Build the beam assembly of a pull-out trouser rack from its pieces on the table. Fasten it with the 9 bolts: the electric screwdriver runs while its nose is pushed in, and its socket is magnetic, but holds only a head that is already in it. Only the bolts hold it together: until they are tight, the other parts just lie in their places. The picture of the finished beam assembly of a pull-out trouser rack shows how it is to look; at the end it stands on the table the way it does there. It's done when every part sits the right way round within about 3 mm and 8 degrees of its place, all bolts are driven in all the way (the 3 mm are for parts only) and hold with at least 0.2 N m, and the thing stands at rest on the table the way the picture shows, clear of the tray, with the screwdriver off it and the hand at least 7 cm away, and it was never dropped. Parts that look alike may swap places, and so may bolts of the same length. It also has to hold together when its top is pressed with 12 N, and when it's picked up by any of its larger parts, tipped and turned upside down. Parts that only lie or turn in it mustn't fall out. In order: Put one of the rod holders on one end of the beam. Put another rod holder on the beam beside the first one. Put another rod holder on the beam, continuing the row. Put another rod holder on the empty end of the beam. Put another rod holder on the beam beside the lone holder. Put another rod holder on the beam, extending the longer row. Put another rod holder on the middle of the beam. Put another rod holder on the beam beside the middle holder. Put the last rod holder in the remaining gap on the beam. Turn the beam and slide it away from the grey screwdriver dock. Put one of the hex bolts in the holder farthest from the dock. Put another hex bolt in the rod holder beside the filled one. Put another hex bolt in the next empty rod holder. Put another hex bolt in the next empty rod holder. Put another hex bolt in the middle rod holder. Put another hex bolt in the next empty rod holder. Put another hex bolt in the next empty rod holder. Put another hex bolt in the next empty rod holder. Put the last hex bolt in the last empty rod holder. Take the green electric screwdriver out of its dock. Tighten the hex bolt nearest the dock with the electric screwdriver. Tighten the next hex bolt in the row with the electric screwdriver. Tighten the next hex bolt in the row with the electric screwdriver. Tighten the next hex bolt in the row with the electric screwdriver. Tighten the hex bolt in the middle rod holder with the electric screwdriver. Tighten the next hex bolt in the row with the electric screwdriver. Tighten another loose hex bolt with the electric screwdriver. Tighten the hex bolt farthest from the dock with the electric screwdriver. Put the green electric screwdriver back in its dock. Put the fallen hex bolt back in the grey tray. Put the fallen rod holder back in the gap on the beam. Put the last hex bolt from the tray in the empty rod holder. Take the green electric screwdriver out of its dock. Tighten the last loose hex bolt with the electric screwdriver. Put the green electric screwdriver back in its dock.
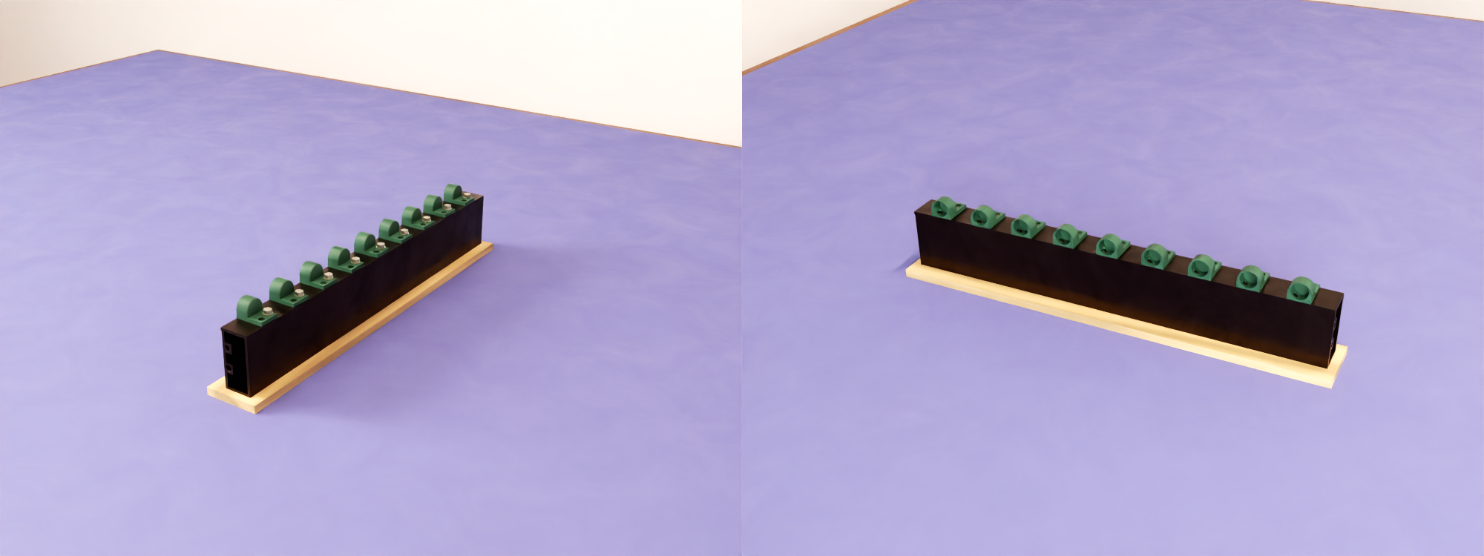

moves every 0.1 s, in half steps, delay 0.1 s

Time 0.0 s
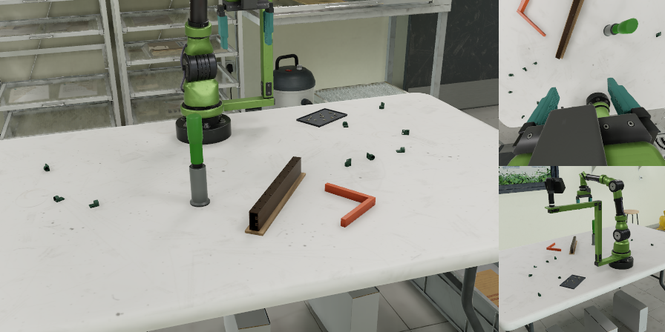C524 R495569581500600501403500474094e465524651

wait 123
R500500500500500500497
R511510504
R525522508500500500492
R543538513
R557550517500500500493
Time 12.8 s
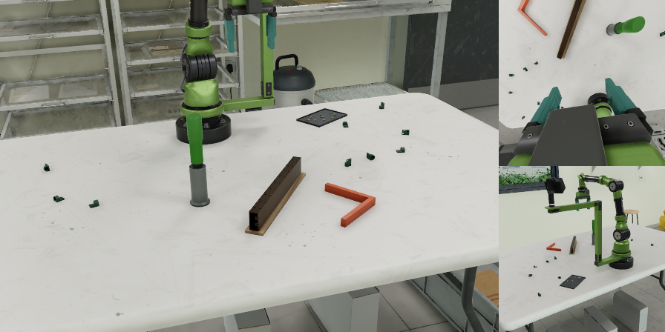C524 R499572582500600501403500474086e465524651

R565558521500498500500
R568560521500498500494
R571560521
R572560523499500498494
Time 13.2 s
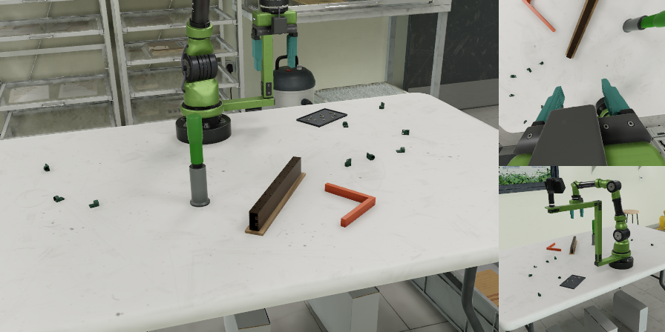C524 R516587587499600501404500473073e469525648

R570562524
R570562524500498500493
R569562523
R569562523500498497494
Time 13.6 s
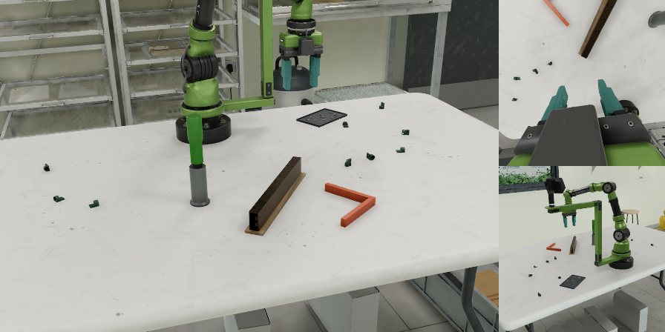C524 R529599591499600501404499472060e474526645

R571562521
R571560521500500500494
R570560524500500500500
R569562523499498498494
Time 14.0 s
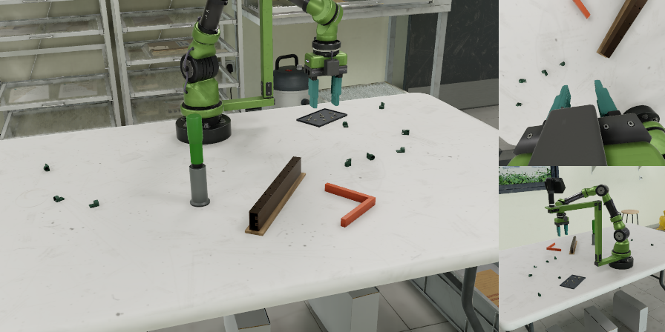C524 R545613596499600501404499472048e483531639

R571564521
R569564523500500500493
R568562521
R569562520500498497495
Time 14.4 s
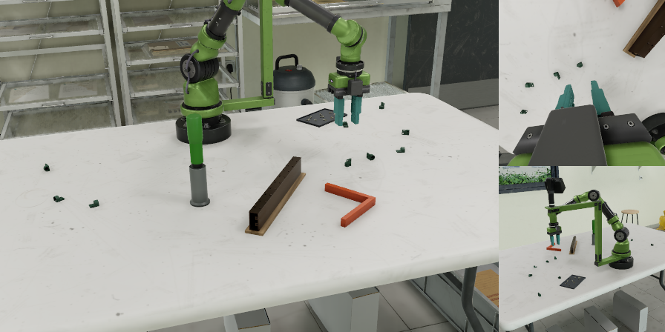C524 R563629602499600501404499471035e499541633

R567562519
R558558519
R539548512
R517538504
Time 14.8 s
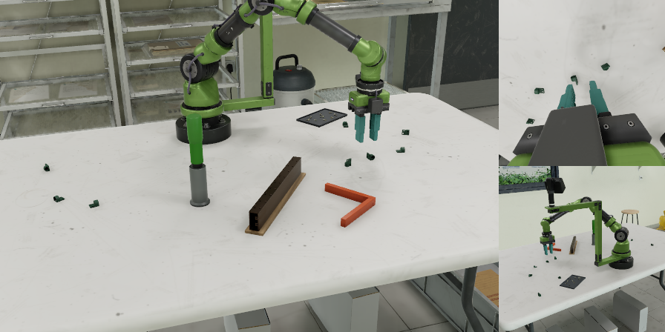C524 R575642606499600501404500470030e510551631

R504522499
hold
hold
hold
hold
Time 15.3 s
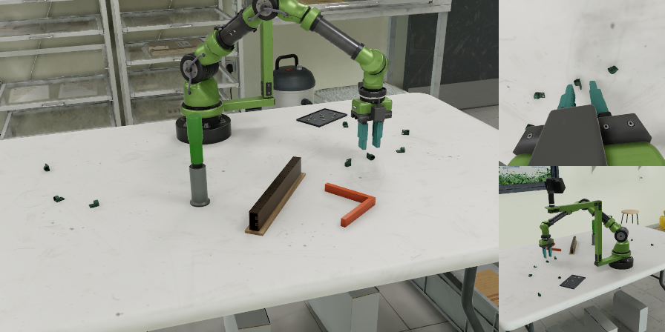C524 R575645606500600501404500471030e510552631

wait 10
R504508505500496500500
R509520511500492500500
R508526509500492500500
R503530503
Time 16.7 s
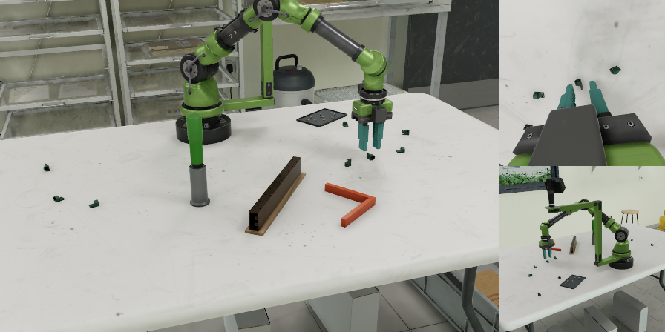C524 R576647607500600501405500468030e511553630

R500532500
R500528500
R497518500
R492506497
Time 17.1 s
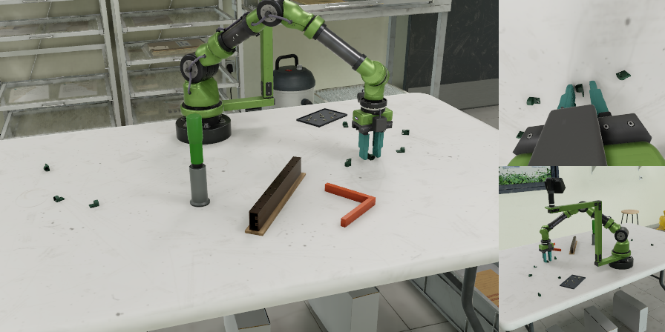C524 R576653607500600501406500466030e513556629

R489494496
R490486498
R490486495
R489488496
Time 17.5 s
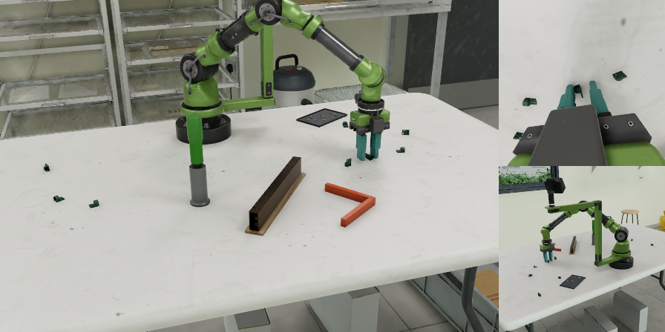C524 R574652607500600501406500466030e512554629

R489492496
R489496496
R498494501
R509492508
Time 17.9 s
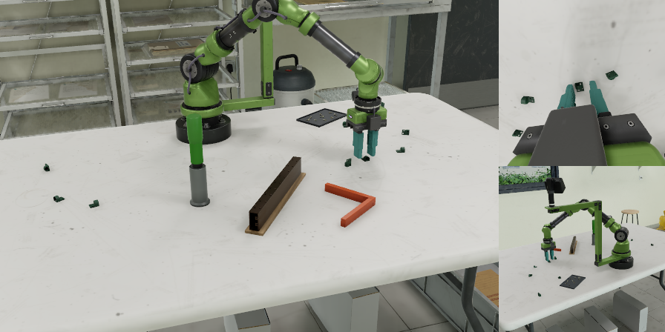C524 R572651606500600501406500466030e510553629

R509494508
hold
R501500502
hold
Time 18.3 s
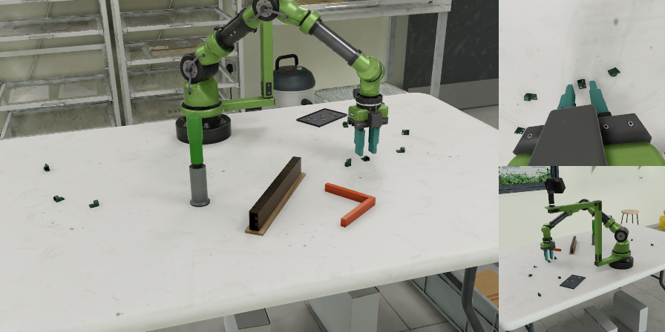C524 R574650607500600501406500466030e511553630

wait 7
R500502500
R500504500500502500500
R500506500
R500508500
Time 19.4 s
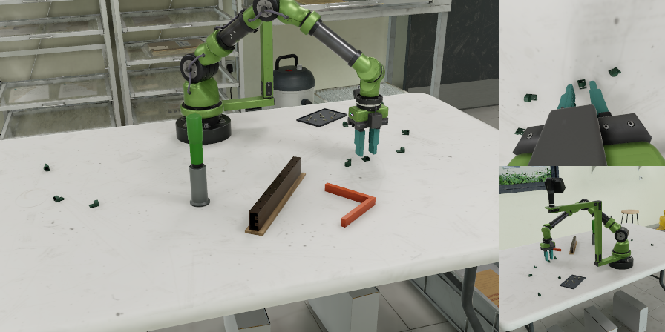C524 R574650607500600501406500467030e511553630

R500508500
R498510501
R498512501
R500512500
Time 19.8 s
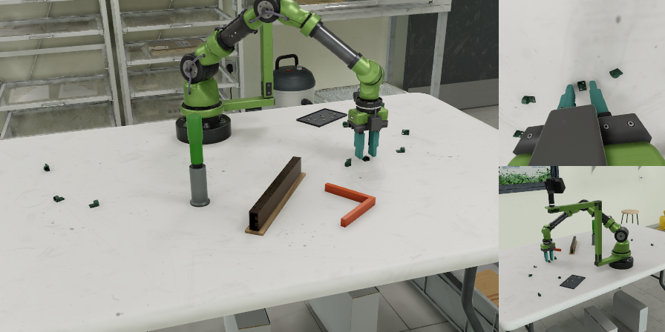C524 R573653607500600501406500467030e512554630

R502508499
R500504500
R500502500
R500502500
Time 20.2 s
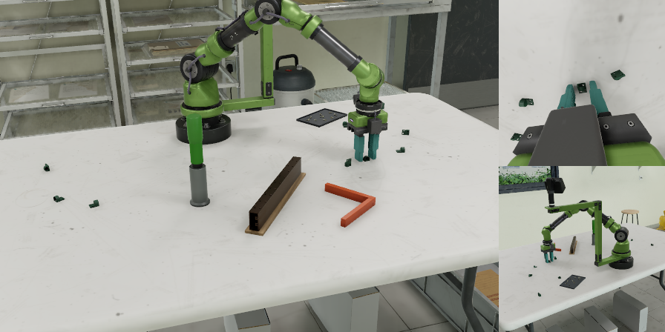C524 R574654607500600501406500467030e512555629

R500504500
hold
R500504500
hold
R500500500
hold
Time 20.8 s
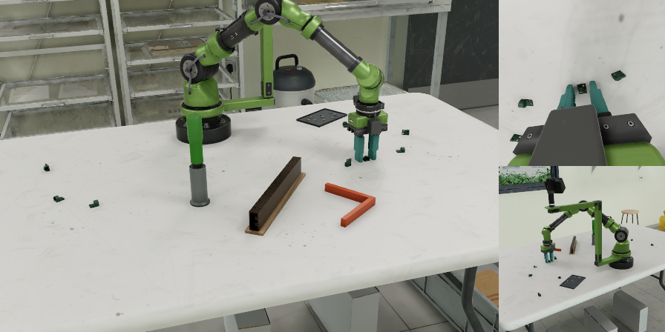C524 R574655607500600501406500467030e512555629

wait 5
R500500500500502500497
hold
hold
hold
R500500500500500500497
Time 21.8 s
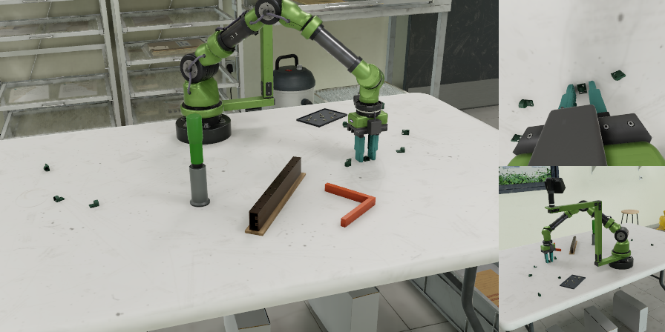C524 R574655607500600501405500468027e512555629

hold
R500500500500500500497
hold
R500500500500500500497
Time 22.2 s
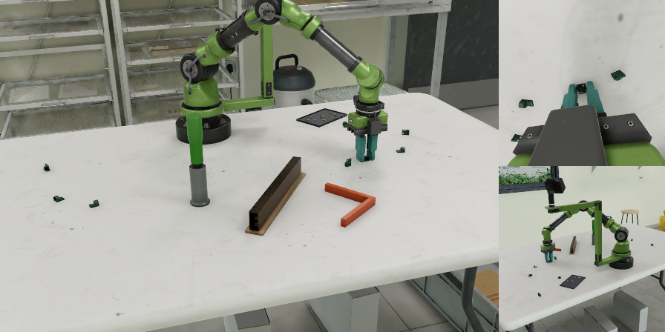C524 R574655607500600501405500468021e512555629

hold
R500500500500500500497
hold
R500500500500498500497
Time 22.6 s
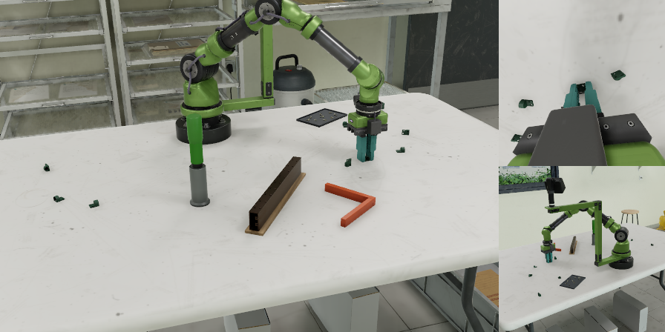C524 R574654607500600501405500468015e512555629

hold
hold
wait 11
R500488500
R497468500
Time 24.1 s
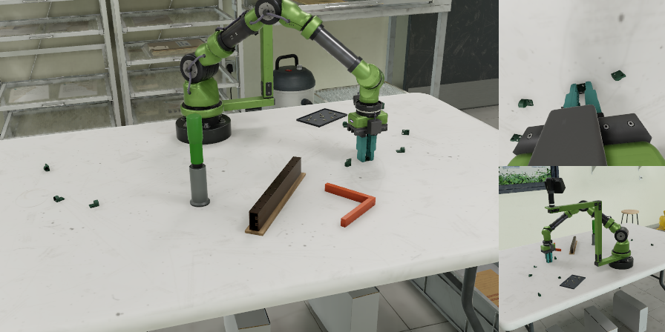C524 R573654607500600501406500467015e512554630

R489448493500492500500
R474434485500482500500
R455432475500472500500
R437440467501462502500
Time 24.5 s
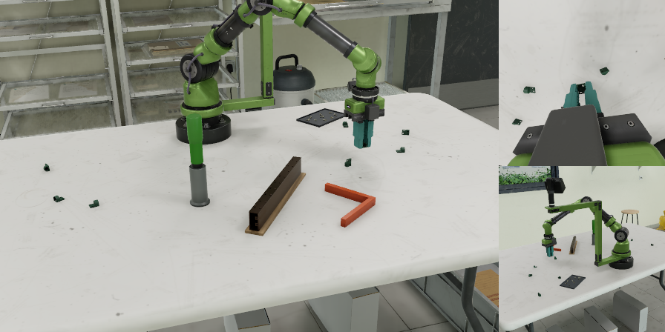C524 R568640604500600500411500455015e504546630

R424456460500460503500
R417474455498460501500
R413488453500460500500
R411496455501460502500
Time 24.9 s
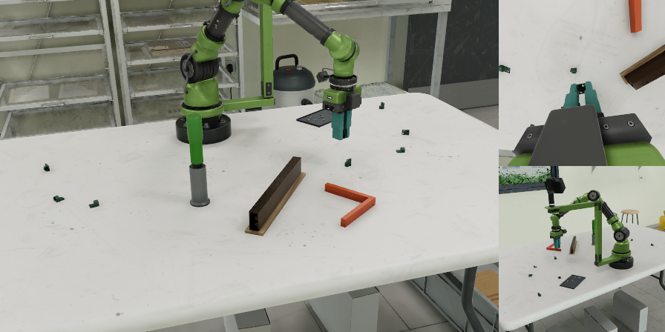C524 R550633594500600500429500430015e491538629

R412502452501460502500
R412504452500460500500
R416508454500462500500
R424514457500466500500
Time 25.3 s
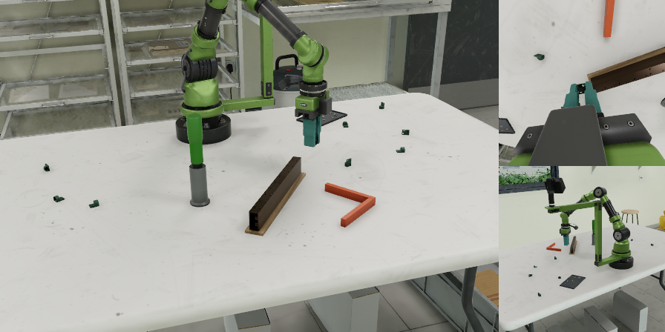C524 R530634584500600501453501412015e480535626

R446522470498476501500
R474530485500488503500
R493526495
hold
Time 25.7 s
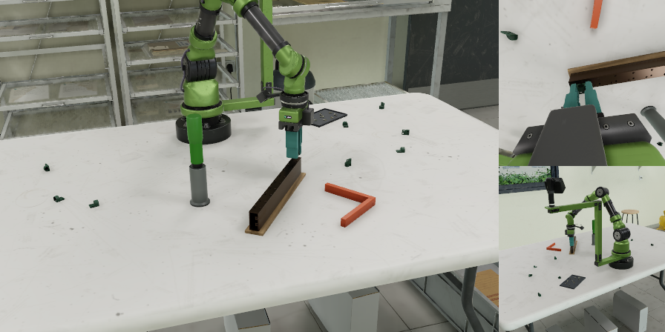C524 R523640580500600501463501407015e477537623

hold
R500500500
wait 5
R501502502499500498500
R503506503
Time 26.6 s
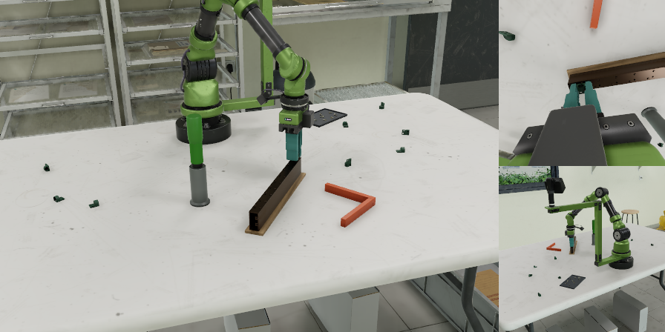C524 R523640580499600501463500407015e478537623

R503506503499500498500
R503504503
R501502502
R500502500
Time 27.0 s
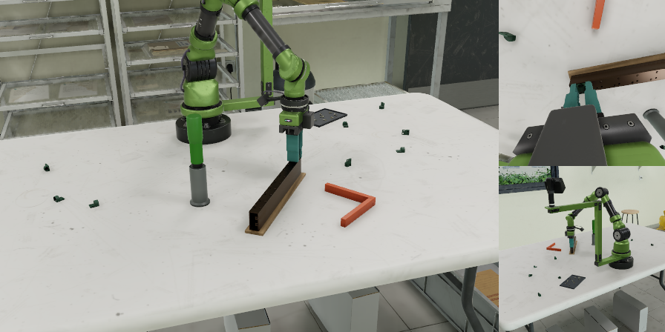C524 R523641580500600500463500407015e478537623

R500504500
hold
R500502500
R500502500
R500504500
hold
R500506500
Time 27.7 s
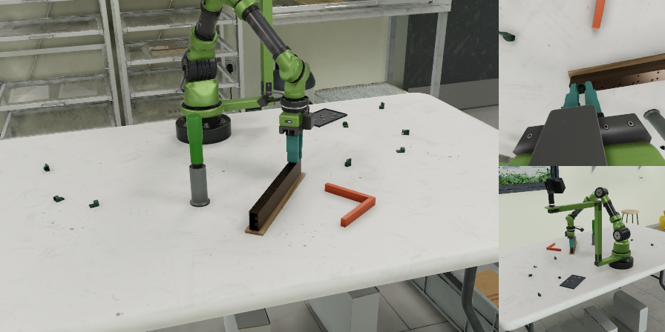C524 R523642580500600500463500407015e478537623

R500506500
R500500500
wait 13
R500500500500500500508
hold
hold
hold
hold
hold
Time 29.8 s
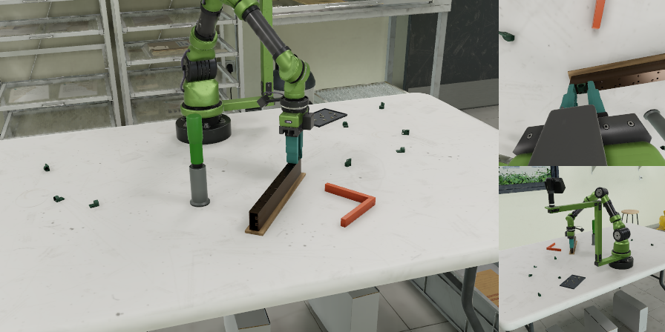C524 R523642580500600500463500407023e478537623

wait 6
R500496500
R500484500
R504470502500498500500
R515468508500488500500
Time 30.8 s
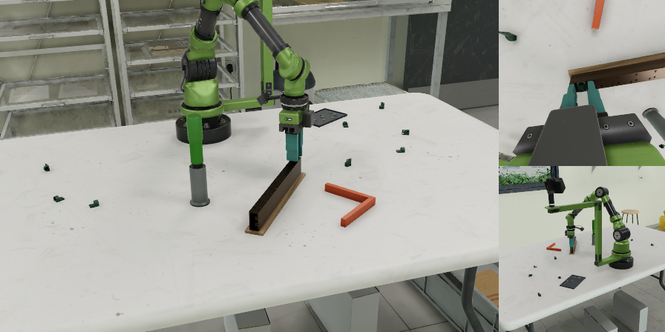C524 R524638581500600500464500407023e477536624

R531476515500474500505
R555496524500458500500
R573512533501446502503
R580518535501442502500
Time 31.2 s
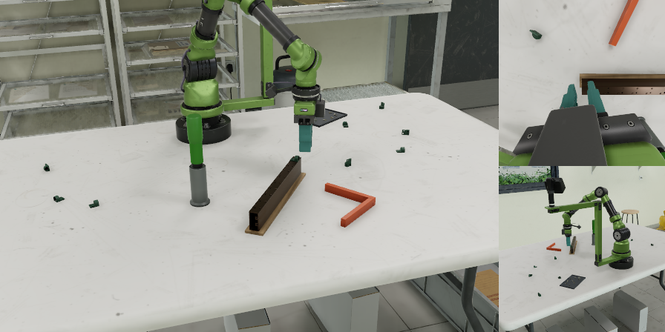C524 R533636585500600500487500401023e479536625

R581520536500442500500
R581520536500442500500
R578522533500442500503
R570524530500448500500
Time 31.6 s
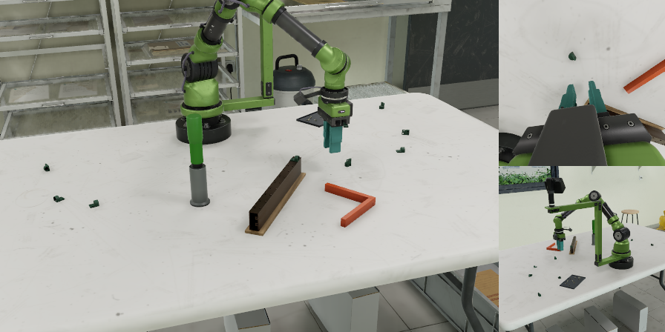C524 R553641593499600501538501407026e491545620

R555524524500458500500
R533526514499476498500
R512526505499492498500
R501516502
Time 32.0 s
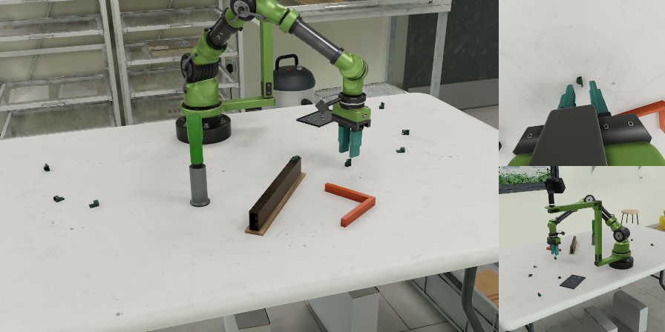C524 R561647597499600500556501417029e497550618

hold
hold
hold
hold
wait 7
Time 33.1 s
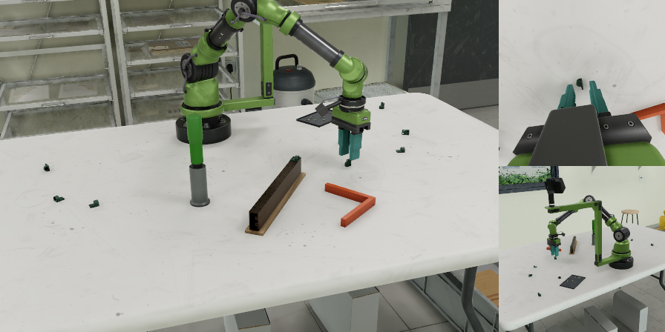C524 R560647597499600500556501417029e497550618

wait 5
R502500499500498500500
R505504493500496500500
R508508488500494500500
R505512490
R503514495
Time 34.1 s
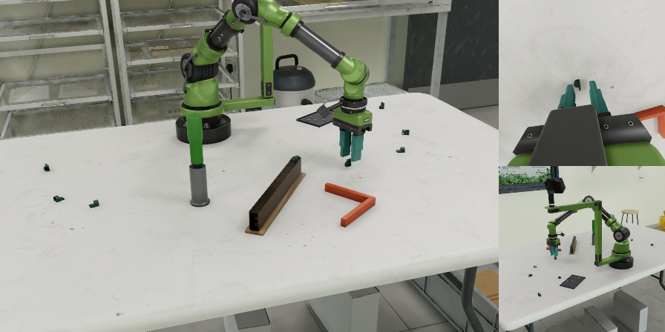C524 R562648596499600500558501419029e498552617

R505510496
R506504492
R508500488
R509498489
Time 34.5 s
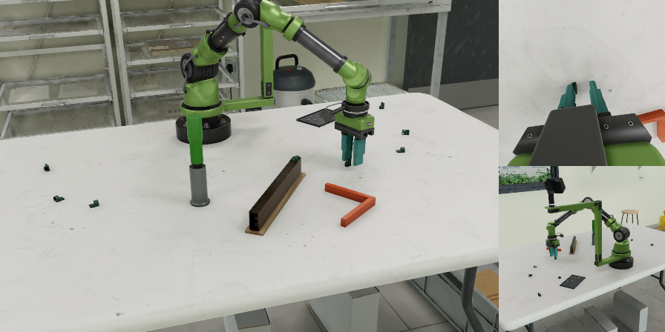C524 R563650594499600500558501419029e499554616

R508498491
R507500489
R503500495500514500500
R500498500500532500500
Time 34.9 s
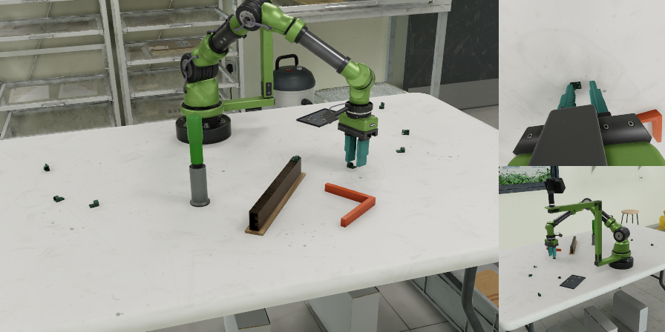C524 R564650592499600500558501419029e501555615

R497498503500554500500
R497500505500574500500
R495500507500584500500
R497498505500586500500
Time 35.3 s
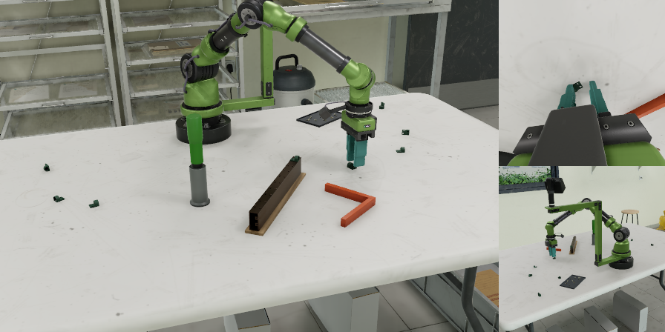C524 R564650592499600500514500401029e502553619

R497500505500588500500
R495500507500588500500
R495500507500584500500
R497500505500578500500
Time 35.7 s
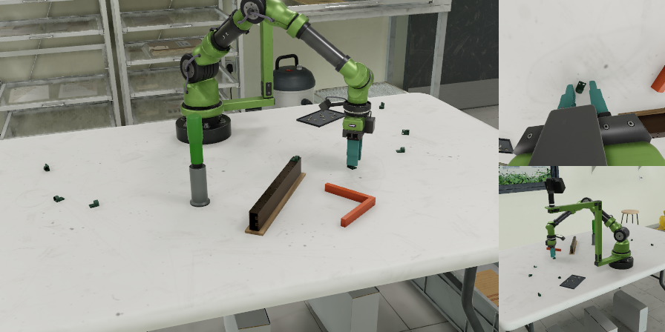C524 R563650594499600501457500410029e503552622

R497500503500560500500
R497500503500540500500
R500500503500520500500
hold
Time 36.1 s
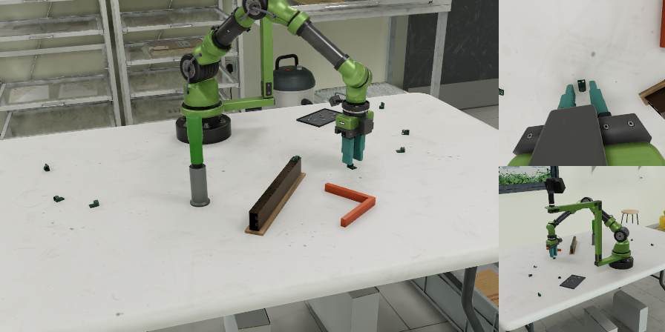C524 R562650595499600501420500441029e505550625

hold
hold
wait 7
R500504500500502500500
R498510501
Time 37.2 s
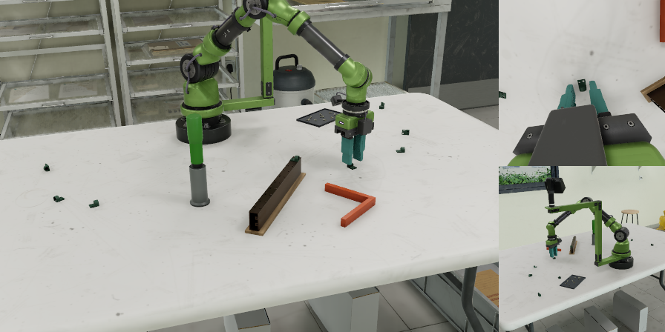C524 R562650595499600501419500442029e505551625

R498512501500502500500
R500512500
R500512500
R500510500
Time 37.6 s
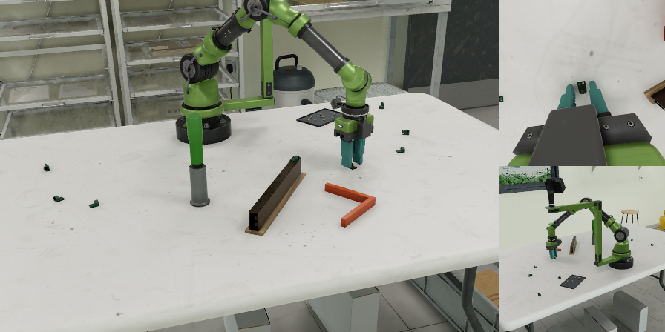C524 R562653595499600501418500442029e506552625

R500506500
R500504500
hold
R500504500
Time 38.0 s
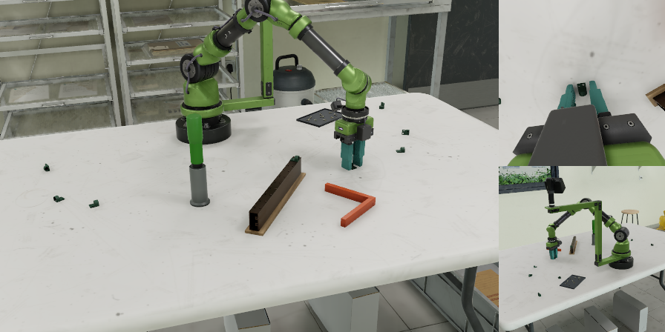C524 R562654595499600501418500442029e506552624

hold
R500504500
hold
R500500500
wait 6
R500500500500500500497
hold
hold
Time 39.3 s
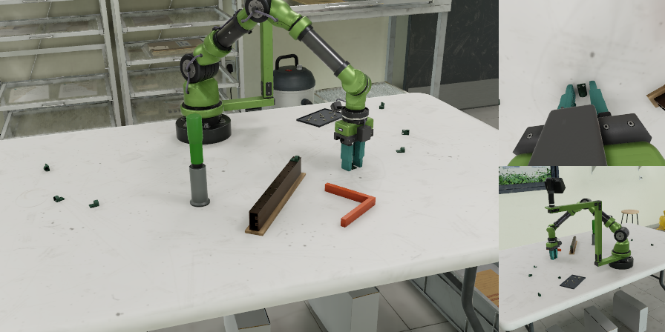C524 R562654595499600501418500442029e506552624

hold
R500500500500500500497
hold
R500500500500500500497
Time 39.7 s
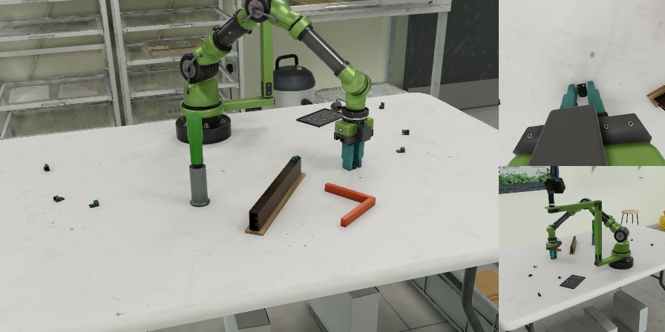C524 R562654595499600501418500442023e506552624

hold
R500500500500500500497
hold
R500500500500500500497
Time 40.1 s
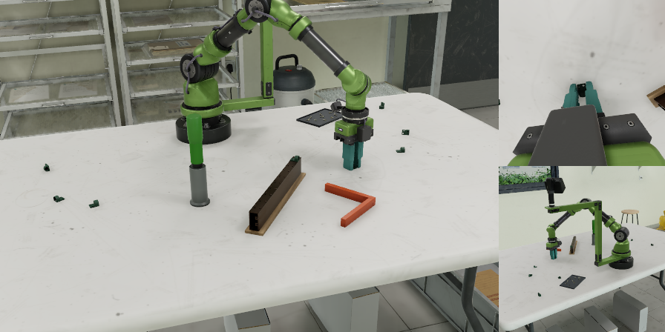C524 R562654595499600501418500442017e506552624

hold
R500500500500500500497
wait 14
R500488500
R499470498500502500500
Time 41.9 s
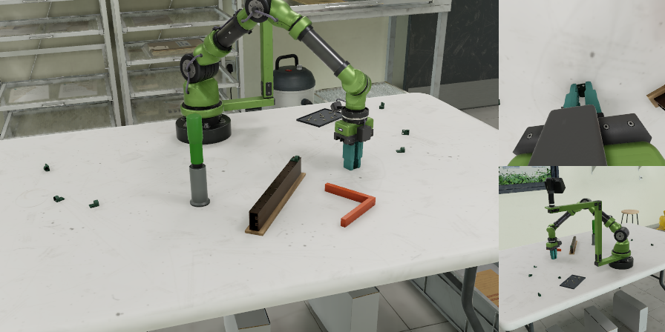C524 R562653595499600501418500442015e506552625

R493452495500522500500
R482442491500548500500
R473442486500568500500
R467448483500578500500
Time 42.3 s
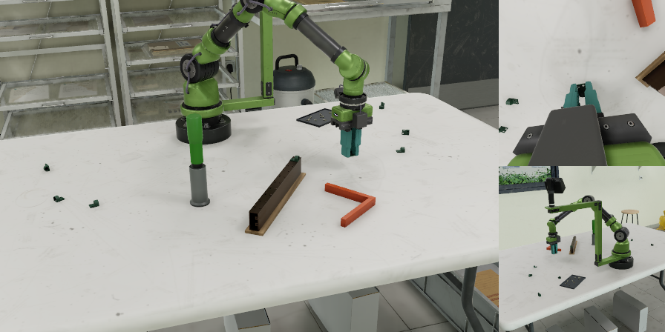C524 R559642593500600500404500472015e502545629

R462458480501584502500
R458470478501586502500
R454480476500584500500
R451486473500584500500
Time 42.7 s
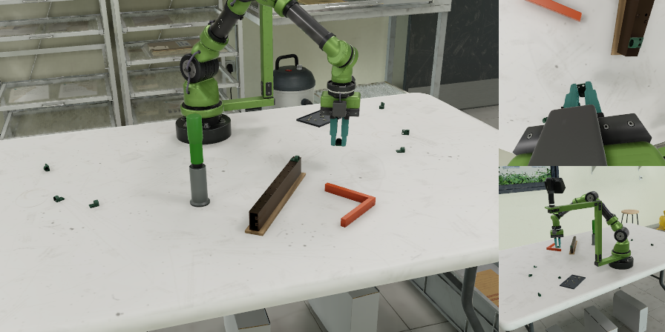C524 R550634588500600501407499536015e497540632

R448492473500586500500
R447498472500586500500
R444500471500584500500
R443500470500584500500
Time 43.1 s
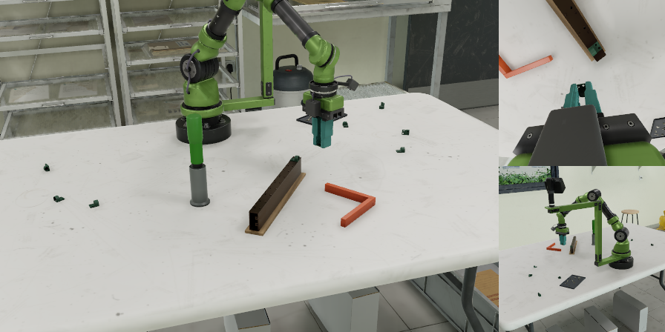C524 R539633582500600501442499581015e495538634

R444502471500586500500
R444504471500586500500
R445508473500582500500
R451514473498576501500
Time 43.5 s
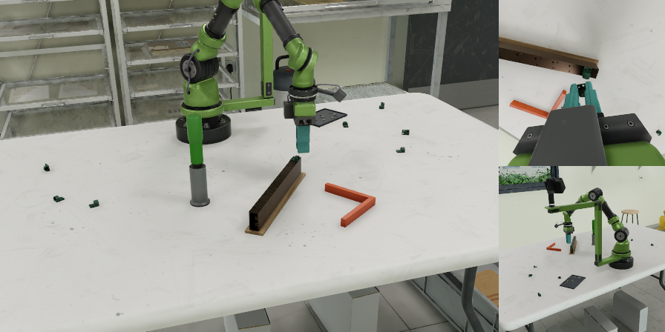C524 R527634576501600501504499600015e493537634

R464524483498554501500
R484530493500526500500
R495524497500508500500
hold
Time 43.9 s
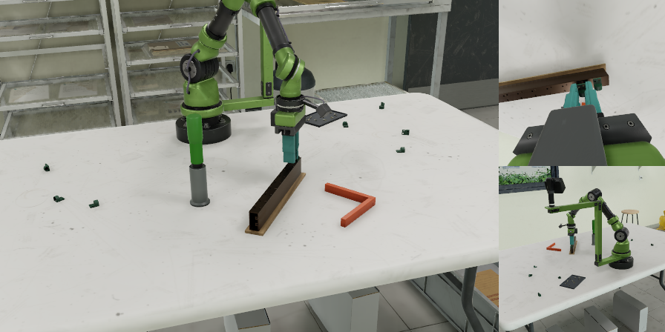C524 R520640573501600500537500593015e495539632

R500502500
hold
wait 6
R500502500
R502506499
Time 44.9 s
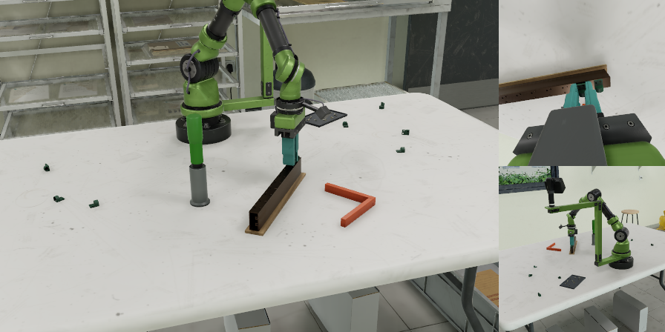C524 R520640573501600500536500593015e495539632

R502506499
hold
R500502500
R500504500
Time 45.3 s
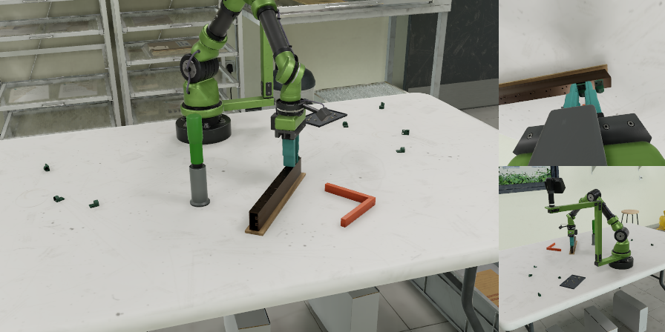C524 R521641573501600500536500593015e495539632

hold
R500502500
R500504500
hold
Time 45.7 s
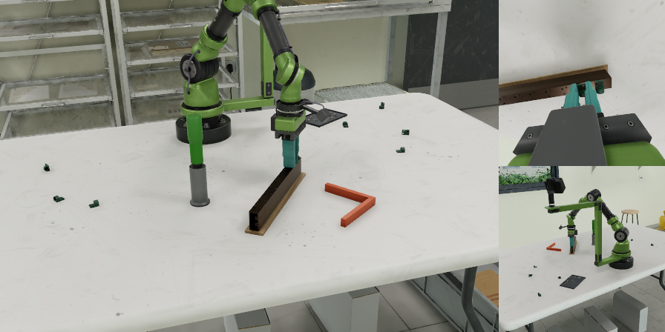C524 R521642573501600500536500593015e495539631

R500502500
R500504500
hold
R500506500
hold
R500500500
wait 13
R500500500500500500515
R500500500500500500508
hold
hold
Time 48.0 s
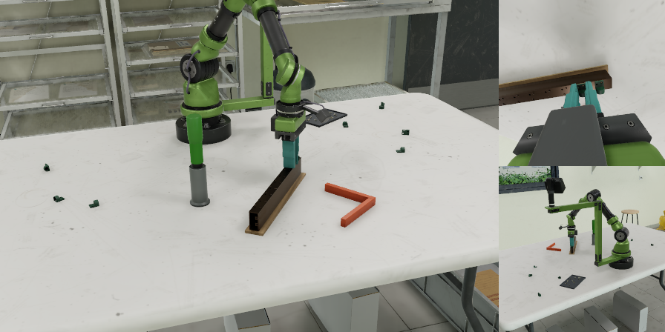C524 R521642573501600500536500593015e495540631

hold
hold
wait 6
R500494500
R498480501
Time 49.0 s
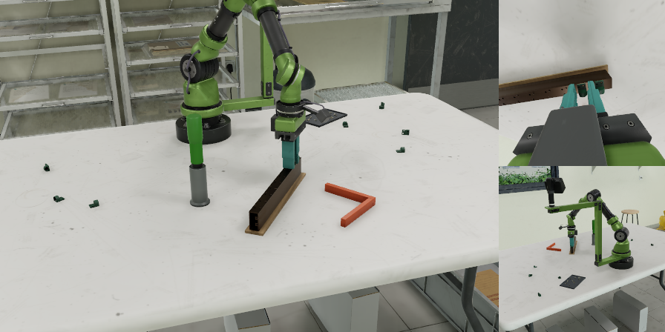C524 R520641573501600500536500593023e495539631

R505468503
R522466513500498500500
R543476526500494500500
R565492539500490500500
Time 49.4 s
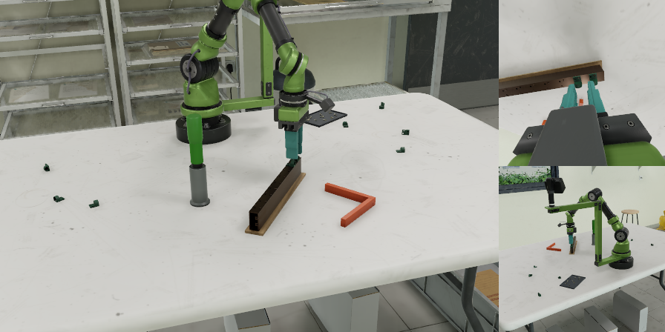C524 R524635575501600500535500594023e494537634

R581504546500488500505
R587512549500488500500
R585512551500488500500
R583510551500488500500
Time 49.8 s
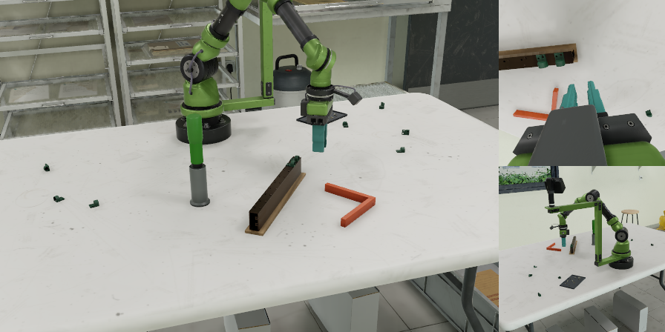C524 R542636585500600500527500596023e500539638

R585510551500486500500
R585510551500488500500
R584508549502488499500e532526507
R584508549502488499500e527528495
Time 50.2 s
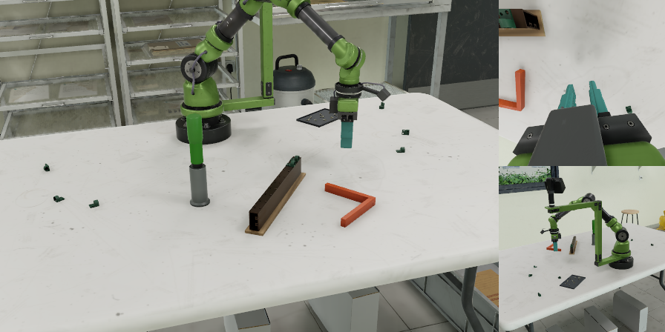C524 R560638596500600500517500598028e508544642

R584510549500488500500
R586512548500488500500e536540496
R587512549500488500500
R586510548500488500500e539552496
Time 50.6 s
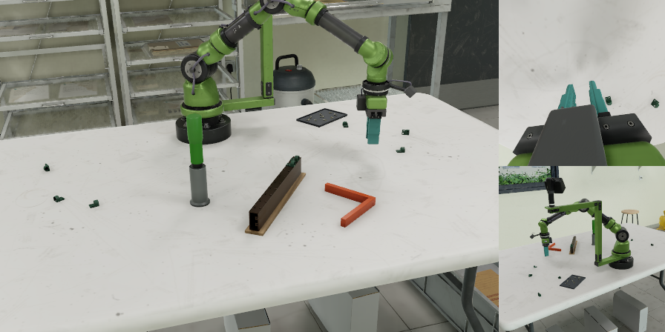C524 R582641608499600500507500600028e518555642

R583512551500486500504e539558493
R577514544499488498500
R565518536500492497500
R537526521502496499500e523548499
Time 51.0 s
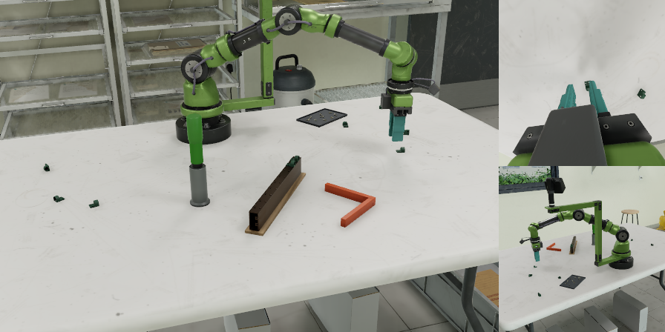C524 R597644618499600500498500600028e525565642

R514526507
R504514502
hold
hold
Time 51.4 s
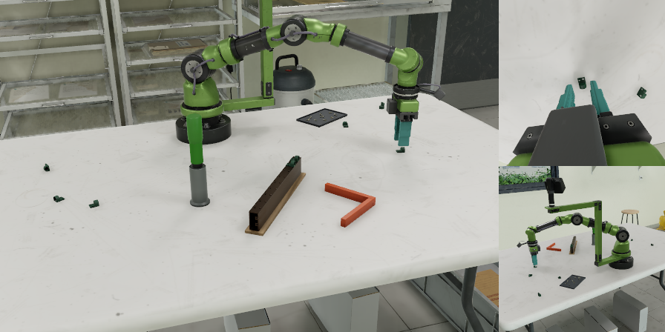C524 R600648620499600501497499600032e528572642

hold
R499500498500498500503
hold
hold
hold
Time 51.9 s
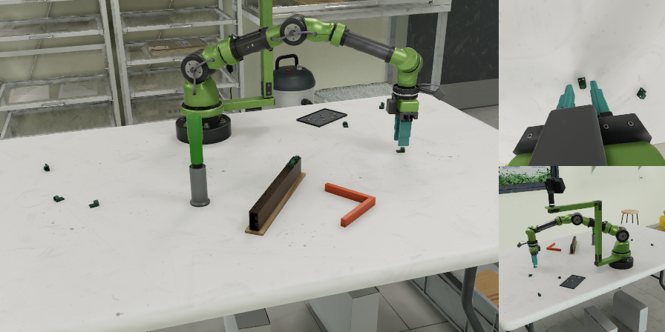C524 R600648620499600501496499600035e528572642

R500500500500500500494
hold
hold
hold
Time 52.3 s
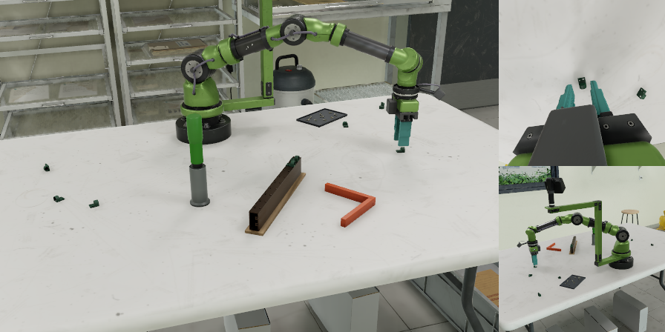C524 R600648620499600501496499600029e528572642

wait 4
R501506502
R501510502
R500510500
R500510500
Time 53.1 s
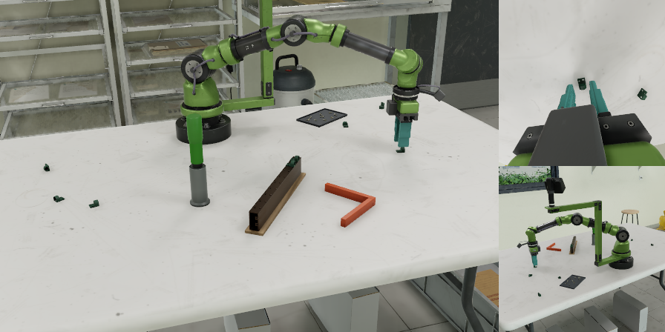C524 R600649620500600501496499600029e529573641

R500512500
R500510500
R500510500
R500510500
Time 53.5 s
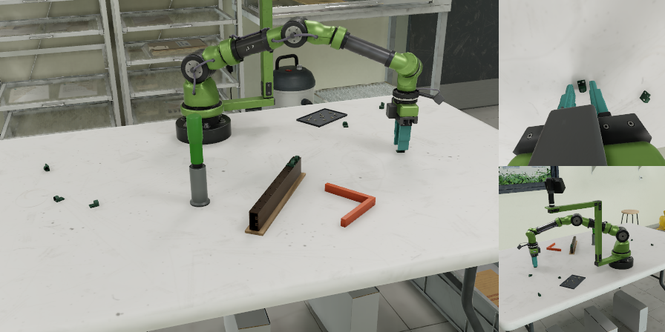C524 R600651620499600501496499600029e529574641

R500510500
R500510500
R500508500
hold
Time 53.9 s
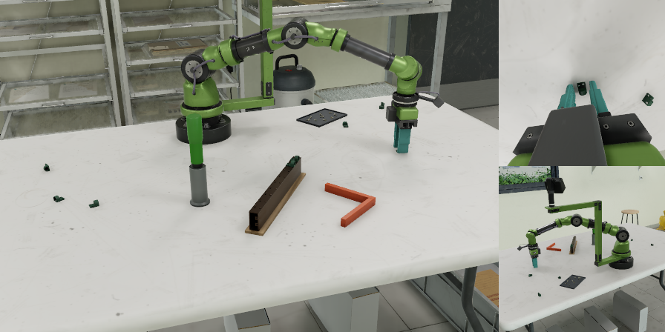C524 R600654620499600501496499600029e529575641

R500502500
R500504500
hold
R500502500
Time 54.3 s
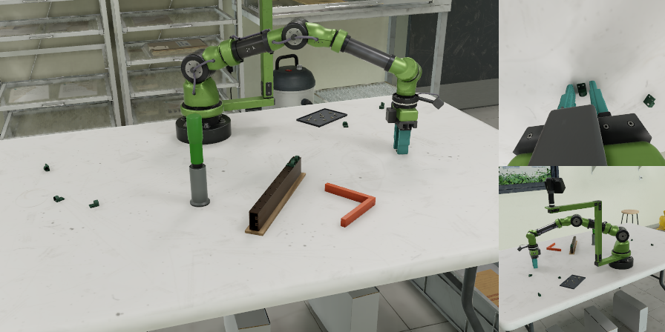C524 R600654620499600501496499600029e529575641

R500504500
hold
R500500500
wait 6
R500500500500500500497
hold
hold
hold
hold
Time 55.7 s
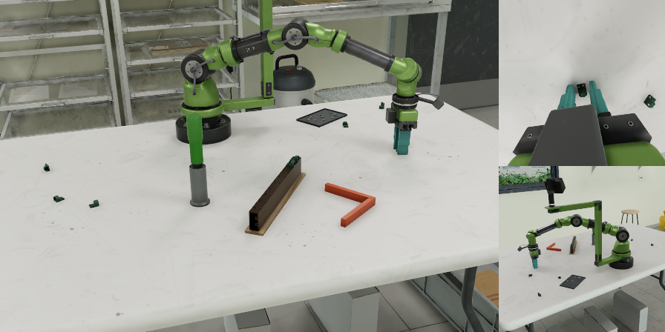C524 R600654620499600501497499600029e529575641

R500500500500500500497
hold
R500500500500500500497
hold
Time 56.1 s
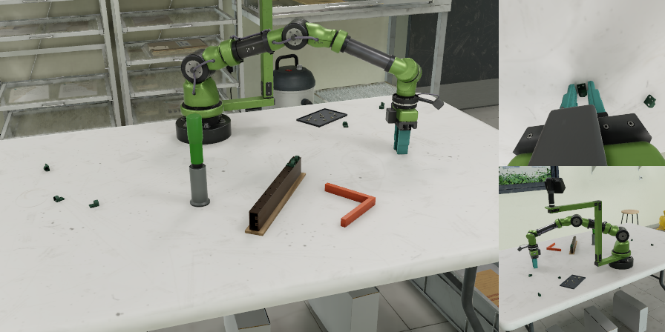C524 R600654620499600501496499600020e529575641

R500500500500500500497
hold
R500500500500500500497
hold
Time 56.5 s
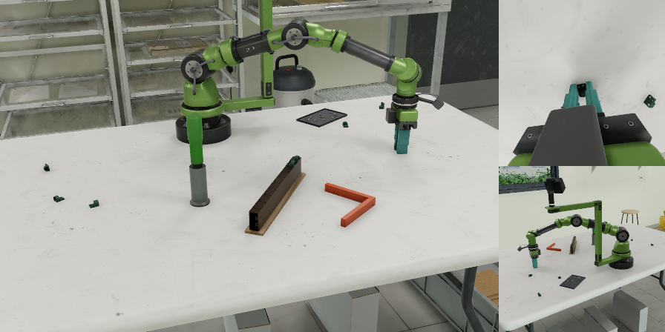C524 R600654620499600501496499600015e529575641

R500500500500500500497
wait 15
R499490498
R496470498
R478460487500502500500
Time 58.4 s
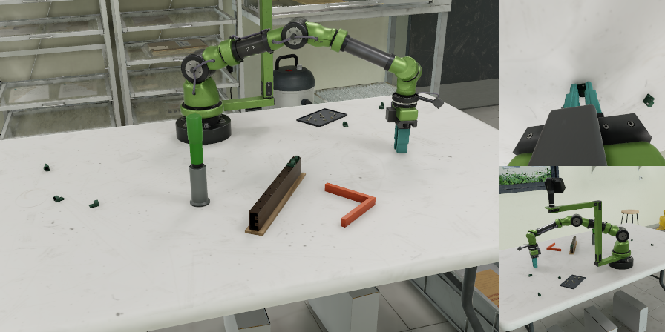C524 R600653620499600501497499600015e529574641

R454462468500506500500
R433470455500510500500
R420480450500512500500
R416486445501512502500
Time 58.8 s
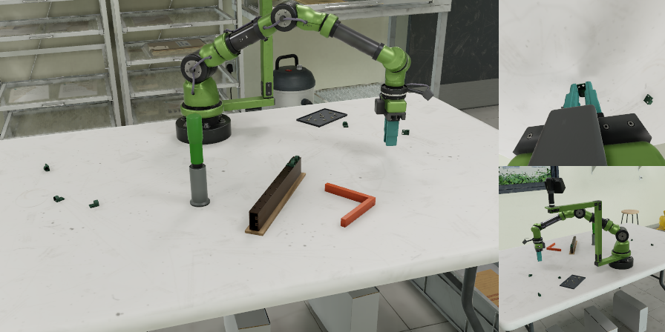C524 R589645612500600500502500600015e522562639

R416488445501512502500
R415488446500512500500
R414488445498512501500
R414488445500512503500
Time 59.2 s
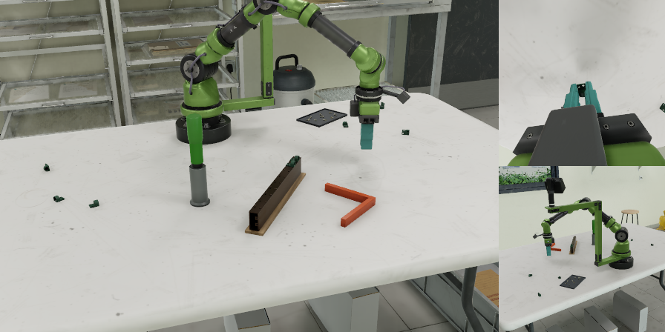C524 R567642598500600500513500599015e509548634

R416488445501512502500
R418488444500512500500
R415488444500512500500
R416488445500512500500e456482480
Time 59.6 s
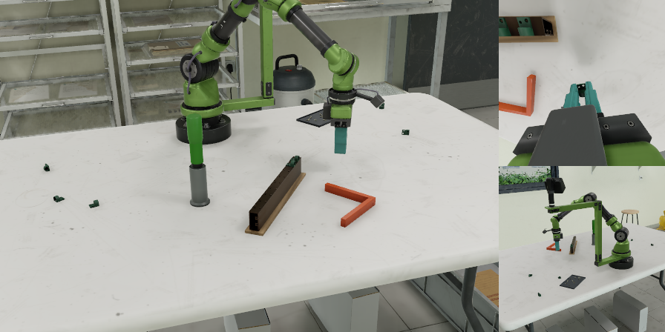C524 R549639586500600501522499598015e499542631

R418490444500512500500
R418488444498512501500
R416488445498512501500
R421490447500512500500
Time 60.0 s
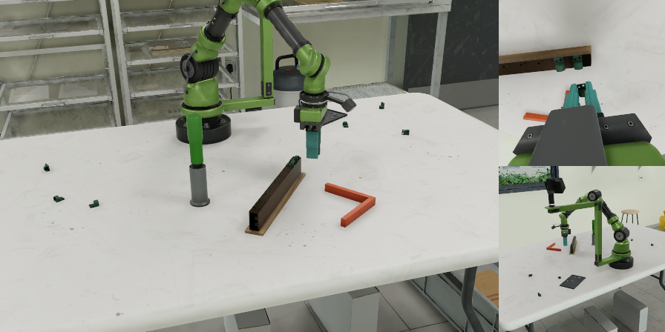C524 R530637573500600500531500595015e490539627

R423496450501510502500
R441506461501508502500
R469522479
R491524492
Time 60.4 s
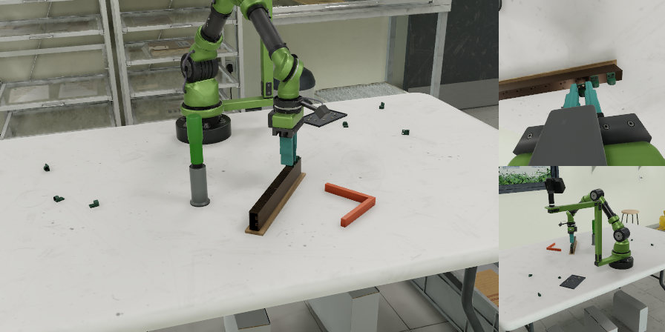C524 R518637565500600501536499593015e487539624

R499514498
hold
hold
hold
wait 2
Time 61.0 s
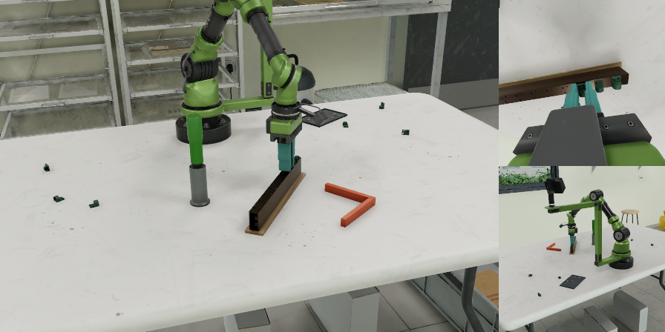C524 R517640565500600501536499593015e487540623

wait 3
R500502500499500498500
R500504500
R500504500
R502504499
hold
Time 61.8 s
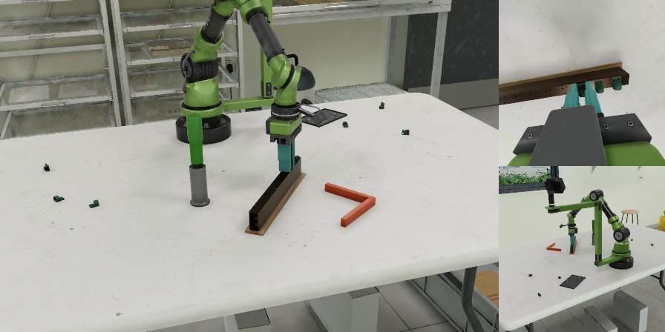C524 R517641565501600500536500593015e487540623

R500502500
hold
R500504500
hold
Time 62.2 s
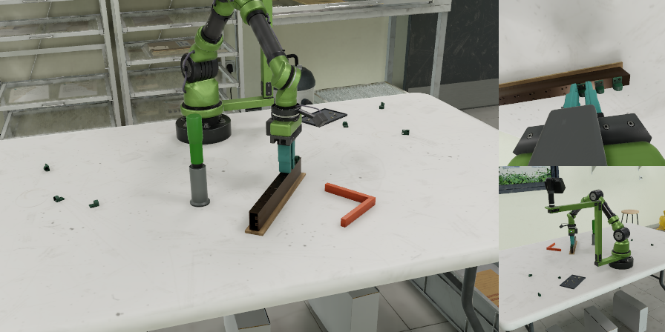C524 R517641565501600500536500593015e487541622

R500502500
R500502500
R500504500
hold
R500506500
hold
R500500500
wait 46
R501500502500500500515
R501500502500500500508
hold
hold
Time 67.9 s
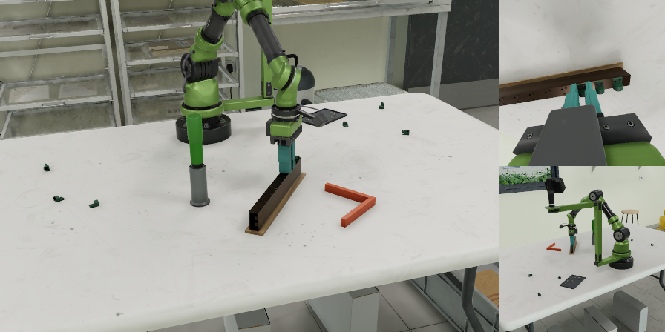C524 R518642565501600500537500593015e487541622

hold
hold
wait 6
R500494500
R500478500
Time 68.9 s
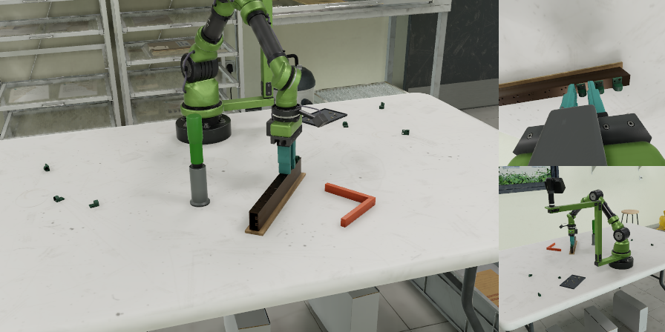C524 R518642565501600500536500593023e487541623

R491468502
R474468506500496500500
R449476514500490500504
R426492521500484500500
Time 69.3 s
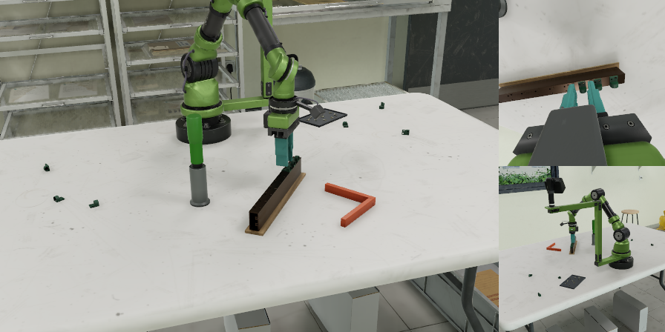C524 R514635566501600500534500594023e483536627

R410504524500480500503
R406508525500480500500
R406508525501482502500
R406506525501480502500
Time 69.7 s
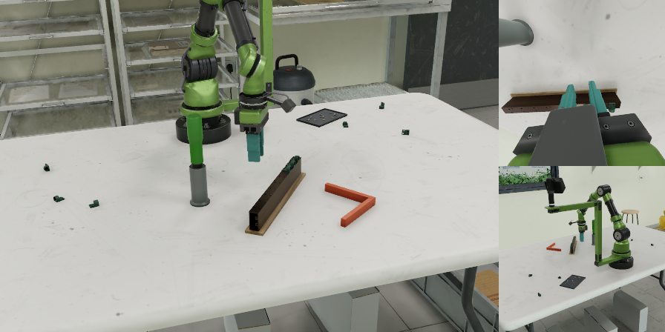C524 R494636572501600500520500598026e473531631

R405506521500480500500
R402506515500480500500
R403508509501480502503
R405508502500480503500
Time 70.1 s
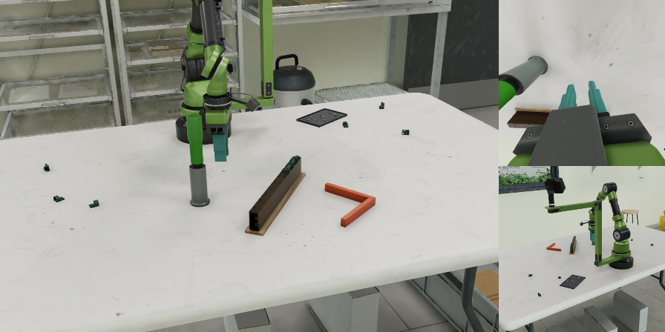C524 R472637576502600500505500600026e465529634

R404508495501480502500
R405506487501478502500
R407506477500478500500
R409508470500480500500
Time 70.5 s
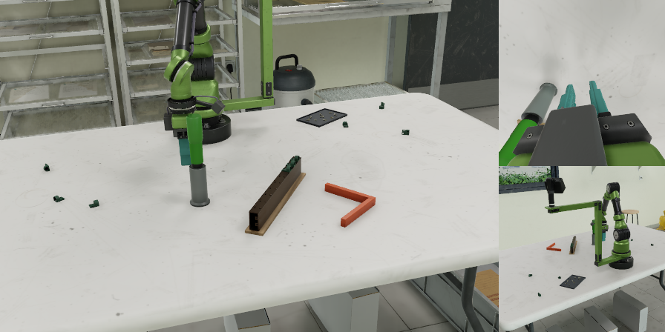C524 R451639574501600501489500599029e459530630

R411508463500480503500
R413506456500480503500
R413506453498480501500
R416506454500480500500
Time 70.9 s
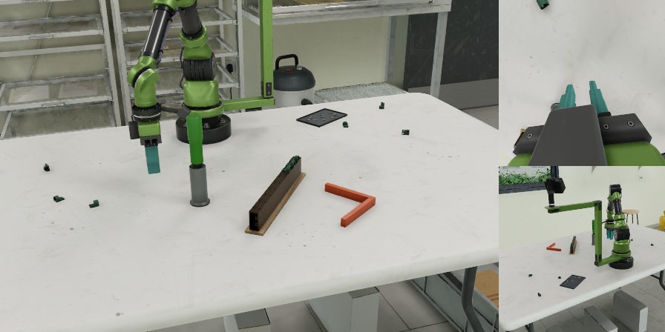C524 R431640565501600501474499596029e451536621

R416506454500480500500
R414506452498482501500
R419508454498482501500
R424512457500482500500e450546469
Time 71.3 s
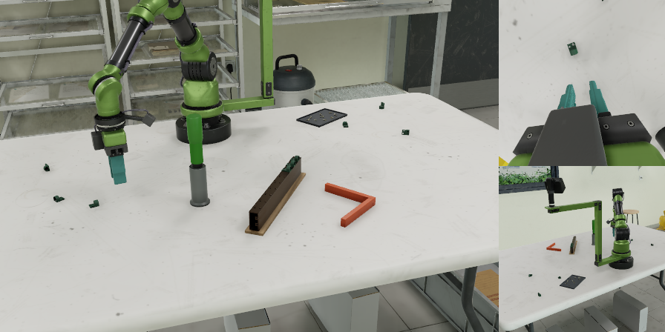C524 R412642555501600501460500592029e441545612

R439518465500486500500
R466526482
R489524493498498501500
R499512498
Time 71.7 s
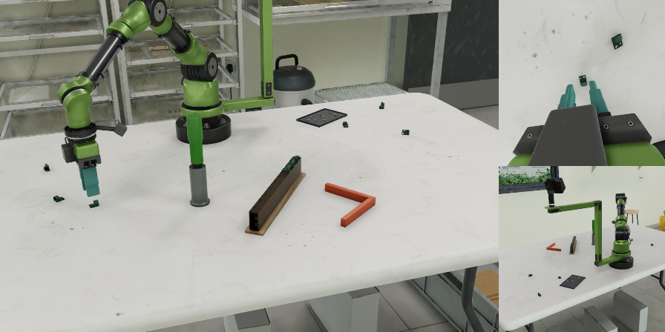C524 R402646549501600501452500588029e435552608

hold
R500500500
hold
hold
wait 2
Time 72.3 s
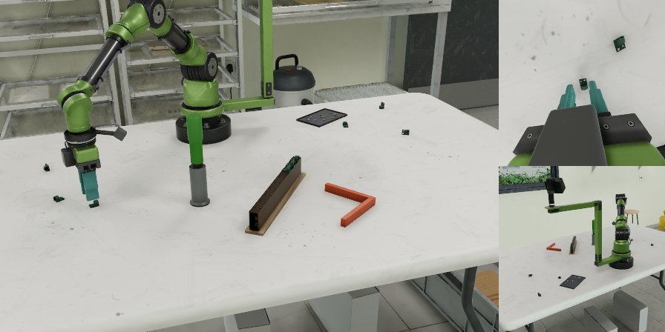C524 R402647549501600501452500588029e435552608

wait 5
R501502502
R501506502
R501508502
R503510503
R501508504500498500500
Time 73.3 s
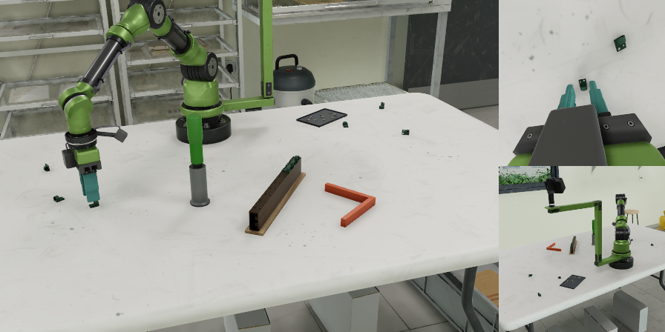C524 R402649549501600501452500588029e435552608

R501508504
R501508502
R501508502
R500510500
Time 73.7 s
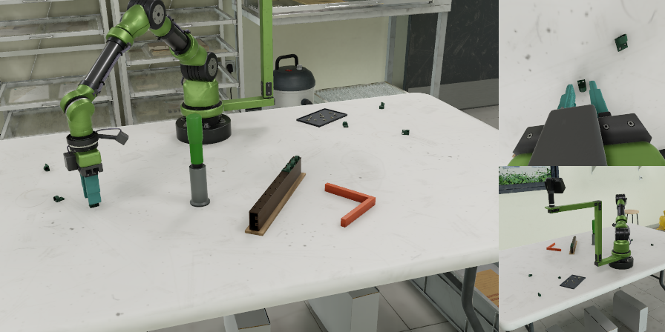C524 R402651550501600501451500587029e434553607

R500512500
R500510500
R500510500
R500510500
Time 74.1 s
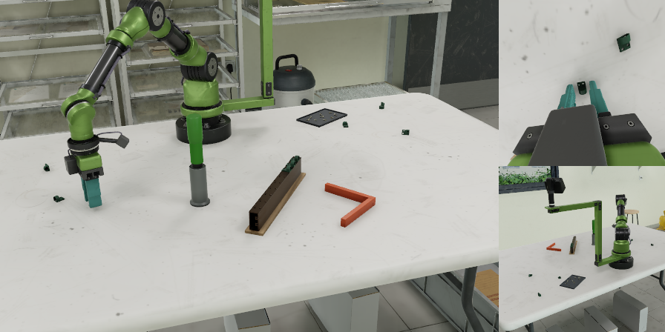C524 R402653550501600501451500587029e434553607

R500506500
R500504500
hold
R500502500
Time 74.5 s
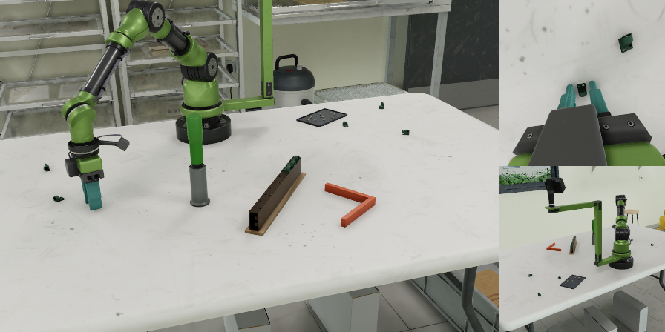C524 R402654550501600501451500587029e434554606

R500504500
R500504500
R500500500
hold
hold
hold
hold
hold
hold
R500500500500500500497
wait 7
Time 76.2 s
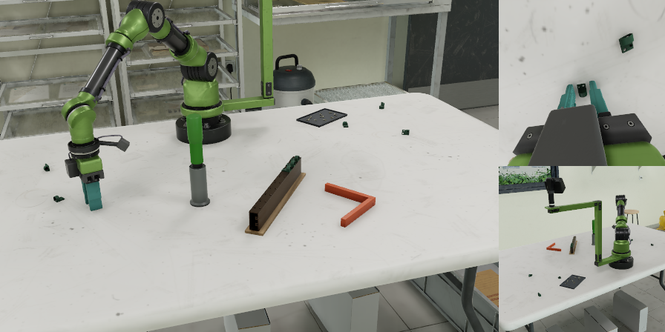C524 R402654550501600501451500587029e434554606

R500500500500500500497
hold
R500500500500500500497
hold
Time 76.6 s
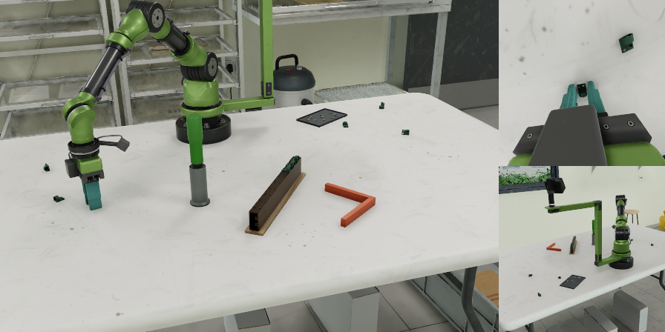C524 R402654550501600501451500587023e434554606

R500500500500500500497
hold
R500500500500500500497
hold
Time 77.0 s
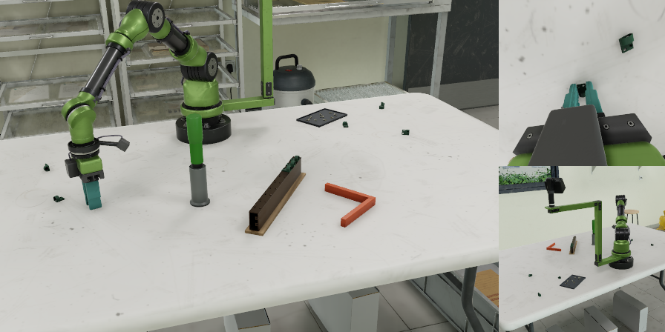C524 R402654550501600501451500587017e434554606

R500500500500500500497
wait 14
R500494500
R502478499
R515464493500504500500
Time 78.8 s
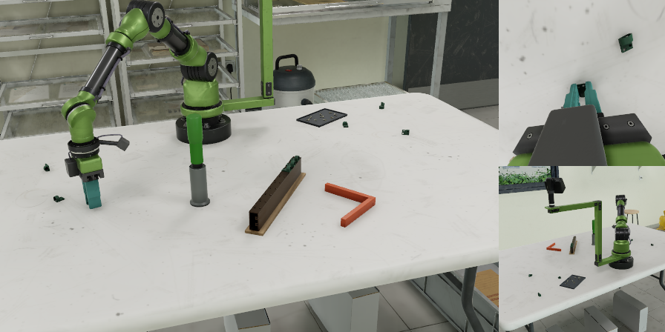C524 R402652550501600501451500587015e434553607

R540462479500512500500
R562470465500518500500
R576480456500520500500
R583488453500522500500
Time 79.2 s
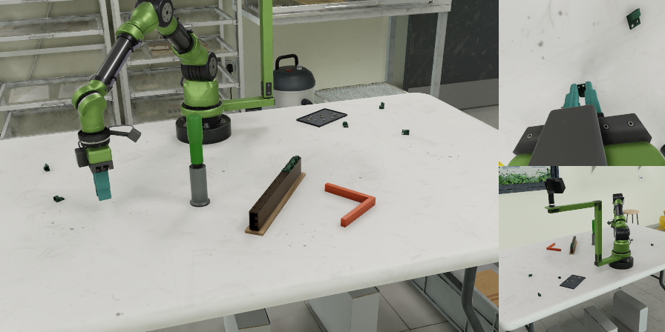C524 R412646544501600500460500592015e440551607

R584492454500524500500
R584492454500522500500
R584490454500522500500
R586490456500524500500
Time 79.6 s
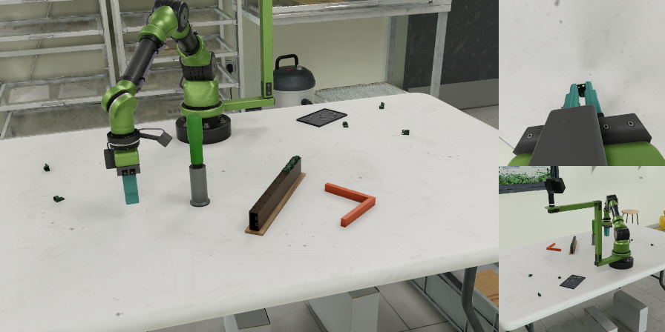C524 R434644532500600501479499598015e452555601

R588488459500524500500
R588490464500522500500
R588490467499522498500
R590488470499524498500
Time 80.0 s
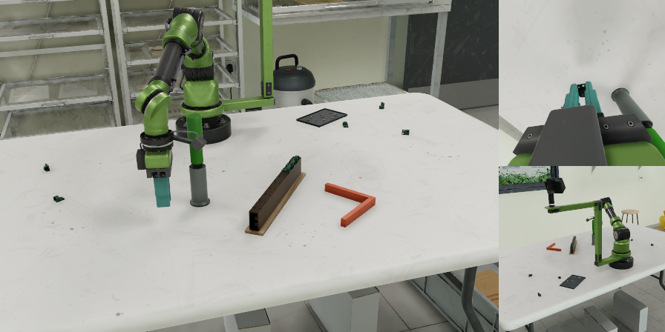C524 R453641524500600501497499600015e462560597

R591488477500524500500
R594488483500524500500
R595490488500524500500
R594488493500522500500
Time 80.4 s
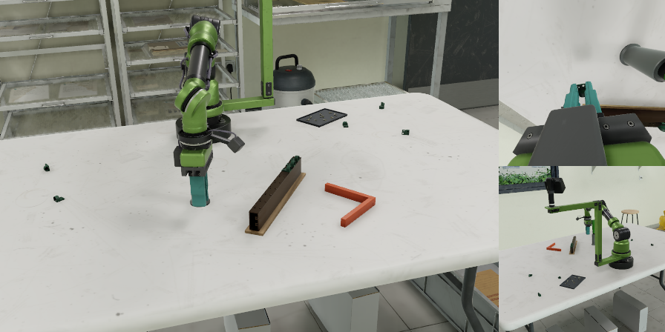C524 R472639520500600501514499599015e470563596

R594488496499522498500
R592490497499522498500
R587494497500520500500
R570504498500516500500
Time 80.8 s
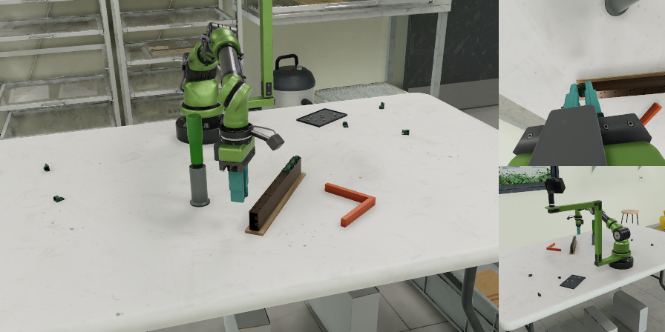C524 R495636519500600501532499595015e482570595

R538518499500510500500
R514522498
R502514499
R500504500499500498500
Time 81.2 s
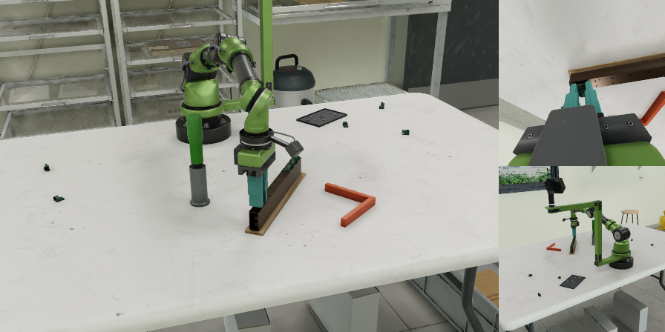C524 R500640519500600501536499593015e484574595

hold
hold
hold
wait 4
R499504498
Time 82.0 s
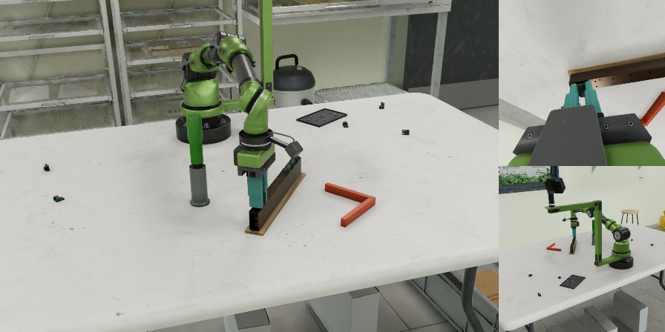C524 R500640519501600500536500593015e484573595

R497506500
hold
R500502500
R502502499498500501500
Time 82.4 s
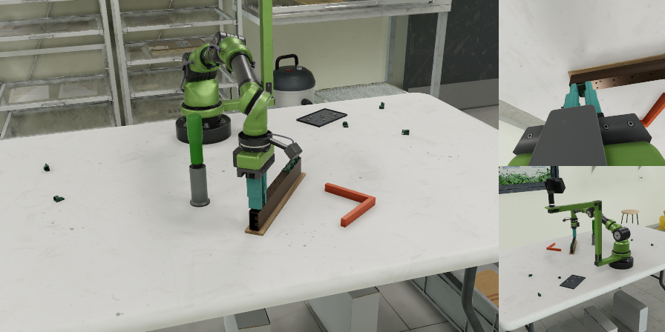C524 R499641519501600500536500593015e484573595

R500504500
hold
R500502500
R500502500
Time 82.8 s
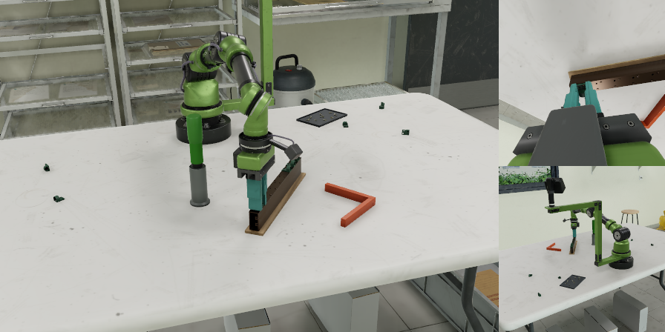C524 R499641519500600500536500593015e484573595

R500504500
hold
R500504500
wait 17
R500506500500500500508
hold
hold
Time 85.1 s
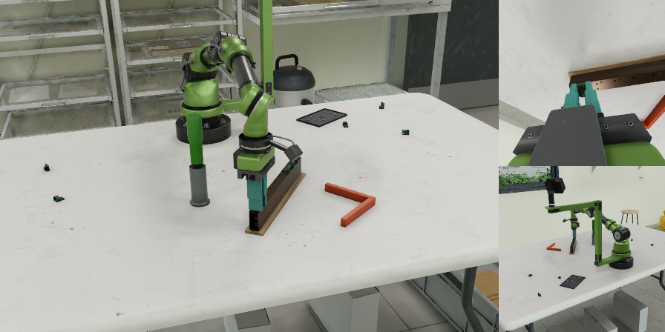C524 R499642519500600499536500593015e484573595

hold
hold
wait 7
R501500502
R501484502
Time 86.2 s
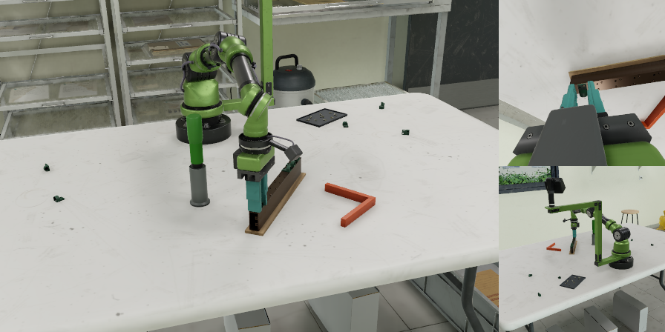C524 R499642519500600499536501593023e484573595

R493470501500498500500
R472466501500494500500
R448476500500488500505
R422492501500480500500
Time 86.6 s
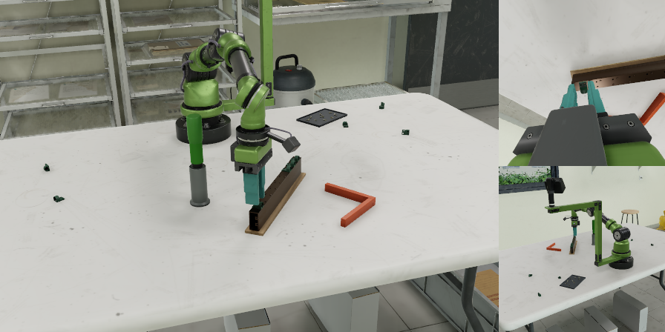C524 R497637519500600500534500594023e483571596

R406508501501474502504
R400512503503474500500
R400510506502474499500
R400508509500474500500
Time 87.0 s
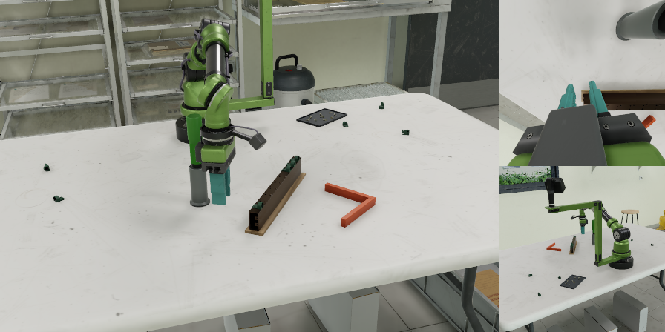C524 R477637519500600500517500598027e474565596

R401508516498474501500
R400510522500472500500
R403508525500472500500
R406506528500474500505
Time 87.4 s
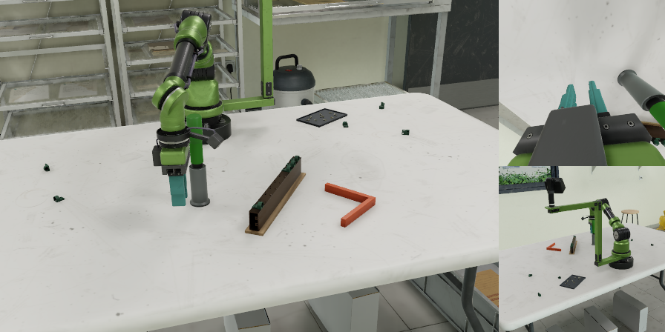C524 R455639523501600500496500600027e463560597

R406506535501474502500
R406504541501474502500e447478519
R409504544500474500500
R409504544500474500500
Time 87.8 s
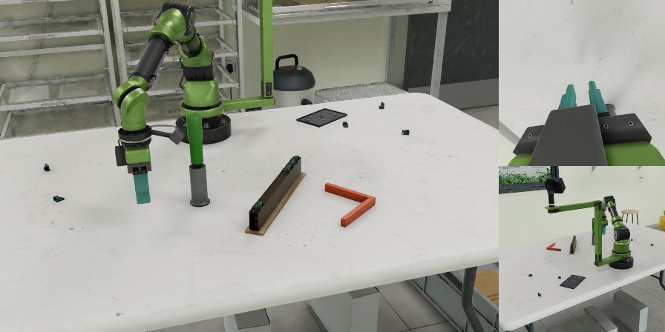C524 R434640530501600500476500597030e452555601

R410504543500474500500
R409504544501474502500
R407504545501474502500
R409504544500474500500
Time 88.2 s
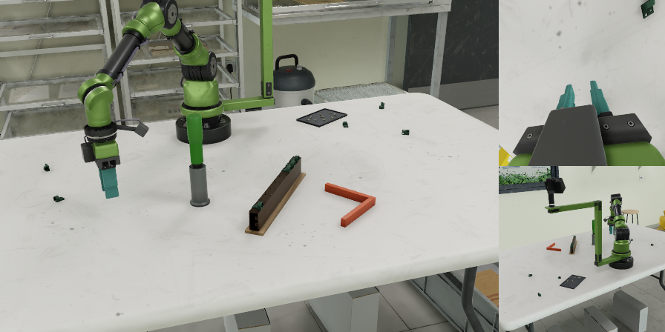C524 R411641541501600500455500589032e439552607

R410504543500474500503
R411504544501474502500
R411506544501476502500
R416508540500476500500
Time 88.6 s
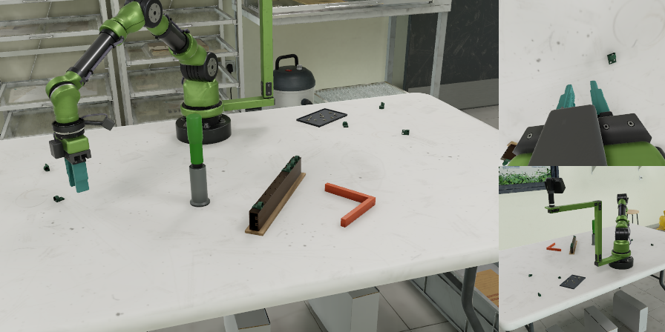C524 R391642551501600500438500578035e428553611

R431514533500480500495
R460524518500488500500
R484526506
R496514501500500500505
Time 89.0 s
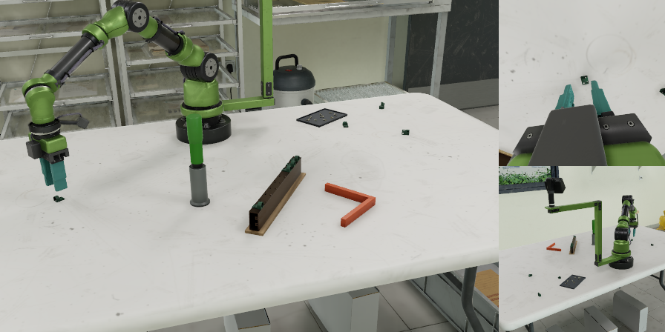C524 R379646557501600500428501570031e422556612

R500504500500500500500
hold
hold
hold
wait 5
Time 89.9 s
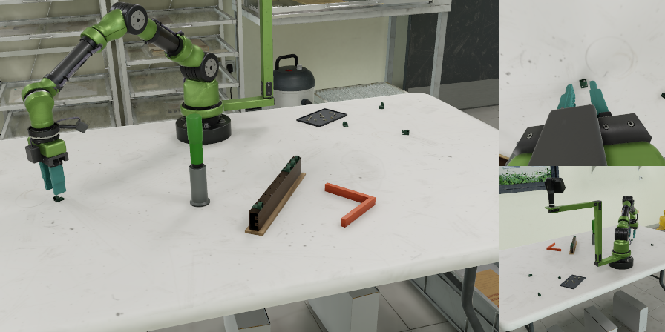C524 R378647557501600500428501570030e422556612

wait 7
R501502502
R501504504
R501506504
R501508504
R501510504
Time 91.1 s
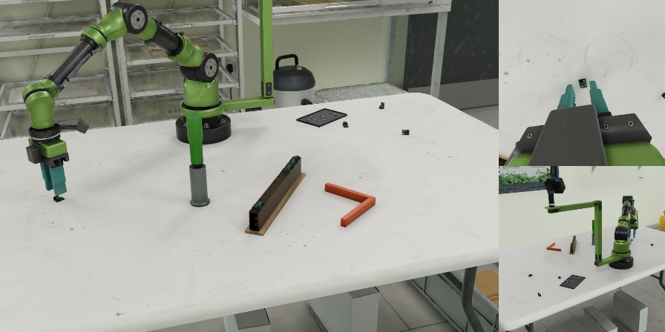C524 R379648558501600500428501570030e422556612

R501508504500502500500
R501508502
R500508500
R500508500
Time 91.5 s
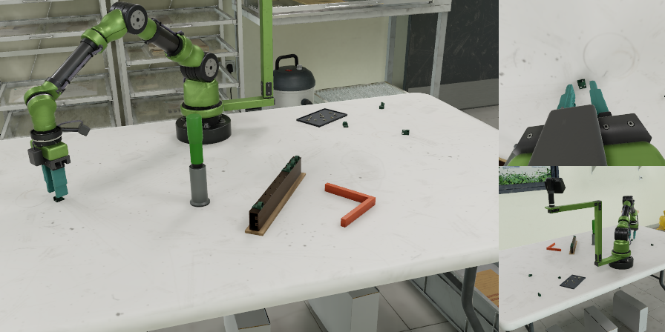C524 R379650558501600500429501570030e422556612

R500510500
R500512500
R500512500
R500510500
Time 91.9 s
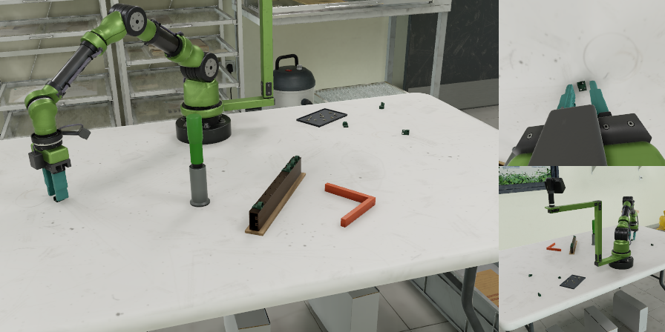C524 R379653558501600500429500570030e421557611

R500506500
R500504500
hold
R500502500
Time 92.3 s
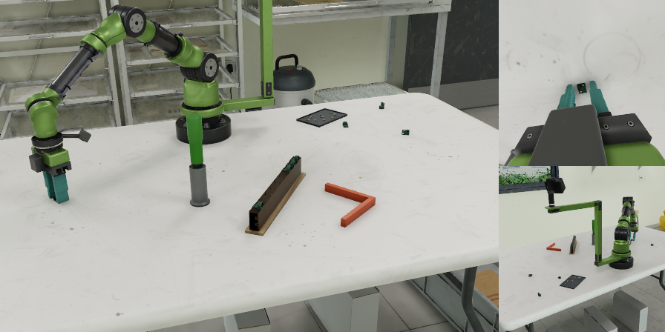C524 R379654558501600500429501570030e421558611

R500504500
hold
R500502500
R500504500
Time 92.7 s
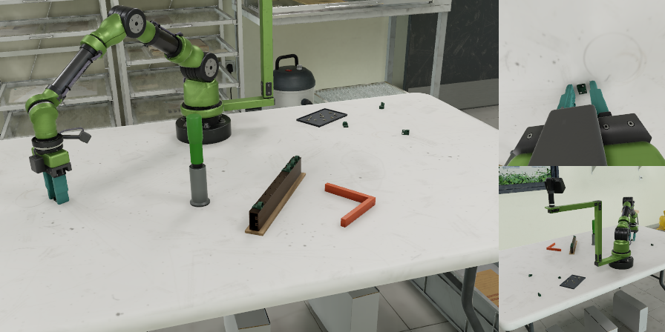C524 R379654558501600500429500571030e421558611

R500506500
R500500500
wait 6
R500500500500500500497
hold
hold
R500500500500500500497
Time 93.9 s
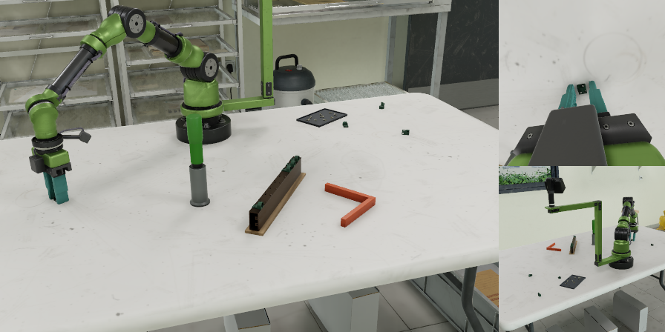C524 R379654558501600500429500570027e421558611

hold
R500500500500500500497
hold
R500500500500500500497
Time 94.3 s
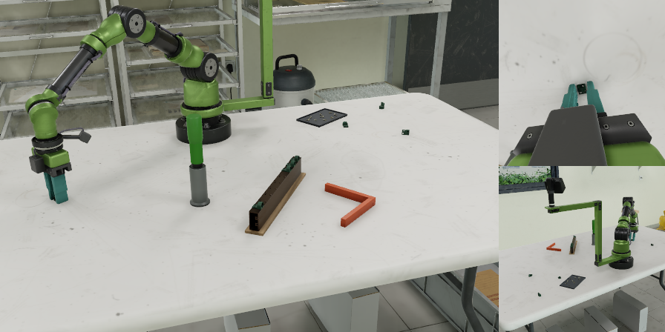C524 R379654558501600500429500570021e421558611

hold
R500500500500500500497
hold
R500500500500500500497
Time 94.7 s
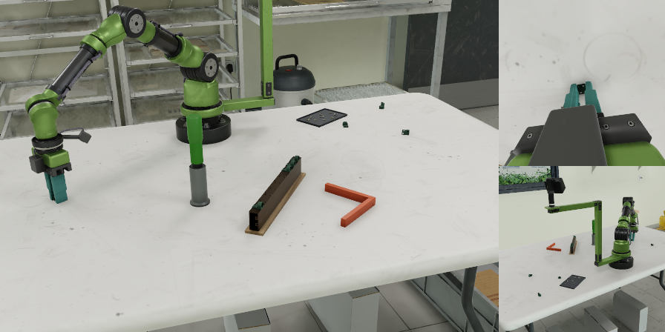C524 R379654558501600500429500570015e421558611

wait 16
R502488499
R506470498500498500500
R524462485500488500500
R550466466500476500500
R568476453500468500500
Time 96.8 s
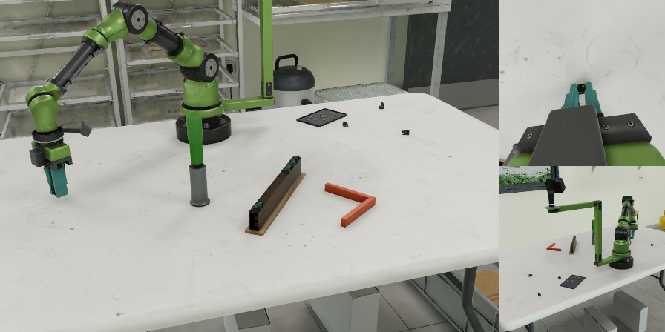C524 R383648556501600500425501566015e425555611

R576486448500464500500
R580492445500462500500
R581492444500460500500
R580494445500460500500
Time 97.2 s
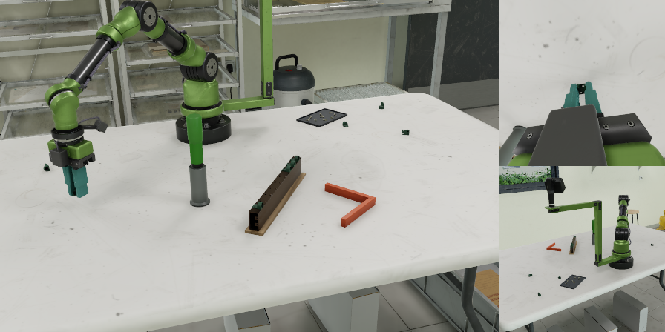C524 R398645546501600500411501545015e430555608

R581496444500462500500
R582496446500462500500
R583492443500462500500
R581492444500462500500
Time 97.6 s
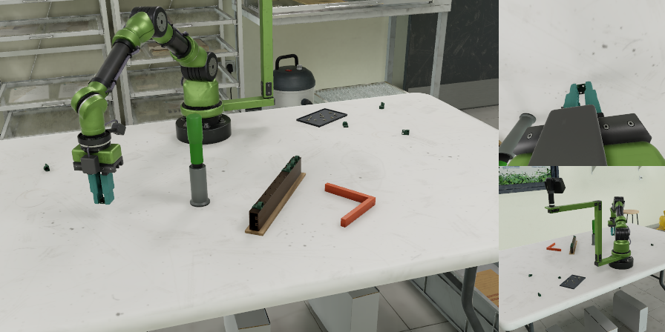C524 R418644532501600501401500513015e439559601

R581494444500462500500
R581494447500462500500
R583494450499460498500
R586492456499458498500
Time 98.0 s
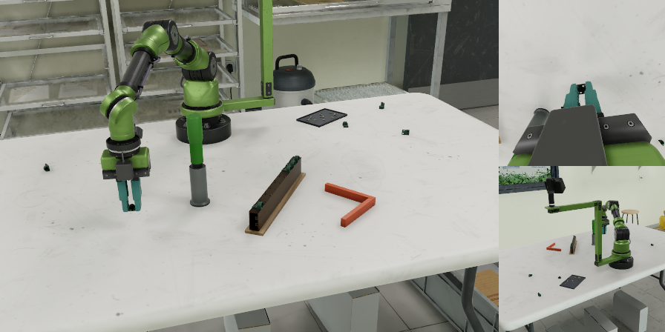C524 R434642521500600501401500487015e445566595

R589492466500458500500
R593492476500458500500
R596490489499458498500
R596488502497458500500
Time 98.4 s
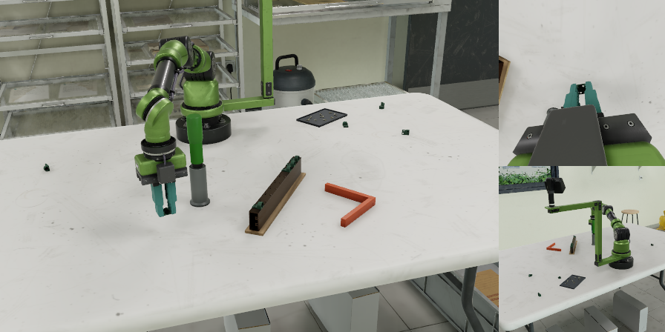C524 R454641513501600501410501456015e454575590

R594488512498458501500
R592488521500460500500
R591490530500460500500
R591488533500460500500
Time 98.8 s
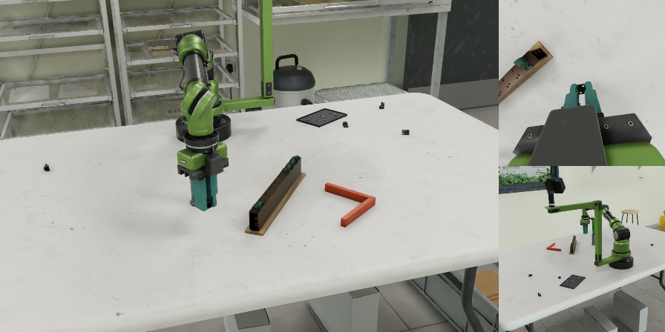C524 R477638517500600500432500427015e465568593

R590488534500462500500
R587492534502464499500
R580498532502466499500
R555510521500476500500
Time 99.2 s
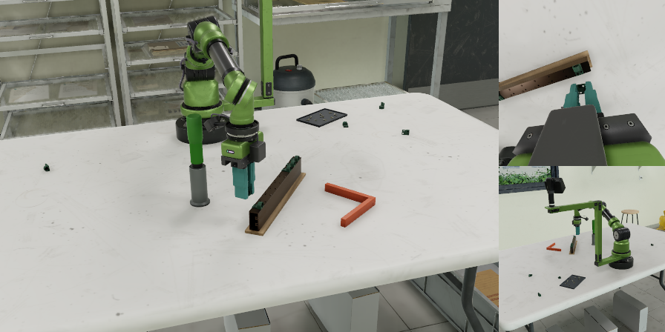C524 R497636524500600501456501410015e473563596

R525524510500490500500
R508522503
hold
R500502500
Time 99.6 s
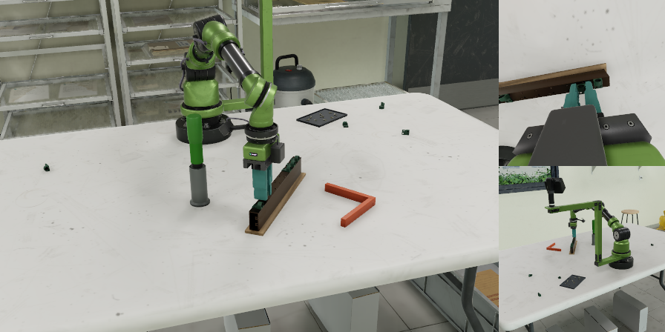C524 R503640526500600501463501407015e474564596

hold
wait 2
R500500500500498500500
hold
hold
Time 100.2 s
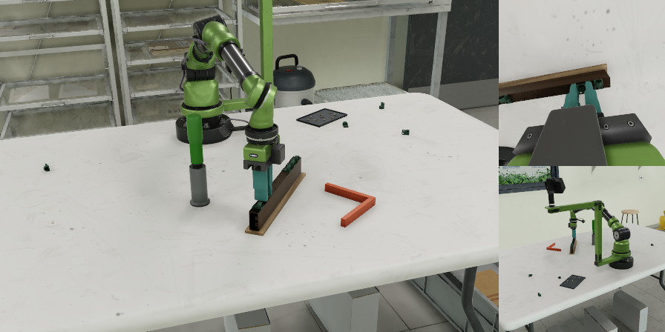C524 R503640526500600501464501407015e474564596

hold
R500504500497502500500
R498508501
hold
R500502500
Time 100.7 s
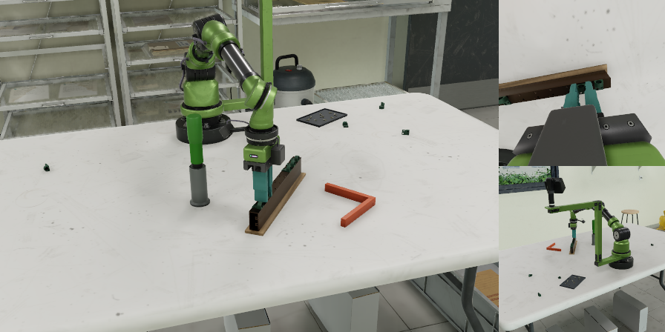C524 R502641527500600500463500407015e474563597

R500502500
R501504502
R500504500
R500504500
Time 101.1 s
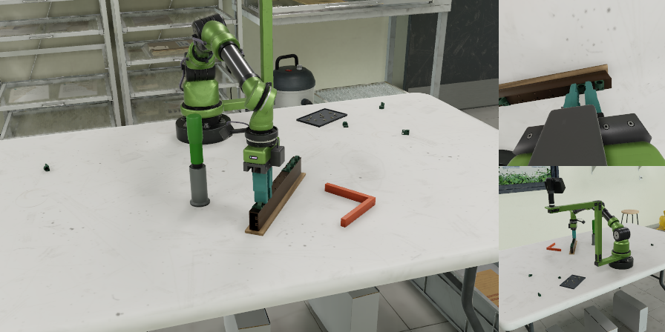C524 R503642527500600500463500407015e474564597

hold
R500502500
R500504500
hold
R500506500
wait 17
R500508500500500500508
hold
hold
hold
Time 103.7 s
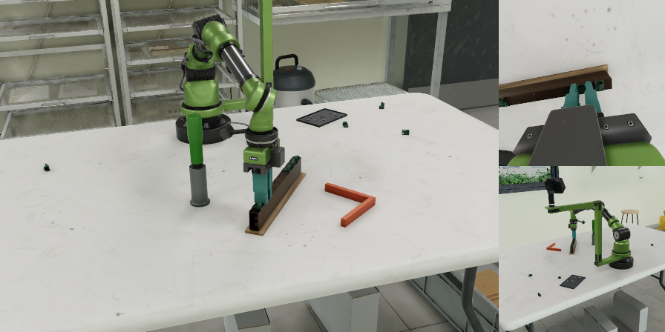C524 R502642527500600500463500407016e474564596

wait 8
R501500502
R501486502
R505470509
R512460526500504500500
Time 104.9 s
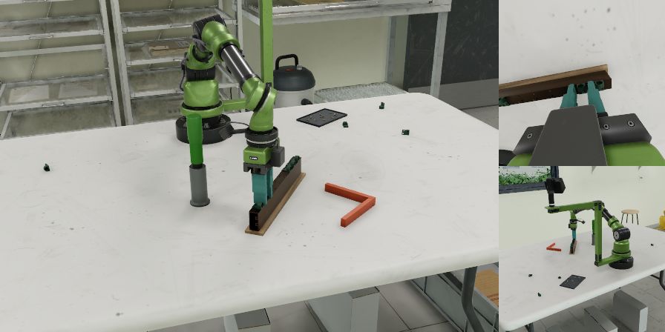C524 R503641527500600500463500407023e474563597

R524464550500510500503e493448532
R535478572500516500500
R540488587500520500505
R544492594500520500500
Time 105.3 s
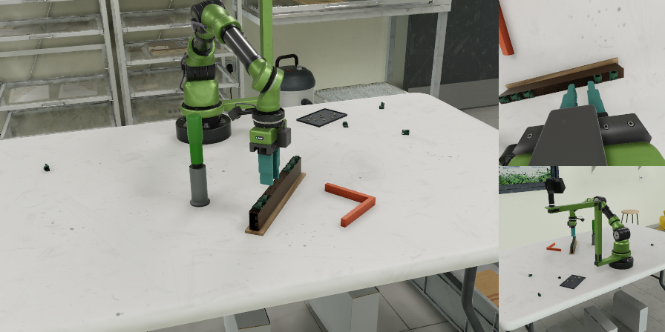C524 R509633540500600499455500411023e474549607

R544492594502520499506
R542494593502520499500
R541498591501520502500
R544498591501520502500
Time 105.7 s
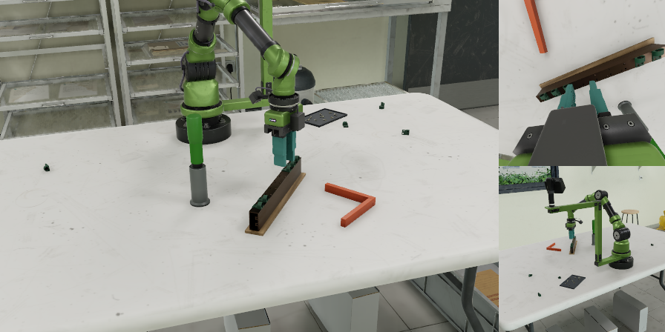C524 R518632560500600499441499419029e476540618

R544496591502520499500
R543498590502520499500
R543500590503520500500
R542500593501520502500
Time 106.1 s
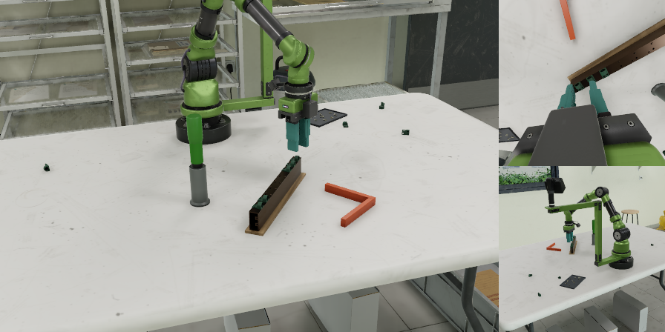C524 R528632581500600500429500429029e479534628

R542500593500520500500
R542500593502520499500
R544500594502520499500
R542498593500520500500
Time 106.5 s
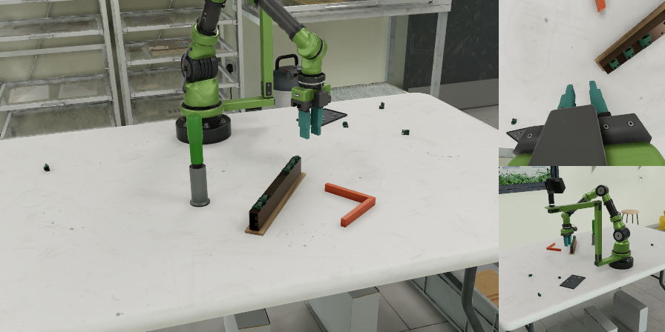C524 R536632599500600500420500439029e482532635

R542498593501520502500
R544500591503520500500
R543502590502520499500
R542504593500520500500
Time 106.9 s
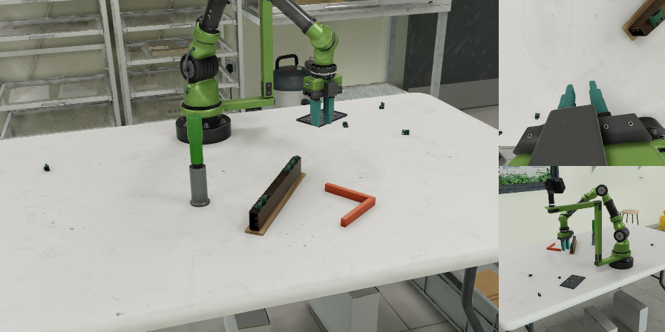C524 R547631622499600500411499454029e486531643

R542506593500520500500
R544508591502520499500
R544512591502520499500
R541518591500520500500
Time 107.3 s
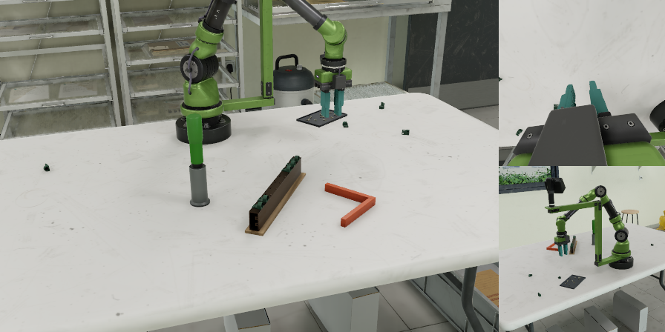C524 R556633643499600500405499468029e494532648

R543524590500520500500e543520516
R543528590502520499500e548528504
R540532587502520499500e551534496
R538534581502518499500e553540494
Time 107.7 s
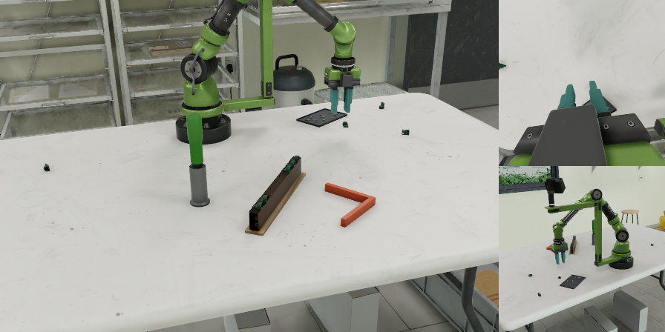C524 R565639663499600500401499483029e505539650

R529536562502514499500e546538492
R514536532499508498500e532532488
R505528512499504498500
R501514502
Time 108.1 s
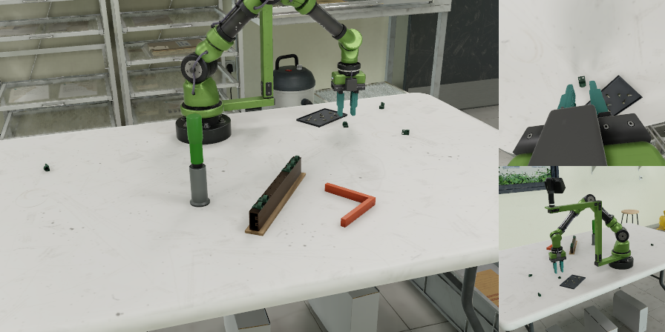C524 R570647674499600499400499492029e512546649

R500504500
hold
hold
hold
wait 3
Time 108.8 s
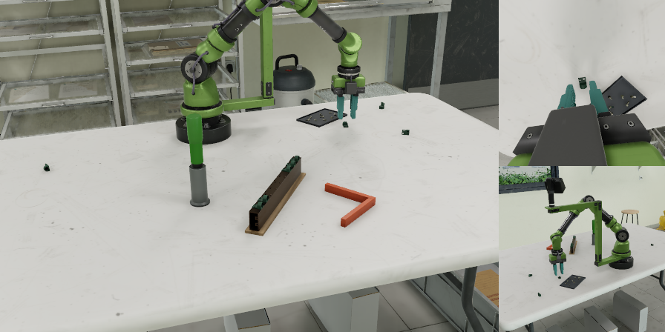C524 R571648674499600500400499492029e512546649

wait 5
R500506500500502500500
R499510498
R497510500500502500500
R498510501500502500500
R500510500500502500500
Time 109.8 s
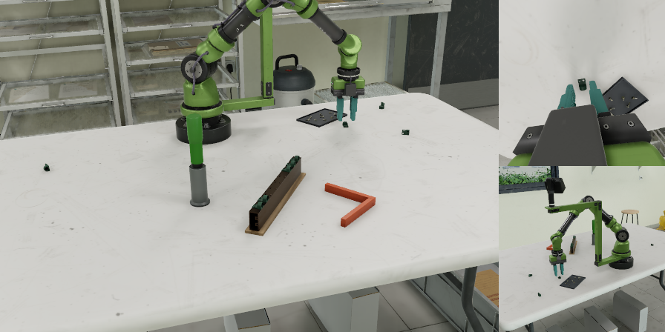C524 R570650674499600500400499494029e513547649

R500510500500502500500
R500510500
R500512500
R500512500e505510488
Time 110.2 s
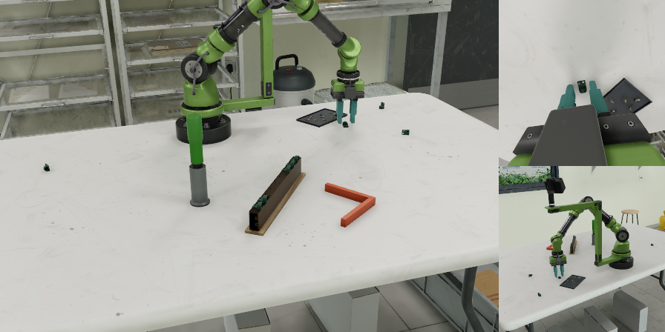C524 R570652674499600500400499495029e514547649

R500510500
R500506500e502508487
R500504500
hold
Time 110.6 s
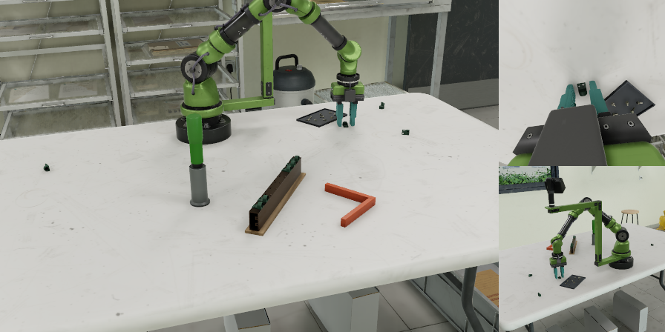C524 R570654674499600500400499495029e515550646

R500502500
R500504500
R500504500
R500504500
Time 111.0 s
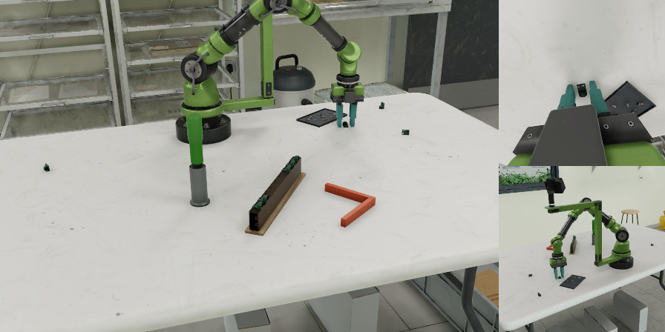C524 R570654674499600500400499495029e516550646

hold
R500500500
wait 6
R500500500500500500497
hold
hold
hold
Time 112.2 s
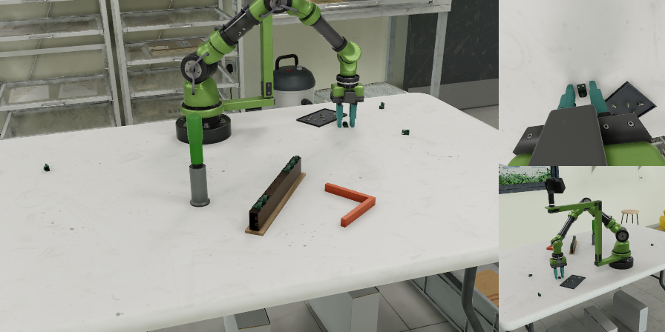C524 R570654674499600500400499495026e516550646

R500500500500500500497
hold
R500500500500500500497
hold
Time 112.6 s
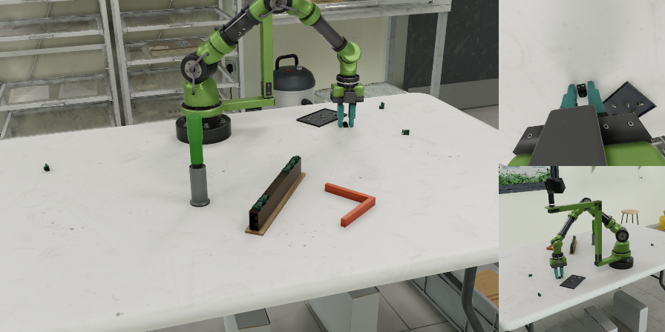C524 R570654674499600500400499495020e516550646

R500500500500500500497
hold
R500500500500500500497
hold
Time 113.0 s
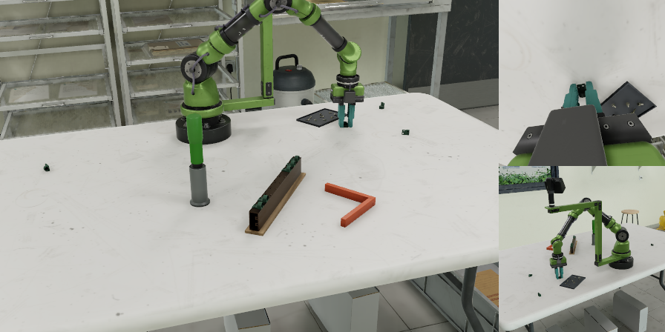C524 R570654674499600500400499495015e516550646

R500500500500500500497
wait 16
R500488500500502500500
R499468496
R490452479500510500500
R479446457500524500500
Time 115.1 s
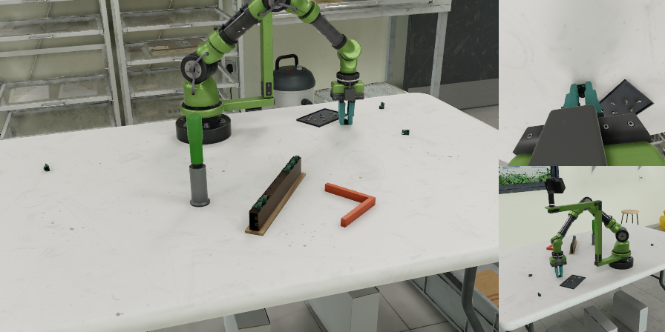C524 R570651673499600500400499496015e514548646

R470446437500534500500
R463452426500540500500
R460460419501544502500
R459468412501544502500
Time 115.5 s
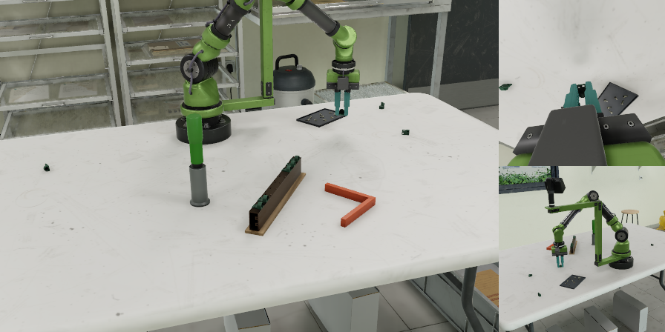C524 R563638659500600500403500524015e498537643

R456476409500544500500
R456484409498544501500
R457490410498544501500
R456494411500544500500
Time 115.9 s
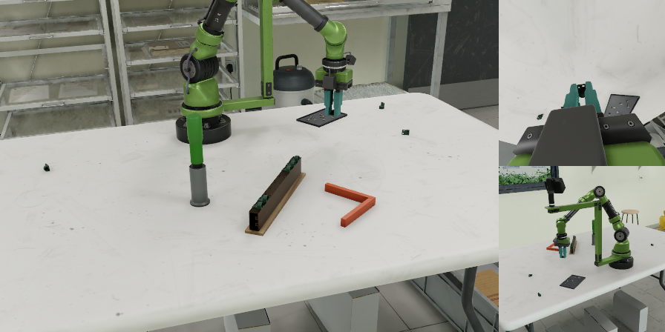C524 R554634641500600500414500552015e490533641

R456498411500544500500
R457500410498544501500e477498480
R457500410498544501500
R456500409500542500500
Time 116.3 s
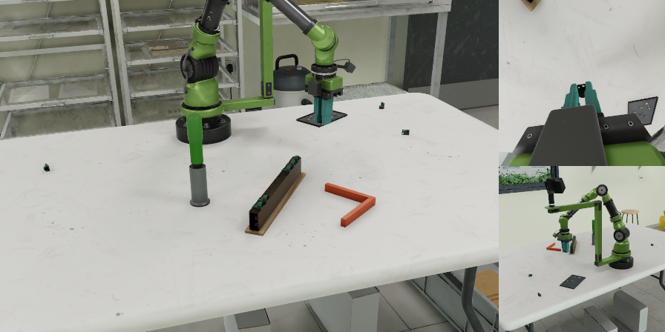C524 R544633618500600500440499580015e482531637

R456500409500542500500
R457502410500544500500
R455502410500544500500
R453502408500542500500
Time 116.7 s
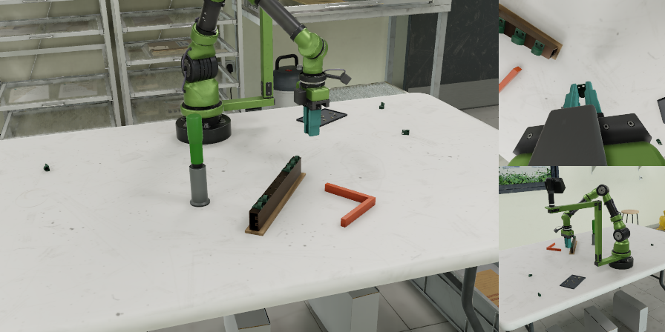C524 R534633598500600501470499596015e480532632

R456502409498542501500
R456504409498544501500
R456504409500544500500
R456504409500542500500
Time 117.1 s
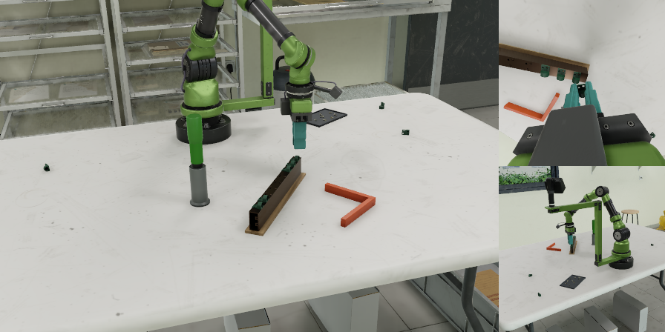C524 R524634578500600501504499600015e479536625

R457506413498540501500
R461510420498538501500
R472518442499528498500
R488528474499514498500
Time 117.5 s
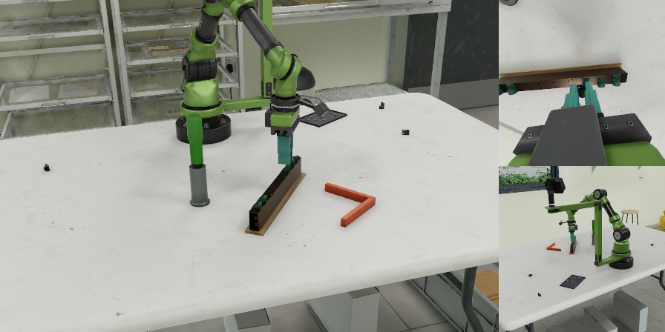C524 R515636559500600501533499594015e479542616

R496524493
R499512498
Re493502495
hold
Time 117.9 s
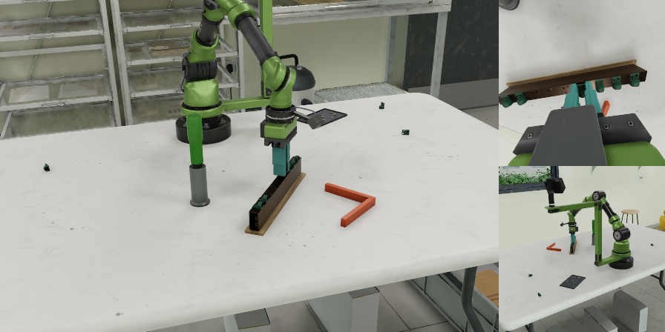C524 R514640557500600501537499593015e479543615

R501500502500500500500
hold
hold
hold
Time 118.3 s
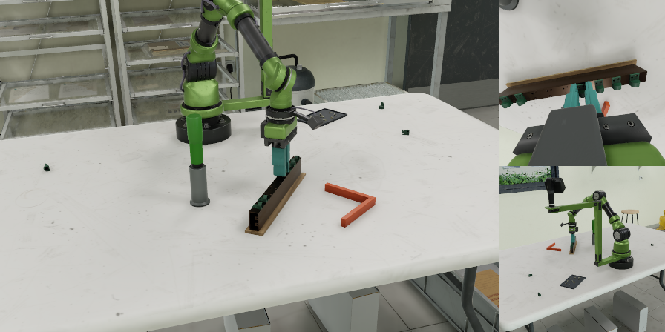C524 R514640557500600501537499593015e478543614

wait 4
R503504500
R504506502
R503504500
hold
R500502500
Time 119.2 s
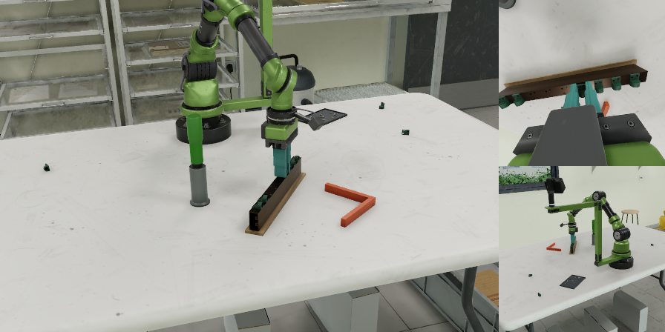C524 R514641557500600501537499593015e479544614

R500504500
R500504500
R500502500
R500502500
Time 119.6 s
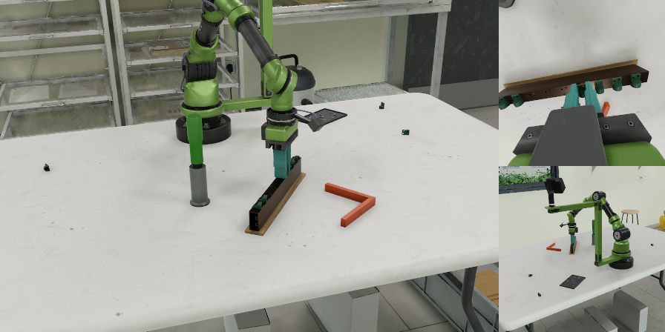C524 R514641557500600500537500593015e479544614

R500504500
R500504500
hold
R501504502
hold
R501506502
hold
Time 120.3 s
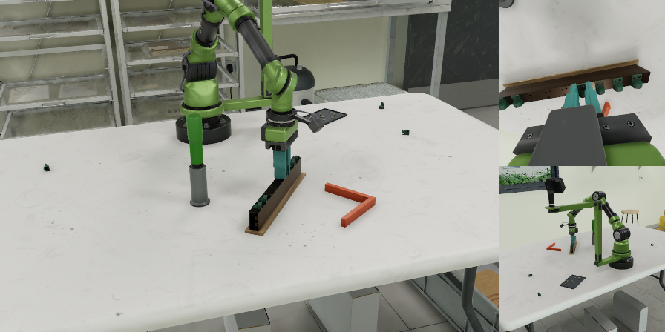C524 R514642557500600500537500593015e479544614

R500500500
R501500502
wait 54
R503500500500500500508
hold
hold
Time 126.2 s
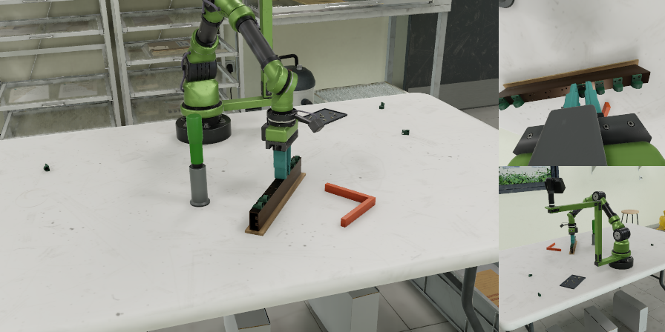C524 R515642557500600500537500593015e479544614

R501502502
hold
hold
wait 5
R500490500
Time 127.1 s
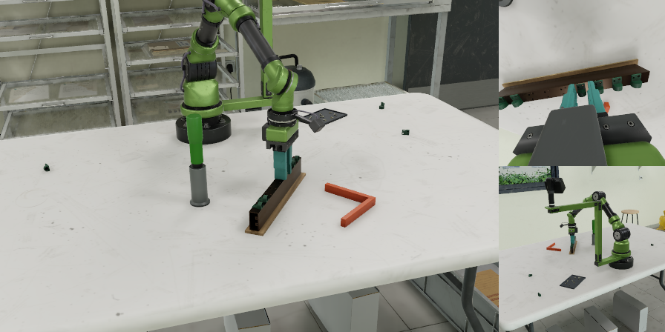C524 R515642558500600500537500593023e479544614

R500474500
R509460508500492500500
R523452520500480500503
R541452539500462500500
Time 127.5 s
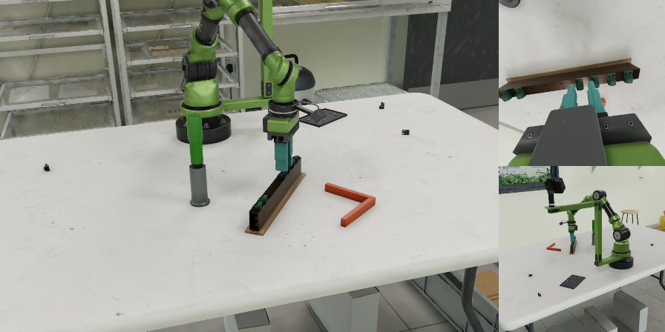C524 R517634560500600500530500595023e479541617

R558458556500444500505
R569466565500434500500
R571472568500432500500
R573478570500432500500
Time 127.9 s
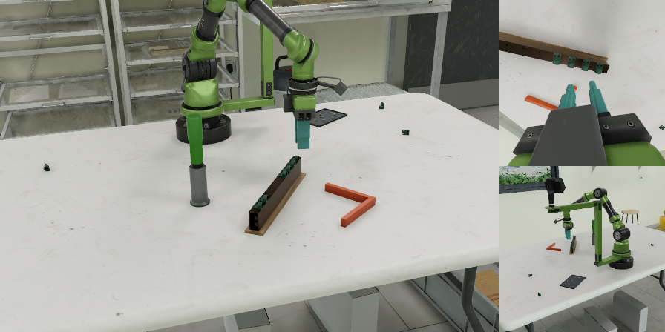C524 R531626573500600500483500599028e481537624

R573482570501434502500
R574490571501434502500
R574496571500434500504
R574500571502434499500e526510499
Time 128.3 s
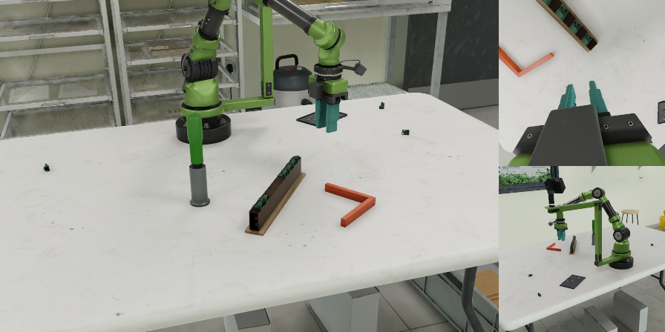C524 R548623589499600500436500577028e486537627

R575500573502434499500
R577500571500434500500
R577500571500434500497
R574502571500434500500
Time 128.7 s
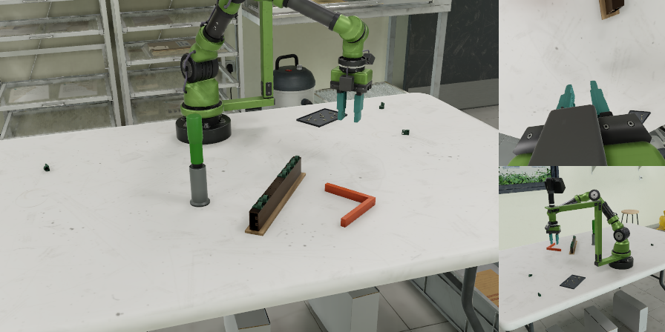C524 R565623605499600500406499535032e495541627

R574502571500434500500
R574500571502434499500
R575502570502434499500
R574508568500434500500
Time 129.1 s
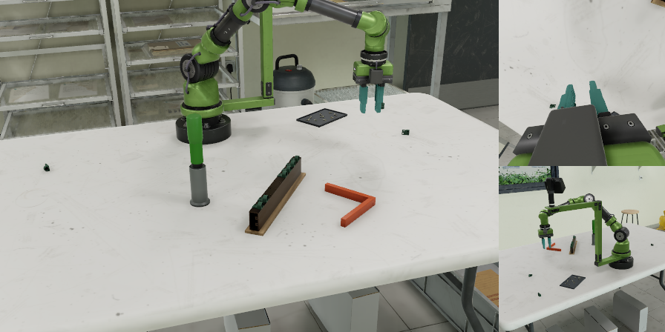C524 R581624621499600501401499484029e506548630

R573516570500432500500
R571524568502430499500
R571534565500430497500
R567544563499432498500
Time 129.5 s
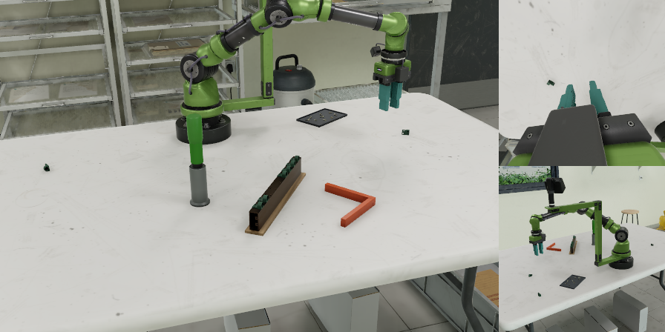C524 R597629636499600501423500436029e520561637

R563554562500434500500
R558556556500438500500
R553554547499444498500
R539550533500458497500
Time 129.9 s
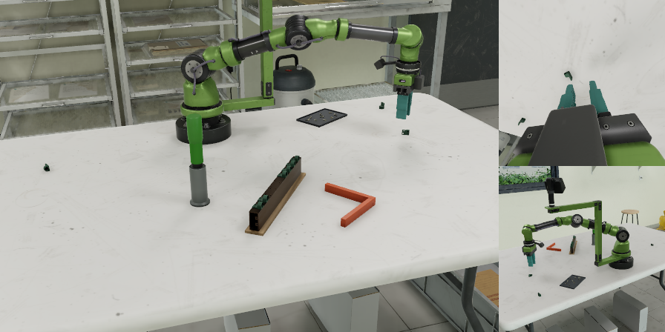C524 R610641649499600500461500408029e533580649

R520544517502478499500
R510530505
R504514502
R502502499499500498500
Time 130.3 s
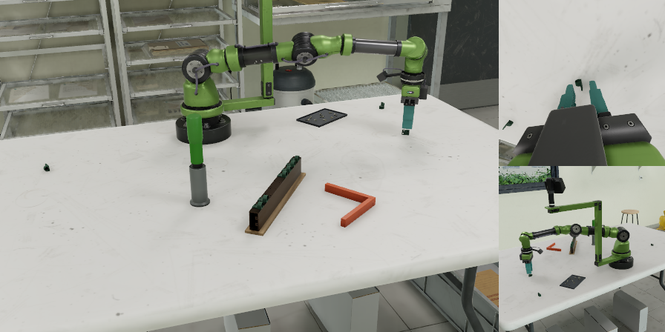C524 R613648651499600501470500405029e535588653

hold
hold
hold
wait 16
R500504500
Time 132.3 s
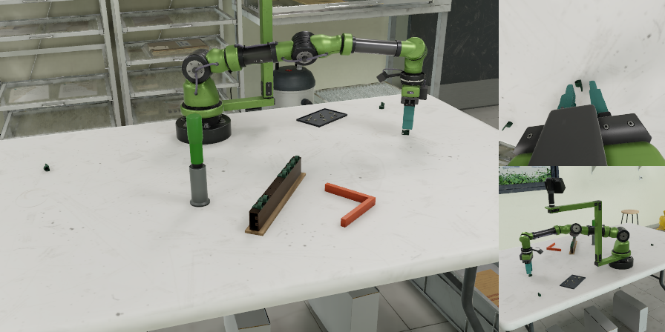C524 R613648651499600500470500405029e535587652

R500516503500504500500
R498528504500508500500
R498528504
R498524501
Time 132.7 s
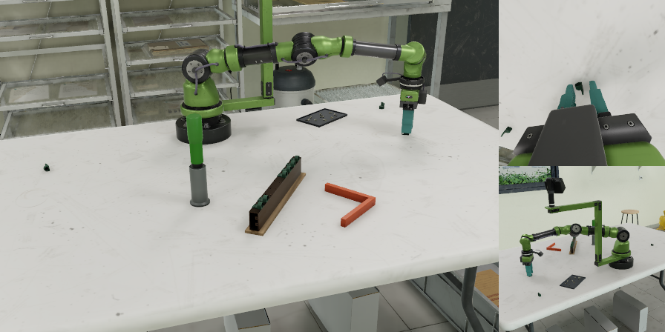C524 R612652651499600500467500406029e535588652

R499514496
R497502490
R497492490
R497488490
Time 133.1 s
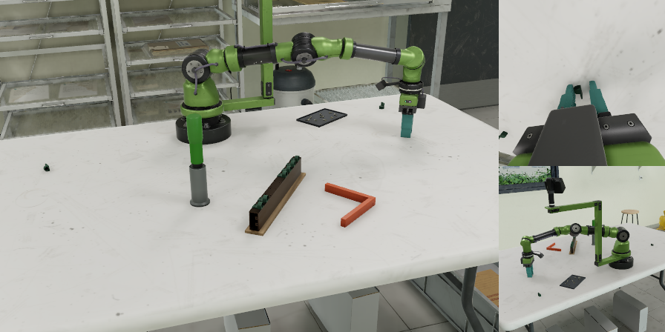C524 R612654650499600500467500406029e535588650

R497486490
R497488490
R497492490
hold
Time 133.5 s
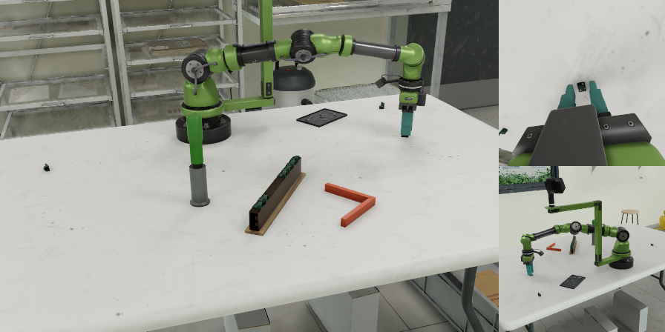C524 R611651648500600500467500406029e534585648

R498494504
R499492514
hold
hold
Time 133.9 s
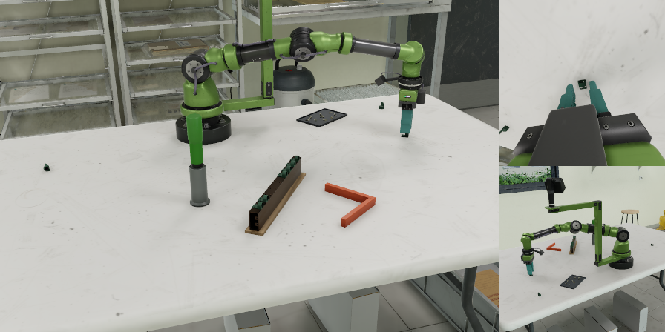C524 R611650649500600500467500406029e534584648

hold
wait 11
R499502498
R499504498500502500500
R499506498
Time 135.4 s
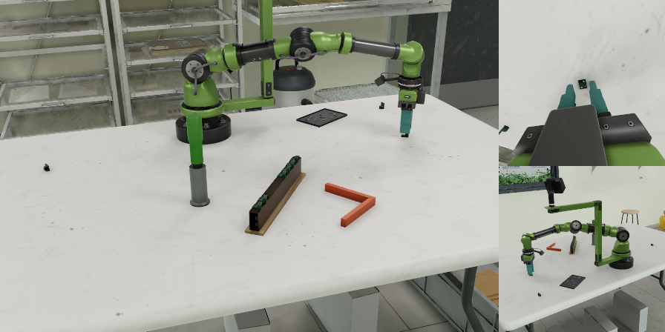C524 R611650649499600500466500406029e534584648

R500508497
R500508497
R500510500
R500510500
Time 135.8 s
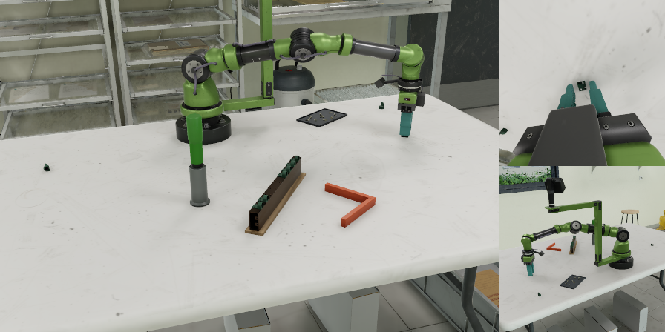C524 R611652649499600500466500406029e534584648

R500510500
R500508500
R500504500500502500500
R500502500
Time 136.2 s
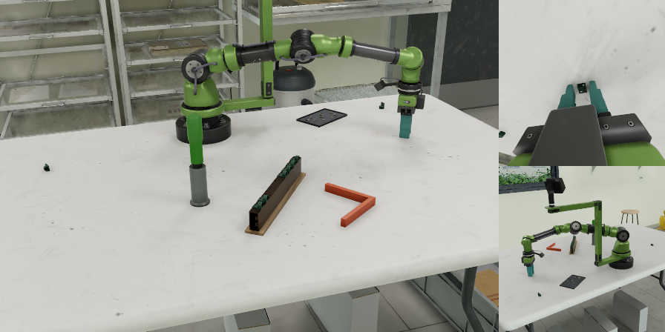C524 R611654649499600500466500406029e534585648

R500504500
Re500508494
R500504500
hold
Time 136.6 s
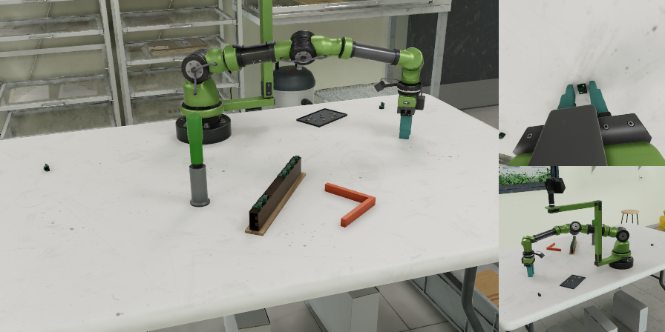C524 R611655649499600500465500406029e534586647

R500504500
R500506500
R500508500
R500500500
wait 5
R500500500500500500497
hold
hold
hold
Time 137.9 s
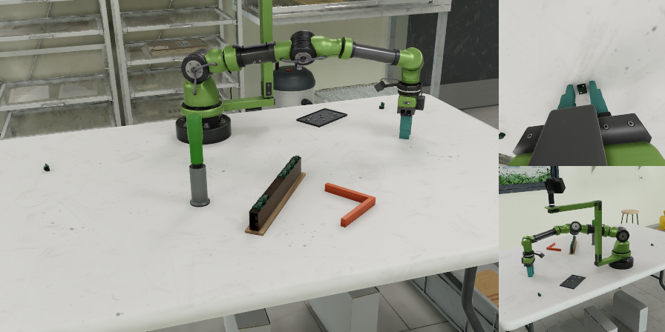C524 R611654649499600500465500406027e534586647

R500500500500500500497
hold
R500500500500500500497
hold
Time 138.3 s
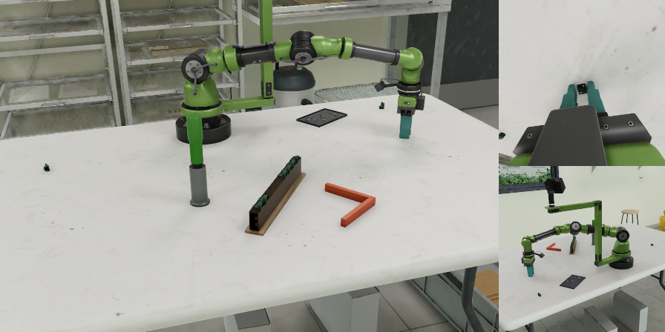C524 R611655649499600500465500406023e534586647

R500500500500500500497
hold
R500500500500500500497
hold
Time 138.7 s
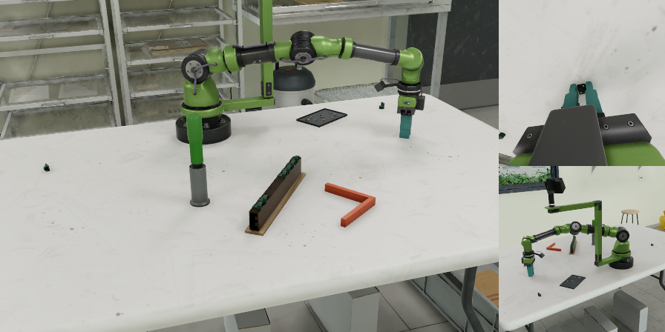C524 R611655649499600500465500406017e534586647

R500500500500500500497
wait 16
R499490498
R497472497
R483462483
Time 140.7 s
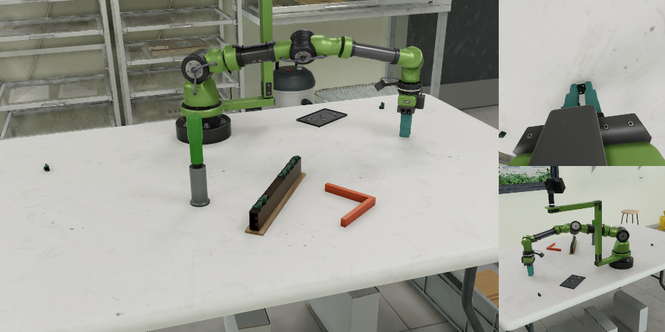C524 R610653649500600500465500406015e534585647

R462464462
R445472445
R435482437
R432490432
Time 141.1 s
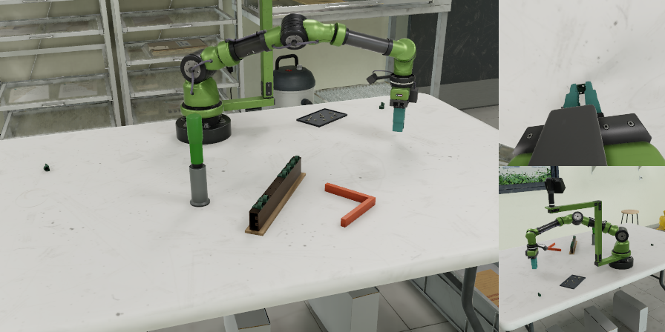C524 R599645637500600500465500406015e524569634

R430492431
R430490431e442462447
R430490431
R430492431
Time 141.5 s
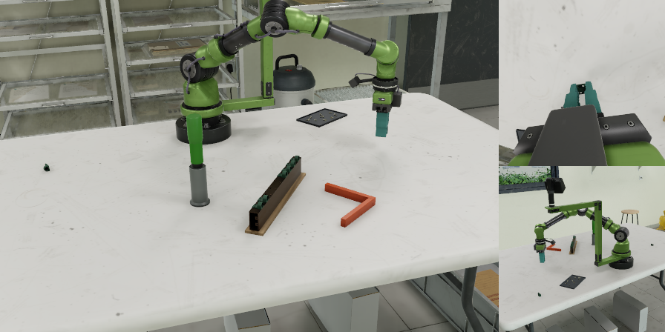C524 R584643622500600500465500406015e511559622

R430492431
R430492431
R430492431501502502500
R430492431
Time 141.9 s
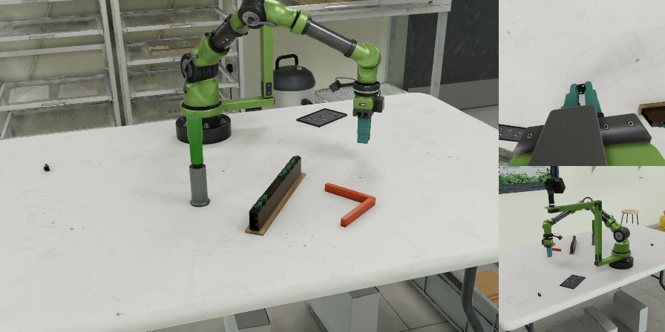C524 R568642606500600501465501406015e498553616

R433492431
R433492431e445486479
R432492432
R430492431
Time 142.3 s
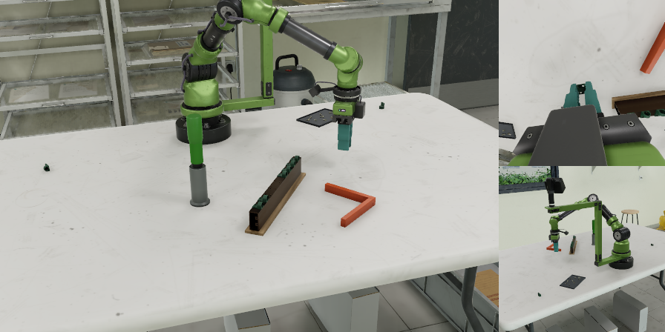C524 R555640593500600501465501407015e489550612

R430490431
R430492431
R430494431
R432492429500502500500
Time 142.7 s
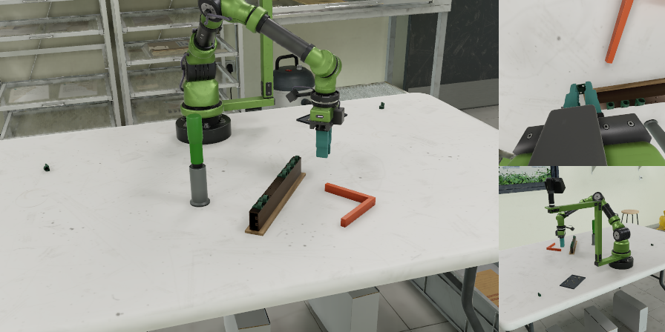C524 R537638576500600501465501406015e476548609

R430490431e457504487
R430492431
R430492431
R433494434
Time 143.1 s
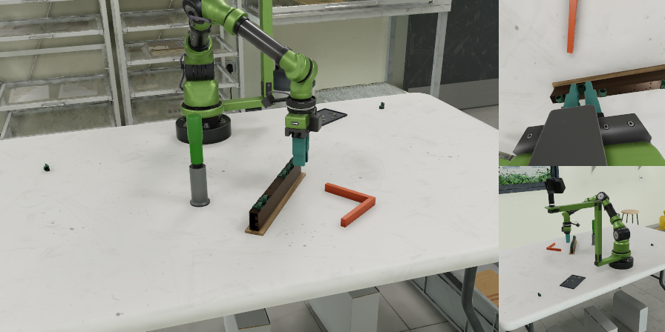C524 R522636560500600502464501407015e467549606

R438498437
R453510454
R476524475
R492524491
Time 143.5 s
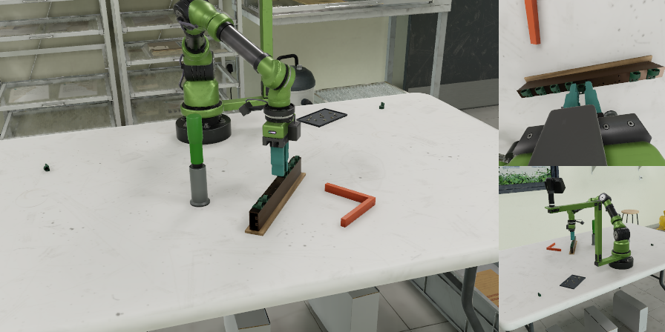C524 R512638550500600502464502407015e463552603

R499512498
hold
hold
hold
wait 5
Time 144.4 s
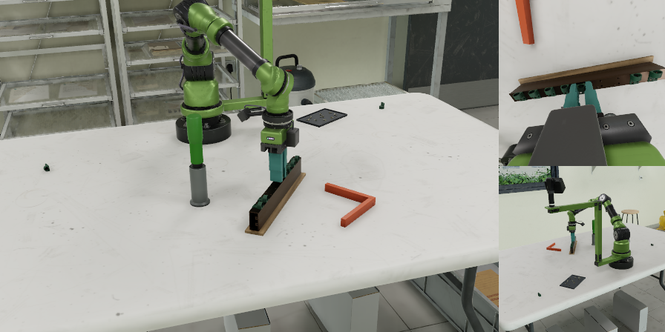C524 R512640550500600501464501407015e463553602

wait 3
R500502500497500500500
R500506500
R500506500
R500504500
R500504500
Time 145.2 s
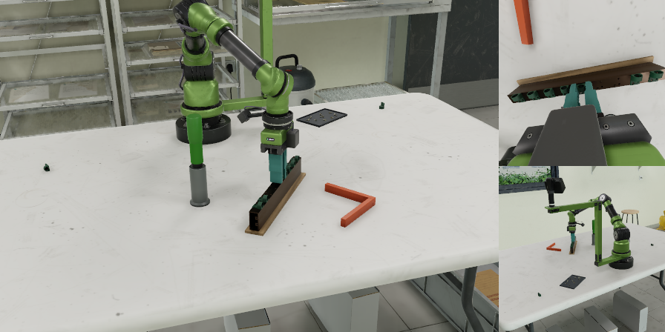C524 R512641550500600500464500407015e463552602

hold
R500502500
R500502500
hold
R500504500
hold
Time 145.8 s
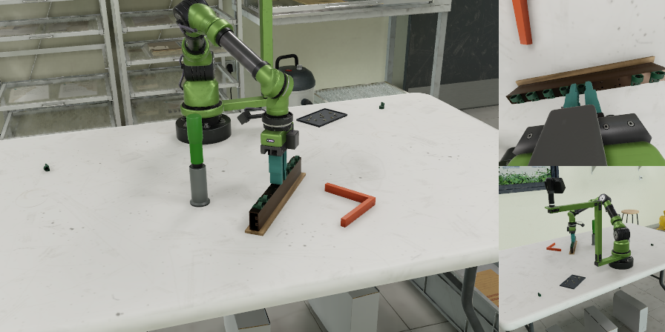C524 R512641550500600500464500407015e463553602

R500506500
hold
R500500500
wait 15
R500500500500500500514
R500500500500500500508
hold
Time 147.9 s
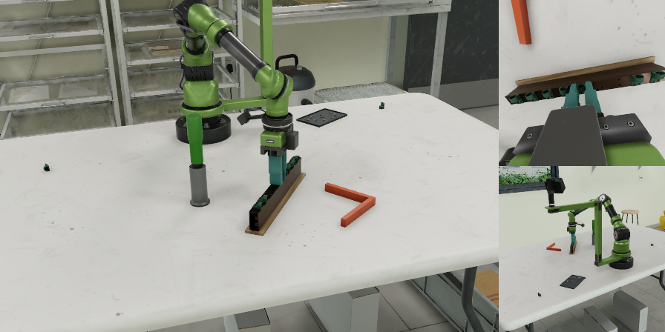C524 R511642550500600500464500407015e463553602

hold
R500500500500500500497
hold
hold
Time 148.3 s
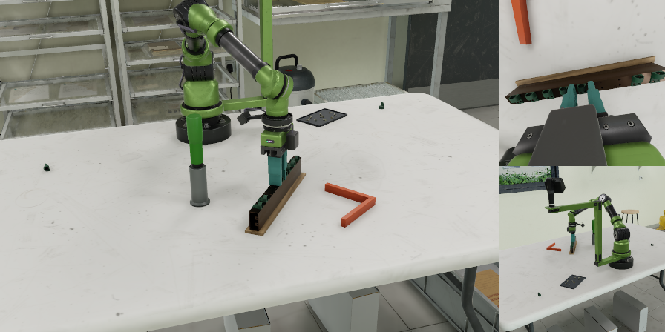C524 R512642550500600500464500407023e463553602

hold
hold
R500500500500500500497
hold
hold
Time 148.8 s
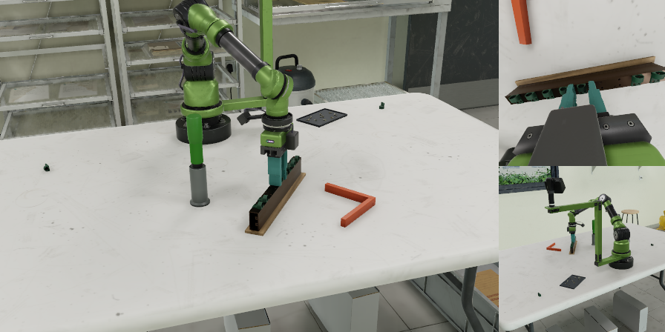C524 R512642550500600500464500407026e463553602

R502500499500500500507
hold
R500500500
hold
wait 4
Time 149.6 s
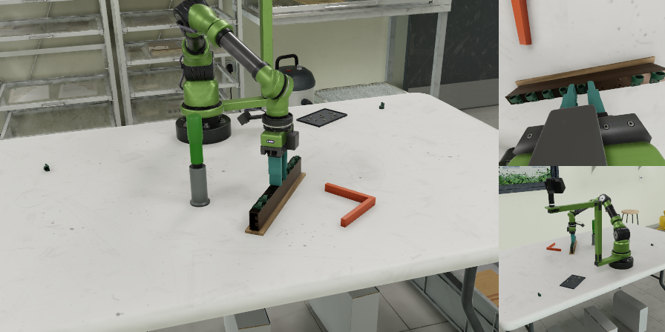C524 R512642550500600500464500407023e463553602

R500488500
R498472501
R486468512500502500500
R470470526500504500505
R450484543500506500500
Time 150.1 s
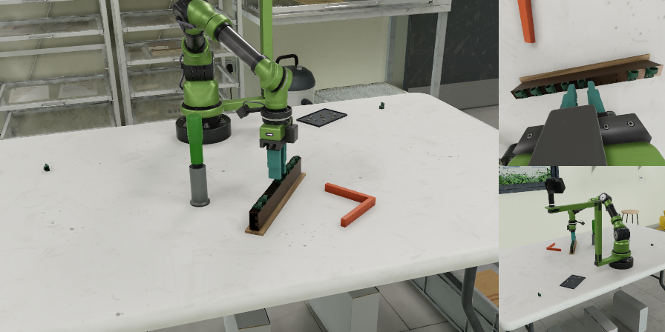C524 R510637551500600500463500407023e462550604

R430502557500508500504
R421508565502510499500
R418508564502510499500
R416508561501508502500
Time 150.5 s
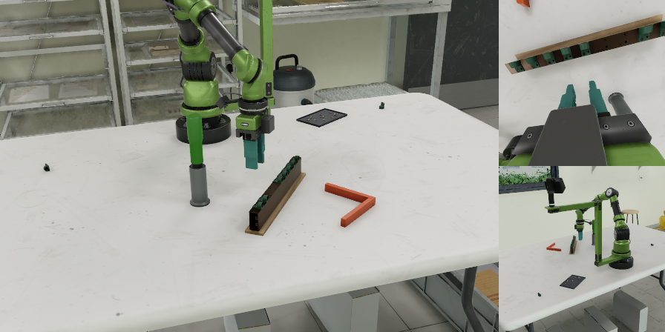C524 R494636564501600500457500410028e451537619

R415508557501508502500
R411508550501510502505e469474556
R410508545501510502503
R407508542502508499500
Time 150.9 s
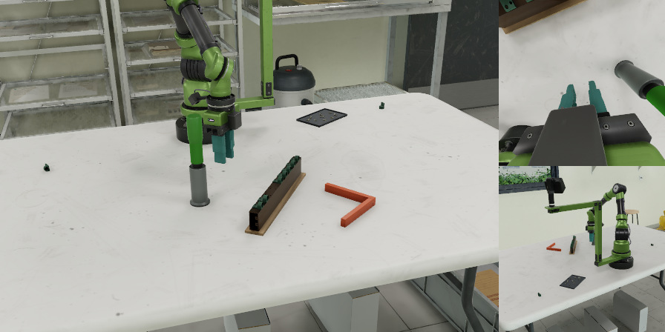C524 R477638575500600499451500413027e446532629

R405506536502508499500e501480547
R403506531501510502500e514482538
R400504525501510502500e513488528
R399504523501508502500e506492519
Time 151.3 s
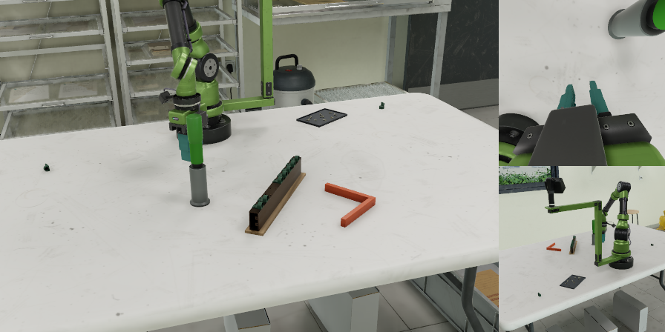C524 R456639583501600500445500416030e445528639

R400502522501508502500e502496512
R399502520500510500500e497500503
R398504519500510500500
R396506520501508502500e482506491
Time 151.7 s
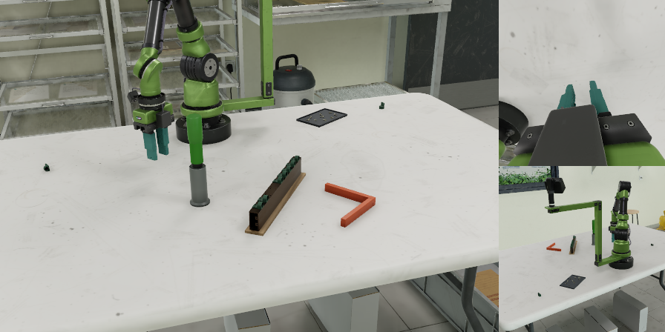C524 R431640588502600500439501421030e444528641

R398506522501508502500e487508485
R399504520500508503500
R399502520500510503500e474512482
R399502520500510500500e475516477
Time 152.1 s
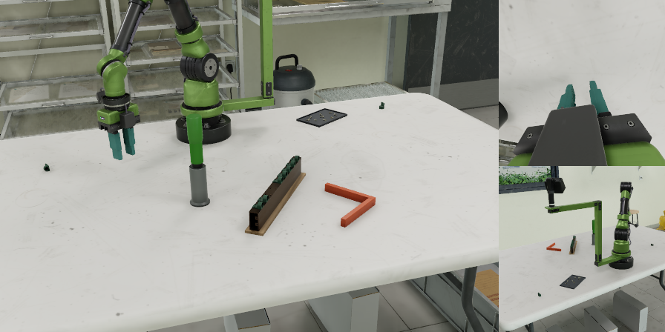C524 R408641593501600500433501425030e439530638

R401504519500508500500e473520471
R399506520501508502500e467524470
R399506520501510502500e466528466
R399504520498510501500e463532466
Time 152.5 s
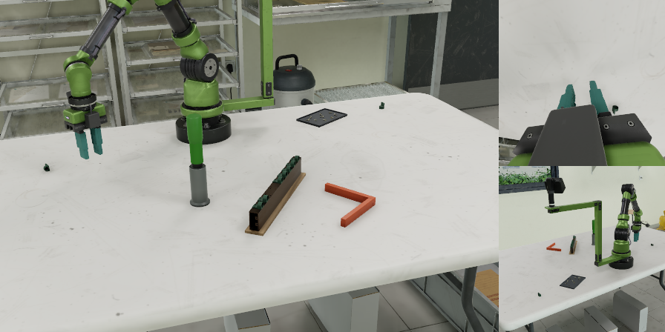C524 R385642598501600500428501430030e432535631

R401504519498508501500e461536467
R405506521501508502500e462542464
R411508518501508502500e462548462
R438518511498506501500
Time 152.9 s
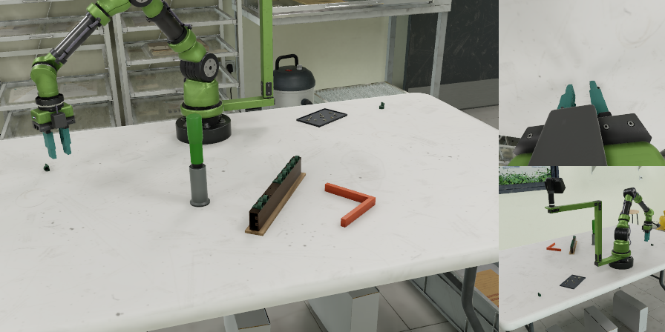C524 R364643602501600500424501435030e423545623

R470528505
R490522501
hold
hold
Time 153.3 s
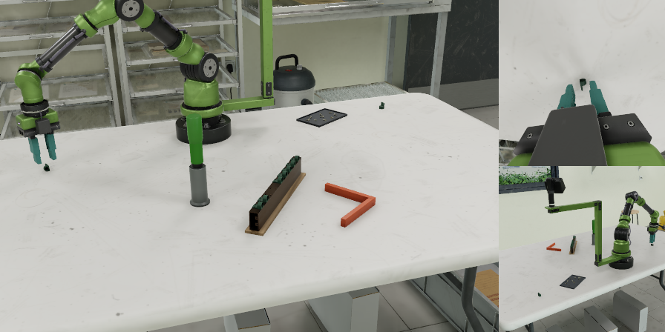C524 R357647603501600500423500437030e420548622

hold
hold
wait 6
R500504500
R501514502
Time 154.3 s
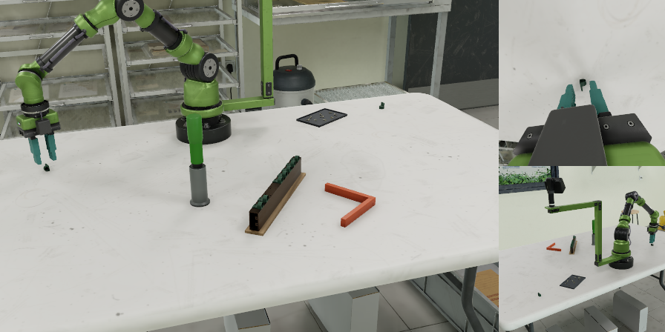C524 R357648603500600500423500437030e420548622

R503526503500498500500e495514488
R501530502
R501526502
R504514505e502508487
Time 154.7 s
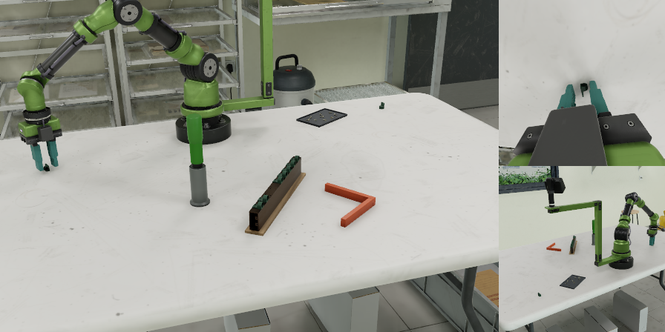C524 R358654604501600500423500436030e418551620

R506502508
R508492506
R506488508
R508486506
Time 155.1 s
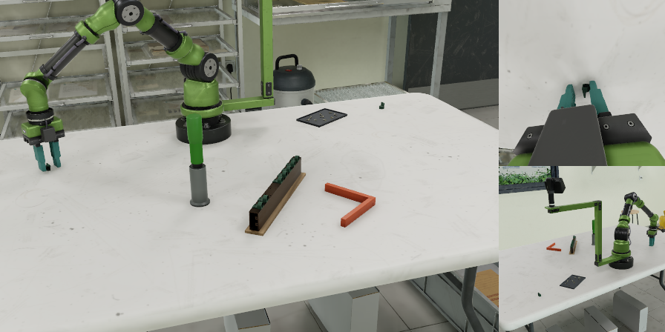C524 R359653605500600499423500436030e420550619

R508488506
R509492508
R505494506
R496494501
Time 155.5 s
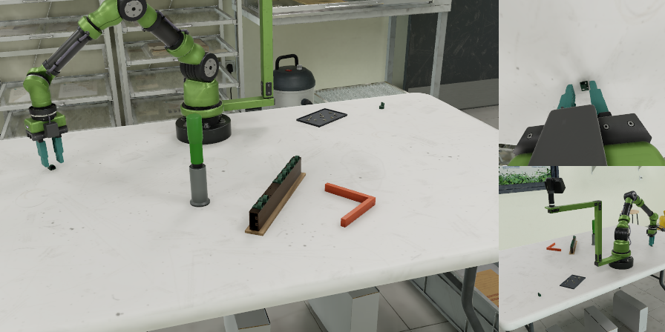C524 R361651606500600499423500436030e422548620

R489494496
R492496497
R496500498
hold
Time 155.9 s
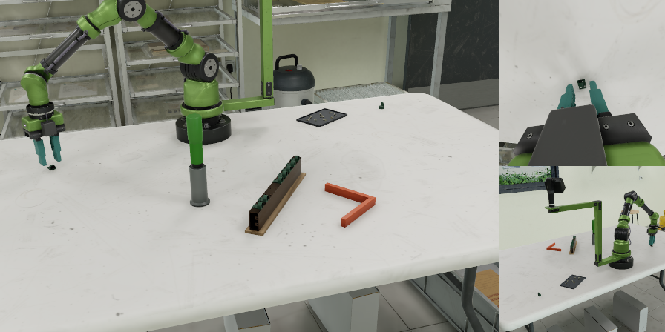C524 R359650606500600500423500436030e421548620

R500500500
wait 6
R498504501
R500508503
R500510503
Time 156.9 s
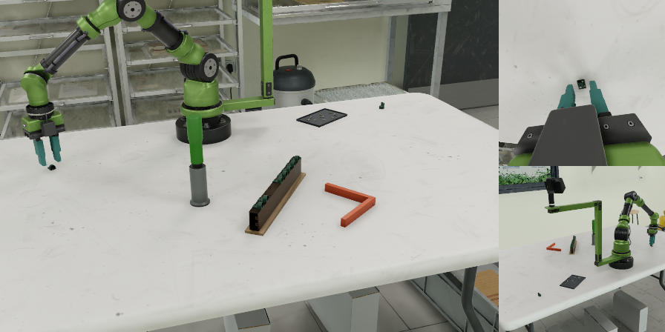C524 R359650606500600500423500436030e421548620

R498510501
R500510500
R500512500
R500510500
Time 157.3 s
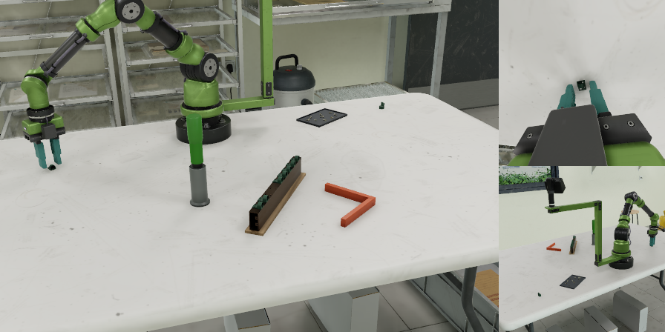C524 R359653606500600500423500436030e420549620

R500506500
hold
R500502500
R500504500
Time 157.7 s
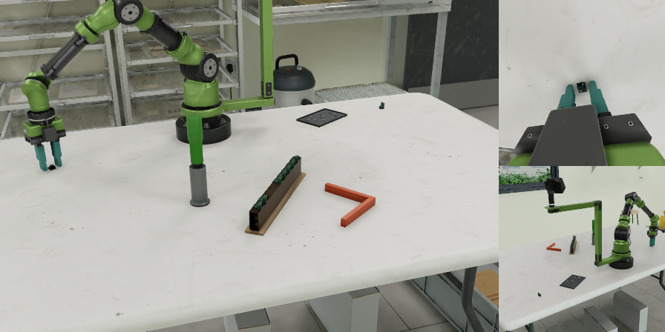C524 R359654606500600500423500436030e420550620

hold
R502504499
hold
R500500500
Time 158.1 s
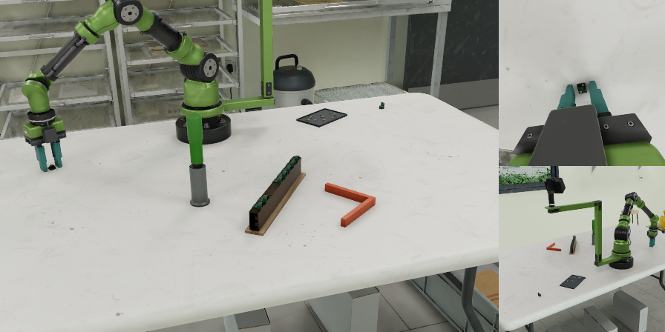C524 R359655606500600500423500436030e419550620

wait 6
R500500500500500500497
hold
hold
R500500500500500500497
R500500500500500500497
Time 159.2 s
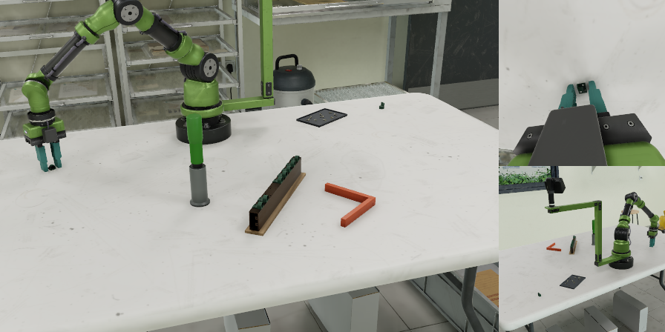C524 R359655606500600500423500436026e419550620

R500500500500500500497
R500500500500500500497
R500500500500500500497
R500500500500500500497
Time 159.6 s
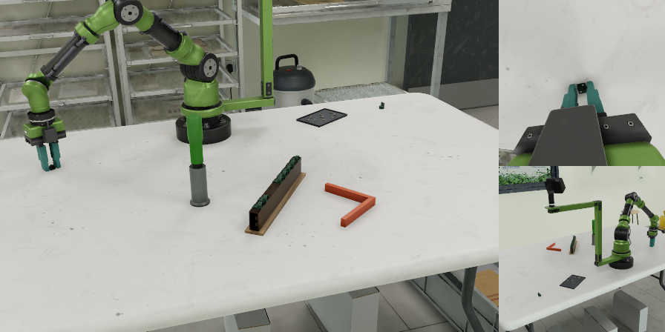C524 R359655606500600500423500436020e419550620

R500500500500500500497
R500500500500500500497
R500500500500500500497
R500500500500500500497
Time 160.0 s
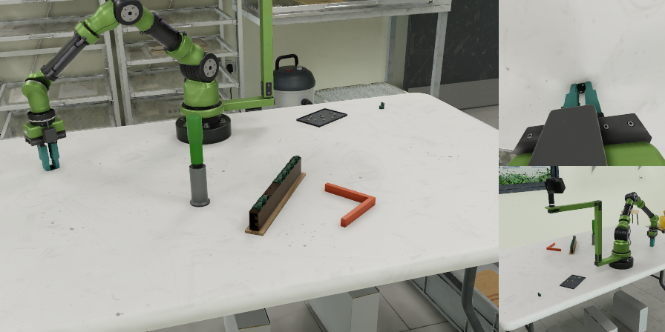C524 R359654606500600500423500436015e419550620

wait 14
R500498500
R503484497
R510466497
R538462492502496499500
R568470484502494499500
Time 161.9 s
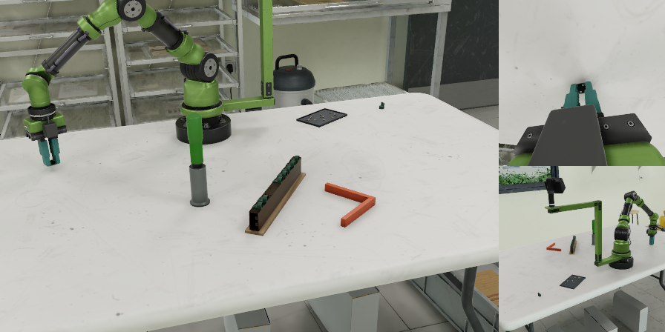C524 R363649605501600500424500435015e424546621

R585480480500492500500
R595488479500492500500
R600494478500492500500
R598496477500492500500
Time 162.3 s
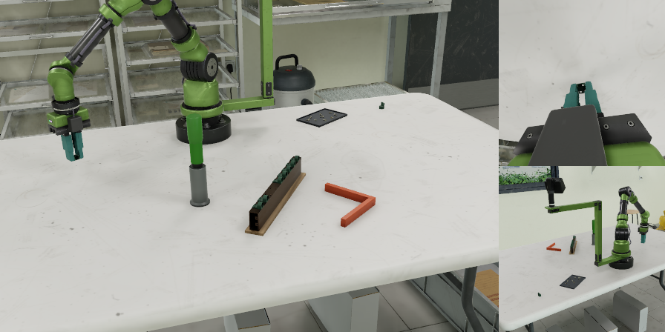C524 R381646601500600500428500431015e434539623

R597496478502492499500
R598494477502492499500
R600494478500490497500e552480518
R598494477499490498500
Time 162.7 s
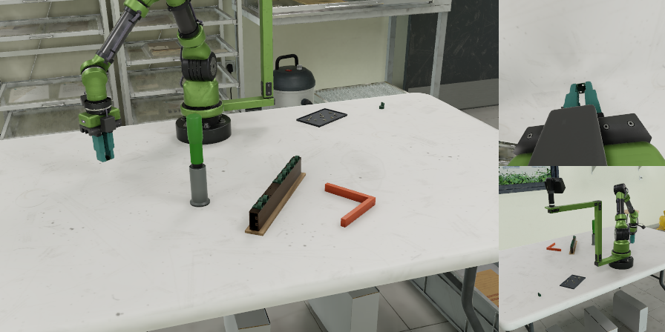C524 R403644596500600500432500426015e446533627

R598496477500492500500
R598496477500492500500
R598496477500492497500
R598496477500492497500
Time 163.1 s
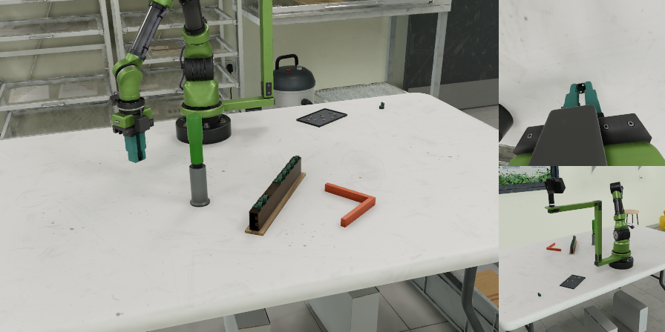C524 R427643590500600500438500422015e458529633

R600496475500492500500
R601496477500492500500
R598494477502490499500
R597492475500490497500
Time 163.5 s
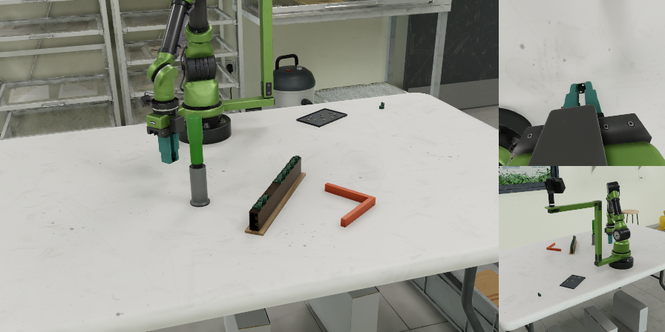C524 R449642585500600501443501418015e465528636

R596494471499492498500
R595494466500492500500
R593494461500490500500
R589492453499490498500
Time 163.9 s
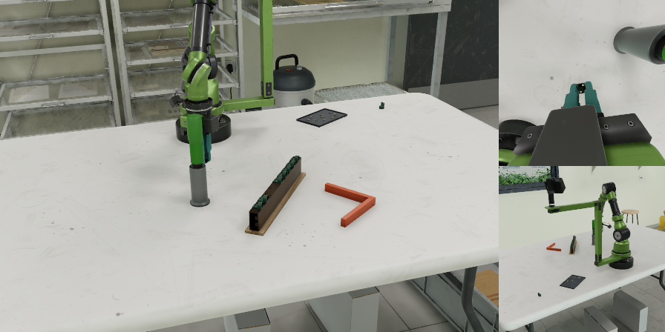C524 R470641578500600501449500414015e472530634

R585490446499492498500e542522472
R581488441500492500500
R576488435500490500500
R571488429499490498500
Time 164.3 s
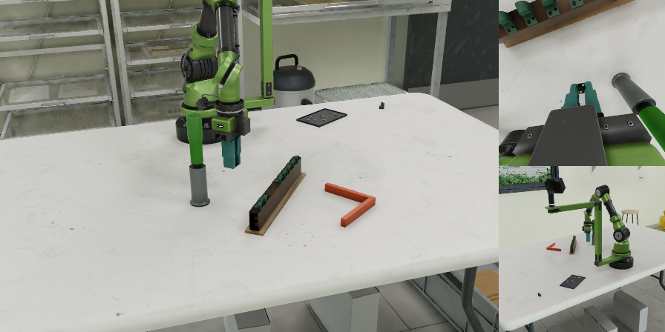C524 R487639566500600501454500411015e479534629

R565488426499492498500
R564488424500492500500
R561492427500492500500
R556498434499492498500
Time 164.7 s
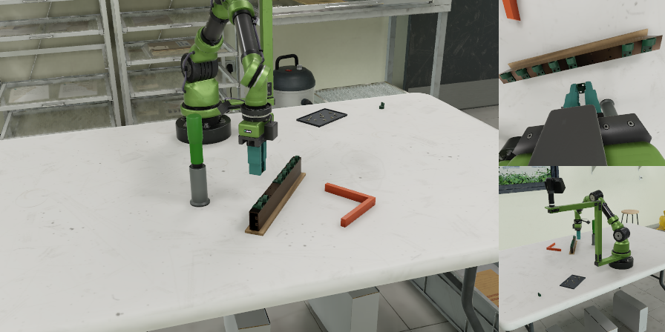C524 R502636550500600501461501408015e486543619

R537512458
R516526481
R505520493
hold
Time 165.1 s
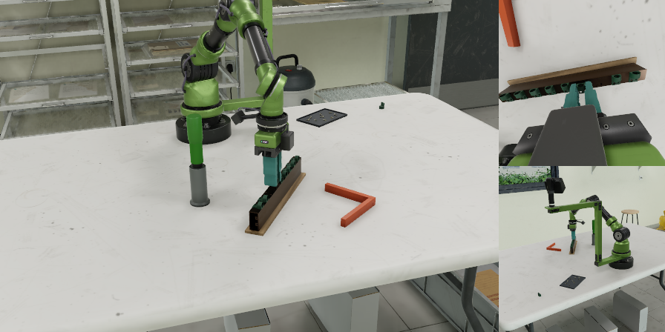C524 R508639542500600501463501407015e490551611

hold
hold
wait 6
R500502500
R499504498499498498500
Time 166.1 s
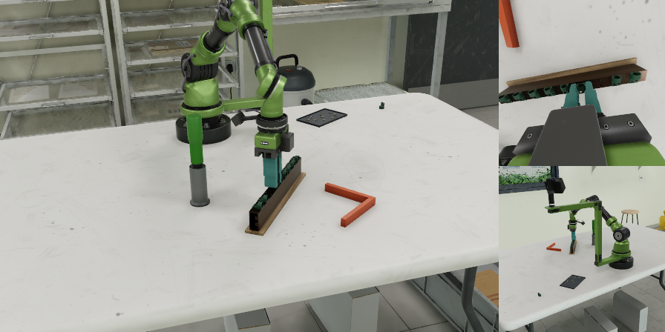C524 R508640542500600500463500407015e490552611

R497506500
R498506501
hold
R502502499
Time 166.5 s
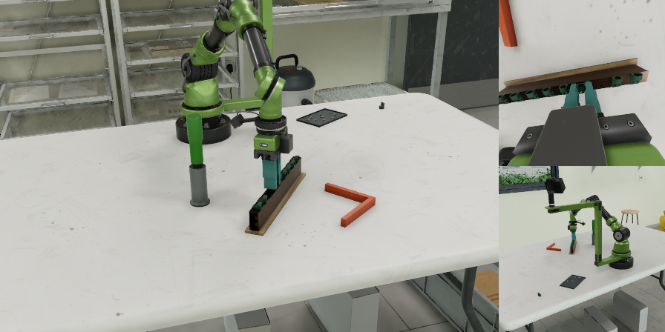C524 R508641542501600500464500407015e490552611

R502502499
R500504500
hold
R500502500
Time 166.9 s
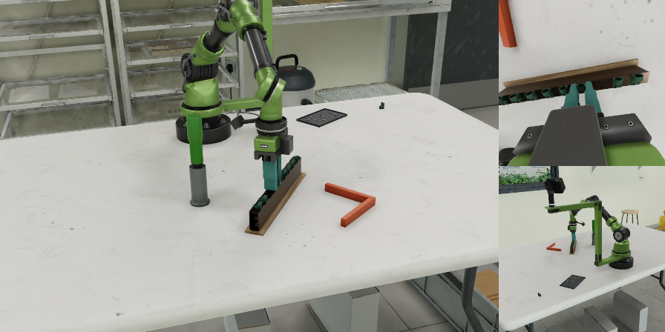C524 R508642542501600500464500407015e490552611

R500502500
hold
R500504500
R499506498
R500500500
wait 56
R500500500500500500508
hold
hold
hold
hold
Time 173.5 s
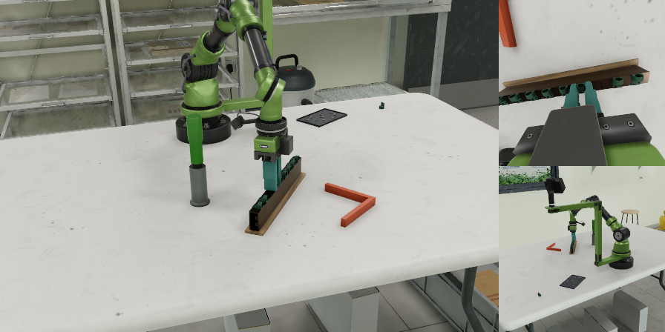C524 R508642542501600500464500407015e490552611

hold
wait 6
R499498498
R499486498
R500472503
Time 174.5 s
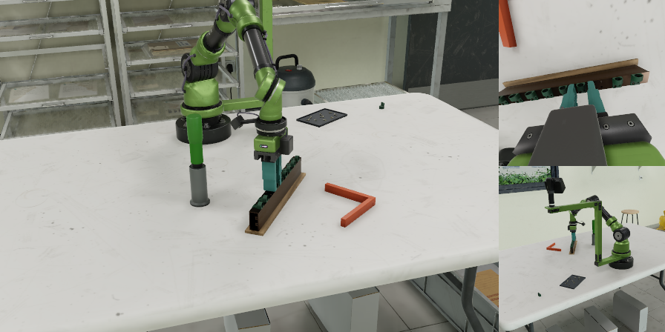C524 R508641542501600500464500407023e490552611

R510466518499498498500
R520468536499496498500
R535482560499492498500
R549496579499490496504
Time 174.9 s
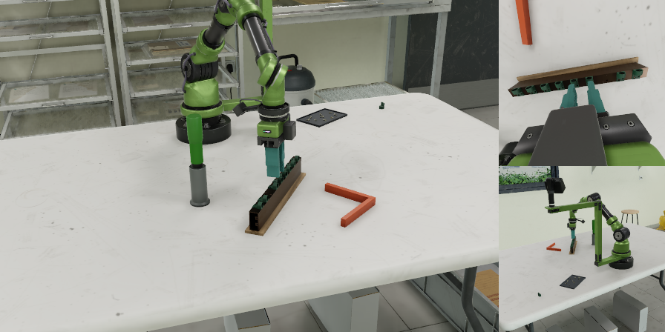C524 R512634550502600499467499406023e489545618

R554502588499488496500
R554504588499488496500
R554506588500488494500
R553504589500488494500
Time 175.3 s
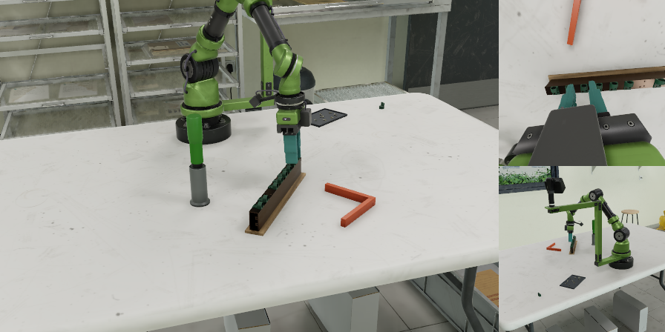C524 R523635567506600498475499403027e490539627

R553504589499488496500
R553506589500490497500
R552506592502490496500
R551504591500488494500
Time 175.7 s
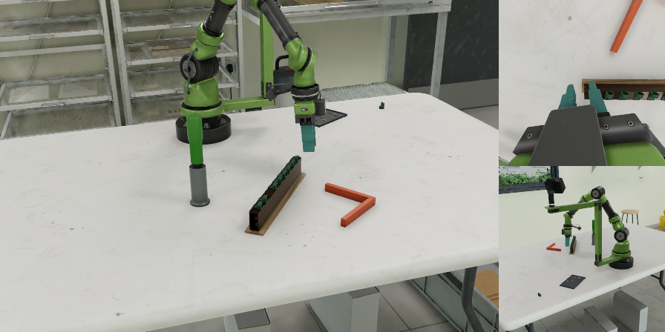C524 R536636590510600498484500401027e490533639

R551504588500488494500
R553504586500488494504
R551504588500488494500
R550504589500488494500
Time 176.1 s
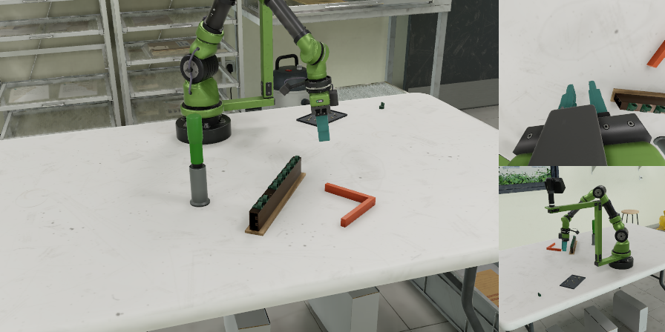C524 R547637609514599499493500400027e490532646

R551504588500488494500
R551506588502488496500
R553506589500488497500e513504512
R553504589500488494500e513506502
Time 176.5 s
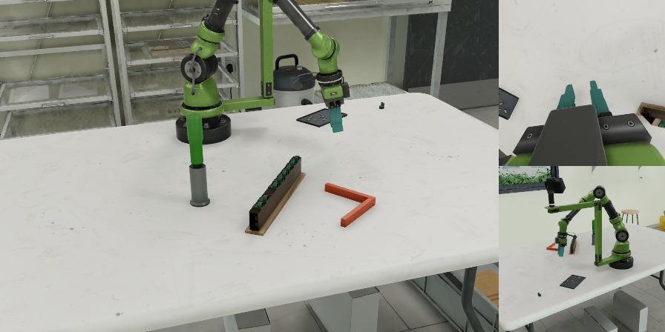C524 R557638626517599500502500400031e493532650

R551504588500488494500e515508503
R553504589500490494500e523512502
R553504589500488494500e526514499
R553504589500488494500e531518497
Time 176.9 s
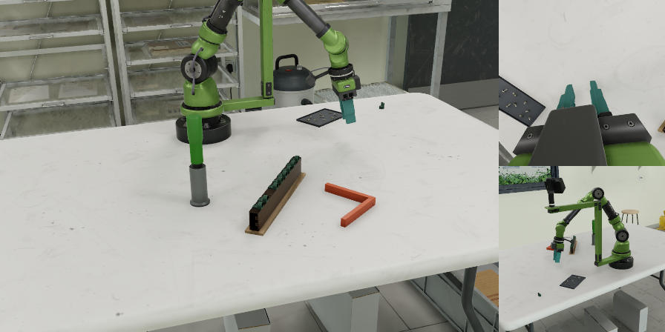C524 R571639649521598502512500401031e498534651

R553506589503488495500e536522496
R553506586503488495505e539526496
R551504588500488494500e540530497
R551504588500490494500e541534499
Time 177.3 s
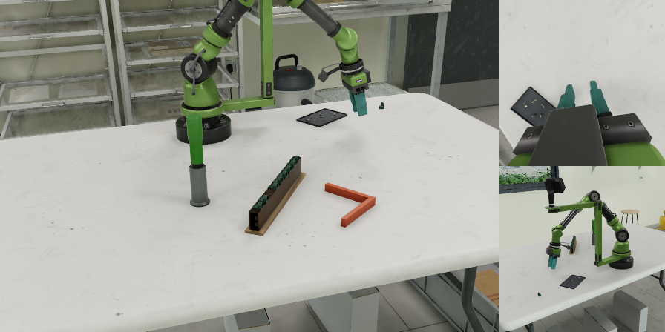C524 R582640669524597505521500402031e507540650

R550504586503490495500e545538501
R550504586503488495500e547544502
R550504586502488493500e549550505
R551506588502488493500e550556510
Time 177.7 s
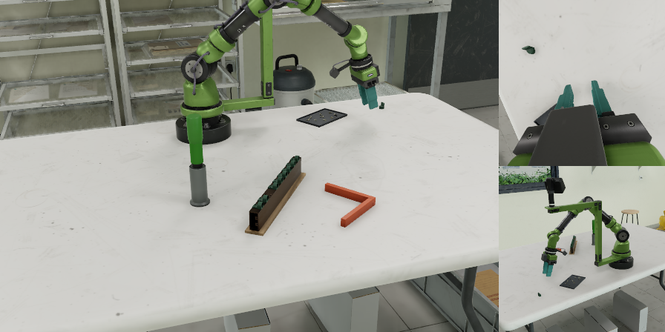C524 R594641688527596508529500404036e517550651

R551504588502488496500e551562517
R550504586502488496500e549566524
R543504579503488495500e545572519
R538506573502490496500e545588506
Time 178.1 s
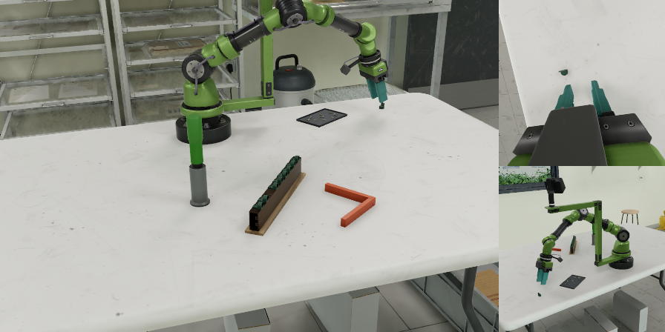C524 R604642707529595512538501407036e528565655

R531512552502494496500e538592502
R521522524e524570498
R511520509500498497500e512542495
R504510505
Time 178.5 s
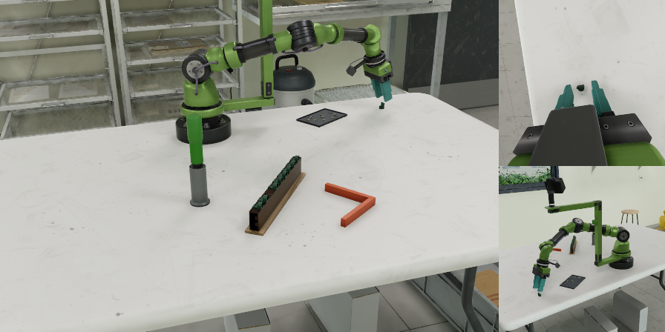C524 R609646715530594514541501409036e534581656

hold
R500500500
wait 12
R501500502
R501504504e504516499
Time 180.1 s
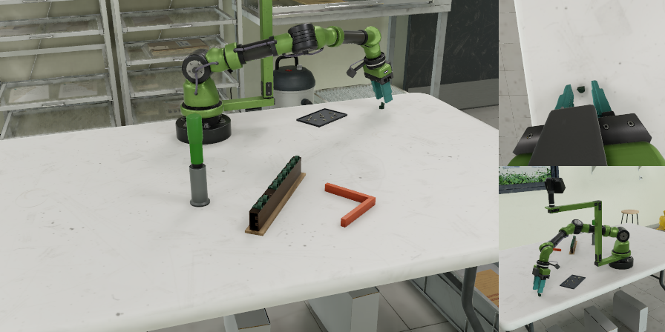C524 R609646715530594514541500409036e534581655

R502508506e506528498
R504510505
R503510503e503520500
R501510502
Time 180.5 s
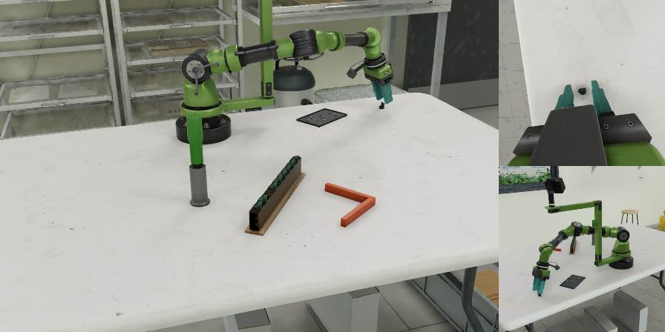C524 R610648716530594514541501409036e535585656

R501510502
R500512500
R500512500
R500510500
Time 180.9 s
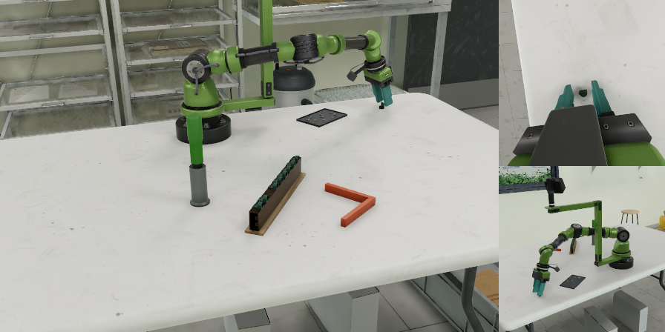C524 R610650716530594514541500409036e536588656

R498510501
R500508500
R500506500
R500504500
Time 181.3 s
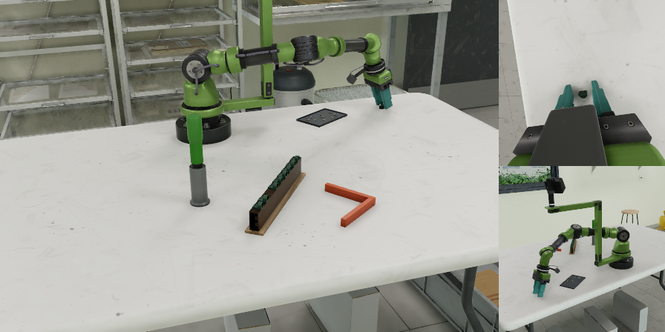C524 R610652716530594514541500409036e536589656

R500504500
R500504500
R500504500
R500504500
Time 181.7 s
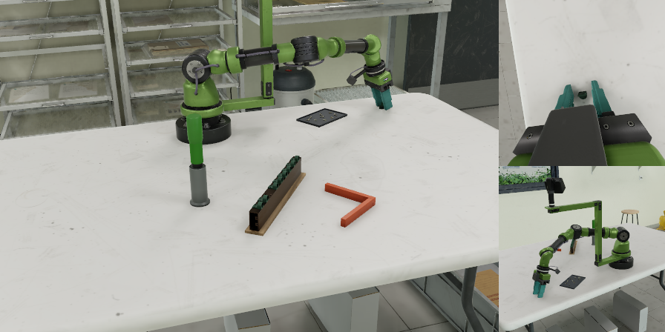C524 R610653716530594514541501409036e536589656

R500504500
R500506500
hold
R500500500
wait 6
R500500500500500500497
hold
hold
hold
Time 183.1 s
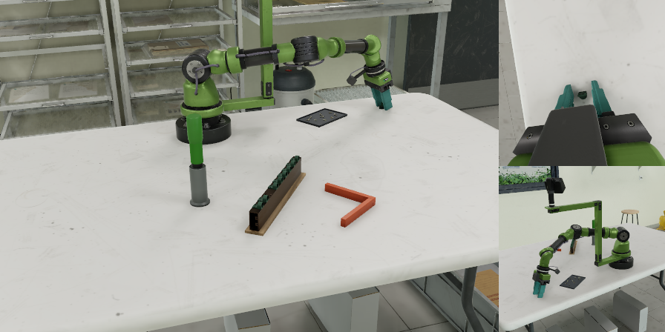C524 R610653716530594514541500409036e536589656

R500500500500500500497
hold
R500500500500500500497
hold
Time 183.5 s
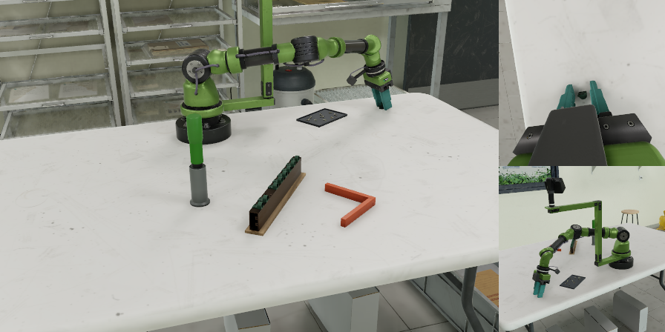C524 R610653716530594514541500409028e536589656

R500500500500500500497
hold
R500500500500500500497
hold
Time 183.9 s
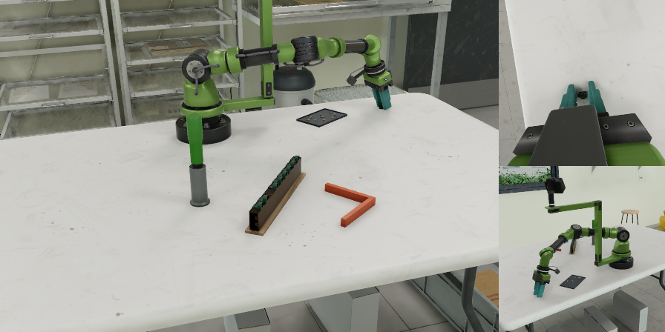C524 R610653716530594514541500409025e536589656

R500500500500500500497
hold
R500500500500500500497
hold
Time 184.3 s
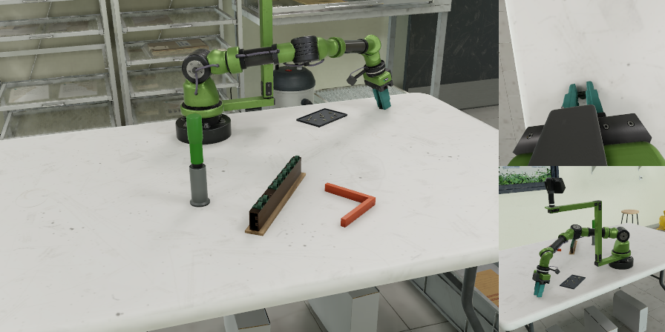C524 R610653716530594514541500409019e536589656

R500500500500500500497
hold
hold
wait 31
R499488498500502500500
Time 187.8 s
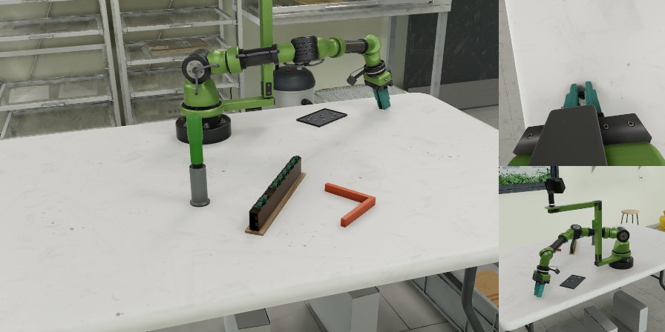C524 R610653716530594514541500409015e536589656

R498468494500504500500
R485462473500520500500e491474471
R468470441500542500500
R455484417500558500500
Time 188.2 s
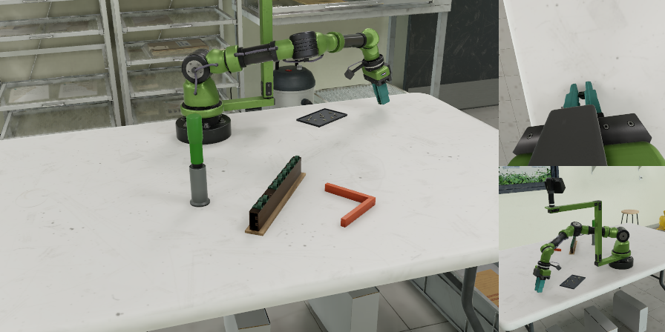C524 R606646709532594509525500403015e534583649

R449494407500566500500
R448500402500570500500e471468438
R446502399498570501500
R444500401500570503500
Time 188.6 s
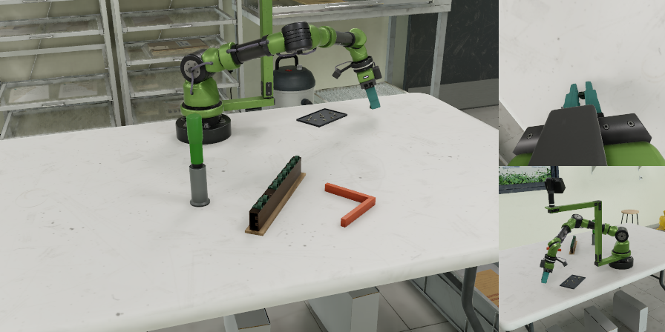C524 R594646688533594491474500403015e527575635

R444500401501570502500e467476452
R443500402500570500500
R442500405498570501500
R441500406498570501500e465486459
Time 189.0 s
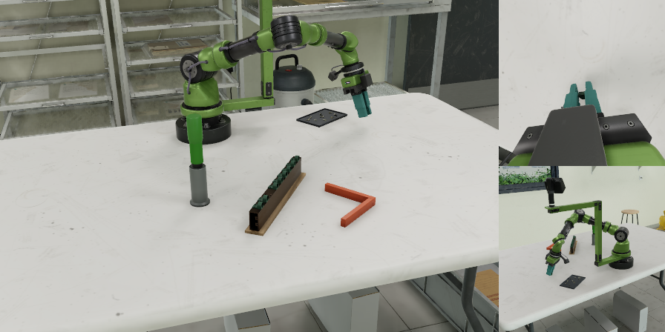C524 R582645667524594476428500430015e519569625

R438500406498570501500
R438500406500570503500
R439498407501570502500
R442502413500568500500e459498458
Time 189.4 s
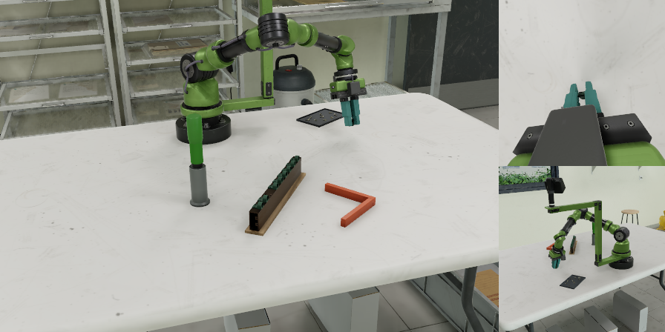C524 R568645646508594467403500477015e510566615

R447510422498562501500
R463522445498544501500
R482532473500520500500
R495526491
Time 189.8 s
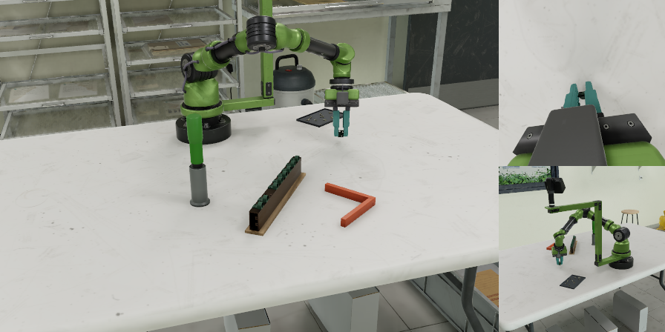C524 R560650634496594466401500510015e504569609

R499512498498500501500
R501502502
R501498502500500500500
hold
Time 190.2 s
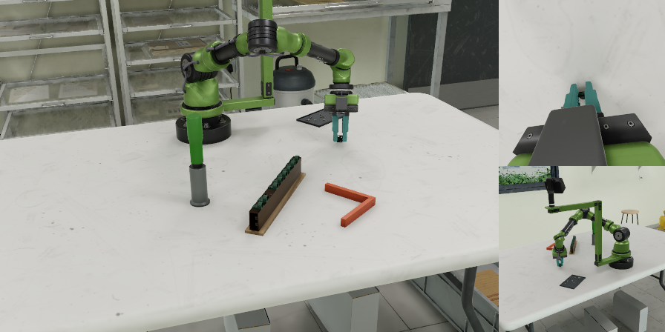C524 R560651633496594466401499510015e505569609

R500500500
R502504499
R502506499
R501506502
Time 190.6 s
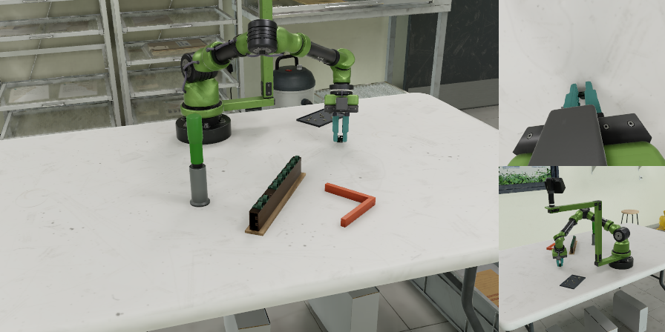C524 R560652633496594466401499510015e505570609

R500504500
R500504500
R500504500
hold
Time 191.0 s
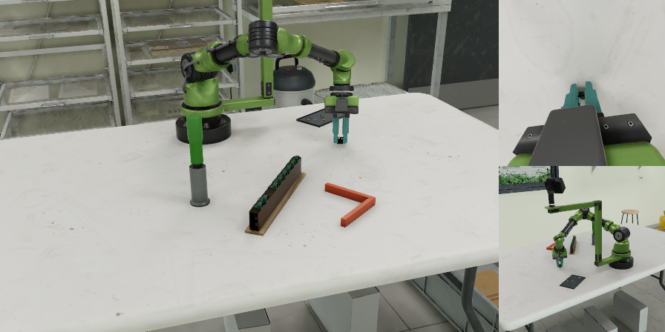C524 R560653633496594466401499510015e505570609

R500502500
R500504500
hold
R500504500
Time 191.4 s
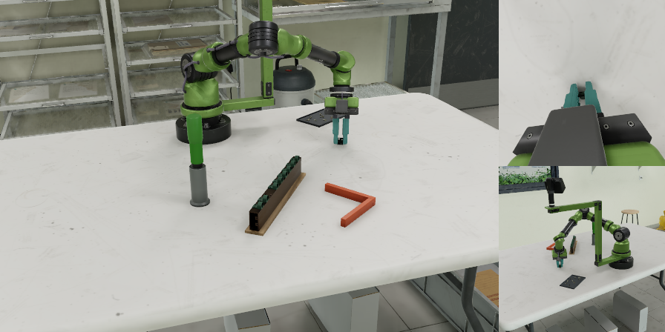C524 R560653633496594466401499510015e506571609

hold
R500500500
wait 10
R500500500500500500520
hold
hold
hold
hold
hold
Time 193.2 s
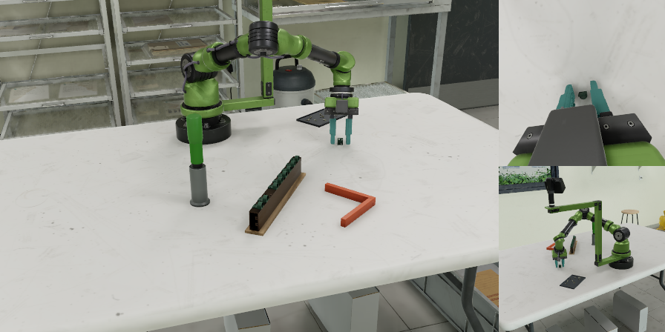C524 R560653633496594466401499510035e506571609

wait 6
R498492501
R498478501
R500466500504510499503
R500464500514526498500
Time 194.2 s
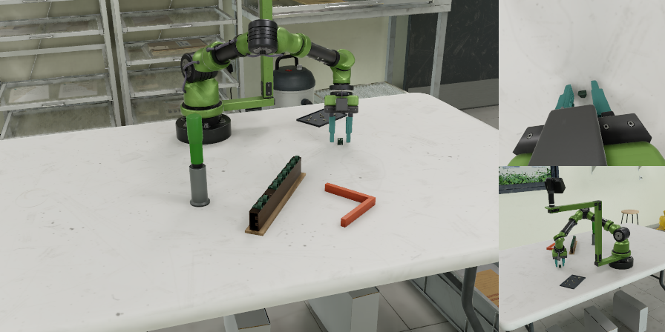C524 R560650634496594467401499511035e504568609

R501474502525546495495
R501492502532564488500e469536458
R500502503528578484500
R500504503520584486500e473542465
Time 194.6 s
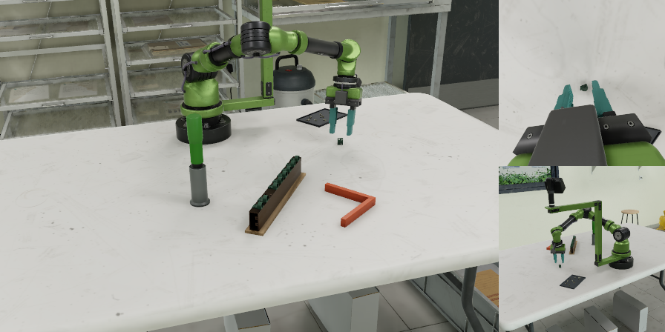C524 R560646634493599488413500550034e498574601

R501504504512586490500
R501506504505588493500
R500504503502576496500e494522490
R501502502502552496500
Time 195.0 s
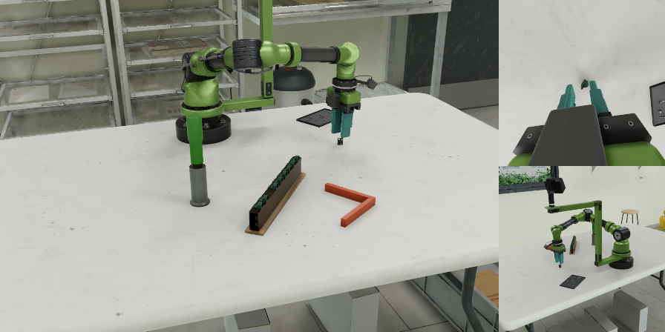C524 R560647635496600499461500592030e495580598

R501502502500536497500e498556486
R500502503499532498500e506608482
R500502500500532497500e508622491
R500502500500532497500e508606501
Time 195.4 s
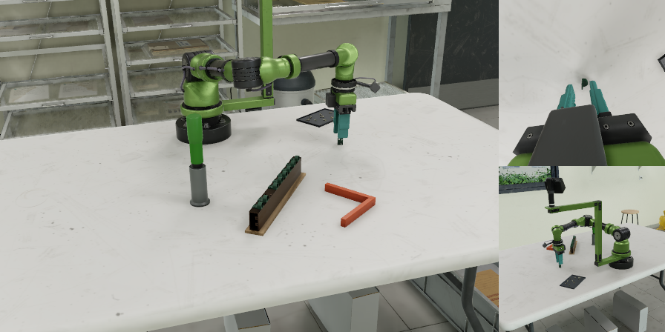C524 R560647635498600500490500600030e495599595

R500504500499532498500e511584509
R501504502500524500500e508552509
hold
R500500500
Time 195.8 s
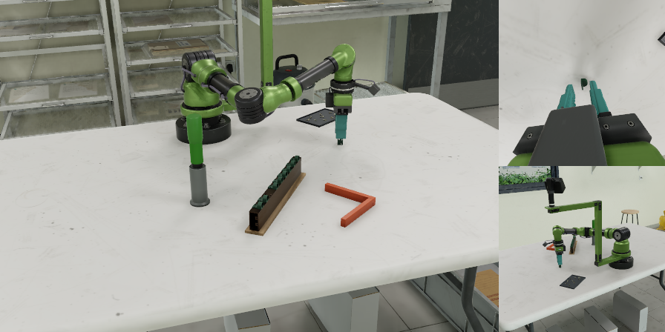C524 R560647635499600501510499600030e497611596

hold
hold
hold
hold
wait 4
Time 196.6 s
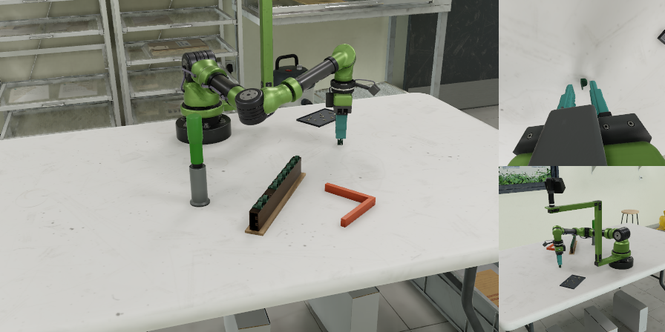C524 R560647635499600501510499599030e497611596

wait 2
R499502496500502500500
R500504487500504500500
R498508486500504500500
R498514491
R499512493
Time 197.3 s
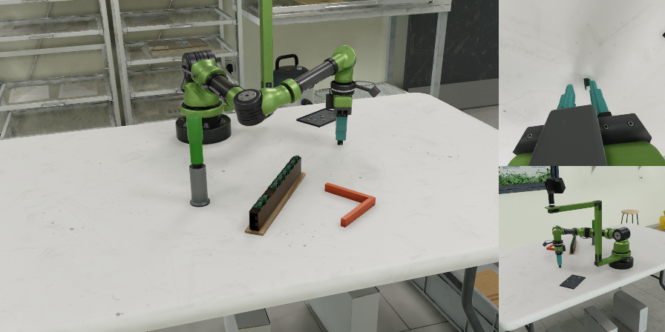C524 R560648633499600501512499599030e496611596

R499506490
R500502487
R500500487
R497498487
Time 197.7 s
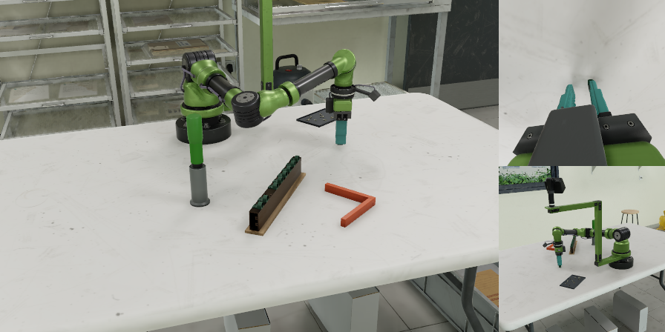C524 R560650631499600501512499599030e494612595

R497498487
R499498490500492500500e496502498
R500498497500476500500
R500500503500454500500
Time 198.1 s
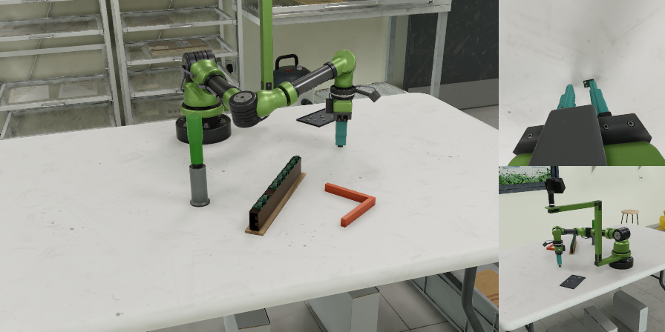C524 R560650629499600501507499600030e493612594

R501500504499434498500
R501500507500420500500e500478497
R501500507500414500500
R501500507500414500500
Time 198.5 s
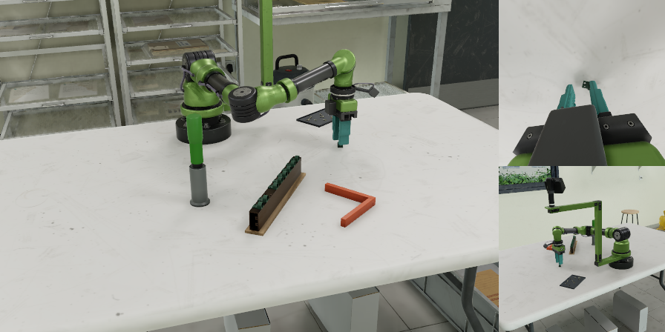C524 R560650630499600500456499590030e493606593

R501500507500412500500e502478499
R501500510500414500500
R501498507500418500500
R501498504500432500500e500482500
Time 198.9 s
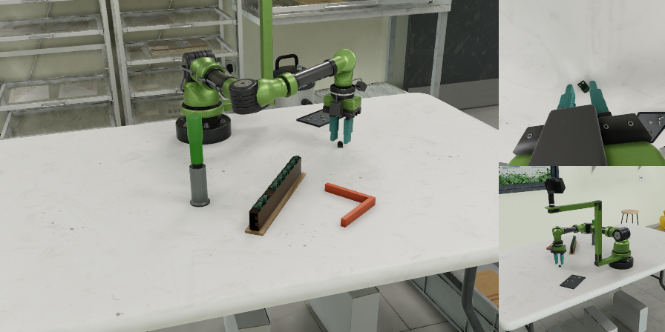C524 R560650631499600500414499550030e493602593

R501500504500452500500
R501500504500472500500
hold
hold
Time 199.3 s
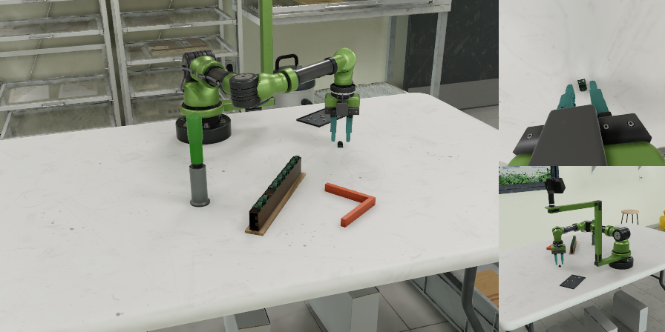C524 R560650632500600500401500514030e493599593

hold
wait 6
R500502500
R500504500
R500506500
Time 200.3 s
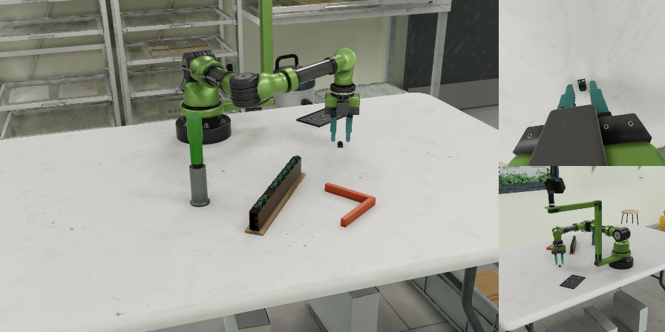C524 R560650632499600500401499513030e493599593

R500506500
R500506500
R501508502
R501510502
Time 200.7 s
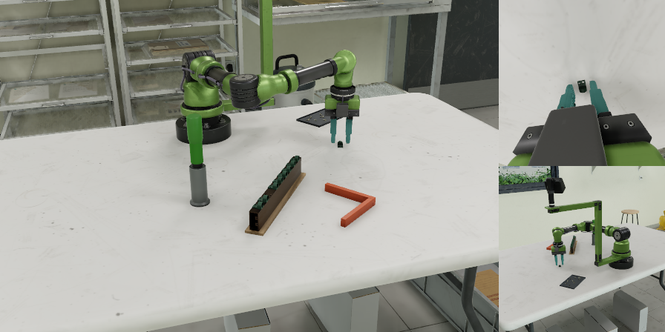C524 R560651632499600500401499513030e493600593

R500510500
R498510501
R498508501
R500504500
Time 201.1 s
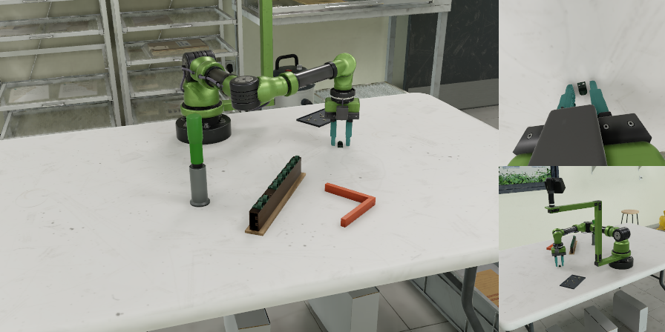C524 R560653633499600500401499513030e493601594

R500502500
R500504500
R500504500
R500504500
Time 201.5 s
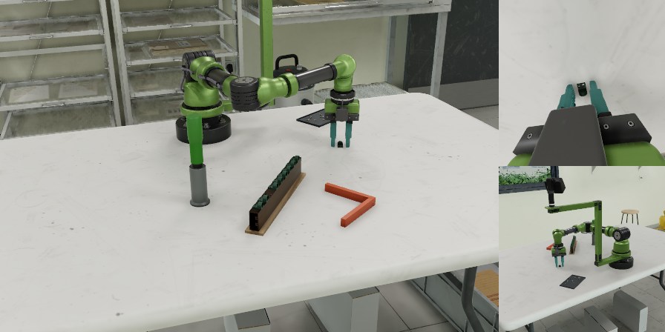C524 R560654633499600500401499513030e493602593

hold
R500500500
hold
hold
hold
hold
hold
hold
R500500500500500500497
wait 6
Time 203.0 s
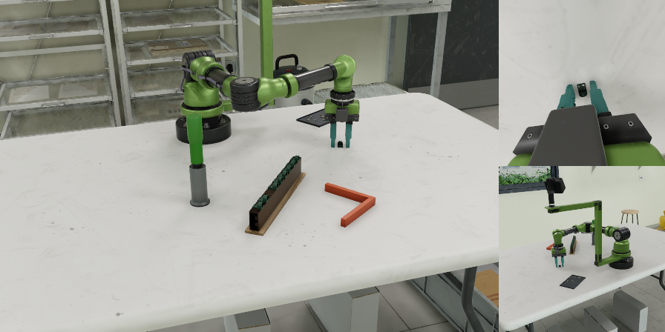C524 R560654633499600500401499513027e493602593

R500500500500500500497
hold
R500500500500500500497
hold
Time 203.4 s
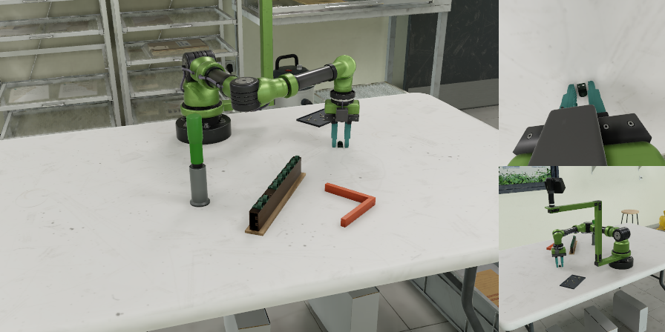C524 R560654633499600500401499513021e493602593

R500500500500500500497
hold
R500500500500500500497
hold
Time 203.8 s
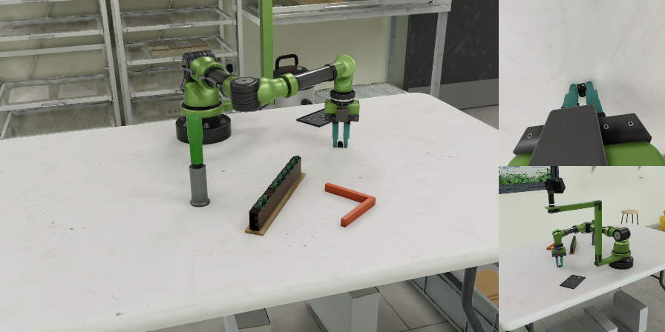C524 R560654633499600500401499513015e493602593

R500500500500500500497
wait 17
R499496498
R497480497
R494462492500504500500
R485448476500516500500
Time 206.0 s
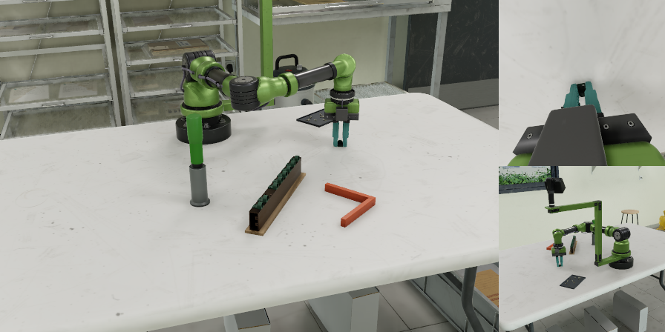C524 R560651632499600500401499514015e492599593

R475442455500526500500
R468446438501536502500e450476482
R463454429501542502500
R458464423500544500500
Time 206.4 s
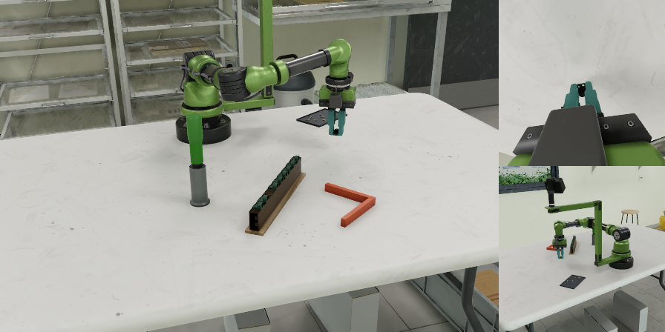C524 R554639621499600501407499536015e482593589

R455472420500546500500
R453482417500546500500e437496488
R453488414500544500500
R453492414500544500500
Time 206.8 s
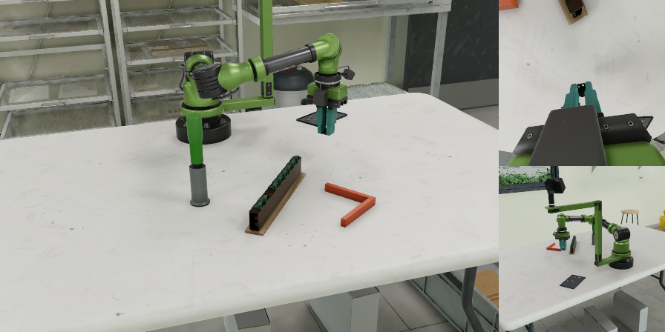C524 R545634605500600501422499562015e471591587

R453496414498544501500
R453500414498542501500e452504499
R453500414498542501500
R453500414500544500500
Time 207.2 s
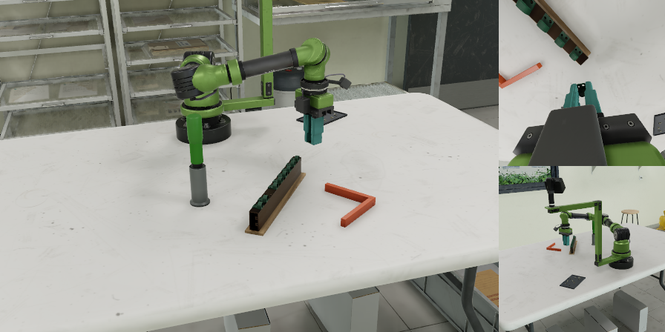C524 R533633584500600501450499587015e456591586

R451502415500544500500
R453502417500544500500e473504502
R454500416498542501500
R454500416498542501500
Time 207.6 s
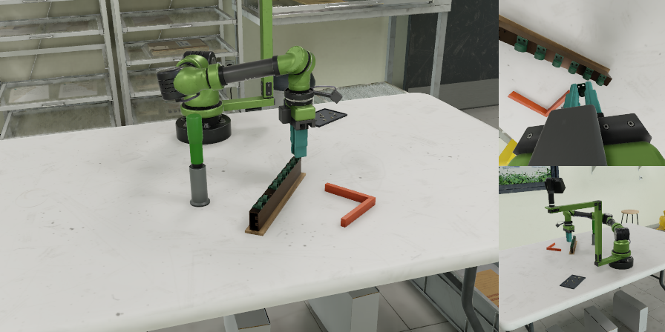C524 R524633567500600501479499598015e450592587

R451500415498544501500
R451502415500544500500e493506501
R454506418499542498500
R458512423497538500500
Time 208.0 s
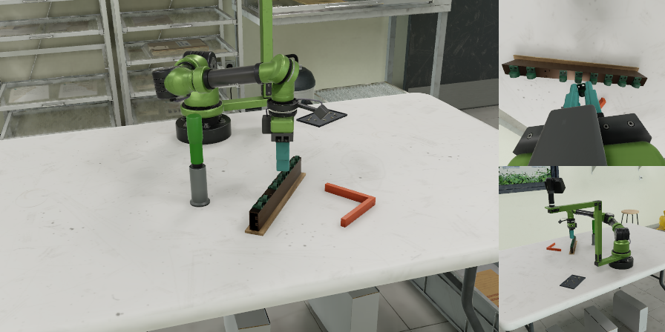C524 R513634548500600501512499599015e448592587

R464518433498532501500
R479524460500520500500
R493528485500508500500
R500518497
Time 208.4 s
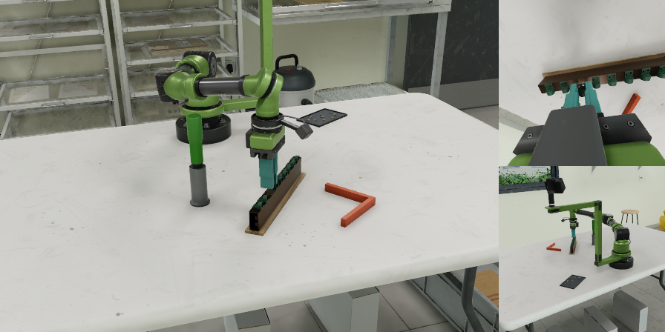C524 R506637535501600501535499594015e449593587

R500506500497500500500
hold
hold
hold
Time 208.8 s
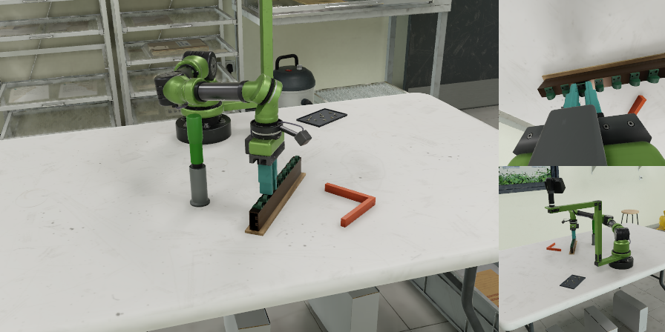C524 R505640534501600500536500593015e449595587

hold
Re500474503
Re500454506
R500498500e502452506
Re506452508
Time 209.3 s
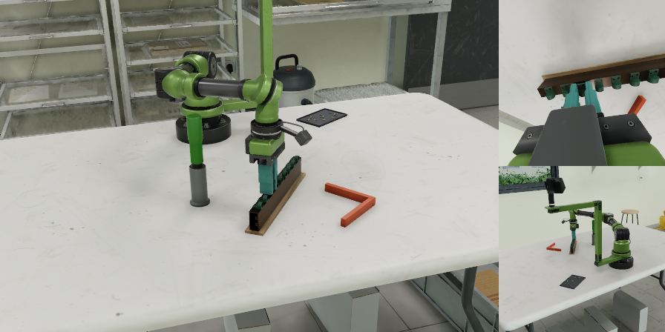C524 R506640534500600500536500593015e449590587

Re508452509
Re513438512
R499498498500500500500e516448513
Re519456513
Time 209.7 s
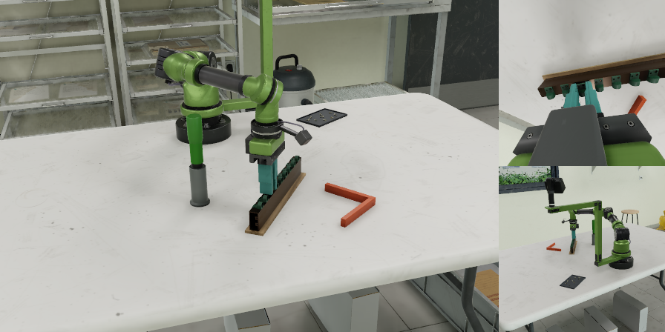C524 R505640534500600500536500593015e451577590

Re522458513
Re524460513
R501500502e529462515
Re530464517
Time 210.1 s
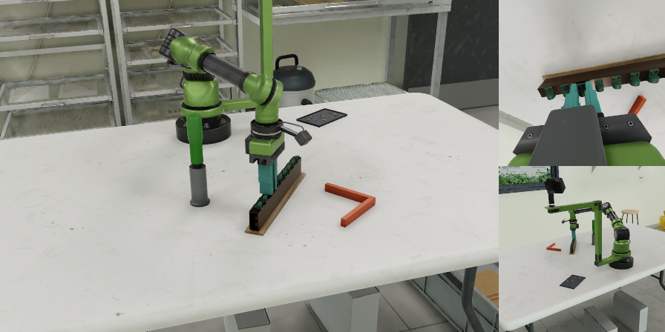C524 R505640534500600500536500593015e456568593

Re533468517
Re529474515
R500498500
hold
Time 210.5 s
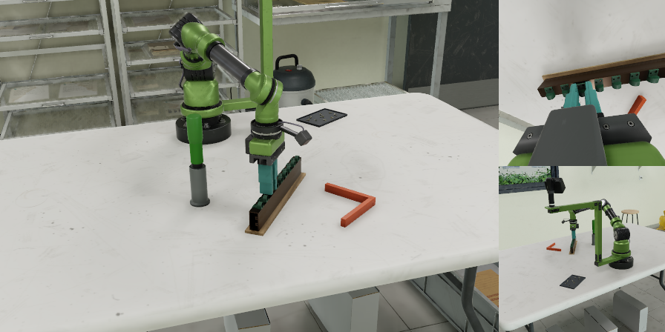C524 R506640534500600500536500593015e462562596

hold
hold
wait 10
R500504500
R500506500
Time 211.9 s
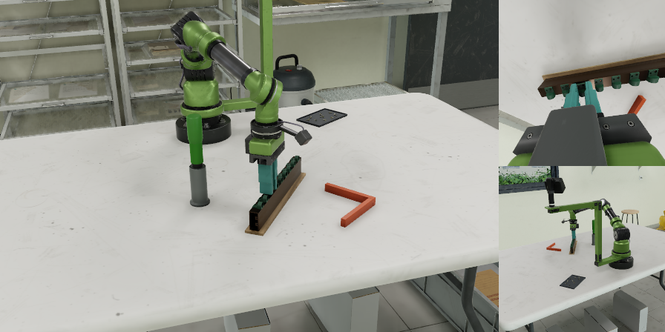C524 R506640534500600500536499593015e462563596

R500506500
R500504500
R500504500
hold
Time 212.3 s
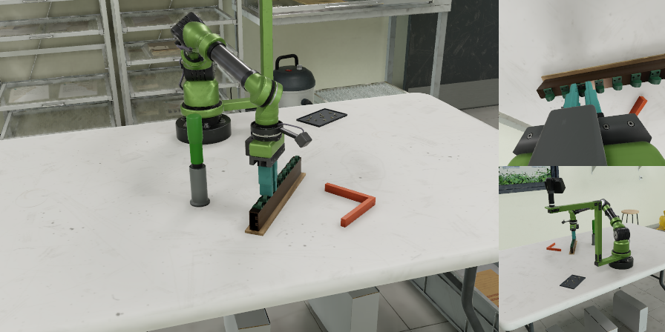C524 R506641534500600500536499593015e462563595

R500502500
R500502500
R500504500
R500504500
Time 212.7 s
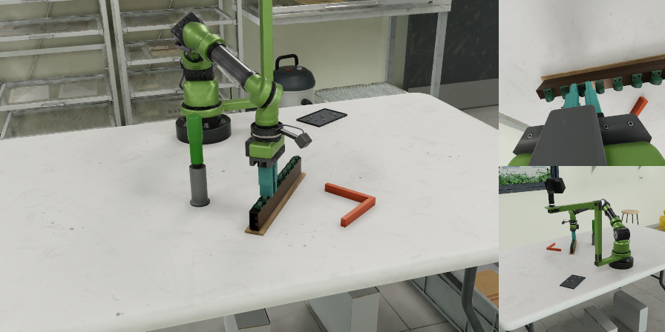C524 R506642534501600500536499593015e462563595

R500504500
R500504500
R500506500
hold
R500500500
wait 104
R500500500500500500508
hold
hold
hold
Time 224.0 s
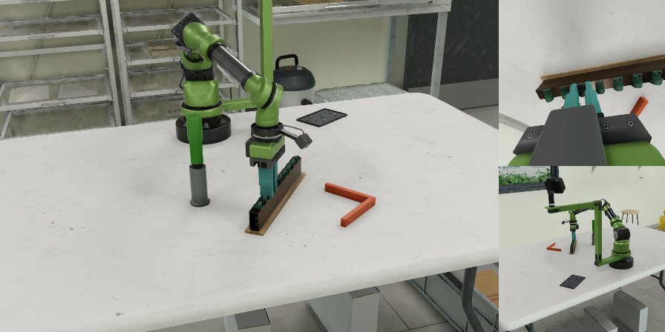C524 R506642534500600500536499593019e462563595

hold
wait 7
R500494500
R500480500
R501468504500494500505
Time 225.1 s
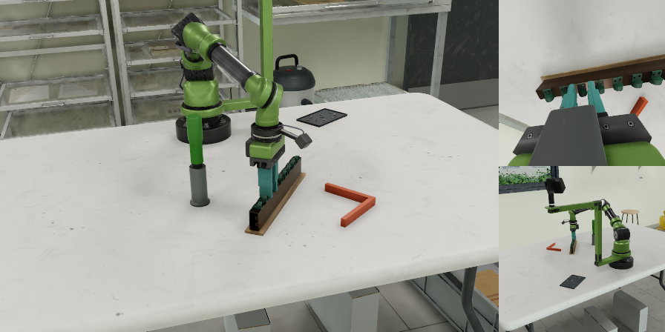C524 R506641534500600500536499593023e462562596

R503464510500476500500
R506468516500454500507
R508480522500430500500
R511490528500416500505e487488506
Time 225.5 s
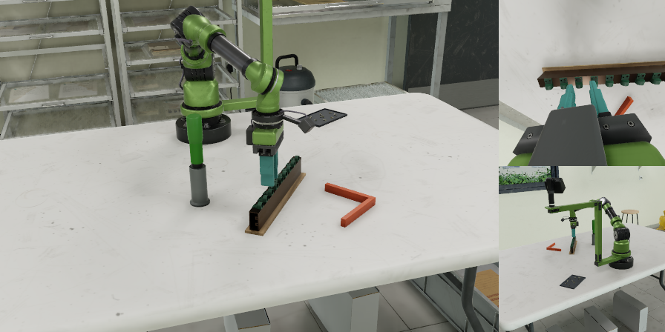C524 R507634537501600500511500599030e461558598

R512496529501412502500
R510496531501412502505
R512494532500412500500e485490507
R512492529500412500505
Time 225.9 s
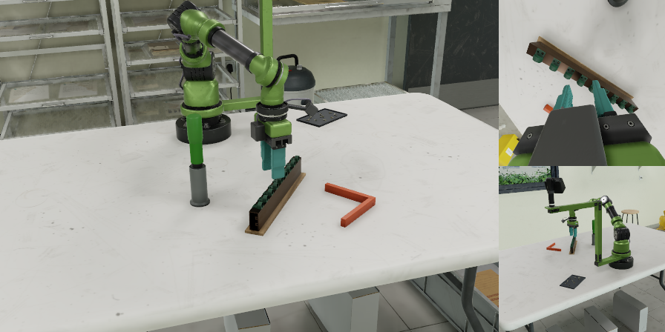C524 R509632544500600501446499584040e458556600

R511494528500416500500
R508502525500430500500
R505518515500456500500
R502524506501480502500
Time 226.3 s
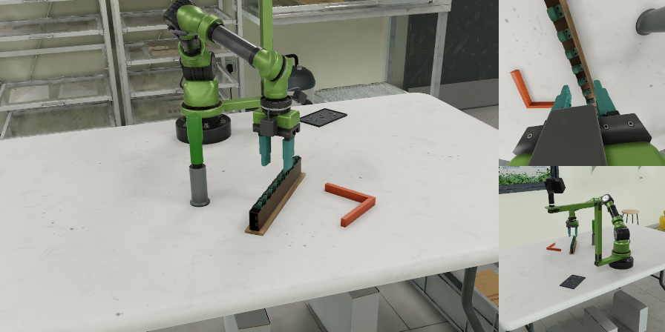C524 R511632549500600500409500542045e457555601

Re496512493
hold
R500500500500500500500
hold
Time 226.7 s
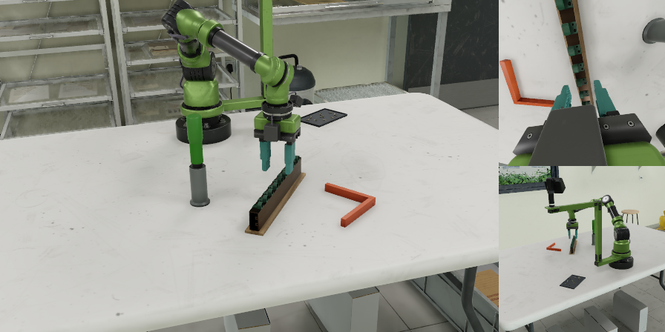C524 R511635550500600501407499537045e456556600

hold
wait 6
R500504500
R500516500
R500528500500500500493
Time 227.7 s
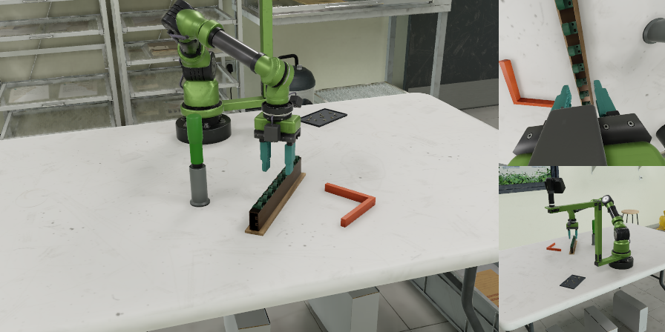C524 R511635550500600501407499537045e456556600

R501536502
R501538502500500500489
R500534500
R500526500
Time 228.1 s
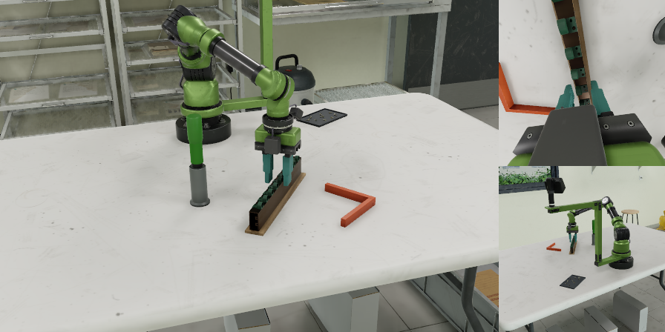C524 R512643550499600501407499536034e456559598

R500514500
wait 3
R500498500500500500494
hold
R500500500
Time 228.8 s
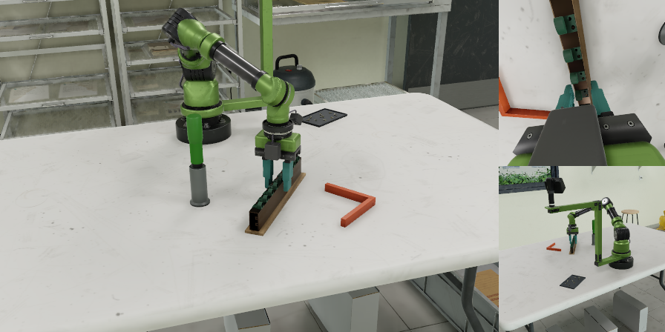C524 R512646550499600501407499537034e457560597

hold
hold
R500500500500500500494
hold
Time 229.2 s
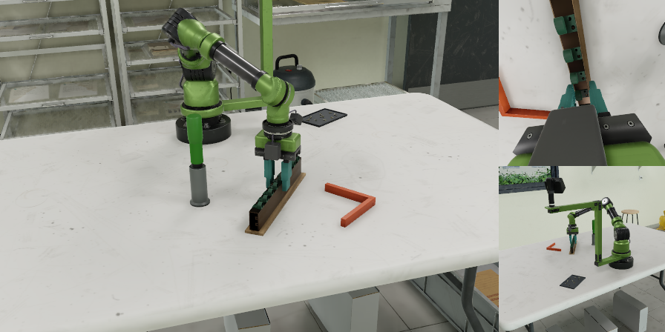C524 R512646550499600501407499537023e457560597

R500500500500500500494
hold
R500500500500500500494
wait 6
R501498502500502500500
R509494508500506500500
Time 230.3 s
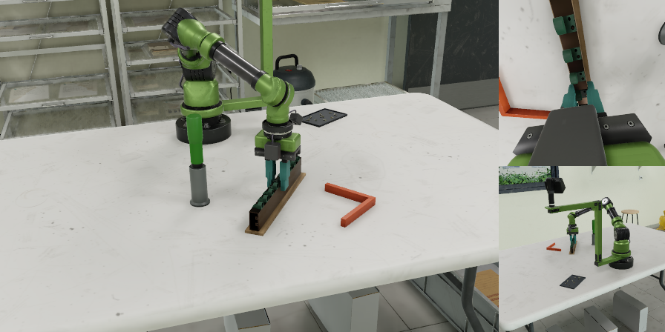C524 R512646550499600501407499537021e457560597

R519488516500512500500
R528486526500516500500
R534490534500520500500
R536494533499522498500e514494504
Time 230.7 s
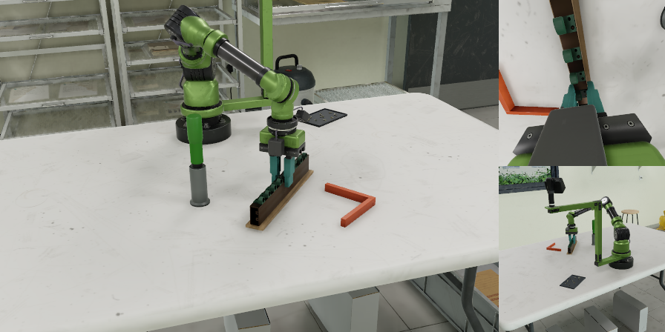C524 R516644555499600501411499546021e460558598

R537496531500522500500
R536498533502522499500
R537498534500522500500
R537498534500522500500
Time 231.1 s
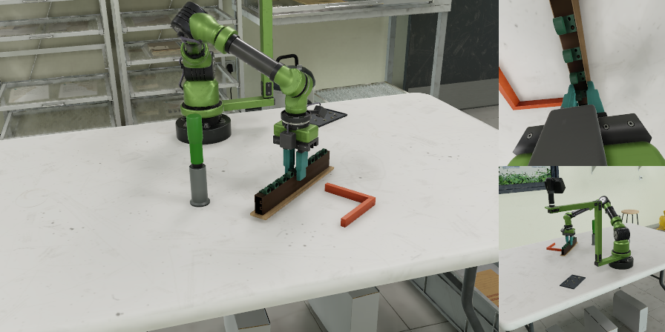C524 R524644562500600501421499561021e464557599

R537496534500520500500
R536496533500522500500
R537496534500522500500
R537498534500522500500e521500503
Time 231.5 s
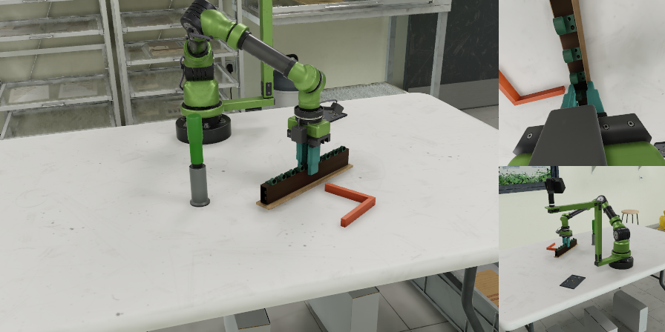C524 R532644569499600501433499574021e470555601

R537498534499522498500
R536498533500522497500
R537496531502522499500
R537496531500522500500
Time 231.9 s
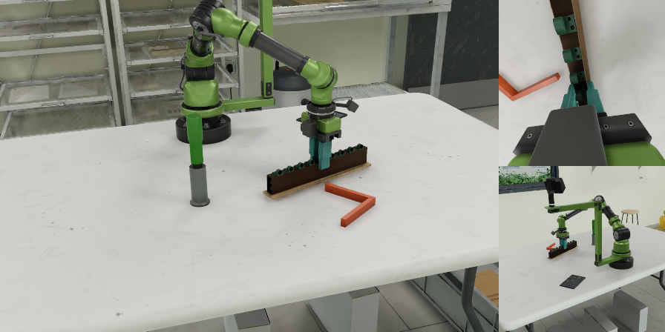C524 R541644577500600501447499585021e475555602

R536498533500520500500
R529502528500516500500
R521504519500512500500
R511502509500508500500
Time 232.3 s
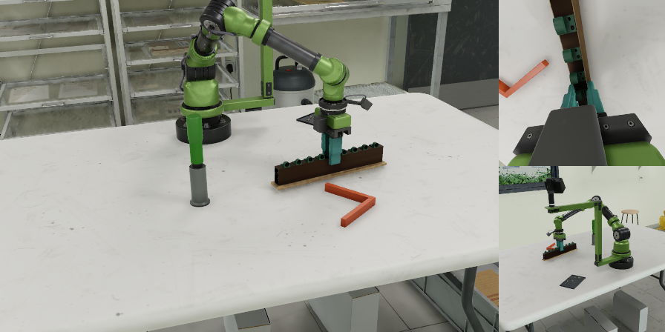C524 R548644583500600501459499591021e480555604

hold
hold
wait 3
R501498502
hold
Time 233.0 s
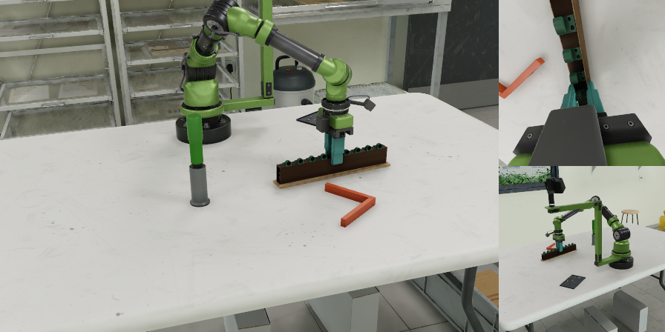C524 R549645584500600501462499592021e481555604

R500500500
R498502501
R498502501
R500500500
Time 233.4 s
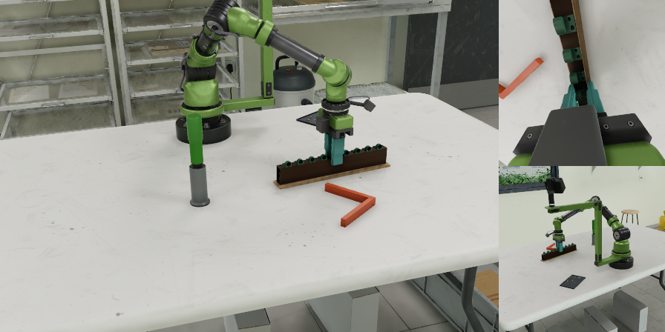C524 R548645584500600501462499592021e481555604

R502500499
R502502499
R500502500
R500498500
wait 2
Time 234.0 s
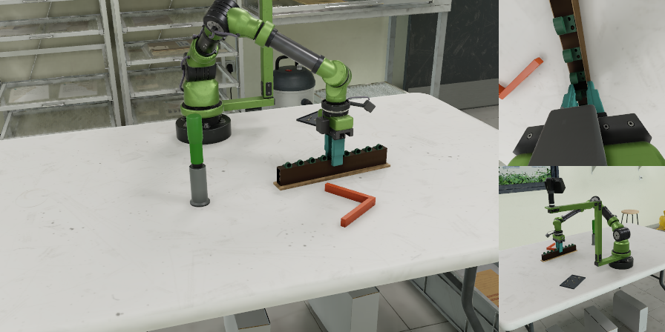C524 R549646584500600501462499592021e481556604

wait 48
R500500500500500500524
hold
hold
hold
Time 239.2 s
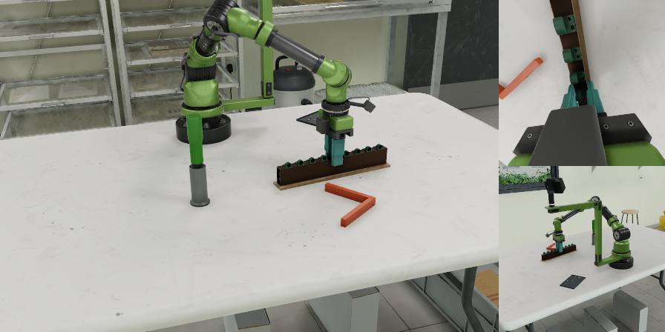C524 R549646584500600501462499592024e481556604

hold
hold
hold
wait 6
R500478500
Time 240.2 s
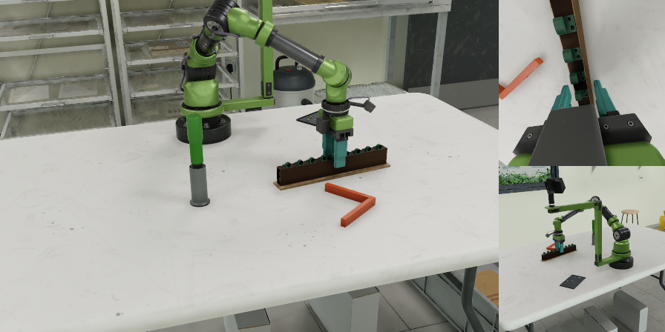C524 R549646584500600501462499592045e481556604

R500448500500500500503
R500442513500488503500
R503458531498472504496
R508480556495450507500
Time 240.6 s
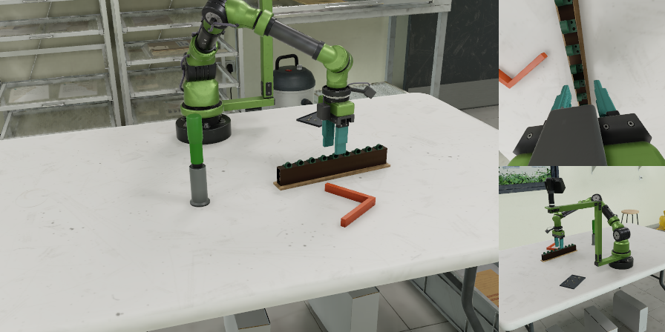C524 R549636586499600500455499590045e480551607

R512496579492428509493e514484520
R514504590492418509500
R517506594491416508487
R518508595490416506500
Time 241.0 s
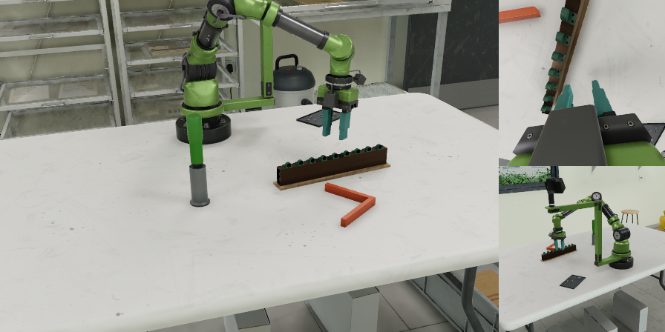C524 R552635606495599491411499546035e484546613

R519508597490416503497e519488523
R518508598490416501500
R519506599489416499497
R519506602487416498500e521492524
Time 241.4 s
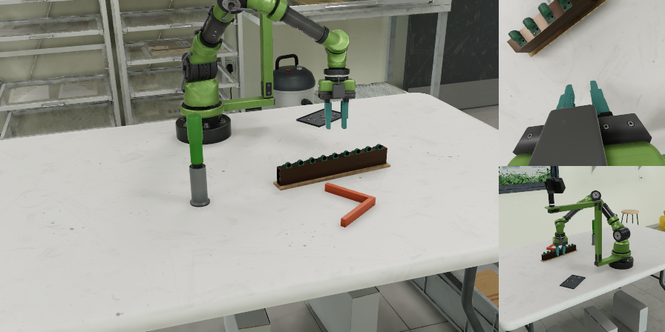C524 R556637628503598481402499482029e489543620

R517506604489416496497
R517508604492416494500
R517508606492418491497
R516508608494418490500e524504516
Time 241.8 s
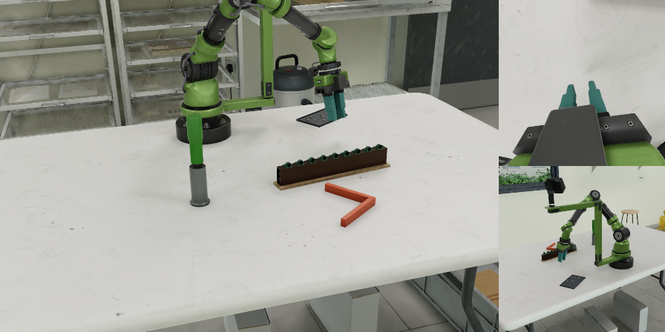C524 R560639651521596481433500426023e494542625

R513506607494416490497
R510506610497416490500
R508508611498416488496e528516505
R507508610501416489500
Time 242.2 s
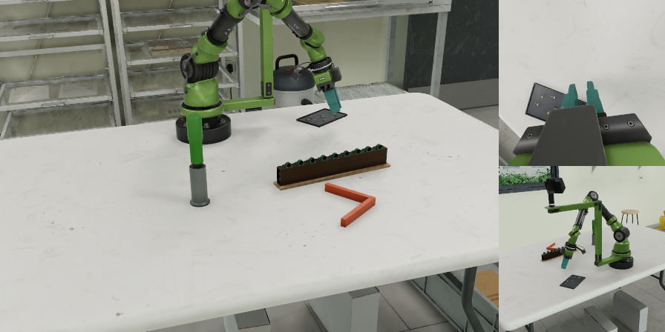C524 R562640673535594494484500401016e498543628

R506506608502416487500
R506506605504420489500
R504508597505426490500e542544493
R503514568505446493500
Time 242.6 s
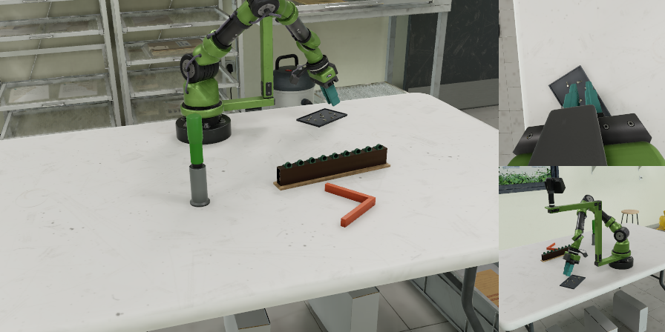C524 R564642697539590520546500411016e506549628

R500524534503472497503
R499522511502490499500
hold
hold
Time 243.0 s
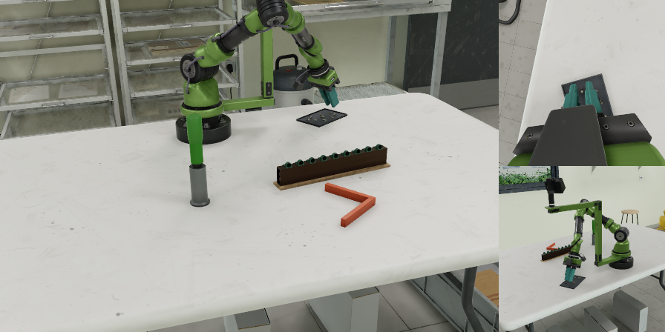C524 R564646704536589529563500422017e512556628

R502500499500500500495
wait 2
R499500498500502500505
hold
R500500500
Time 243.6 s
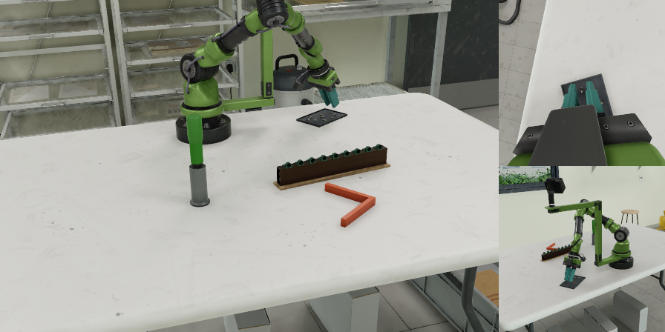C524 R564646704536589529562500422019e512556628

hold
hold
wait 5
R500500500502500499500
R500504503506502495500
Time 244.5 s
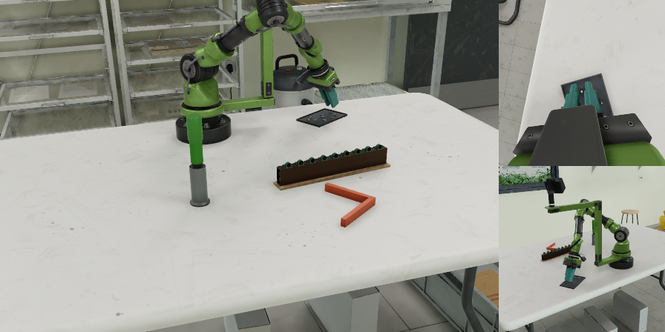C524 R564646704536589529562500422014e512556628

R498506504508504491500
R498508504508504488500
R500508503510504487500
R500508500510504487500
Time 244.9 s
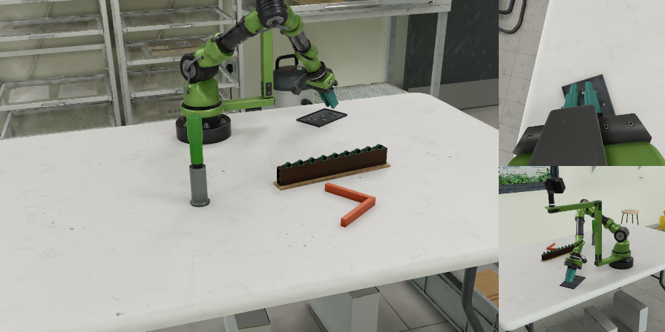C524 R564647704543585532560500420014e512556627

R500508500508504491500
R498510501505502496500
R500510500
R500510500
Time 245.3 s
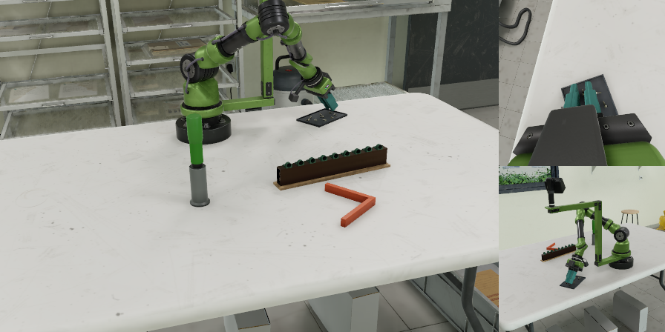C524 R563649704549579536558500419014e513561623

R500508500
R500506500
R500506500
R500504500
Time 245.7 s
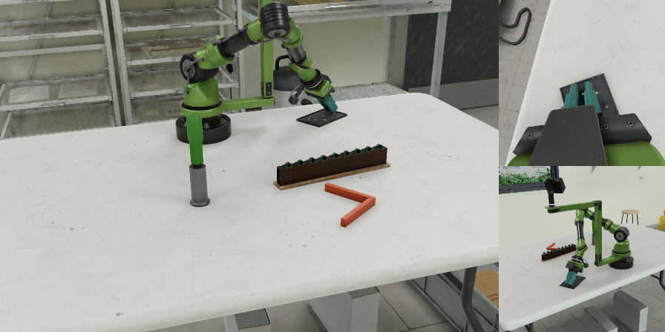C524 R563651704549579536558500419014e514563623

R500502500
R500504500
hold
R500500500
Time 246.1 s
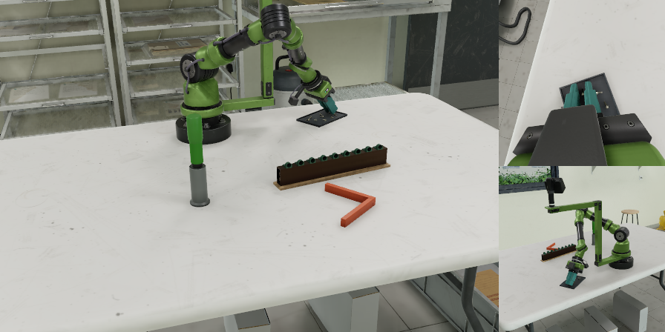C524 R563652705549579536558500419014e514563623

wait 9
R500500500500500500495
hold
R500500500500500500495
R500500500500500500504
R500500500500500500504
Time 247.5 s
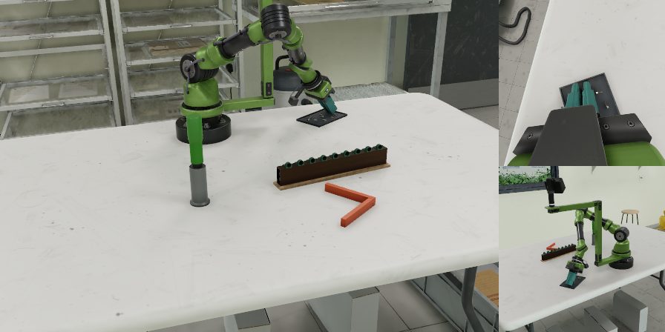C524 R563652705549579536558500419009e514563623

hold
hold
hold
R500500500500500500504
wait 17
R499486496
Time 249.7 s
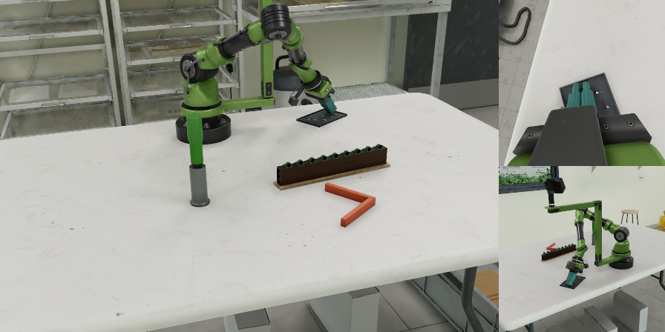C524 R563652705549579536558500419006e514563623

R499470490498500501500
R503466466492500509500e463450503
R505472438487500516500e453450498
R508478420484500521500e454466486
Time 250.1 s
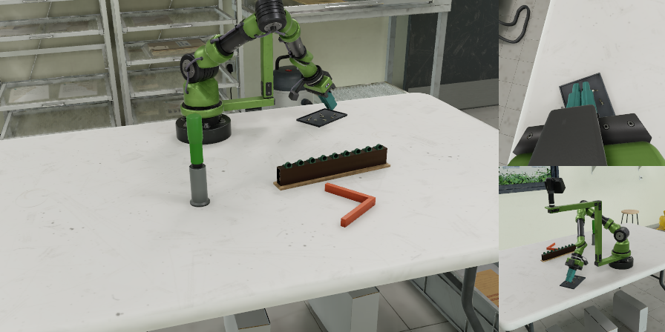C524 R564647701547582533558500419006e509557623

R510484410482500526500
R510488404481498527500
R508488404481496527500e485510476
R506488405479492528500
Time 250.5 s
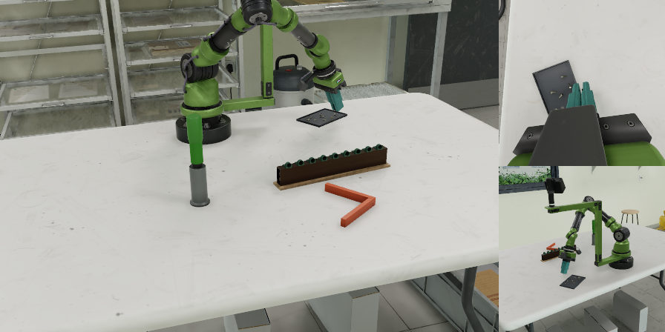C524 R566642679529594521559500419006e500553617

R508490404479488528500
R510490404478480527500
R512490406475472526500e519506510
R513490405471464525500
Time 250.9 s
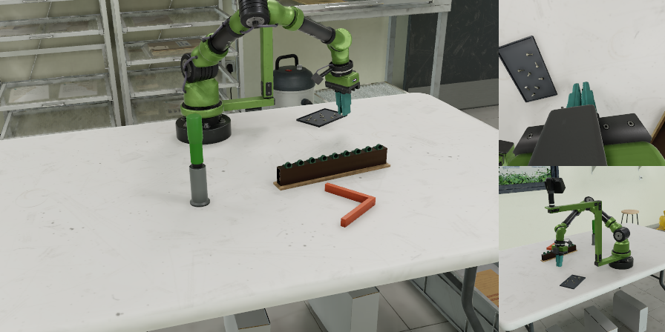C524 R568639658507599508568501427006e502554617

R515492403470456523500
R515492403467448520500
R516494405465442517500
R516492405462438514500e511496519
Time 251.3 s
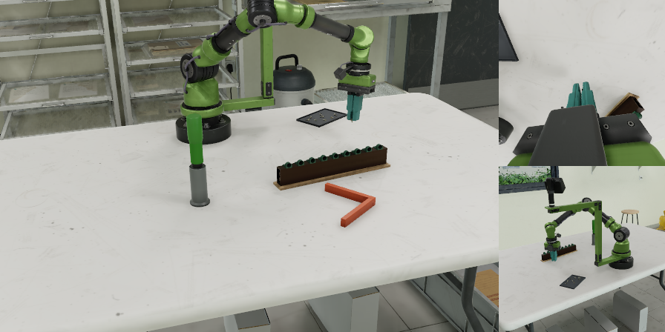C524 R571637637491598485589501455006e507554623

R518490404461436510500
R516490402461436504500
R516490405460436500500
R516492408462438496500
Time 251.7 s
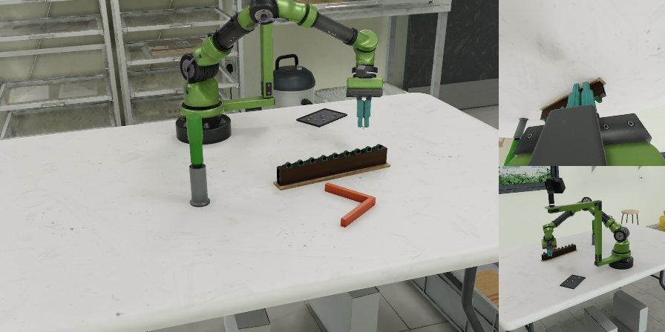C524 R574635615500589455600500501006e505551624

R514498412465442493500e463486479
R509510437476458494500
R504524473489480496500
R502524493496494498500
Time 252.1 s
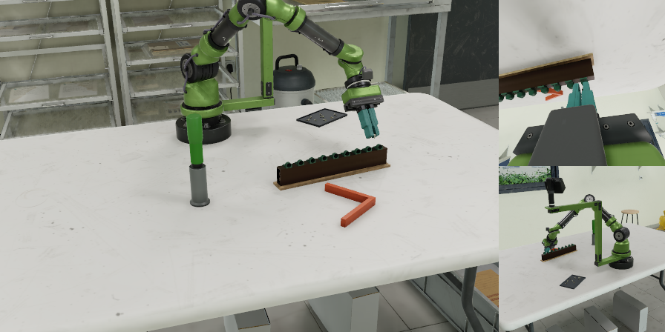C524 R577636599523577441593501537006e500550621

R500512500
hold
hold
hold
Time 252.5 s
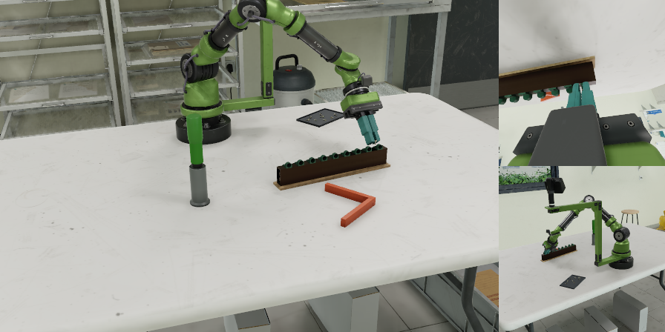C524 R577639599524577441593501538006e500550620

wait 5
R500502500502496499500
R501502502500490497500
R500502503500488497500
R498504501
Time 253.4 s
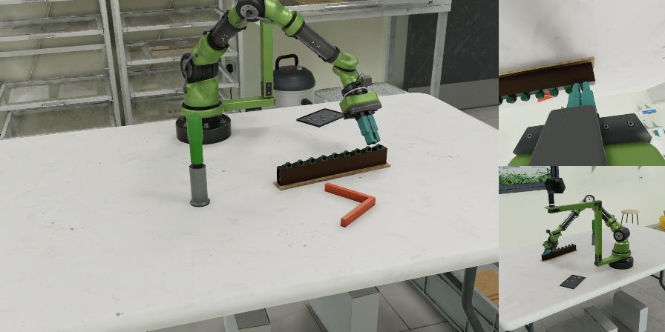C524 R577639599528577442591499542006e499550620

R499506498
hold
R500504500
hold
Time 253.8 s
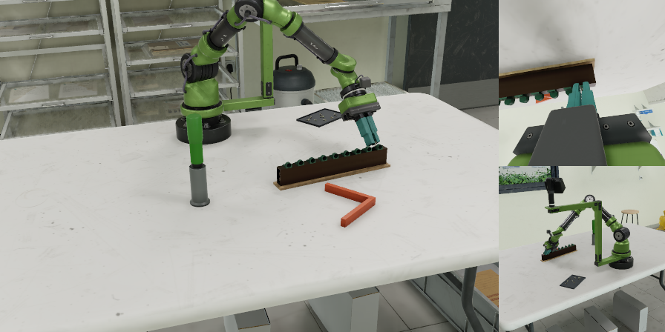C524 R577640599529577443590499544006e498550619

R500502500
R500502500
R500504500
hold
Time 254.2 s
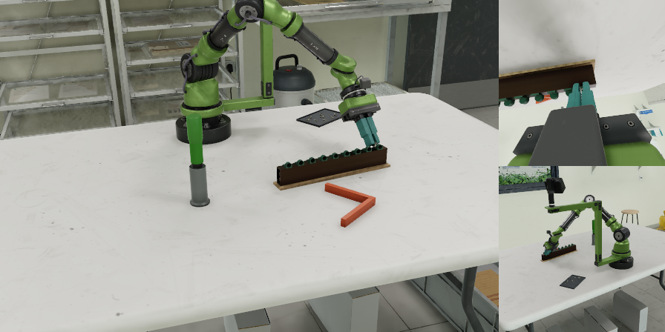C524 R577641599529577443590499544006e499550619

R500502500
R500502500
R500504500
hold
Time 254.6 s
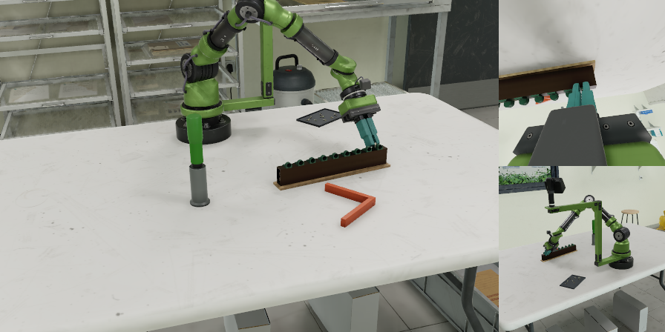C524 R577641599529577443590499544006e499551619

R500502500
hold
hold
hold
R500500500
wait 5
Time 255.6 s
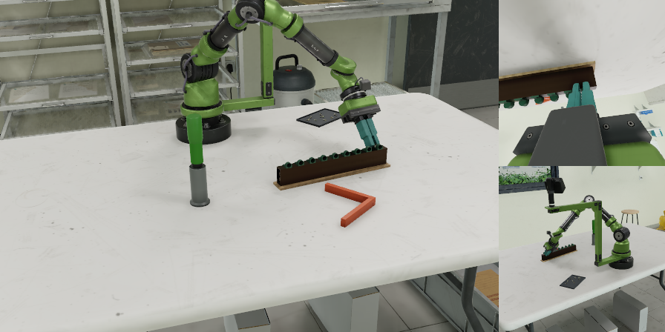C524 R577642599529577443590499544006e499551619

hold
hold
R500500500500500500514
R500500500500500500508
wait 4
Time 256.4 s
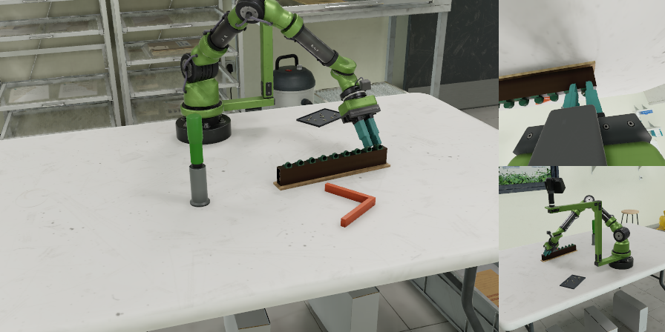C524 R577642599529577443590499544014e499551619

hold
hold
hold
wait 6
R500492500
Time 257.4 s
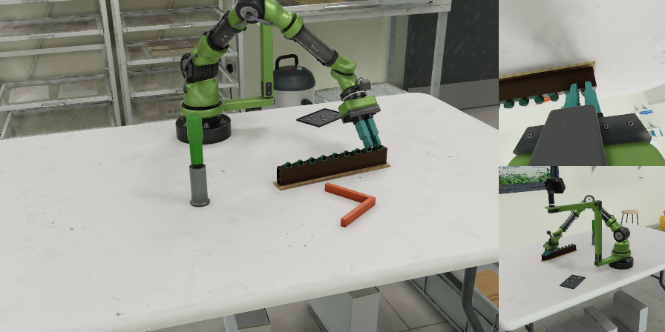C524 R577642599529577443590499544014e499551619

R500480500
R498472513504500502500
R493470532511498507500
R487480556519496510500e483486501
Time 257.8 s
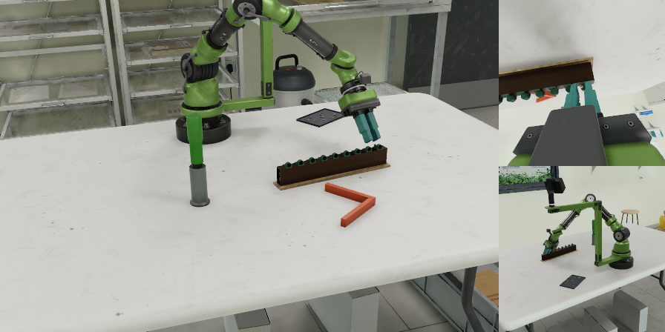C524 R576636602528580446590499544014e497547621

R480496578527496514500
R477506590530496517500
R475508595531494518500e499504493
R475510595534494518500
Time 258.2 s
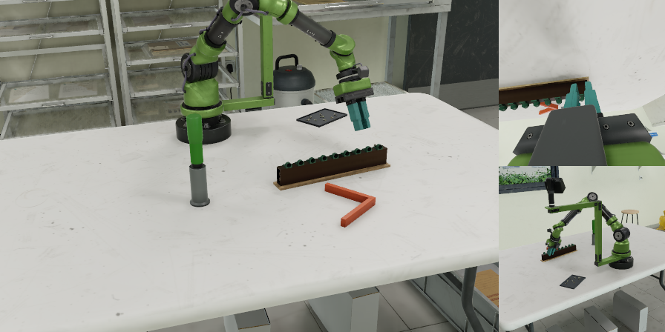C524 R571636621519592466588499548014e495547620

R475510595532496520500
R475510595531494518500
R477510593531494518500e515524487
R476510592532496520500
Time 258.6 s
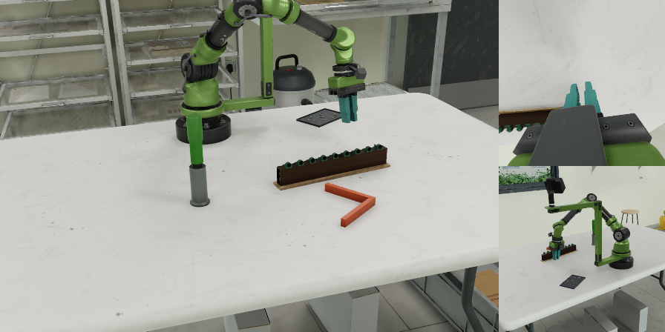C524 R566638640508599487586499551014e496548619

R476508592532494520500
R476506592531494521500
R477506593531494521500
R476508592530494519500e533542493
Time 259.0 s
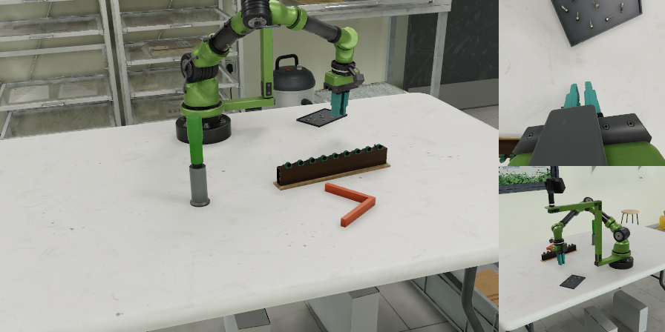C524 R561639661493599511584500554014e502555617

R474510593530494519500
R476510589528496521500
R479510581527496519500
R485514560520496514500
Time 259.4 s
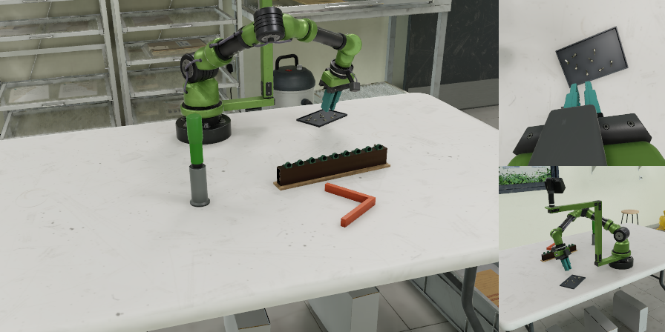C524 R555642683475591534581501558014e511566617

R492524531511498507500
R496522511504500502500
hold
hold
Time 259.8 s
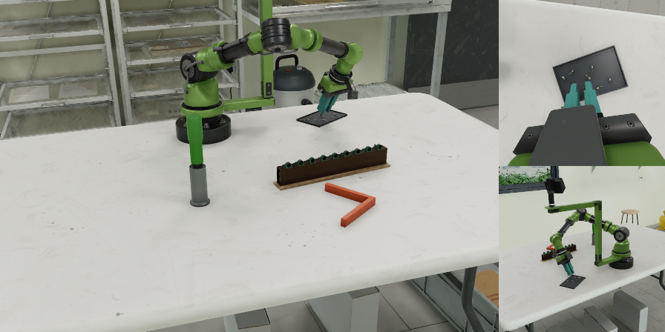C524 R554645687472588538581500559014e514570617

R502500499500500500500
hold
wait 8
R500502500503500503500
R500506500508500506500
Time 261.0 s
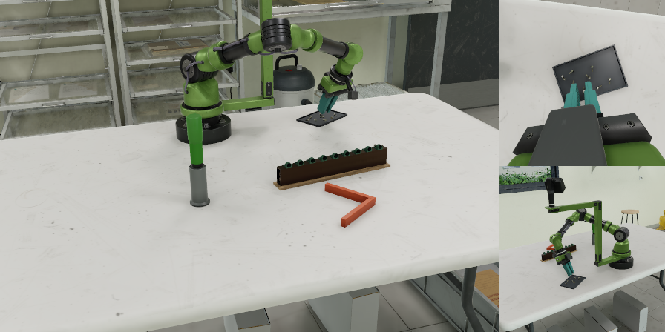C524 R554645687471588539581501559014e514571617

R503508500512500508500
R503508500513500510500
R500508500513498510500
R500508500513500510500
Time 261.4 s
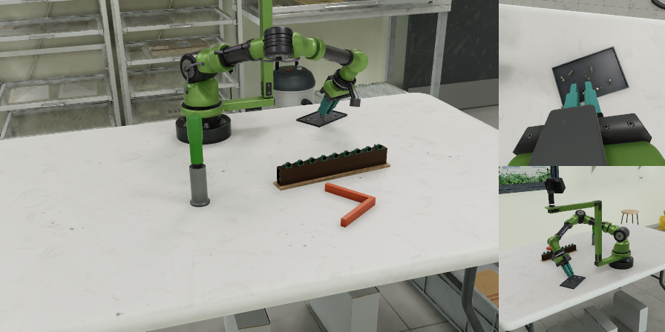C524 R554647687466582546581501559014e515575616

R500510500508500506500
R500512500
R500510500e502514496
R500510500
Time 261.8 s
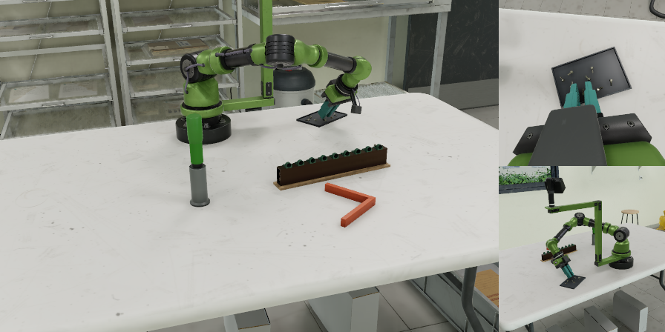C524 R554650687463578549580501560014e516581614

R500508500
R500506500
R500504500
hold
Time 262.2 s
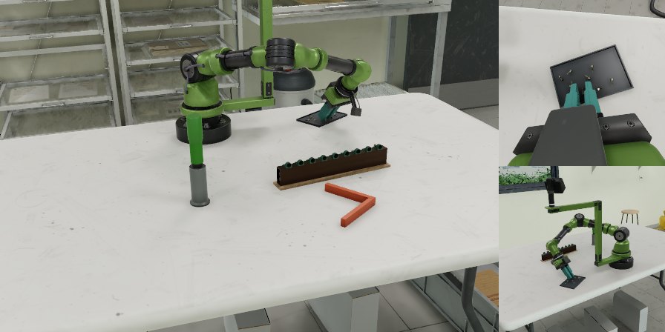C524 R554651687463579549580501559014e517582614

R500504500
hold
R500504500
hold
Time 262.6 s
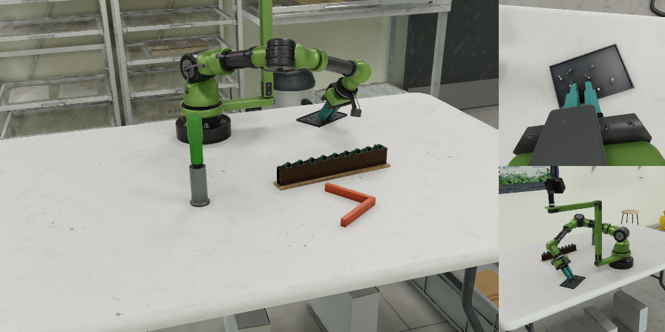C524 R554652687463578550580501559014e517582614

R500504500
hold
R500500500
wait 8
R500500500500500500495
hold
R500500500500500500495
R500500500500500500497
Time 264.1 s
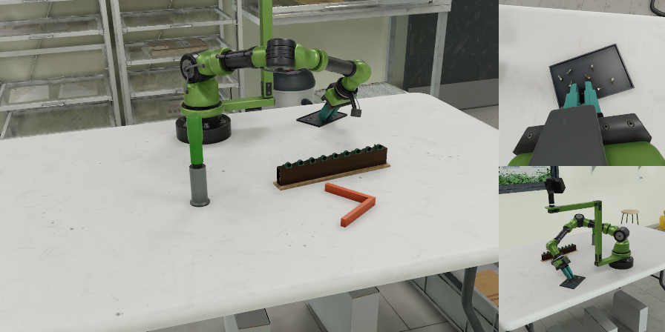C524 R554652687463579549580501559009e517582614

hold
hold
hold
hold
hold
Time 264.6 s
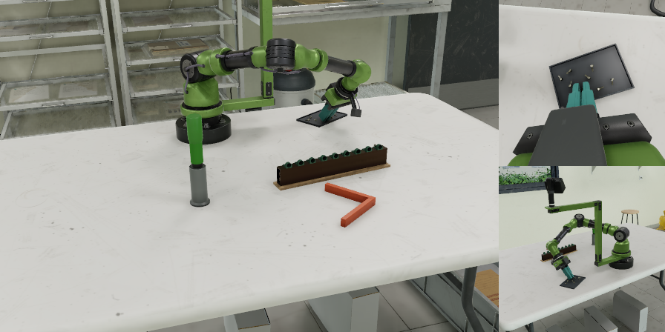C524 R554652687463579549580501559006e517582614

R500500500500500500497
hold
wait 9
R500490497
R500474494499500498500
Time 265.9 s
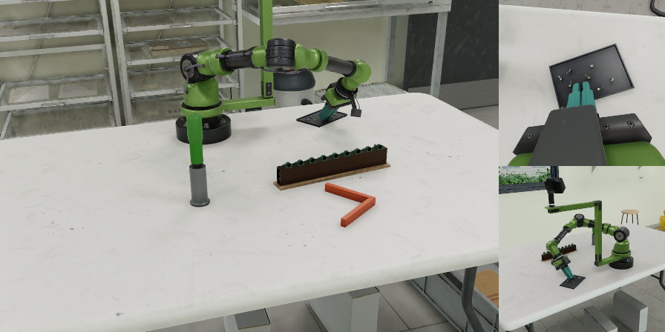C524 R554651687463579549580501559006e517582614

R503466476492502494500
R510468447481504487500
R513476423473506481500
R514484412469506479500
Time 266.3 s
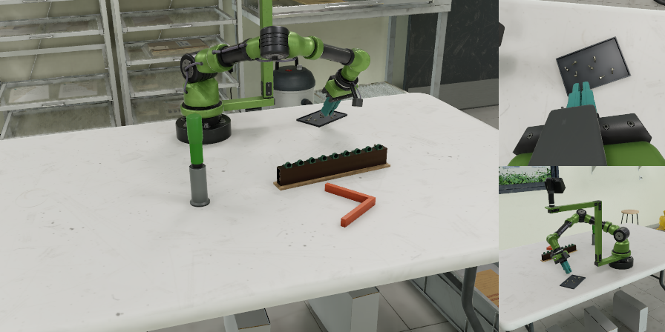C524 R556645679470586542582500558006e513574613

R514486409466506479500e456444495
R514486409466506479500
R514486409466508479500
R514488409466508479500
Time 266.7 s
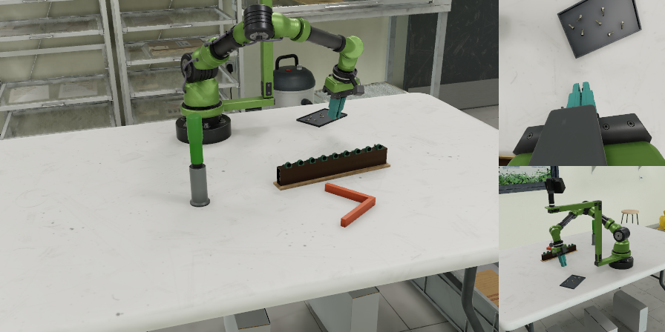C524 R559641658487597520585501553006e503562612

R514490409465506480500
R511488409465506480500e469464510
R513486410465506480500
R516488408466506482500
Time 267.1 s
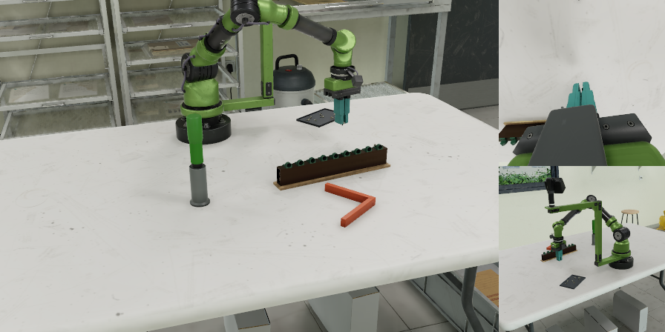C524 R562639638503600494588500548006e495552614

R517488406466508482500
R517488406464508483500e489482515
R517488409464506483500
R517488409463506481500
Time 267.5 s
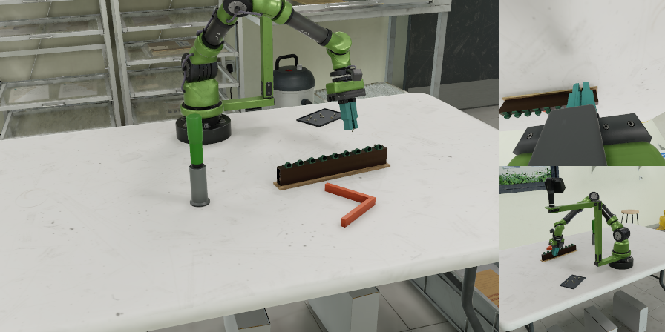C524 R566636617515593467590501543006e491546617

R515492413464506483500
R514498417467506486500e513506502
R511508438475504490500
R505522469488502495500
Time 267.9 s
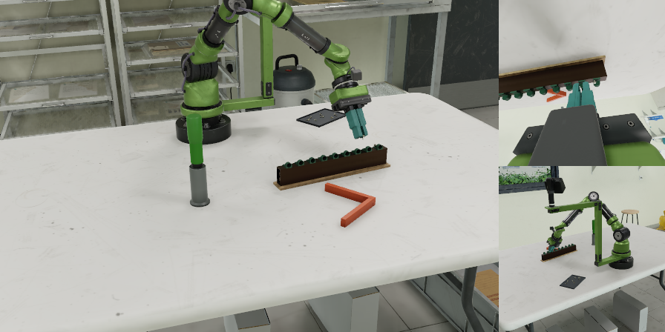C524 R569635598523580444592500539006e492545620

R502524490496502498500
hold
R500502500499500498500
hold
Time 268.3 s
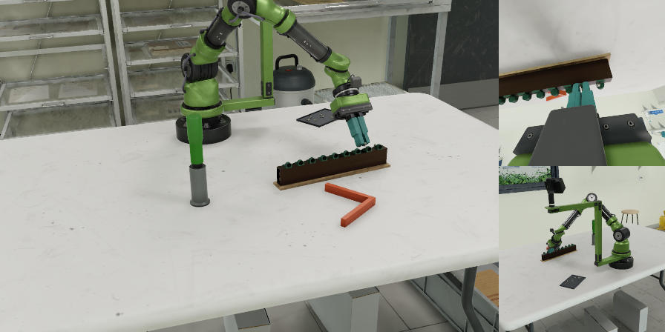C524 R569639595524577441592500538006e494548619

hold
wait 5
R500500500501500502500
R498502501510502505500
R498504501514502507500
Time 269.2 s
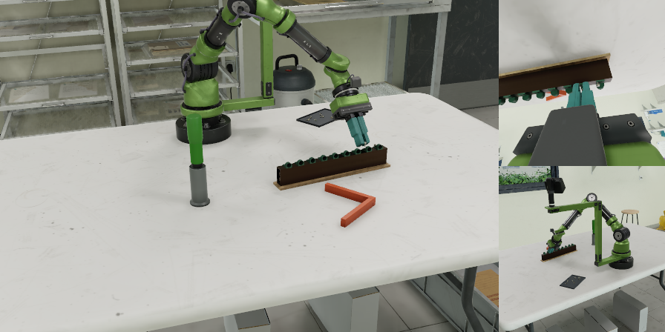C524 R569639596524577441592500539006e494548619

hold
R500504500503500500500
R500504500
hold
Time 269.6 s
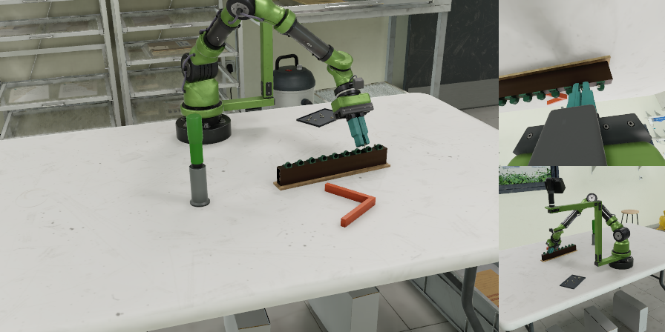C524 R569640596522581446593500538006e494548617

R500502500
R500504500
R500504500
hold
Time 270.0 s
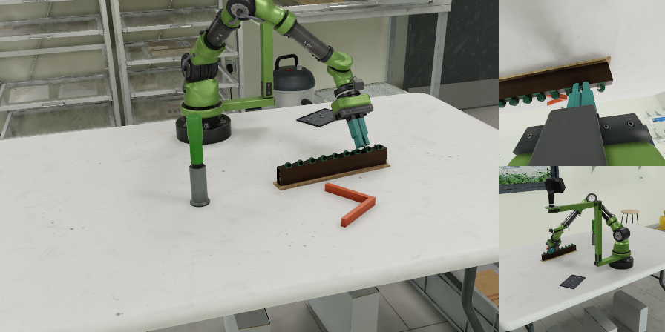C524 R569640596522581446593500538006e494549617

R500502500
R500504500
hold
R500502500
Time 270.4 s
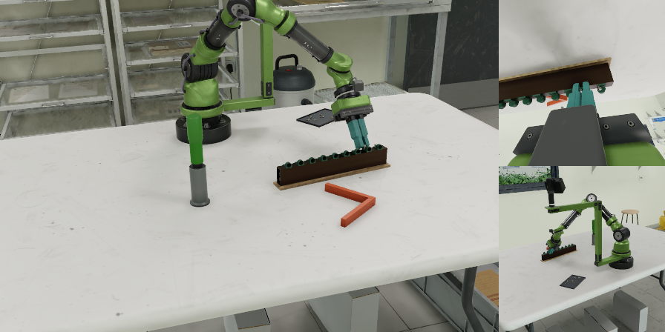C524 R569641596522581446593500538006e494549617

R499502498
R500502500
hold
hold
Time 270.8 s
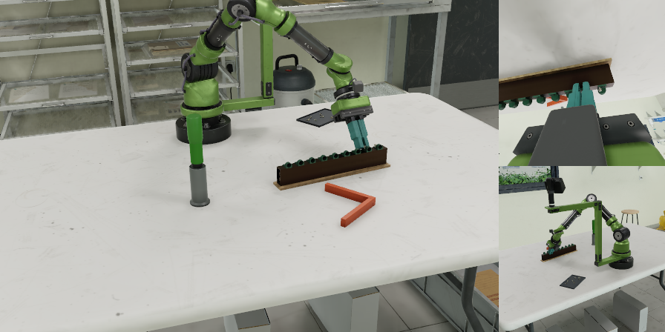C524 R569641596522581446593500538006e494549617

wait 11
R500500500500500500508
hold
hold
hold
hold
hold
hold
hold
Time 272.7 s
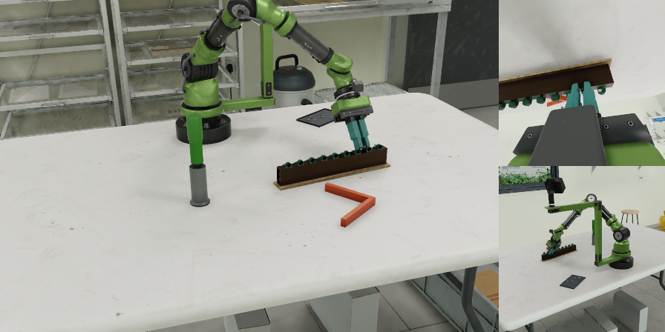C524 R569641596522581446593500538014e494549617

hold
hold
hold
hold
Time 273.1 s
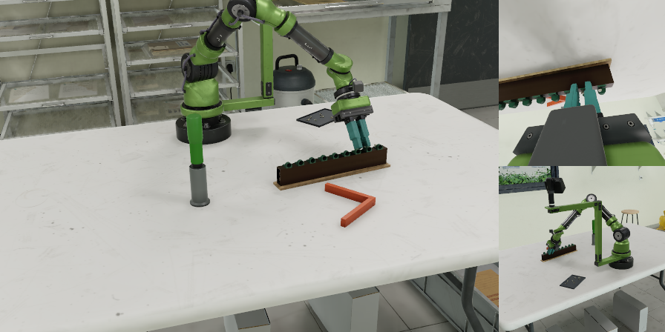C524 R569641596522581446593500538014e494549617

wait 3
R500498500
R500488500
R500476503500502500500
R500470521505506503500
R498472547515512505500
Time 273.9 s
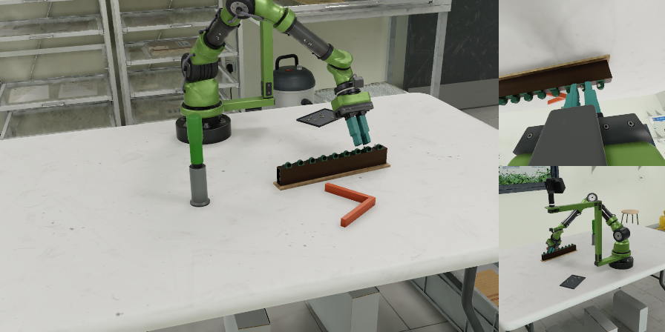C524 R569637598520583447593500536014e493547619

R494486573524522506500e509500508
R493502593529528509500
R493510603532530510500
R493510606534530505500
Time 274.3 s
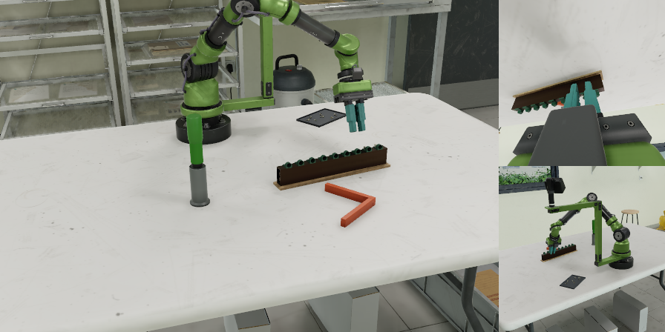C524 R568636614508591460598500520014e496547620

R493508603534530503500e517518496
R495508602534530503500
R495508602534530500500
R495508602534530497500
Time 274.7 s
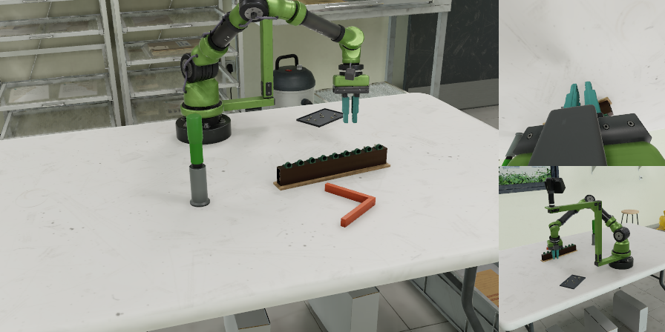C524 R566637640499599487600500494014e501551620

R495510602536530496500e506522482
R495510602535530494500
R493508600533530493500
R493508600533530490500e502520480
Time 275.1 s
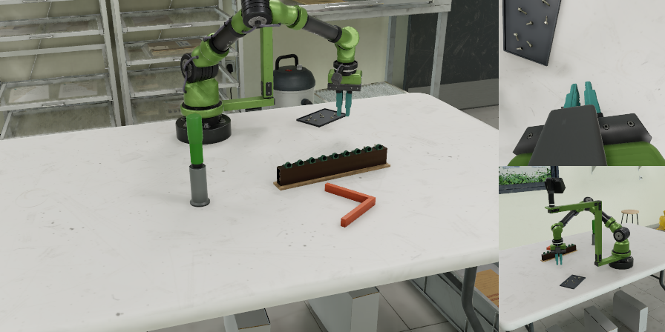C524 R565639663503599513596501471014e502555617

R493508600532530488500
R492508599531530487500
R493508593528528484500e503506497
R495510583525526484500
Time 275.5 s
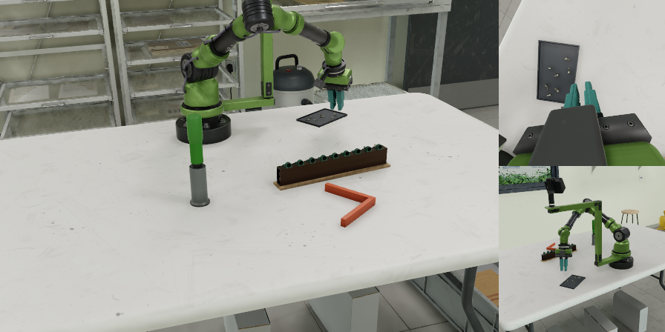C524 R564641685518593532586501450014e503557615

R496520556518518490500
R496526527509508495500
R499518508
hold
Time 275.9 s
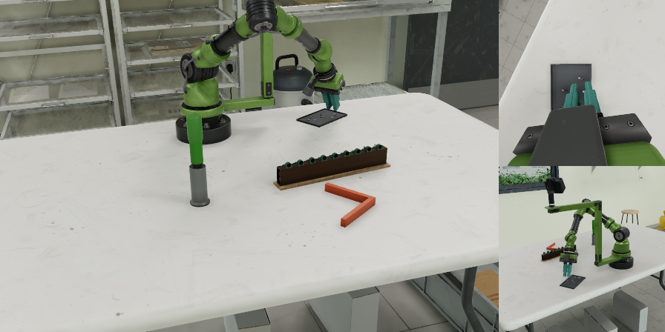C524 R563645693526589538582501442014e505557618

hold
hold
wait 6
R500504500500500500503
R501516502500502500500
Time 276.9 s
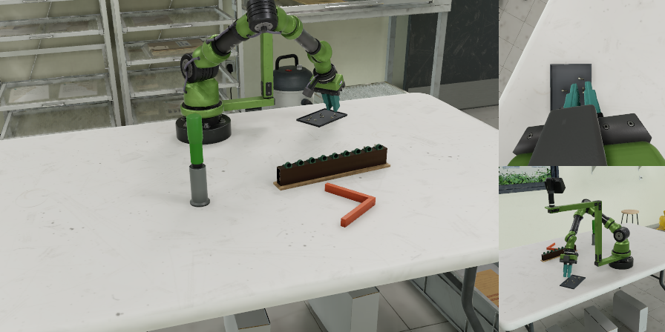C524 R563646692526589538582501443014e505557618

R501526504500504500500
R500524503
R500516500500502500497
R497508503500506500500
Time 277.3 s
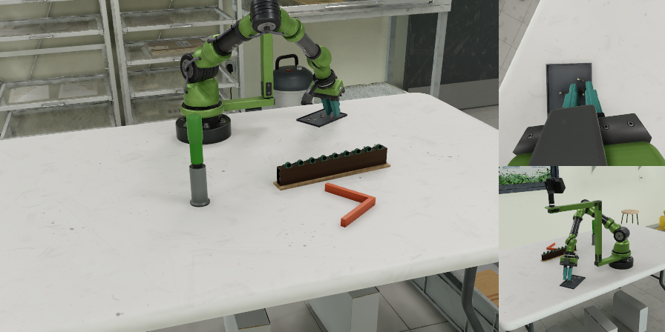C524 R563650693527589538581501441017e507558620

R495502504500510500500
R497500503500512500500
R498500501500512500500
R500500500499510498500
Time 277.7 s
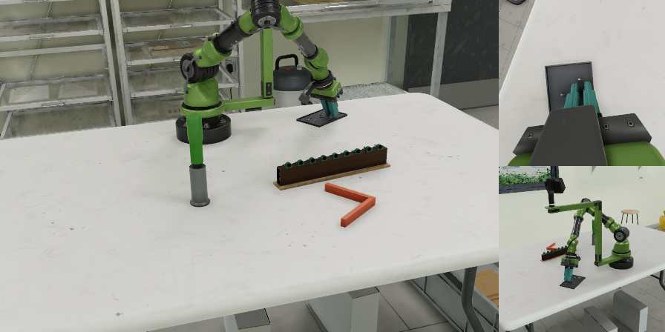C524 R563651694530589535575501434012e507554624

R499498498500510500500
R500486500
R500478497500502500500
R502476496500502500505
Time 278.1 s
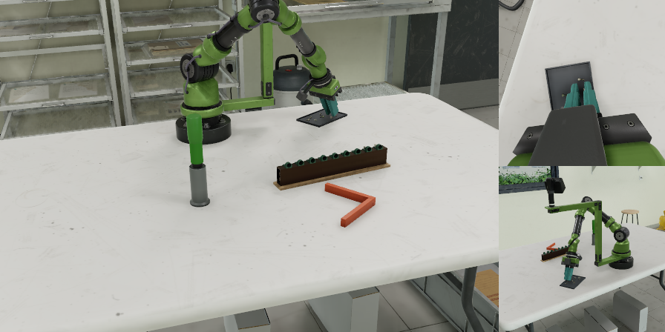C524 R562648693532589534572501431012e506551625

R500480497500500500500
hold
hold
R500500500
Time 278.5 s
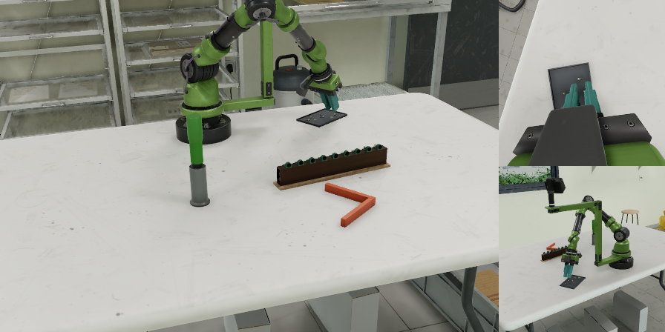C524 R563646693532589534572501431017e504551624

R500500500500500500497
hold
hold
hold
hold
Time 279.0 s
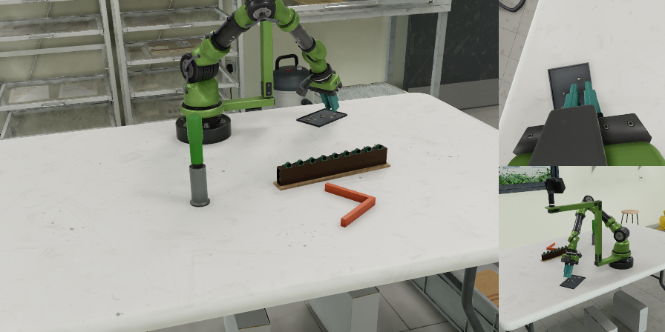C524 R563646693532589534572501431014e504551624

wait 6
R500500500500500500497
R500502500505496496500
R500506500509490492500
R500508500512488490507
R500508500512488490500
R500508500512488490500
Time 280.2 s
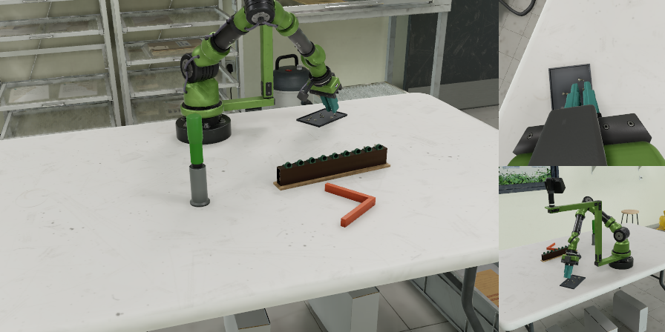C524 R563647693534584542577501436011e503554619

R500508500511488491500
R500510500506494495500
R500510500
R499510498e503508497
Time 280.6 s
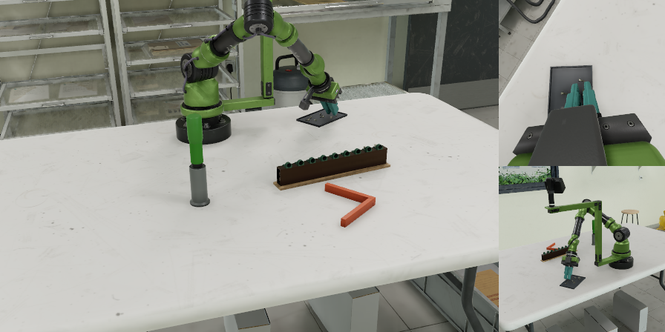C524 R563649693536579549581501441011e503558616

R500510500
R500508500
R500504500
R500504500
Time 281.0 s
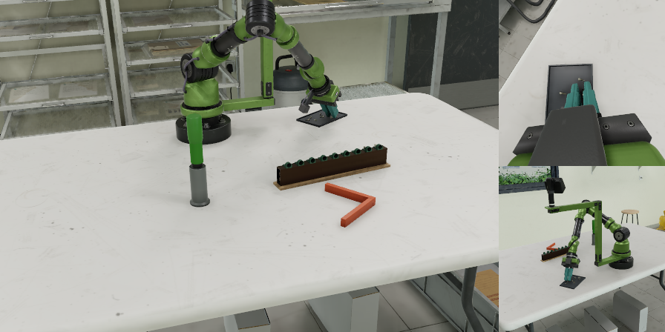C524 R563651693536579549581501441011e504559615

R500504500
hold
R500502500
R500504500
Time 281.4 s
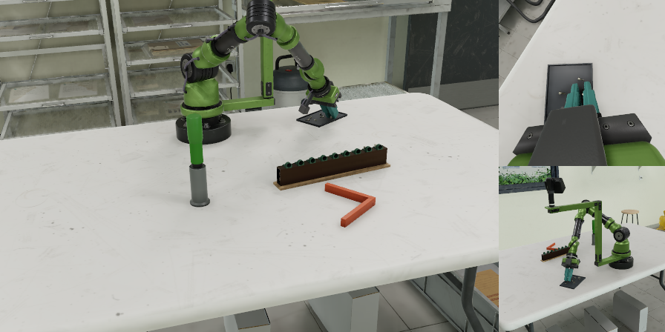C524 R563652693536579549581500441011e504559616

R502506499
R500500500
hold
hold
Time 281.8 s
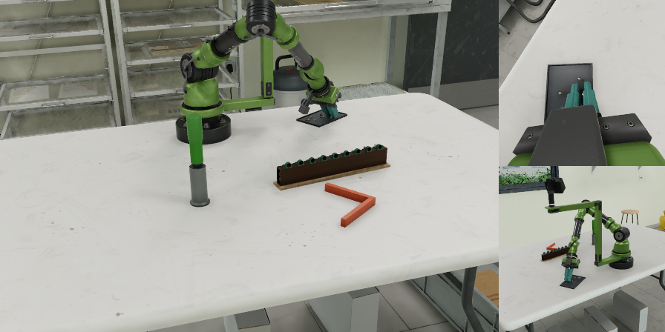C524 R562652693536579549581500441011e504559616

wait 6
R502500499500500500496
hold
hold
R500500500500500500497
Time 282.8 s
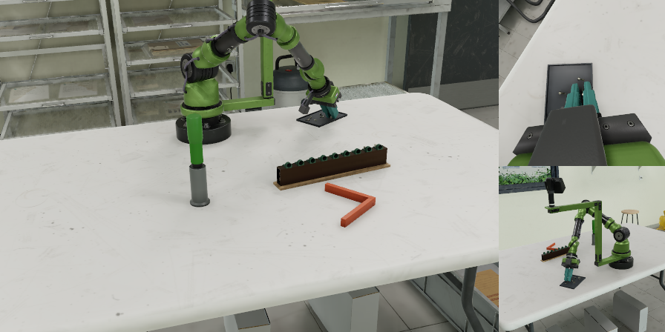C524 R563652693536579549581501441010e504559616

R500500500500500500497
hold
hold
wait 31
R499494498
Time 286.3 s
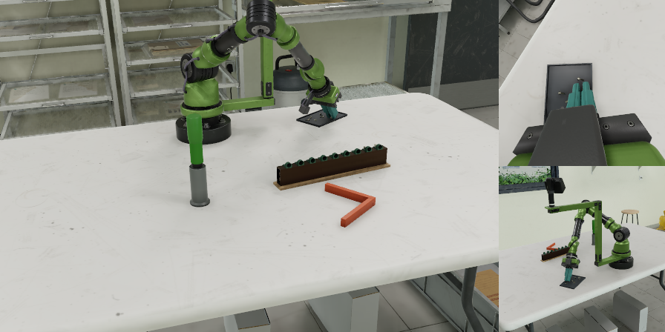C524 R563652693536579549581501441006e504559616

R499478493498500501500
R500466479490500506500
R503470448476500515500
R503476421465498524500
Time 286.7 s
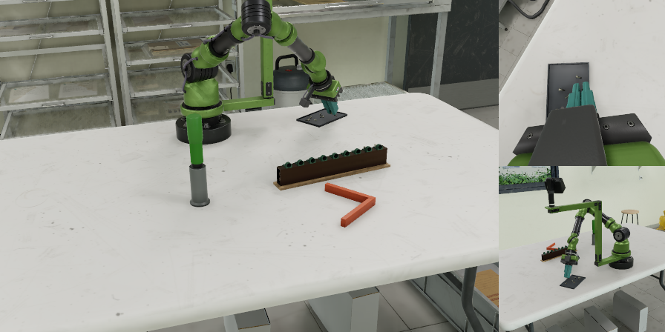C524 R563646687531585542580500441006e500558613

R500482408462496530500
R499486403461490528500
R499488401463478524500e505488515
R499488401467466517500
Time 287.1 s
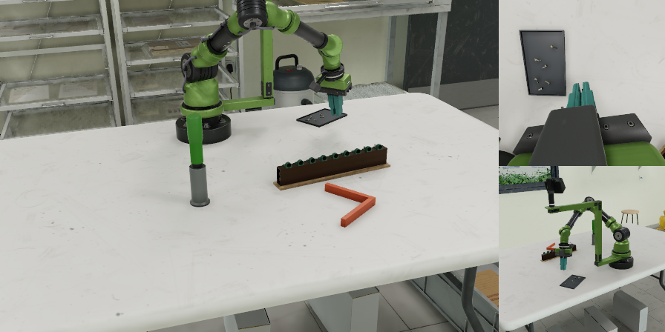C524 R563642666510598517586501449006e499554615

R499490401472454513500
R499490401475444508500
R500490398477436504500
R498488396479432503500
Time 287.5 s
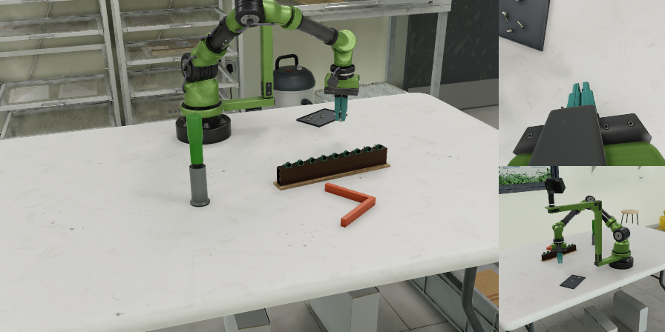C524 R562640647500600503598500481006e498553615

R498490396479436500500e474494488
R500490398473444496500
R498490399468456493500
R498490399464466489500e467478504
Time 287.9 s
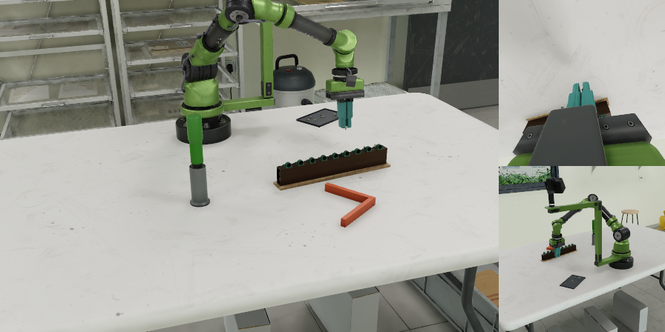C524 R562637621505598482596500529006e490549614

R498488399456480485500
R499490401450492482500
R500494408452498481500e495484515
R499502422459500483500
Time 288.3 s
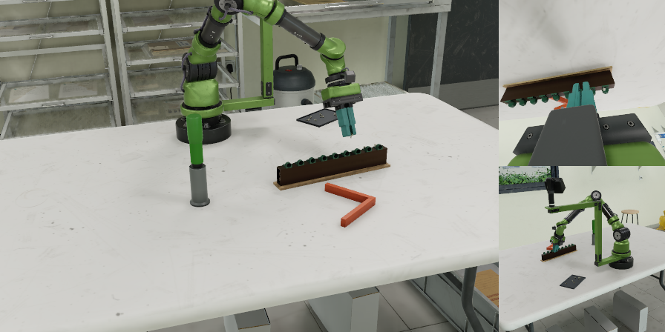C524 R561635599520585450592501539006e486544617

R499518456476500487500
R501526486490500495500
R500518497
R502504499499500498500
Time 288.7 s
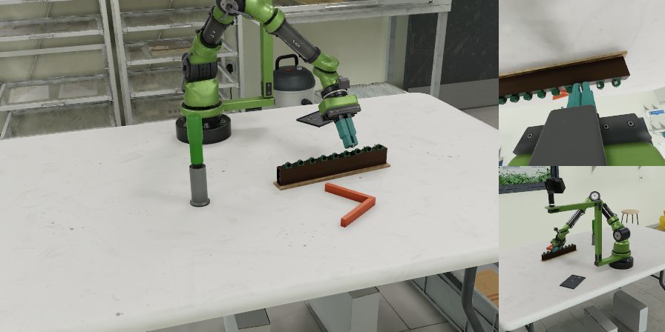C524 R561639593524577441592501539006e488546616

hold
hold
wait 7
R499500498504494502500
R499502498507488502500
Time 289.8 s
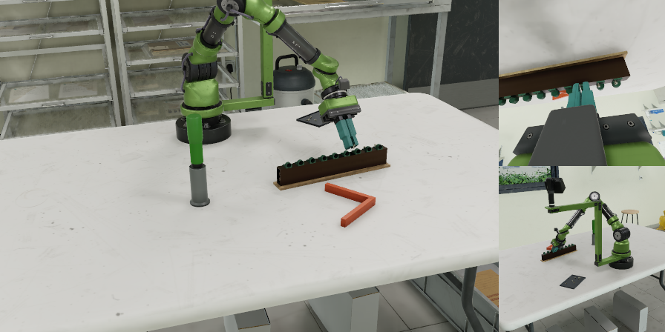C524 R561639593525578442591500540006e487546616

R499504498506490500500
R500504500
R500504500
hold
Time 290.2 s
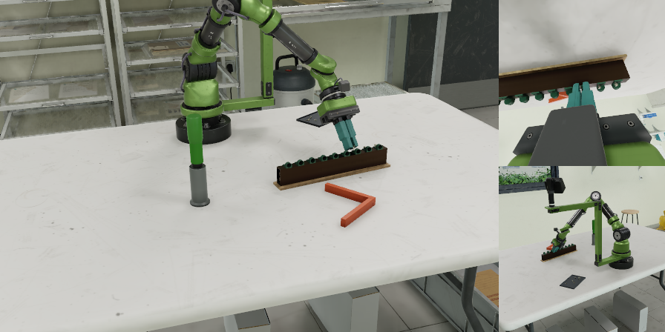C524 R561640593528579446590499544006e486546615

R500504500
hold
R500502500
R500502500
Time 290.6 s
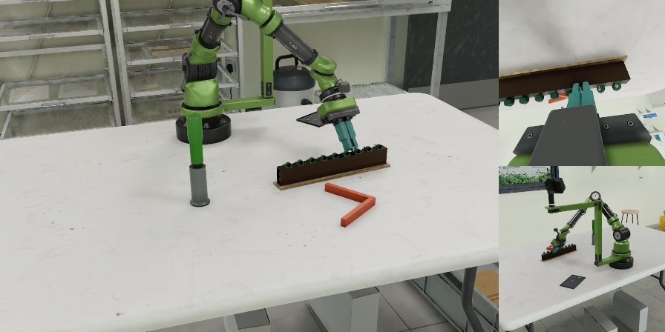C524 R561641592528579445590499544006e486546615

R500504500
hold
R500504500
hold
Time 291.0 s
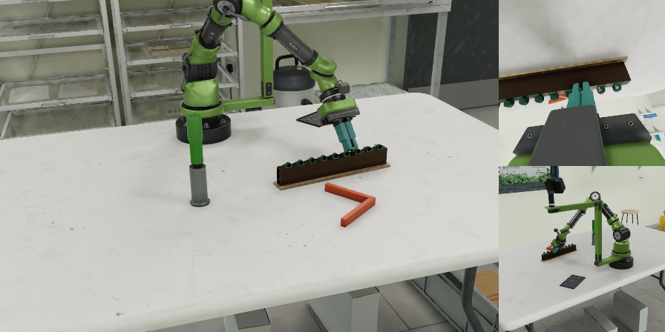C524 R561641592528579445590499544006e486546615

R500502500
R500502500
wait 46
R500502500500500500508
hold
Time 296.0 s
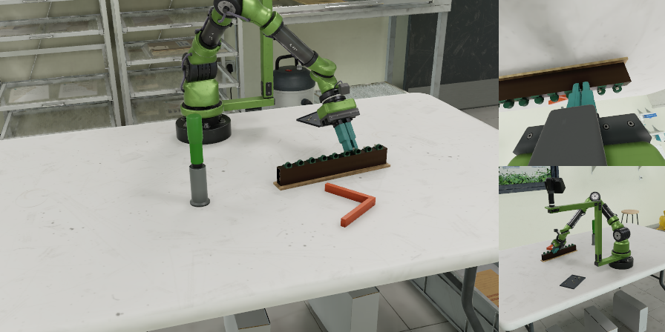C524 R561642593528579445590499544006e486547615

hold
hold
hold
hold
hold
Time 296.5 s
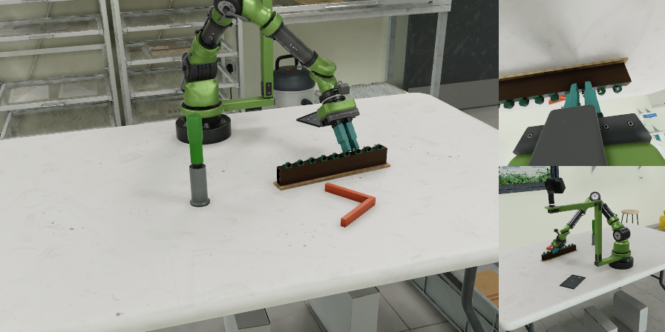C524 R561642593528579445590499544014e486547615

hold
hold
hold
hold
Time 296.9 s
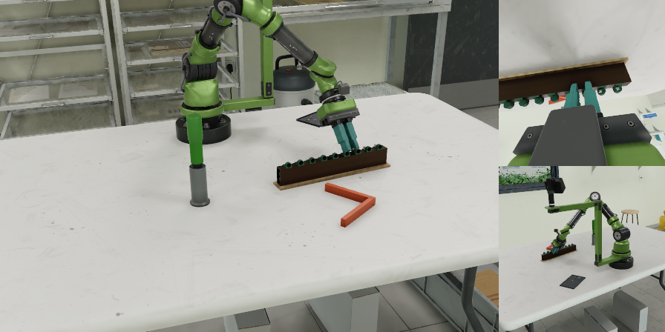C524 R561642593528579445590499544014e486547615

hold
R502498499
R502488499
R500476503501500502500
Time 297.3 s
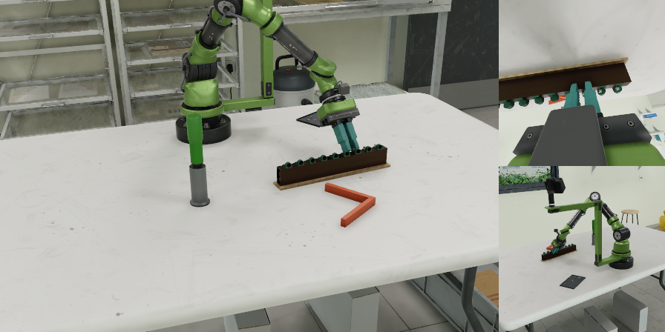C524 R561641593528579445590499544014e486546615

R497468521508502503500
R492468543514502507500e483482511
R490484572522502510500
R486502591527504514500
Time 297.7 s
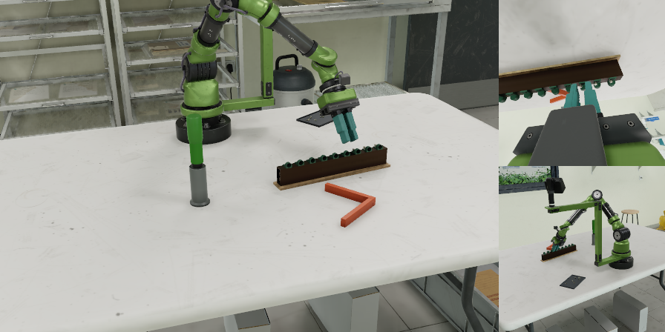C524 R561635598525583450590499544014e483543617

R485508600531504515500
R485510602531504515500e512510492
R486510601531504515500
R486510601533506514500
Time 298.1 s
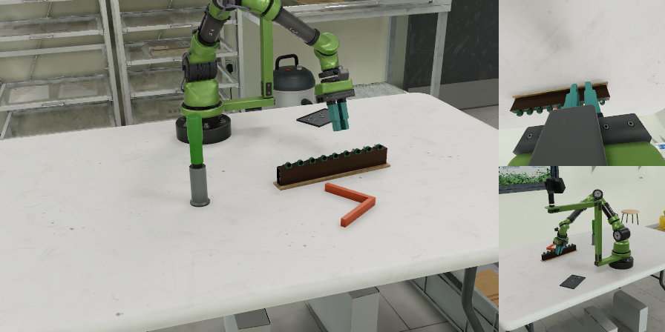C524 R557637622513595472591500541014e486544617

R486510601533506514500
R485508600533504514500e523526483
R485508600533504514500
R485508600533504514500
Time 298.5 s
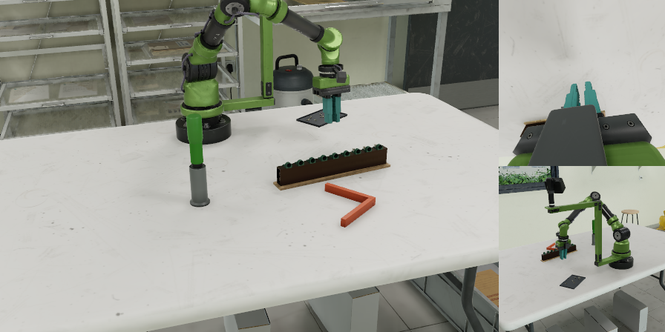C524 R554638641503600493593500538014e489547615

R485508600533504514500
R485508600534504513500e531542481
R486508601534504513500
R487508598533504511500
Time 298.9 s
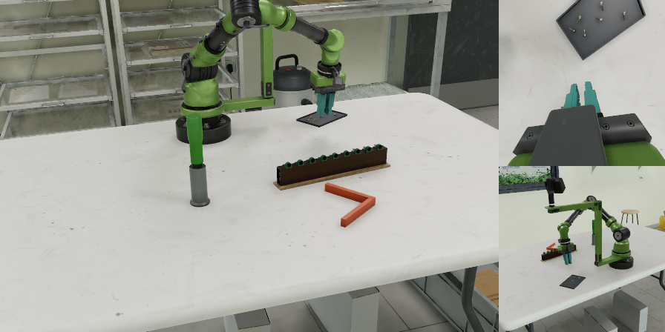C524 R550640667492597522594500534014e498557612

R489508591530504511500
R488510581528504511500e532552488
R491518555519502507500
R495526525510500502500
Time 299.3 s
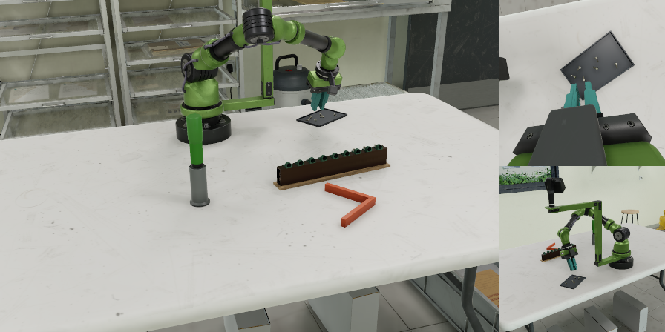C524 R548642684485590540595501532014e503565610

R498518507
hold
R500502500
hold
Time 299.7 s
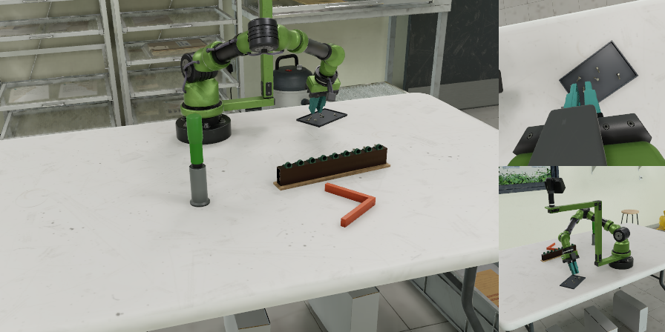C524 R547645688484588544595501532014e505569609

R500500500
hold
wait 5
R500500500503500500500
R501504502510500502500
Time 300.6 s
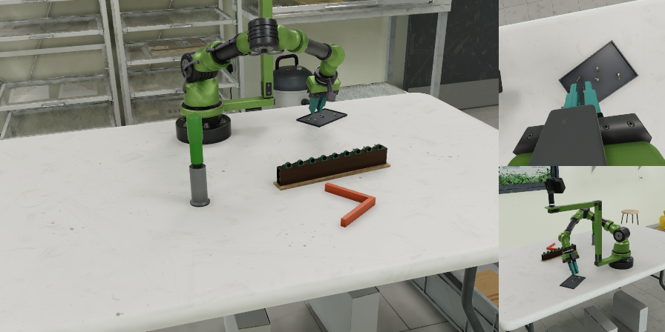C524 R547645688484588545595501532014e505569609

R501508502515500505500
R500510500516500507500
R500508500515500505500
R500508500514500504500
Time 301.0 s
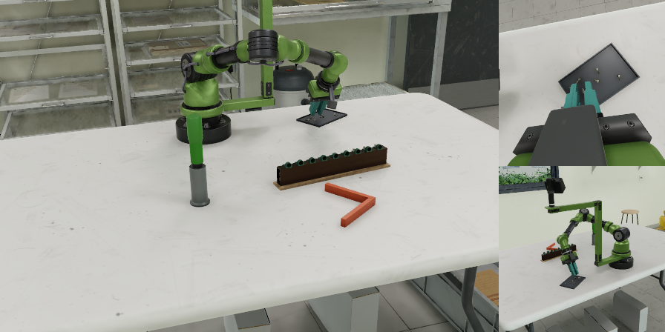C524 R547647688481582554595501532014e505575606

R500510500510500502500
R500512500
R500512500
R500510500
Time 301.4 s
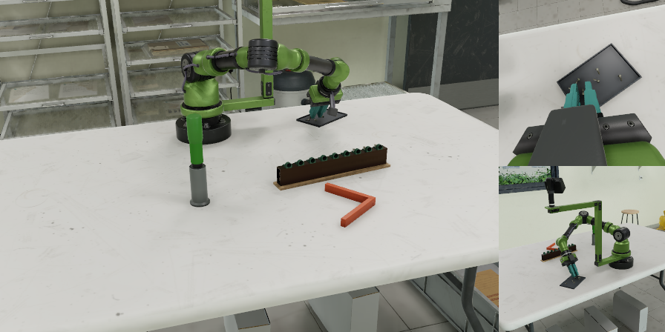C524 R548649688480579558595500532014e505580604

R500508500
R500506500
R500504500
R500504500
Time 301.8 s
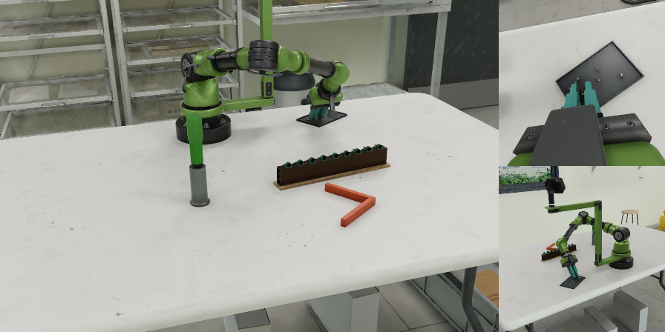C524 R548651688480579558595500532014e505581604

hold
R500502500
R500504500
hold
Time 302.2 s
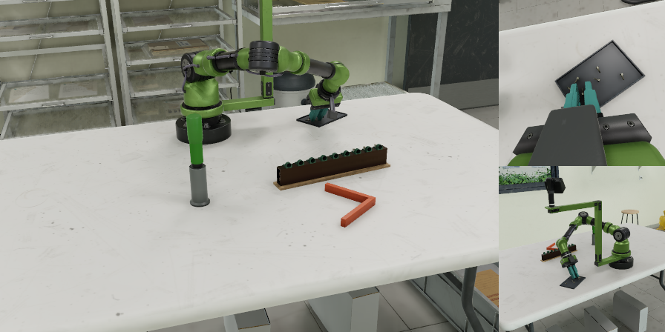C524 R548652688480579558595500532014e506581604

R498504501
R498506501
R500500500
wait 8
R498500501500500500495
hold
R500500500501500502495
R500500500501500502497
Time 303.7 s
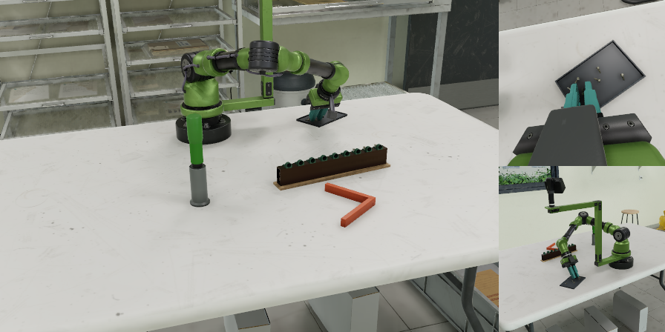C524 R547652688480579558595500532008e506581604

hold
R500500500
hold
hold
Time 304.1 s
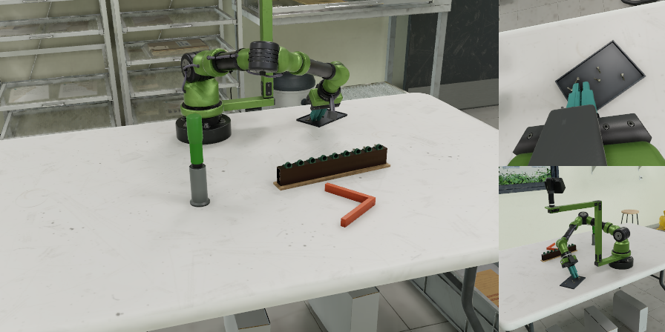C524 R547652688480578559595501532006e506581604

R500500500500500500497
hold
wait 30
R500492497499500498500
R501474492496500498500
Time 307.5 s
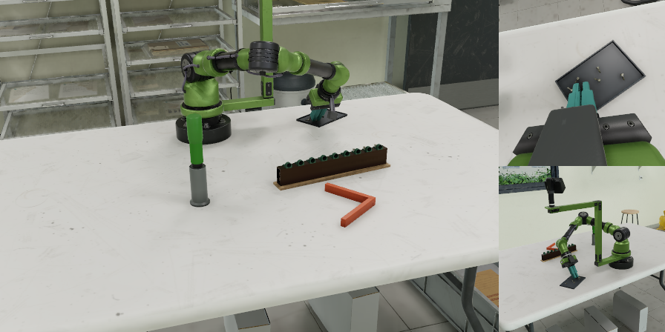C524 R547651688480578559595501532006e506581604

R502464475490498498500
R503468442479498494500
R505476417470498489500
R505482407466498487500
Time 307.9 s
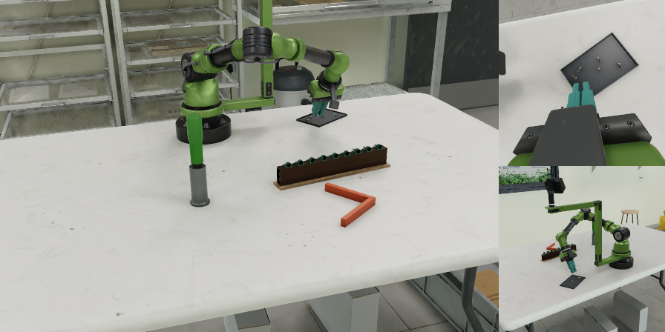C524 R548644676484587546594500533006e499569605

R506486403463498487500e464440513
R506488403463498487500
R506490403463498487500
R506490403463498487500
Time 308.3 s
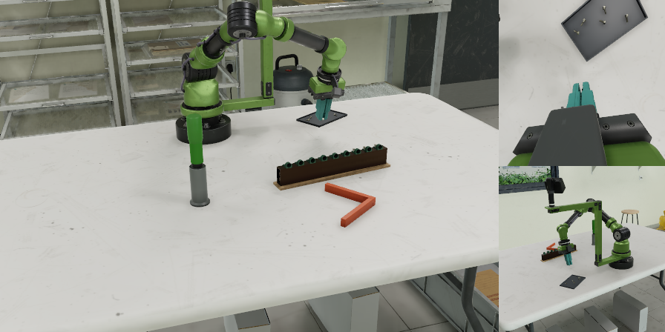C524 R549641657492597523594500534006e493559607

R509488403463498487500
R509486403463498487500e473462521
R506486403463498487500
R505488401461498486500
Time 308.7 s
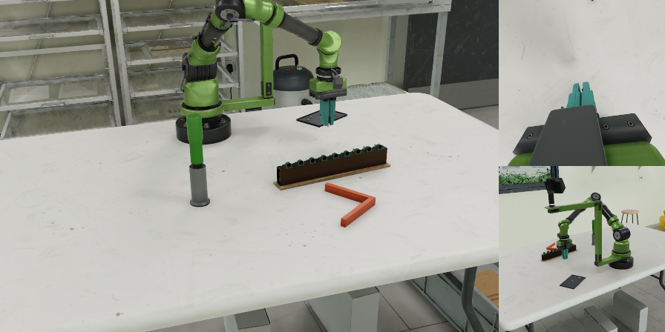C524 R551639635502600495594500535006e486549612

R507488400461498486500
R508488401464498486500e482480516
R506488403464498486500
R506490403463498484500
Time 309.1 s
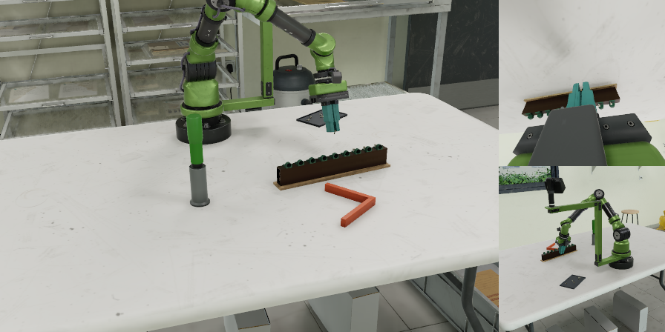C524 R552636613513594467593500537006e481543616

R508492404464496486500e495494507
R507496410466498487500
R506506430472500489500
R503520463485498492500
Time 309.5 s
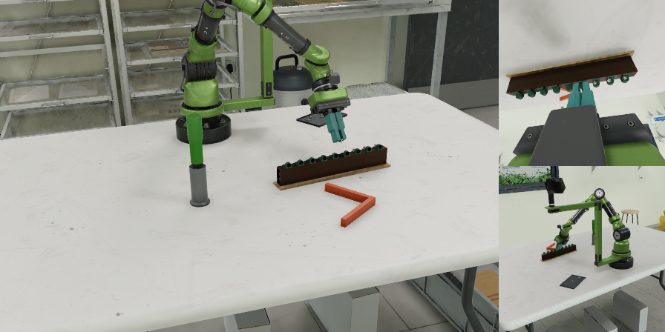C524 R554636591523579443592501538006e481541618

R501524489
R499514498
hold
hold
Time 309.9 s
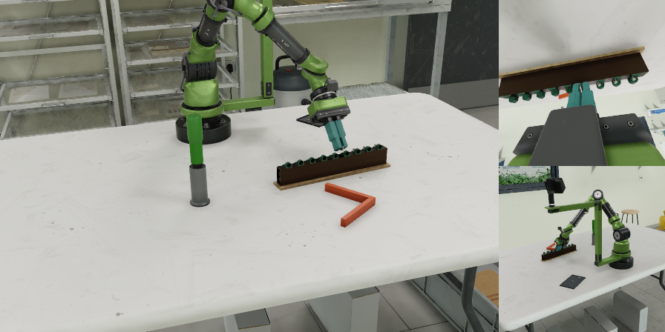C524 R554639589525577441592500539006e482543616

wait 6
R500500500500498500500
R500502500500488497500
R500504500500482497500
R498504501500488497500
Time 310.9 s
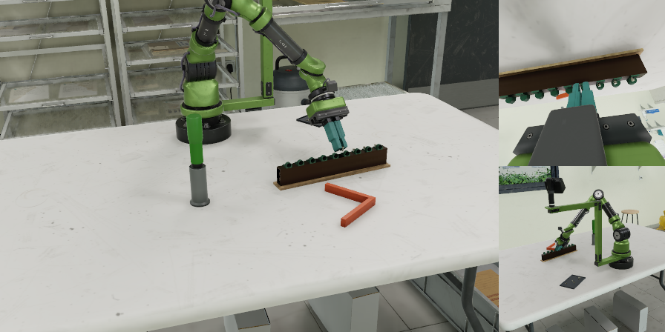C524 R554639589529577443590499544006e481543616

R498504501
R500504500
R500504500
R500502500
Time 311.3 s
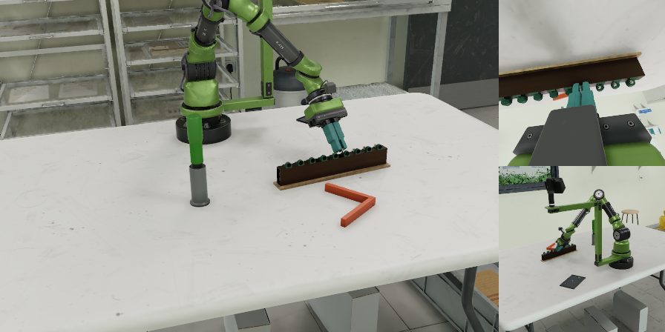C524 R554640589532577444588498547006e479543615

R500504500
Re498506491
R500502500
R500502500
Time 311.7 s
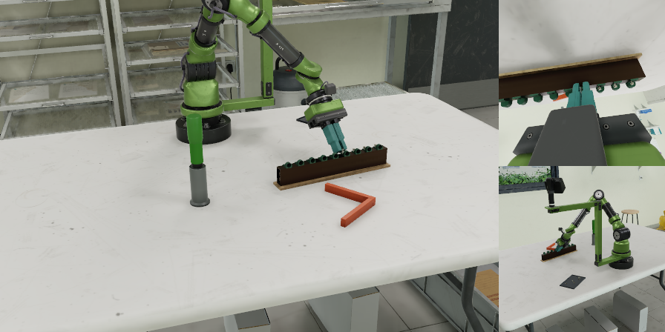C524 R554641589532577444588498547006e479544614

R500504500
hold
R500502500
R500502500
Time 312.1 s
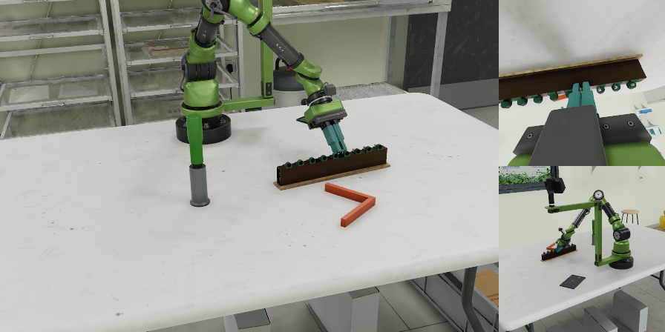C524 R554641589532577444588498547006e479544614

R500502500
hold
hold
hold
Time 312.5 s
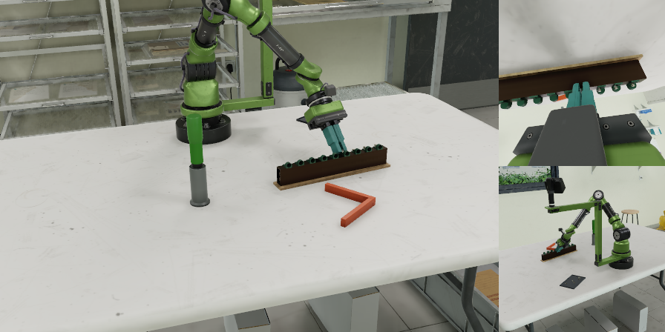C524 R554642589532577444588498547006e480544614

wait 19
R500500500500500500508
hold
hold
hold
hold
hold
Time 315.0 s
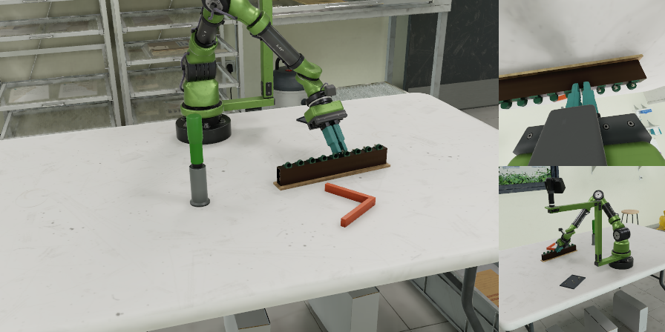C524 R554642589532577444588498547014e480544614

hold
hold
hold
hold
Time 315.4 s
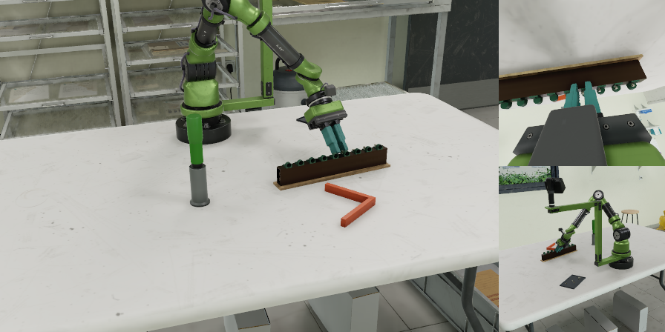C524 R554642589532577444588498547014e480544614

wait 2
R500498500
R500486500
R500474506503502500500
R502468524509512498500
R503472547515526495500
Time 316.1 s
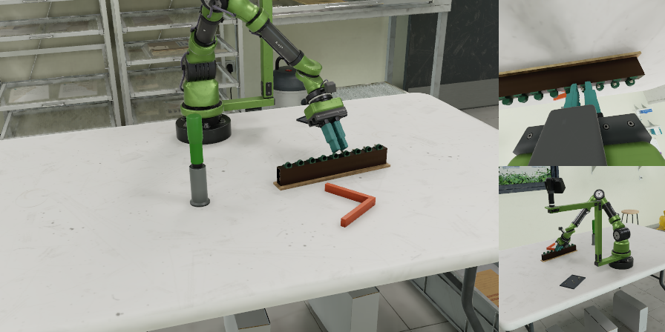C524 R554639590531577445588498547014e478542616

R505488574523542491500
R505502593531556484500
R505508598533562480500e530510501
R507508597529564478500
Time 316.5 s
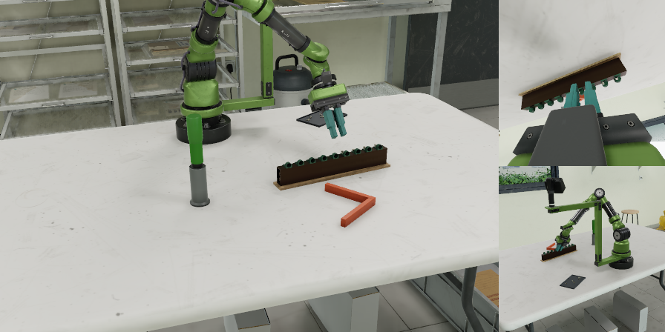C524 R555635605521584450597485516014e482540620

R507506597525566476500
R507506594522568476500e539514509
R505508593522572476500
R505506593522574476500
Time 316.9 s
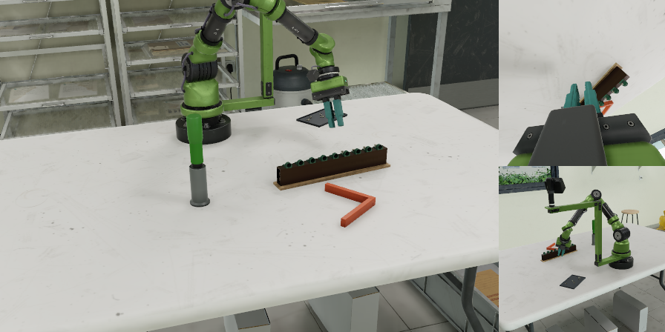C524 R556637629513590459584468456014e492544622

R506506590519574476500
R504506588516574476500e543518516
R502506588515576474500
R502506588515576471500
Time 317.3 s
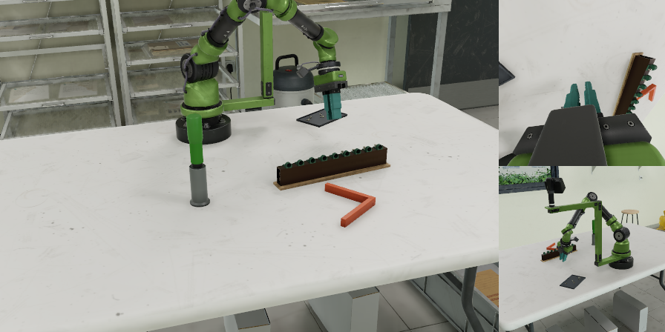C524 R557638650508593465540465415014e502547626

R499508588515574471500
R499508588514574470500e536514527
R497506589512574468500
R494506589513572466500
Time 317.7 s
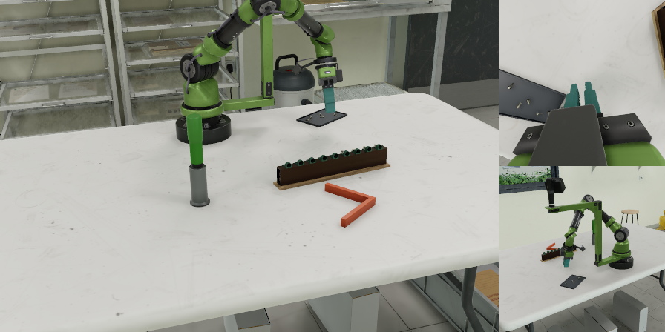C524 R557640667510594469487470406014e508549632

R494506589512568461500e533510548
R494508589509564461500
R493508585503560463500
R494510570500550469500e537524568
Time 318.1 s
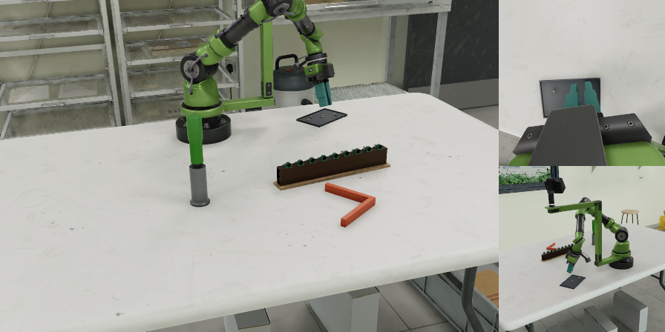C524 R555641689521592466430490429014e518552648

R497520542500530482500e536538533
R499526517501512492500e528538508
hold
R498504501
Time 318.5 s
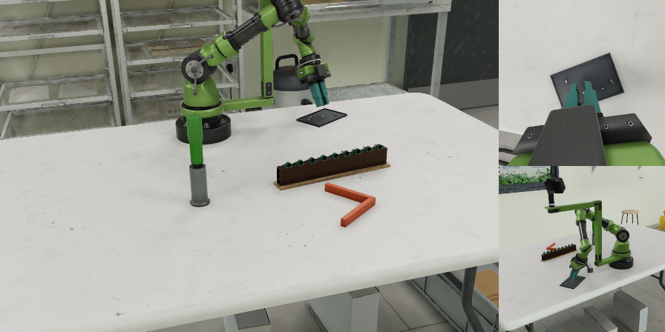C524 R555646697526588461417499444014e524558653

R500500500
hold
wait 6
R500502500497500497500
R500506503492500494500e510510515
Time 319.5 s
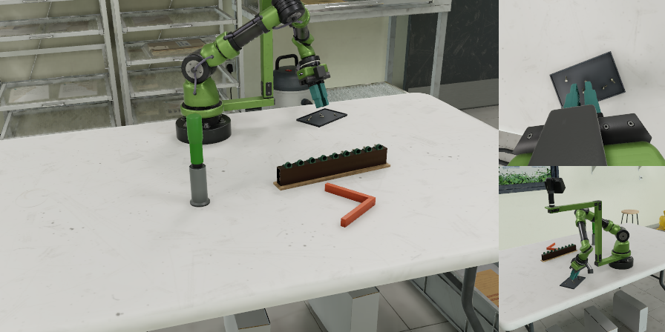C524 R555646697526588461417499444014e524558653

R500508503488500492500
R500508500485500492500e518528518
R500506500485500492500e529552504
R500508500488500492500e533566496
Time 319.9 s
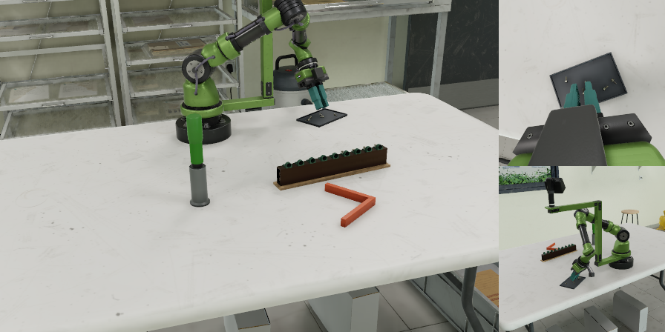C524 R555647697531582453417499444014e528565656

R500510500492500494500e523550496
R500512500
R500512500
R500510500e504514499
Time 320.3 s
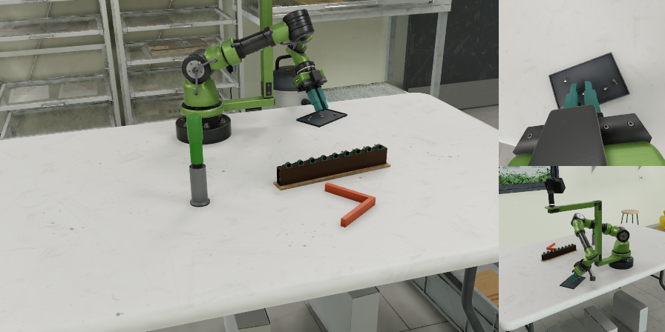C524 R555649697534579449417499444014e531572656

R500508500
hold
R500504500
R500504500
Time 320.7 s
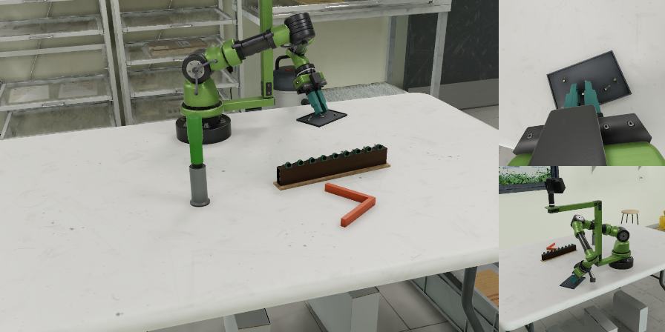C524 R555651697534579449417499444014e532574656

hold
R500502500
R500504500
R500504500
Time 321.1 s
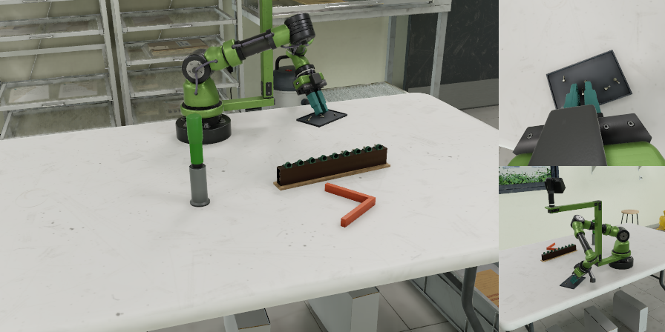C524 R555652697534579449417499444014e532574656

R500504500
R500506500
R500500500
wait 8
R502500499500500500495
hold
R500500500500502500495
R500500500
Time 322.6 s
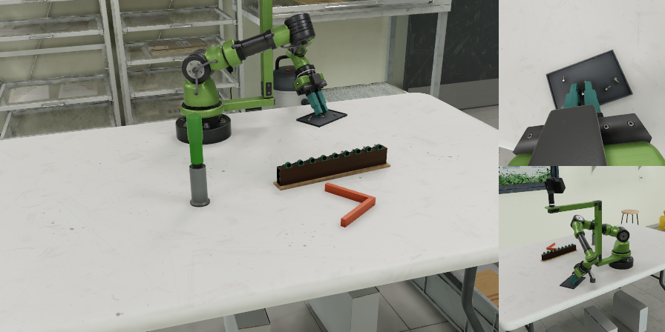C524 R555652697534579449417499444014e532574656

R500500500500500500496
R500500500500500500497
hold
hold
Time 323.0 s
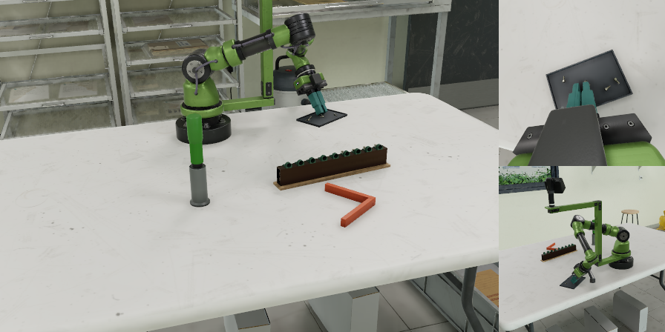C524 R555652697533579449417499444006e532574656

R500500500500500500497
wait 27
R500486497501498502500
R499470493504494502500
R498468467512474511500e478482416
R498474436522452523500
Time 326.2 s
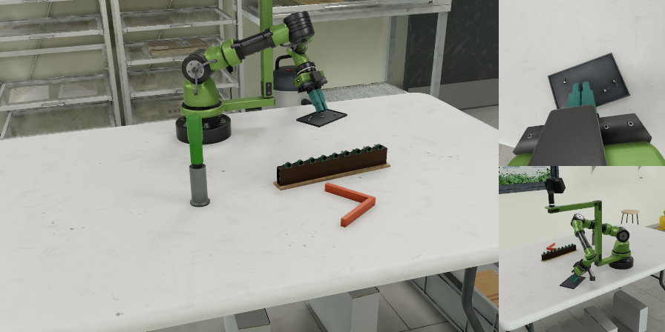C524 R555647696534581453420499440006e530571647

R498482418527440529500
R496488412526436533500e409524328
R496490409520434536500
R496490406514432535500
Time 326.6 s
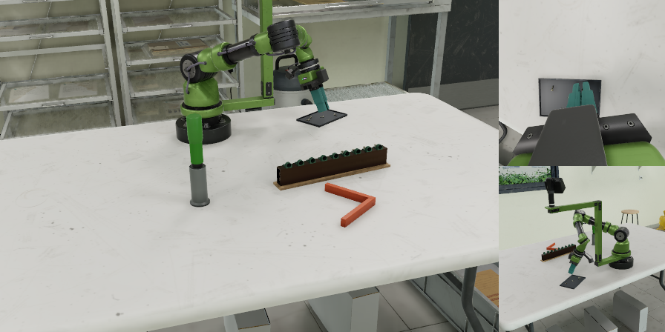C524 R554644680530594482450499413006e516573618

R498490405507430533500e418508431
R499490406503428529500
R496490409498428523500e450486475
R493490409494428518500
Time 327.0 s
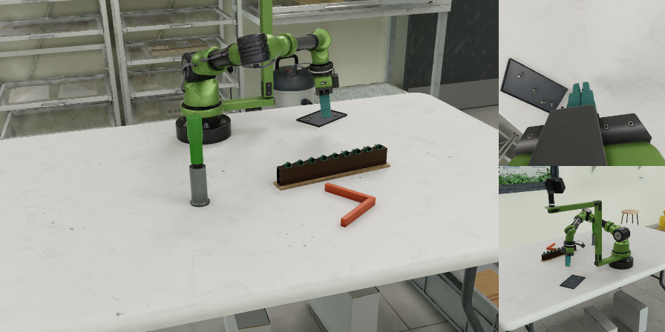C524 R553641660510600501501501400006e497575601

R493490409495428515500e464476491
R493490409493428511500
R492490407491428511500
R490490406488428513500e475470505
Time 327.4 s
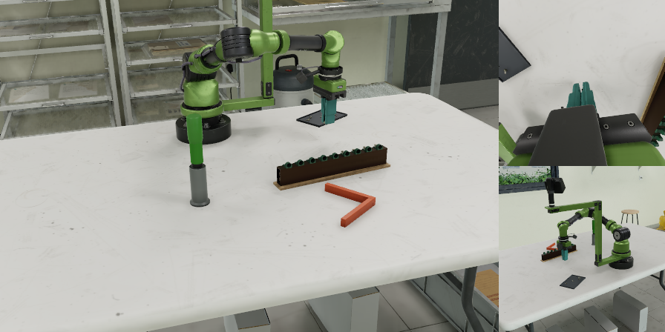C524 R552639637498600499559501419006e486568598

R490490408483428514500
R492490410479428513500
R492490407471428512500e485464516
R492492407464428510500
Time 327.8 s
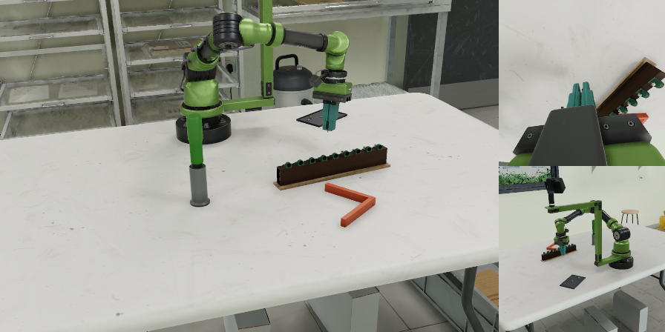C524 R550637619492599486589501455006e483562600

R490492408458430507500
R489492410454432502500e457466511
R491496416455436496500
R492500423458440491500e439488497
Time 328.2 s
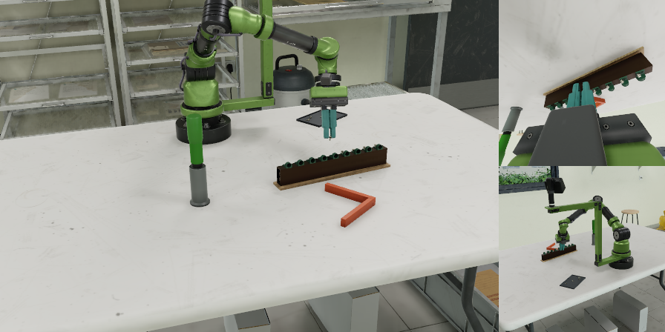C524 R547635598503589455600500508006e477555603

R494512450472458492500
R497524481489482496500
R499522496496496498500
hold
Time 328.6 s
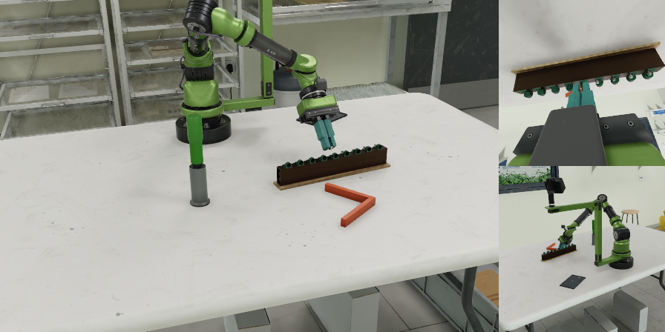C524 R546639586524577441592500539006e468555601

hold
hold
R500500500
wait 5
R500500500504500502500
R502502499511502504500
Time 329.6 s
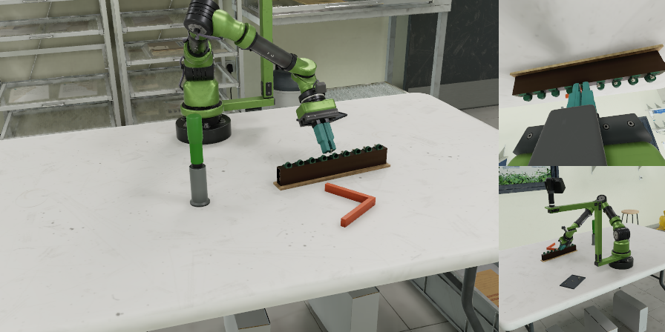C524 R546639586524577441592500538006e469555601

R502504499511502504500
R500504500
R500504500
hold
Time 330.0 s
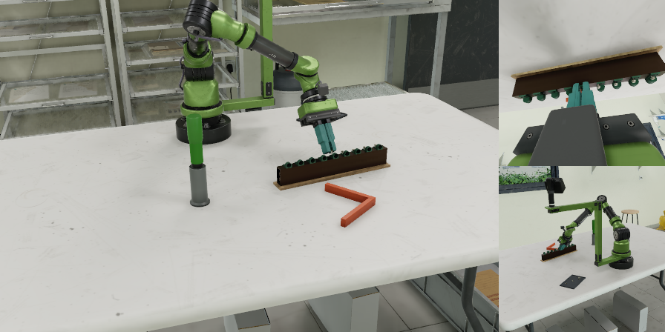C524 R546640586522581445593500538006e468556601

R500502500
R500504500
R500504500
R500504500
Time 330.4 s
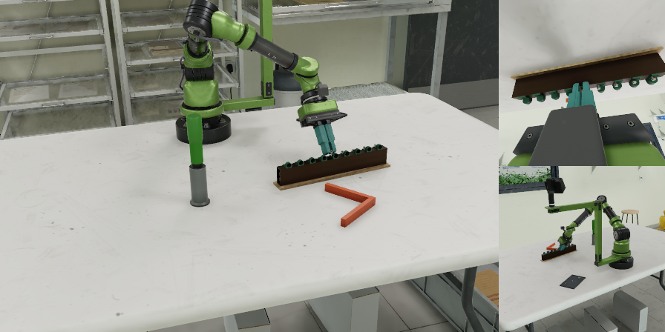C524 R546640586522581445593500538006e468556600

hold
R500502500
R500502500
R500504500
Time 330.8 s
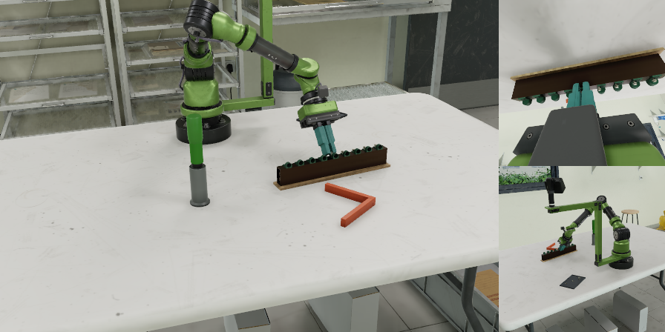C524 R546641586522581445593500538006e469556600

hold
R500502500
R500500500
hold
hold
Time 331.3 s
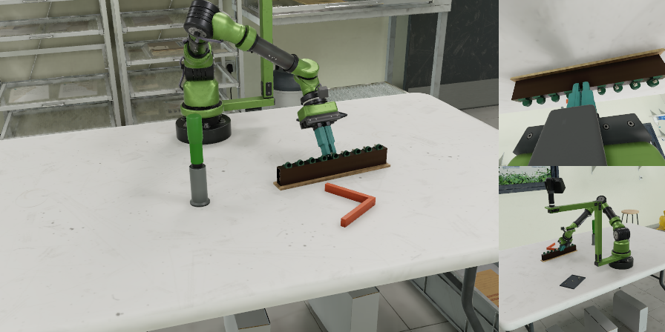C524 R546642586522581445593500538006e469556600

hold
hold
hold
hold
hold
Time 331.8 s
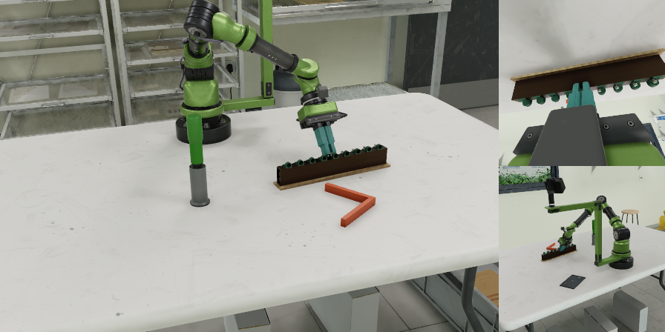C524 R546642586522581445593500538006e469556600

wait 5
R500500500500500500508
hold
hold
hold
hold
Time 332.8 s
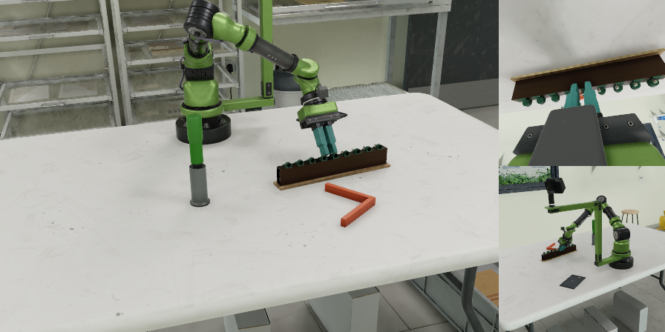C524 R546642586522581445593500538014e469556600

hold
hold
hold
hold
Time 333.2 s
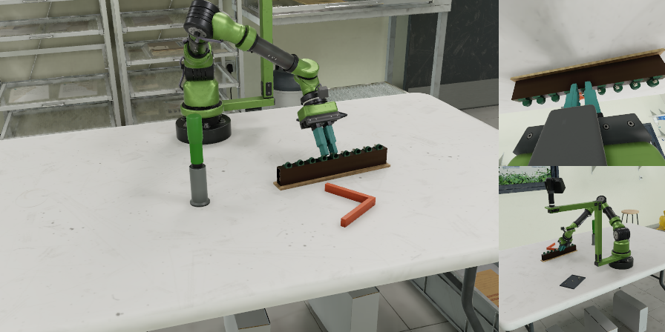C524 R546642586522581445593500538014e469556600

hold
hold
hold
R500496500
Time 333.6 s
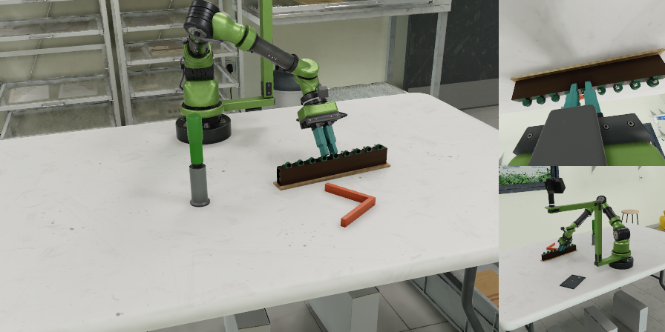C524 R546642586522581445593500538014e469556600

R500484500
R501472507504498502500
R501468528508494503500
R501474554514488507500
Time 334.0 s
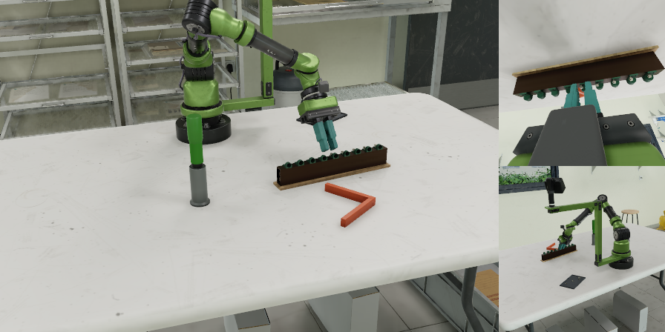C524 R546636589522583448592500540014e467553602

R502492580519482510500e497498503
R504504597523478512500
R505508604526474515500e519510494
R505508604524474516500
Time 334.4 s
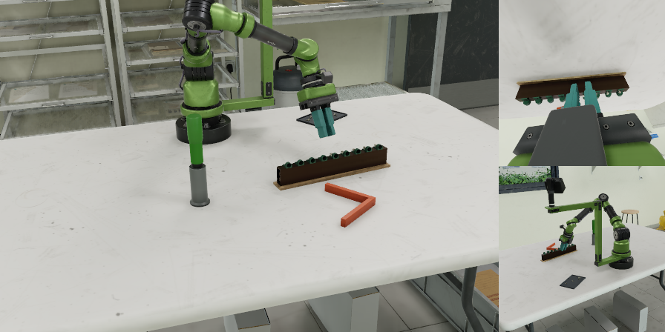C524 R547636609521592467584500554014e468553602

R503510602523476517500e536516496
R505508601523476517500
R506508603523476520500
R506508603521476522500e562522505
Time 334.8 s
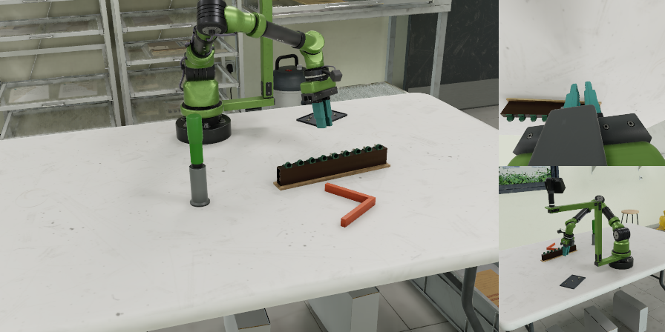C524 R548637632512598486572501569014e478556603

R505508601520476520500
R505508601520476520500
R506508600518476521500e576528522
R506508600517476523500
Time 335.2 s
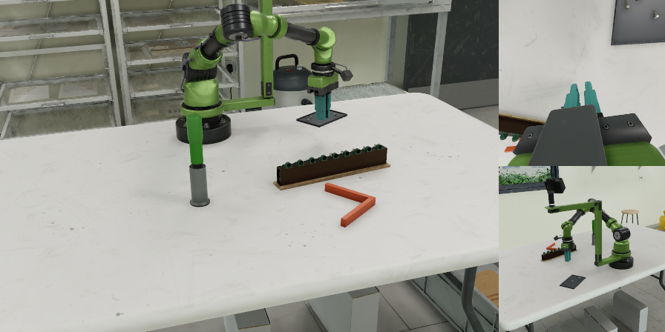C524 R549639655497600502558500582014e494561606

R506508600515476524500
R506508600514476525500e581534546
R505508598514476525500
R505508598514476525500
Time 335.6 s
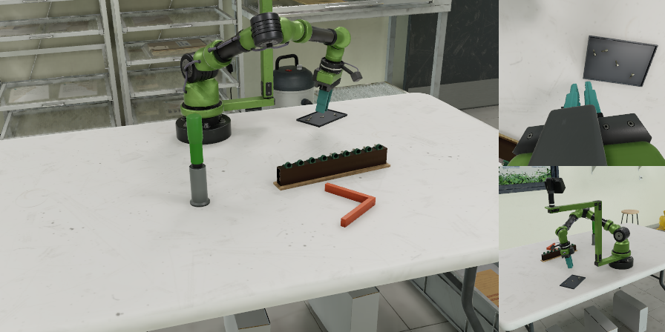C524 R551641674479597509543501590014e508566613

R507508594509478523500
R507512579507482520500e559536566
R505522546505490512500
R503526519504496505500
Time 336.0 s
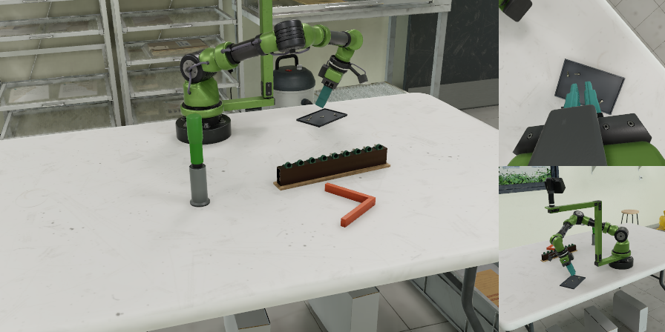C524 R552643693461591511529501596014e523573628

hold
R500504500500500500500
R500500500
hold
hold
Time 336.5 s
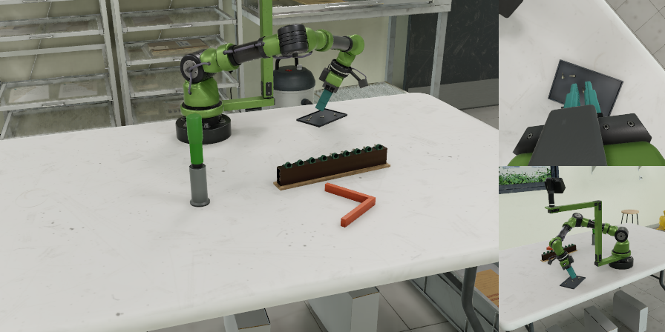C524 R552646694460591511528500596014e526577630

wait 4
R502502499501500502500
R503504500502502509500
R503506500503502513500
R503508500505502515500
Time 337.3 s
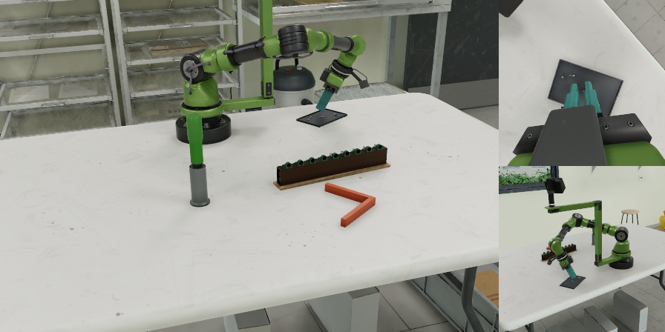C524 R552646694458590512529500596014e526577631

R502508499505502515500
R502508499505502515500
R500508500503502510500
R500510500
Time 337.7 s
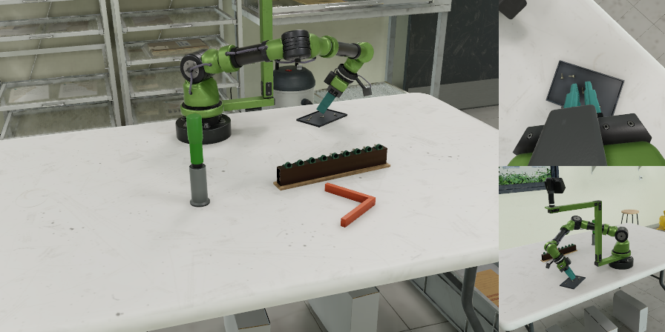C524 R553648694447583517530500595014e528582633

R500512500501500502500
R502512499
R500510500
R500506500
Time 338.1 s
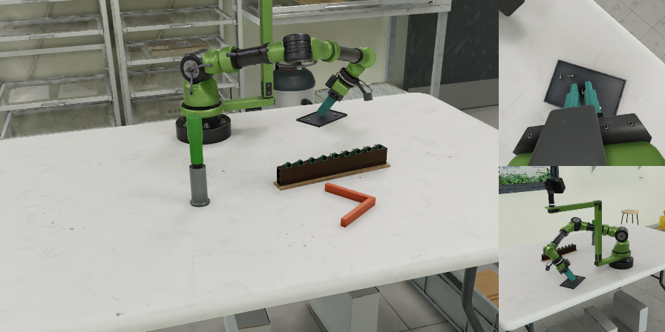C524 R553650694446582517530500595014e529583633

R500504500
R500504500
hold
R500502500
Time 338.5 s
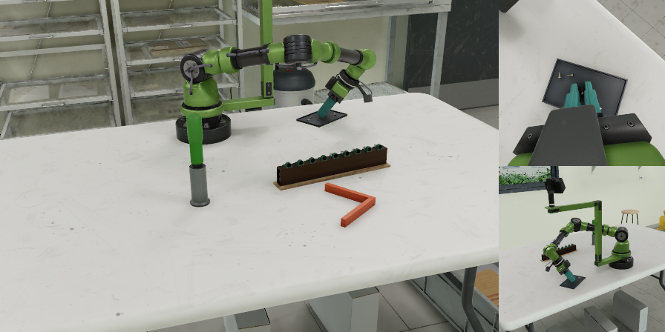C524 R553652694446582517530500595014e529584633

R500504500
R500504500
R500500500
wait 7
R500496500
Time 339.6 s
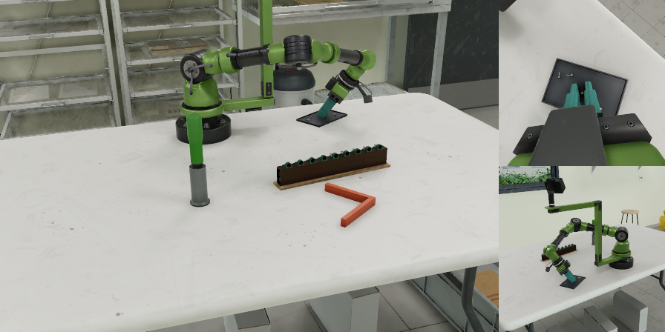C524 R553652694446582517530500595014e529584633

R500494500
hold
hold
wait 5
R497500500
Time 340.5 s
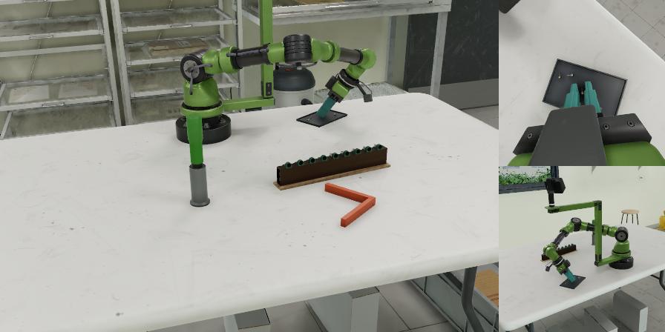C524 R553651694446582517530500595014e529584633

R497502500
hold
R500504500
hold
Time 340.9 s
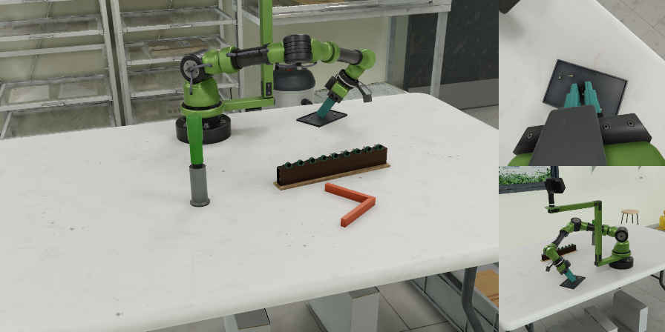C524 R552651694446582517530500595014e529584633

R500504500
hold
R500504500
hold
R500500500
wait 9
R499500498500500500495
hold
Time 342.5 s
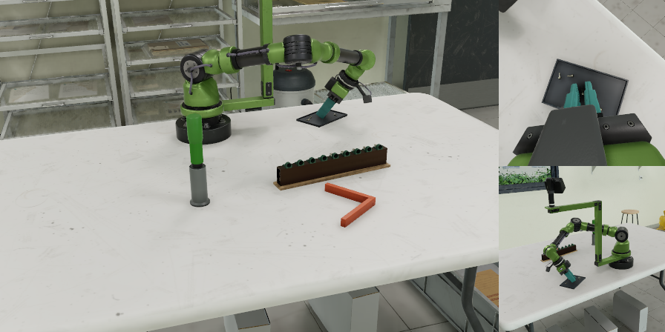C524 R552652694446582517530500595014e529584633

R500500500500500500495
hold
hold
R500500500500500500497
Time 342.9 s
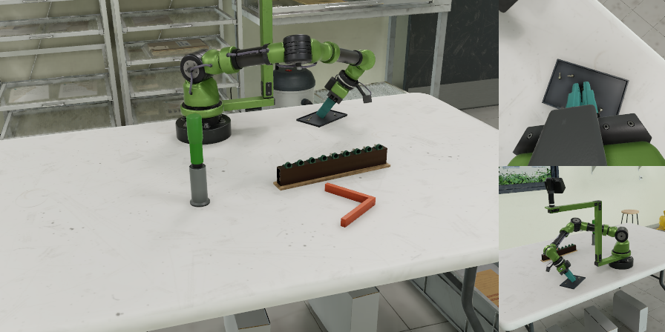C524 R552652694446582517530500595008e529584633

hold
hold
hold
R500500500500500500497
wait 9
R500498500
R499484496499502498500
R498466486498504494500
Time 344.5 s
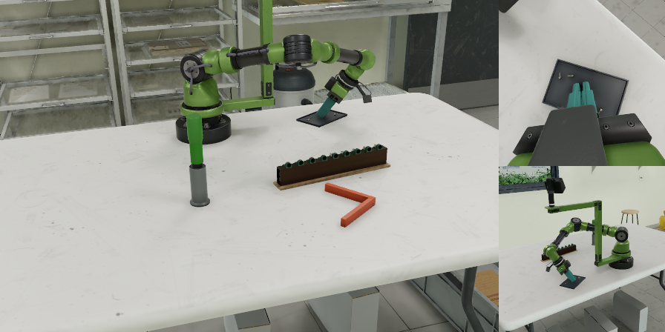C524 R552650694447583517531500595006e528583632

R494466456495510485500
R489474425491516477500
R486482407487520472500e426454419
R487486401485522470500
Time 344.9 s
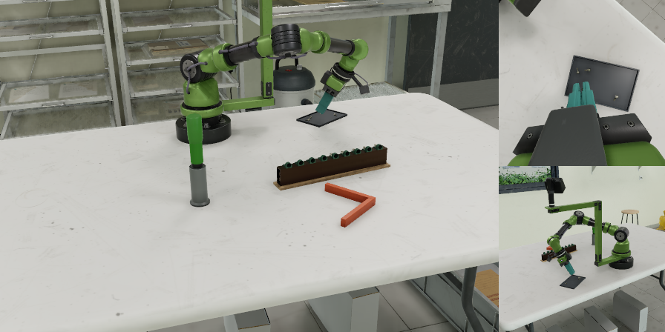C524 R550644679463591516541500591006e516573618

R487490401484522469500
R487490401482520470500e409458446
R488488403481520472500
R489488401479522473500
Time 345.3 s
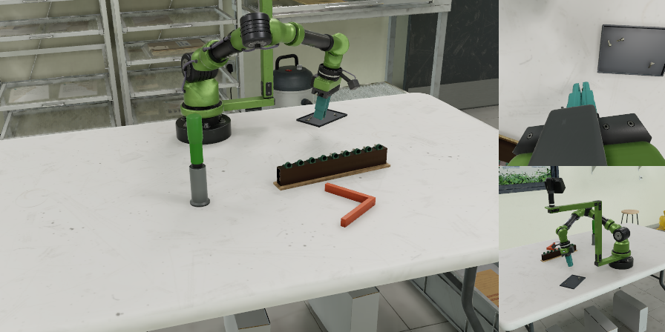C524 R547642657488599508556500583006e496563606

R489488401479522473500e412464477
R487488401478522474500
R488490400475522474500e421470494
R488490400474522475500
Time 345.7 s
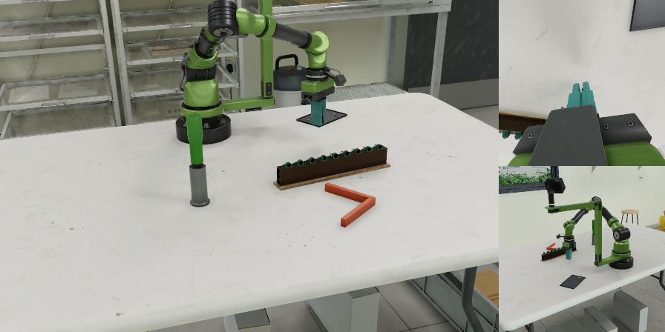C524 R545639635509599491570500572006e477555603

R488488400475522477500
R489488401473522478500e444478508
R488490403472522479500
R488490403470522481500e465484511
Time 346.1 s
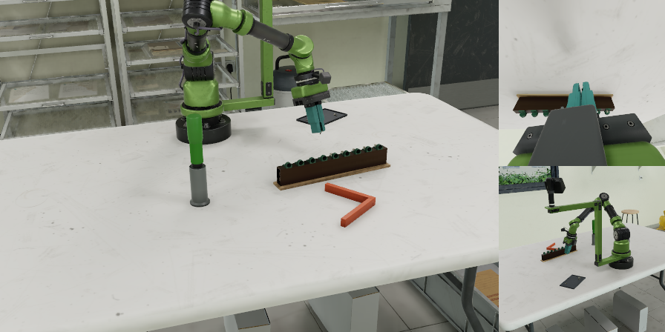C524 R542637612523592469581500559006e464550604

R489490401470522481500
R488490403469522482500
R488494405470522483500e497496505
R491498413473520486500
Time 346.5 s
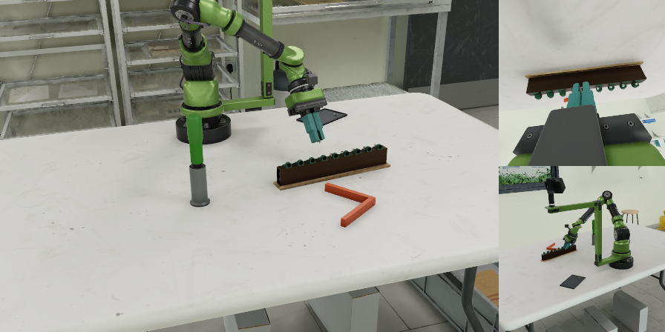C524 R539635591527579445590500544006e460548606

R496514443481512493500
R499526477490506498500
R500520494
R500508500499500498500
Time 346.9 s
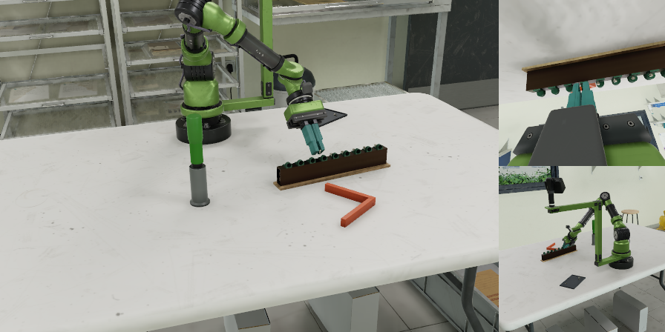C524 R539639583526572436592501539006e463550605

hold
hold
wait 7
R499500498496502498500
R500502500493502498500
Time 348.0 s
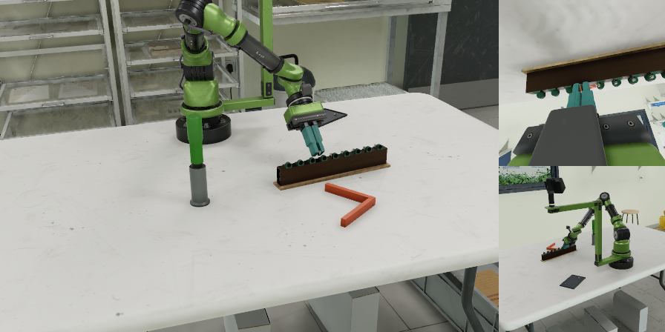C524 R538639583527571435592500538006e464550604

R501504502493502498500
R501506502
R500506500500500500500e499508493
hold
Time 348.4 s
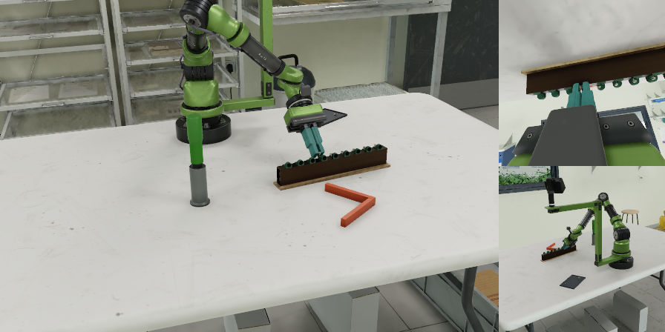C524 R539640583527569433593500537006e466551604

R500502500
R500502500
R500504500
hold
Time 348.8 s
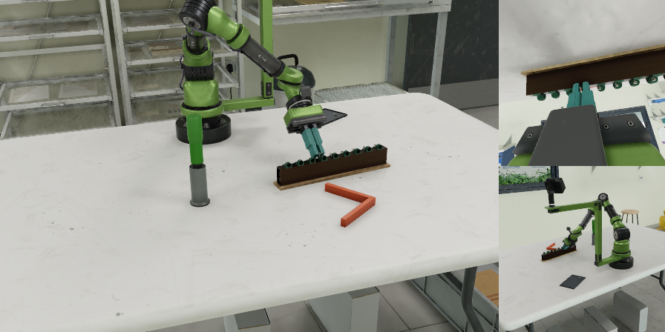C524 R539641583527569433593500537006e466552603

R500504500
hold
R500502500
R500502500
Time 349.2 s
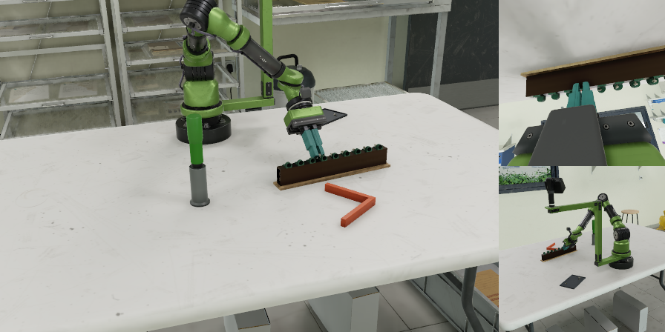C524 R539641583527569433593500537006e467552603

R500504500
hold
R500500500
hold
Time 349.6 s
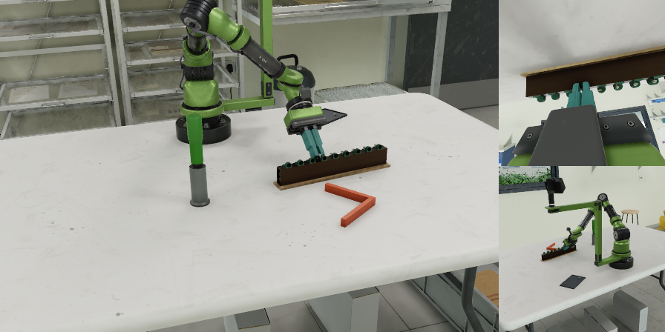C524 R539642583527569433593500537006e467552603

hold
hold
hold
hold
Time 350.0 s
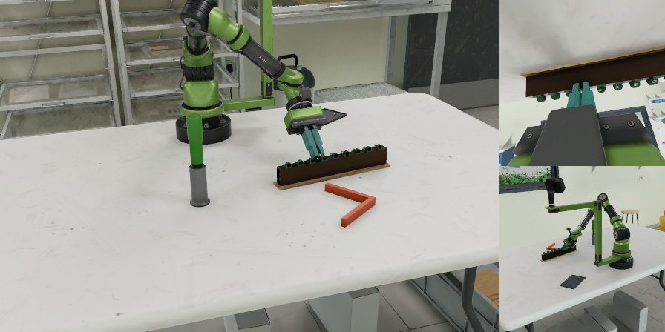C524 R539641583527569433593500537006e467552603

hold
hold
hold
hold
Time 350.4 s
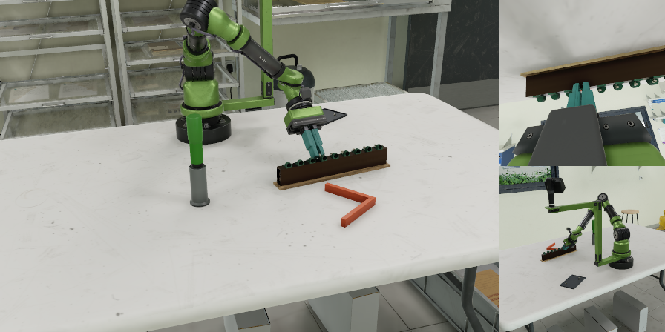C524 R539641583527569433593500537006e467552603

hold
hold
hold
hold
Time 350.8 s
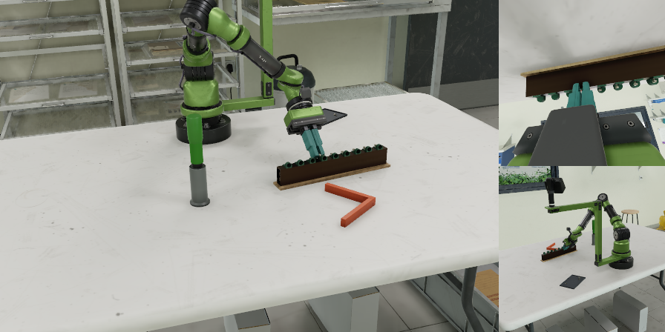C524 R539641583527569433593500537006e467552603

hold
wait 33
R500500500500500500508
hold
hold
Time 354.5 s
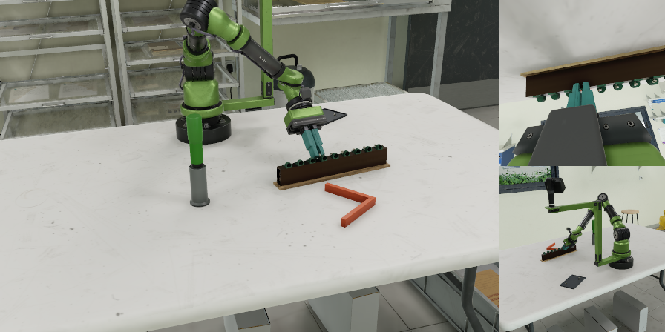C524 R539641583527569433593500537006e467552603

hold
hold
hold
hold
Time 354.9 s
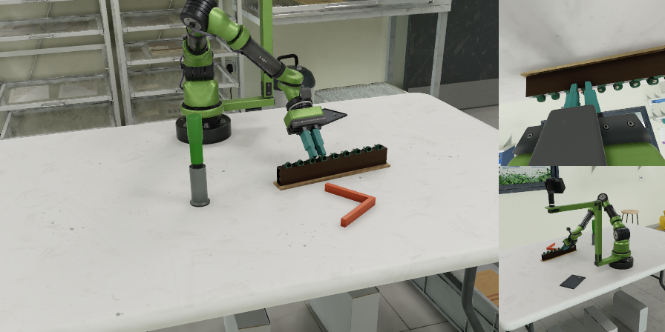C524 R539641583527569433593500537014e467552603

hold
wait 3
R500490500
R500478503
R503470516508512503500
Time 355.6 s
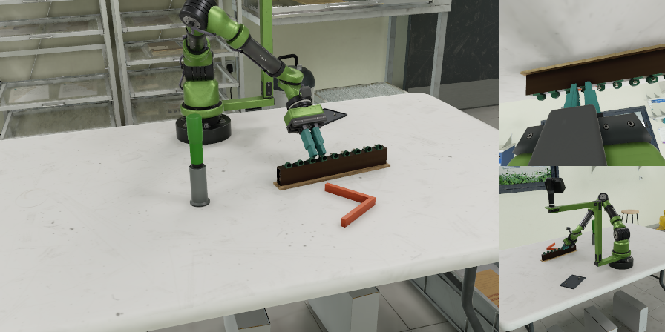C524 R539639583527569433593500537014e466550604

R510468536521528506500
R518480564535546507500e546500508
R524498590548562507500
R529506604552570503500
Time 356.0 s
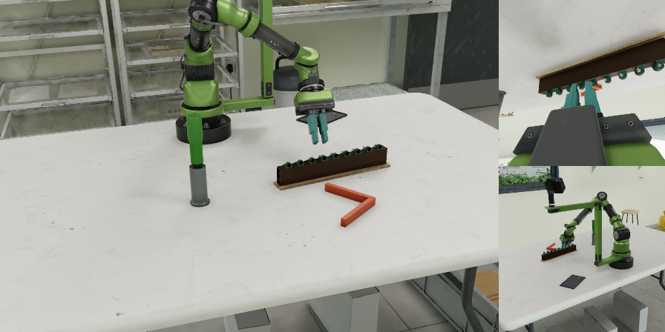C524 R542635597503585448600500505014e475550606

R530506606551572496500e554542483
R529506602545574488500
R529506599538574486500
R529506596527574485500e531542484
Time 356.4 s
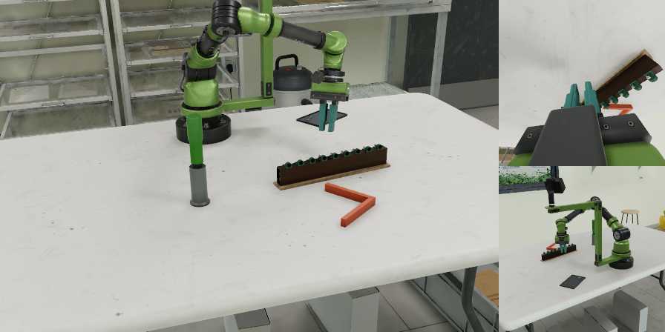C524 R548636617490597479590500456014e483557604

R530508593518574484500
R528510592514574485500
R527510593508574488500e539530503
R524510593507574489500
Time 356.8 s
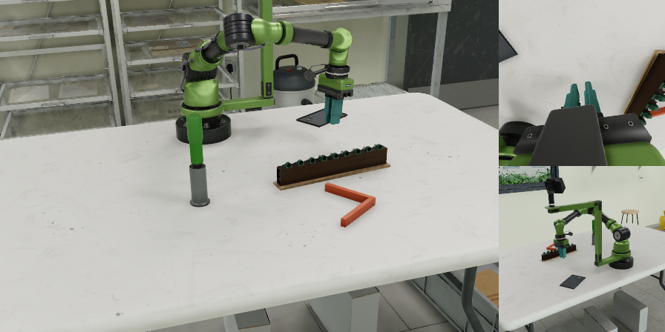C524 R555638641494600497546500411014e493566602

R525508591505574488500
R524508590503574485500e542518519
R523508591502576480500
R521508592498576476500e550508537
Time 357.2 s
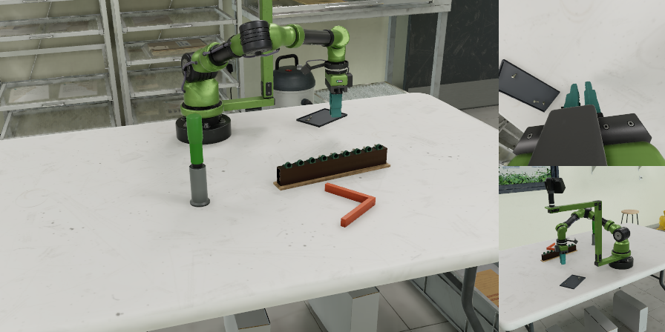C524 R560639659503600500498500400014e501569606

R518506592494574474500
R517506591488574471500e568488579
R516506589482576470500
R516506589478572471500
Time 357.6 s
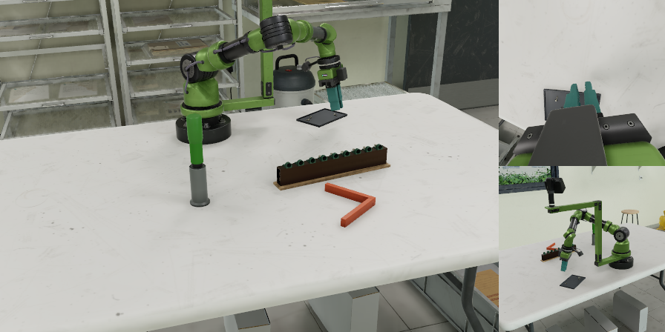C524 R564641679520597484444498417014e514569618

R515506585476568475500e565496644
R508514562483548483500
R503526531492522491500
R501522510497508497500
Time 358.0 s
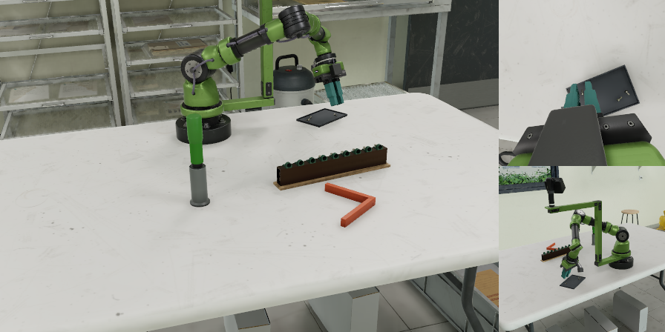C524 R566644694523589460415499448014e528568647

R500508503
hold
hold
hold
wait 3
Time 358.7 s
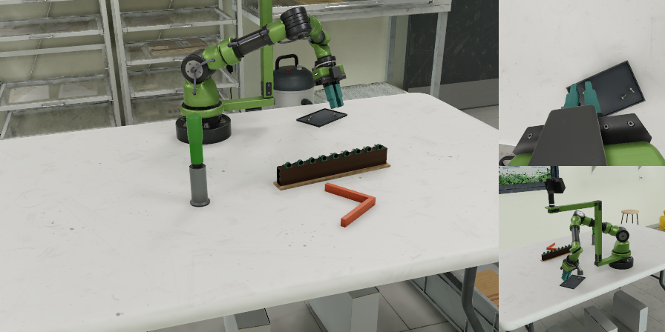C524 R566646695523589460414499449014e529569649

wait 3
R500502500499500498500
R501504502495500497500
R500506503489500493500
R500506503488500492500
R498508501488500492500e506504526
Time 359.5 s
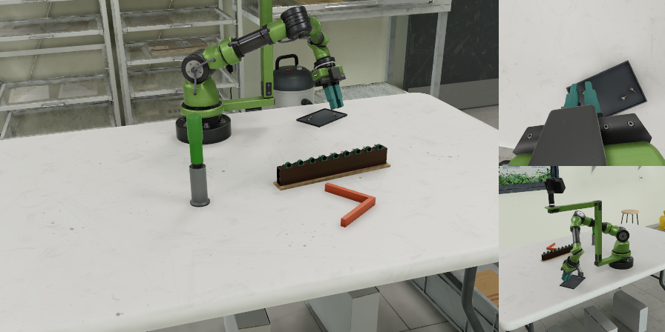C524 R566647695526585455414499449014e530569654

R498508501485500492500e513526518
R498508501486500493500e518542509
R500508500
R500510500
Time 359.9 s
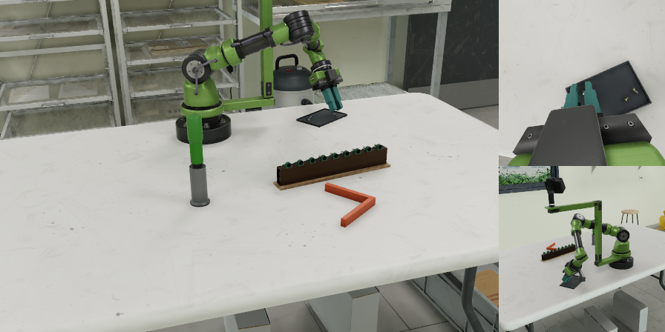C524 R566649695530579447414499450014e532575656

R500512500e504514499
R500510500
R500506500
R500504500
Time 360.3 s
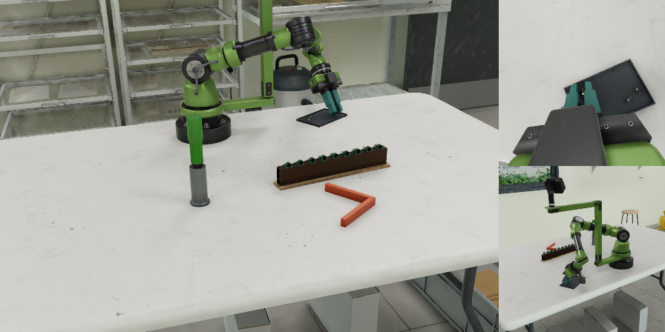C524 R566651695530579447414499450014e533577656

R500504500
R499504498
R499504498
R500504500
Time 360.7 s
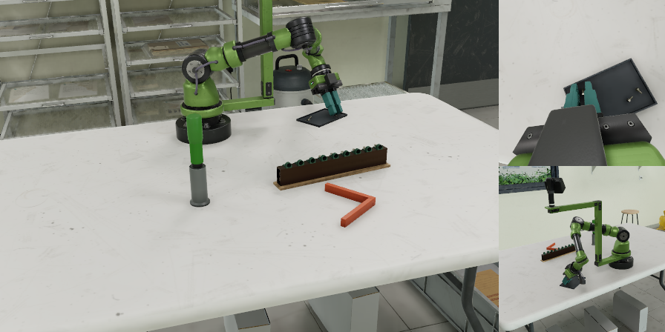C524 R566651695530579447414499450014e533577656

R500504500
R500500500
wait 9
R500500500500500500495
hold
R500500500500500500495
hold
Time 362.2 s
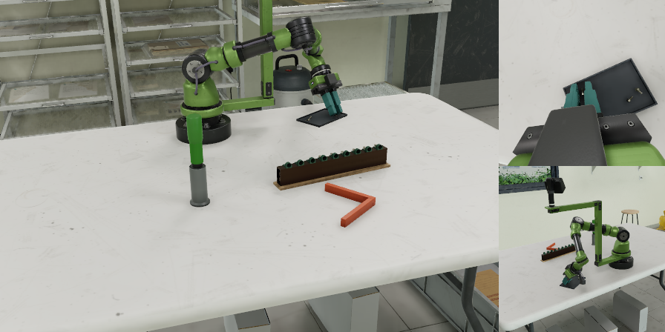C524 R566652695530579447414499450008e533577656

R500500500500500500497
hold
hold
R500500500500500500504
hold
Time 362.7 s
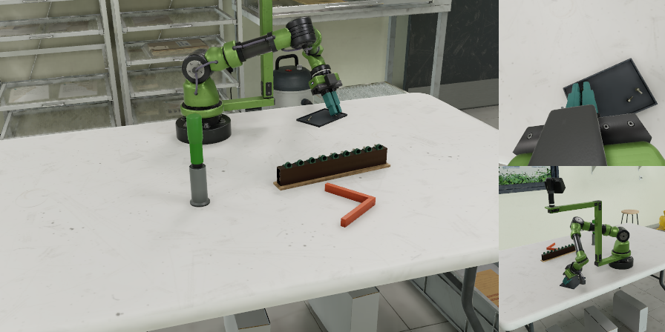C524 R566652695530579447414499450006e533577656

R500500500500500500504
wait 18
R499492498
R499476496501498502500
R496468480508486506500
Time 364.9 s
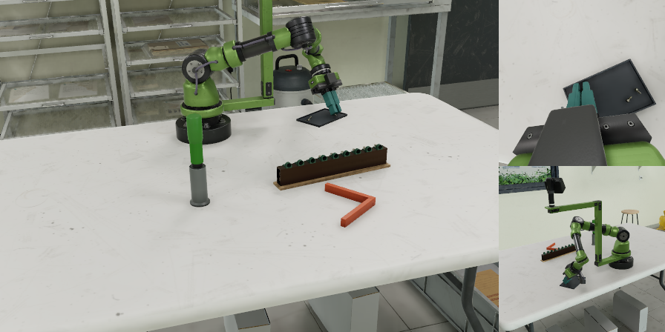C524 R566650695530579447414499449006e533577656

R488472449519464513500e468488383
R483478425527448522500
R480484415527440529500
R476490410523436533500e407520348
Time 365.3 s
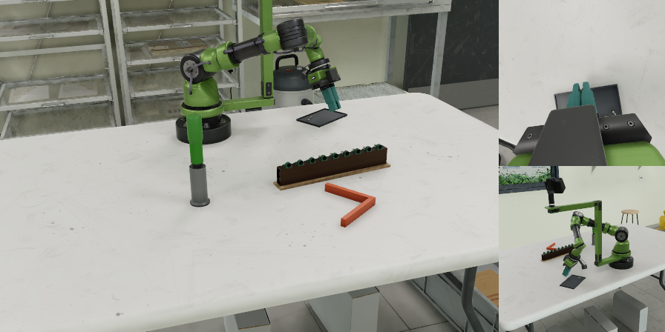C524 R563644683532590470433499426006e525574633

R475492409519434534500
R476490410514434532500
R476490413508434530500e423504437
R476490413504434526500
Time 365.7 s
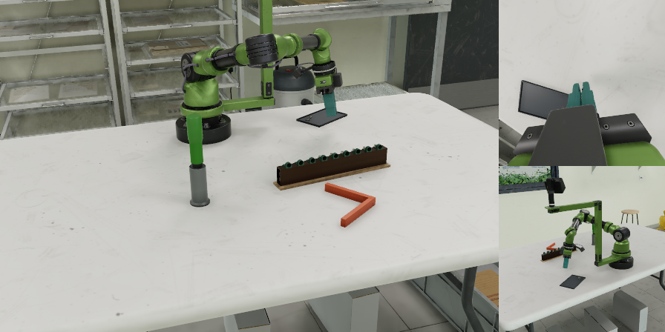C524 R558642663516599496478500402006e504577605

R476492413500434521500
R474492411496434517500e448478482
R473490413493432514500
R473490413493432511500
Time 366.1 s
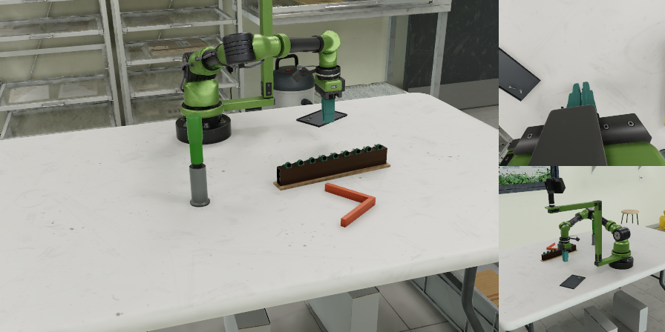C524 R551639641501600501535500406006e488573597

R473492413493434511500e454476492
R473492413492434512500
R473490413489432512500
R473490413483432511500e468466509
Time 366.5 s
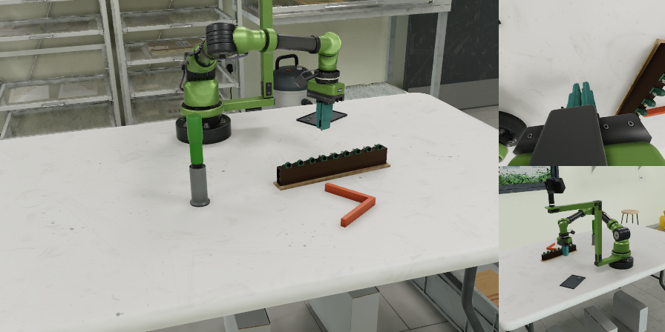C524 R546638624494600496572501430006e480568596

R473492413478434511500
R473494413472434513500
R471494414465434511500e467462517
R471492414461434507500
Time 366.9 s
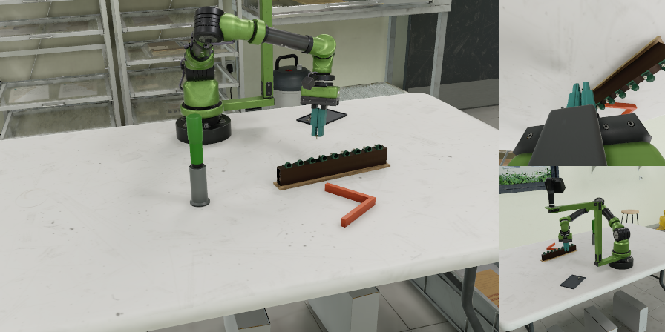C524 R540636605493596474597500474006e473560599

R470492413457434502500
R471496414458436497500e425480511
R473502423462442493500
R480510443469456492500
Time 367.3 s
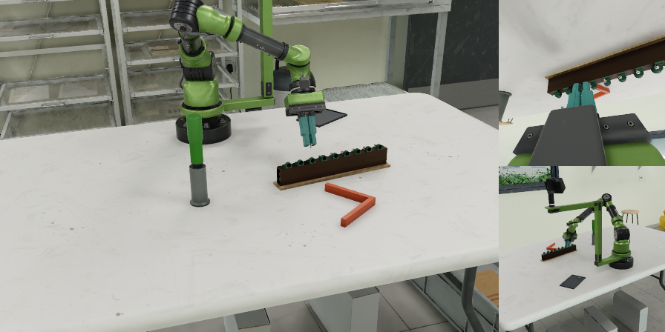C524 R532635584517582445596500529006e455553602

R489520472485478495500e468514493
R496522493496494498500
R499512498
R500504500500500500500
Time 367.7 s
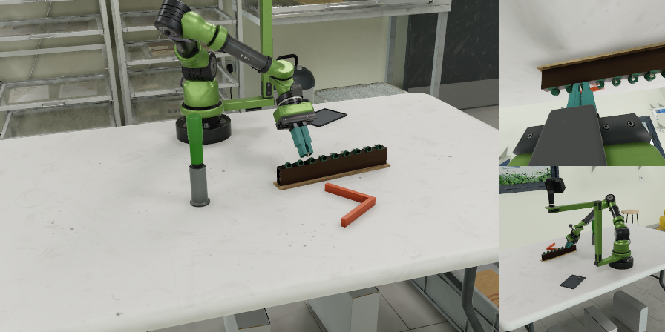C524 R531639580524577441592500538006e451555601

hold
hold
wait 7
R500502500497506500500
R500504500494512500500
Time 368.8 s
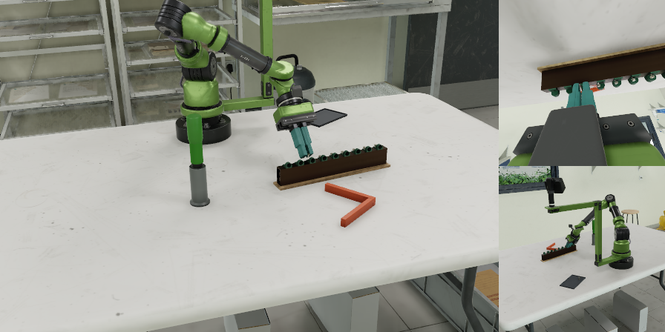C524 R531639580524577441593500538006e451555601

hold
R500504500498504501500
R501504502
hold
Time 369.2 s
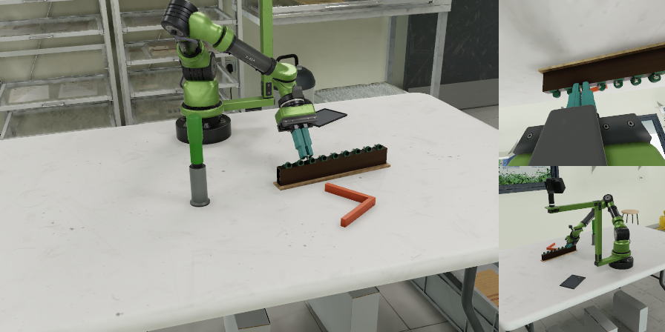C524 R531640580521575437594501533006e455555601

R499502498
R499504498
R500504500
R500504500
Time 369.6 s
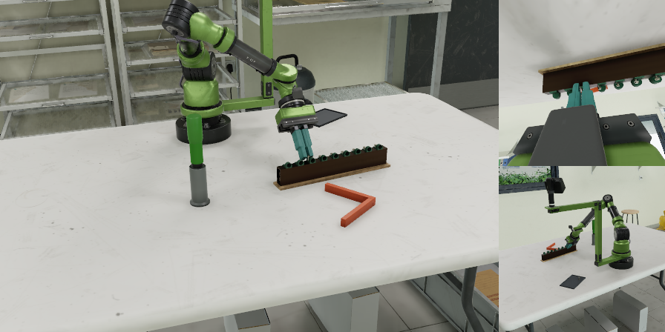C524 R531641580521575437594501533006e456555600

hold
R500502500
R500502500
R500504500
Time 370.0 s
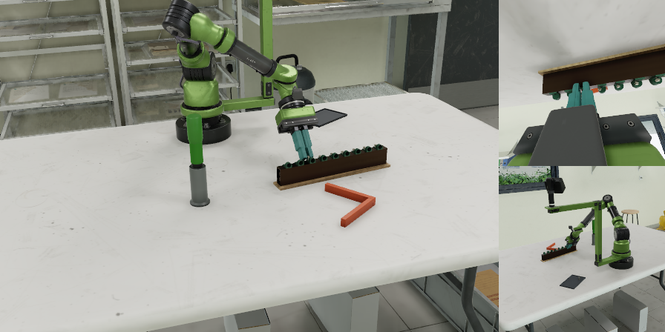C524 R531641580521575437594501533006e456556600

R500504500
hold
R500504500
hold
R500500500500500500500
hold
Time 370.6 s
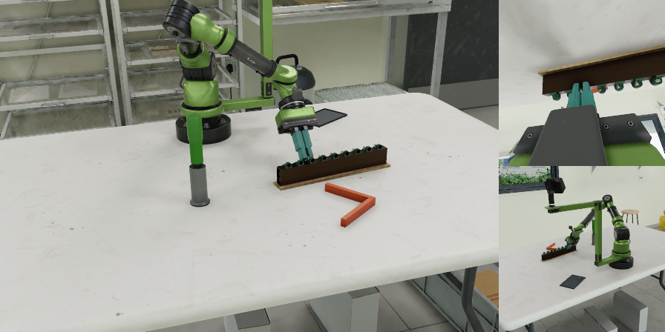C524 R531641580521575437595501533006e456556600

hold
hold
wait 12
R500500500500500500514
R500500500500500500508
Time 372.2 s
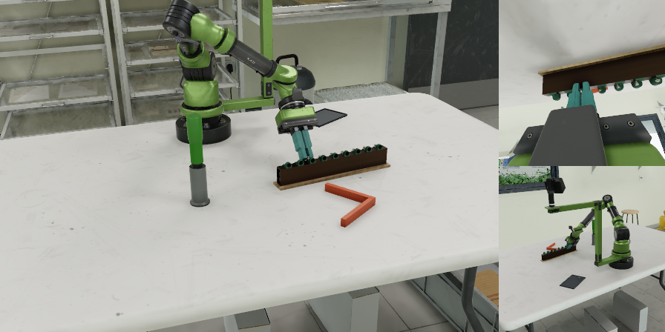C524 R531641580521575437595501533006e456556600

hold
hold
hold
hold
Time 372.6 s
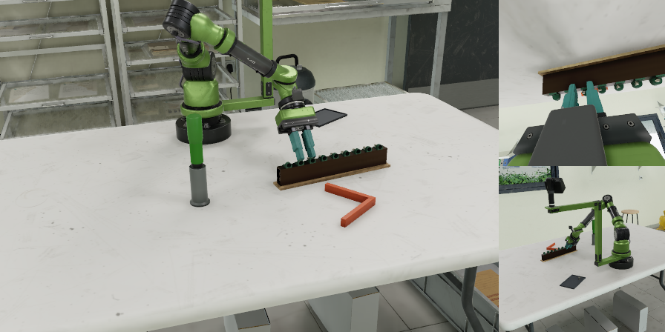C524 R531641580521575437594501533014e456556600

hold
hold
hold
hold
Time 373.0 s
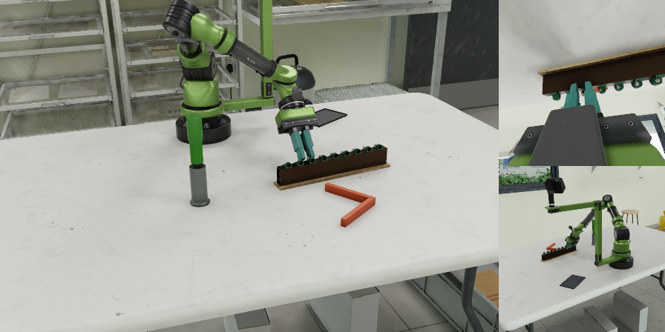C524 R531641580521575437595501533014e456556600

hold
hold
hold
R500492500
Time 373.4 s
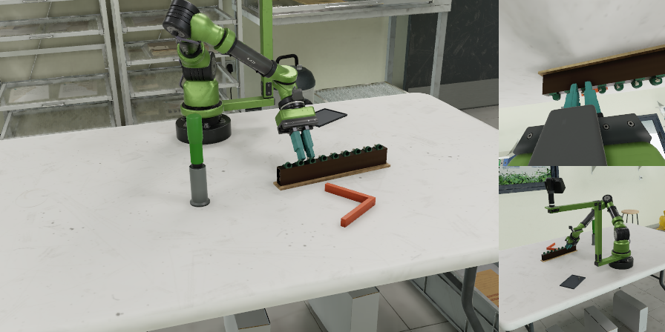C524 R531641580521575437595501533014e456556600

R500480500
R502470509504510502500
R504466526513524502500
R509476548524544503500e548492507
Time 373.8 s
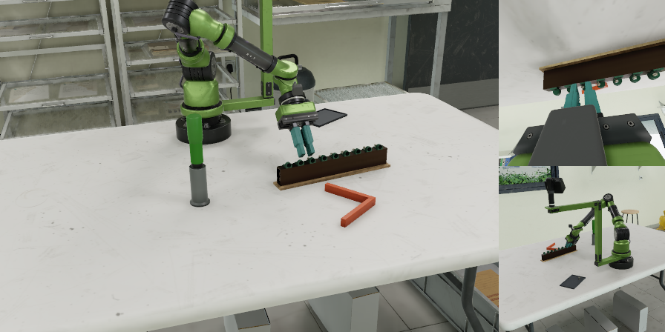C524 R531636581517577438596501527014e458552603

R515494566534564503500
R518504579540574500500
R516504581540576495500e555532485
R515506579536578490500
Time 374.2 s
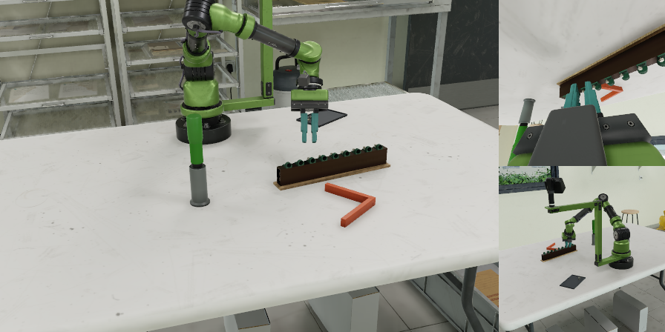C524 R534635594493589455599501486014e469553602

R517506578532580486500e519542476
R517504578526580481500
R515506576520580480500e502544475
R514508575514582483500
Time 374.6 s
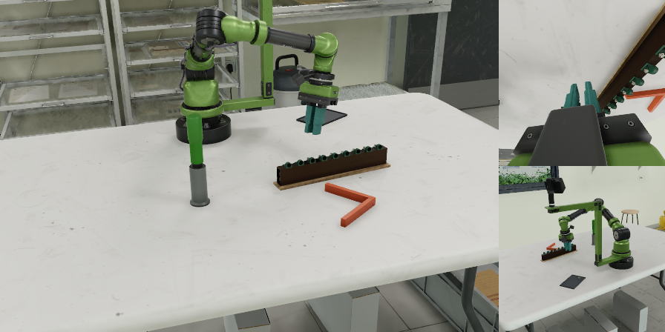C524 R538636614486598488568501426014e474564596

R512508576510586484500e509540482
R514508578504586486500
R514508578501586489500e526532494
R511506577499588490500
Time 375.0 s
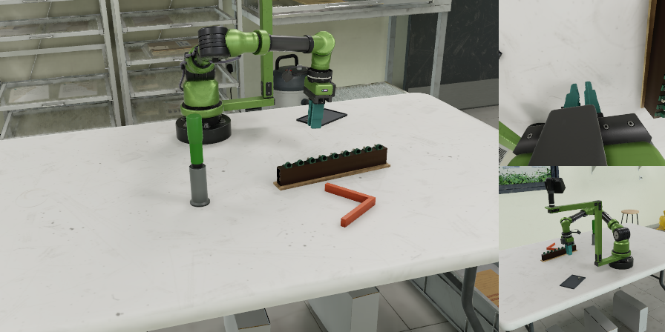C524 R541637632494600500509501400014e478572594

R510508576499588490500e538526502
R507508576497588490500
R505506577494588490500e555516516
R504506578491586487500
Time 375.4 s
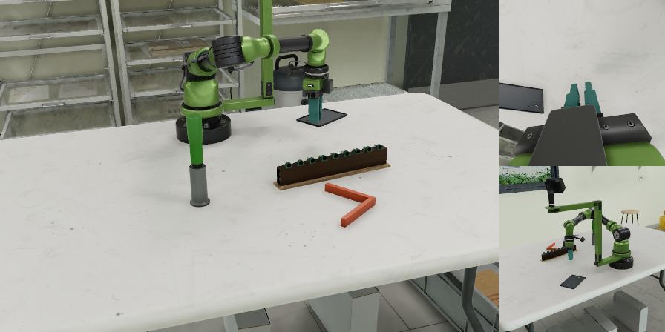C524 R543639646500600499453500412014e485575595

R502506577485586486500e579498543
R500506577481584487500
R499504579478584490500
R499504579474584494500e604490606
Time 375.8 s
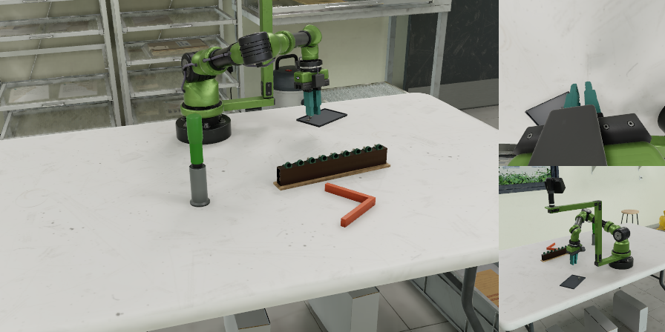C524 R543640664506599485409499459014e503575605

R499506579472582498500
R501506581472578501500
R501506578473574505500
R498512559481556506500e545526583
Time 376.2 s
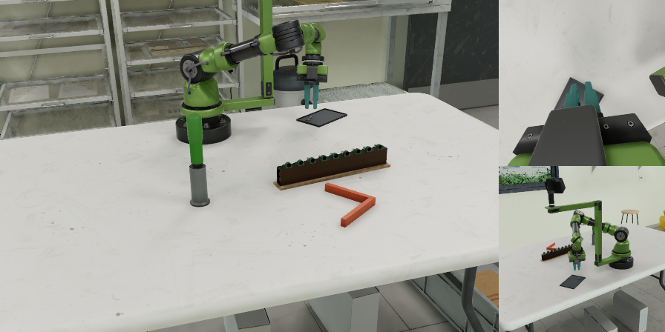C524 R543641681491593463402499520014e524573630

R499524533490528503500
R499524511496510501500
hold
hold
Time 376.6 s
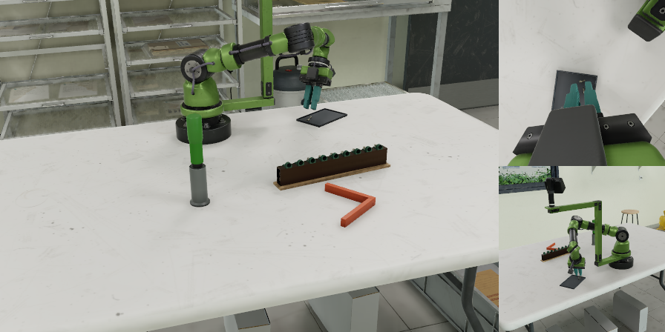C524 R543645690477588458412500547014e531578643

hold
hold
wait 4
R500502500
R501504502495502504500
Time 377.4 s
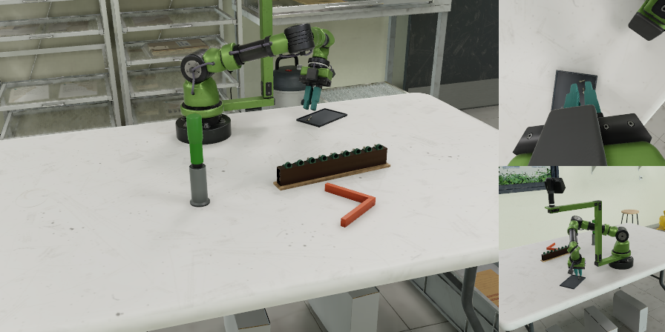C524 R543645690478588458411500546014e531578643

R501506502490502506500
R500506503487502506500
R500508503487502506500
R501508502485502507500
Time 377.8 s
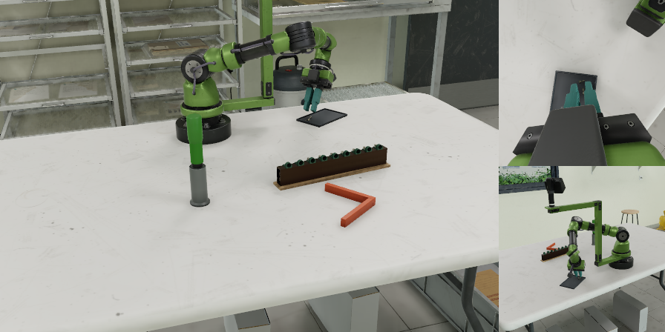C524 R543647690473583452412500548014e532578647

R500508500488502508500
R500510500
R500512500
R500512500
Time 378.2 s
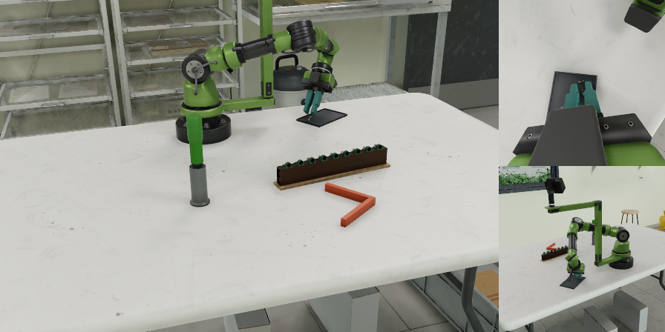C524 R543649691469579447413499549014e533578653

R500510500
R500508500
hold
R500504500
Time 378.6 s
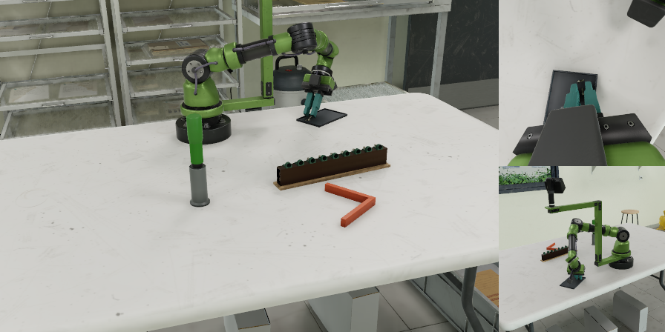C524 R543651691469579447413499549014e534580653

hold
R500504500
hold
R500502500
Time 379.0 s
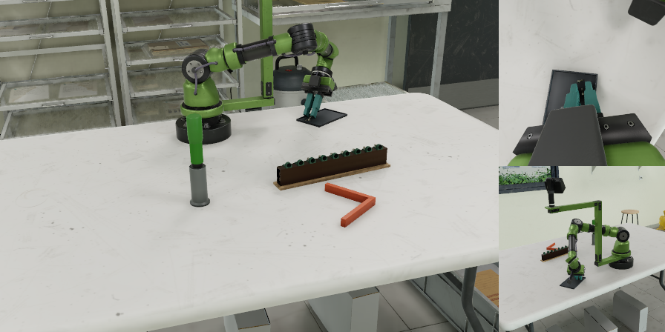C524 R543652691469579447413499549014e534581653

R500504500
hold
R500500500
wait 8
R500500500500500500495
hold
R500500500500500500495
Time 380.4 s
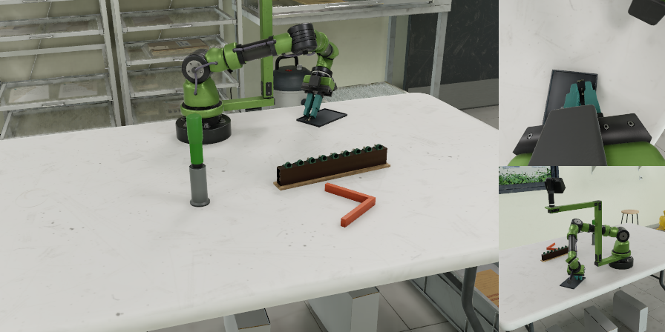C524 R543652691469579447413499549008e534581653

R500500500500500500497
hold
hold
hold
R500500500500500500497
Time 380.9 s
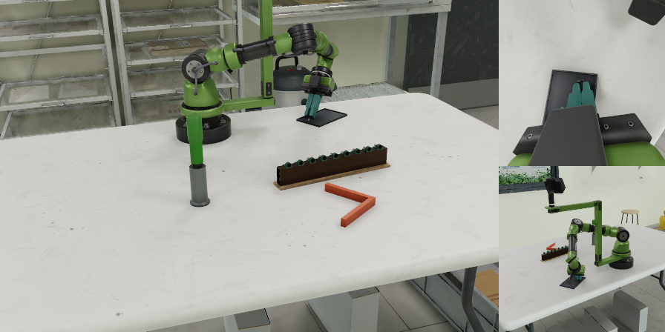C524 R543652691469579447413499549006e534581653

hold
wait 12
R502494499
R500478497502496499500
R497460487507486496500
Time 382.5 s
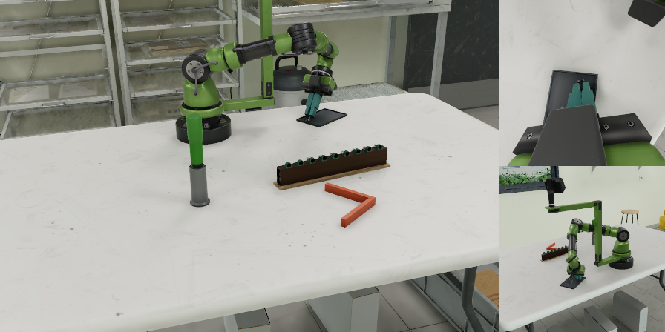C524 R543649690470579447412499548006e533579653

R494450465520462493500
R491448447533442490500e449452388
R489452438540432492500
R490456433541426496500
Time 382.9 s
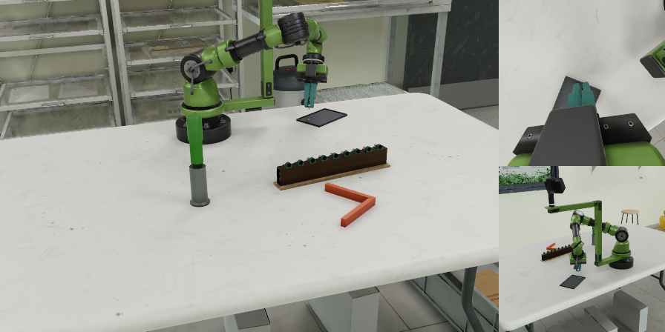C524 R542640682491590457401499517006e527571638

R489462428537422503500e396496363
R489468425533422508500
R489476420526420512500
R490484417519418513500e391516422
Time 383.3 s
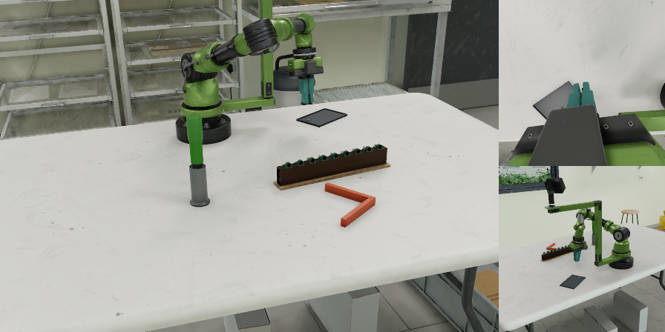C524 R539631663507599488413500450006e497569603

R488490415513416512500
R490494414508414512500e412506462
R488498413503412510500
R487500411503412510500e433492486
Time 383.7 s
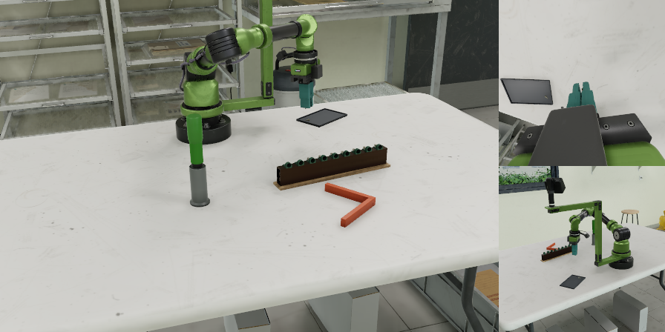C524 R537630647503600499454500411006e481571595

R487500411501412510500
R487500414498412510500e455484499
R485500415497412508500
R485500415497412508500
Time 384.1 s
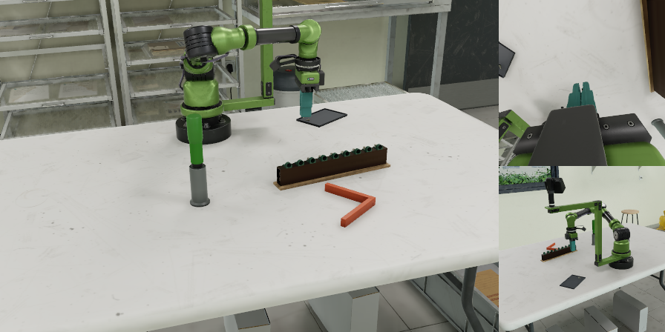C524 R534630625496600500527501404006e465568593

R484500414495412510500e471476509
R483502412491412511500
R483504415486414512500
R484504416479416513500e482474516
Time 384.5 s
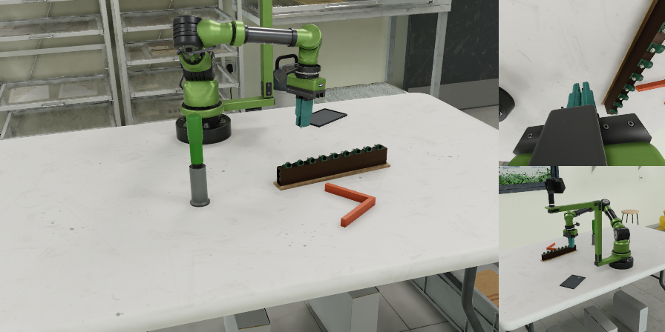C524 R530630606492599490581501441006e459562596

R485506418472418511500
R483508422464420510500
R482510426456424506500e459480517
R484512429453428501500
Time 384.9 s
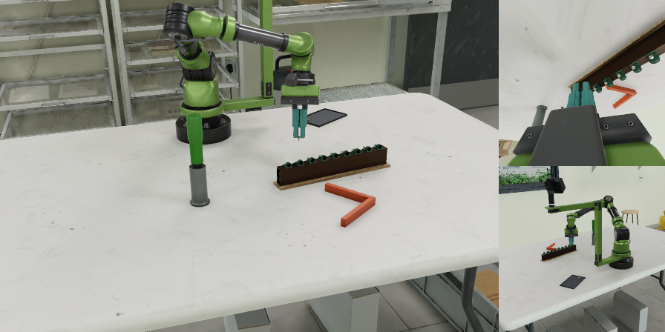C524 R526632588500592461600500498006e453557599

R485514434454434495500e431504509
R487520445461446491500
R494528471478468493500
R499528493492488497500
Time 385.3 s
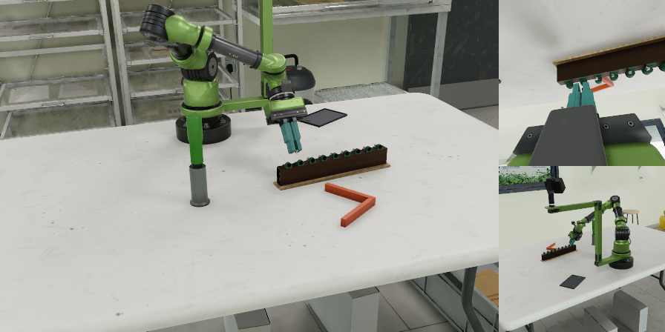C524 R524637577523578441593500537006e441559600

R500516500
hold
hold
hold
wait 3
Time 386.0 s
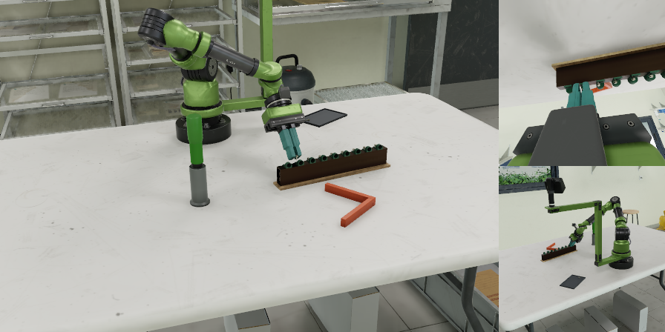C524 R524639577524577441592500538006e441560600

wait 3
R500502500497500500500
R500504500493502498500
R500504500493504498500
R500504500496502498500
R500504500
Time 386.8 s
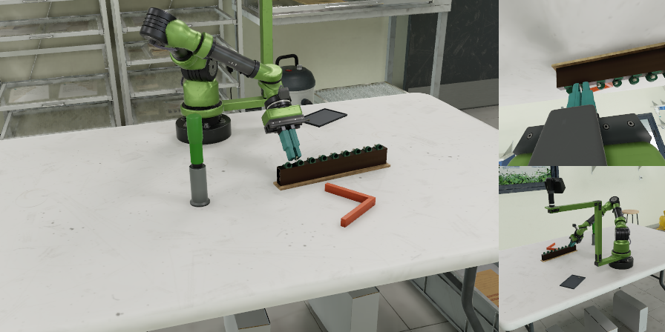C524 R524639577524574438593501537006e443560599

R500504500
R500504500
R500504500
hold
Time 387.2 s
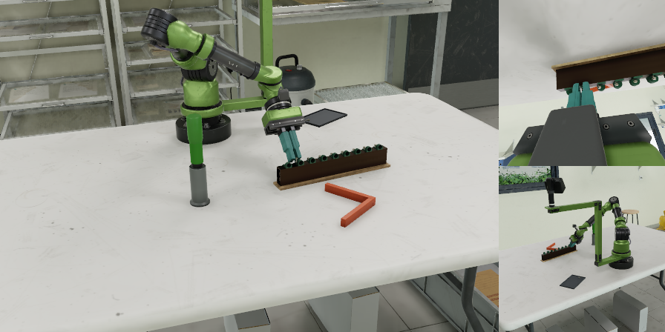C524 R523640577524574437593500537006e443560599

R500502500
R500504500
hold
R500504500
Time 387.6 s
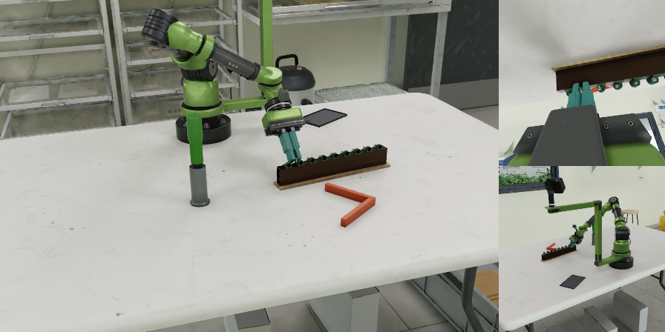C524 R523641577524574437593500537006e443560599

hold
R500502500
R500502500
hold
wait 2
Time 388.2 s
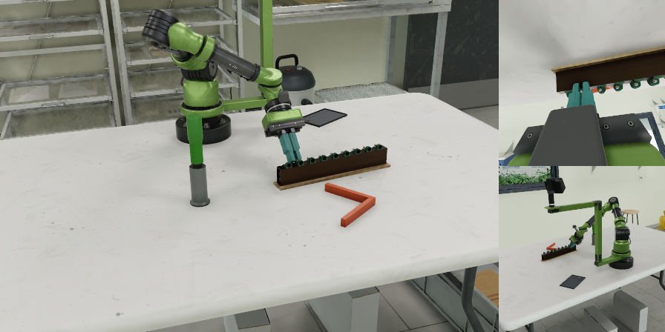C524 R524641577524574437593500537006e443561599

R500502500
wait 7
R500502500500500500508
hold
hold
hold
hold
hold
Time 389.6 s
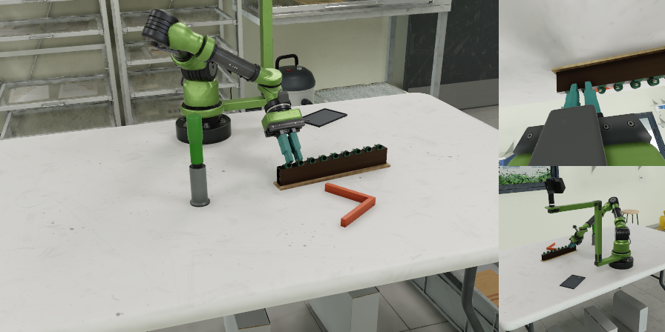C524 R523642577524574437593500537014e444561598

hold
hold
hold
hold
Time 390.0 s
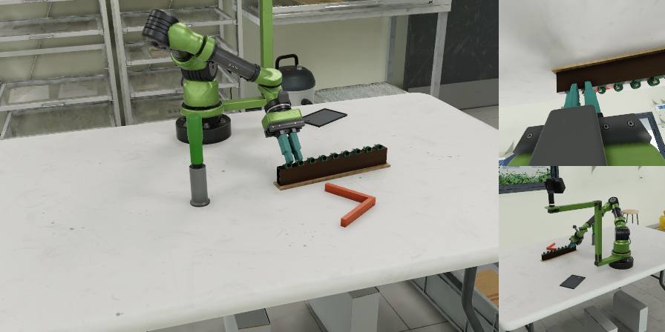C524 R523642577524574437593500537014e444561598

hold
hold
R502498499
R502488499
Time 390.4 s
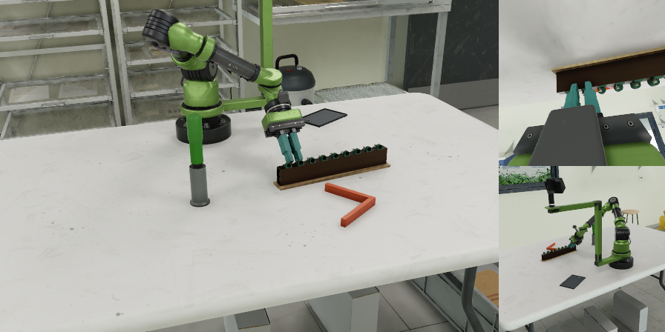C524 R523642577524574437593500537014e444561599

R501474504501500502500e489490509
R503468521505496503500
R505472543512490505500
R510488570521486509500
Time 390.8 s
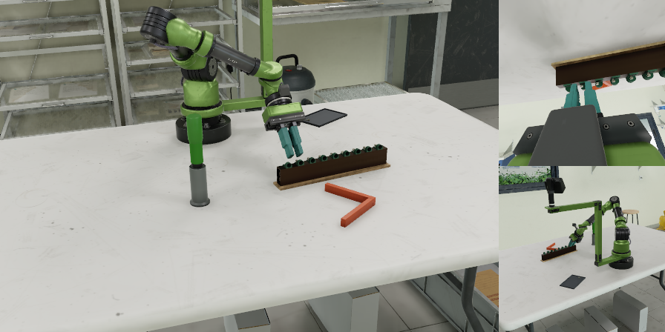C524 R524637579524575439593501538014e442558600

R513502589524482513500e510498499
R514506596526478515500
R512508597527478516500e525506489
R514508596527480516500
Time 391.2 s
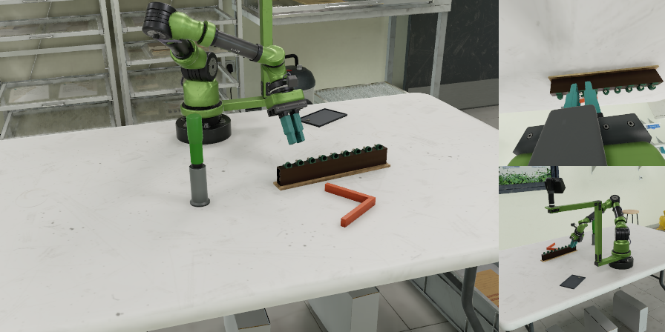C524 R526636597524587456586501550014e444557601

R514508596527480516500
R514508596526480518500e554512486
R515508595524480519500
R515508595524478522500e572516489
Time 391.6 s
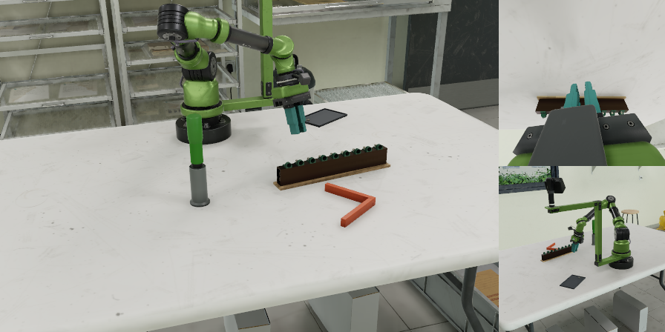C524 R530638621516597480576501565014e457559598

R514508596522478523500
R512508595521480522500e582520498
R514506593521480522500
R514504593519480523500
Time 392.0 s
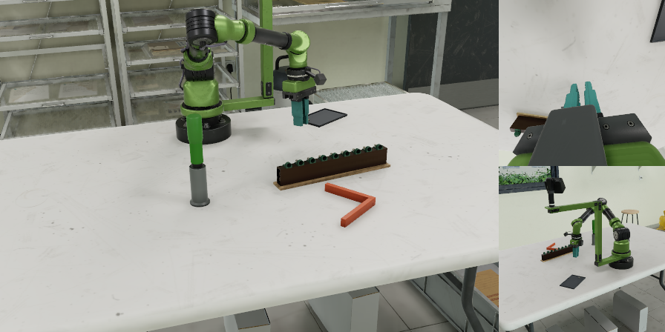C524 R533639642501600498565501576014e476562598

R514504593518480524500e594526517
R515506592518480524500
R517506594516480525500
R517506594516480525500e596534544
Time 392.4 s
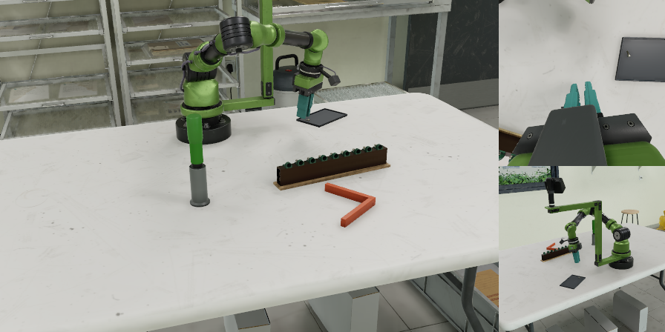C524 R535640660484598509553501585014e492567601

R515506592516480525500
R514508588514480525500
R512510576511484522500
R508520546506490513500e545532535
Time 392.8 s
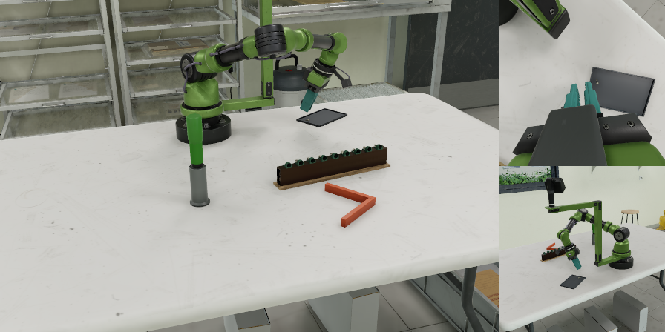C524 R539641681462591516539501592014e512573613

R503526519
R502516506
R501504502500500500500
hold
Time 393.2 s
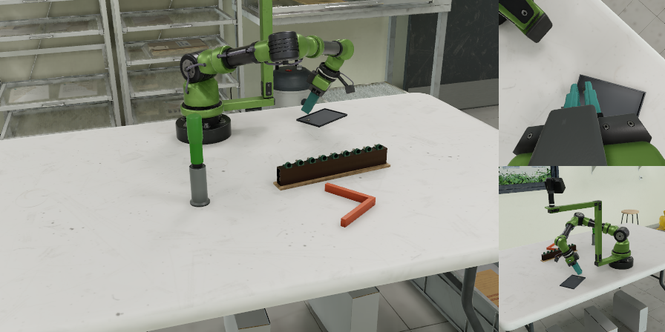C524 R540645687456588516535501594014e519578619

hold
hold
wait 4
R500502500501500502497
R500504500504500507500
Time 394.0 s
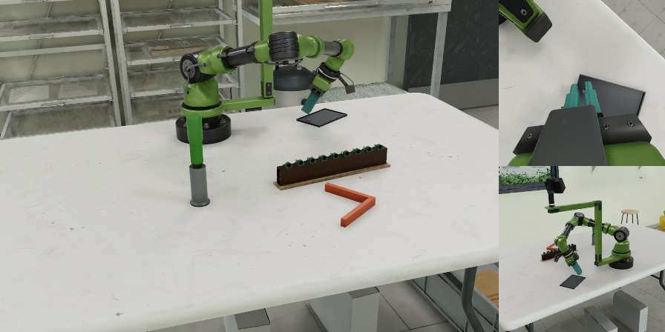C524 R540645687455588516535500594014e519578619

R502506499505500512507
R502508499505500515500
R500508500505502515500
R500508500506502516500
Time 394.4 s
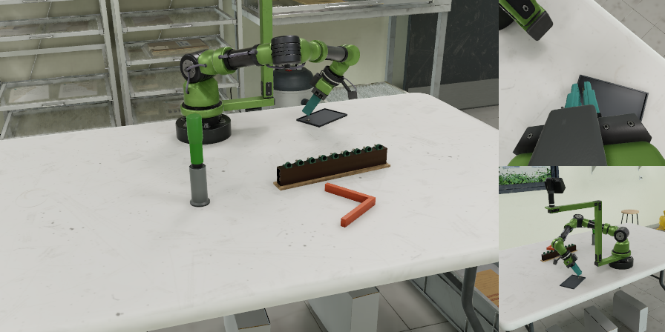C524 R540647687447583519535500594011e520581619

R500510500505500512500
R500510500502500506500
R500512500
R500512500
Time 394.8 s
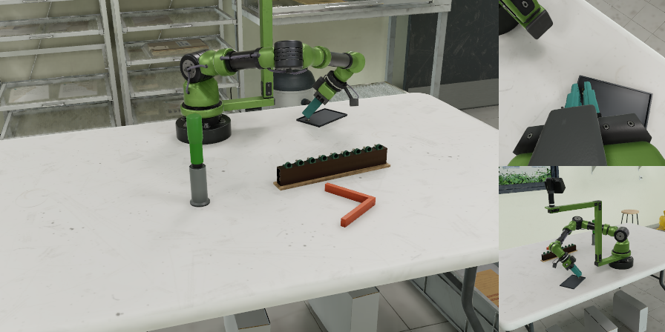C524 R540649687442578522535500594011e522584620

R500510500
R500508500
hold
R500502500
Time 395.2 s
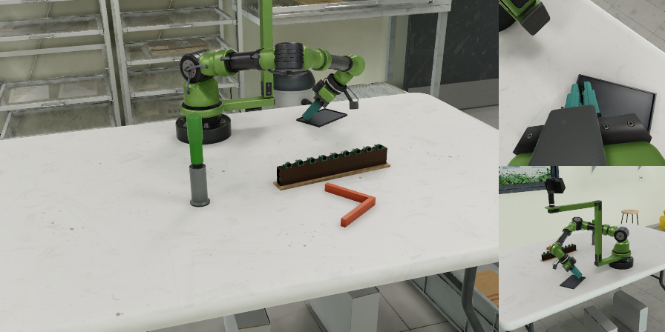C524 R540651687442578522535500594011e522586620

R500504500
hold
R500502500
R500504500
hold
R500500500
hold
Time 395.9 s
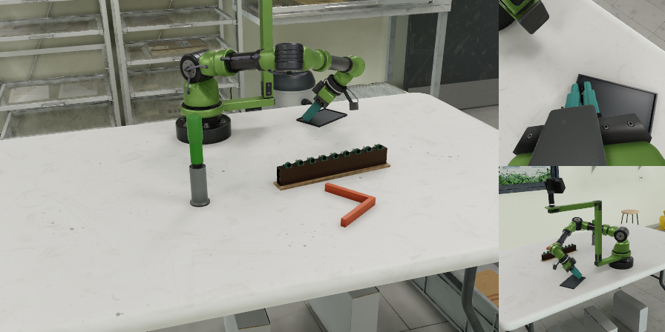C524 R540652687442578522535500594011e522586620

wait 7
R500500500500500500496
hold
hold
R500500500500500500504
R500500500500500500504
R500500500500500500504
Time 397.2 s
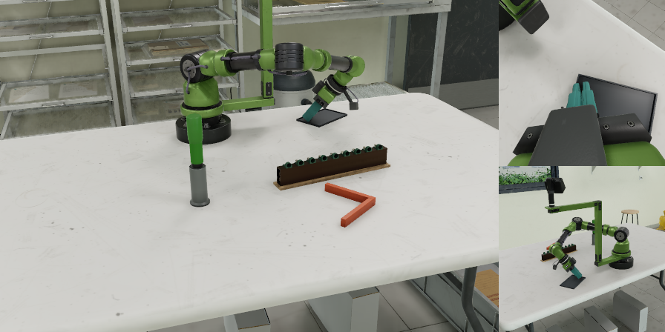C524 R540652687442578522535500594006e522586620

hold
hold
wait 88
R500490497
R499472493500502497500
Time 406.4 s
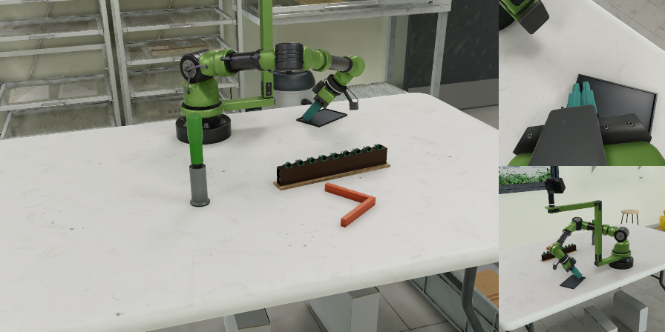C524 R540651687442578522535500594006e522585620

R492464470497506490500
R485470439492512481500
R481480419489516475500e420456431
R479486408485518473500
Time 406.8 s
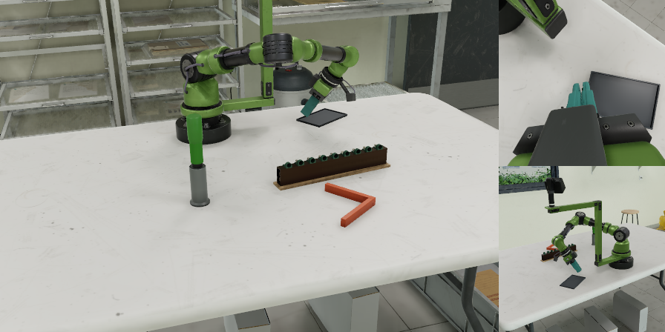C524 R538645678452585522542500591006e515578614

R479488405485518473500e401458443
R480488406485518473500
R482488408482520473500
R480490409481520474500e397466475
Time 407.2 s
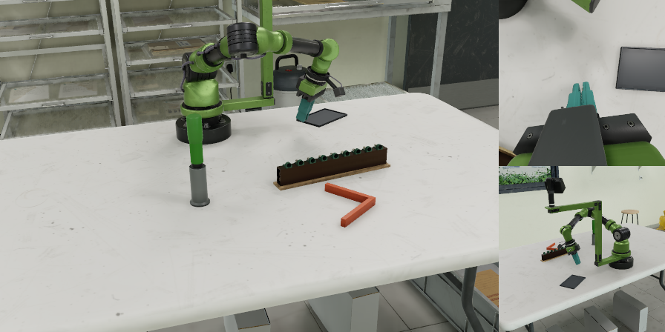C524 R533642654478596516556499583006e487567599

R479490408479518476500
R479490408479518476500e400474491
R479490408478518477500
R479490408478518477500
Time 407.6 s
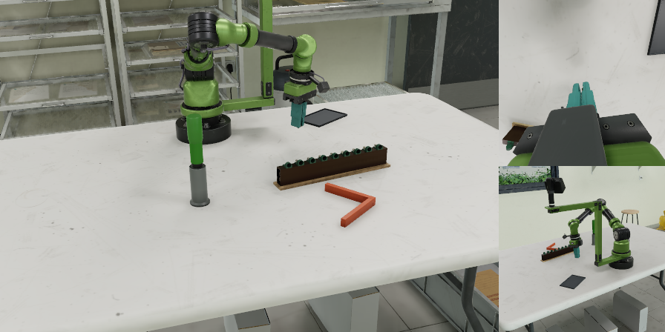C524 R529640636496600504566500575006e469562596

R480490406476520478500e413484512
R480490406476520478500
R480490406475518480500
R479492408474520482500e436492520
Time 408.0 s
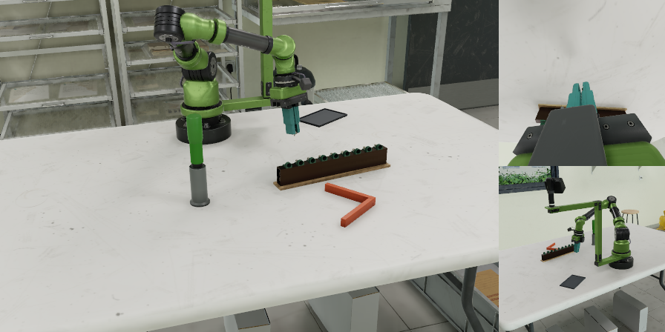C524 R524638615512598486577500564006e449558599

R479492408474520482500
R482490408473518481500
R483490406472518482500e462498517
R482490408471520485500
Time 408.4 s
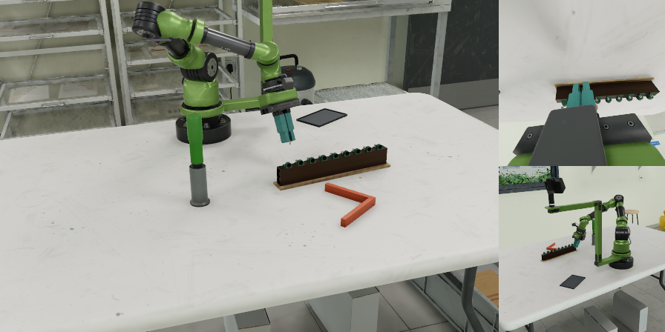C524 R520636594522591464585500552006e436557603

R482494411473518486500e481502506
R484500416474518488500
R489512441481514490500
R494524471489506496500
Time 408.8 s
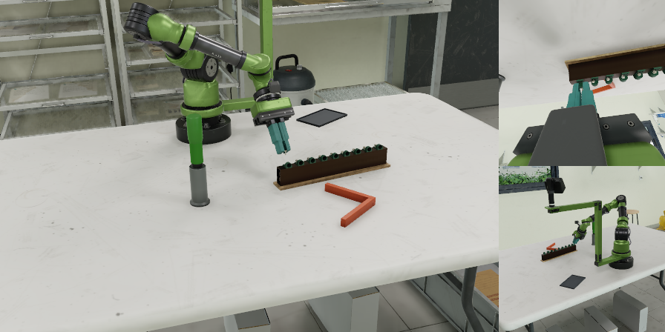C524 R516635576525579444592500540006e432557605

R498522491
R500510497
hold
hold
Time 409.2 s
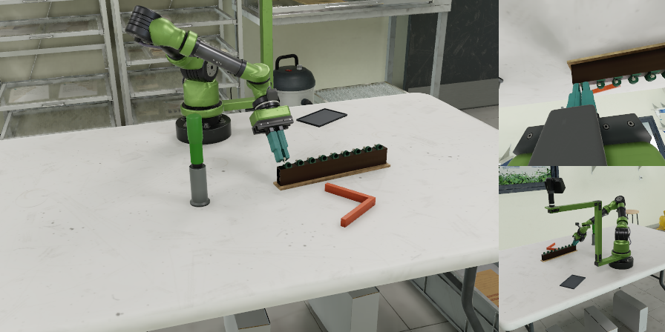C524 R516639573524577441592501539006e433559603

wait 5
R500502500502502499500
R501502502506502500500e499508496
R501504502508502503500
hold
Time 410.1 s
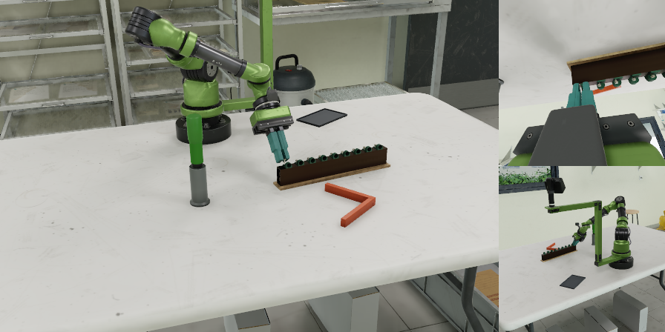C524 R516639573524578442593500538006e433560603

R500504500
hold
R500504500
hold
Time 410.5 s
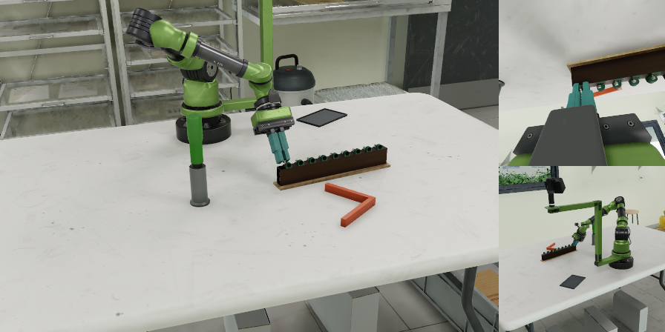C524 R516640574523580444593500537006e433560602

R500504500
hold
R500502500
R500502500
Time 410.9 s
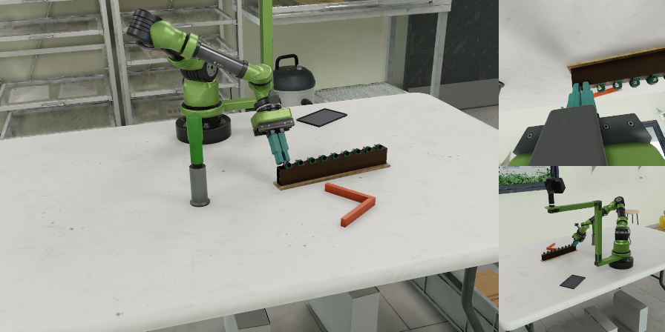C524 R516641573523580444593500537006e434560602

R500504500
R500504500
hold
R500502500
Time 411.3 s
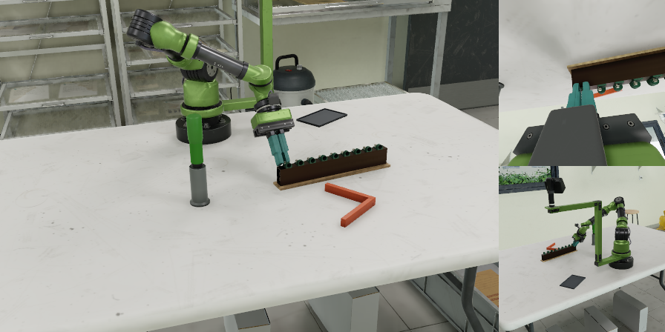C524 R516641573523580444593500537006e434561602

hold
hold
hold
hold
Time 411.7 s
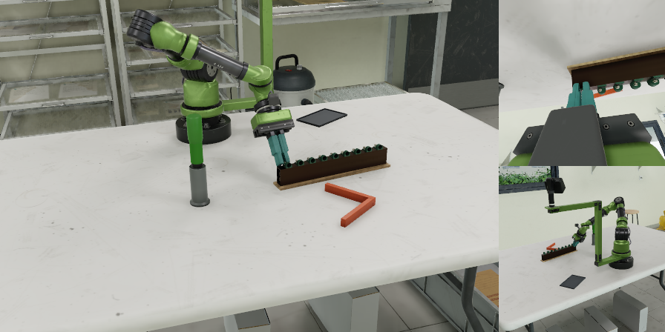C524 R516641573523580444593500537006e434561602

hold
hold
hold
hold
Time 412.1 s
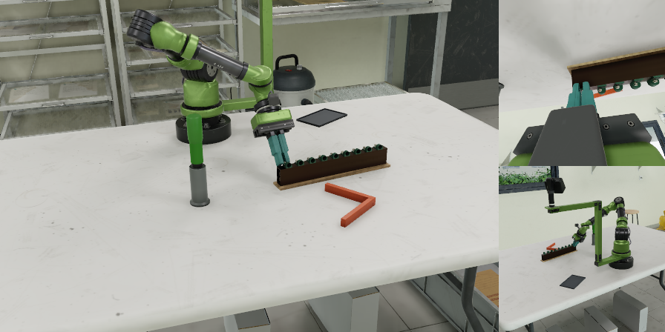C524 R516641573523580444593500537006e434561602

hold
hold
hold
hold
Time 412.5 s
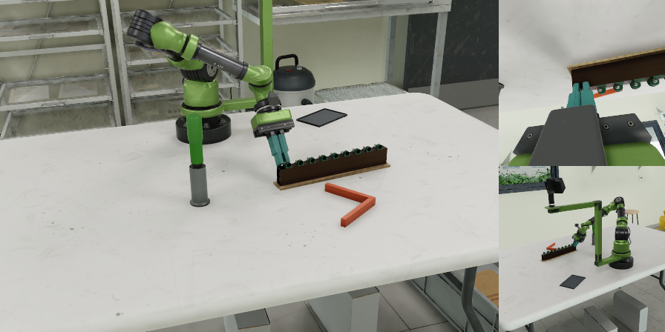C524 R516641573523580444593500537006e434561602

hold
hold
hold
hold
hold
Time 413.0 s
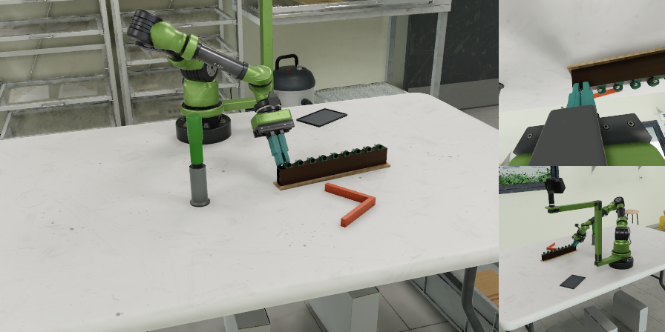C524 R516641573523580444593500537006e434561602

hold
hold
hold
hold
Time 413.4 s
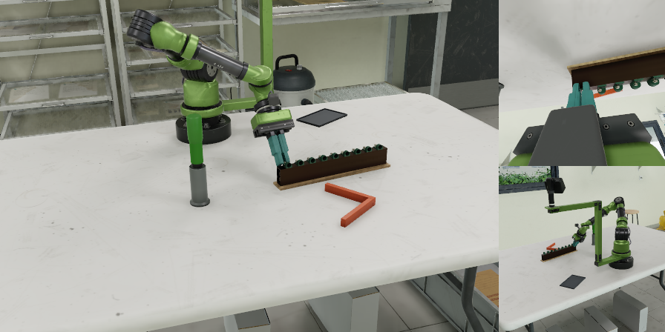C524 R516641573523580444593500537006e434561602

hold
hold
hold
hold
hold
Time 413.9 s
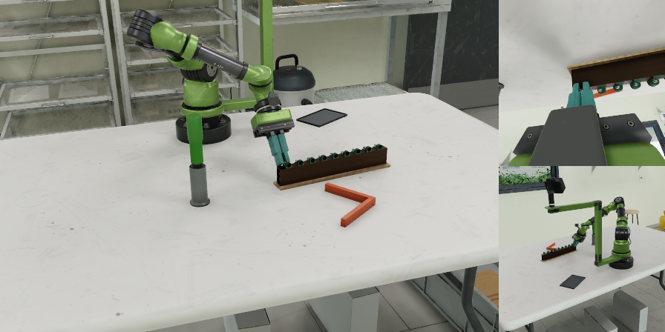C524 R516641573523580444593500537006e434561602

hold
hold
hold
hold
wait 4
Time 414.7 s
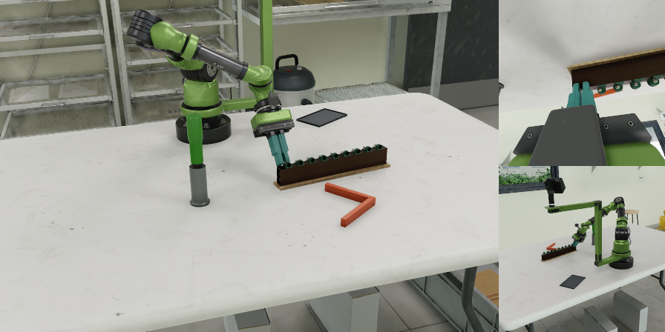C524 R516641573523580444593500537006e434561602

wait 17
R500502500500500500514
R500502500500500500508
hold
hold
hold
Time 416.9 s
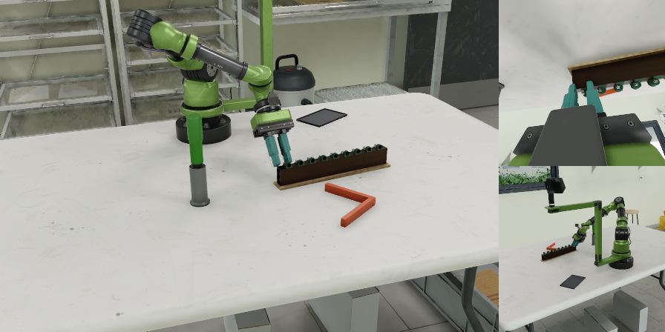C524 R516642574523580444593500537019e434561602

hold
hold
hold
hold
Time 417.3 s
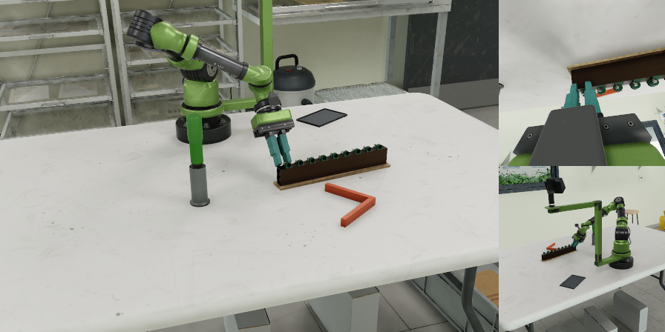C524 R516642574523580444593500537014e434561602

hold
hold
hold
R500496500
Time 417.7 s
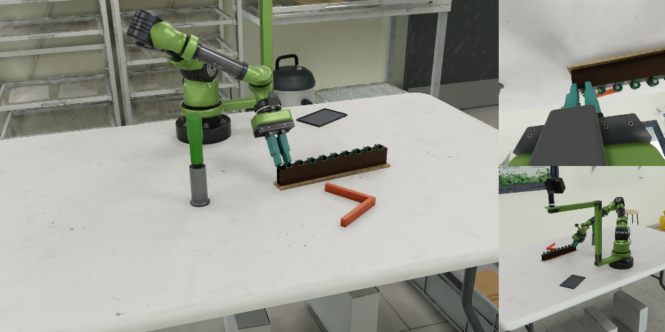C524 R516642574523580444593500538014e434561602

R500486500
R502470499500500500508
R499454498503506500500e493478519
R495438497507514502533
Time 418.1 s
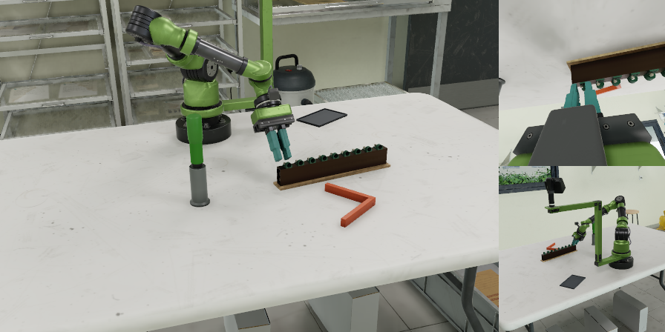C524 R516635573522580444593500536017e433557604

R489424496515526505500e508462528
R479418494521538506526
R459426485522544505500e499470530
R438438477525546502500
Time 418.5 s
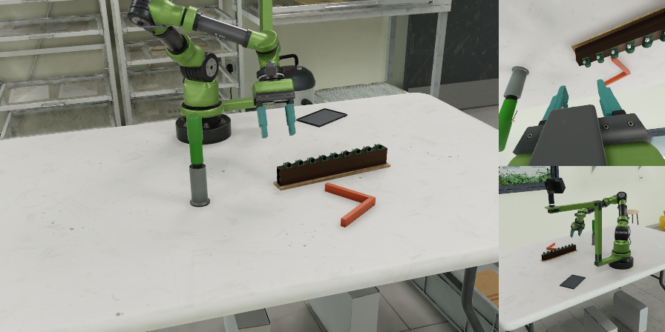C524 R510618572505588453599500510057e433549611

R428448472527544501500
R425454467524542500500e481490521
R422460464521542497500
R422464464522540495506
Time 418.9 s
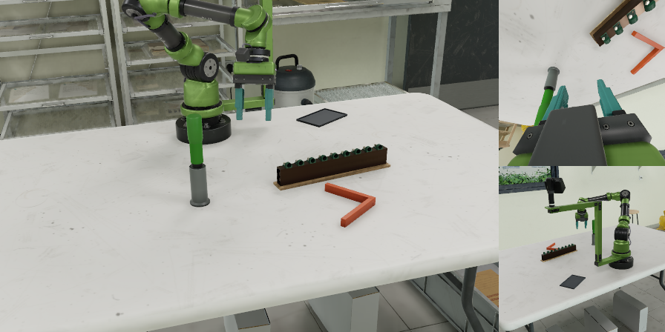C524 R496609566494595469598500481057e430547615

R424464463522540495500
R424462460520540493500e491500505
R425462461518540490500
R428464462519540489500
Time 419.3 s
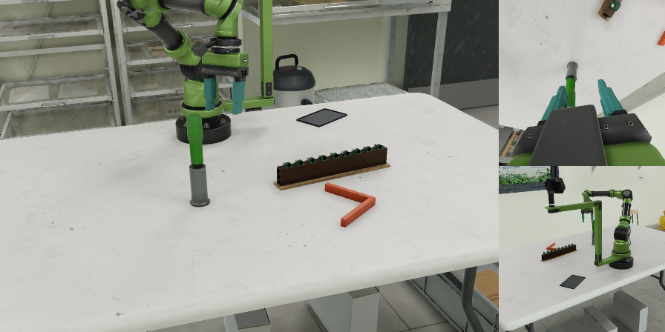C524 R477599556494599489586500448063e426547618

R430466465517538489497
R441478471512532490500
R466504482509518495500e492514488
R488520492504506499500
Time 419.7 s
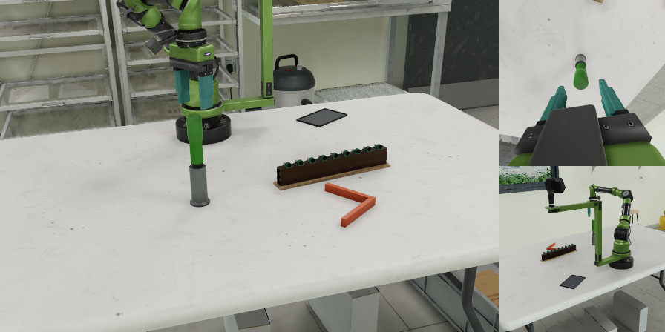C524 R465595550500600501572500430061e426548616

R497514497500502500500
hold
hold
hold
hold
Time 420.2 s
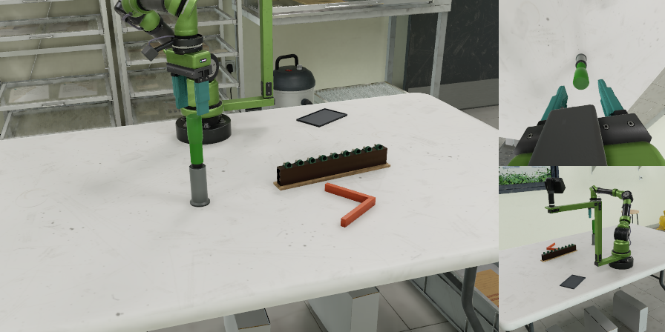C524 R465597550500600501571500430060e425549616

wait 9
R500504500500500500503
R501518502
R501534504500500500495
R501546504
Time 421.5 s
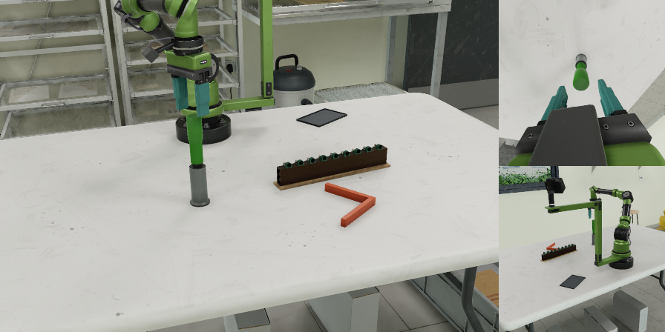C524 R465599550500600501571500430060e425550616

R501552502500500500487
R500554500e481526487
R500552500
R502542499
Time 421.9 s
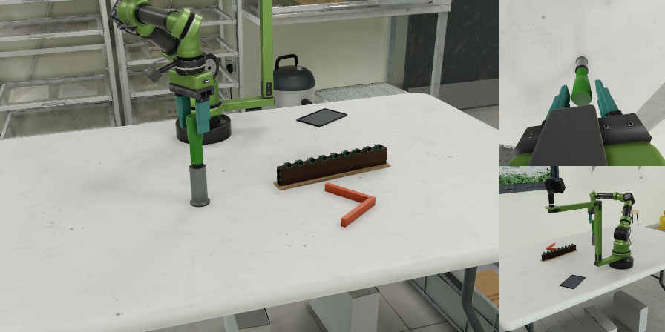C524 R465611551500600501571501430050e420555614

R502532499
R500518500
R500506500500500500503
R500500500
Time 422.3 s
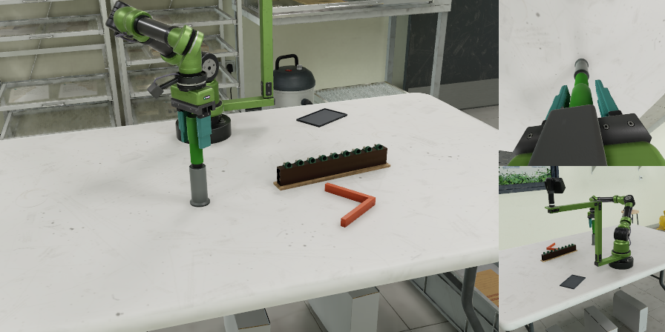C524 R465617551500600501571501430050e419557613

hold
R500498500500500500495
hold
hold
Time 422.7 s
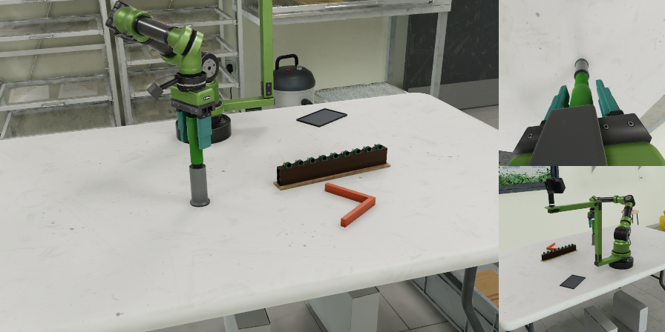C524 R465617550500600501571501429053e419557613

R500500500500500500505
hold
hold
R500500500500500500460
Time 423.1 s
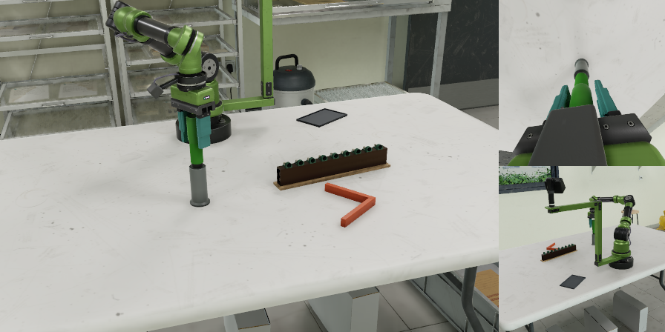C524 R465617550500600501571501429048e419557613

R500500500500500500460
R500500500500500500466
hold
hold
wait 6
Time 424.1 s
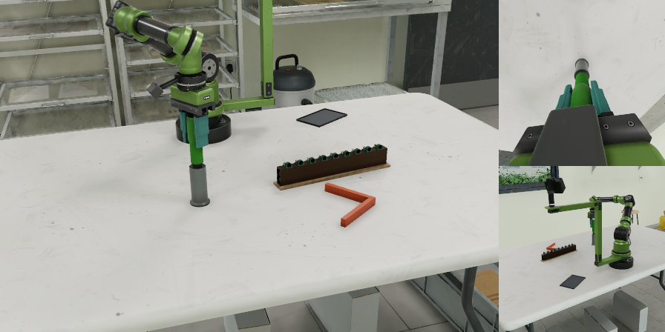C524 R465617551500600501571501429034e419557613

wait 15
R500496500
R500480500
R500458500
R500440500e513480510
R502432499
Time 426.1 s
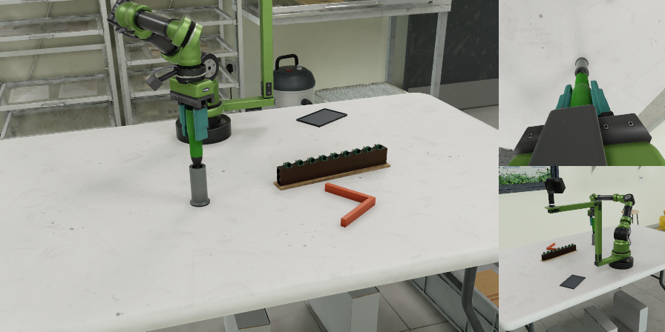C524 R465609551500600501571501429034e421554614

R502430499
R500430500
R501428502500502500500
R510432505500510500500e526476509
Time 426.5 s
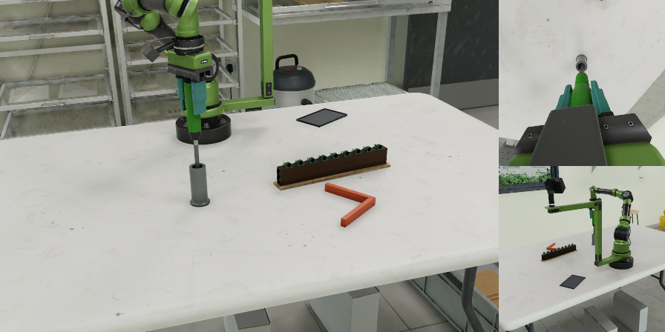C524 R465596550500600501571501429034e425549616

R534450515498536501500
R562470526500564500500
R578486533500578500500e527488498
R582498535500584500500
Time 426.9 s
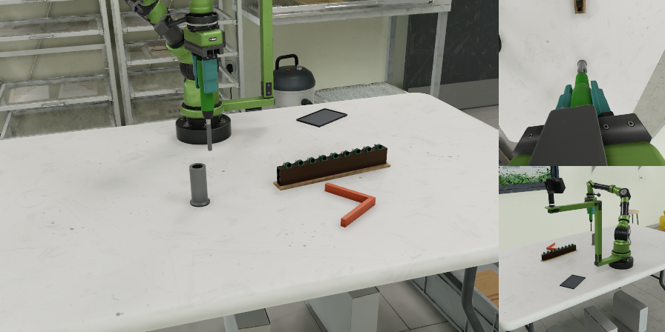C524 R477586556500600501535501406034e433543618

R584502534500586500500
R587502534500586500500e533496490
R585504535500588500500
R581510533500588497500
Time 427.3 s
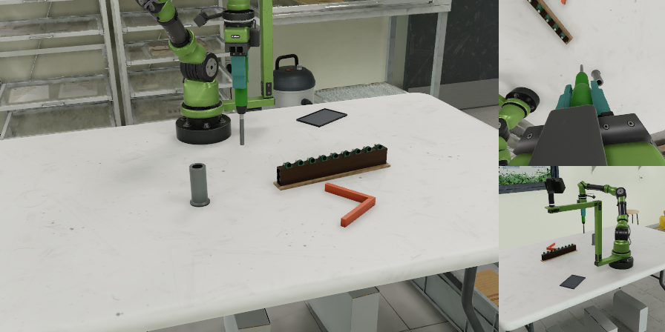C524 R496587563499600501470501405034e441542616

R577518532499588498500e532502486
R574526531500588500500
R567538527502582499500
R552548521502570499500
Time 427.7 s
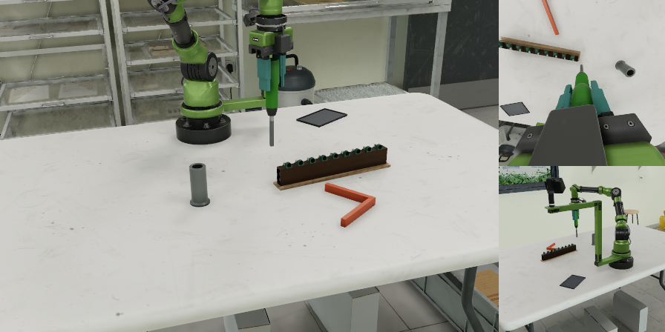C524 R511592569500600501423500437034e446543613

R530544511500544500500e507516481
R512534505499520498500
hold
R500502500500502500500
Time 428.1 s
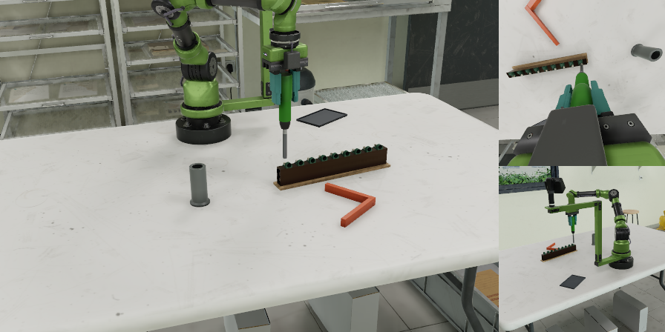C524 R517601572500600500408500461034e449546609

hold
hold
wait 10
R499500498
R497502497
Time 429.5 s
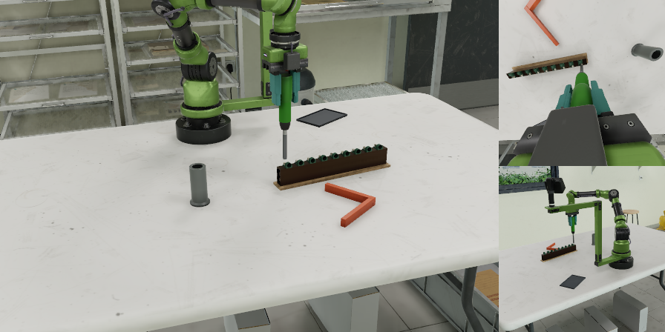C524 R517601572500600501408500461034e449546609

R497506497
R499506498
R500506500
R500506500
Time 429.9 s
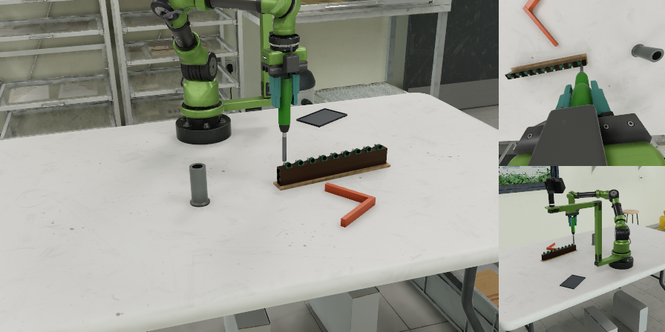C524 R517603571500600501408500461034e449546609

R500506500
R500504500
R500506500
R500506500
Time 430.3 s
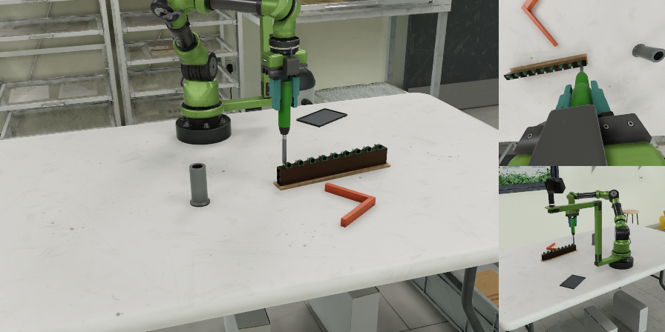C524 R517604571500600501408500461034e449547609

R500506500
hold
R500506500
hold
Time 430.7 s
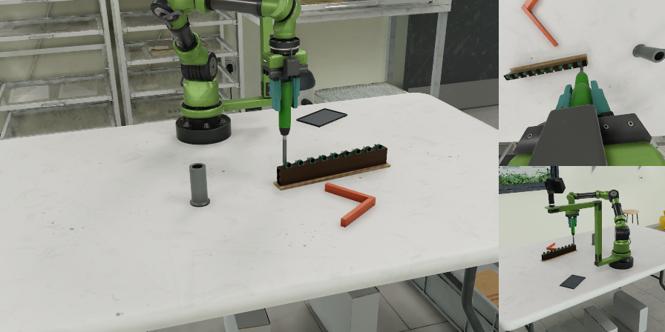C524 R517604571500600501408500461034e449547608

R500506500
hold
R500506500
R500508500
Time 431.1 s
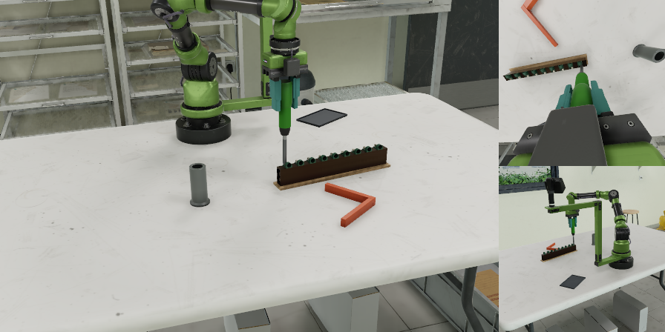C524 R517604571500600501408500461034e449547608

hold
hold
hold
R498508501
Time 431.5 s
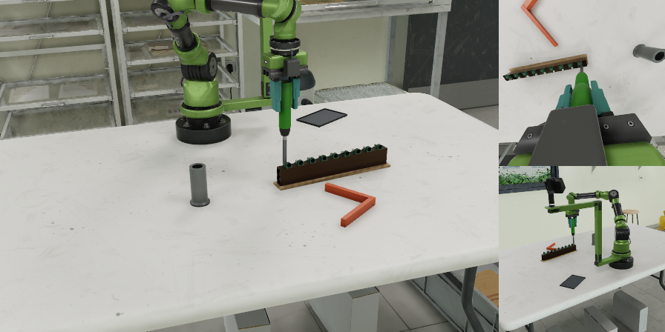C524 R517605571500600501408500461034e449547608

hold
hold
R500508500
hold
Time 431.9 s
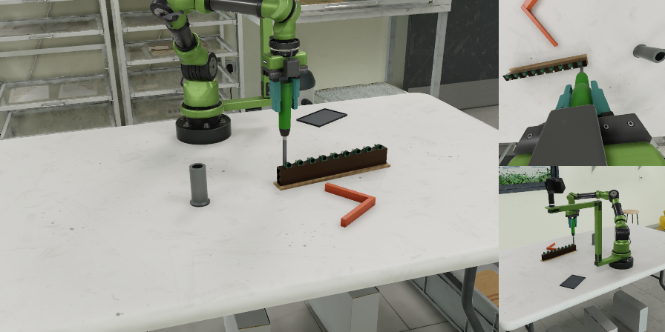C524 R517605571500600500408500461034e448547608

hold
R498508501
hold
R500508500
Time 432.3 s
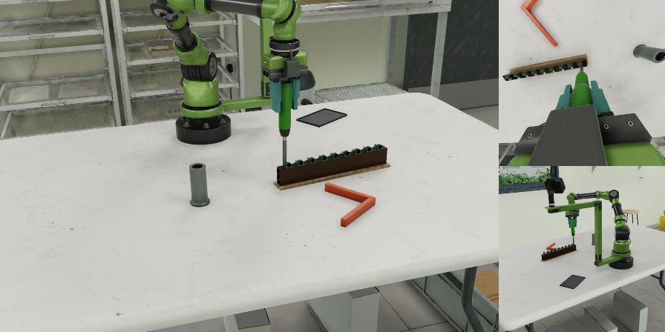C524 R517605572500600500408500461034e448547608

hold
R499510498
hold
hold
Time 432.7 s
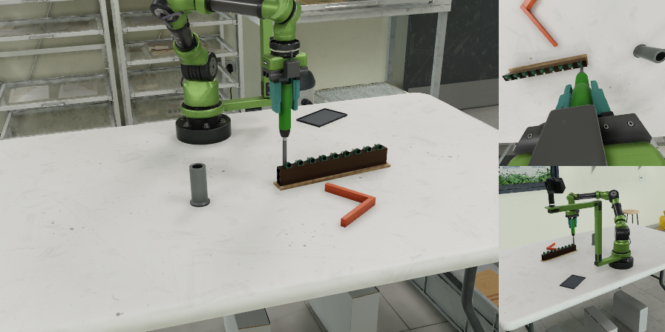C524 R517605571500600501408500461034e448547608

R500508500
R500510500
hold
hold
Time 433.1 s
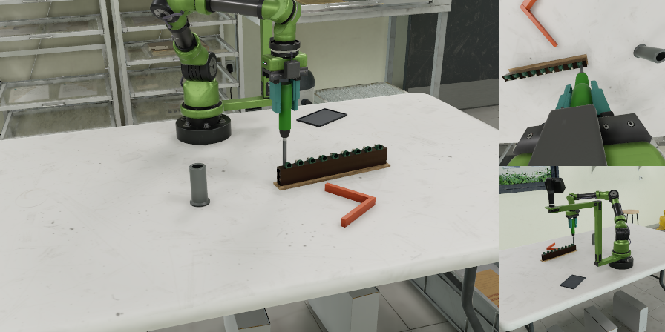C524 R517606571500600501408500461034e448547608

hold
R498510501
hold
R499510498
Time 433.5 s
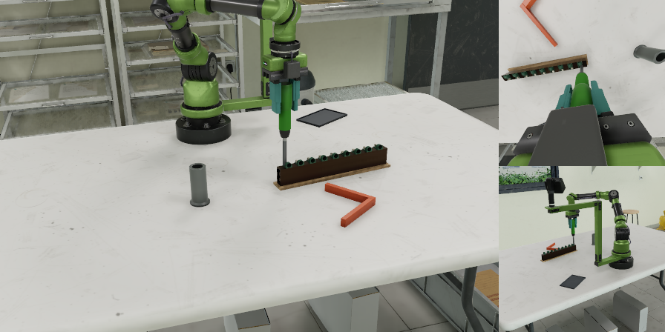C524 R517606572500600500408500460034e448547608

hold
hold
hold
hold
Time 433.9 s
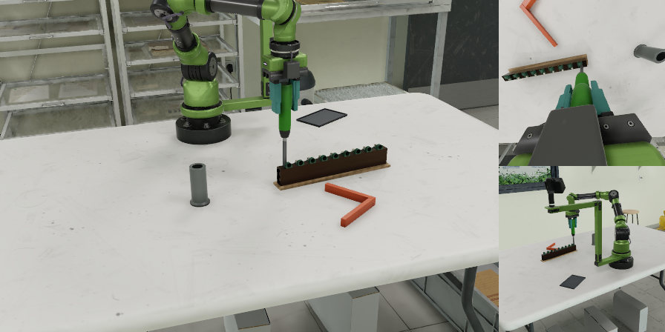C524 R517606571500600501408500461034e448547608

hold
hold
hold
hold
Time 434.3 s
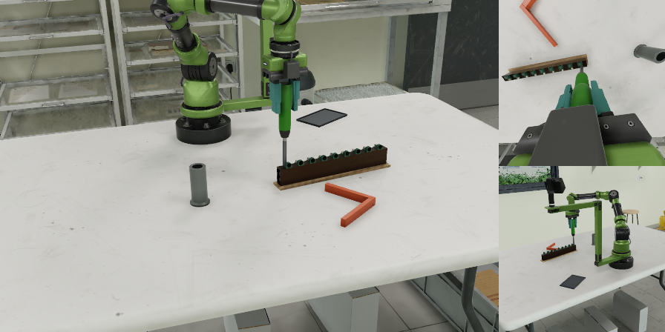C524 R517606571500600501408500461034e448547608

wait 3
R500506500
R500496500
R507494502497500505500
R518500509495500515500
R530504514490500525500
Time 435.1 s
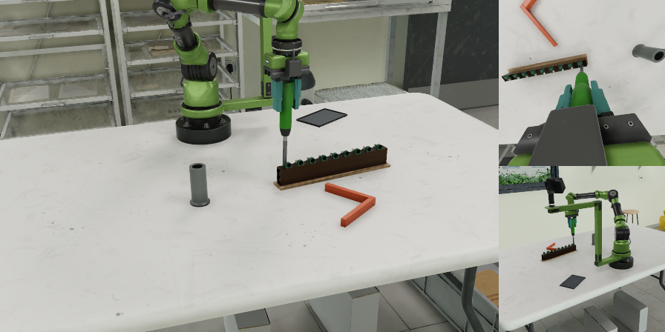C524 R519605572494600498408494461034e453546609

R537506516488500529500
R538510517488500532500
R541512517486500533500e589510503
R538514517488500532500
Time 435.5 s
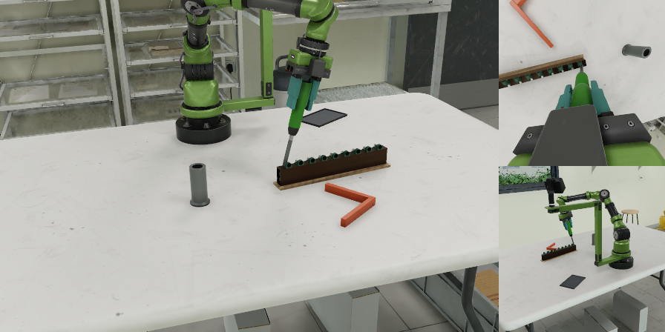C524 R528606576470595488413468463034e472545610

R536514514488500529500
R529508512492500518500
R519500507
R507488502503500495500
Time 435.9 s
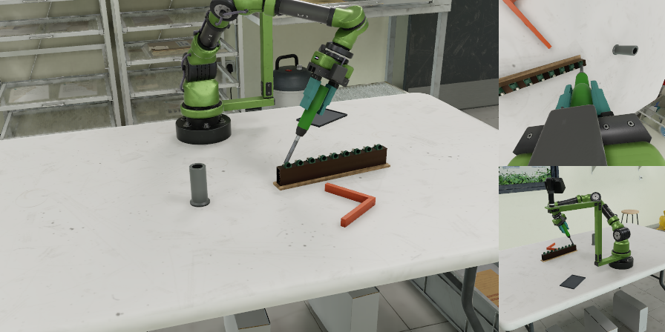C524 R534608578457588483419453466034e485548612

R497480500507500486500
R489476496509500477500
R482474491511500470500
R478478490514500467500e420492487
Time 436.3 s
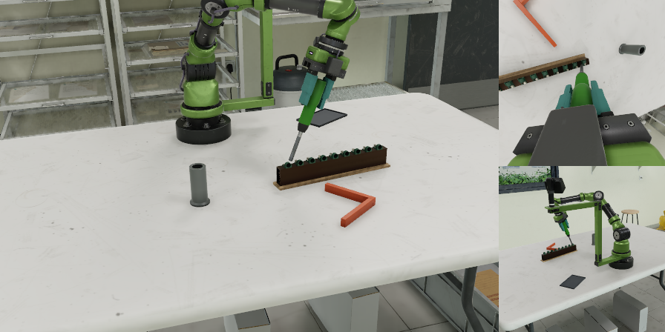C524 R532604577472595489412470463034e475545611

R472486489514500467500
R472492489512500471500
R477494491510500475500
R482496491507500484500
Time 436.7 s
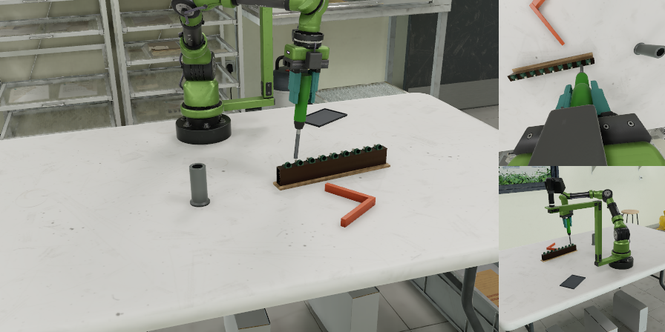C524 R527602575493600497408492461034e461545609

R488500495505500490500
hold
R497498500502500499500
R500498500
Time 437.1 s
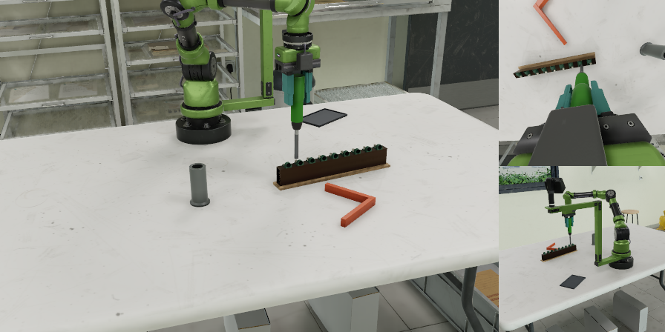C524 R524602574500600501408500461034e454546608

hold
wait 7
R500500500
R500502500
R500504500
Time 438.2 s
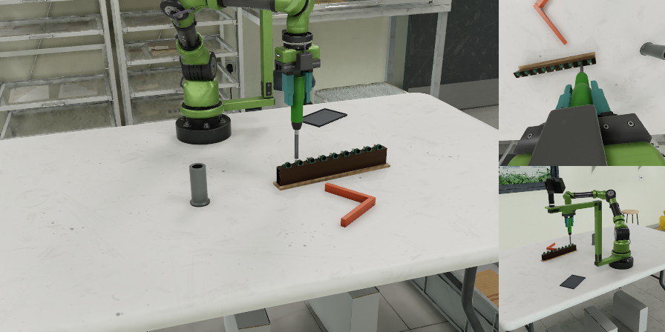C524 R524602574500600501408500461034e454546608

R500506500
R500506500
R500504500
R500506500
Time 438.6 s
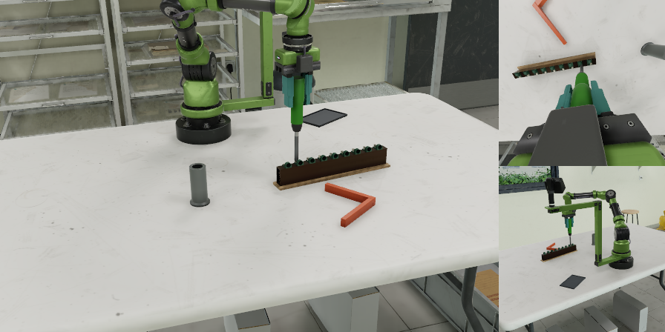C524 R524603574500600501408500461034e454546608

R499510498
R499510498
R499510498
R500510497
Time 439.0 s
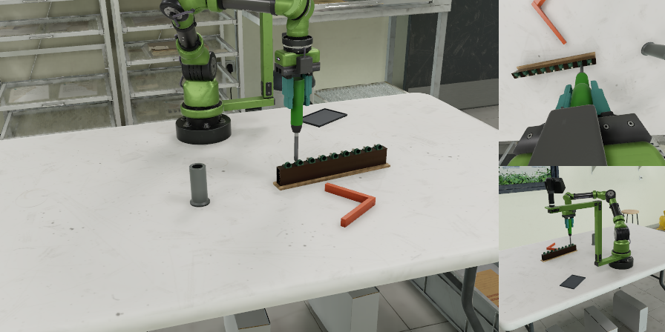C524 R524604575500600501408500461034e454547608

hold
R500508500
hold
hold
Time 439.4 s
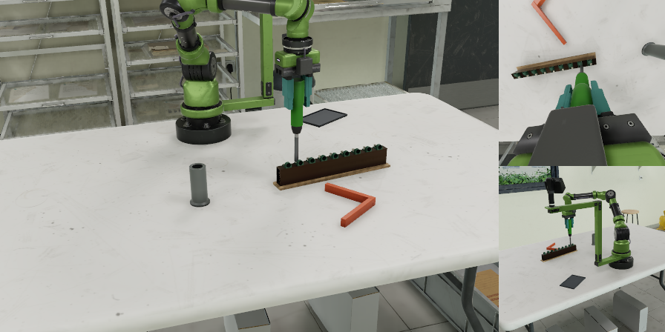C524 R524605574500600501408500461034e454547608

R499508498
hold
R500508500
R500510500
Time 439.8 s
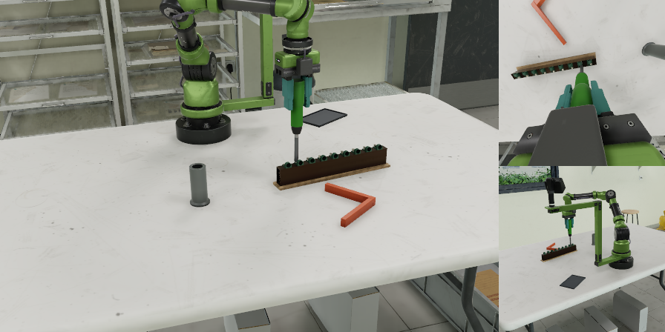C524 R524605574500600501408500461034e454547608

hold
hold
hold
hold
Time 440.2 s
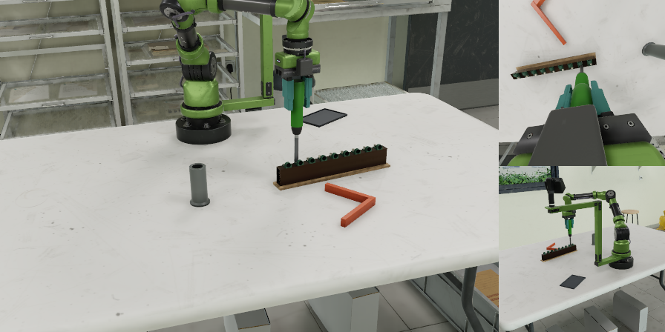C524 R524605574500600501408500461034e454547608

R499510498
hold
hold
R500510500
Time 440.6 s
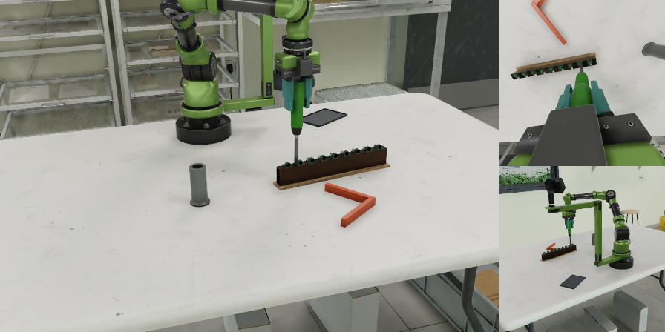C524 R524605574500600501408500461034e454547607

hold
hold
R500510497
hold
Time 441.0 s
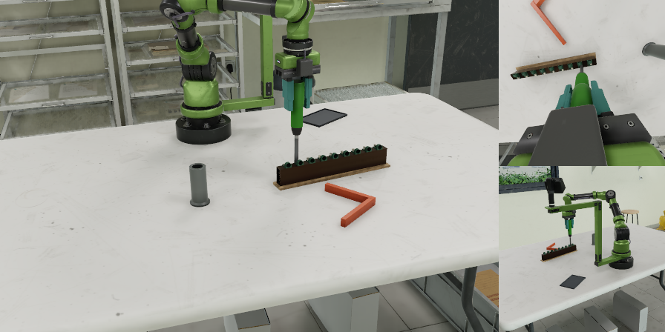C524 R524606575500600501408500461034e454547607

R499512498
R500512500
hold
hold
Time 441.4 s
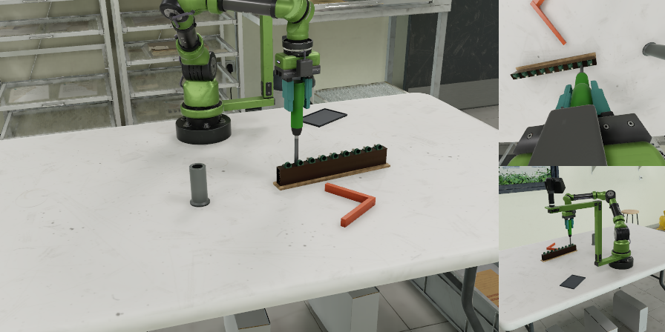C524 R524606574499600501408500461034e454547607

R499512498
hold
hold
hold
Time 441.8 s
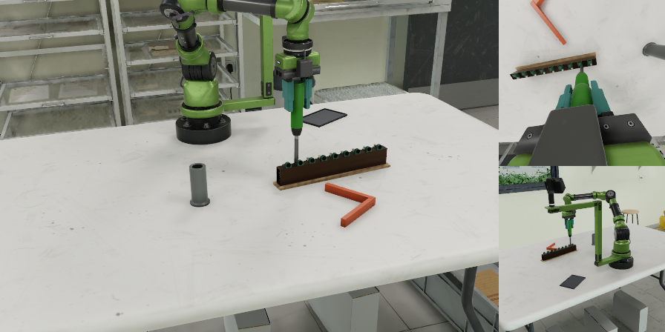C524 R524606574500600501408500461034e454547607

Re494510490
R499514498
hold
hold
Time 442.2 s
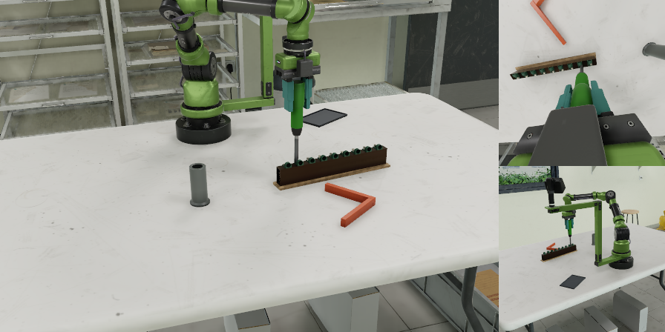C524 R524606574499600501408500461034e454548607

hold
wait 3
R499506498
R499498498
R507494502497500505500
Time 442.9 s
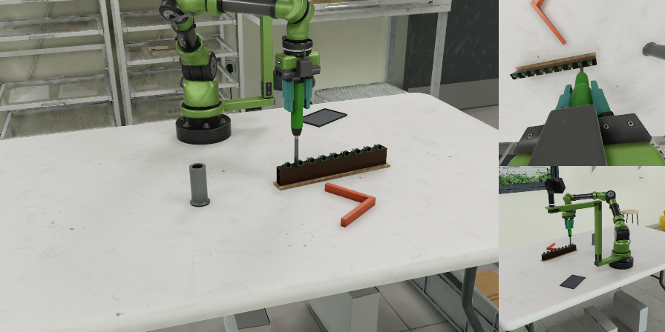C524 R524605574500600501408500461034e454547607

R518498506493500514500
R530504511490500522500
R537506516488500529500
R540508516485500531500
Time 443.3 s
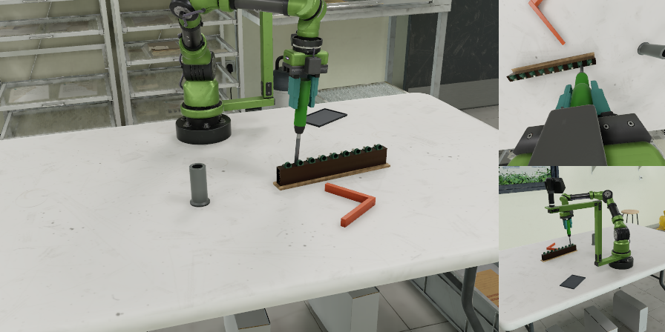C524 R529605576486599496409485461034e468546609

R540510516485500531500
R540514516486500530500
R539516514488500529500
R530510511490500519500
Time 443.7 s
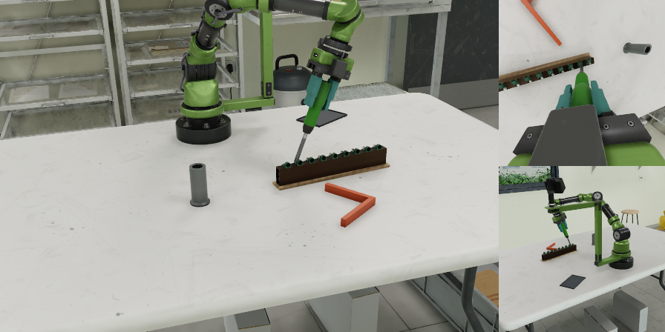C524 R538608580461591485416459464034e489549613

R519500507
R508488503502500493500
R500480500505500485500
R490476495507500478500e449486486
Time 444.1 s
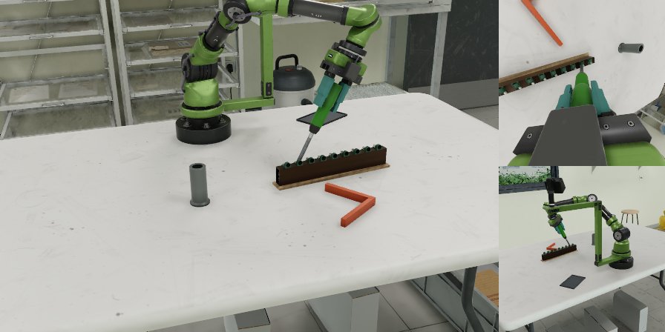C524 R541608581458589483418455465034e491550614

R481474493512500471500
R474478491514500467500
R472484489514500467500
R474490491512500471500
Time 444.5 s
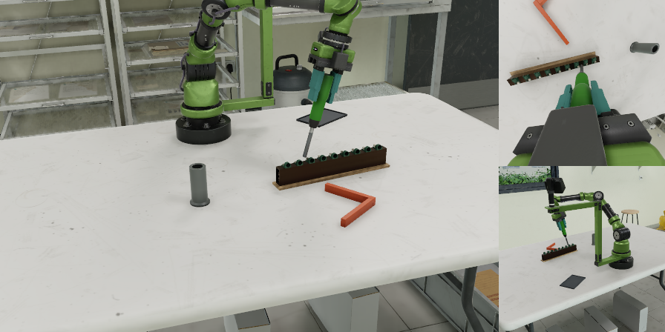C524 R538603580478597491410476462034e477546611

R477494491510500475500
R481498493507500481500
R488500495504500489500e465508490
R493500498502500496500
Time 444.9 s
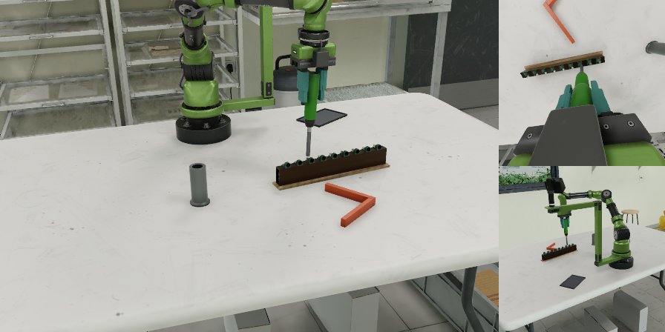C524 R532602578499600499408499462034e460546608

hold
hold
hold
hold
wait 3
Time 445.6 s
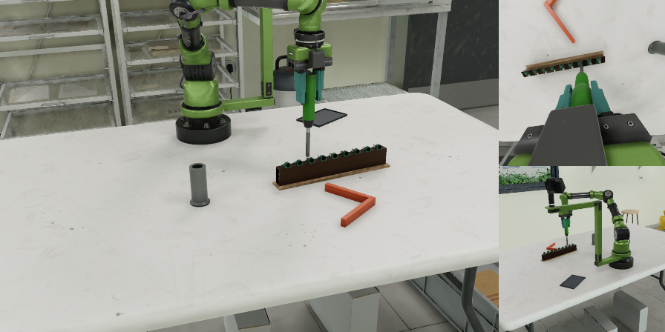C524 R532602578500600500408500462034e460546608

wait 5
R500500503
R500502503
R500504500
R500506500
R500506500
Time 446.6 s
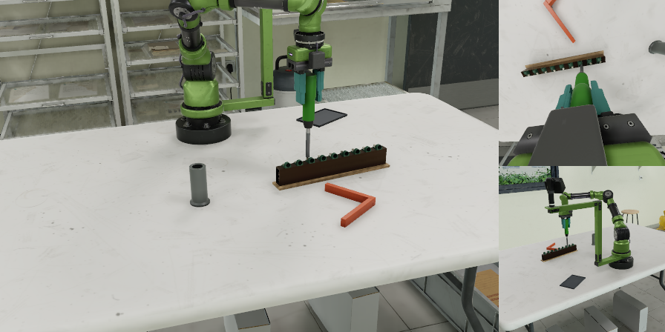C524 R532603578500600500408500462034e459547607

R500504500
R500506500
R500506500
R500510500
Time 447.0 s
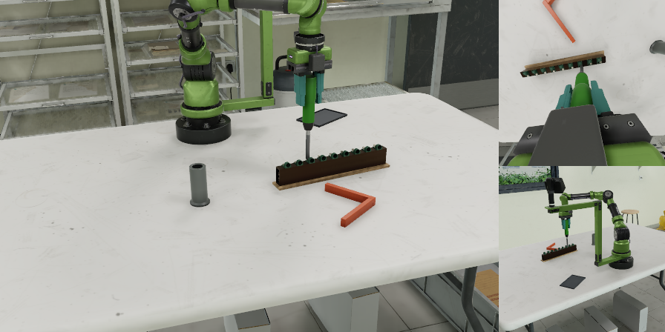C524 R532604578500600500408500462034e459547607

R500510500
R500510500
hold
hold
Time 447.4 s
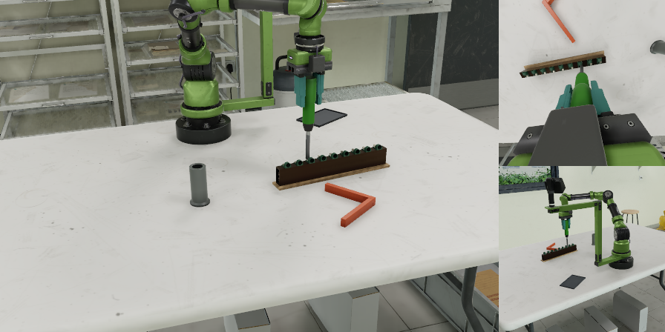C524 R532605578500600500408499462034e459547607

hold
R499508498
hold
hold
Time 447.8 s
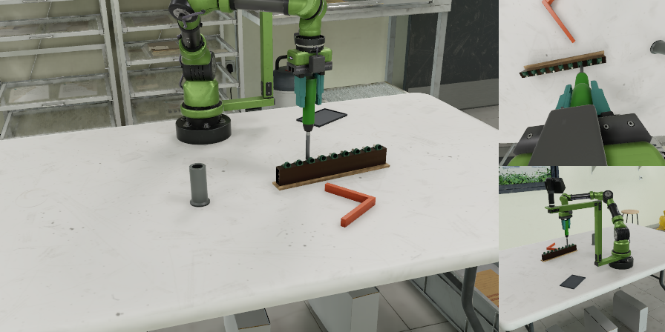C524 R532605578500600500408500462034e459547607

R500510500
hold
hold
hold
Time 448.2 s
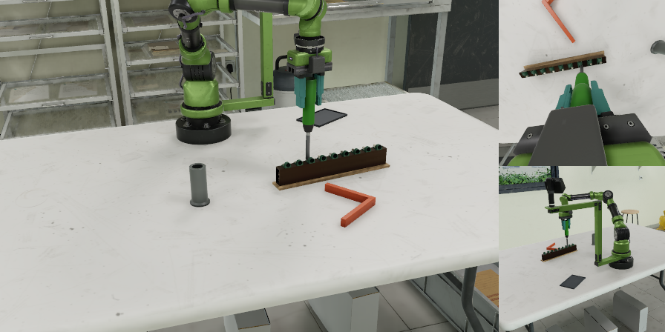C524 R532605578500600500408499462034e459547607

hold
R500510500
hold
R499510498
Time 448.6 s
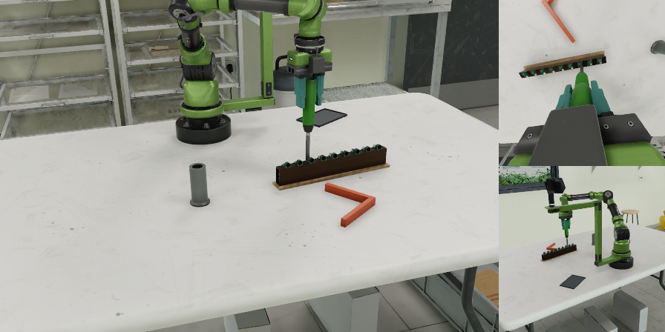C524 R532605578499600500408499462034e459547607

hold
R499510498
hold
R500510500
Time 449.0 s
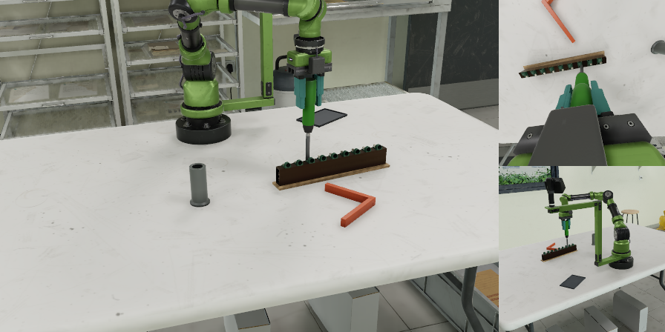C524 R532605578500600500408500461034e459547607

hold
R500510500
hold
hold
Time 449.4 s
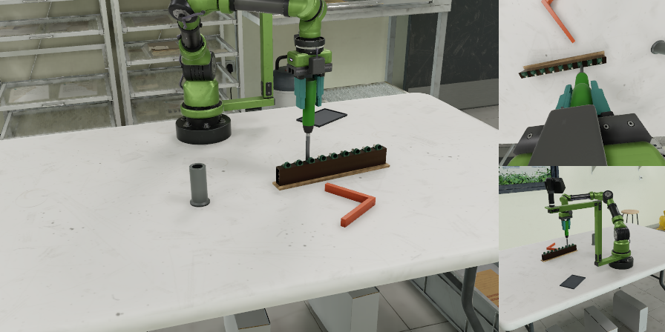C524 R532606578500600500408499461034e459547607

R499512498
hold
R500512500502500499500
hold
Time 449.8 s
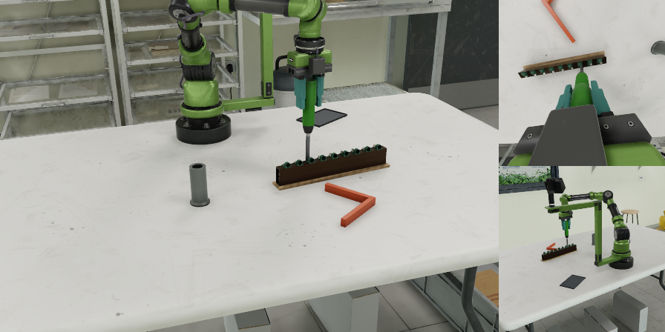C524 R532606578500600500408499461034e459547607

hold
R500512500
hold
hold
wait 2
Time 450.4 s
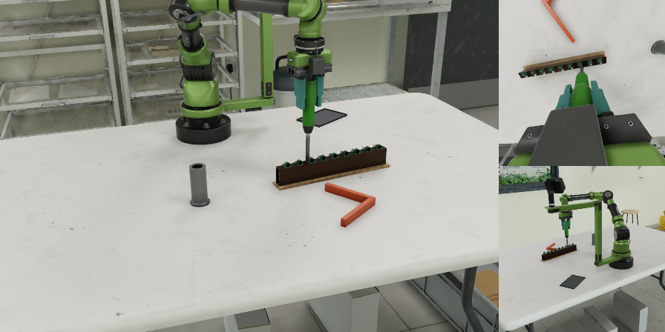C524 R532606578500600500408499461034e459547607

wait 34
R500506500
R502496499
R508494503497500505500
R521500509493500514500
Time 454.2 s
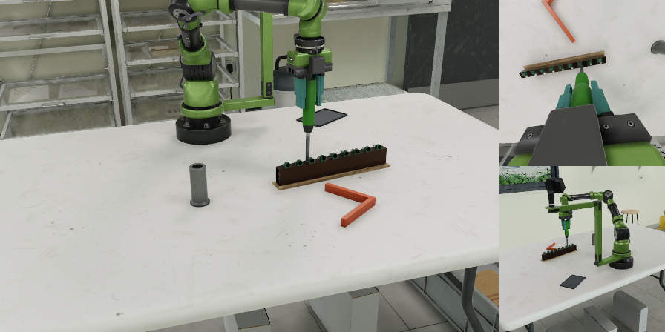C524 R532605578499600500408499461034e461547607

R530502511491500523500
R537504516489500528500
R541508517486500530500
R541510517486500530500
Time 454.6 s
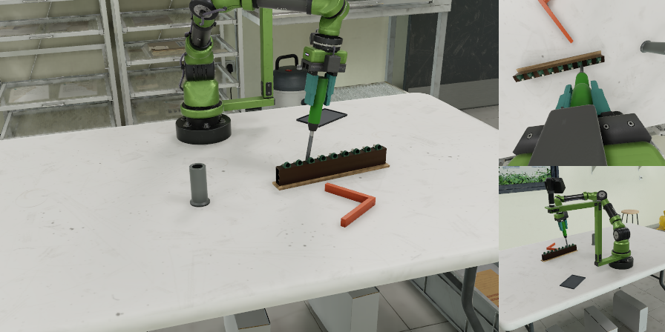C524 R539606581479597492410477462034e480547611

R540512516488500529500
R539514514488500526500
R530508511490498516500
R519498507
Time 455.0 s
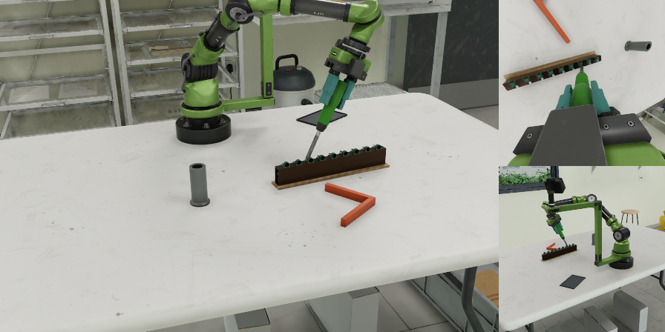C524 R547608585457589483418454465034e498552617

R507488502502500493500
R499480498505500485500
R488476495510500478500e446484477
R479474491512500471500
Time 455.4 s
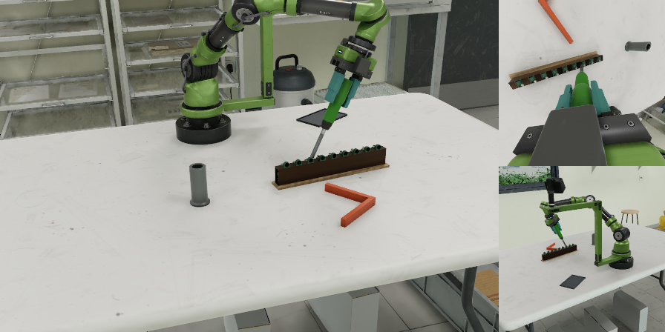C524 R548606585464592485415461464034e492550614

R474478488514500467500
R472484489514500467500
R474490491512500471500
R477496491510500475500
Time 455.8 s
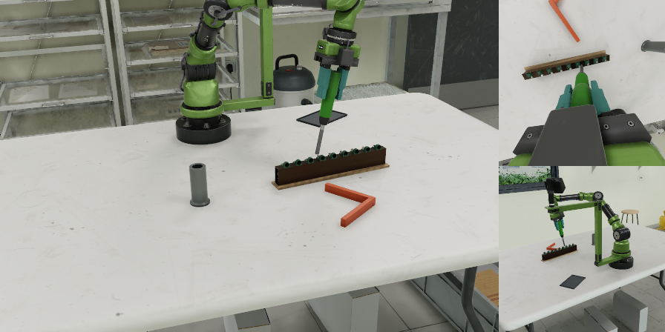C524 R543602583485599494409484461034e478547610

R484498493509500482500
R488500495505500490500
R495500497502500496500
hold
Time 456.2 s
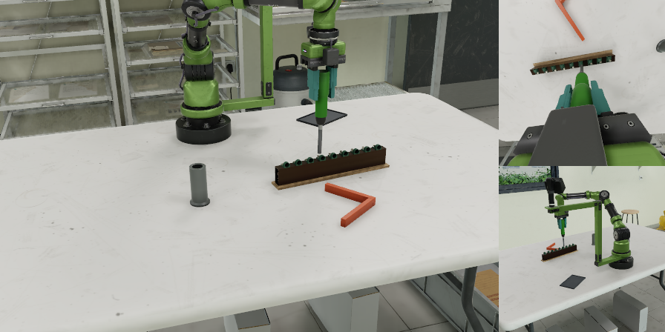C524 R539602581500600500408500461034e466547608

hold
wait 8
R498498501
R495500504
R495500504
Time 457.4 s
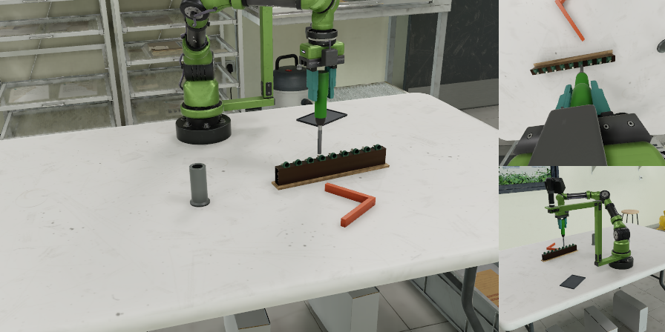C524 R539602581500600500408500461034e465546608

R497500503
hold
R500504500
R500506500
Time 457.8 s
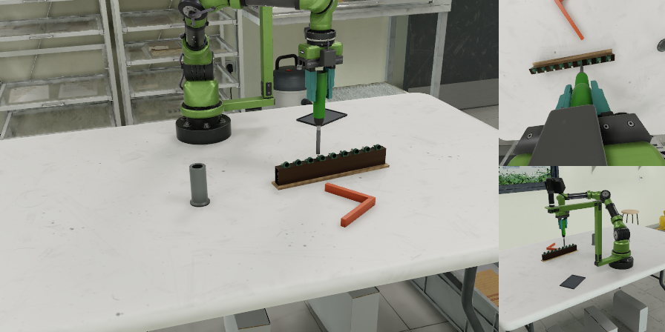C524 R538602582500600500408500461034e465546608

R502506499
R502504499
R500508500
R500510500
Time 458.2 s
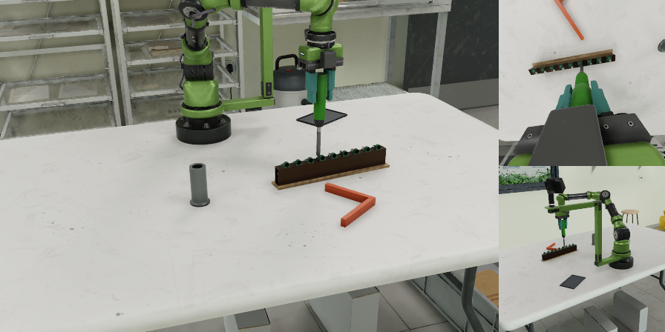C524 R539603582500600500408500461034e465547608

R500512500
R499512498e497510490
R497510500
hold
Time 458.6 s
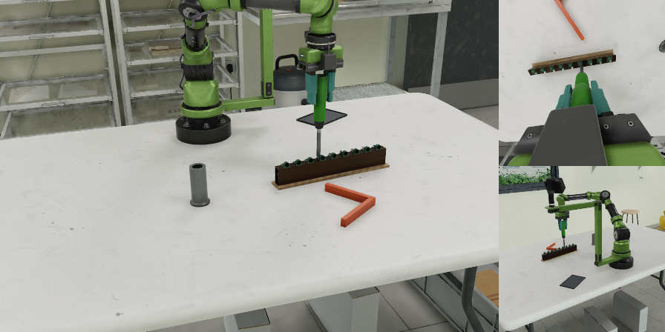C524 R539604581500600500408500461034e465548607

R500508500
hold
R500510500
hold
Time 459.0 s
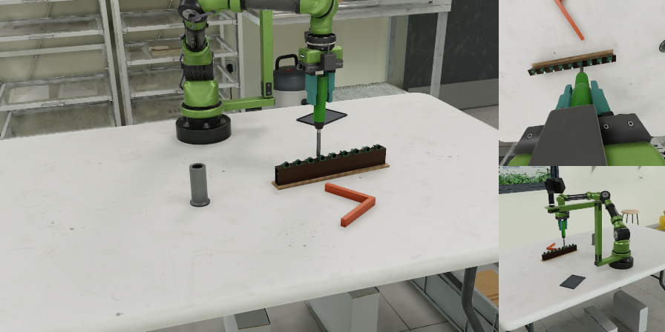C524 R539605582500600500408500461034e465548607

hold
hold
R500510500
hold
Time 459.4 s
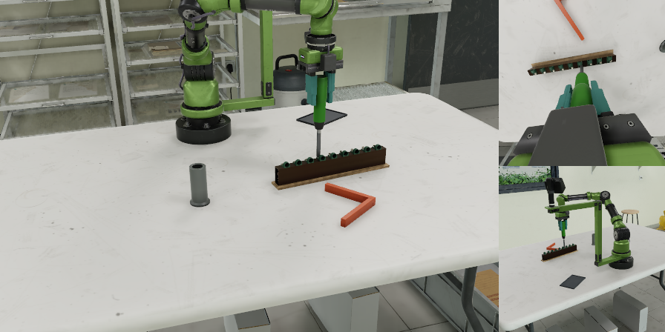C524 R539605581500600500408500461034e465548607

hold
R498510501
hold
R500510500
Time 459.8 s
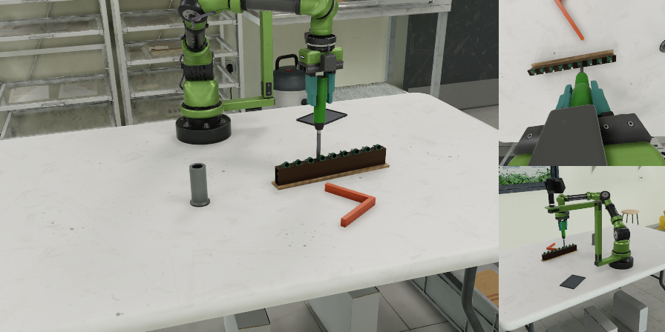C524 R539605582500600500408500461034e465548607

hold
hold
hold
R500510500
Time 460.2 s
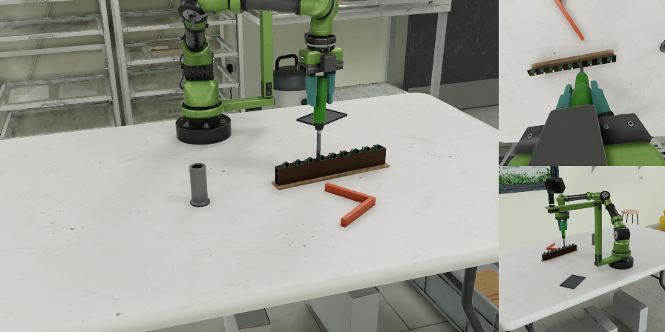C524 R539605582500600500408500461034e465548607

hold
R500510500
hold
R500512500
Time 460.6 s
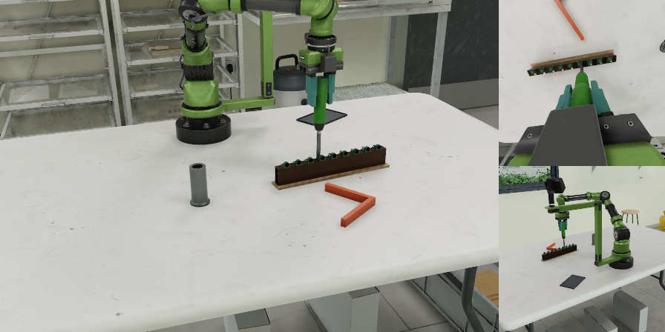C524 R539606582500600500408500461034e465548606

hold
hold
hold
R499512498
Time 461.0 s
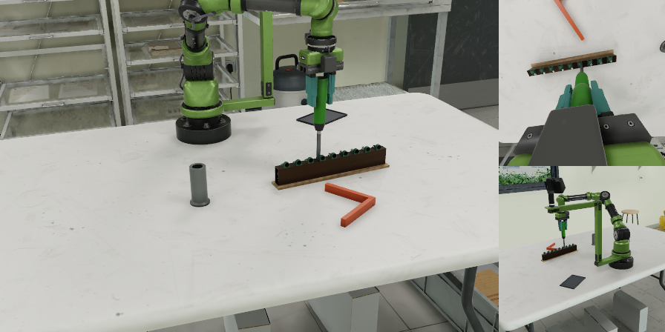C524 R539606582500600500408500461034e465548606

hold
hold
hold
hold
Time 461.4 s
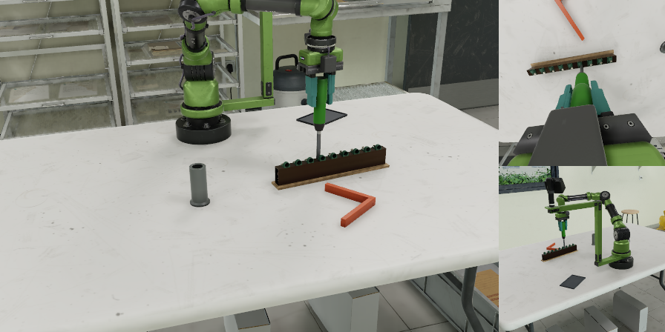C524 R539606581500600500408500461034e465548606

hold
hold
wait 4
R498508501
R498498501
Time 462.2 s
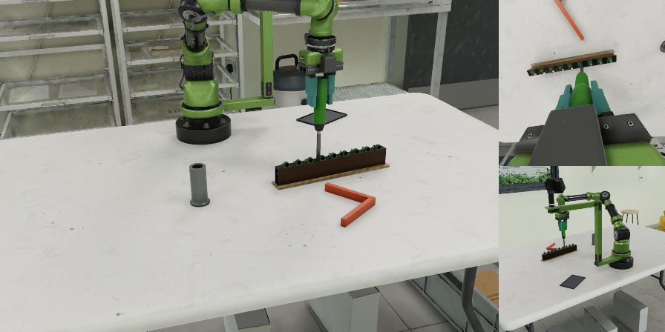C524 R539606581500600500408500461034e465548606

R505494503498500504500
R516498507496500514500
R529502512493500522500
R536506514489500528500
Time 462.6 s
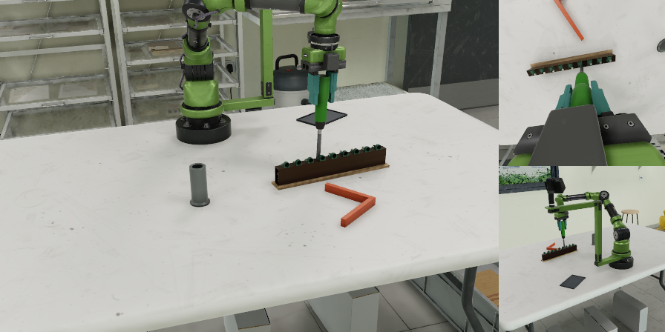C524 R540605582495600498408495461034e469547608

R540508516488502532500
R541512517486500533500
R540514516488500532500
R539514514488500529500
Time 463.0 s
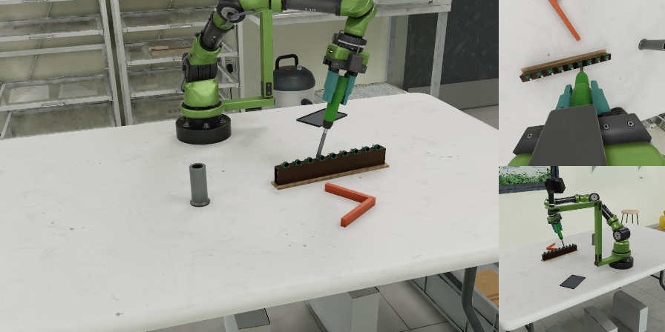C524 R549606586471595488413468463034e491550614

R532508512490500519500
R521500509
R508490503502500496500
R500482500505500488500
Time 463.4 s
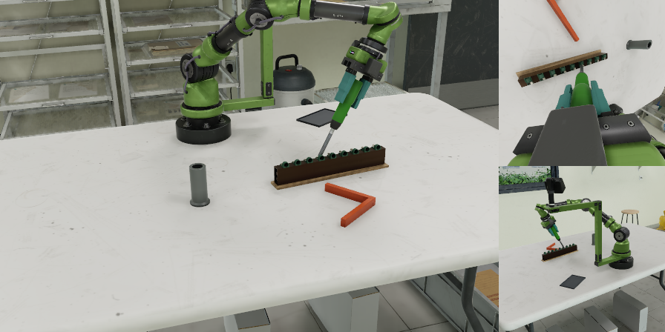C524 R555608588457588482419453466034e505555620

R490476495509500479500
R482474491512500471500e429476466
R478478490514500467500
R474484488514500467500
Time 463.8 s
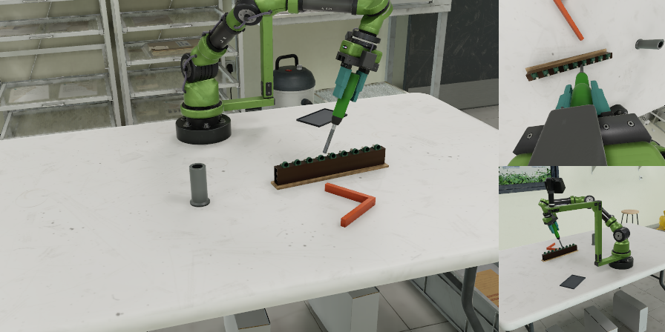C524 R553603587474596490412472463034e490550613

R472490489514500470500
R474494491512500474500
R479496491509500482500
R488498495507500489500
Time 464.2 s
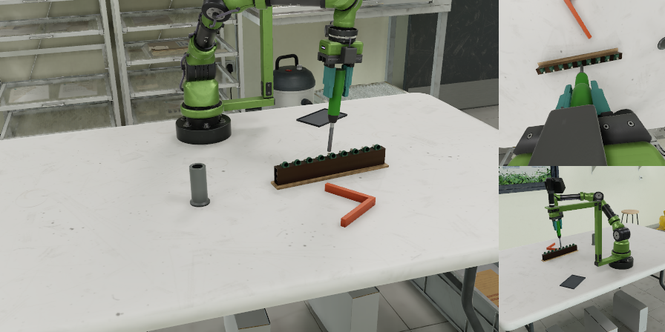C524 R547602585496600499408496461034e474548609

R494500500503500495500
hold
R500498500
hold
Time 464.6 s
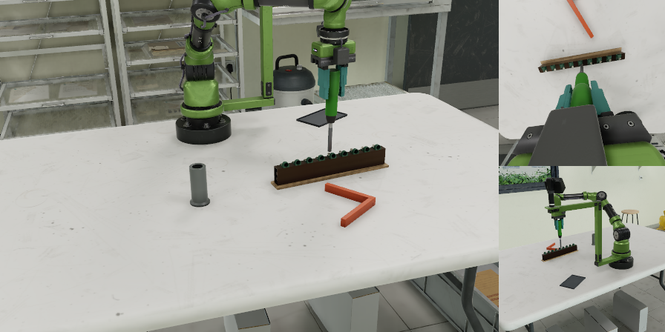C524 R546602584500600501408500461034e472548608

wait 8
R497500500
R497502500
R499504498
R500506500
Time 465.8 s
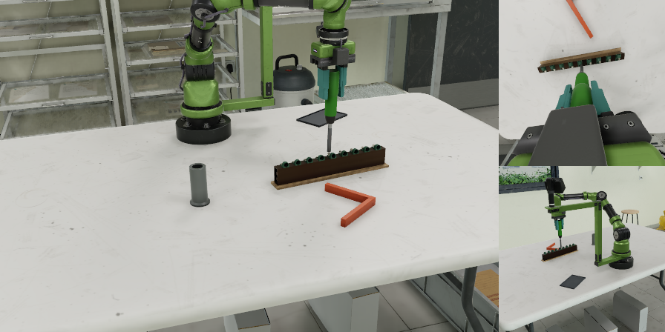C524 R546602584499600501408500461034e472548608

R500506500
R500506500
R500506500
R500506500
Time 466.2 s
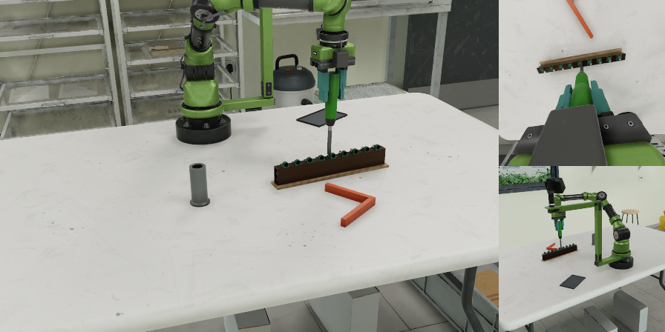C524 R546604584500600501408500461034e472548607

R500510500
R500512500
hold
hold
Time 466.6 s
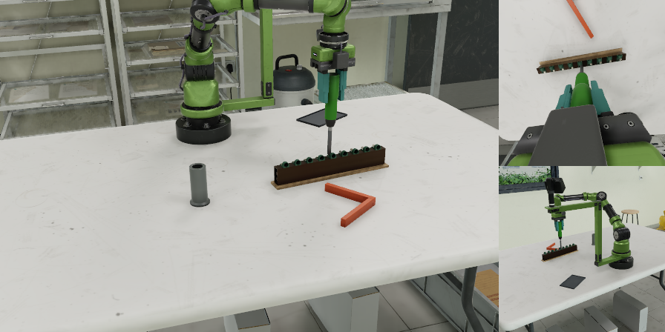C524 R546604584499600501408500461034e472548607

R500508500
hold
R500510500
hold
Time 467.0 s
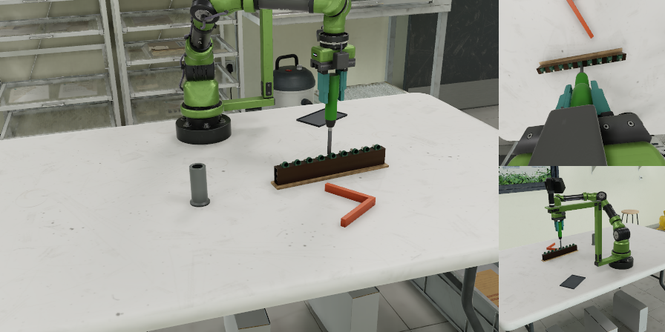C524 R546605584499600501408500461034e472548607

hold
hold
R500510500
hold
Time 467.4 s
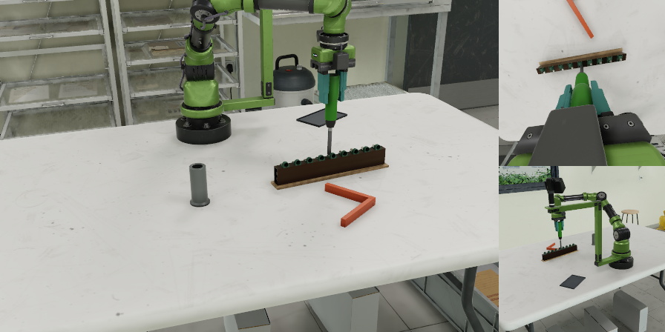C524 R546605584499600501408500461034e472548607

hold
hold
R500510500
hold
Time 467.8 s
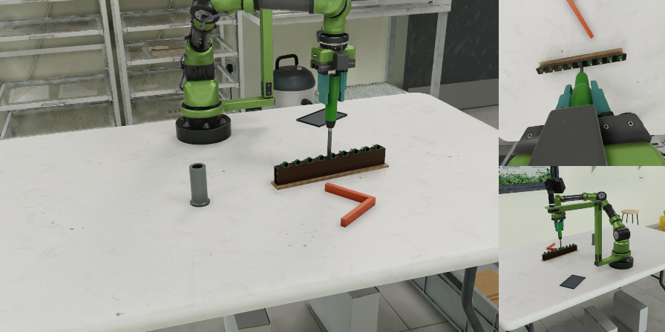C524 R546605584499600501408500461034e472548607

R499510498
hold
R500510500
R500510500
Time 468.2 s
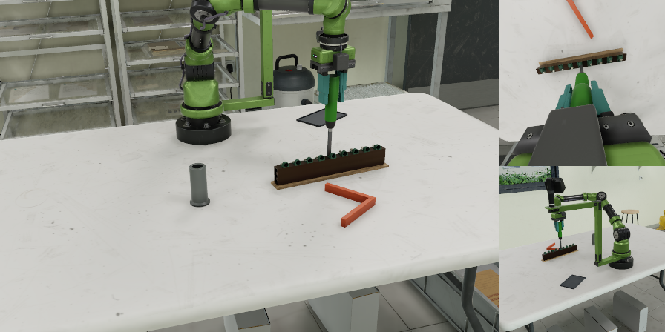C524 R546605584499600501408500461034e472548607

hold
R499512498
hold
R500512500
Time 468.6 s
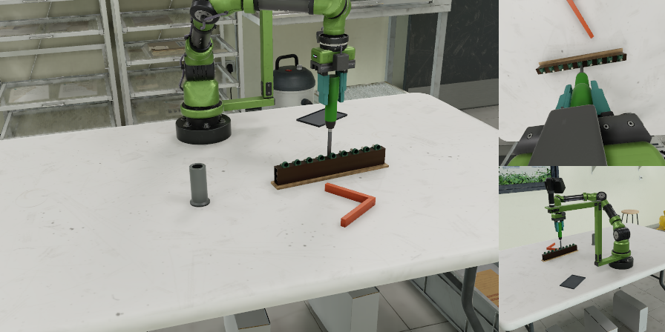C524 R546606584499600501408500461034e472549607

hold
R500512500
hold
R500512500
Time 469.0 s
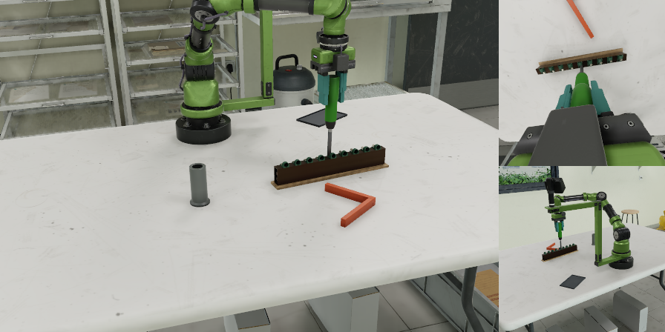C524 R546606584499600500408500461034e472549607

hold
hold
R499514498
hold
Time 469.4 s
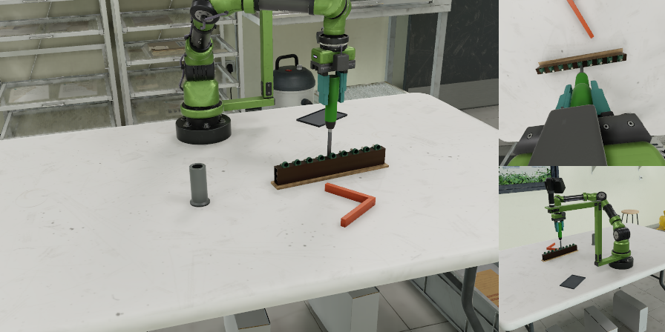C524 R546606584499600500408499461034e472548607

hold
R500514500
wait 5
R500510500
R500502500e495506494
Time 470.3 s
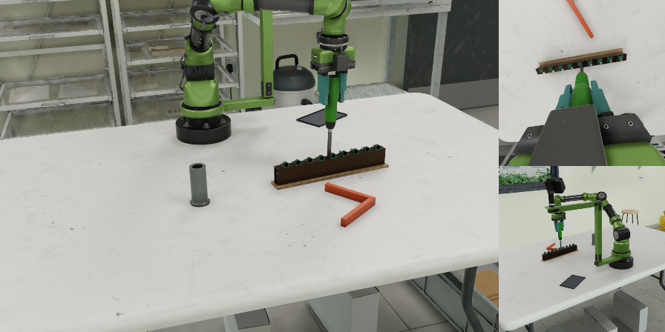C524 R546606584499600500408499461034e472548607

R503494500498500501500
R514496504498500510500
R525502508493500519500
R534504513488500526500
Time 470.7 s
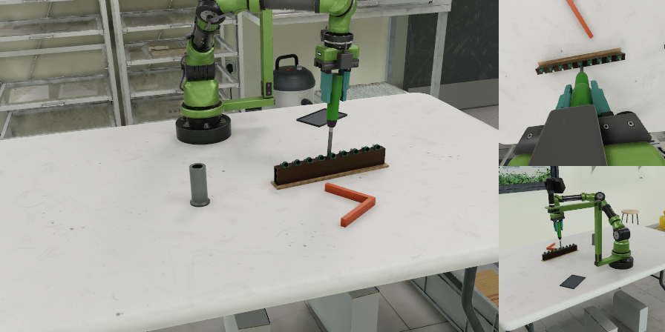C524 R548605585493600499408493461034e475549608

R540508516486502530500
R543510516488500532500
R541512515486500530500
R539514514486500527500
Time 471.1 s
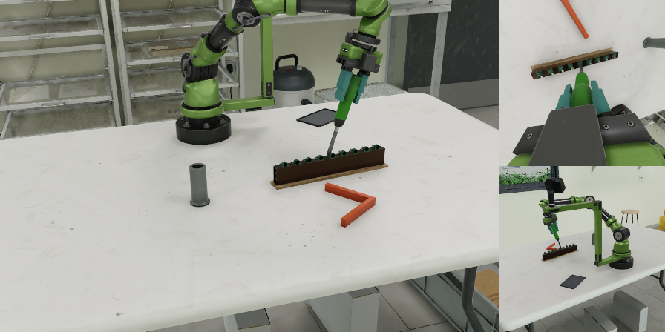C524 R558607589466593488414464464034e503555618

R534512513490500522500
R526502509493498511500
R515492505499498498500
R503484500504500489500
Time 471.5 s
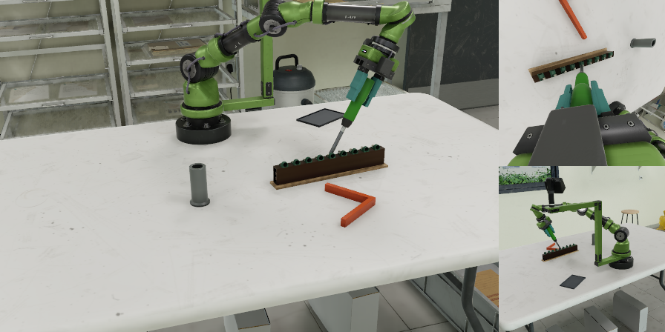C524 R563608591457589483418454465034e514561625

R493478495507500481500
R484476493512500474500
R477476491512500468500e413462451
R472482489513500466500
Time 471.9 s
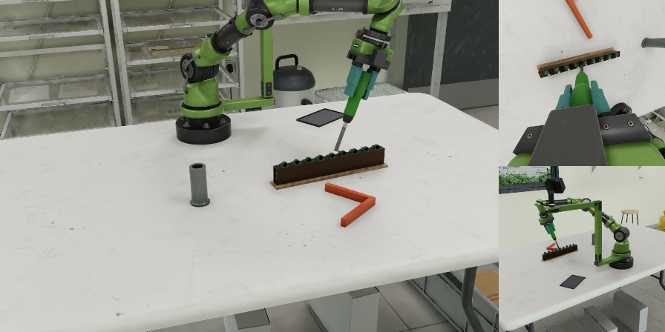C524 R561604590472595489412470462034e505555620

R471488491512500468500
R474492494512500474500
R479496494509500479500
R485498495507500486500
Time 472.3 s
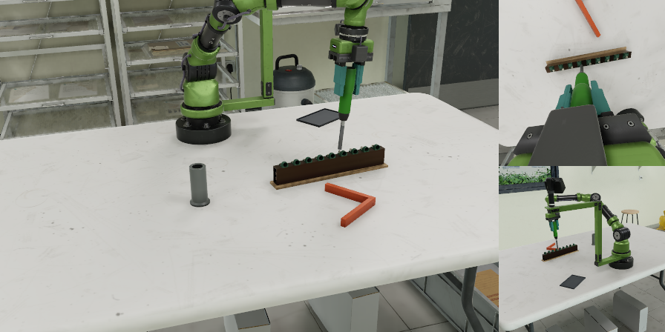C524 R555602588496600499408496461034e482549609

R492498497503500492500
R496498498
hold
hold
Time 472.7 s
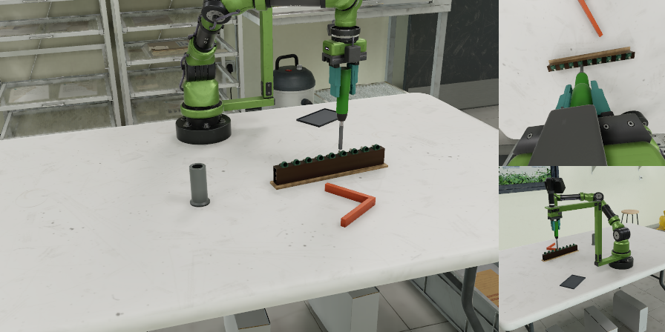C524 R553602587500600500408500461034e478549608

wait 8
R500498497
R500498494
R500500494
hold
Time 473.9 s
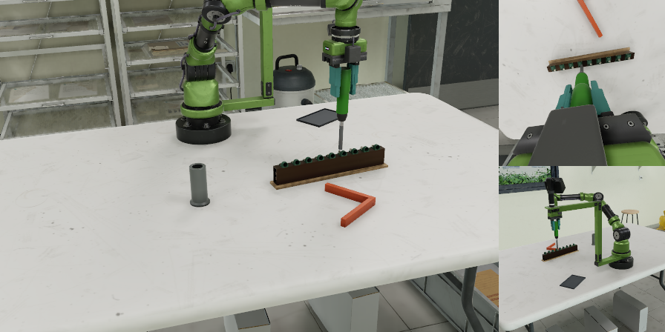C524 R553602587500600500408500461034e479549608

R500502500
R500504500
R500506500
R500508500
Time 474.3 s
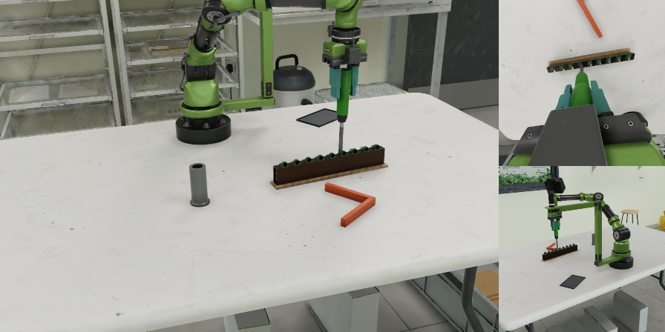C524 R553602586500600500408500461034e479549608

R500510500
R499512498
R500514497
R503512497
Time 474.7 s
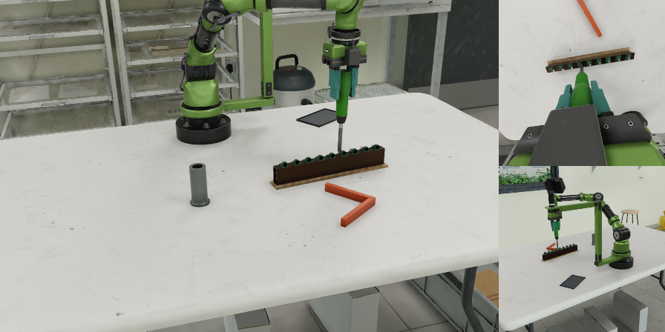C524 R553603587499600501408499461034e479550608

R503512497
hold
R502510499
R503512500
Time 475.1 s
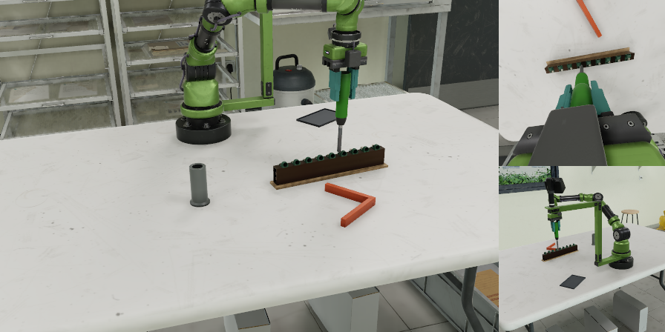C524 R553604586498600500408499461034e479550608

hold
hold
hold
R505514496
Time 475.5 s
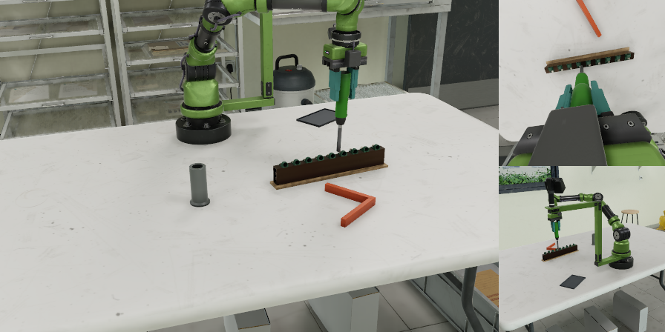C524 R553604587497600501408498461034e479550608

hold
hold
R500516500
hold
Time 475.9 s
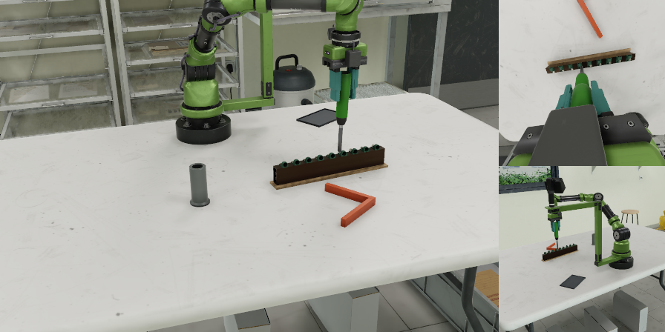C524 R554604587499600501408500461034e479550608

hold
R499512498
hold
R500514497
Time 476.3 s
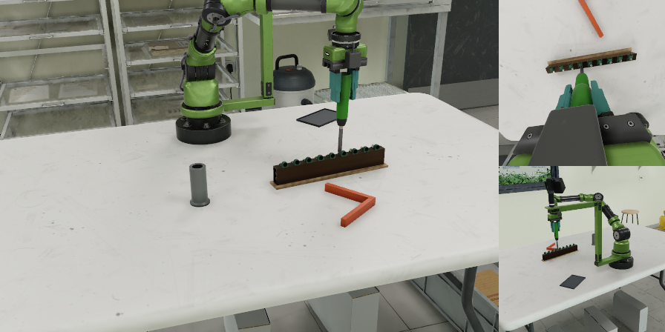C524 R553605587500600500408500461034e478550607

hold
hold
hold
hold
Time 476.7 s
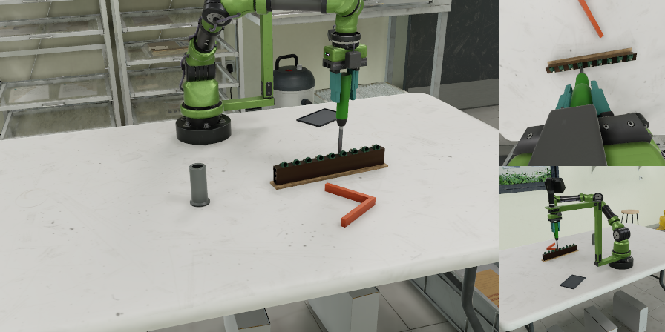C524 R554605587499600500408500461034e479550607

R499514496
hold
R499516498
hold
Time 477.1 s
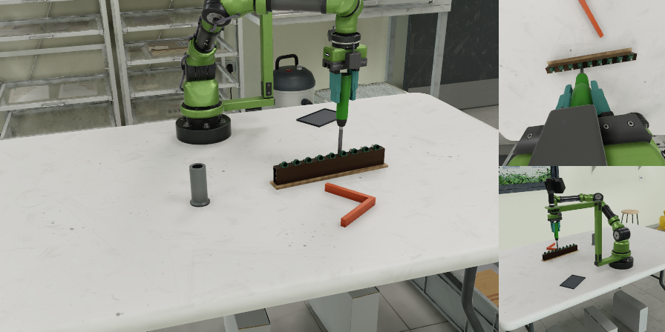C524 R553605587500600501408500461034e479550607

hold
R499516496
hold
hold
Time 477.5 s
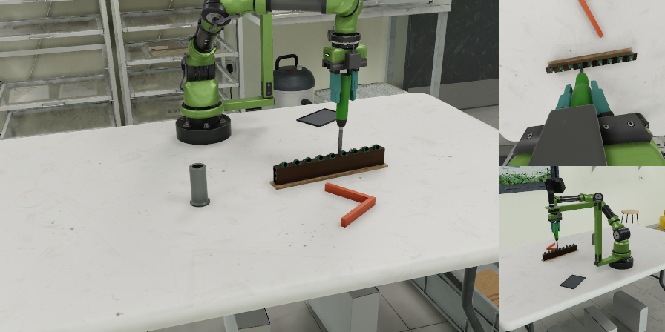C524 R553605587500600501408500461034e479550607

R500516497
hold
hold
hold
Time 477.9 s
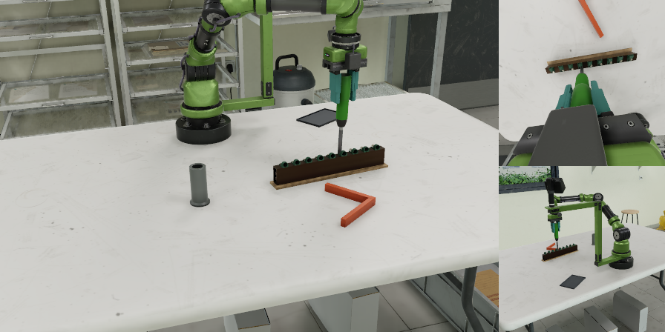C524 R553606587500600501408500461034e479550607

hold
hold
hold
hold
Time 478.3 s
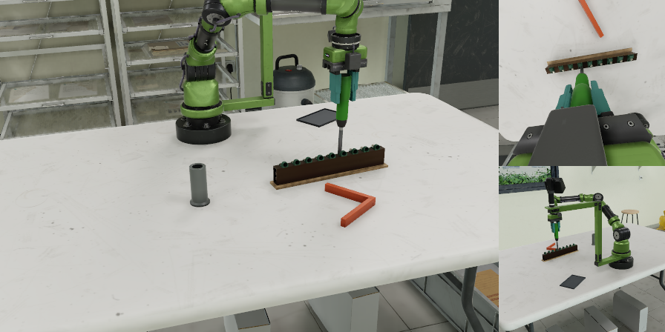C524 R554606587499600500408500460034e479550607

hold
hold
hold
hold
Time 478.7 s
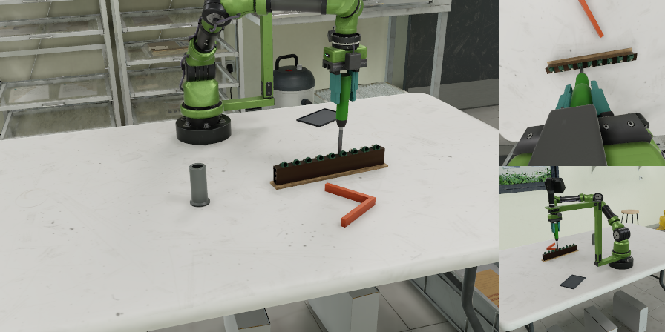C524 R553606587499600501408500461034e479550607

hold
hold
hold
hold
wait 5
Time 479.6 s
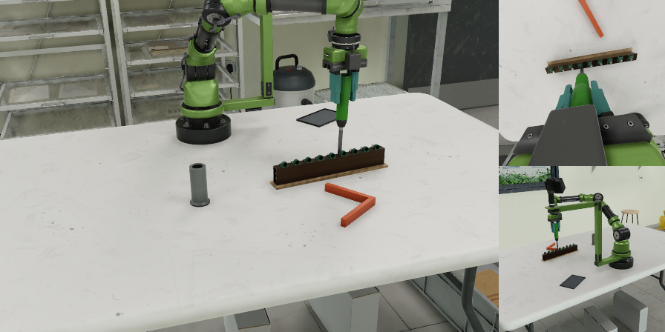C524 R553606587499600501408500461034e479550607

R500508497
R500498497
R508494501497500505500
R518498506493500514500
R530502511488500523500
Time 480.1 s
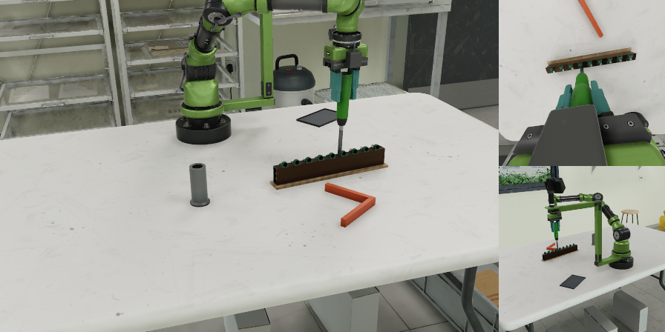C524 R555605587496600499408496461034e484550609

R539504514488500529500
R541508515485500531500
R541510515485500531500
R539510512486500527500
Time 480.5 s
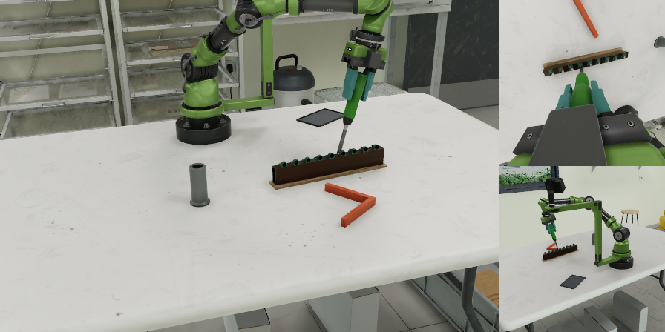C524 R562606590475596492411474462034e501555617

R535512507490500525500
R529508507492500518500
R522500507494498508500
R514492504497498500500
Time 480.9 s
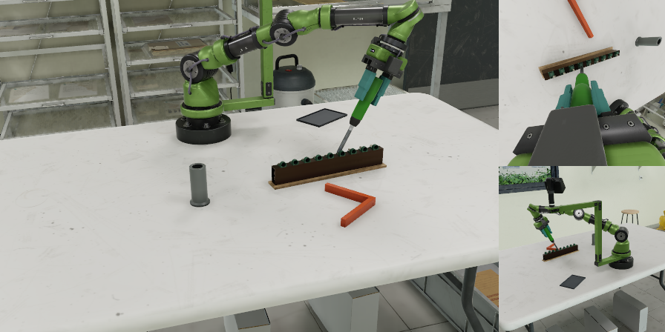C524 R569608592456589485418454465034e523570630

R503484500502500490500
R496478495504500480500e445422473
R486476496508498472500
R478478495511498467500
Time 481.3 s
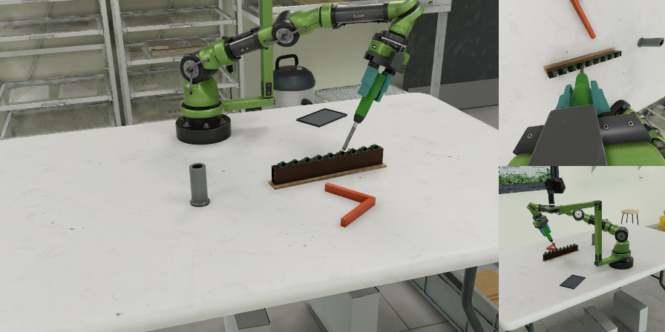C524 R570605592465593486415462464034e515560626

R472480495511500464500
R471486493510500465500
R474492494509500471500
R478496495507500478500
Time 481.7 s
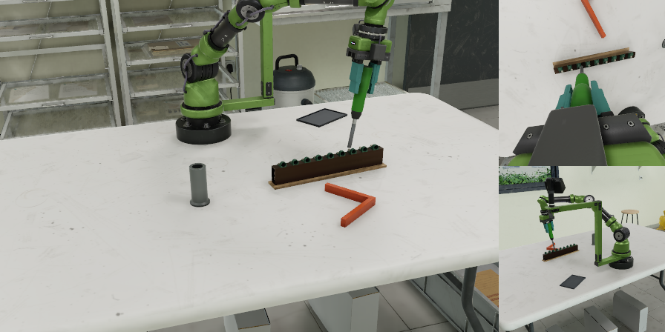C524 R564602591488599493409486461034e497549619

R483498496505500485500
R490498498503500492500
R496498498
hold
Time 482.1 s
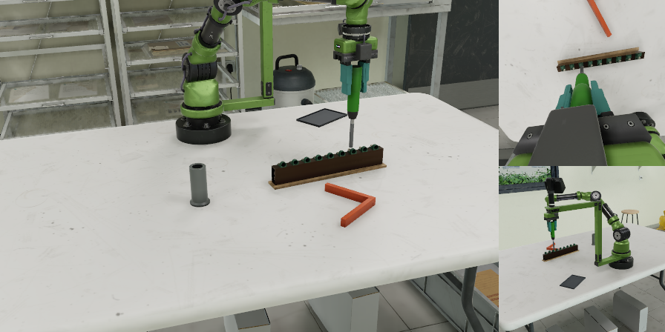C524 R561602591501600498408500461034e486545616

hold
hold
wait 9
R499500498
R498500494
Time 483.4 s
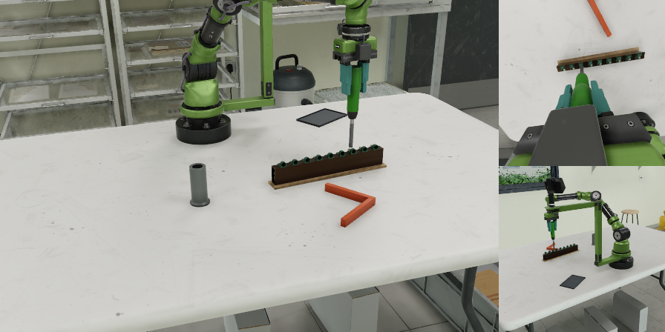C524 R560602590501600497408500461034e486545616

R498500491
hold
R499500498
R500504500
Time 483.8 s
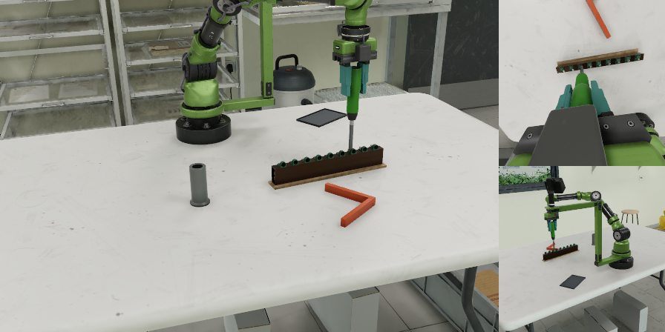C524 R560602589501600497408500461034e486545615

R501506502
R501508502
R500512500
R500514500
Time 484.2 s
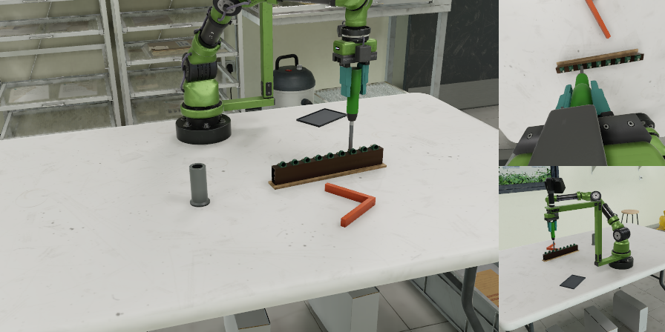C524 R560603589501600497408499461034e486545615

R500514500
R505512503
R504506502
R506506500
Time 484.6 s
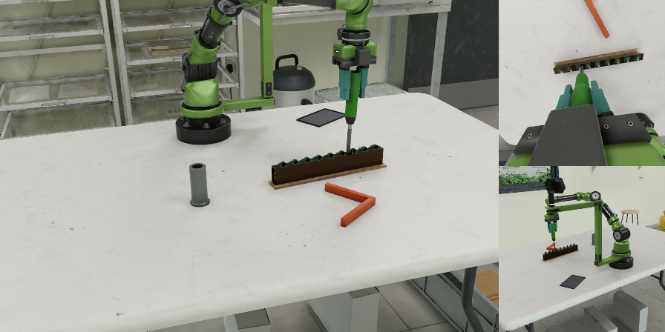C524 R559605589499600497408498461034e486546615

R506506500
hold
hold
R504506499
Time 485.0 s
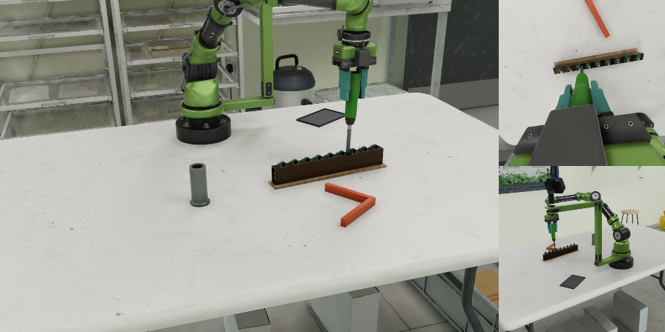C524 R559605589498600497408497461034e486546615

hold
hold
hold
R507504499
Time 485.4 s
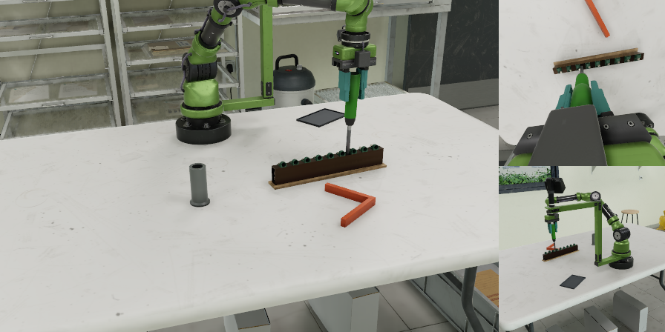C524 R559606589498600498408498461034e486546615

hold
hold
R504504499
R504506499
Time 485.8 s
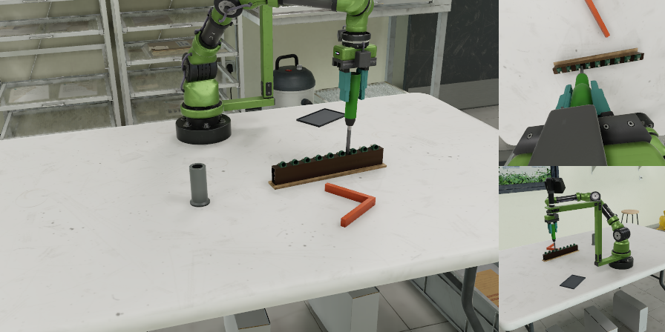C524 R559606589498600498408497461034e486546615

hold
hold
R506506500
R506506500
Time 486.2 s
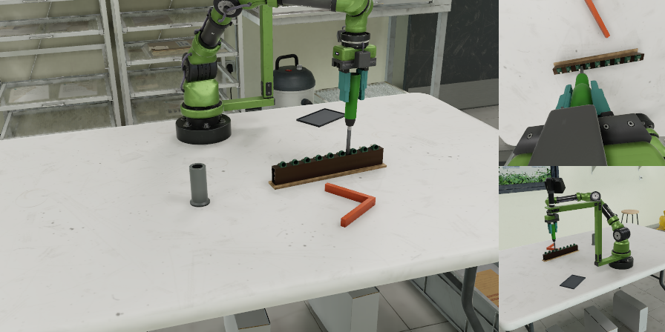C524 R559606589499600497408497461034e486546615

hold
R506506500
hold
R504508502
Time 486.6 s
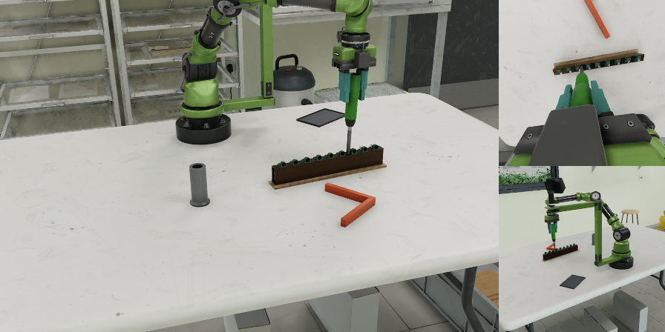C524 R559606589499600497408497461034e486546615

R504508502
hold
R506508500
hold
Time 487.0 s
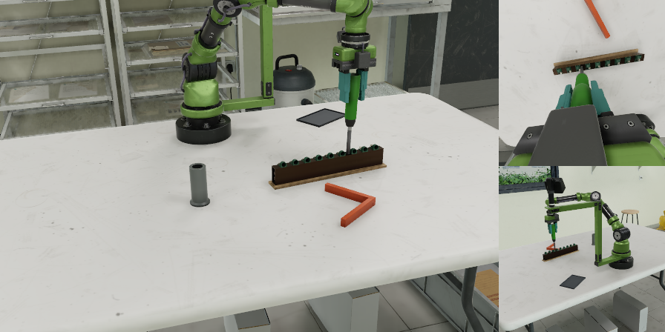C524 R559606589499600497408498461034e486546615

hold
R504508502
hold
hold
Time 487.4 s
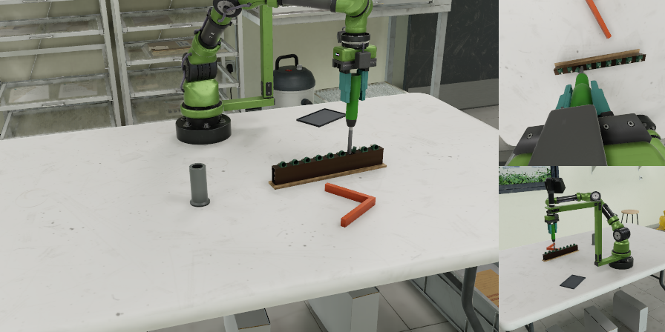C524 R560606589500600497408499461034e485546615

hold
R502510499
hold
hold
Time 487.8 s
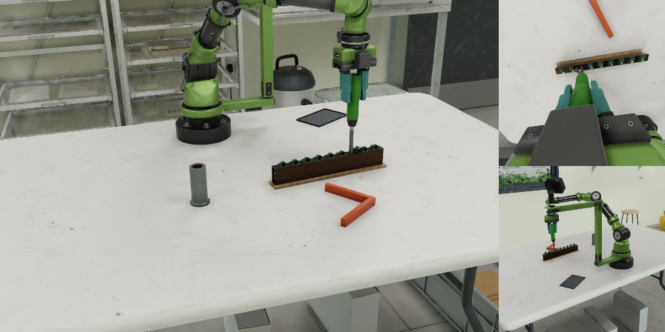C524 R560606589502600498408501461034e485546614

hold
hold
R495506497
R495502497
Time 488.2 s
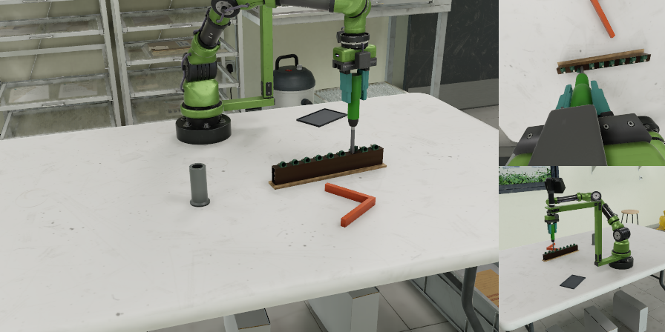C524 R561606589503600498408502461034e485546614

R495500497
R497498497
R497496497
R500494500
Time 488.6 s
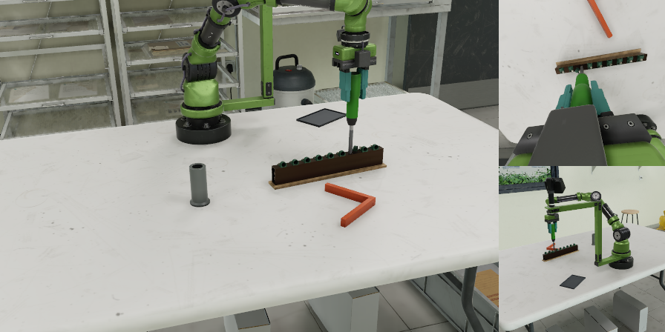C524 R560605589501600498408500461034e485546615

R501490502
R500488500
R500488500
R500488500
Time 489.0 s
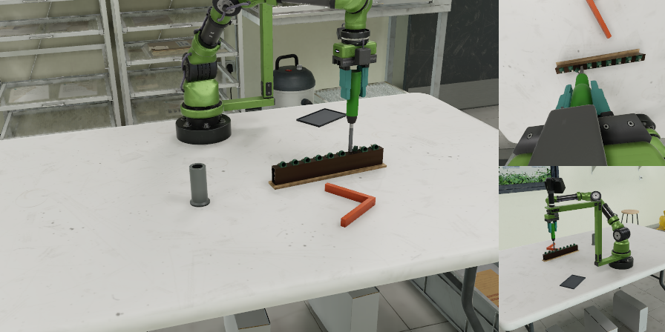C524 R560604589501600497408500461034e486545615

R500488500
R500490500
R500492500
R500496500
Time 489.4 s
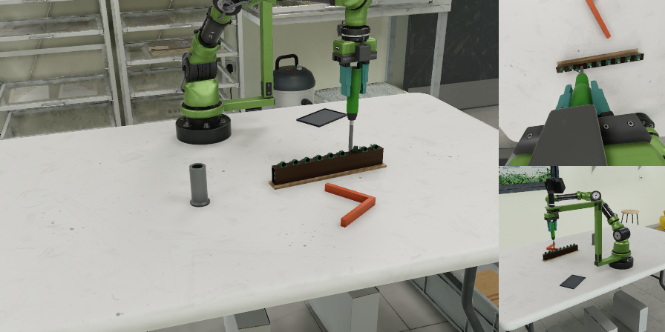C524 R560602589501600497408500461034e486545616

hold
hold
hold
hold
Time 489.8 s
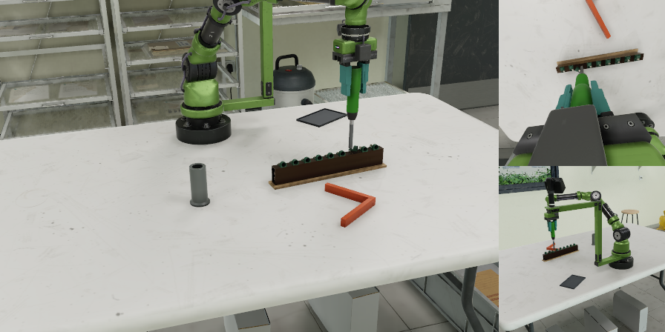C524 R560602589501600497408500461034e486545616

hold
hold
hold
hold
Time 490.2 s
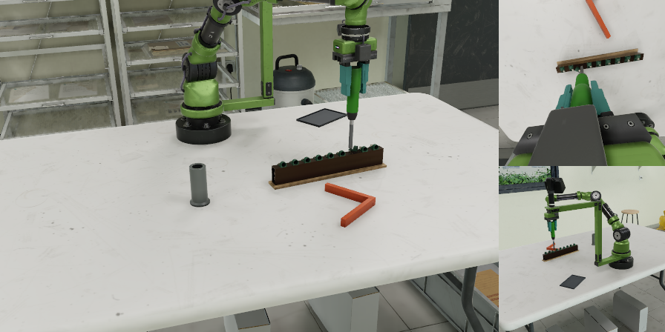C524 R560602589501600497408500461034e486545616

hold
hold
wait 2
R500498503
R499498508
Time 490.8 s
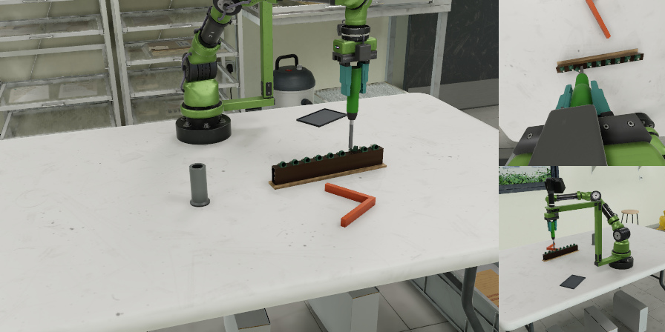C524 R560602589501600497408500461034e486545616

R499500511
hold
hold
R500502500
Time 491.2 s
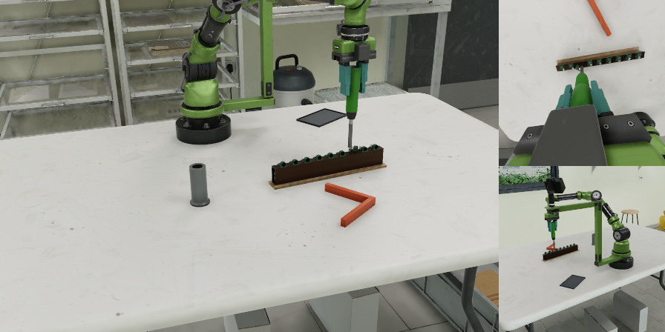C524 R560602591501600497408500461034e485544616

R500506500
R500506500
R500506500
R500506500
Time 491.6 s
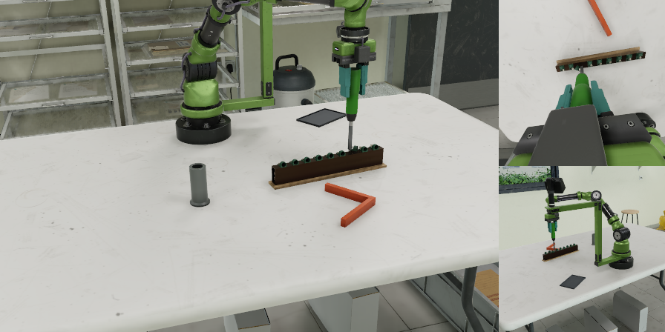C524 R560603591501600497408500461034e485544616

R500506500
R500504500
R498504501
R498504501
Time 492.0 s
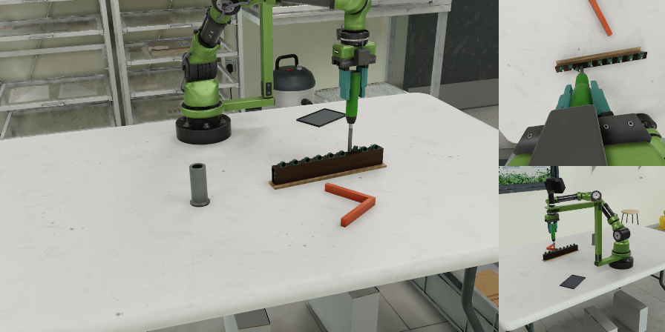C524 R560605591501600497408500461034e485545616

hold
R500500500
hold
R500502500
hold
hold
R500504500
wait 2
R500504500
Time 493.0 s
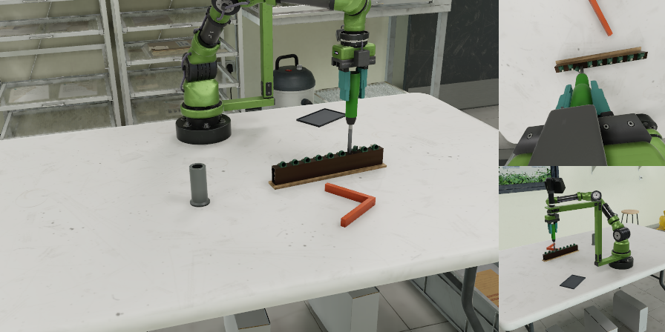C524 R560606591501600497408500461034e485545616

hold
R500506500
hold
R502506499
hold
R500506500
R500508500
hold
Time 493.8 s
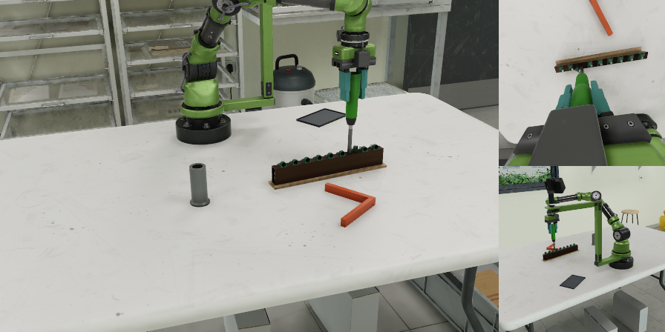C524 R560606591501600498408500461034e485545615

hold
R499508498
hold
hold
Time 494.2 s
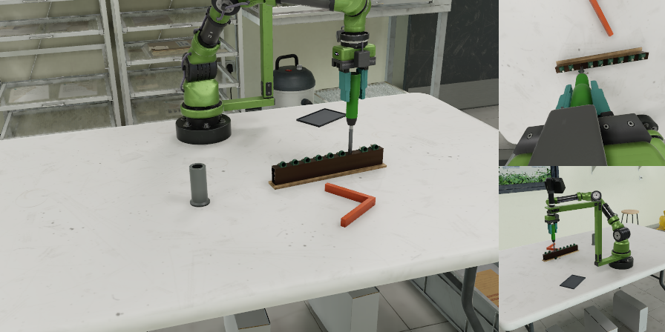C524 R560606591501600497408500461034e485545616

R498508501
R498508501
hold
R497510500
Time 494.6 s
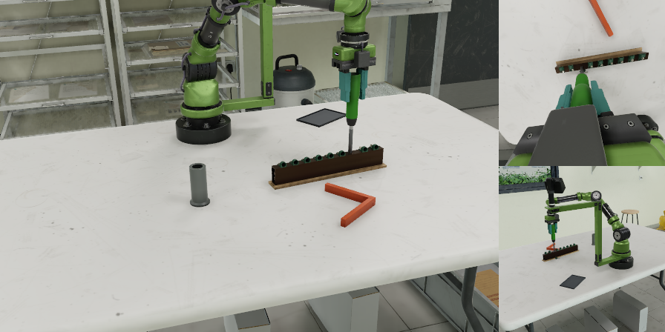C524 R560606591501600497408500461034e485545616

hold
hold
R500508500
hold
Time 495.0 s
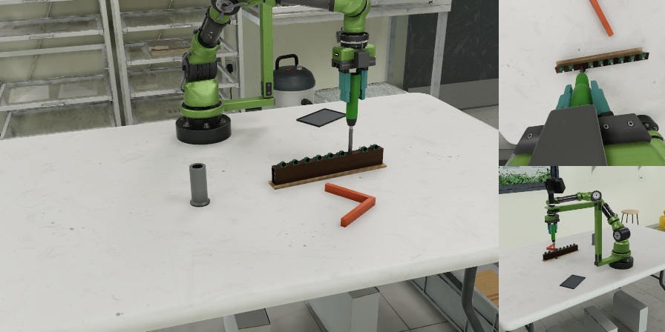C524 R560606591501600497408500461034e485545616

hold
hold
hold
hold
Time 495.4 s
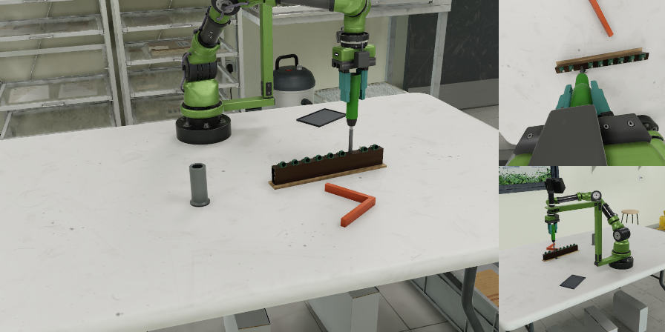C524 R560606591501600497408500461034e485545616

hold
hold
hold
hold
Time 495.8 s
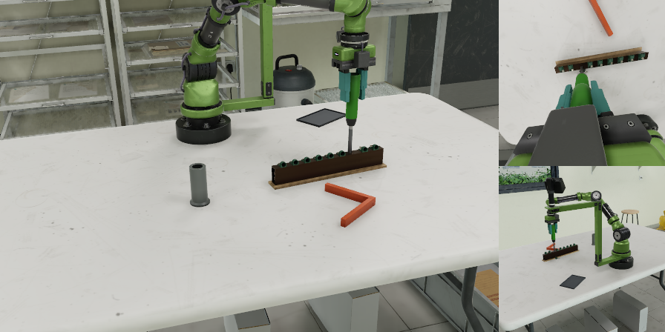C524 R560606591501600497408499461034e485545616

hold
hold
hold
hold
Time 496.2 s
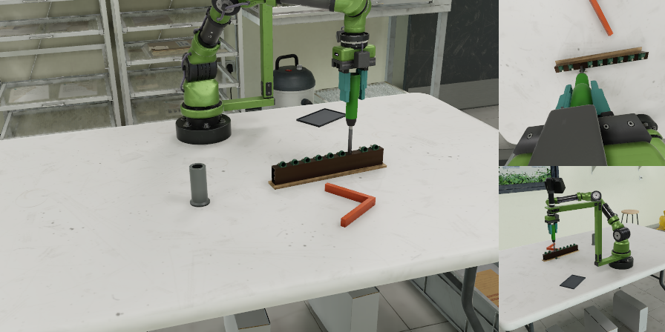C524 R560606591501600498408500461034e485545615

hold
hold
hold
hold
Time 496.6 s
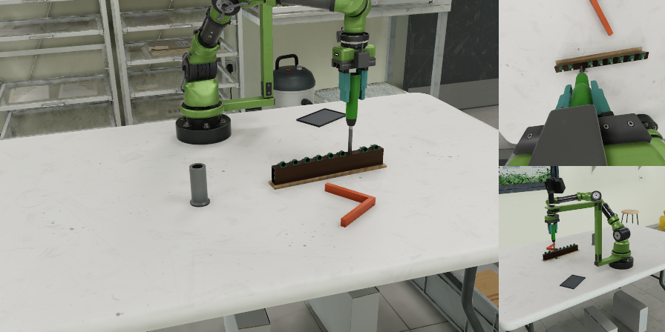C524 R560606591501600497408500461034e485545616

hold
Re495506491
hold
R499510498
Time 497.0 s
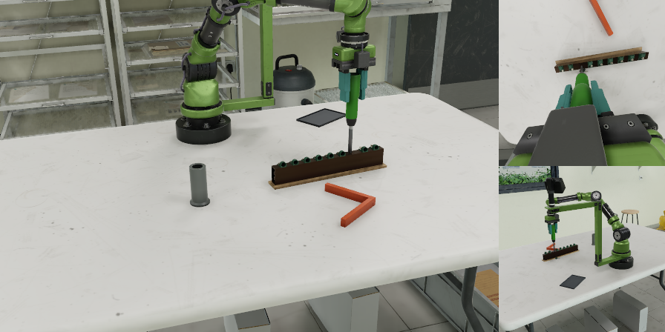C524 R560606591501600497408500461034e485546615

hold
hold
hold
hold
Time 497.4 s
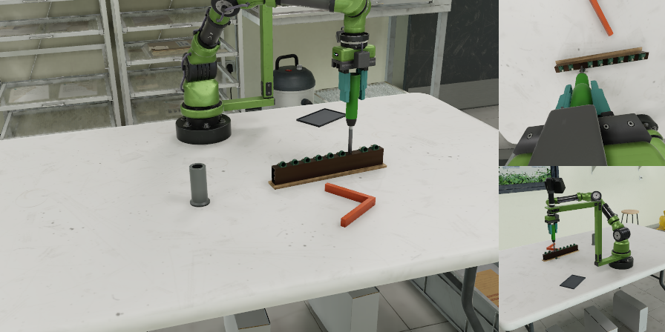C524 R560606591500600497408499461034e485546615

hold
hold
hold
hold
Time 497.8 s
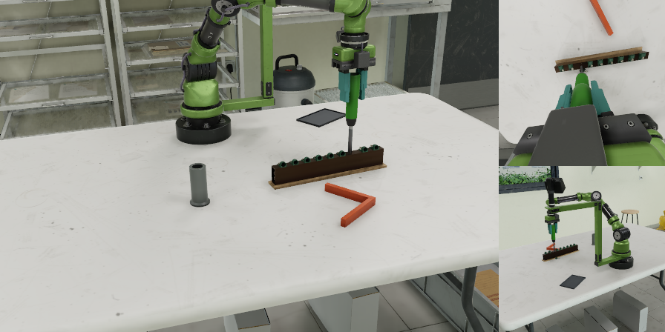C524 R560606591501600498408500461034e485546615

R502512499
R502510499
hold
R499510498
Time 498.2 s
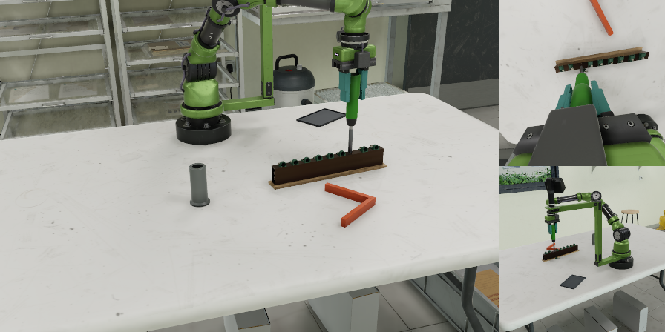C524 R560606591501600498408500461034e485546615

hold
hold
hold
hold
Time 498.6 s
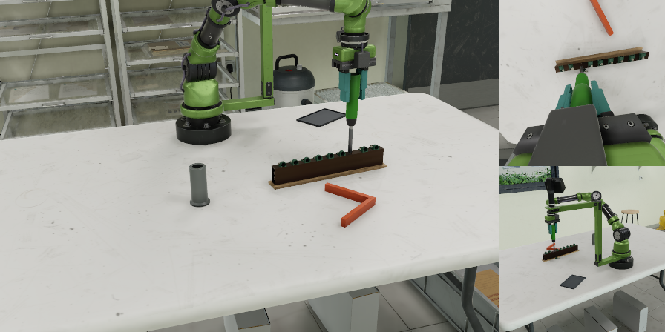C524 R560606591501600497408500461034e485546615

hold
hold
hold
hold
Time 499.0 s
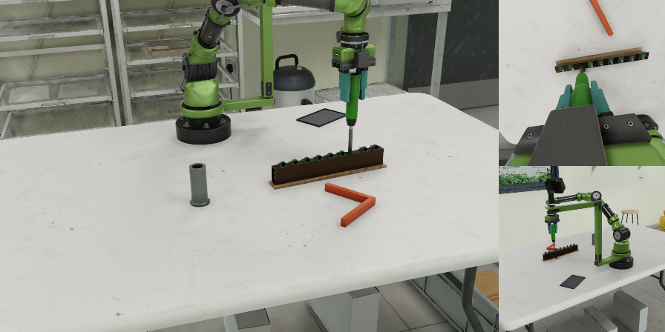C524 R560606591501600497408500461034e485546615

hold
hold
hold
R498512501
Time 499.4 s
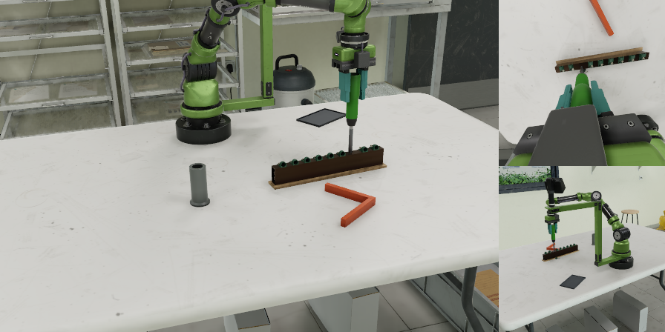C524 R560606591501600497408500461034e485546615

hold
hold
hold
R499512498
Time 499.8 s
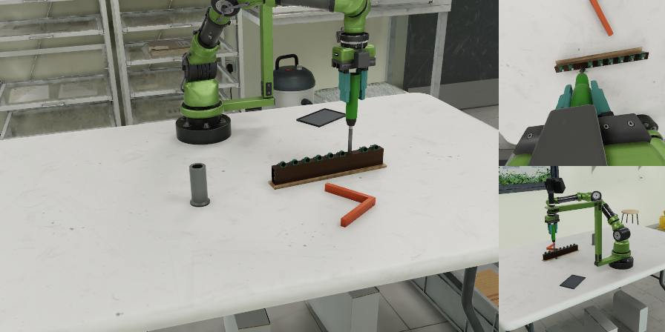C524 R560607591501600497408500461034e485546614

hold
R500510497
hold
hold
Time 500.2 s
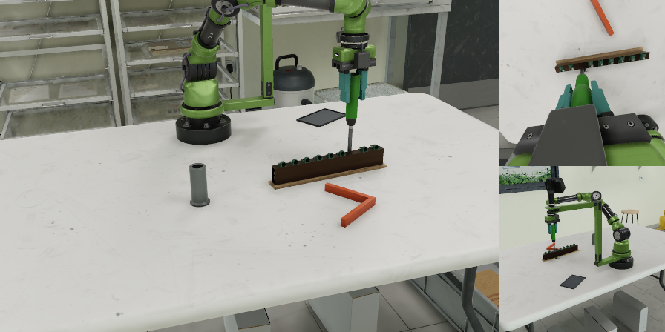C524 R560607591501600497408500461034e485546615

hold
hold
hold
hold
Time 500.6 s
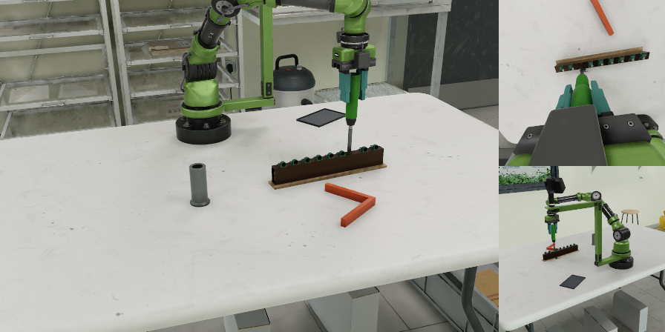C524 R560607591501600498408500461034e485546615

hold
hold
hold
hold
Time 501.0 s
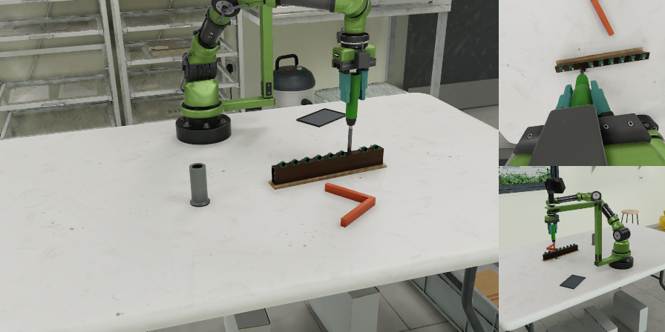C524 R560607591501600498408500461034e485546615

hold
hold
hold
hold
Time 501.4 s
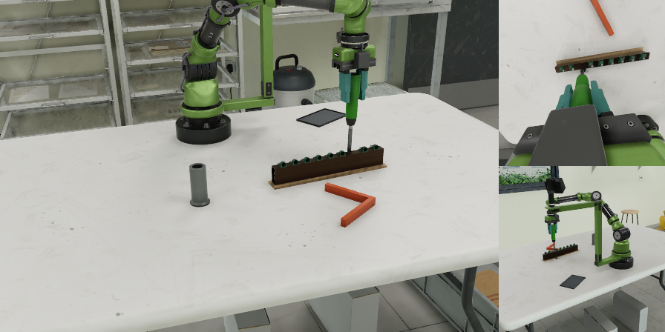C524 R560607591501600497408500461034e485546615

R499506498
R497502497
R497500500
R497500500
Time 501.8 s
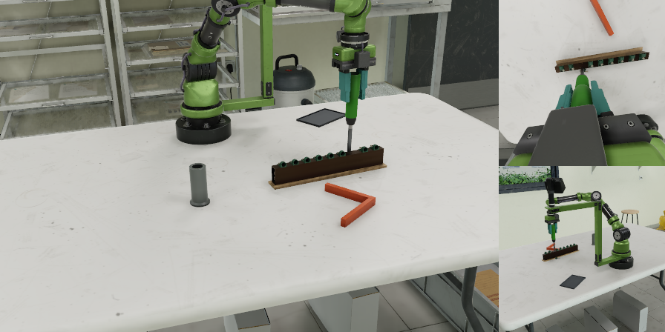C524 R560606591501600497408500461034e485546615

R497498500
R499496498
R500492500
R501490502
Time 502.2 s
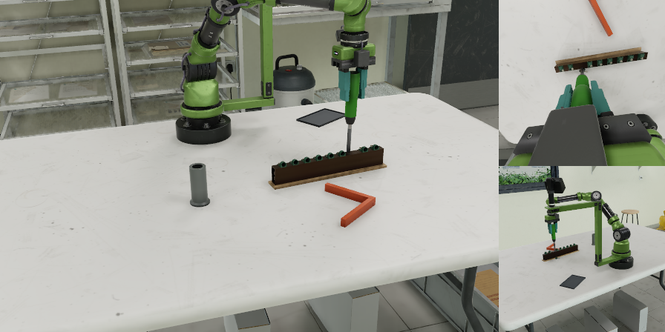C524 R560606591501600497408500461034e485545615

R501488502
R500488500
R500490500
R500490500
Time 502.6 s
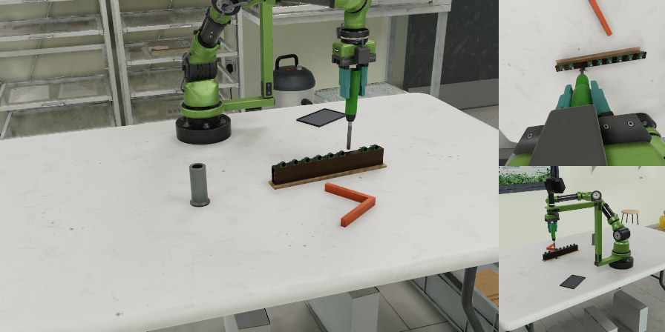C524 R560604591501600497408500461034e485545616

R500490500
R500490500
hold
hold
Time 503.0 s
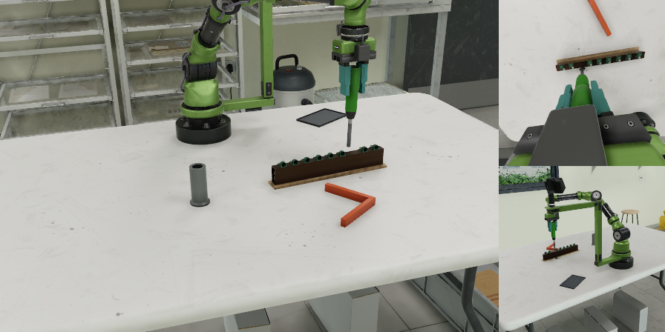C524 R560602591501600497408500461034e485544616

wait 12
R502498499
R500500494
R500500494
hold
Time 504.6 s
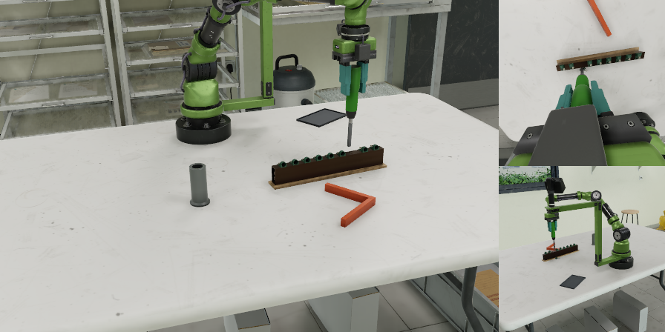C524 R560602590501600497408500461034e485545616

R500500497
R499504498
R500506500
R500506500
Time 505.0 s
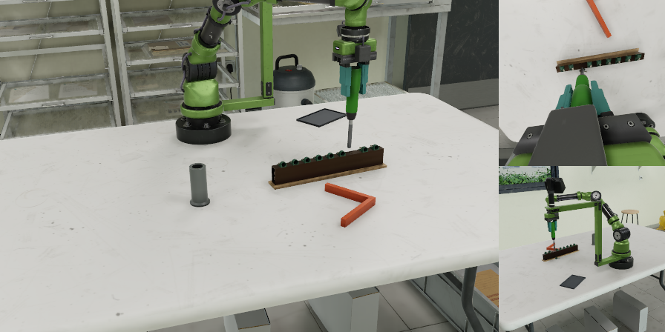C524 R560603590501600497408500461034e485545616

R500506500
R500506500
R498506501
R498506501
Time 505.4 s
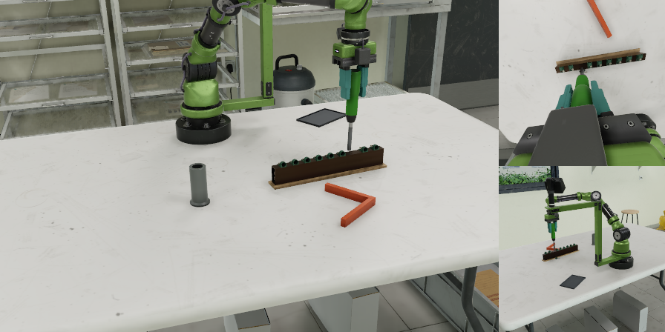C524 R560605590501600497408500461034e485545615

hold
R500500500
R500500500
hold
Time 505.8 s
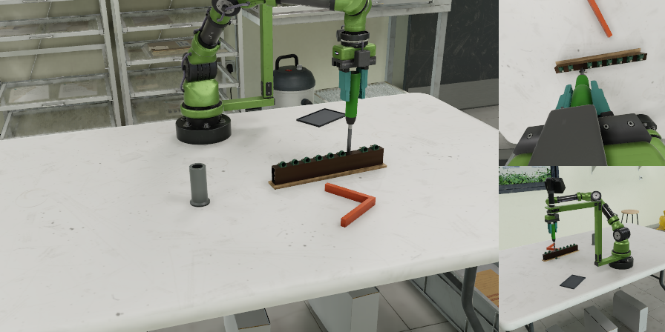C524 R560606590501600497408500461034e485545615

R500500500
hold
R500500500
R500502500
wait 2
R502504499
hold
R500504500
R500504500
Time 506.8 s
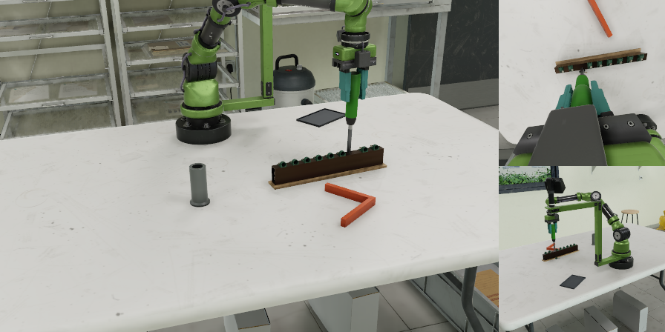C524 R560606590501600497408500461034e485546615

hold
R500506500
hold
R500506500
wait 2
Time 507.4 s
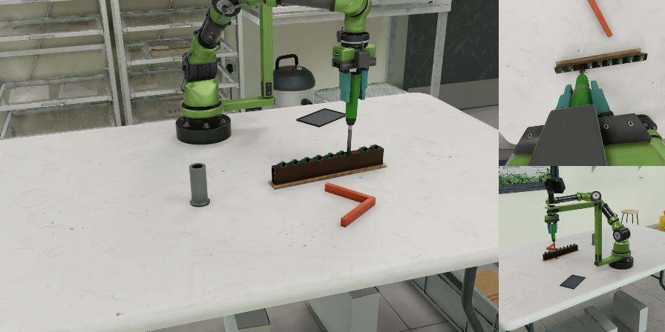C524 R560606590501600497408500461034e485546615

R502506499
R502508499
R500508500
hold
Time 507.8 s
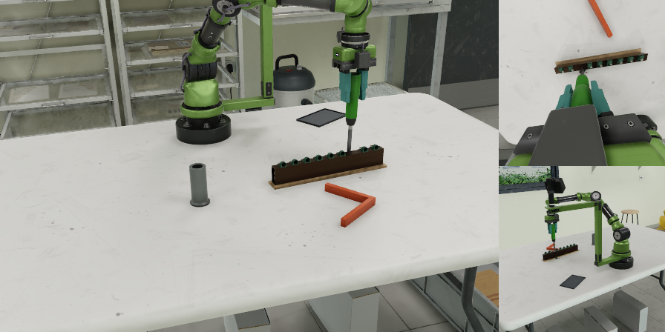C524 R560606590502600497408501461034e485546615

hold
R497508500
hold
hold
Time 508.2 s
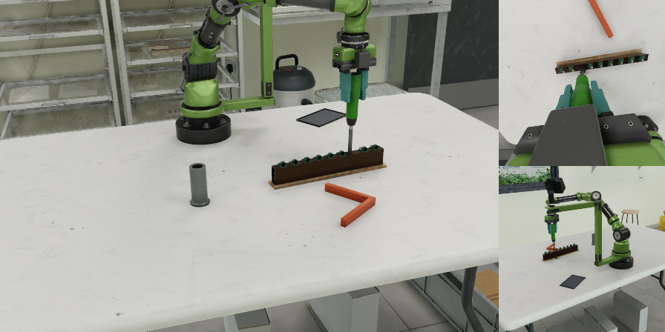C524 R560606590502600497408500461034e485546615

hold
hold
hold
R497510500
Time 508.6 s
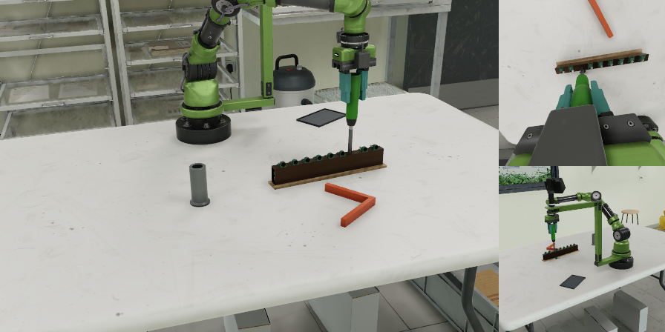C524 R560606590502600497408500461034e485546615

hold
hold
hold
hold
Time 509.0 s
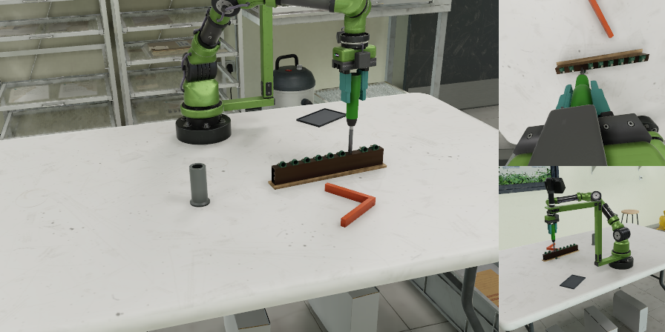C524 R560607590502600497408501461034e485546615

hold
hold
hold
R497510500
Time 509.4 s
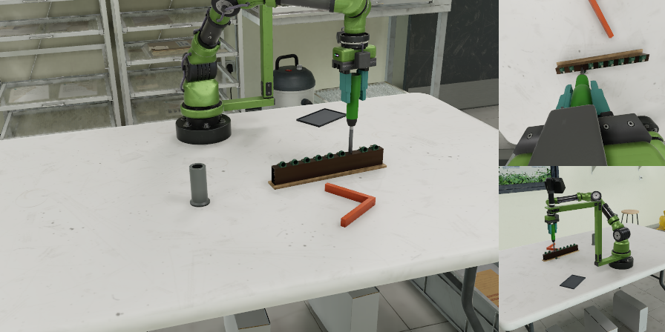C524 R560607590502600497408501461034e485546615

hold
hold
hold
hold
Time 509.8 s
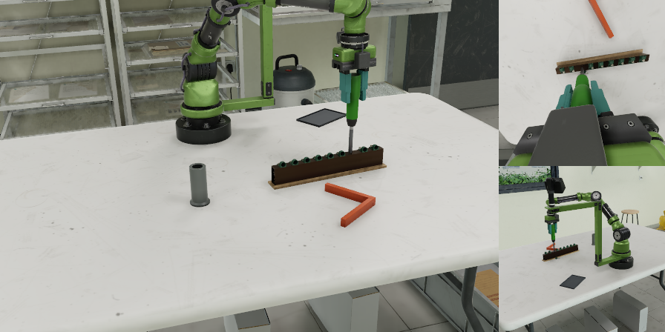C524 R560607590502600497408501461034e485546615

hold
hold
hold
R497510503
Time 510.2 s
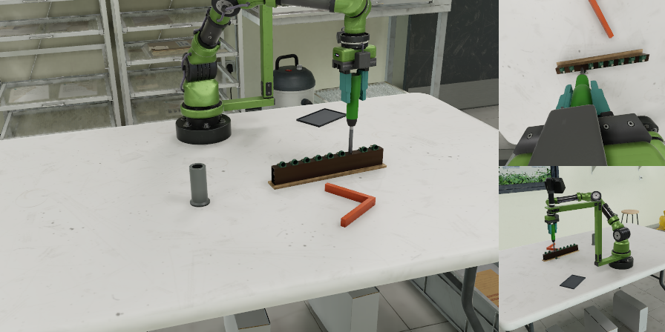C524 R560607589502600497408501461034e485546615

hold
hold
R497512500
hold
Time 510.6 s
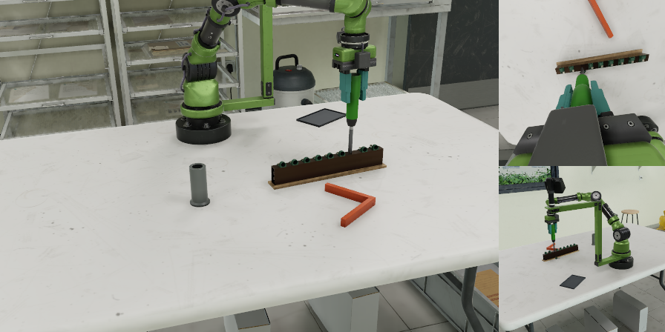C524 R560607590502600497408500461034e485546615

hold
hold
hold
hold
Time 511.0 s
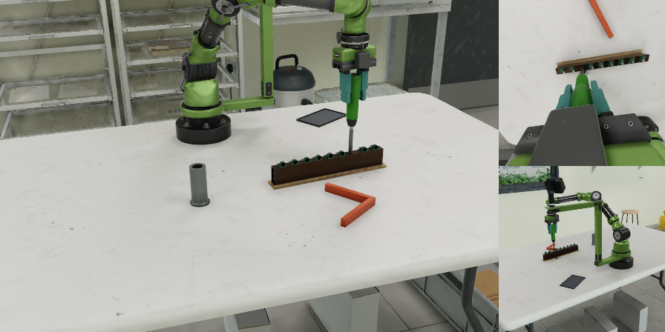C524 R560607590502600497408500461034e485546615

hold
hold
hold
R497510500
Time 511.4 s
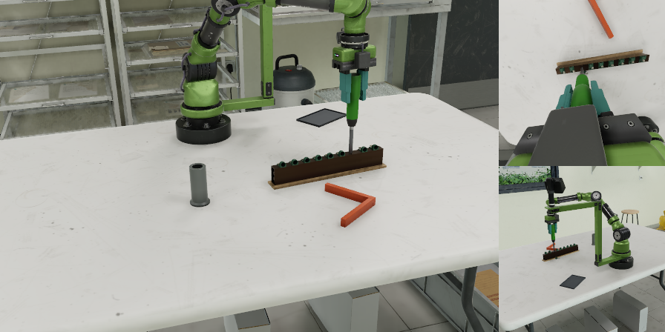C524 R560607590502600497408501461034e485546615

R497506500
R497502500
R498500501
R498498501
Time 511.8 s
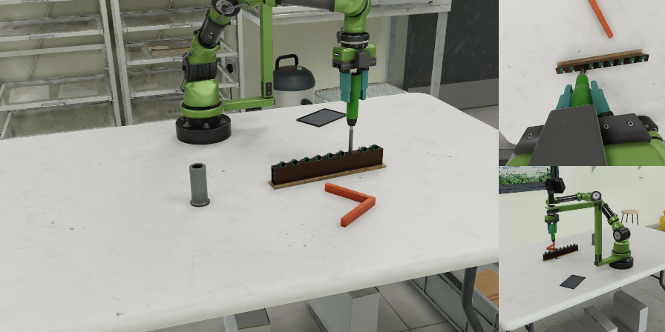C524 R560606590502600497408500461034e485546615

R497496500
R497496500
R500492500
R501488502
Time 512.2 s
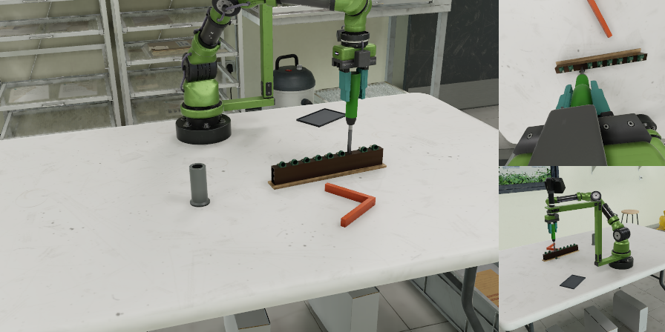C524 R560605590501600497408500461034e485545615

R501488502
R500488500
R500490500
R500490500
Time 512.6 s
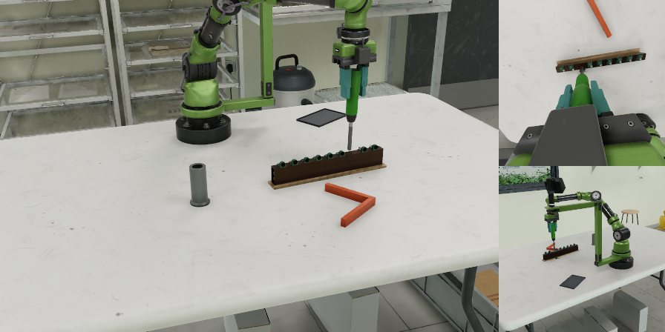C524 R560603590501600497408500461034e486545616

R500490500
hold
R500496500
hold
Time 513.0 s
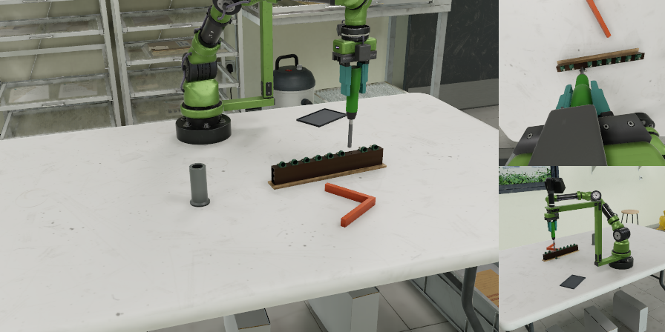C524 R560602590501600497408500461034e486545616

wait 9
R500500500
R500504500
R500506500
R500504500
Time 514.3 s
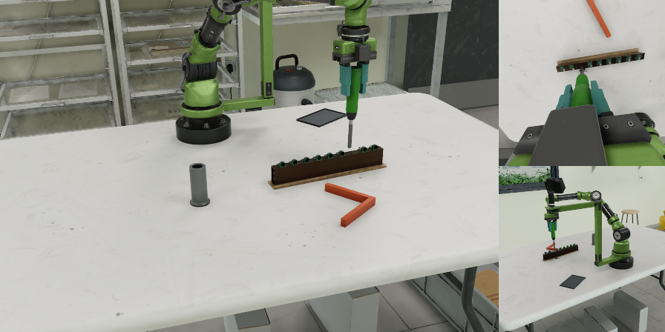C524 R560603590501600497408500461034e486545616

R500504500
R500506500
R500506500
R500504500
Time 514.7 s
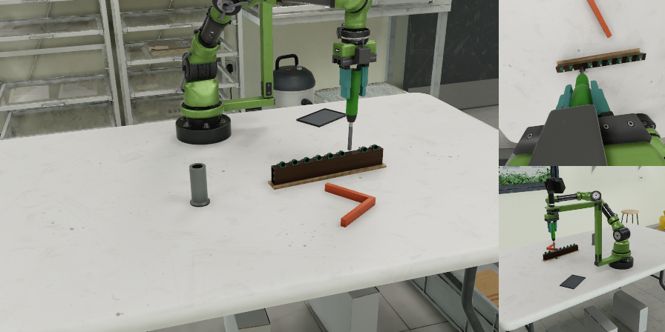C524 R560604590501600497408500461034e486545616

R500504500
R500506500
hold
R500500500
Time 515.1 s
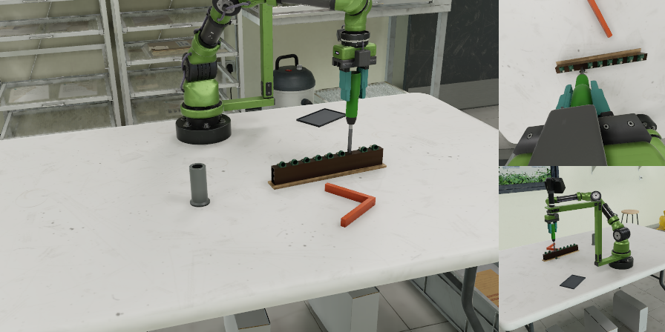C524 R560606590501600497408500461034e486545615

hold
R500502500
hold
Re496506493
hold
R500504500
hold
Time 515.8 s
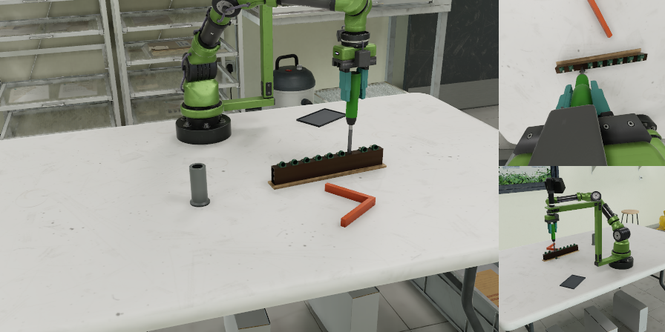C524 R560606590501600497408500461034e485546615

hold
R500504500
hold
R500506500
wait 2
R500506500
hold
R500506500
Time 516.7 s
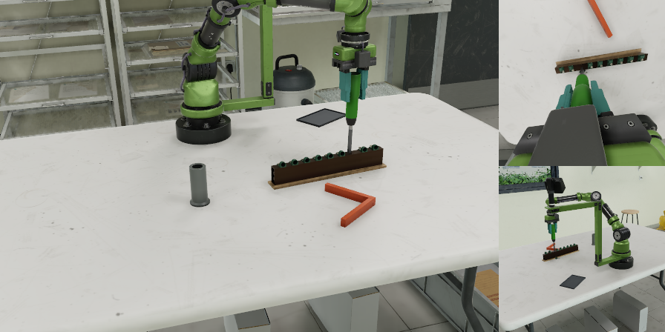C524 R560606590501600497408500461034e485546614

R500508500
hold
hold
R497508500
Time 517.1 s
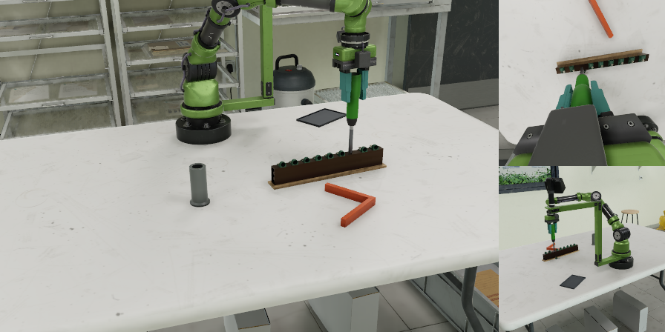C524 R560606590501600497408500461034e485546614

hold
hold
hold
R497510500
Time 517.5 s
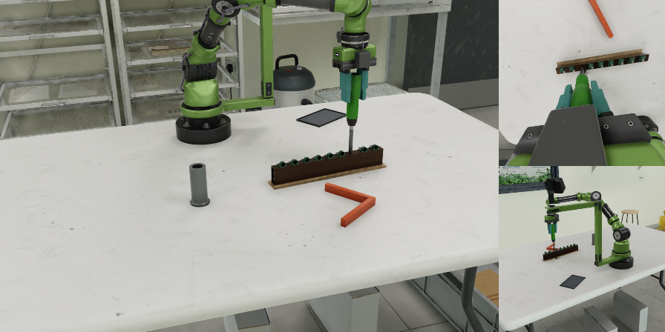C524 R560606590502600497408500461034e485546614

hold
hold
hold
hold
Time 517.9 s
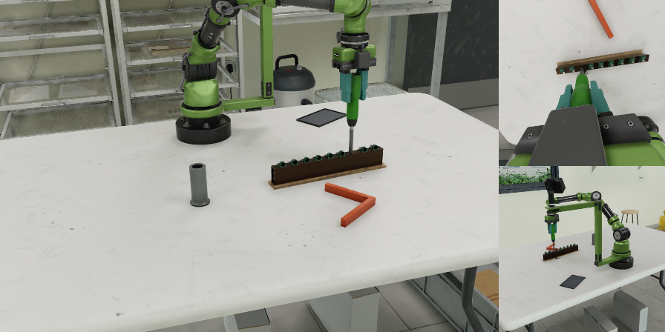C524 R560606590502600497408501461034e485546614

hold
hold
hold
hold
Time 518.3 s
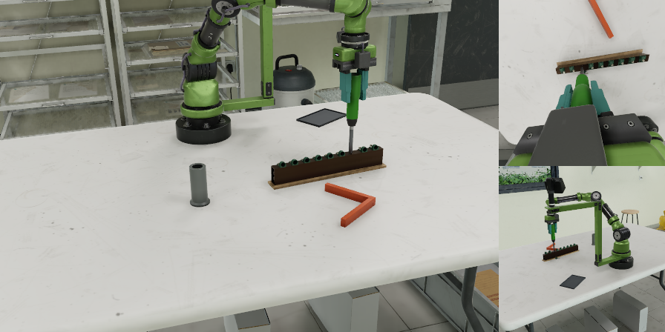C524 R560606590502600497408500461034e485546614

hold
R497508503
R497504503
R497500500
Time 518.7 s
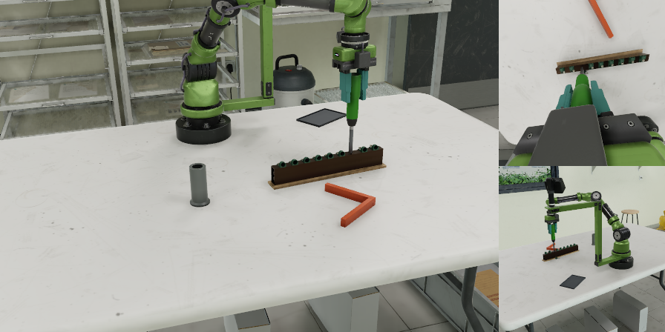C524 R560606590502600497408500461034e485546614

hold
R497498500
R498494501
R500492500
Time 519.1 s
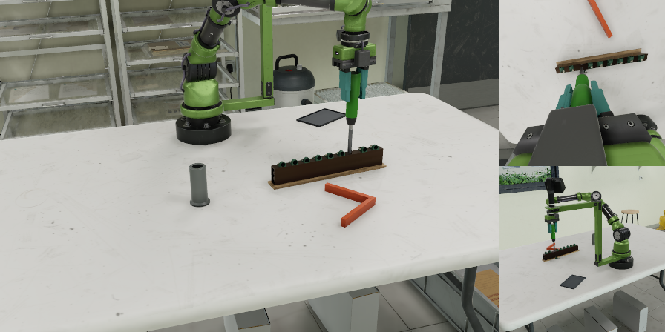C524 R560606590501600497408500461034e485546615

R500488500
R500488500
R500488500
R500488500
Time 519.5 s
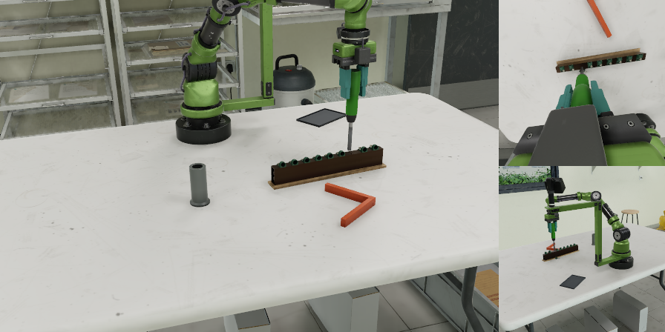C524 R560604590501600497408500461034e485545615

R500490500
R500492500
R500494500
hold
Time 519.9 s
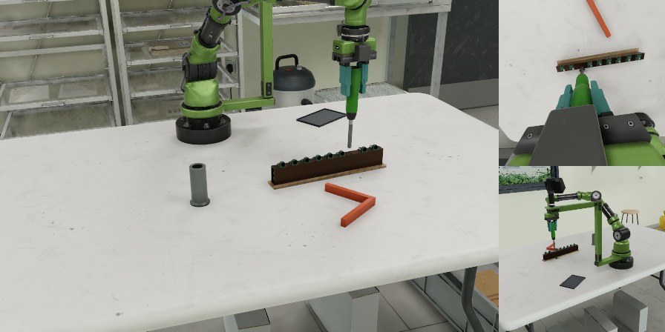C524 R560602590501600497408500461034e485545616

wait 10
R501500502
R500504503
R500506503
R500504500
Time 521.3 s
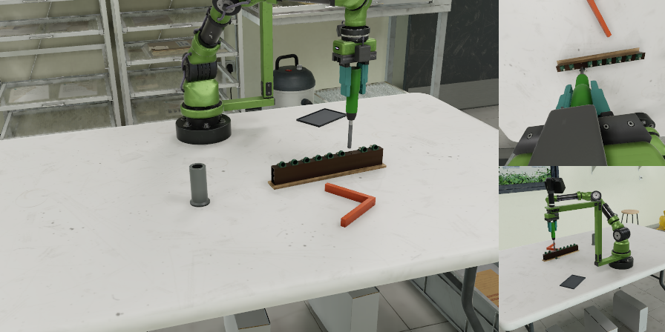C524 R560603590501600497408500461034e485545616

R500506500
R500506500
R500506500
R500506500
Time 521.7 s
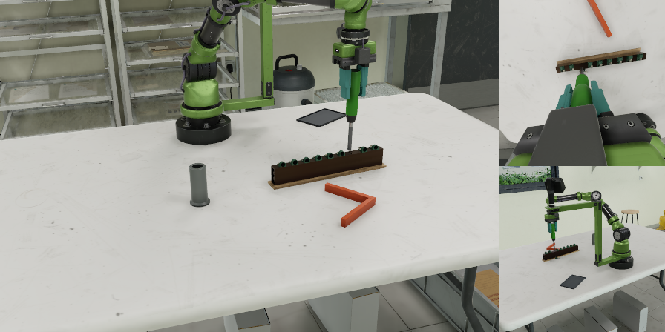C524 R560604590501600497408500461034e485545615

R498506501
R500504500
R500500500
hold
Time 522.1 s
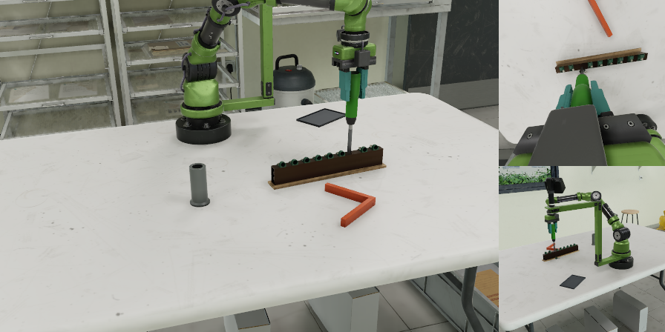C524 R560606590501600497408500461034e485545615

R500502500
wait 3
R500504500
hold
hold
R500504500
hold
R500506500
hold
R499506498
hold
R500506500
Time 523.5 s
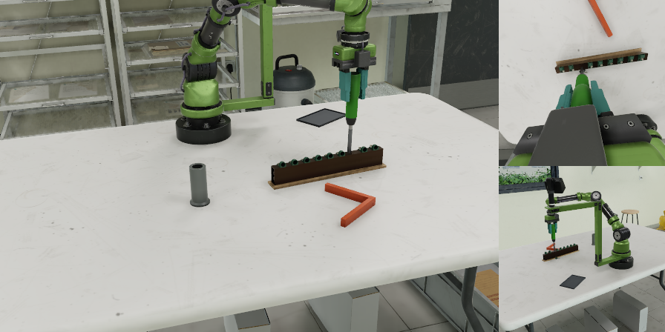C524 R560606590501600497408500461034e485546615

R500508500
hold
hold
hold
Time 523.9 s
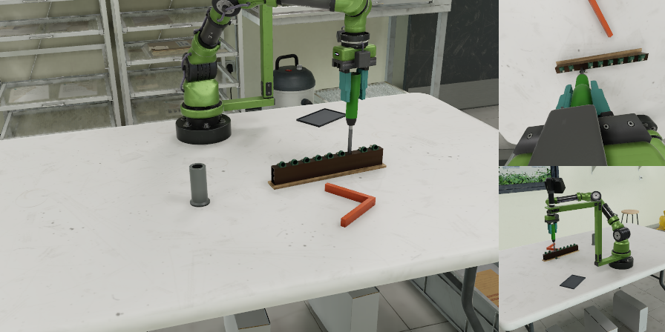C524 R560606590501600497408500461034e485546615

R498508501
hold
hold
R500510497
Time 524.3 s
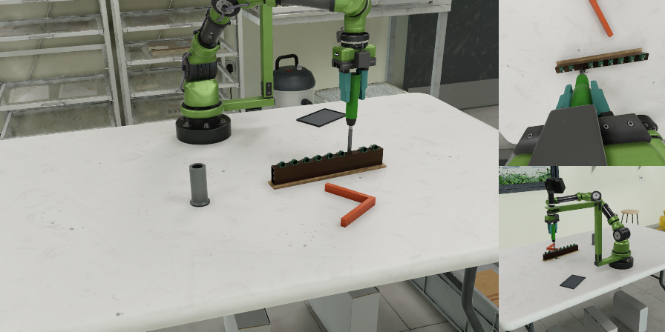C524 R560606590501600498408500461034e485546615

hold
hold
hold
hold
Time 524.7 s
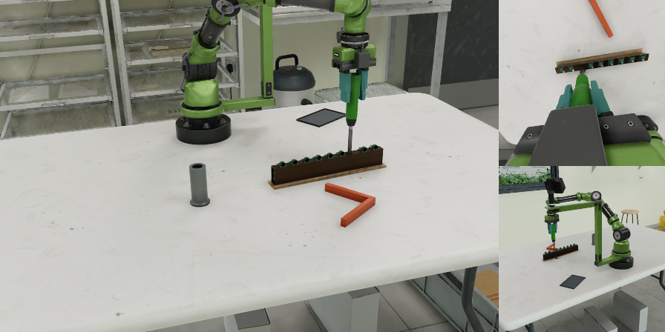C524 R560606590501600497408500461034e485546615

hold
hold
R498510501
hold
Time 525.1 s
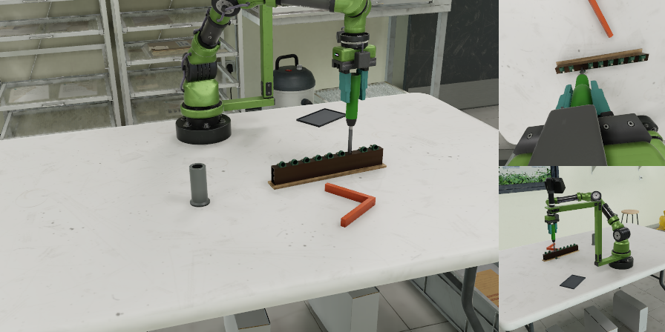C524 R560606590501600497408500461034e485546615

hold
hold
hold
hold
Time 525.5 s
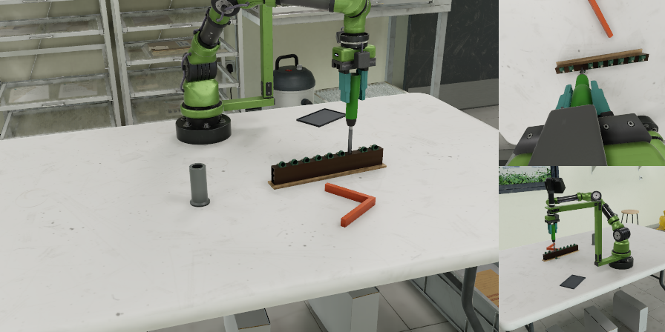C524 R560607590501600497408500461034e485545615

hold
hold
R499510498
hold
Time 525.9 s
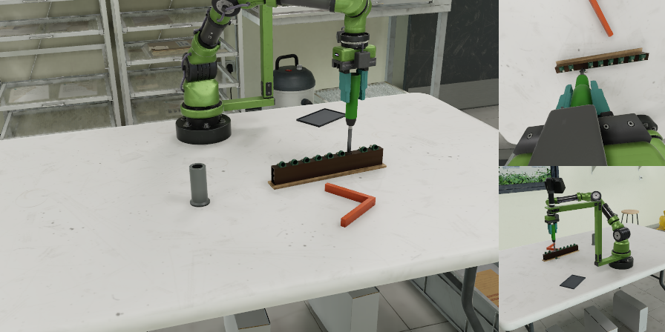C524 R560607590501600498408500461034e485546615

hold
hold
hold
hold
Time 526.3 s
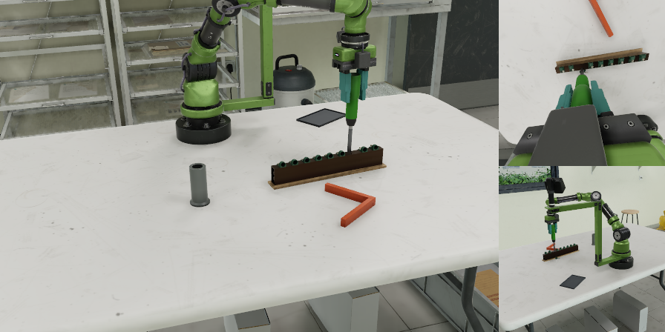C524 R560607590501600498408500461034e485546615

hold
hold
R497510500
hold
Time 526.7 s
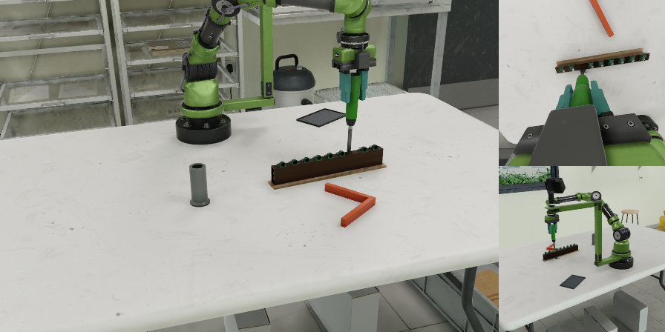C524 R560607590501600498408500461034e485546615

hold
hold
R499512498
hold
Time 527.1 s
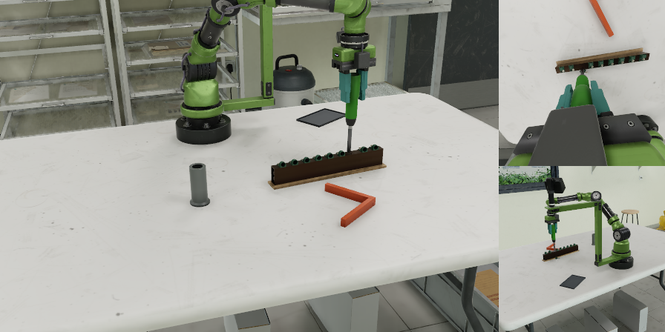C524 R560607590501600498408500461034e485546615

hold
hold
hold
hold
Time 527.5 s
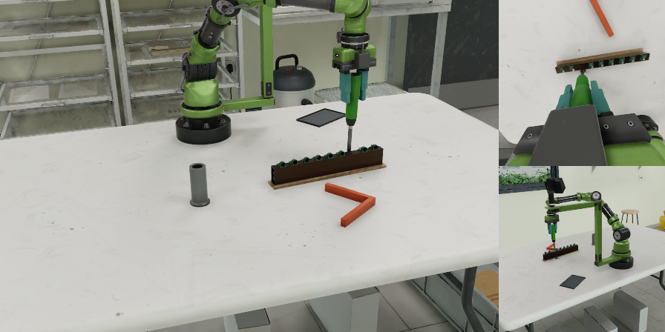C524 R560607590501600498408500461034e485546615

hold
hold
R497508497
R497504497
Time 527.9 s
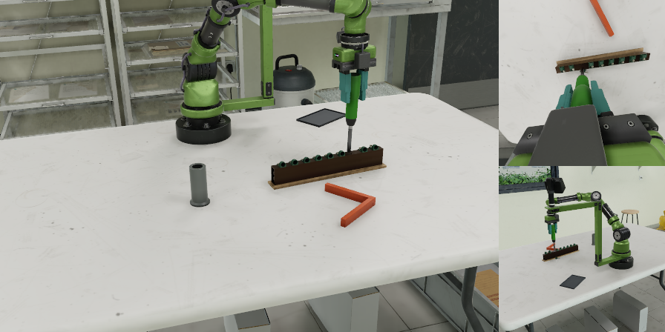C524 R560607590502600498408501461034e485546615

R499500498
R499500498
R499498498
R498496501
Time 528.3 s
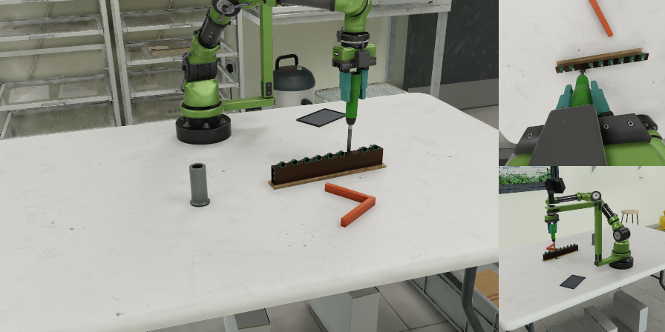C524 R560606590501600497408500461034e485546615

R498494501
R500490500
R500488500
R500488500
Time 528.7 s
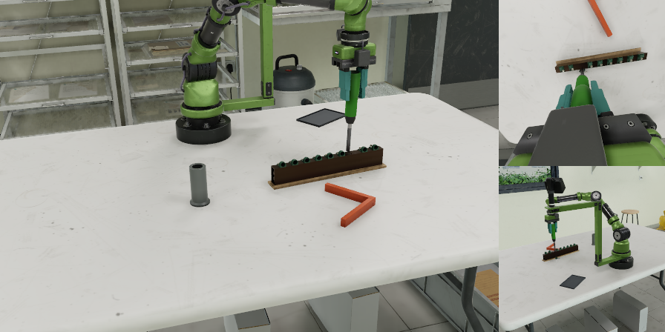C524 R560605590501600497408500461034e485545616

R500490500
R500490500
R500490500
R500490500
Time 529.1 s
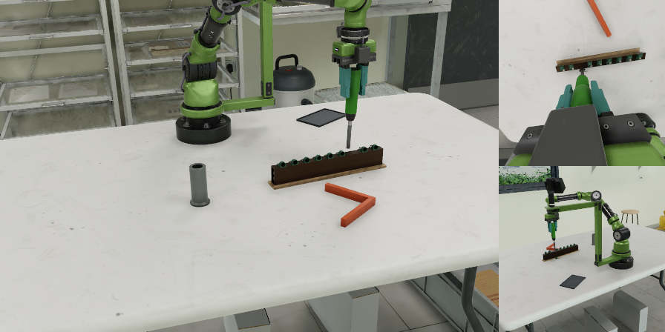C524 R560603590501600497408500461034e485545616

hold
hold
hold
hold
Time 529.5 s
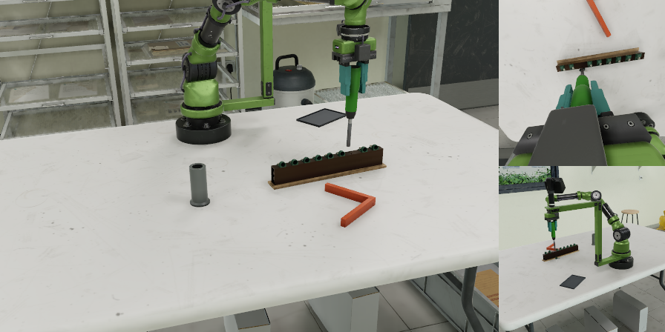C524 R560602590501600497408500461034e485544616

hold
hold
hold
hold
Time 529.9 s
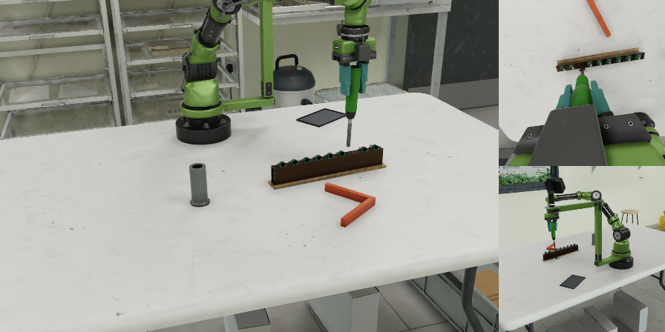C524 R560602590501600497408500461034e485544616

hold
hold
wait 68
R503498500
R512498505
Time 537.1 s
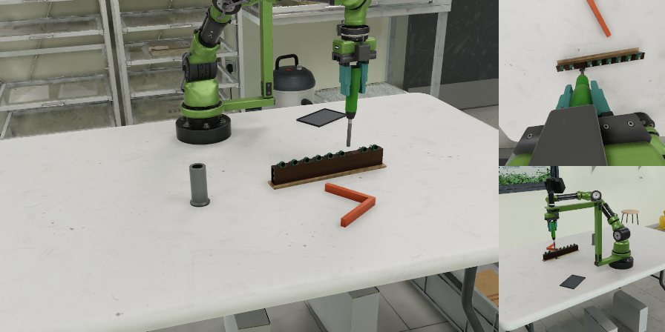C524 R560602590501600497408500461034e486545616

R526498512
R533498514499500498500
R530498511
R519500507
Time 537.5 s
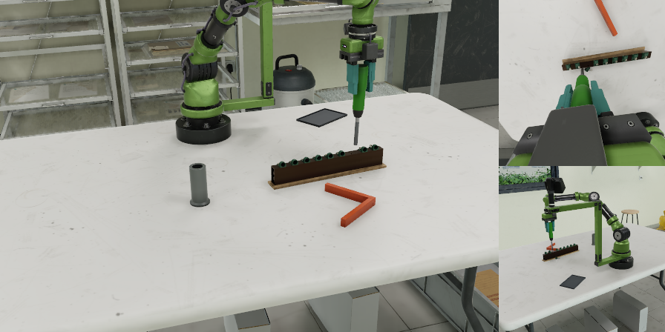C524 R566602593501600497408500461034e491547617

hold
hold
hold
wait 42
R500498497
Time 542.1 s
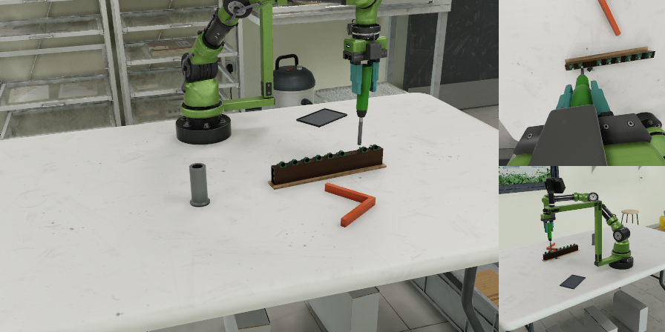C524 R567602593502600497408500461034e492547617

R502498493
R503500495
hold
R500502500
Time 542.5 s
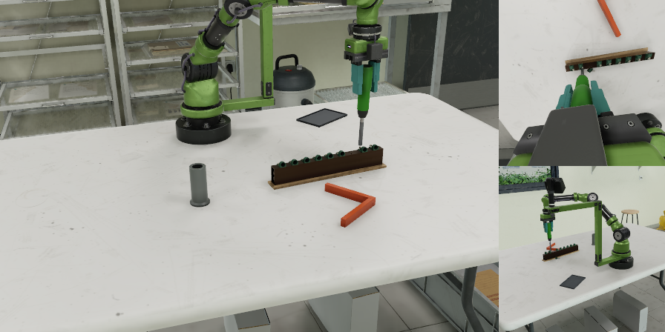C524 R568602592502600497408500461034e492548617

R499504498
R499506498
R500506500
R501506502
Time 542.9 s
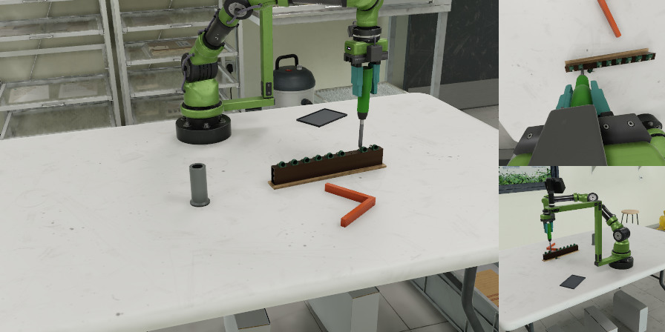C524 R568603592502600497408500461034e492548617

R500510500e498506491
R500512500
R500512500
R500512503
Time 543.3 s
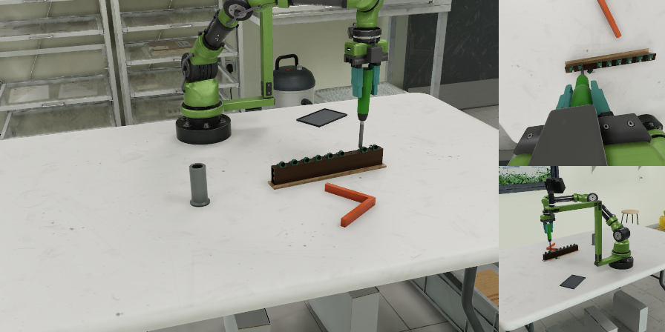C524 R568604592502600496408500461034e492548616

hold
R500508500
R500510500
hold
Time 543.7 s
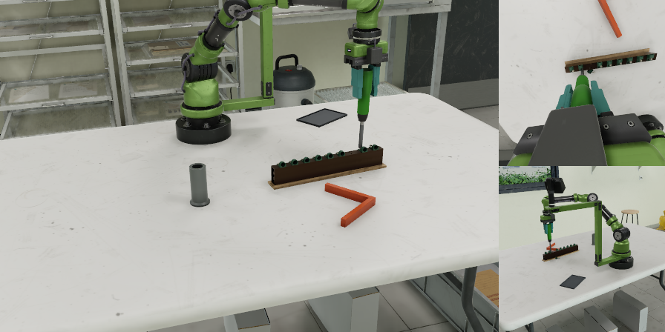C524 R568605592502600496408500461034e492549616

R500510500
hold
hold
R500510500
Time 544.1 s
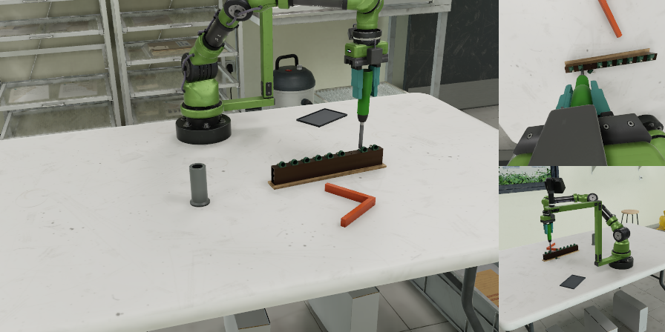C524 R568605592501600496408500461034e492549616

hold
hold
R500510500
hold
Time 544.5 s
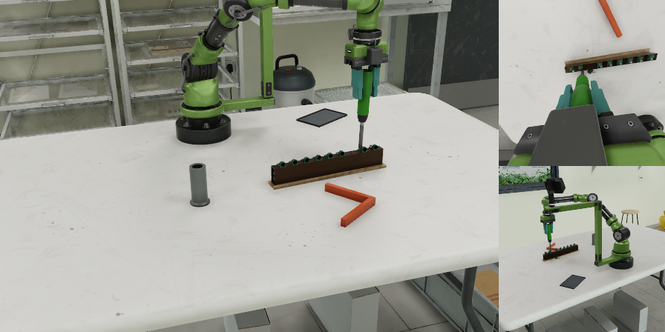C524 R568605592501600496408500461034e492549616

R500512500
hold
hold
hold
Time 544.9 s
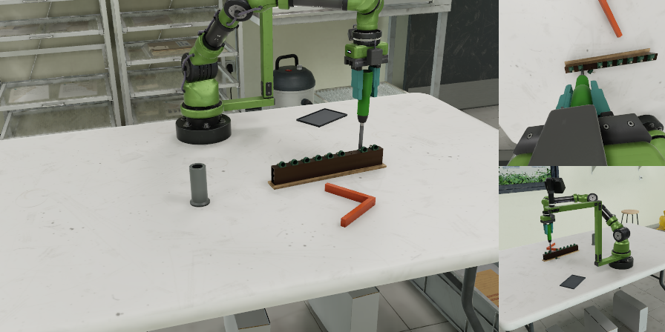C524 R568605592501600496408500461034e492549616

R500512500
hold
R500512500
hold
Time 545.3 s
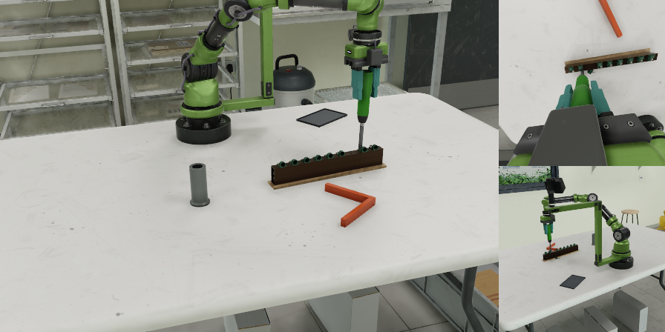C524 R568606592501600496408500461034e492549616

R500512500
hold
R500514500
hold
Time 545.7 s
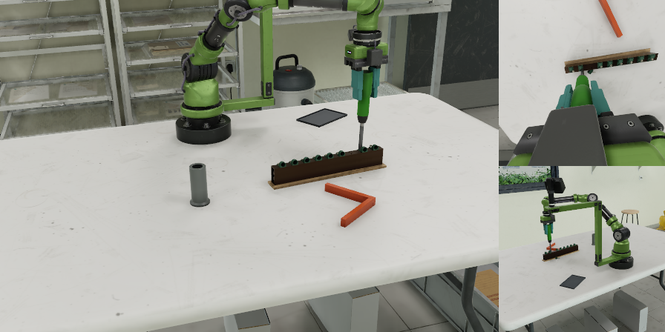C524 R568606592501600496408500461034e492549616

hold
R500514500
hold
hold
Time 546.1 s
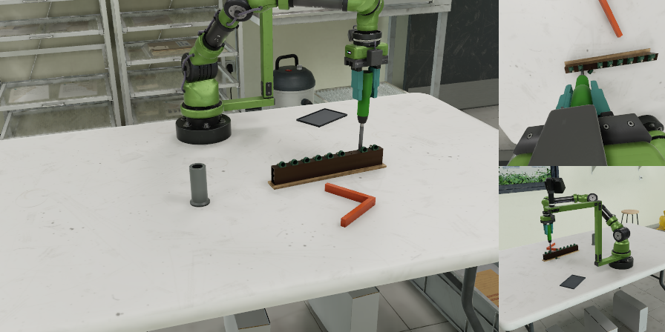C524 R568606592501600496408500461034e492549616

R499514498
hold
hold
hold
hold
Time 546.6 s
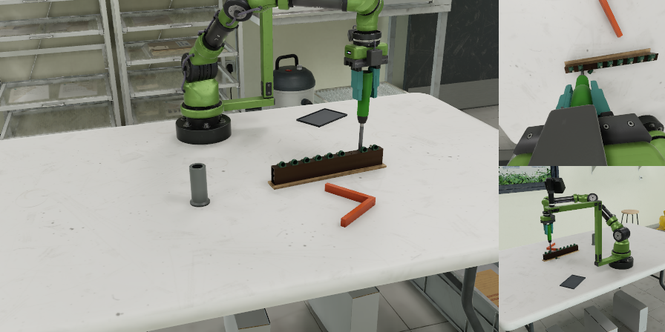C524 R568606592502600497408500461034e492549615

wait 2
R500508500
R500498500
R495494497502500496500
R482500491505500488500
R471502488509500477500
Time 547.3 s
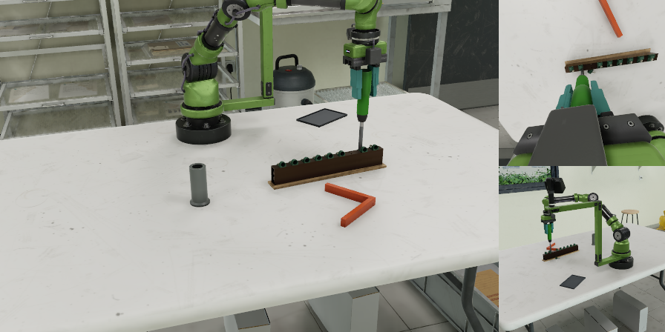C524 R566605591506600499408505461034e488547614

R463504484511500472500
R460506484511500470500e404494474
R457510484512500468500
R460512484512500468500
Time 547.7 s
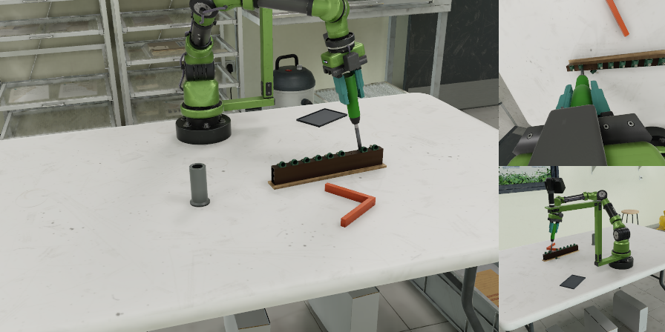C524 R557606588531595508413532463034e466546609

R461514486511500472500
R470508489507500481500
R479500491
R489490496
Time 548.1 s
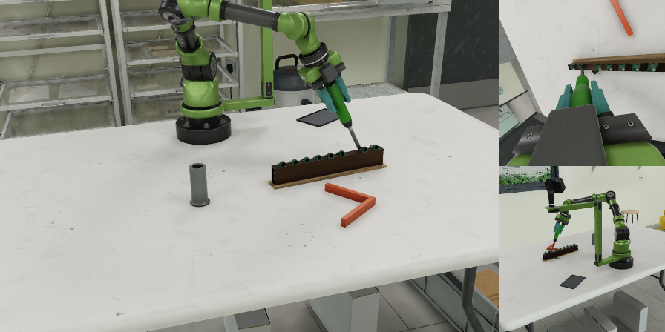C524 R551608585545588513419547466034e453549606

R496484498
R508478503497500508500
R529474512493500516500
R549472521488500526500
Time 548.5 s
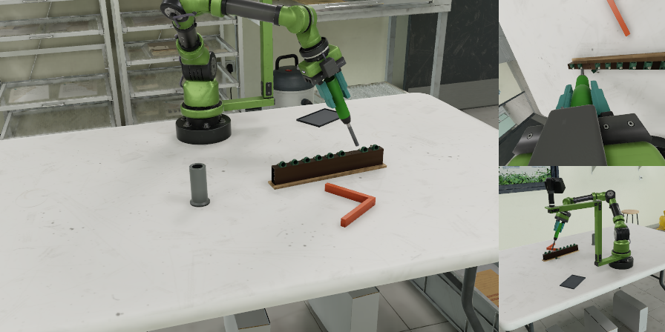C524 R552605586541591512416542465034e455547607

R566474528486500533500
R573478530485500534500
R574482531483500533500
R564492529485500529500
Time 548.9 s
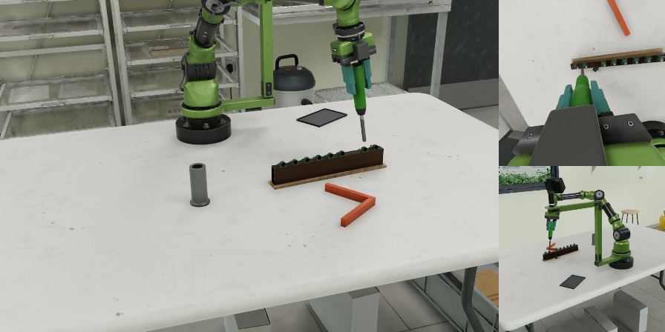C524 R568600593513599500409512461034e486545616

R546504524488500520500
R527510514493502511500
R512512505498500504500
R504508502
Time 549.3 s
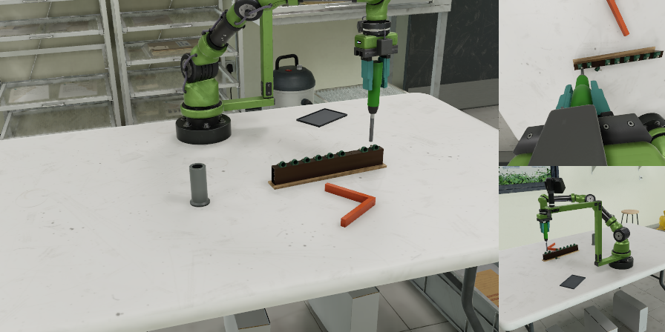C524 R575601596502600494408500461034e499550620

R501504502500500500500
hold
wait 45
R499498498
R500500497
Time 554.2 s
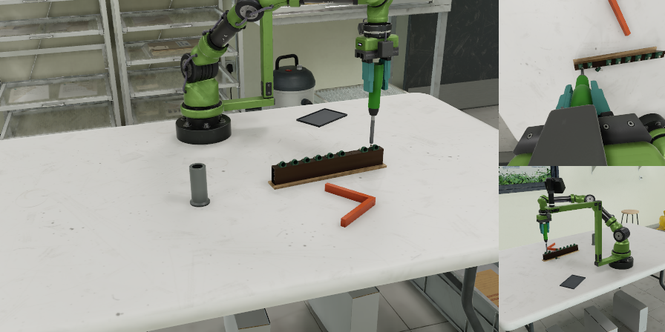C524 R575602596502600494408500461034e499550619

R500504497
R500506500e498506491
R500506500
R500506500
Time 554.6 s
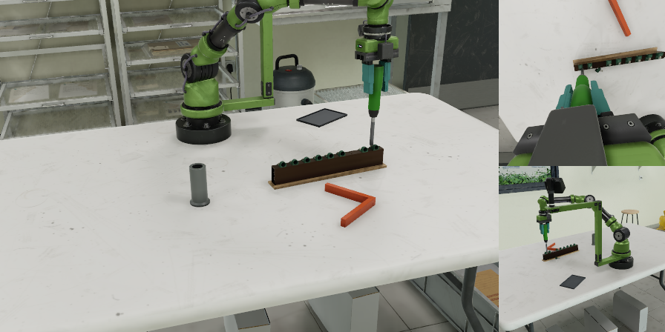C524 R575603596502600494408500461034e498551618

R500508500
R500510500
R501512502
R501514502
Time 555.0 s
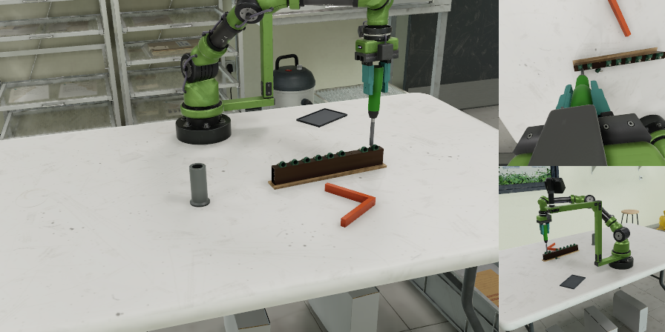C524 R575604596502600494408499461034e498551618

hold
hold
R500510500
hold
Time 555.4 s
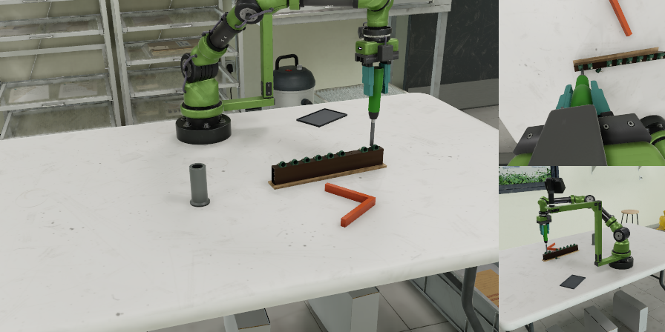C524 R575605596502600494408500461034e498551618

R500510500
hold
R500510500
hold
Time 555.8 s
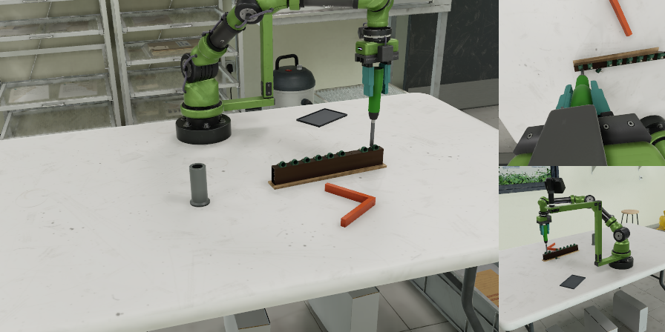C524 R575605596502600494408500461034e498551618

R500512500
hold
hold
hold
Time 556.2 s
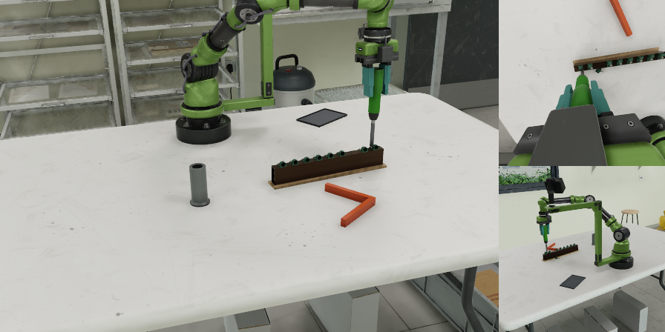C524 R575605596502600494408500461034e498551618

R500512500
hold
hold
R500512500
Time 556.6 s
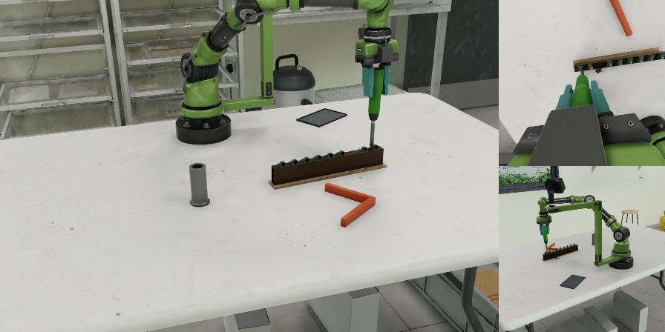C524 R575605596502600494408500461034e498551618

hold
hold
R500512500
hold
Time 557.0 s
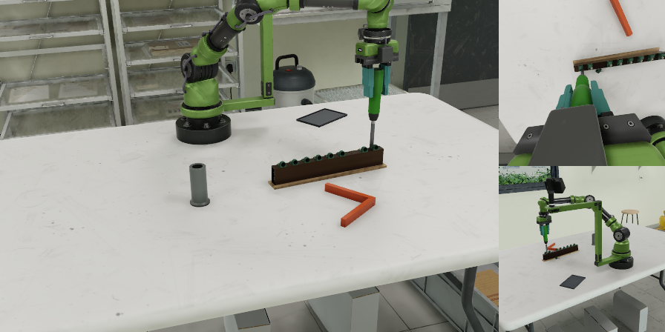C524 R575606596502600494408500461034e498551618

R500512500
hold
R500514500
hold
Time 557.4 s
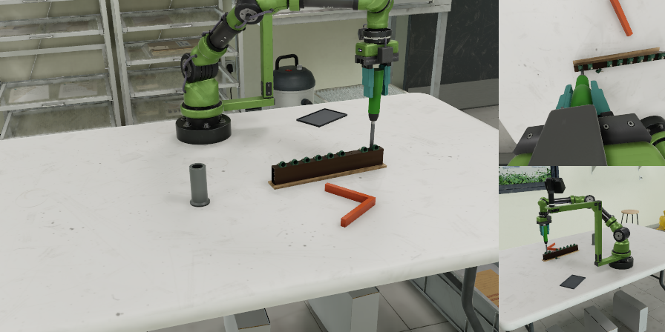C524 R575606596502600494408500461034e498551618

hold
R500514500
hold
hold
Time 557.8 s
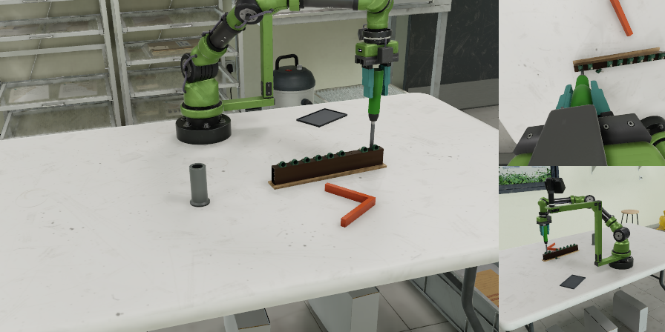C524 R575606596502600494408500460034e498551618

R499514498
hold
hold
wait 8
R500504500
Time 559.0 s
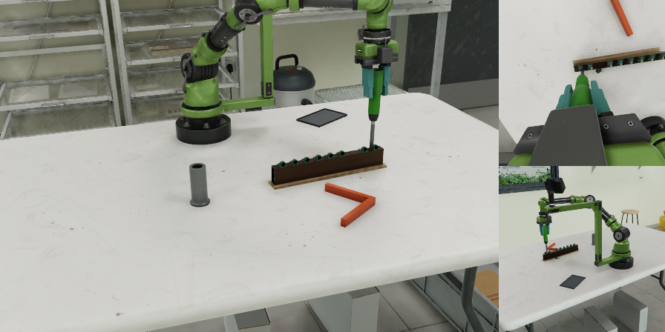C524 R575606596503600494408500461034e498551618

R497494500502500499500
R488496495503500492500
R477502491507500484500
R467504486510500475500
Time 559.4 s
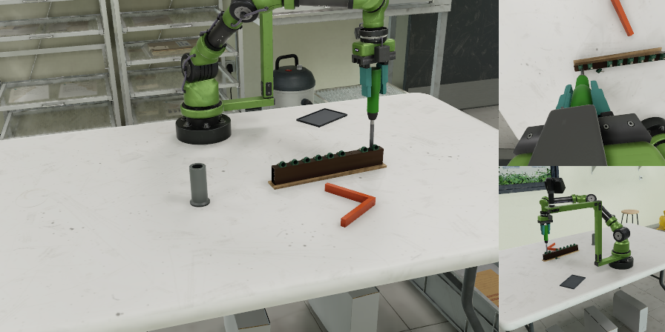C524 R573605595510599497408508461034e491549615

R460506484512500471500
R459508485512500468500
R459510485512500468500e403502470
R461512486512500471500
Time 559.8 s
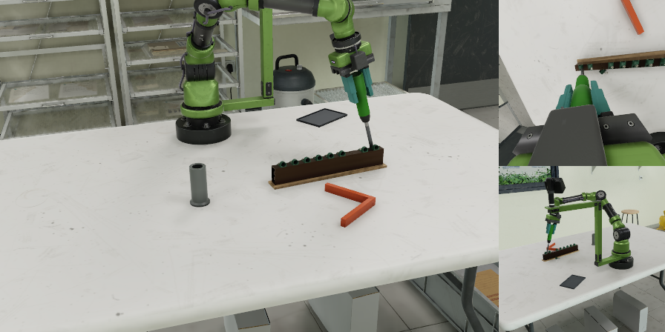C524 R565606592532595505413532463034e474546610

R463512487510500475500
R474504491505500485500
R484494493
R481482490500496503500
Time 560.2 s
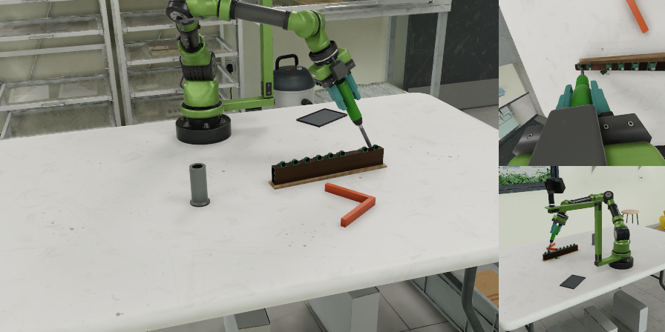C524 R558608589546588511419547466034e457548606

R473472484500492503500
R454470471497484505500
R437472460497476508500
R430472455495474510500e479506497
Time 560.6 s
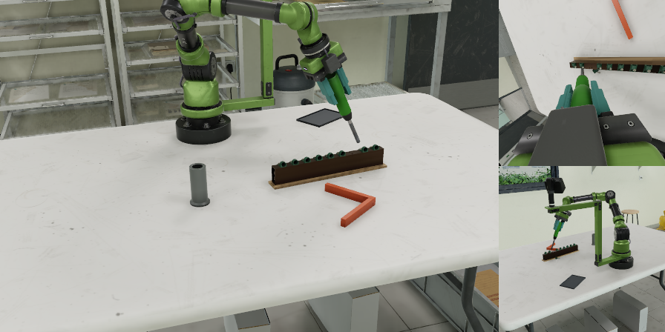C524 R548602583541590515422543455034e453548607

R428474456493472511500
R428476456493470511500
R427476457492470509500
R425478461492470509500
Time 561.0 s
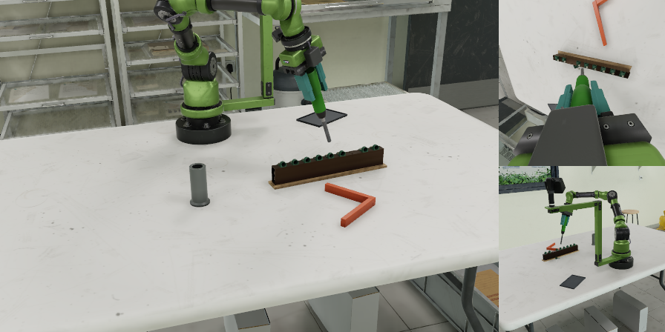C524 R532596574531593518431535437034e450548607

R424478463491470511500e485496507
R423478466489470509500
R423478468491470508500
R423478468491470508500
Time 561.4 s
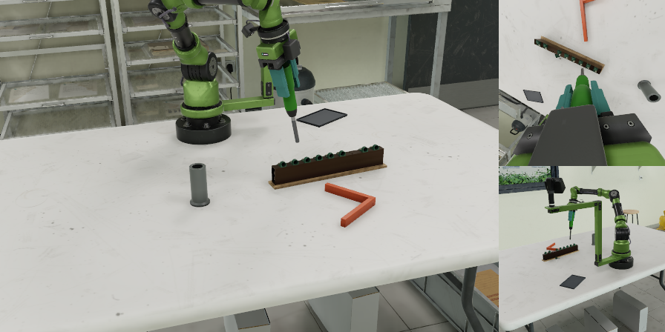C524 R517592567522596517444527422034e447547609

R422476470491472508500
R420476471490470506500
R417478471487470506500e477492517
R418480472487470506500
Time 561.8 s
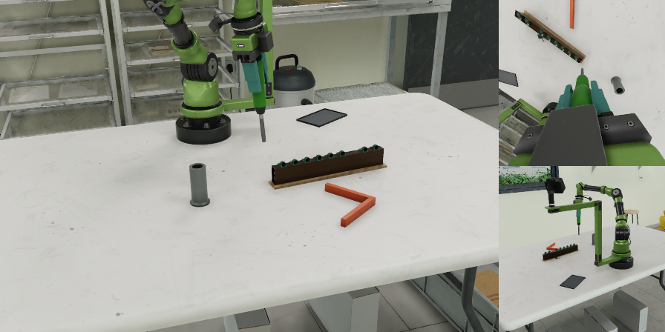C524 R497587560513598512465516408034e443544613

R417480474488470505500
R413480475490472503500
R413482475488472502500
R414494476487472503500e465500517
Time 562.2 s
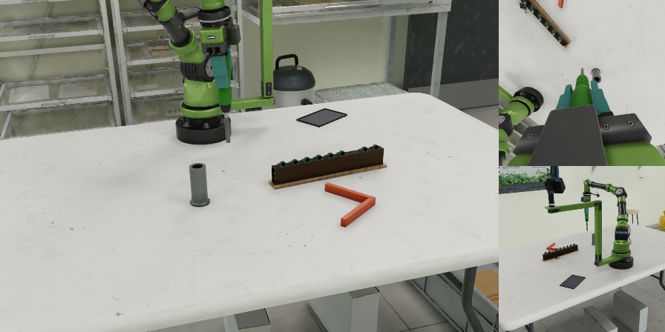C524 R478583554509599506486507401034e437541618

R421510478490474503500
R447538484493482501500
R472564492497490500500
R490576498
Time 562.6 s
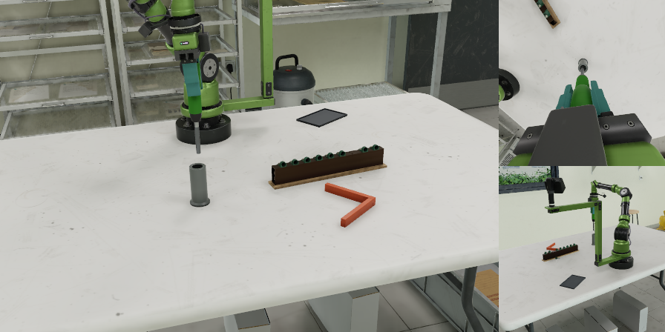C524 R466591550508600501500501400034e429544620

R498574501e468524493
R501572502
R501570502
R501556502500500500500
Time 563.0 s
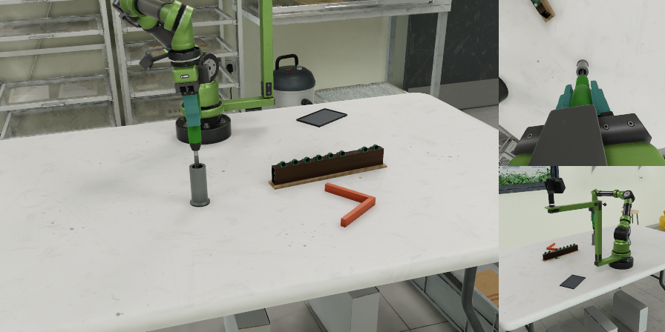C524 R466608551508600501500501400034e423549618

R500540500
R500520500
R500504500
hold
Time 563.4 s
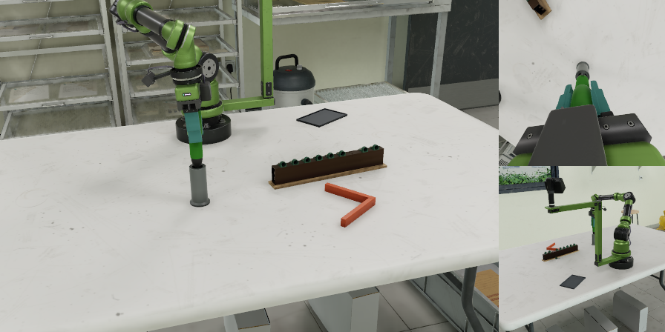C524 R466614551507600501500501400034e422551617

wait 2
R500500500
R498502501
R498504501
R500506500
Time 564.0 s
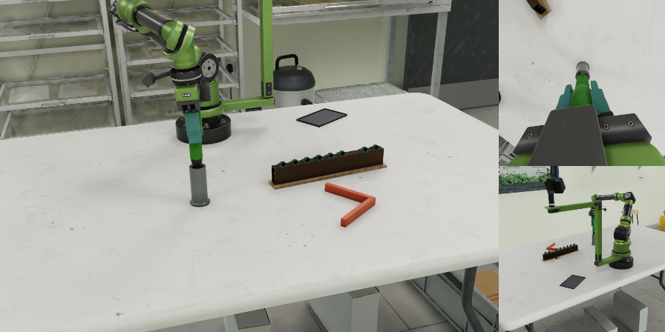C524 R466614551508600501500501400034e421551617

R500506500
R500504500
R500502500
R500502500
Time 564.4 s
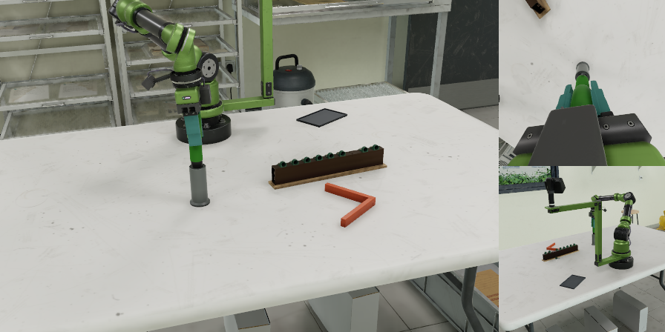C524 R466616551508600501500501400034e421552616

R500502500
R500502500e493506498
R500502500
hold
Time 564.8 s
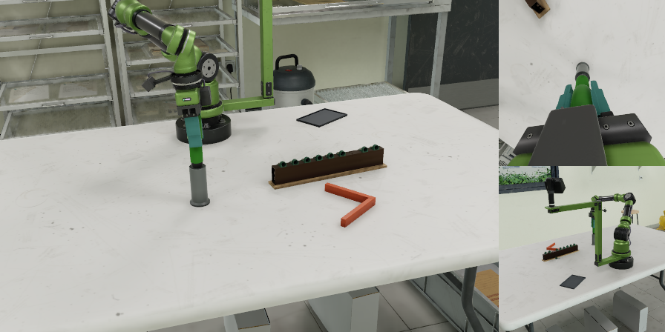C524 R466616551508600501501501400034e420553616

R500502500
hold
R498502501
R498504501
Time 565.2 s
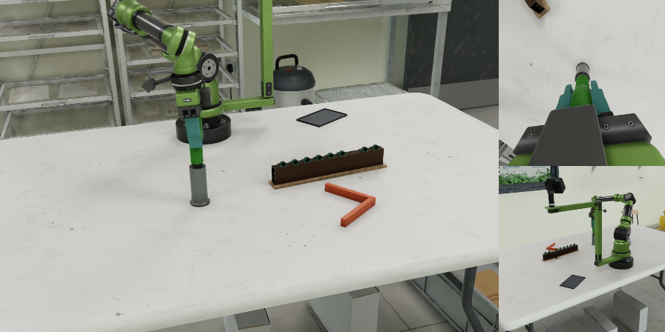C524 R466617551508600501501501400034e420553616

hold
R500498500500500500500
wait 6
R500500500500500500528
hold
hold
hold
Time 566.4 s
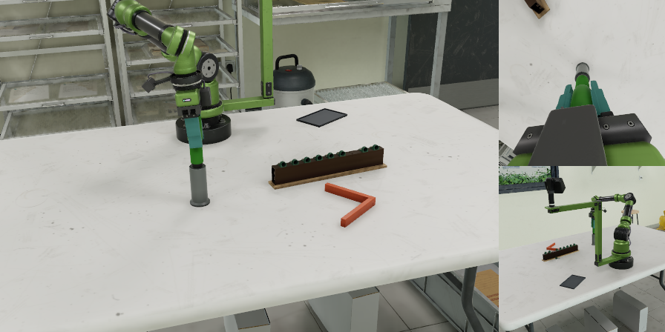C524 R466617551508600501501501400042e420553616

hold
hold
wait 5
R498498501
R498486501500500503500
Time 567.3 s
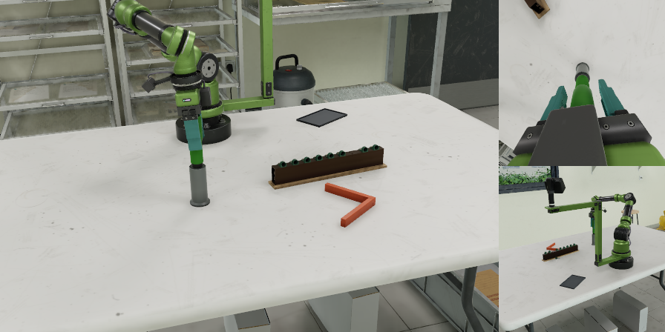C524 R466617551508600501501501400062e420553616

R500470500500500506500
R499452498500500506500
R499440498501500507500
R499434498501500507500
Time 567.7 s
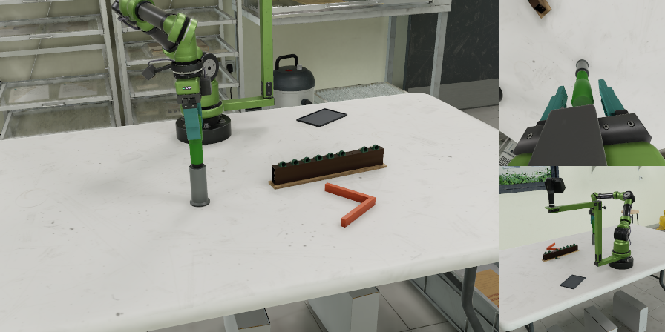C524 R466607550503600501500501400062e425548618

R498436501500500506500
R498450501e518486506
R500466500500500503500
R500482500
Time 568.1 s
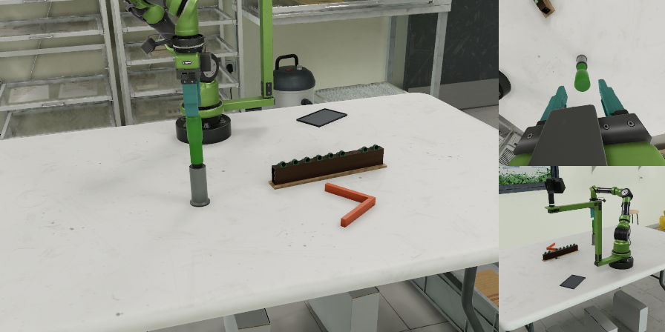C524 R465596551500600500500500400062e429544619

hold
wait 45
R500500500500500500503
R511504507500504500500
R529512515500510500497
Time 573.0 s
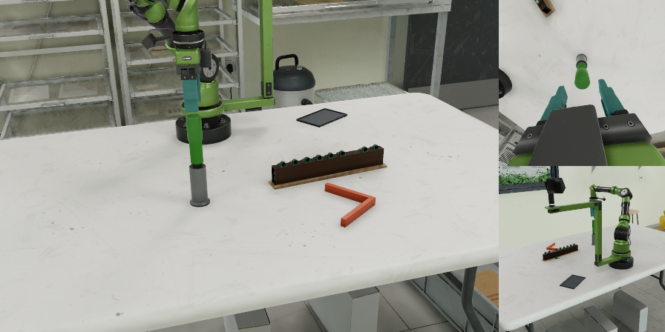C524 R466595551500600501500501400062e430543620

R549520527500520500500
R570526535500526500491e509498498
R582530543500530500500
R586532545500532500500
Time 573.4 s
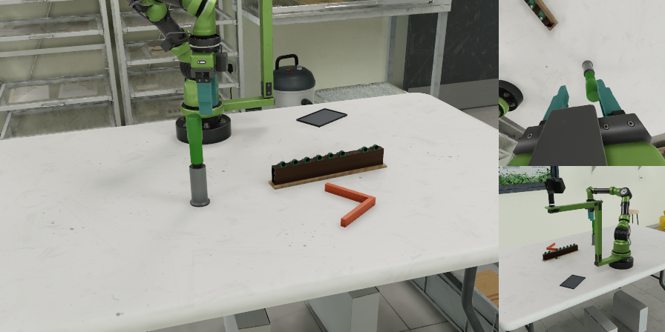C524 R478600557500600501484501401056e432542619

R586532545502534499500e522500486
R586532545502534499496
R586532545499532498500
R586532545499532498497e536504480
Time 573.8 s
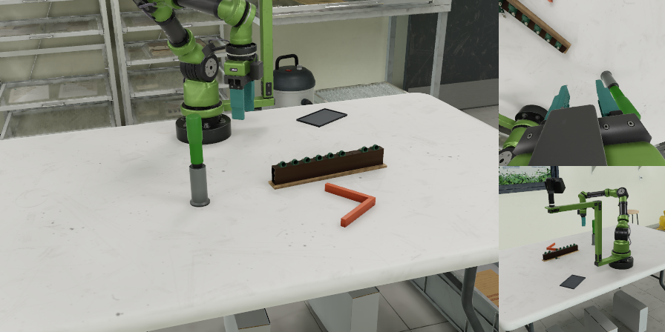C524 R495606566500600501462501407052e437542617

R586534545500534500500
R586536545500534500500
R587534547502534499500e552512474
R587534547500532497496
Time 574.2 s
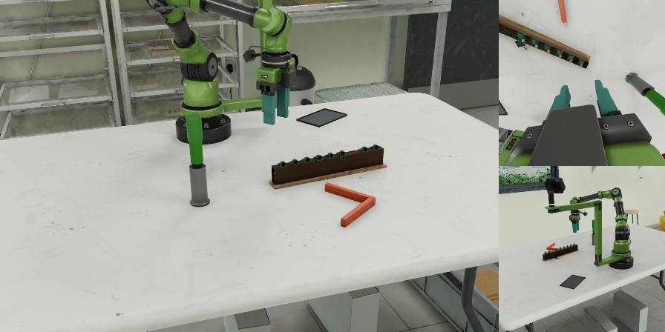C524 R517615578499600501438500422049e450544611

R587534544499532498500
R586534545500534500500
R586536545500534500500e567524480
R586538545500532497500
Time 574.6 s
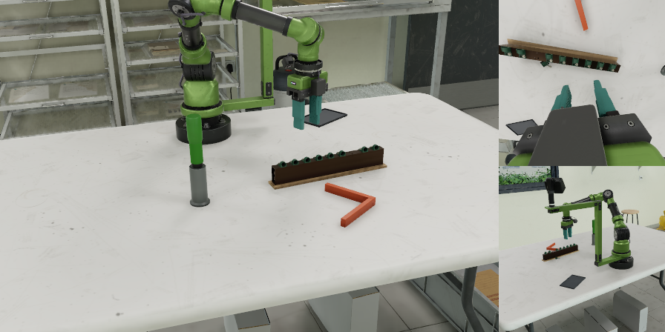C524 R536623588499600501420499440045e466548607

R580542542500532497500
R575546539500530500503
R559556529500522500500
R537566519499514498500e540540485
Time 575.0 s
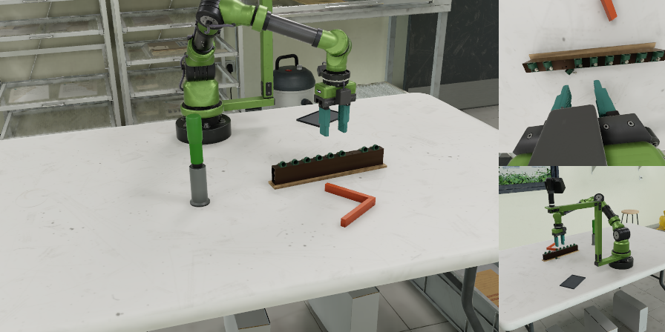C524 R552631596499600501409499458045e478553605

R521560509499508498500
R508546503500504497497
R502526499
R499510498500500500500
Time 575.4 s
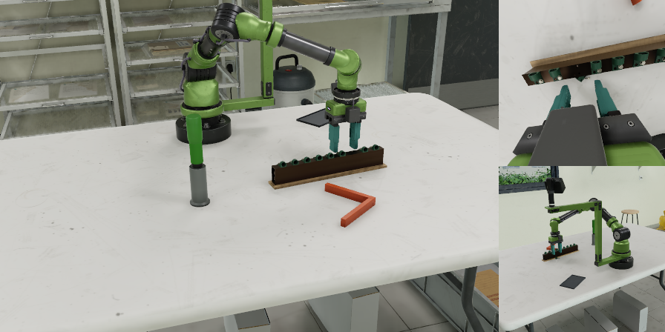C524 R557645599499600501406500465047e485560602

hold
hold
hold
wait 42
R497500503500492500492
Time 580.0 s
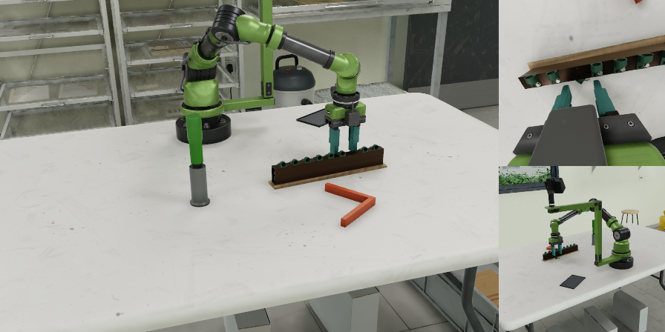C524 R557645599499600501406500465044e485560602

R495500507500478500500
R490498513500462500477
R484496519500444500500e483496496
R483498517500430500470
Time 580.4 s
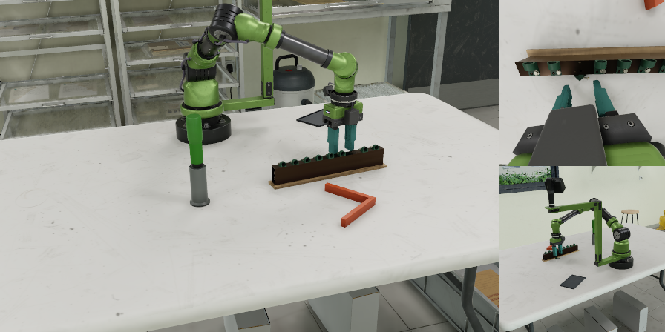C524 R555645601499600500417500445036e484559602

R485504510500422500500
R486506499500420500500
R488510486500420500500e487514488
R492512481500422500500
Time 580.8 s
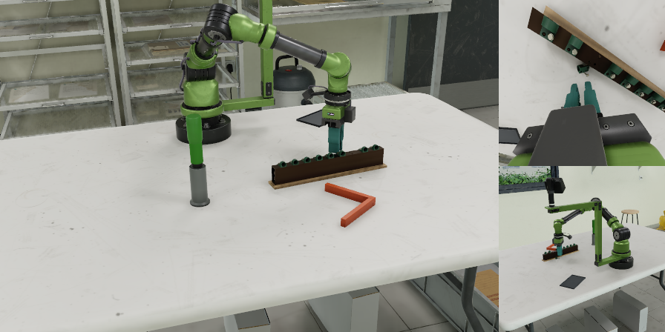C524 R552646602500600500469500405013e479560600

R492512481500426500500
R494512484500438500500
R495508488498456501500
R498504494498474501500e498508494
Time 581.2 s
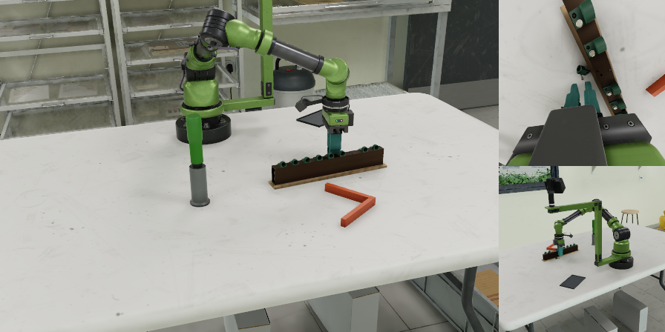C524 R550648598500600500515500401013e478562599

R500502497500488500500
hold
hold
hold
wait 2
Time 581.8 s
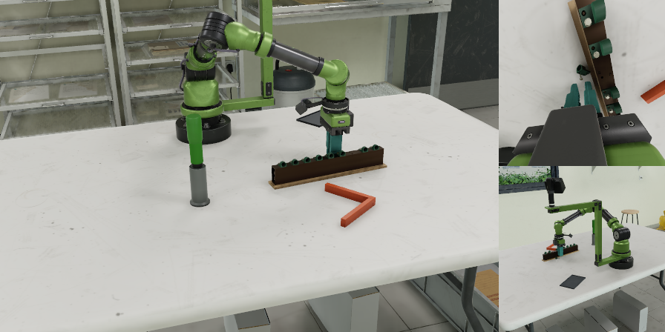C524 R550649598500600500521500402013e478563598

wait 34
R500500500500500500503
R500504500
R500508500
R500510500500500500496
R499512498
R499512498
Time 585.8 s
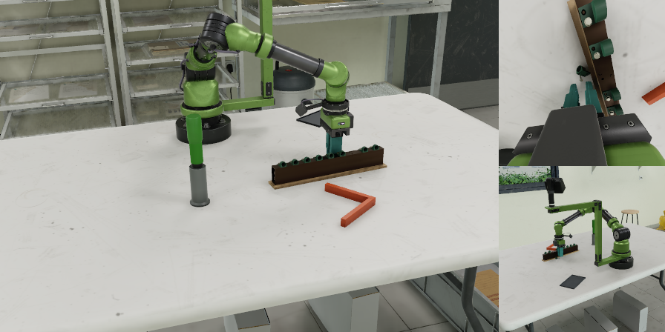C524 R550650598500600500521500402016e478564598

R500512500
R501510502
R500510500
R500508500
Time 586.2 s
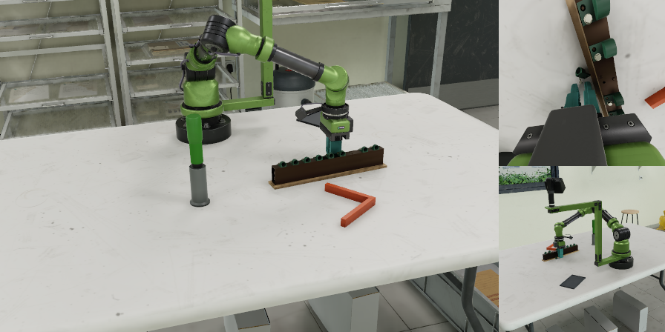C524 R550653598500600500521500402012e479565597

R500506500
R500504500
R500504500
hold
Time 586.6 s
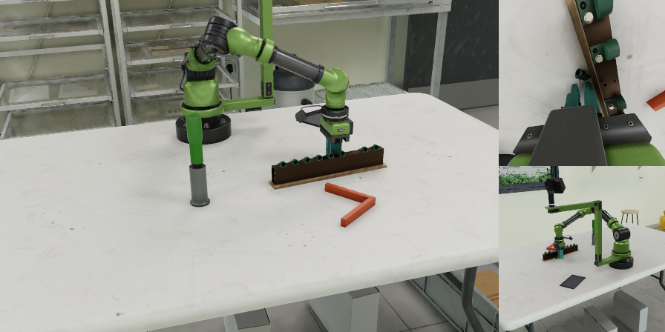C524 R550654597500600500521500402012e479566597

R500502500
R500502500
R500500500
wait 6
R500500500500500500497
hold
R500500500500500500497
R500500500500500500497
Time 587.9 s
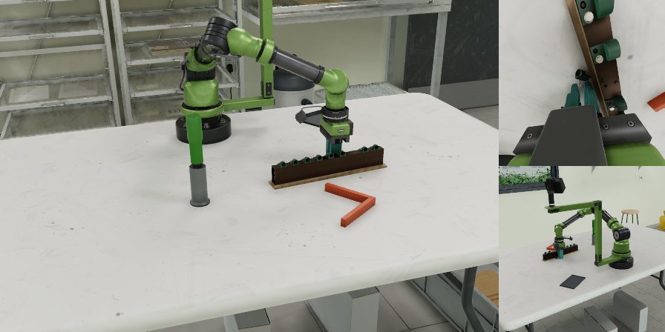C524 R550655597500600500521500402008e479566597

hold
hold
R500500500500500500505
R500500500500500500505
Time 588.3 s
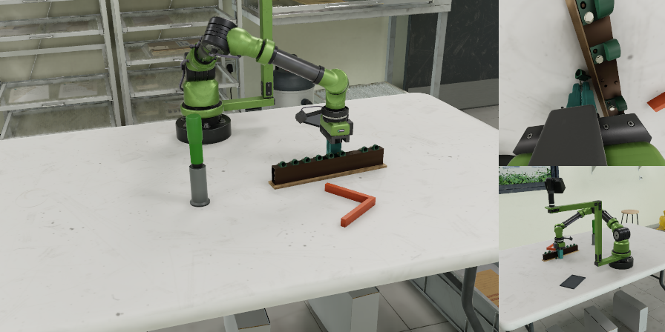C524 R550654597500600500521500402006e479566597

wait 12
R498490507
R496472517
R497468539500494500500
R502474570501484502500
R504484591501478502500e516482515
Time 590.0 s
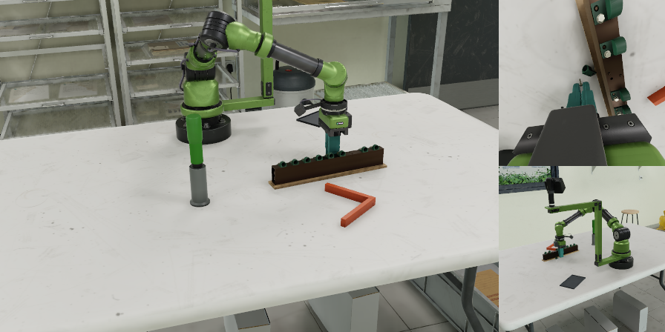C524 R550650602500600500522500403006e478562598

R505494601500476500500
R503498602500476500500
R503498605500476500500e533494517
R503498605500476500500
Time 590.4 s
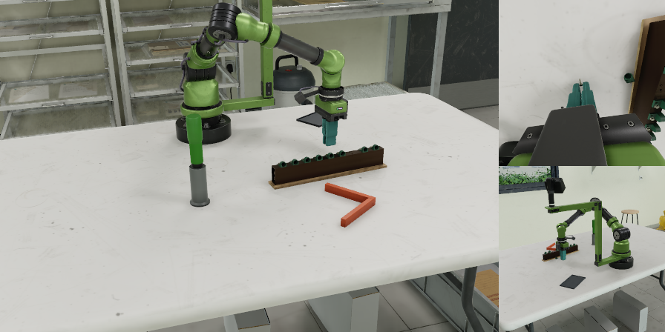C524 R551648626499600500541500409006e485558604

R503498605501476502500
R503498605503476500500
R505500604502474499500e549504527
R503500602500474500500
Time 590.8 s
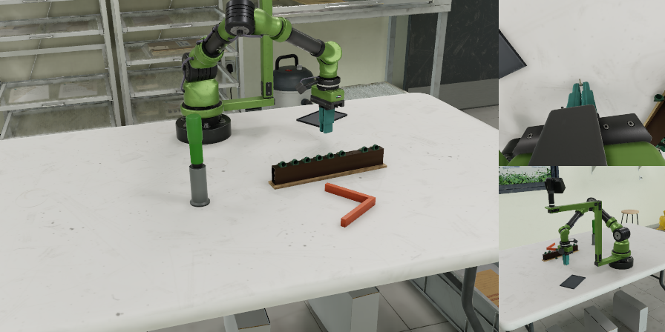C524 R551647650499600500558501418006e496557610

R502498604500476500500
R503498602502476499500e555508543
R503500602502476499500
R505502598500476500500
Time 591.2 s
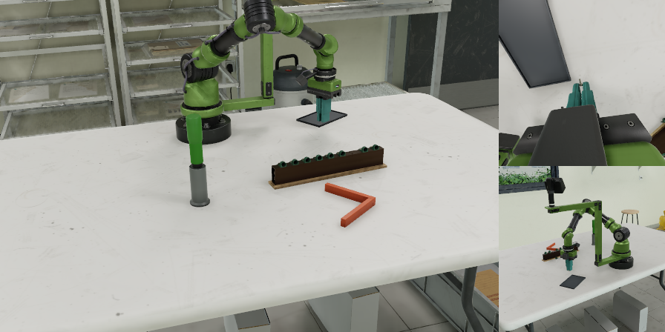C524 R552647670499600500571500429006e505558617

R505504593500476500500e554516554
R504514570503484500500
R501528536503492500500
R501526510
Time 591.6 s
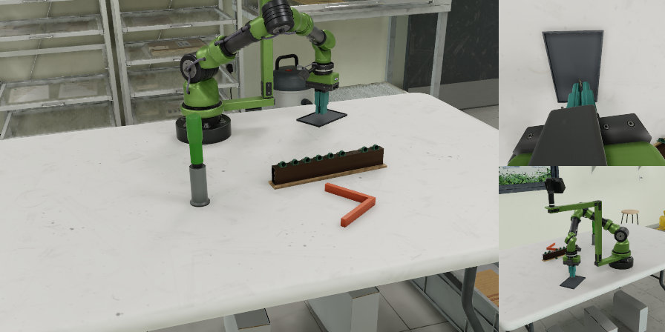C524 R553649689499600500581501442006e516561628

R500512503
hold
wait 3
R500502500
R498504501
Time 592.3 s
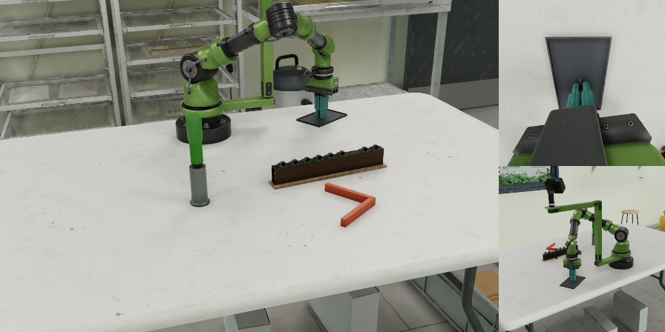C524 R553652691499600500582501443006e518563629

R498506501
R500506500
hold
R500502500
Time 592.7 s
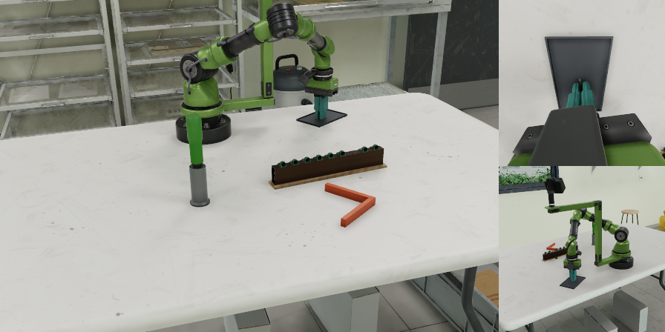C524 R552653691499600500582501443006e519564629

R500502500
R500504500
R500504500
R501504502
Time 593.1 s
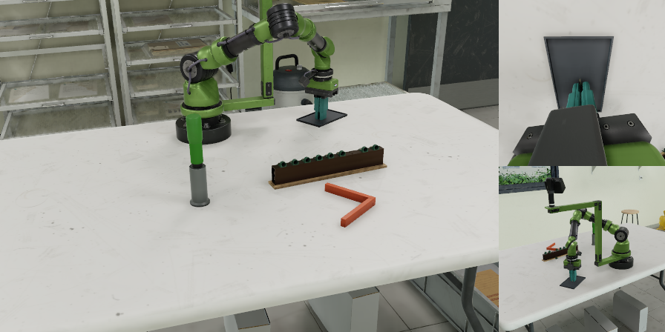C524 R553654691499600500582501443006e519564629

R500500500
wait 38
R500500500500500500514
R500500500500500500506
hold
hold
hold
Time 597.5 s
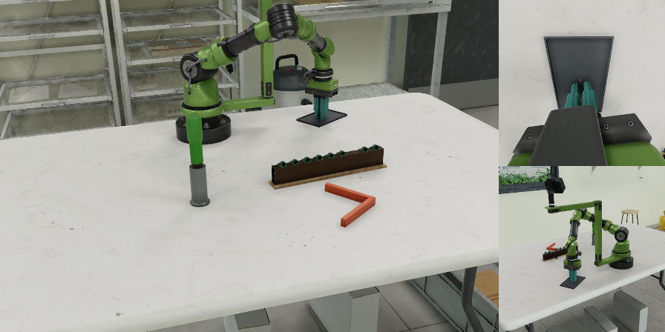C524 R552654691499600500582501443012e519564629

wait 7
R500498500
R500492500
R499482496500504500504
R500472479500516500500
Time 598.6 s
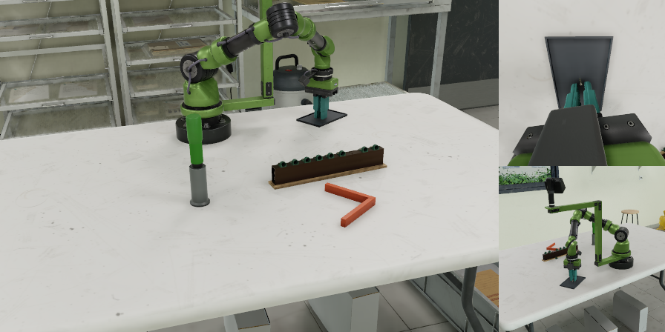C524 R552652691499600500581501442012e518563629

R501470457500530500500
R503480432500550500500
R501490412498566501503e451488452
R501496402498572501500
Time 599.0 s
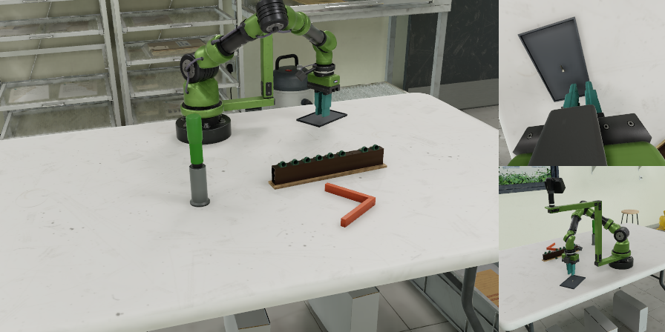C524 R553647677499600500555501417019e509558621

R502496401500572500503
R502496401500572500500
R501496399500572500504e449494465
R501494399498574501500
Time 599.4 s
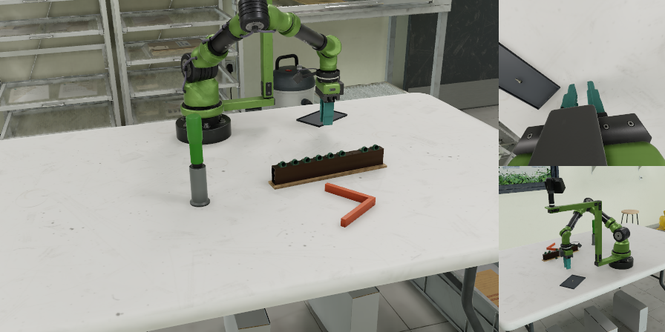C524 R553646654500600501502501400026e497556612

R502494401498574501503
R501494402500572500500e459498477
R501494402500572500503
R502494404500572500500
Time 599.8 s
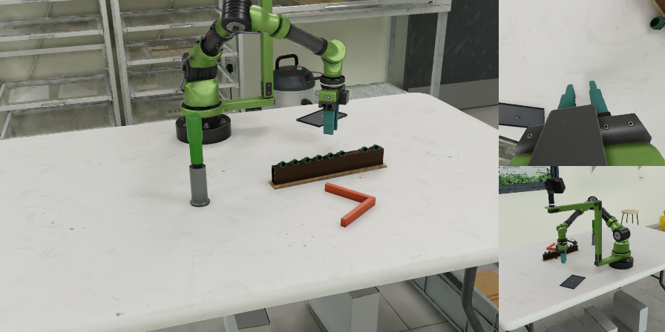C524 R553645632499600501448500415032e488555607

R502494404498572501503e474502485
R502496404498570501500
R505502407499564498500
R508508417499544498500
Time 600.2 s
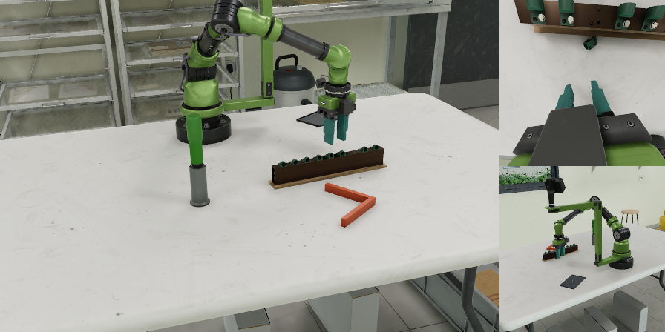C524 R554644614499600501414500448035e484556605

R513514431500524500500
R514514451500512500500e510526487
R511512467
R507506484
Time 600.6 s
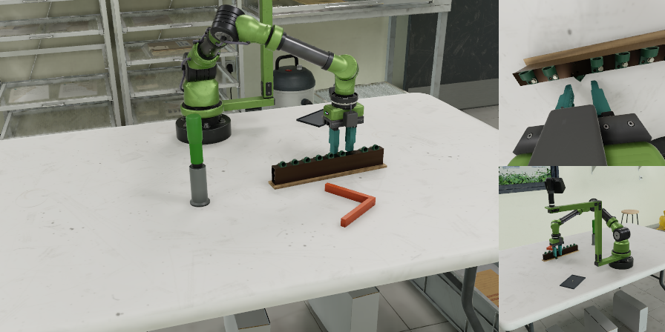C524 R557647599499600501406500465035e485561601

hold
hold
hold
hold
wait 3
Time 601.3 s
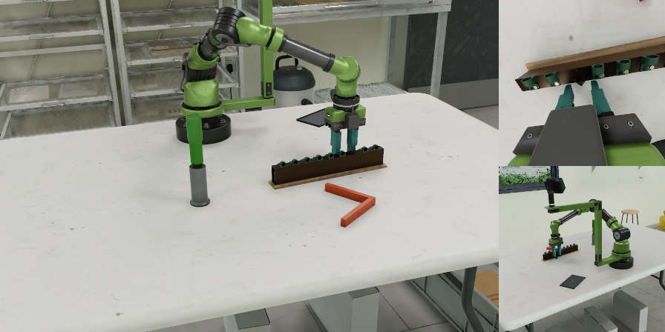C524 R557647599500600501407500464035e485561601

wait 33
R500502500500500500503
R502506499
R502510499
R502512499
R502512499500500500503
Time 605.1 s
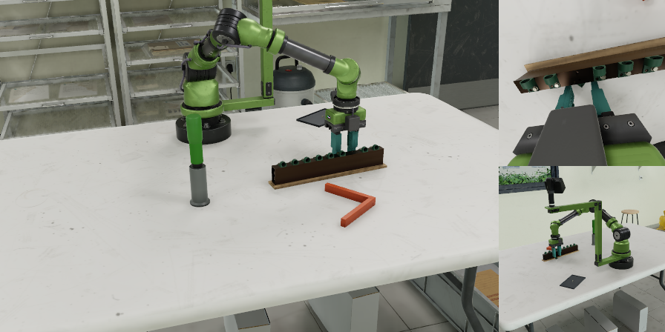C524 R557649599500600501407500464035e486562601

R500510500500500500503
R500510500500500500503
R500512500500500500496
R500512500
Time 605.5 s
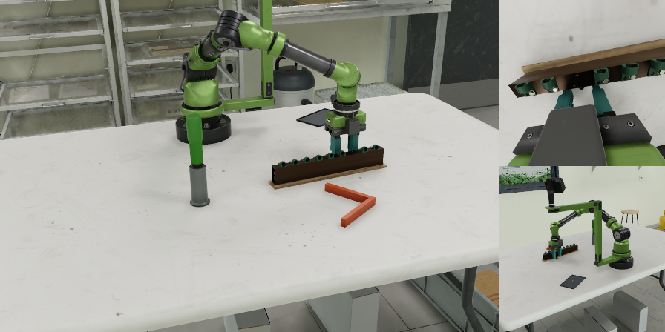C524 R557652599499600501407500464038e486563601

R500510500
R500510500
R500508500
R500504500
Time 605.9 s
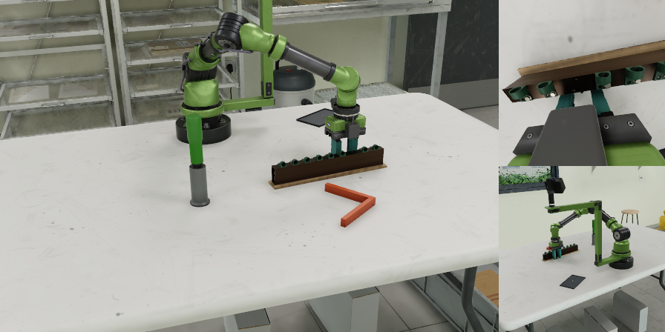C524 R557654599499600501407500464034e487565600

R500502500
R500504500
R500504500
R500504500
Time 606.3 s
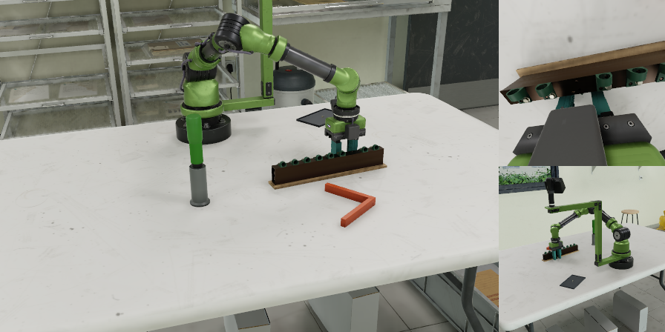C524 R557654599500600501407500464034e487565600

hold
R500504500
R500506500
R500500500
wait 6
R500500500500500500497
hold
hold
R500500500500500500508
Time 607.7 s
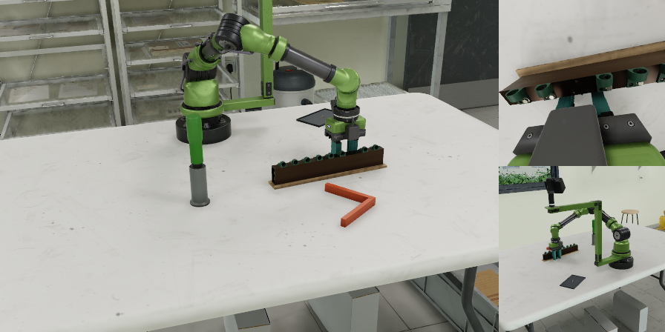C524 R557654599500600501407500464032e487565600

R500500500500500500497
hold
hold
R500500500500500500497
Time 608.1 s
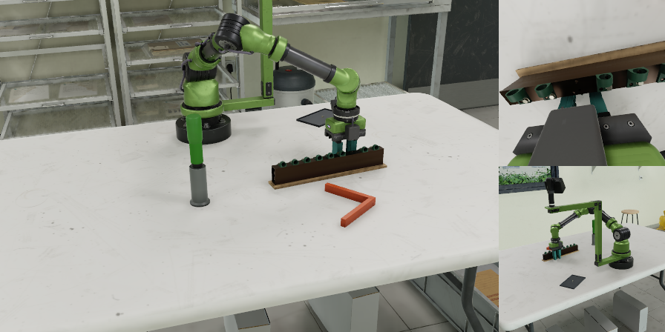C524 R557654599500600501407500464028e487565600

hold
R500500500500500500497
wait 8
R498496507
R496490517
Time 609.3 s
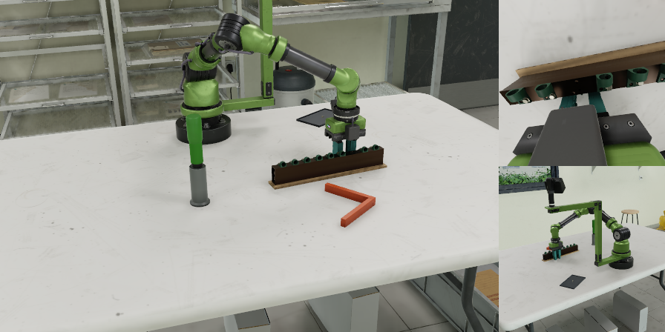C524 R557654599500600501407500464025e487564600

R496490532
R498496547
R500500555
R501500557
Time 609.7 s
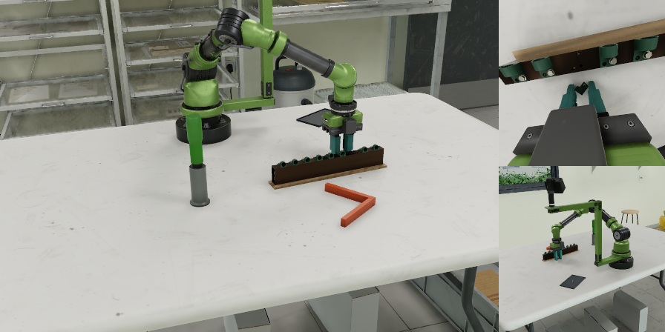C524 R557653609500600501407500464025e487561602

R498500547
R497500534e504498505
R499500517
R500500506
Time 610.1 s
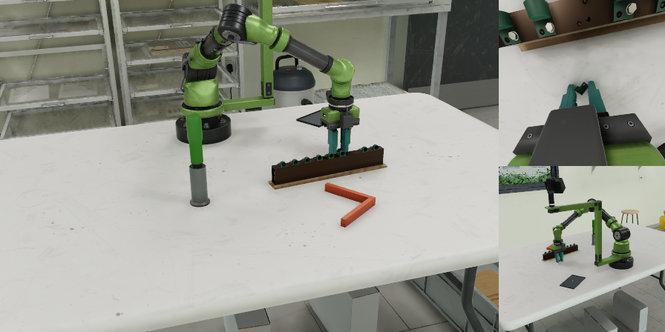C524 R556653616499600501407500464025e488560604

hold
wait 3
R500504500
R500506500
R500506500
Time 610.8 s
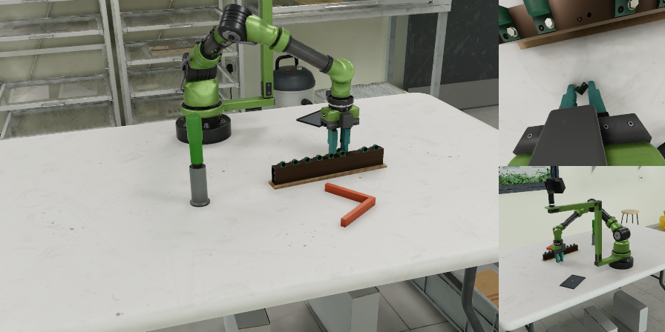C524 R556653616500600501407500464025e489560604

hold
R500504500
hold
R500504500
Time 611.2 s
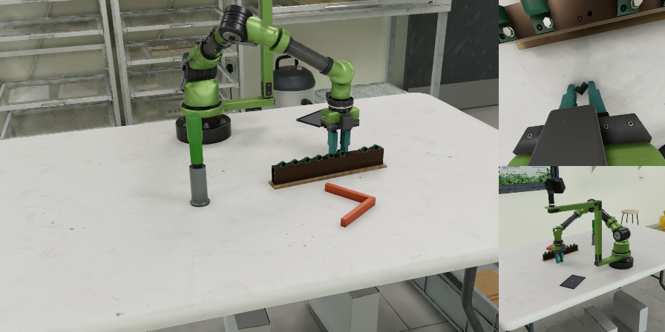C524 R556654616500600501407500464025e489561604

hold
R500500500
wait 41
R499500498500500500513
hold
hold
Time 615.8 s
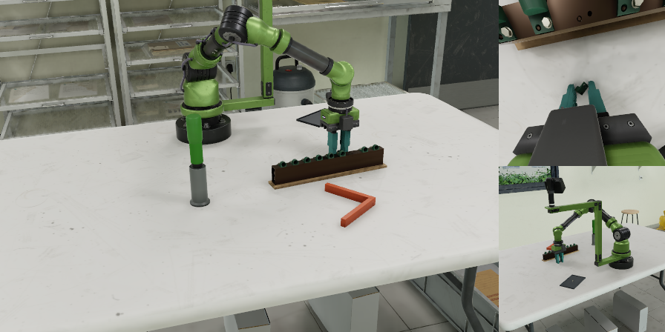C524 R556654616499600501407500464026e489561604

hold
hold
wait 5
R500494500
R500474500
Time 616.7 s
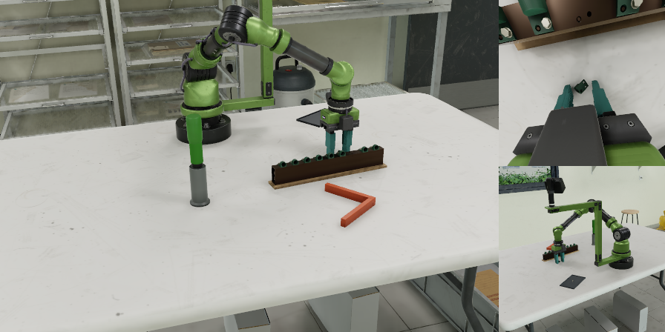C524 R556654616499600501407500464038e489560604

R500458500500494500503
R502458499500476500500
R502470499500454500500
R503486497500432500500e496502495
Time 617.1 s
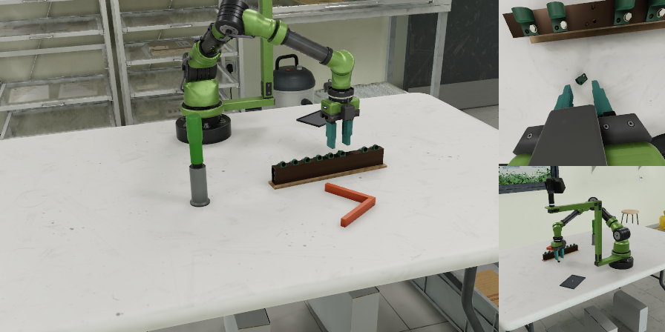C524 R556646616500600501415500447040e486556605

R503500497498416501494
R503504497500410500500
R503504500500408500492e499514490
R503504497500408500500
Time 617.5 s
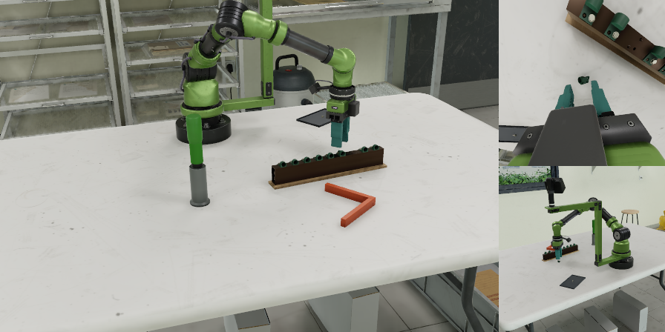C524 R557646616499600501458500409033e487558604

R503506497500410500500
R503504497500410500500e502510493
R504504499500410500497
R504504499500414500507
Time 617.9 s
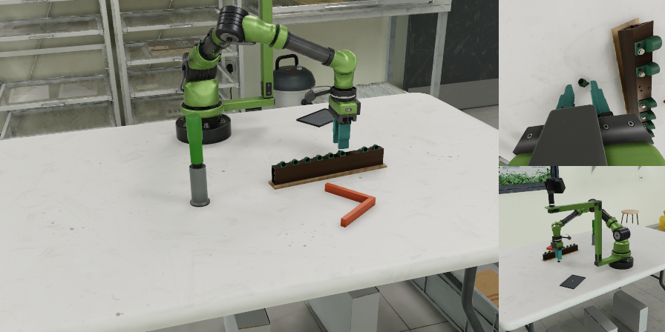C524 R558647615499600501526501403030e487561603

R502504499499424498500e500510494
R502502499500442500500
R500502500500464500500
R500502500500484500500
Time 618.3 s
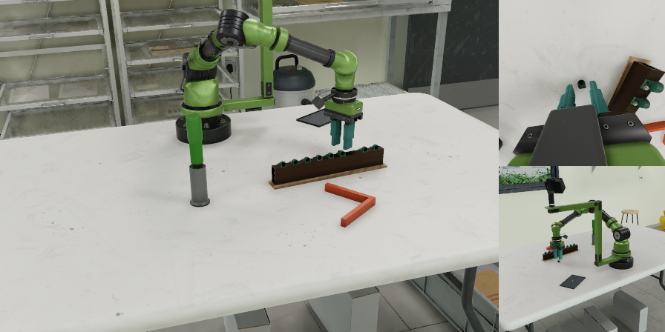C524 R558647615499600501570501429030e487562602

hold
hold
hold
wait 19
R500512497500508500500
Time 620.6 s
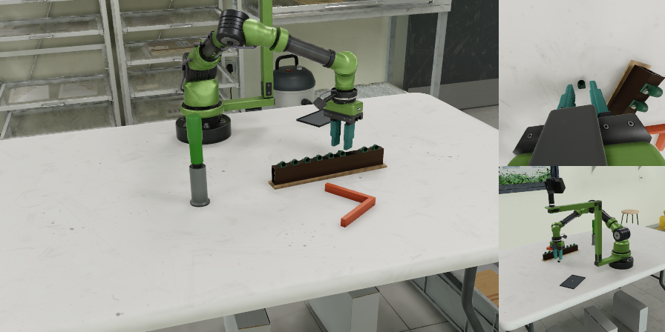C524 R558648615499600501573501431030e487563602

R500524494500518500500
R500528497500514500500
R502526499
R503518495
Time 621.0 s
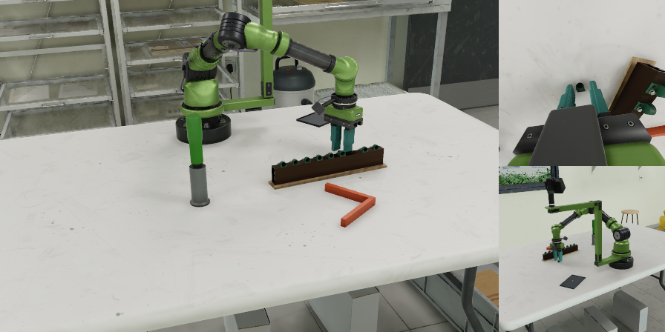C524 R558653614499600501567501425030e489565601

R506504492
R508494491
R506488492
R506488492
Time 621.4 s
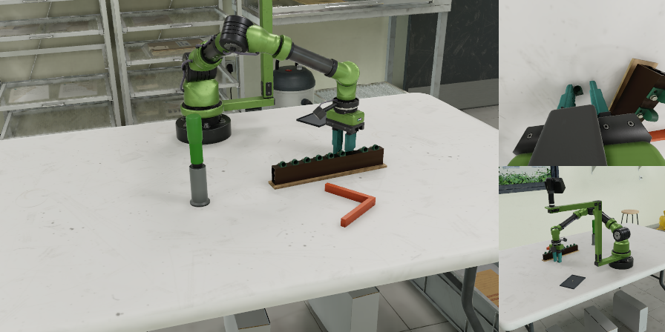C524 R559654613499600501567501425030e489566601

R509490492
R508492491
R508494491500502500500
R505492493500512500500
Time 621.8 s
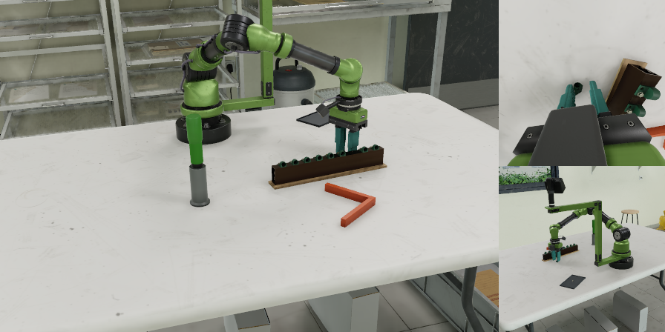C524 R561651611499600501566501425030e490565601

R500488500500524500500e496498498
R496490501500540500500
R494496502500554500500
R494500502500550500500
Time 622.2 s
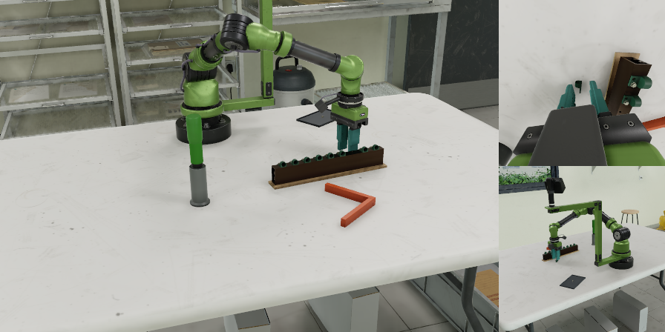C524 R561649610499600501547501412030e489564601

R497500503500536500500
R498500501500520500500
hold
hold
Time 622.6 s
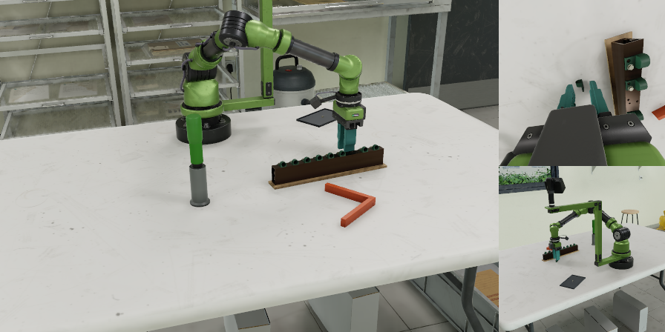C524 R560649611499600501525501403030e489563602

hold
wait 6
R500502500500498500500
R501512502500492500500
R501520502500490500500
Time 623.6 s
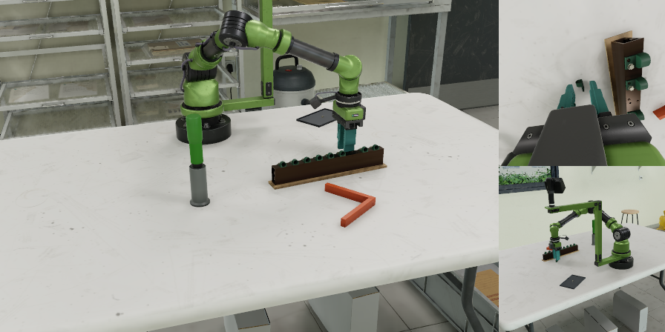C524 R560650611499600501527501404030e489564602

R501522502500494500500e505516493
R500518500
R503510495
R504502489
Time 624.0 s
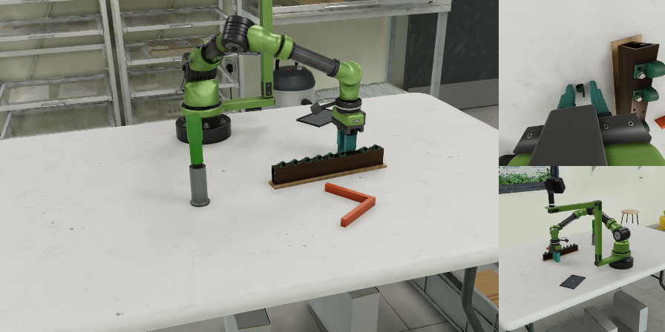C524 R561654611499600501530501405030e490566601

R504494489
R502488490
R505486490
R505488490
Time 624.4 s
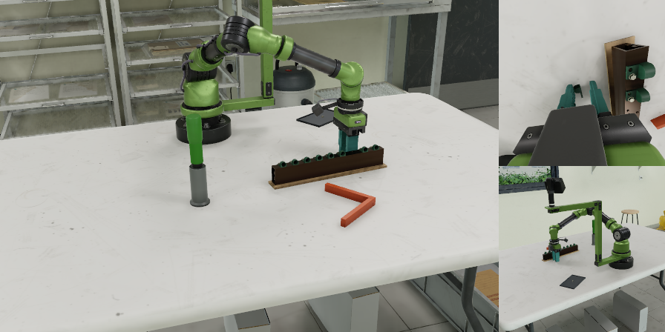C524 R562652609499600501530501405030e490566601

R504492489
R501494492
R496494501
R492494509
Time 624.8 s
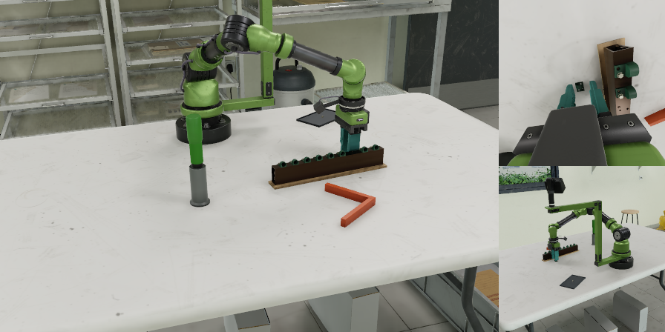C524 R562651607499600501530501405030e490565601

R494496508
hold
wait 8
R500502500
R500504500
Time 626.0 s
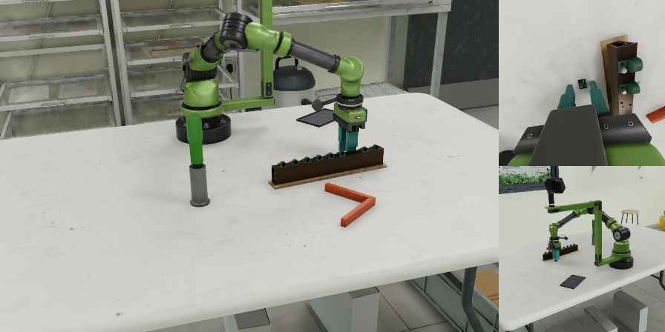C524 R561650608499600501530501405030e489565601

R500506500500502500500
R500506500
R500506500
R500508500
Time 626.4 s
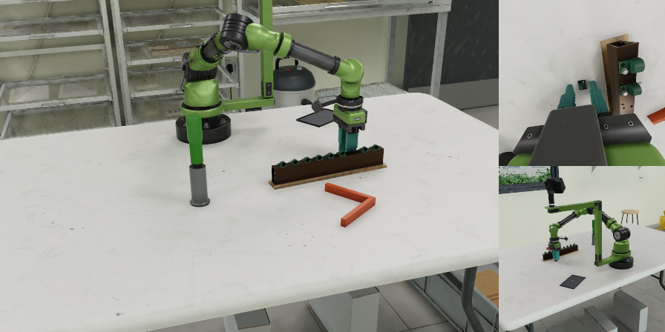C524 R561651608499600501529501404030e489565601

R500510500
R500512500
R500510500
hold
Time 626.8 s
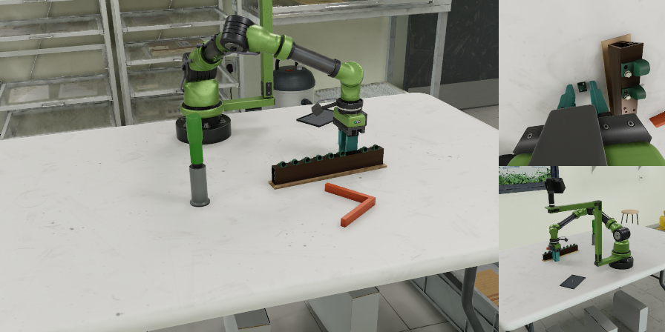C524 R561653608499600501529501404030e490566601

R499502498
R499504498
R500504500
R500504500
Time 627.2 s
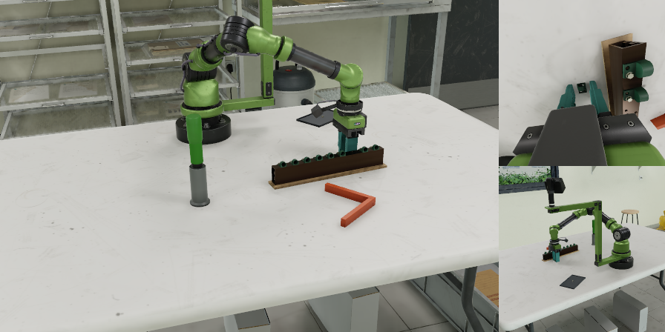C524 R561654608499600501529501404030e490566601

hold
R500504500
Re502508496
R500500500
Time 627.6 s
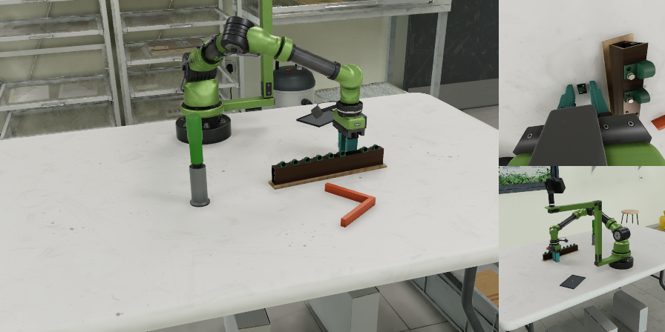C524 R561654608500600501529501404030e490567600

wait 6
R500500500500500500497
hold
hold
hold
hold
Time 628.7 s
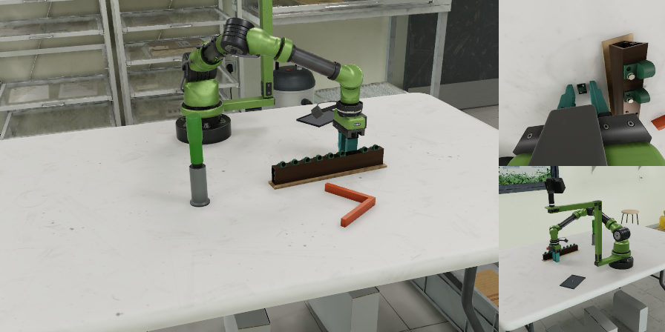C524 R561654608499600501529501404027e490567600

R500500500500500500497
hold
R500500500500500500497
hold
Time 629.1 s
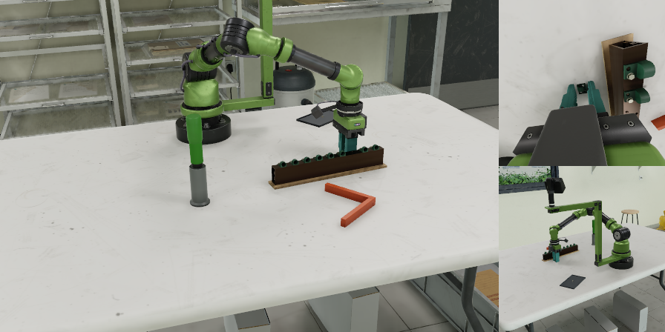C524 R561654608499600501529501404024e490567600

R500500500500500500497
hold
R500500500500500500497
hold
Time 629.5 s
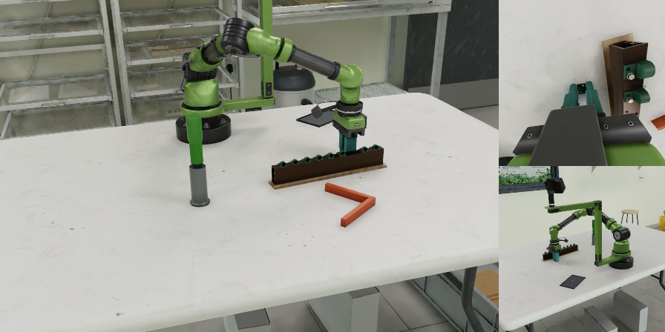C524 R561654608499600501529501404015e490567600

R500500500500500500497
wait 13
R500492500500502500500
R500476500
R500456497500514500500
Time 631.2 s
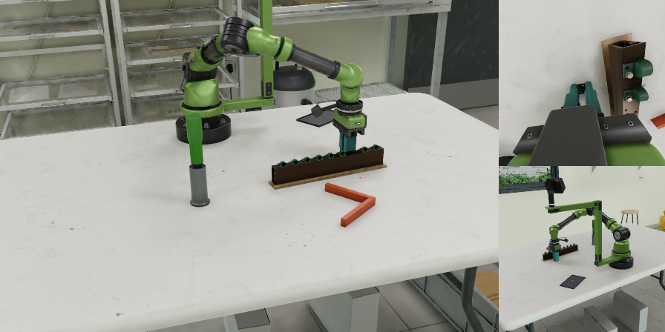C524 R561652608500600501529501404015e489566601

R499442493500540500500
R499438490500562500500
R500442487500574500500
R500452482500582500500
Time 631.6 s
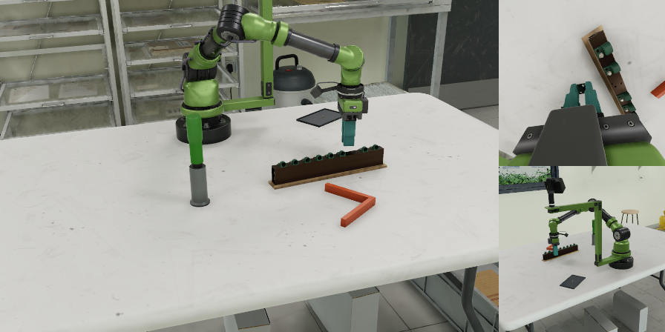C524 R561639606500600501487501401015e487558604

R501464473500584500500
R501476465501582502500e500494503
R502488456500582500500
R501502452500580500500
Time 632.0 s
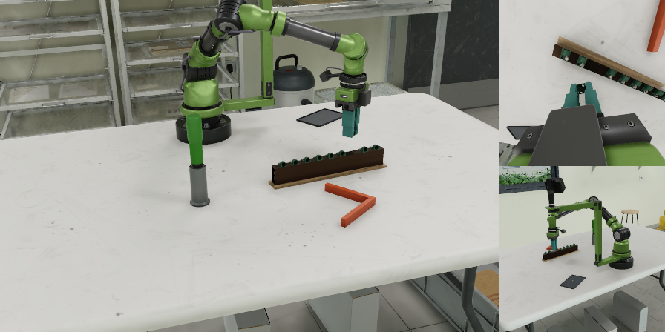C524 R561633599500600501436500423015e487556606

R502514453500574500500
R500524463500556500500e507520489
R500530482500528500500
R500526494500510500500
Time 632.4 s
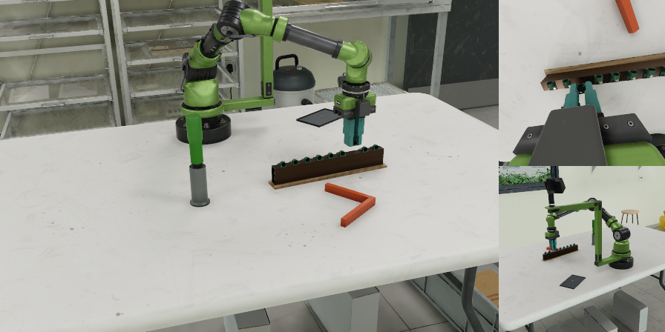C524 R561637591499600501407500462015e488558605

R502514499
hold
hold
hold
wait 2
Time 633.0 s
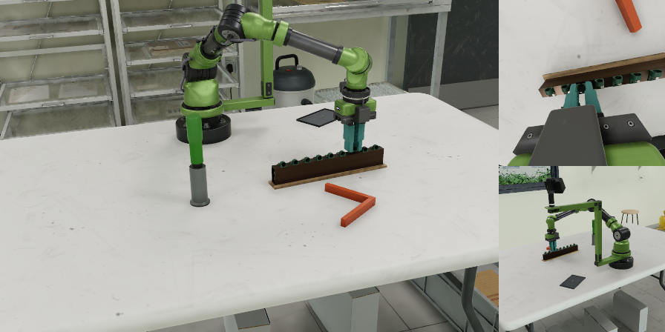C524 R562640590499600501407500464015e489560604

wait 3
R497504500499500498500
R497508500
hold
R500504500
hold
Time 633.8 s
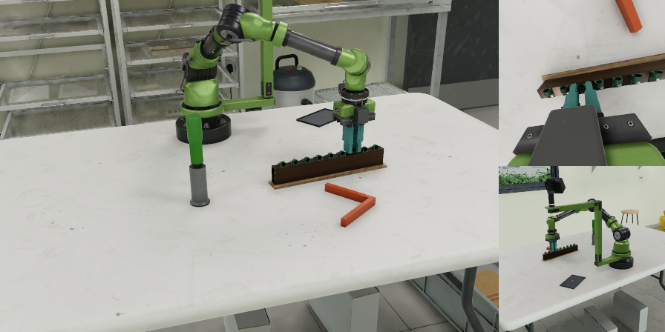C524 R561641590500600500407500464015e488560604

R500504500
hold
R500502500
R500504500
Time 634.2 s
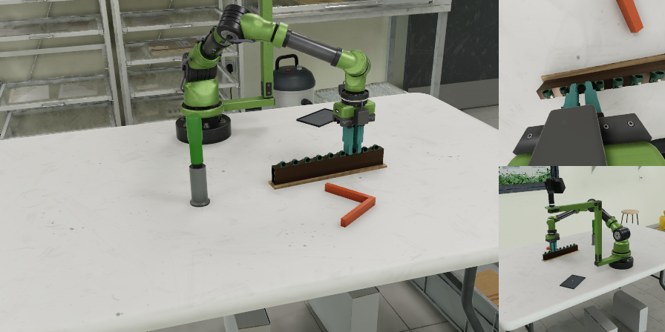C524 R561641590500600500407500464015e488560603

hold
R500504500
R500504500
R500506500
hold
R500500500
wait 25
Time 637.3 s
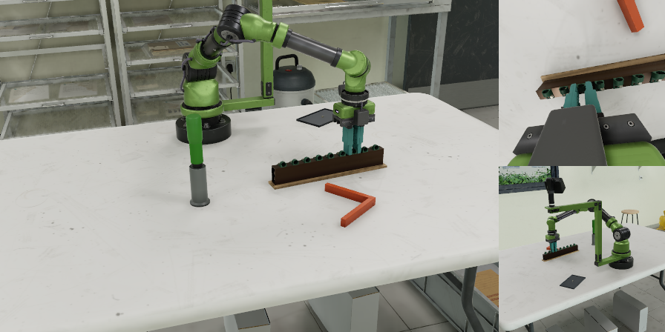C524 R561642590500600500407500464015e488560604

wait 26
R500500500500500500508
hold
hold
hold
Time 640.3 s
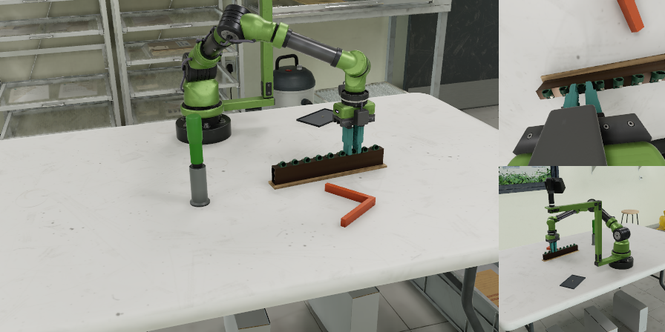C524 R561642590500600500407500464023e488560604

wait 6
R500498500
R500486500
R500472500497498500503
R500468516496490498500
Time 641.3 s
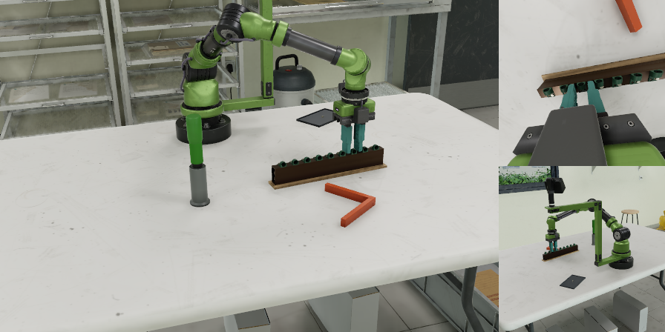C524 R561640590500600500407500464023e488560604

R498470538496478498500
R501482565493462495500
R502498588490448495494e487474516
R499506598489442493500
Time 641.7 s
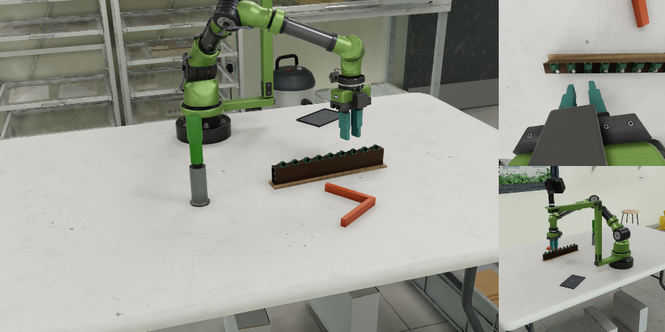C524 R561635604504600495420500439026e485552608

R499508601492440491493
R499508601494440490500
R498508602494440490500e497490508
R498508602495440488500
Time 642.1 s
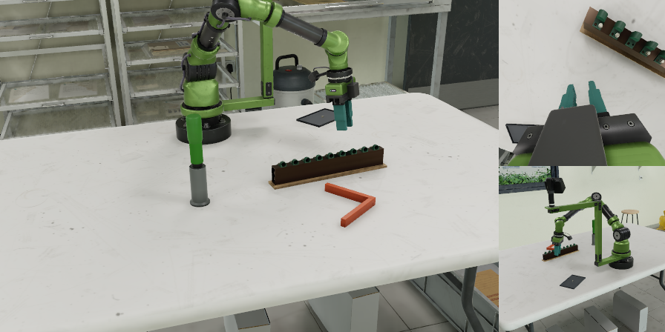C524 R561636623514599493451500413026e484548611

R498508602497442487500
R496506603498442488500
R495506605500440487490e511504501
R495506605501440486500
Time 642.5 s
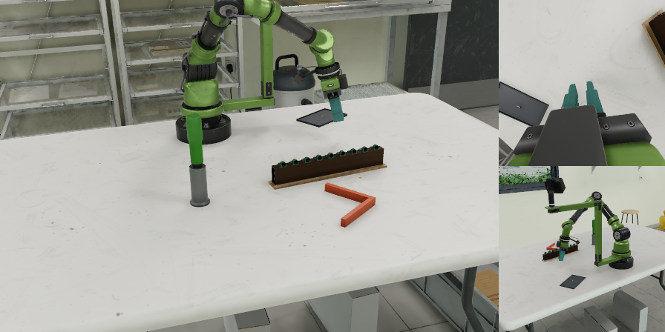C524 R560638646525597499495500400016e485547613

R493506603502442487500
R493508600504442489500e527520495
R491508600505440488500
R491508600508440488500
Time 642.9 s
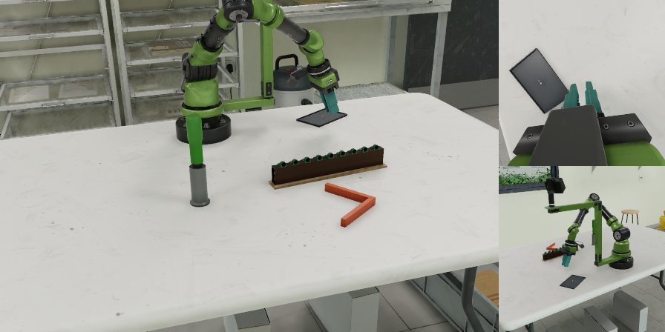C524 R558640672532593516545500411016e492551613

R491508597509442489503
R491510592508444491500e546542495
R492512583508450494500
R494518555507468496497
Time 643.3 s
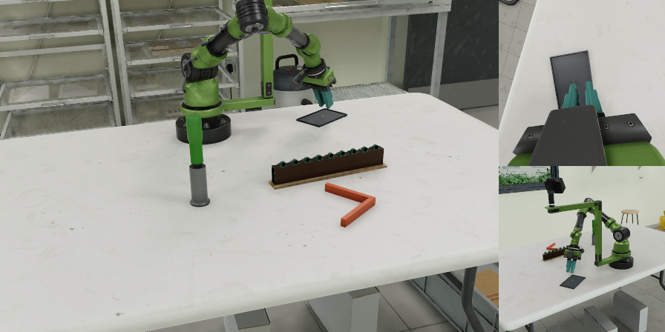C524 R556642690529590533575500434019e499557613

R497526524503486497500
R498518507502494499500
hold
hold
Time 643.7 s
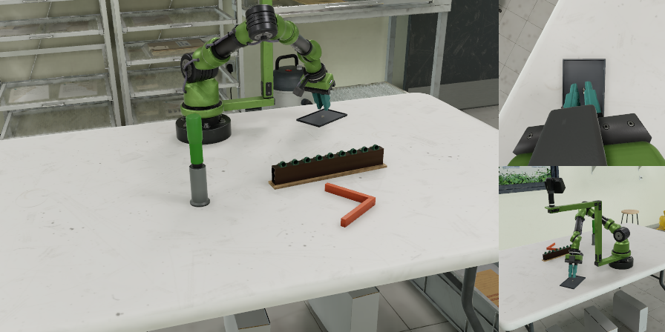C524 R556646696526588539582501443014e505562613

R502500499
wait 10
R500502500502500499500
R499506498506500495500
R497508497512500492500
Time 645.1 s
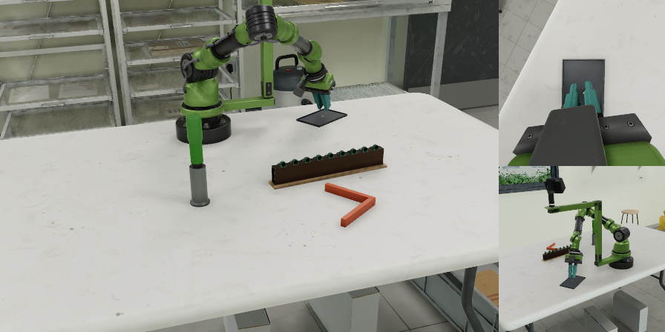C524 R556646696527588540582500443014e504563612

R499508498513500491500
R500508500513498491500
R500508500513498491500
R500508500510498494500
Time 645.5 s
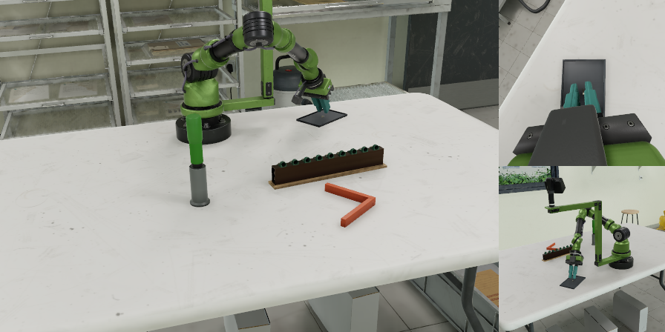C524 R556648695532581548583501444014e501567607

R499510498
R500510500
R500512500
R500510500
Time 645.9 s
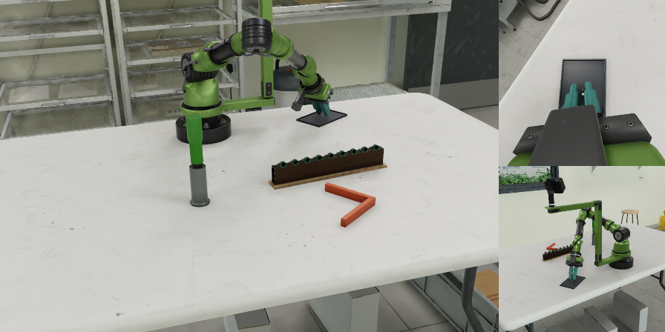C524 R556650695533579551583501445014e502569607

hold
R500502500
R500502500
R500504500
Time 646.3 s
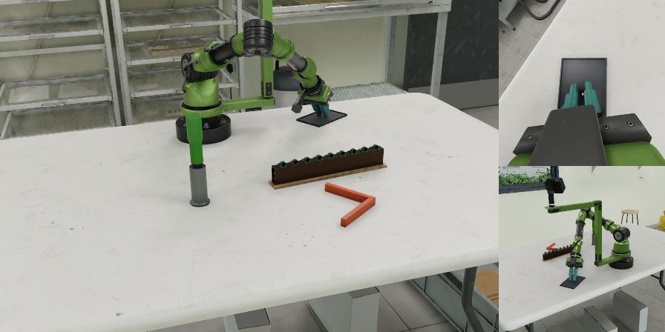C524 R556651695533579551583501445014e502569607

hold
R500502500
R500504500
hold
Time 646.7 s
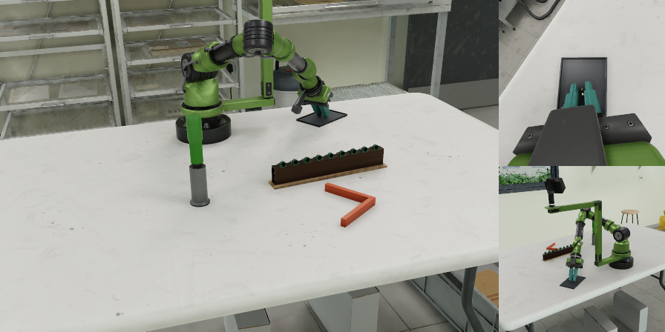C524 R556652695533579551583501445014e502569607

R500500500
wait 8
R500500500500500500495
hold
R500500500500500500495
hold
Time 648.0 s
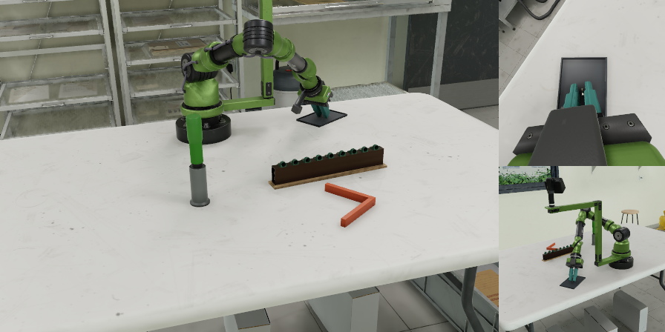C524 R556652695533579551583501445014e502569607

hold
R500500500500500500497
hold
hold
R500500500500500500504
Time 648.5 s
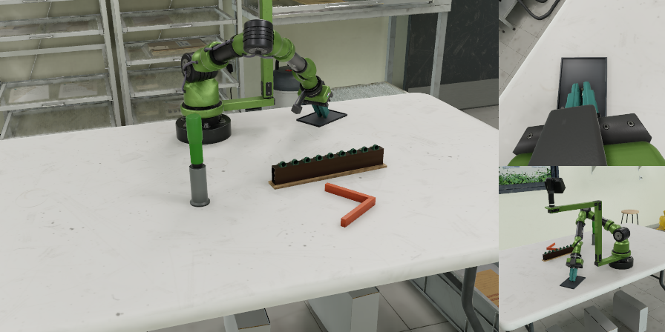C524 R556652695533579551583501445009e502569607

R500500500500500500504
R500500500500500500504
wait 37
R500490497
R502472493497500503500
R504466471487502509500
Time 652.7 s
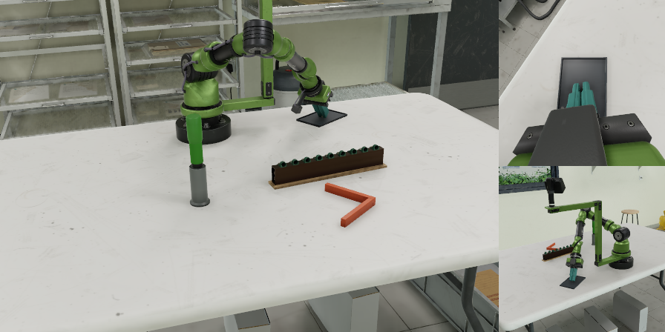C524 R556650695533579551583501444006e501567607

R505472441473502515500
R505480422466498521500
R503486414462496527500e495472515
R502488409464492526500
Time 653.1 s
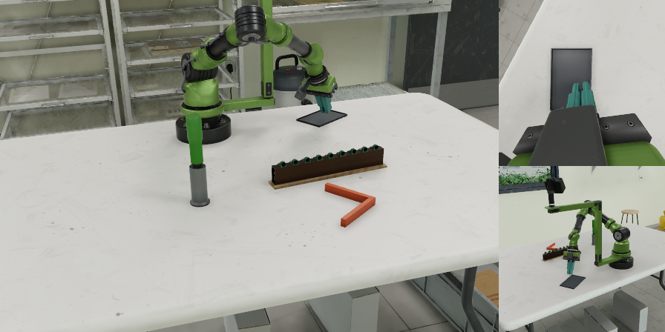C524 R557644681522592533583500445006e497559609

R503490408466484521500
R503490405467472517500
R503490405472462513500e495488507
R503490405475456508500
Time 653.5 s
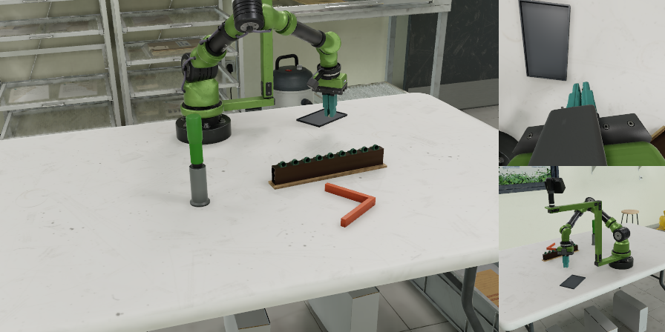C524 R557641661504599512591501459006e496555612

R502490404480448504500
R503488402481444503500
R503490405483444501500e478494493
R503490408480448498500
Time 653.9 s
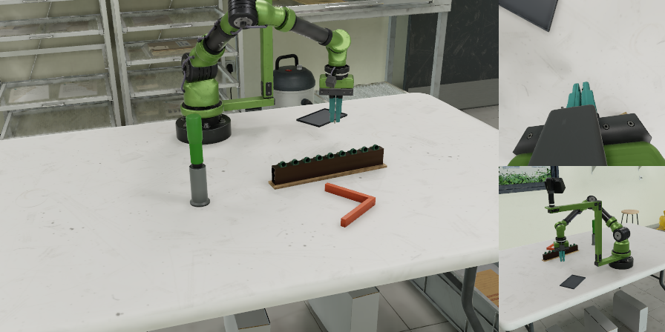C524 R558639642499600499600501492006e493553612

R503490408475454495500
R502488407469462495500e474480504
R502488407467472492500
R502492407460482487500
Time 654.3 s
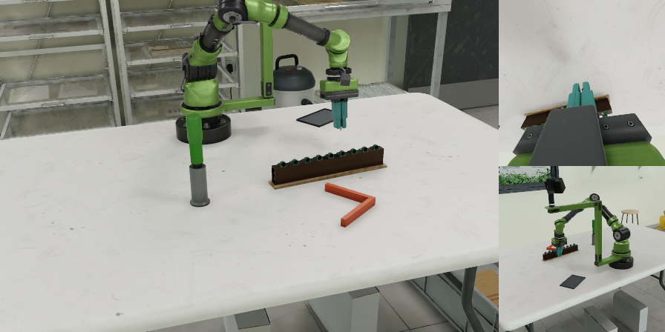C524 R558636619506598479595500530006e485549612

R502492407454492484500e486476517
R502494409454498484500
R502498416457500484500
R503510442470500486500
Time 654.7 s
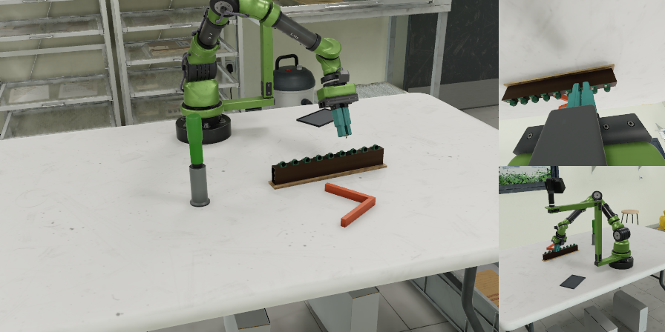C524 R558635601517586452594501535006e484545614

R502524475485500492500
R502522493
R500510500
hold
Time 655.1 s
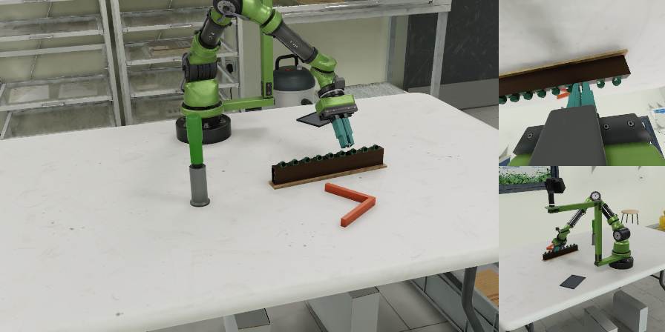C524 R559639593523577440594500535006e486546615

hold
hold
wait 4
R500502500498498501500e500504494
R501502502496496498500
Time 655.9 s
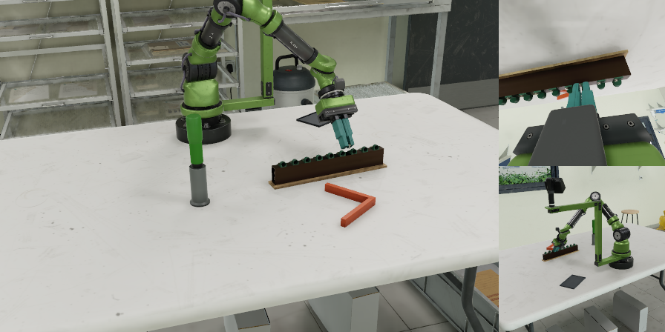C524 R559639593523577440593500536006e486547614

R501504502495494497500
R500504500
R500504500
R500504500
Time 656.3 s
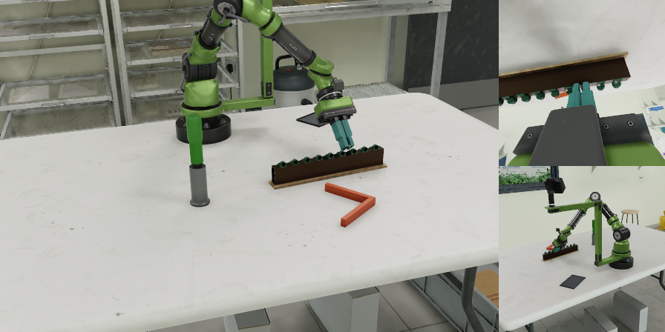C524 R559640593525575439592500538006e486547614

R501504502
hold
R500502500
R499504498
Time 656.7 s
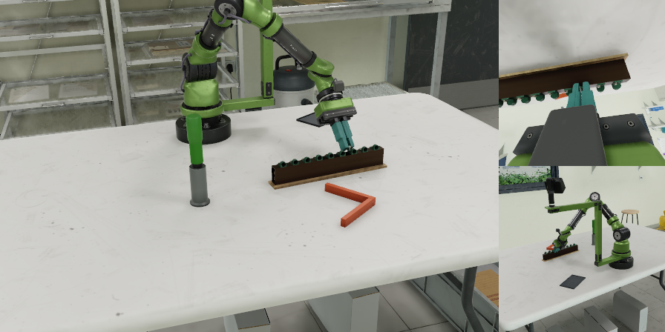C524 R559640593525575439592500538006e487547614

hold
R500504500
hold
R500502500
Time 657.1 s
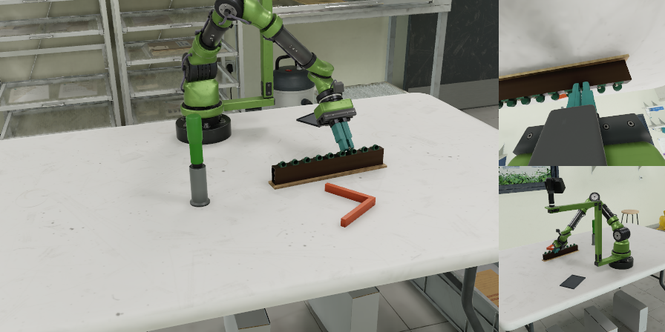C524 R559641593525575439592500538006e487548613

R500502500
R500504500
hold
hold
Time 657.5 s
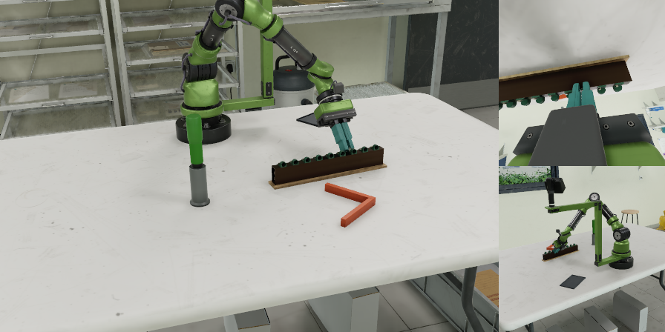C524 R559642593525575439592500538006e487548613

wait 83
R500502500500500500514
R500502500500500500508
hold
hold
hold
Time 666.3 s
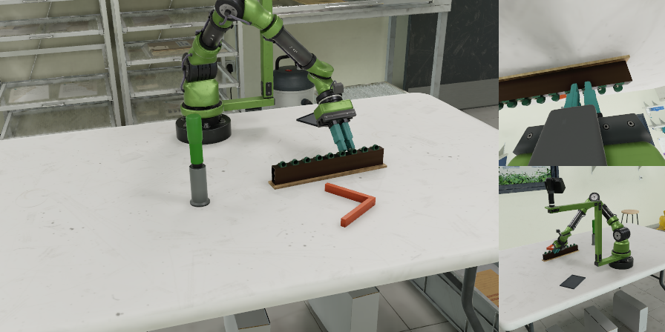C524 R559642593525575439592500538019e487548613

hold
hold
hold
hold
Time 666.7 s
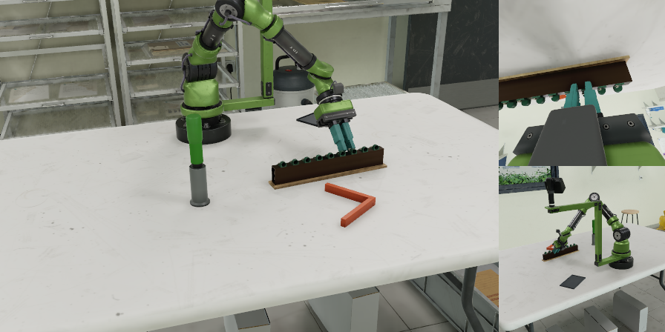C524 R559642593525575439592500538014e487548613

hold
hold
hold
hold
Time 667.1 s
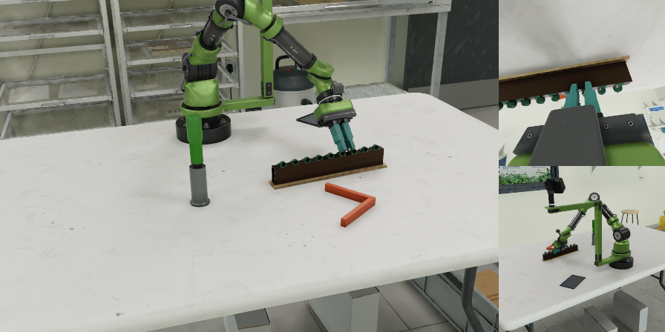C524 R559642593525575439592500538014e487548613

hold
hold
R502494499
R500482500
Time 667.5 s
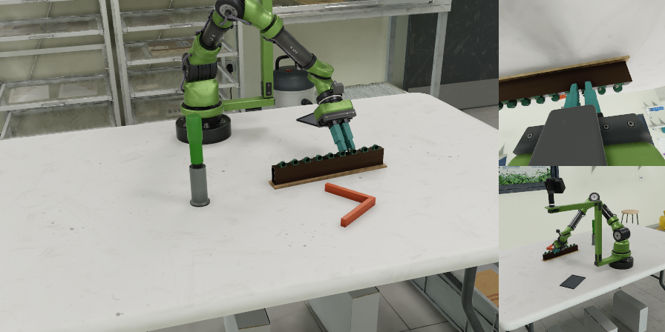C524 R559642593525575439592500538014e487548613

R492468497503504500505
R478458490504512502500
R456456480508524503506e464474513
R432462469514538504500
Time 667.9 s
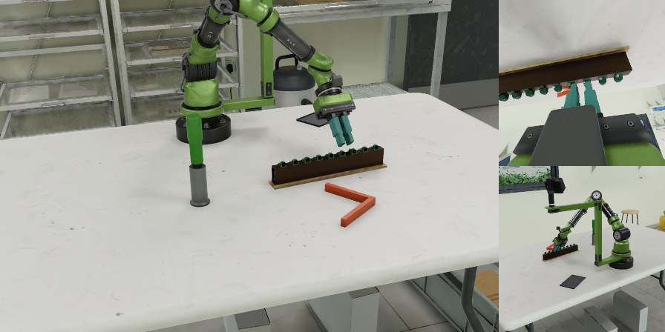C524 R555634591521577439595500532014e481543616

R418464462517546504510
R414464463518548503500e449478512
R414466463518550500515
R414466463517550499500
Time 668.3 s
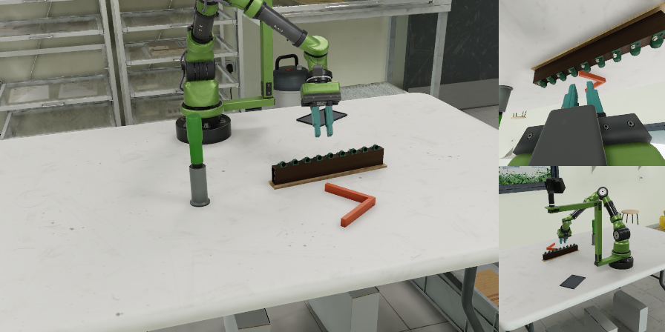C524 R537626583499585447600500498029e470537619

R415464462517548499504
R416464464517548496500e455490512
R416464466516550494505
R415464465516550494500
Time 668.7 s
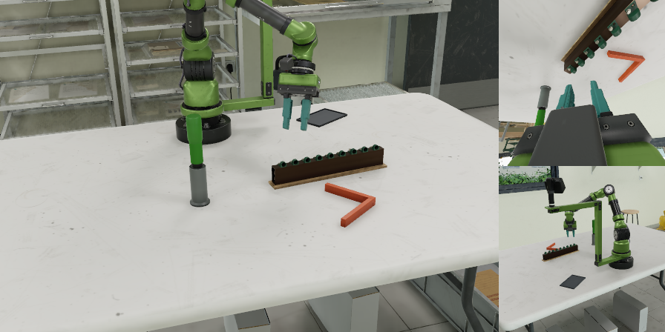C524 R518618575484591462592499461038e460534623

R418464465516548491504
R419464467515548490500e462498508
R420464465514550488505
R422464464512550487500
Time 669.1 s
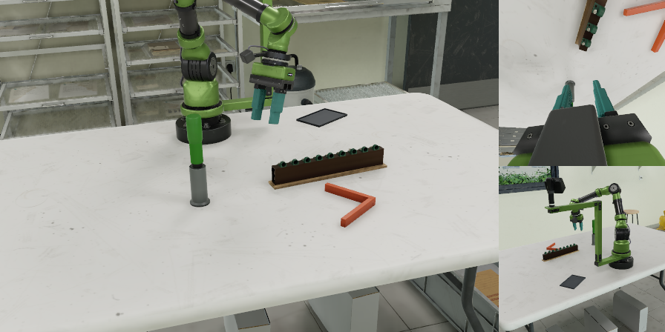C524 R500610568480596480571500429047e451533625

R422464464510548487504
R424464463510548487500
R424464463508548485504
R424466463507548484500e468510493
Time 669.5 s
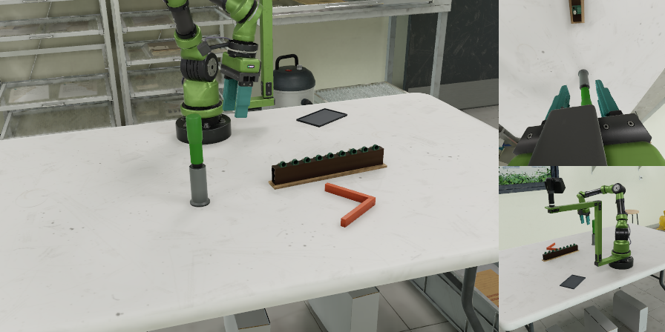C524 R483601560487599495539500408055e446534626

R426468463504548483504
R430470465503544485500
R447486472501534489500
R473512484500518494500
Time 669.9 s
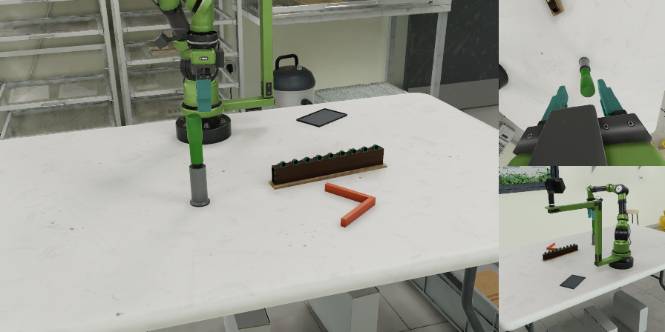C524 R467595552499600500506500400059e440536624

R489520493
R497512500500502500500
R500502500
hold
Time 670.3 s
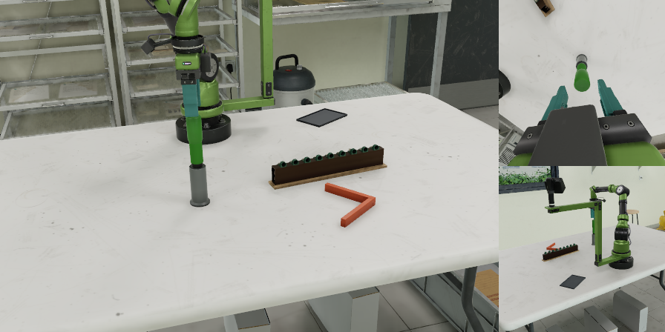C524 R465597551501600501500501400059e439537624

hold
hold
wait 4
R500510500
R497526500
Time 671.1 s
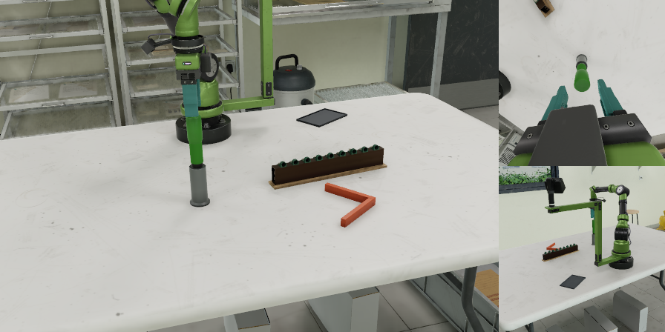C524 R465598550500600501500501400059e439537623

R497540500500500500496
R500548500e484512490
R500552500500500500491
R500552500
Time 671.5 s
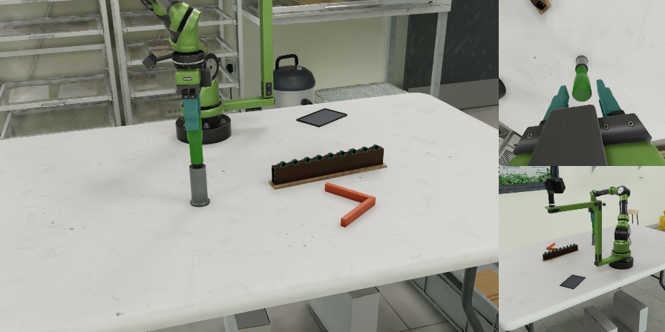C524 R465607550500600501500501400050e437539622

R498548501
R500538500
R500526500
hold
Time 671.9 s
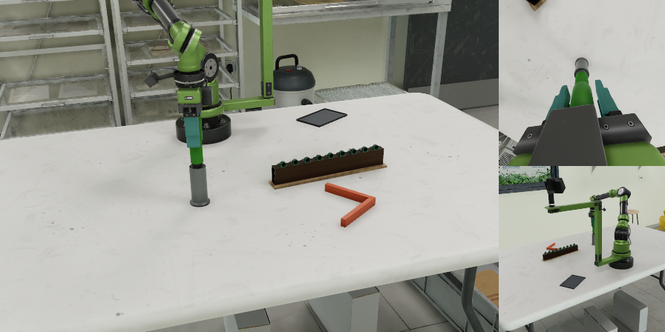C524 R465617551500600501500501400050e434541620

R500502500500500500503
hold
hold
hold
R500498500500500500496
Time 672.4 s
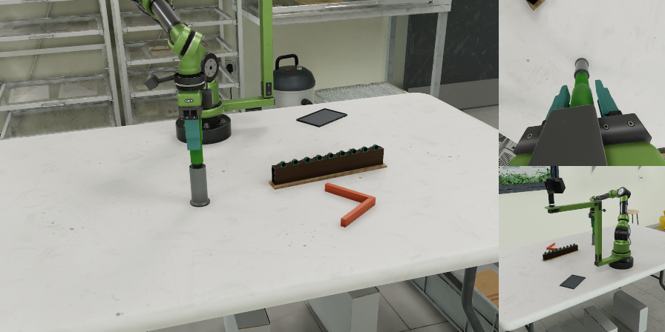C524 R465617551500600501500501400053e434541620

hold
R500500500
hold
hold
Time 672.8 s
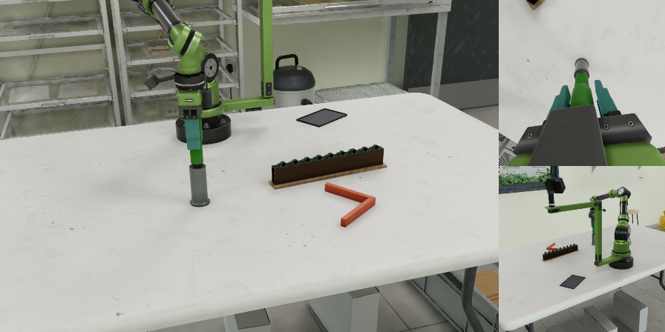C524 R465617551500600501500501400048e434541620

hold
R500500500500500500460
R500500500500500500460
R500500500500500500466
hold
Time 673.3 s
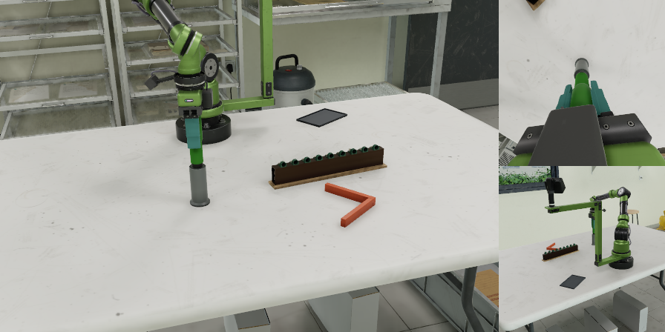C524 R465617551500600501500501400034e434541620

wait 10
R500494500
R500476500
R500454500
R502436499
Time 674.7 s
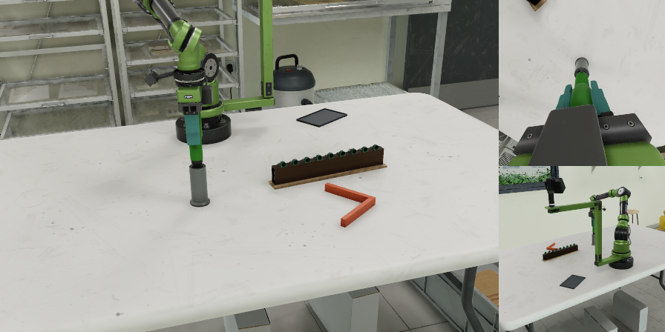C524 R465614551500600501500501400034e435541620

R502426499
R500426500
R502428499
R507428502500502500500e512492505
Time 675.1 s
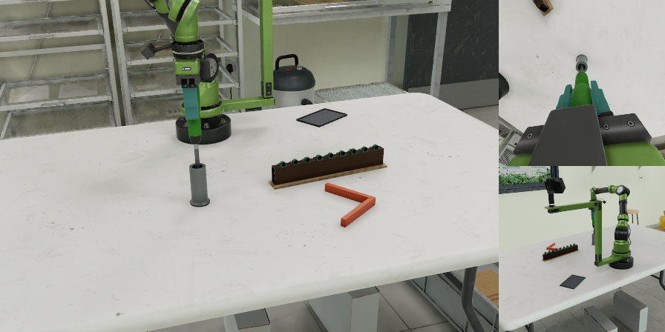C524 R465596550500600501500501400034e439537624

R521436509500508500500
R551462522500518500500
R578486533500528500500
R591500538500532500500
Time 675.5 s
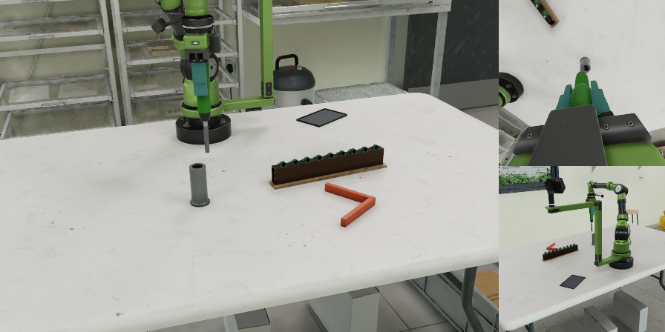C524 R476587555500600501487501401034e444534626

R593506541500534500500
R595508540500534500500
R595510540500534500500e527498498
R593510541500534500500
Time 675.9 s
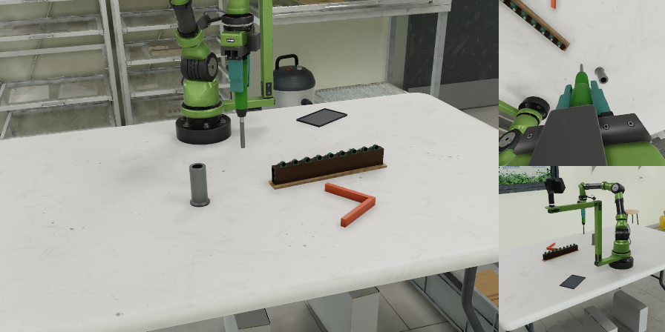C524 R494589563500600501465501406034e450532628

R592512540500534500500
R592510540500534497500
R592510540500536497500
R595510540500536500500
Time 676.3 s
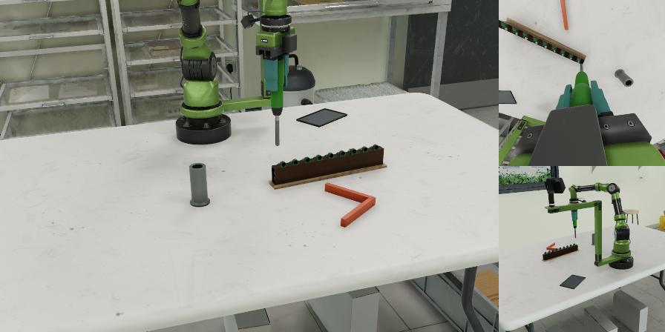C524 R517592573500600501439501421034e460533626

R595512540500534500500
R593510541500534500500
R592510540499534498500e551520480
R593510539499534498500
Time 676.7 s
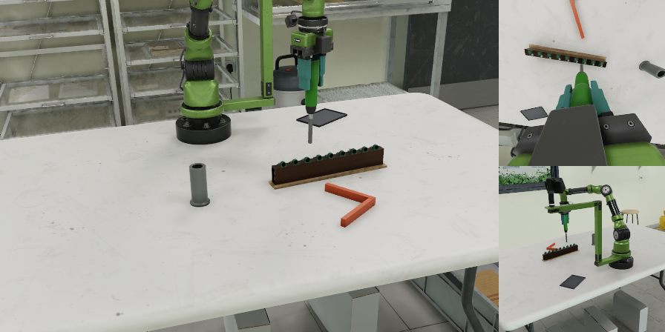C524 R536595581499600501422500437034e469535623

R592510537502534499500
R588510538502532499500
R575514533499528498500
R548520519499518498500
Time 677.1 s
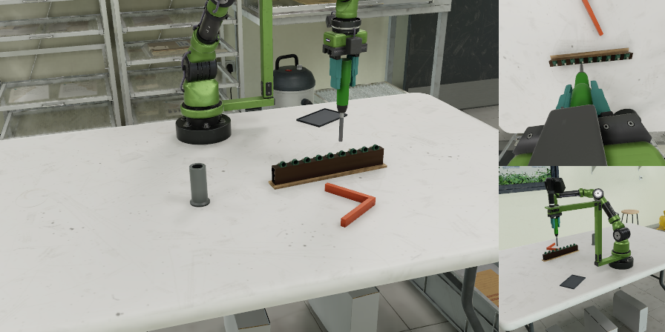C524 R557598590499600501408500461034e486542620

R521522506500508500500
R506512500
hold
hold
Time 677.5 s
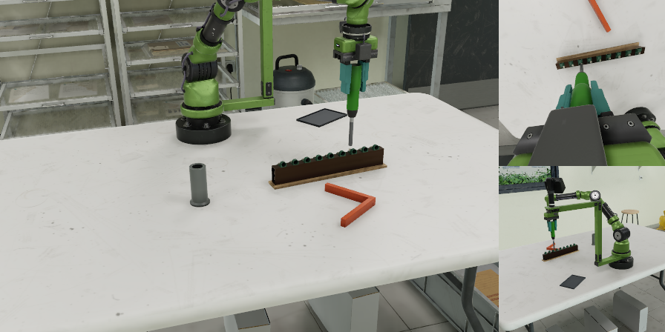C524 R560601591499600501407500464034e488543619

R500498500
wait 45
R498500501
R497502500
R497502500
R500504500
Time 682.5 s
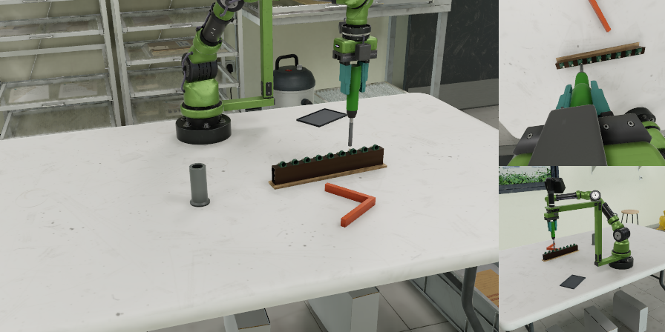C524 R560602591499600501407500464034e488543619

R500504500
R500506500
R500504500
R500504500
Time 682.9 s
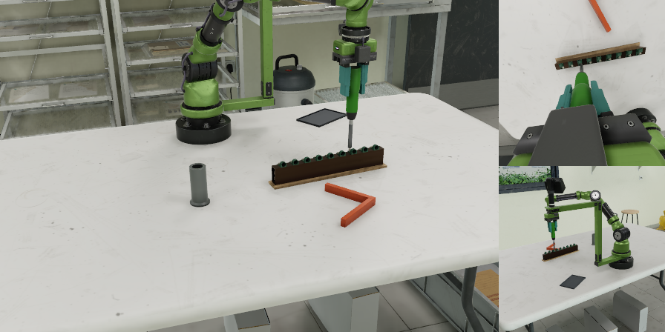C524 R560603591499600501407500464034e488543619

R500504500
R500506500
R500506500
R500508500
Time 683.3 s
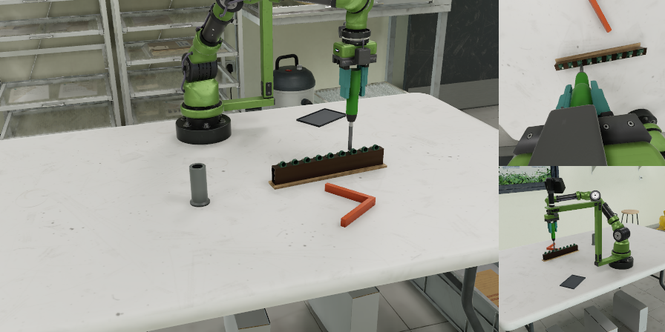C524 R560604591499600500407499464034e488544619

hold
R500506500
R500508500
hold
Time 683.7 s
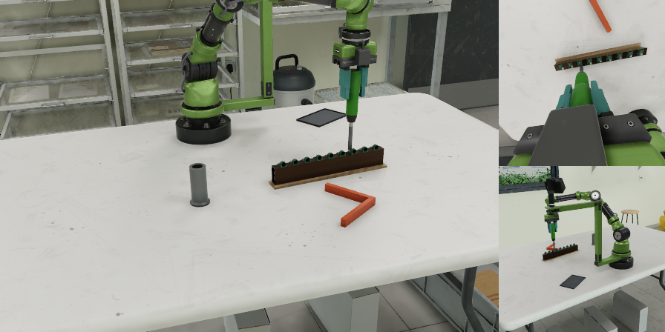C524 R560604591499600500407499464034e488544619

hold
R500508500
hold
hold
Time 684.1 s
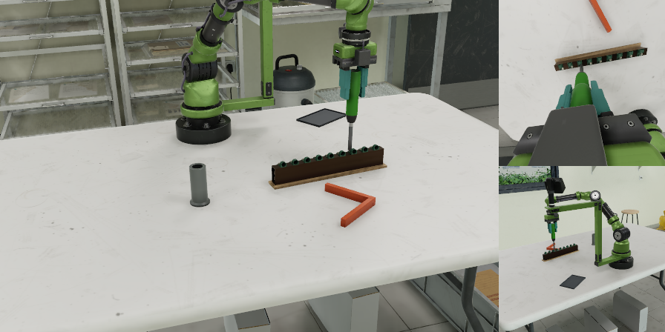C524 R560605591499600500407499464034e488544619

R500508500
hold
R500510500
hold
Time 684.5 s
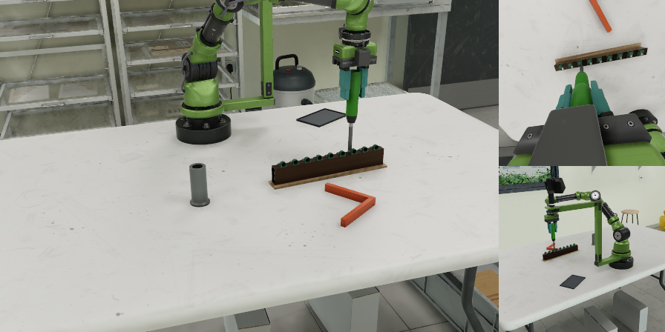C524 R560605591499600500407499464034e488544619

hold
R500510500
hold
hold
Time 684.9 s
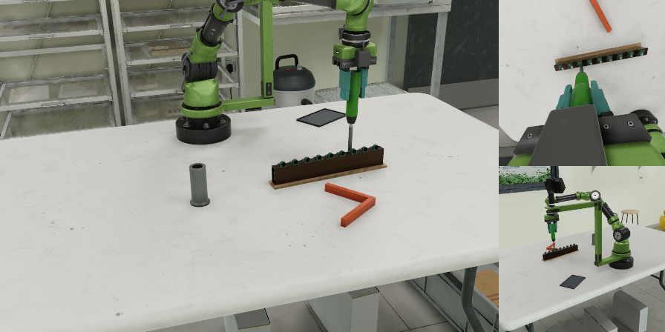C524 R560605591499600500407499464034e488544619

hold
R500510500
hold
hold
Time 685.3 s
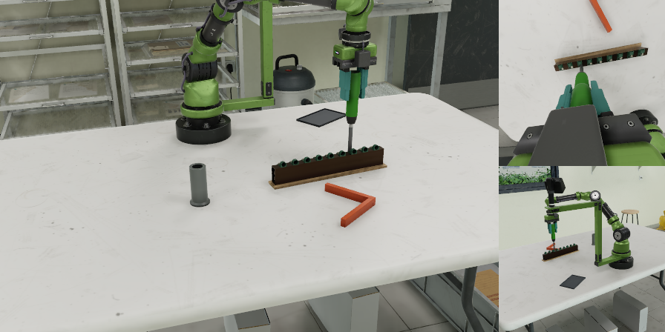C524 R560606591499600500407499464034e488544618

R500510500
hold
R500510500
hold
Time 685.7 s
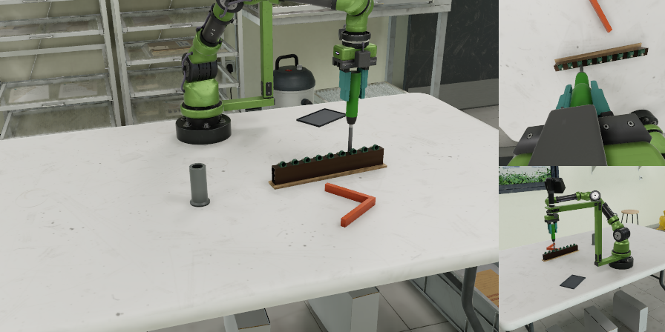C524 R560606591499600500407499464034e488544618

R500510500
R500512500
hold
hold
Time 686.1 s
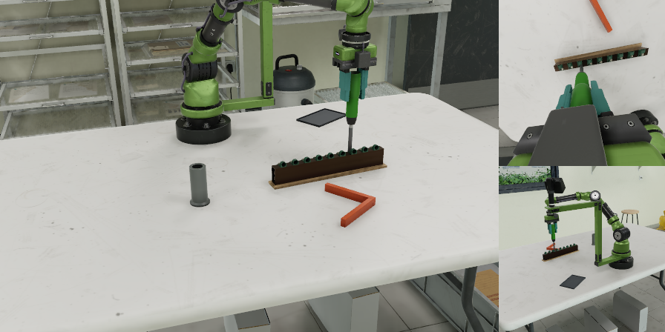C524 R560606591499600500407499464034e488544618

hold
R500512500
hold
hold
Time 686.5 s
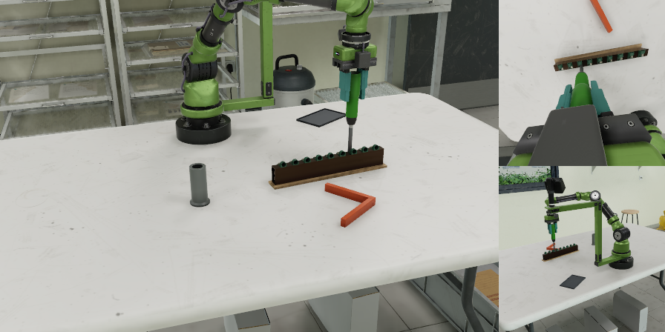C524 R560606591499600500407499464034e488544618

hold
hold
hold
R500514500
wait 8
R500506500
R500496500
R492494497503500492500e477496491
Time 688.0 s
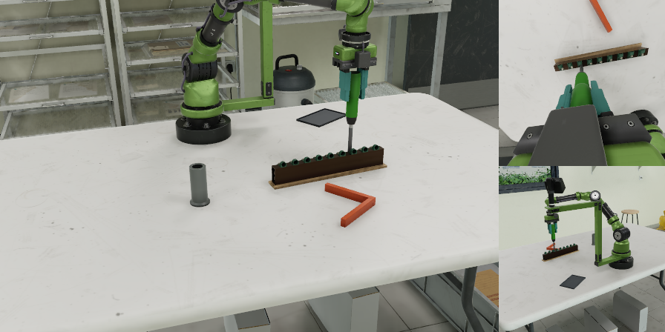C524 R560605591499600501407499464034e488544619

R481500493507500484500
R471502488510500475500
R463504487511500470500
R459506485511500467500
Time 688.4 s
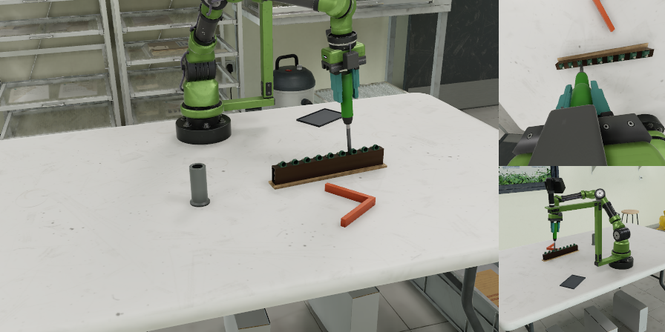C524 R555605589514599507408515464034e478541616

R460508484512500468500
R461510486512500471500
R463512487511500472500
R470504489507500481500
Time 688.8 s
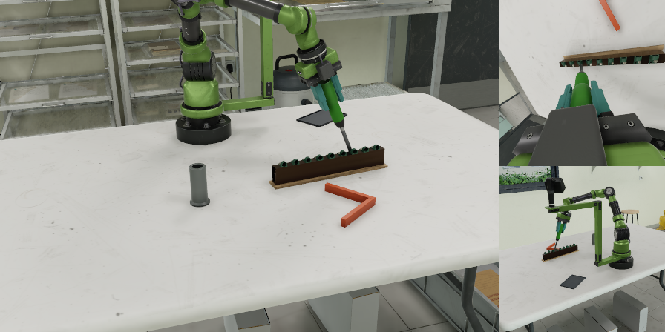C524 R545608585541590516416544468034e455541614

R481496493
R484486493501498502500e487502500
R478476490500498503500
R461472478497496505500
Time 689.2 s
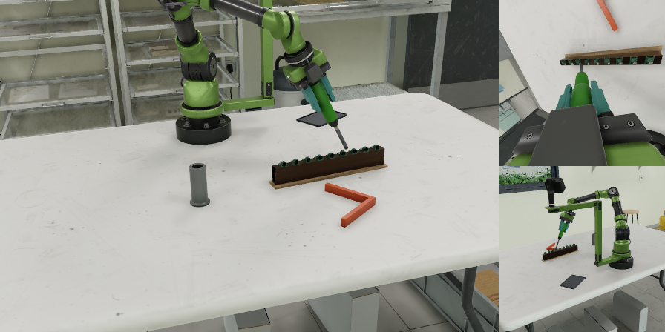C524 R540606584543589518417546468034e451541614

R443470470497492508500
R430470465496488511500
R426472463495488512500
R425474464495488512500
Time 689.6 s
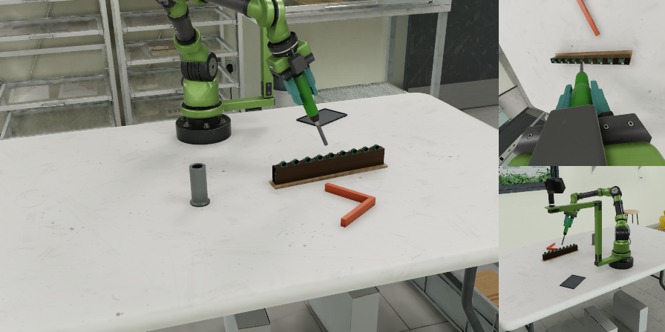C524 R528600577536592518417540461034e448539617

R425474464493488514500e487498506
R425474464493488514500
R425474464495488512500
R426474466495488512500
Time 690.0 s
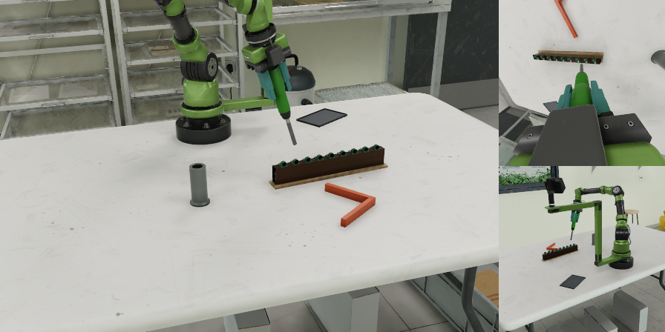C524 R510594569524596516418529450034e445538619

R426474466492488512500
R426476466492488512500
R426476469492488512500
R424476470492488512500
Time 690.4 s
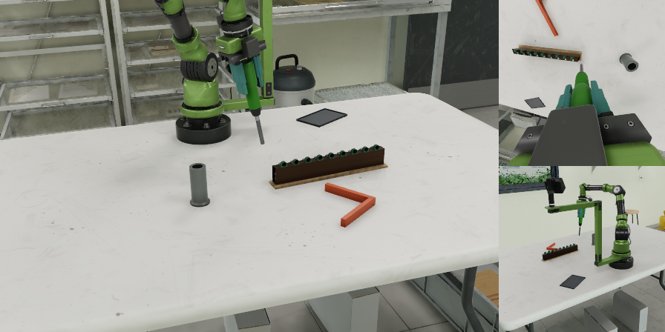C524 R493588561514598512421518441034e444537621

R424476470492488512500e488500505
R426476471491488511500
R424478470491490511500
R427492470491490511500
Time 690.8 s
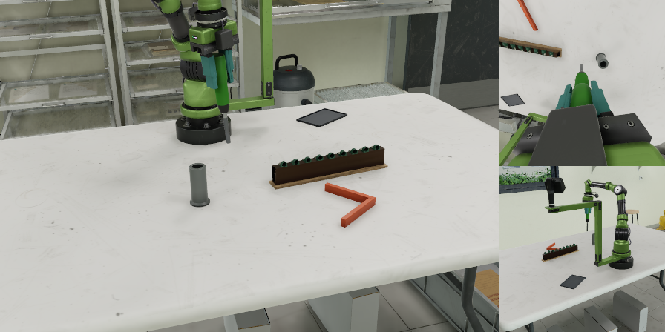C524 R476583555505600506426508434034e442537622

R431508475492490509500
R449534483495492507500
R474560491e473510499
R492572497498498501500
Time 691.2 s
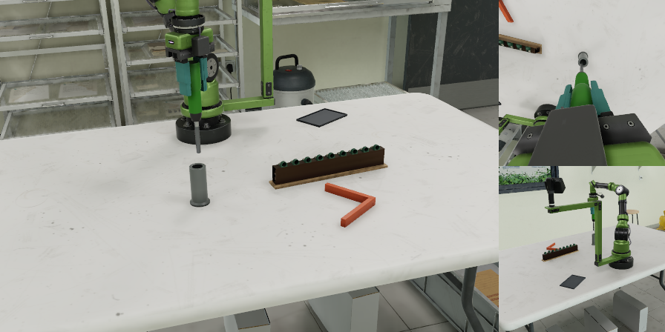C524 R465591551500600502429501429034e438538622

R499572498
R500570500
R501570502e480518486
R503558500
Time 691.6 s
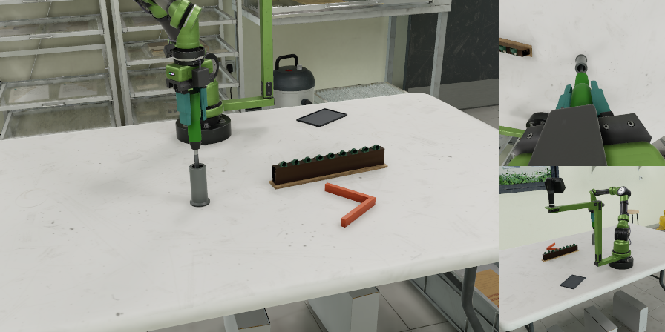C524 R465607551500600502430501429034e433541620

R500542500
R500524500
hold
hold
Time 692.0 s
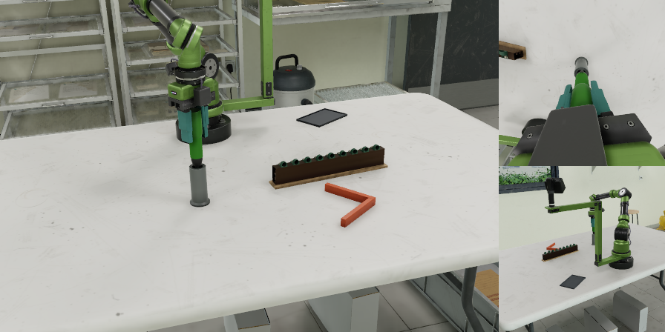C524 R465614550500600502430501429034e432543619

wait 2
R500498500
R498502501
R498504501
R498508501
R500508500
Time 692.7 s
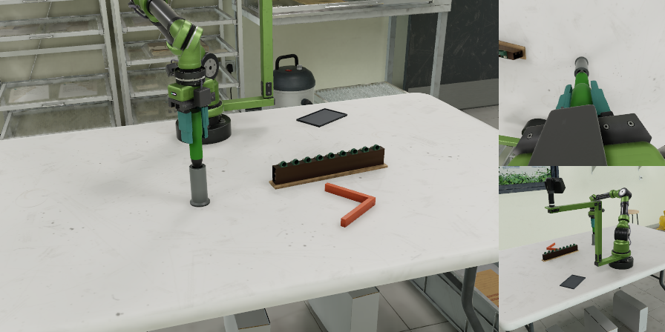C524 R465615551500600502430501429034e432543619

R500506500
R500504500
hold
R500500500
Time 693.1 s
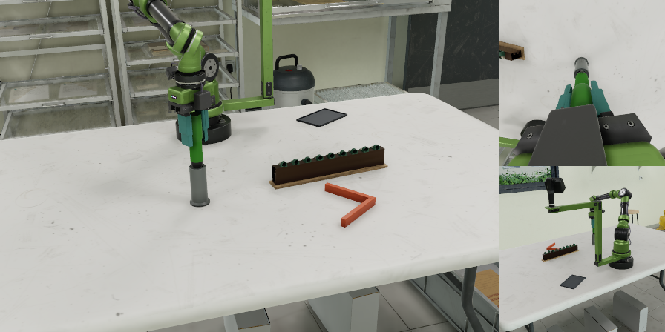C524 R465616551500600502430501429034e431543619

R500502500
R500502500
R500502500
R500502500
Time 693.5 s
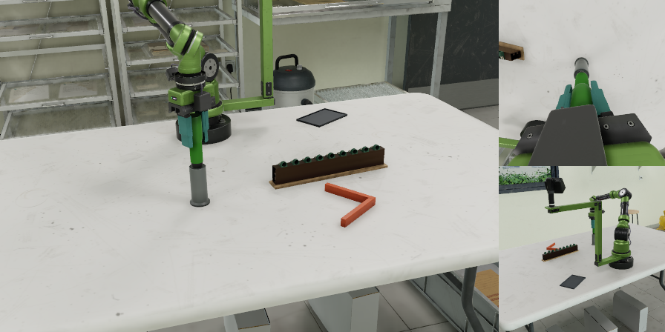C524 R465617551500600502430501429034e431544618

R500502500
R500502500
R500504500
R500506500
R500498500
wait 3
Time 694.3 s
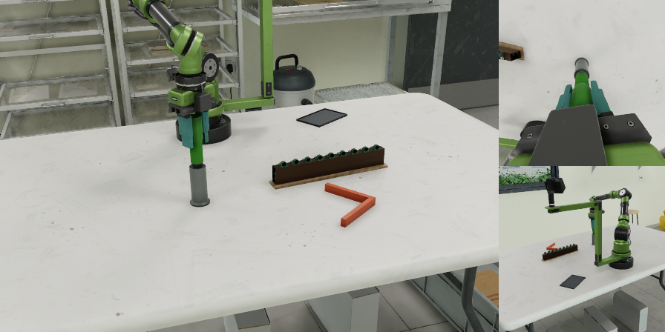C524 R465617551500600502430501429034e431544618

hold
hold
R500500500500500500528
R498500501
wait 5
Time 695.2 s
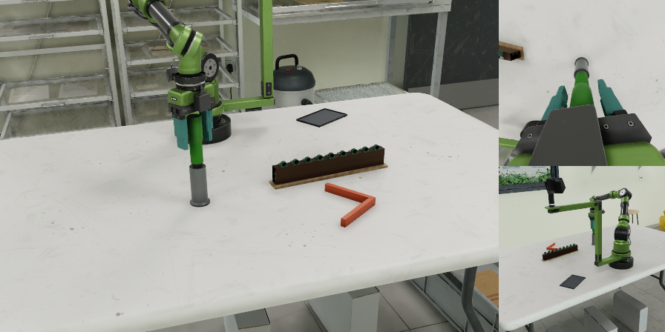C524 R465617551500600501430501429062e431544619

hold
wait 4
R500496500
R500482500
R500466500
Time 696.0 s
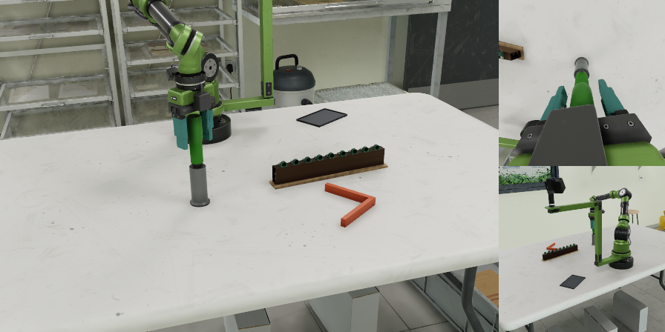C524 R465615551500600502430501429062e432543619

R502448499
R500436497499500498500
R499434498
R500438500
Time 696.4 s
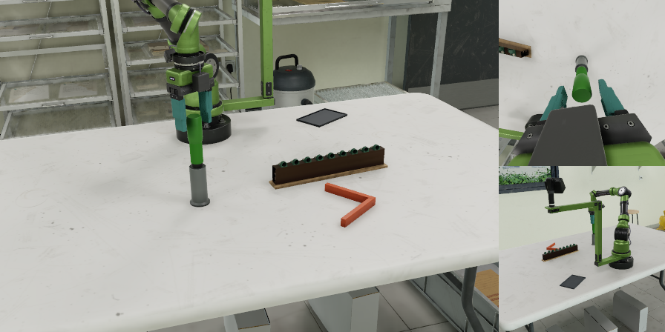C524 R465602550501600501430501429062e435539622

R502452499
R499468498
R500484500
hold
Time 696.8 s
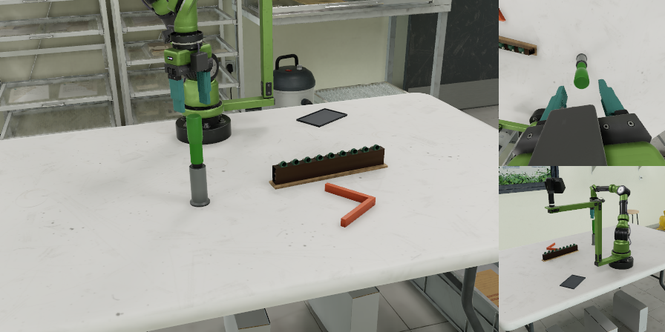C524 R465595550501600501430501429062e437538623

R500500500
hold
hold
hold
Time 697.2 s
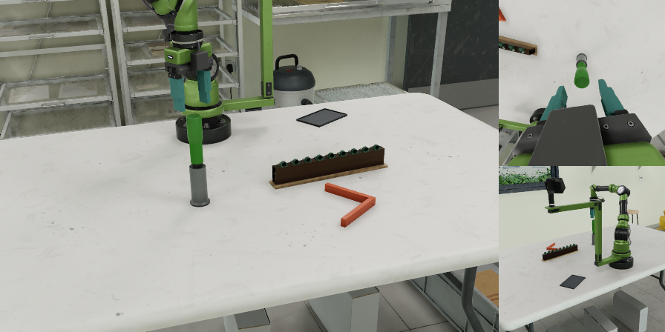C524 R465595550501600501430501429062e437538623

hold
hold
hold
hold
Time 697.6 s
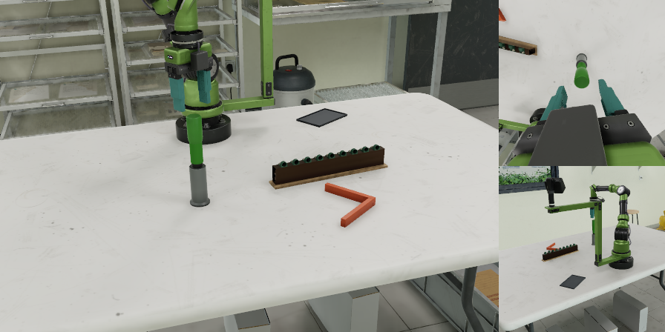C524 R465595550501600501430501429062e437538623

done
